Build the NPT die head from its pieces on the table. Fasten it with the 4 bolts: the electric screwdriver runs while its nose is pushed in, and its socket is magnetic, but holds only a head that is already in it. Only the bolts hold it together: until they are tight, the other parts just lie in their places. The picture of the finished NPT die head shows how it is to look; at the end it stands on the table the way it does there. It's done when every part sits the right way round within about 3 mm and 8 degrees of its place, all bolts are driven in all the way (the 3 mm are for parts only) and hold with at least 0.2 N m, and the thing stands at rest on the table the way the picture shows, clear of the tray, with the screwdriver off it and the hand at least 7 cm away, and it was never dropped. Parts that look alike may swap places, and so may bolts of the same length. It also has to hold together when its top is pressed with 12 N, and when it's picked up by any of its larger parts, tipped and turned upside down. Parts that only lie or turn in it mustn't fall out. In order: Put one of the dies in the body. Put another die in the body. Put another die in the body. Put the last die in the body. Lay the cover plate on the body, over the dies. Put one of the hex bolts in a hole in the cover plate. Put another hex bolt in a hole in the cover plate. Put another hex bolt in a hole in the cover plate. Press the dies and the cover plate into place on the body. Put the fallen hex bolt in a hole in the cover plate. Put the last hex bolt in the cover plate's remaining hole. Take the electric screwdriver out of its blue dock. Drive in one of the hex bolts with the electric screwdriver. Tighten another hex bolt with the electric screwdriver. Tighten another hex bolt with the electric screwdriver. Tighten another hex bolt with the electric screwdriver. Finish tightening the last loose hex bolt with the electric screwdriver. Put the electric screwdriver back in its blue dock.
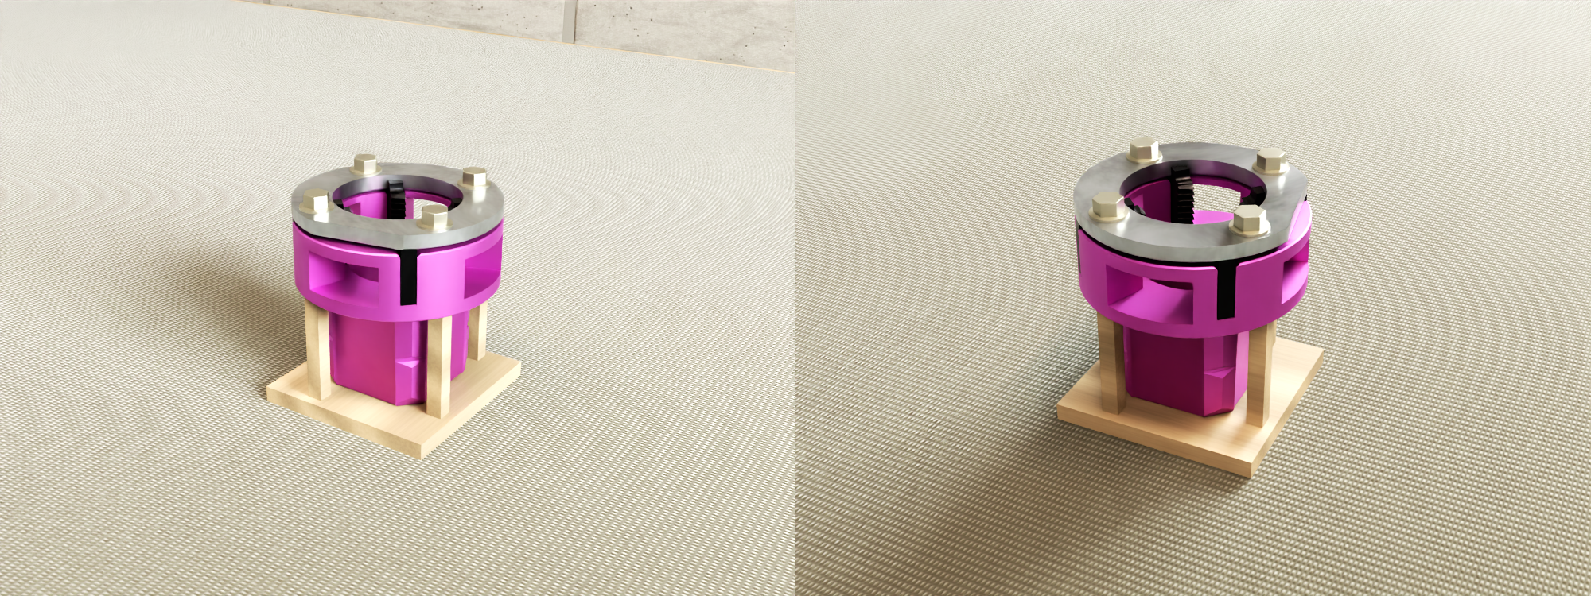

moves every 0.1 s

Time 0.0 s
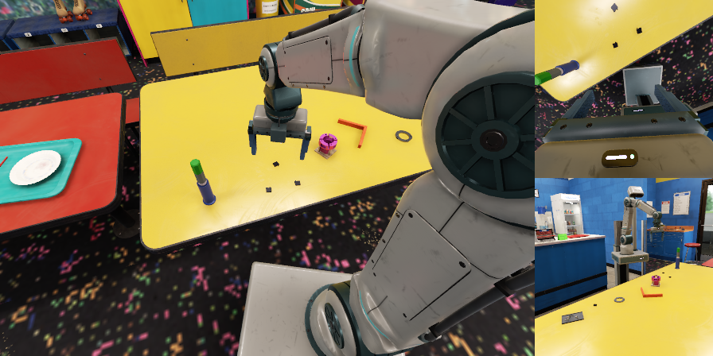C554 R504611350499600501599501487110e535517276

hold
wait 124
R500501500500500500460
R500505501498500500460
R499511503496499501460
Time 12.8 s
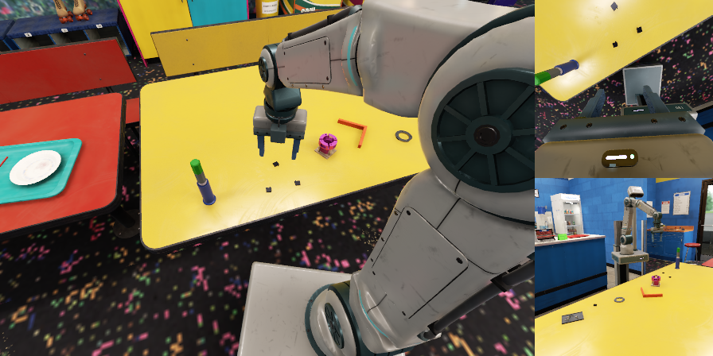C554 R504612351499600499599501488058e535517277

R499523508491498501472
R499533511487497501500
R498542513484496501500
R497546514483496502500
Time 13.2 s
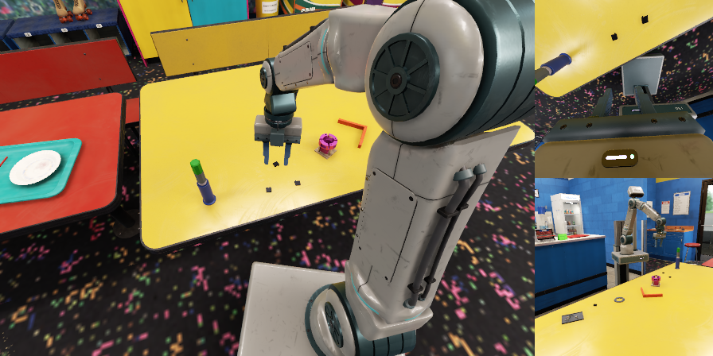C554 R503626355498598480600500492042e532521293

R497547514482496502500
R497547515482495501500
R496547514482495501500
R496547514482496500500
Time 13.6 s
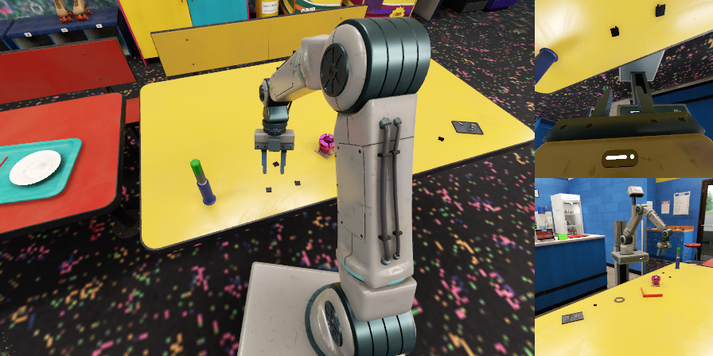C554 R502645361499590456600500499042e528536320

R497546514482496500500
R497545514482496500500
R497545513483496500500
R498546513483496499500
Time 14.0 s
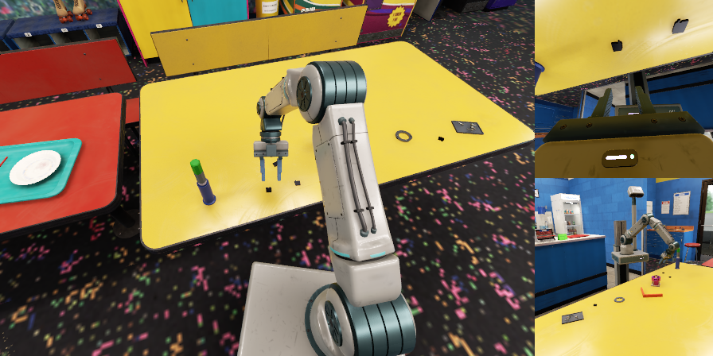C554 R501664366503576435600500504042e524559341

R498543511485496499500
R498538510487496499500
R498527506493498500500
R499519502
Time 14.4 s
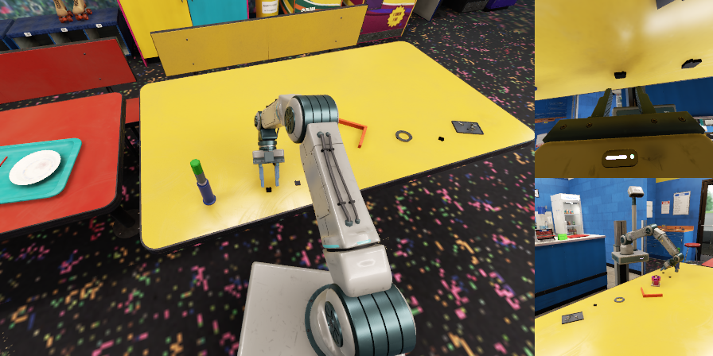C554 R500678370506565424600500508042e521582351

R500508500500500500500
R500503500
hold
hold
hold
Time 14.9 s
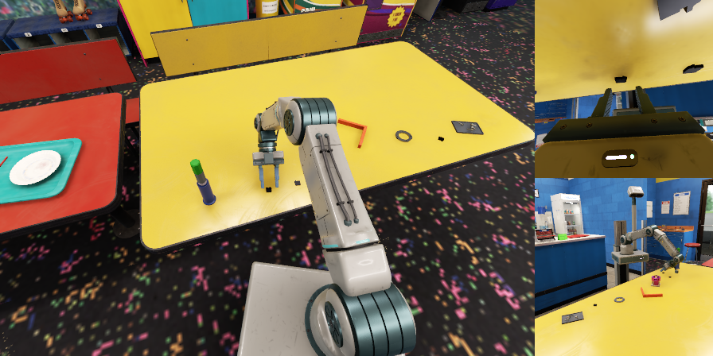C554 R500679370506565424600500509042e520585352

hold
hold
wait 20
R500500500500500500490
R499502501
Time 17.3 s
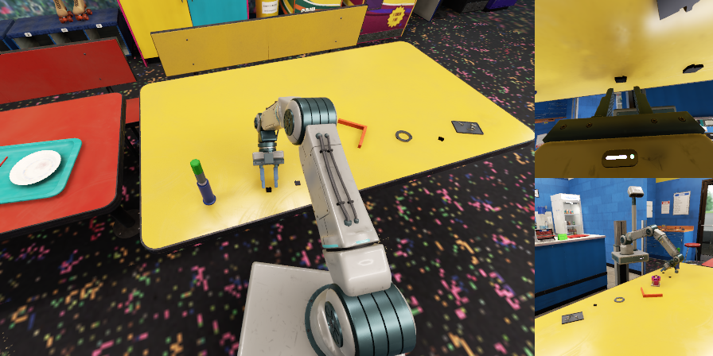C554 R500679370506565424600500509032e521584352

R497504502
R497505502
R499504502
R500503501
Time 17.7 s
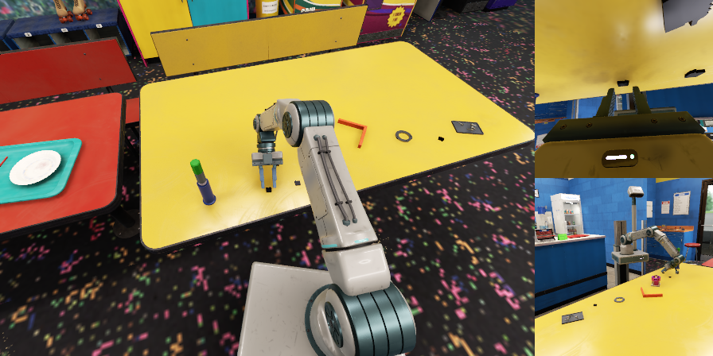C554 R499681371506565424600500509032e520587352

hold
hold
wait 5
R500503500
R500505499
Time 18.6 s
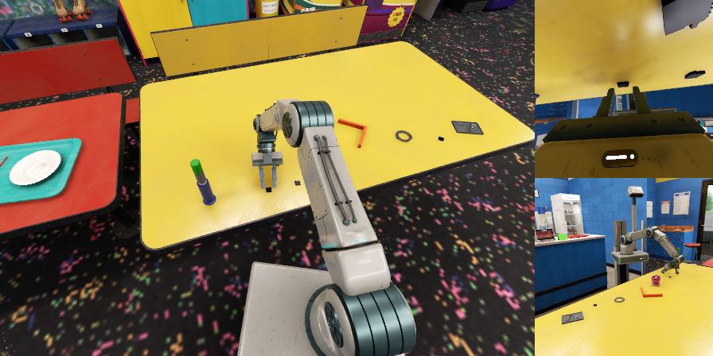C554 R499681371506565424600500509032e520587353

R500507499
R500506500
R500506501
R500500500
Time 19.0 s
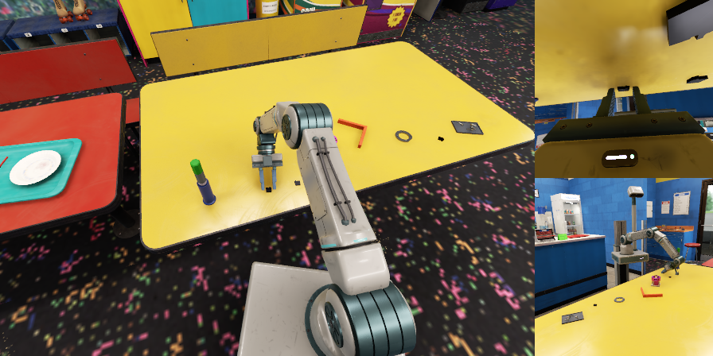C554 R499683371507564424600500509032e519589353

hold
hold
hold
hold
hold
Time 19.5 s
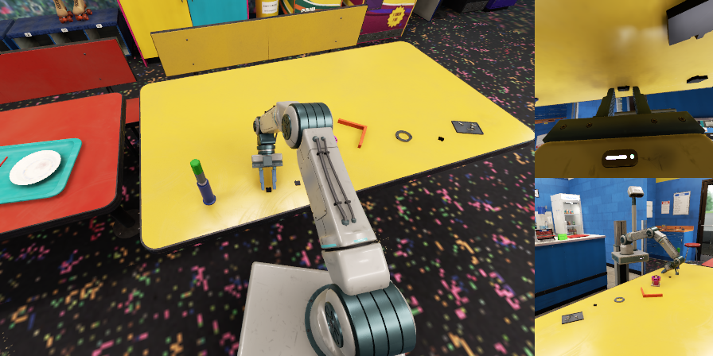C554 R499683371507565424600500509032e520588353

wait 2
R500500501500500500493
hold
R500500500500500500493
hold
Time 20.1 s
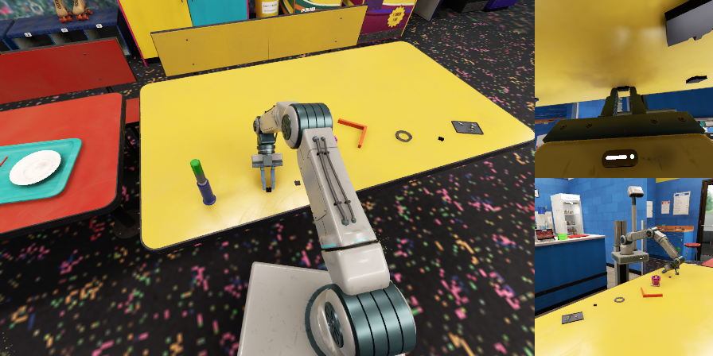C554 R499683371507565424600500509021e520589353

R500500500500500500493
hold
hold
R501500500500500500504
hold
hold
R500500500
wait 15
R500498500
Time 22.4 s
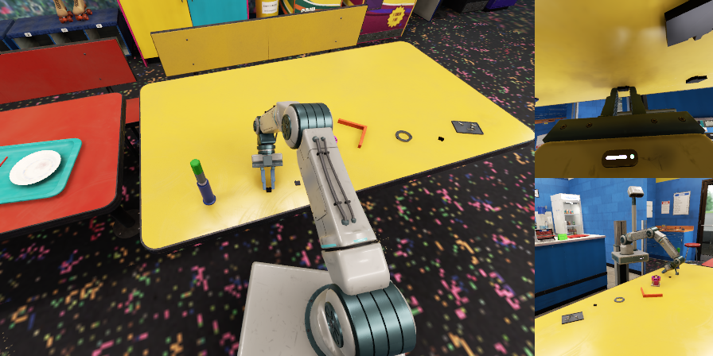C554 R499683371507565424600500509021e520589353

R501493500501500500500
R503487503504500501500
R509482510511500501500
R514482517518500502500
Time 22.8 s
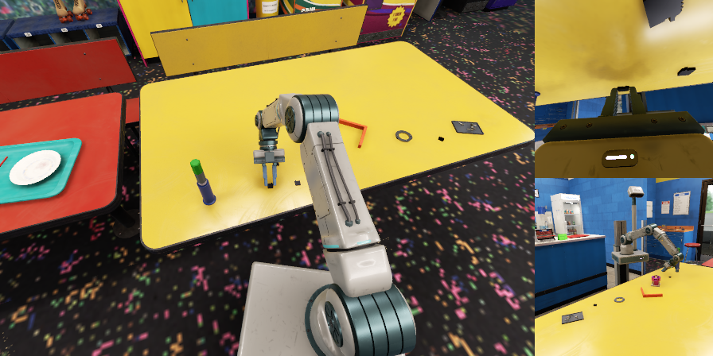C554 R501678373506572431600500508021e521582351

R518486521523500502500
R519491523526500502500
R520495523527500502500
R519496522527500502500
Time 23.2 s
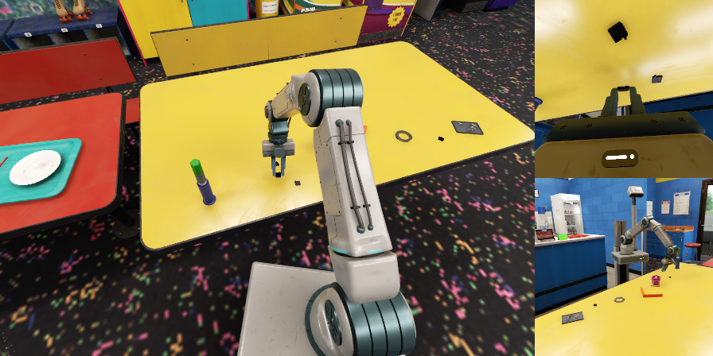C554 R509675383503592460600500508021e526564344

R519498522526500502500
R519498523526500502500
R519499523527500502500
R519499522527500503500
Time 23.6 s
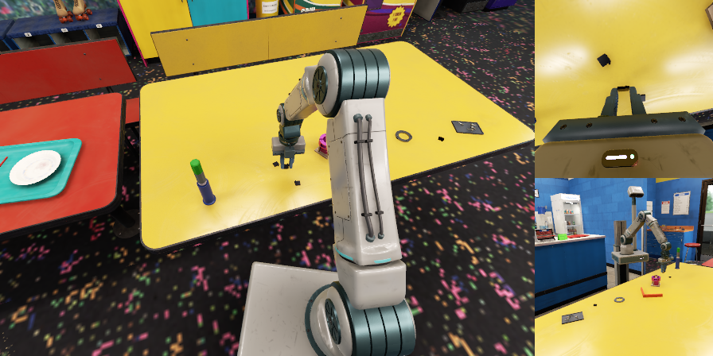C554 R516674392500600496600500508021e530552337

R519500522527500503500
R519500523527500502500
R518501523527500502500
R519501524527500502500
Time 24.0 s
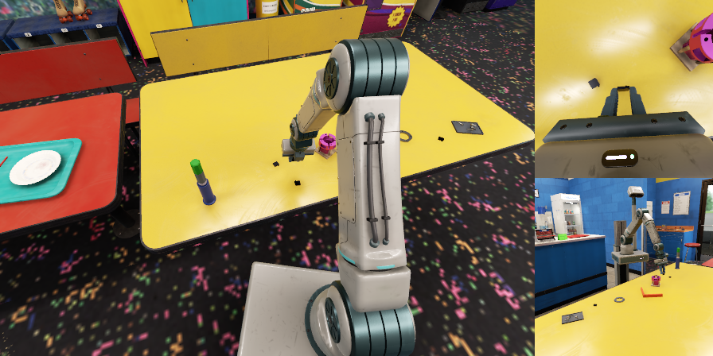C554 R524674401497594533600500508021e533547332

R520502524527500502500
R518505523525500502500
R515512518521500502500
R511518513516500502500
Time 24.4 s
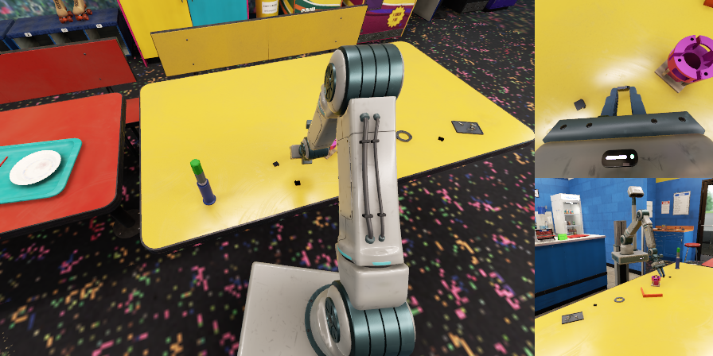C554 R531678409494579561600500509021e534550335

R507518506
R502513502503500500500
R500506500
hold
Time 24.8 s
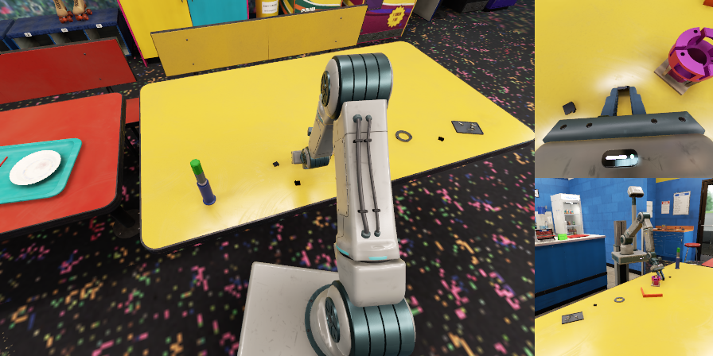C554 R532682410494576565600500509021e534555340

R500500500
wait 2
R500501500
R500503500
R500505500
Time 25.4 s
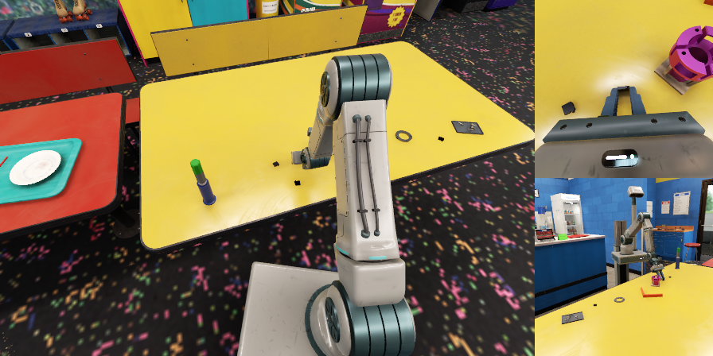C554 R532683410494576565600500509021e534556340

R500506500
R500505500
R500500500
hold
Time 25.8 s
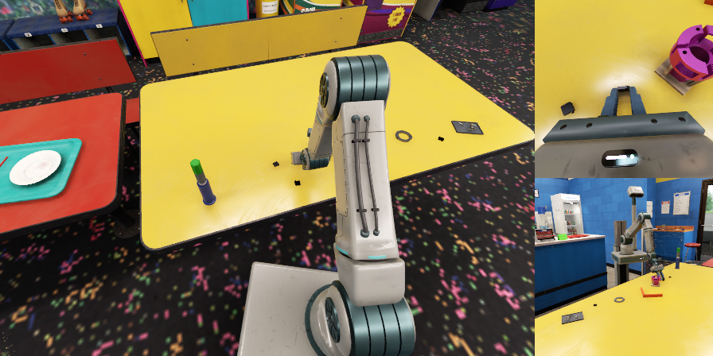C554 R532683410494576565600500509021e534557340

hold
hold
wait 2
R500500500500500500515
R500500500500500500510
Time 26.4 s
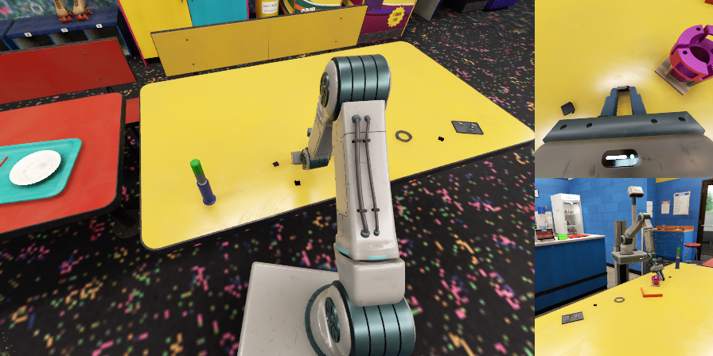C554 R532683411494576565600500509034e534556340

hold
hold
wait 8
R500500500499500500500
R500500500497500500500
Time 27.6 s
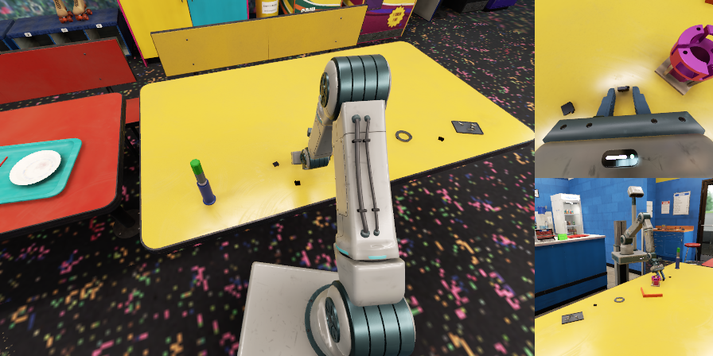C554 R532683411494576564600500509031e534556340

R500500500493499499500
R500500500487498499500
R501500501482497498500
R501499501478497497500
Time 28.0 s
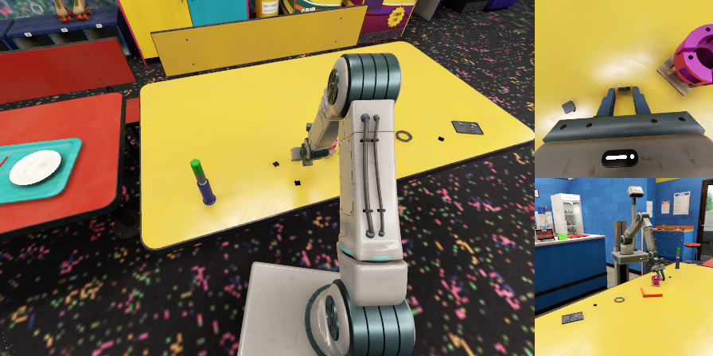C554 R532684411494586551599500511031e538555340

R500499501476497497500
R500499501475497497500
R501500500476497497500
R500500500479497497500
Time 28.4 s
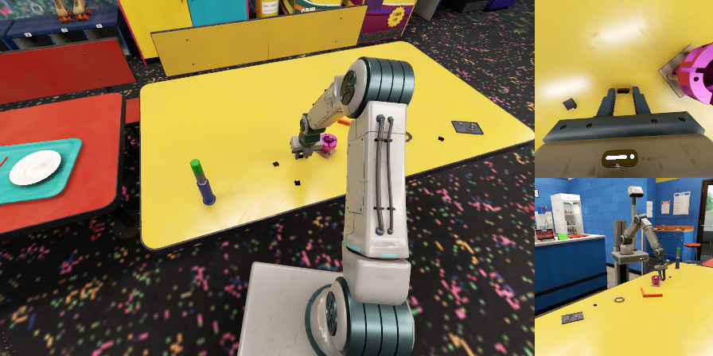C554 R532683411497598520599500515031e544559342

R499500500483498497500
R500499500488498498500
R500500499493499499469
R500500499
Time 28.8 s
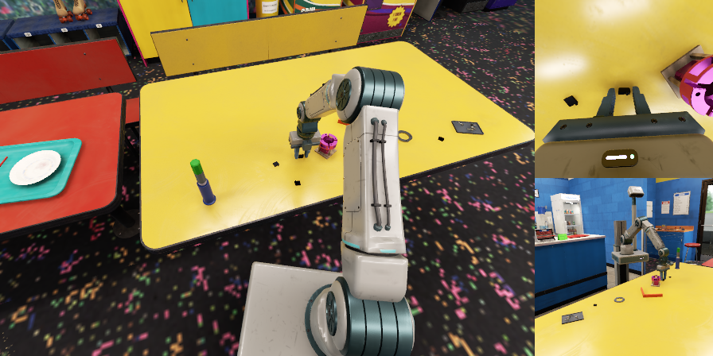C554 R532683411499600502598500518022e544565346

R499500499499500500500
hold
R500500500
hold
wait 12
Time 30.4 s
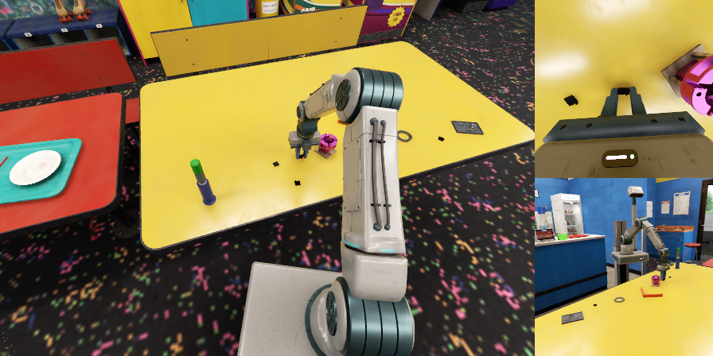C554 R532683411499600501598501518021e544565346

R500497500
R500493500
R501484501
R502474502
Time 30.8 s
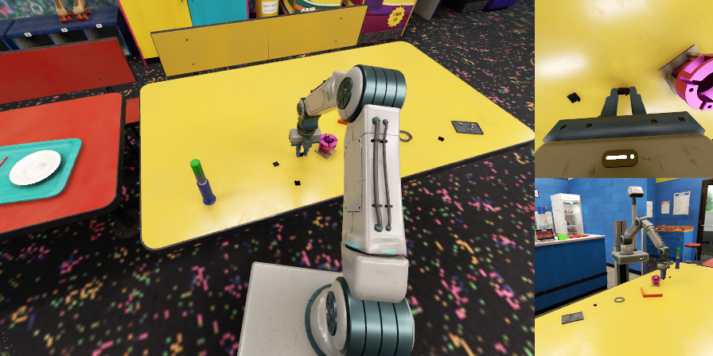C554 R532679411499600501598500518021e544564345

R507465505500501500500
R514460508500503500500
R524465512500504500500
R533476517500505500500
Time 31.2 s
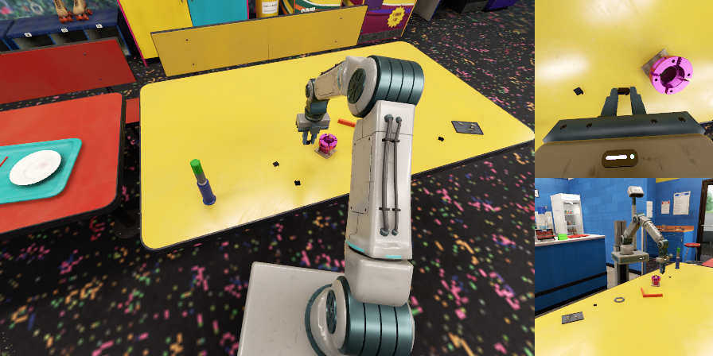C554 R539664415499600501599500514021e547558341

R537487520499506500500
R536494519499506500500
R527500514500504500500
R514505507
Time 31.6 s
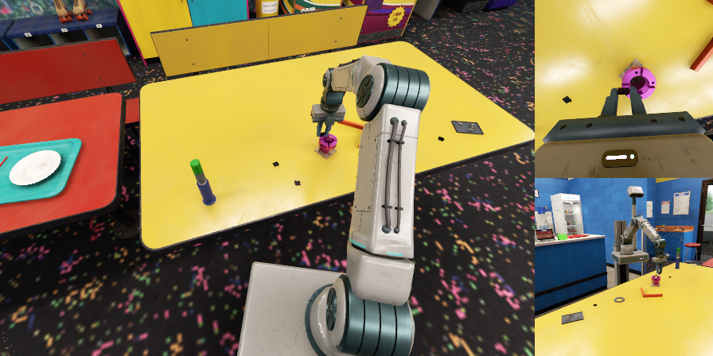C554 R552662422499600500600501507021e552562343

R504507502
hold
hold
hold
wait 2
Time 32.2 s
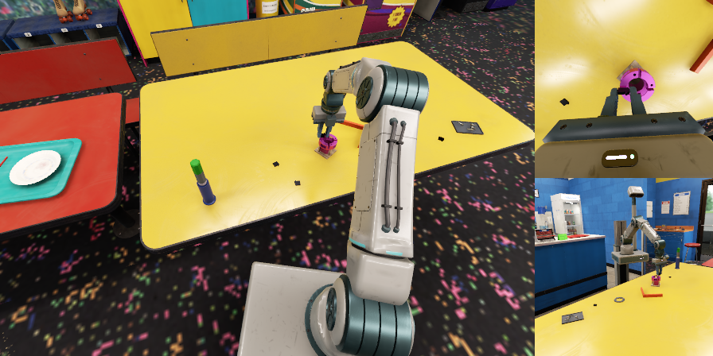C554 R552664422499600501600501507021e553563344

R500500500
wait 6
R500501500
R500504499500501500500
R500506499
R500506499
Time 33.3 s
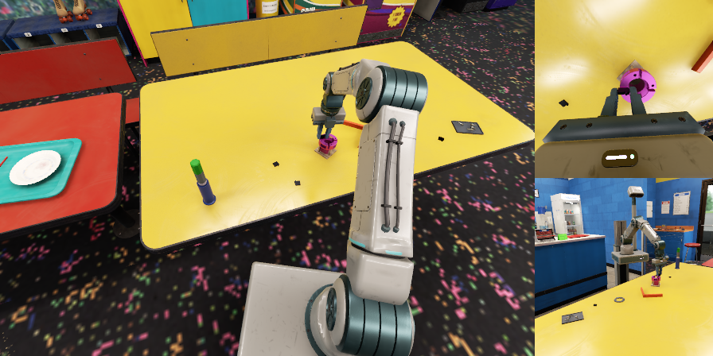C554 R552665422499600501600501506021e553564344

R501506500
R501506500
R500506500
R500506500
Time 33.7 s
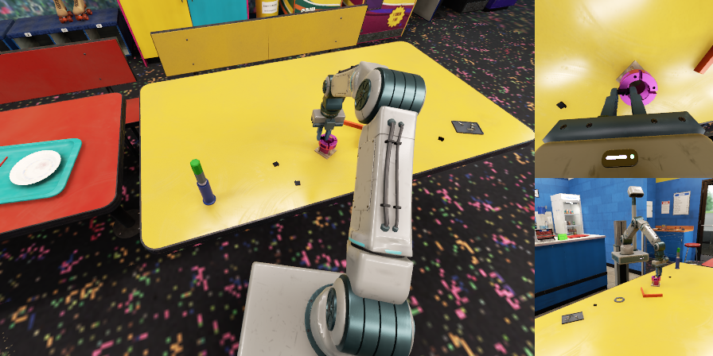C554 R552668422499600501600501506021e553565345

R500506500
R500506500
R500505500
R500505500
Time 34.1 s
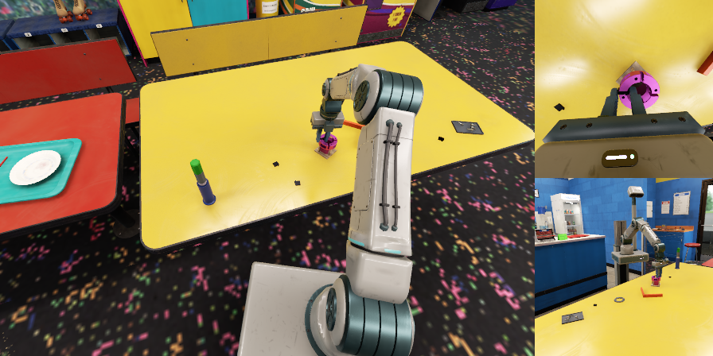C554 R552670422499600501600501506021e553566346

R500504500
R500500500
hold
hold
hold
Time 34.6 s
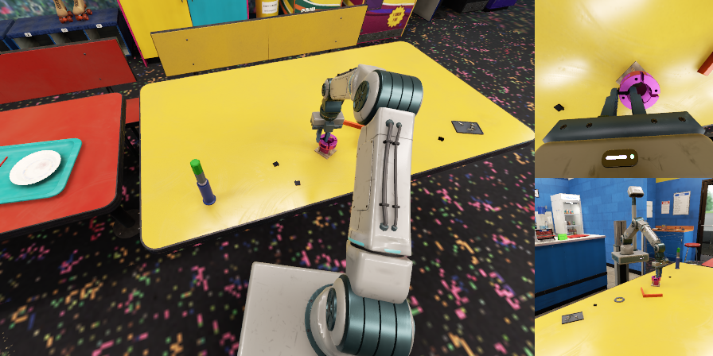C554 R552670422499600501600501506021e553567346

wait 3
R500500500500500500514
R500500500500500500507
hold
hold
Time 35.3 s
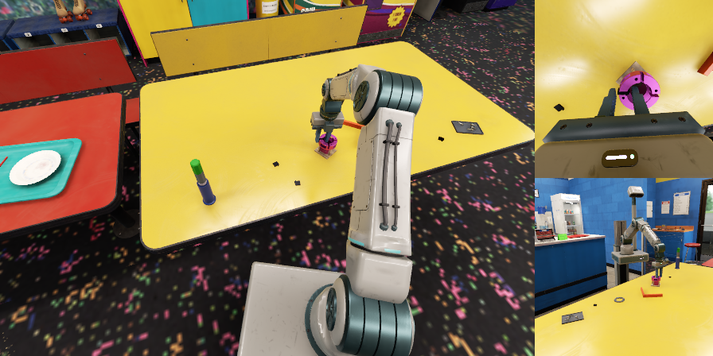C554 R552670422499600501600501506028e553567346

hold
R502500500
R504499500500501500500
R506499500
R505500500500501500500
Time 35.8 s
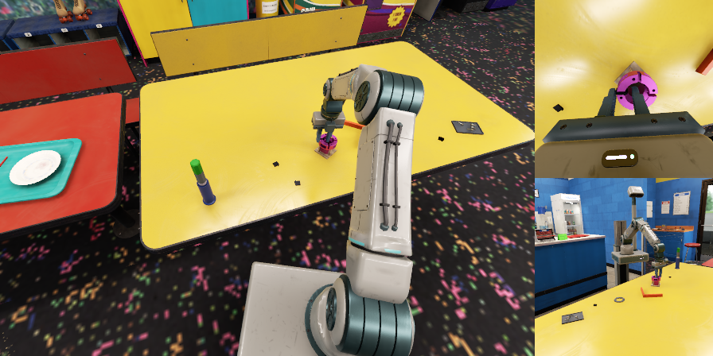C554 R553670422499600501600501505028e554567346

R503500500500501500500
hold
R500496500
R499491500
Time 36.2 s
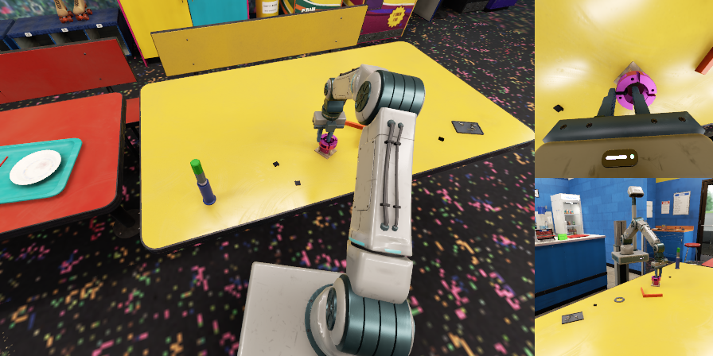C554 R554670422499600501600501505029e554567345

R498487500
R499487499
R499492499
hold
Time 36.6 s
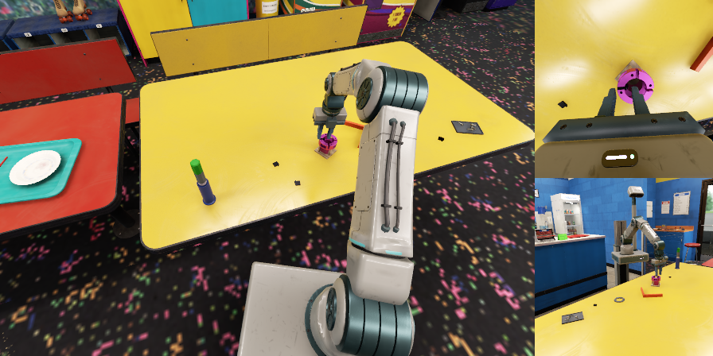C554 R553665422499600501600501505028e553564344

hold
hold
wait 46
R500499500
R499495498499500500500
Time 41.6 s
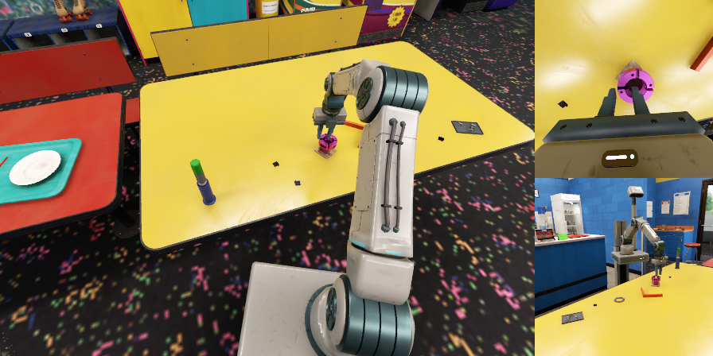C554 R553665421499600501600501505028e553564344

R496491494497500500500
R489490483490499500500
R481491471483499499500
R476495461477499498500
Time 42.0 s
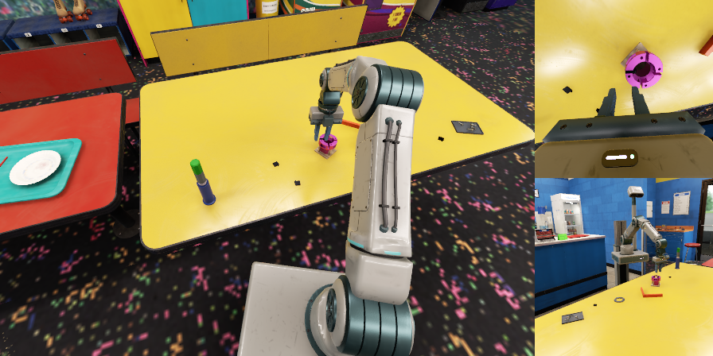C554 R548662413500599485600501506028e551563344

R473498456474499498503
R473500455473499499500
R472501455472499499500
R471503454472499498500
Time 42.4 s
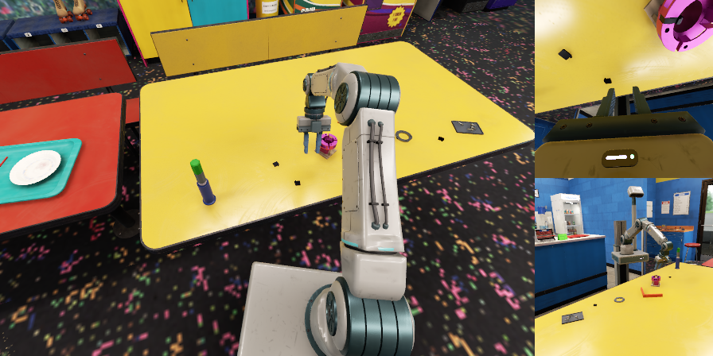C554 R537662395503586450600501507031e544568347

R471507455473499498500
R473517460475499498500
R478526467479499498500
R486536479487499499500
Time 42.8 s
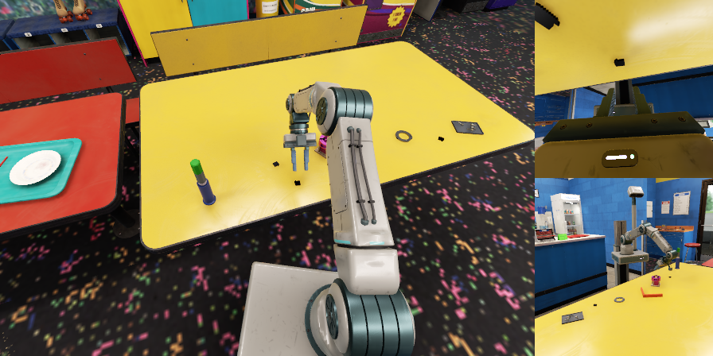C554 R527669380506566425600500508031e538579352

R495538490495500500500
R501531497
R501521500
R500510500
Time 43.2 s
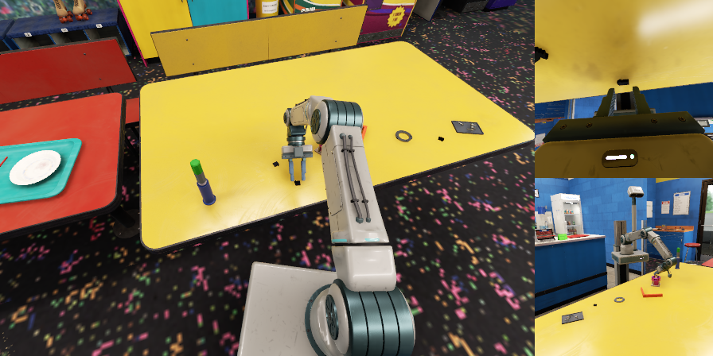C554 R526681379506565424600500508031e536588355

hold
hold
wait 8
R500501500500499500500
R500503500500498500500
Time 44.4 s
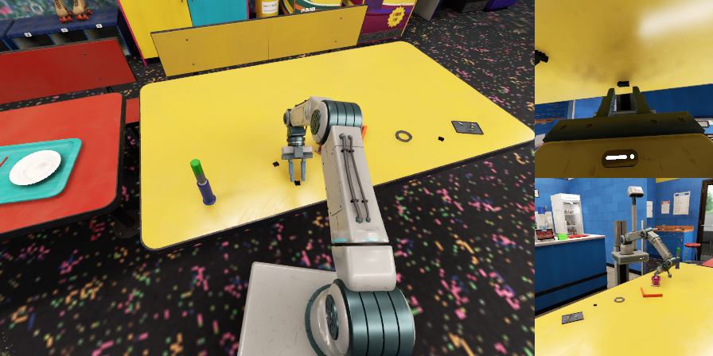C554 R526681379506565424600500508031e536589355

R500505500500498500500
R500506500
R500507500
R500505500
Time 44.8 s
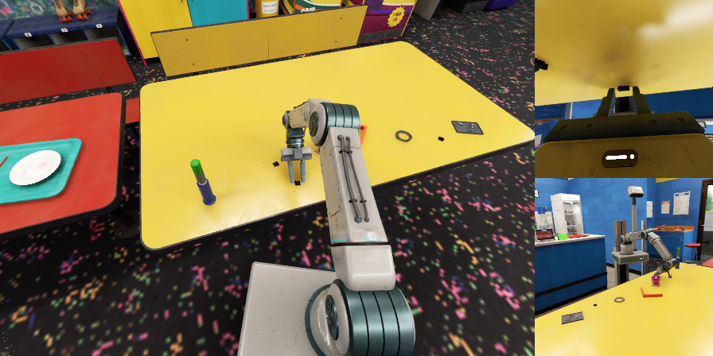C554 R526683379508565424599500510031e536591356

R500500500
hold
hold
hold
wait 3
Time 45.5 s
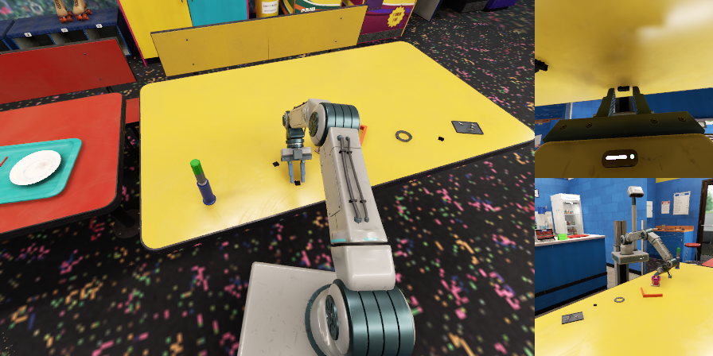C554 R526683379508565424599500510031e536591356

hold
R500500500500500500493
hold
R500500499500500500493
hold
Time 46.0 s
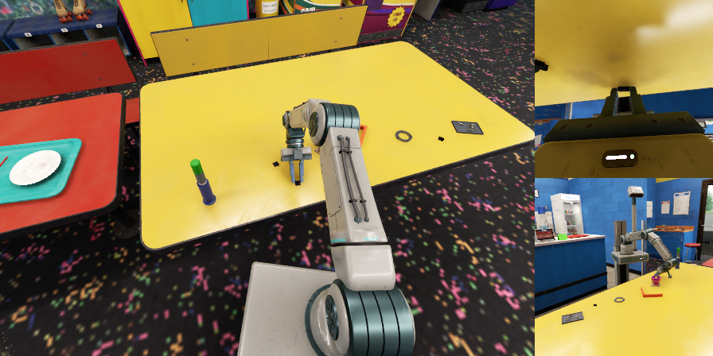C554 R526683379508565424599500510021e536591355

hold
R500500500
R500500500500500500493
R500500500500500500504
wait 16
R500498500
R501493501
R505486503503500501500
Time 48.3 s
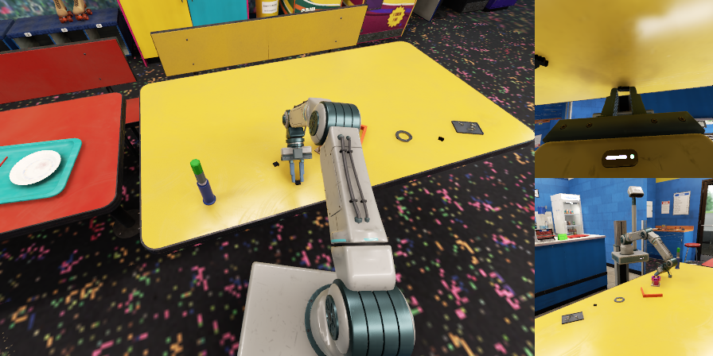C554 R526682379508565425599500510021e536590355

R513480508510500501500
R522477513517500502500
R529480518523500502500
R534486520526500503500
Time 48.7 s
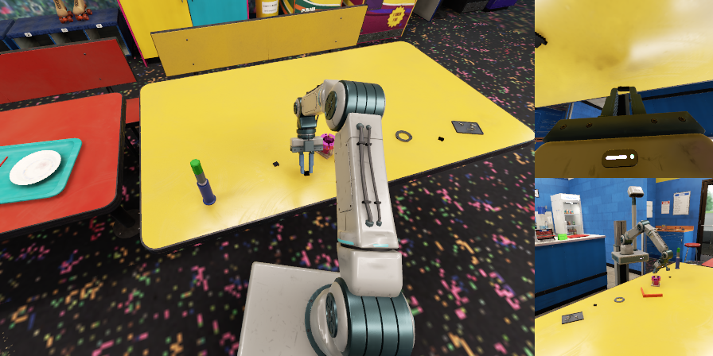C554 R536674385506582443599500510021e541574350

R536492521527500503500
R537495521527500503500
R536497522527500503500
R536497522527500503500
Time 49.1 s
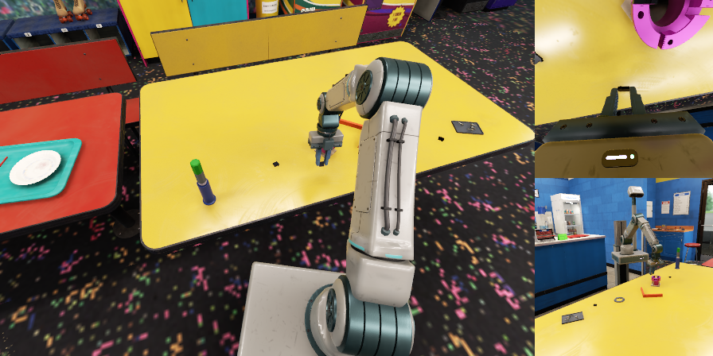C554 R550672393501597477599501511021e551559341

R536499522528500503500
R536500522528500503500
R536501522527500503500
R536502522527500503500
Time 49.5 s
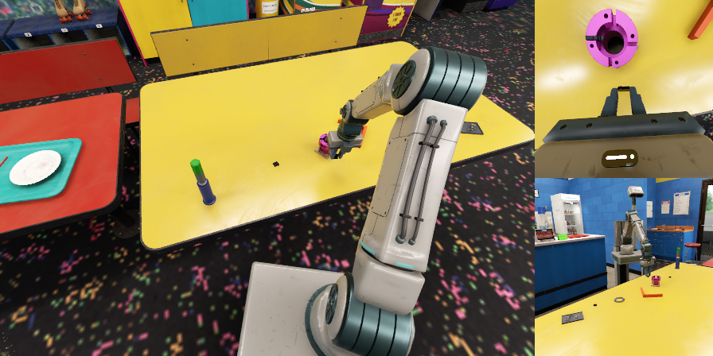C554 R565672402497599515599501511021e561551333

R536503522527500503500
R535504522528500503500
R535505522528500503500
R533508520526500503500
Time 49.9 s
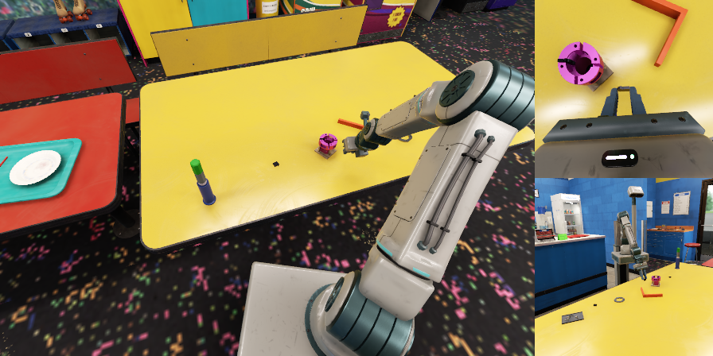C554 R580674411494586551599500511021e580553327

R528516517521500502500
R519521512514500502500
R508521506507500501500
R501515502
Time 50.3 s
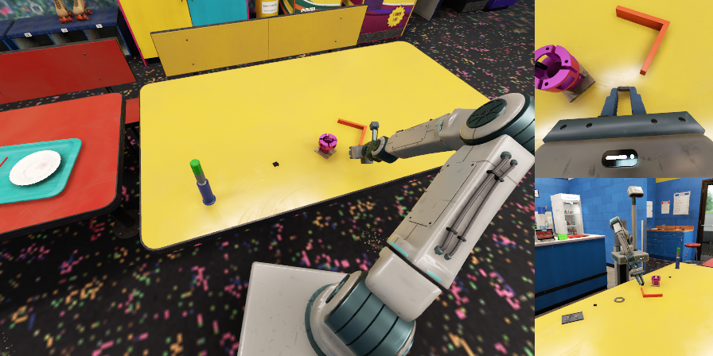C554 R586681415492576564599500511021e596565324

R499508500
hold
hold
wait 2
R500501500
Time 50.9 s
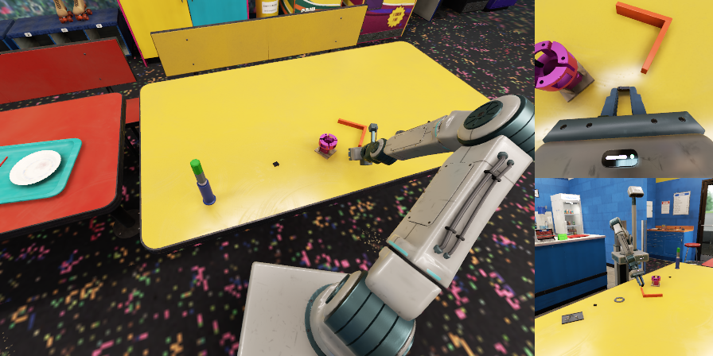C554 R586682415493576564599500511021e596567325

R500503500
R500505499
R500506499
R500500500
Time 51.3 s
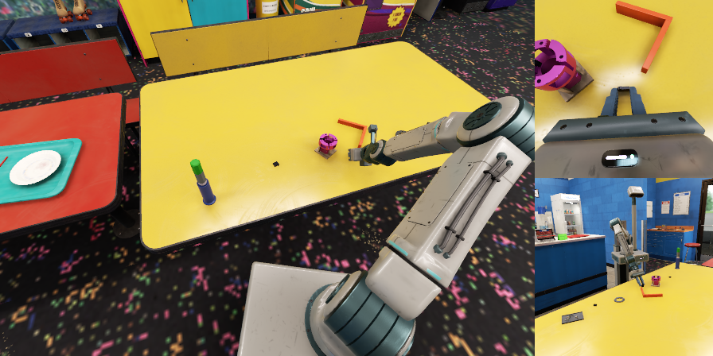C554 R586683415493576565599500511021e597568325

hold
hold
hold
hold
hold
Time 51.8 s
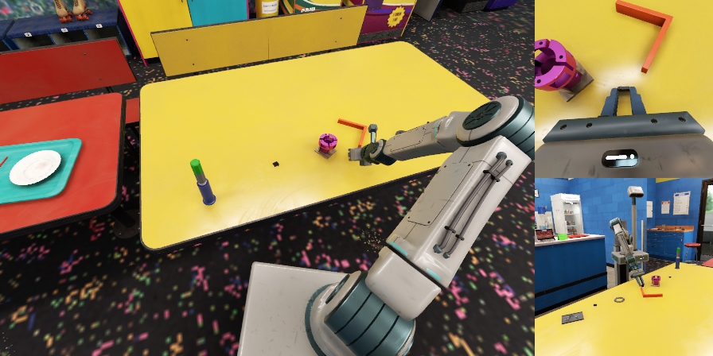C554 R586683415493576564599500511021e596567325

R500500500500500500515
R500500500500500500510
hold
hold
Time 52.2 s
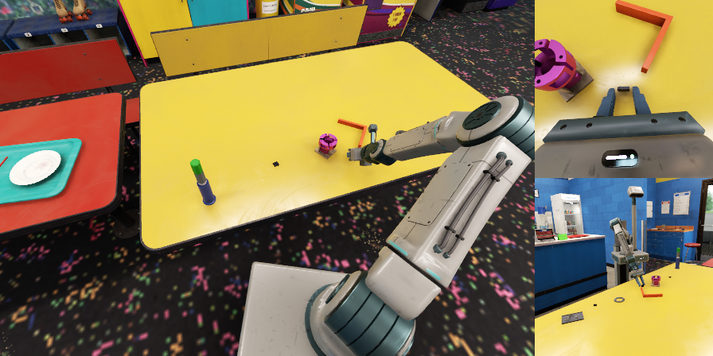C554 R586683415493576564599500511031e596567325

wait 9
R500500500498500500500
R500500500496500500500
R500500501491499499500
R499500502486499498500
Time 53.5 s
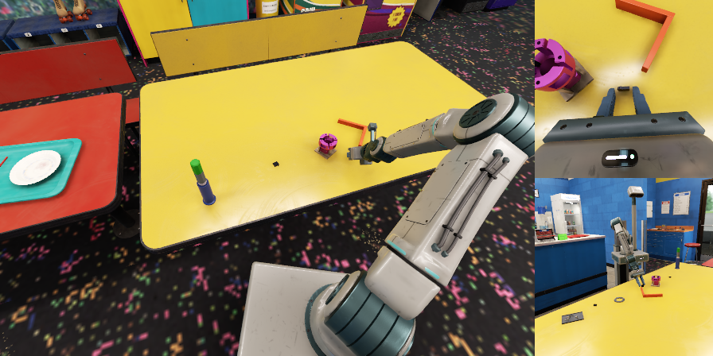C554 R586683415492580559599501512031e594566327

R499500503481499497500
R499500503477499497500
R500499503475499497500
R500499502475499497500
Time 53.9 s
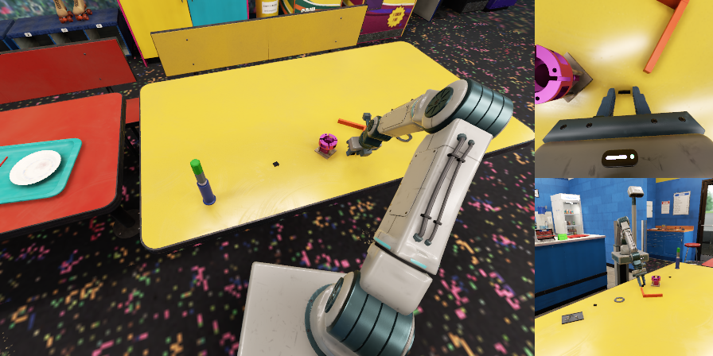C554 R586683416495594533599501513031e581566335

R500500502477500497500
R500500501479500497500
R500500501484499497500
R500500501490499498469
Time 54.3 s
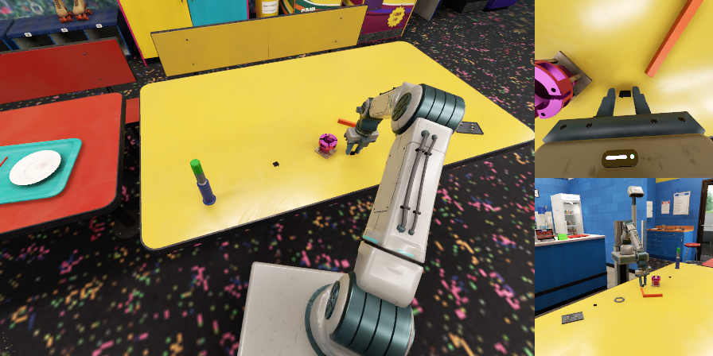C554 R585683417498600505599501514031e573573343

R501500500495500499500
hold
hold
hold
hold
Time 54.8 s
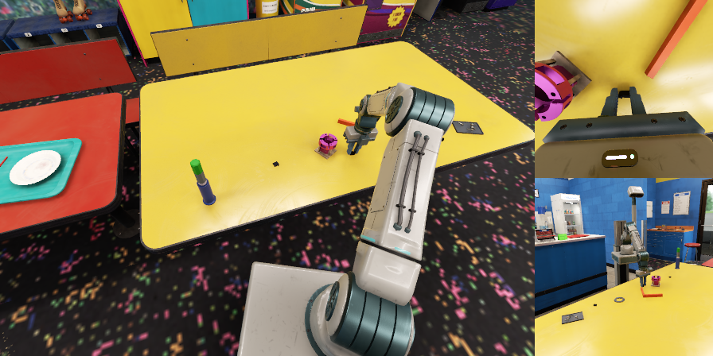C554 R586683417499600501599501514021e572576345

hold
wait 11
R500495500
R500489500
R498475500
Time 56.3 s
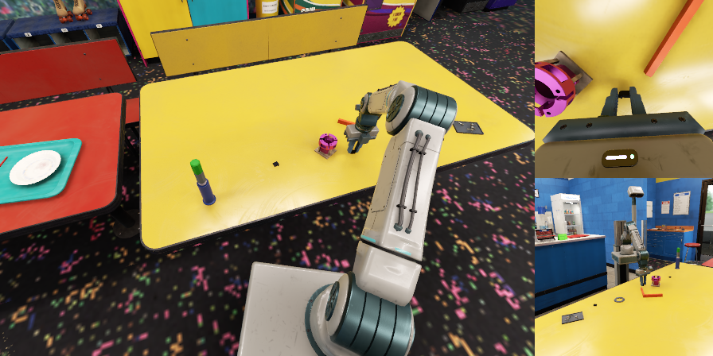C554 R586680417499600501599501514021e572574344

R494463501
R482458504500502500500
R469463507499503500500
R459476510499504500500
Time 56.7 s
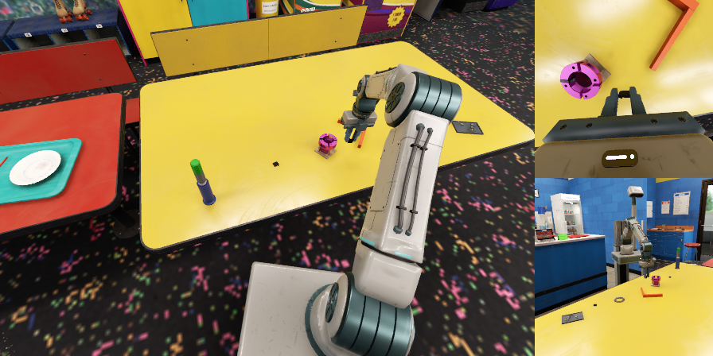C554 R577665419499600501599501511021e567566342

R456487512500505500500
R467499509500504500500
R483506505
R496508501
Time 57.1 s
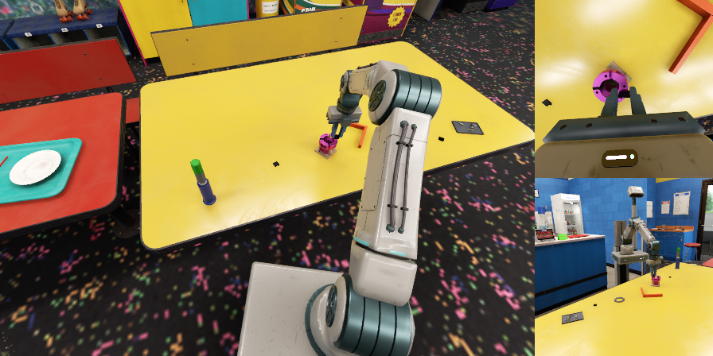C554 R566665422499600500600501507021e560566344

hold
hold
hold
R500500500
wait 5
R500500499500501500500
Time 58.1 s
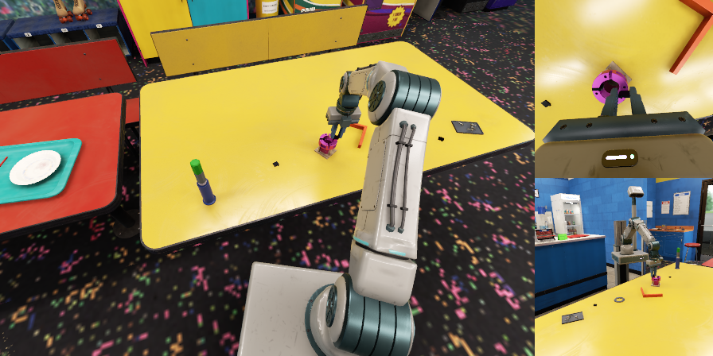C554 R566665422499600501600501507021e560566344

R500501498
R500503499500501500500
R501505499
R501506500
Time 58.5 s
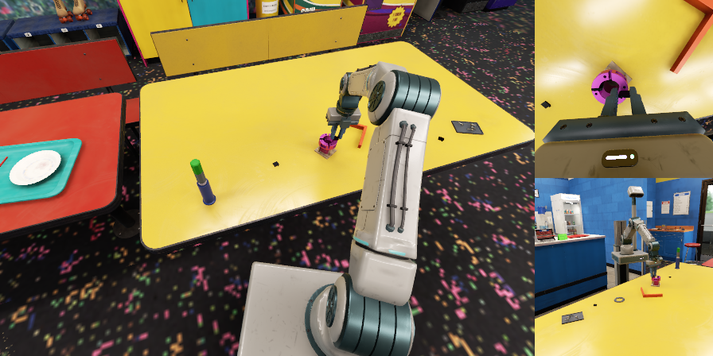C554 R566666422499600501600501506021e560566344

R501506499
R500506499
R500506499
R500506499
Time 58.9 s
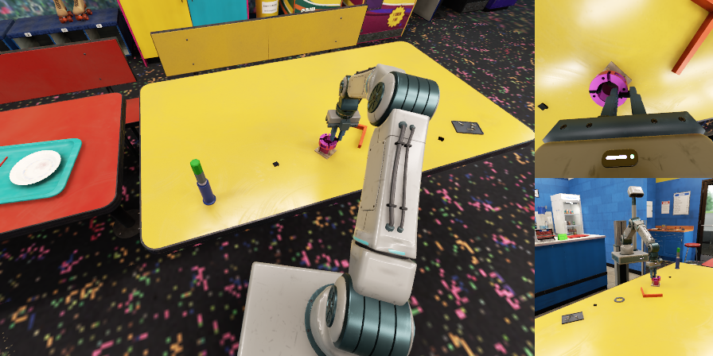C554 R566669422499600501600501506021e560567345

R501506499
R501507499
hold
R500500500500500500500
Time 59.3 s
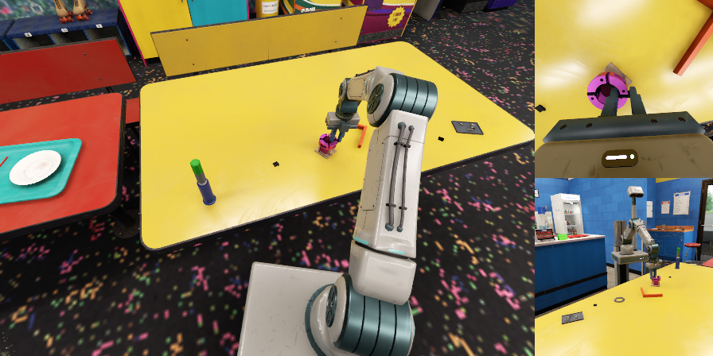C554 R566670422499600501600501506021e560568345

hold
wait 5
R500500500500500500514
R500500500500500500507
hold
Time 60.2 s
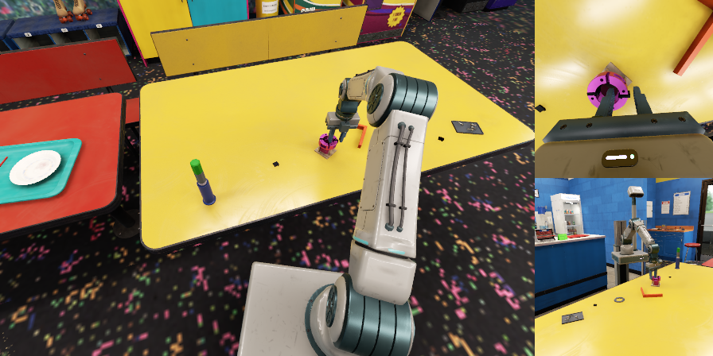C554 R566670422499600501600501506028e560568345

hold
hold
R498499500
R496499500500501500500
R495500500
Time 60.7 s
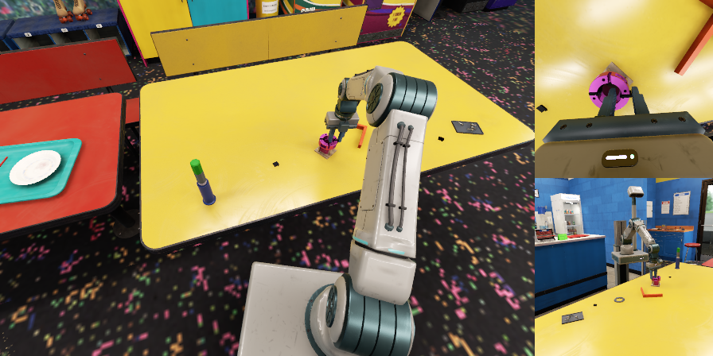C554 R565670422499600501600501505028e560568345

R495500500500501500500
R497500500500501500500
hold
R500496500
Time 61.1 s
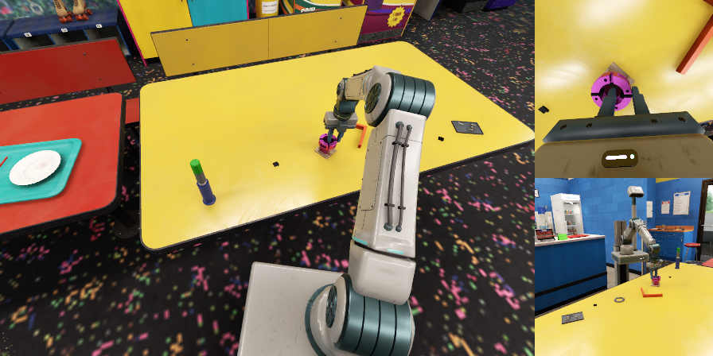C554 R564670422499600501600501504028e559568345

R502492499
R502487500
R502487500
R501491500
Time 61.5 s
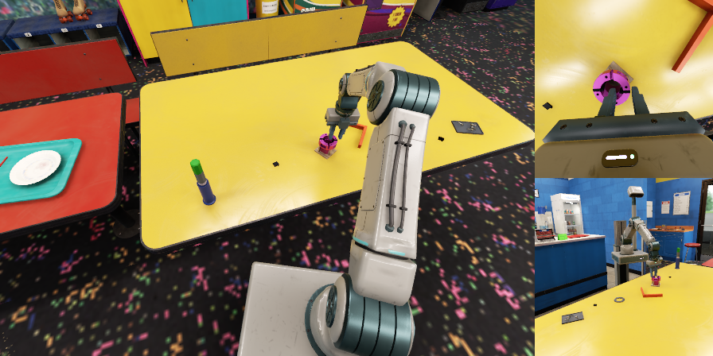C554 R565666422499600501600501504028e559566344

hold
hold
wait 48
R499497500
R497492499
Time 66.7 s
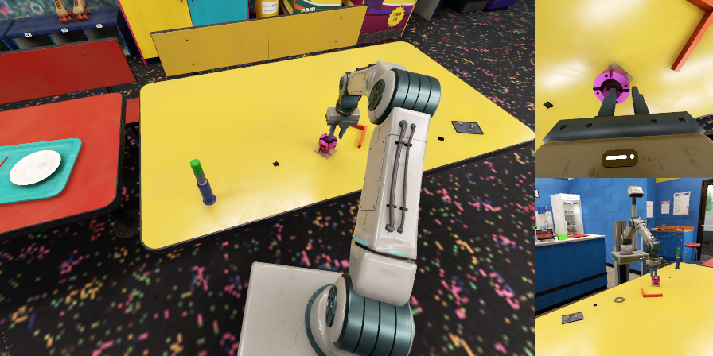C554 R565665421499600501600501504028e559565344

R488489496501497500500
R475489491503494500500
R462491487504491500500
R454493483505489501503
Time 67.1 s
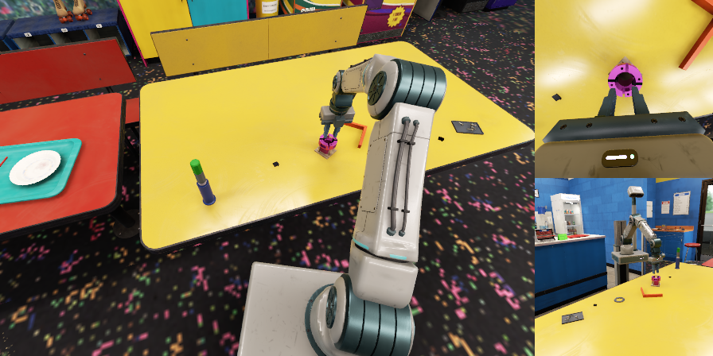C554 R556661418499600504599500511028e555558340

R450497481505488501500
R449499480505488501500
R449501481505488501500
R450501482505488502500
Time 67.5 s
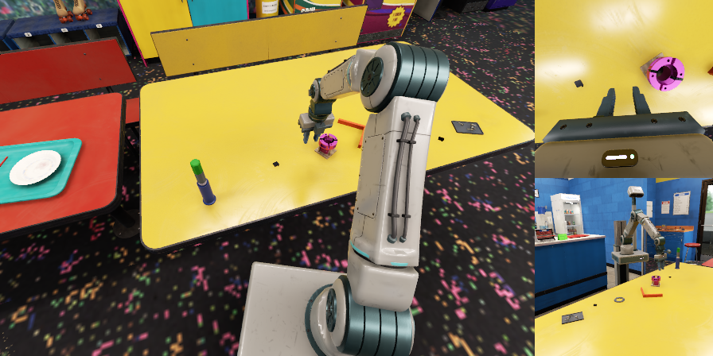C554 R536660411497599511596500527031e548549334

R450502483505488502500
R450504482504489502500
R452512482504489502500
R457522484504490502500
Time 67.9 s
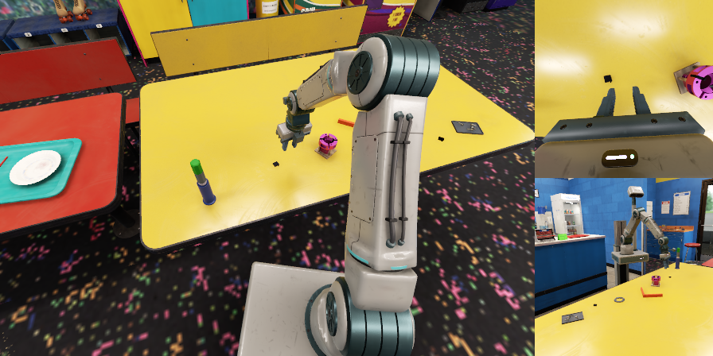C554 R515663403492598517590500543031e541546332

R470532489503493502500
R486538495
R498534499
R501523500
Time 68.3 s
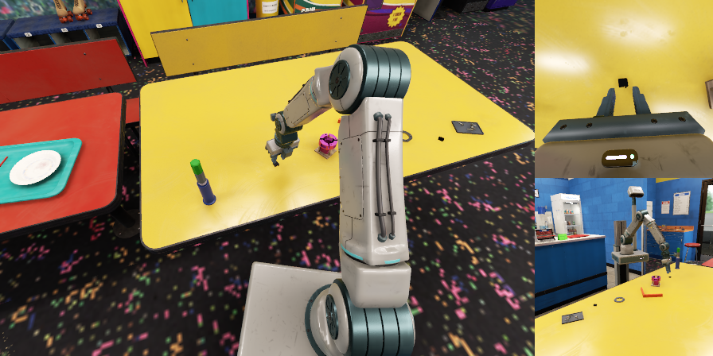C554 R508676400489598519588501548031e536552337

R501511500
R501504500
hold
R500500500
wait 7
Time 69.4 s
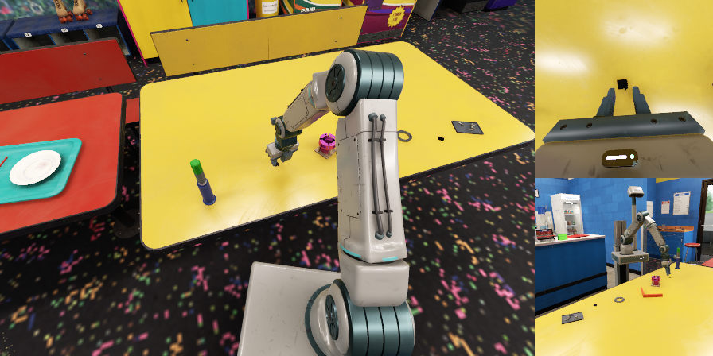C554 R508679401489598519588501548031e536554338

R500500500502500501500
R499500501505499503500
R499501502511499506500
R498501503516499509500
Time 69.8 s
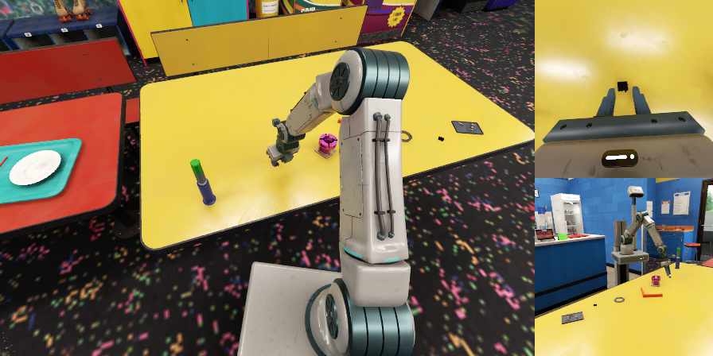C554 R507680401484594529587500549031e537553338

R498502503520499511500
R497502503522499513500
R497502503522499513500
R498501503520500512500
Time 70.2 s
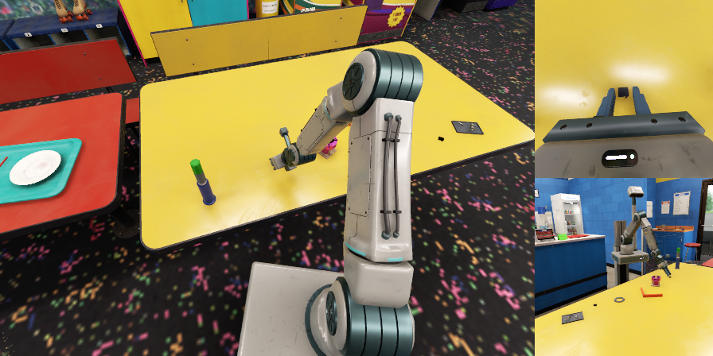C554 R506680403468578554587500550031e543554338

R499502502515500508500
R499504501509500505500
hold
R500501500502500501500
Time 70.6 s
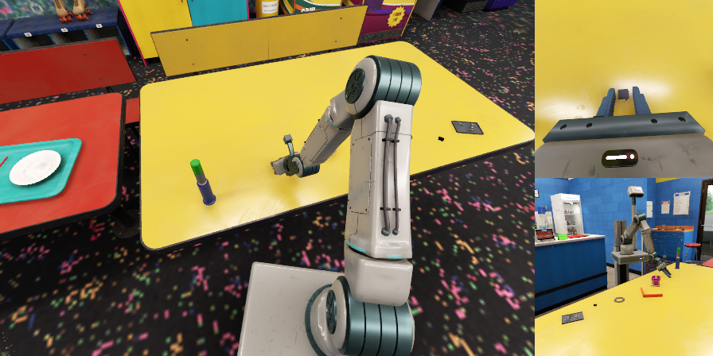C554 R506682403464569562587500550031e546558341

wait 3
R500500500
hold
hold
R500502500
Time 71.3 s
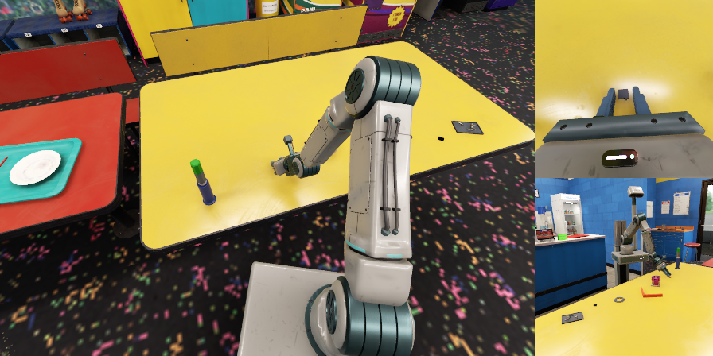C554 R506682403464569563587500550031e546558341

R499503500
R499505500e496504503
R500506500
R500506500
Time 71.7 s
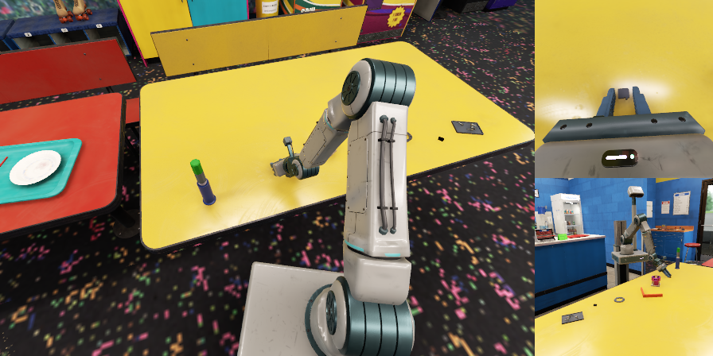C554 R506683403464569563586500550031e545560343

hold
R500500500
hold
hold
hold
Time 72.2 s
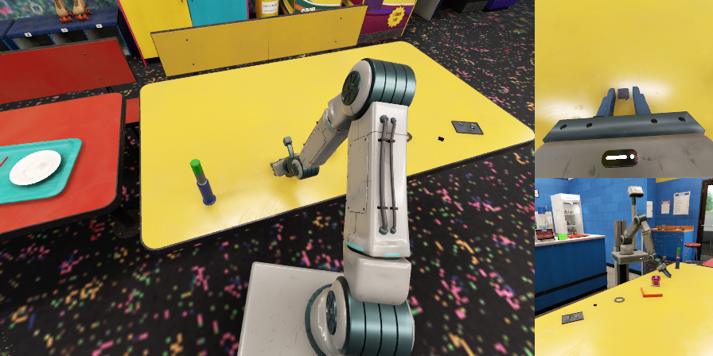C554 R506683403464569563587500550031e545560343

hold
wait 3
R500500500500500500493
hold
R500500500500500500493
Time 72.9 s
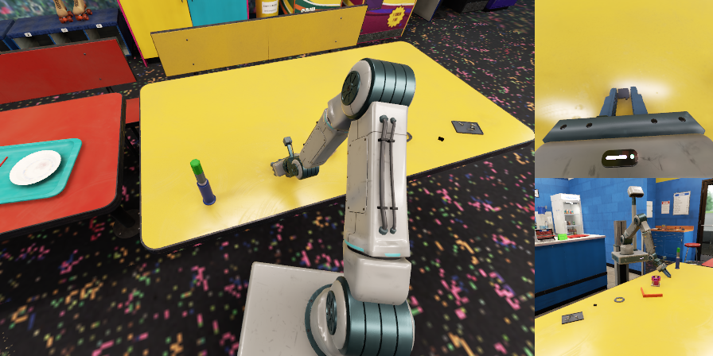C554 R506683403464569563587500550024e545560343

hold
hold
hold
R500500500500500500493
R500500500500500500504
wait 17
R501498500
R501493500499500499500
R504488500496498498500
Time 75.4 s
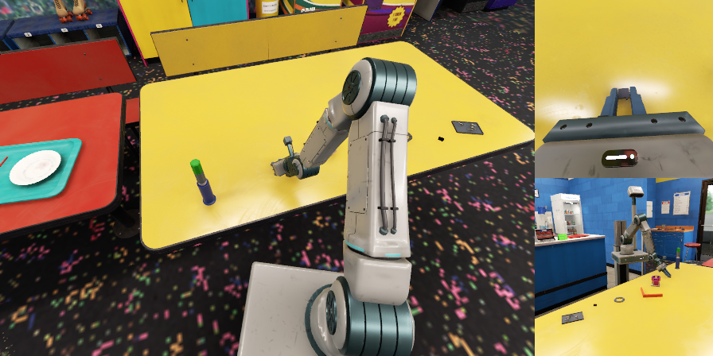C554 R506682403464569563587500550021e545559342

R509486498490496494500
R515486497484494490500
R517489496481492487500
R519493496479491486500
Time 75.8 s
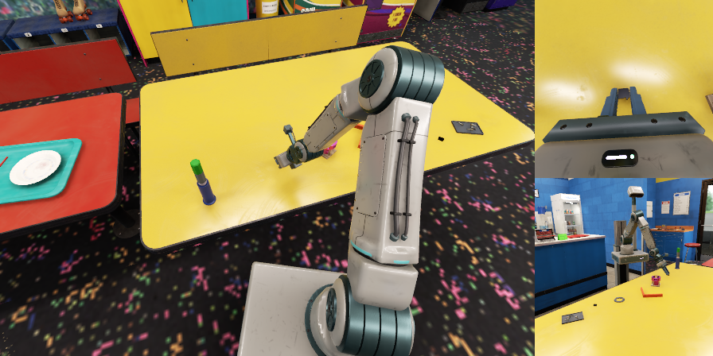C554 R511677402469584546582500557021e551552337

R521496496479492485500
R521497495479492484500
R520498493480491483500
R520500493480491482500
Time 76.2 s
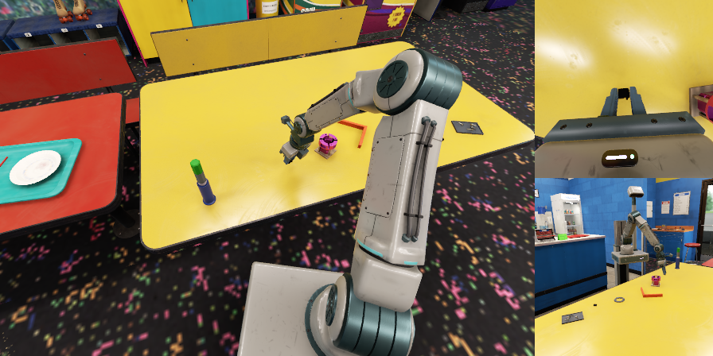C554 R519676400486598516575500566021e557554337

R520500494481491482500
R520500495482492481500
R521501495482492480500
R521501495483491480500
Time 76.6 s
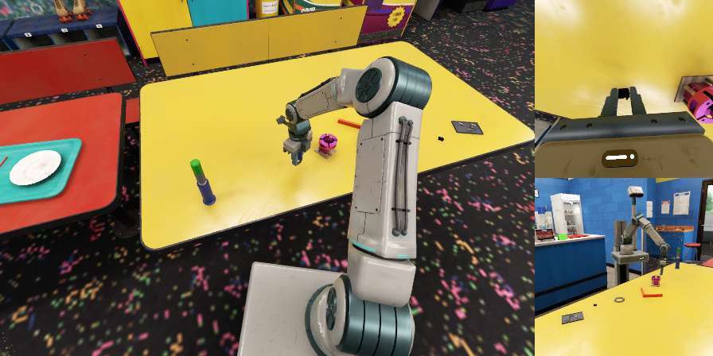C554 R527676398511599491567500575021e549560343

R520502494483491479500
R520502494484491479500
R520503494485491478500
R520505495486492479500
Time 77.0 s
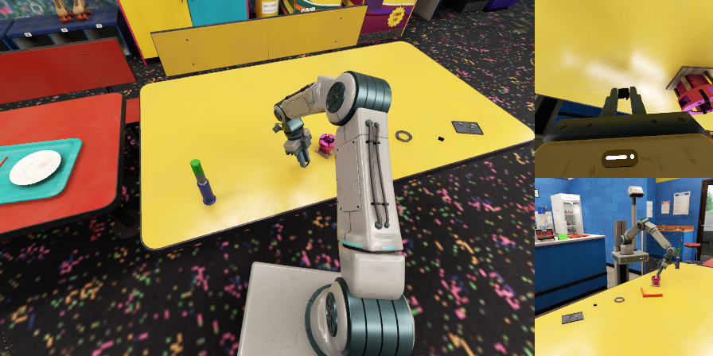C554 R536677395540587473557500582021e539570348

R518509495488493481500
R513513496491494485500
R507515497495496491500
R503513499
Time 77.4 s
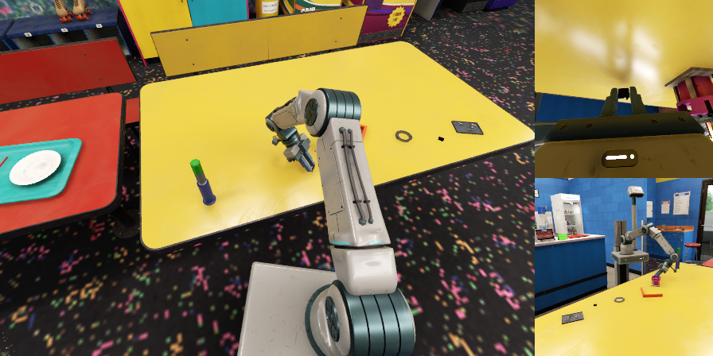C554 R541681394560573466550500587021e531580352

hold
R500502500
hold
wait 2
R500501500
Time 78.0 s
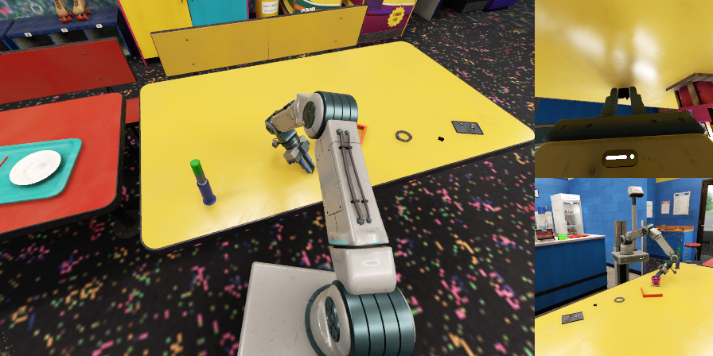C554 R541683394560572466550500587021e531582353

R500503500
R500505500
R500500500
hold
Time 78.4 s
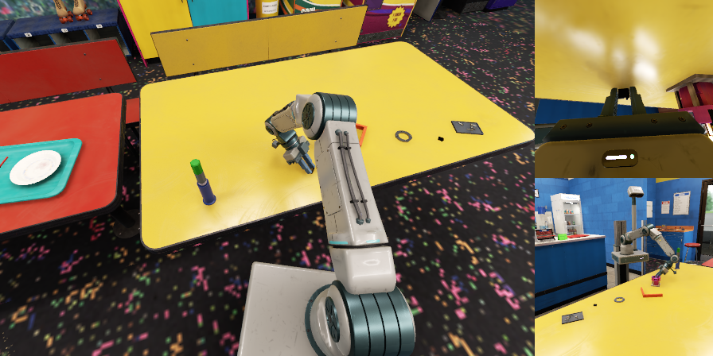C554 R541683394560572466550500587021e531582353

hold
hold
hold
hold
R500500500500500500514
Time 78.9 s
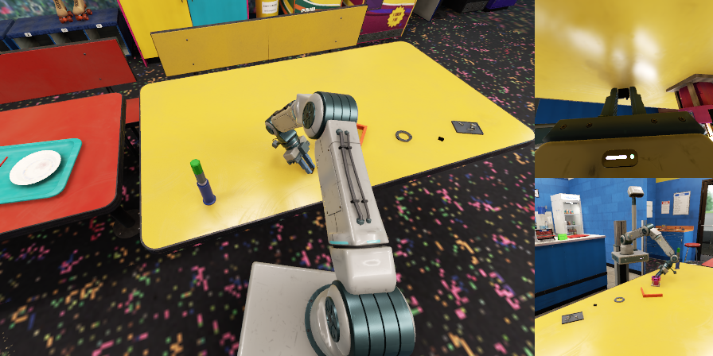C554 R541683394560573466550500587022e531582353

R500500500500500500510
hold
hold
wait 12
R500499500501500502500
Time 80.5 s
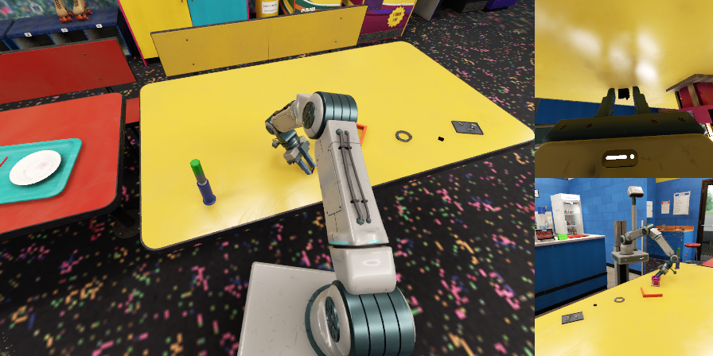C554 R541683394560573466550500587031e531582353

R501499500502500504500
R501499499505500509500
R501500499508500514500
R502500499510499518500
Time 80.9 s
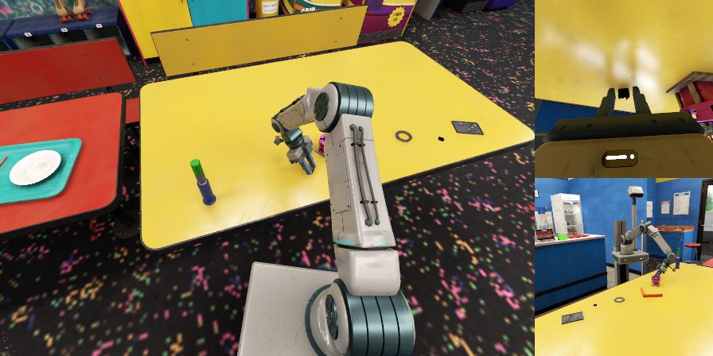C554 R542683394549583473549500587031e536576351

R503500499512499521500
R502500499513499523500
R502499499513499524500
R502500499512499523500
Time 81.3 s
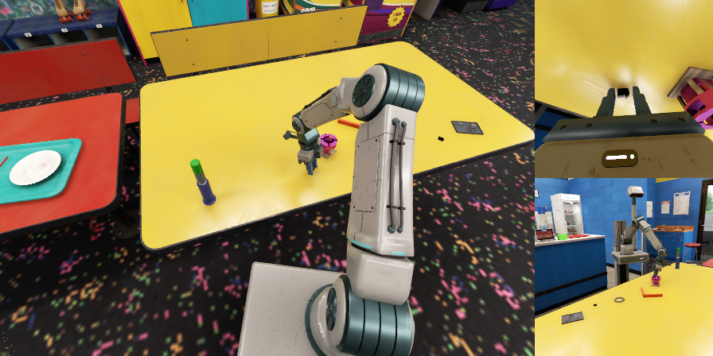C554 R543683393520597489548500588031e551563344

R502500499511499521500
R501499499509499516500
R501499500506500511469
R500500500503500506500
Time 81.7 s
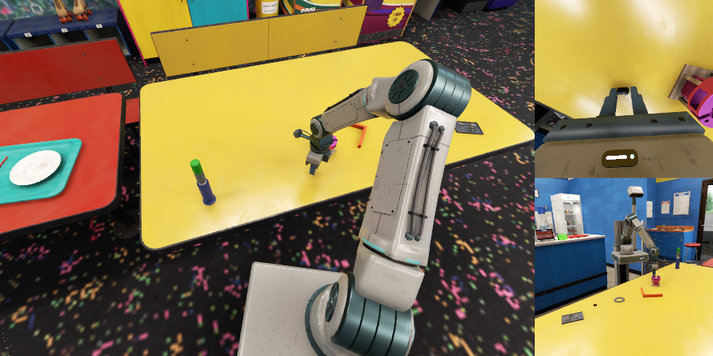C554 R543683393501600501547499588021e565559338

hold
hold
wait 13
R500500500
R500496500
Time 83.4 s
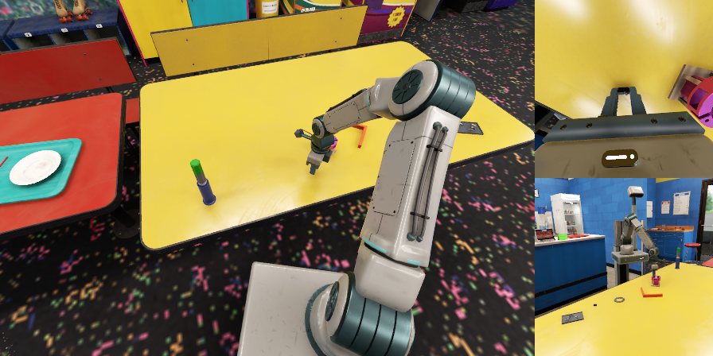C554 R543683393500600501547499588021e566559338

R500491500
R502480503500498500500
R505472507500495500500
R512468518500490501500
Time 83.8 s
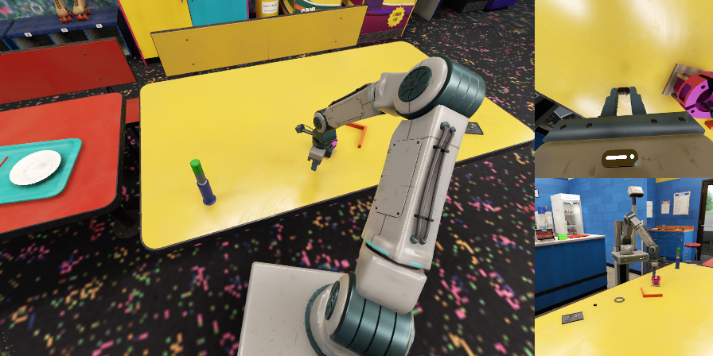C554 R544676394500600501544499590021e567556335

R519470527500484501500
R525476533499479500500
R526482535500477500500
R524487533500478500500
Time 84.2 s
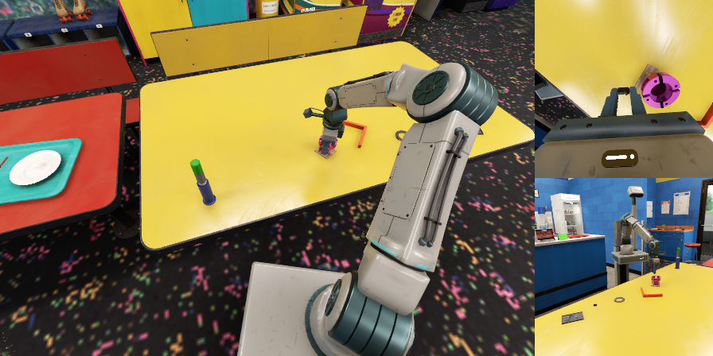C554 R553666406499600500519500598021e574560335

R521491528501481500500
R514498518501488499500
R506505507500495499500e505511504
R501506501500499500500
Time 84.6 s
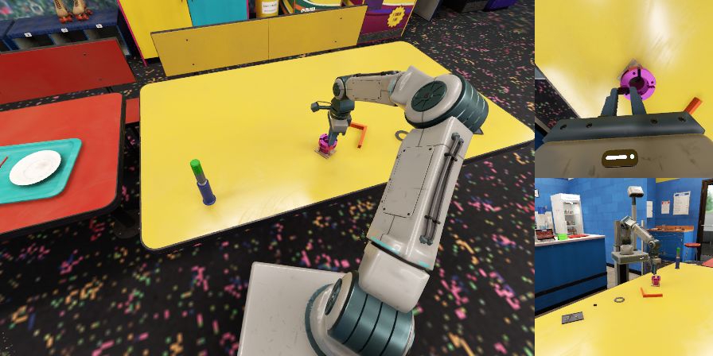C554 R558664414499600500500500600021e576566338

hold
hold
hold
hold
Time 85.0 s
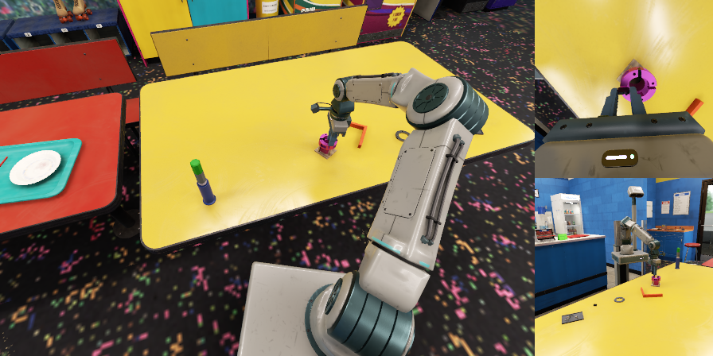C554 R559665414499600500500500600021e577567338

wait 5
R500500501500499500500
R500501501
R500503501
R500505500
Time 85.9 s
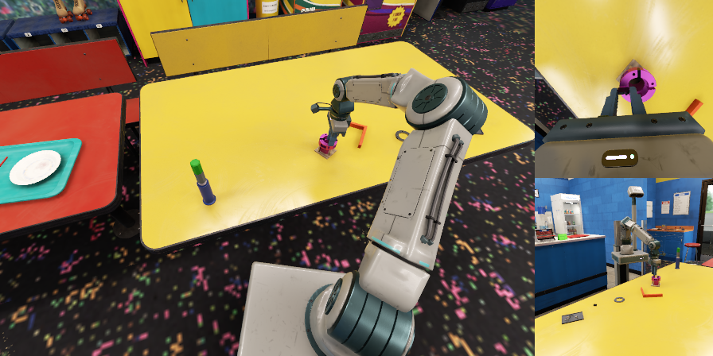C554 R559666415499600500500500600021e577567338

R500506500
R499506500
R500506500
R500506500
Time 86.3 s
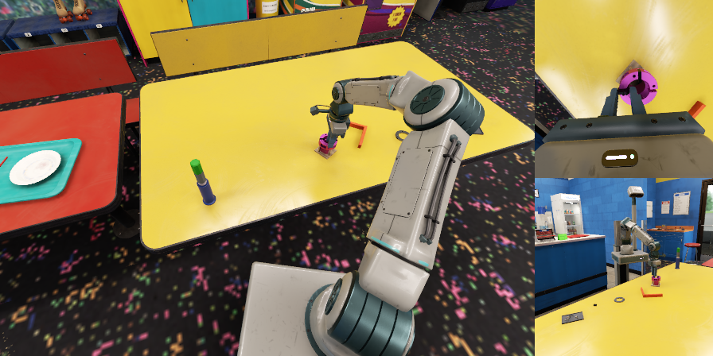C554 R559668415499600500500500600021e577568339

R500506500
R500505500
R500505500
R500504500
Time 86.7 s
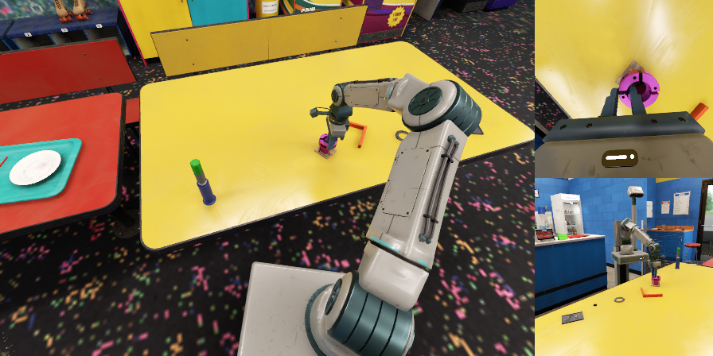C554 R559670415499600500500500600021e577570340

hold
R500500500
hold
hold
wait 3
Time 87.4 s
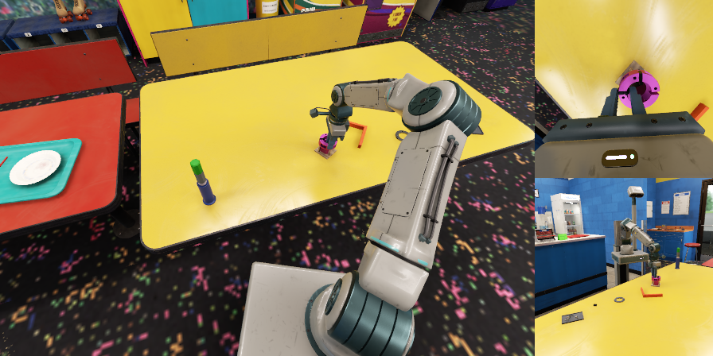C554 R559670415499600500500500600021e577570340

R500500500500500500515
R500500500500500500507
hold
hold
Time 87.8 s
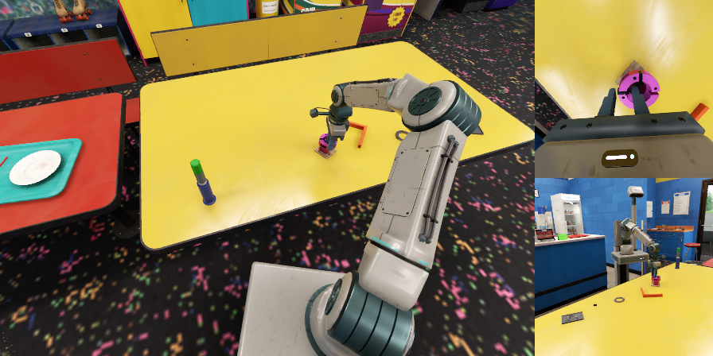C554 R559670415499600500500500600028e577570340

hold
R500500501
R500500503500501500500
R500500505
R500499505500501500500
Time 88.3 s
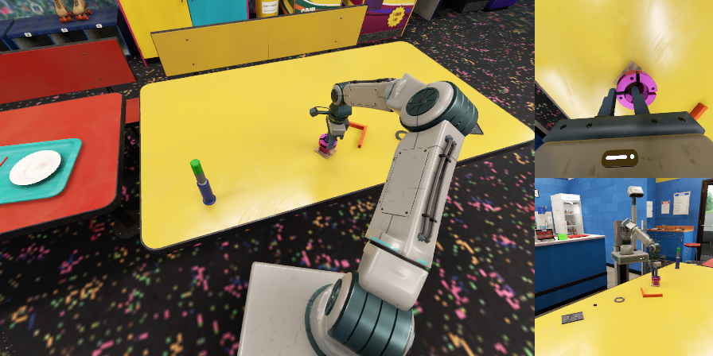C554 R559670416499600500501500600029e577570340

R500499504500501500500
hold
R500498500
R500493498
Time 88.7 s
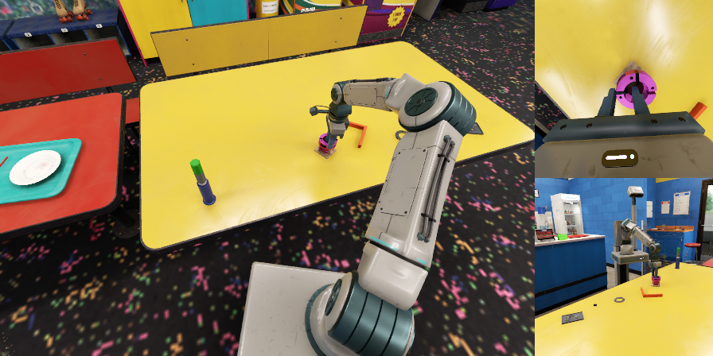C554 R559670416499600500501500600028e576571340

R500489497
R500487498
R500489500
hold
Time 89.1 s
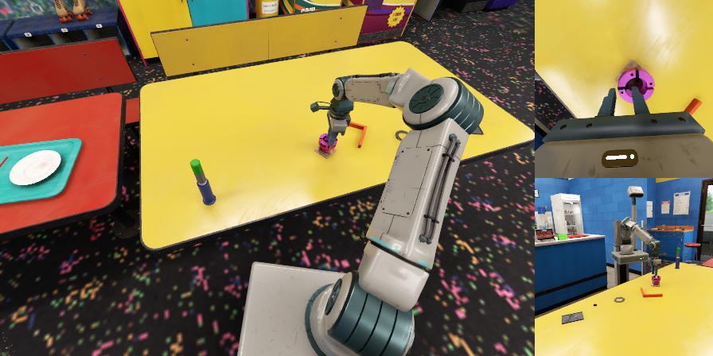C554 R558665416499600500501500600028e576568339

hold
hold
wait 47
R500497500
R500492500
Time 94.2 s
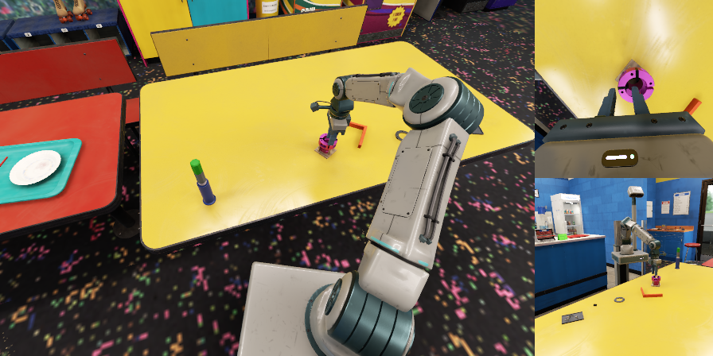C554 R558664416499600500501500600028e576567339

R500482500
R500474501
R500469502
R500469501
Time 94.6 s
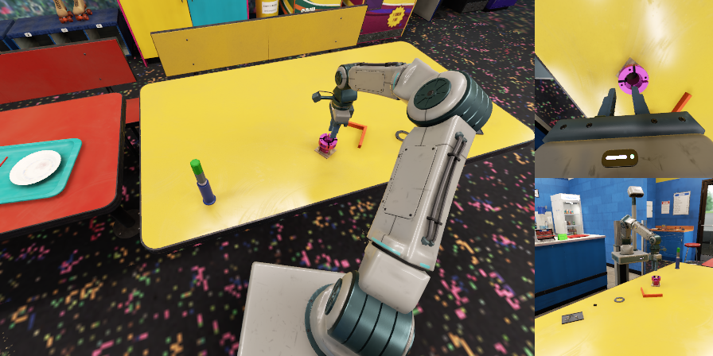C554 R558654416499600500501500600028e576563337

R500475500
R500483500
R500492500
R500497500
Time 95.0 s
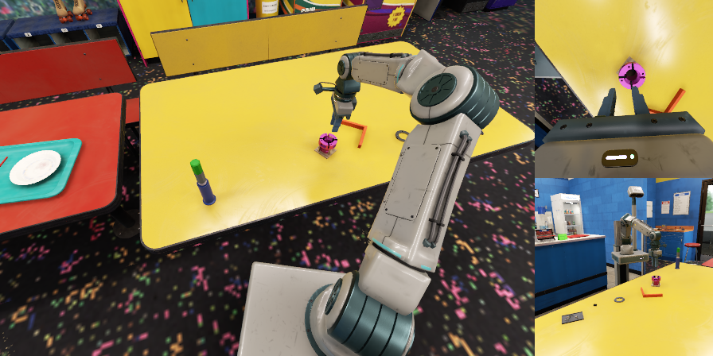C554 R558648416499600500501500600028e575560335

hold
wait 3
R501500500 B500500496
R506500499500501500500 B499500489
R514500498500502500500 B498500478
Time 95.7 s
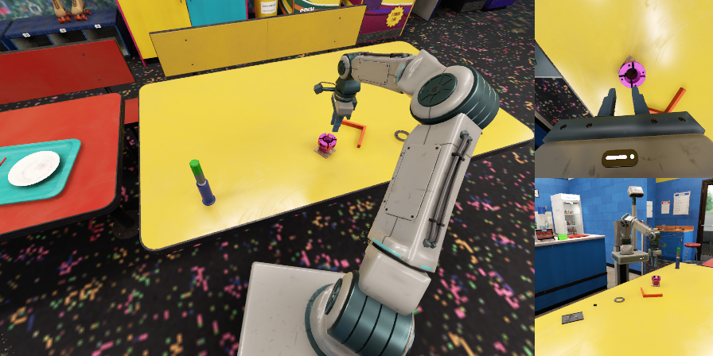C554 R559648416499600500502500600028e575560334

R523500496500504500500 B497500467
R528500495500505500500 B497500458
R528500495500505500500 B496500450
R526500495500504500500 B496500442
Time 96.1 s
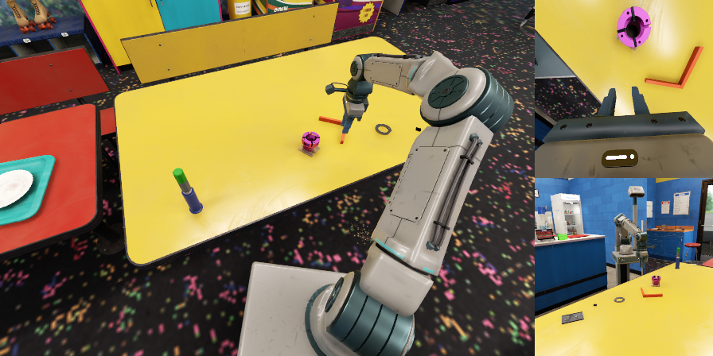C554 R569648414499600500508500600028e579560332

R524499495500504500500 B495500435
R522500495500504500500e512501493 B494500428
R520500495500504500500 B493500423
R518500495500503500500 B493501418
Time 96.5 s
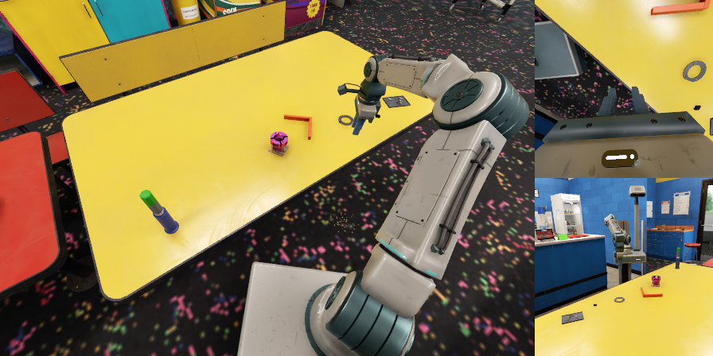C554 R578648412499600500513500599028e583560330

R515499496500502500500 B494501415
R512500496500502500500 B493501412
R509500497 B493501412
R506500498500501500500 B493501412
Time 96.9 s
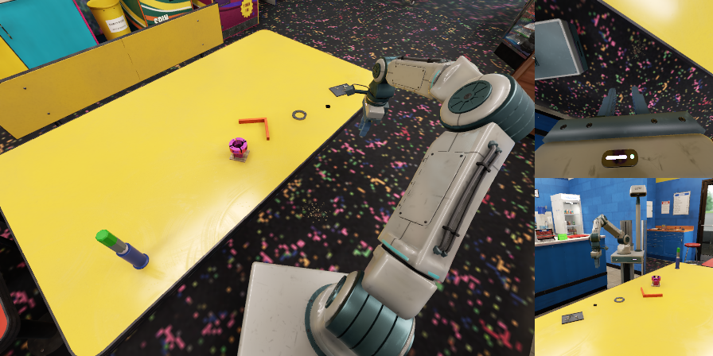C554 R583648411499600500516500599028e585560328

B493501413
R498500501 B493501416
R495500501 B494501420
R491500502500499500500 B494501425
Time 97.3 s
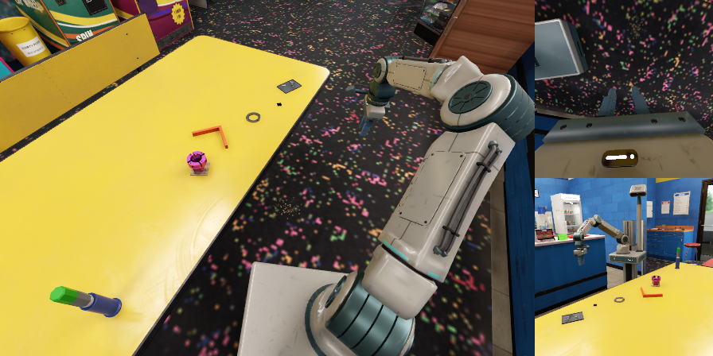C554 R583648411499600500516500599028e585560329

R488500503500498500500 B495501431
R486500503500497500500 B495501438
R483499504500497500500 B496500446
R479500505500496500500 B496500454
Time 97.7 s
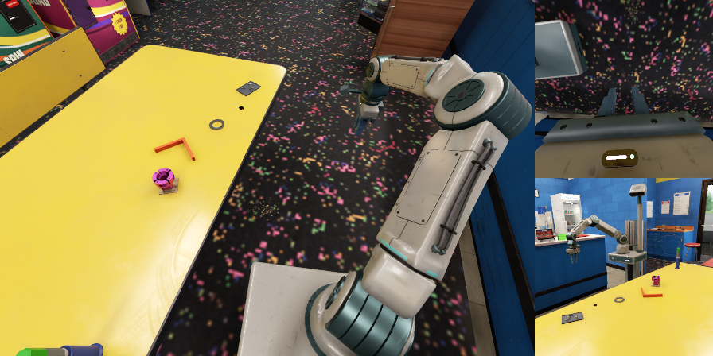C554 R578648412499600500513500599028e583560330

R477499505500496500500 B497500463
R476500505500496500500 B498500472
R474500506500496500500 B499500482
R473501505500495500500 B500500491
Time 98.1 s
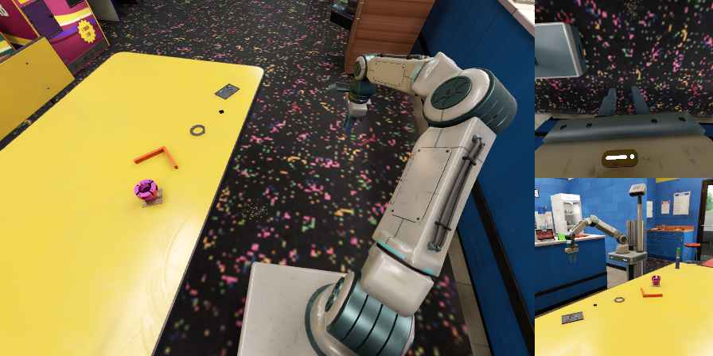C554 R568648415499600500507500600028e579560332

R473500505500495500500 B503500498
R478500503500496500500 B510500500
R485500503 B519500501
R492501502500499500500 B528500500
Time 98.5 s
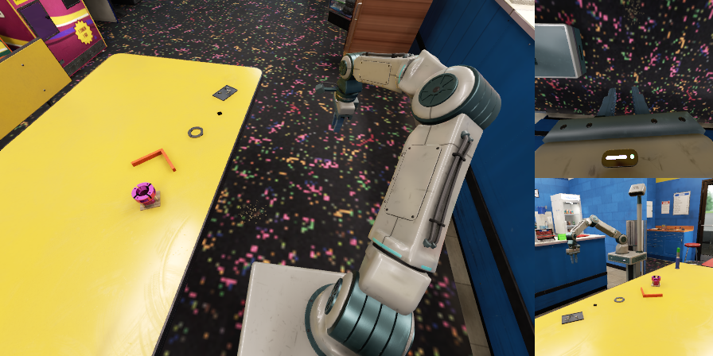C554 R559648416499600500502500600028e575560335

B535500499
R500500500 B542500499
B550500499
B556500499
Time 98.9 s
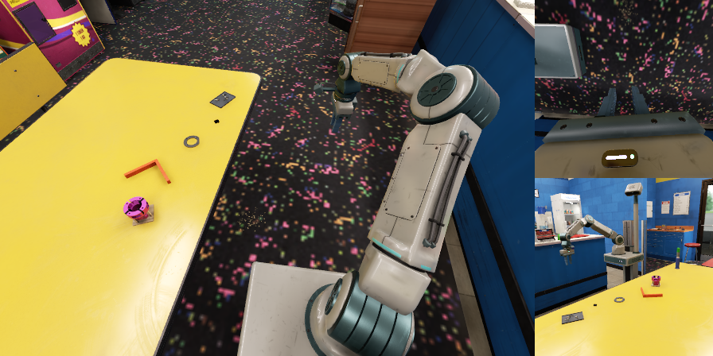C554 R559648416499600500502500600028e575560335

B562500499
B566500499
B570500499
B573500500
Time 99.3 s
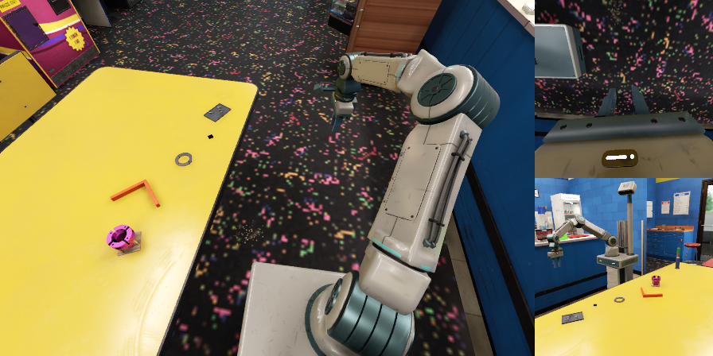C554 R559648416499600500502500600028e575560335

R499500500 B576500500
B577500500
B577500500
B576500500
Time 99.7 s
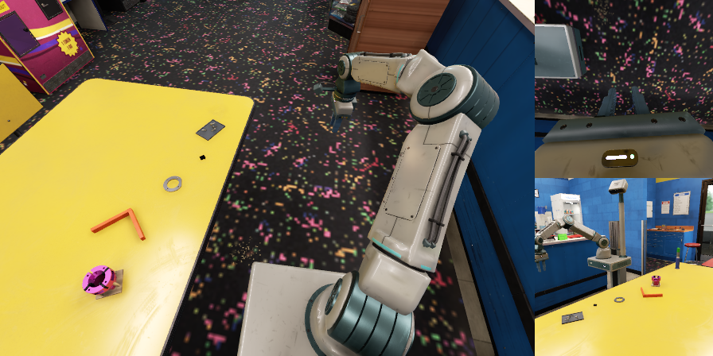C554 R558648416499600500502500600028e575560335

B574500500
B571500500
B568500500
B563500500
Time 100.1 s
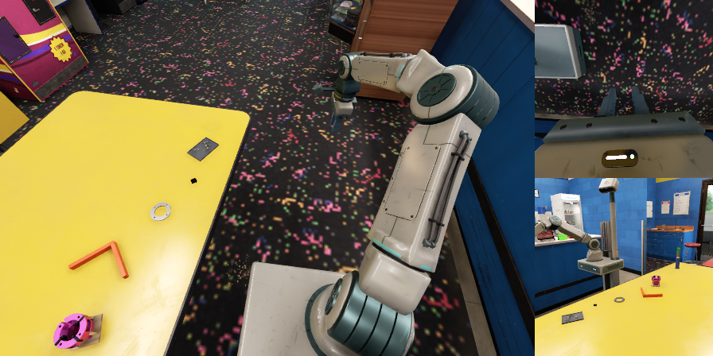C554 R558648416499600500502500600028e575560335

B558500500
B552500500
B545500500
R500500500 B538500500
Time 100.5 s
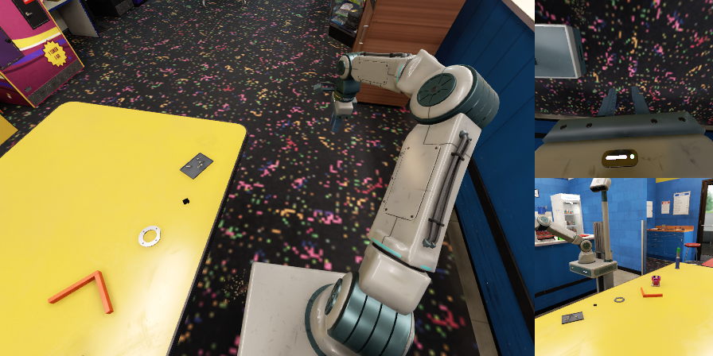C554 R558648416499600500502500600028e575560334

B530500500
B522500500
B514500500
B506500501
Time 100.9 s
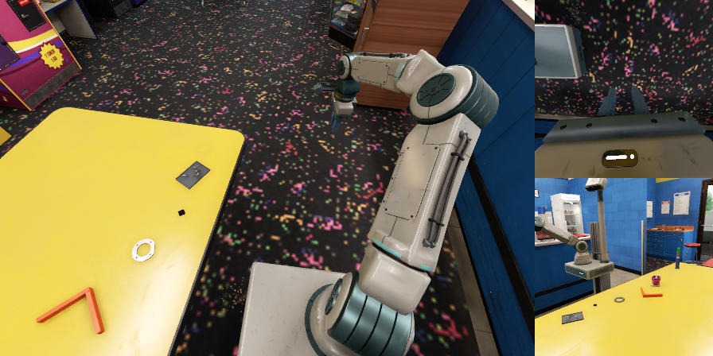C554 R558648416499600500502500600028e575560335

R498499500 B501500506
R492499500500498500500 B500500514
R483500501500497500500 B502500525
R475501503500496500500 B504500535
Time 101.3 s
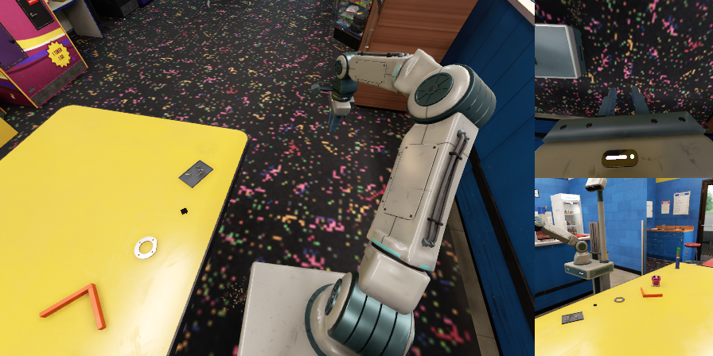C554 R555648416499600500499500600028e573560336

R473500503500495500500e491502506 B505500544
R473499502500495500500 B506500552
R476500501500496500500 B507500559
R477500501500497499500 B507501565
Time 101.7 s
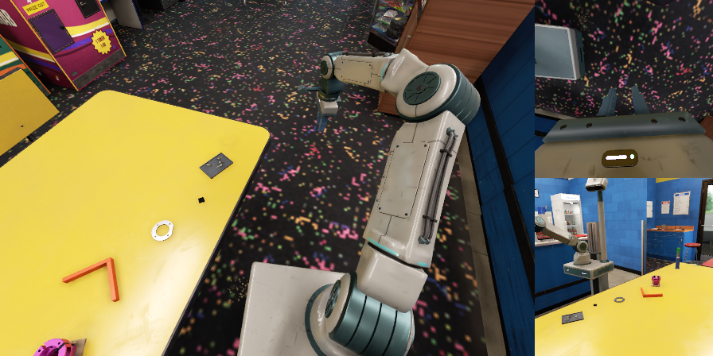C554 R545648417499600500493500600028e569561338

R479500501500497500500 B508501571
R481499500501497500500 B508501577
R483500500501497500500 B509501582
R485500499500497500500 B509501585
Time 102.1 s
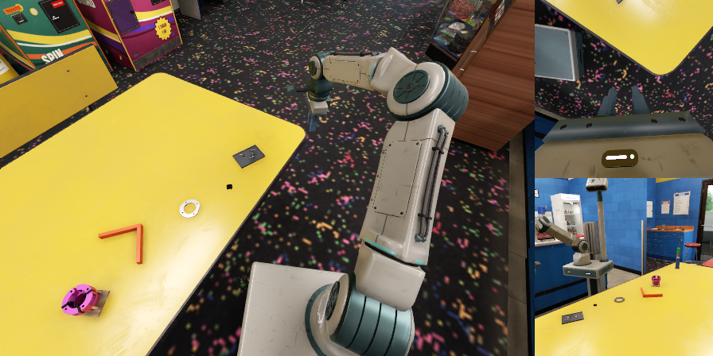C554 R537648417499600500489500599028e565561339

R487499500500497500500 B510501587
R491500500 B510501588
R495500500 B510501589
R497500499 B509501588
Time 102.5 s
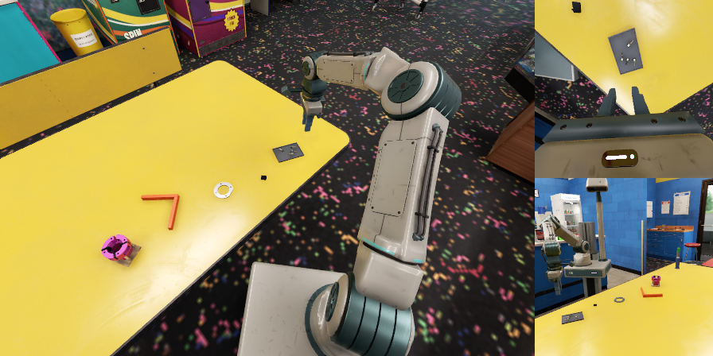C554 R533648417499600500486500599028e563561340

R500499500 B509501586
R503499500 B509501582
R507500500500501500500 B508501578
R510500500500502500500 B508501572
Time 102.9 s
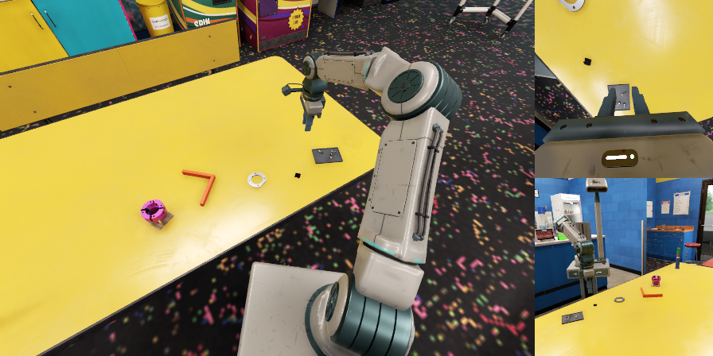C554 R534648417499600500487500599028e564561340

R513500500500502500500 B507501566
R516500500500503500500 B507501559
R519500500500503500500 B505501552
R520499499500503500500 B505501544
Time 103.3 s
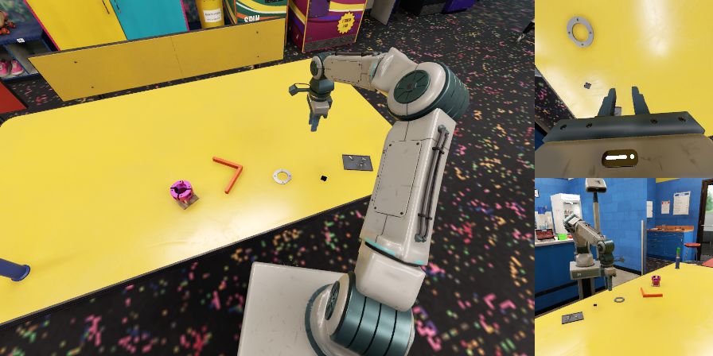C554 R540648417499600500490500600028e566561339

R522500499500503500500 B504501535
R524500499500504500500 B503501526
R526500498500505500500e514502494 B501501516
R527499497500505500500
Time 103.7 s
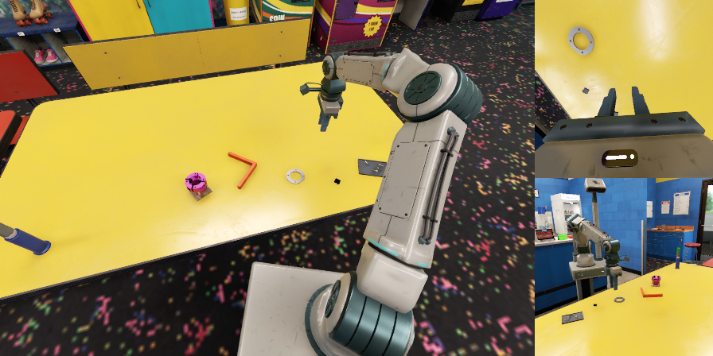C554 R549648417499600500496500600028e571560337

R526500497500504500500
R520500499500503500500
R512500499500502500500
R506500499
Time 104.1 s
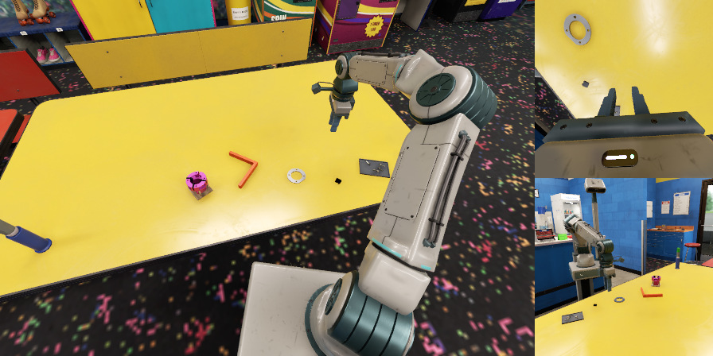C554 R557648416499600500501500600028e575560335

R503500499500501500500
hold
hold
hold
hold
hold
B500500500
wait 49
R500500500500500500503
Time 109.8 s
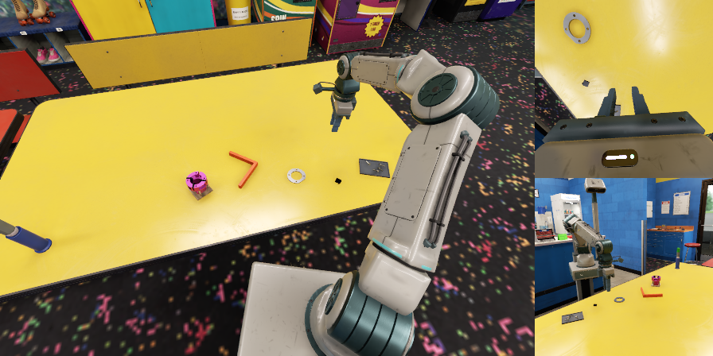C554 R558648416499600500501500600028e575560335

R500501498500498499500
R501504495500496497500
R502508490500492492500
R503513484501488488500
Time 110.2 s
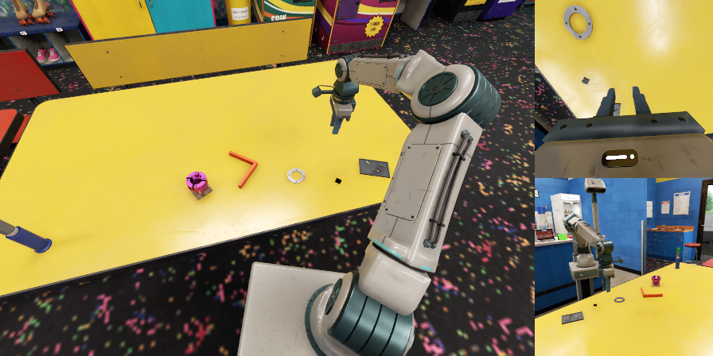C554 R559649414504600500496500600031e574559334

R504516480502483485500
R505518477503481484500
R506520476504480483500
R506521475506480482500
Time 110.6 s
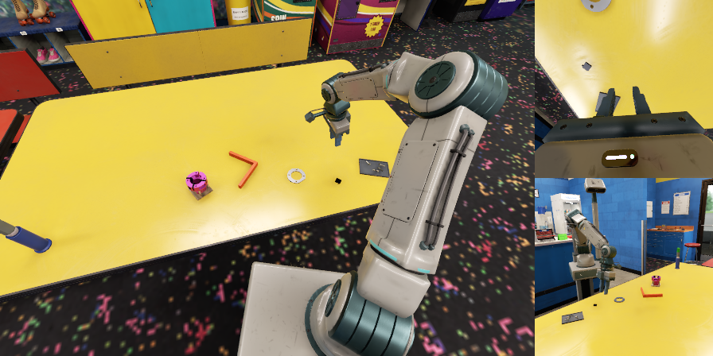C554 R561657405525596508471500596031e569552331

R506521475507480482500
R505521476508480483500e477486495
R505521476509480484500
R506520476510480485500
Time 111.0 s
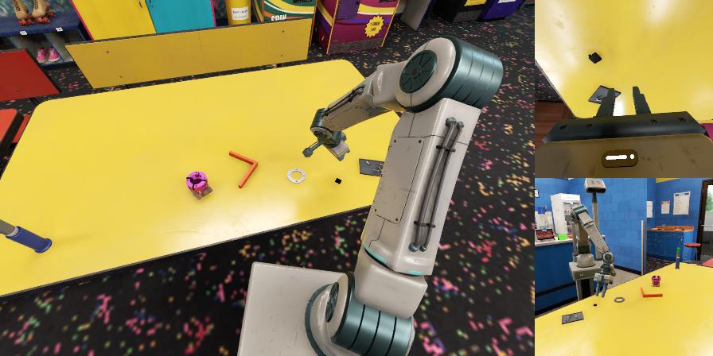C554 R563666396543586528446500584031e559546329

R506519476511480486500
R506519476512480487500e501509509
R506521478512481489500
R505521481512483491500
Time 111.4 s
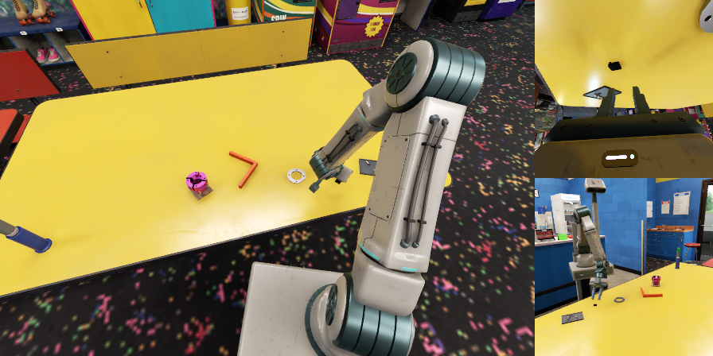C554 R566674386546571553425500566031e558549332

R502520487509488494500
R500517494505494497500
R500511500
hold
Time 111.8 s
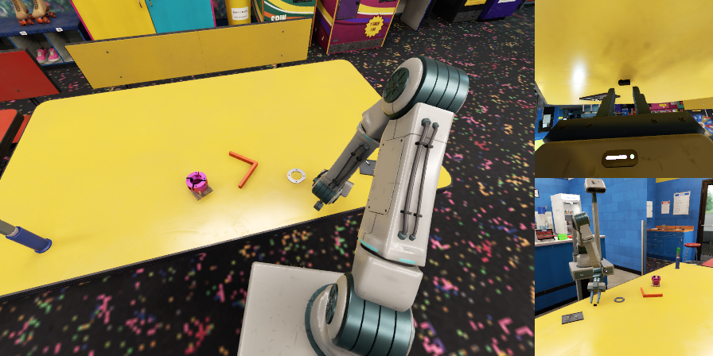C554 R567681382544564563418500557031e562558338

hold
hold
hold
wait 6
R500501499
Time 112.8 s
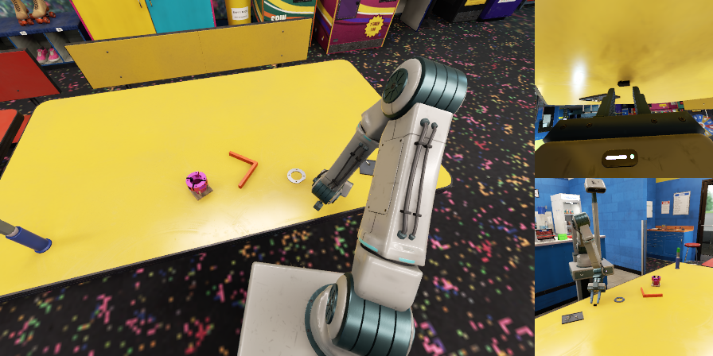C554 R567681382544564563418500557031e562558338

R499503499500499500500
R499505499500498500500
R499506500
R499507499
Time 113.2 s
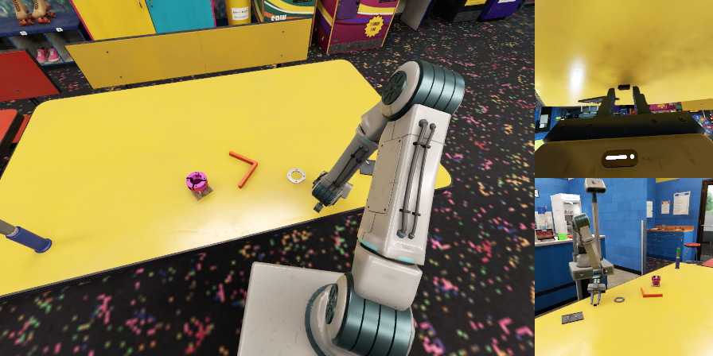C554 R566683382543564564417500556031e562559339

R499506500
R500500500
hold
hold
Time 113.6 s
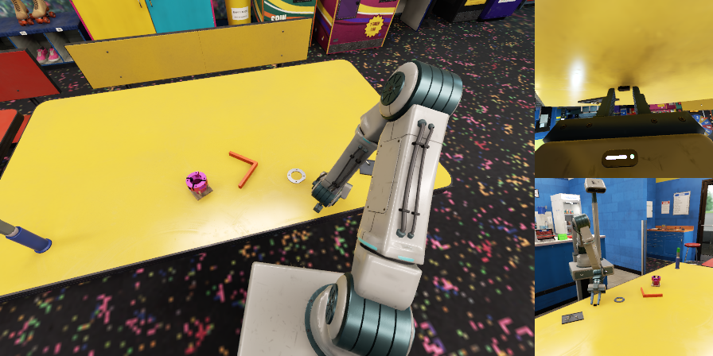C554 R566683382543564564417500556031e562560340

hold
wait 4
R500500500500500500493
hold
R500500500500500500493
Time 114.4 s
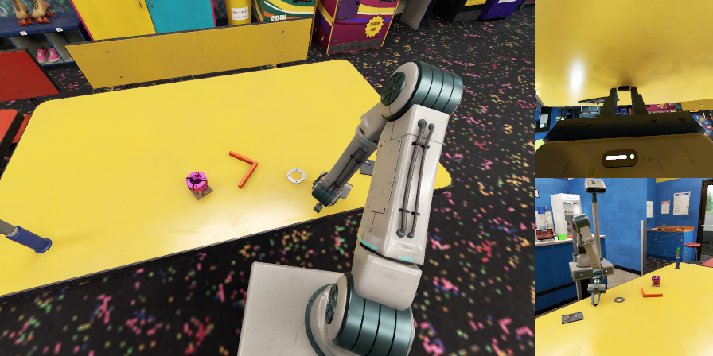C554 R566683382543564564417500556024e562560340

hold
hold
hold
R500500500500500500493
R500500500500500500504
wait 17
R499495500
R497488500499500501500
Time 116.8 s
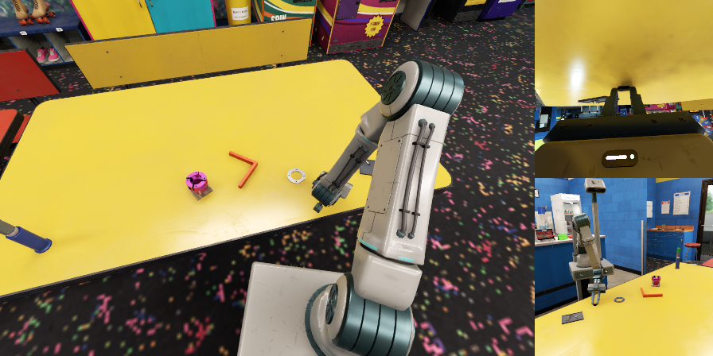C554 R566682382543564564417500556021e562559339

R489479497496502503500
R478473492493503505500
R464475487489505507500
R454480484486506510500
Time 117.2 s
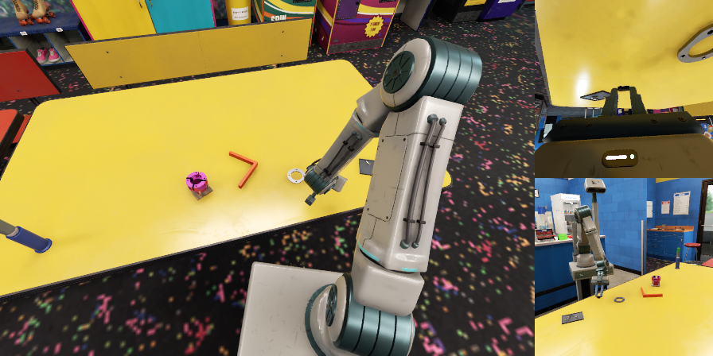C554 R556672378540574554420500560021e555547331

R449487484484507512500
R447491483483507513500
R446494483484507514500e487488488
R446495483484506515500
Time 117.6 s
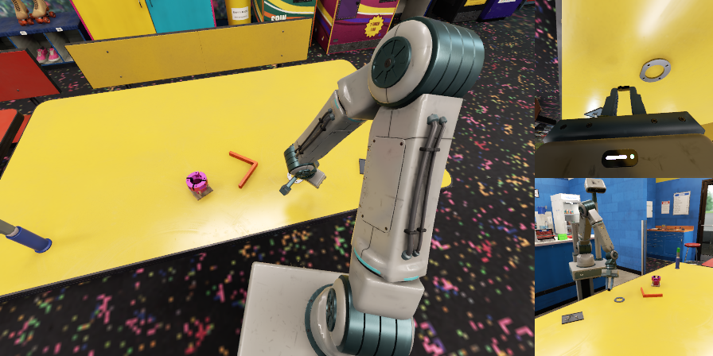C554 R534669371529590533426500568021e546538323

R447497483484507515500
R448499483485507515500
R447500483485507515500
R449500483485507516500
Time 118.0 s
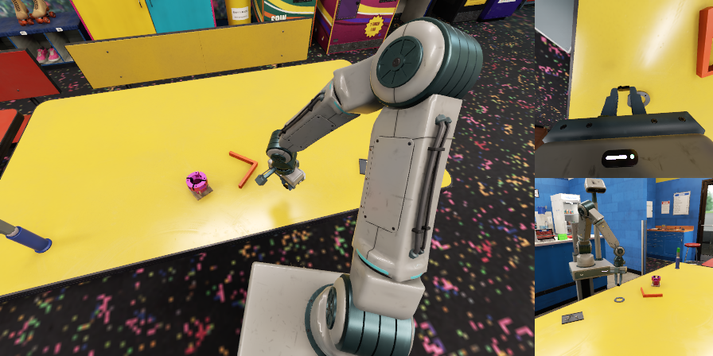C554 R513668364512599511433500574021e547539324

R449501483485507516500e519519518
R448502483486507517500
R447502483486507517500
R447501483487507517500
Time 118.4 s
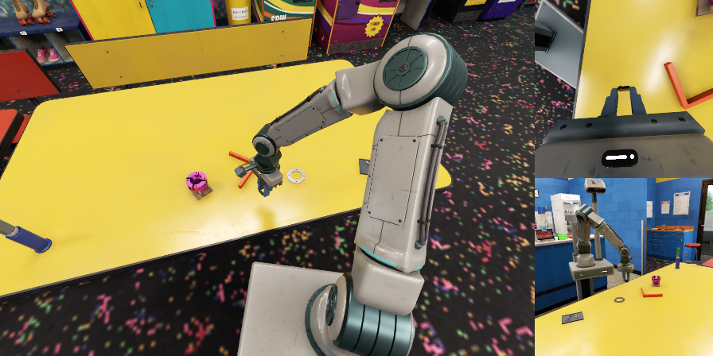C554 R491668357490599492440500580021e553547331

R448502483487507517500
R448503484488507518500
R448505483488507518500
R447505482489507518500
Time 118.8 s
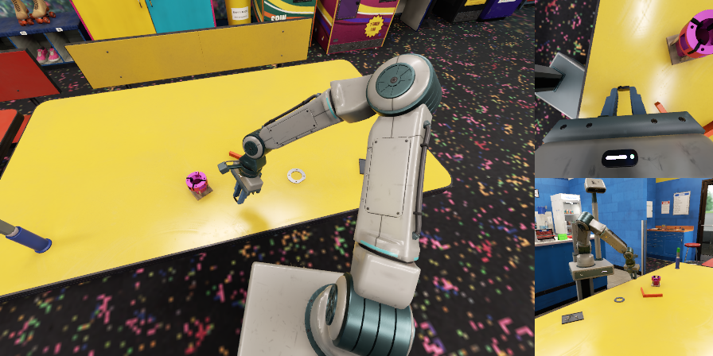C554 R470669350465591478448501585021e556558340

R447507482489507518500
R449511483490507518500
R462522487492505514500
R476530490496503509500
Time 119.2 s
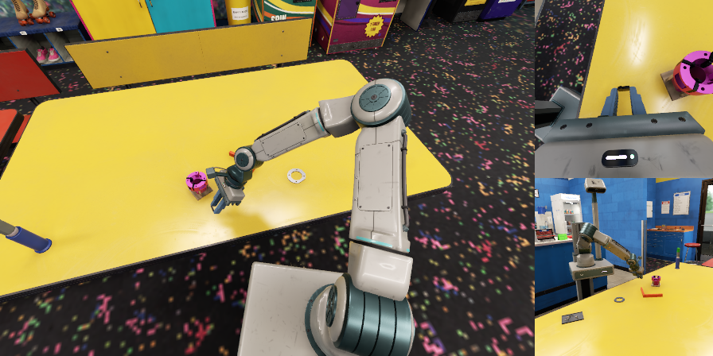C554 R452675344445579471455501589021e555575349

R489529495498502505500
R496521498
R500511500
hold
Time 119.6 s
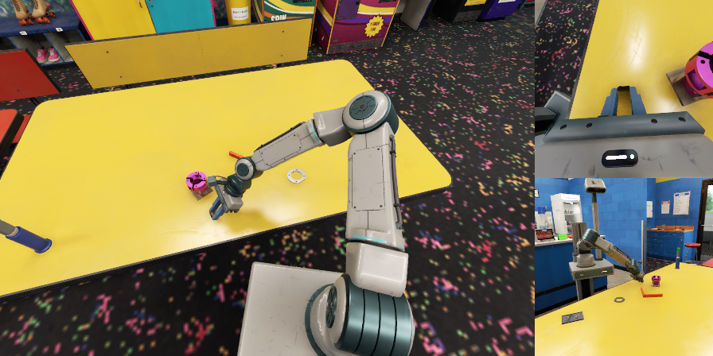C554 R450683344442577471456501590021e554584353

hold
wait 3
R500502500
R500505500
R499506499
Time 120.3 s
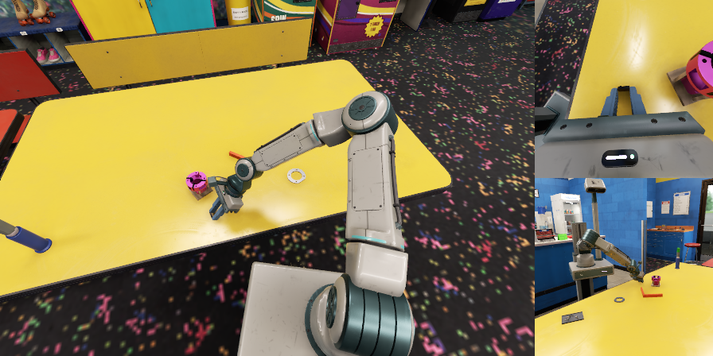C554 R450683344442576471456500590021e553584353

R500500500
hold
hold
hold
hold
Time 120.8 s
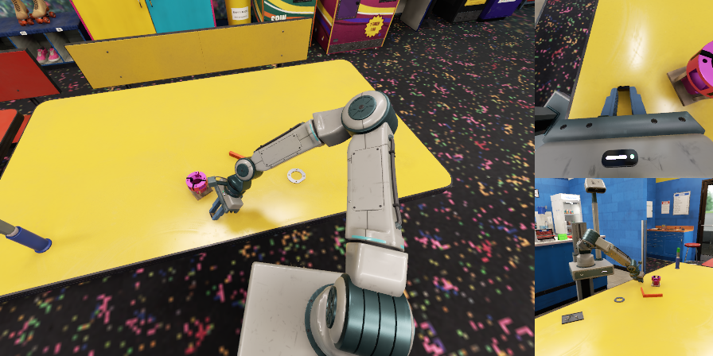C554 R450683344443577471456501590021e553584353

hold
R501500500500500500515
R501500500500500500510
hold
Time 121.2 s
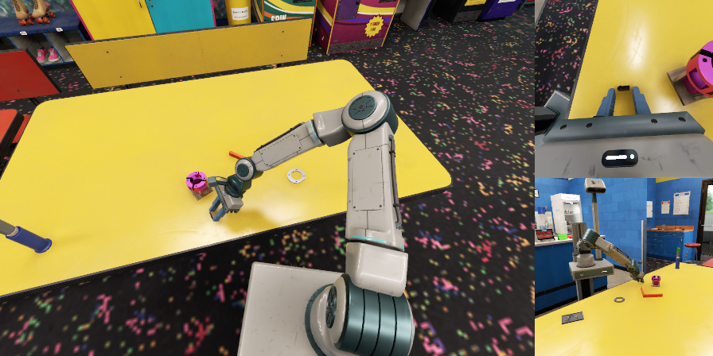C554 R450683344443577471456501590031e553584353

hold
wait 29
R499500499501500497500
R499500499503500494500
R498500499505499490500
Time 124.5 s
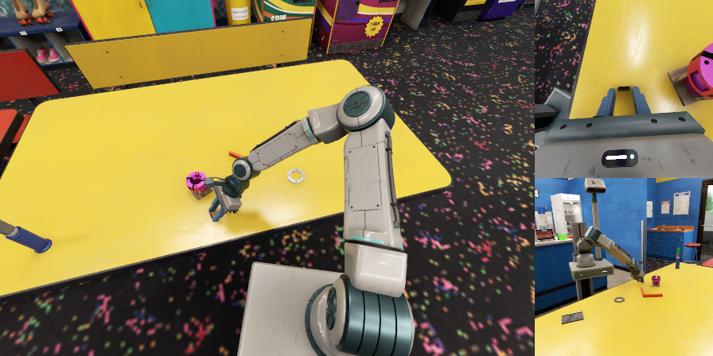C554 R450683343447580473456501590031e550580352

R498500499507499486500
R497500499510499481500
R496500499511499478500
R496499499512499478500
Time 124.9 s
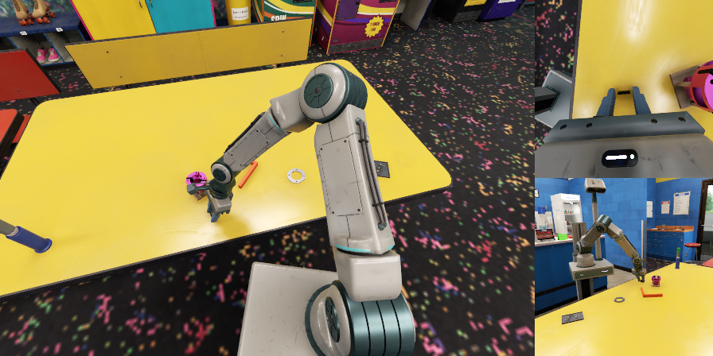C554 R449684343470594484455501589031e527563344

R497499499512499478500
R498499499511499480500
R498500499509499483500
R500500500506499488500
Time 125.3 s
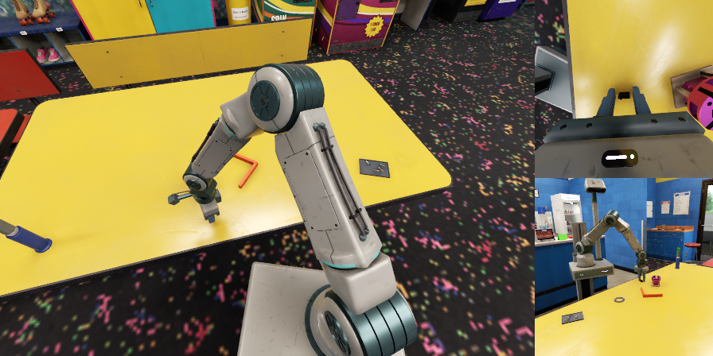C554 R448683343495600497454500589031e505555331

R500499500504499492469
R500499501502500496500
R500500500
hold
hold
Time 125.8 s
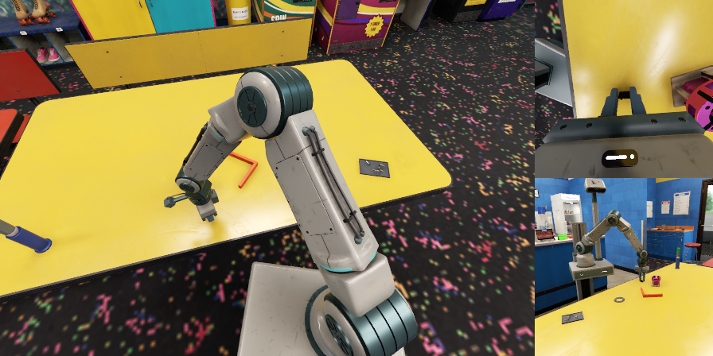C554 R448683343500600500453500588021e500554328

hold
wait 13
R500496500
R500491500
R500481501
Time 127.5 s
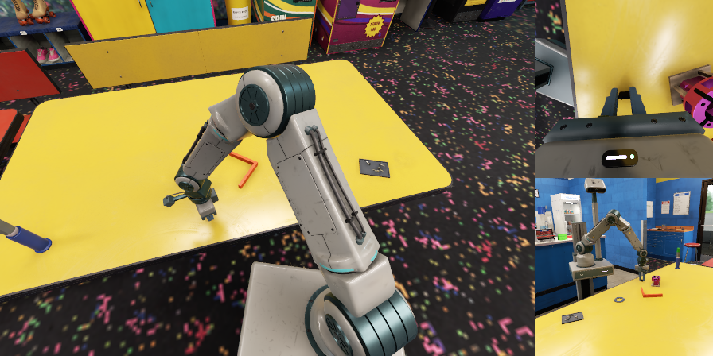C554 R448681343500600500453500588021e501553328

R499470501500501500500
R498459505500503500500
R497453511500505500500
R493455521500508500500
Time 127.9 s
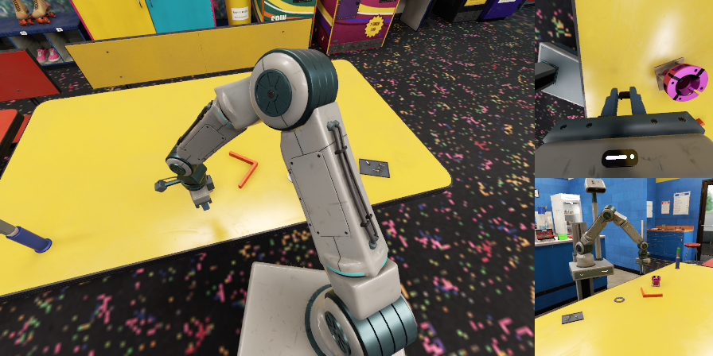C554 R447664346500600500458500591021e507546324

R487462530500512500500
R483474538500516500500
R481486545500520500500
R481496548500521500500
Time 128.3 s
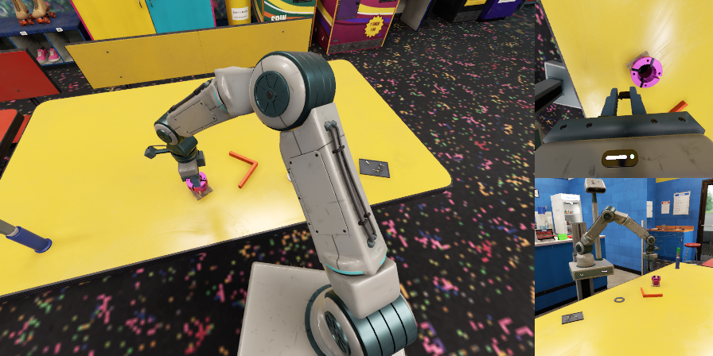C554 R440655362500600500481500598021e506548325

R482503549500521500500
R486510541501518500500
R489518530501514500500
R494522517501508500500
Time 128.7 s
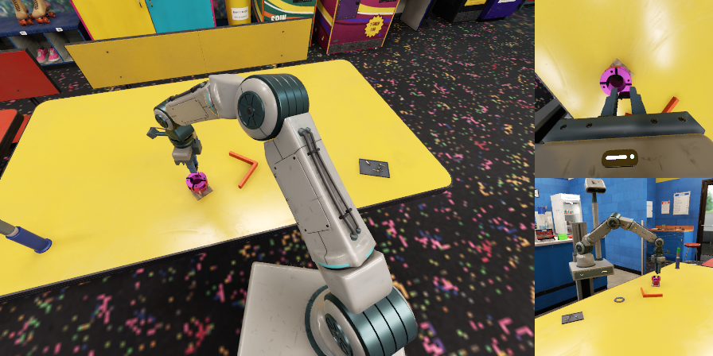C554 R434660377500600500504500600021e499559332

R497519507
R500511501
R500504500
R500501500
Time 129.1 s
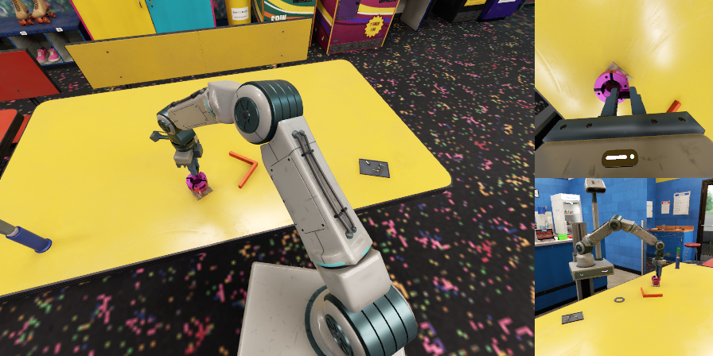C554 R434664378500600500505500600021e498563333

hold
hold
R500499500500501500500
R500500500
hold
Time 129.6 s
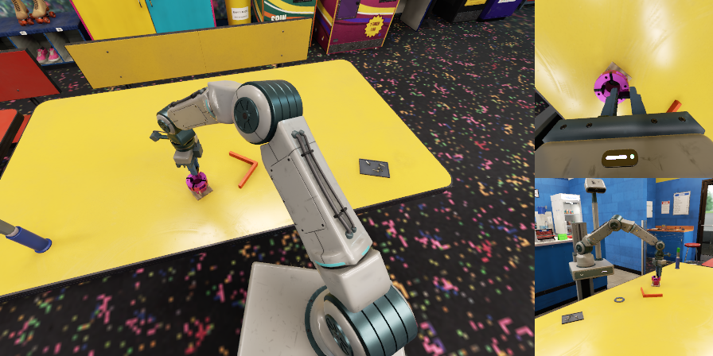C554 R434664378500600500505500600021e498563333

hold
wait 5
R501501501
R502504502500499500500
R502506502
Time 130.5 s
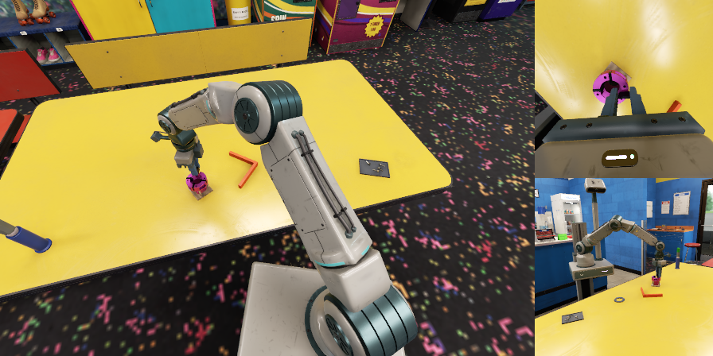C554 R434665378500600500505500600021e498563334

R501506501
R501505500
R500505500
R500506500
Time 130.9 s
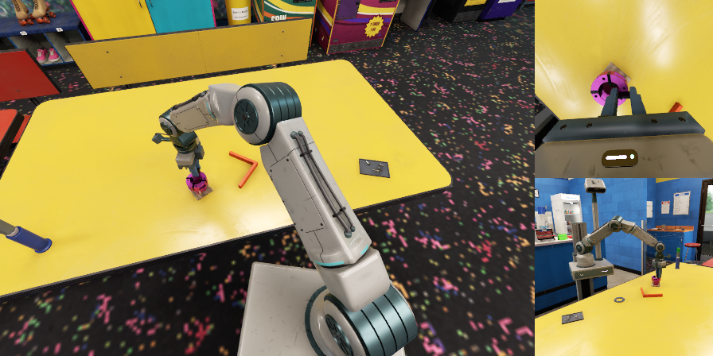C554 R434667378500600500504500600021e497565334

R501508500
R501506500
R501505500
R501506500
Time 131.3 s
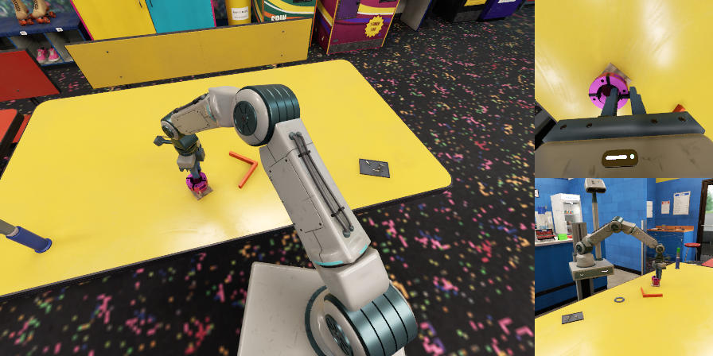C554 R434670378500600500504500600021e497566335

R501506500
hold
hold
R500500500
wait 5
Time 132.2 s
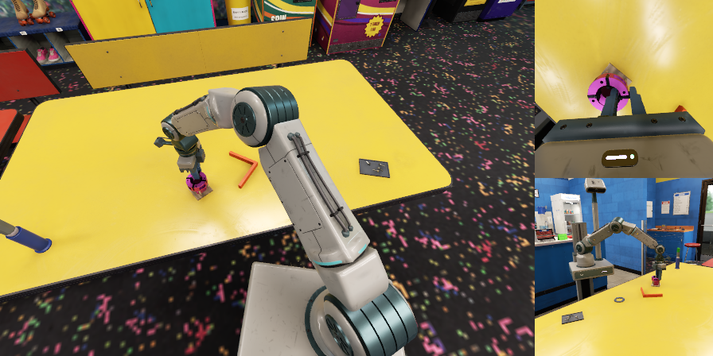C554 R434671378500600500505500600021e496567335

R500500500500500500514
R500500500500500500507
hold
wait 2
R500499499
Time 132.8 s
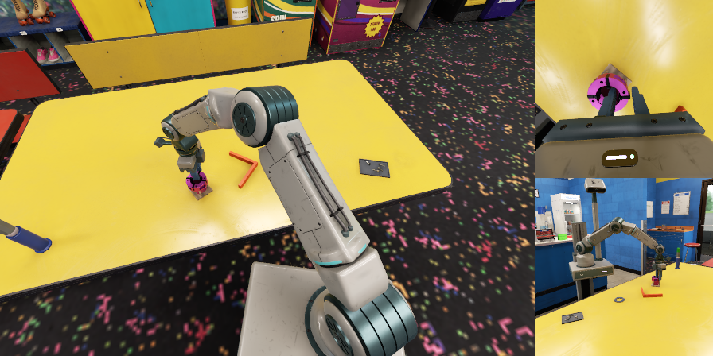C554 R434671378500600500505500600028e496567335

R500499497500501500500
R500499495
R500500495500501500500
hold
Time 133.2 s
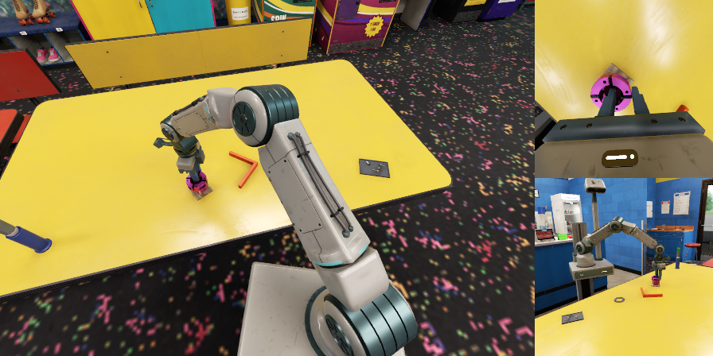C554 R434670377500600500506500600028e496566334

R500500498
R501497499
R501492501
R500488502
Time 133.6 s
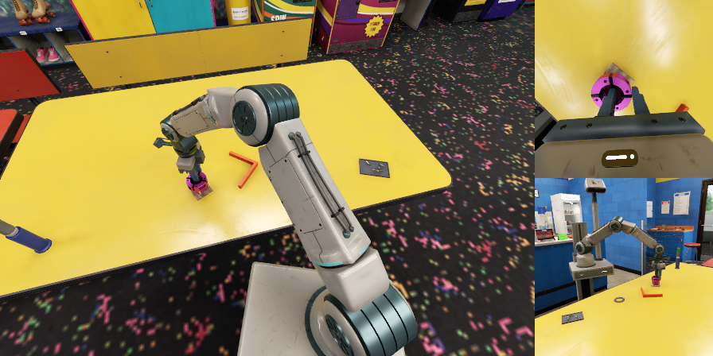C554 R434669377500600500506500600028e497565334

R500486501
R500490500
R500495500
hold
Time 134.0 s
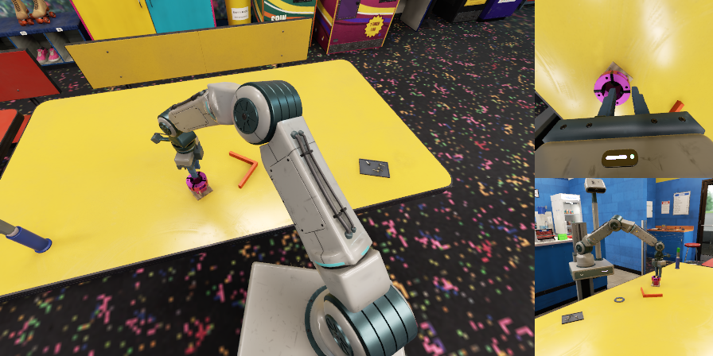C554 R434665377500600500506500600028e497563333

hold
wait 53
R501499500
R504496500500498500500
R510493501500495500500
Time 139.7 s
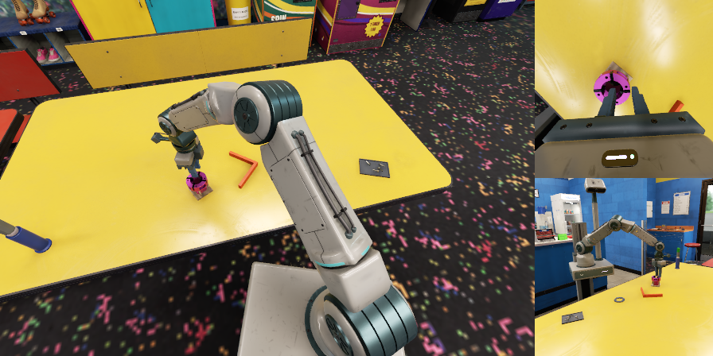C554 R435665377500600500505500600028e498563333

R523493503500487500500
R535495504500480500500
R545497505500475500500
R547497506500473501500
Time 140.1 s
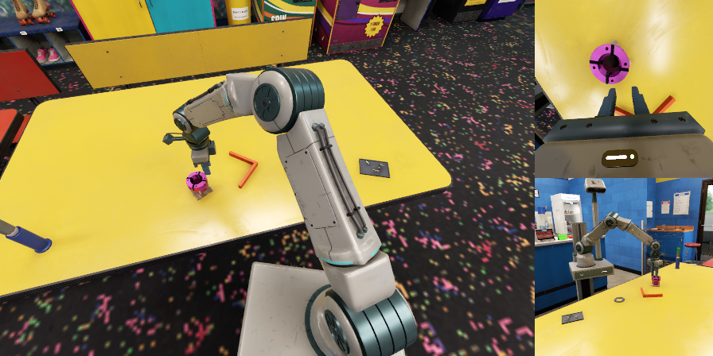C554 R447663379500600500481500598028e508557334

R548498505500471500500
R549498504500471500500
R549499504500471500500
R550500505500472500540
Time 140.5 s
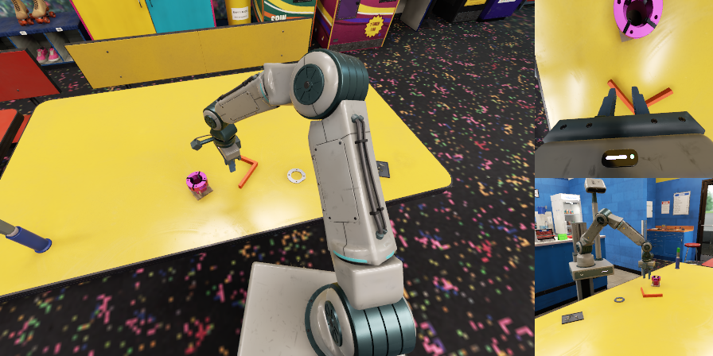C554 R467662381499600501443499582028e524552336

R550500505500472500540
R550499505500472499540
R551499505500471499521
R551501505499471500500
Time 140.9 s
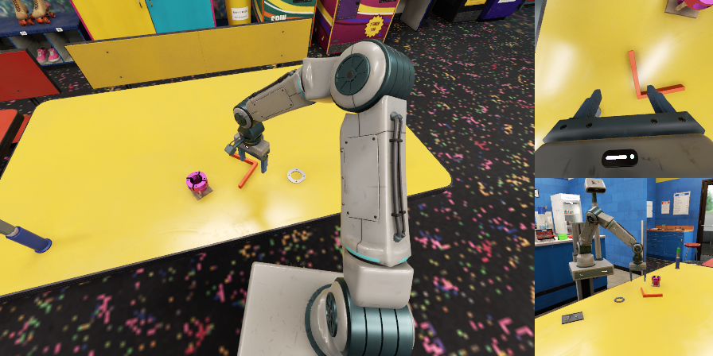C554 R488662383500600501416500554084e539550335

R551502505499472500500
R551503506500472500500
R549504506500472500500
R549507505500472500500
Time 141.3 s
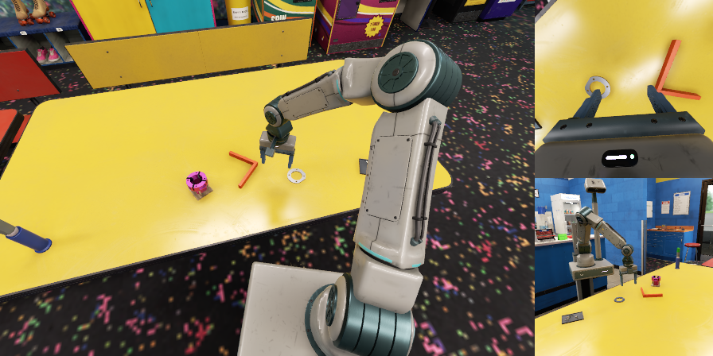C554 R508663385500600501401500517084e556550334

R548512504500472500500
R544519503500474500500
R529531502500482500500
R513538502
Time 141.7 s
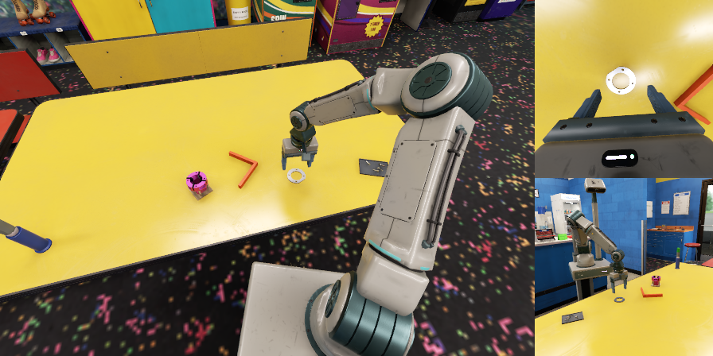C554 R525671387499600500402500482084e568556335

R502533502500498499500
R500521501
R500510500500500500500
hold
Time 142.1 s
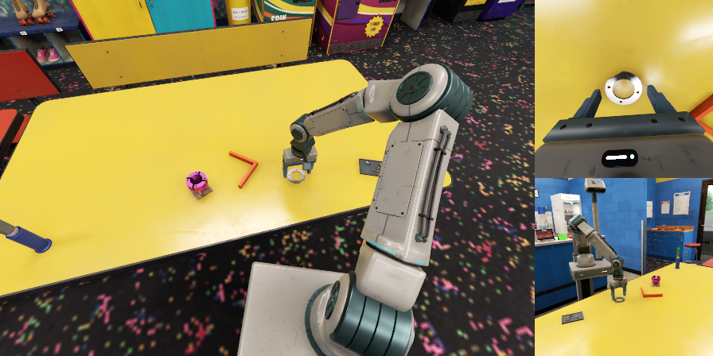C554 R526681387500600500402500480084e568561339

hold
R500499500
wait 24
R500501500
R500504501
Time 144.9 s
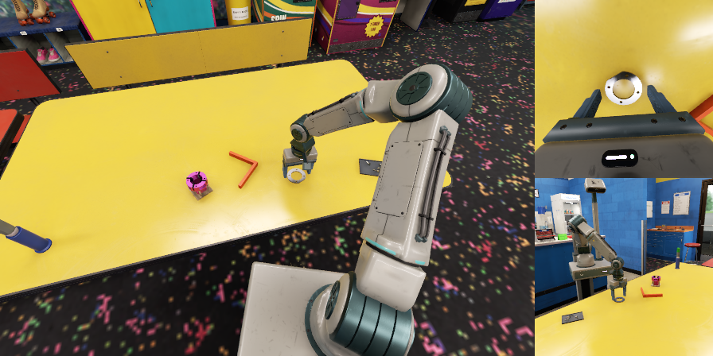C554 R526681387500600500402500481084e568562339

R501506501
R501507501
R500507500
R499507500
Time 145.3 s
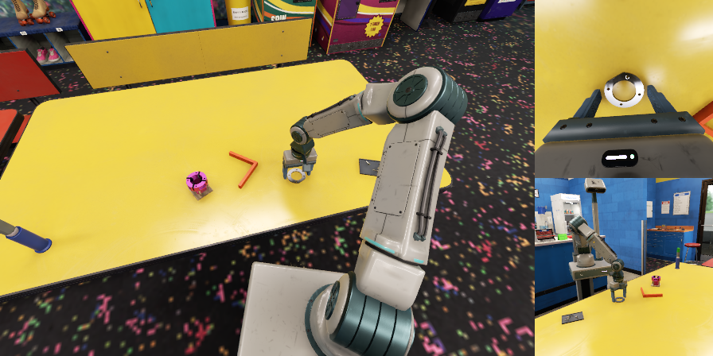C554 R526684388500600500402500480084e567563340

R500506500
R501506500e503505502
R500504500
R500500500
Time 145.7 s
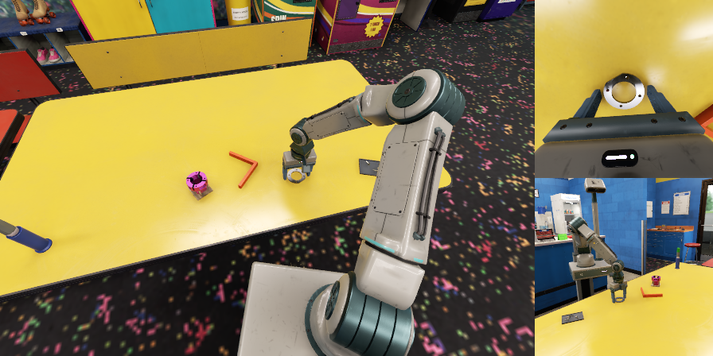C554 R526685388500600500402500480084e568565341

hold
hold
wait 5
R500499500500500500460
R500499500500500500460
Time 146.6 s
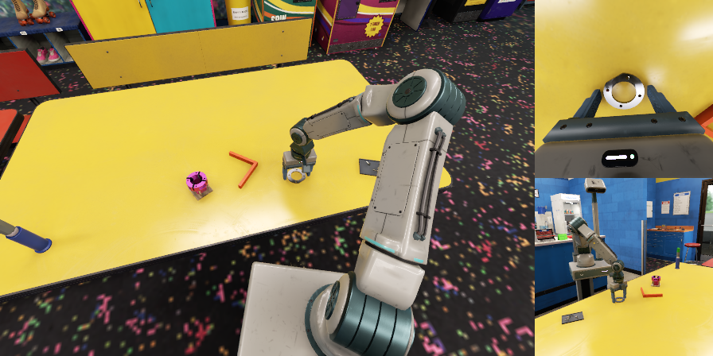C554 R526685388500600500402500480077e568565341

R500499500500500500460
R500500500500500500490
R500500500500500500490
R500500500500500500490
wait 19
R500498500
R500493500
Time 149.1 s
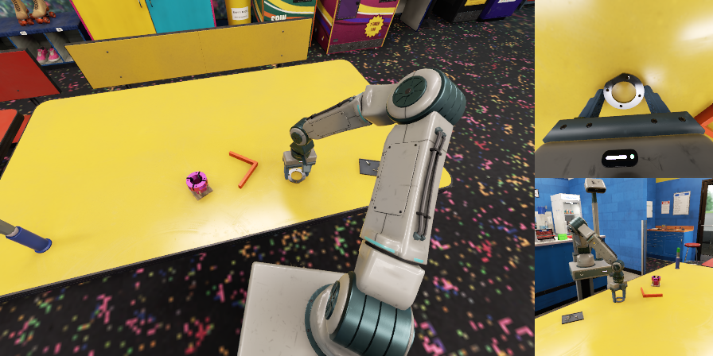C554 R526685388500600500402500480071e568565341

R499485500
R494474499
R486465496500499500500
R473464491500497500500
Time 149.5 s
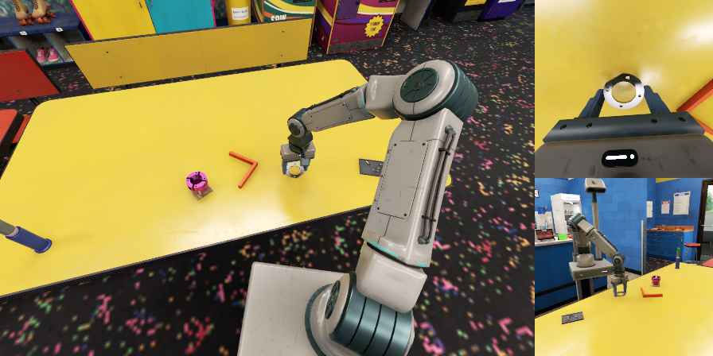C554 R522674387500600500402500480071e567559337

R462468487500496500500
R453477486500496500500
R450484486499496500500
R448490485499496500500
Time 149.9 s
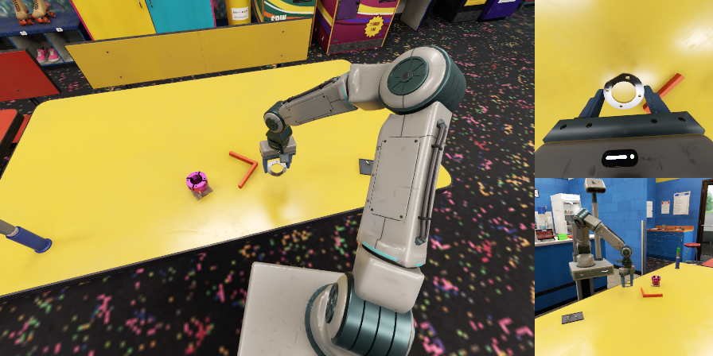C554 R503665381500600500403500474071e558553336

R447492484500496500500
R447495483500496500500
R448497483500495500500
R449498484500495501500
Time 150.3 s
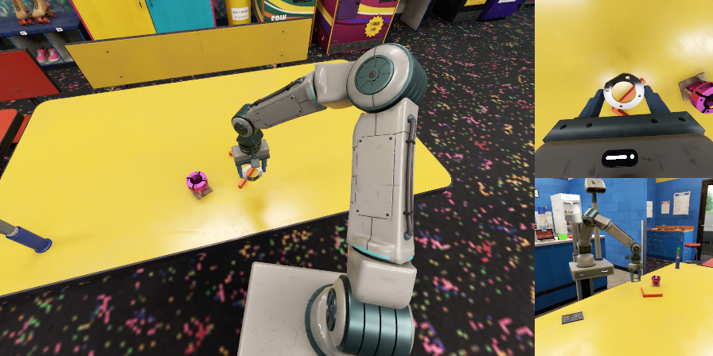C554 R482663374500600500405500468071e545553338

R448498485500495501500
R449498485500496500500
R449500485500496500500
R449500484500496500500
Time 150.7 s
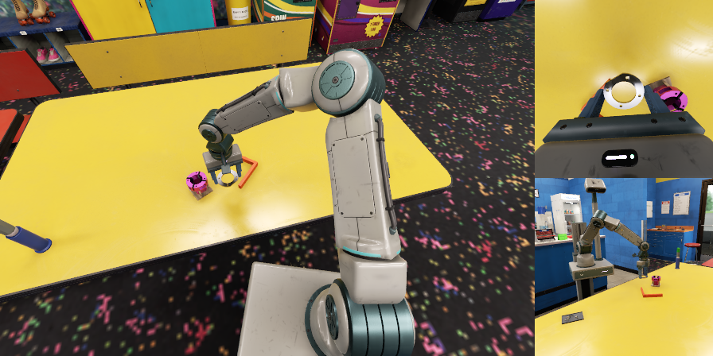C554 R461663368500600499407500462071e531556340

R449501484500496501500
R453502485500496500500
R460503488501496500500
R472503491
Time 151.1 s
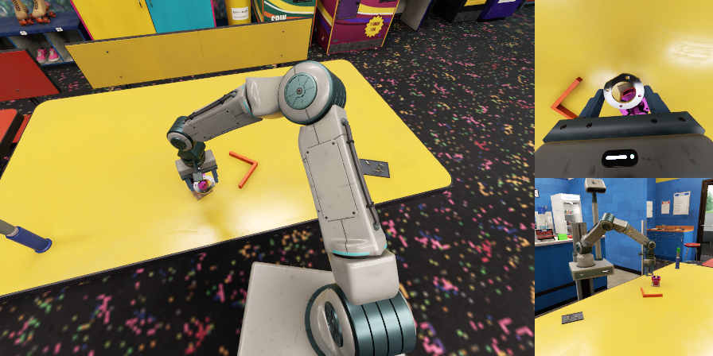C554 R443664362500600500410500457071e517561340

R483502495500498501500
R493501498
R498500499
hold
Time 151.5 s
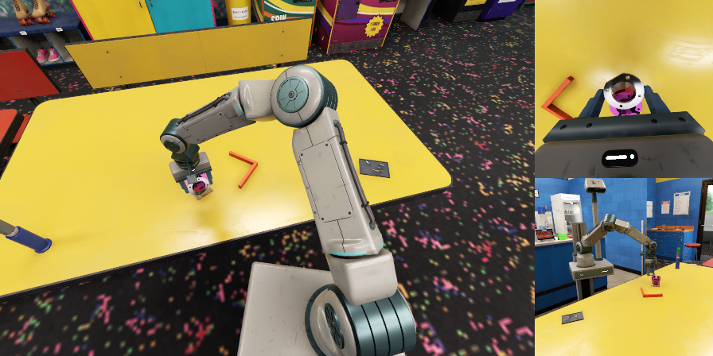C554 R440665361500600500410499456071e514562340

hold
hold
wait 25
R499500503
R497500506
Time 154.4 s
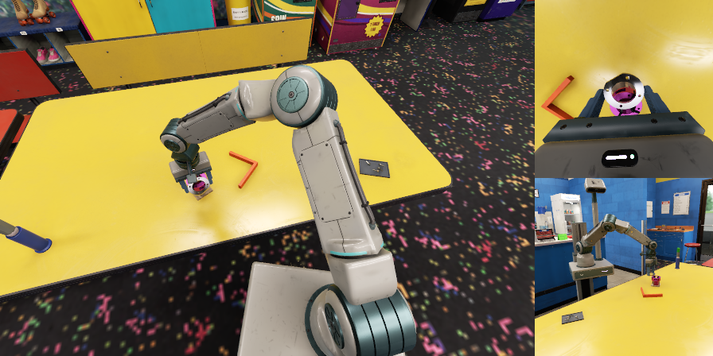C554 R440665362500600500410499456071e514562340

R494500513
R491500519
R490502521
R491503519
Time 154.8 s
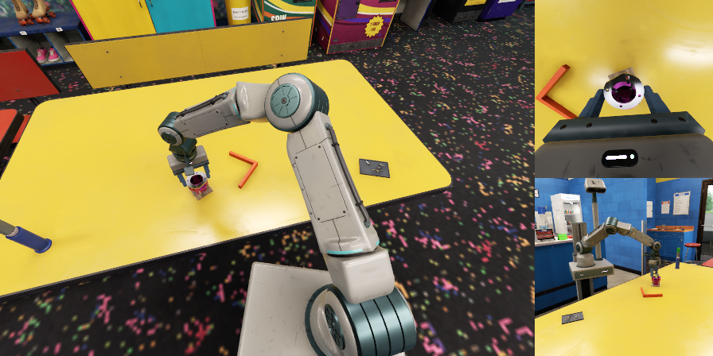C554 R436665369500600499410499456071e511567342

R493503513
R496503507
R499503502
hold
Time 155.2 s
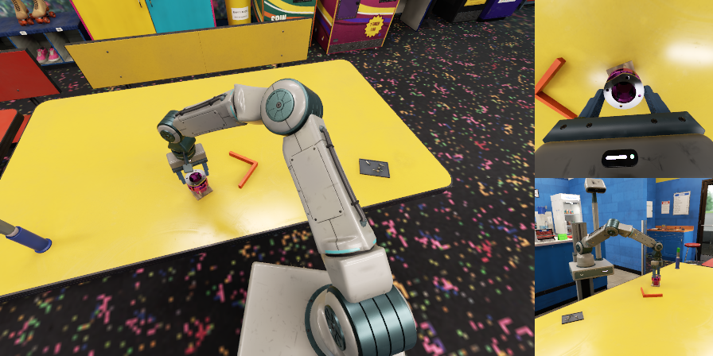C554 R435666371500600500410499456071e509570343

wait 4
R500500500
R500501500
hold
R500501499
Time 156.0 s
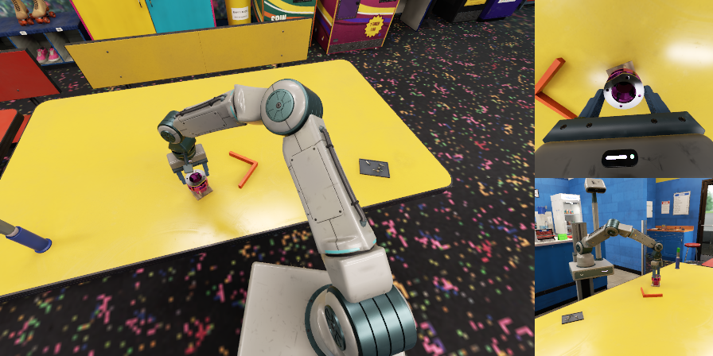C554 R435667372500600500410499456071e509570343

hold
R500501500
hold
R500501500
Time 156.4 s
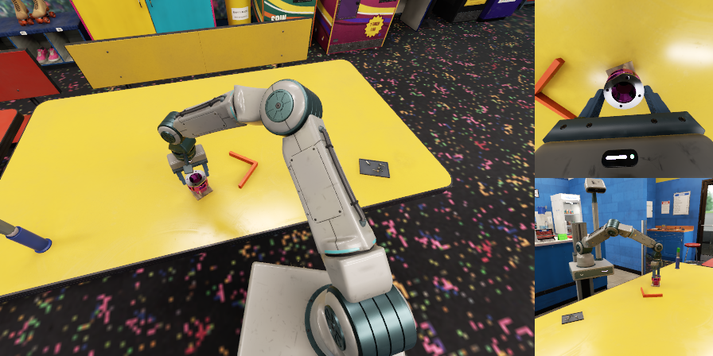C554 R435667371500600500410499456071e509571343

R500501500
hold
R500501500
R500501499
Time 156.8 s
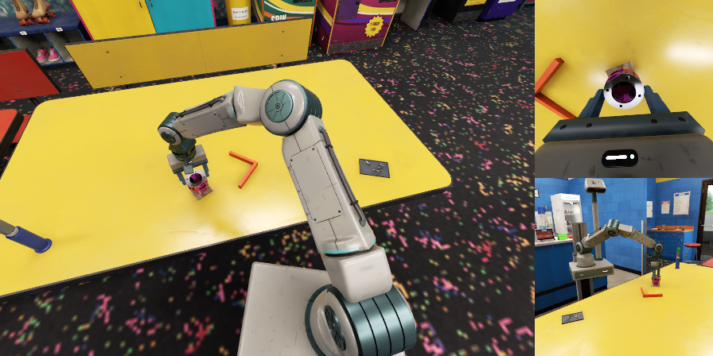C554 R435668371500600500410499456071e509571343

R500502499
hold
R500500500
hold
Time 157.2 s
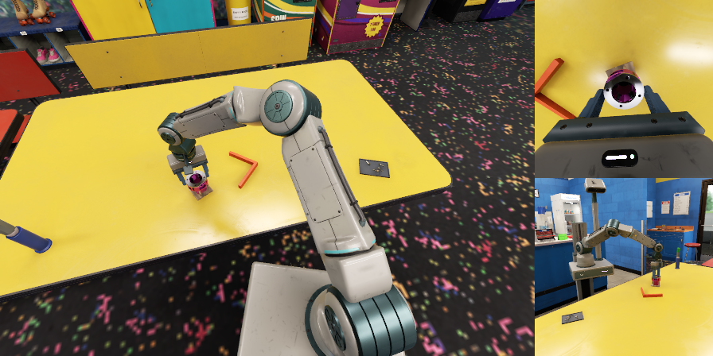C554 R434668371500600500410500456071e509571343

hold
hold
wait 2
R500500500500500500514
R500500500500500500512
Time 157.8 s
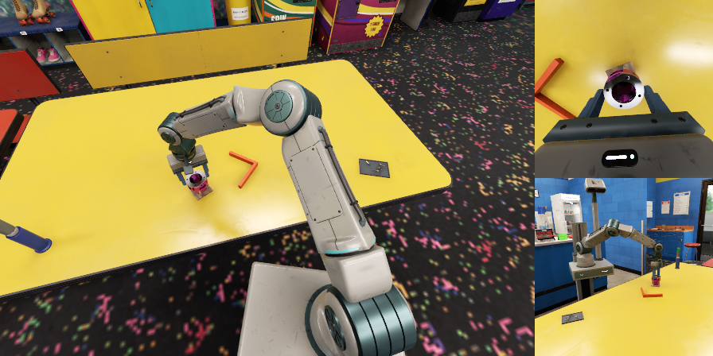C554 R434668371500600500410500456084e509571343

hold
hold
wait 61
R500497500
R500492500
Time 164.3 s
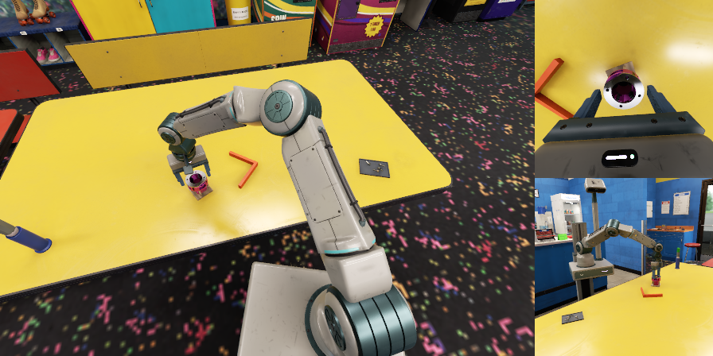C554 R434668371500600500410500456083e509571343

R507485501500503500500
R520480504500511500500
R533479506501518500500
R543483506501524500500
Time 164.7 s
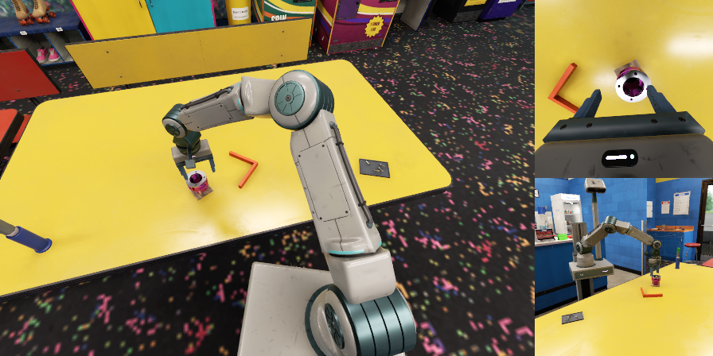C554 R441661373500600500405500468083e515564341

R548488505501527500500
R551492506501528500500
R550493507501528500500
R550495508501528500500
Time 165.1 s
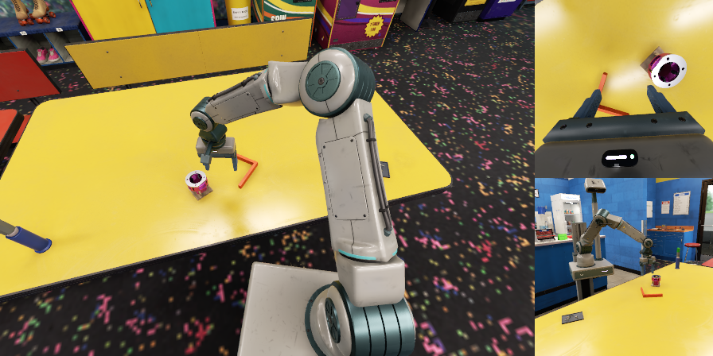C554 R461657375499600502400499507083e527553337

R550496509501527500500
R550497509501527499500
R549497509501528499500
R547497509501528499500
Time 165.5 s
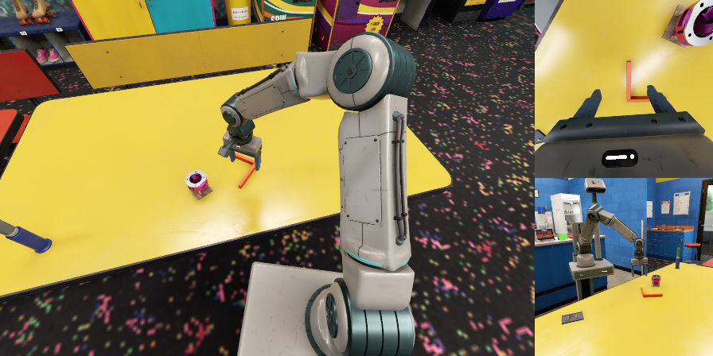C554 R481656379501600504410499544083e536545331

R548498509501527499500
R548498508501527499500
R548499507501528499460
R548500507500528499460
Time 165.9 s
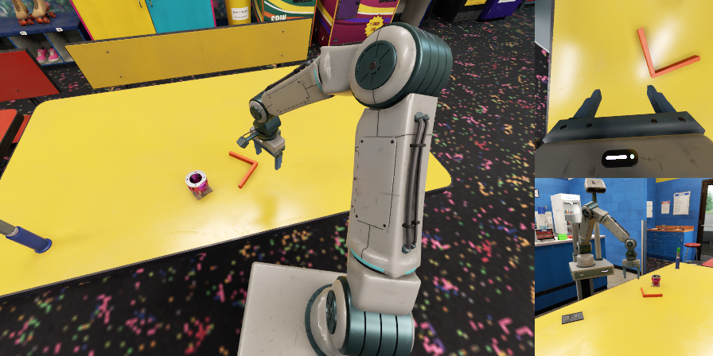C554 R500655382503600504434499575080e542541327

R549500509500527499460
R549500510500527499476
R549500509501527498500
R549501509501528498500
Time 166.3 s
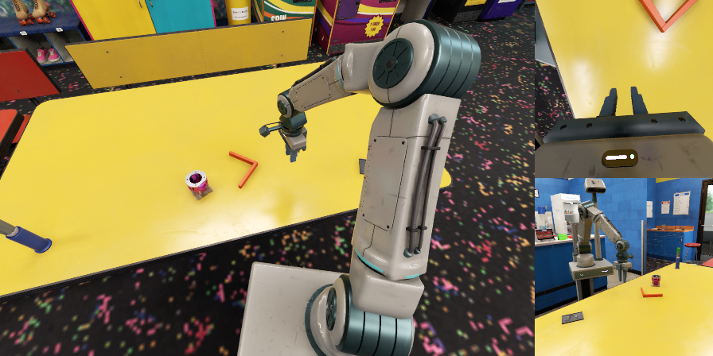C554 R520655386506600503468499595024e547539325

R549501509500528499500
R550500508500528499500
R550500508500527499500
R549500508500527498500
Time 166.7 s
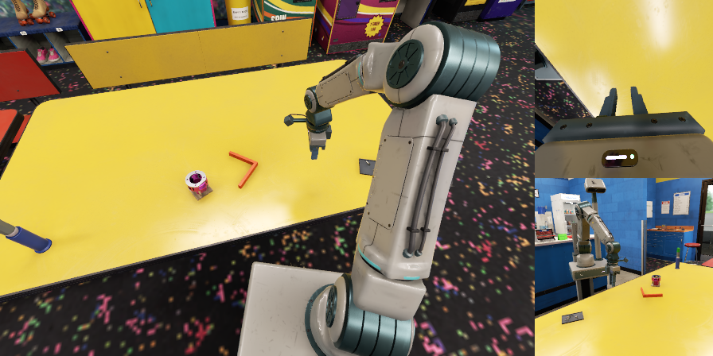C554 R540655390508600500506499600024e552540324

R549501509500528498500
R550501509499528498500
R550501509499528499500
R550502509499527499500
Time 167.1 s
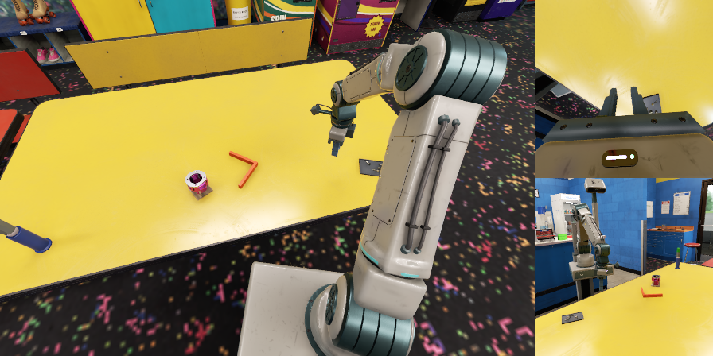C554 R561655394509599496545500590024e558543327

R549503508500527499500
R549504508500527499500
R550506508499528499500
R550509508499528499500
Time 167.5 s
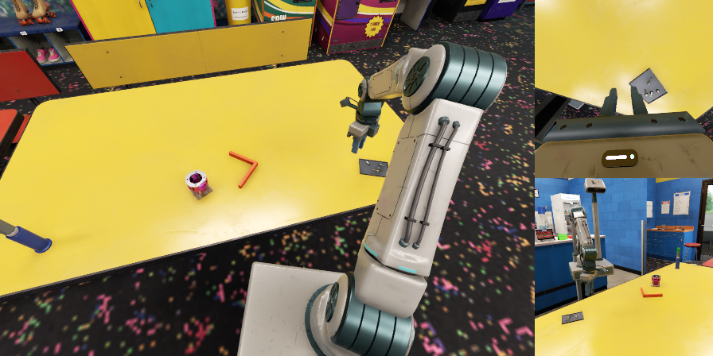C554 R581657397508599492575500566024e565549330

R548514508499527499500
R545520507499525499500
R535529506499520499500
R519538504500511499500
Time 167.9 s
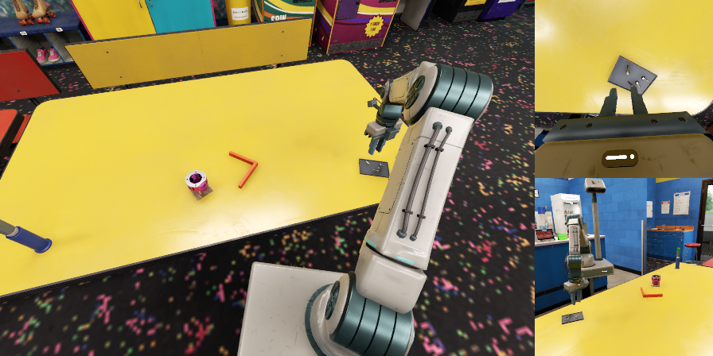C554 R599665400505599488593500536024e572561336

R506538501
R500529500
R499517499
hold
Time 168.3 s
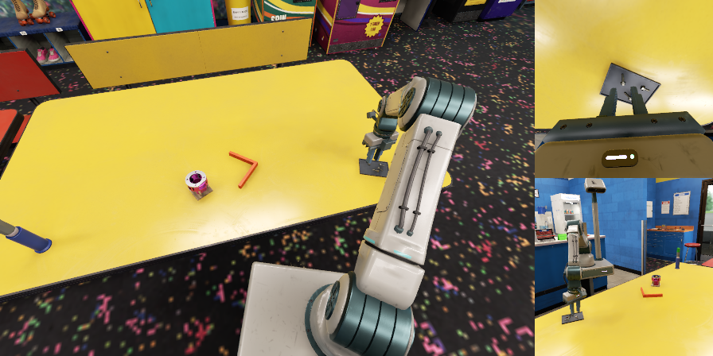C554 R600677400505599488594499533024e574568340

hold
hold
hold
hold
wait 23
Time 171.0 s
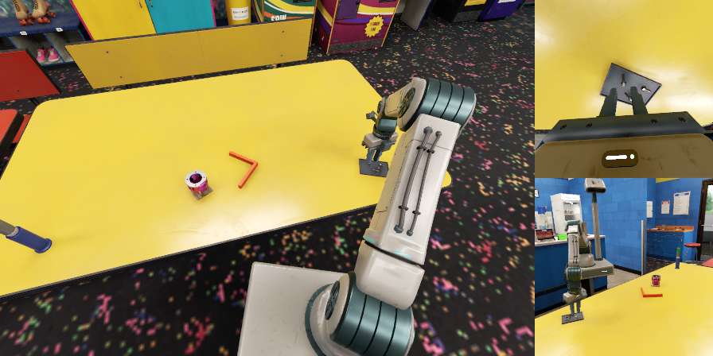C554 R600677400505599488594499534024e574568340

R500500500502500501494
R500501501504501502500
R500501501509501503500
R500501501515502505500
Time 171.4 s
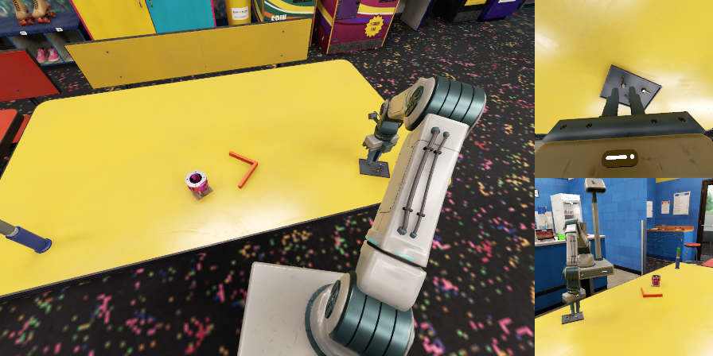C554 R600678401502600496595499533018e575566338

R499501501520502507500
R500501501524502508500
R499502502526502509500
R500501502526502509500
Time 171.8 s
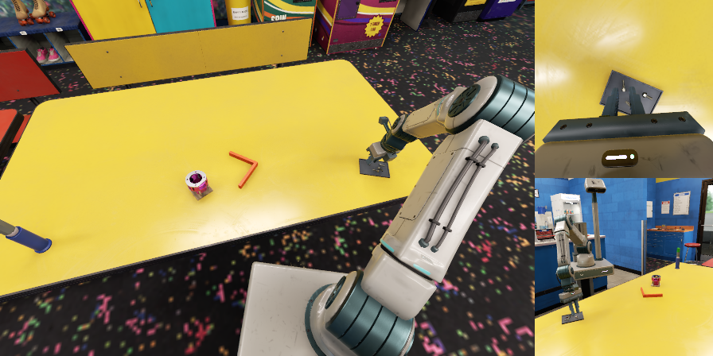C554 R600678401491595529596500529018e587559327

R500501502526502508500
R499501502526503508500
R499501502526503508500
R500501502524502507500
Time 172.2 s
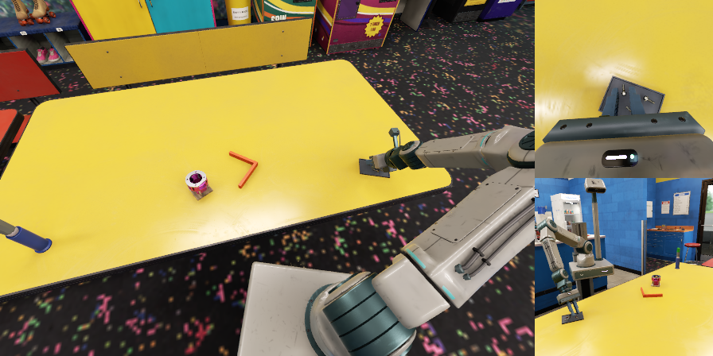C554 R600679402484579560597500526018e609566309

R500501503519501505500
R499503503512501503500
R499505502
R500504501502500501500
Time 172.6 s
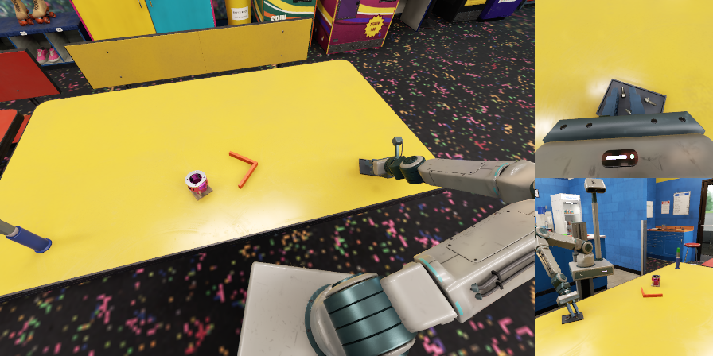C554 R600681403482569570597500525018e622579298

R500501500
hold
hold
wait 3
R500501500
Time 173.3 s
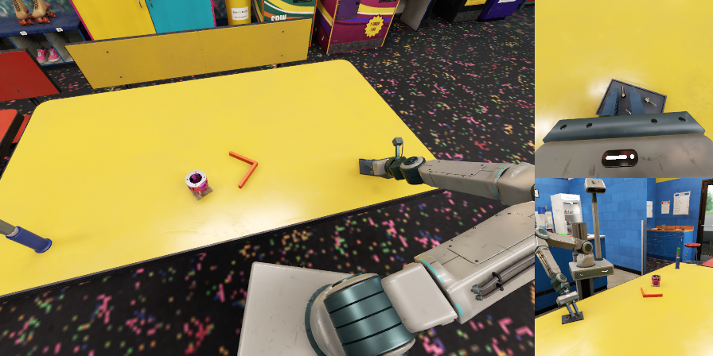C554 R600681403482568571597500525018e623581298

R500503500
R500505499
R500506499
R500506500
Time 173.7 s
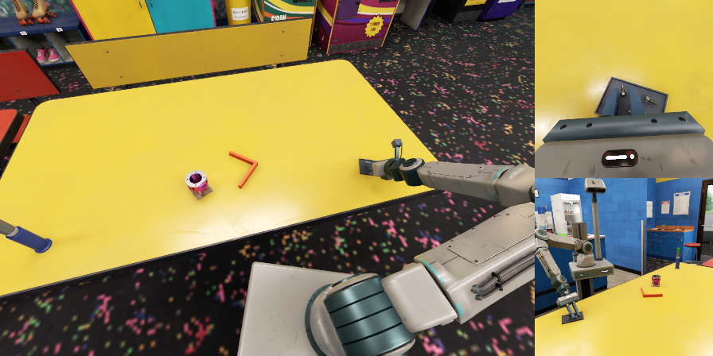C554 R600683403482568571597500525018e623582298

R500500500
hold
hold
hold
hold
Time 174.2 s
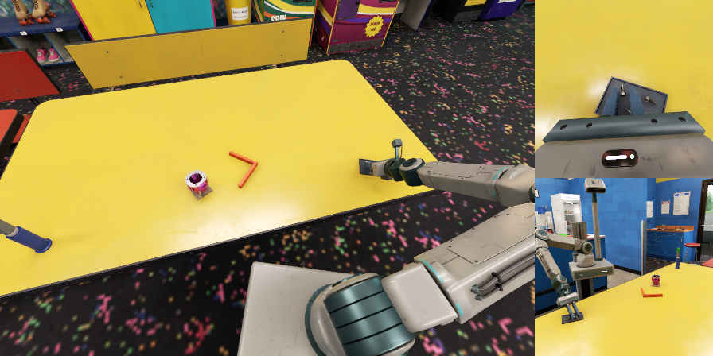C554 R600682402482568571597500525018e623582298

hold
hold
hold
R500500500500500500482
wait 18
R500498500
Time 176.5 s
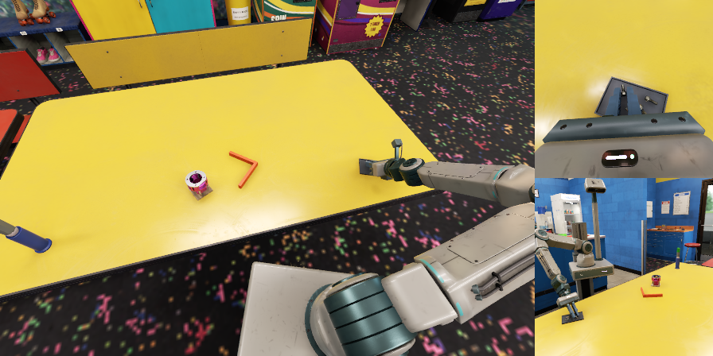C554 R600682402482568571597500525011e623582298

R500492500
R494484499499498500500
R480477496496494499500
R465475494493490497500
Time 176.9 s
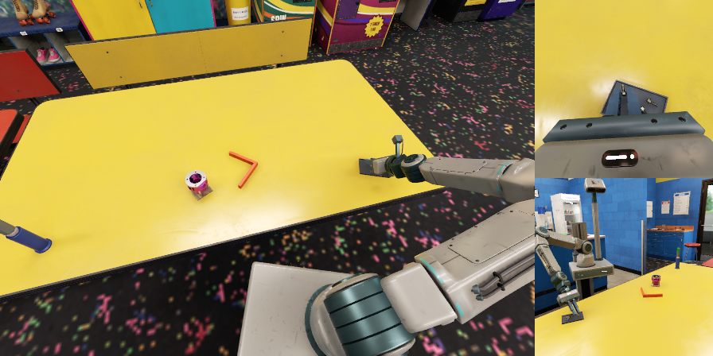C554 R596677402480570569596500528011e620576298

R454478492490486496500
R448483490488484495500
R446488489488483495500
R444490490489483494500
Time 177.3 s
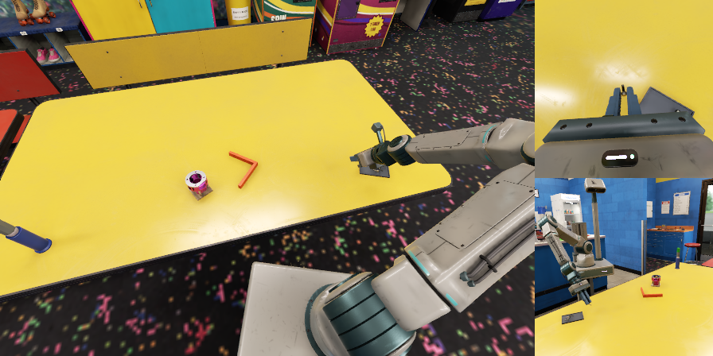C554 R577669398472580553588499547011e605559307

R444492490489483493500
R444493491489483492500
R445493491489483492500
R445494491490483491500
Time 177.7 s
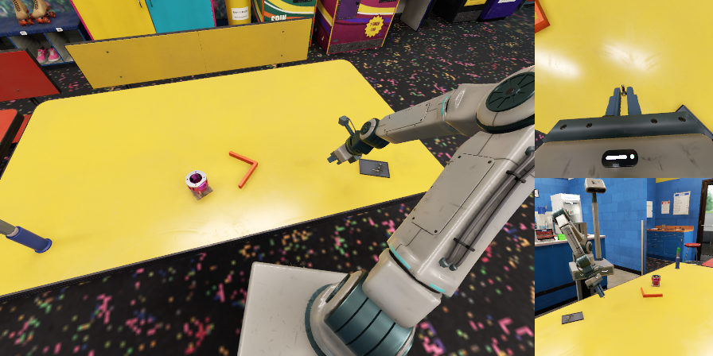C554 R554666394470590533574500567011e585548317

R446494490491483490500
R446495490492483490500
R447495490492483490500
R446496489493483490500
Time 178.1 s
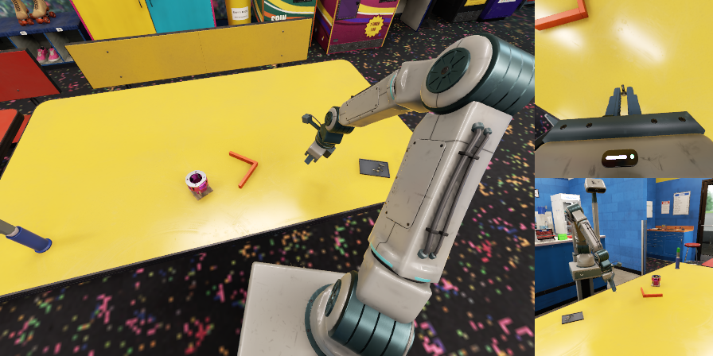C554 R532664390477596516556500583011e564543324

R445496489494484489500
R445497488495484489500
R445498489495484488500
R446498490496483488500
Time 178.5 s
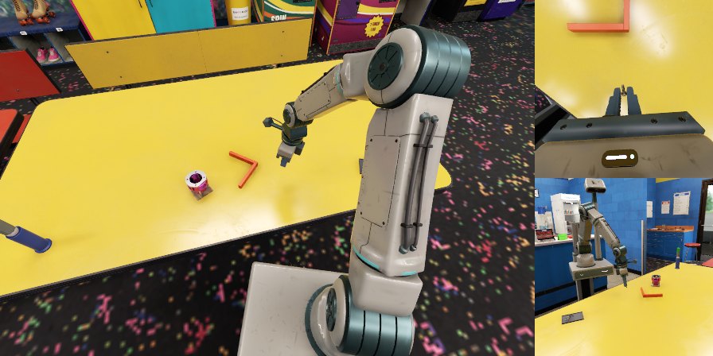C554 R509663385491599504536499593011e544542328

R445497491496483488500
R446497491497484488500
R446497491498484488500
R446497491499484488500
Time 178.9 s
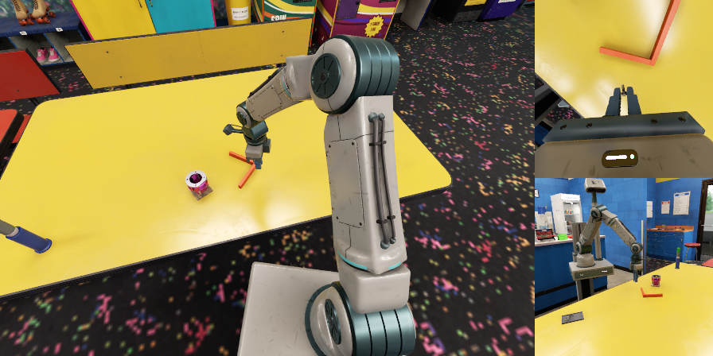C554 R487662381507600500513500599011e525546330

R446497490499484488500
R447497489500484488500
R448497490501484488500
R448497490502484488500
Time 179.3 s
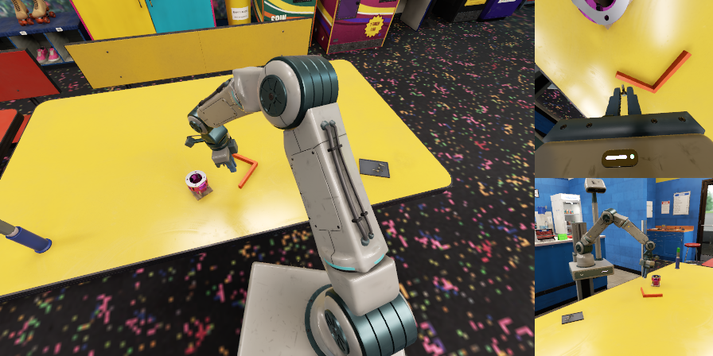C554 R466661377524597503490500599011e506552330

R448497491502484488500
R447498491503483488500
R446498491504483488500
R447499490505484489500
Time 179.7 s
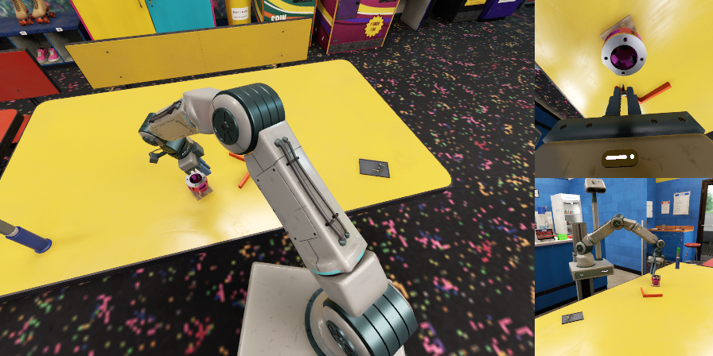C554 R444659373538591513467500594011e487563326

R450498490505485490500
R460500491504487492500
R475505495503492495500
R490507499
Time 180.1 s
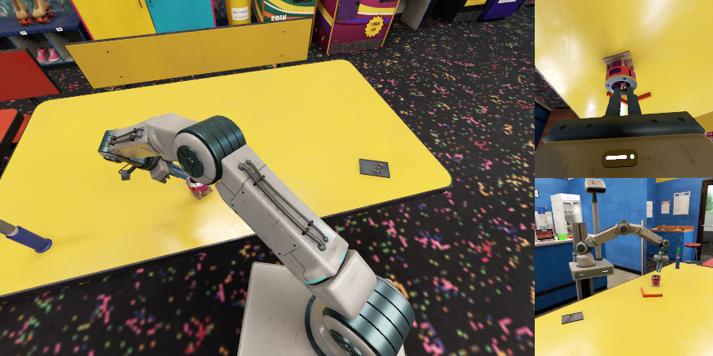C554 R428660370545585526451500587011e473573320

R498505501501499499500
hold
hold
hold
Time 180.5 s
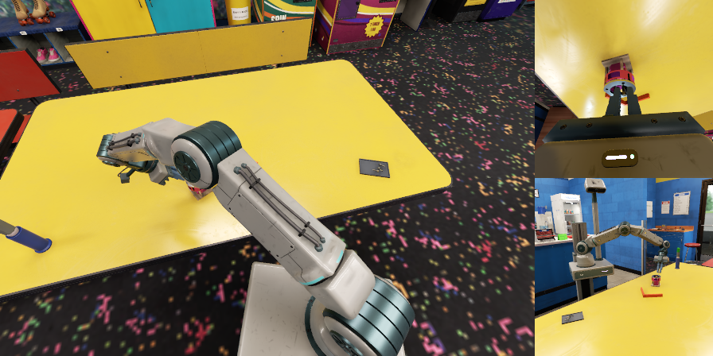C554 R427661370546585527451499587011e472575319

hold
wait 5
R500501500
R500502501
R500502501499500501500
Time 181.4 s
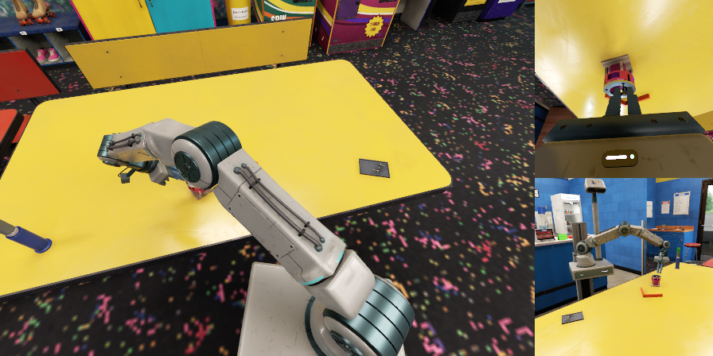C554 R427662370546585527451499587011e472575319

R500502500
R500502500
R500503499
R500502500
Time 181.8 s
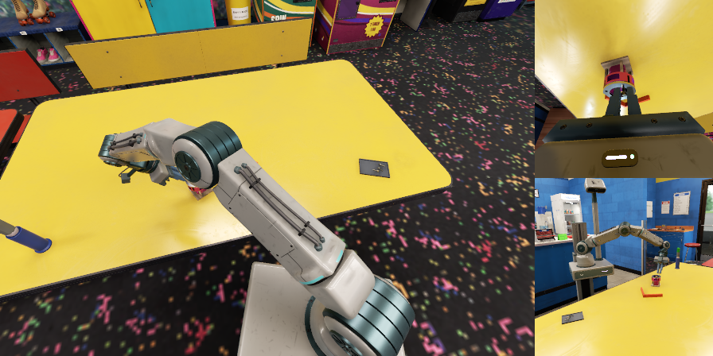C554 R427662370545585526451500587011e472576320

R500500500
hold
hold
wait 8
R501500499
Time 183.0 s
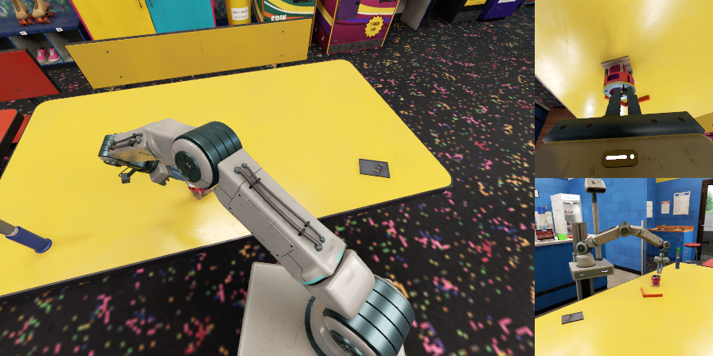C554 R427662370545585526451500587011e472576320

hold
hold
R501501500
hold
R501501501
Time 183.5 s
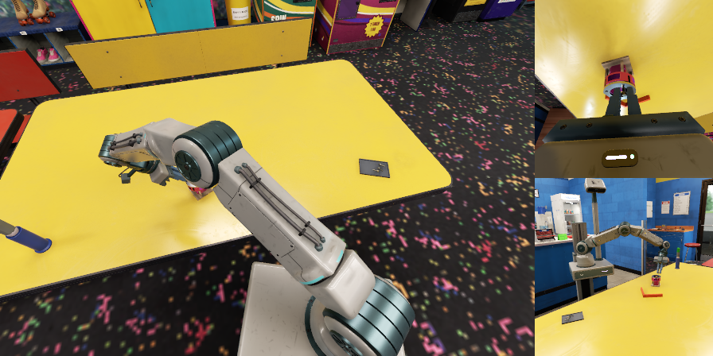C554 R427662370545585526451500587011e472575320

R500501501
hold
R499501500
hold
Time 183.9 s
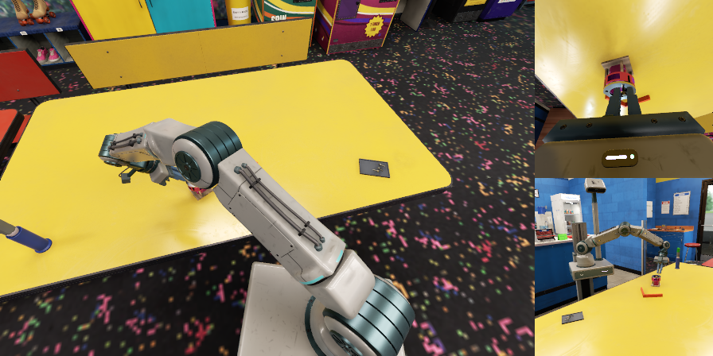C554 R427662370545585526451500587011e472576320

R499500499
hold
R500501499
hold
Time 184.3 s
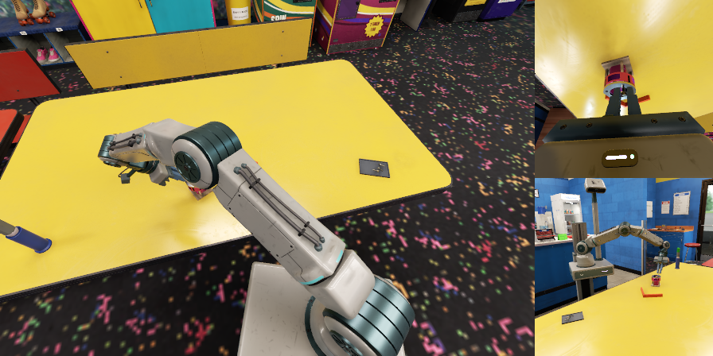C554 R427662370545585526451500587011e472576320

R501500500500500500500
hold
hold
hold
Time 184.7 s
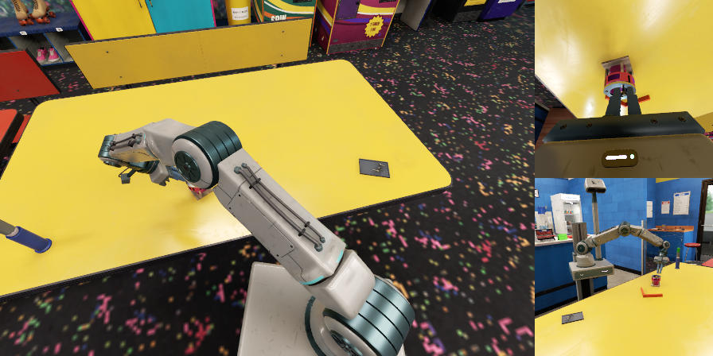C554 R427662370545585526451500587011e472575320

hold
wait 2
Re494498492
hold
hold
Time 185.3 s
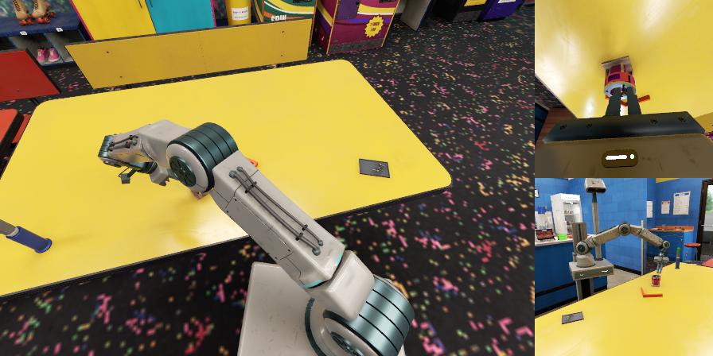C554 R427662370546585526451500587011e471575318

hold
hold
hold
R500501501
R500502501
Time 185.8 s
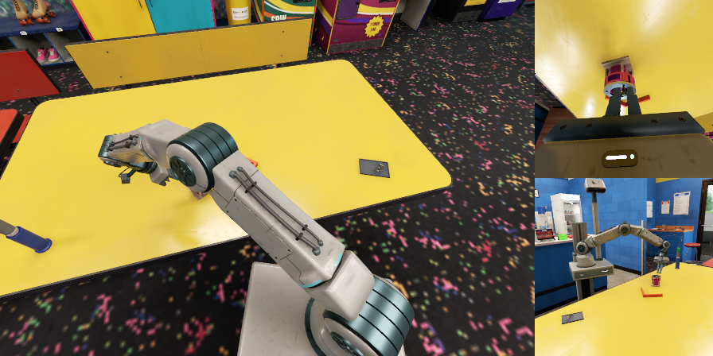C554 R427662370545585526451500587011e471575318

R500503500
R500500500
hold
hold
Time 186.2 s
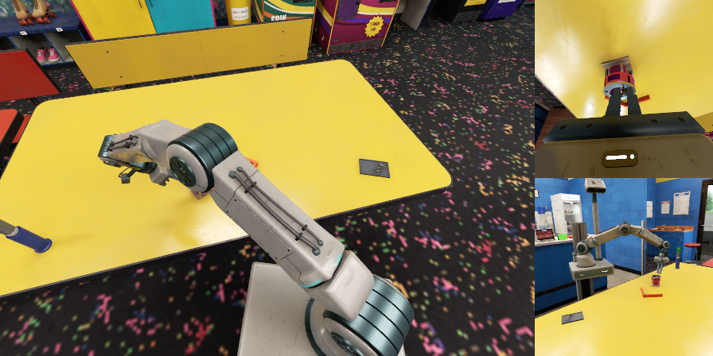C554 R427662370545585526451500587011e471575318

hold
hold
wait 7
R501500499
R501501498
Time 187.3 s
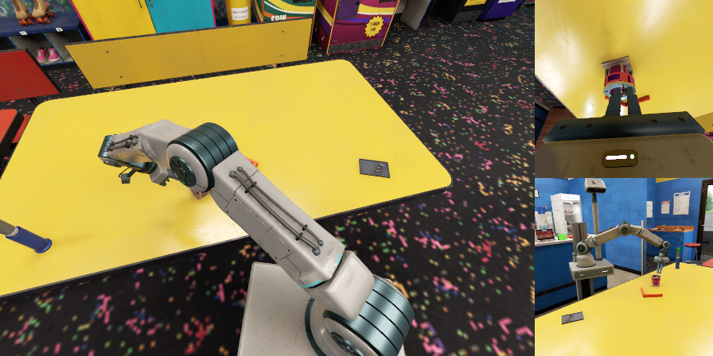C554 R427662370545585526451500587011e471575318

hold
R501501499
R502501501
hold
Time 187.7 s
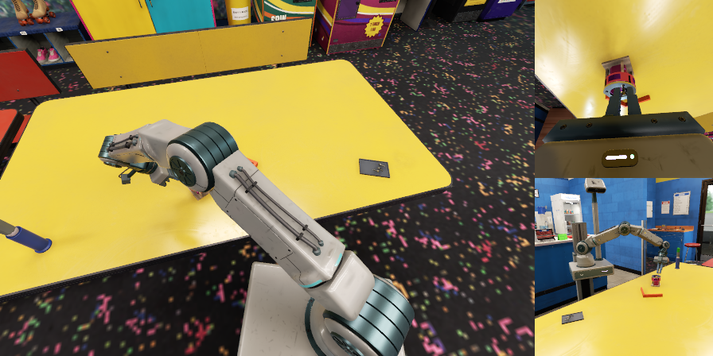C554 R427663370545585526451499587011e471574318

R501501502
hold
R499501501
hold
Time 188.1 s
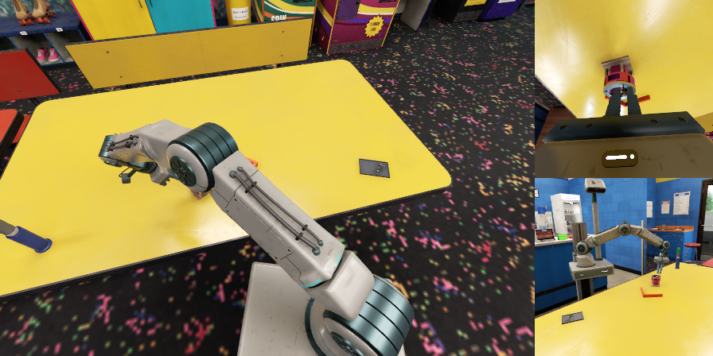C554 R427663370546585526451500587011e471575318

R499500500
R499499500
R499500499
hold
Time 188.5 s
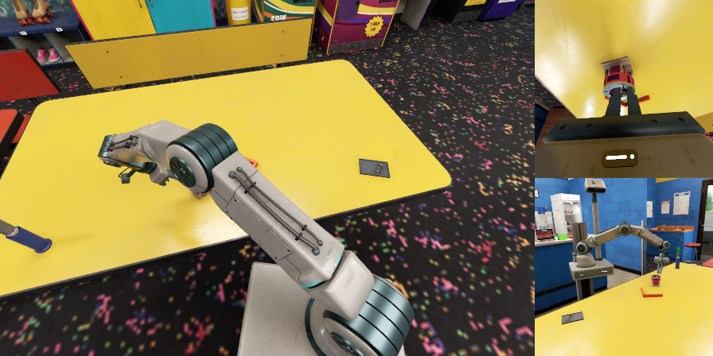C554 R427663370546585526451500587011e470575318

R500501498
hold
R501500498
R501501499
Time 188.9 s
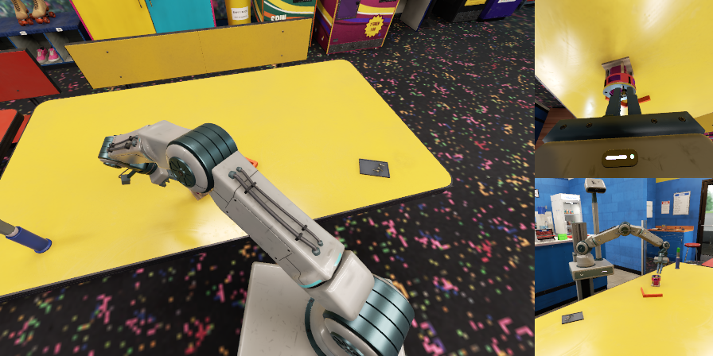C554 R427663369545585526451499587011e471575317

R501501500
R500501501
hold
hold
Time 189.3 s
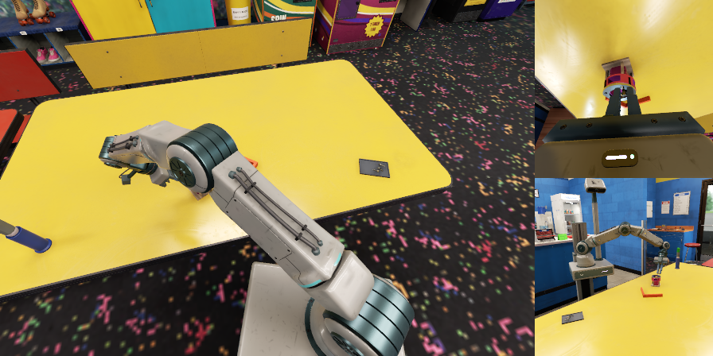C554 R427663370545585526451500587011e471575318

hold
hold
Re496498494
hold
R500499500
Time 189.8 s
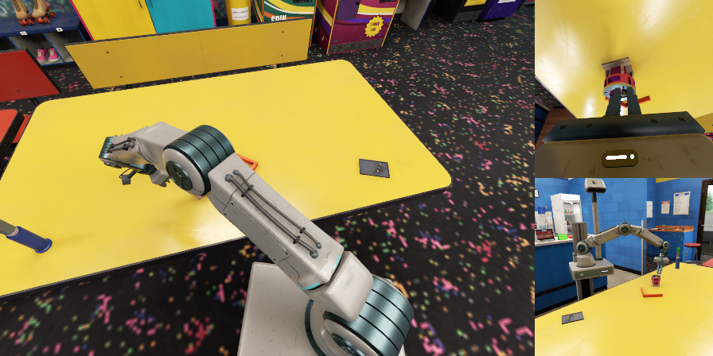C554 R427664370545585526451500587011e470575316

hold
hold
R500500500
R500501500
R500502500
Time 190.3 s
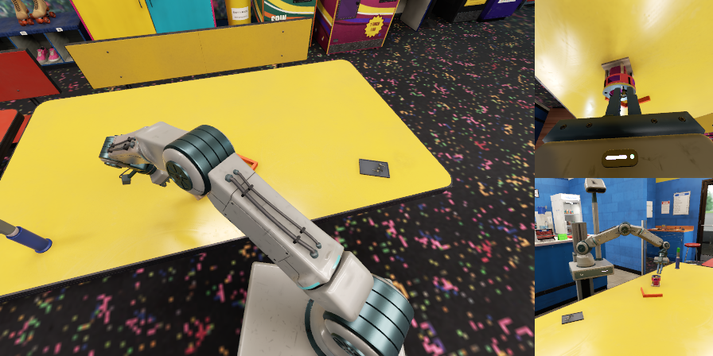C554 R427664370545585526451500587011e469575316

R500502500
R500502500
R501503500
R500500500
hold
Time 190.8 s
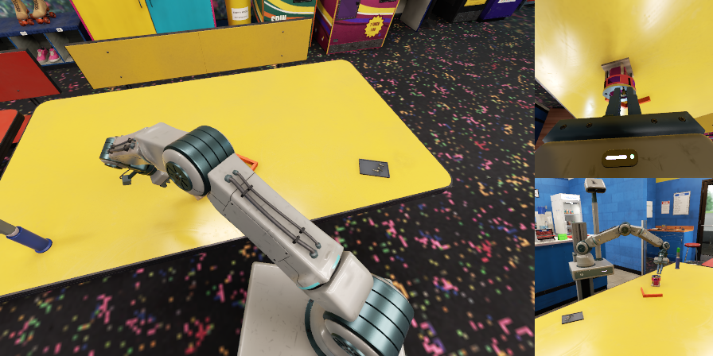C554 R427664370545585526451499587011e469576316

hold
hold
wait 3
R500500500500500500515
R500500500500500500508
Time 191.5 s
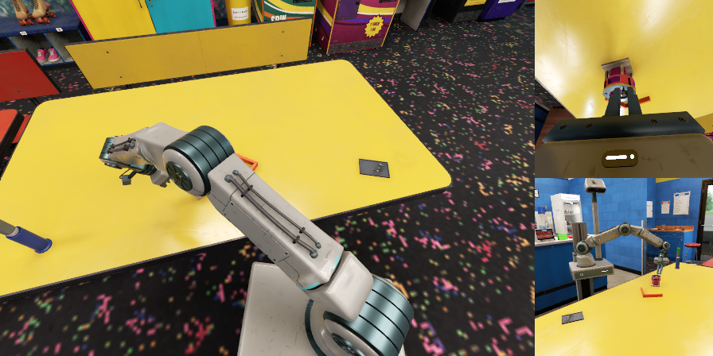C554 R427664370545585526451500587023e469576316

hold
hold
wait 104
R501494500
R502488500
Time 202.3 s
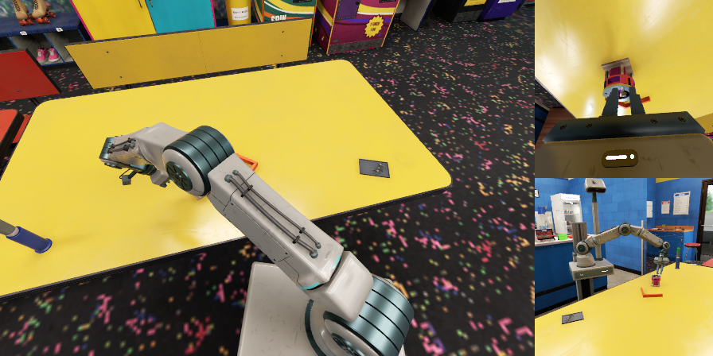C554 R427664370546585526451500587019e470575316

R514486502500506501500
R530489504499514502500
R545493507498520504500
R553497507498523505500
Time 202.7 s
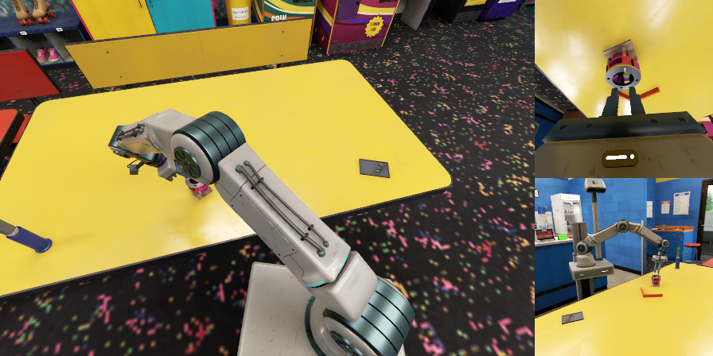C554 R437659371546587518465499594019e476568319

R556500508499524505500
R555501508499525504500
R554501508499525504500
R554501507499525505500
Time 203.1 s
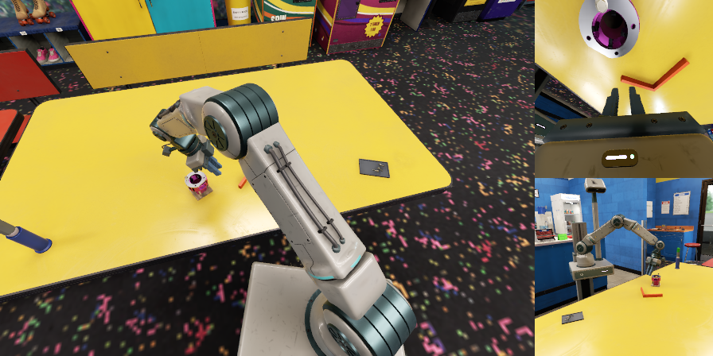C554 R459660375544590501499499600019e489560324

R555501507500525505500
R556502507501524505500
R556503507501524505500
R556503507501524505500
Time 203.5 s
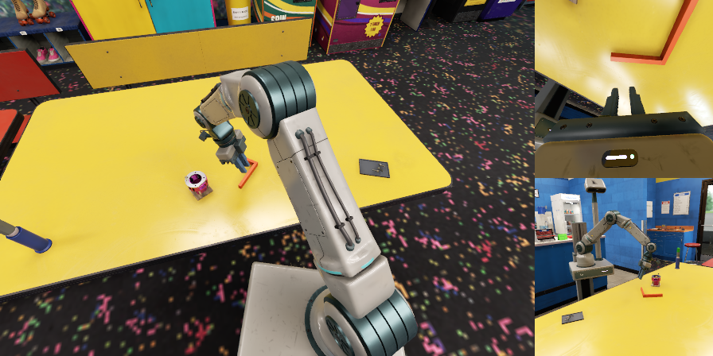C554 R482661378535593488533500594019e503553328

R556502507502524504500
R554503507502524504513
R553503507503524504500
R554504508503524503500
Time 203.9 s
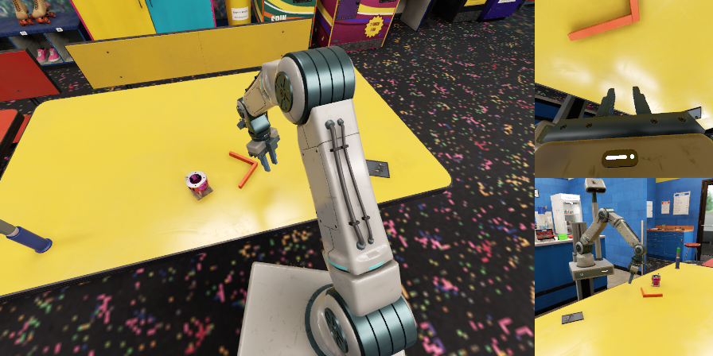C554 R504662381524595481563500578032e516549331

R554503507503524503500
R556503506503524503500
R556503506504524503500
R556503506504525502500
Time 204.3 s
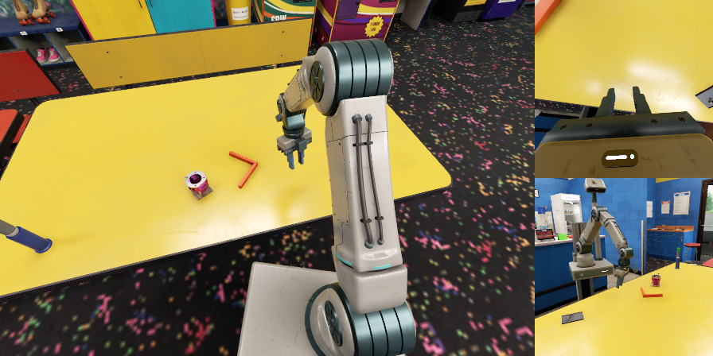C554 R526663384513597479585500552032e529547332

R555502507505525502500
R555502508505524502500
R555502508505524501500
R556503508505524501500
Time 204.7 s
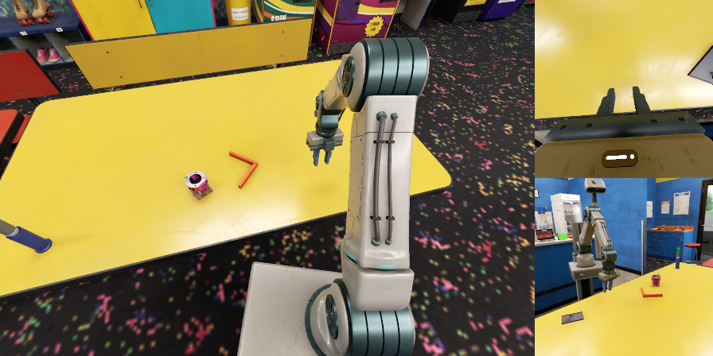C554 R549664387503598483598500520032e541547333

R556504508505525500500
R557504508505525500500
R555504508505525500500
R555505507505525499500
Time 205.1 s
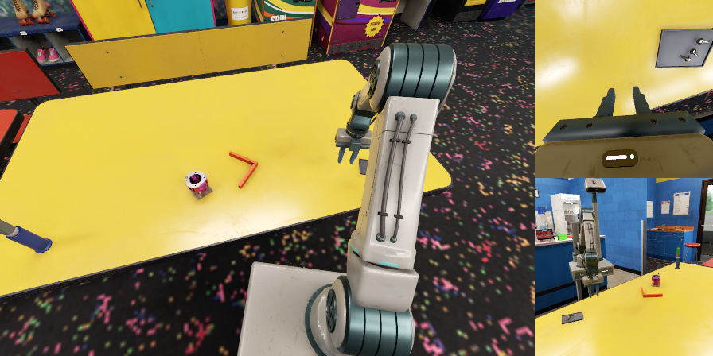C554 R572666390498599489599500485032e552549334

R555506507505525498500
R555508507505524498500
R556508507505524498500
R556509506504525498500
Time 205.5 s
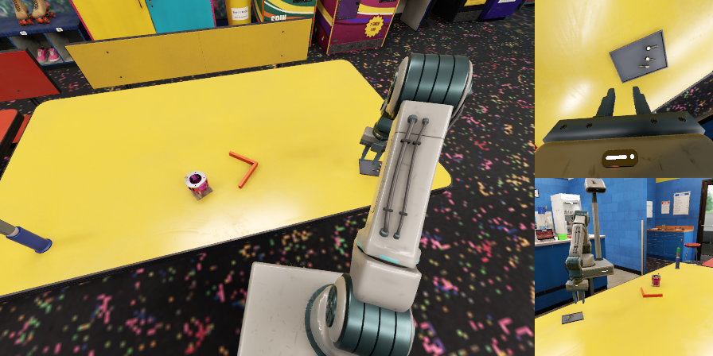C554 R594669393498600497588500452032e562554336

R547515506504521498500
R536522505503516498500
R520524503502509498500
R508519501
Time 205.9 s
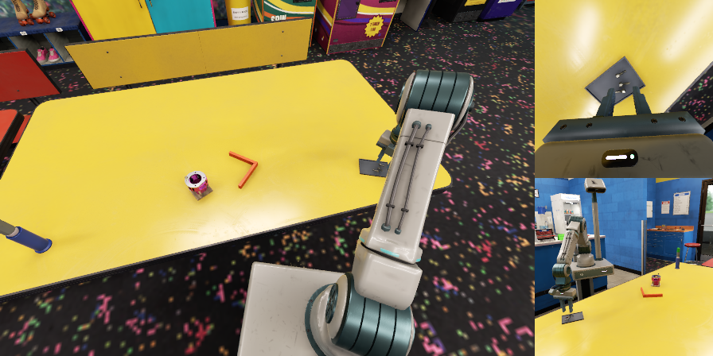C554 R609676395500600501574501433032e569563339

R500511501
hold
hold
hold
hold
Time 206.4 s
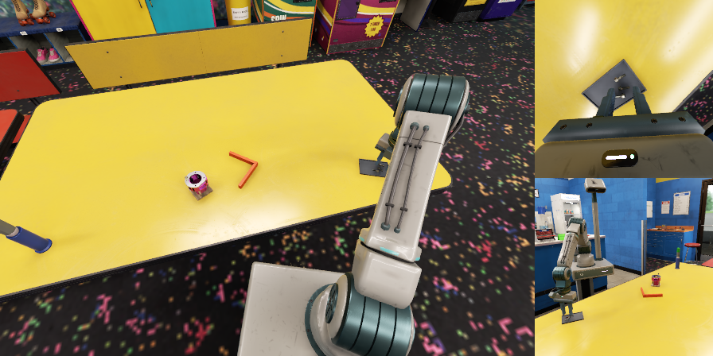C554 R610679396500600501574501432032e569564340

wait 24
R499501499
R498503498
R498504498
R498504498
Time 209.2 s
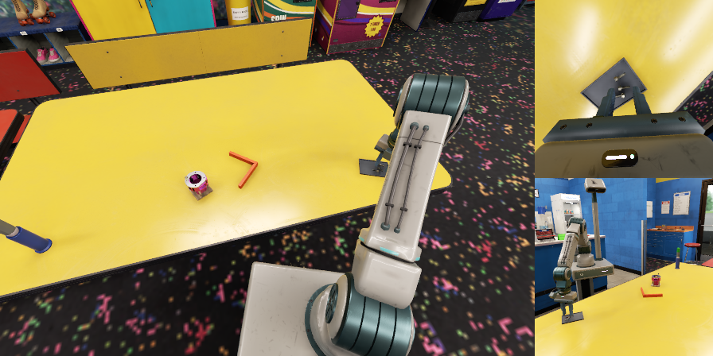C554 R609680395500600501574501432032e569564340

hold
hold
R500500500
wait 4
R500501500
R500503500
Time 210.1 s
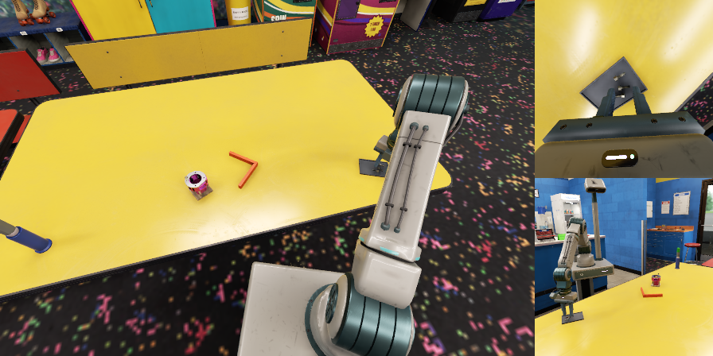C554 R609681395500600501574501432032e569564340

R500505499
R500506499
R500506500
R500505500
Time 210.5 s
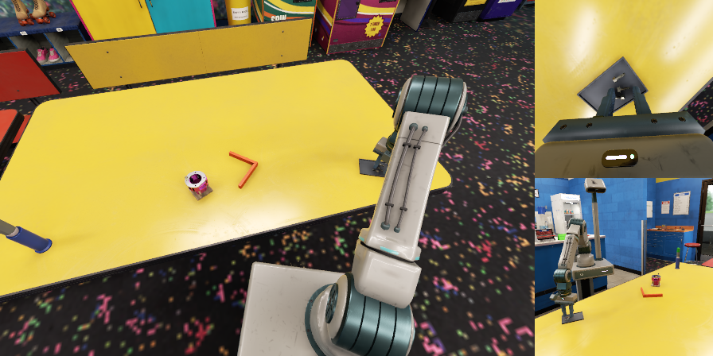C554 R609683395500600501574501432032e570566341

R501504500
hold
hold
hold
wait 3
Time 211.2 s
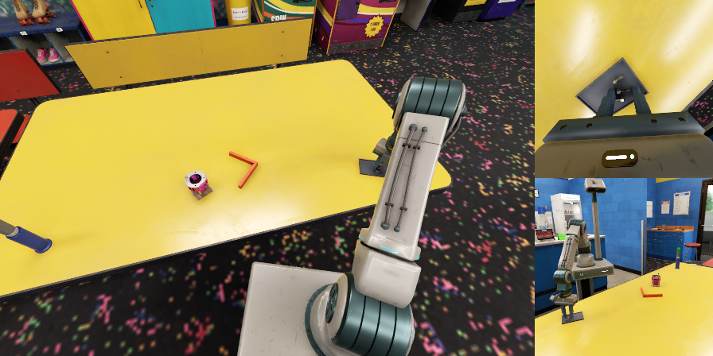C554 R609684395500600501574501432032e570566341

R499500500499500500496
hold
R500500500
R501500500500500500496
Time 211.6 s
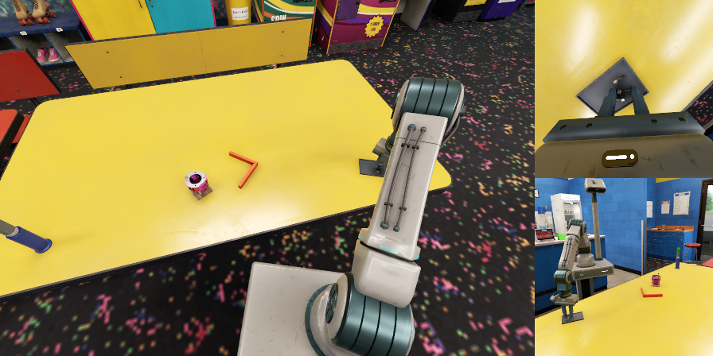C554 R609684395500600501574500432024e570567341

hold
R500500500500500500496
hold
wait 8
R500497500
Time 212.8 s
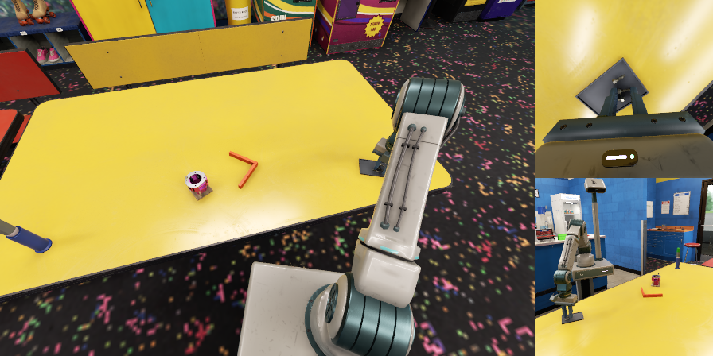C554 R609684395500600501574500432023e570567341

R500491500
R497489502500496500500
R493492504500489500500
R489496506500483500500
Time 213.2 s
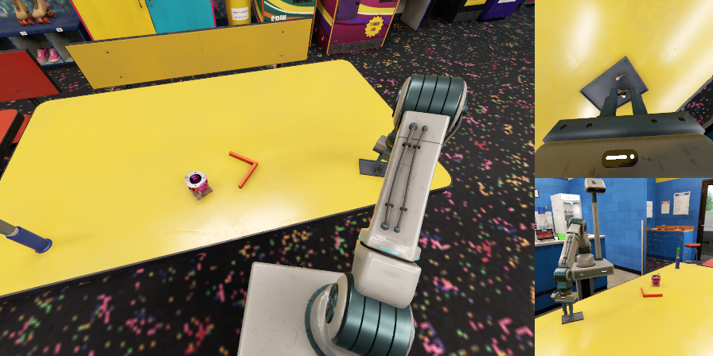C554 R608681395500600501578500437023e569565340

R487498507500479500500
R487499507500478500500
R487501508500478500500
R488502507500480500500
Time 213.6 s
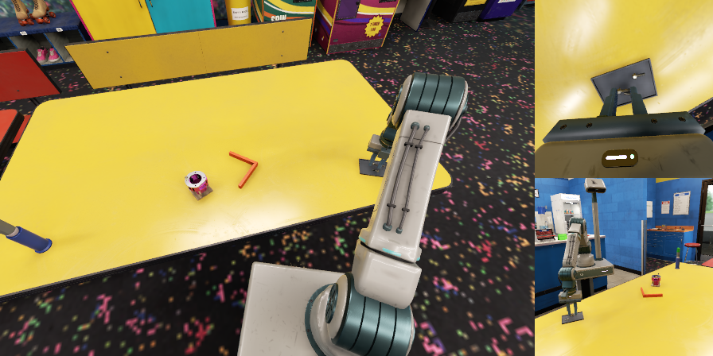C554 R603680398500600501593500463023e569564340

R490504505500484500500
R494506503500490500500
R497509502
R499508501500499500514
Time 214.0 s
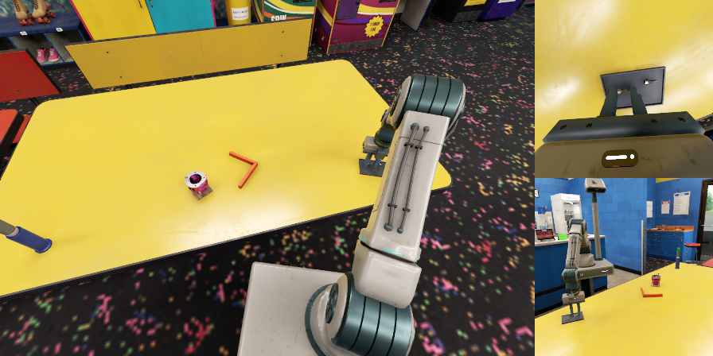C554 R600683400500600500598500479023e569566341

R500504500500500500509
hold
hold
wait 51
R500499500
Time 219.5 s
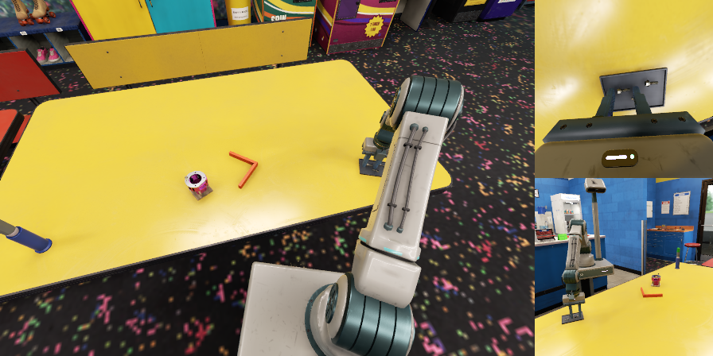C554 R600684400500600500598500479032e569566341

R500494500
R500489500499498501500
R500487500495492501500
R501489500491485501500
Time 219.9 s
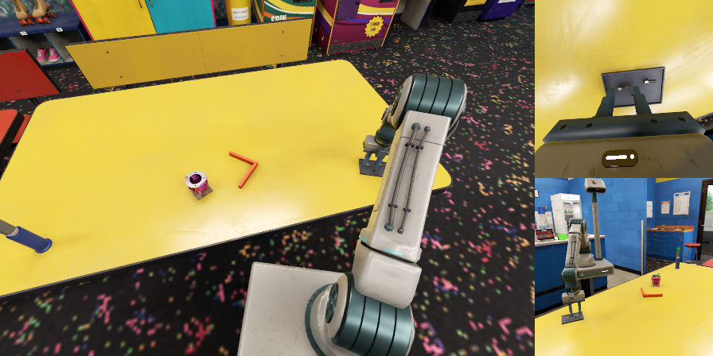C554 R600680400500600498599500483032e569565341

R500493501488480501500
R500496500486478500500
R500498500486477499500
R500498500486477498500
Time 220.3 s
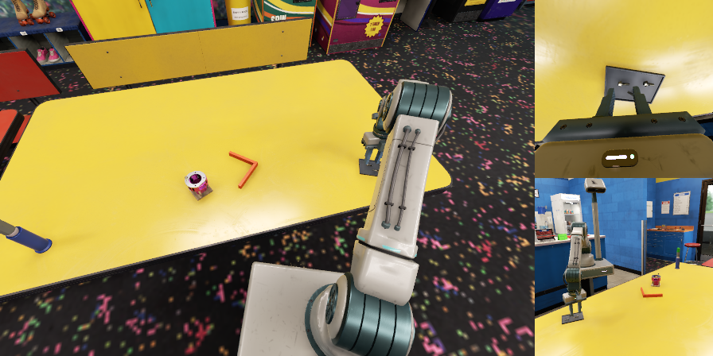C554 R600678400503598480599500513032e568572345

R500497500486477497500
R499498500486477496496
R500498500487477494500
R500498500488477493496
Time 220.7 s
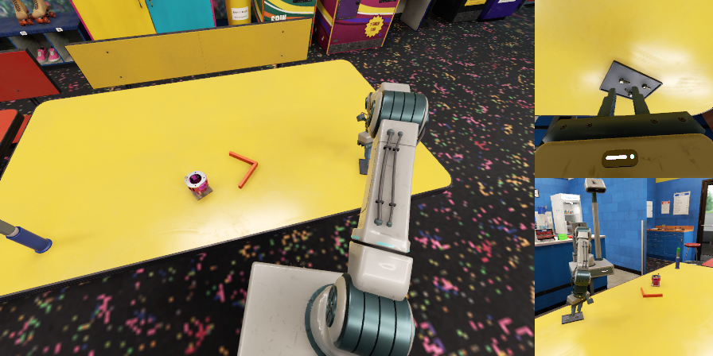C554 R600677400517592465590500544028e563579349

R500499500488477492500
R499499500488477492500
R499500501489477491500
R500499501491477489500
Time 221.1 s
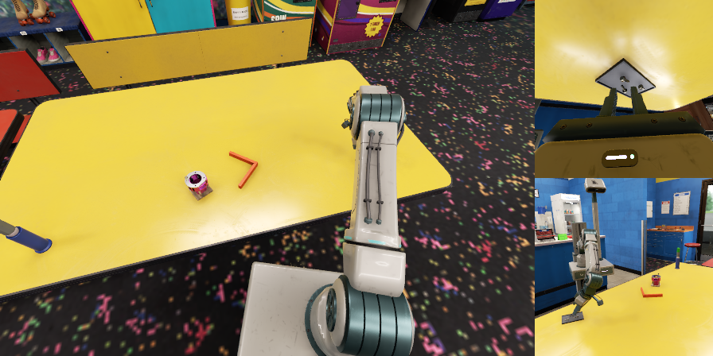C554 R599677400540583460571500570025e554582352

R499499501492477489500e468499504
R499498500492477488500
R499498500493478487500
R500499500494478487500
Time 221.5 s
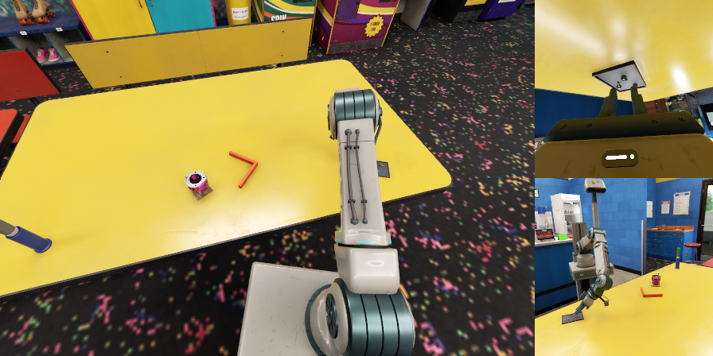C554 R599676400564570468545499589025e541581353

R500500500495479488500
R500501500496483490500
R499505501498489494500
R500507501500495497500
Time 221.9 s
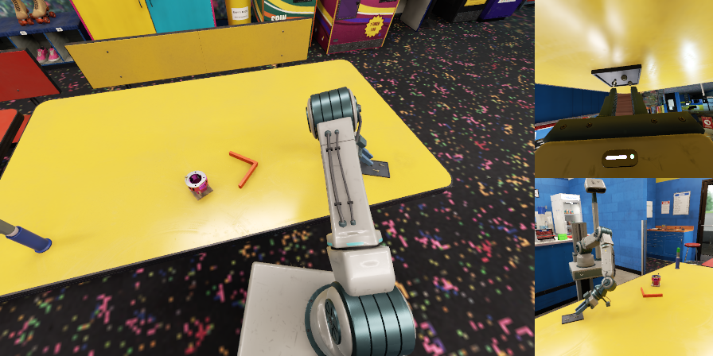C554 R599677400579558482523499597025e531580352

R500506500
hold
hold
hold
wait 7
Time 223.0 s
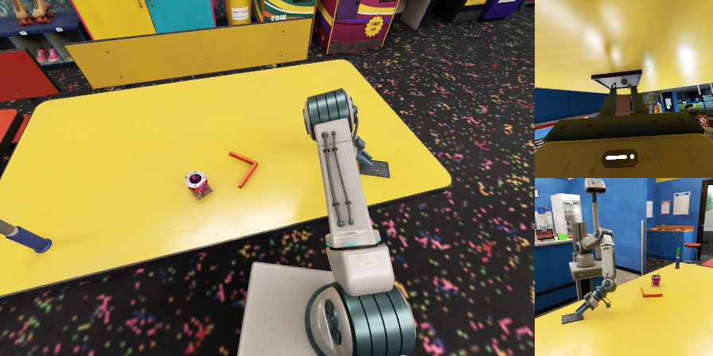C554 R599678400580558483521499598025e530581353

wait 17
R500500500500500500494
R501502501500501500500
R501504502500502500500
R501506502
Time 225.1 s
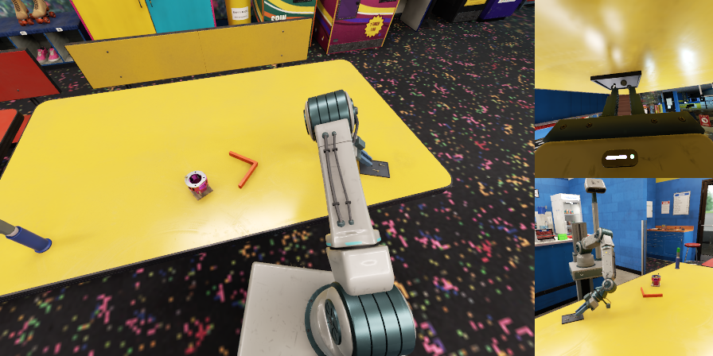C554 R599679401580558482523499597019e531583353

R500506501
R500506500
R500506500
R501506500
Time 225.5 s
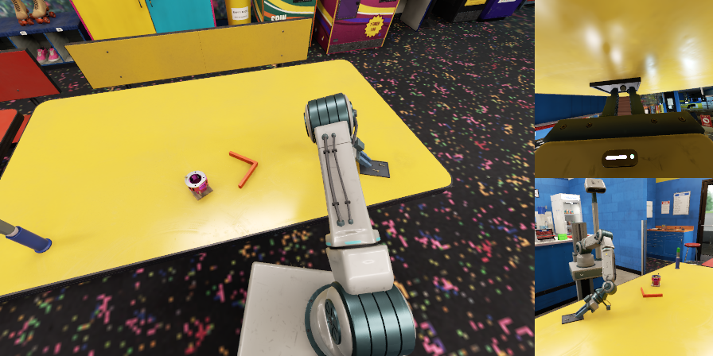C554 R599682401580558482523499597019e531585354

R500505500
R500503500
R500500500
hold
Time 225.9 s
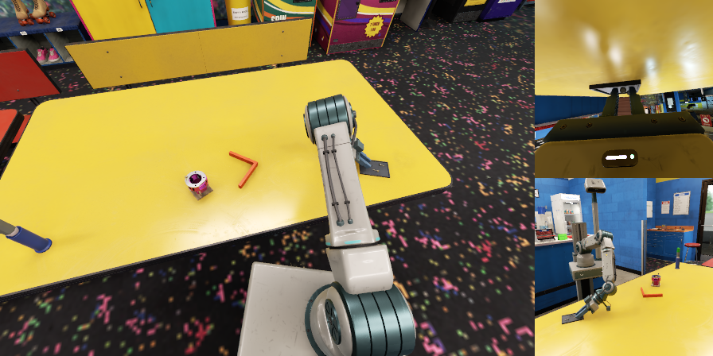C554 R600682401580558482523499597019e531586354

hold
hold
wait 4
R500500500500500500482
hold
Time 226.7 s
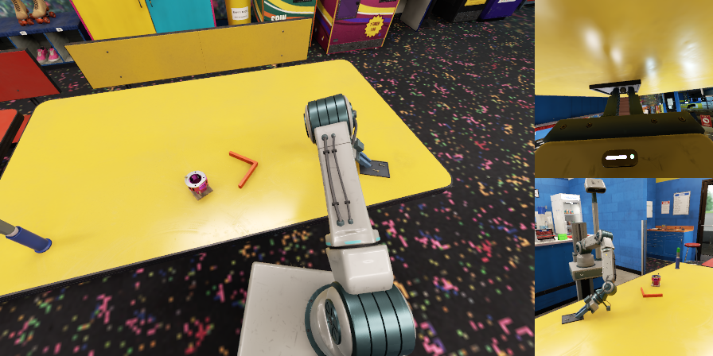C554 R600682401580558482523499597011e531585354

hold
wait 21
R500495499
R499489499
R490480497501500502500
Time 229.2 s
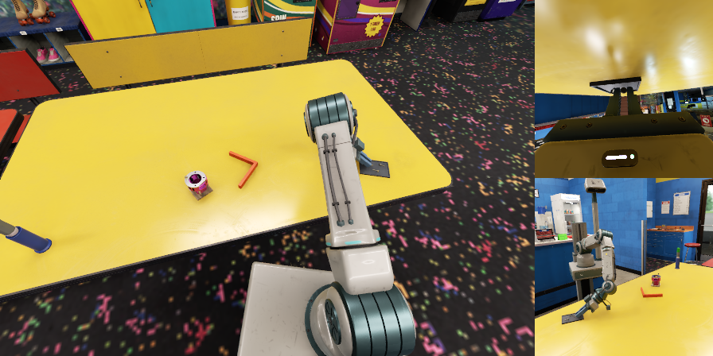C554 R599680401580558482523499597011e531584353

R478475495501500505500
R464474493502500509500
R456478492502500511500
R451483492503500513500
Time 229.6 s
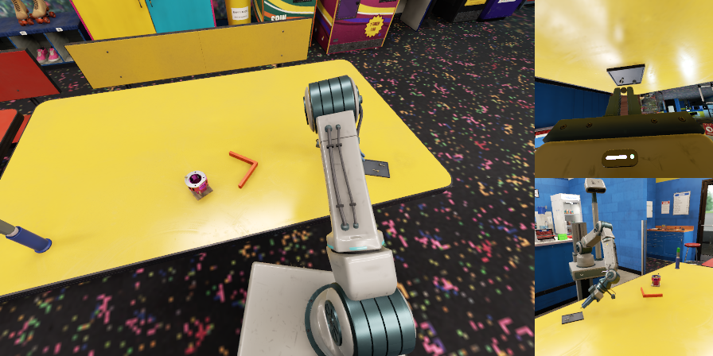C554 R587671398573566484523499597011e528569347

R448487493503500513500
R447490492503501513500
R447492491502500513500
R446494490502500514500
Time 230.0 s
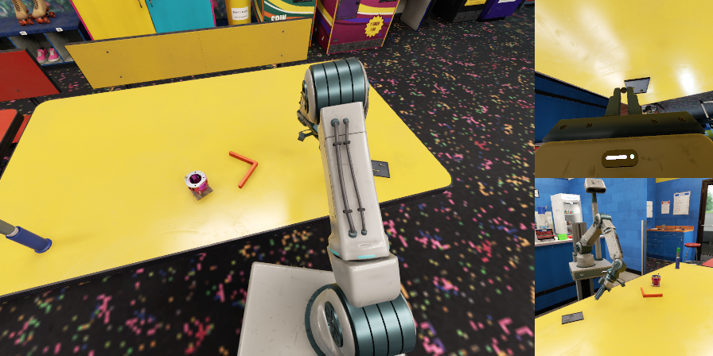C554 R566666395560579487523499597011e526558340

R446495490503500514500
R446496489503500514500
R446496489503500514500
R446496489503500513500
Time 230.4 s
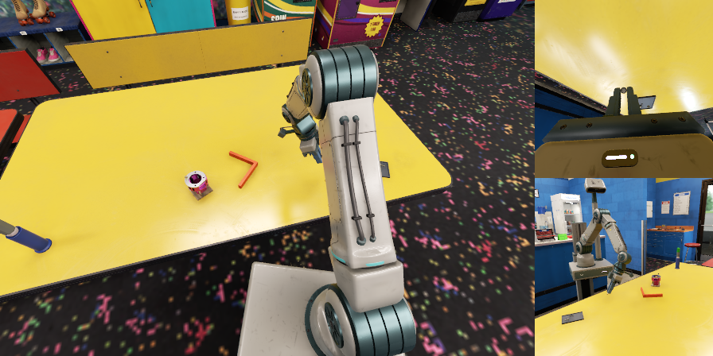C554 R543664390544589491522499597011e525550334

R446496490503500513500
R445497491502500514500
R445498492502500514500
R446498491503500514500
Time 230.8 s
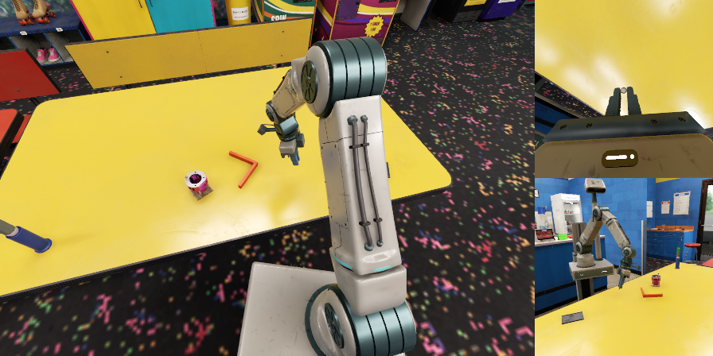C554 R521663387527596494523499597011e524545329

R446498491503500514500
R448497491503500514500
R449497491503500513500
R448497491503500513500
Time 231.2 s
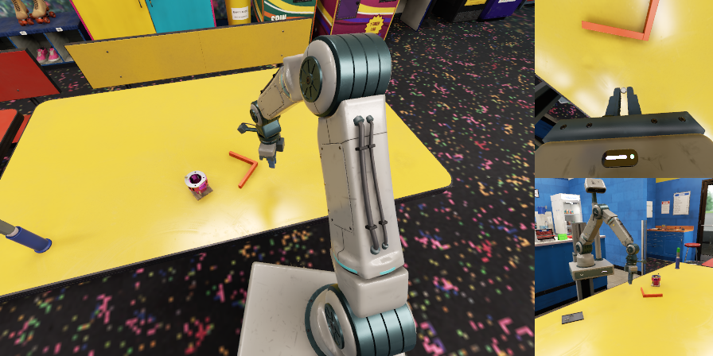C554 R500662383508600499522499597011e523543326

R447497491503500514500
R447498491503500514500
R447497491503500514500
R446497491503500514500
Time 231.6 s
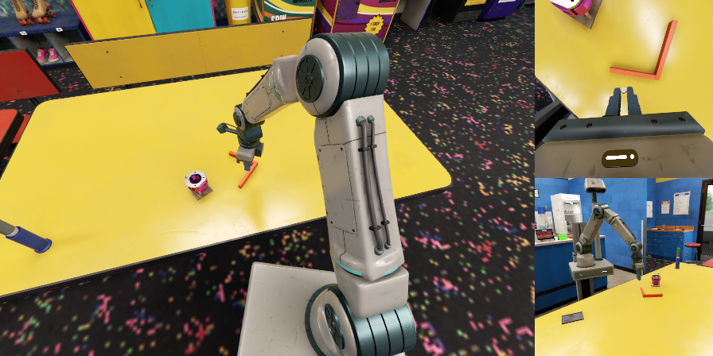C554 R478661379490599503523499597011e521542325

R447497492503500514500
R447498491503499513500
R446498489503499513500
R449498489503500513500
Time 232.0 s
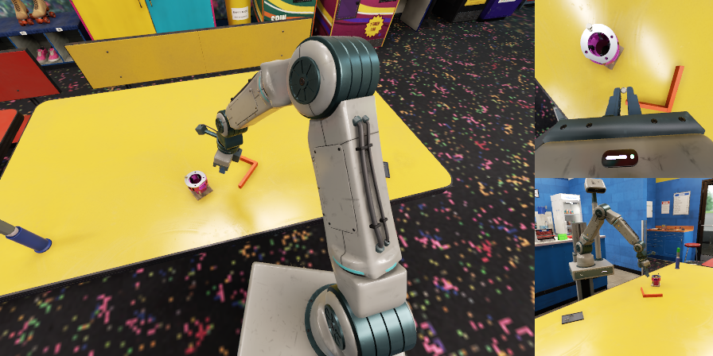C554 R456660375472596507522500598011e519543326

R456498492503500512500
R470501496502500508500
R484506498501500504500
R494506499500500502500
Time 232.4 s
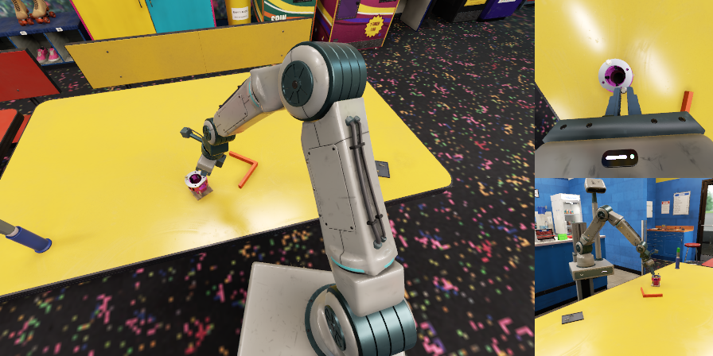C554 R443661373461592509522499597011e516546328

R499503499
hold
hold
hold
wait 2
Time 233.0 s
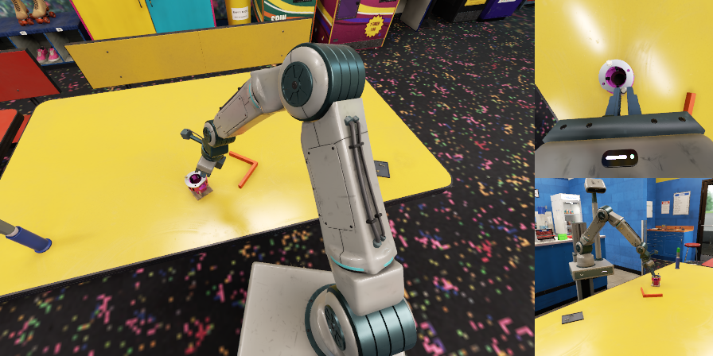C554 R442661373460591509522500598011e517547329

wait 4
R500501499
R500502498
R500503497
R500503498
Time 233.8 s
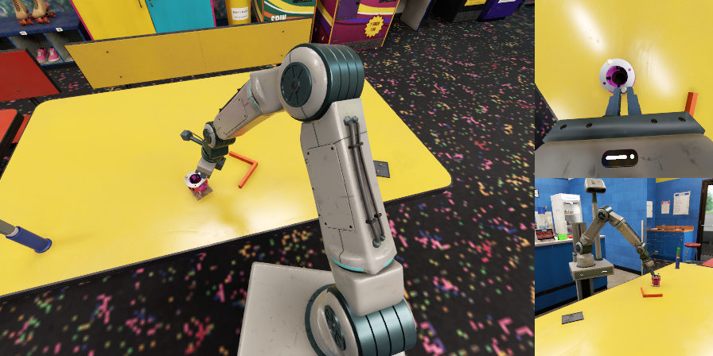C554 R442662372460591509522500598011e516547329

hold
R500502500
R500502500
R500502500
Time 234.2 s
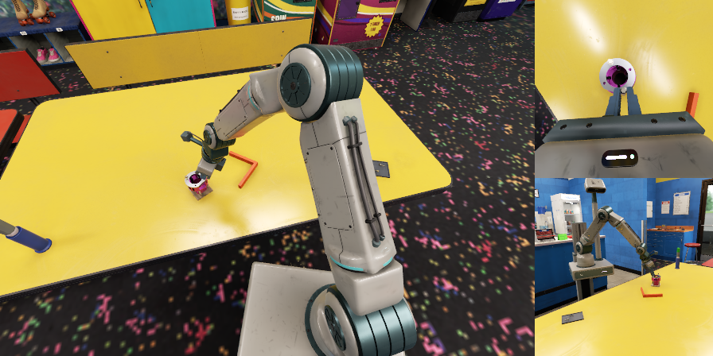C554 R442663372460591509522500598011e516547329

R500500500
hold
hold
hold
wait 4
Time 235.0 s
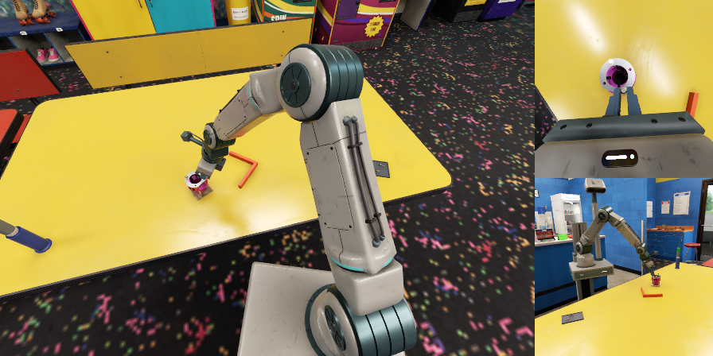C554 R442663372460591509522500598011e516547329

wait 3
R499500500
hold
R499501500
hold
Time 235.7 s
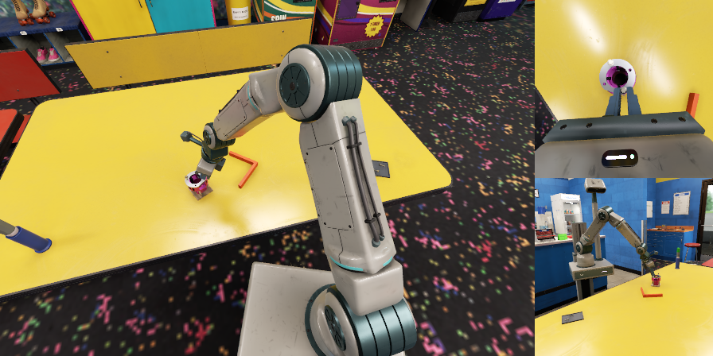C554 R442663372460591509522500598011e516547329

R500501499
hold
R501501499
hold
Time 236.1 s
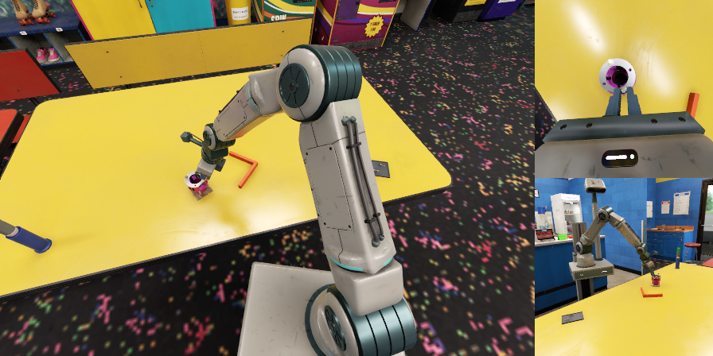C554 R442663372460591510522499598011e516547329

R502501500
hold
R500501501
hold
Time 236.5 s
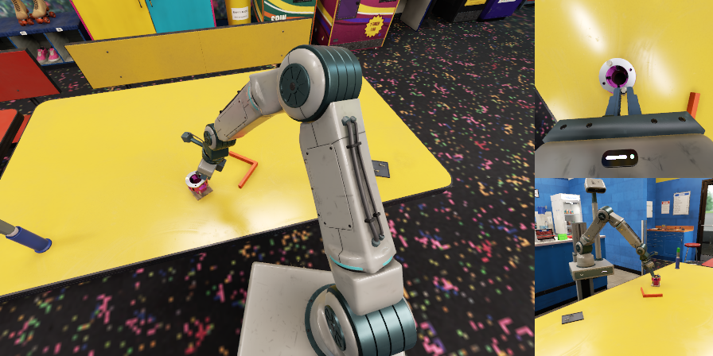C554 R442664372460591509522500598011e516548330

hold
R499500500
hold
R500501500
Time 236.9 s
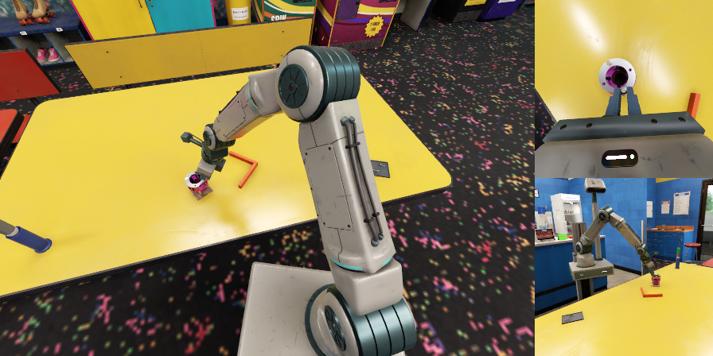C554 R442664372460591509522500598011e516548330

hold
hold
hold
hold
Re505502503
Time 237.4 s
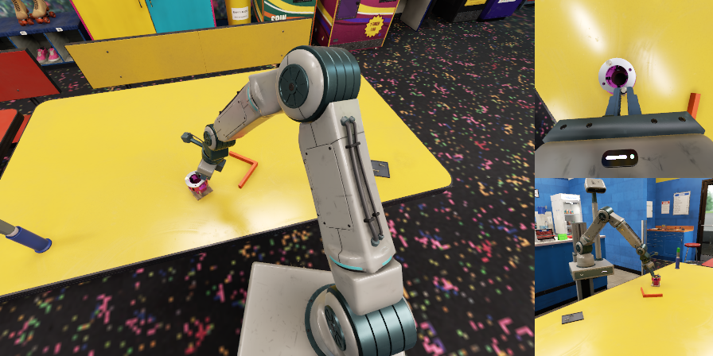C554 R442664372460591509522500598011e516548330

hold
hold
hold
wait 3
R501500500
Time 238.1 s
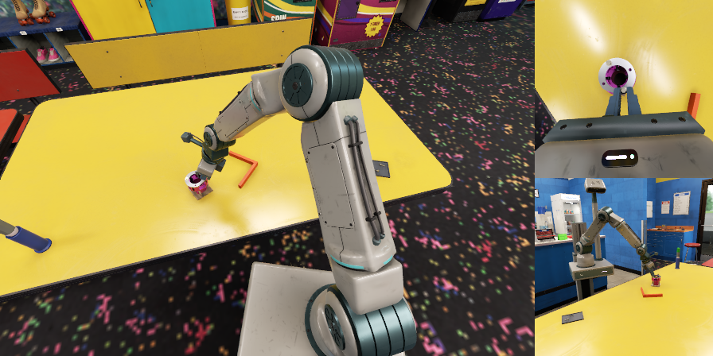C554 R442664372460591509522500598011e517548331

R501501500
R501501500
R501502500
R501502500
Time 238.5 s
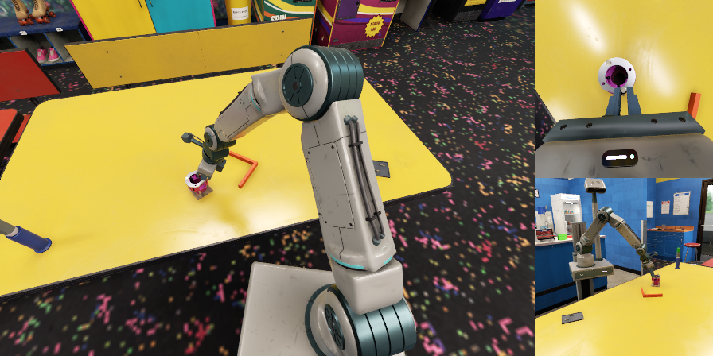C554 R442665372460591509522500598011e517549331

R501503500
hold
hold
hold
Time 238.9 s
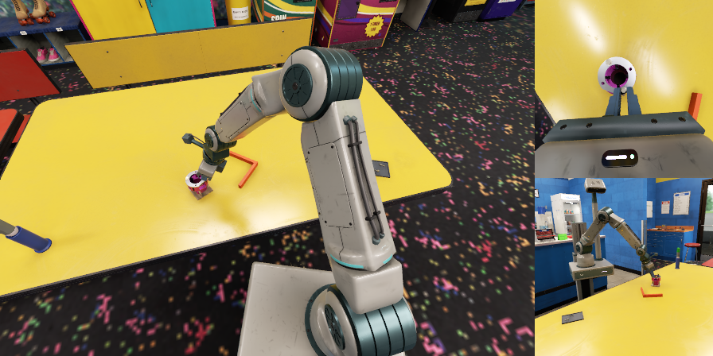C554 R443665372460591509522500598011e517549331

R500500500
hold
hold
hold
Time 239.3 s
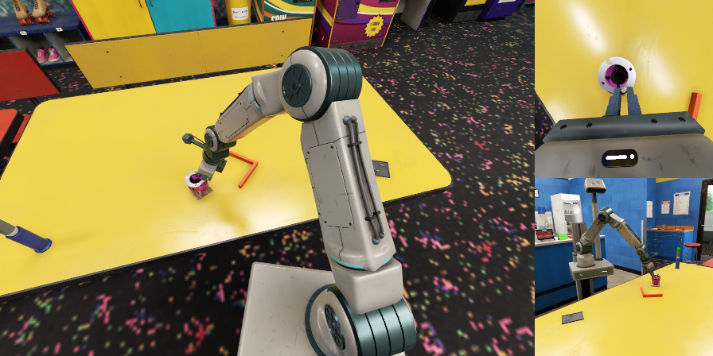C554 R443665372460591509522500598011e517549331

R500500500500500500515
R500500500500500500507
hold
hold
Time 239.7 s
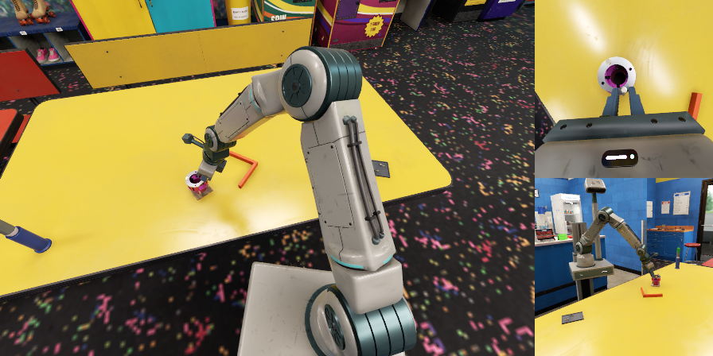C554 R443665372460591509522500598018e517549331

hold
hold
hold
hold
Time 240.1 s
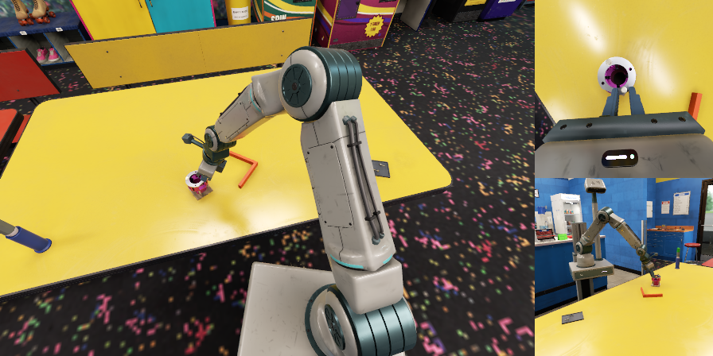C554 R442665372460591509522500598018e517549331

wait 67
R500497500
R501491500
R507487501500504499500
R518486502499511496500
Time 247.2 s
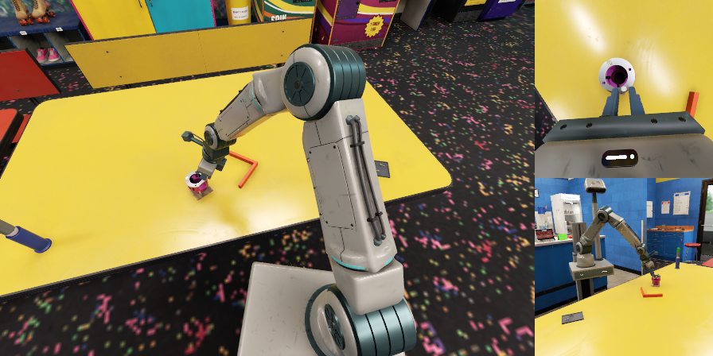C554 R443663372461591510524500597018e518547329

R529489503498517493500
R536494504496522491500
R540498505495525491500
R542499506495526491500
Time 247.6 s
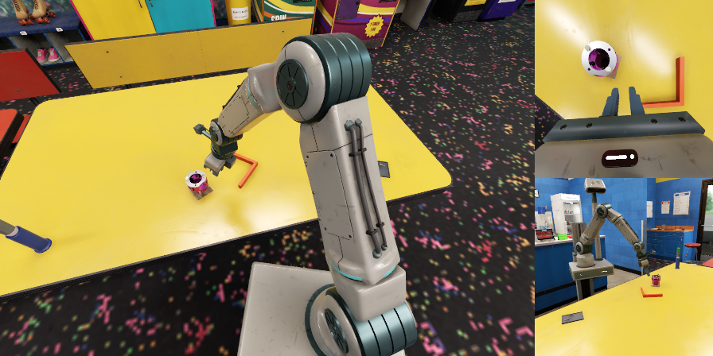C554 R457660374474595515550500586018e514540321

R542500506494525492500
R542501505493525492500
R542502505492525492500
R540502506492525493500
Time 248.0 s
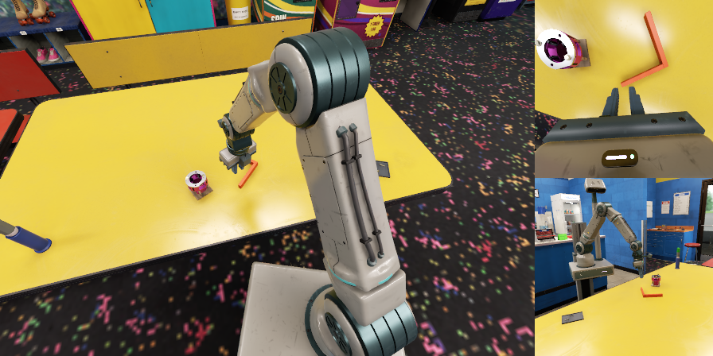C554 R474660376490599512577501563018e512538317

R540502506492525494500
R541503506491526495500
R542502505491526496500
R543502505490525496500
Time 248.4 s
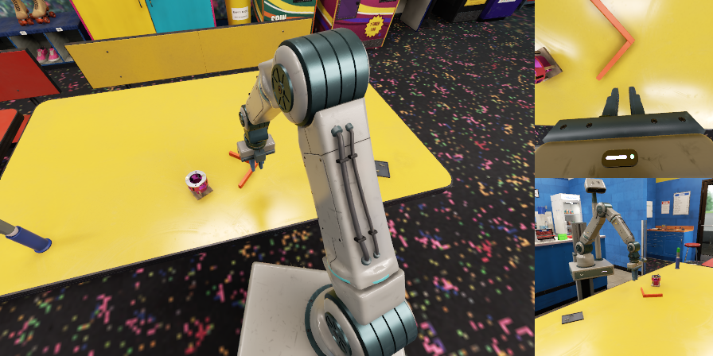C554 R490661379499600502595501532018e514540320

R542502505490525497500
R542502506490525499500
R542502505490525500506
R542502505490525500500
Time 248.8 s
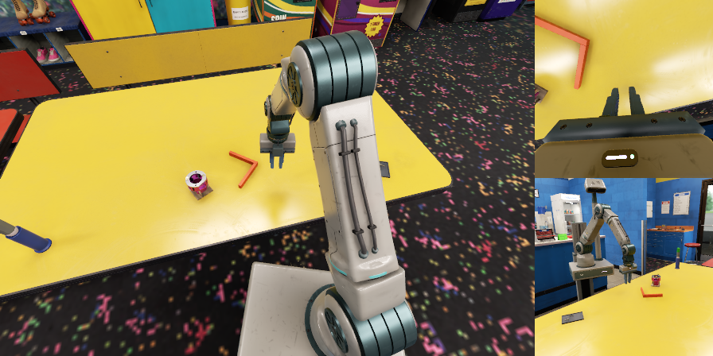C554 R507662381499599488600501497021e519543325

R541502505490525501500
R541503505490525502500
R543502506490525504500
R543503505491525504500
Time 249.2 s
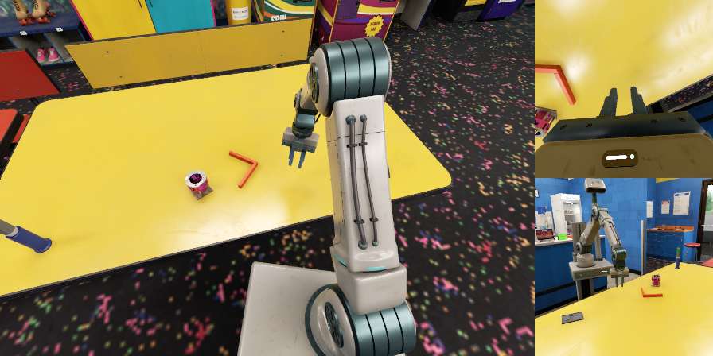C554 R524663383490596475592500462024e528547332

R543503505491525505500
R543503504491525506500
R543503505492526507500
R542503506493526507500
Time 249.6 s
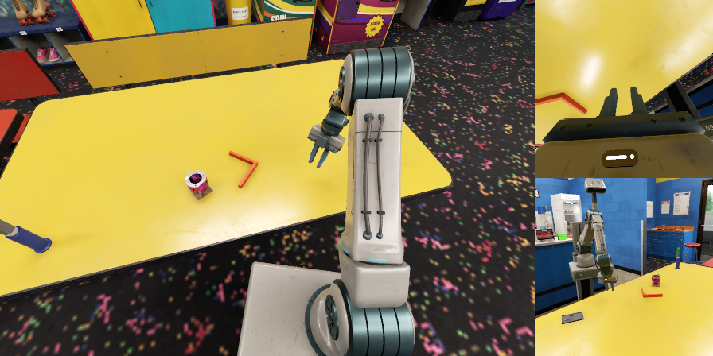C554 R542664385472591470573500432024e541553338

R541503506494525507500
R540503506494525508500
R541503505495525509500e535516505
R542503504496525510500
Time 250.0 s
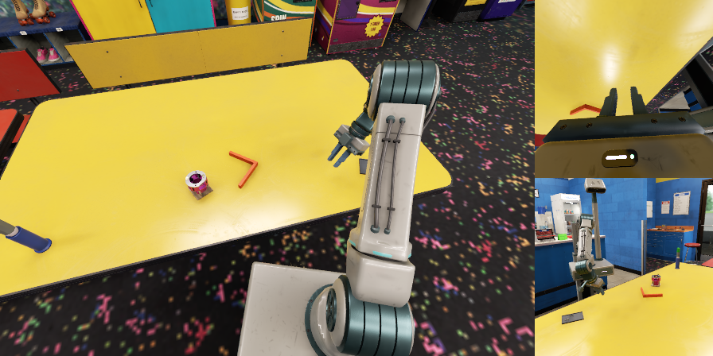C554 R558665388452585476545500411024e556559341

R542503505497525510500
R543503505498526510500
R543503505498526510500
R542503505499525510500
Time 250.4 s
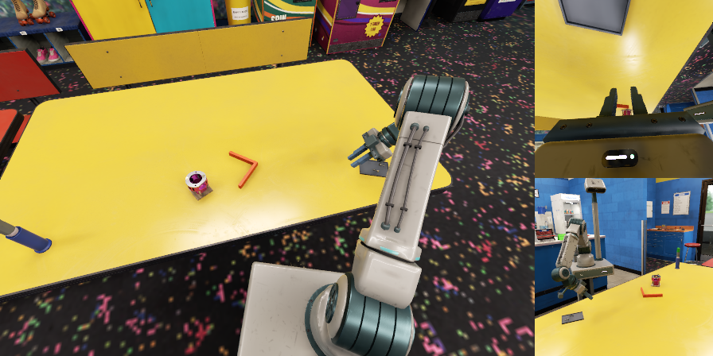C554 R576666390435576494510500401024e572566340

R542505506500525510500
R541506506501525510500
R542507506502526510500
R542507506503526509500
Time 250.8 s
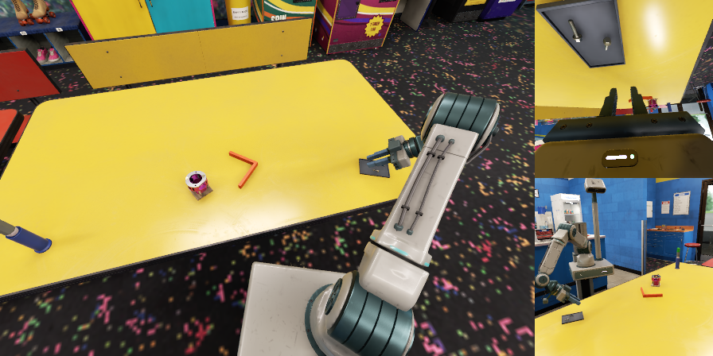C554 R593668392427566519475500403024e587572335

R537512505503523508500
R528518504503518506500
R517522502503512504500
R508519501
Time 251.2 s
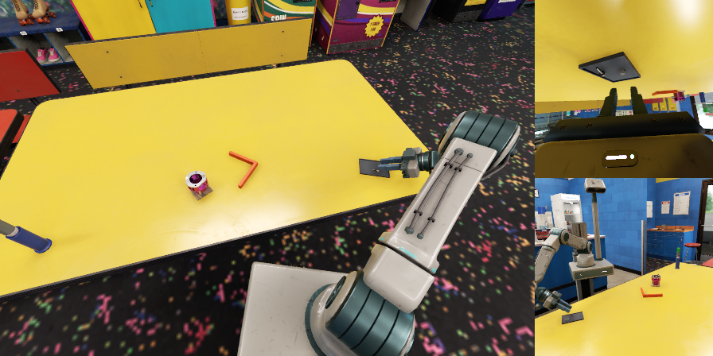C554 R605675394429558540451500413024e597579331

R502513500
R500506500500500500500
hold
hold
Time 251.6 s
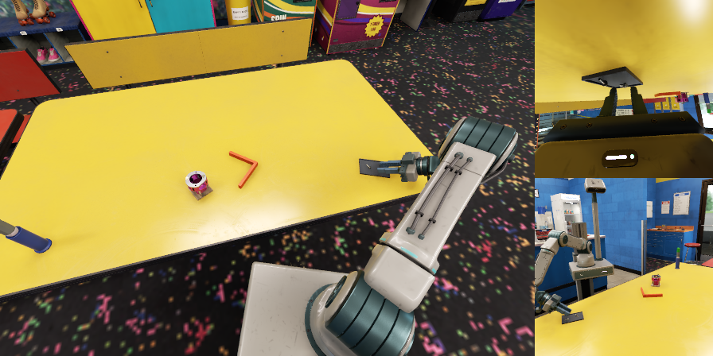C554 R606678394429557541450500414024e599582331

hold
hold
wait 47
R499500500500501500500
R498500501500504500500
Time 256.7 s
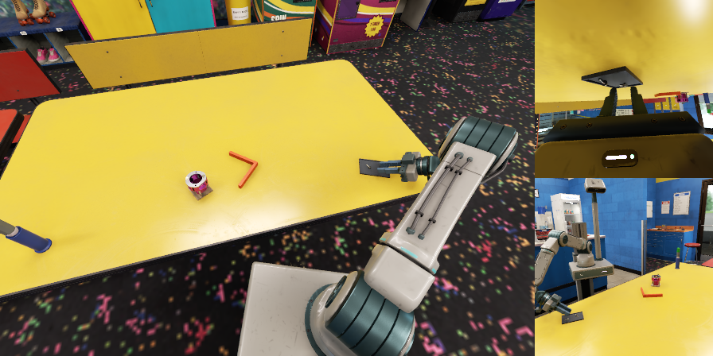C554 R606678394430557542449500414024e598582331

R497499502500509500500
R495497504500514500500e493482498
R493497504500519500500
R491496506500523500500
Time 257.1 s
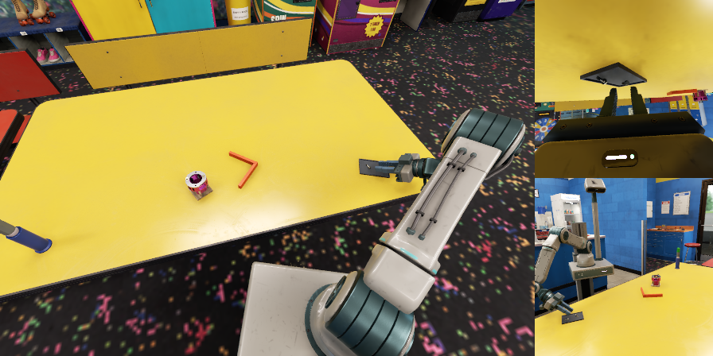C554 R604678395438557554435500424024e596576330

R492497505500526500500
R492496506500526500500
R491497505500525500500
R492498505500522500500
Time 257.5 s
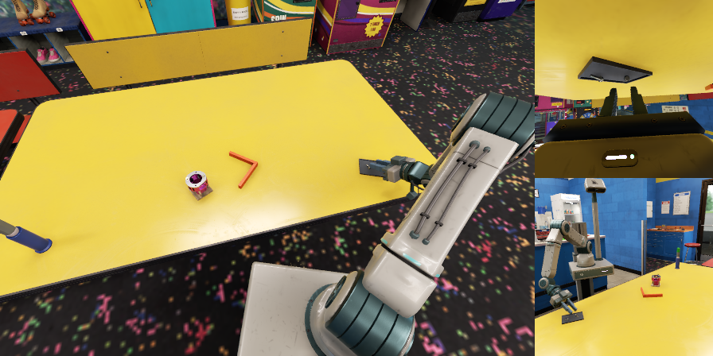C554 R601676398461557572412500452024e593565327

R494502503500517500500
R496506502500509500500
R498507501
hold
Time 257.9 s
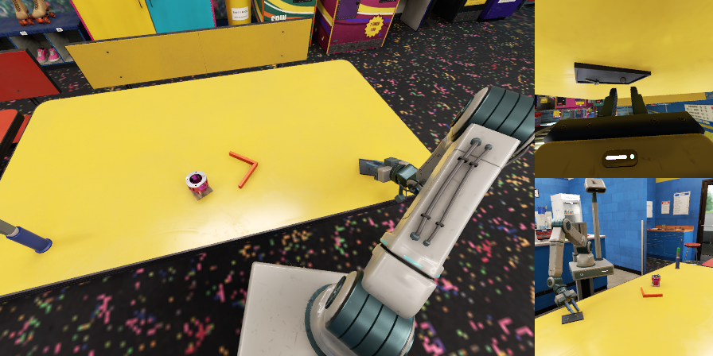C554 R599678398472557577406500466024e591564327

R500501500
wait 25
R500500500500500500494
R500501500
R499503499500499500500
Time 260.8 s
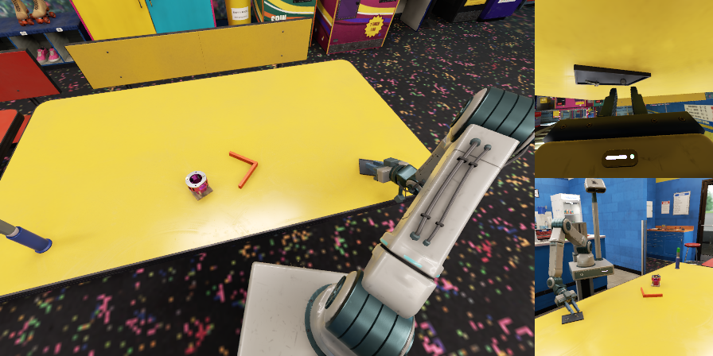C554 R599679398472557577406500466024e591564327

R499505499500499500504
R500506499
R500506500
R500506500
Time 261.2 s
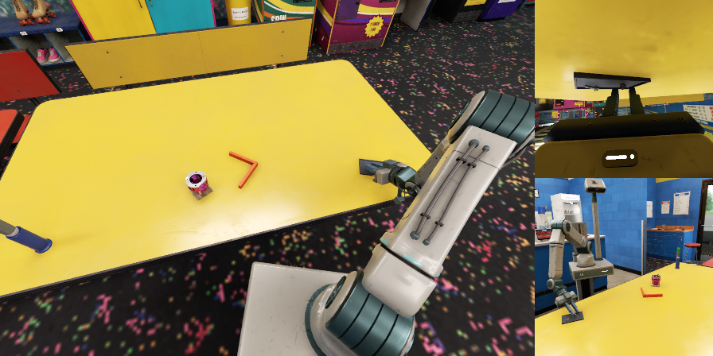C554 R598681398472557577406500465018e592566328

R500506500
R500506500
R500505500
R500500500
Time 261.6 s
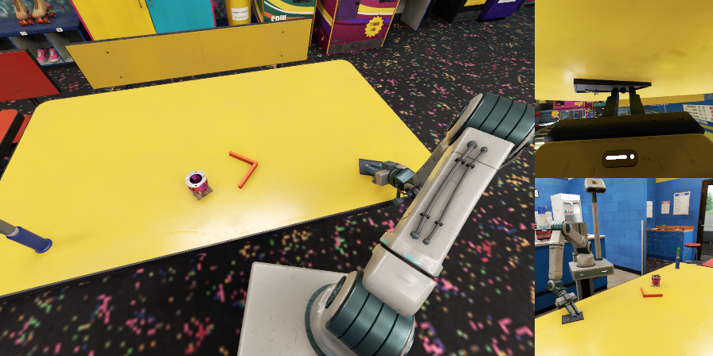C554 R599683398472557577406500465018e593568329

hold
hold
hold
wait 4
R500500500500500500482
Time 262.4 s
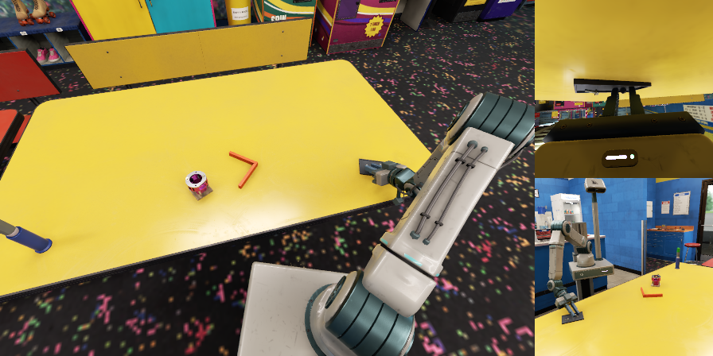C554 R599683398472557577406500465018e593567328

hold
hold
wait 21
R499496500
R499490501
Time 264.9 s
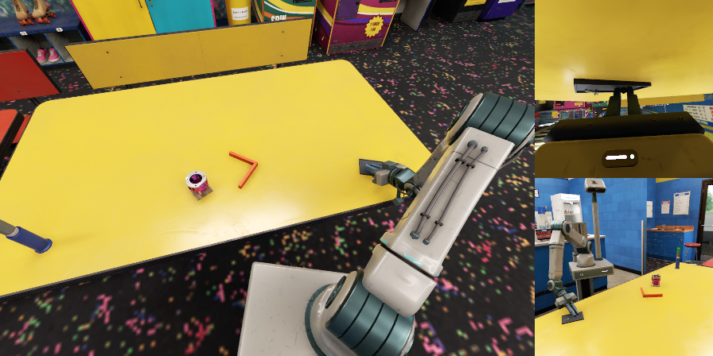C554 R598682398472557577406500465011e592567328

R491482499498496499500
R479475496495489498500
R465474492492482496500
R456478489491478494500
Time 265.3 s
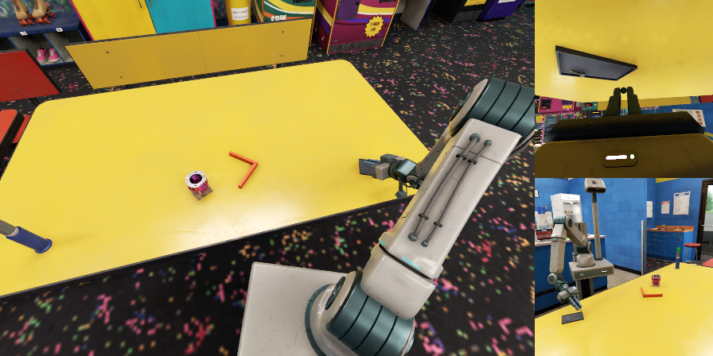C554 R591673397464562569411500453011e586558326

R451485488490476493500
R448489488490475493500
R448491489490474492500
R449493489491474490500
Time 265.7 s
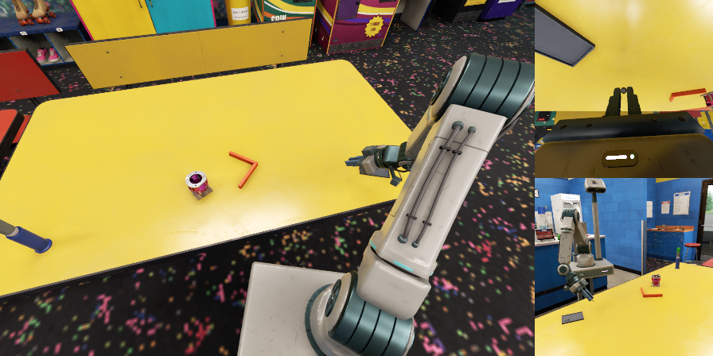C554 R570668392451574546432500426011e573549327

R449494490492474489500
R448494491493474489500
R448494491494475489500
R448495490496475489500
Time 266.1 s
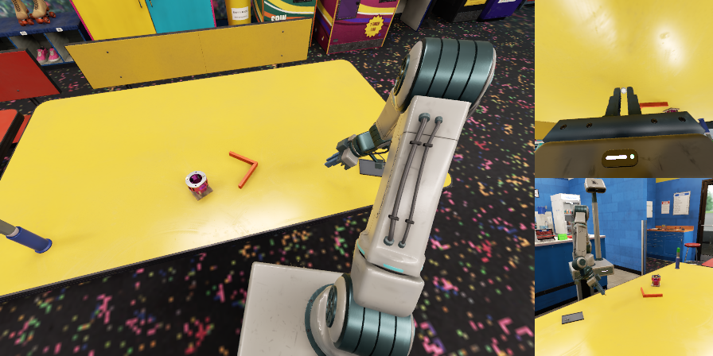C554 R550666388452585520463501407011e556545329

R449496489497475488500
R450496488497475488500
R450496488498475487500
R449496488500475487500
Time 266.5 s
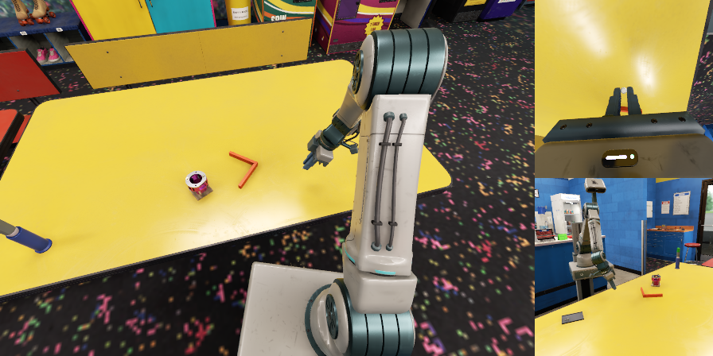C554 R529664383464593501497500400011e539541327

R448496489501474488500
R447497489502475488500
R448497490503475488500
R449497490505475488500
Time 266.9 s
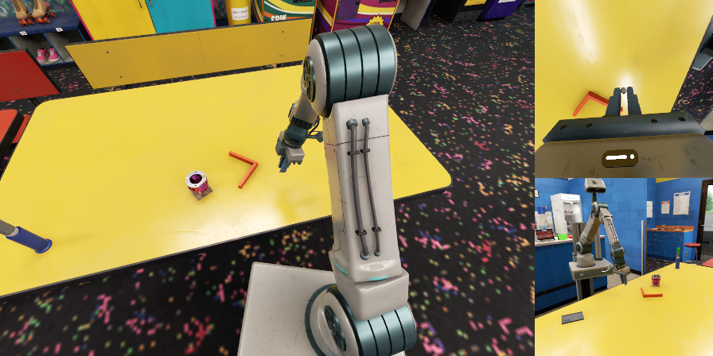C554 R507663379481598494532501405011e521540323

R450497489506475489500
R449497488506475490500
R449497488507475490500
R448497490508475490500
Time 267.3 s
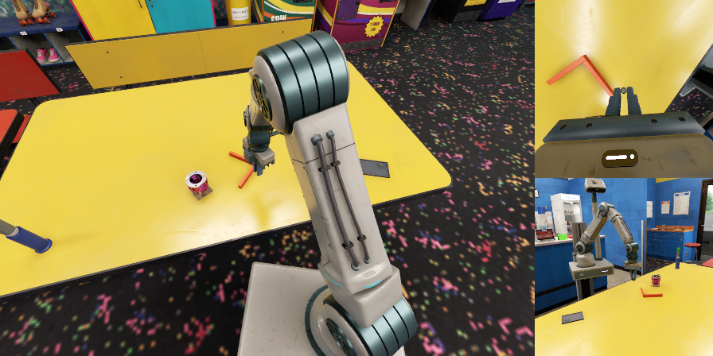C554 R487662374498600499564501423011e505540315

R448497490509475491500
R448497490510475492500
R450497489511475494500
R450497489511475494500
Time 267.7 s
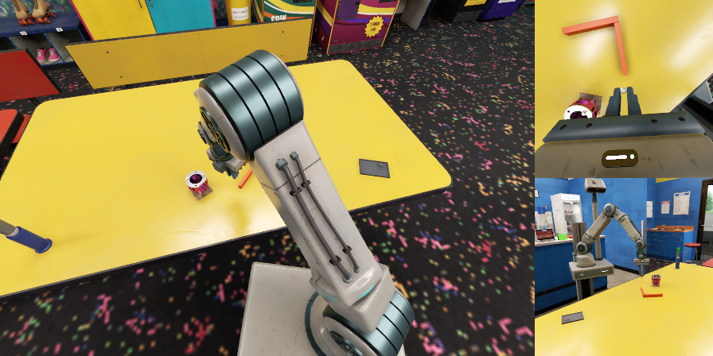C554 R466660370507599514586501450011e492541306

R450498488511475495500
R448498489512475496500
R450498489512476498500
R454498489511478499500
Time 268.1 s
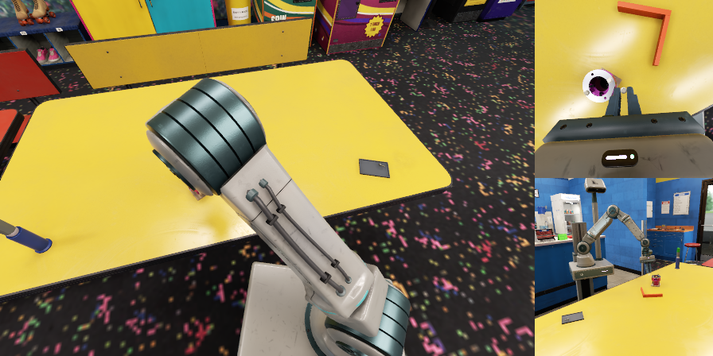C554 R445659365504595532598501483011e481543295

R467501492508484499500
R482505495505491500500
R494507498502496500500
hold
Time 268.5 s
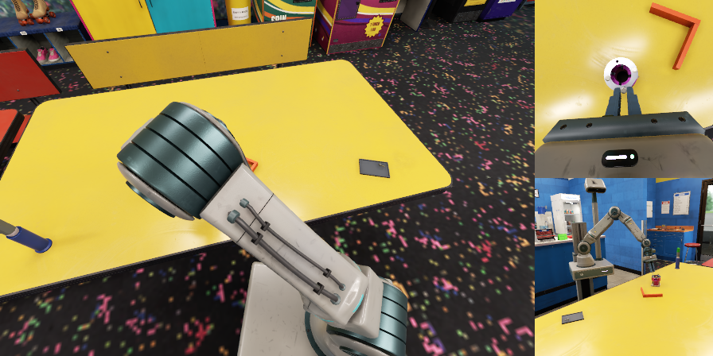C554 R436661363499592540600501499011e476545290

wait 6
R500500500
hold
hold
hold
R501502501
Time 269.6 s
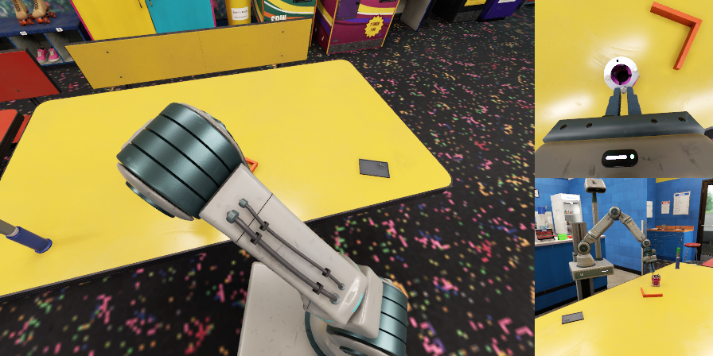C554 R436661362499592540600501499011e476546291

R501503501
R501503501
R501502500
R501502500
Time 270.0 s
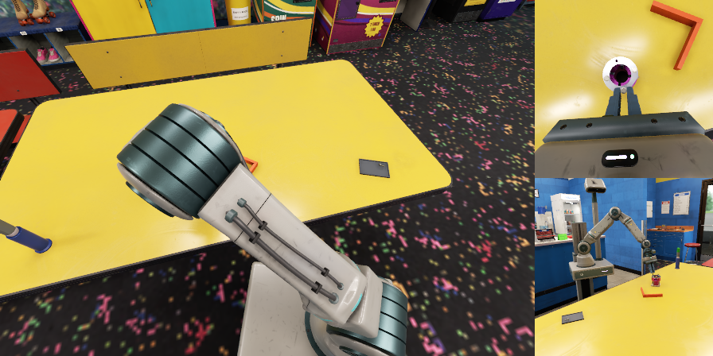C554 R436662363499592540600501499011e476546291

R500502500
R500502500
R500503500
hold
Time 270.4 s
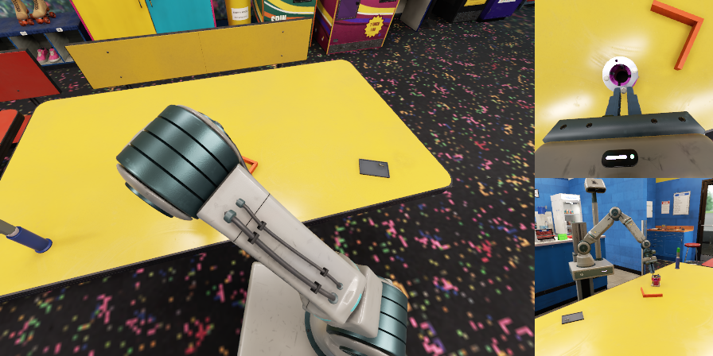C554 R436663363499592540600501499011e475547291

R500500500
hold
hold
hold
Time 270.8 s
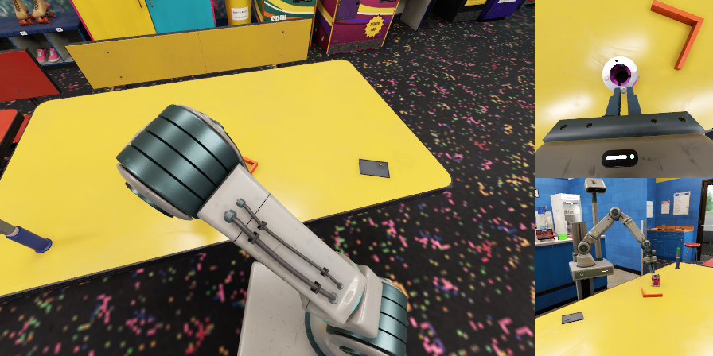C554 R436663363499592540600501499011e476547291

hold
hold
hold
hold
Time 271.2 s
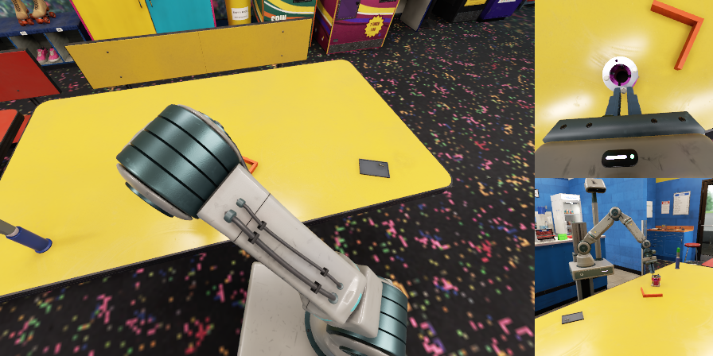C554 R436663363499592540600501499011e476547291

hold
hold
R501500499
R501501500
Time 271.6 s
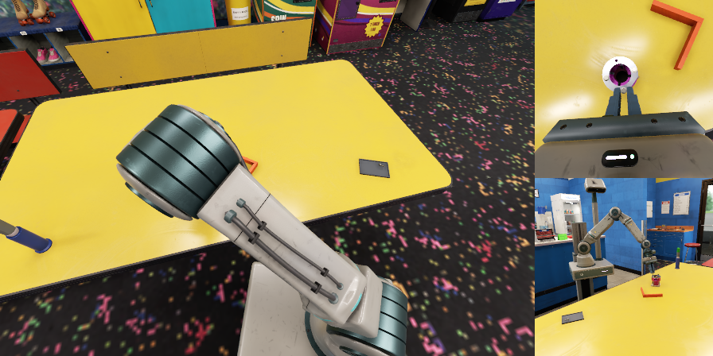C554 R436663363499592540600501499011e476546291

hold
hold
R500500501
R500500500
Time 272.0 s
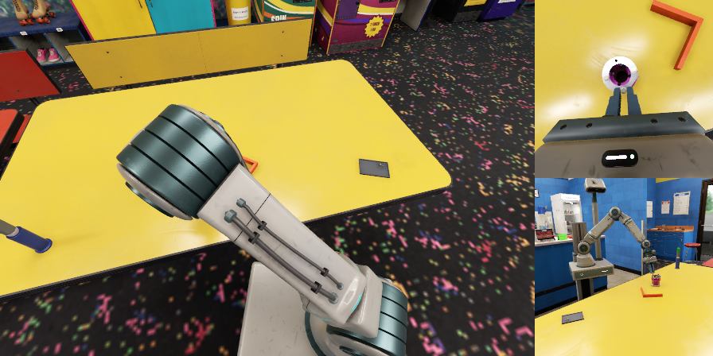C554 R436663363499592540600501499011e476546291

hold
R500501499
R500501499
hold
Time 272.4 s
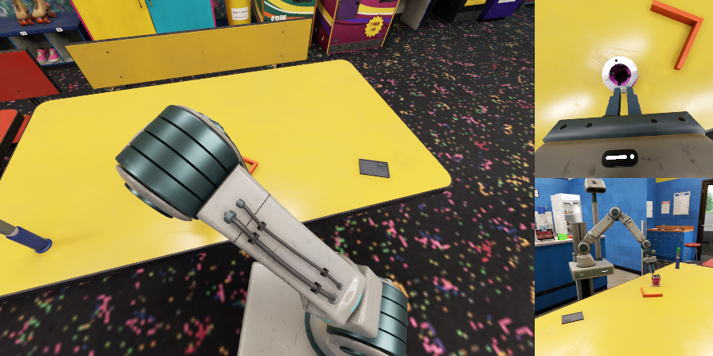C554 R436663363499592540600501499011e475547291

R501501499
hold
R501500500
R501500501
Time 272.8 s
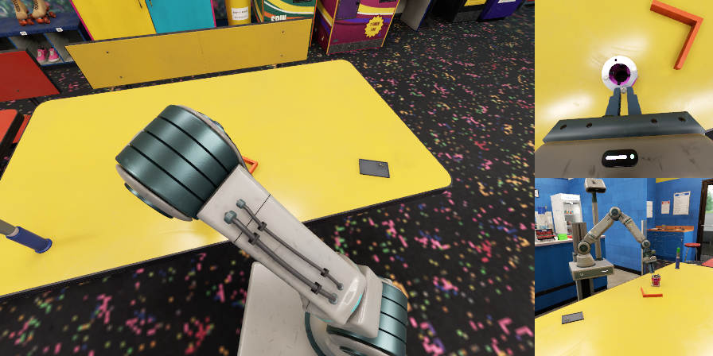C554 R436663363499592540600501499011e476546291

R500501502
R500501501
hold
hold
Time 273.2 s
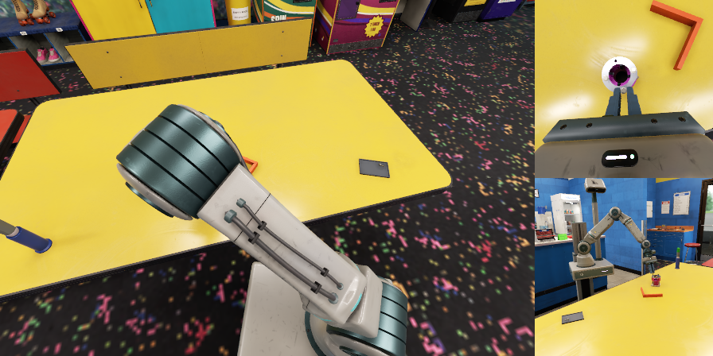C554 R436663363499592540600501499011e476546291

hold
hold
hold
Re497501496
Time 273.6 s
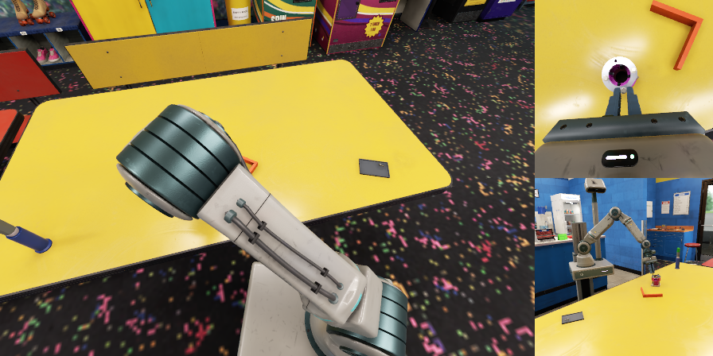C554 R436663363499592540600501499011e476546291

hold
hold
R500500500
hold
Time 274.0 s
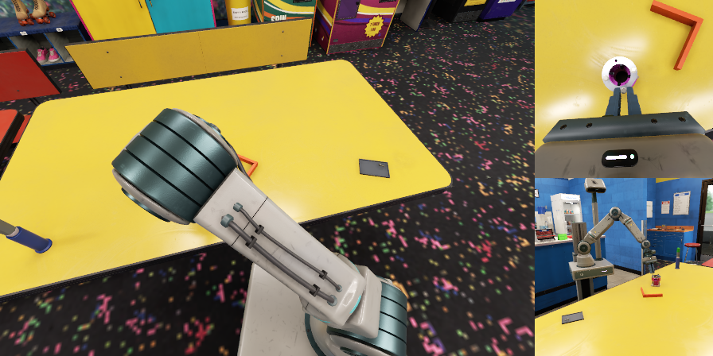C554 R436663363499592540600501499011e475547290

hold
hold
R500501500
hold
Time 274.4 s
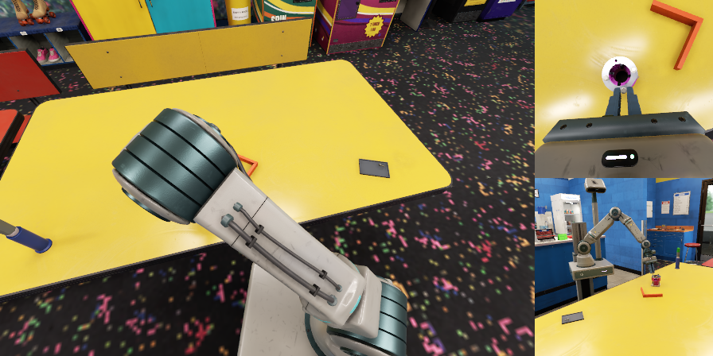C554 R436663363499592540600501499011e475547290

R500502500
R500503500
R500500500
hold
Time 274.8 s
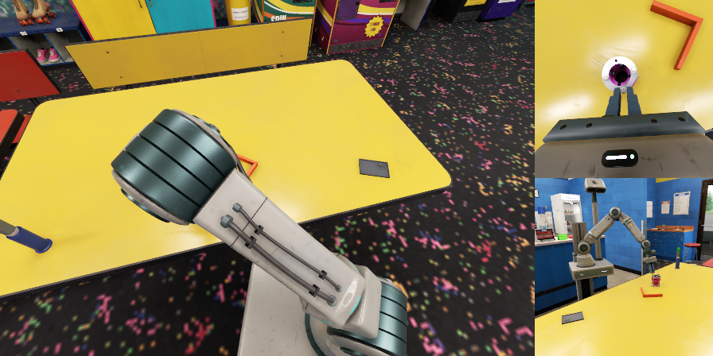C554 R436663363499592540600501499011e475547290

hold
hold
hold
hold
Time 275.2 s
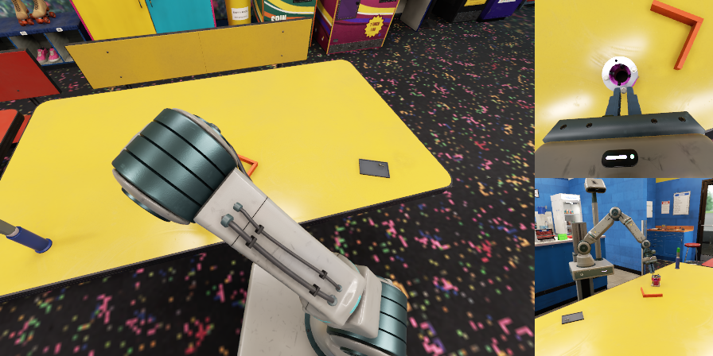C554 R436663363499592540600501499011e475547290

hold
hold
hold
hold
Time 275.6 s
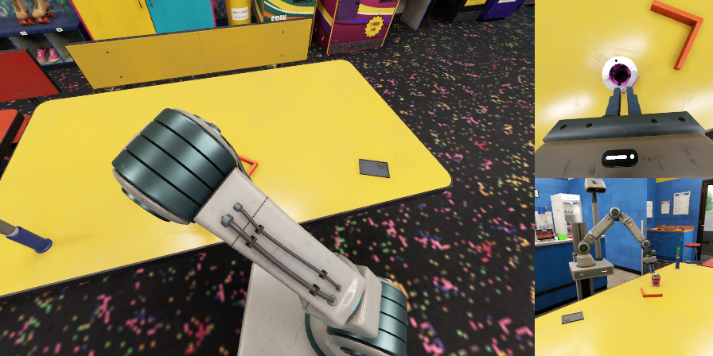C554 R436663363499592540600501499011e475547290

hold
hold
R500500502
hold
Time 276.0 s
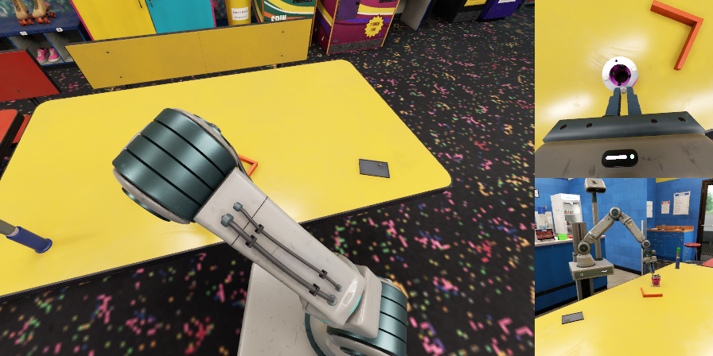C554 R436663363499592540600501499011e475547290

R500501501
hold
R499501499
hold
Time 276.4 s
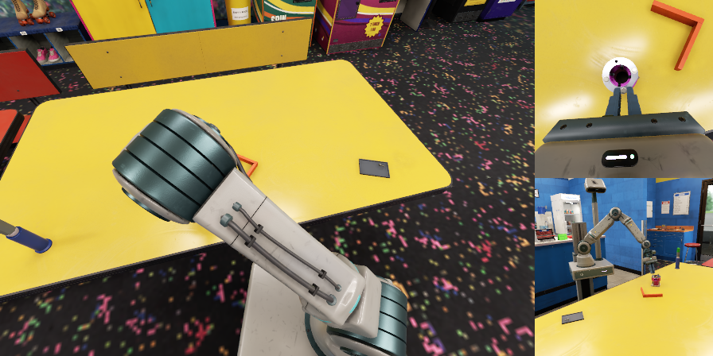C554 R436663363499592540600501499011e475547290

R500501498
hold
R501501498
R501501499
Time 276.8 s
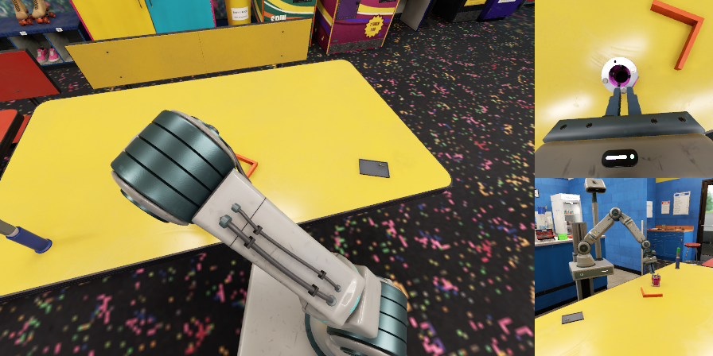C554 R436664363499591540600501499011e474547290

R502501500
hold
R502500501
R501500502
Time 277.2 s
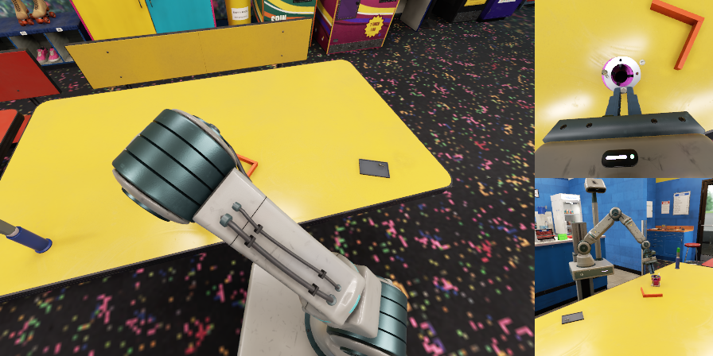C554 R436664363499592540600501499011e475547290

R500501502
R499501502
hold
R499500500
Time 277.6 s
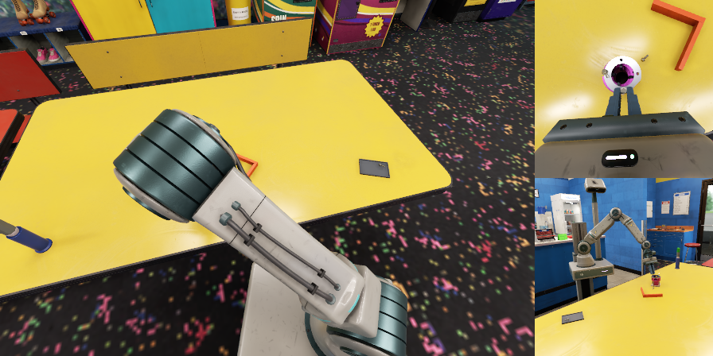C554 R436664364499592540600501499011e474548291

R500501499
hold
hold
hold
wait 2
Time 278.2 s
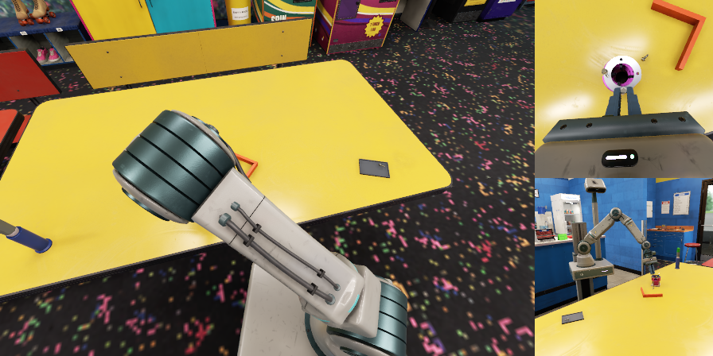C554 R436665363499592540600501499011e474548291

Re496501495
hold
hold
hold
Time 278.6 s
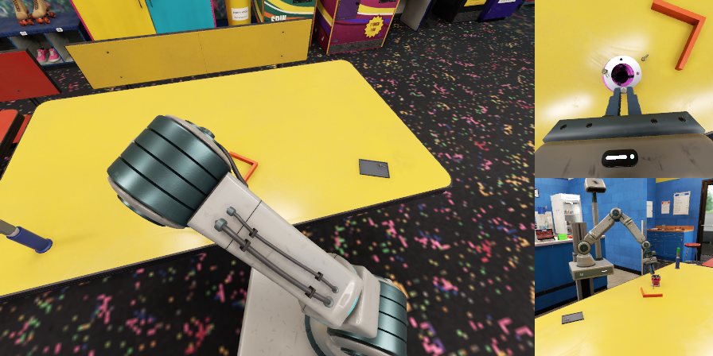C554 R436665363499592540600501499011e473548290

hold
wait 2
R500500499
R500501499
R500502499
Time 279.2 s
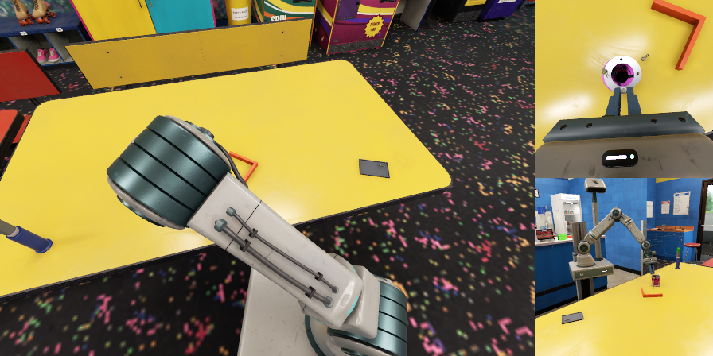C554 R436665363499592540600501499011e473548289

R500503500
hold
R500501500
hold
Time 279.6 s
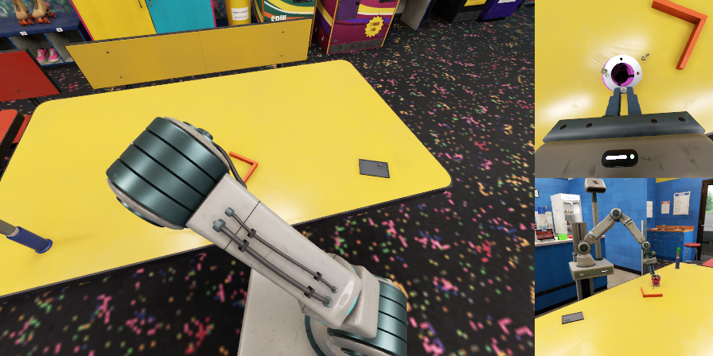C554 R436666363499592540600501499011e473549290

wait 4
R500501500500500500515
R500501500500500500507
hold
hold
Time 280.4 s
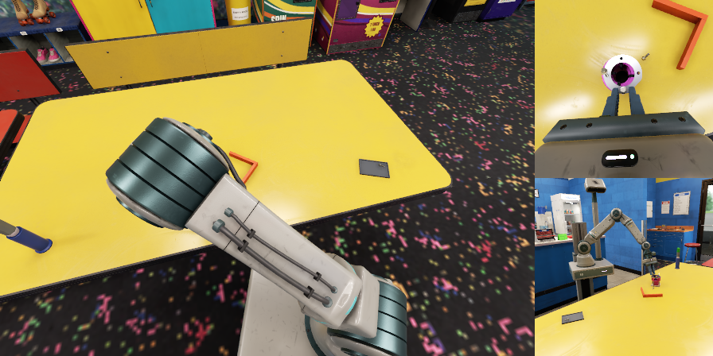C554 R436666363499592540600501499018e472549289

hold
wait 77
R500498500
R501494500
R501490501
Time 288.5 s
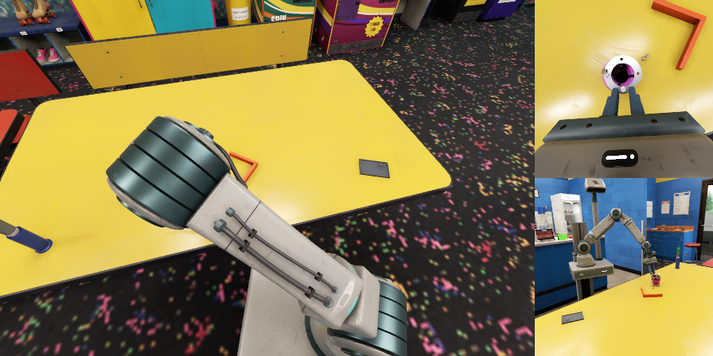C554 R436665363499592540600501499018e473549289

R500487503496500500500
R499487506491500500540
R499491511484500500540
R499496513479500500540
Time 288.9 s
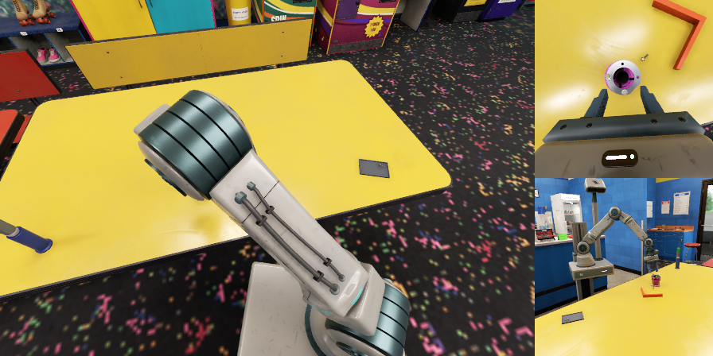C554 R436660366500597526600501499070e479547297

R498498514478500500538
R498499512481500501500
R498499508486500501500
R499500505491500501500
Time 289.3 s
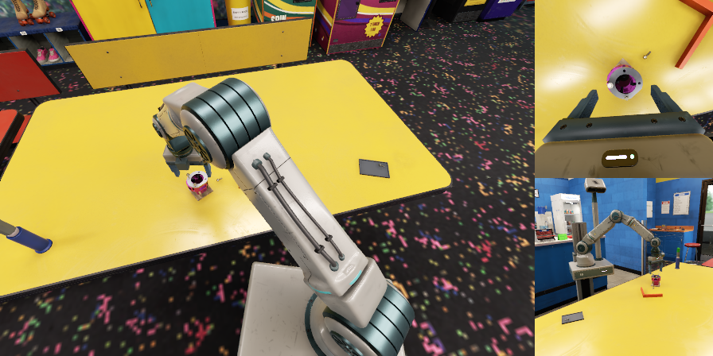C554 R435660370499600502600501499097e484552313

R500500502
hold
R500499500500500500500
hold
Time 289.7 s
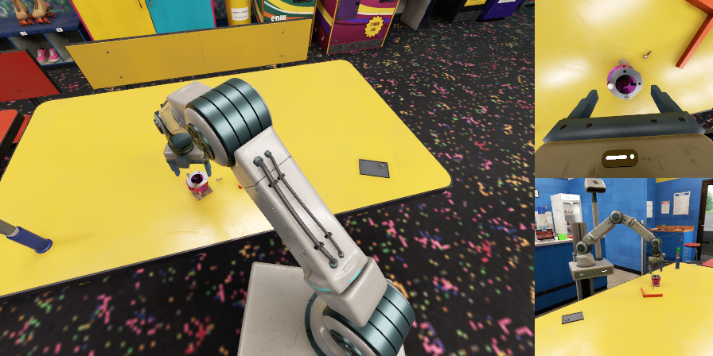C554 R435660371499600500600501499097e484554315

hold
hold
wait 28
R500504500
R500510500
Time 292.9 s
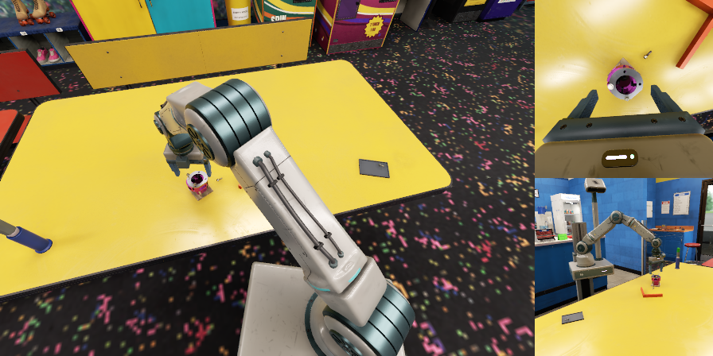C554 R435661371499600500600501499097e484554315

R499517500
R499521501
R499520501
R500516500
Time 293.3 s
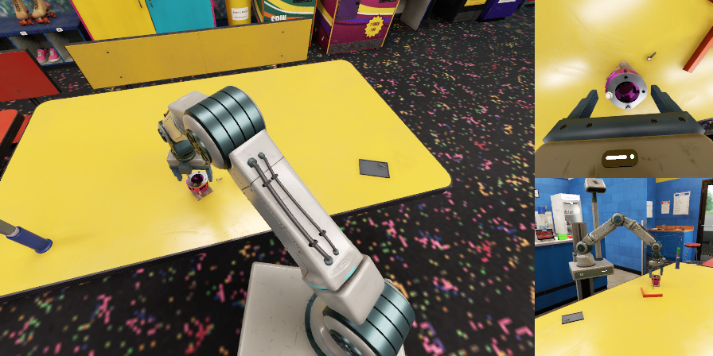C554 R434669371499600500600501499097e482558317

R500509500
hold
R500501500
R500500500500500500497
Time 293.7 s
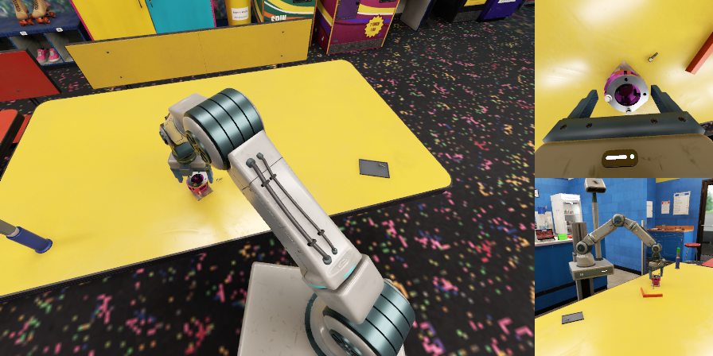C554 R434670371499600500600501499096e482559318

hold
R500500500500500500497
hold
R501500499500500500497
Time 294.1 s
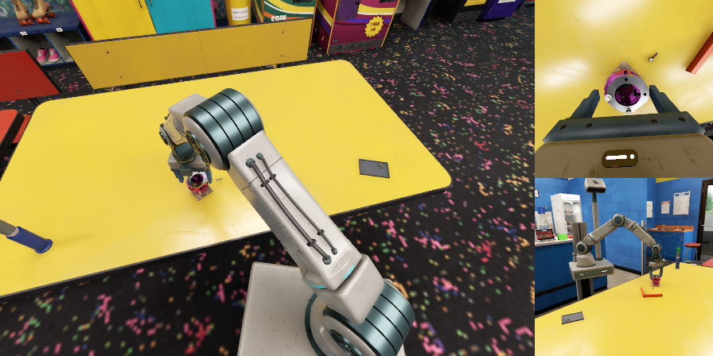C554 R434670371499600500600501499087e482559318

hold
R500499500500500500497
hold
R500500500500500500497
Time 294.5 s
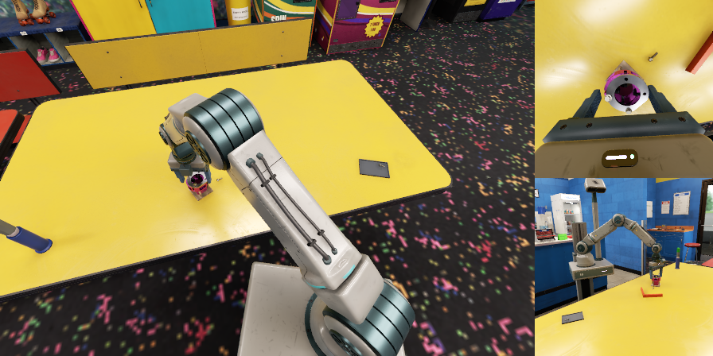C554 R434670371499600500600501499081e482559318

hold
R500500500500500500497
hold
R500500500500500500497
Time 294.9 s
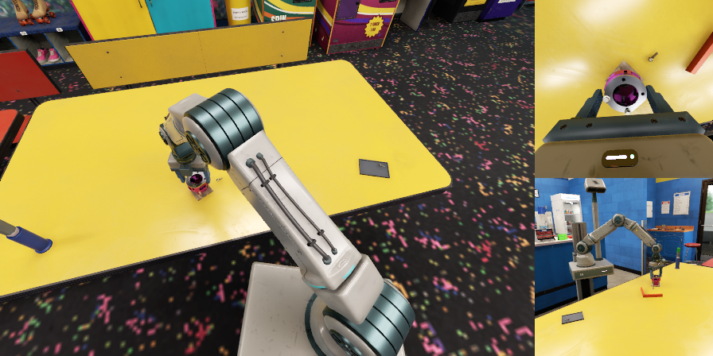C554 R434670371499600500600501499075e482559318

hold
R501500500500500500497
hold
R500500500500500500497
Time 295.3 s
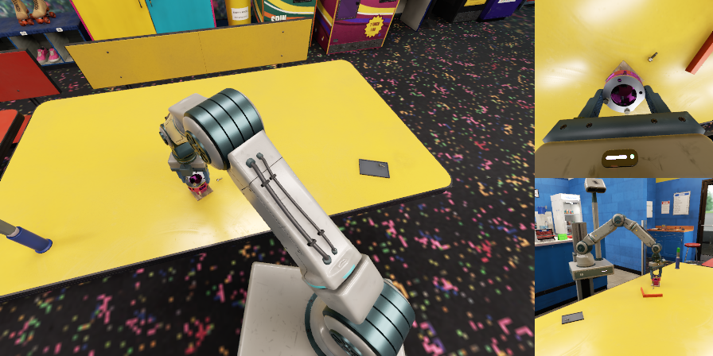C554 R435670371499600500600501499072e482559318

hold
R500500500500500500497
hold
hold
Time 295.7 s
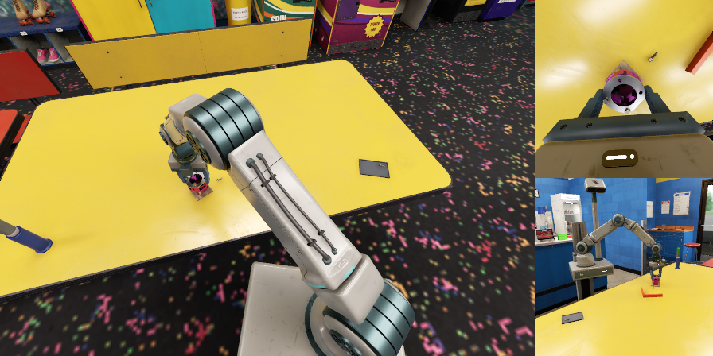C554 R435670371499600500600501499072e482559318

hold
hold
hold
hold
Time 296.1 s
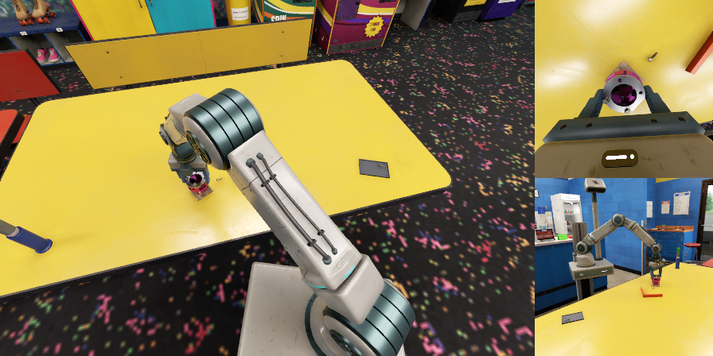C554 R435670371499600500600501499072e482559318

hold
hold
hold
hold
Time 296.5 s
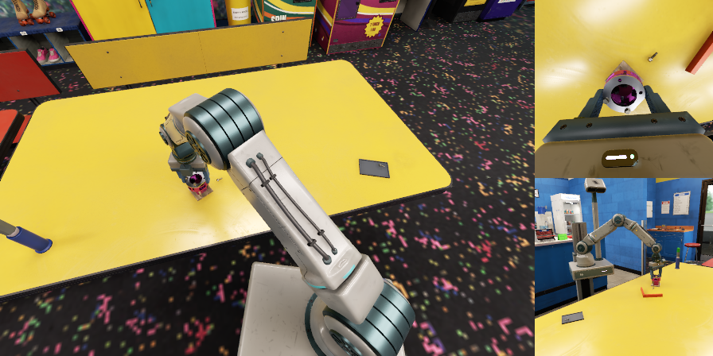C554 R435670371499600500600501499072e482559318

hold
hold
hold
hold
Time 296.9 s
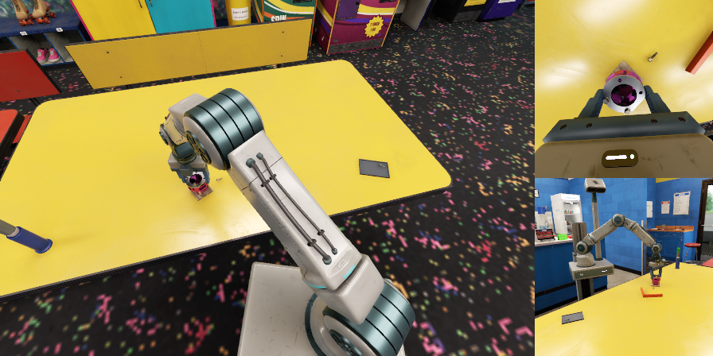C554 R435670371499600500600501499072e482559318

hold
hold
hold
hold
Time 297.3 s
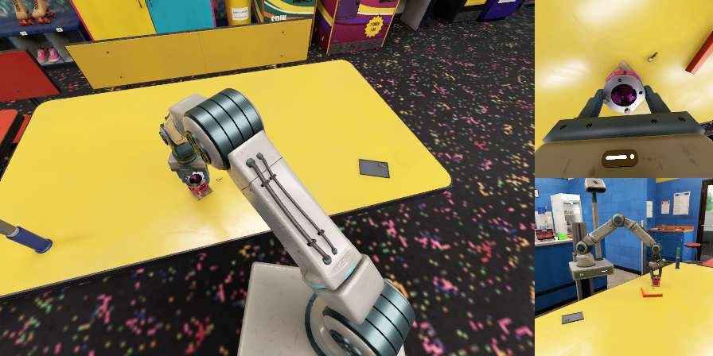C554 R435670371499600500600501499072e482559318

hold
hold
hold
hold
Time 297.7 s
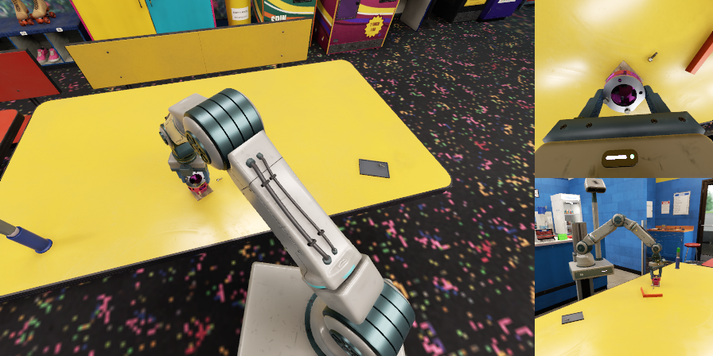C554 R435670371499600500600501499072e482559318

hold
hold
hold
hold
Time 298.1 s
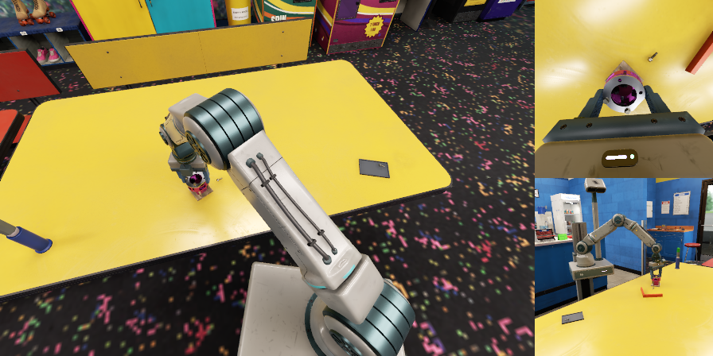C554 R435670371499600500600501499072e482559318

hold
hold
hold
hold
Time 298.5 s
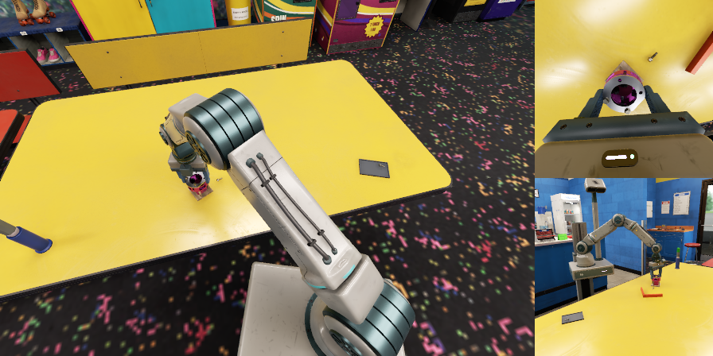C554 R435670371499600500600501499072e482559318

R500500500500500500514
R500500500500500500511
hold
hold
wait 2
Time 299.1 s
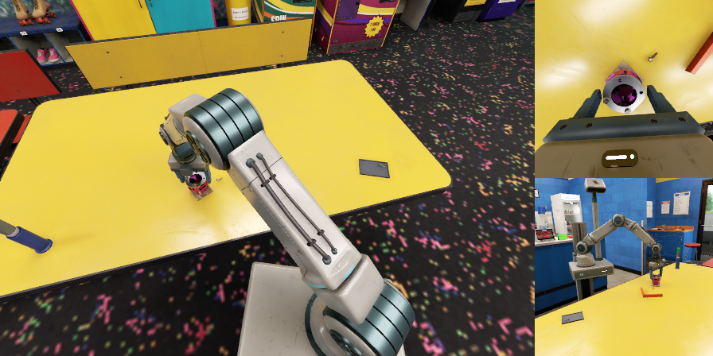C554 R434670371499600500600501499083e482559318

hold
hold
hold
hold
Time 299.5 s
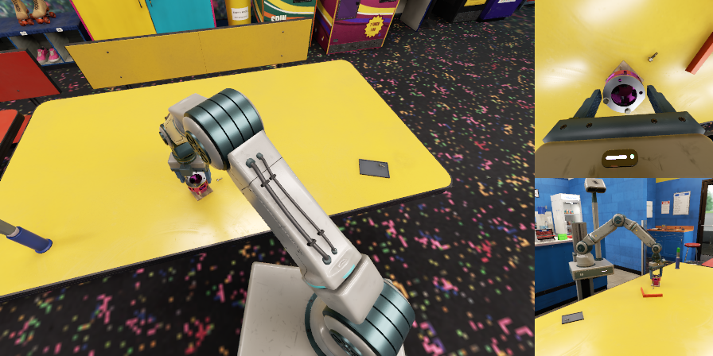C554 R435670371499600500600501499083e482559318

hold
hold
hold
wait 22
R500498500
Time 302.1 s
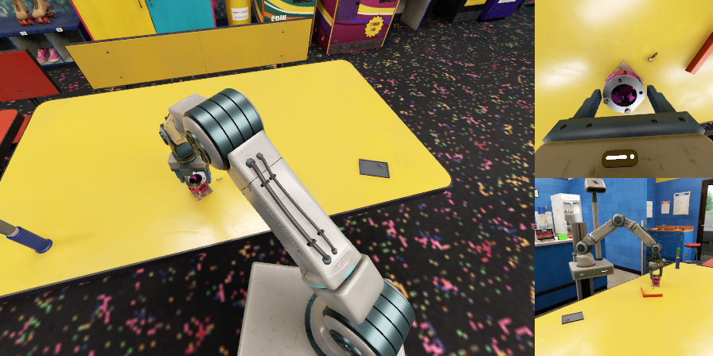C554 R435670371499600500600501499083e482559318

R500493500
R500487500
R500479500
R498476500500501500497
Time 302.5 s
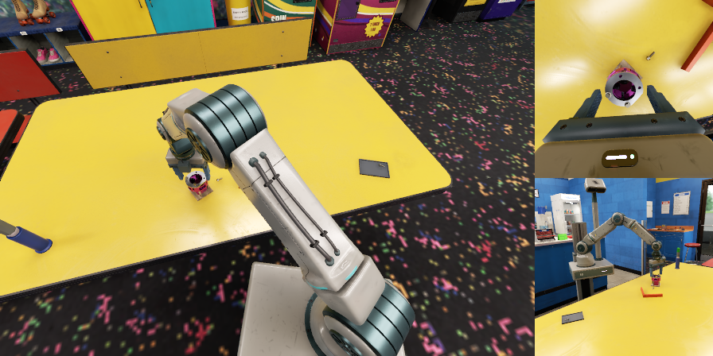C554 R434664371499600500600501499083e483557317

R490483501500503500500
R484494500500505500497
R484505501500504500500
R490510501500503500497
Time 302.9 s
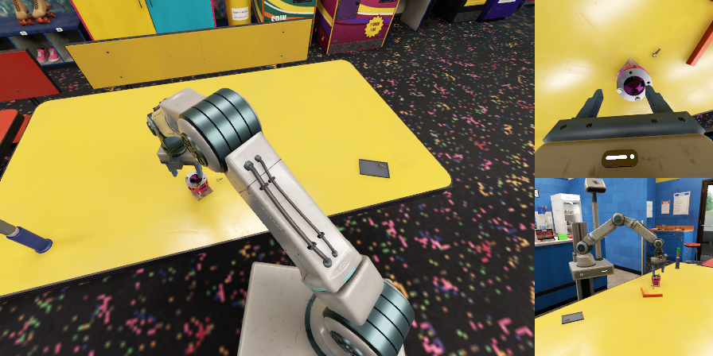C554 R429663371499600500600501493074e481558316

R496512501
R498511500500501500497
R500507500500500500500
R500502500500500500497
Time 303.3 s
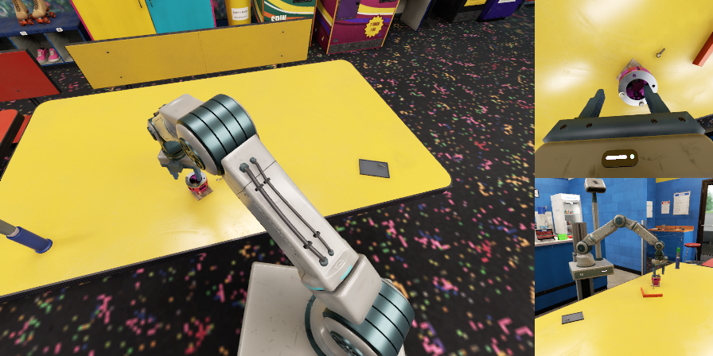C554 R428666371499600500600501492068e479561316

hold
R501500500500500500497
R501500500
R501500500500500500497
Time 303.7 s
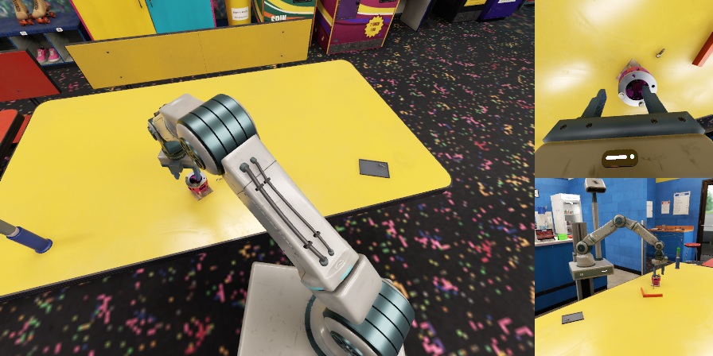C554 R428666371499600500600501492062e479561317

hold
R500500500500500500497
hold
R500499500500500500497
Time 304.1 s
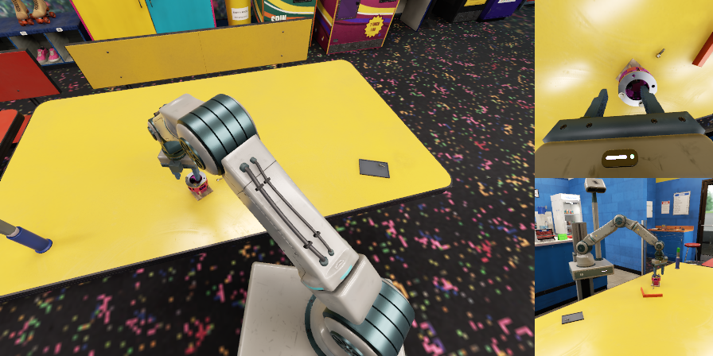C554 R428666371500600500600500492056e479561317

hold
R500499500500500500497
R500500500
R500500500500500500497
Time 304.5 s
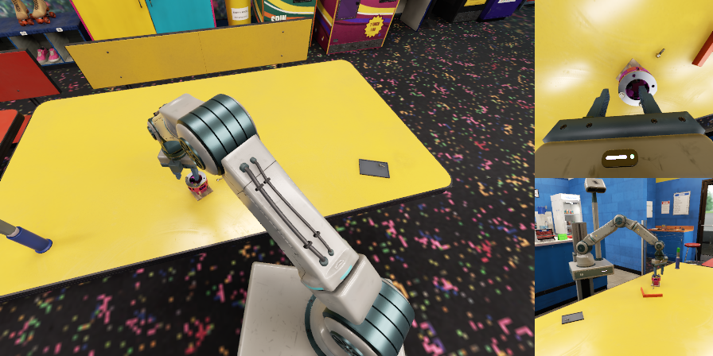C554 R428666371500600500600500492050e479561317

hold
R500500500500500500497
hold
R500500500500500500497
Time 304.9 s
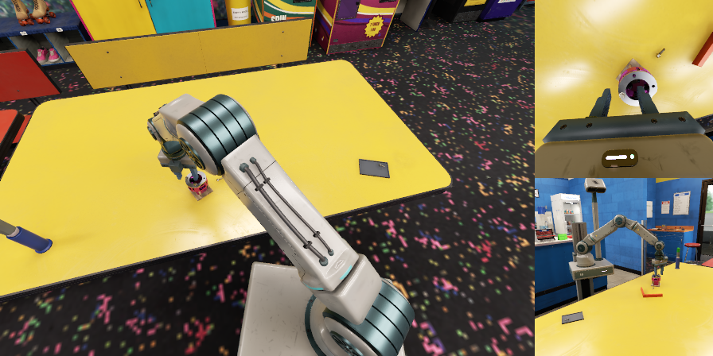C554 R428666371500600500600500492044e479561317

hold
R501500500500500500497
hold
R500500500500500501496
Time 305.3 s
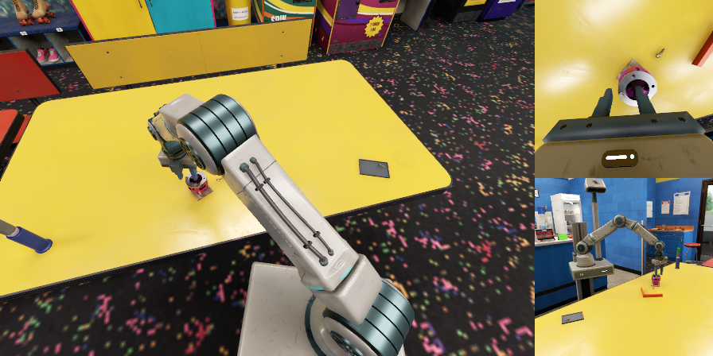C554 R428666372500600500600500492037e479561317

hold
R500499499500500500500
hold
hold
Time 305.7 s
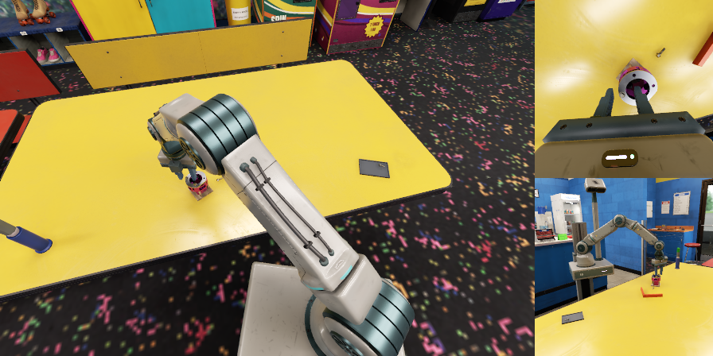C554 R428666371499600500600501492037e479561317

hold
hold
hold
hold
R501500500500500500504
hold
hold
R500500500
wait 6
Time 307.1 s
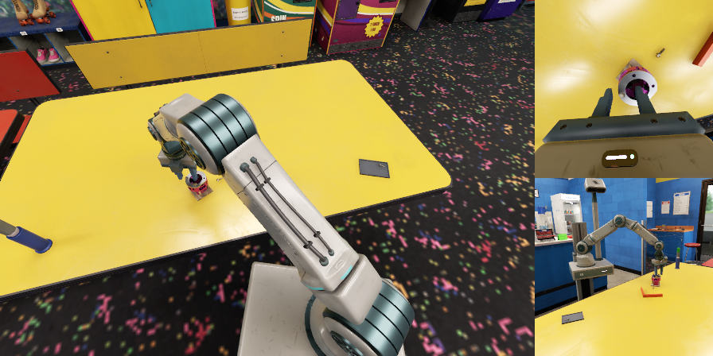C554 R428666371499600500600501492041e479561317

hold
R500502500
R500504500
R500506501
R500506500
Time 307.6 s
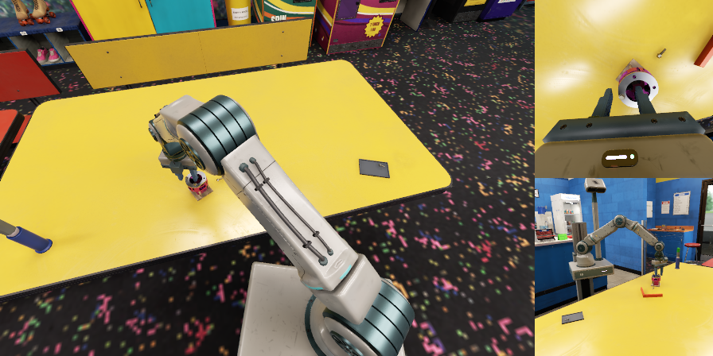C554 R428668372499600500600501492041e479562317

R501506500
R501506500
R500505500
R500503500
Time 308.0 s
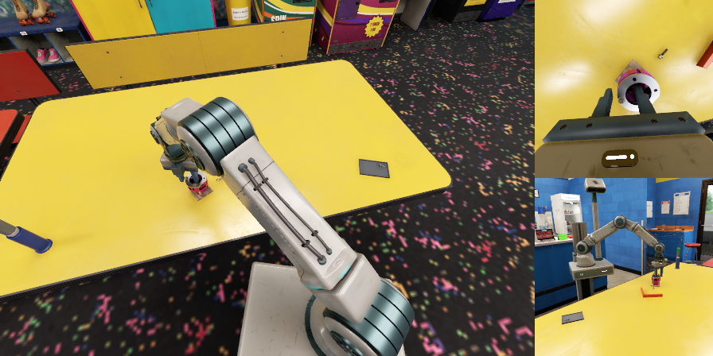C554 R428670371499600500600501492041e479563317

hold
hold
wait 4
R500500500500500500496
hold
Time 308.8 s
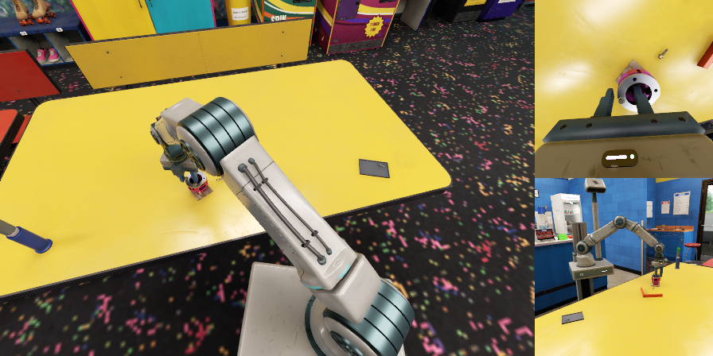C554 R428670372499600500600501492037e478563318

R500500500500500500496
hold
R500500500500500500496
hold
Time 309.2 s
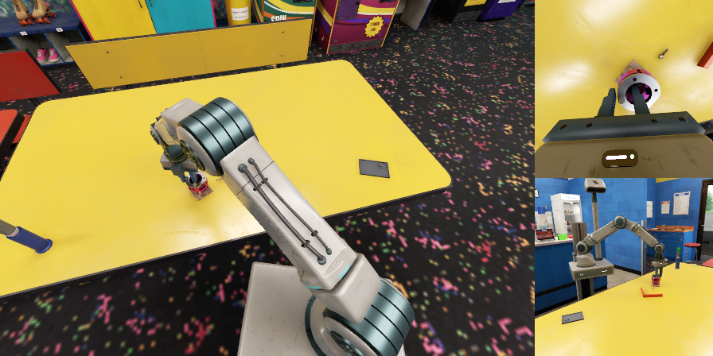C554 R428670372499600500600501492029e478563318

R500500500500500500496
hold
R501499500500500500496
hold
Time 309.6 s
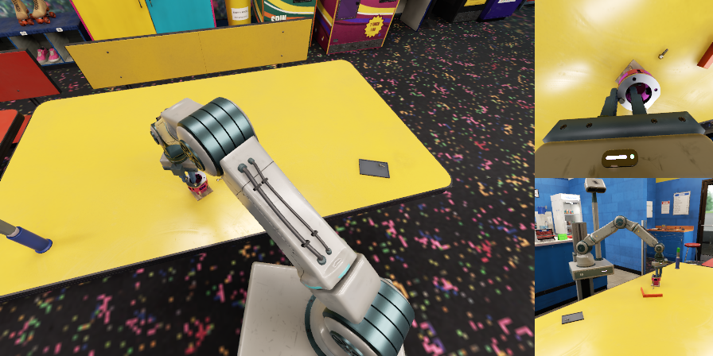C554 R428670372499600500600501492022e478563318

R500499500500500500496
R500500500
hold
hold
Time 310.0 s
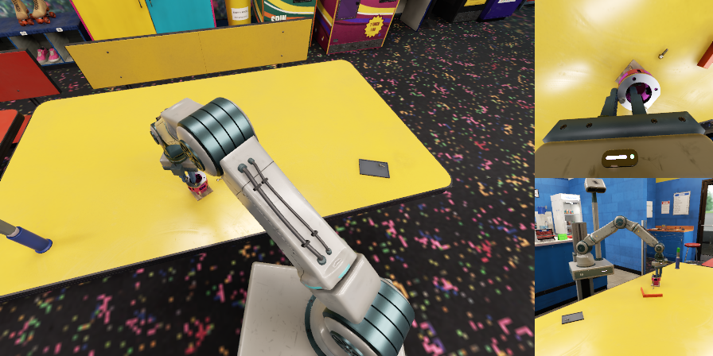C554 R428670372499600500600501492021e478563318

hold
hold
hold
hold
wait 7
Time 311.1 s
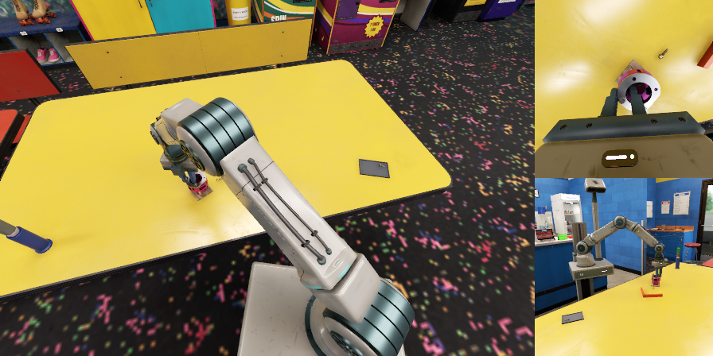C554 R428670372499600500600501492021e478563318

hold
hold
hold
hold
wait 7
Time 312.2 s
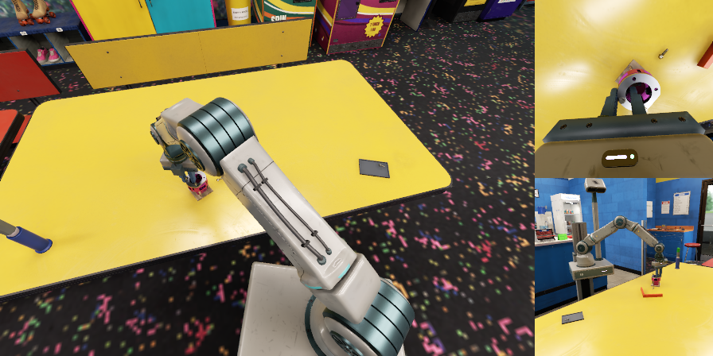C554 R428670372499600500600501492021e478563318

hold
hold
hold
hold
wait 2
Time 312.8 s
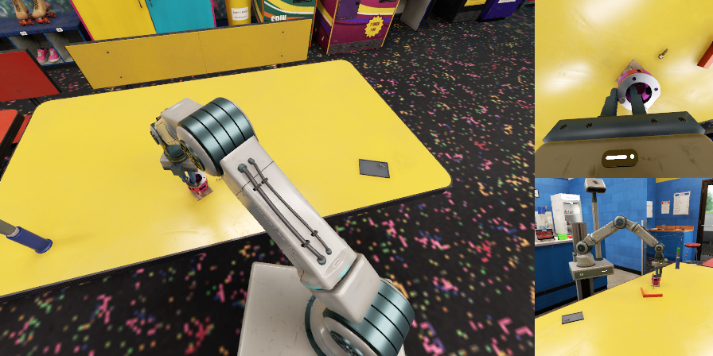C554 R428670372499600500600501492021e478563318

hold
hold
R501500500500500500515
R501500500500500500514
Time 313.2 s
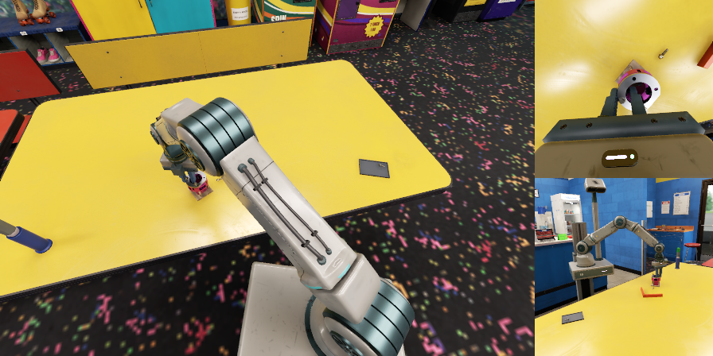C554 R428670372499600500600501492021e478563318

hold
R500499500
hold
R499496500
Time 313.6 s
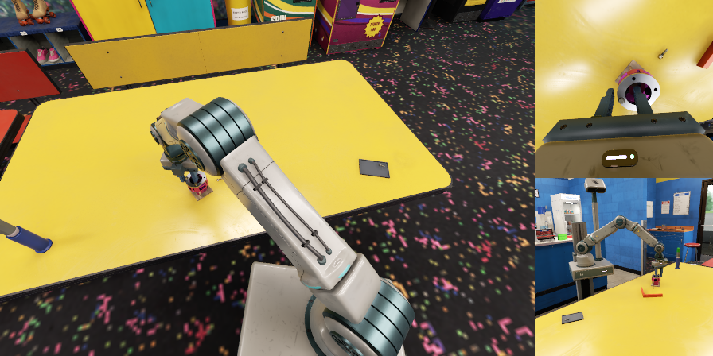C554 R428670372499600500600501492035e478563318

R499492500
R500488499501497500500
R501489498500493500500
R501492496500486500500
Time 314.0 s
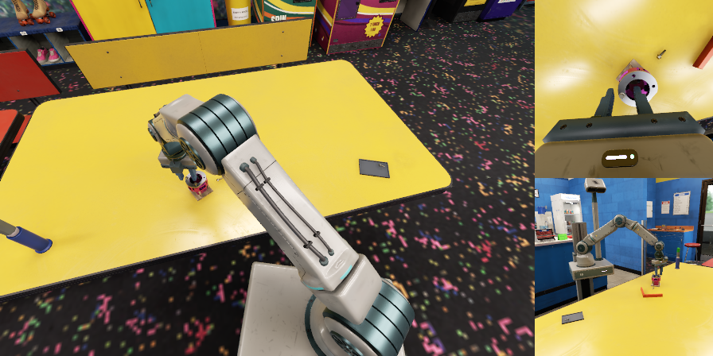C554 R428666371499600500600501497035e479561317

R501496496500480500500
R501499494500476500500
R502500494500474500500
R503500494500474500500
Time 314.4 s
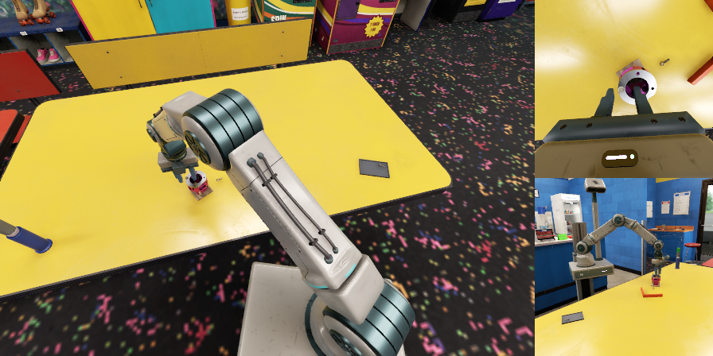C554 R429666369499600500596500528035e482559317

R503499495500474500500
R503499495500474500500
R504500495500474500500
R504500495500474500500
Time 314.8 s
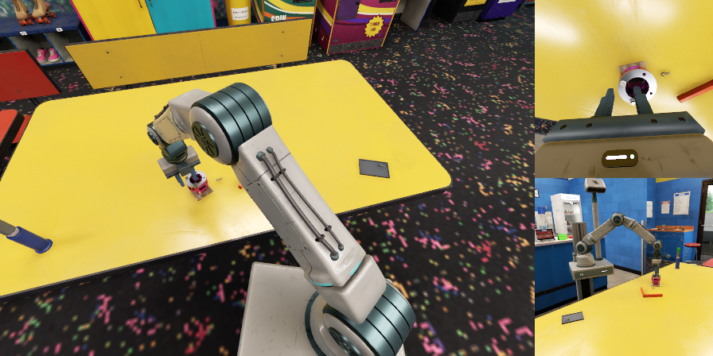C554 R430666367499600501579500561035e485557319

R504500496500474500500
R504500497499473500500
R505500497500473500500
R506500498500474500500
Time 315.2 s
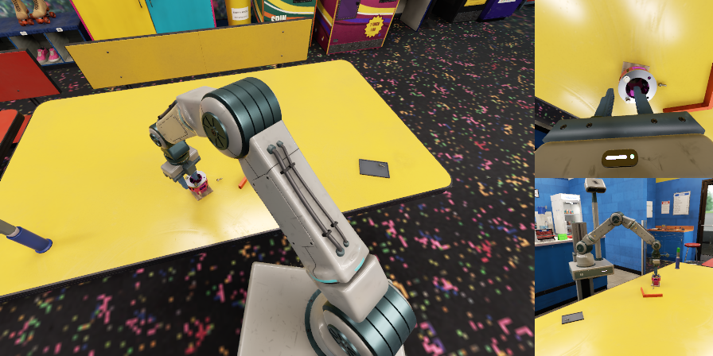C554 R432666366499600500551500586035e488556321

R505500498500474500500
R505499499500476500500
R504499499500478500500
R503499498500482500500
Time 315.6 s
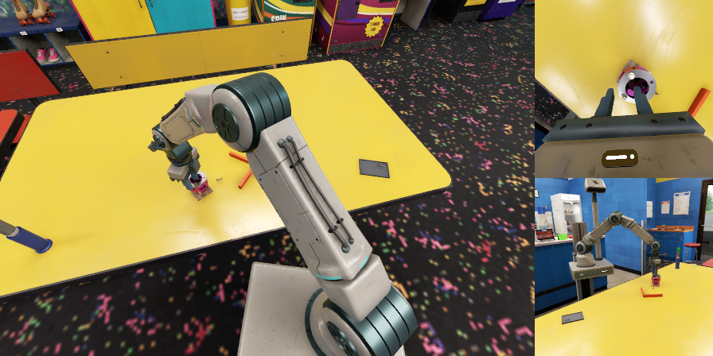C554 R434665365499600500519500598035e492555323

R503500499500488500500
R501500500500494500500
hold
R500500500
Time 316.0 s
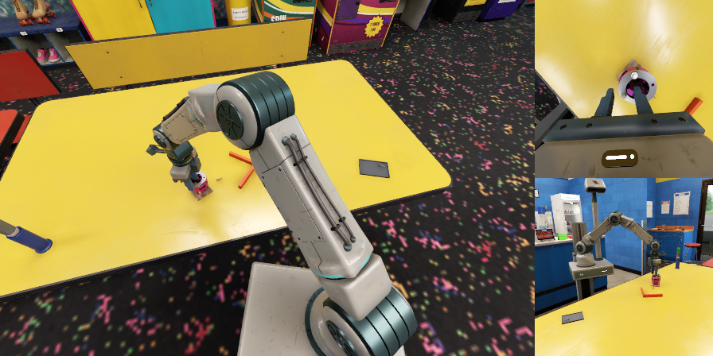C554 R434666365499600500508500600035e493555324

R501500500500500500500
hold
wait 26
R500501500
R500503499
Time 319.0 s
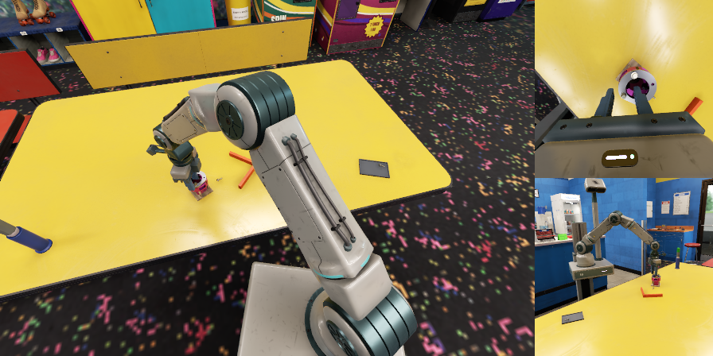C554 R434666365499600500508500600035e493555324

R500506499
R500506500
R500506500
R500506500
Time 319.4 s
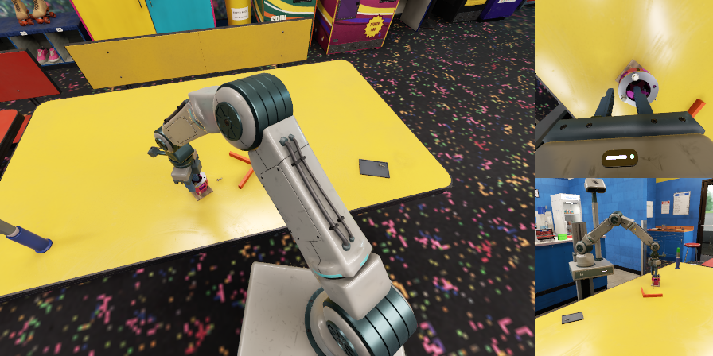C554 R434668365499600500508500600035e492556324

R500506500
R500506500
hold
hold
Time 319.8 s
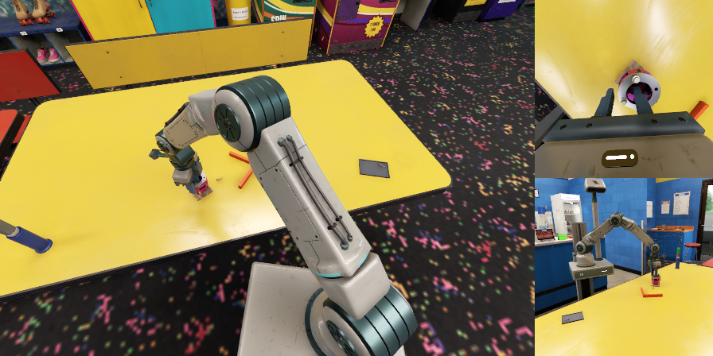C554 R434670365499600500508500600035e492557325

hold
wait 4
R500500500500500500496
hold
R500500500500500500496
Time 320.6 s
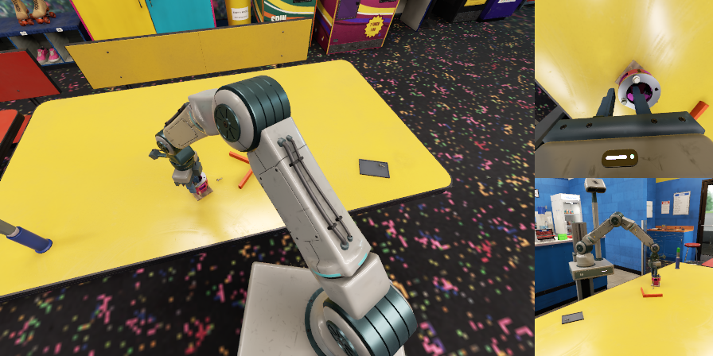C554 R434670365499600500508500600031e492557325

hold
R500500500500500500496
hold
R500500500500500500496
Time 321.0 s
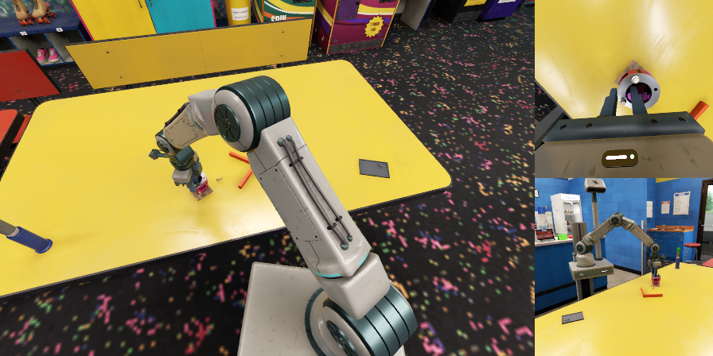C554 R434670365499600500508500600023e492557325

hold
hold
hold
R500499500500500500496
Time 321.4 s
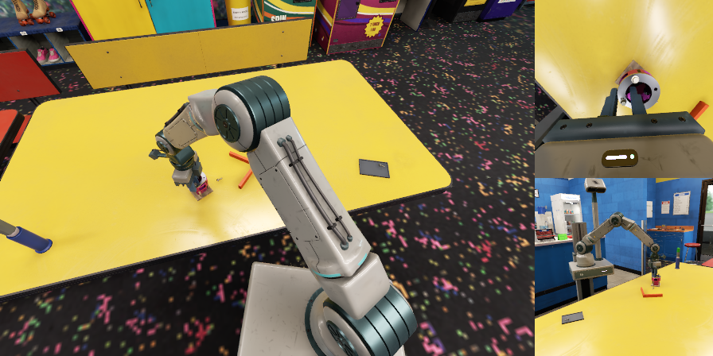C554 R434670365499600500508500600022e491557325

hold
hold
hold
hold
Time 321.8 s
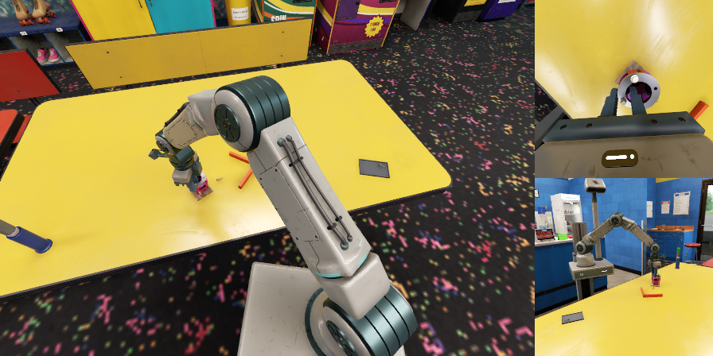C554 R434670365500600500508500600022e491557325

hold
hold
hold
hold
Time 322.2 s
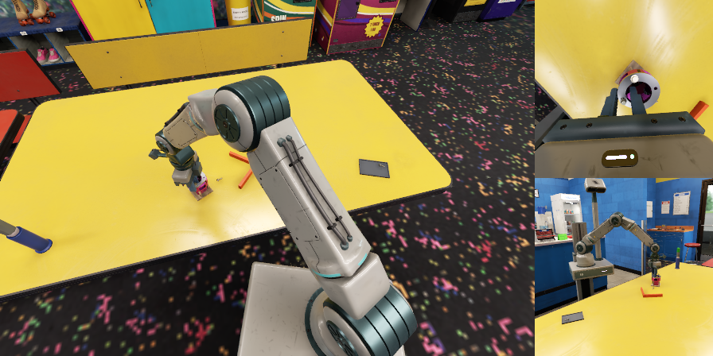C554 R434670365500600500508500600021e491557325

hold
hold
hold
R500500499500500500515
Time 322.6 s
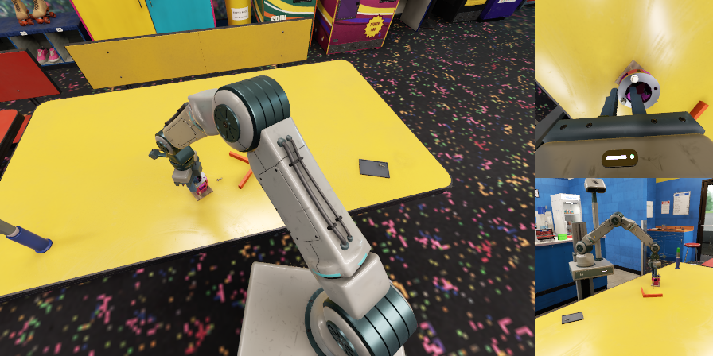C554 R434670365500600500508500600023e491557325

R501500500500500500514
R501500500
R501497500
R500492499
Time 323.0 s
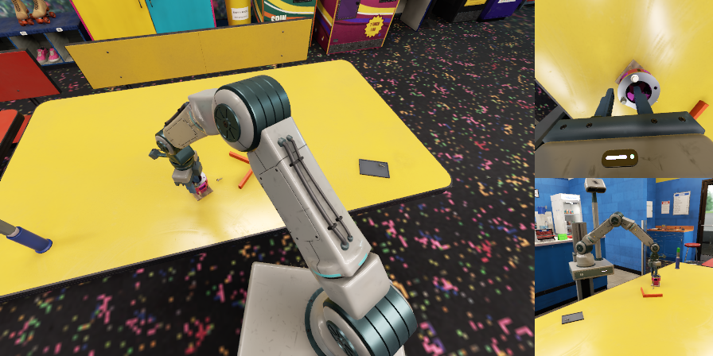C554 R434669365500600500508500600035e492557325

R500484500
R501478501
R502478507
R502484514
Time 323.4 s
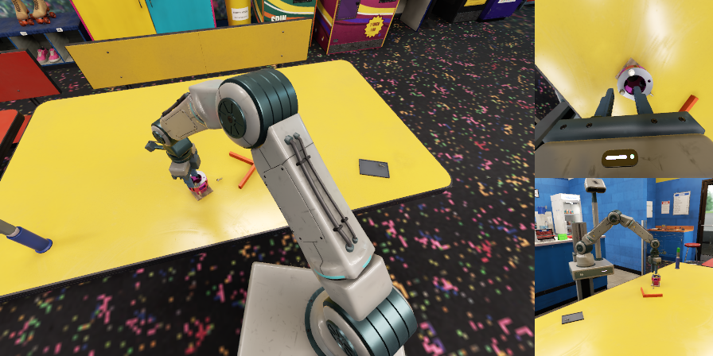C554 R434661366499600500508500600035e494554323

R502492522
R503498526
R503503523
R502508517
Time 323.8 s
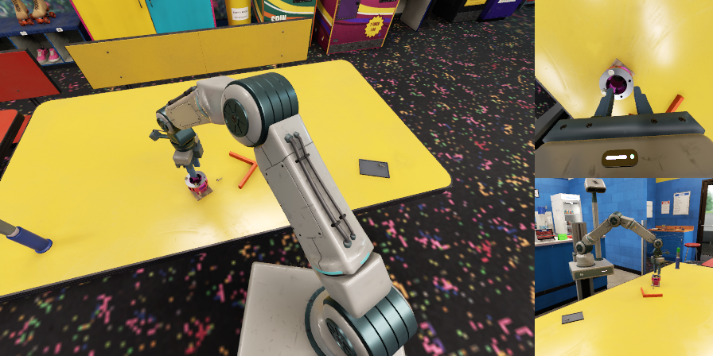C554 R435661375500600500508500600035e495557327

R500512509
R500513503
R500510500
hold
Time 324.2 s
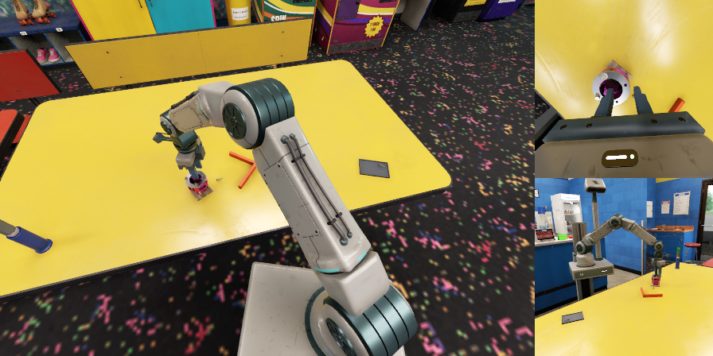C554 R435666377500600500508500600035e494561329

hold
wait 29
R500501501
R500503501
R500505501
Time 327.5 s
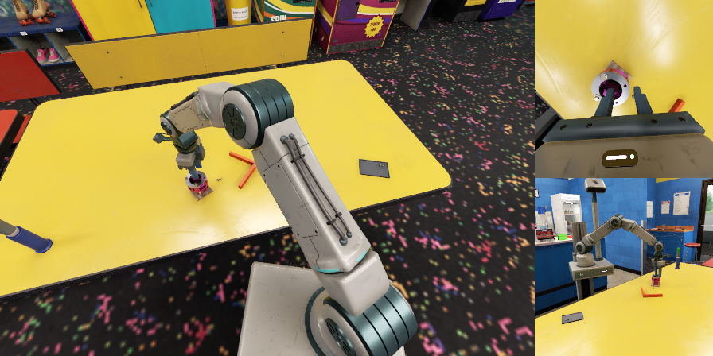C554 R435666377500600500508500600035e493561329

R500506500
R500507500
R500507500
R500506500
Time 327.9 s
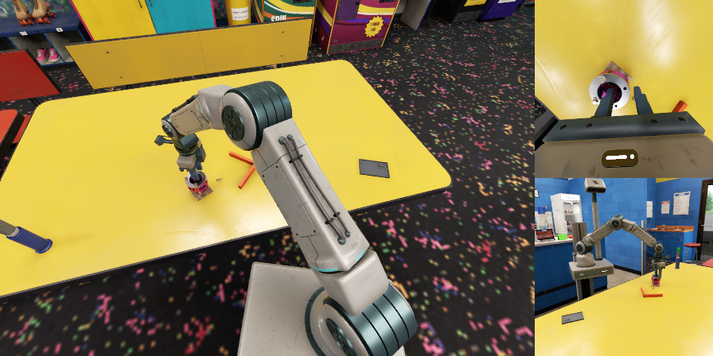C554 R435669377500600500508500600035e493563330

R500505500
hold
R500502500
hold
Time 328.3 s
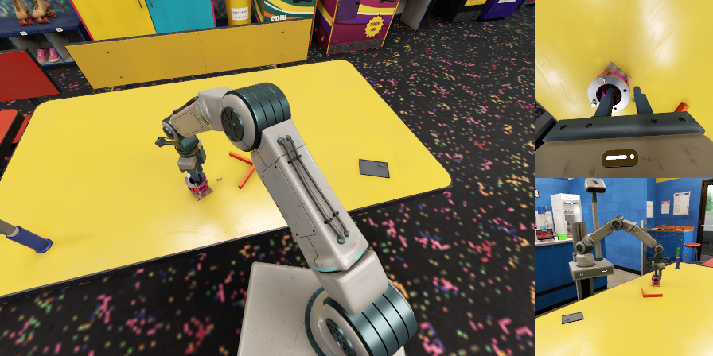C554 R435670377500600500508500600035e493563330

hold
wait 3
R501500500500500500496
hold
hold
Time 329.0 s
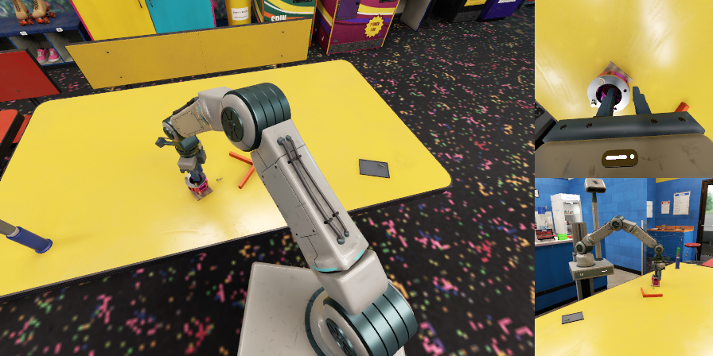C554 R435670377500600500508500600031e493563330

R500499500500500500496
hold
R500499500500500500496
R500500500
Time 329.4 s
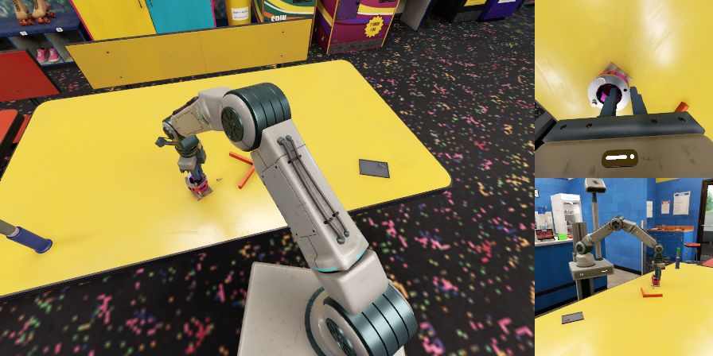C554 R435670377500600500508500600024e493563330

R500500500500500500496
hold
R500500499500500500496
hold
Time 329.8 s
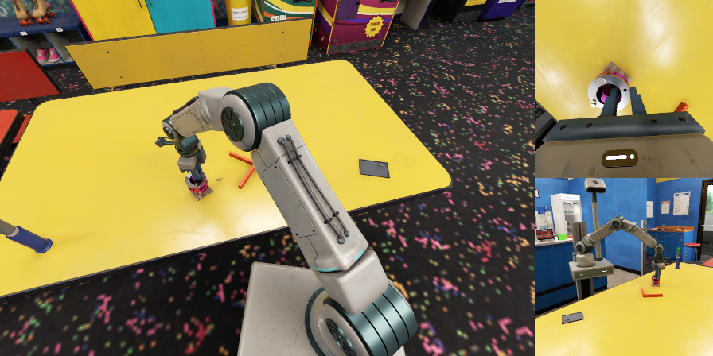C554 R435670377500600500508500600022e493563330

hold
hold
hold
hold
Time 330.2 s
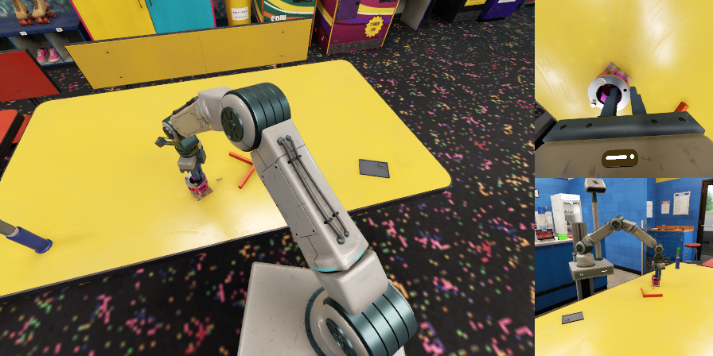C554 R435670377500600500508500600022e492563330

hold
hold
hold
R500500499500500500515
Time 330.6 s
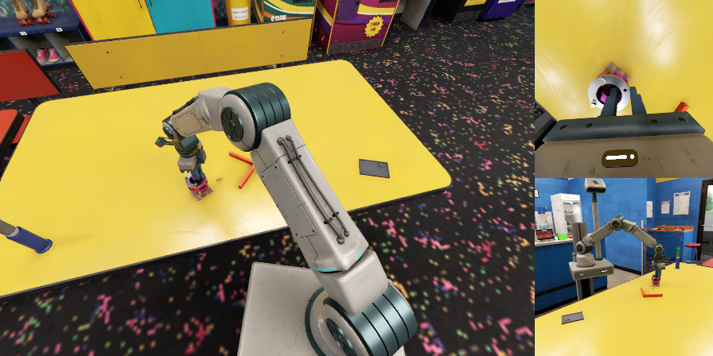C554 R435670377500600500508500600022e492563330

R500500499500500500514
hold
hold
hold
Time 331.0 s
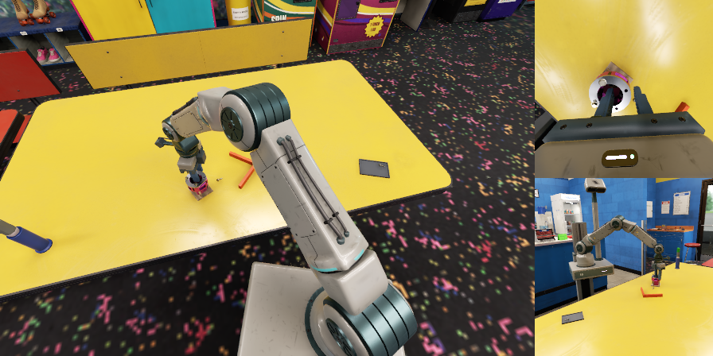C554 R435670377500600500508500600036e492563330

hold
hold
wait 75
R500499500
R500493500
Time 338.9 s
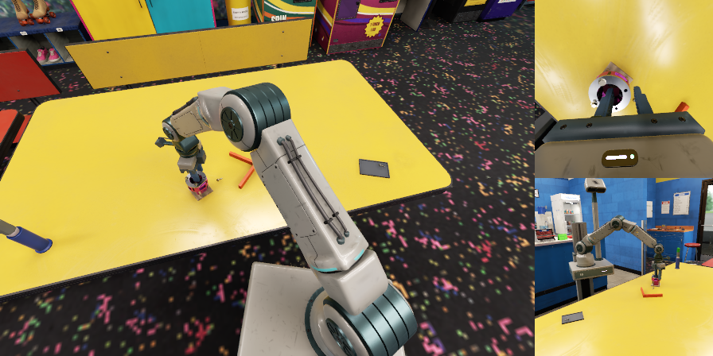C554 R435670377500600500508500600036e492563330

R500485500
R501472500500499500500
R504465500500496500500
R509476503500487500500
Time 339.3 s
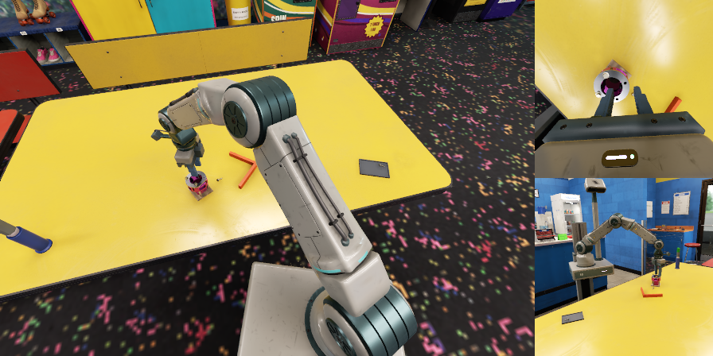C554 R436661377500600501506499600036e495558328

R515496505499478500483
R519513507499473500500
R521520507500472500500
R520524506500472500500
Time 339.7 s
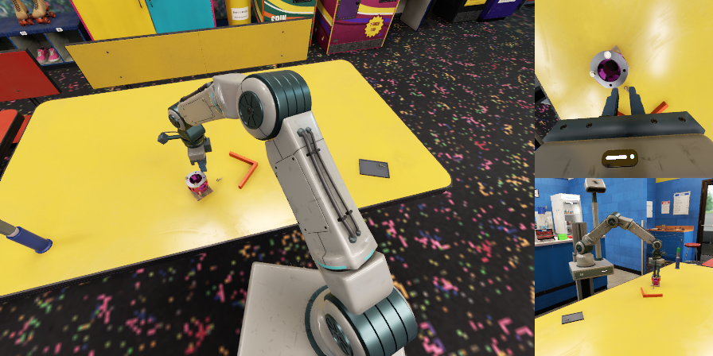C554 R443663380500600500472500596019e501558332

R519527506500473500500
R517531506500477500500
R514533506500482500500
R508528503500489500500
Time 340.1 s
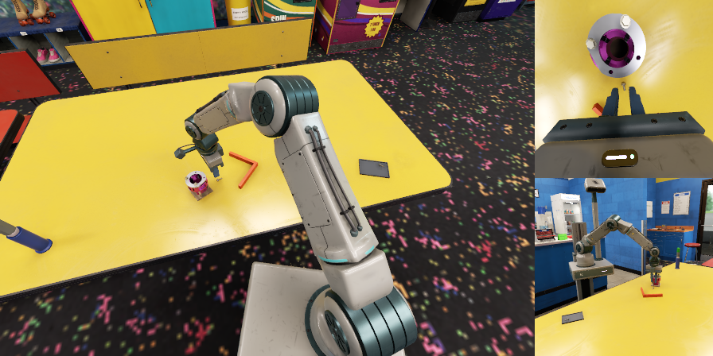C554 R449675382500600500442500582019e505564338

R503520501
R500509499
hold
hold
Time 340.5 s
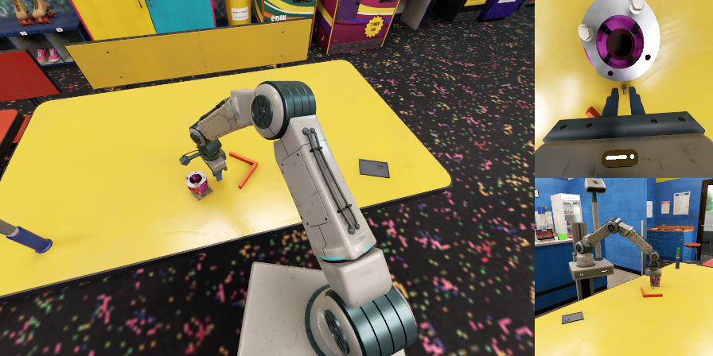C554 R450680382500600500439500579019e505567339

hold
hold
hold
hold
hold
hold
hold
hold
R500500500
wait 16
R500500500
R500503500
R500505500
R500506499
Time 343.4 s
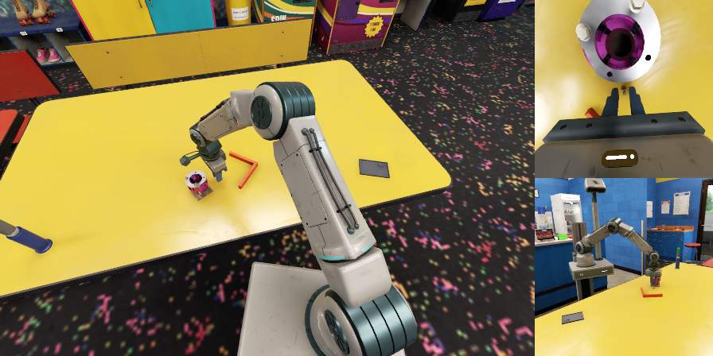C554 R450681382500600500439500579019e504568340

R500506500
R500506500
R500506500
R500506500
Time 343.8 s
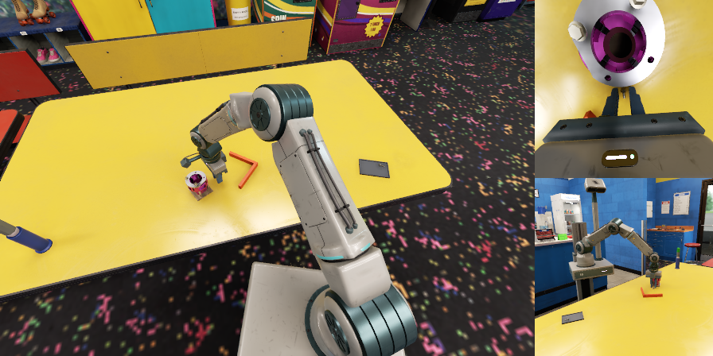C554 R450684382500600500439500579019e504569340

R500506500
R500504500
hold
hold
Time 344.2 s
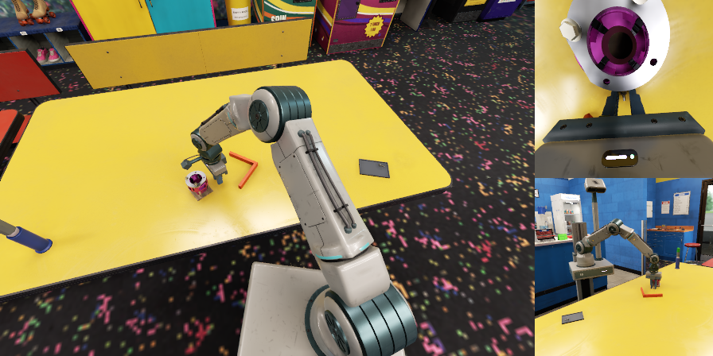C554 R450685382500600500439500579019e503570340

hold
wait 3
R501500500500500500496
hold
R500499500500500500496
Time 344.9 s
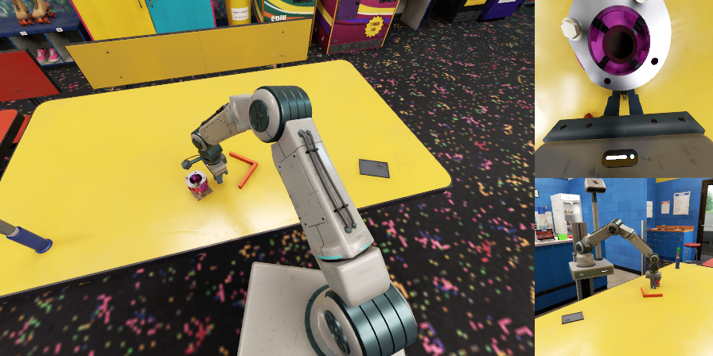C554 R450685382500600500439500579012e503570340

R500499500
R500500500500500500497
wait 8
R501500499
R503500495500499500500
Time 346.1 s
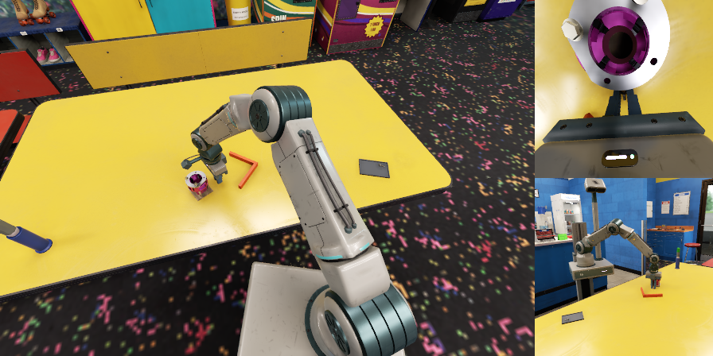C554 R450685382500600500439500579011e503570340

R506500491500497500500
R508500488500496500500
R509500488500496500500
R510499487500496500500
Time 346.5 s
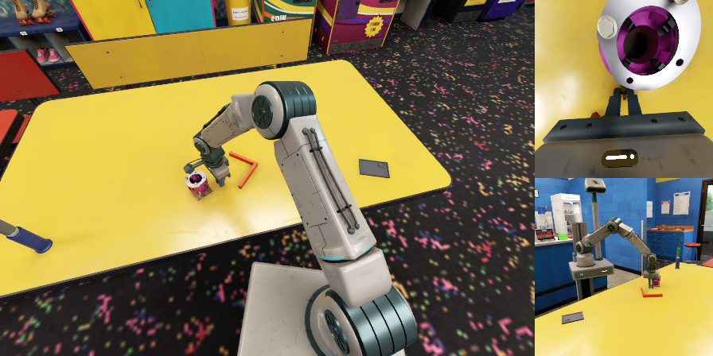C554 R453685378500600500436500577011e505567339

R509499486500496500500
R509499486500495500500
R509500486500495500500
R510500486500496500500
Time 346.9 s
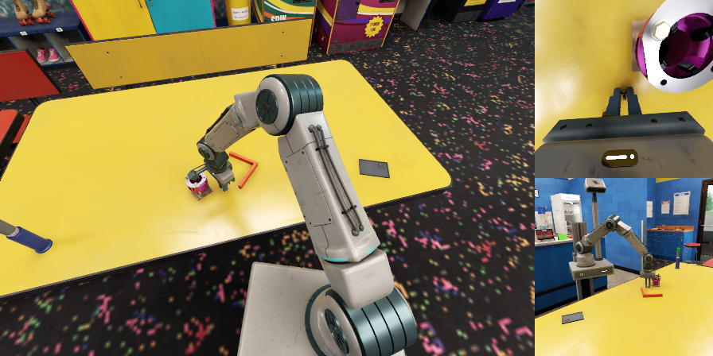C554 R457685373500600501431500572011e507562338

R509500486500496500500
R509500487500496500500
R509500487499495500500
R510500487499496500500
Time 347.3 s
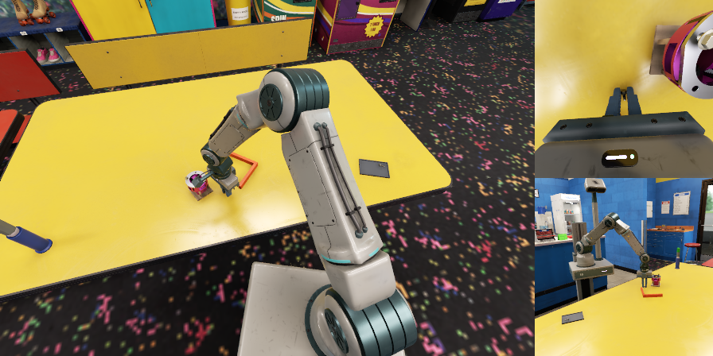C554 R461685367500600500427500568011e509559336

R509500486500496500500
R510500486500496500500
R510499486500495500500
R509499488500496500500
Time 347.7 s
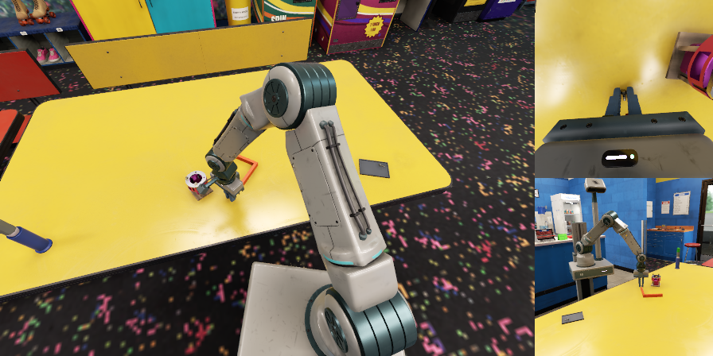C554 R464685362500600500423500563011e510556334

R506500491500497500507
R503500495
hold
hold
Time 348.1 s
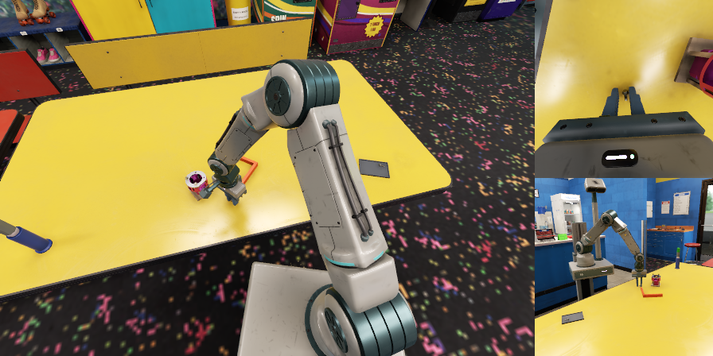C554 R466685359500600500421500561018e511554333

hold
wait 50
R500497500
R500491500
R501487500503500497500
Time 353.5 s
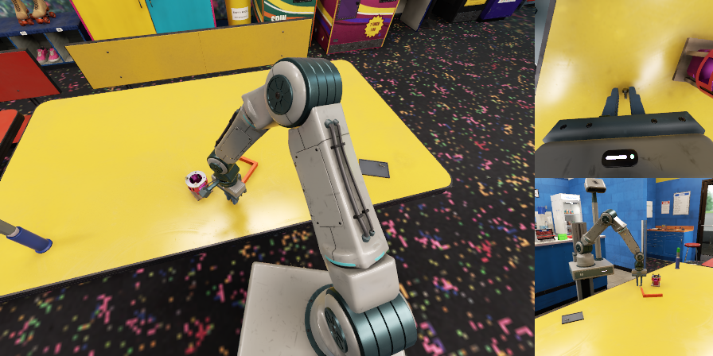C554 R466683359500600501421500561018e511554333

R501487500510500492500
R500490500517500487500
R499492500521500484500
R500494500523500482506
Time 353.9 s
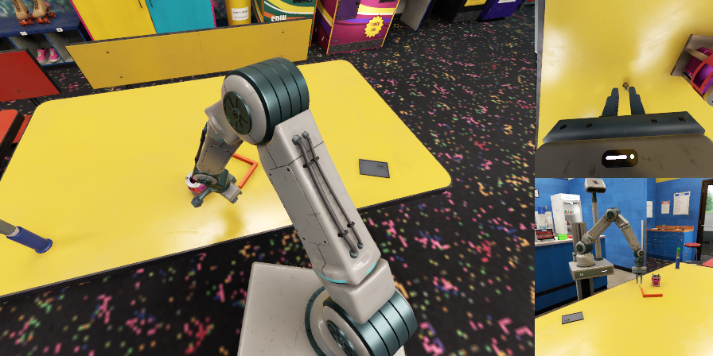C554 R466679359518596523421500561018e497548320

R500495501523500482500
R500496501523500482500
R501497502524500482500
R500498501523499482500
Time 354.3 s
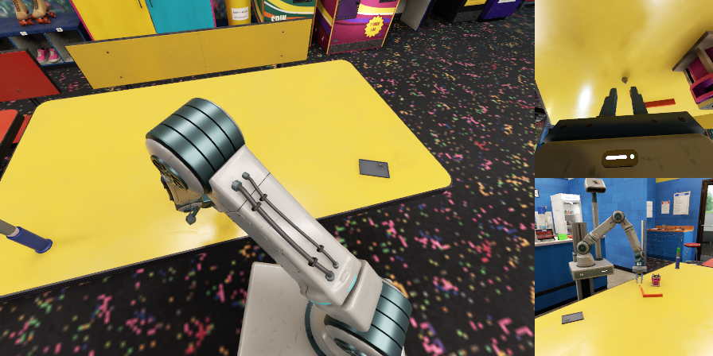C554 R467678360539577551421499561024e476553303

R500498500522499484500
R500500501518500487500
R500505500511500492500
R500507500505500496500
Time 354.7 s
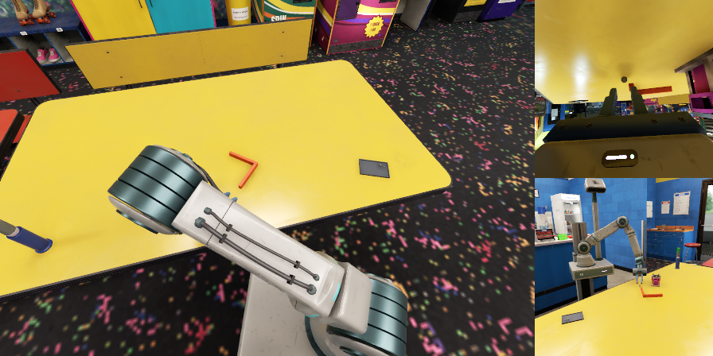C554 R467679360549558565421499561024e463564294

hold
hold
R500500500
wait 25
R500501501500500500494
R500503502
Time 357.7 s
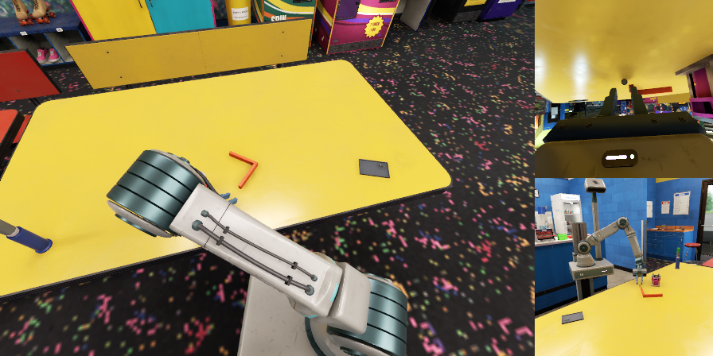C554 R466680360550557565421499561023e462566294

R499504502
R499505502
R500506500
R501506500
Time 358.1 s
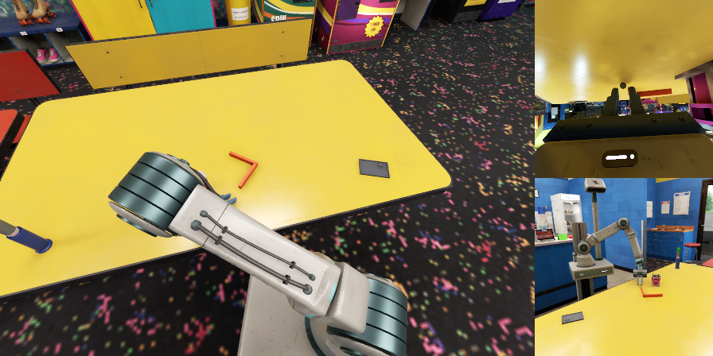C554 R466682360550557565421499561018e461568294

R501506500
R500506500
R500505500
R500500500
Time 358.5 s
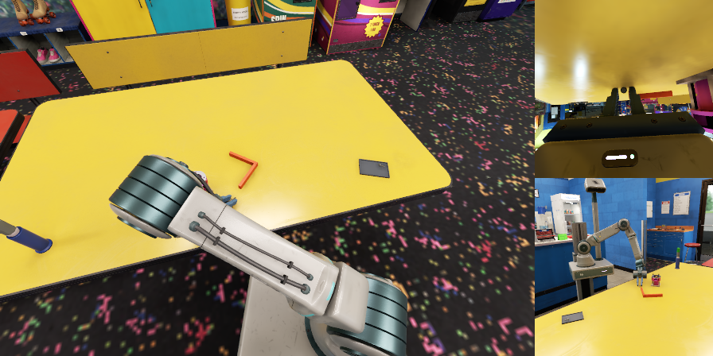C554 R466684361550557565421499561019e460569295

hold
hold
hold
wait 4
R501500500500500500482
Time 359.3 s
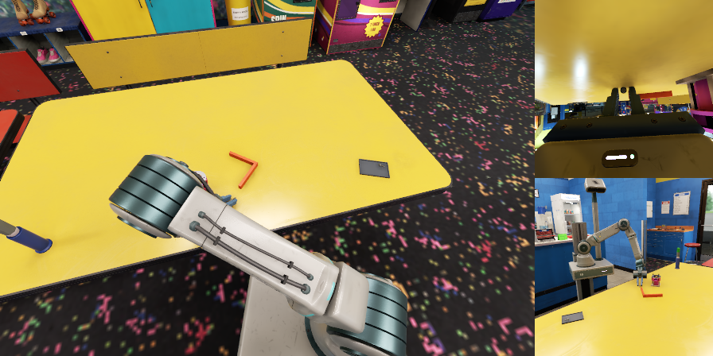C554 R466684361550557565421499561018e460569295

hold
hold
R500500500
hold
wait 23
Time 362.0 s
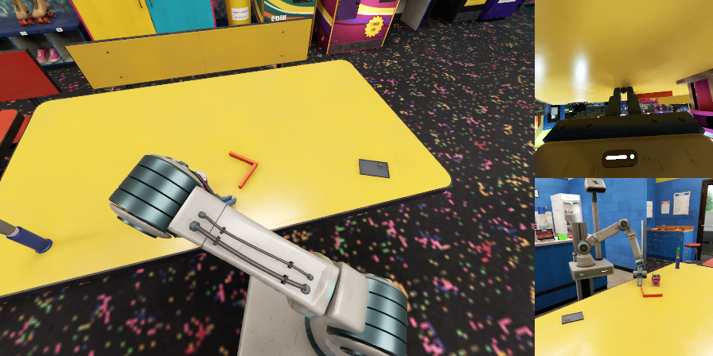C554 R466684360550557565421499561011e460569294

R500495500
R500489500
R499477500499500501500
R497465501498499502500
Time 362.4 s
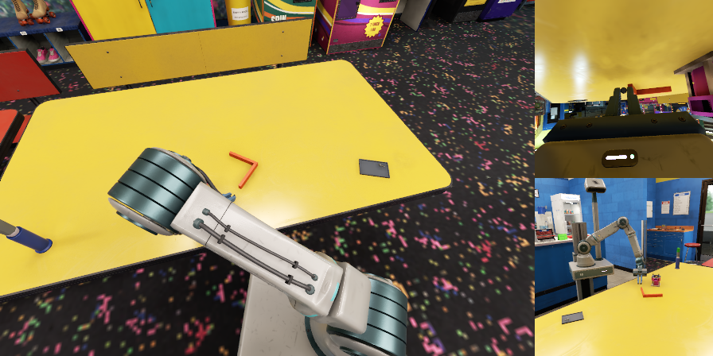C554 R466677360549558565421499561011e462565294

R493457504493498505500
R489455506489496508500
R484462510484494511500
R481472511480493513500
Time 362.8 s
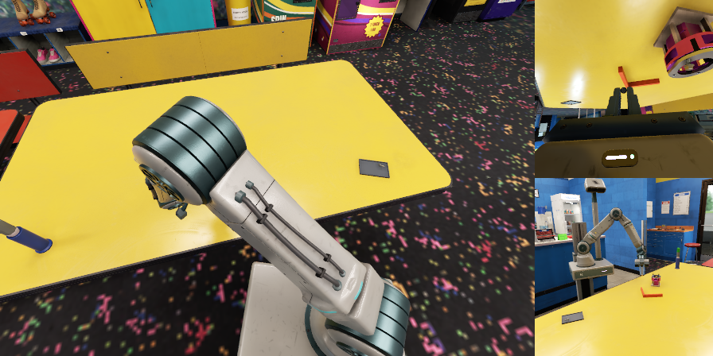C554 R461661363537574556417499555011e477548296

R480482513478493513500
R479488514478492513500
R479493513478492513500
R479497512477492513500
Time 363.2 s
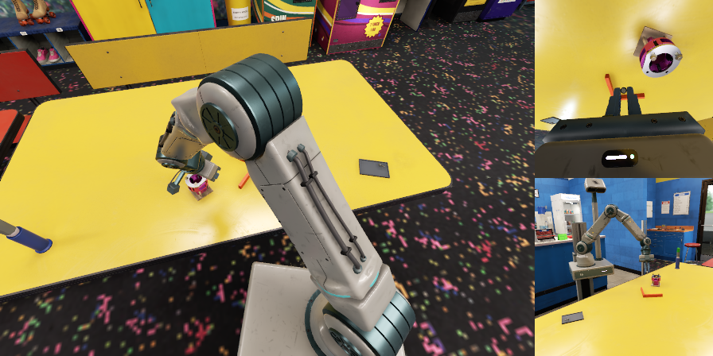C554 R452656368517593533411500546011e493542308

R479500512476492512500
R478501513476492511500
R478502513475492511500
R478502513475493510500
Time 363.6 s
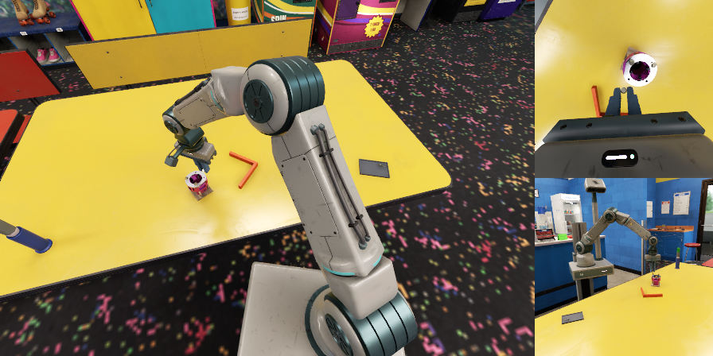C554 R444656373501600502407500536011e503550325

R479503512475493509500
R478503511475492509500
R480506511477493508500
R483509511480494506500
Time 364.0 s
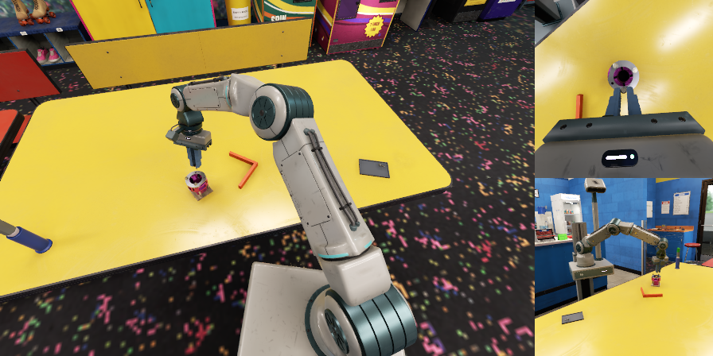C554 R435657378491595469403500526011e504570341

R490514507487496503500
R496515502
R500511499499500500500
hold
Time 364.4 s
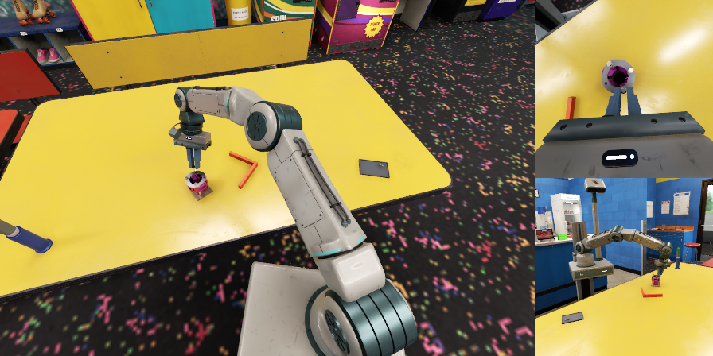C554 R433661379491592461403500523011e501582345

hold
hold
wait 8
R500501500
R499502499
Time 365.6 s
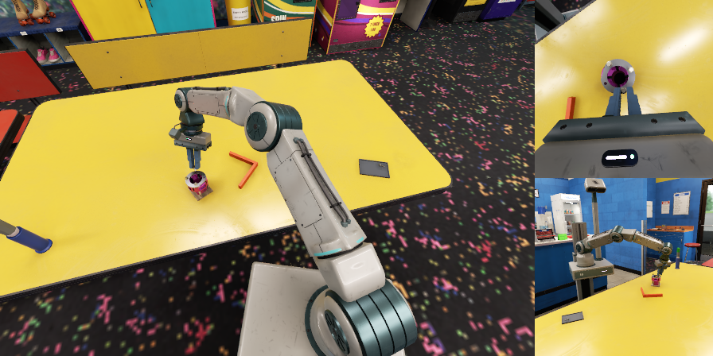C554 R434662379491592461403500523011e501582345

R499503499
hold
hold
hold
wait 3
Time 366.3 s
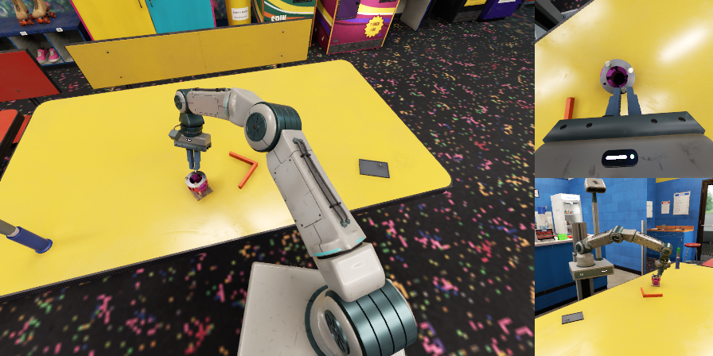C554 R433663379491592461403500523011e500583345

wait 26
R501500500
R501501500
R500502500
hold
R500501500
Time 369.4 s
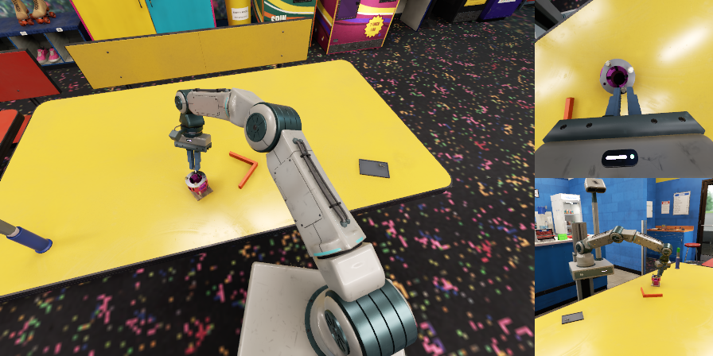C554 R433663379491592461403500523011e500583345

R500501500
R500502500
hold
R501501500
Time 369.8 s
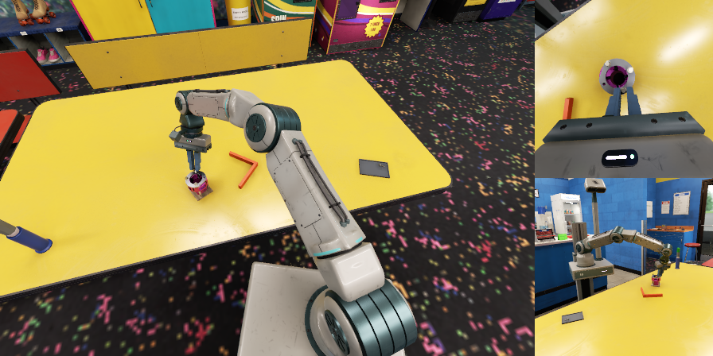C554 R433664379491592461403500523011e500583345

R501501500
R501501500
R501501500
R501502500
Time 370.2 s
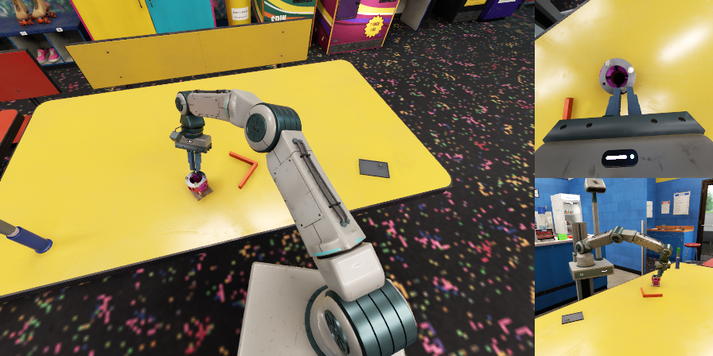C554 R433664379491592461403500523011e500583345

hold
R500502500
R500502500
R500503500
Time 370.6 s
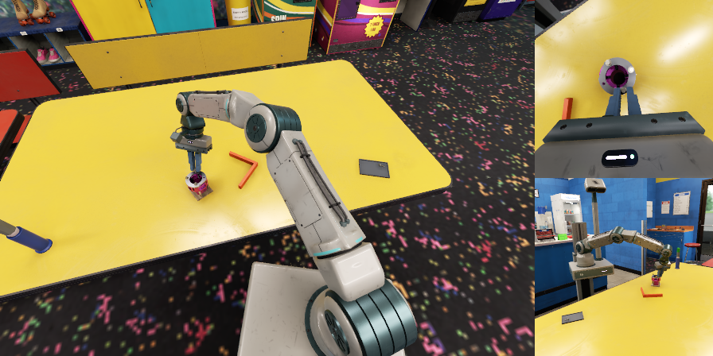C554 R434665379491592461403500523011e500584345

R500503500
hold
hold
hold
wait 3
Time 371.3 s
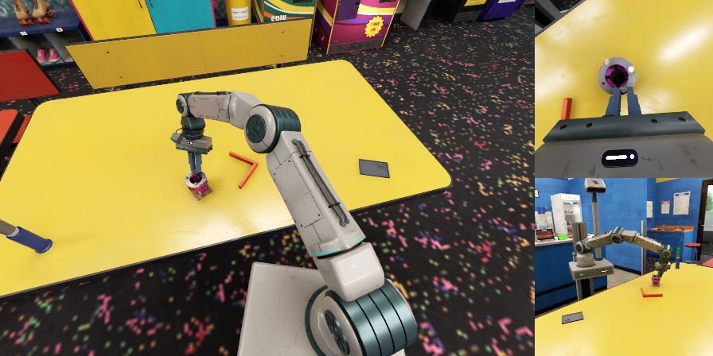C554 R433666379491592461403500523011e500584345

hold
hold
hold
hold
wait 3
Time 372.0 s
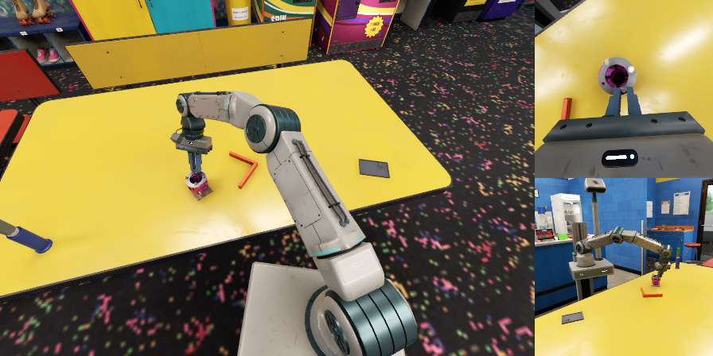C554 R433666379491592461403500523011e500584345

hold
hold
hold
hold
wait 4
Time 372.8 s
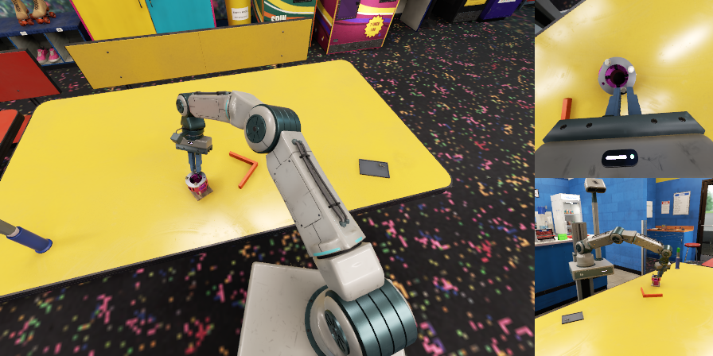C554 R433666379491592461403500523011e500584345

hold
hold
hold
hold
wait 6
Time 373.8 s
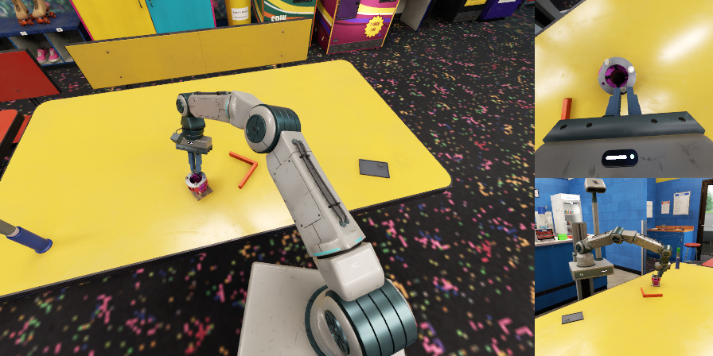C554 R433666379491592461403500523011e500584345

R500500500500500500514
R500500500500500500507
hold
hold
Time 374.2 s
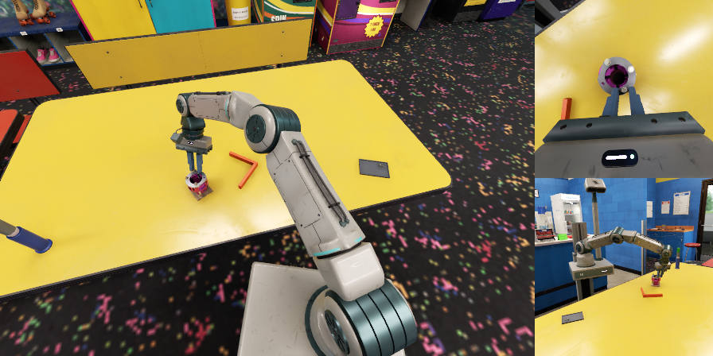C554 R433666379491592461403500523018e500584345

hold
hold
hold
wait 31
R500496499
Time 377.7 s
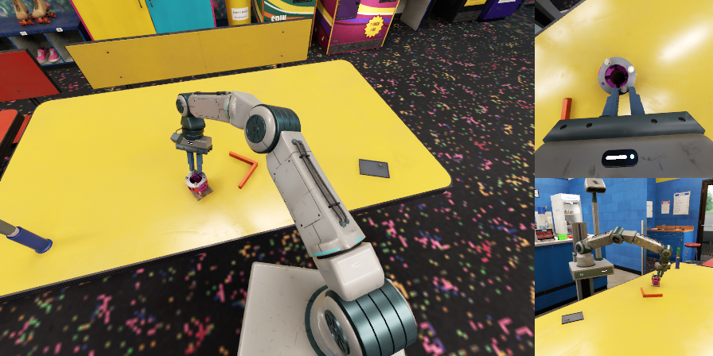C554 R433666379491592461403500523018e500584345

R500490499
R508486501502502500500
R523486503505506499500
R539490504508510498500
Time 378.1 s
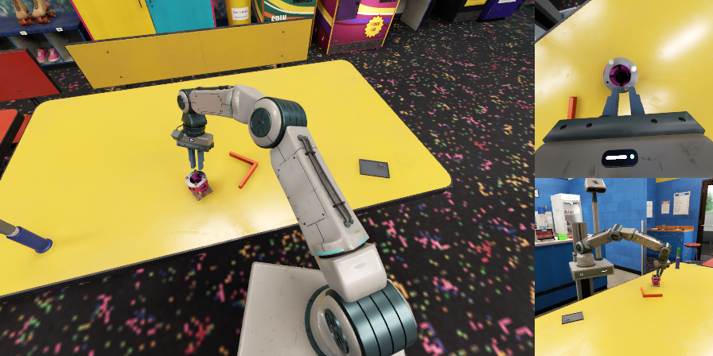C554 R437662379490593464404500527018e505578344

R549495505510512497500
R554499505510513496500
R556501506511514495500
R555501506511515494500
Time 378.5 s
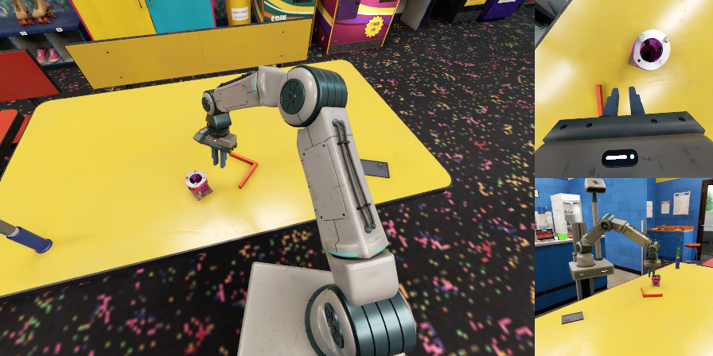C554 R458661382490597480410499544018e518560340

R554500506510515494500
R553501507510514493500
R554502507510514493500
R553502506509514492500
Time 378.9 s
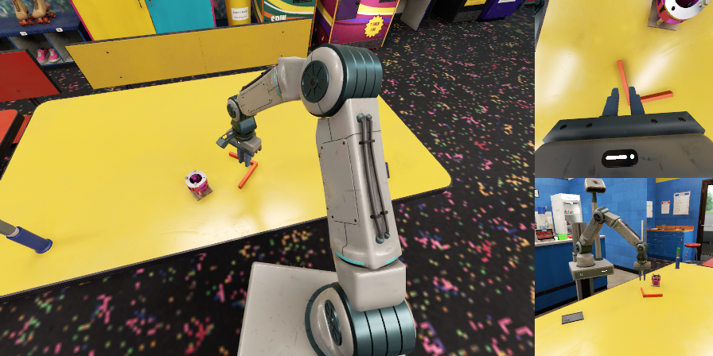C554 R480662385496600496421499561018e525548333

R554502506509514492500e501482483
R554501507509514491500
R554500506508514491500
R554500506507514490506
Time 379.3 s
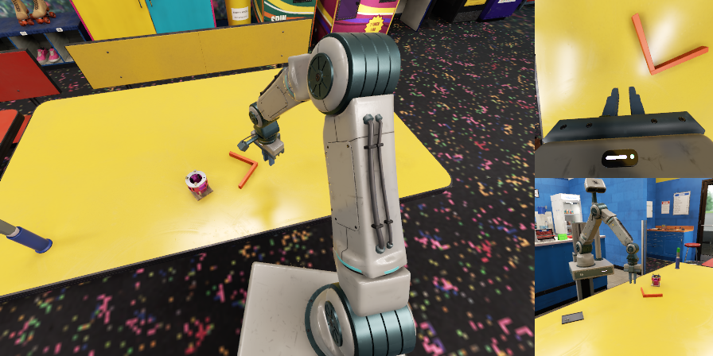C554 R502662387508599508435499576018e526542327

R556502506507514490500
R555503507507514489500
R554504508507514489500
R553504508506514489500
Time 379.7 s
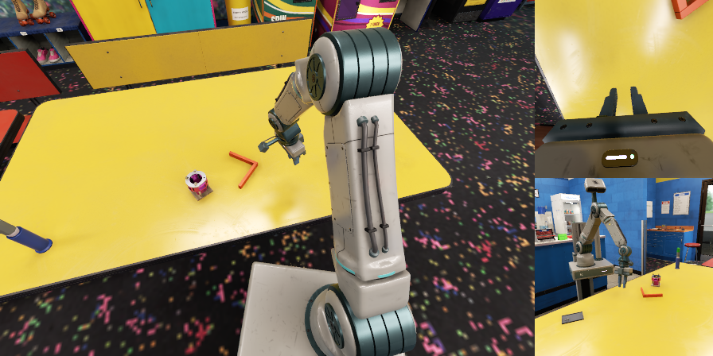C554 R524663390524596514451499587024e524541325

R554504507505514489500
R555503507504514488500
R554502507504514488500
R554503507504514488500
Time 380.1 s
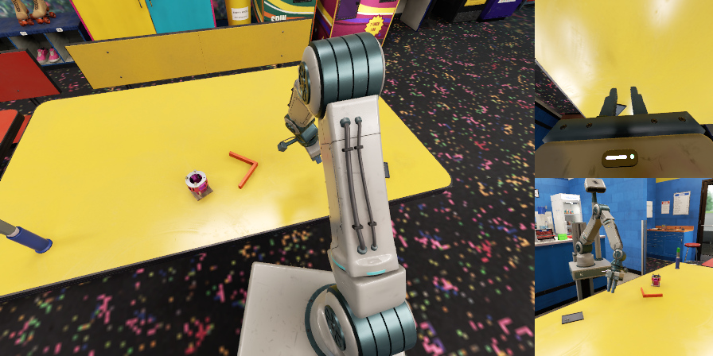C554 R546665393541590514469500595024e522544328

R554503505503514488500
R555504505502514488500
R555504505502514487500e494524519
R555504505502514487500
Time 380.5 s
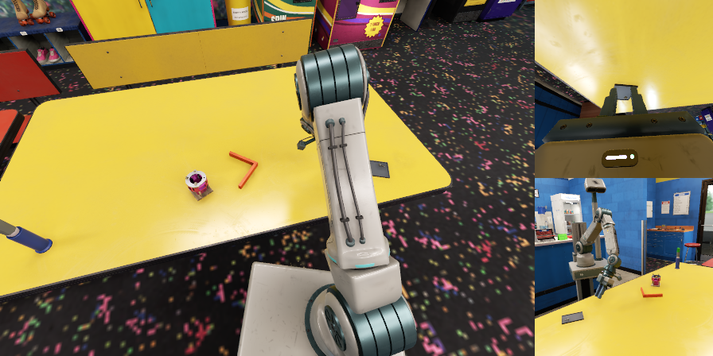C554 R569666396558581507489500599024e521552335

R552505504501514487500
R553505504500515488500
R554505505499514488500
R554505506499514488500
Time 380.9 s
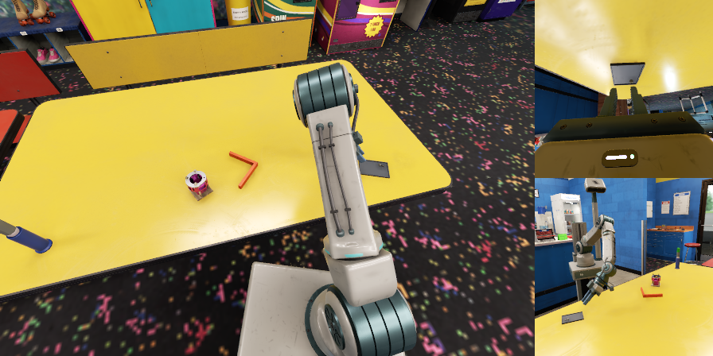C554 R590668397571570494509500600024e524565344

R554508507499514488500
R547514506498512489500
R537521505498509492500
R522523503499505495500
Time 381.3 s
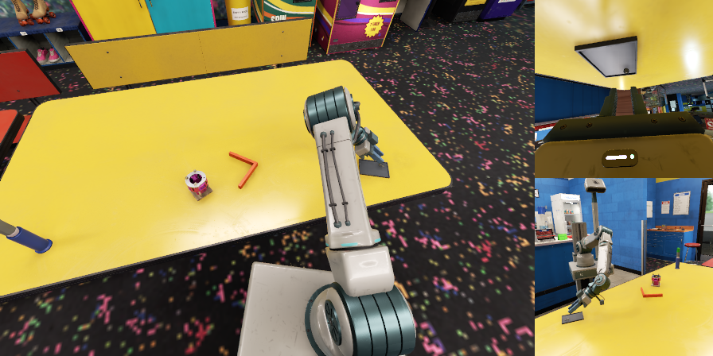C554 R609674400578559479526500596024e532582353

R510520501500502497500
R502513500
R499505500500500500500
hold
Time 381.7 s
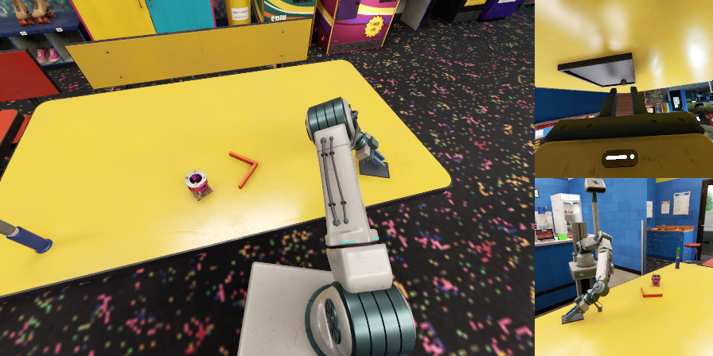C554 R612679400579557477528499596024e533589355

R500500500
hold
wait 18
R500500500500500500493
R500500501500501500500
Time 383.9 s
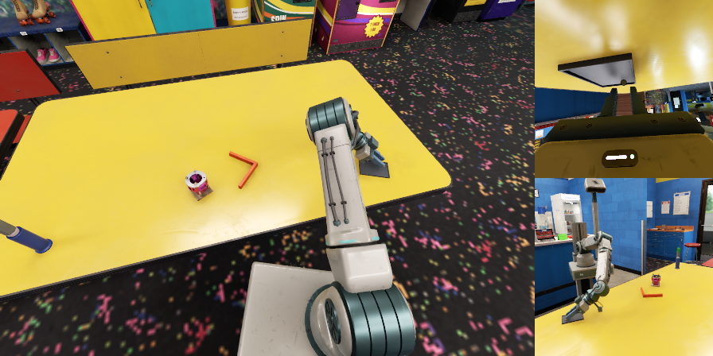C554 R612679400579557477528499596017e533588355

R500500501500502500500
R501501500
R501503499
R500505499
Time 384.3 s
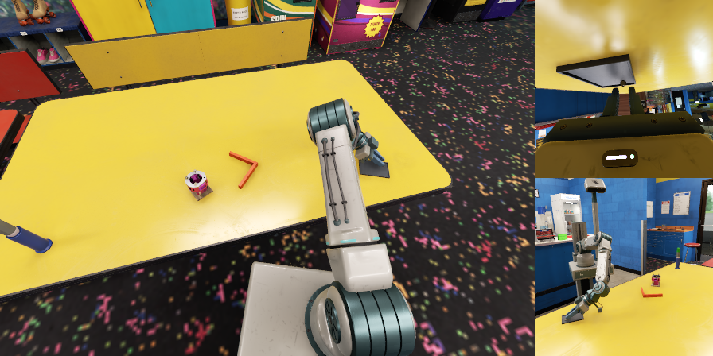C554 R612680400578558476530499595017e534590355

R500505500
R500505501
R500506500
R500507500
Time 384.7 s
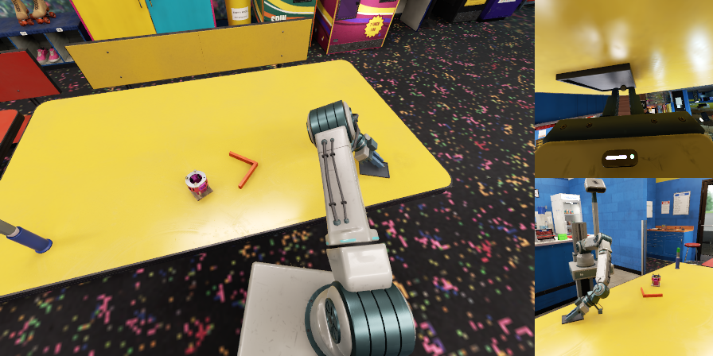C554 R612682401578557476530499595017e534591356

R501505500
R500500500
hold
hold
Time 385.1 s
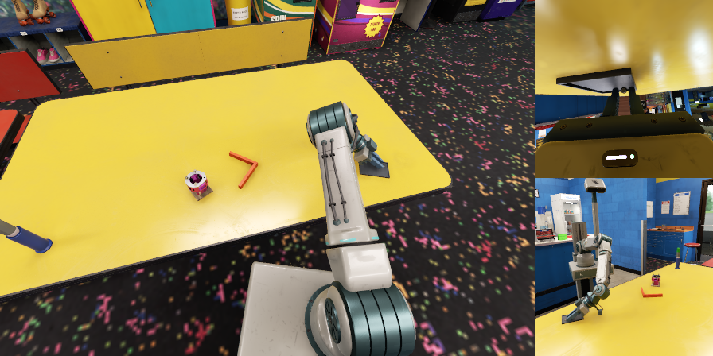C554 R612683401578557476530499595017e534592356

hold
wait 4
R500500500500500500483
hold
hold
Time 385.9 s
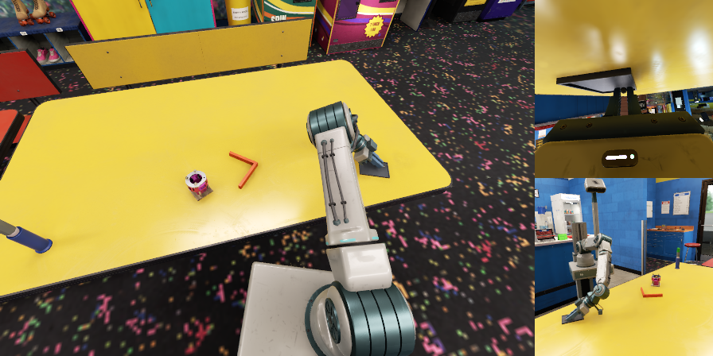C554 R612683401578557476530499595011e534592356

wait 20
R500496500
R500490501
R492482500501500502500
R480477497501499504500
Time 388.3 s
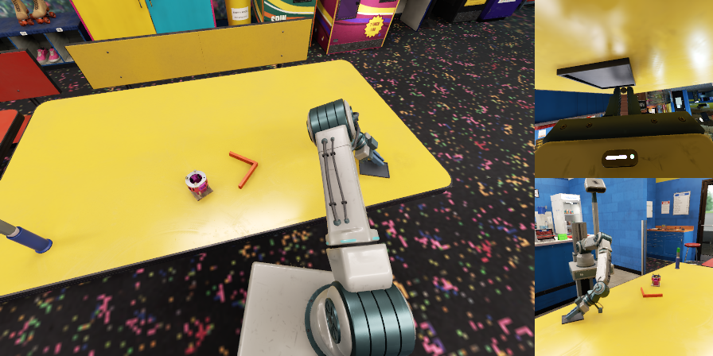C554 R611679400578558476530499595011e534588355

R466475494502498507500
R456479492503498510500
R450484492503498512500
R448488491503498512500
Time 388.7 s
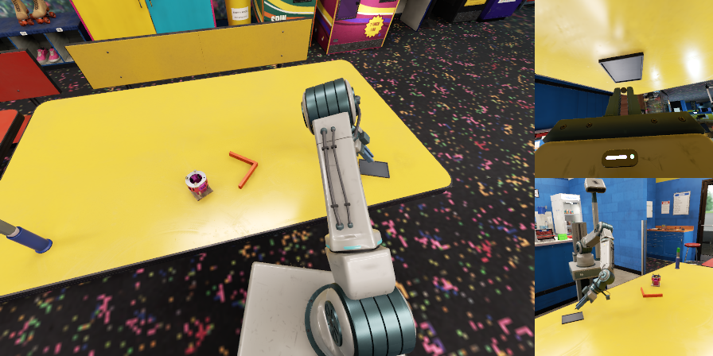C554 R595671398571568481527499596011e528572349

R447490490503498512500
R447491490503498512500
R447492490502498513500
R447493490502498513500
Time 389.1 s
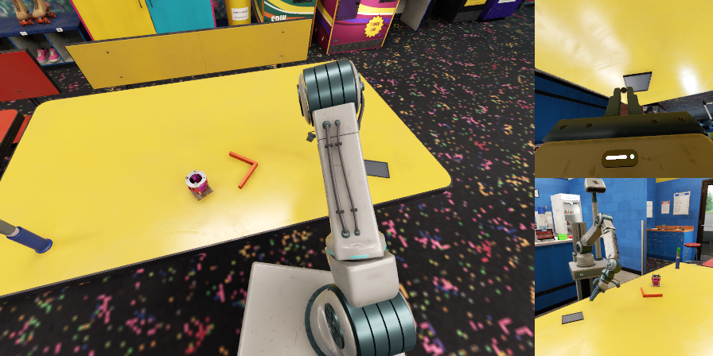C554 R573667394559580486524499597011e524559341

R447494490503498513500
R446494491503498513500
R446495492502497513500
R446496492502497512500
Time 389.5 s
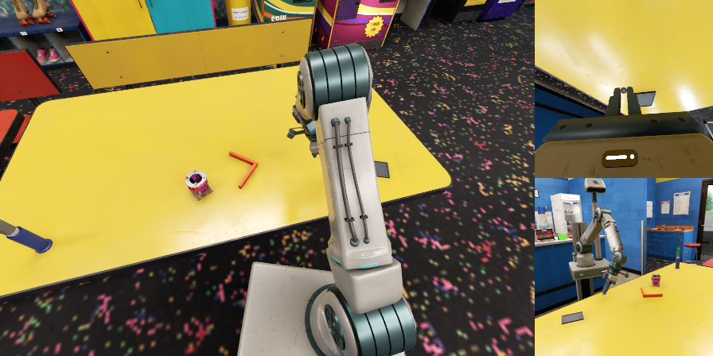C554 R551665390544589491520500598011e523549333

R446497492502498512500
R446497492502498513500e495488487
R447497493502498513500
R447497492502497513500
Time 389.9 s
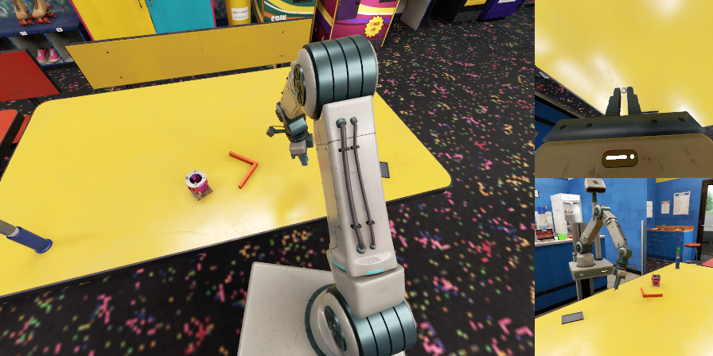C554 R529663387528596495517500599011e520544328

R447497492502497513500
R446496493502498513500
R446496492501498513500
R447496492501497513500
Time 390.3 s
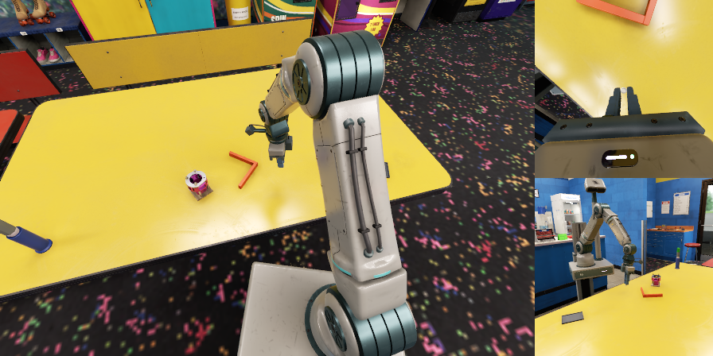C554 R507662384511599499514500599011e520542325

R448497491502497513500
R448498491502498513500
R446499491501498513500
R445498492501497513500
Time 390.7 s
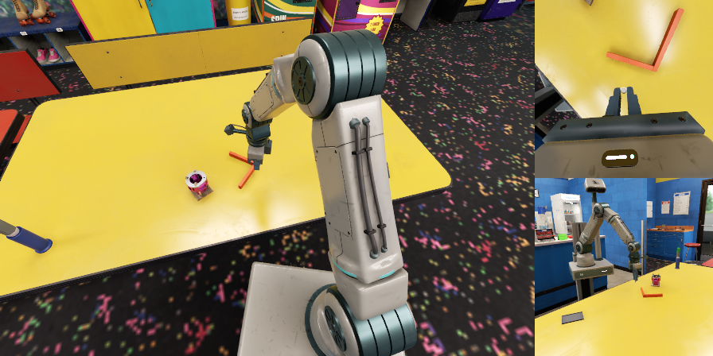C554 R486661380493600501510500599011e520541324

R444497492501497513500
R444497492501497513500
R445498491501498513500
R447499491501498513500
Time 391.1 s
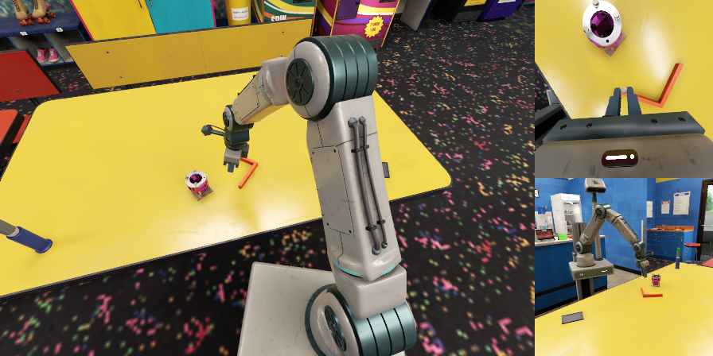C554 R463660376476597502506500600011e518543325

R449499491500498513500
R453498492500497512500
R465501493500498509500
R481505496
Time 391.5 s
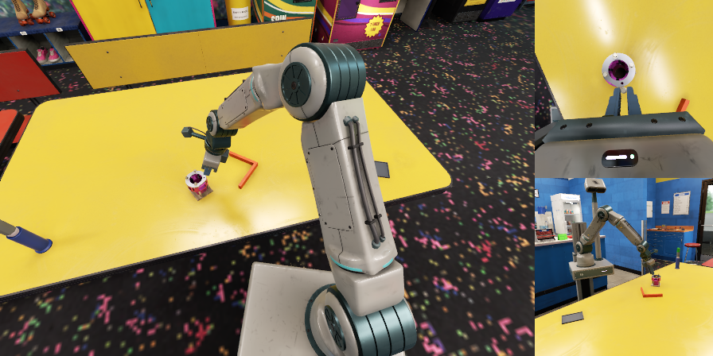C554 R444660373461592501503500600011e516547329

R493507498
hold
hold
hold
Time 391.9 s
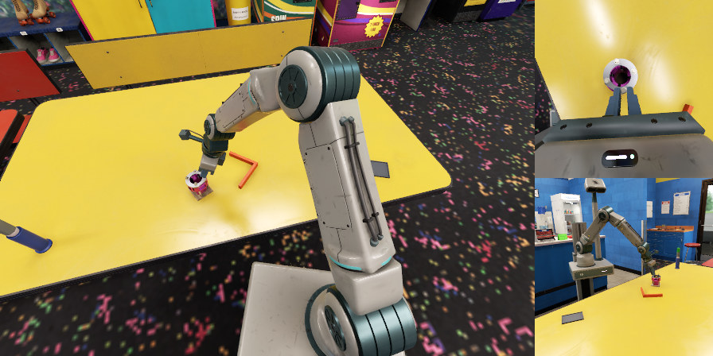C554 R442661372460592501503500600011e516548330

hold
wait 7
R500501500
R500502500
R500503500
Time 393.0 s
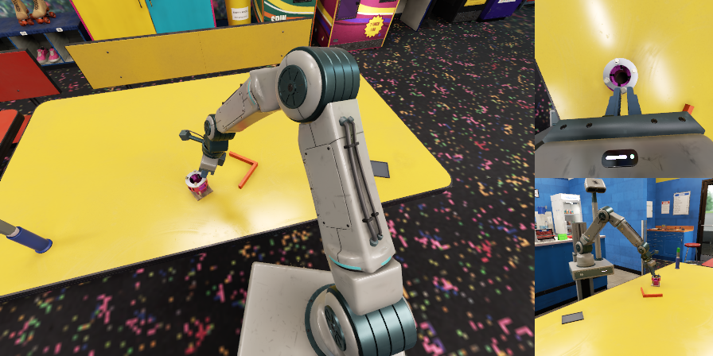C554 R442662372460592501503500600011e516548330

R500503500
R500502499
hold
hold
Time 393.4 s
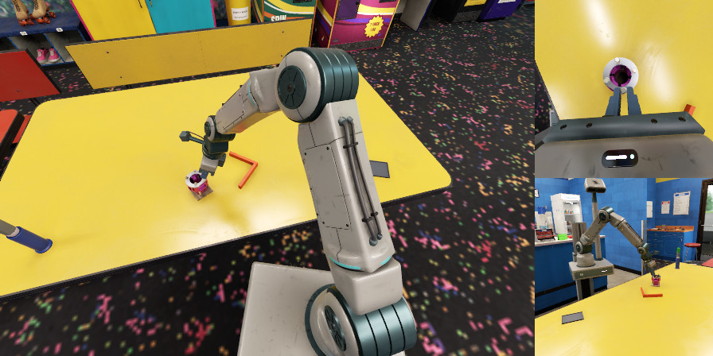C554 R442663372460592501503500600011e515549330

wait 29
R500501500
R500501501
R500502501
hold
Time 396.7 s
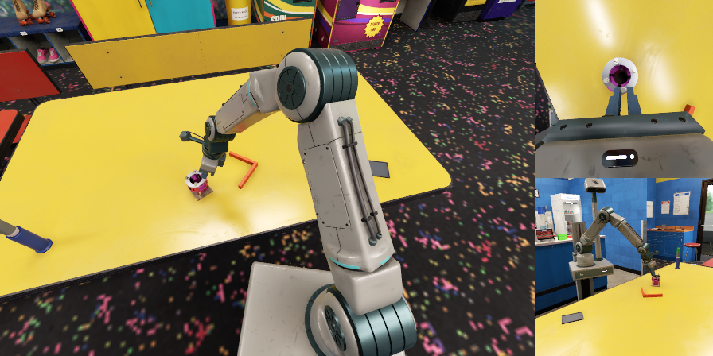C554 R442663373460592501503500600011e515549331

R500502500
R500502499
hold
R500502499
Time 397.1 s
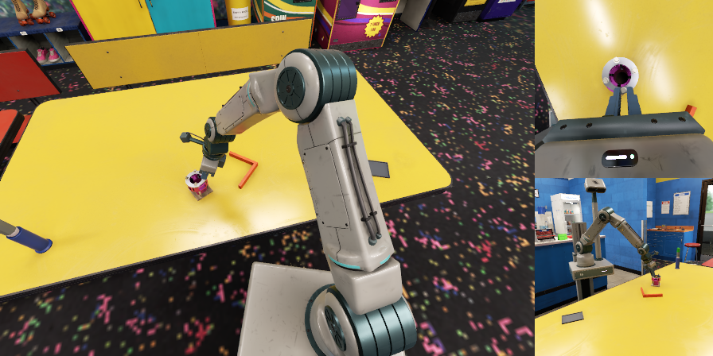C554 R442664372460592501503500600011e515549331

hold
R501502500
hold
R501501500
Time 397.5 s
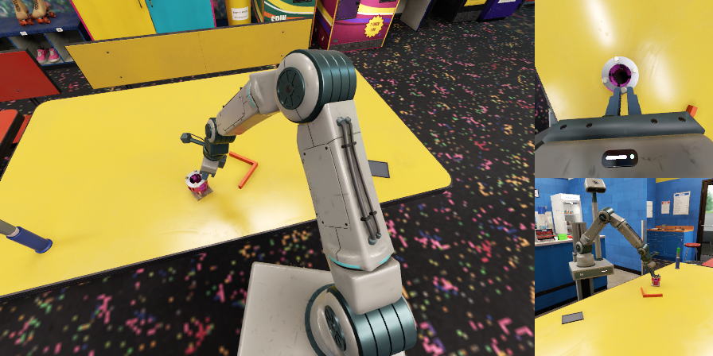C554 R442665372460592501503500600011e515550331

R500501500
R500502500
hold
R500502500
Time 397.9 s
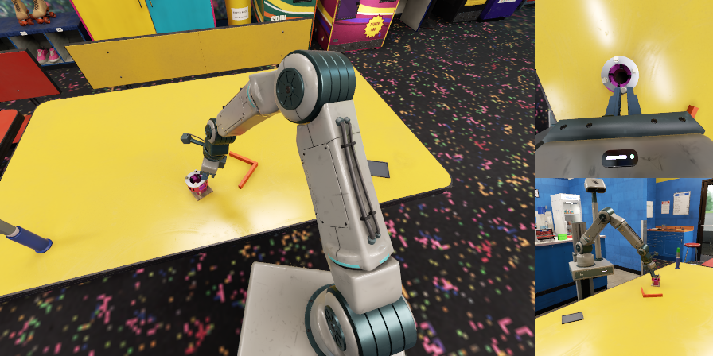C554 R442665372460592501503500600011e515550332

R500502500
R500503500
hold
hold
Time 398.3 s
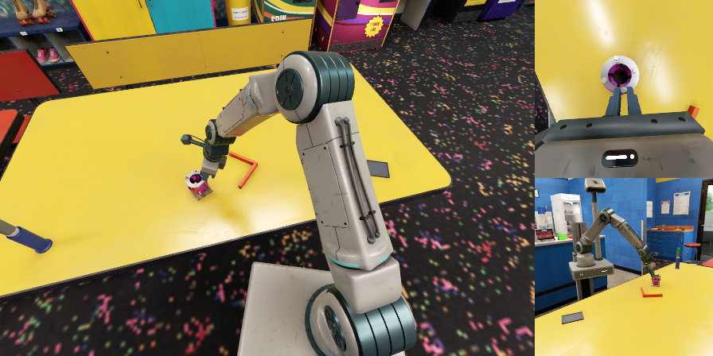C554 R442666372460592501503501600011e515551332

R500500500
hold
hold
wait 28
R500500500500500500515
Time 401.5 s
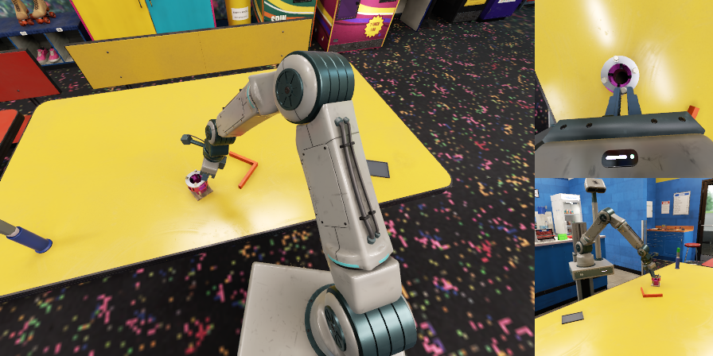C554 R442666372460592501503500600011e515551332

R500500500500500500507
hold
hold
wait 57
R500499500
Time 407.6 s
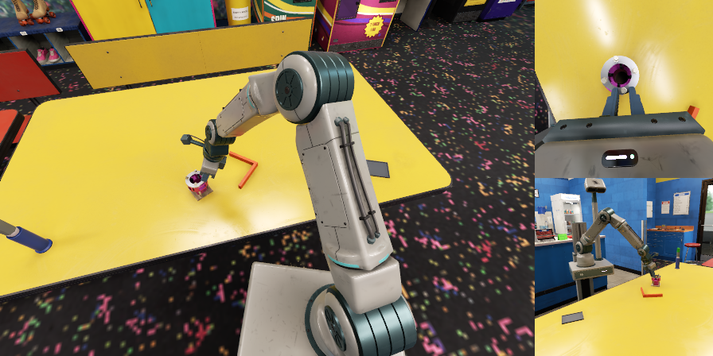C554 R442666372460592501503500600018e515551332

R500495500
R500488500
R500477500500500498500
R500468500500500495500
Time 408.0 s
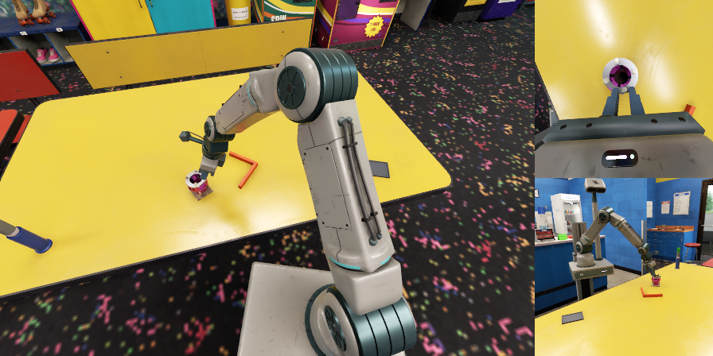C554 R442661372461592501503501600018e515548330

R500460500500500490500
R501455500500500485500
R500452500500500482500
R499453499499500482500
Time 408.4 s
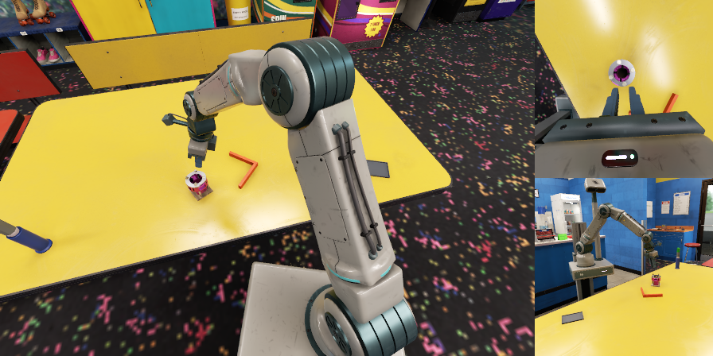C554 R442644372478598501503500600018e508541319

R499458500499500484500
R500464500500500486500
R500475500500500490500
R501485500500500493500
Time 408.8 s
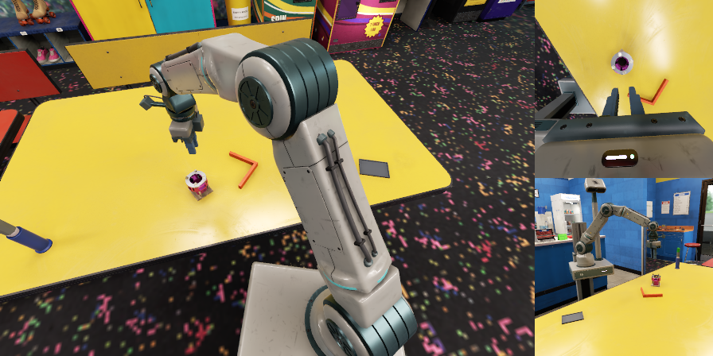C554 R442629372497600500503500600018e503540314

R501494500
R500498500
hold
hold
hold
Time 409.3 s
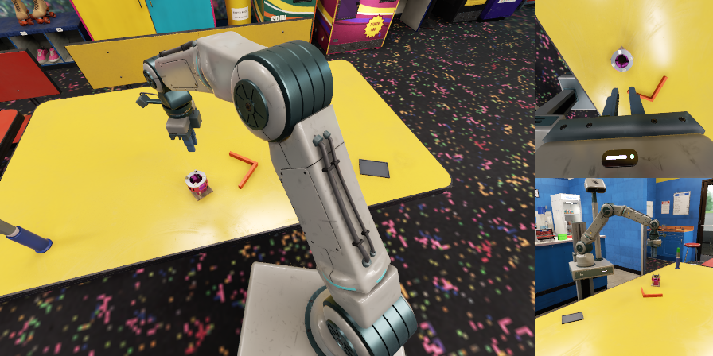C554 R442628372500600500503500600018e502540314

hold
R501500501 B500500496
R505500503500501500500 B500500488
R511500508500503500500 B500500478
R518500512500504500500 B500500467
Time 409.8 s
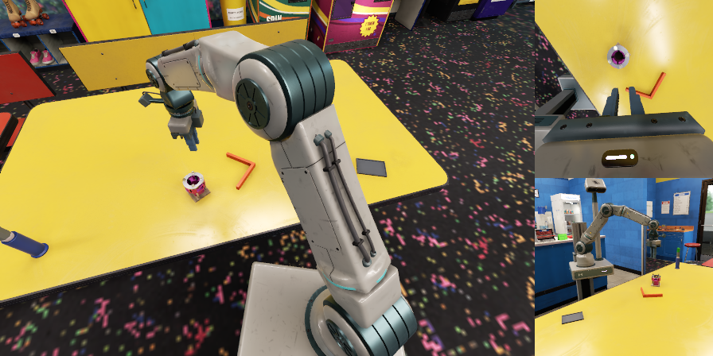C554 R444628373500600500505500600018e503540314

R521500515500505500500 B500500458
R522500514500505500500 B500500450
R520499513500504500500 B500500443
R518499511500504500500 B500500436
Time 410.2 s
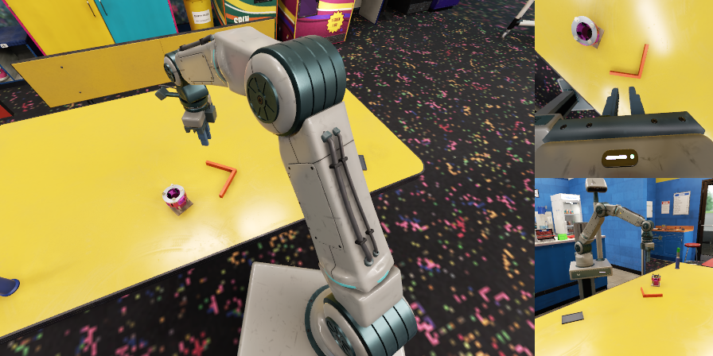C554 R452628379500600500511500599018e506540316

R517499511500503500500 B500500429
R517500510500503500500 B500500423
R516500509500503500500 B500500419
R513500507500503500500 B500500415
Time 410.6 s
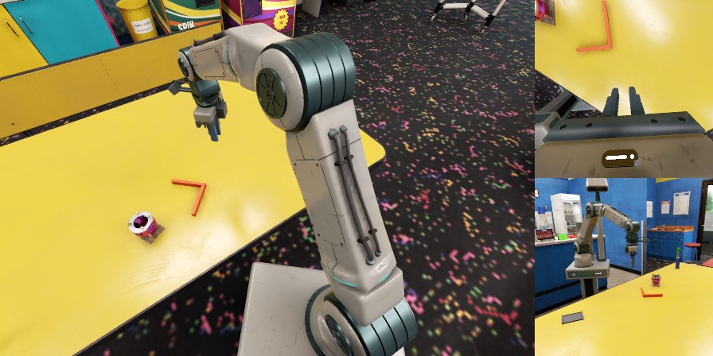C554 R459628383500600500515500599018e509539317

R510500505500502500500 B500500413
R508500504500502500500 B500500411
R506500503 B500500411
B500500411
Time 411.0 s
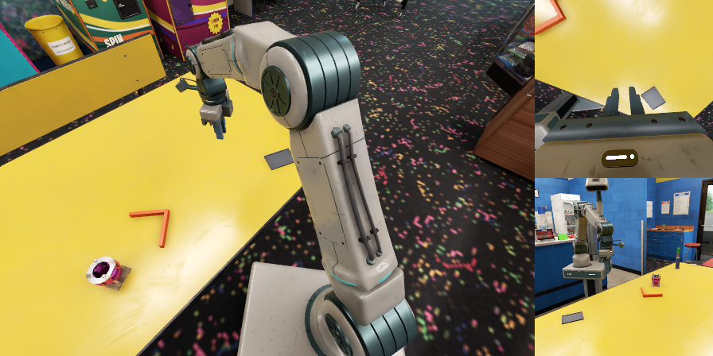C554 R462628385500600500518500598018e510539318

B500500413
R498500498 B500500416
R495500497500499500500 B500500421
R492499495500498500500 B500500427
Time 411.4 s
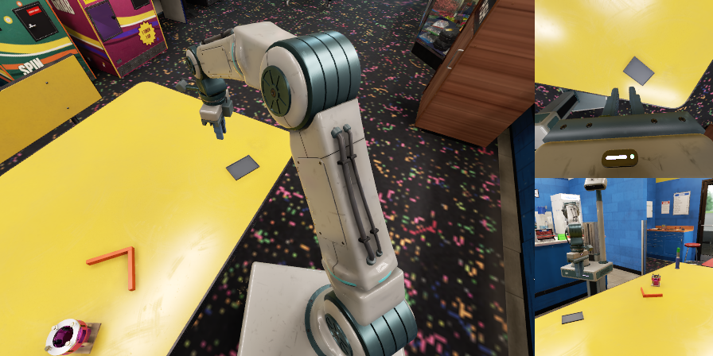C554 R462628385500600500518500598018e510539317

R489499494500498500500 B500500433
R487500493500498500500 B500500439
R486500492500497500500 B500500447
R484500490500496500500 B500500456
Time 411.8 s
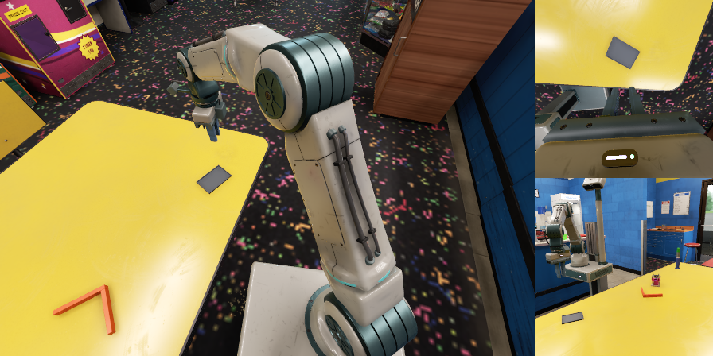C554 R457628382500600500515500599018e508540317

R482499488500496500500 B501500465
R480500487500496500500 B500500474
R480500487500496500500 B500500483
R480500486500495500500
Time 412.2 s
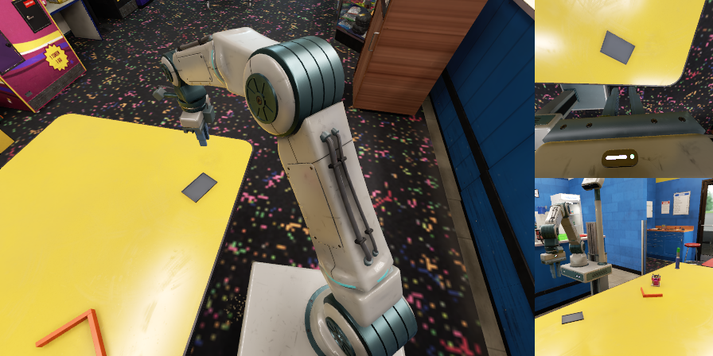C554 R449628377500600499509501600018e505540315

R480499486500495500500 B495500499
R484500488500496500500 B486500501
R489500490 B475500501
R495499494 B465500501
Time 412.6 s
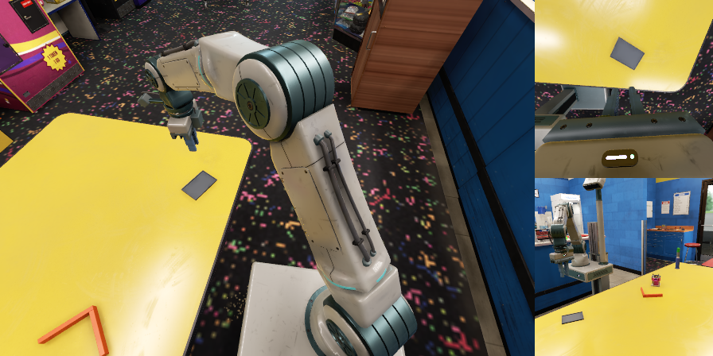C554 R443628372500600499503501600018e502540314

R498500498 B456500501
B447500501
B440500501
R500499499 B434500500
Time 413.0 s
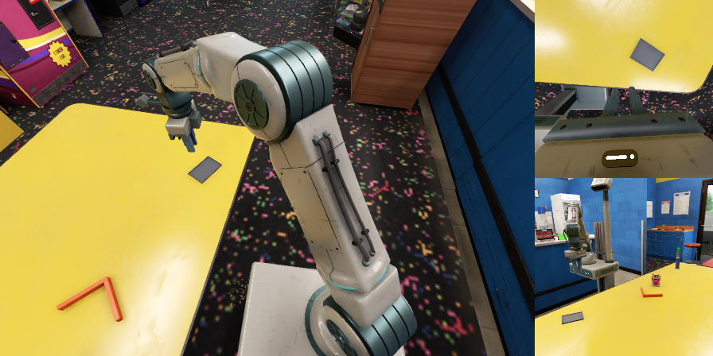C554 R442628372500600499503501600018e502541314

R501499500 B430500500
B428500500
B427500500
B427500500
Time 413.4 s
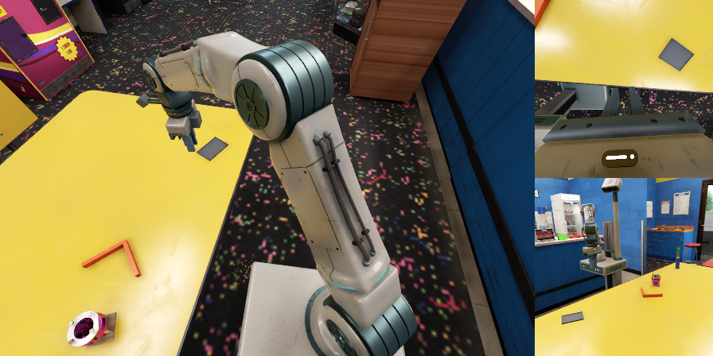C554 R442628372500600500503500600018e502540314

B429500500
B433500500
B439500500
B446500500
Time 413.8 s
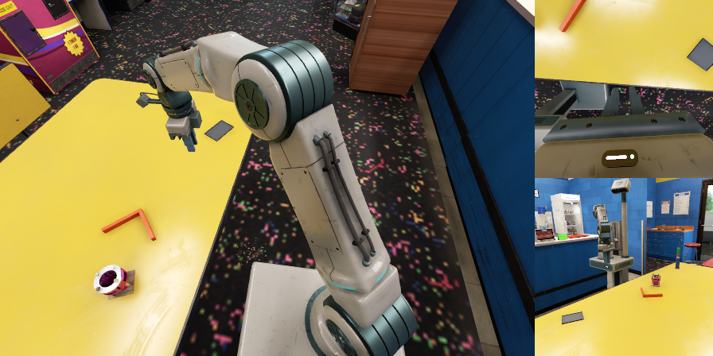C554 R442627372500600500504500600018e502540314

B453500500
B462500500
B472500500
B483500500
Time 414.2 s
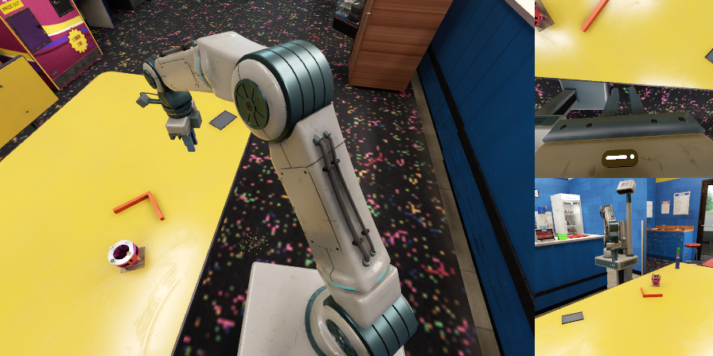C554 R442627372500600500504500600018e502540315

B493500501
R498500500500499500500 B499500505
R495500497500498500500 B501500513
R489500491500497500500 B501500523
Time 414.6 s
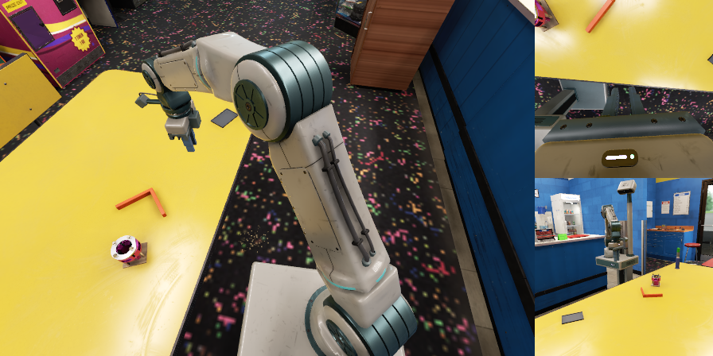C554 R441628371500600500502500600018e501541314

R483500486500496500500 B500500534
R481500484500496500500 B500500543
R481500484500496500500 B500500550
R483500484500496500500 B500500557
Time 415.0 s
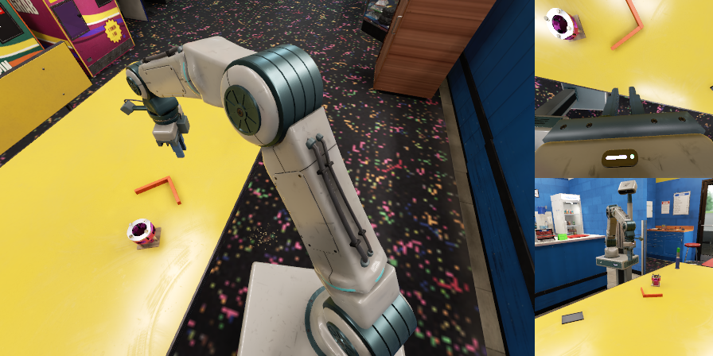C554 R434628365500600500497500600018e499541312

R485500486500496500500 B500500564
R486500486500496500500 B500500571
R487499487500497500500 B500500576
R488500489500497500500 B500500580
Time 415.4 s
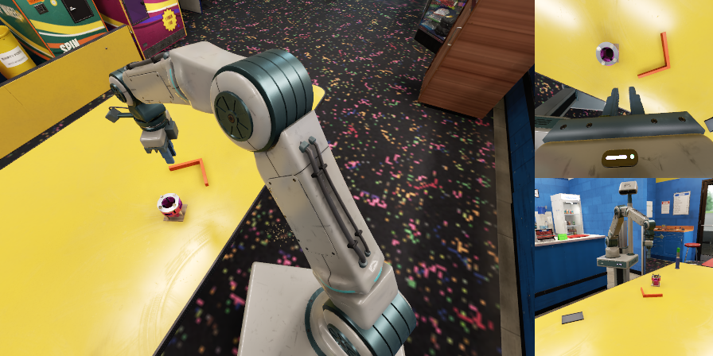C554 R428628360500600499492501600018e496542311

R490499490500497500500 B500500584
R492500492 B500500588
R494499493501498500500 B500500589
R495500494 B500500589
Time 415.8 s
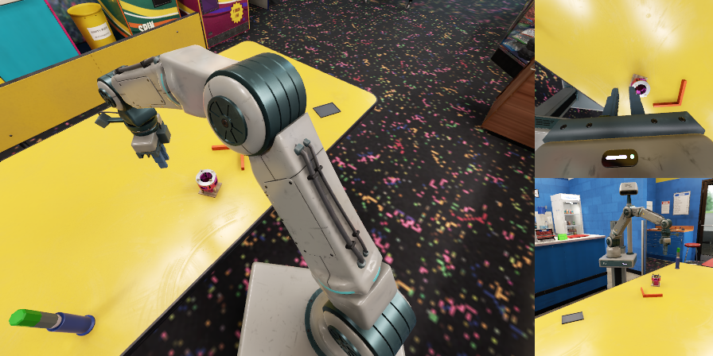C554 R425628356500600500488500599018e494542310

B500500589
B500500587
R502499502 B500500585
R504499504500501501500 B500500581
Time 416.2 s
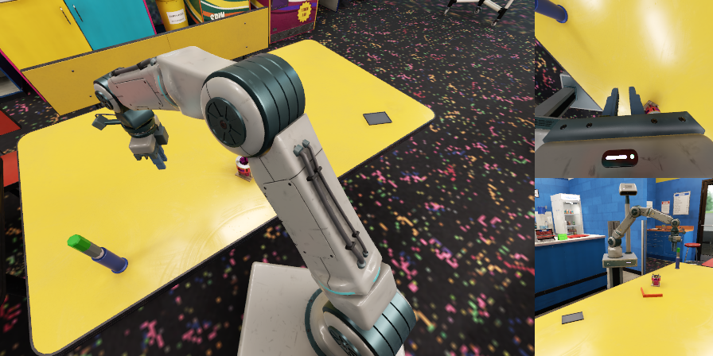C554 R424628356500600500488500599018e494542309

R506499506 B500500576
R508500507500502500500 B500500570
R509500509499503500500 B500500564
R511500511499503500500 B500500557
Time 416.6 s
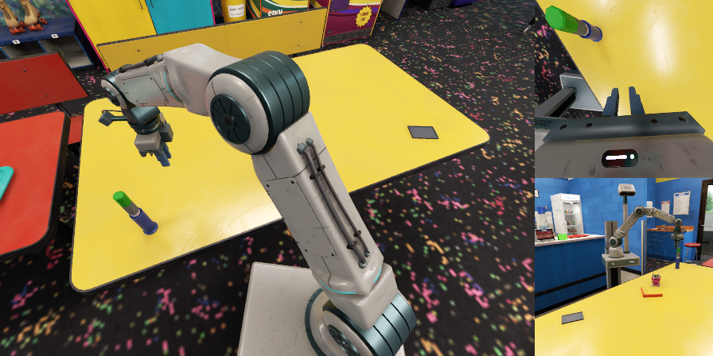C554 R427628359500600500490500600018e495542310

R513500512500503500500 B500500549
R515500513500503500500 B500500540
R516500514500504500500 B500500532
R518500515500504500500 B500500523
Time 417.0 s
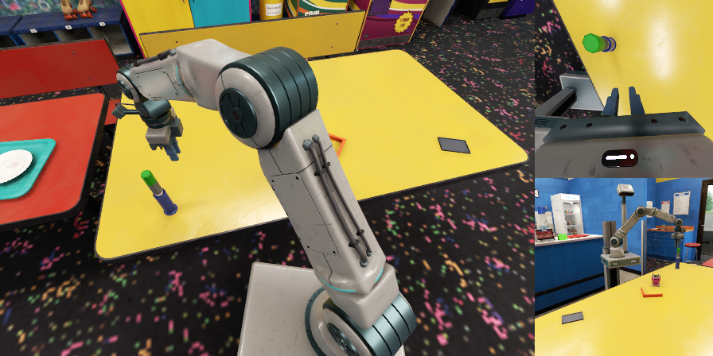C554 R432628364500600500495500600018e498541312

R518500516500505500500 B500500513
R519500516500505500500
R518500515500504500500
R514500511500503500500
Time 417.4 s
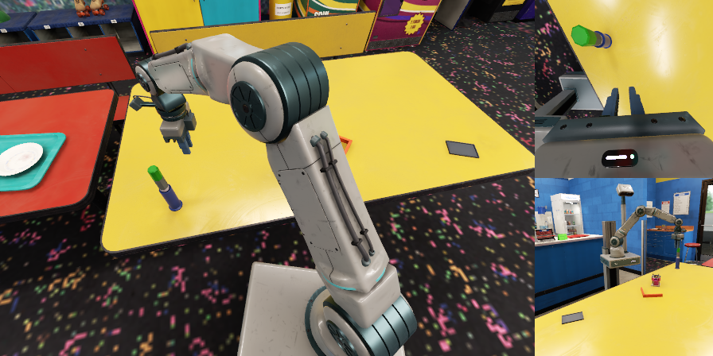C554 R440628370500600500501500600018e501541314

R509499506
R504500503
hold
hold
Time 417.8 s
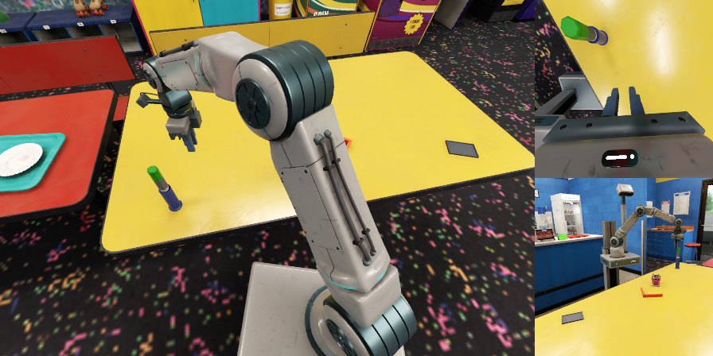C554 R442628372500600500503500600018e502541314

hold
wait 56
R500500500500500500526
R497499498500501500500
R492498494500502500500
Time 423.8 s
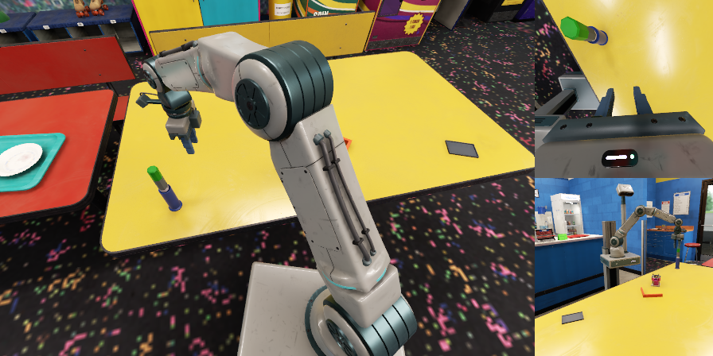C554 R442628372500600500503500600045e502541314

R482495488500503500500
R473492483500505500500
R464490477500507500500
R459491473500509500500
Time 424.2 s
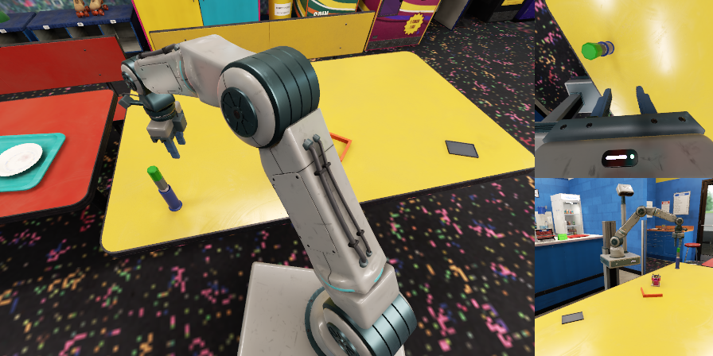C554 R432625365500600500510500599044e497542312

R459491471500509500500
R463491474500508501500
R474496481500505501500
R486504490
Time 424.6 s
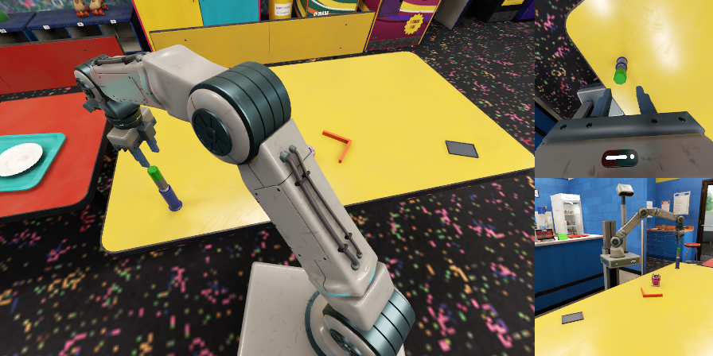C554 R417622355499600500521500598044e489544308

R495506497500501500500
R499504500
hold
hold
hold
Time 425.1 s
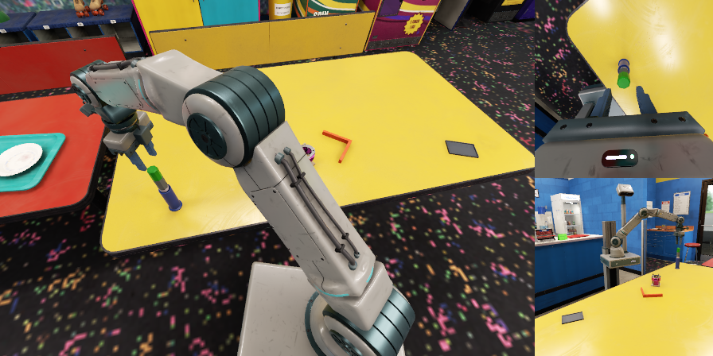C554 R416624354499600500522500598044e488545308

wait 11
R500500500500501500500
R500502500500504500500
R500505500500509500500
R499509500500515500500
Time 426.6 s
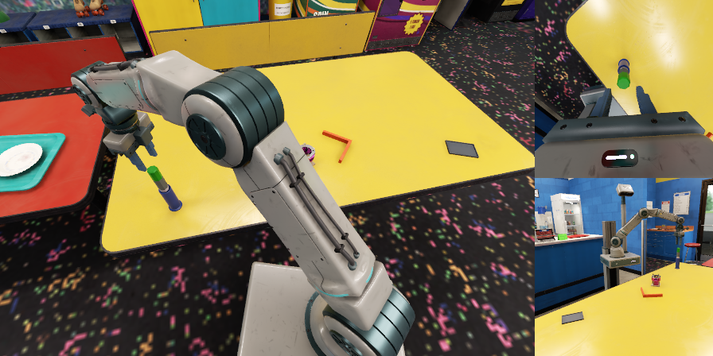C554 R416624354499600500527500596044e488545308

R499515500500518500500
R499521500500518500500
R500528500500514500500
R500534500500508500500
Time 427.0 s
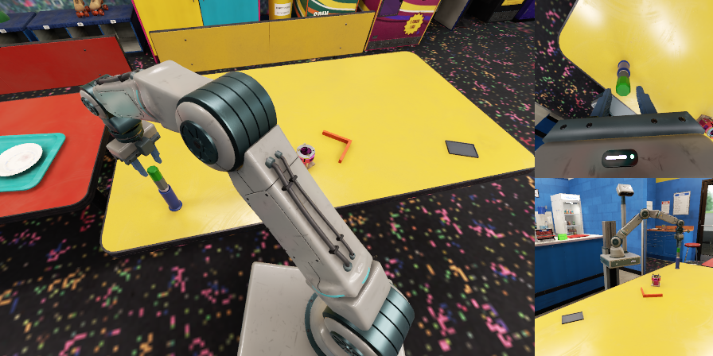C554 R415632354499600500549501587044e485547308

R500537500
R501537500
R501531500
R501523500
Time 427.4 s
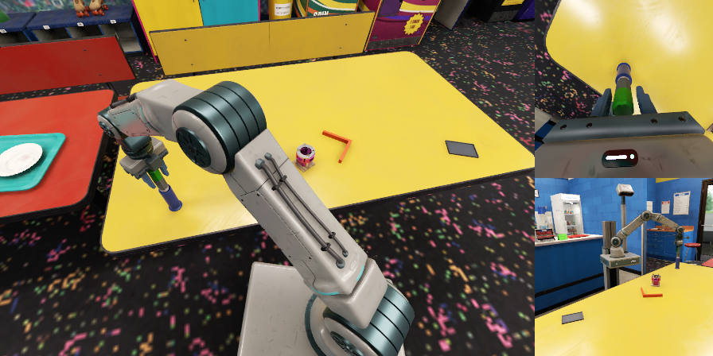C554 R415647354500600500551501586044e482552310

R500512500
R500505500
hold
hold
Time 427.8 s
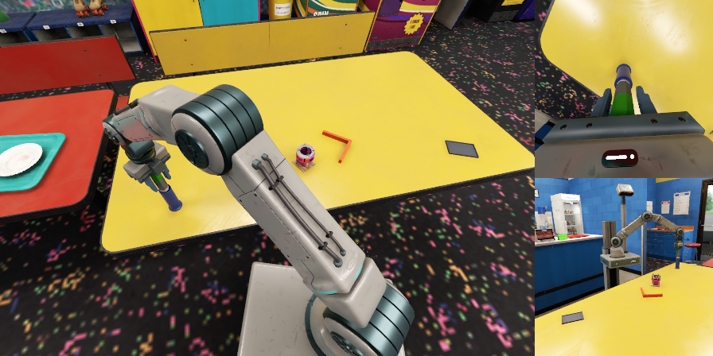C554 R415650355499600500551501586044e481553311

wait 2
R500501500
R500503500
R500505500
R500505500
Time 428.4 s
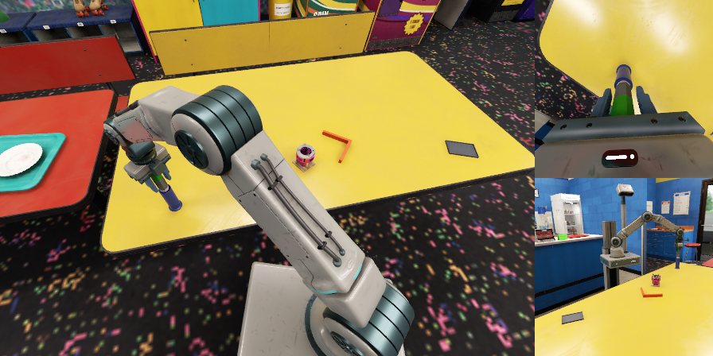C554 R415652355499600500551501586044e481554311

R500505500
R500505500
R500504499
R500500500
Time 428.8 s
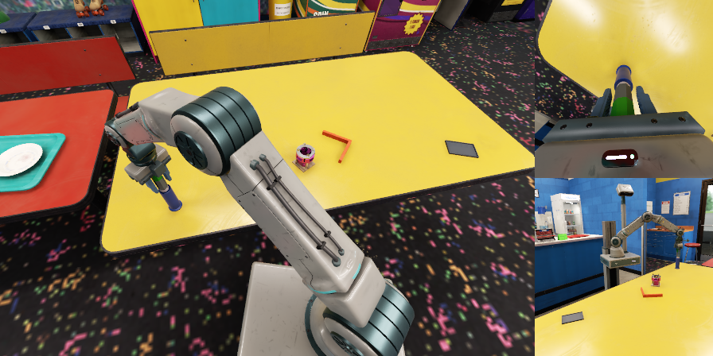C554 R415653355499600500551500586044e481554311

hold
hold
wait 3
R501500500500500500460
R501500500500500500460
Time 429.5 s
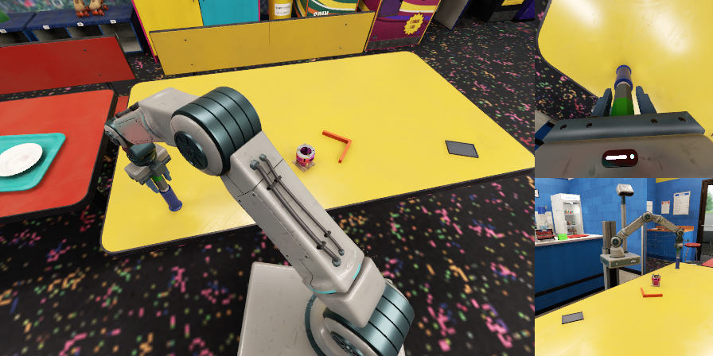C554 R415653355499600500551501586029e481554311

R500500500500500500460
R500500500500500500490
R500500500500500500490
R500500500500500500490
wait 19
R501495500
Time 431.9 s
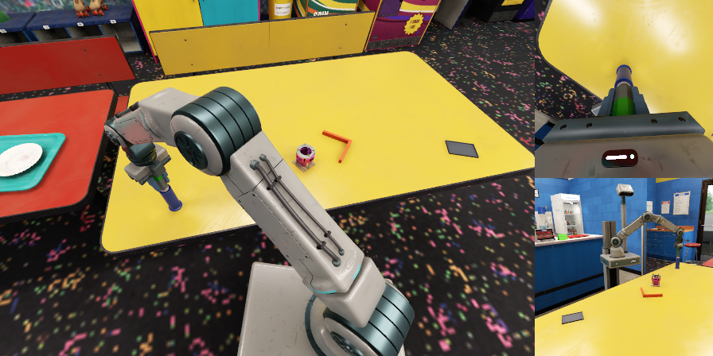C554 R415653355499600500551501586028e481554311

R501489500
R501474500
R500460500
R500448501
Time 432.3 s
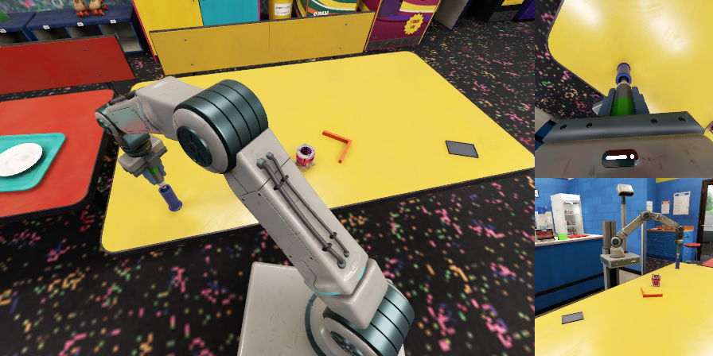C554 R415641355499600500551501586028e483551310

R501444501
R502443502
R504444502
R515450506
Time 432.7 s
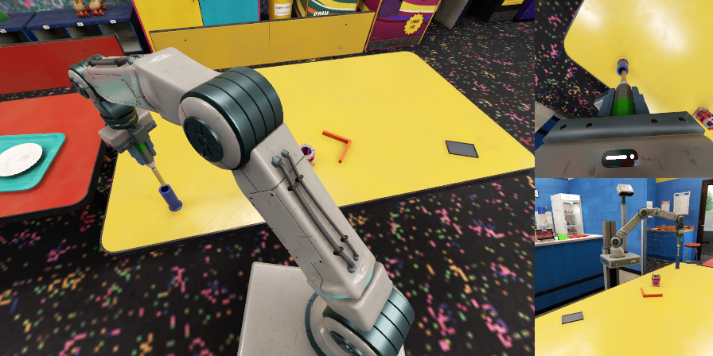C554 R416619355499600500551501586028e488545307

R528458512
R541470519
R548482522
R551492524
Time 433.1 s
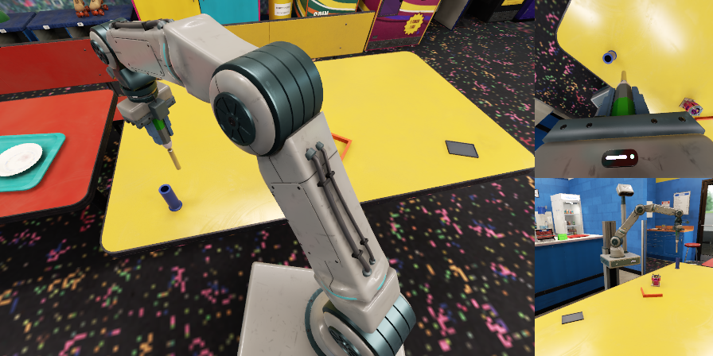C554 R433608363499600500551501586028e497538306

R551497524
R551501524
R551503524
R551505524
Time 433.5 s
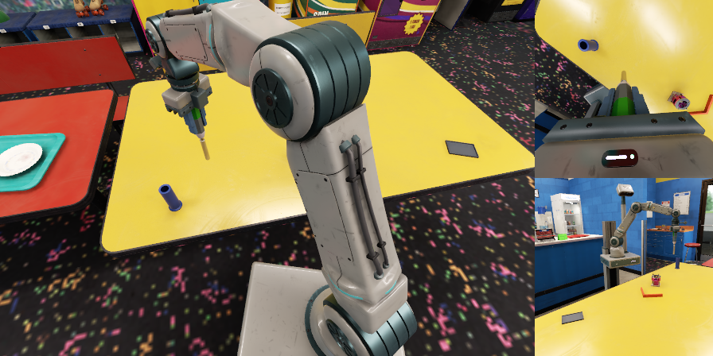C554 R453609373499600500551501586028e508533307

R551507524
R550509524
R550509523
R549509523
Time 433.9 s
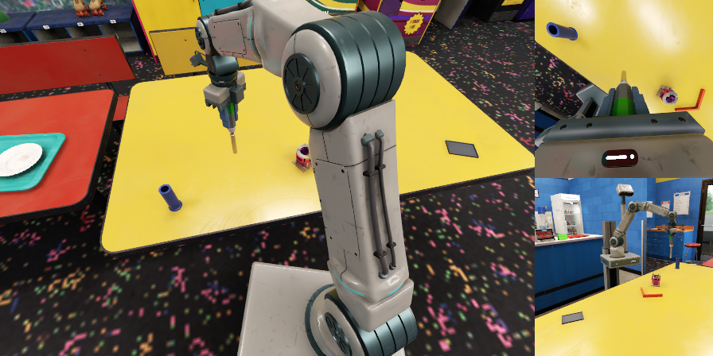C554 R474613383499600500551501586028e516532309

R548509523
R549510524
R550511524
R550512523
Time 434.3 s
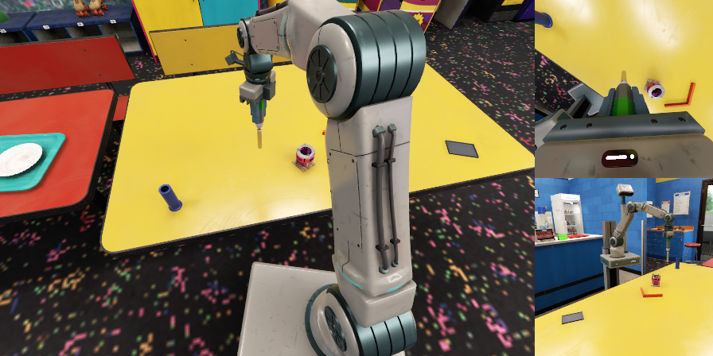C554 R494618393499600500551501586028e523533314

R550512523
R550511523
R551509524
R551510523e515510516
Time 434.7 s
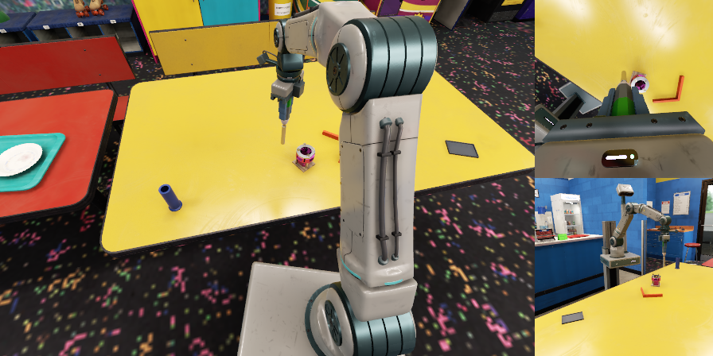C554 R514622402499600500551500586028e530536320

R551512523
R547512522
R542511520
R527511513
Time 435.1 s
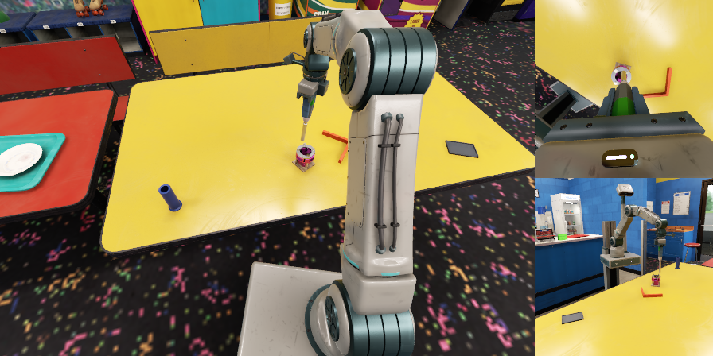C554 R532627411499600500551500586028e536541327

R512512506
R502508502
R500503500
hold
hold
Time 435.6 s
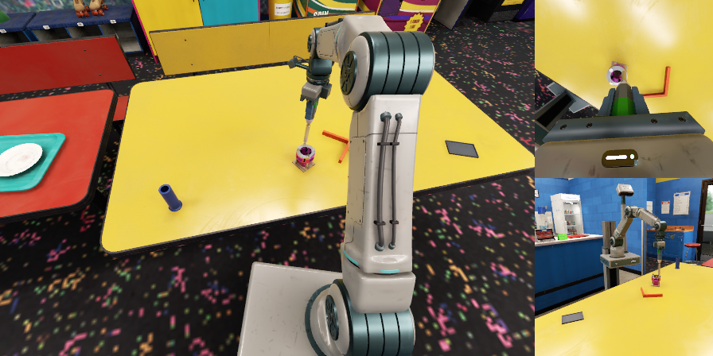C554 R534630412500600500551500586028e538543329

hold
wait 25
R500500499
R500503498
R500505498
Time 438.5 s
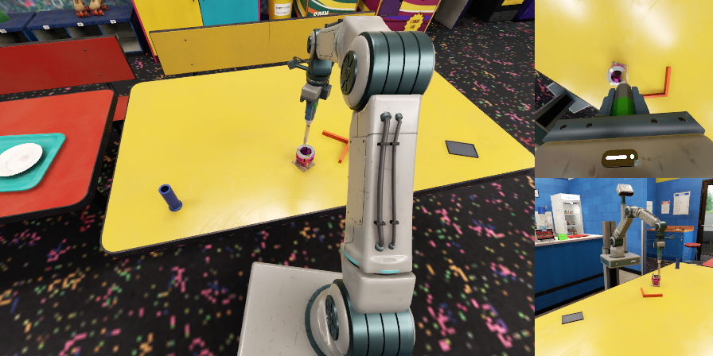C554 R534631412500600500551500586028e538543329

R500505499
R500505500
R500505500
R500505499
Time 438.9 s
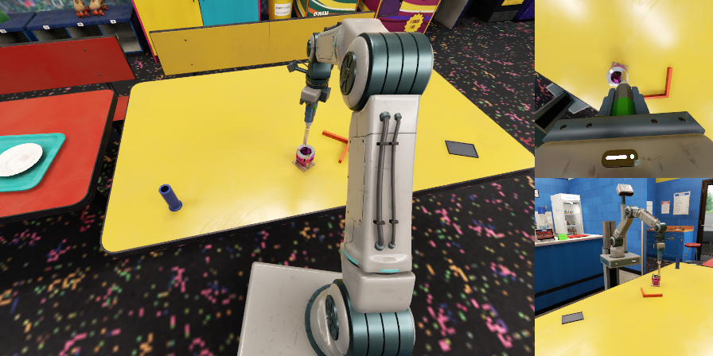C554 R534634412500600500551500586028e538543329

R501505499
hold
R501503500
R501504500
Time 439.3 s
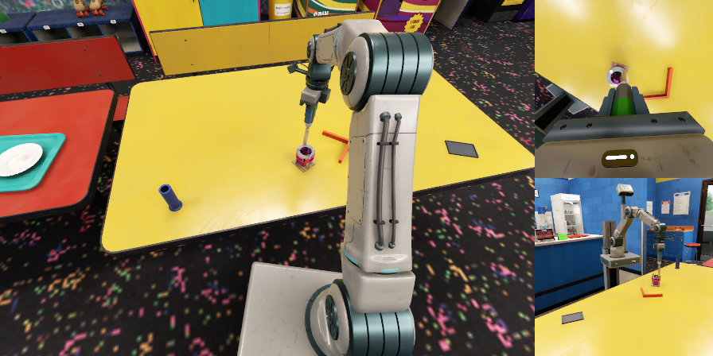C554 R534634412499600500551500586028e538543330

hold
hold
hold
R500503500
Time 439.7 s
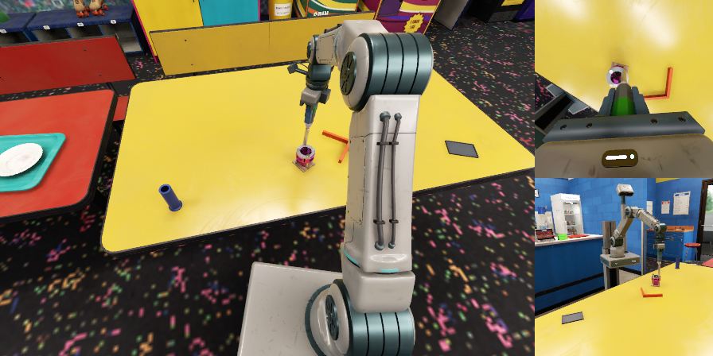C554 R534634412499600500551500586028e538544330

R500504500
hold
hold
hold
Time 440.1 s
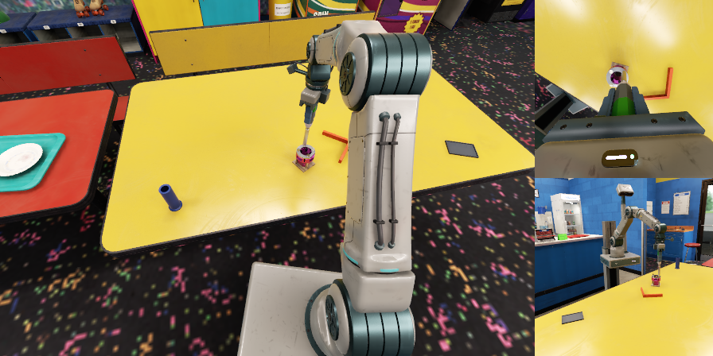C554 R534634412499600500551500586028e538544330

hold
R501504500
hold
hold
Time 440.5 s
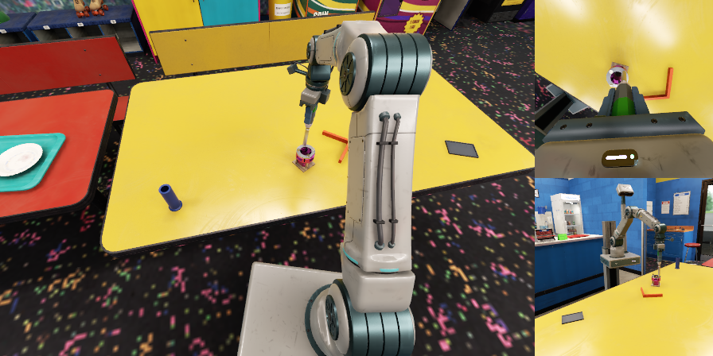C554 R534635412499600500551500586028e538544330

hold
hold
hold
R501504500
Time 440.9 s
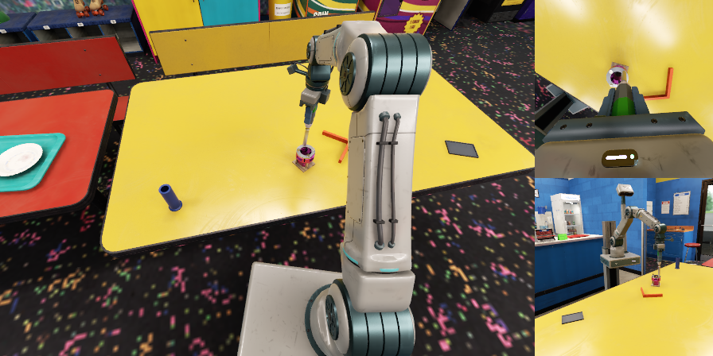C554 R534635412499600500551500586028e538544330

hold
hold
hold
hold
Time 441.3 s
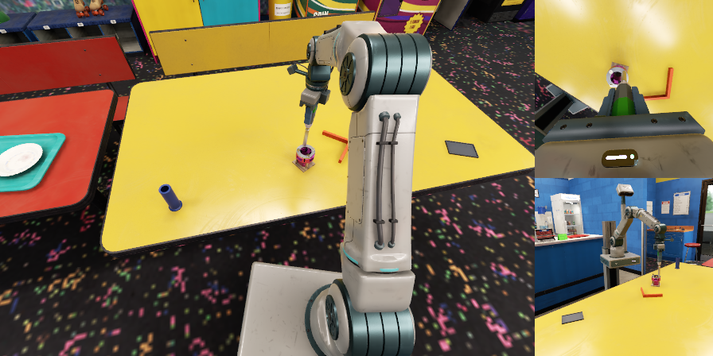C554 R534635412499600500551500586028e538544330

hold
R500504500
hold
hold
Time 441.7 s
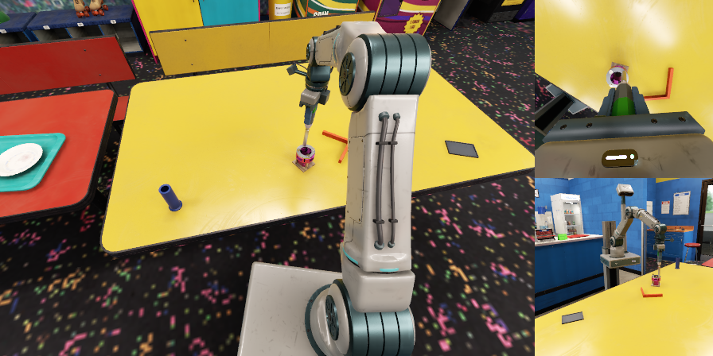C554 R534635412499600500551500586028e538544330

hold
hold
hold
hold
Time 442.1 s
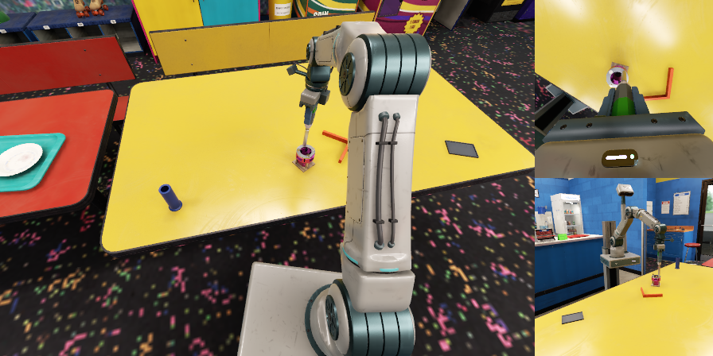C554 R533635412499600500551500586028e538544330

Re515501501
hold
hold
hold
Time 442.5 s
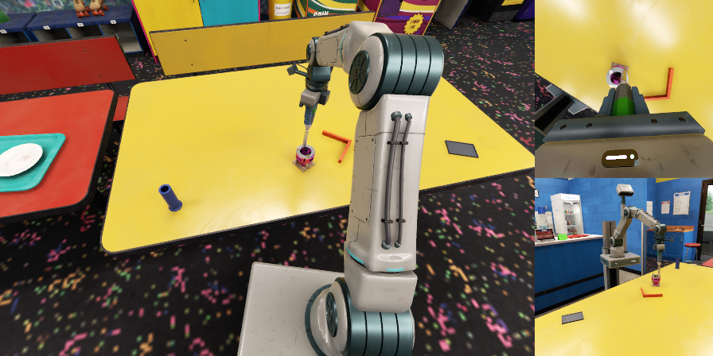C554 R533636412499600500551500586028e541544330

hold
hold
hold
hold
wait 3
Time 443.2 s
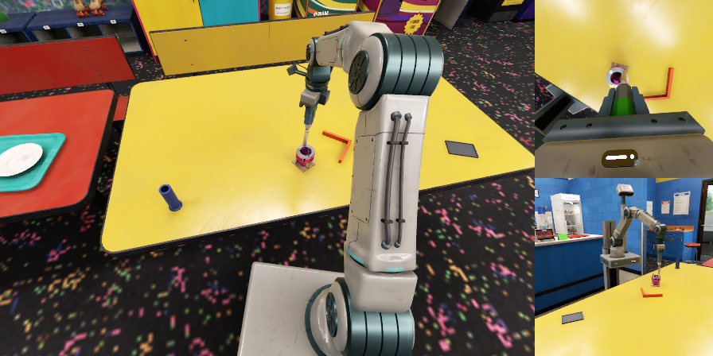C554 R534636412499600500551500586028e541544330

hold
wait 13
R501501500
R501484499
R502464499
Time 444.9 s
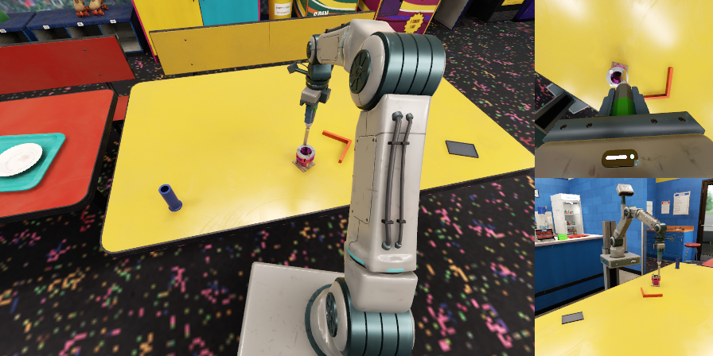C554 R534632411500600500551500586028e541544329

R502466490
R503489479
R503507472
R502508470
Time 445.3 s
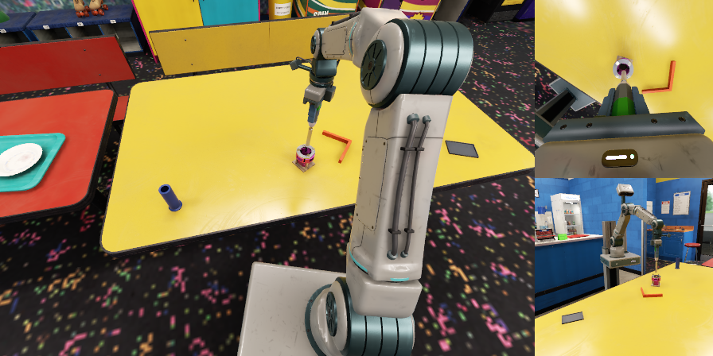C554 R535628403500600500551500586028e542537323

R501507475
R502508483
R502506492
R501502497
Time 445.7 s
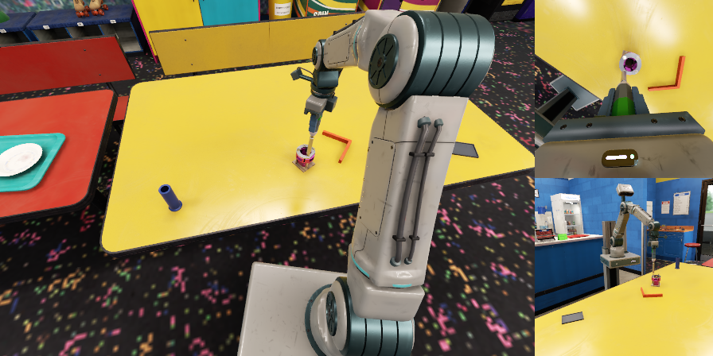C554 R535631397500600500551500586028e542534318

R500499499
hold
hold
hold
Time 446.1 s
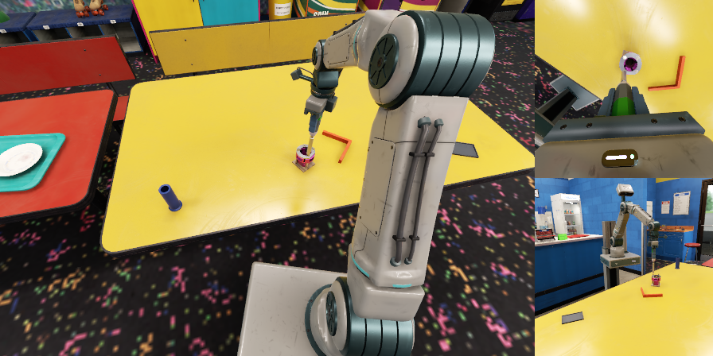C554 R535631397500600500551500586028e542534318

hold
hold
hold
hold
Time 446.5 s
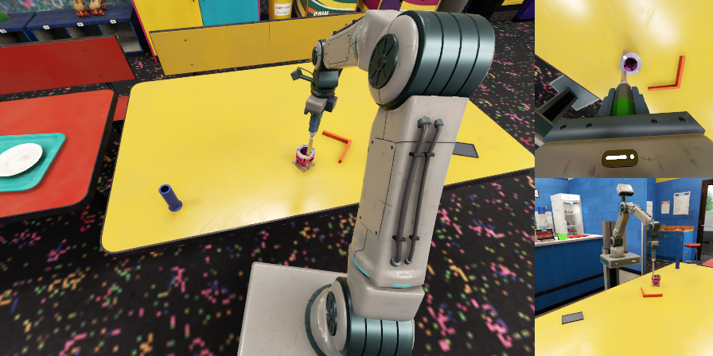C554 R535631397500600500551500586028e542534318

hold
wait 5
R500500500
R500502499
R500504499
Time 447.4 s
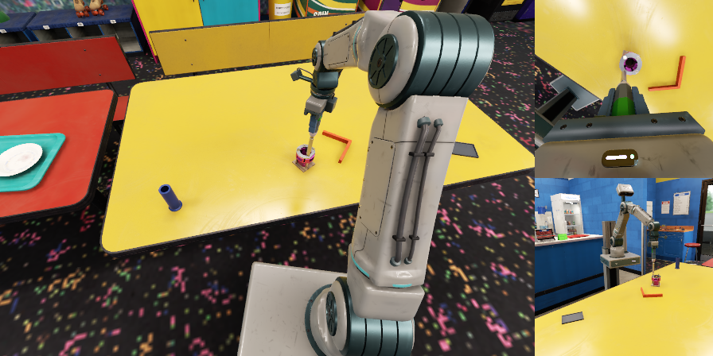C554 R535632397500600500551500586028e542534318

R500504499
R500504500
R500504500
R500504500
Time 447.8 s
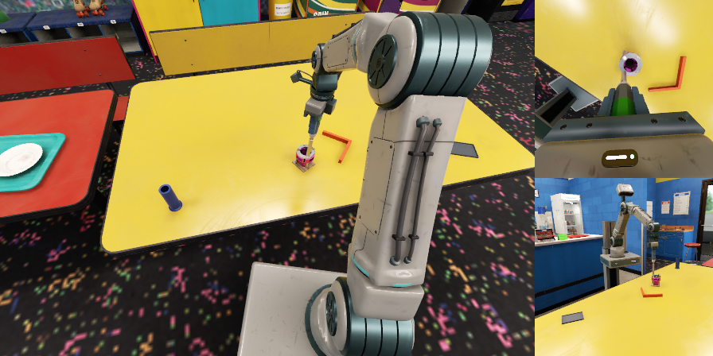C554 R535633397500600501551499586028e542534319

R500505499
hold
hold
hold
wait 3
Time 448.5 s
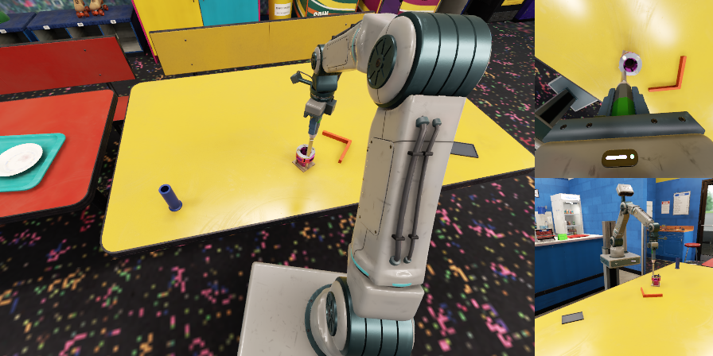C554 R535633397500600501551499586028e542534319

R500504500
hold
hold
hold
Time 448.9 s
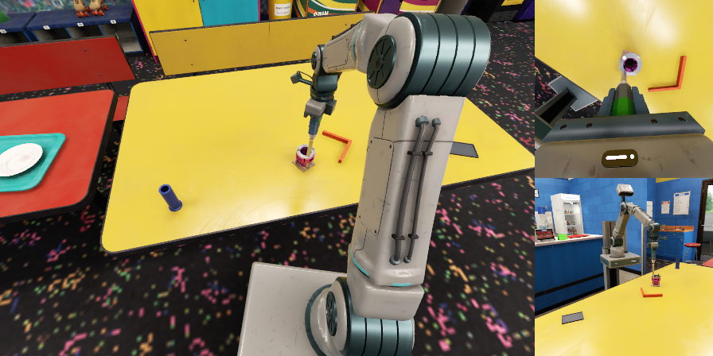C554 R536633397500600501551500586028e542535319

hold
hold
R499504499
hold
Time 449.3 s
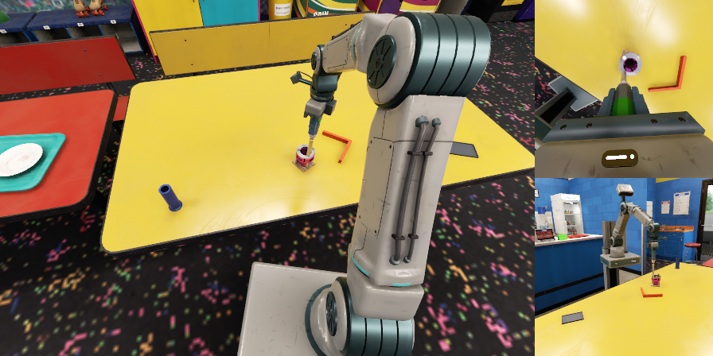C554 R536634397500600501551499586028e542535319

hold
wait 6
Re507502502
hold
hold
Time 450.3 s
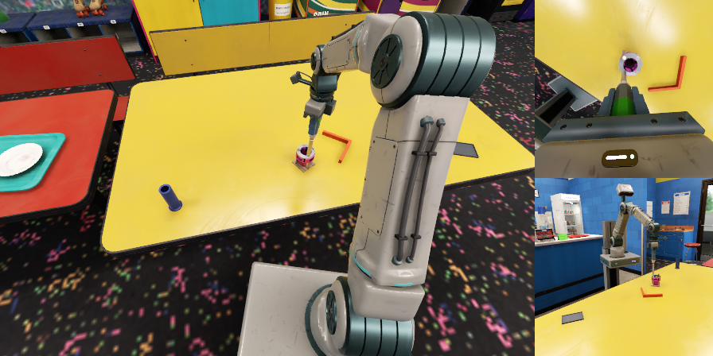C554 R535633397500600501551499586028e544535319

hold
hold
hold
hold
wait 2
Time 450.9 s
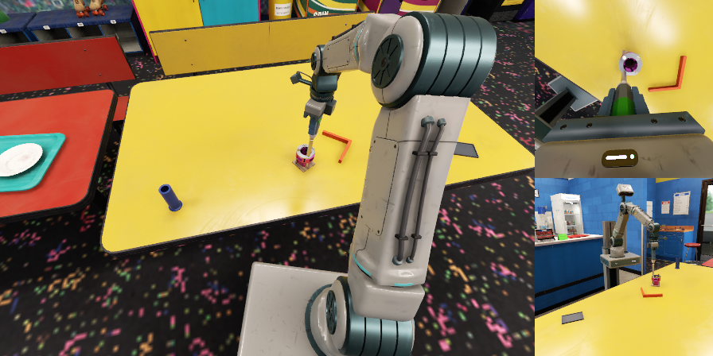C554 R536633397500600501551499586028e544535319

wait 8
R499504499500500501500
R500504496502500501500
R500504493505500502500
R501504490506500502500
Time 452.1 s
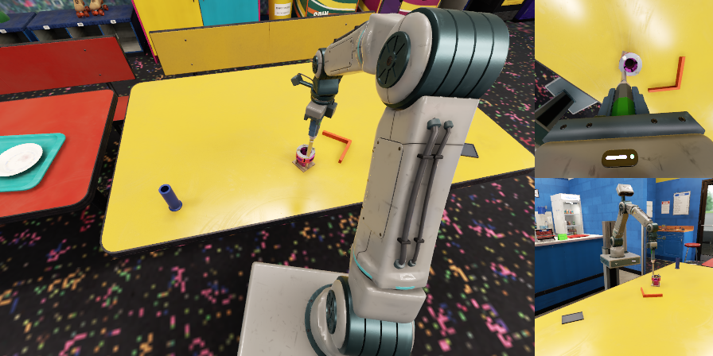C554 R536634395499600506551496586028e544533317

R502504490506500502500
R504503494503500502500
R506504498500500504500
R508504503496500505500
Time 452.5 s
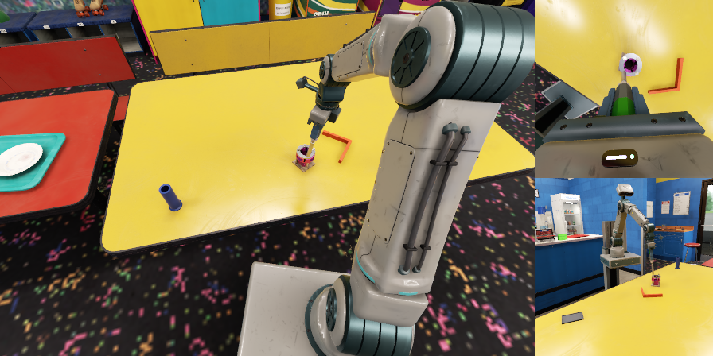C554 R537634394494599511551494586028e546530313

R507504505495500505500
R506505506494499503500
R504504507494499501500
R503504508493500500500
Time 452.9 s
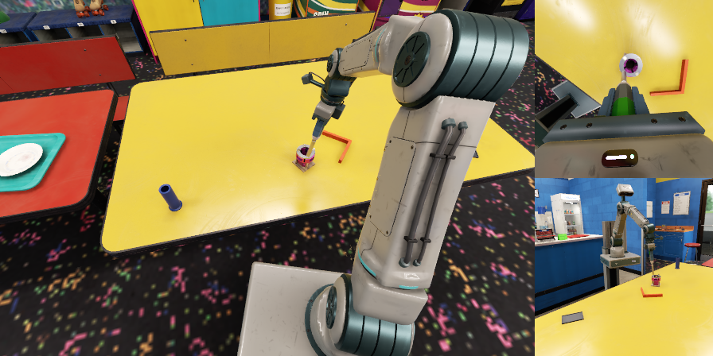C554 R539634397489599503550503586028e550534317

R502505508493501499500
R500505508494500498500
R498504507494500497500
R497505506494500495500
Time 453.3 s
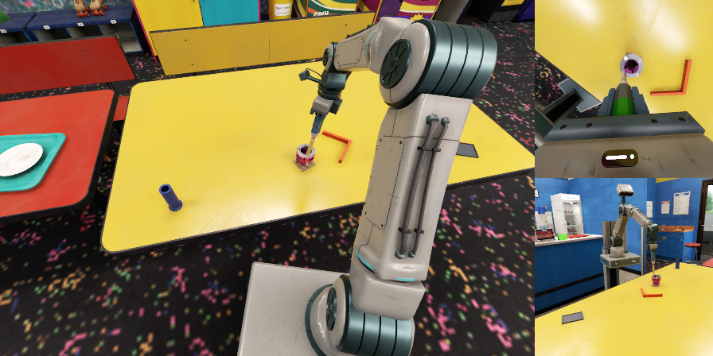C554 R538635400491599495550509586028e549538323

R496505504495501494500
R495504499498501494500
R495504495502500494500
R496503491505500496500
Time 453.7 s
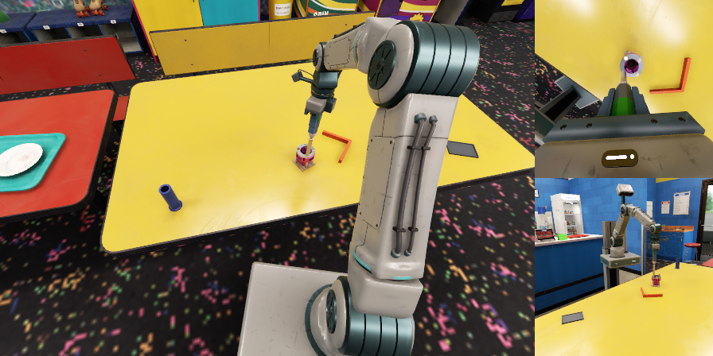C554 R536635400498600496551505586028e545539324

R498504490506500497500
R500503492
R501503496500500500500
hold
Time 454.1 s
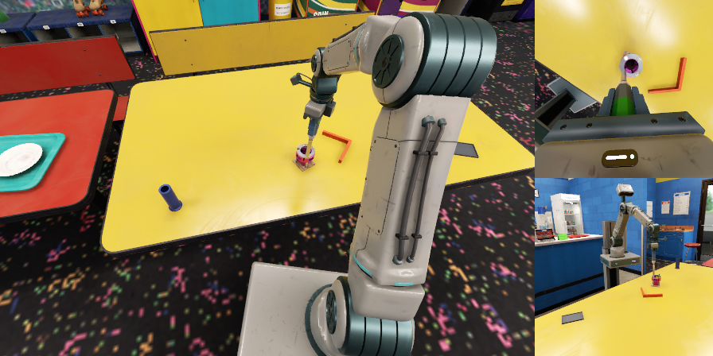C554 R535635397499600502551499586028e544535319

hold
hold
hold
hold
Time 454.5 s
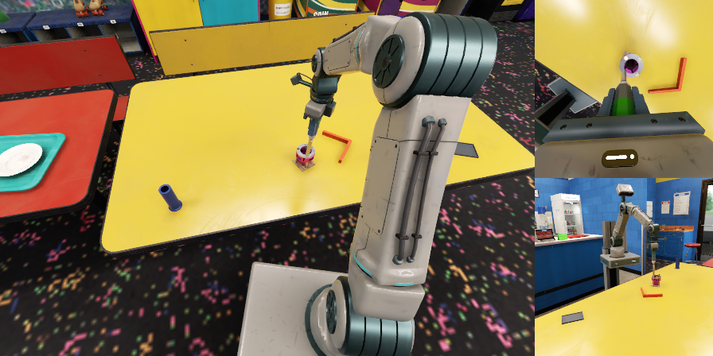C554 R535635397499600502551499586028e544535319

hold
R500505498
R500508498
R500510498
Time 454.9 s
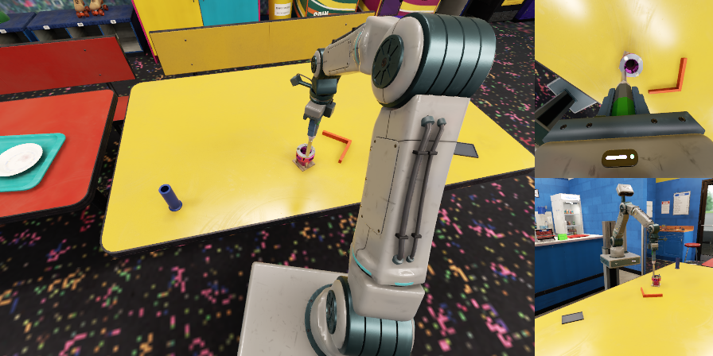C554 R535636398499600502551499586028e544535320

R501511498
R501512498
R501513498
R500514498
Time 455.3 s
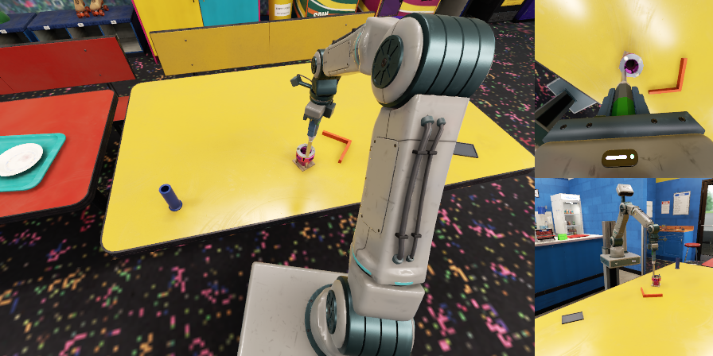C554 R535636398499600502551499586028e544535320

R500515498
hold
hold
hold
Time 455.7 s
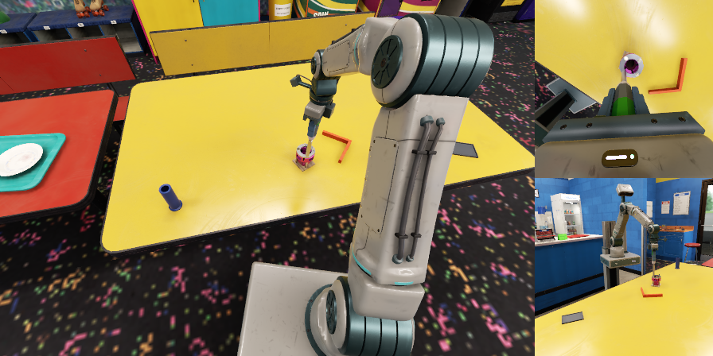C554 R535636398499600502551499586028e544535321

R501515498
hold
hold
R500515498
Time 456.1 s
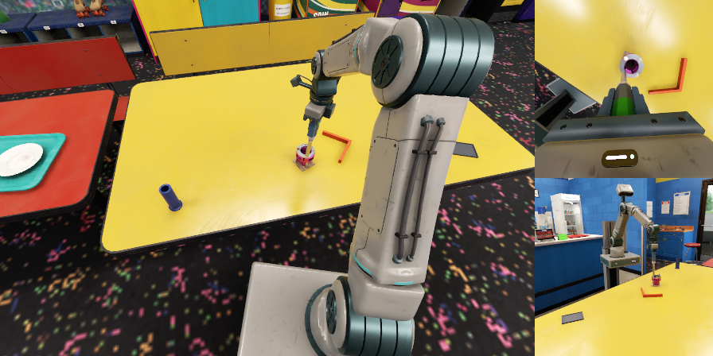C554 R535636398499600502551499586028e544535321

hold
hold
hold
hold
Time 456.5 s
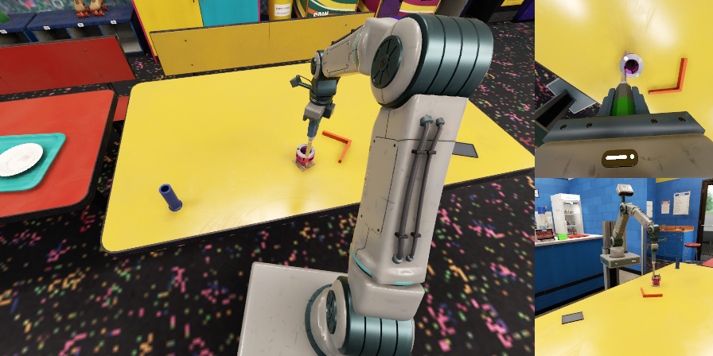C554 R535636398499600502551499586028e544535321

hold
hold
Re505506506
hold
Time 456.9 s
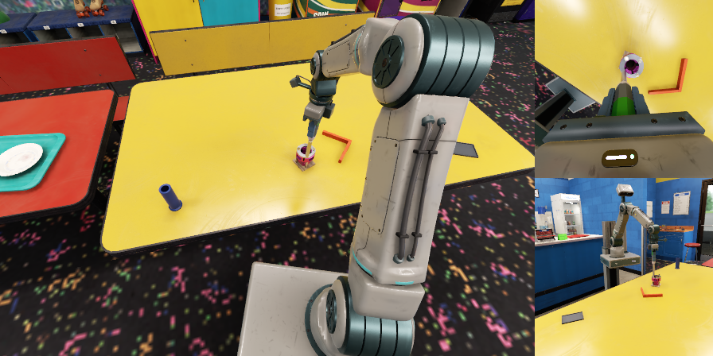C554 R535636398500600502550499586028e545535321

hold
hold
R500514499
R501515499
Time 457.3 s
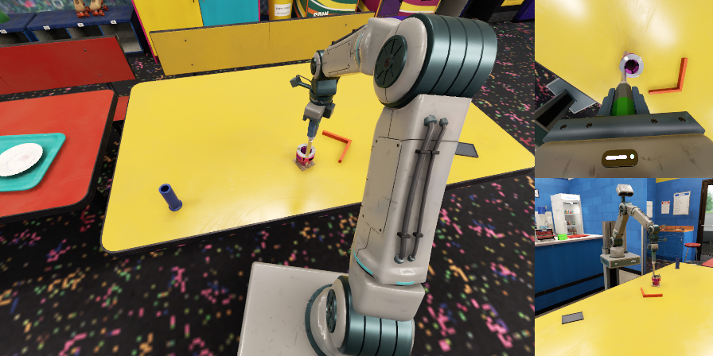C554 R535636398499600502551499586028e545536321

hold
hold
hold
hold
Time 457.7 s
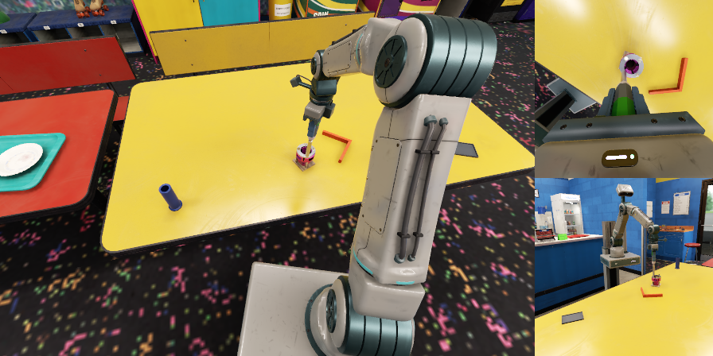C554 R535636398499600502551499586028e545536321

hold
hold
hold
hold
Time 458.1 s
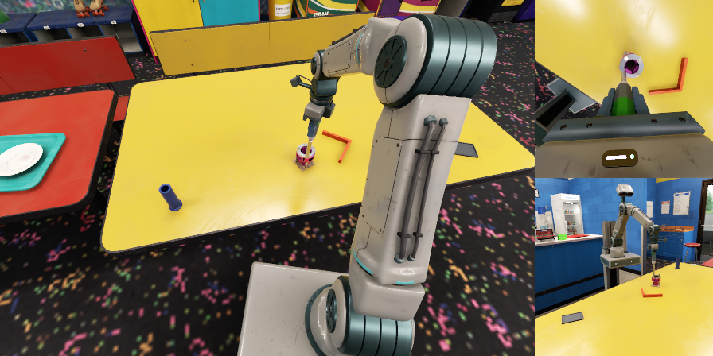C554 R535636398499600502551499586028e545536321

hold
hold
hold
hold
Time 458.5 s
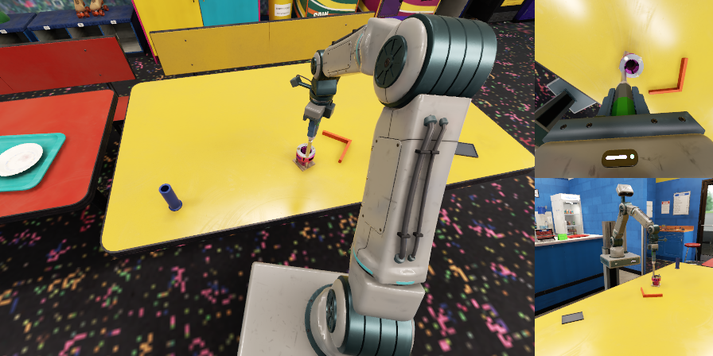C554 R535636398499600502551499586028e545536321

hold
hold
hold
hold
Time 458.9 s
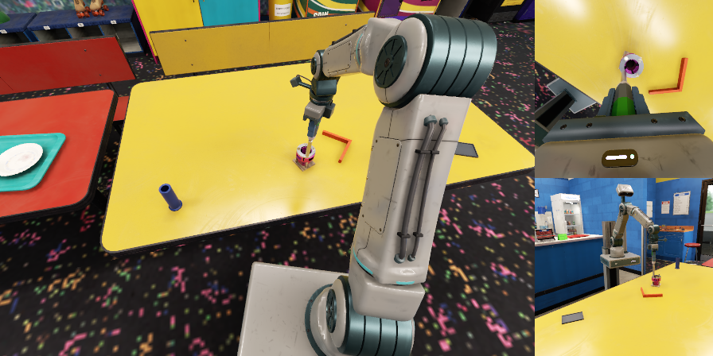C554 R535636398499600502551499586028e545536321

hold
hold
hold
hold
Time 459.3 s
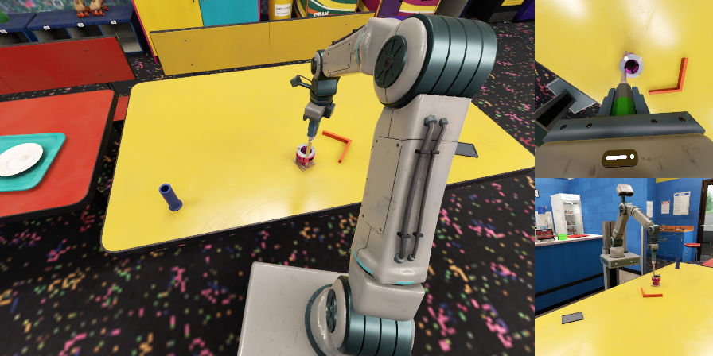C554 R535636398499600502551499586028e545536321

hold
hold
hold
hold
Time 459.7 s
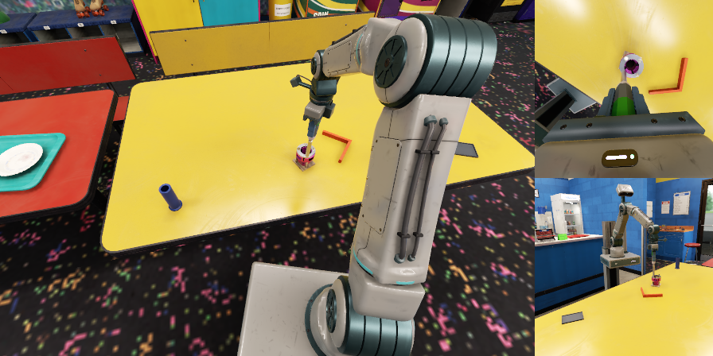C554 R535636398499600502551499586028e545536321

hold
hold
hold
hold
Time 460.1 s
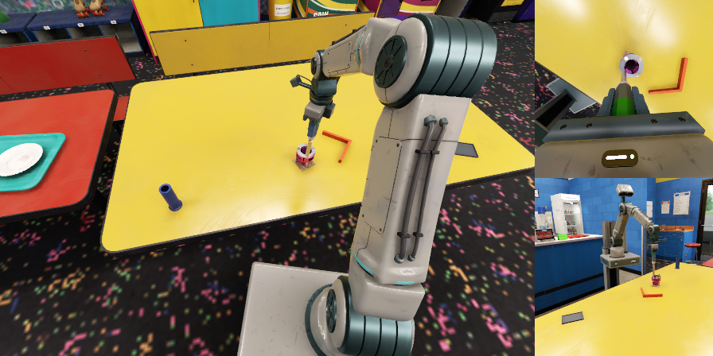C554 R535636398499600502551499586028e545536321

hold
hold
hold
hold
hold
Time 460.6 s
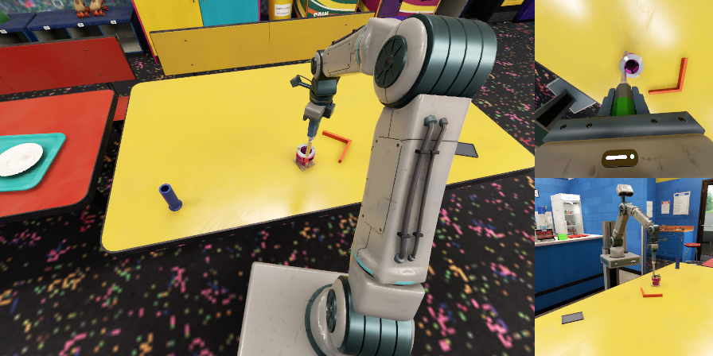C554 R535636398499600502551499586028e545536321

hold
hold
R501498498
R501475499
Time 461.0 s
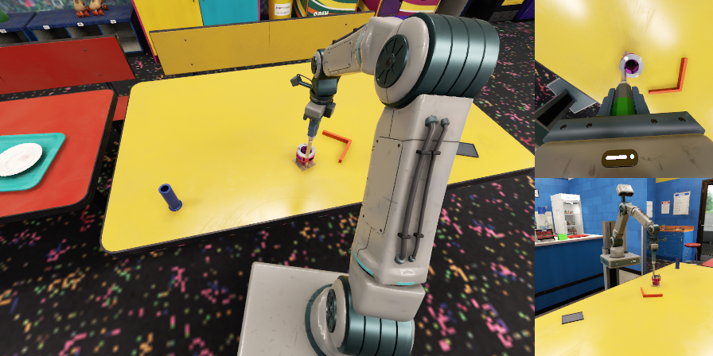C554 R535635397499600501551499586028e545535320

R504470503
R509482510
R513500516
R514504519
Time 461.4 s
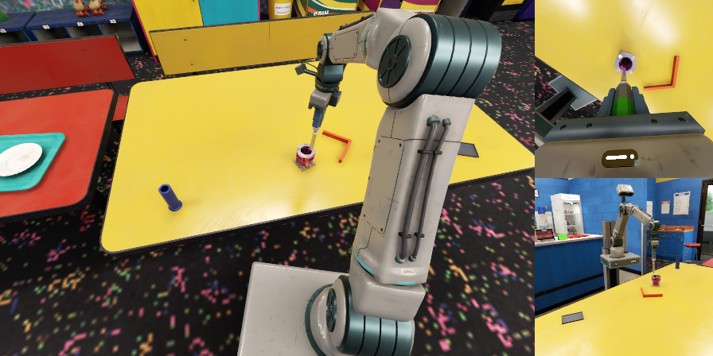C554 R539629401499600500551501586028e546536320

R511503514
R507505509
R504506505
hold
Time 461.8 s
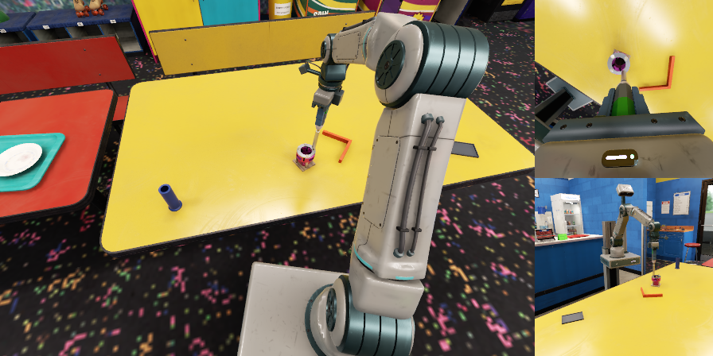C554 R542631405499600500551500586028e548539324

hold
R500499500
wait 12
R501500499
R501502499
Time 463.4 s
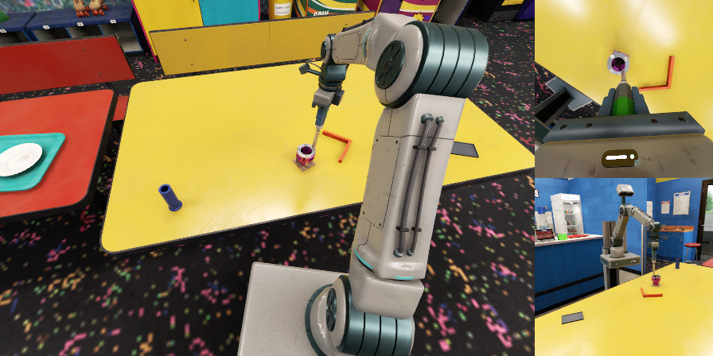C554 R542631405499600500551500586028e548539324

R501503499
R501504499
R500504499
R500505499
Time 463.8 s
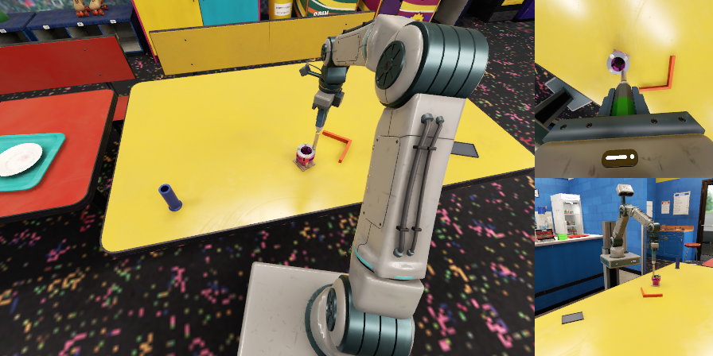C554 R542633405499600501551500586028e548539324

hold
hold
R500504500
hold
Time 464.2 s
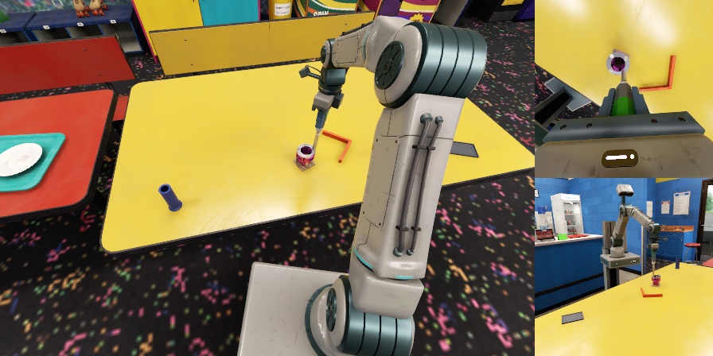C554 R542634405500600500551500586028e548540325

hold
R500503500
hold
R500503500
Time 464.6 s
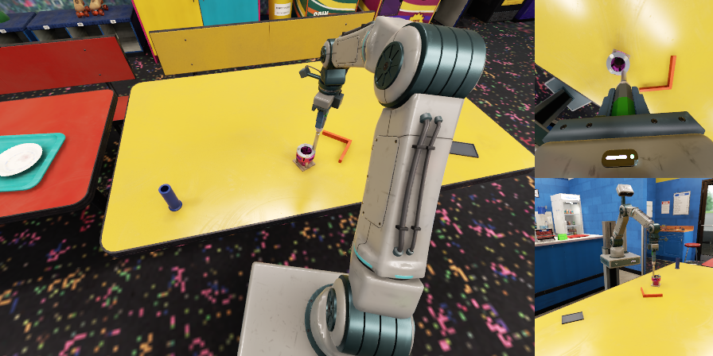C554 R542634405499600500551500586028e548540325

R500503500
hold
R500504500
hold
hold
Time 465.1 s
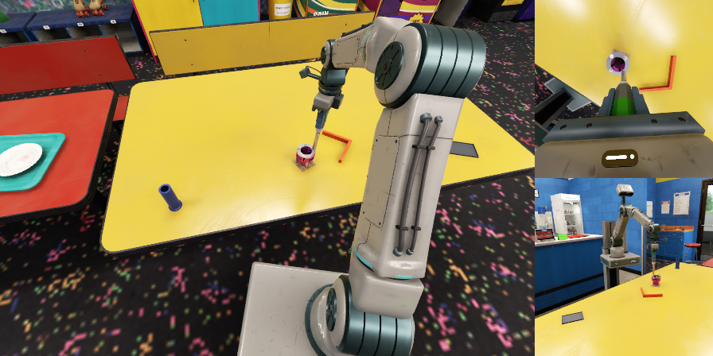C554 R542634405499600500551500586028e548540325

hold
hold
hold
R499504500
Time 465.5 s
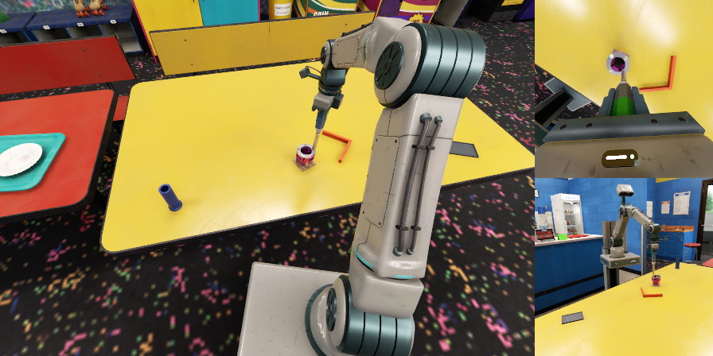C554 R542634405499600500551500586028e548540325

hold
hold
hold
hold
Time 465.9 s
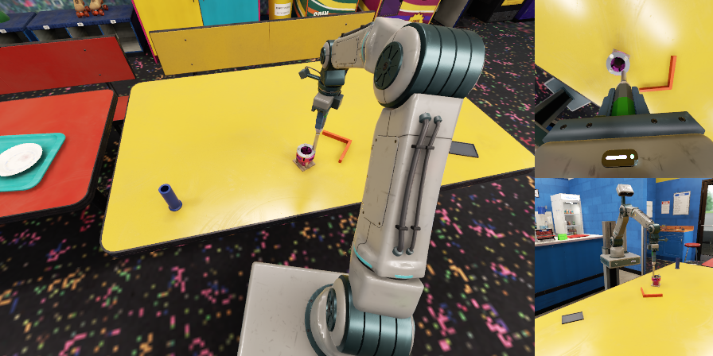C554 R542635405500600500551500586028e548540325

hold
hold
hold
hold
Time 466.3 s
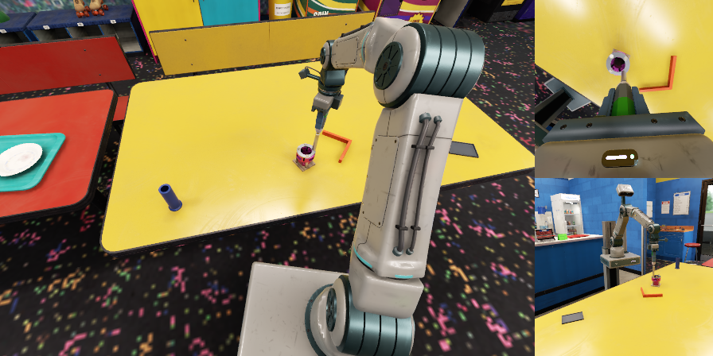C554 R542635405500600500551500586028e548540325

R500504500
R500506500
R500509500
R500510500
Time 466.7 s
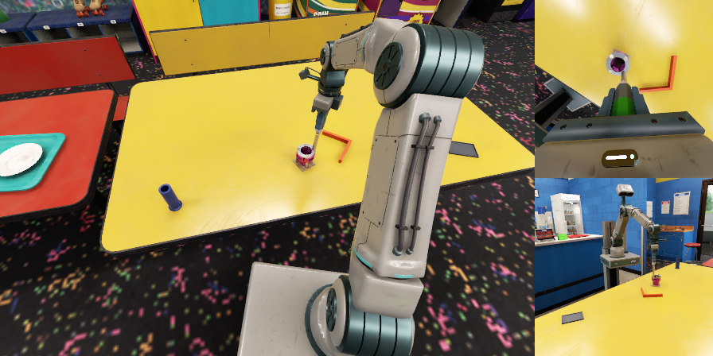C554 R542635405499600501551500586028e548540326

R500511500
R500513500
R500514500
hold
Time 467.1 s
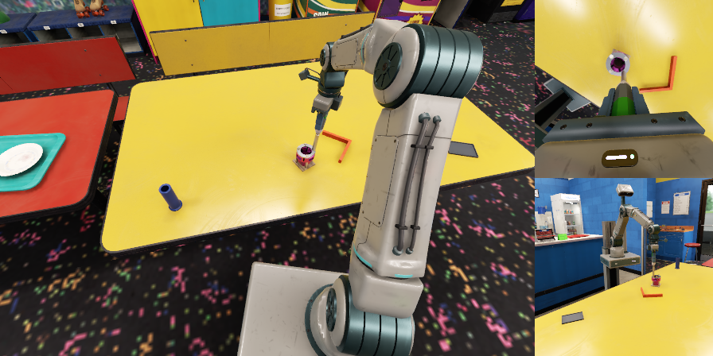C554 R542636406499600501551500586028e548540326

R500514500
R500515500
hold
hold
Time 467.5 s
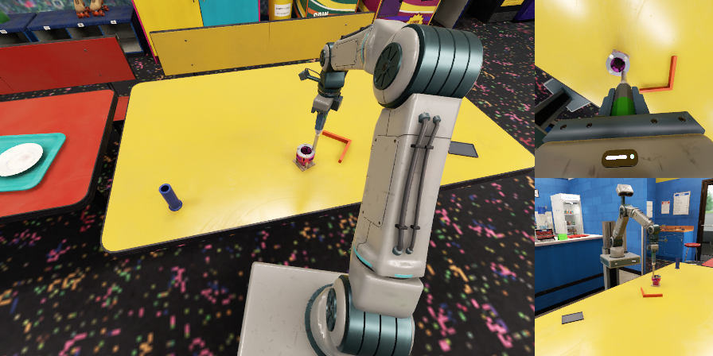C554 R542636406499600501551500586028e548540327

hold
R500515500
hold
hold
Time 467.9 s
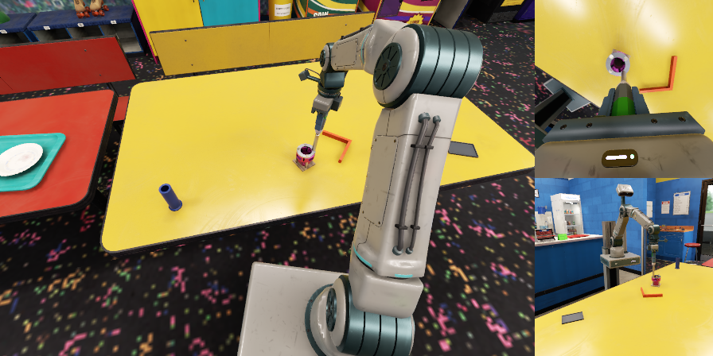C554 R542636406499600501551500586028e548540327

R500515500
hold
R500515500
hold
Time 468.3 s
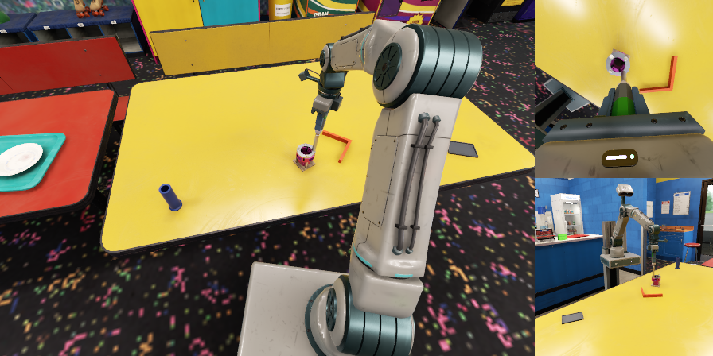C554 R542636406499600501551500586028e548540327

R500515500
hold
hold
hold
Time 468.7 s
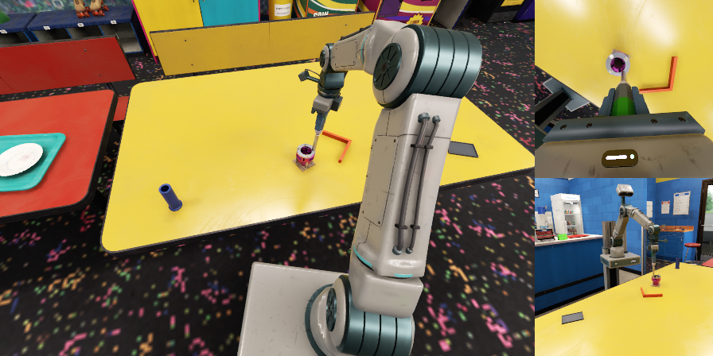C554 R542636406499600501550500587028e548541327

hold
hold
hold
hold
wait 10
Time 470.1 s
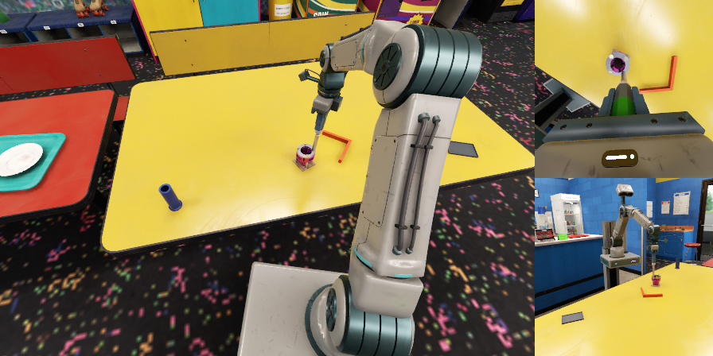C554 R542636406499600501551500586028e548541327

hold
hold
hold
hold
hold
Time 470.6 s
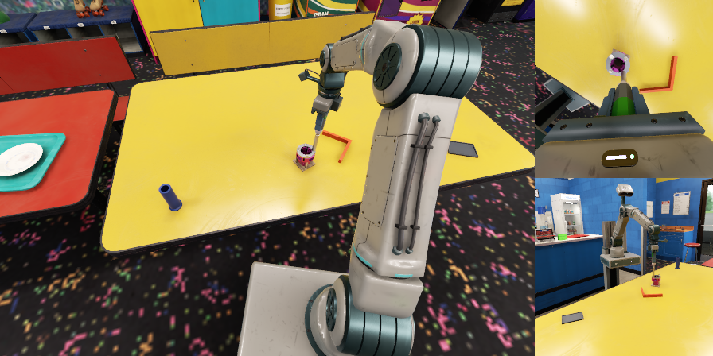C554 R542636406499600501551500586028e548541327

hold
hold
hold
hold
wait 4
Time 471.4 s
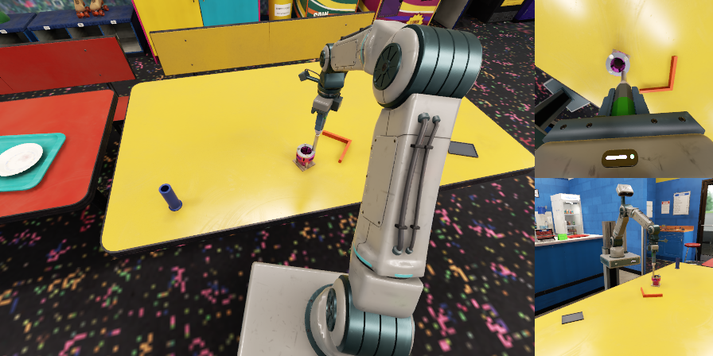C554 R542636406499600501551500586028e548541327

R500512500
R500494499
R498474499
R489473498
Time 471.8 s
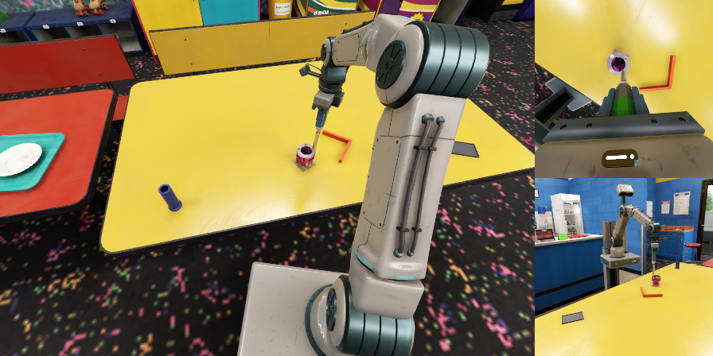C554 R542630405499600500551500586028e548539324

R478486498
R470501499
R469503500
R476503499
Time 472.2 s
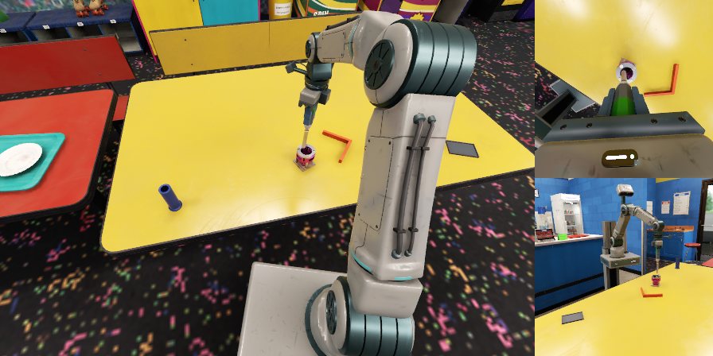C554 R530630404499600500551500586028e544538324

R484505500
R493505500
R498502500
hold
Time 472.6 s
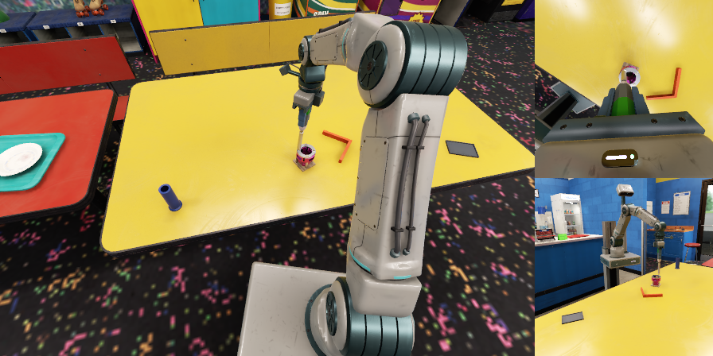C554 R527631404499600500551500586028e542539324

hold
hold
hold
hold
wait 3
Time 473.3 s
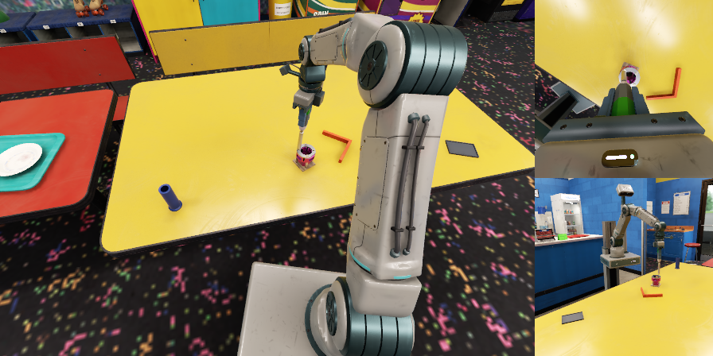C554 R527631404499600500551500586028e542539324

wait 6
R500500500
R500501501
R500503500
R500504500
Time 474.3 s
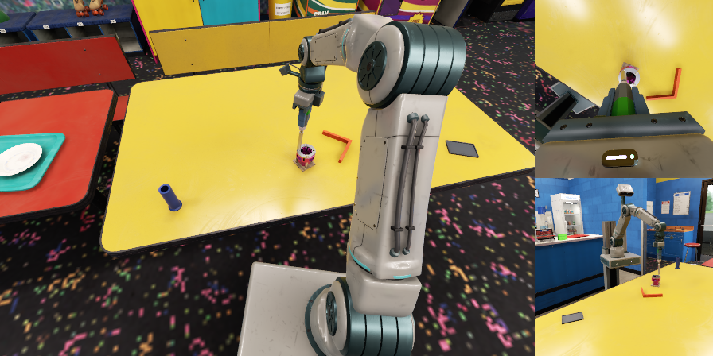C554 R527632405499600500551500586028e542539325

R500505499
R500505499
hold
hold
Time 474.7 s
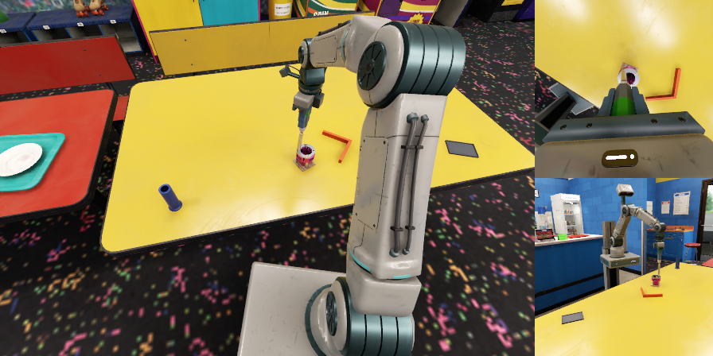C554 R528633405499600501551500586028e542539325

R500502500
R499502500500500500500
R499503500
hold
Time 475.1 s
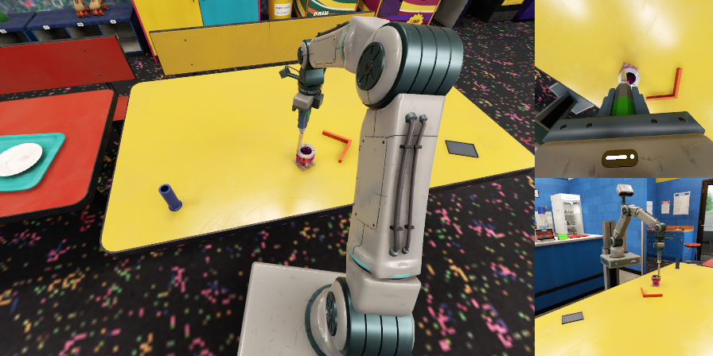C554 R527634405500600500551500586028e542540325

R500503500
R500503500
hold
hold
R500504500
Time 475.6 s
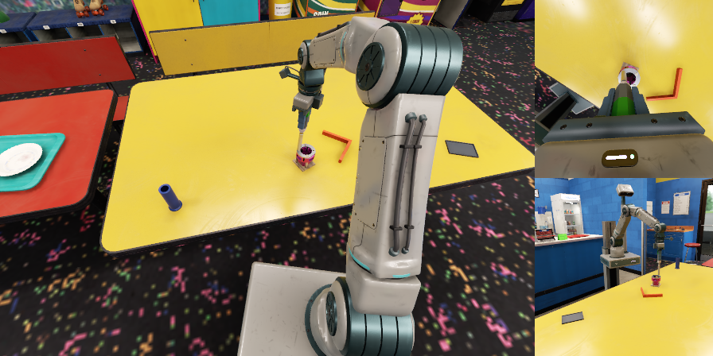C554 R528634405500600500551500586028e542540326

hold
hold
hold
hold
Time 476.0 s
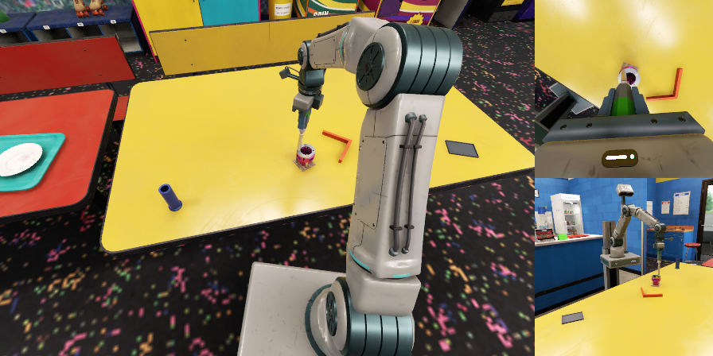C554 R528634405500600500551500586028e542540326

hold
hold
hold
R499503500
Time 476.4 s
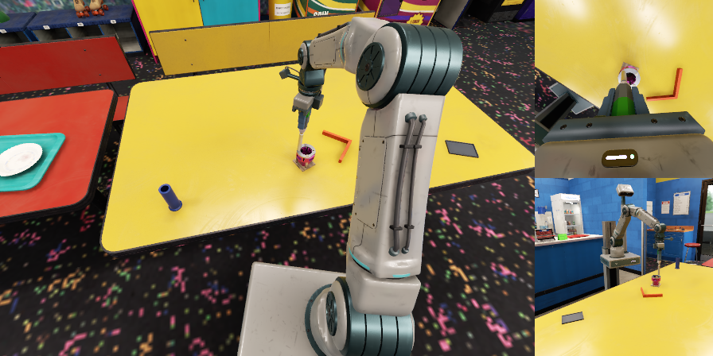C554 R528634405500600500551500586028e542540326

hold
hold
hold
hold
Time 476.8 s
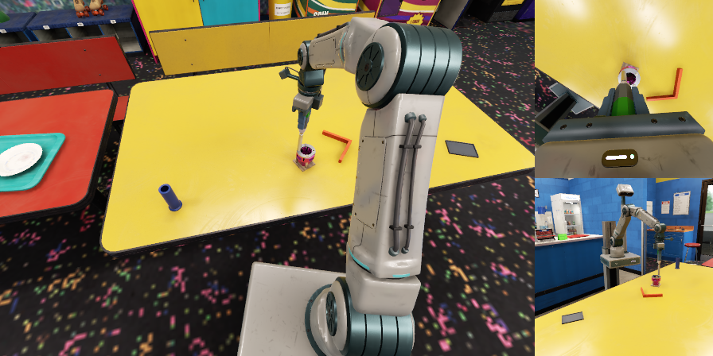C554 R527634405500600500551500586028e542540326

hold
hold
R500504500
R500507500
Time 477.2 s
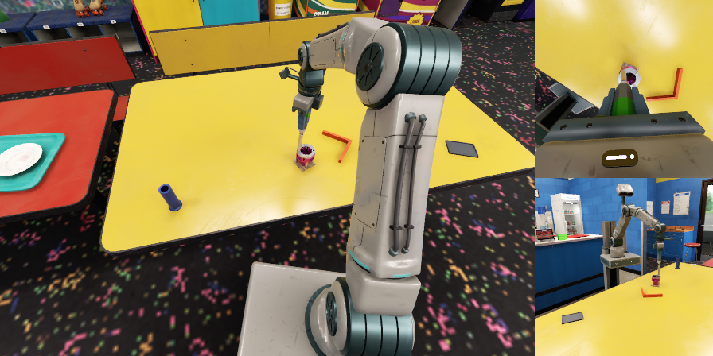C554 R528635405500600500551500586028e542540326

R500510500
R500510500
R499512500
R499513500
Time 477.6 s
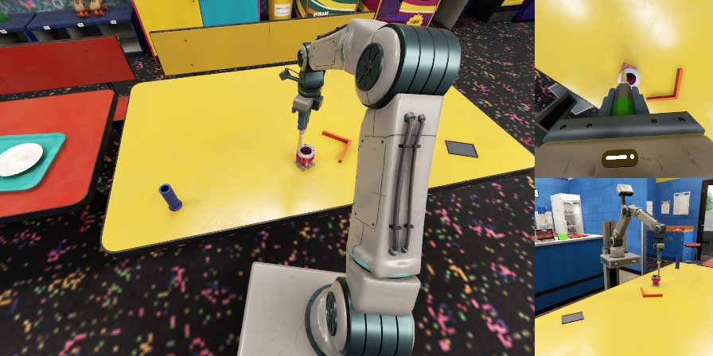C554 R527635405500600501551499586028e542540327

R500514500
hold
R500514500
hold
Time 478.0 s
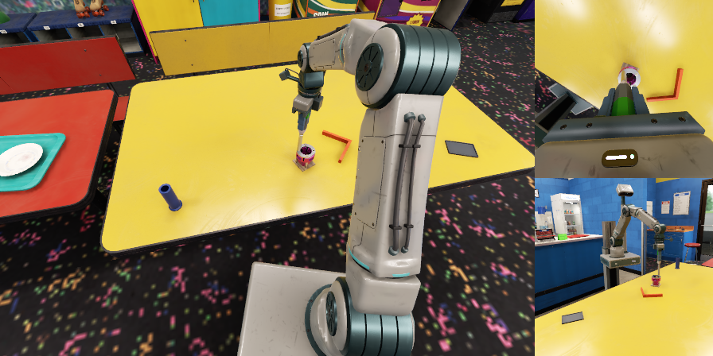C554 R527636405500600501551499586028e542540327

R499515500
hold
hold
hold
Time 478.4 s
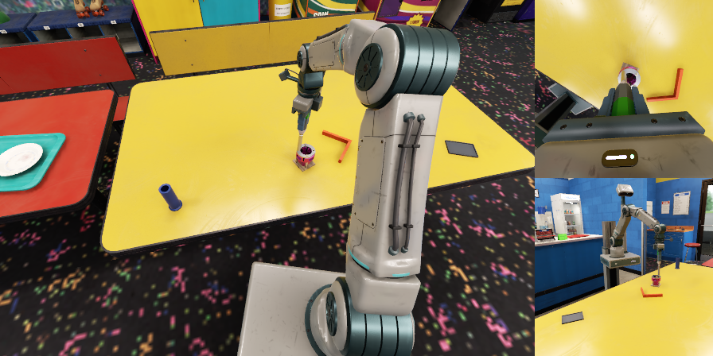C554 R527636405500600501551499586028e542540327

hold
hold
R500515500
hold
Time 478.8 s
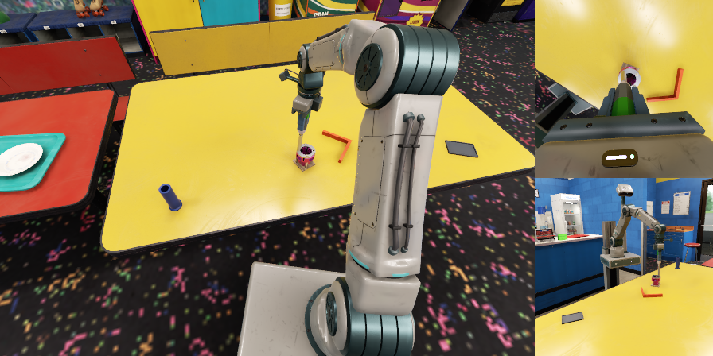C554 R527636405500600501551499586028e542540327

hold
hold
hold
R500515501
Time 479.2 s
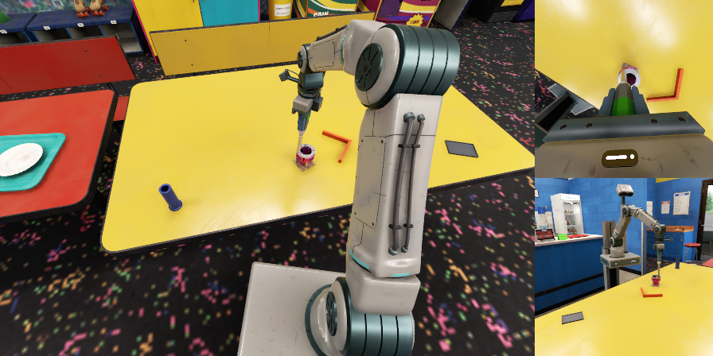C554 R527636405500600501551499586028e542540327

hold
hold
R499515500
hold
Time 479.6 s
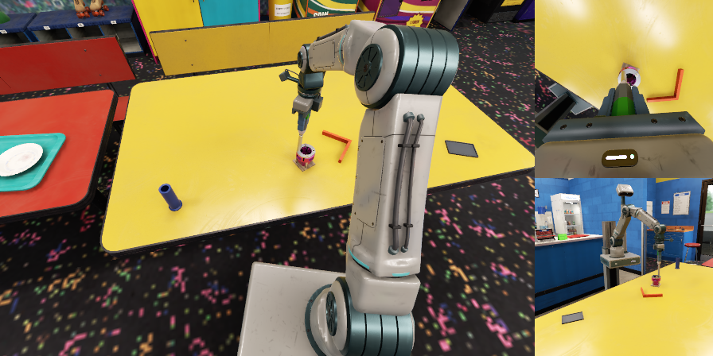C554 R527636405500600501551500586028e542541327

hold
hold
hold
hold
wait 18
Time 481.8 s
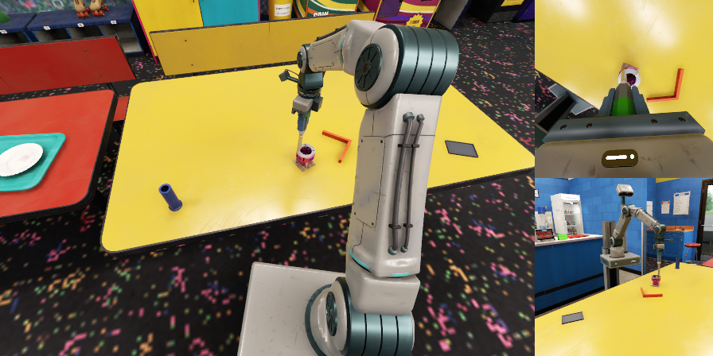C554 R527636405500600501551499586028e542541327

hold
hold
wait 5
R500511500
R500492499
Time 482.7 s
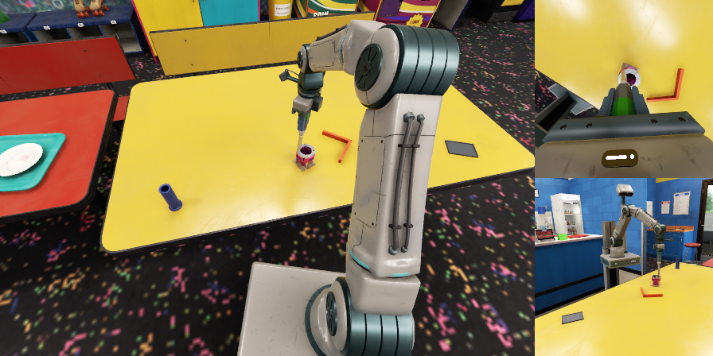C554 R528636405500600501551500586028e542540327

R501473499
R506476503
R511491510
R515506516
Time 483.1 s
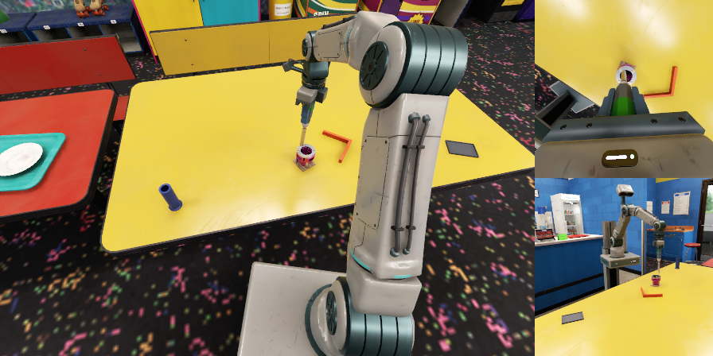C554 R530630407500600500551500586028e543539325

R515507517
R512505512
R508507507
R504505504
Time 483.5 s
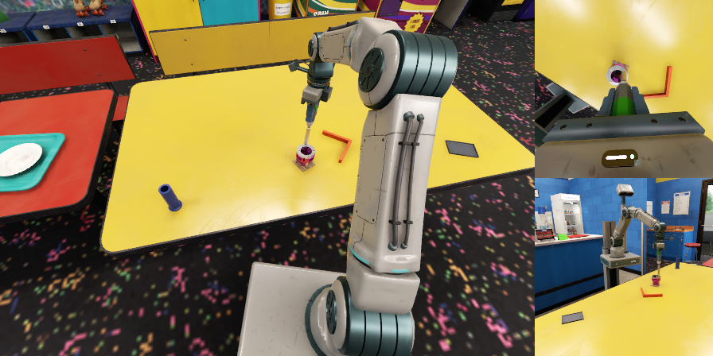C554 R535633411499600500551500586028e545543329

hold
hold
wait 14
R499501500
R499503500
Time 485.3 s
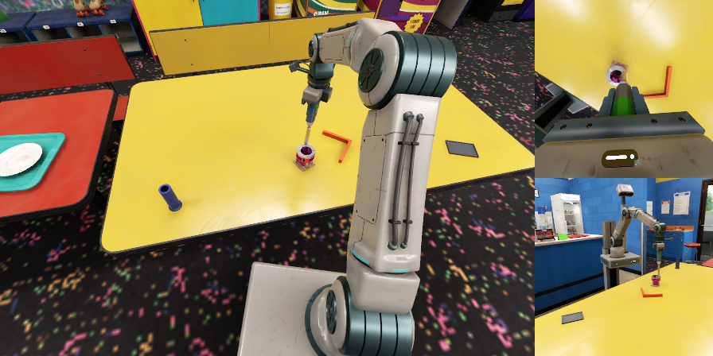C554 R535633412500600500551500586028e545544330

R500505500
R501505500
R501506500
hold
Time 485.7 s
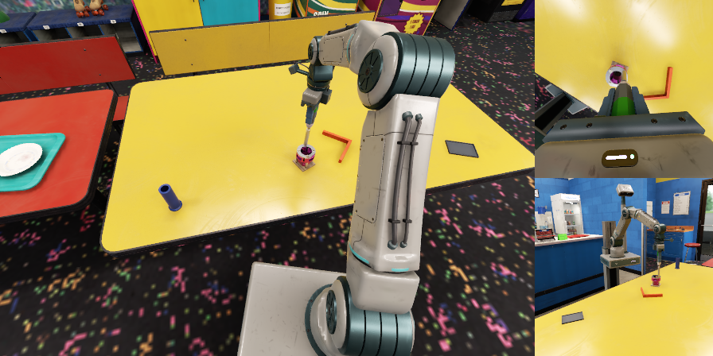C554 R535635412499600500551500586028e545545330

hold
hold
R500503500
R500504499
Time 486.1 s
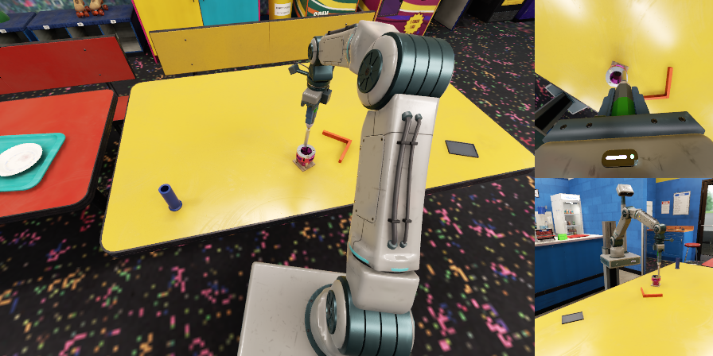C554 R535635412499600500551500586028e545545331

hold
hold
R501503500
hold
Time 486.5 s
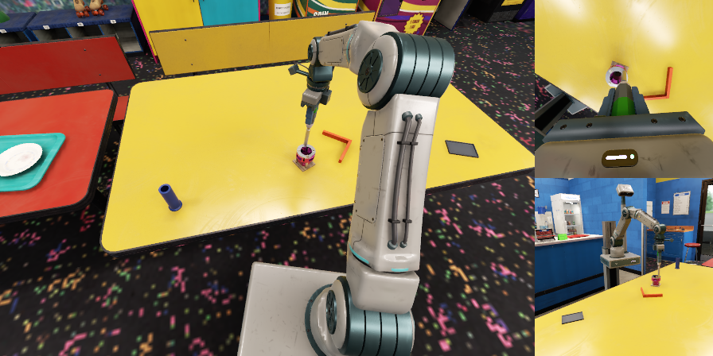C554 R535635412499600501551500586028e545544330

hold
hold
hold
hold
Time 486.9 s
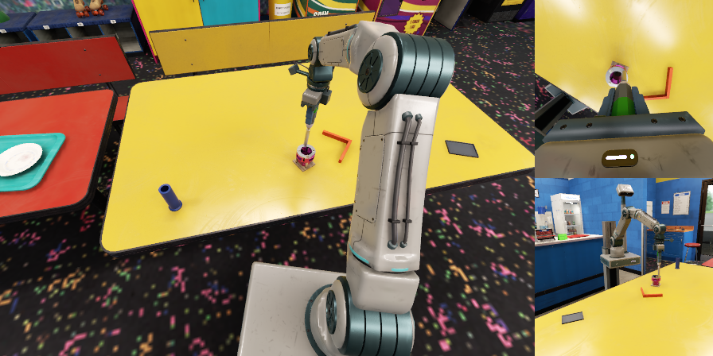C554 R535635412499600501551500586028e545545331

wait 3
R500504500
R500506500
R500509500
R501511500
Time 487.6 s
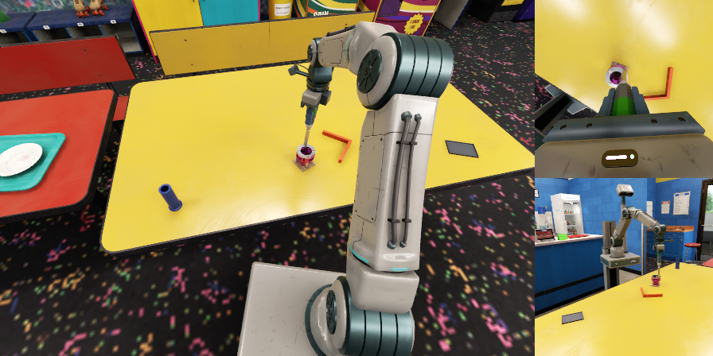C554 R535636412499600501551500586028e545545331

R501512500
R501513500
R501514500
R501515500
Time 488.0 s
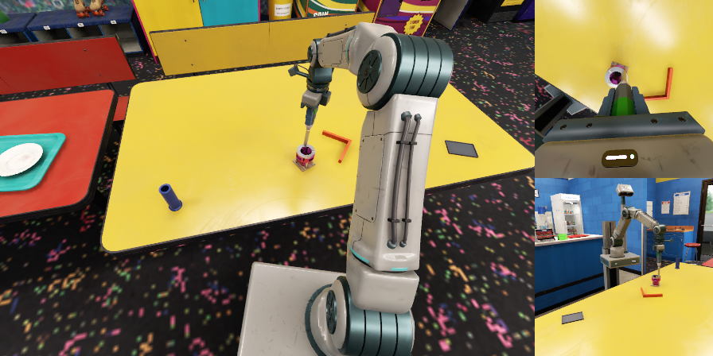C554 R535636412499600501550500586028e545545332

hold
hold
R500516500
hold
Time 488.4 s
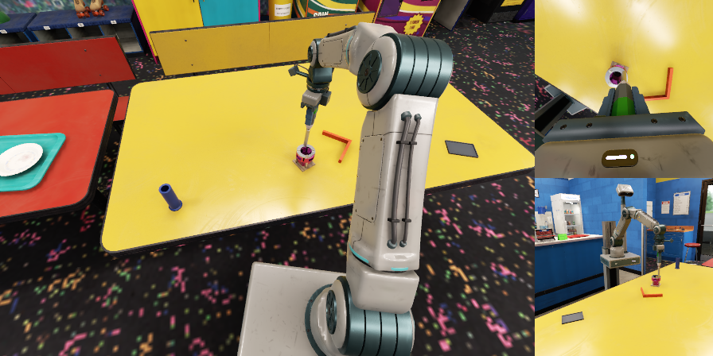C554 R535636412499600501551500586028e545545332

hold
R501516500
hold
hold
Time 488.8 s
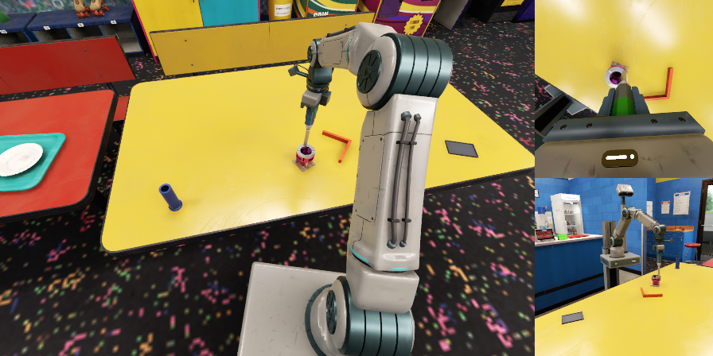C554 R535636413499600501551500586028e545545332

hold
hold
hold
hold
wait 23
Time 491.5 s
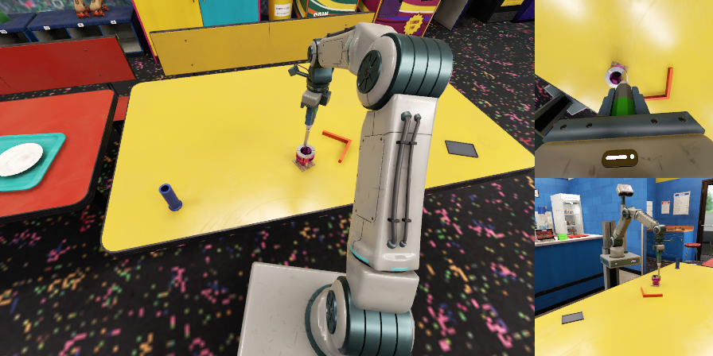C554 R535636412499600501551499586028e545545332

R501510500
R501490500
R500473500
R500481499
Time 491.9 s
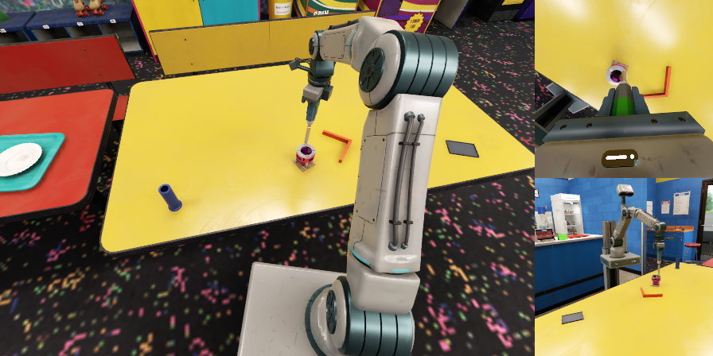C554 R535630412499600500551500586028e545544329

R500500499
R501512500
hold
hold
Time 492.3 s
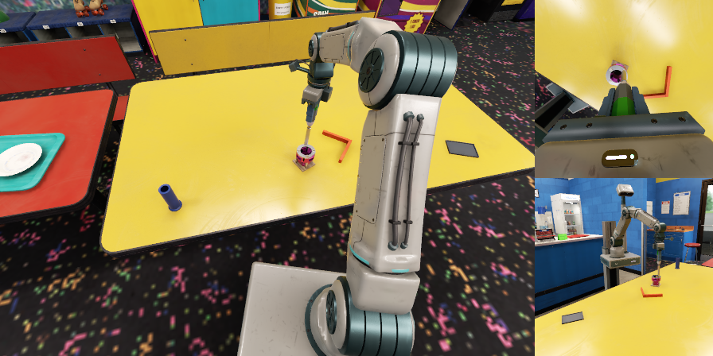C554 R535633412500600500551500586028e545544330

hold
hold
hold
hold
R500497500
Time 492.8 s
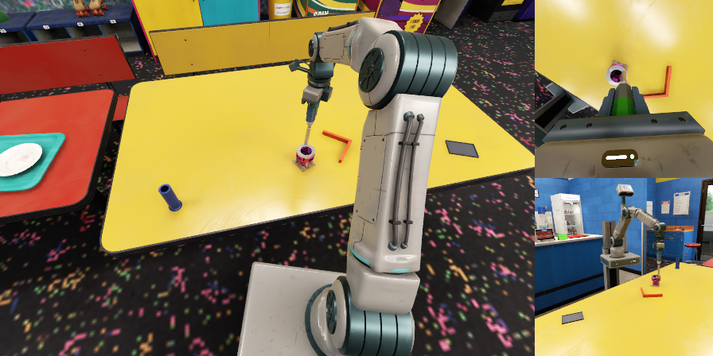C554 R535633412500600500551500586028e545544329

R500492501
R496485499
R487481494
R474481488
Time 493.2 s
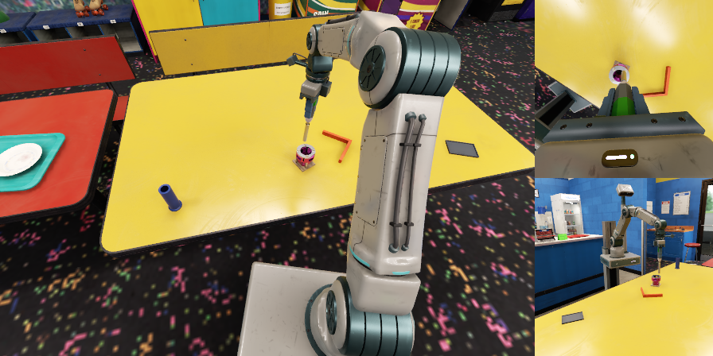C554 R531627410499600500551500586028e544542328

R461487481
R452493476
R448496474
R448497475
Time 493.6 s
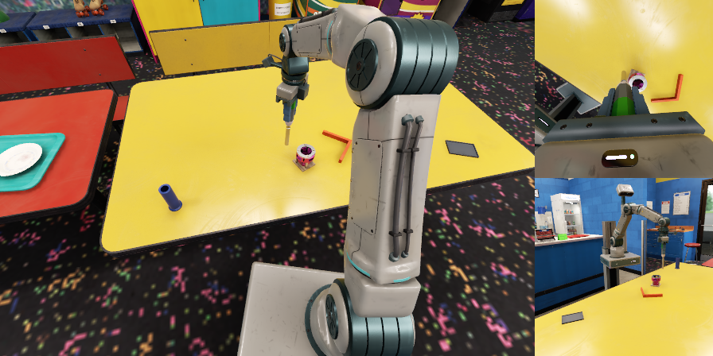C554 R512624401500600501551500586028e537537322

R448498476
R448498477
R449498476
R449497475
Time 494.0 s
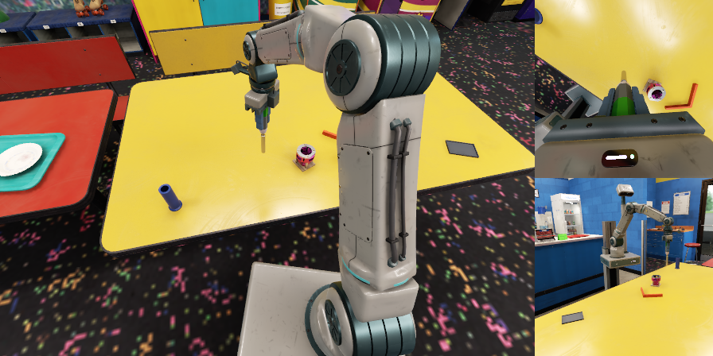C554 R491624391500600500551500586028e529534318

R450497475
R449498475
R449499475
R448498475
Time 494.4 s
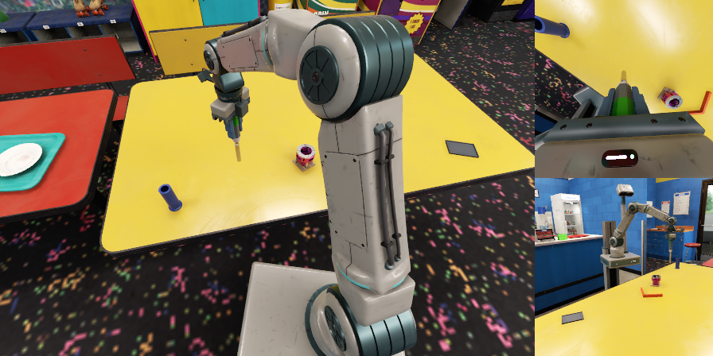C554 R471623381500600500551500586028e521534315

R448497476
R449498476
R450498476
R449498476
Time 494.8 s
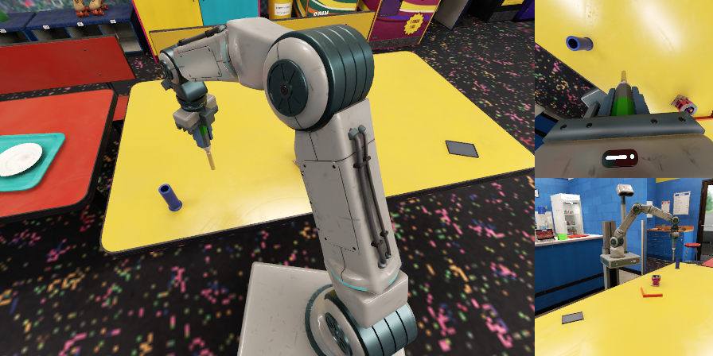C554 R450622371500600500551500586028e511536313

R450497477
R450497477
R451497476
R452498475
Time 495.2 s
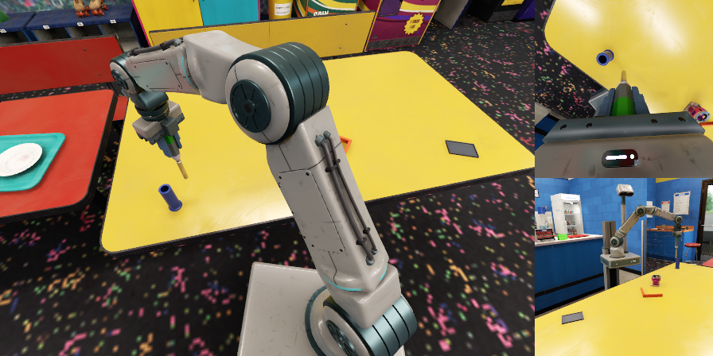C554 R429622361500600500551500586028e501540312

R454498478
R461500482
R473502489
R486504494
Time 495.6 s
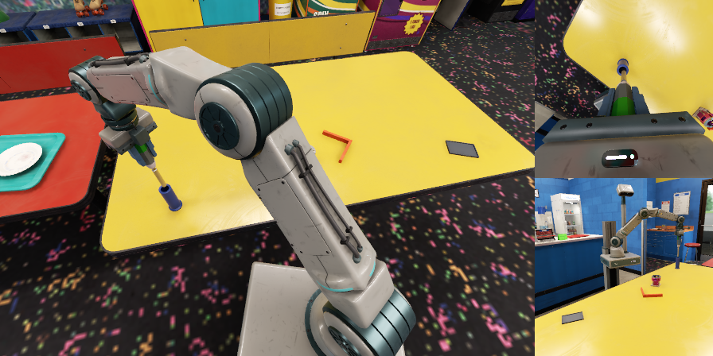C554 R416622355500600500551500586028e491546311

R496502498
hold
hold
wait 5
R500500500
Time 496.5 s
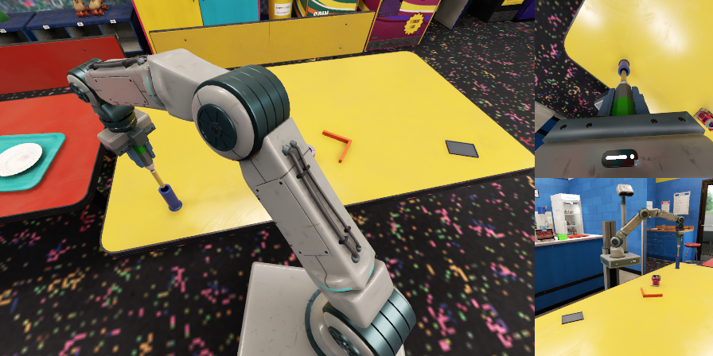C554 R415623354499600500551501586028e490546311

R500505500
R500511500
R501520499
R502527499
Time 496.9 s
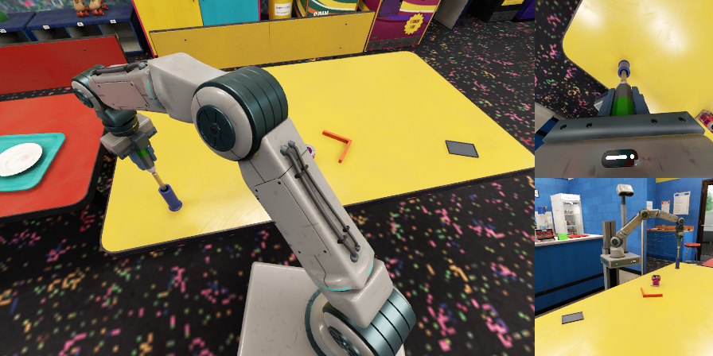C554 R415627354499600500551501586028e489547312

R501532500
R500533500
R500532500
R501529500
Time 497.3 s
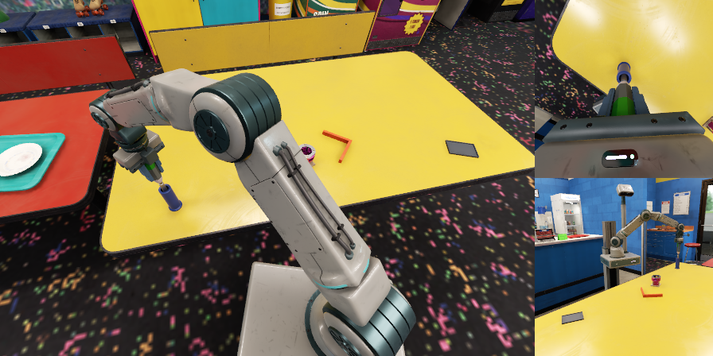C554 R415641354499600500551500586028e487551314

R500523500
R500518500
R500514499
R500510500
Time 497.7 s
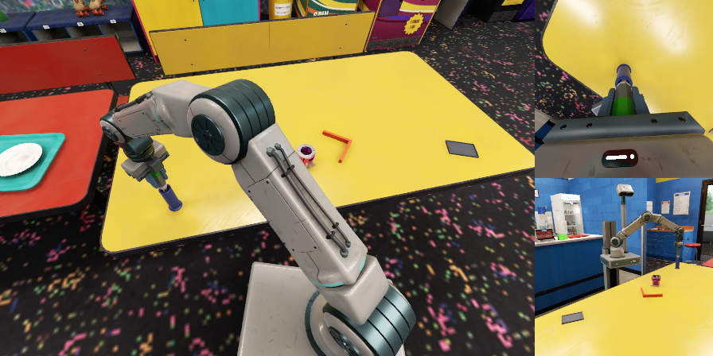C554 R415649354499600500551500586028e485554316

hold
hold
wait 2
R501499500
R501500500
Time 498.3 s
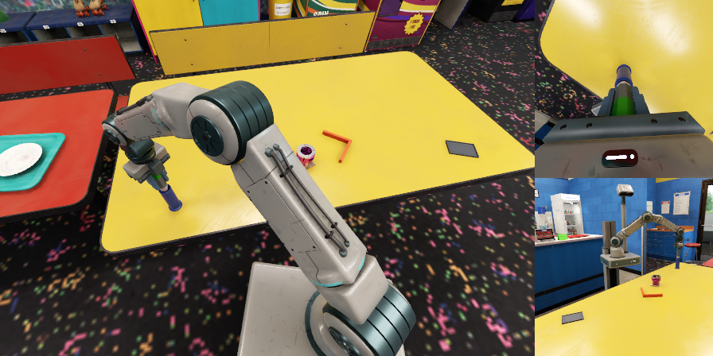C554 R415651355499600500551500586028e485554316

R501502500
R500504499
R500506499
R501504499
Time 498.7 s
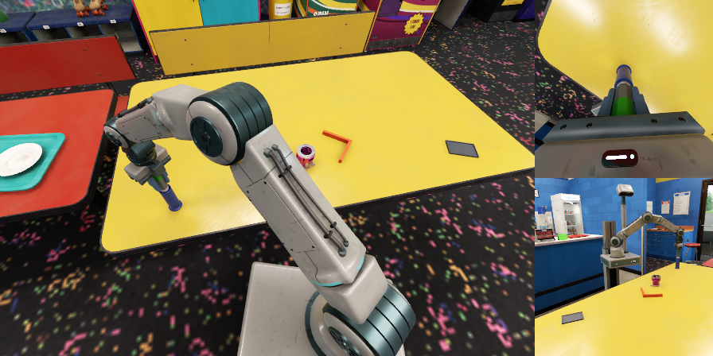C554 R415653354499600500551500586028e485555317

R501502500
R501503500500500500516
R500500500
hold
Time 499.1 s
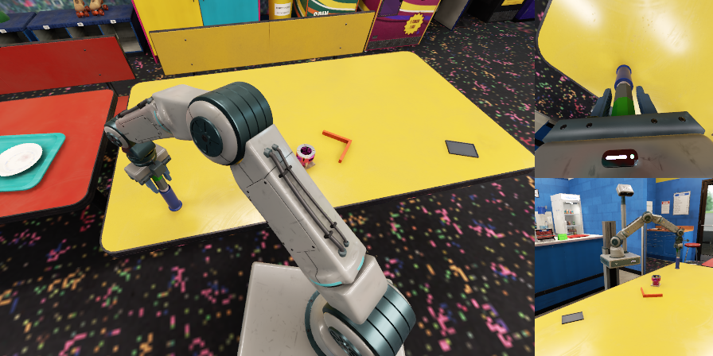C554 R415653354499600500551500586044e485555316

hold
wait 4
R500498500
R501493500
R501485500
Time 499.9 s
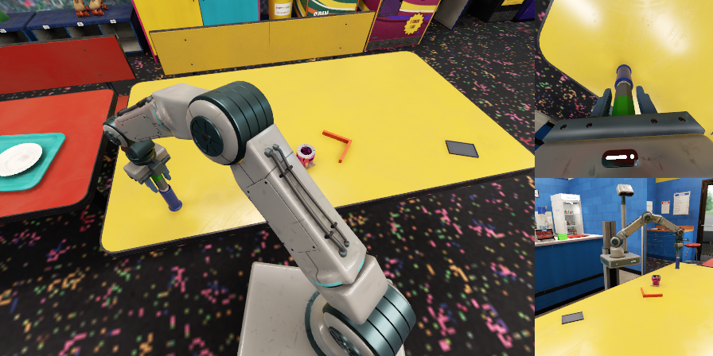C554 R415651354499600500551500586044e485555316

R501476500
R500467500
R500458500
R500457500
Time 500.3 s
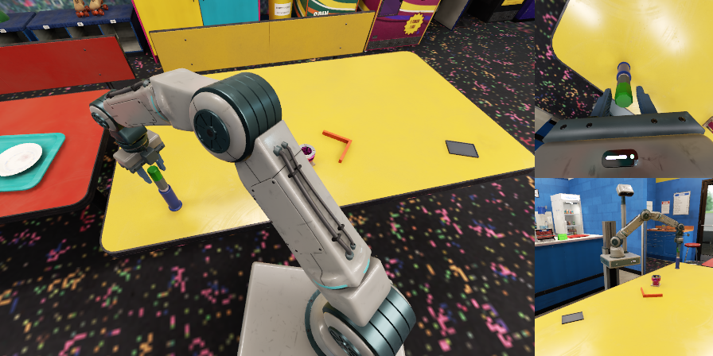C554 R415637354499600500551500586044e488550314

R500460500
R499470501
R499480500
R500490500
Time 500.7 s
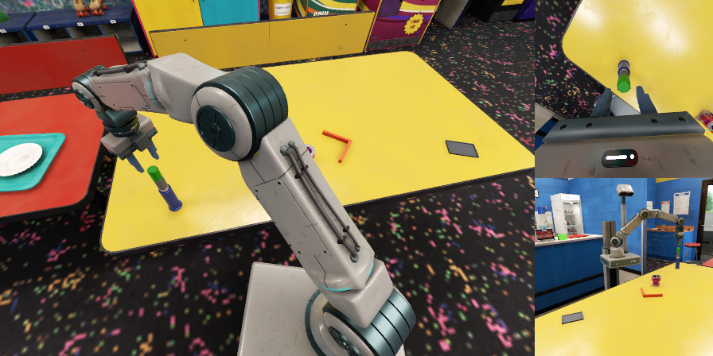C554 R415626354499600500551500586044e489547312

hold
hold
hold
hold
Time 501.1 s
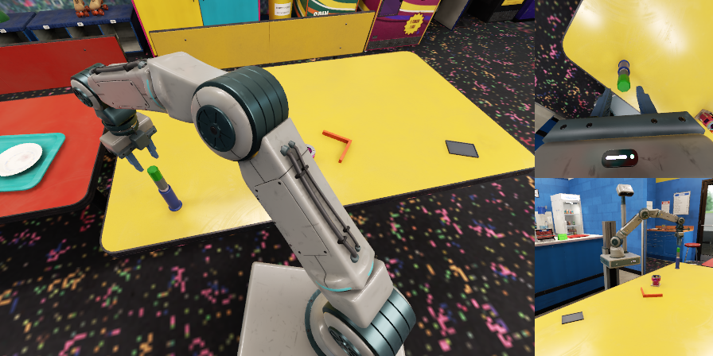C554 R415625355499600500551500586044e489547312

hold
hold
hold
hold
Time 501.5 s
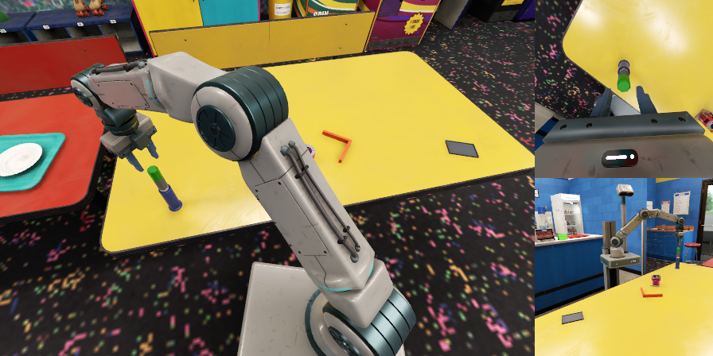C554 R415625355499600500551500586044e489547312

done
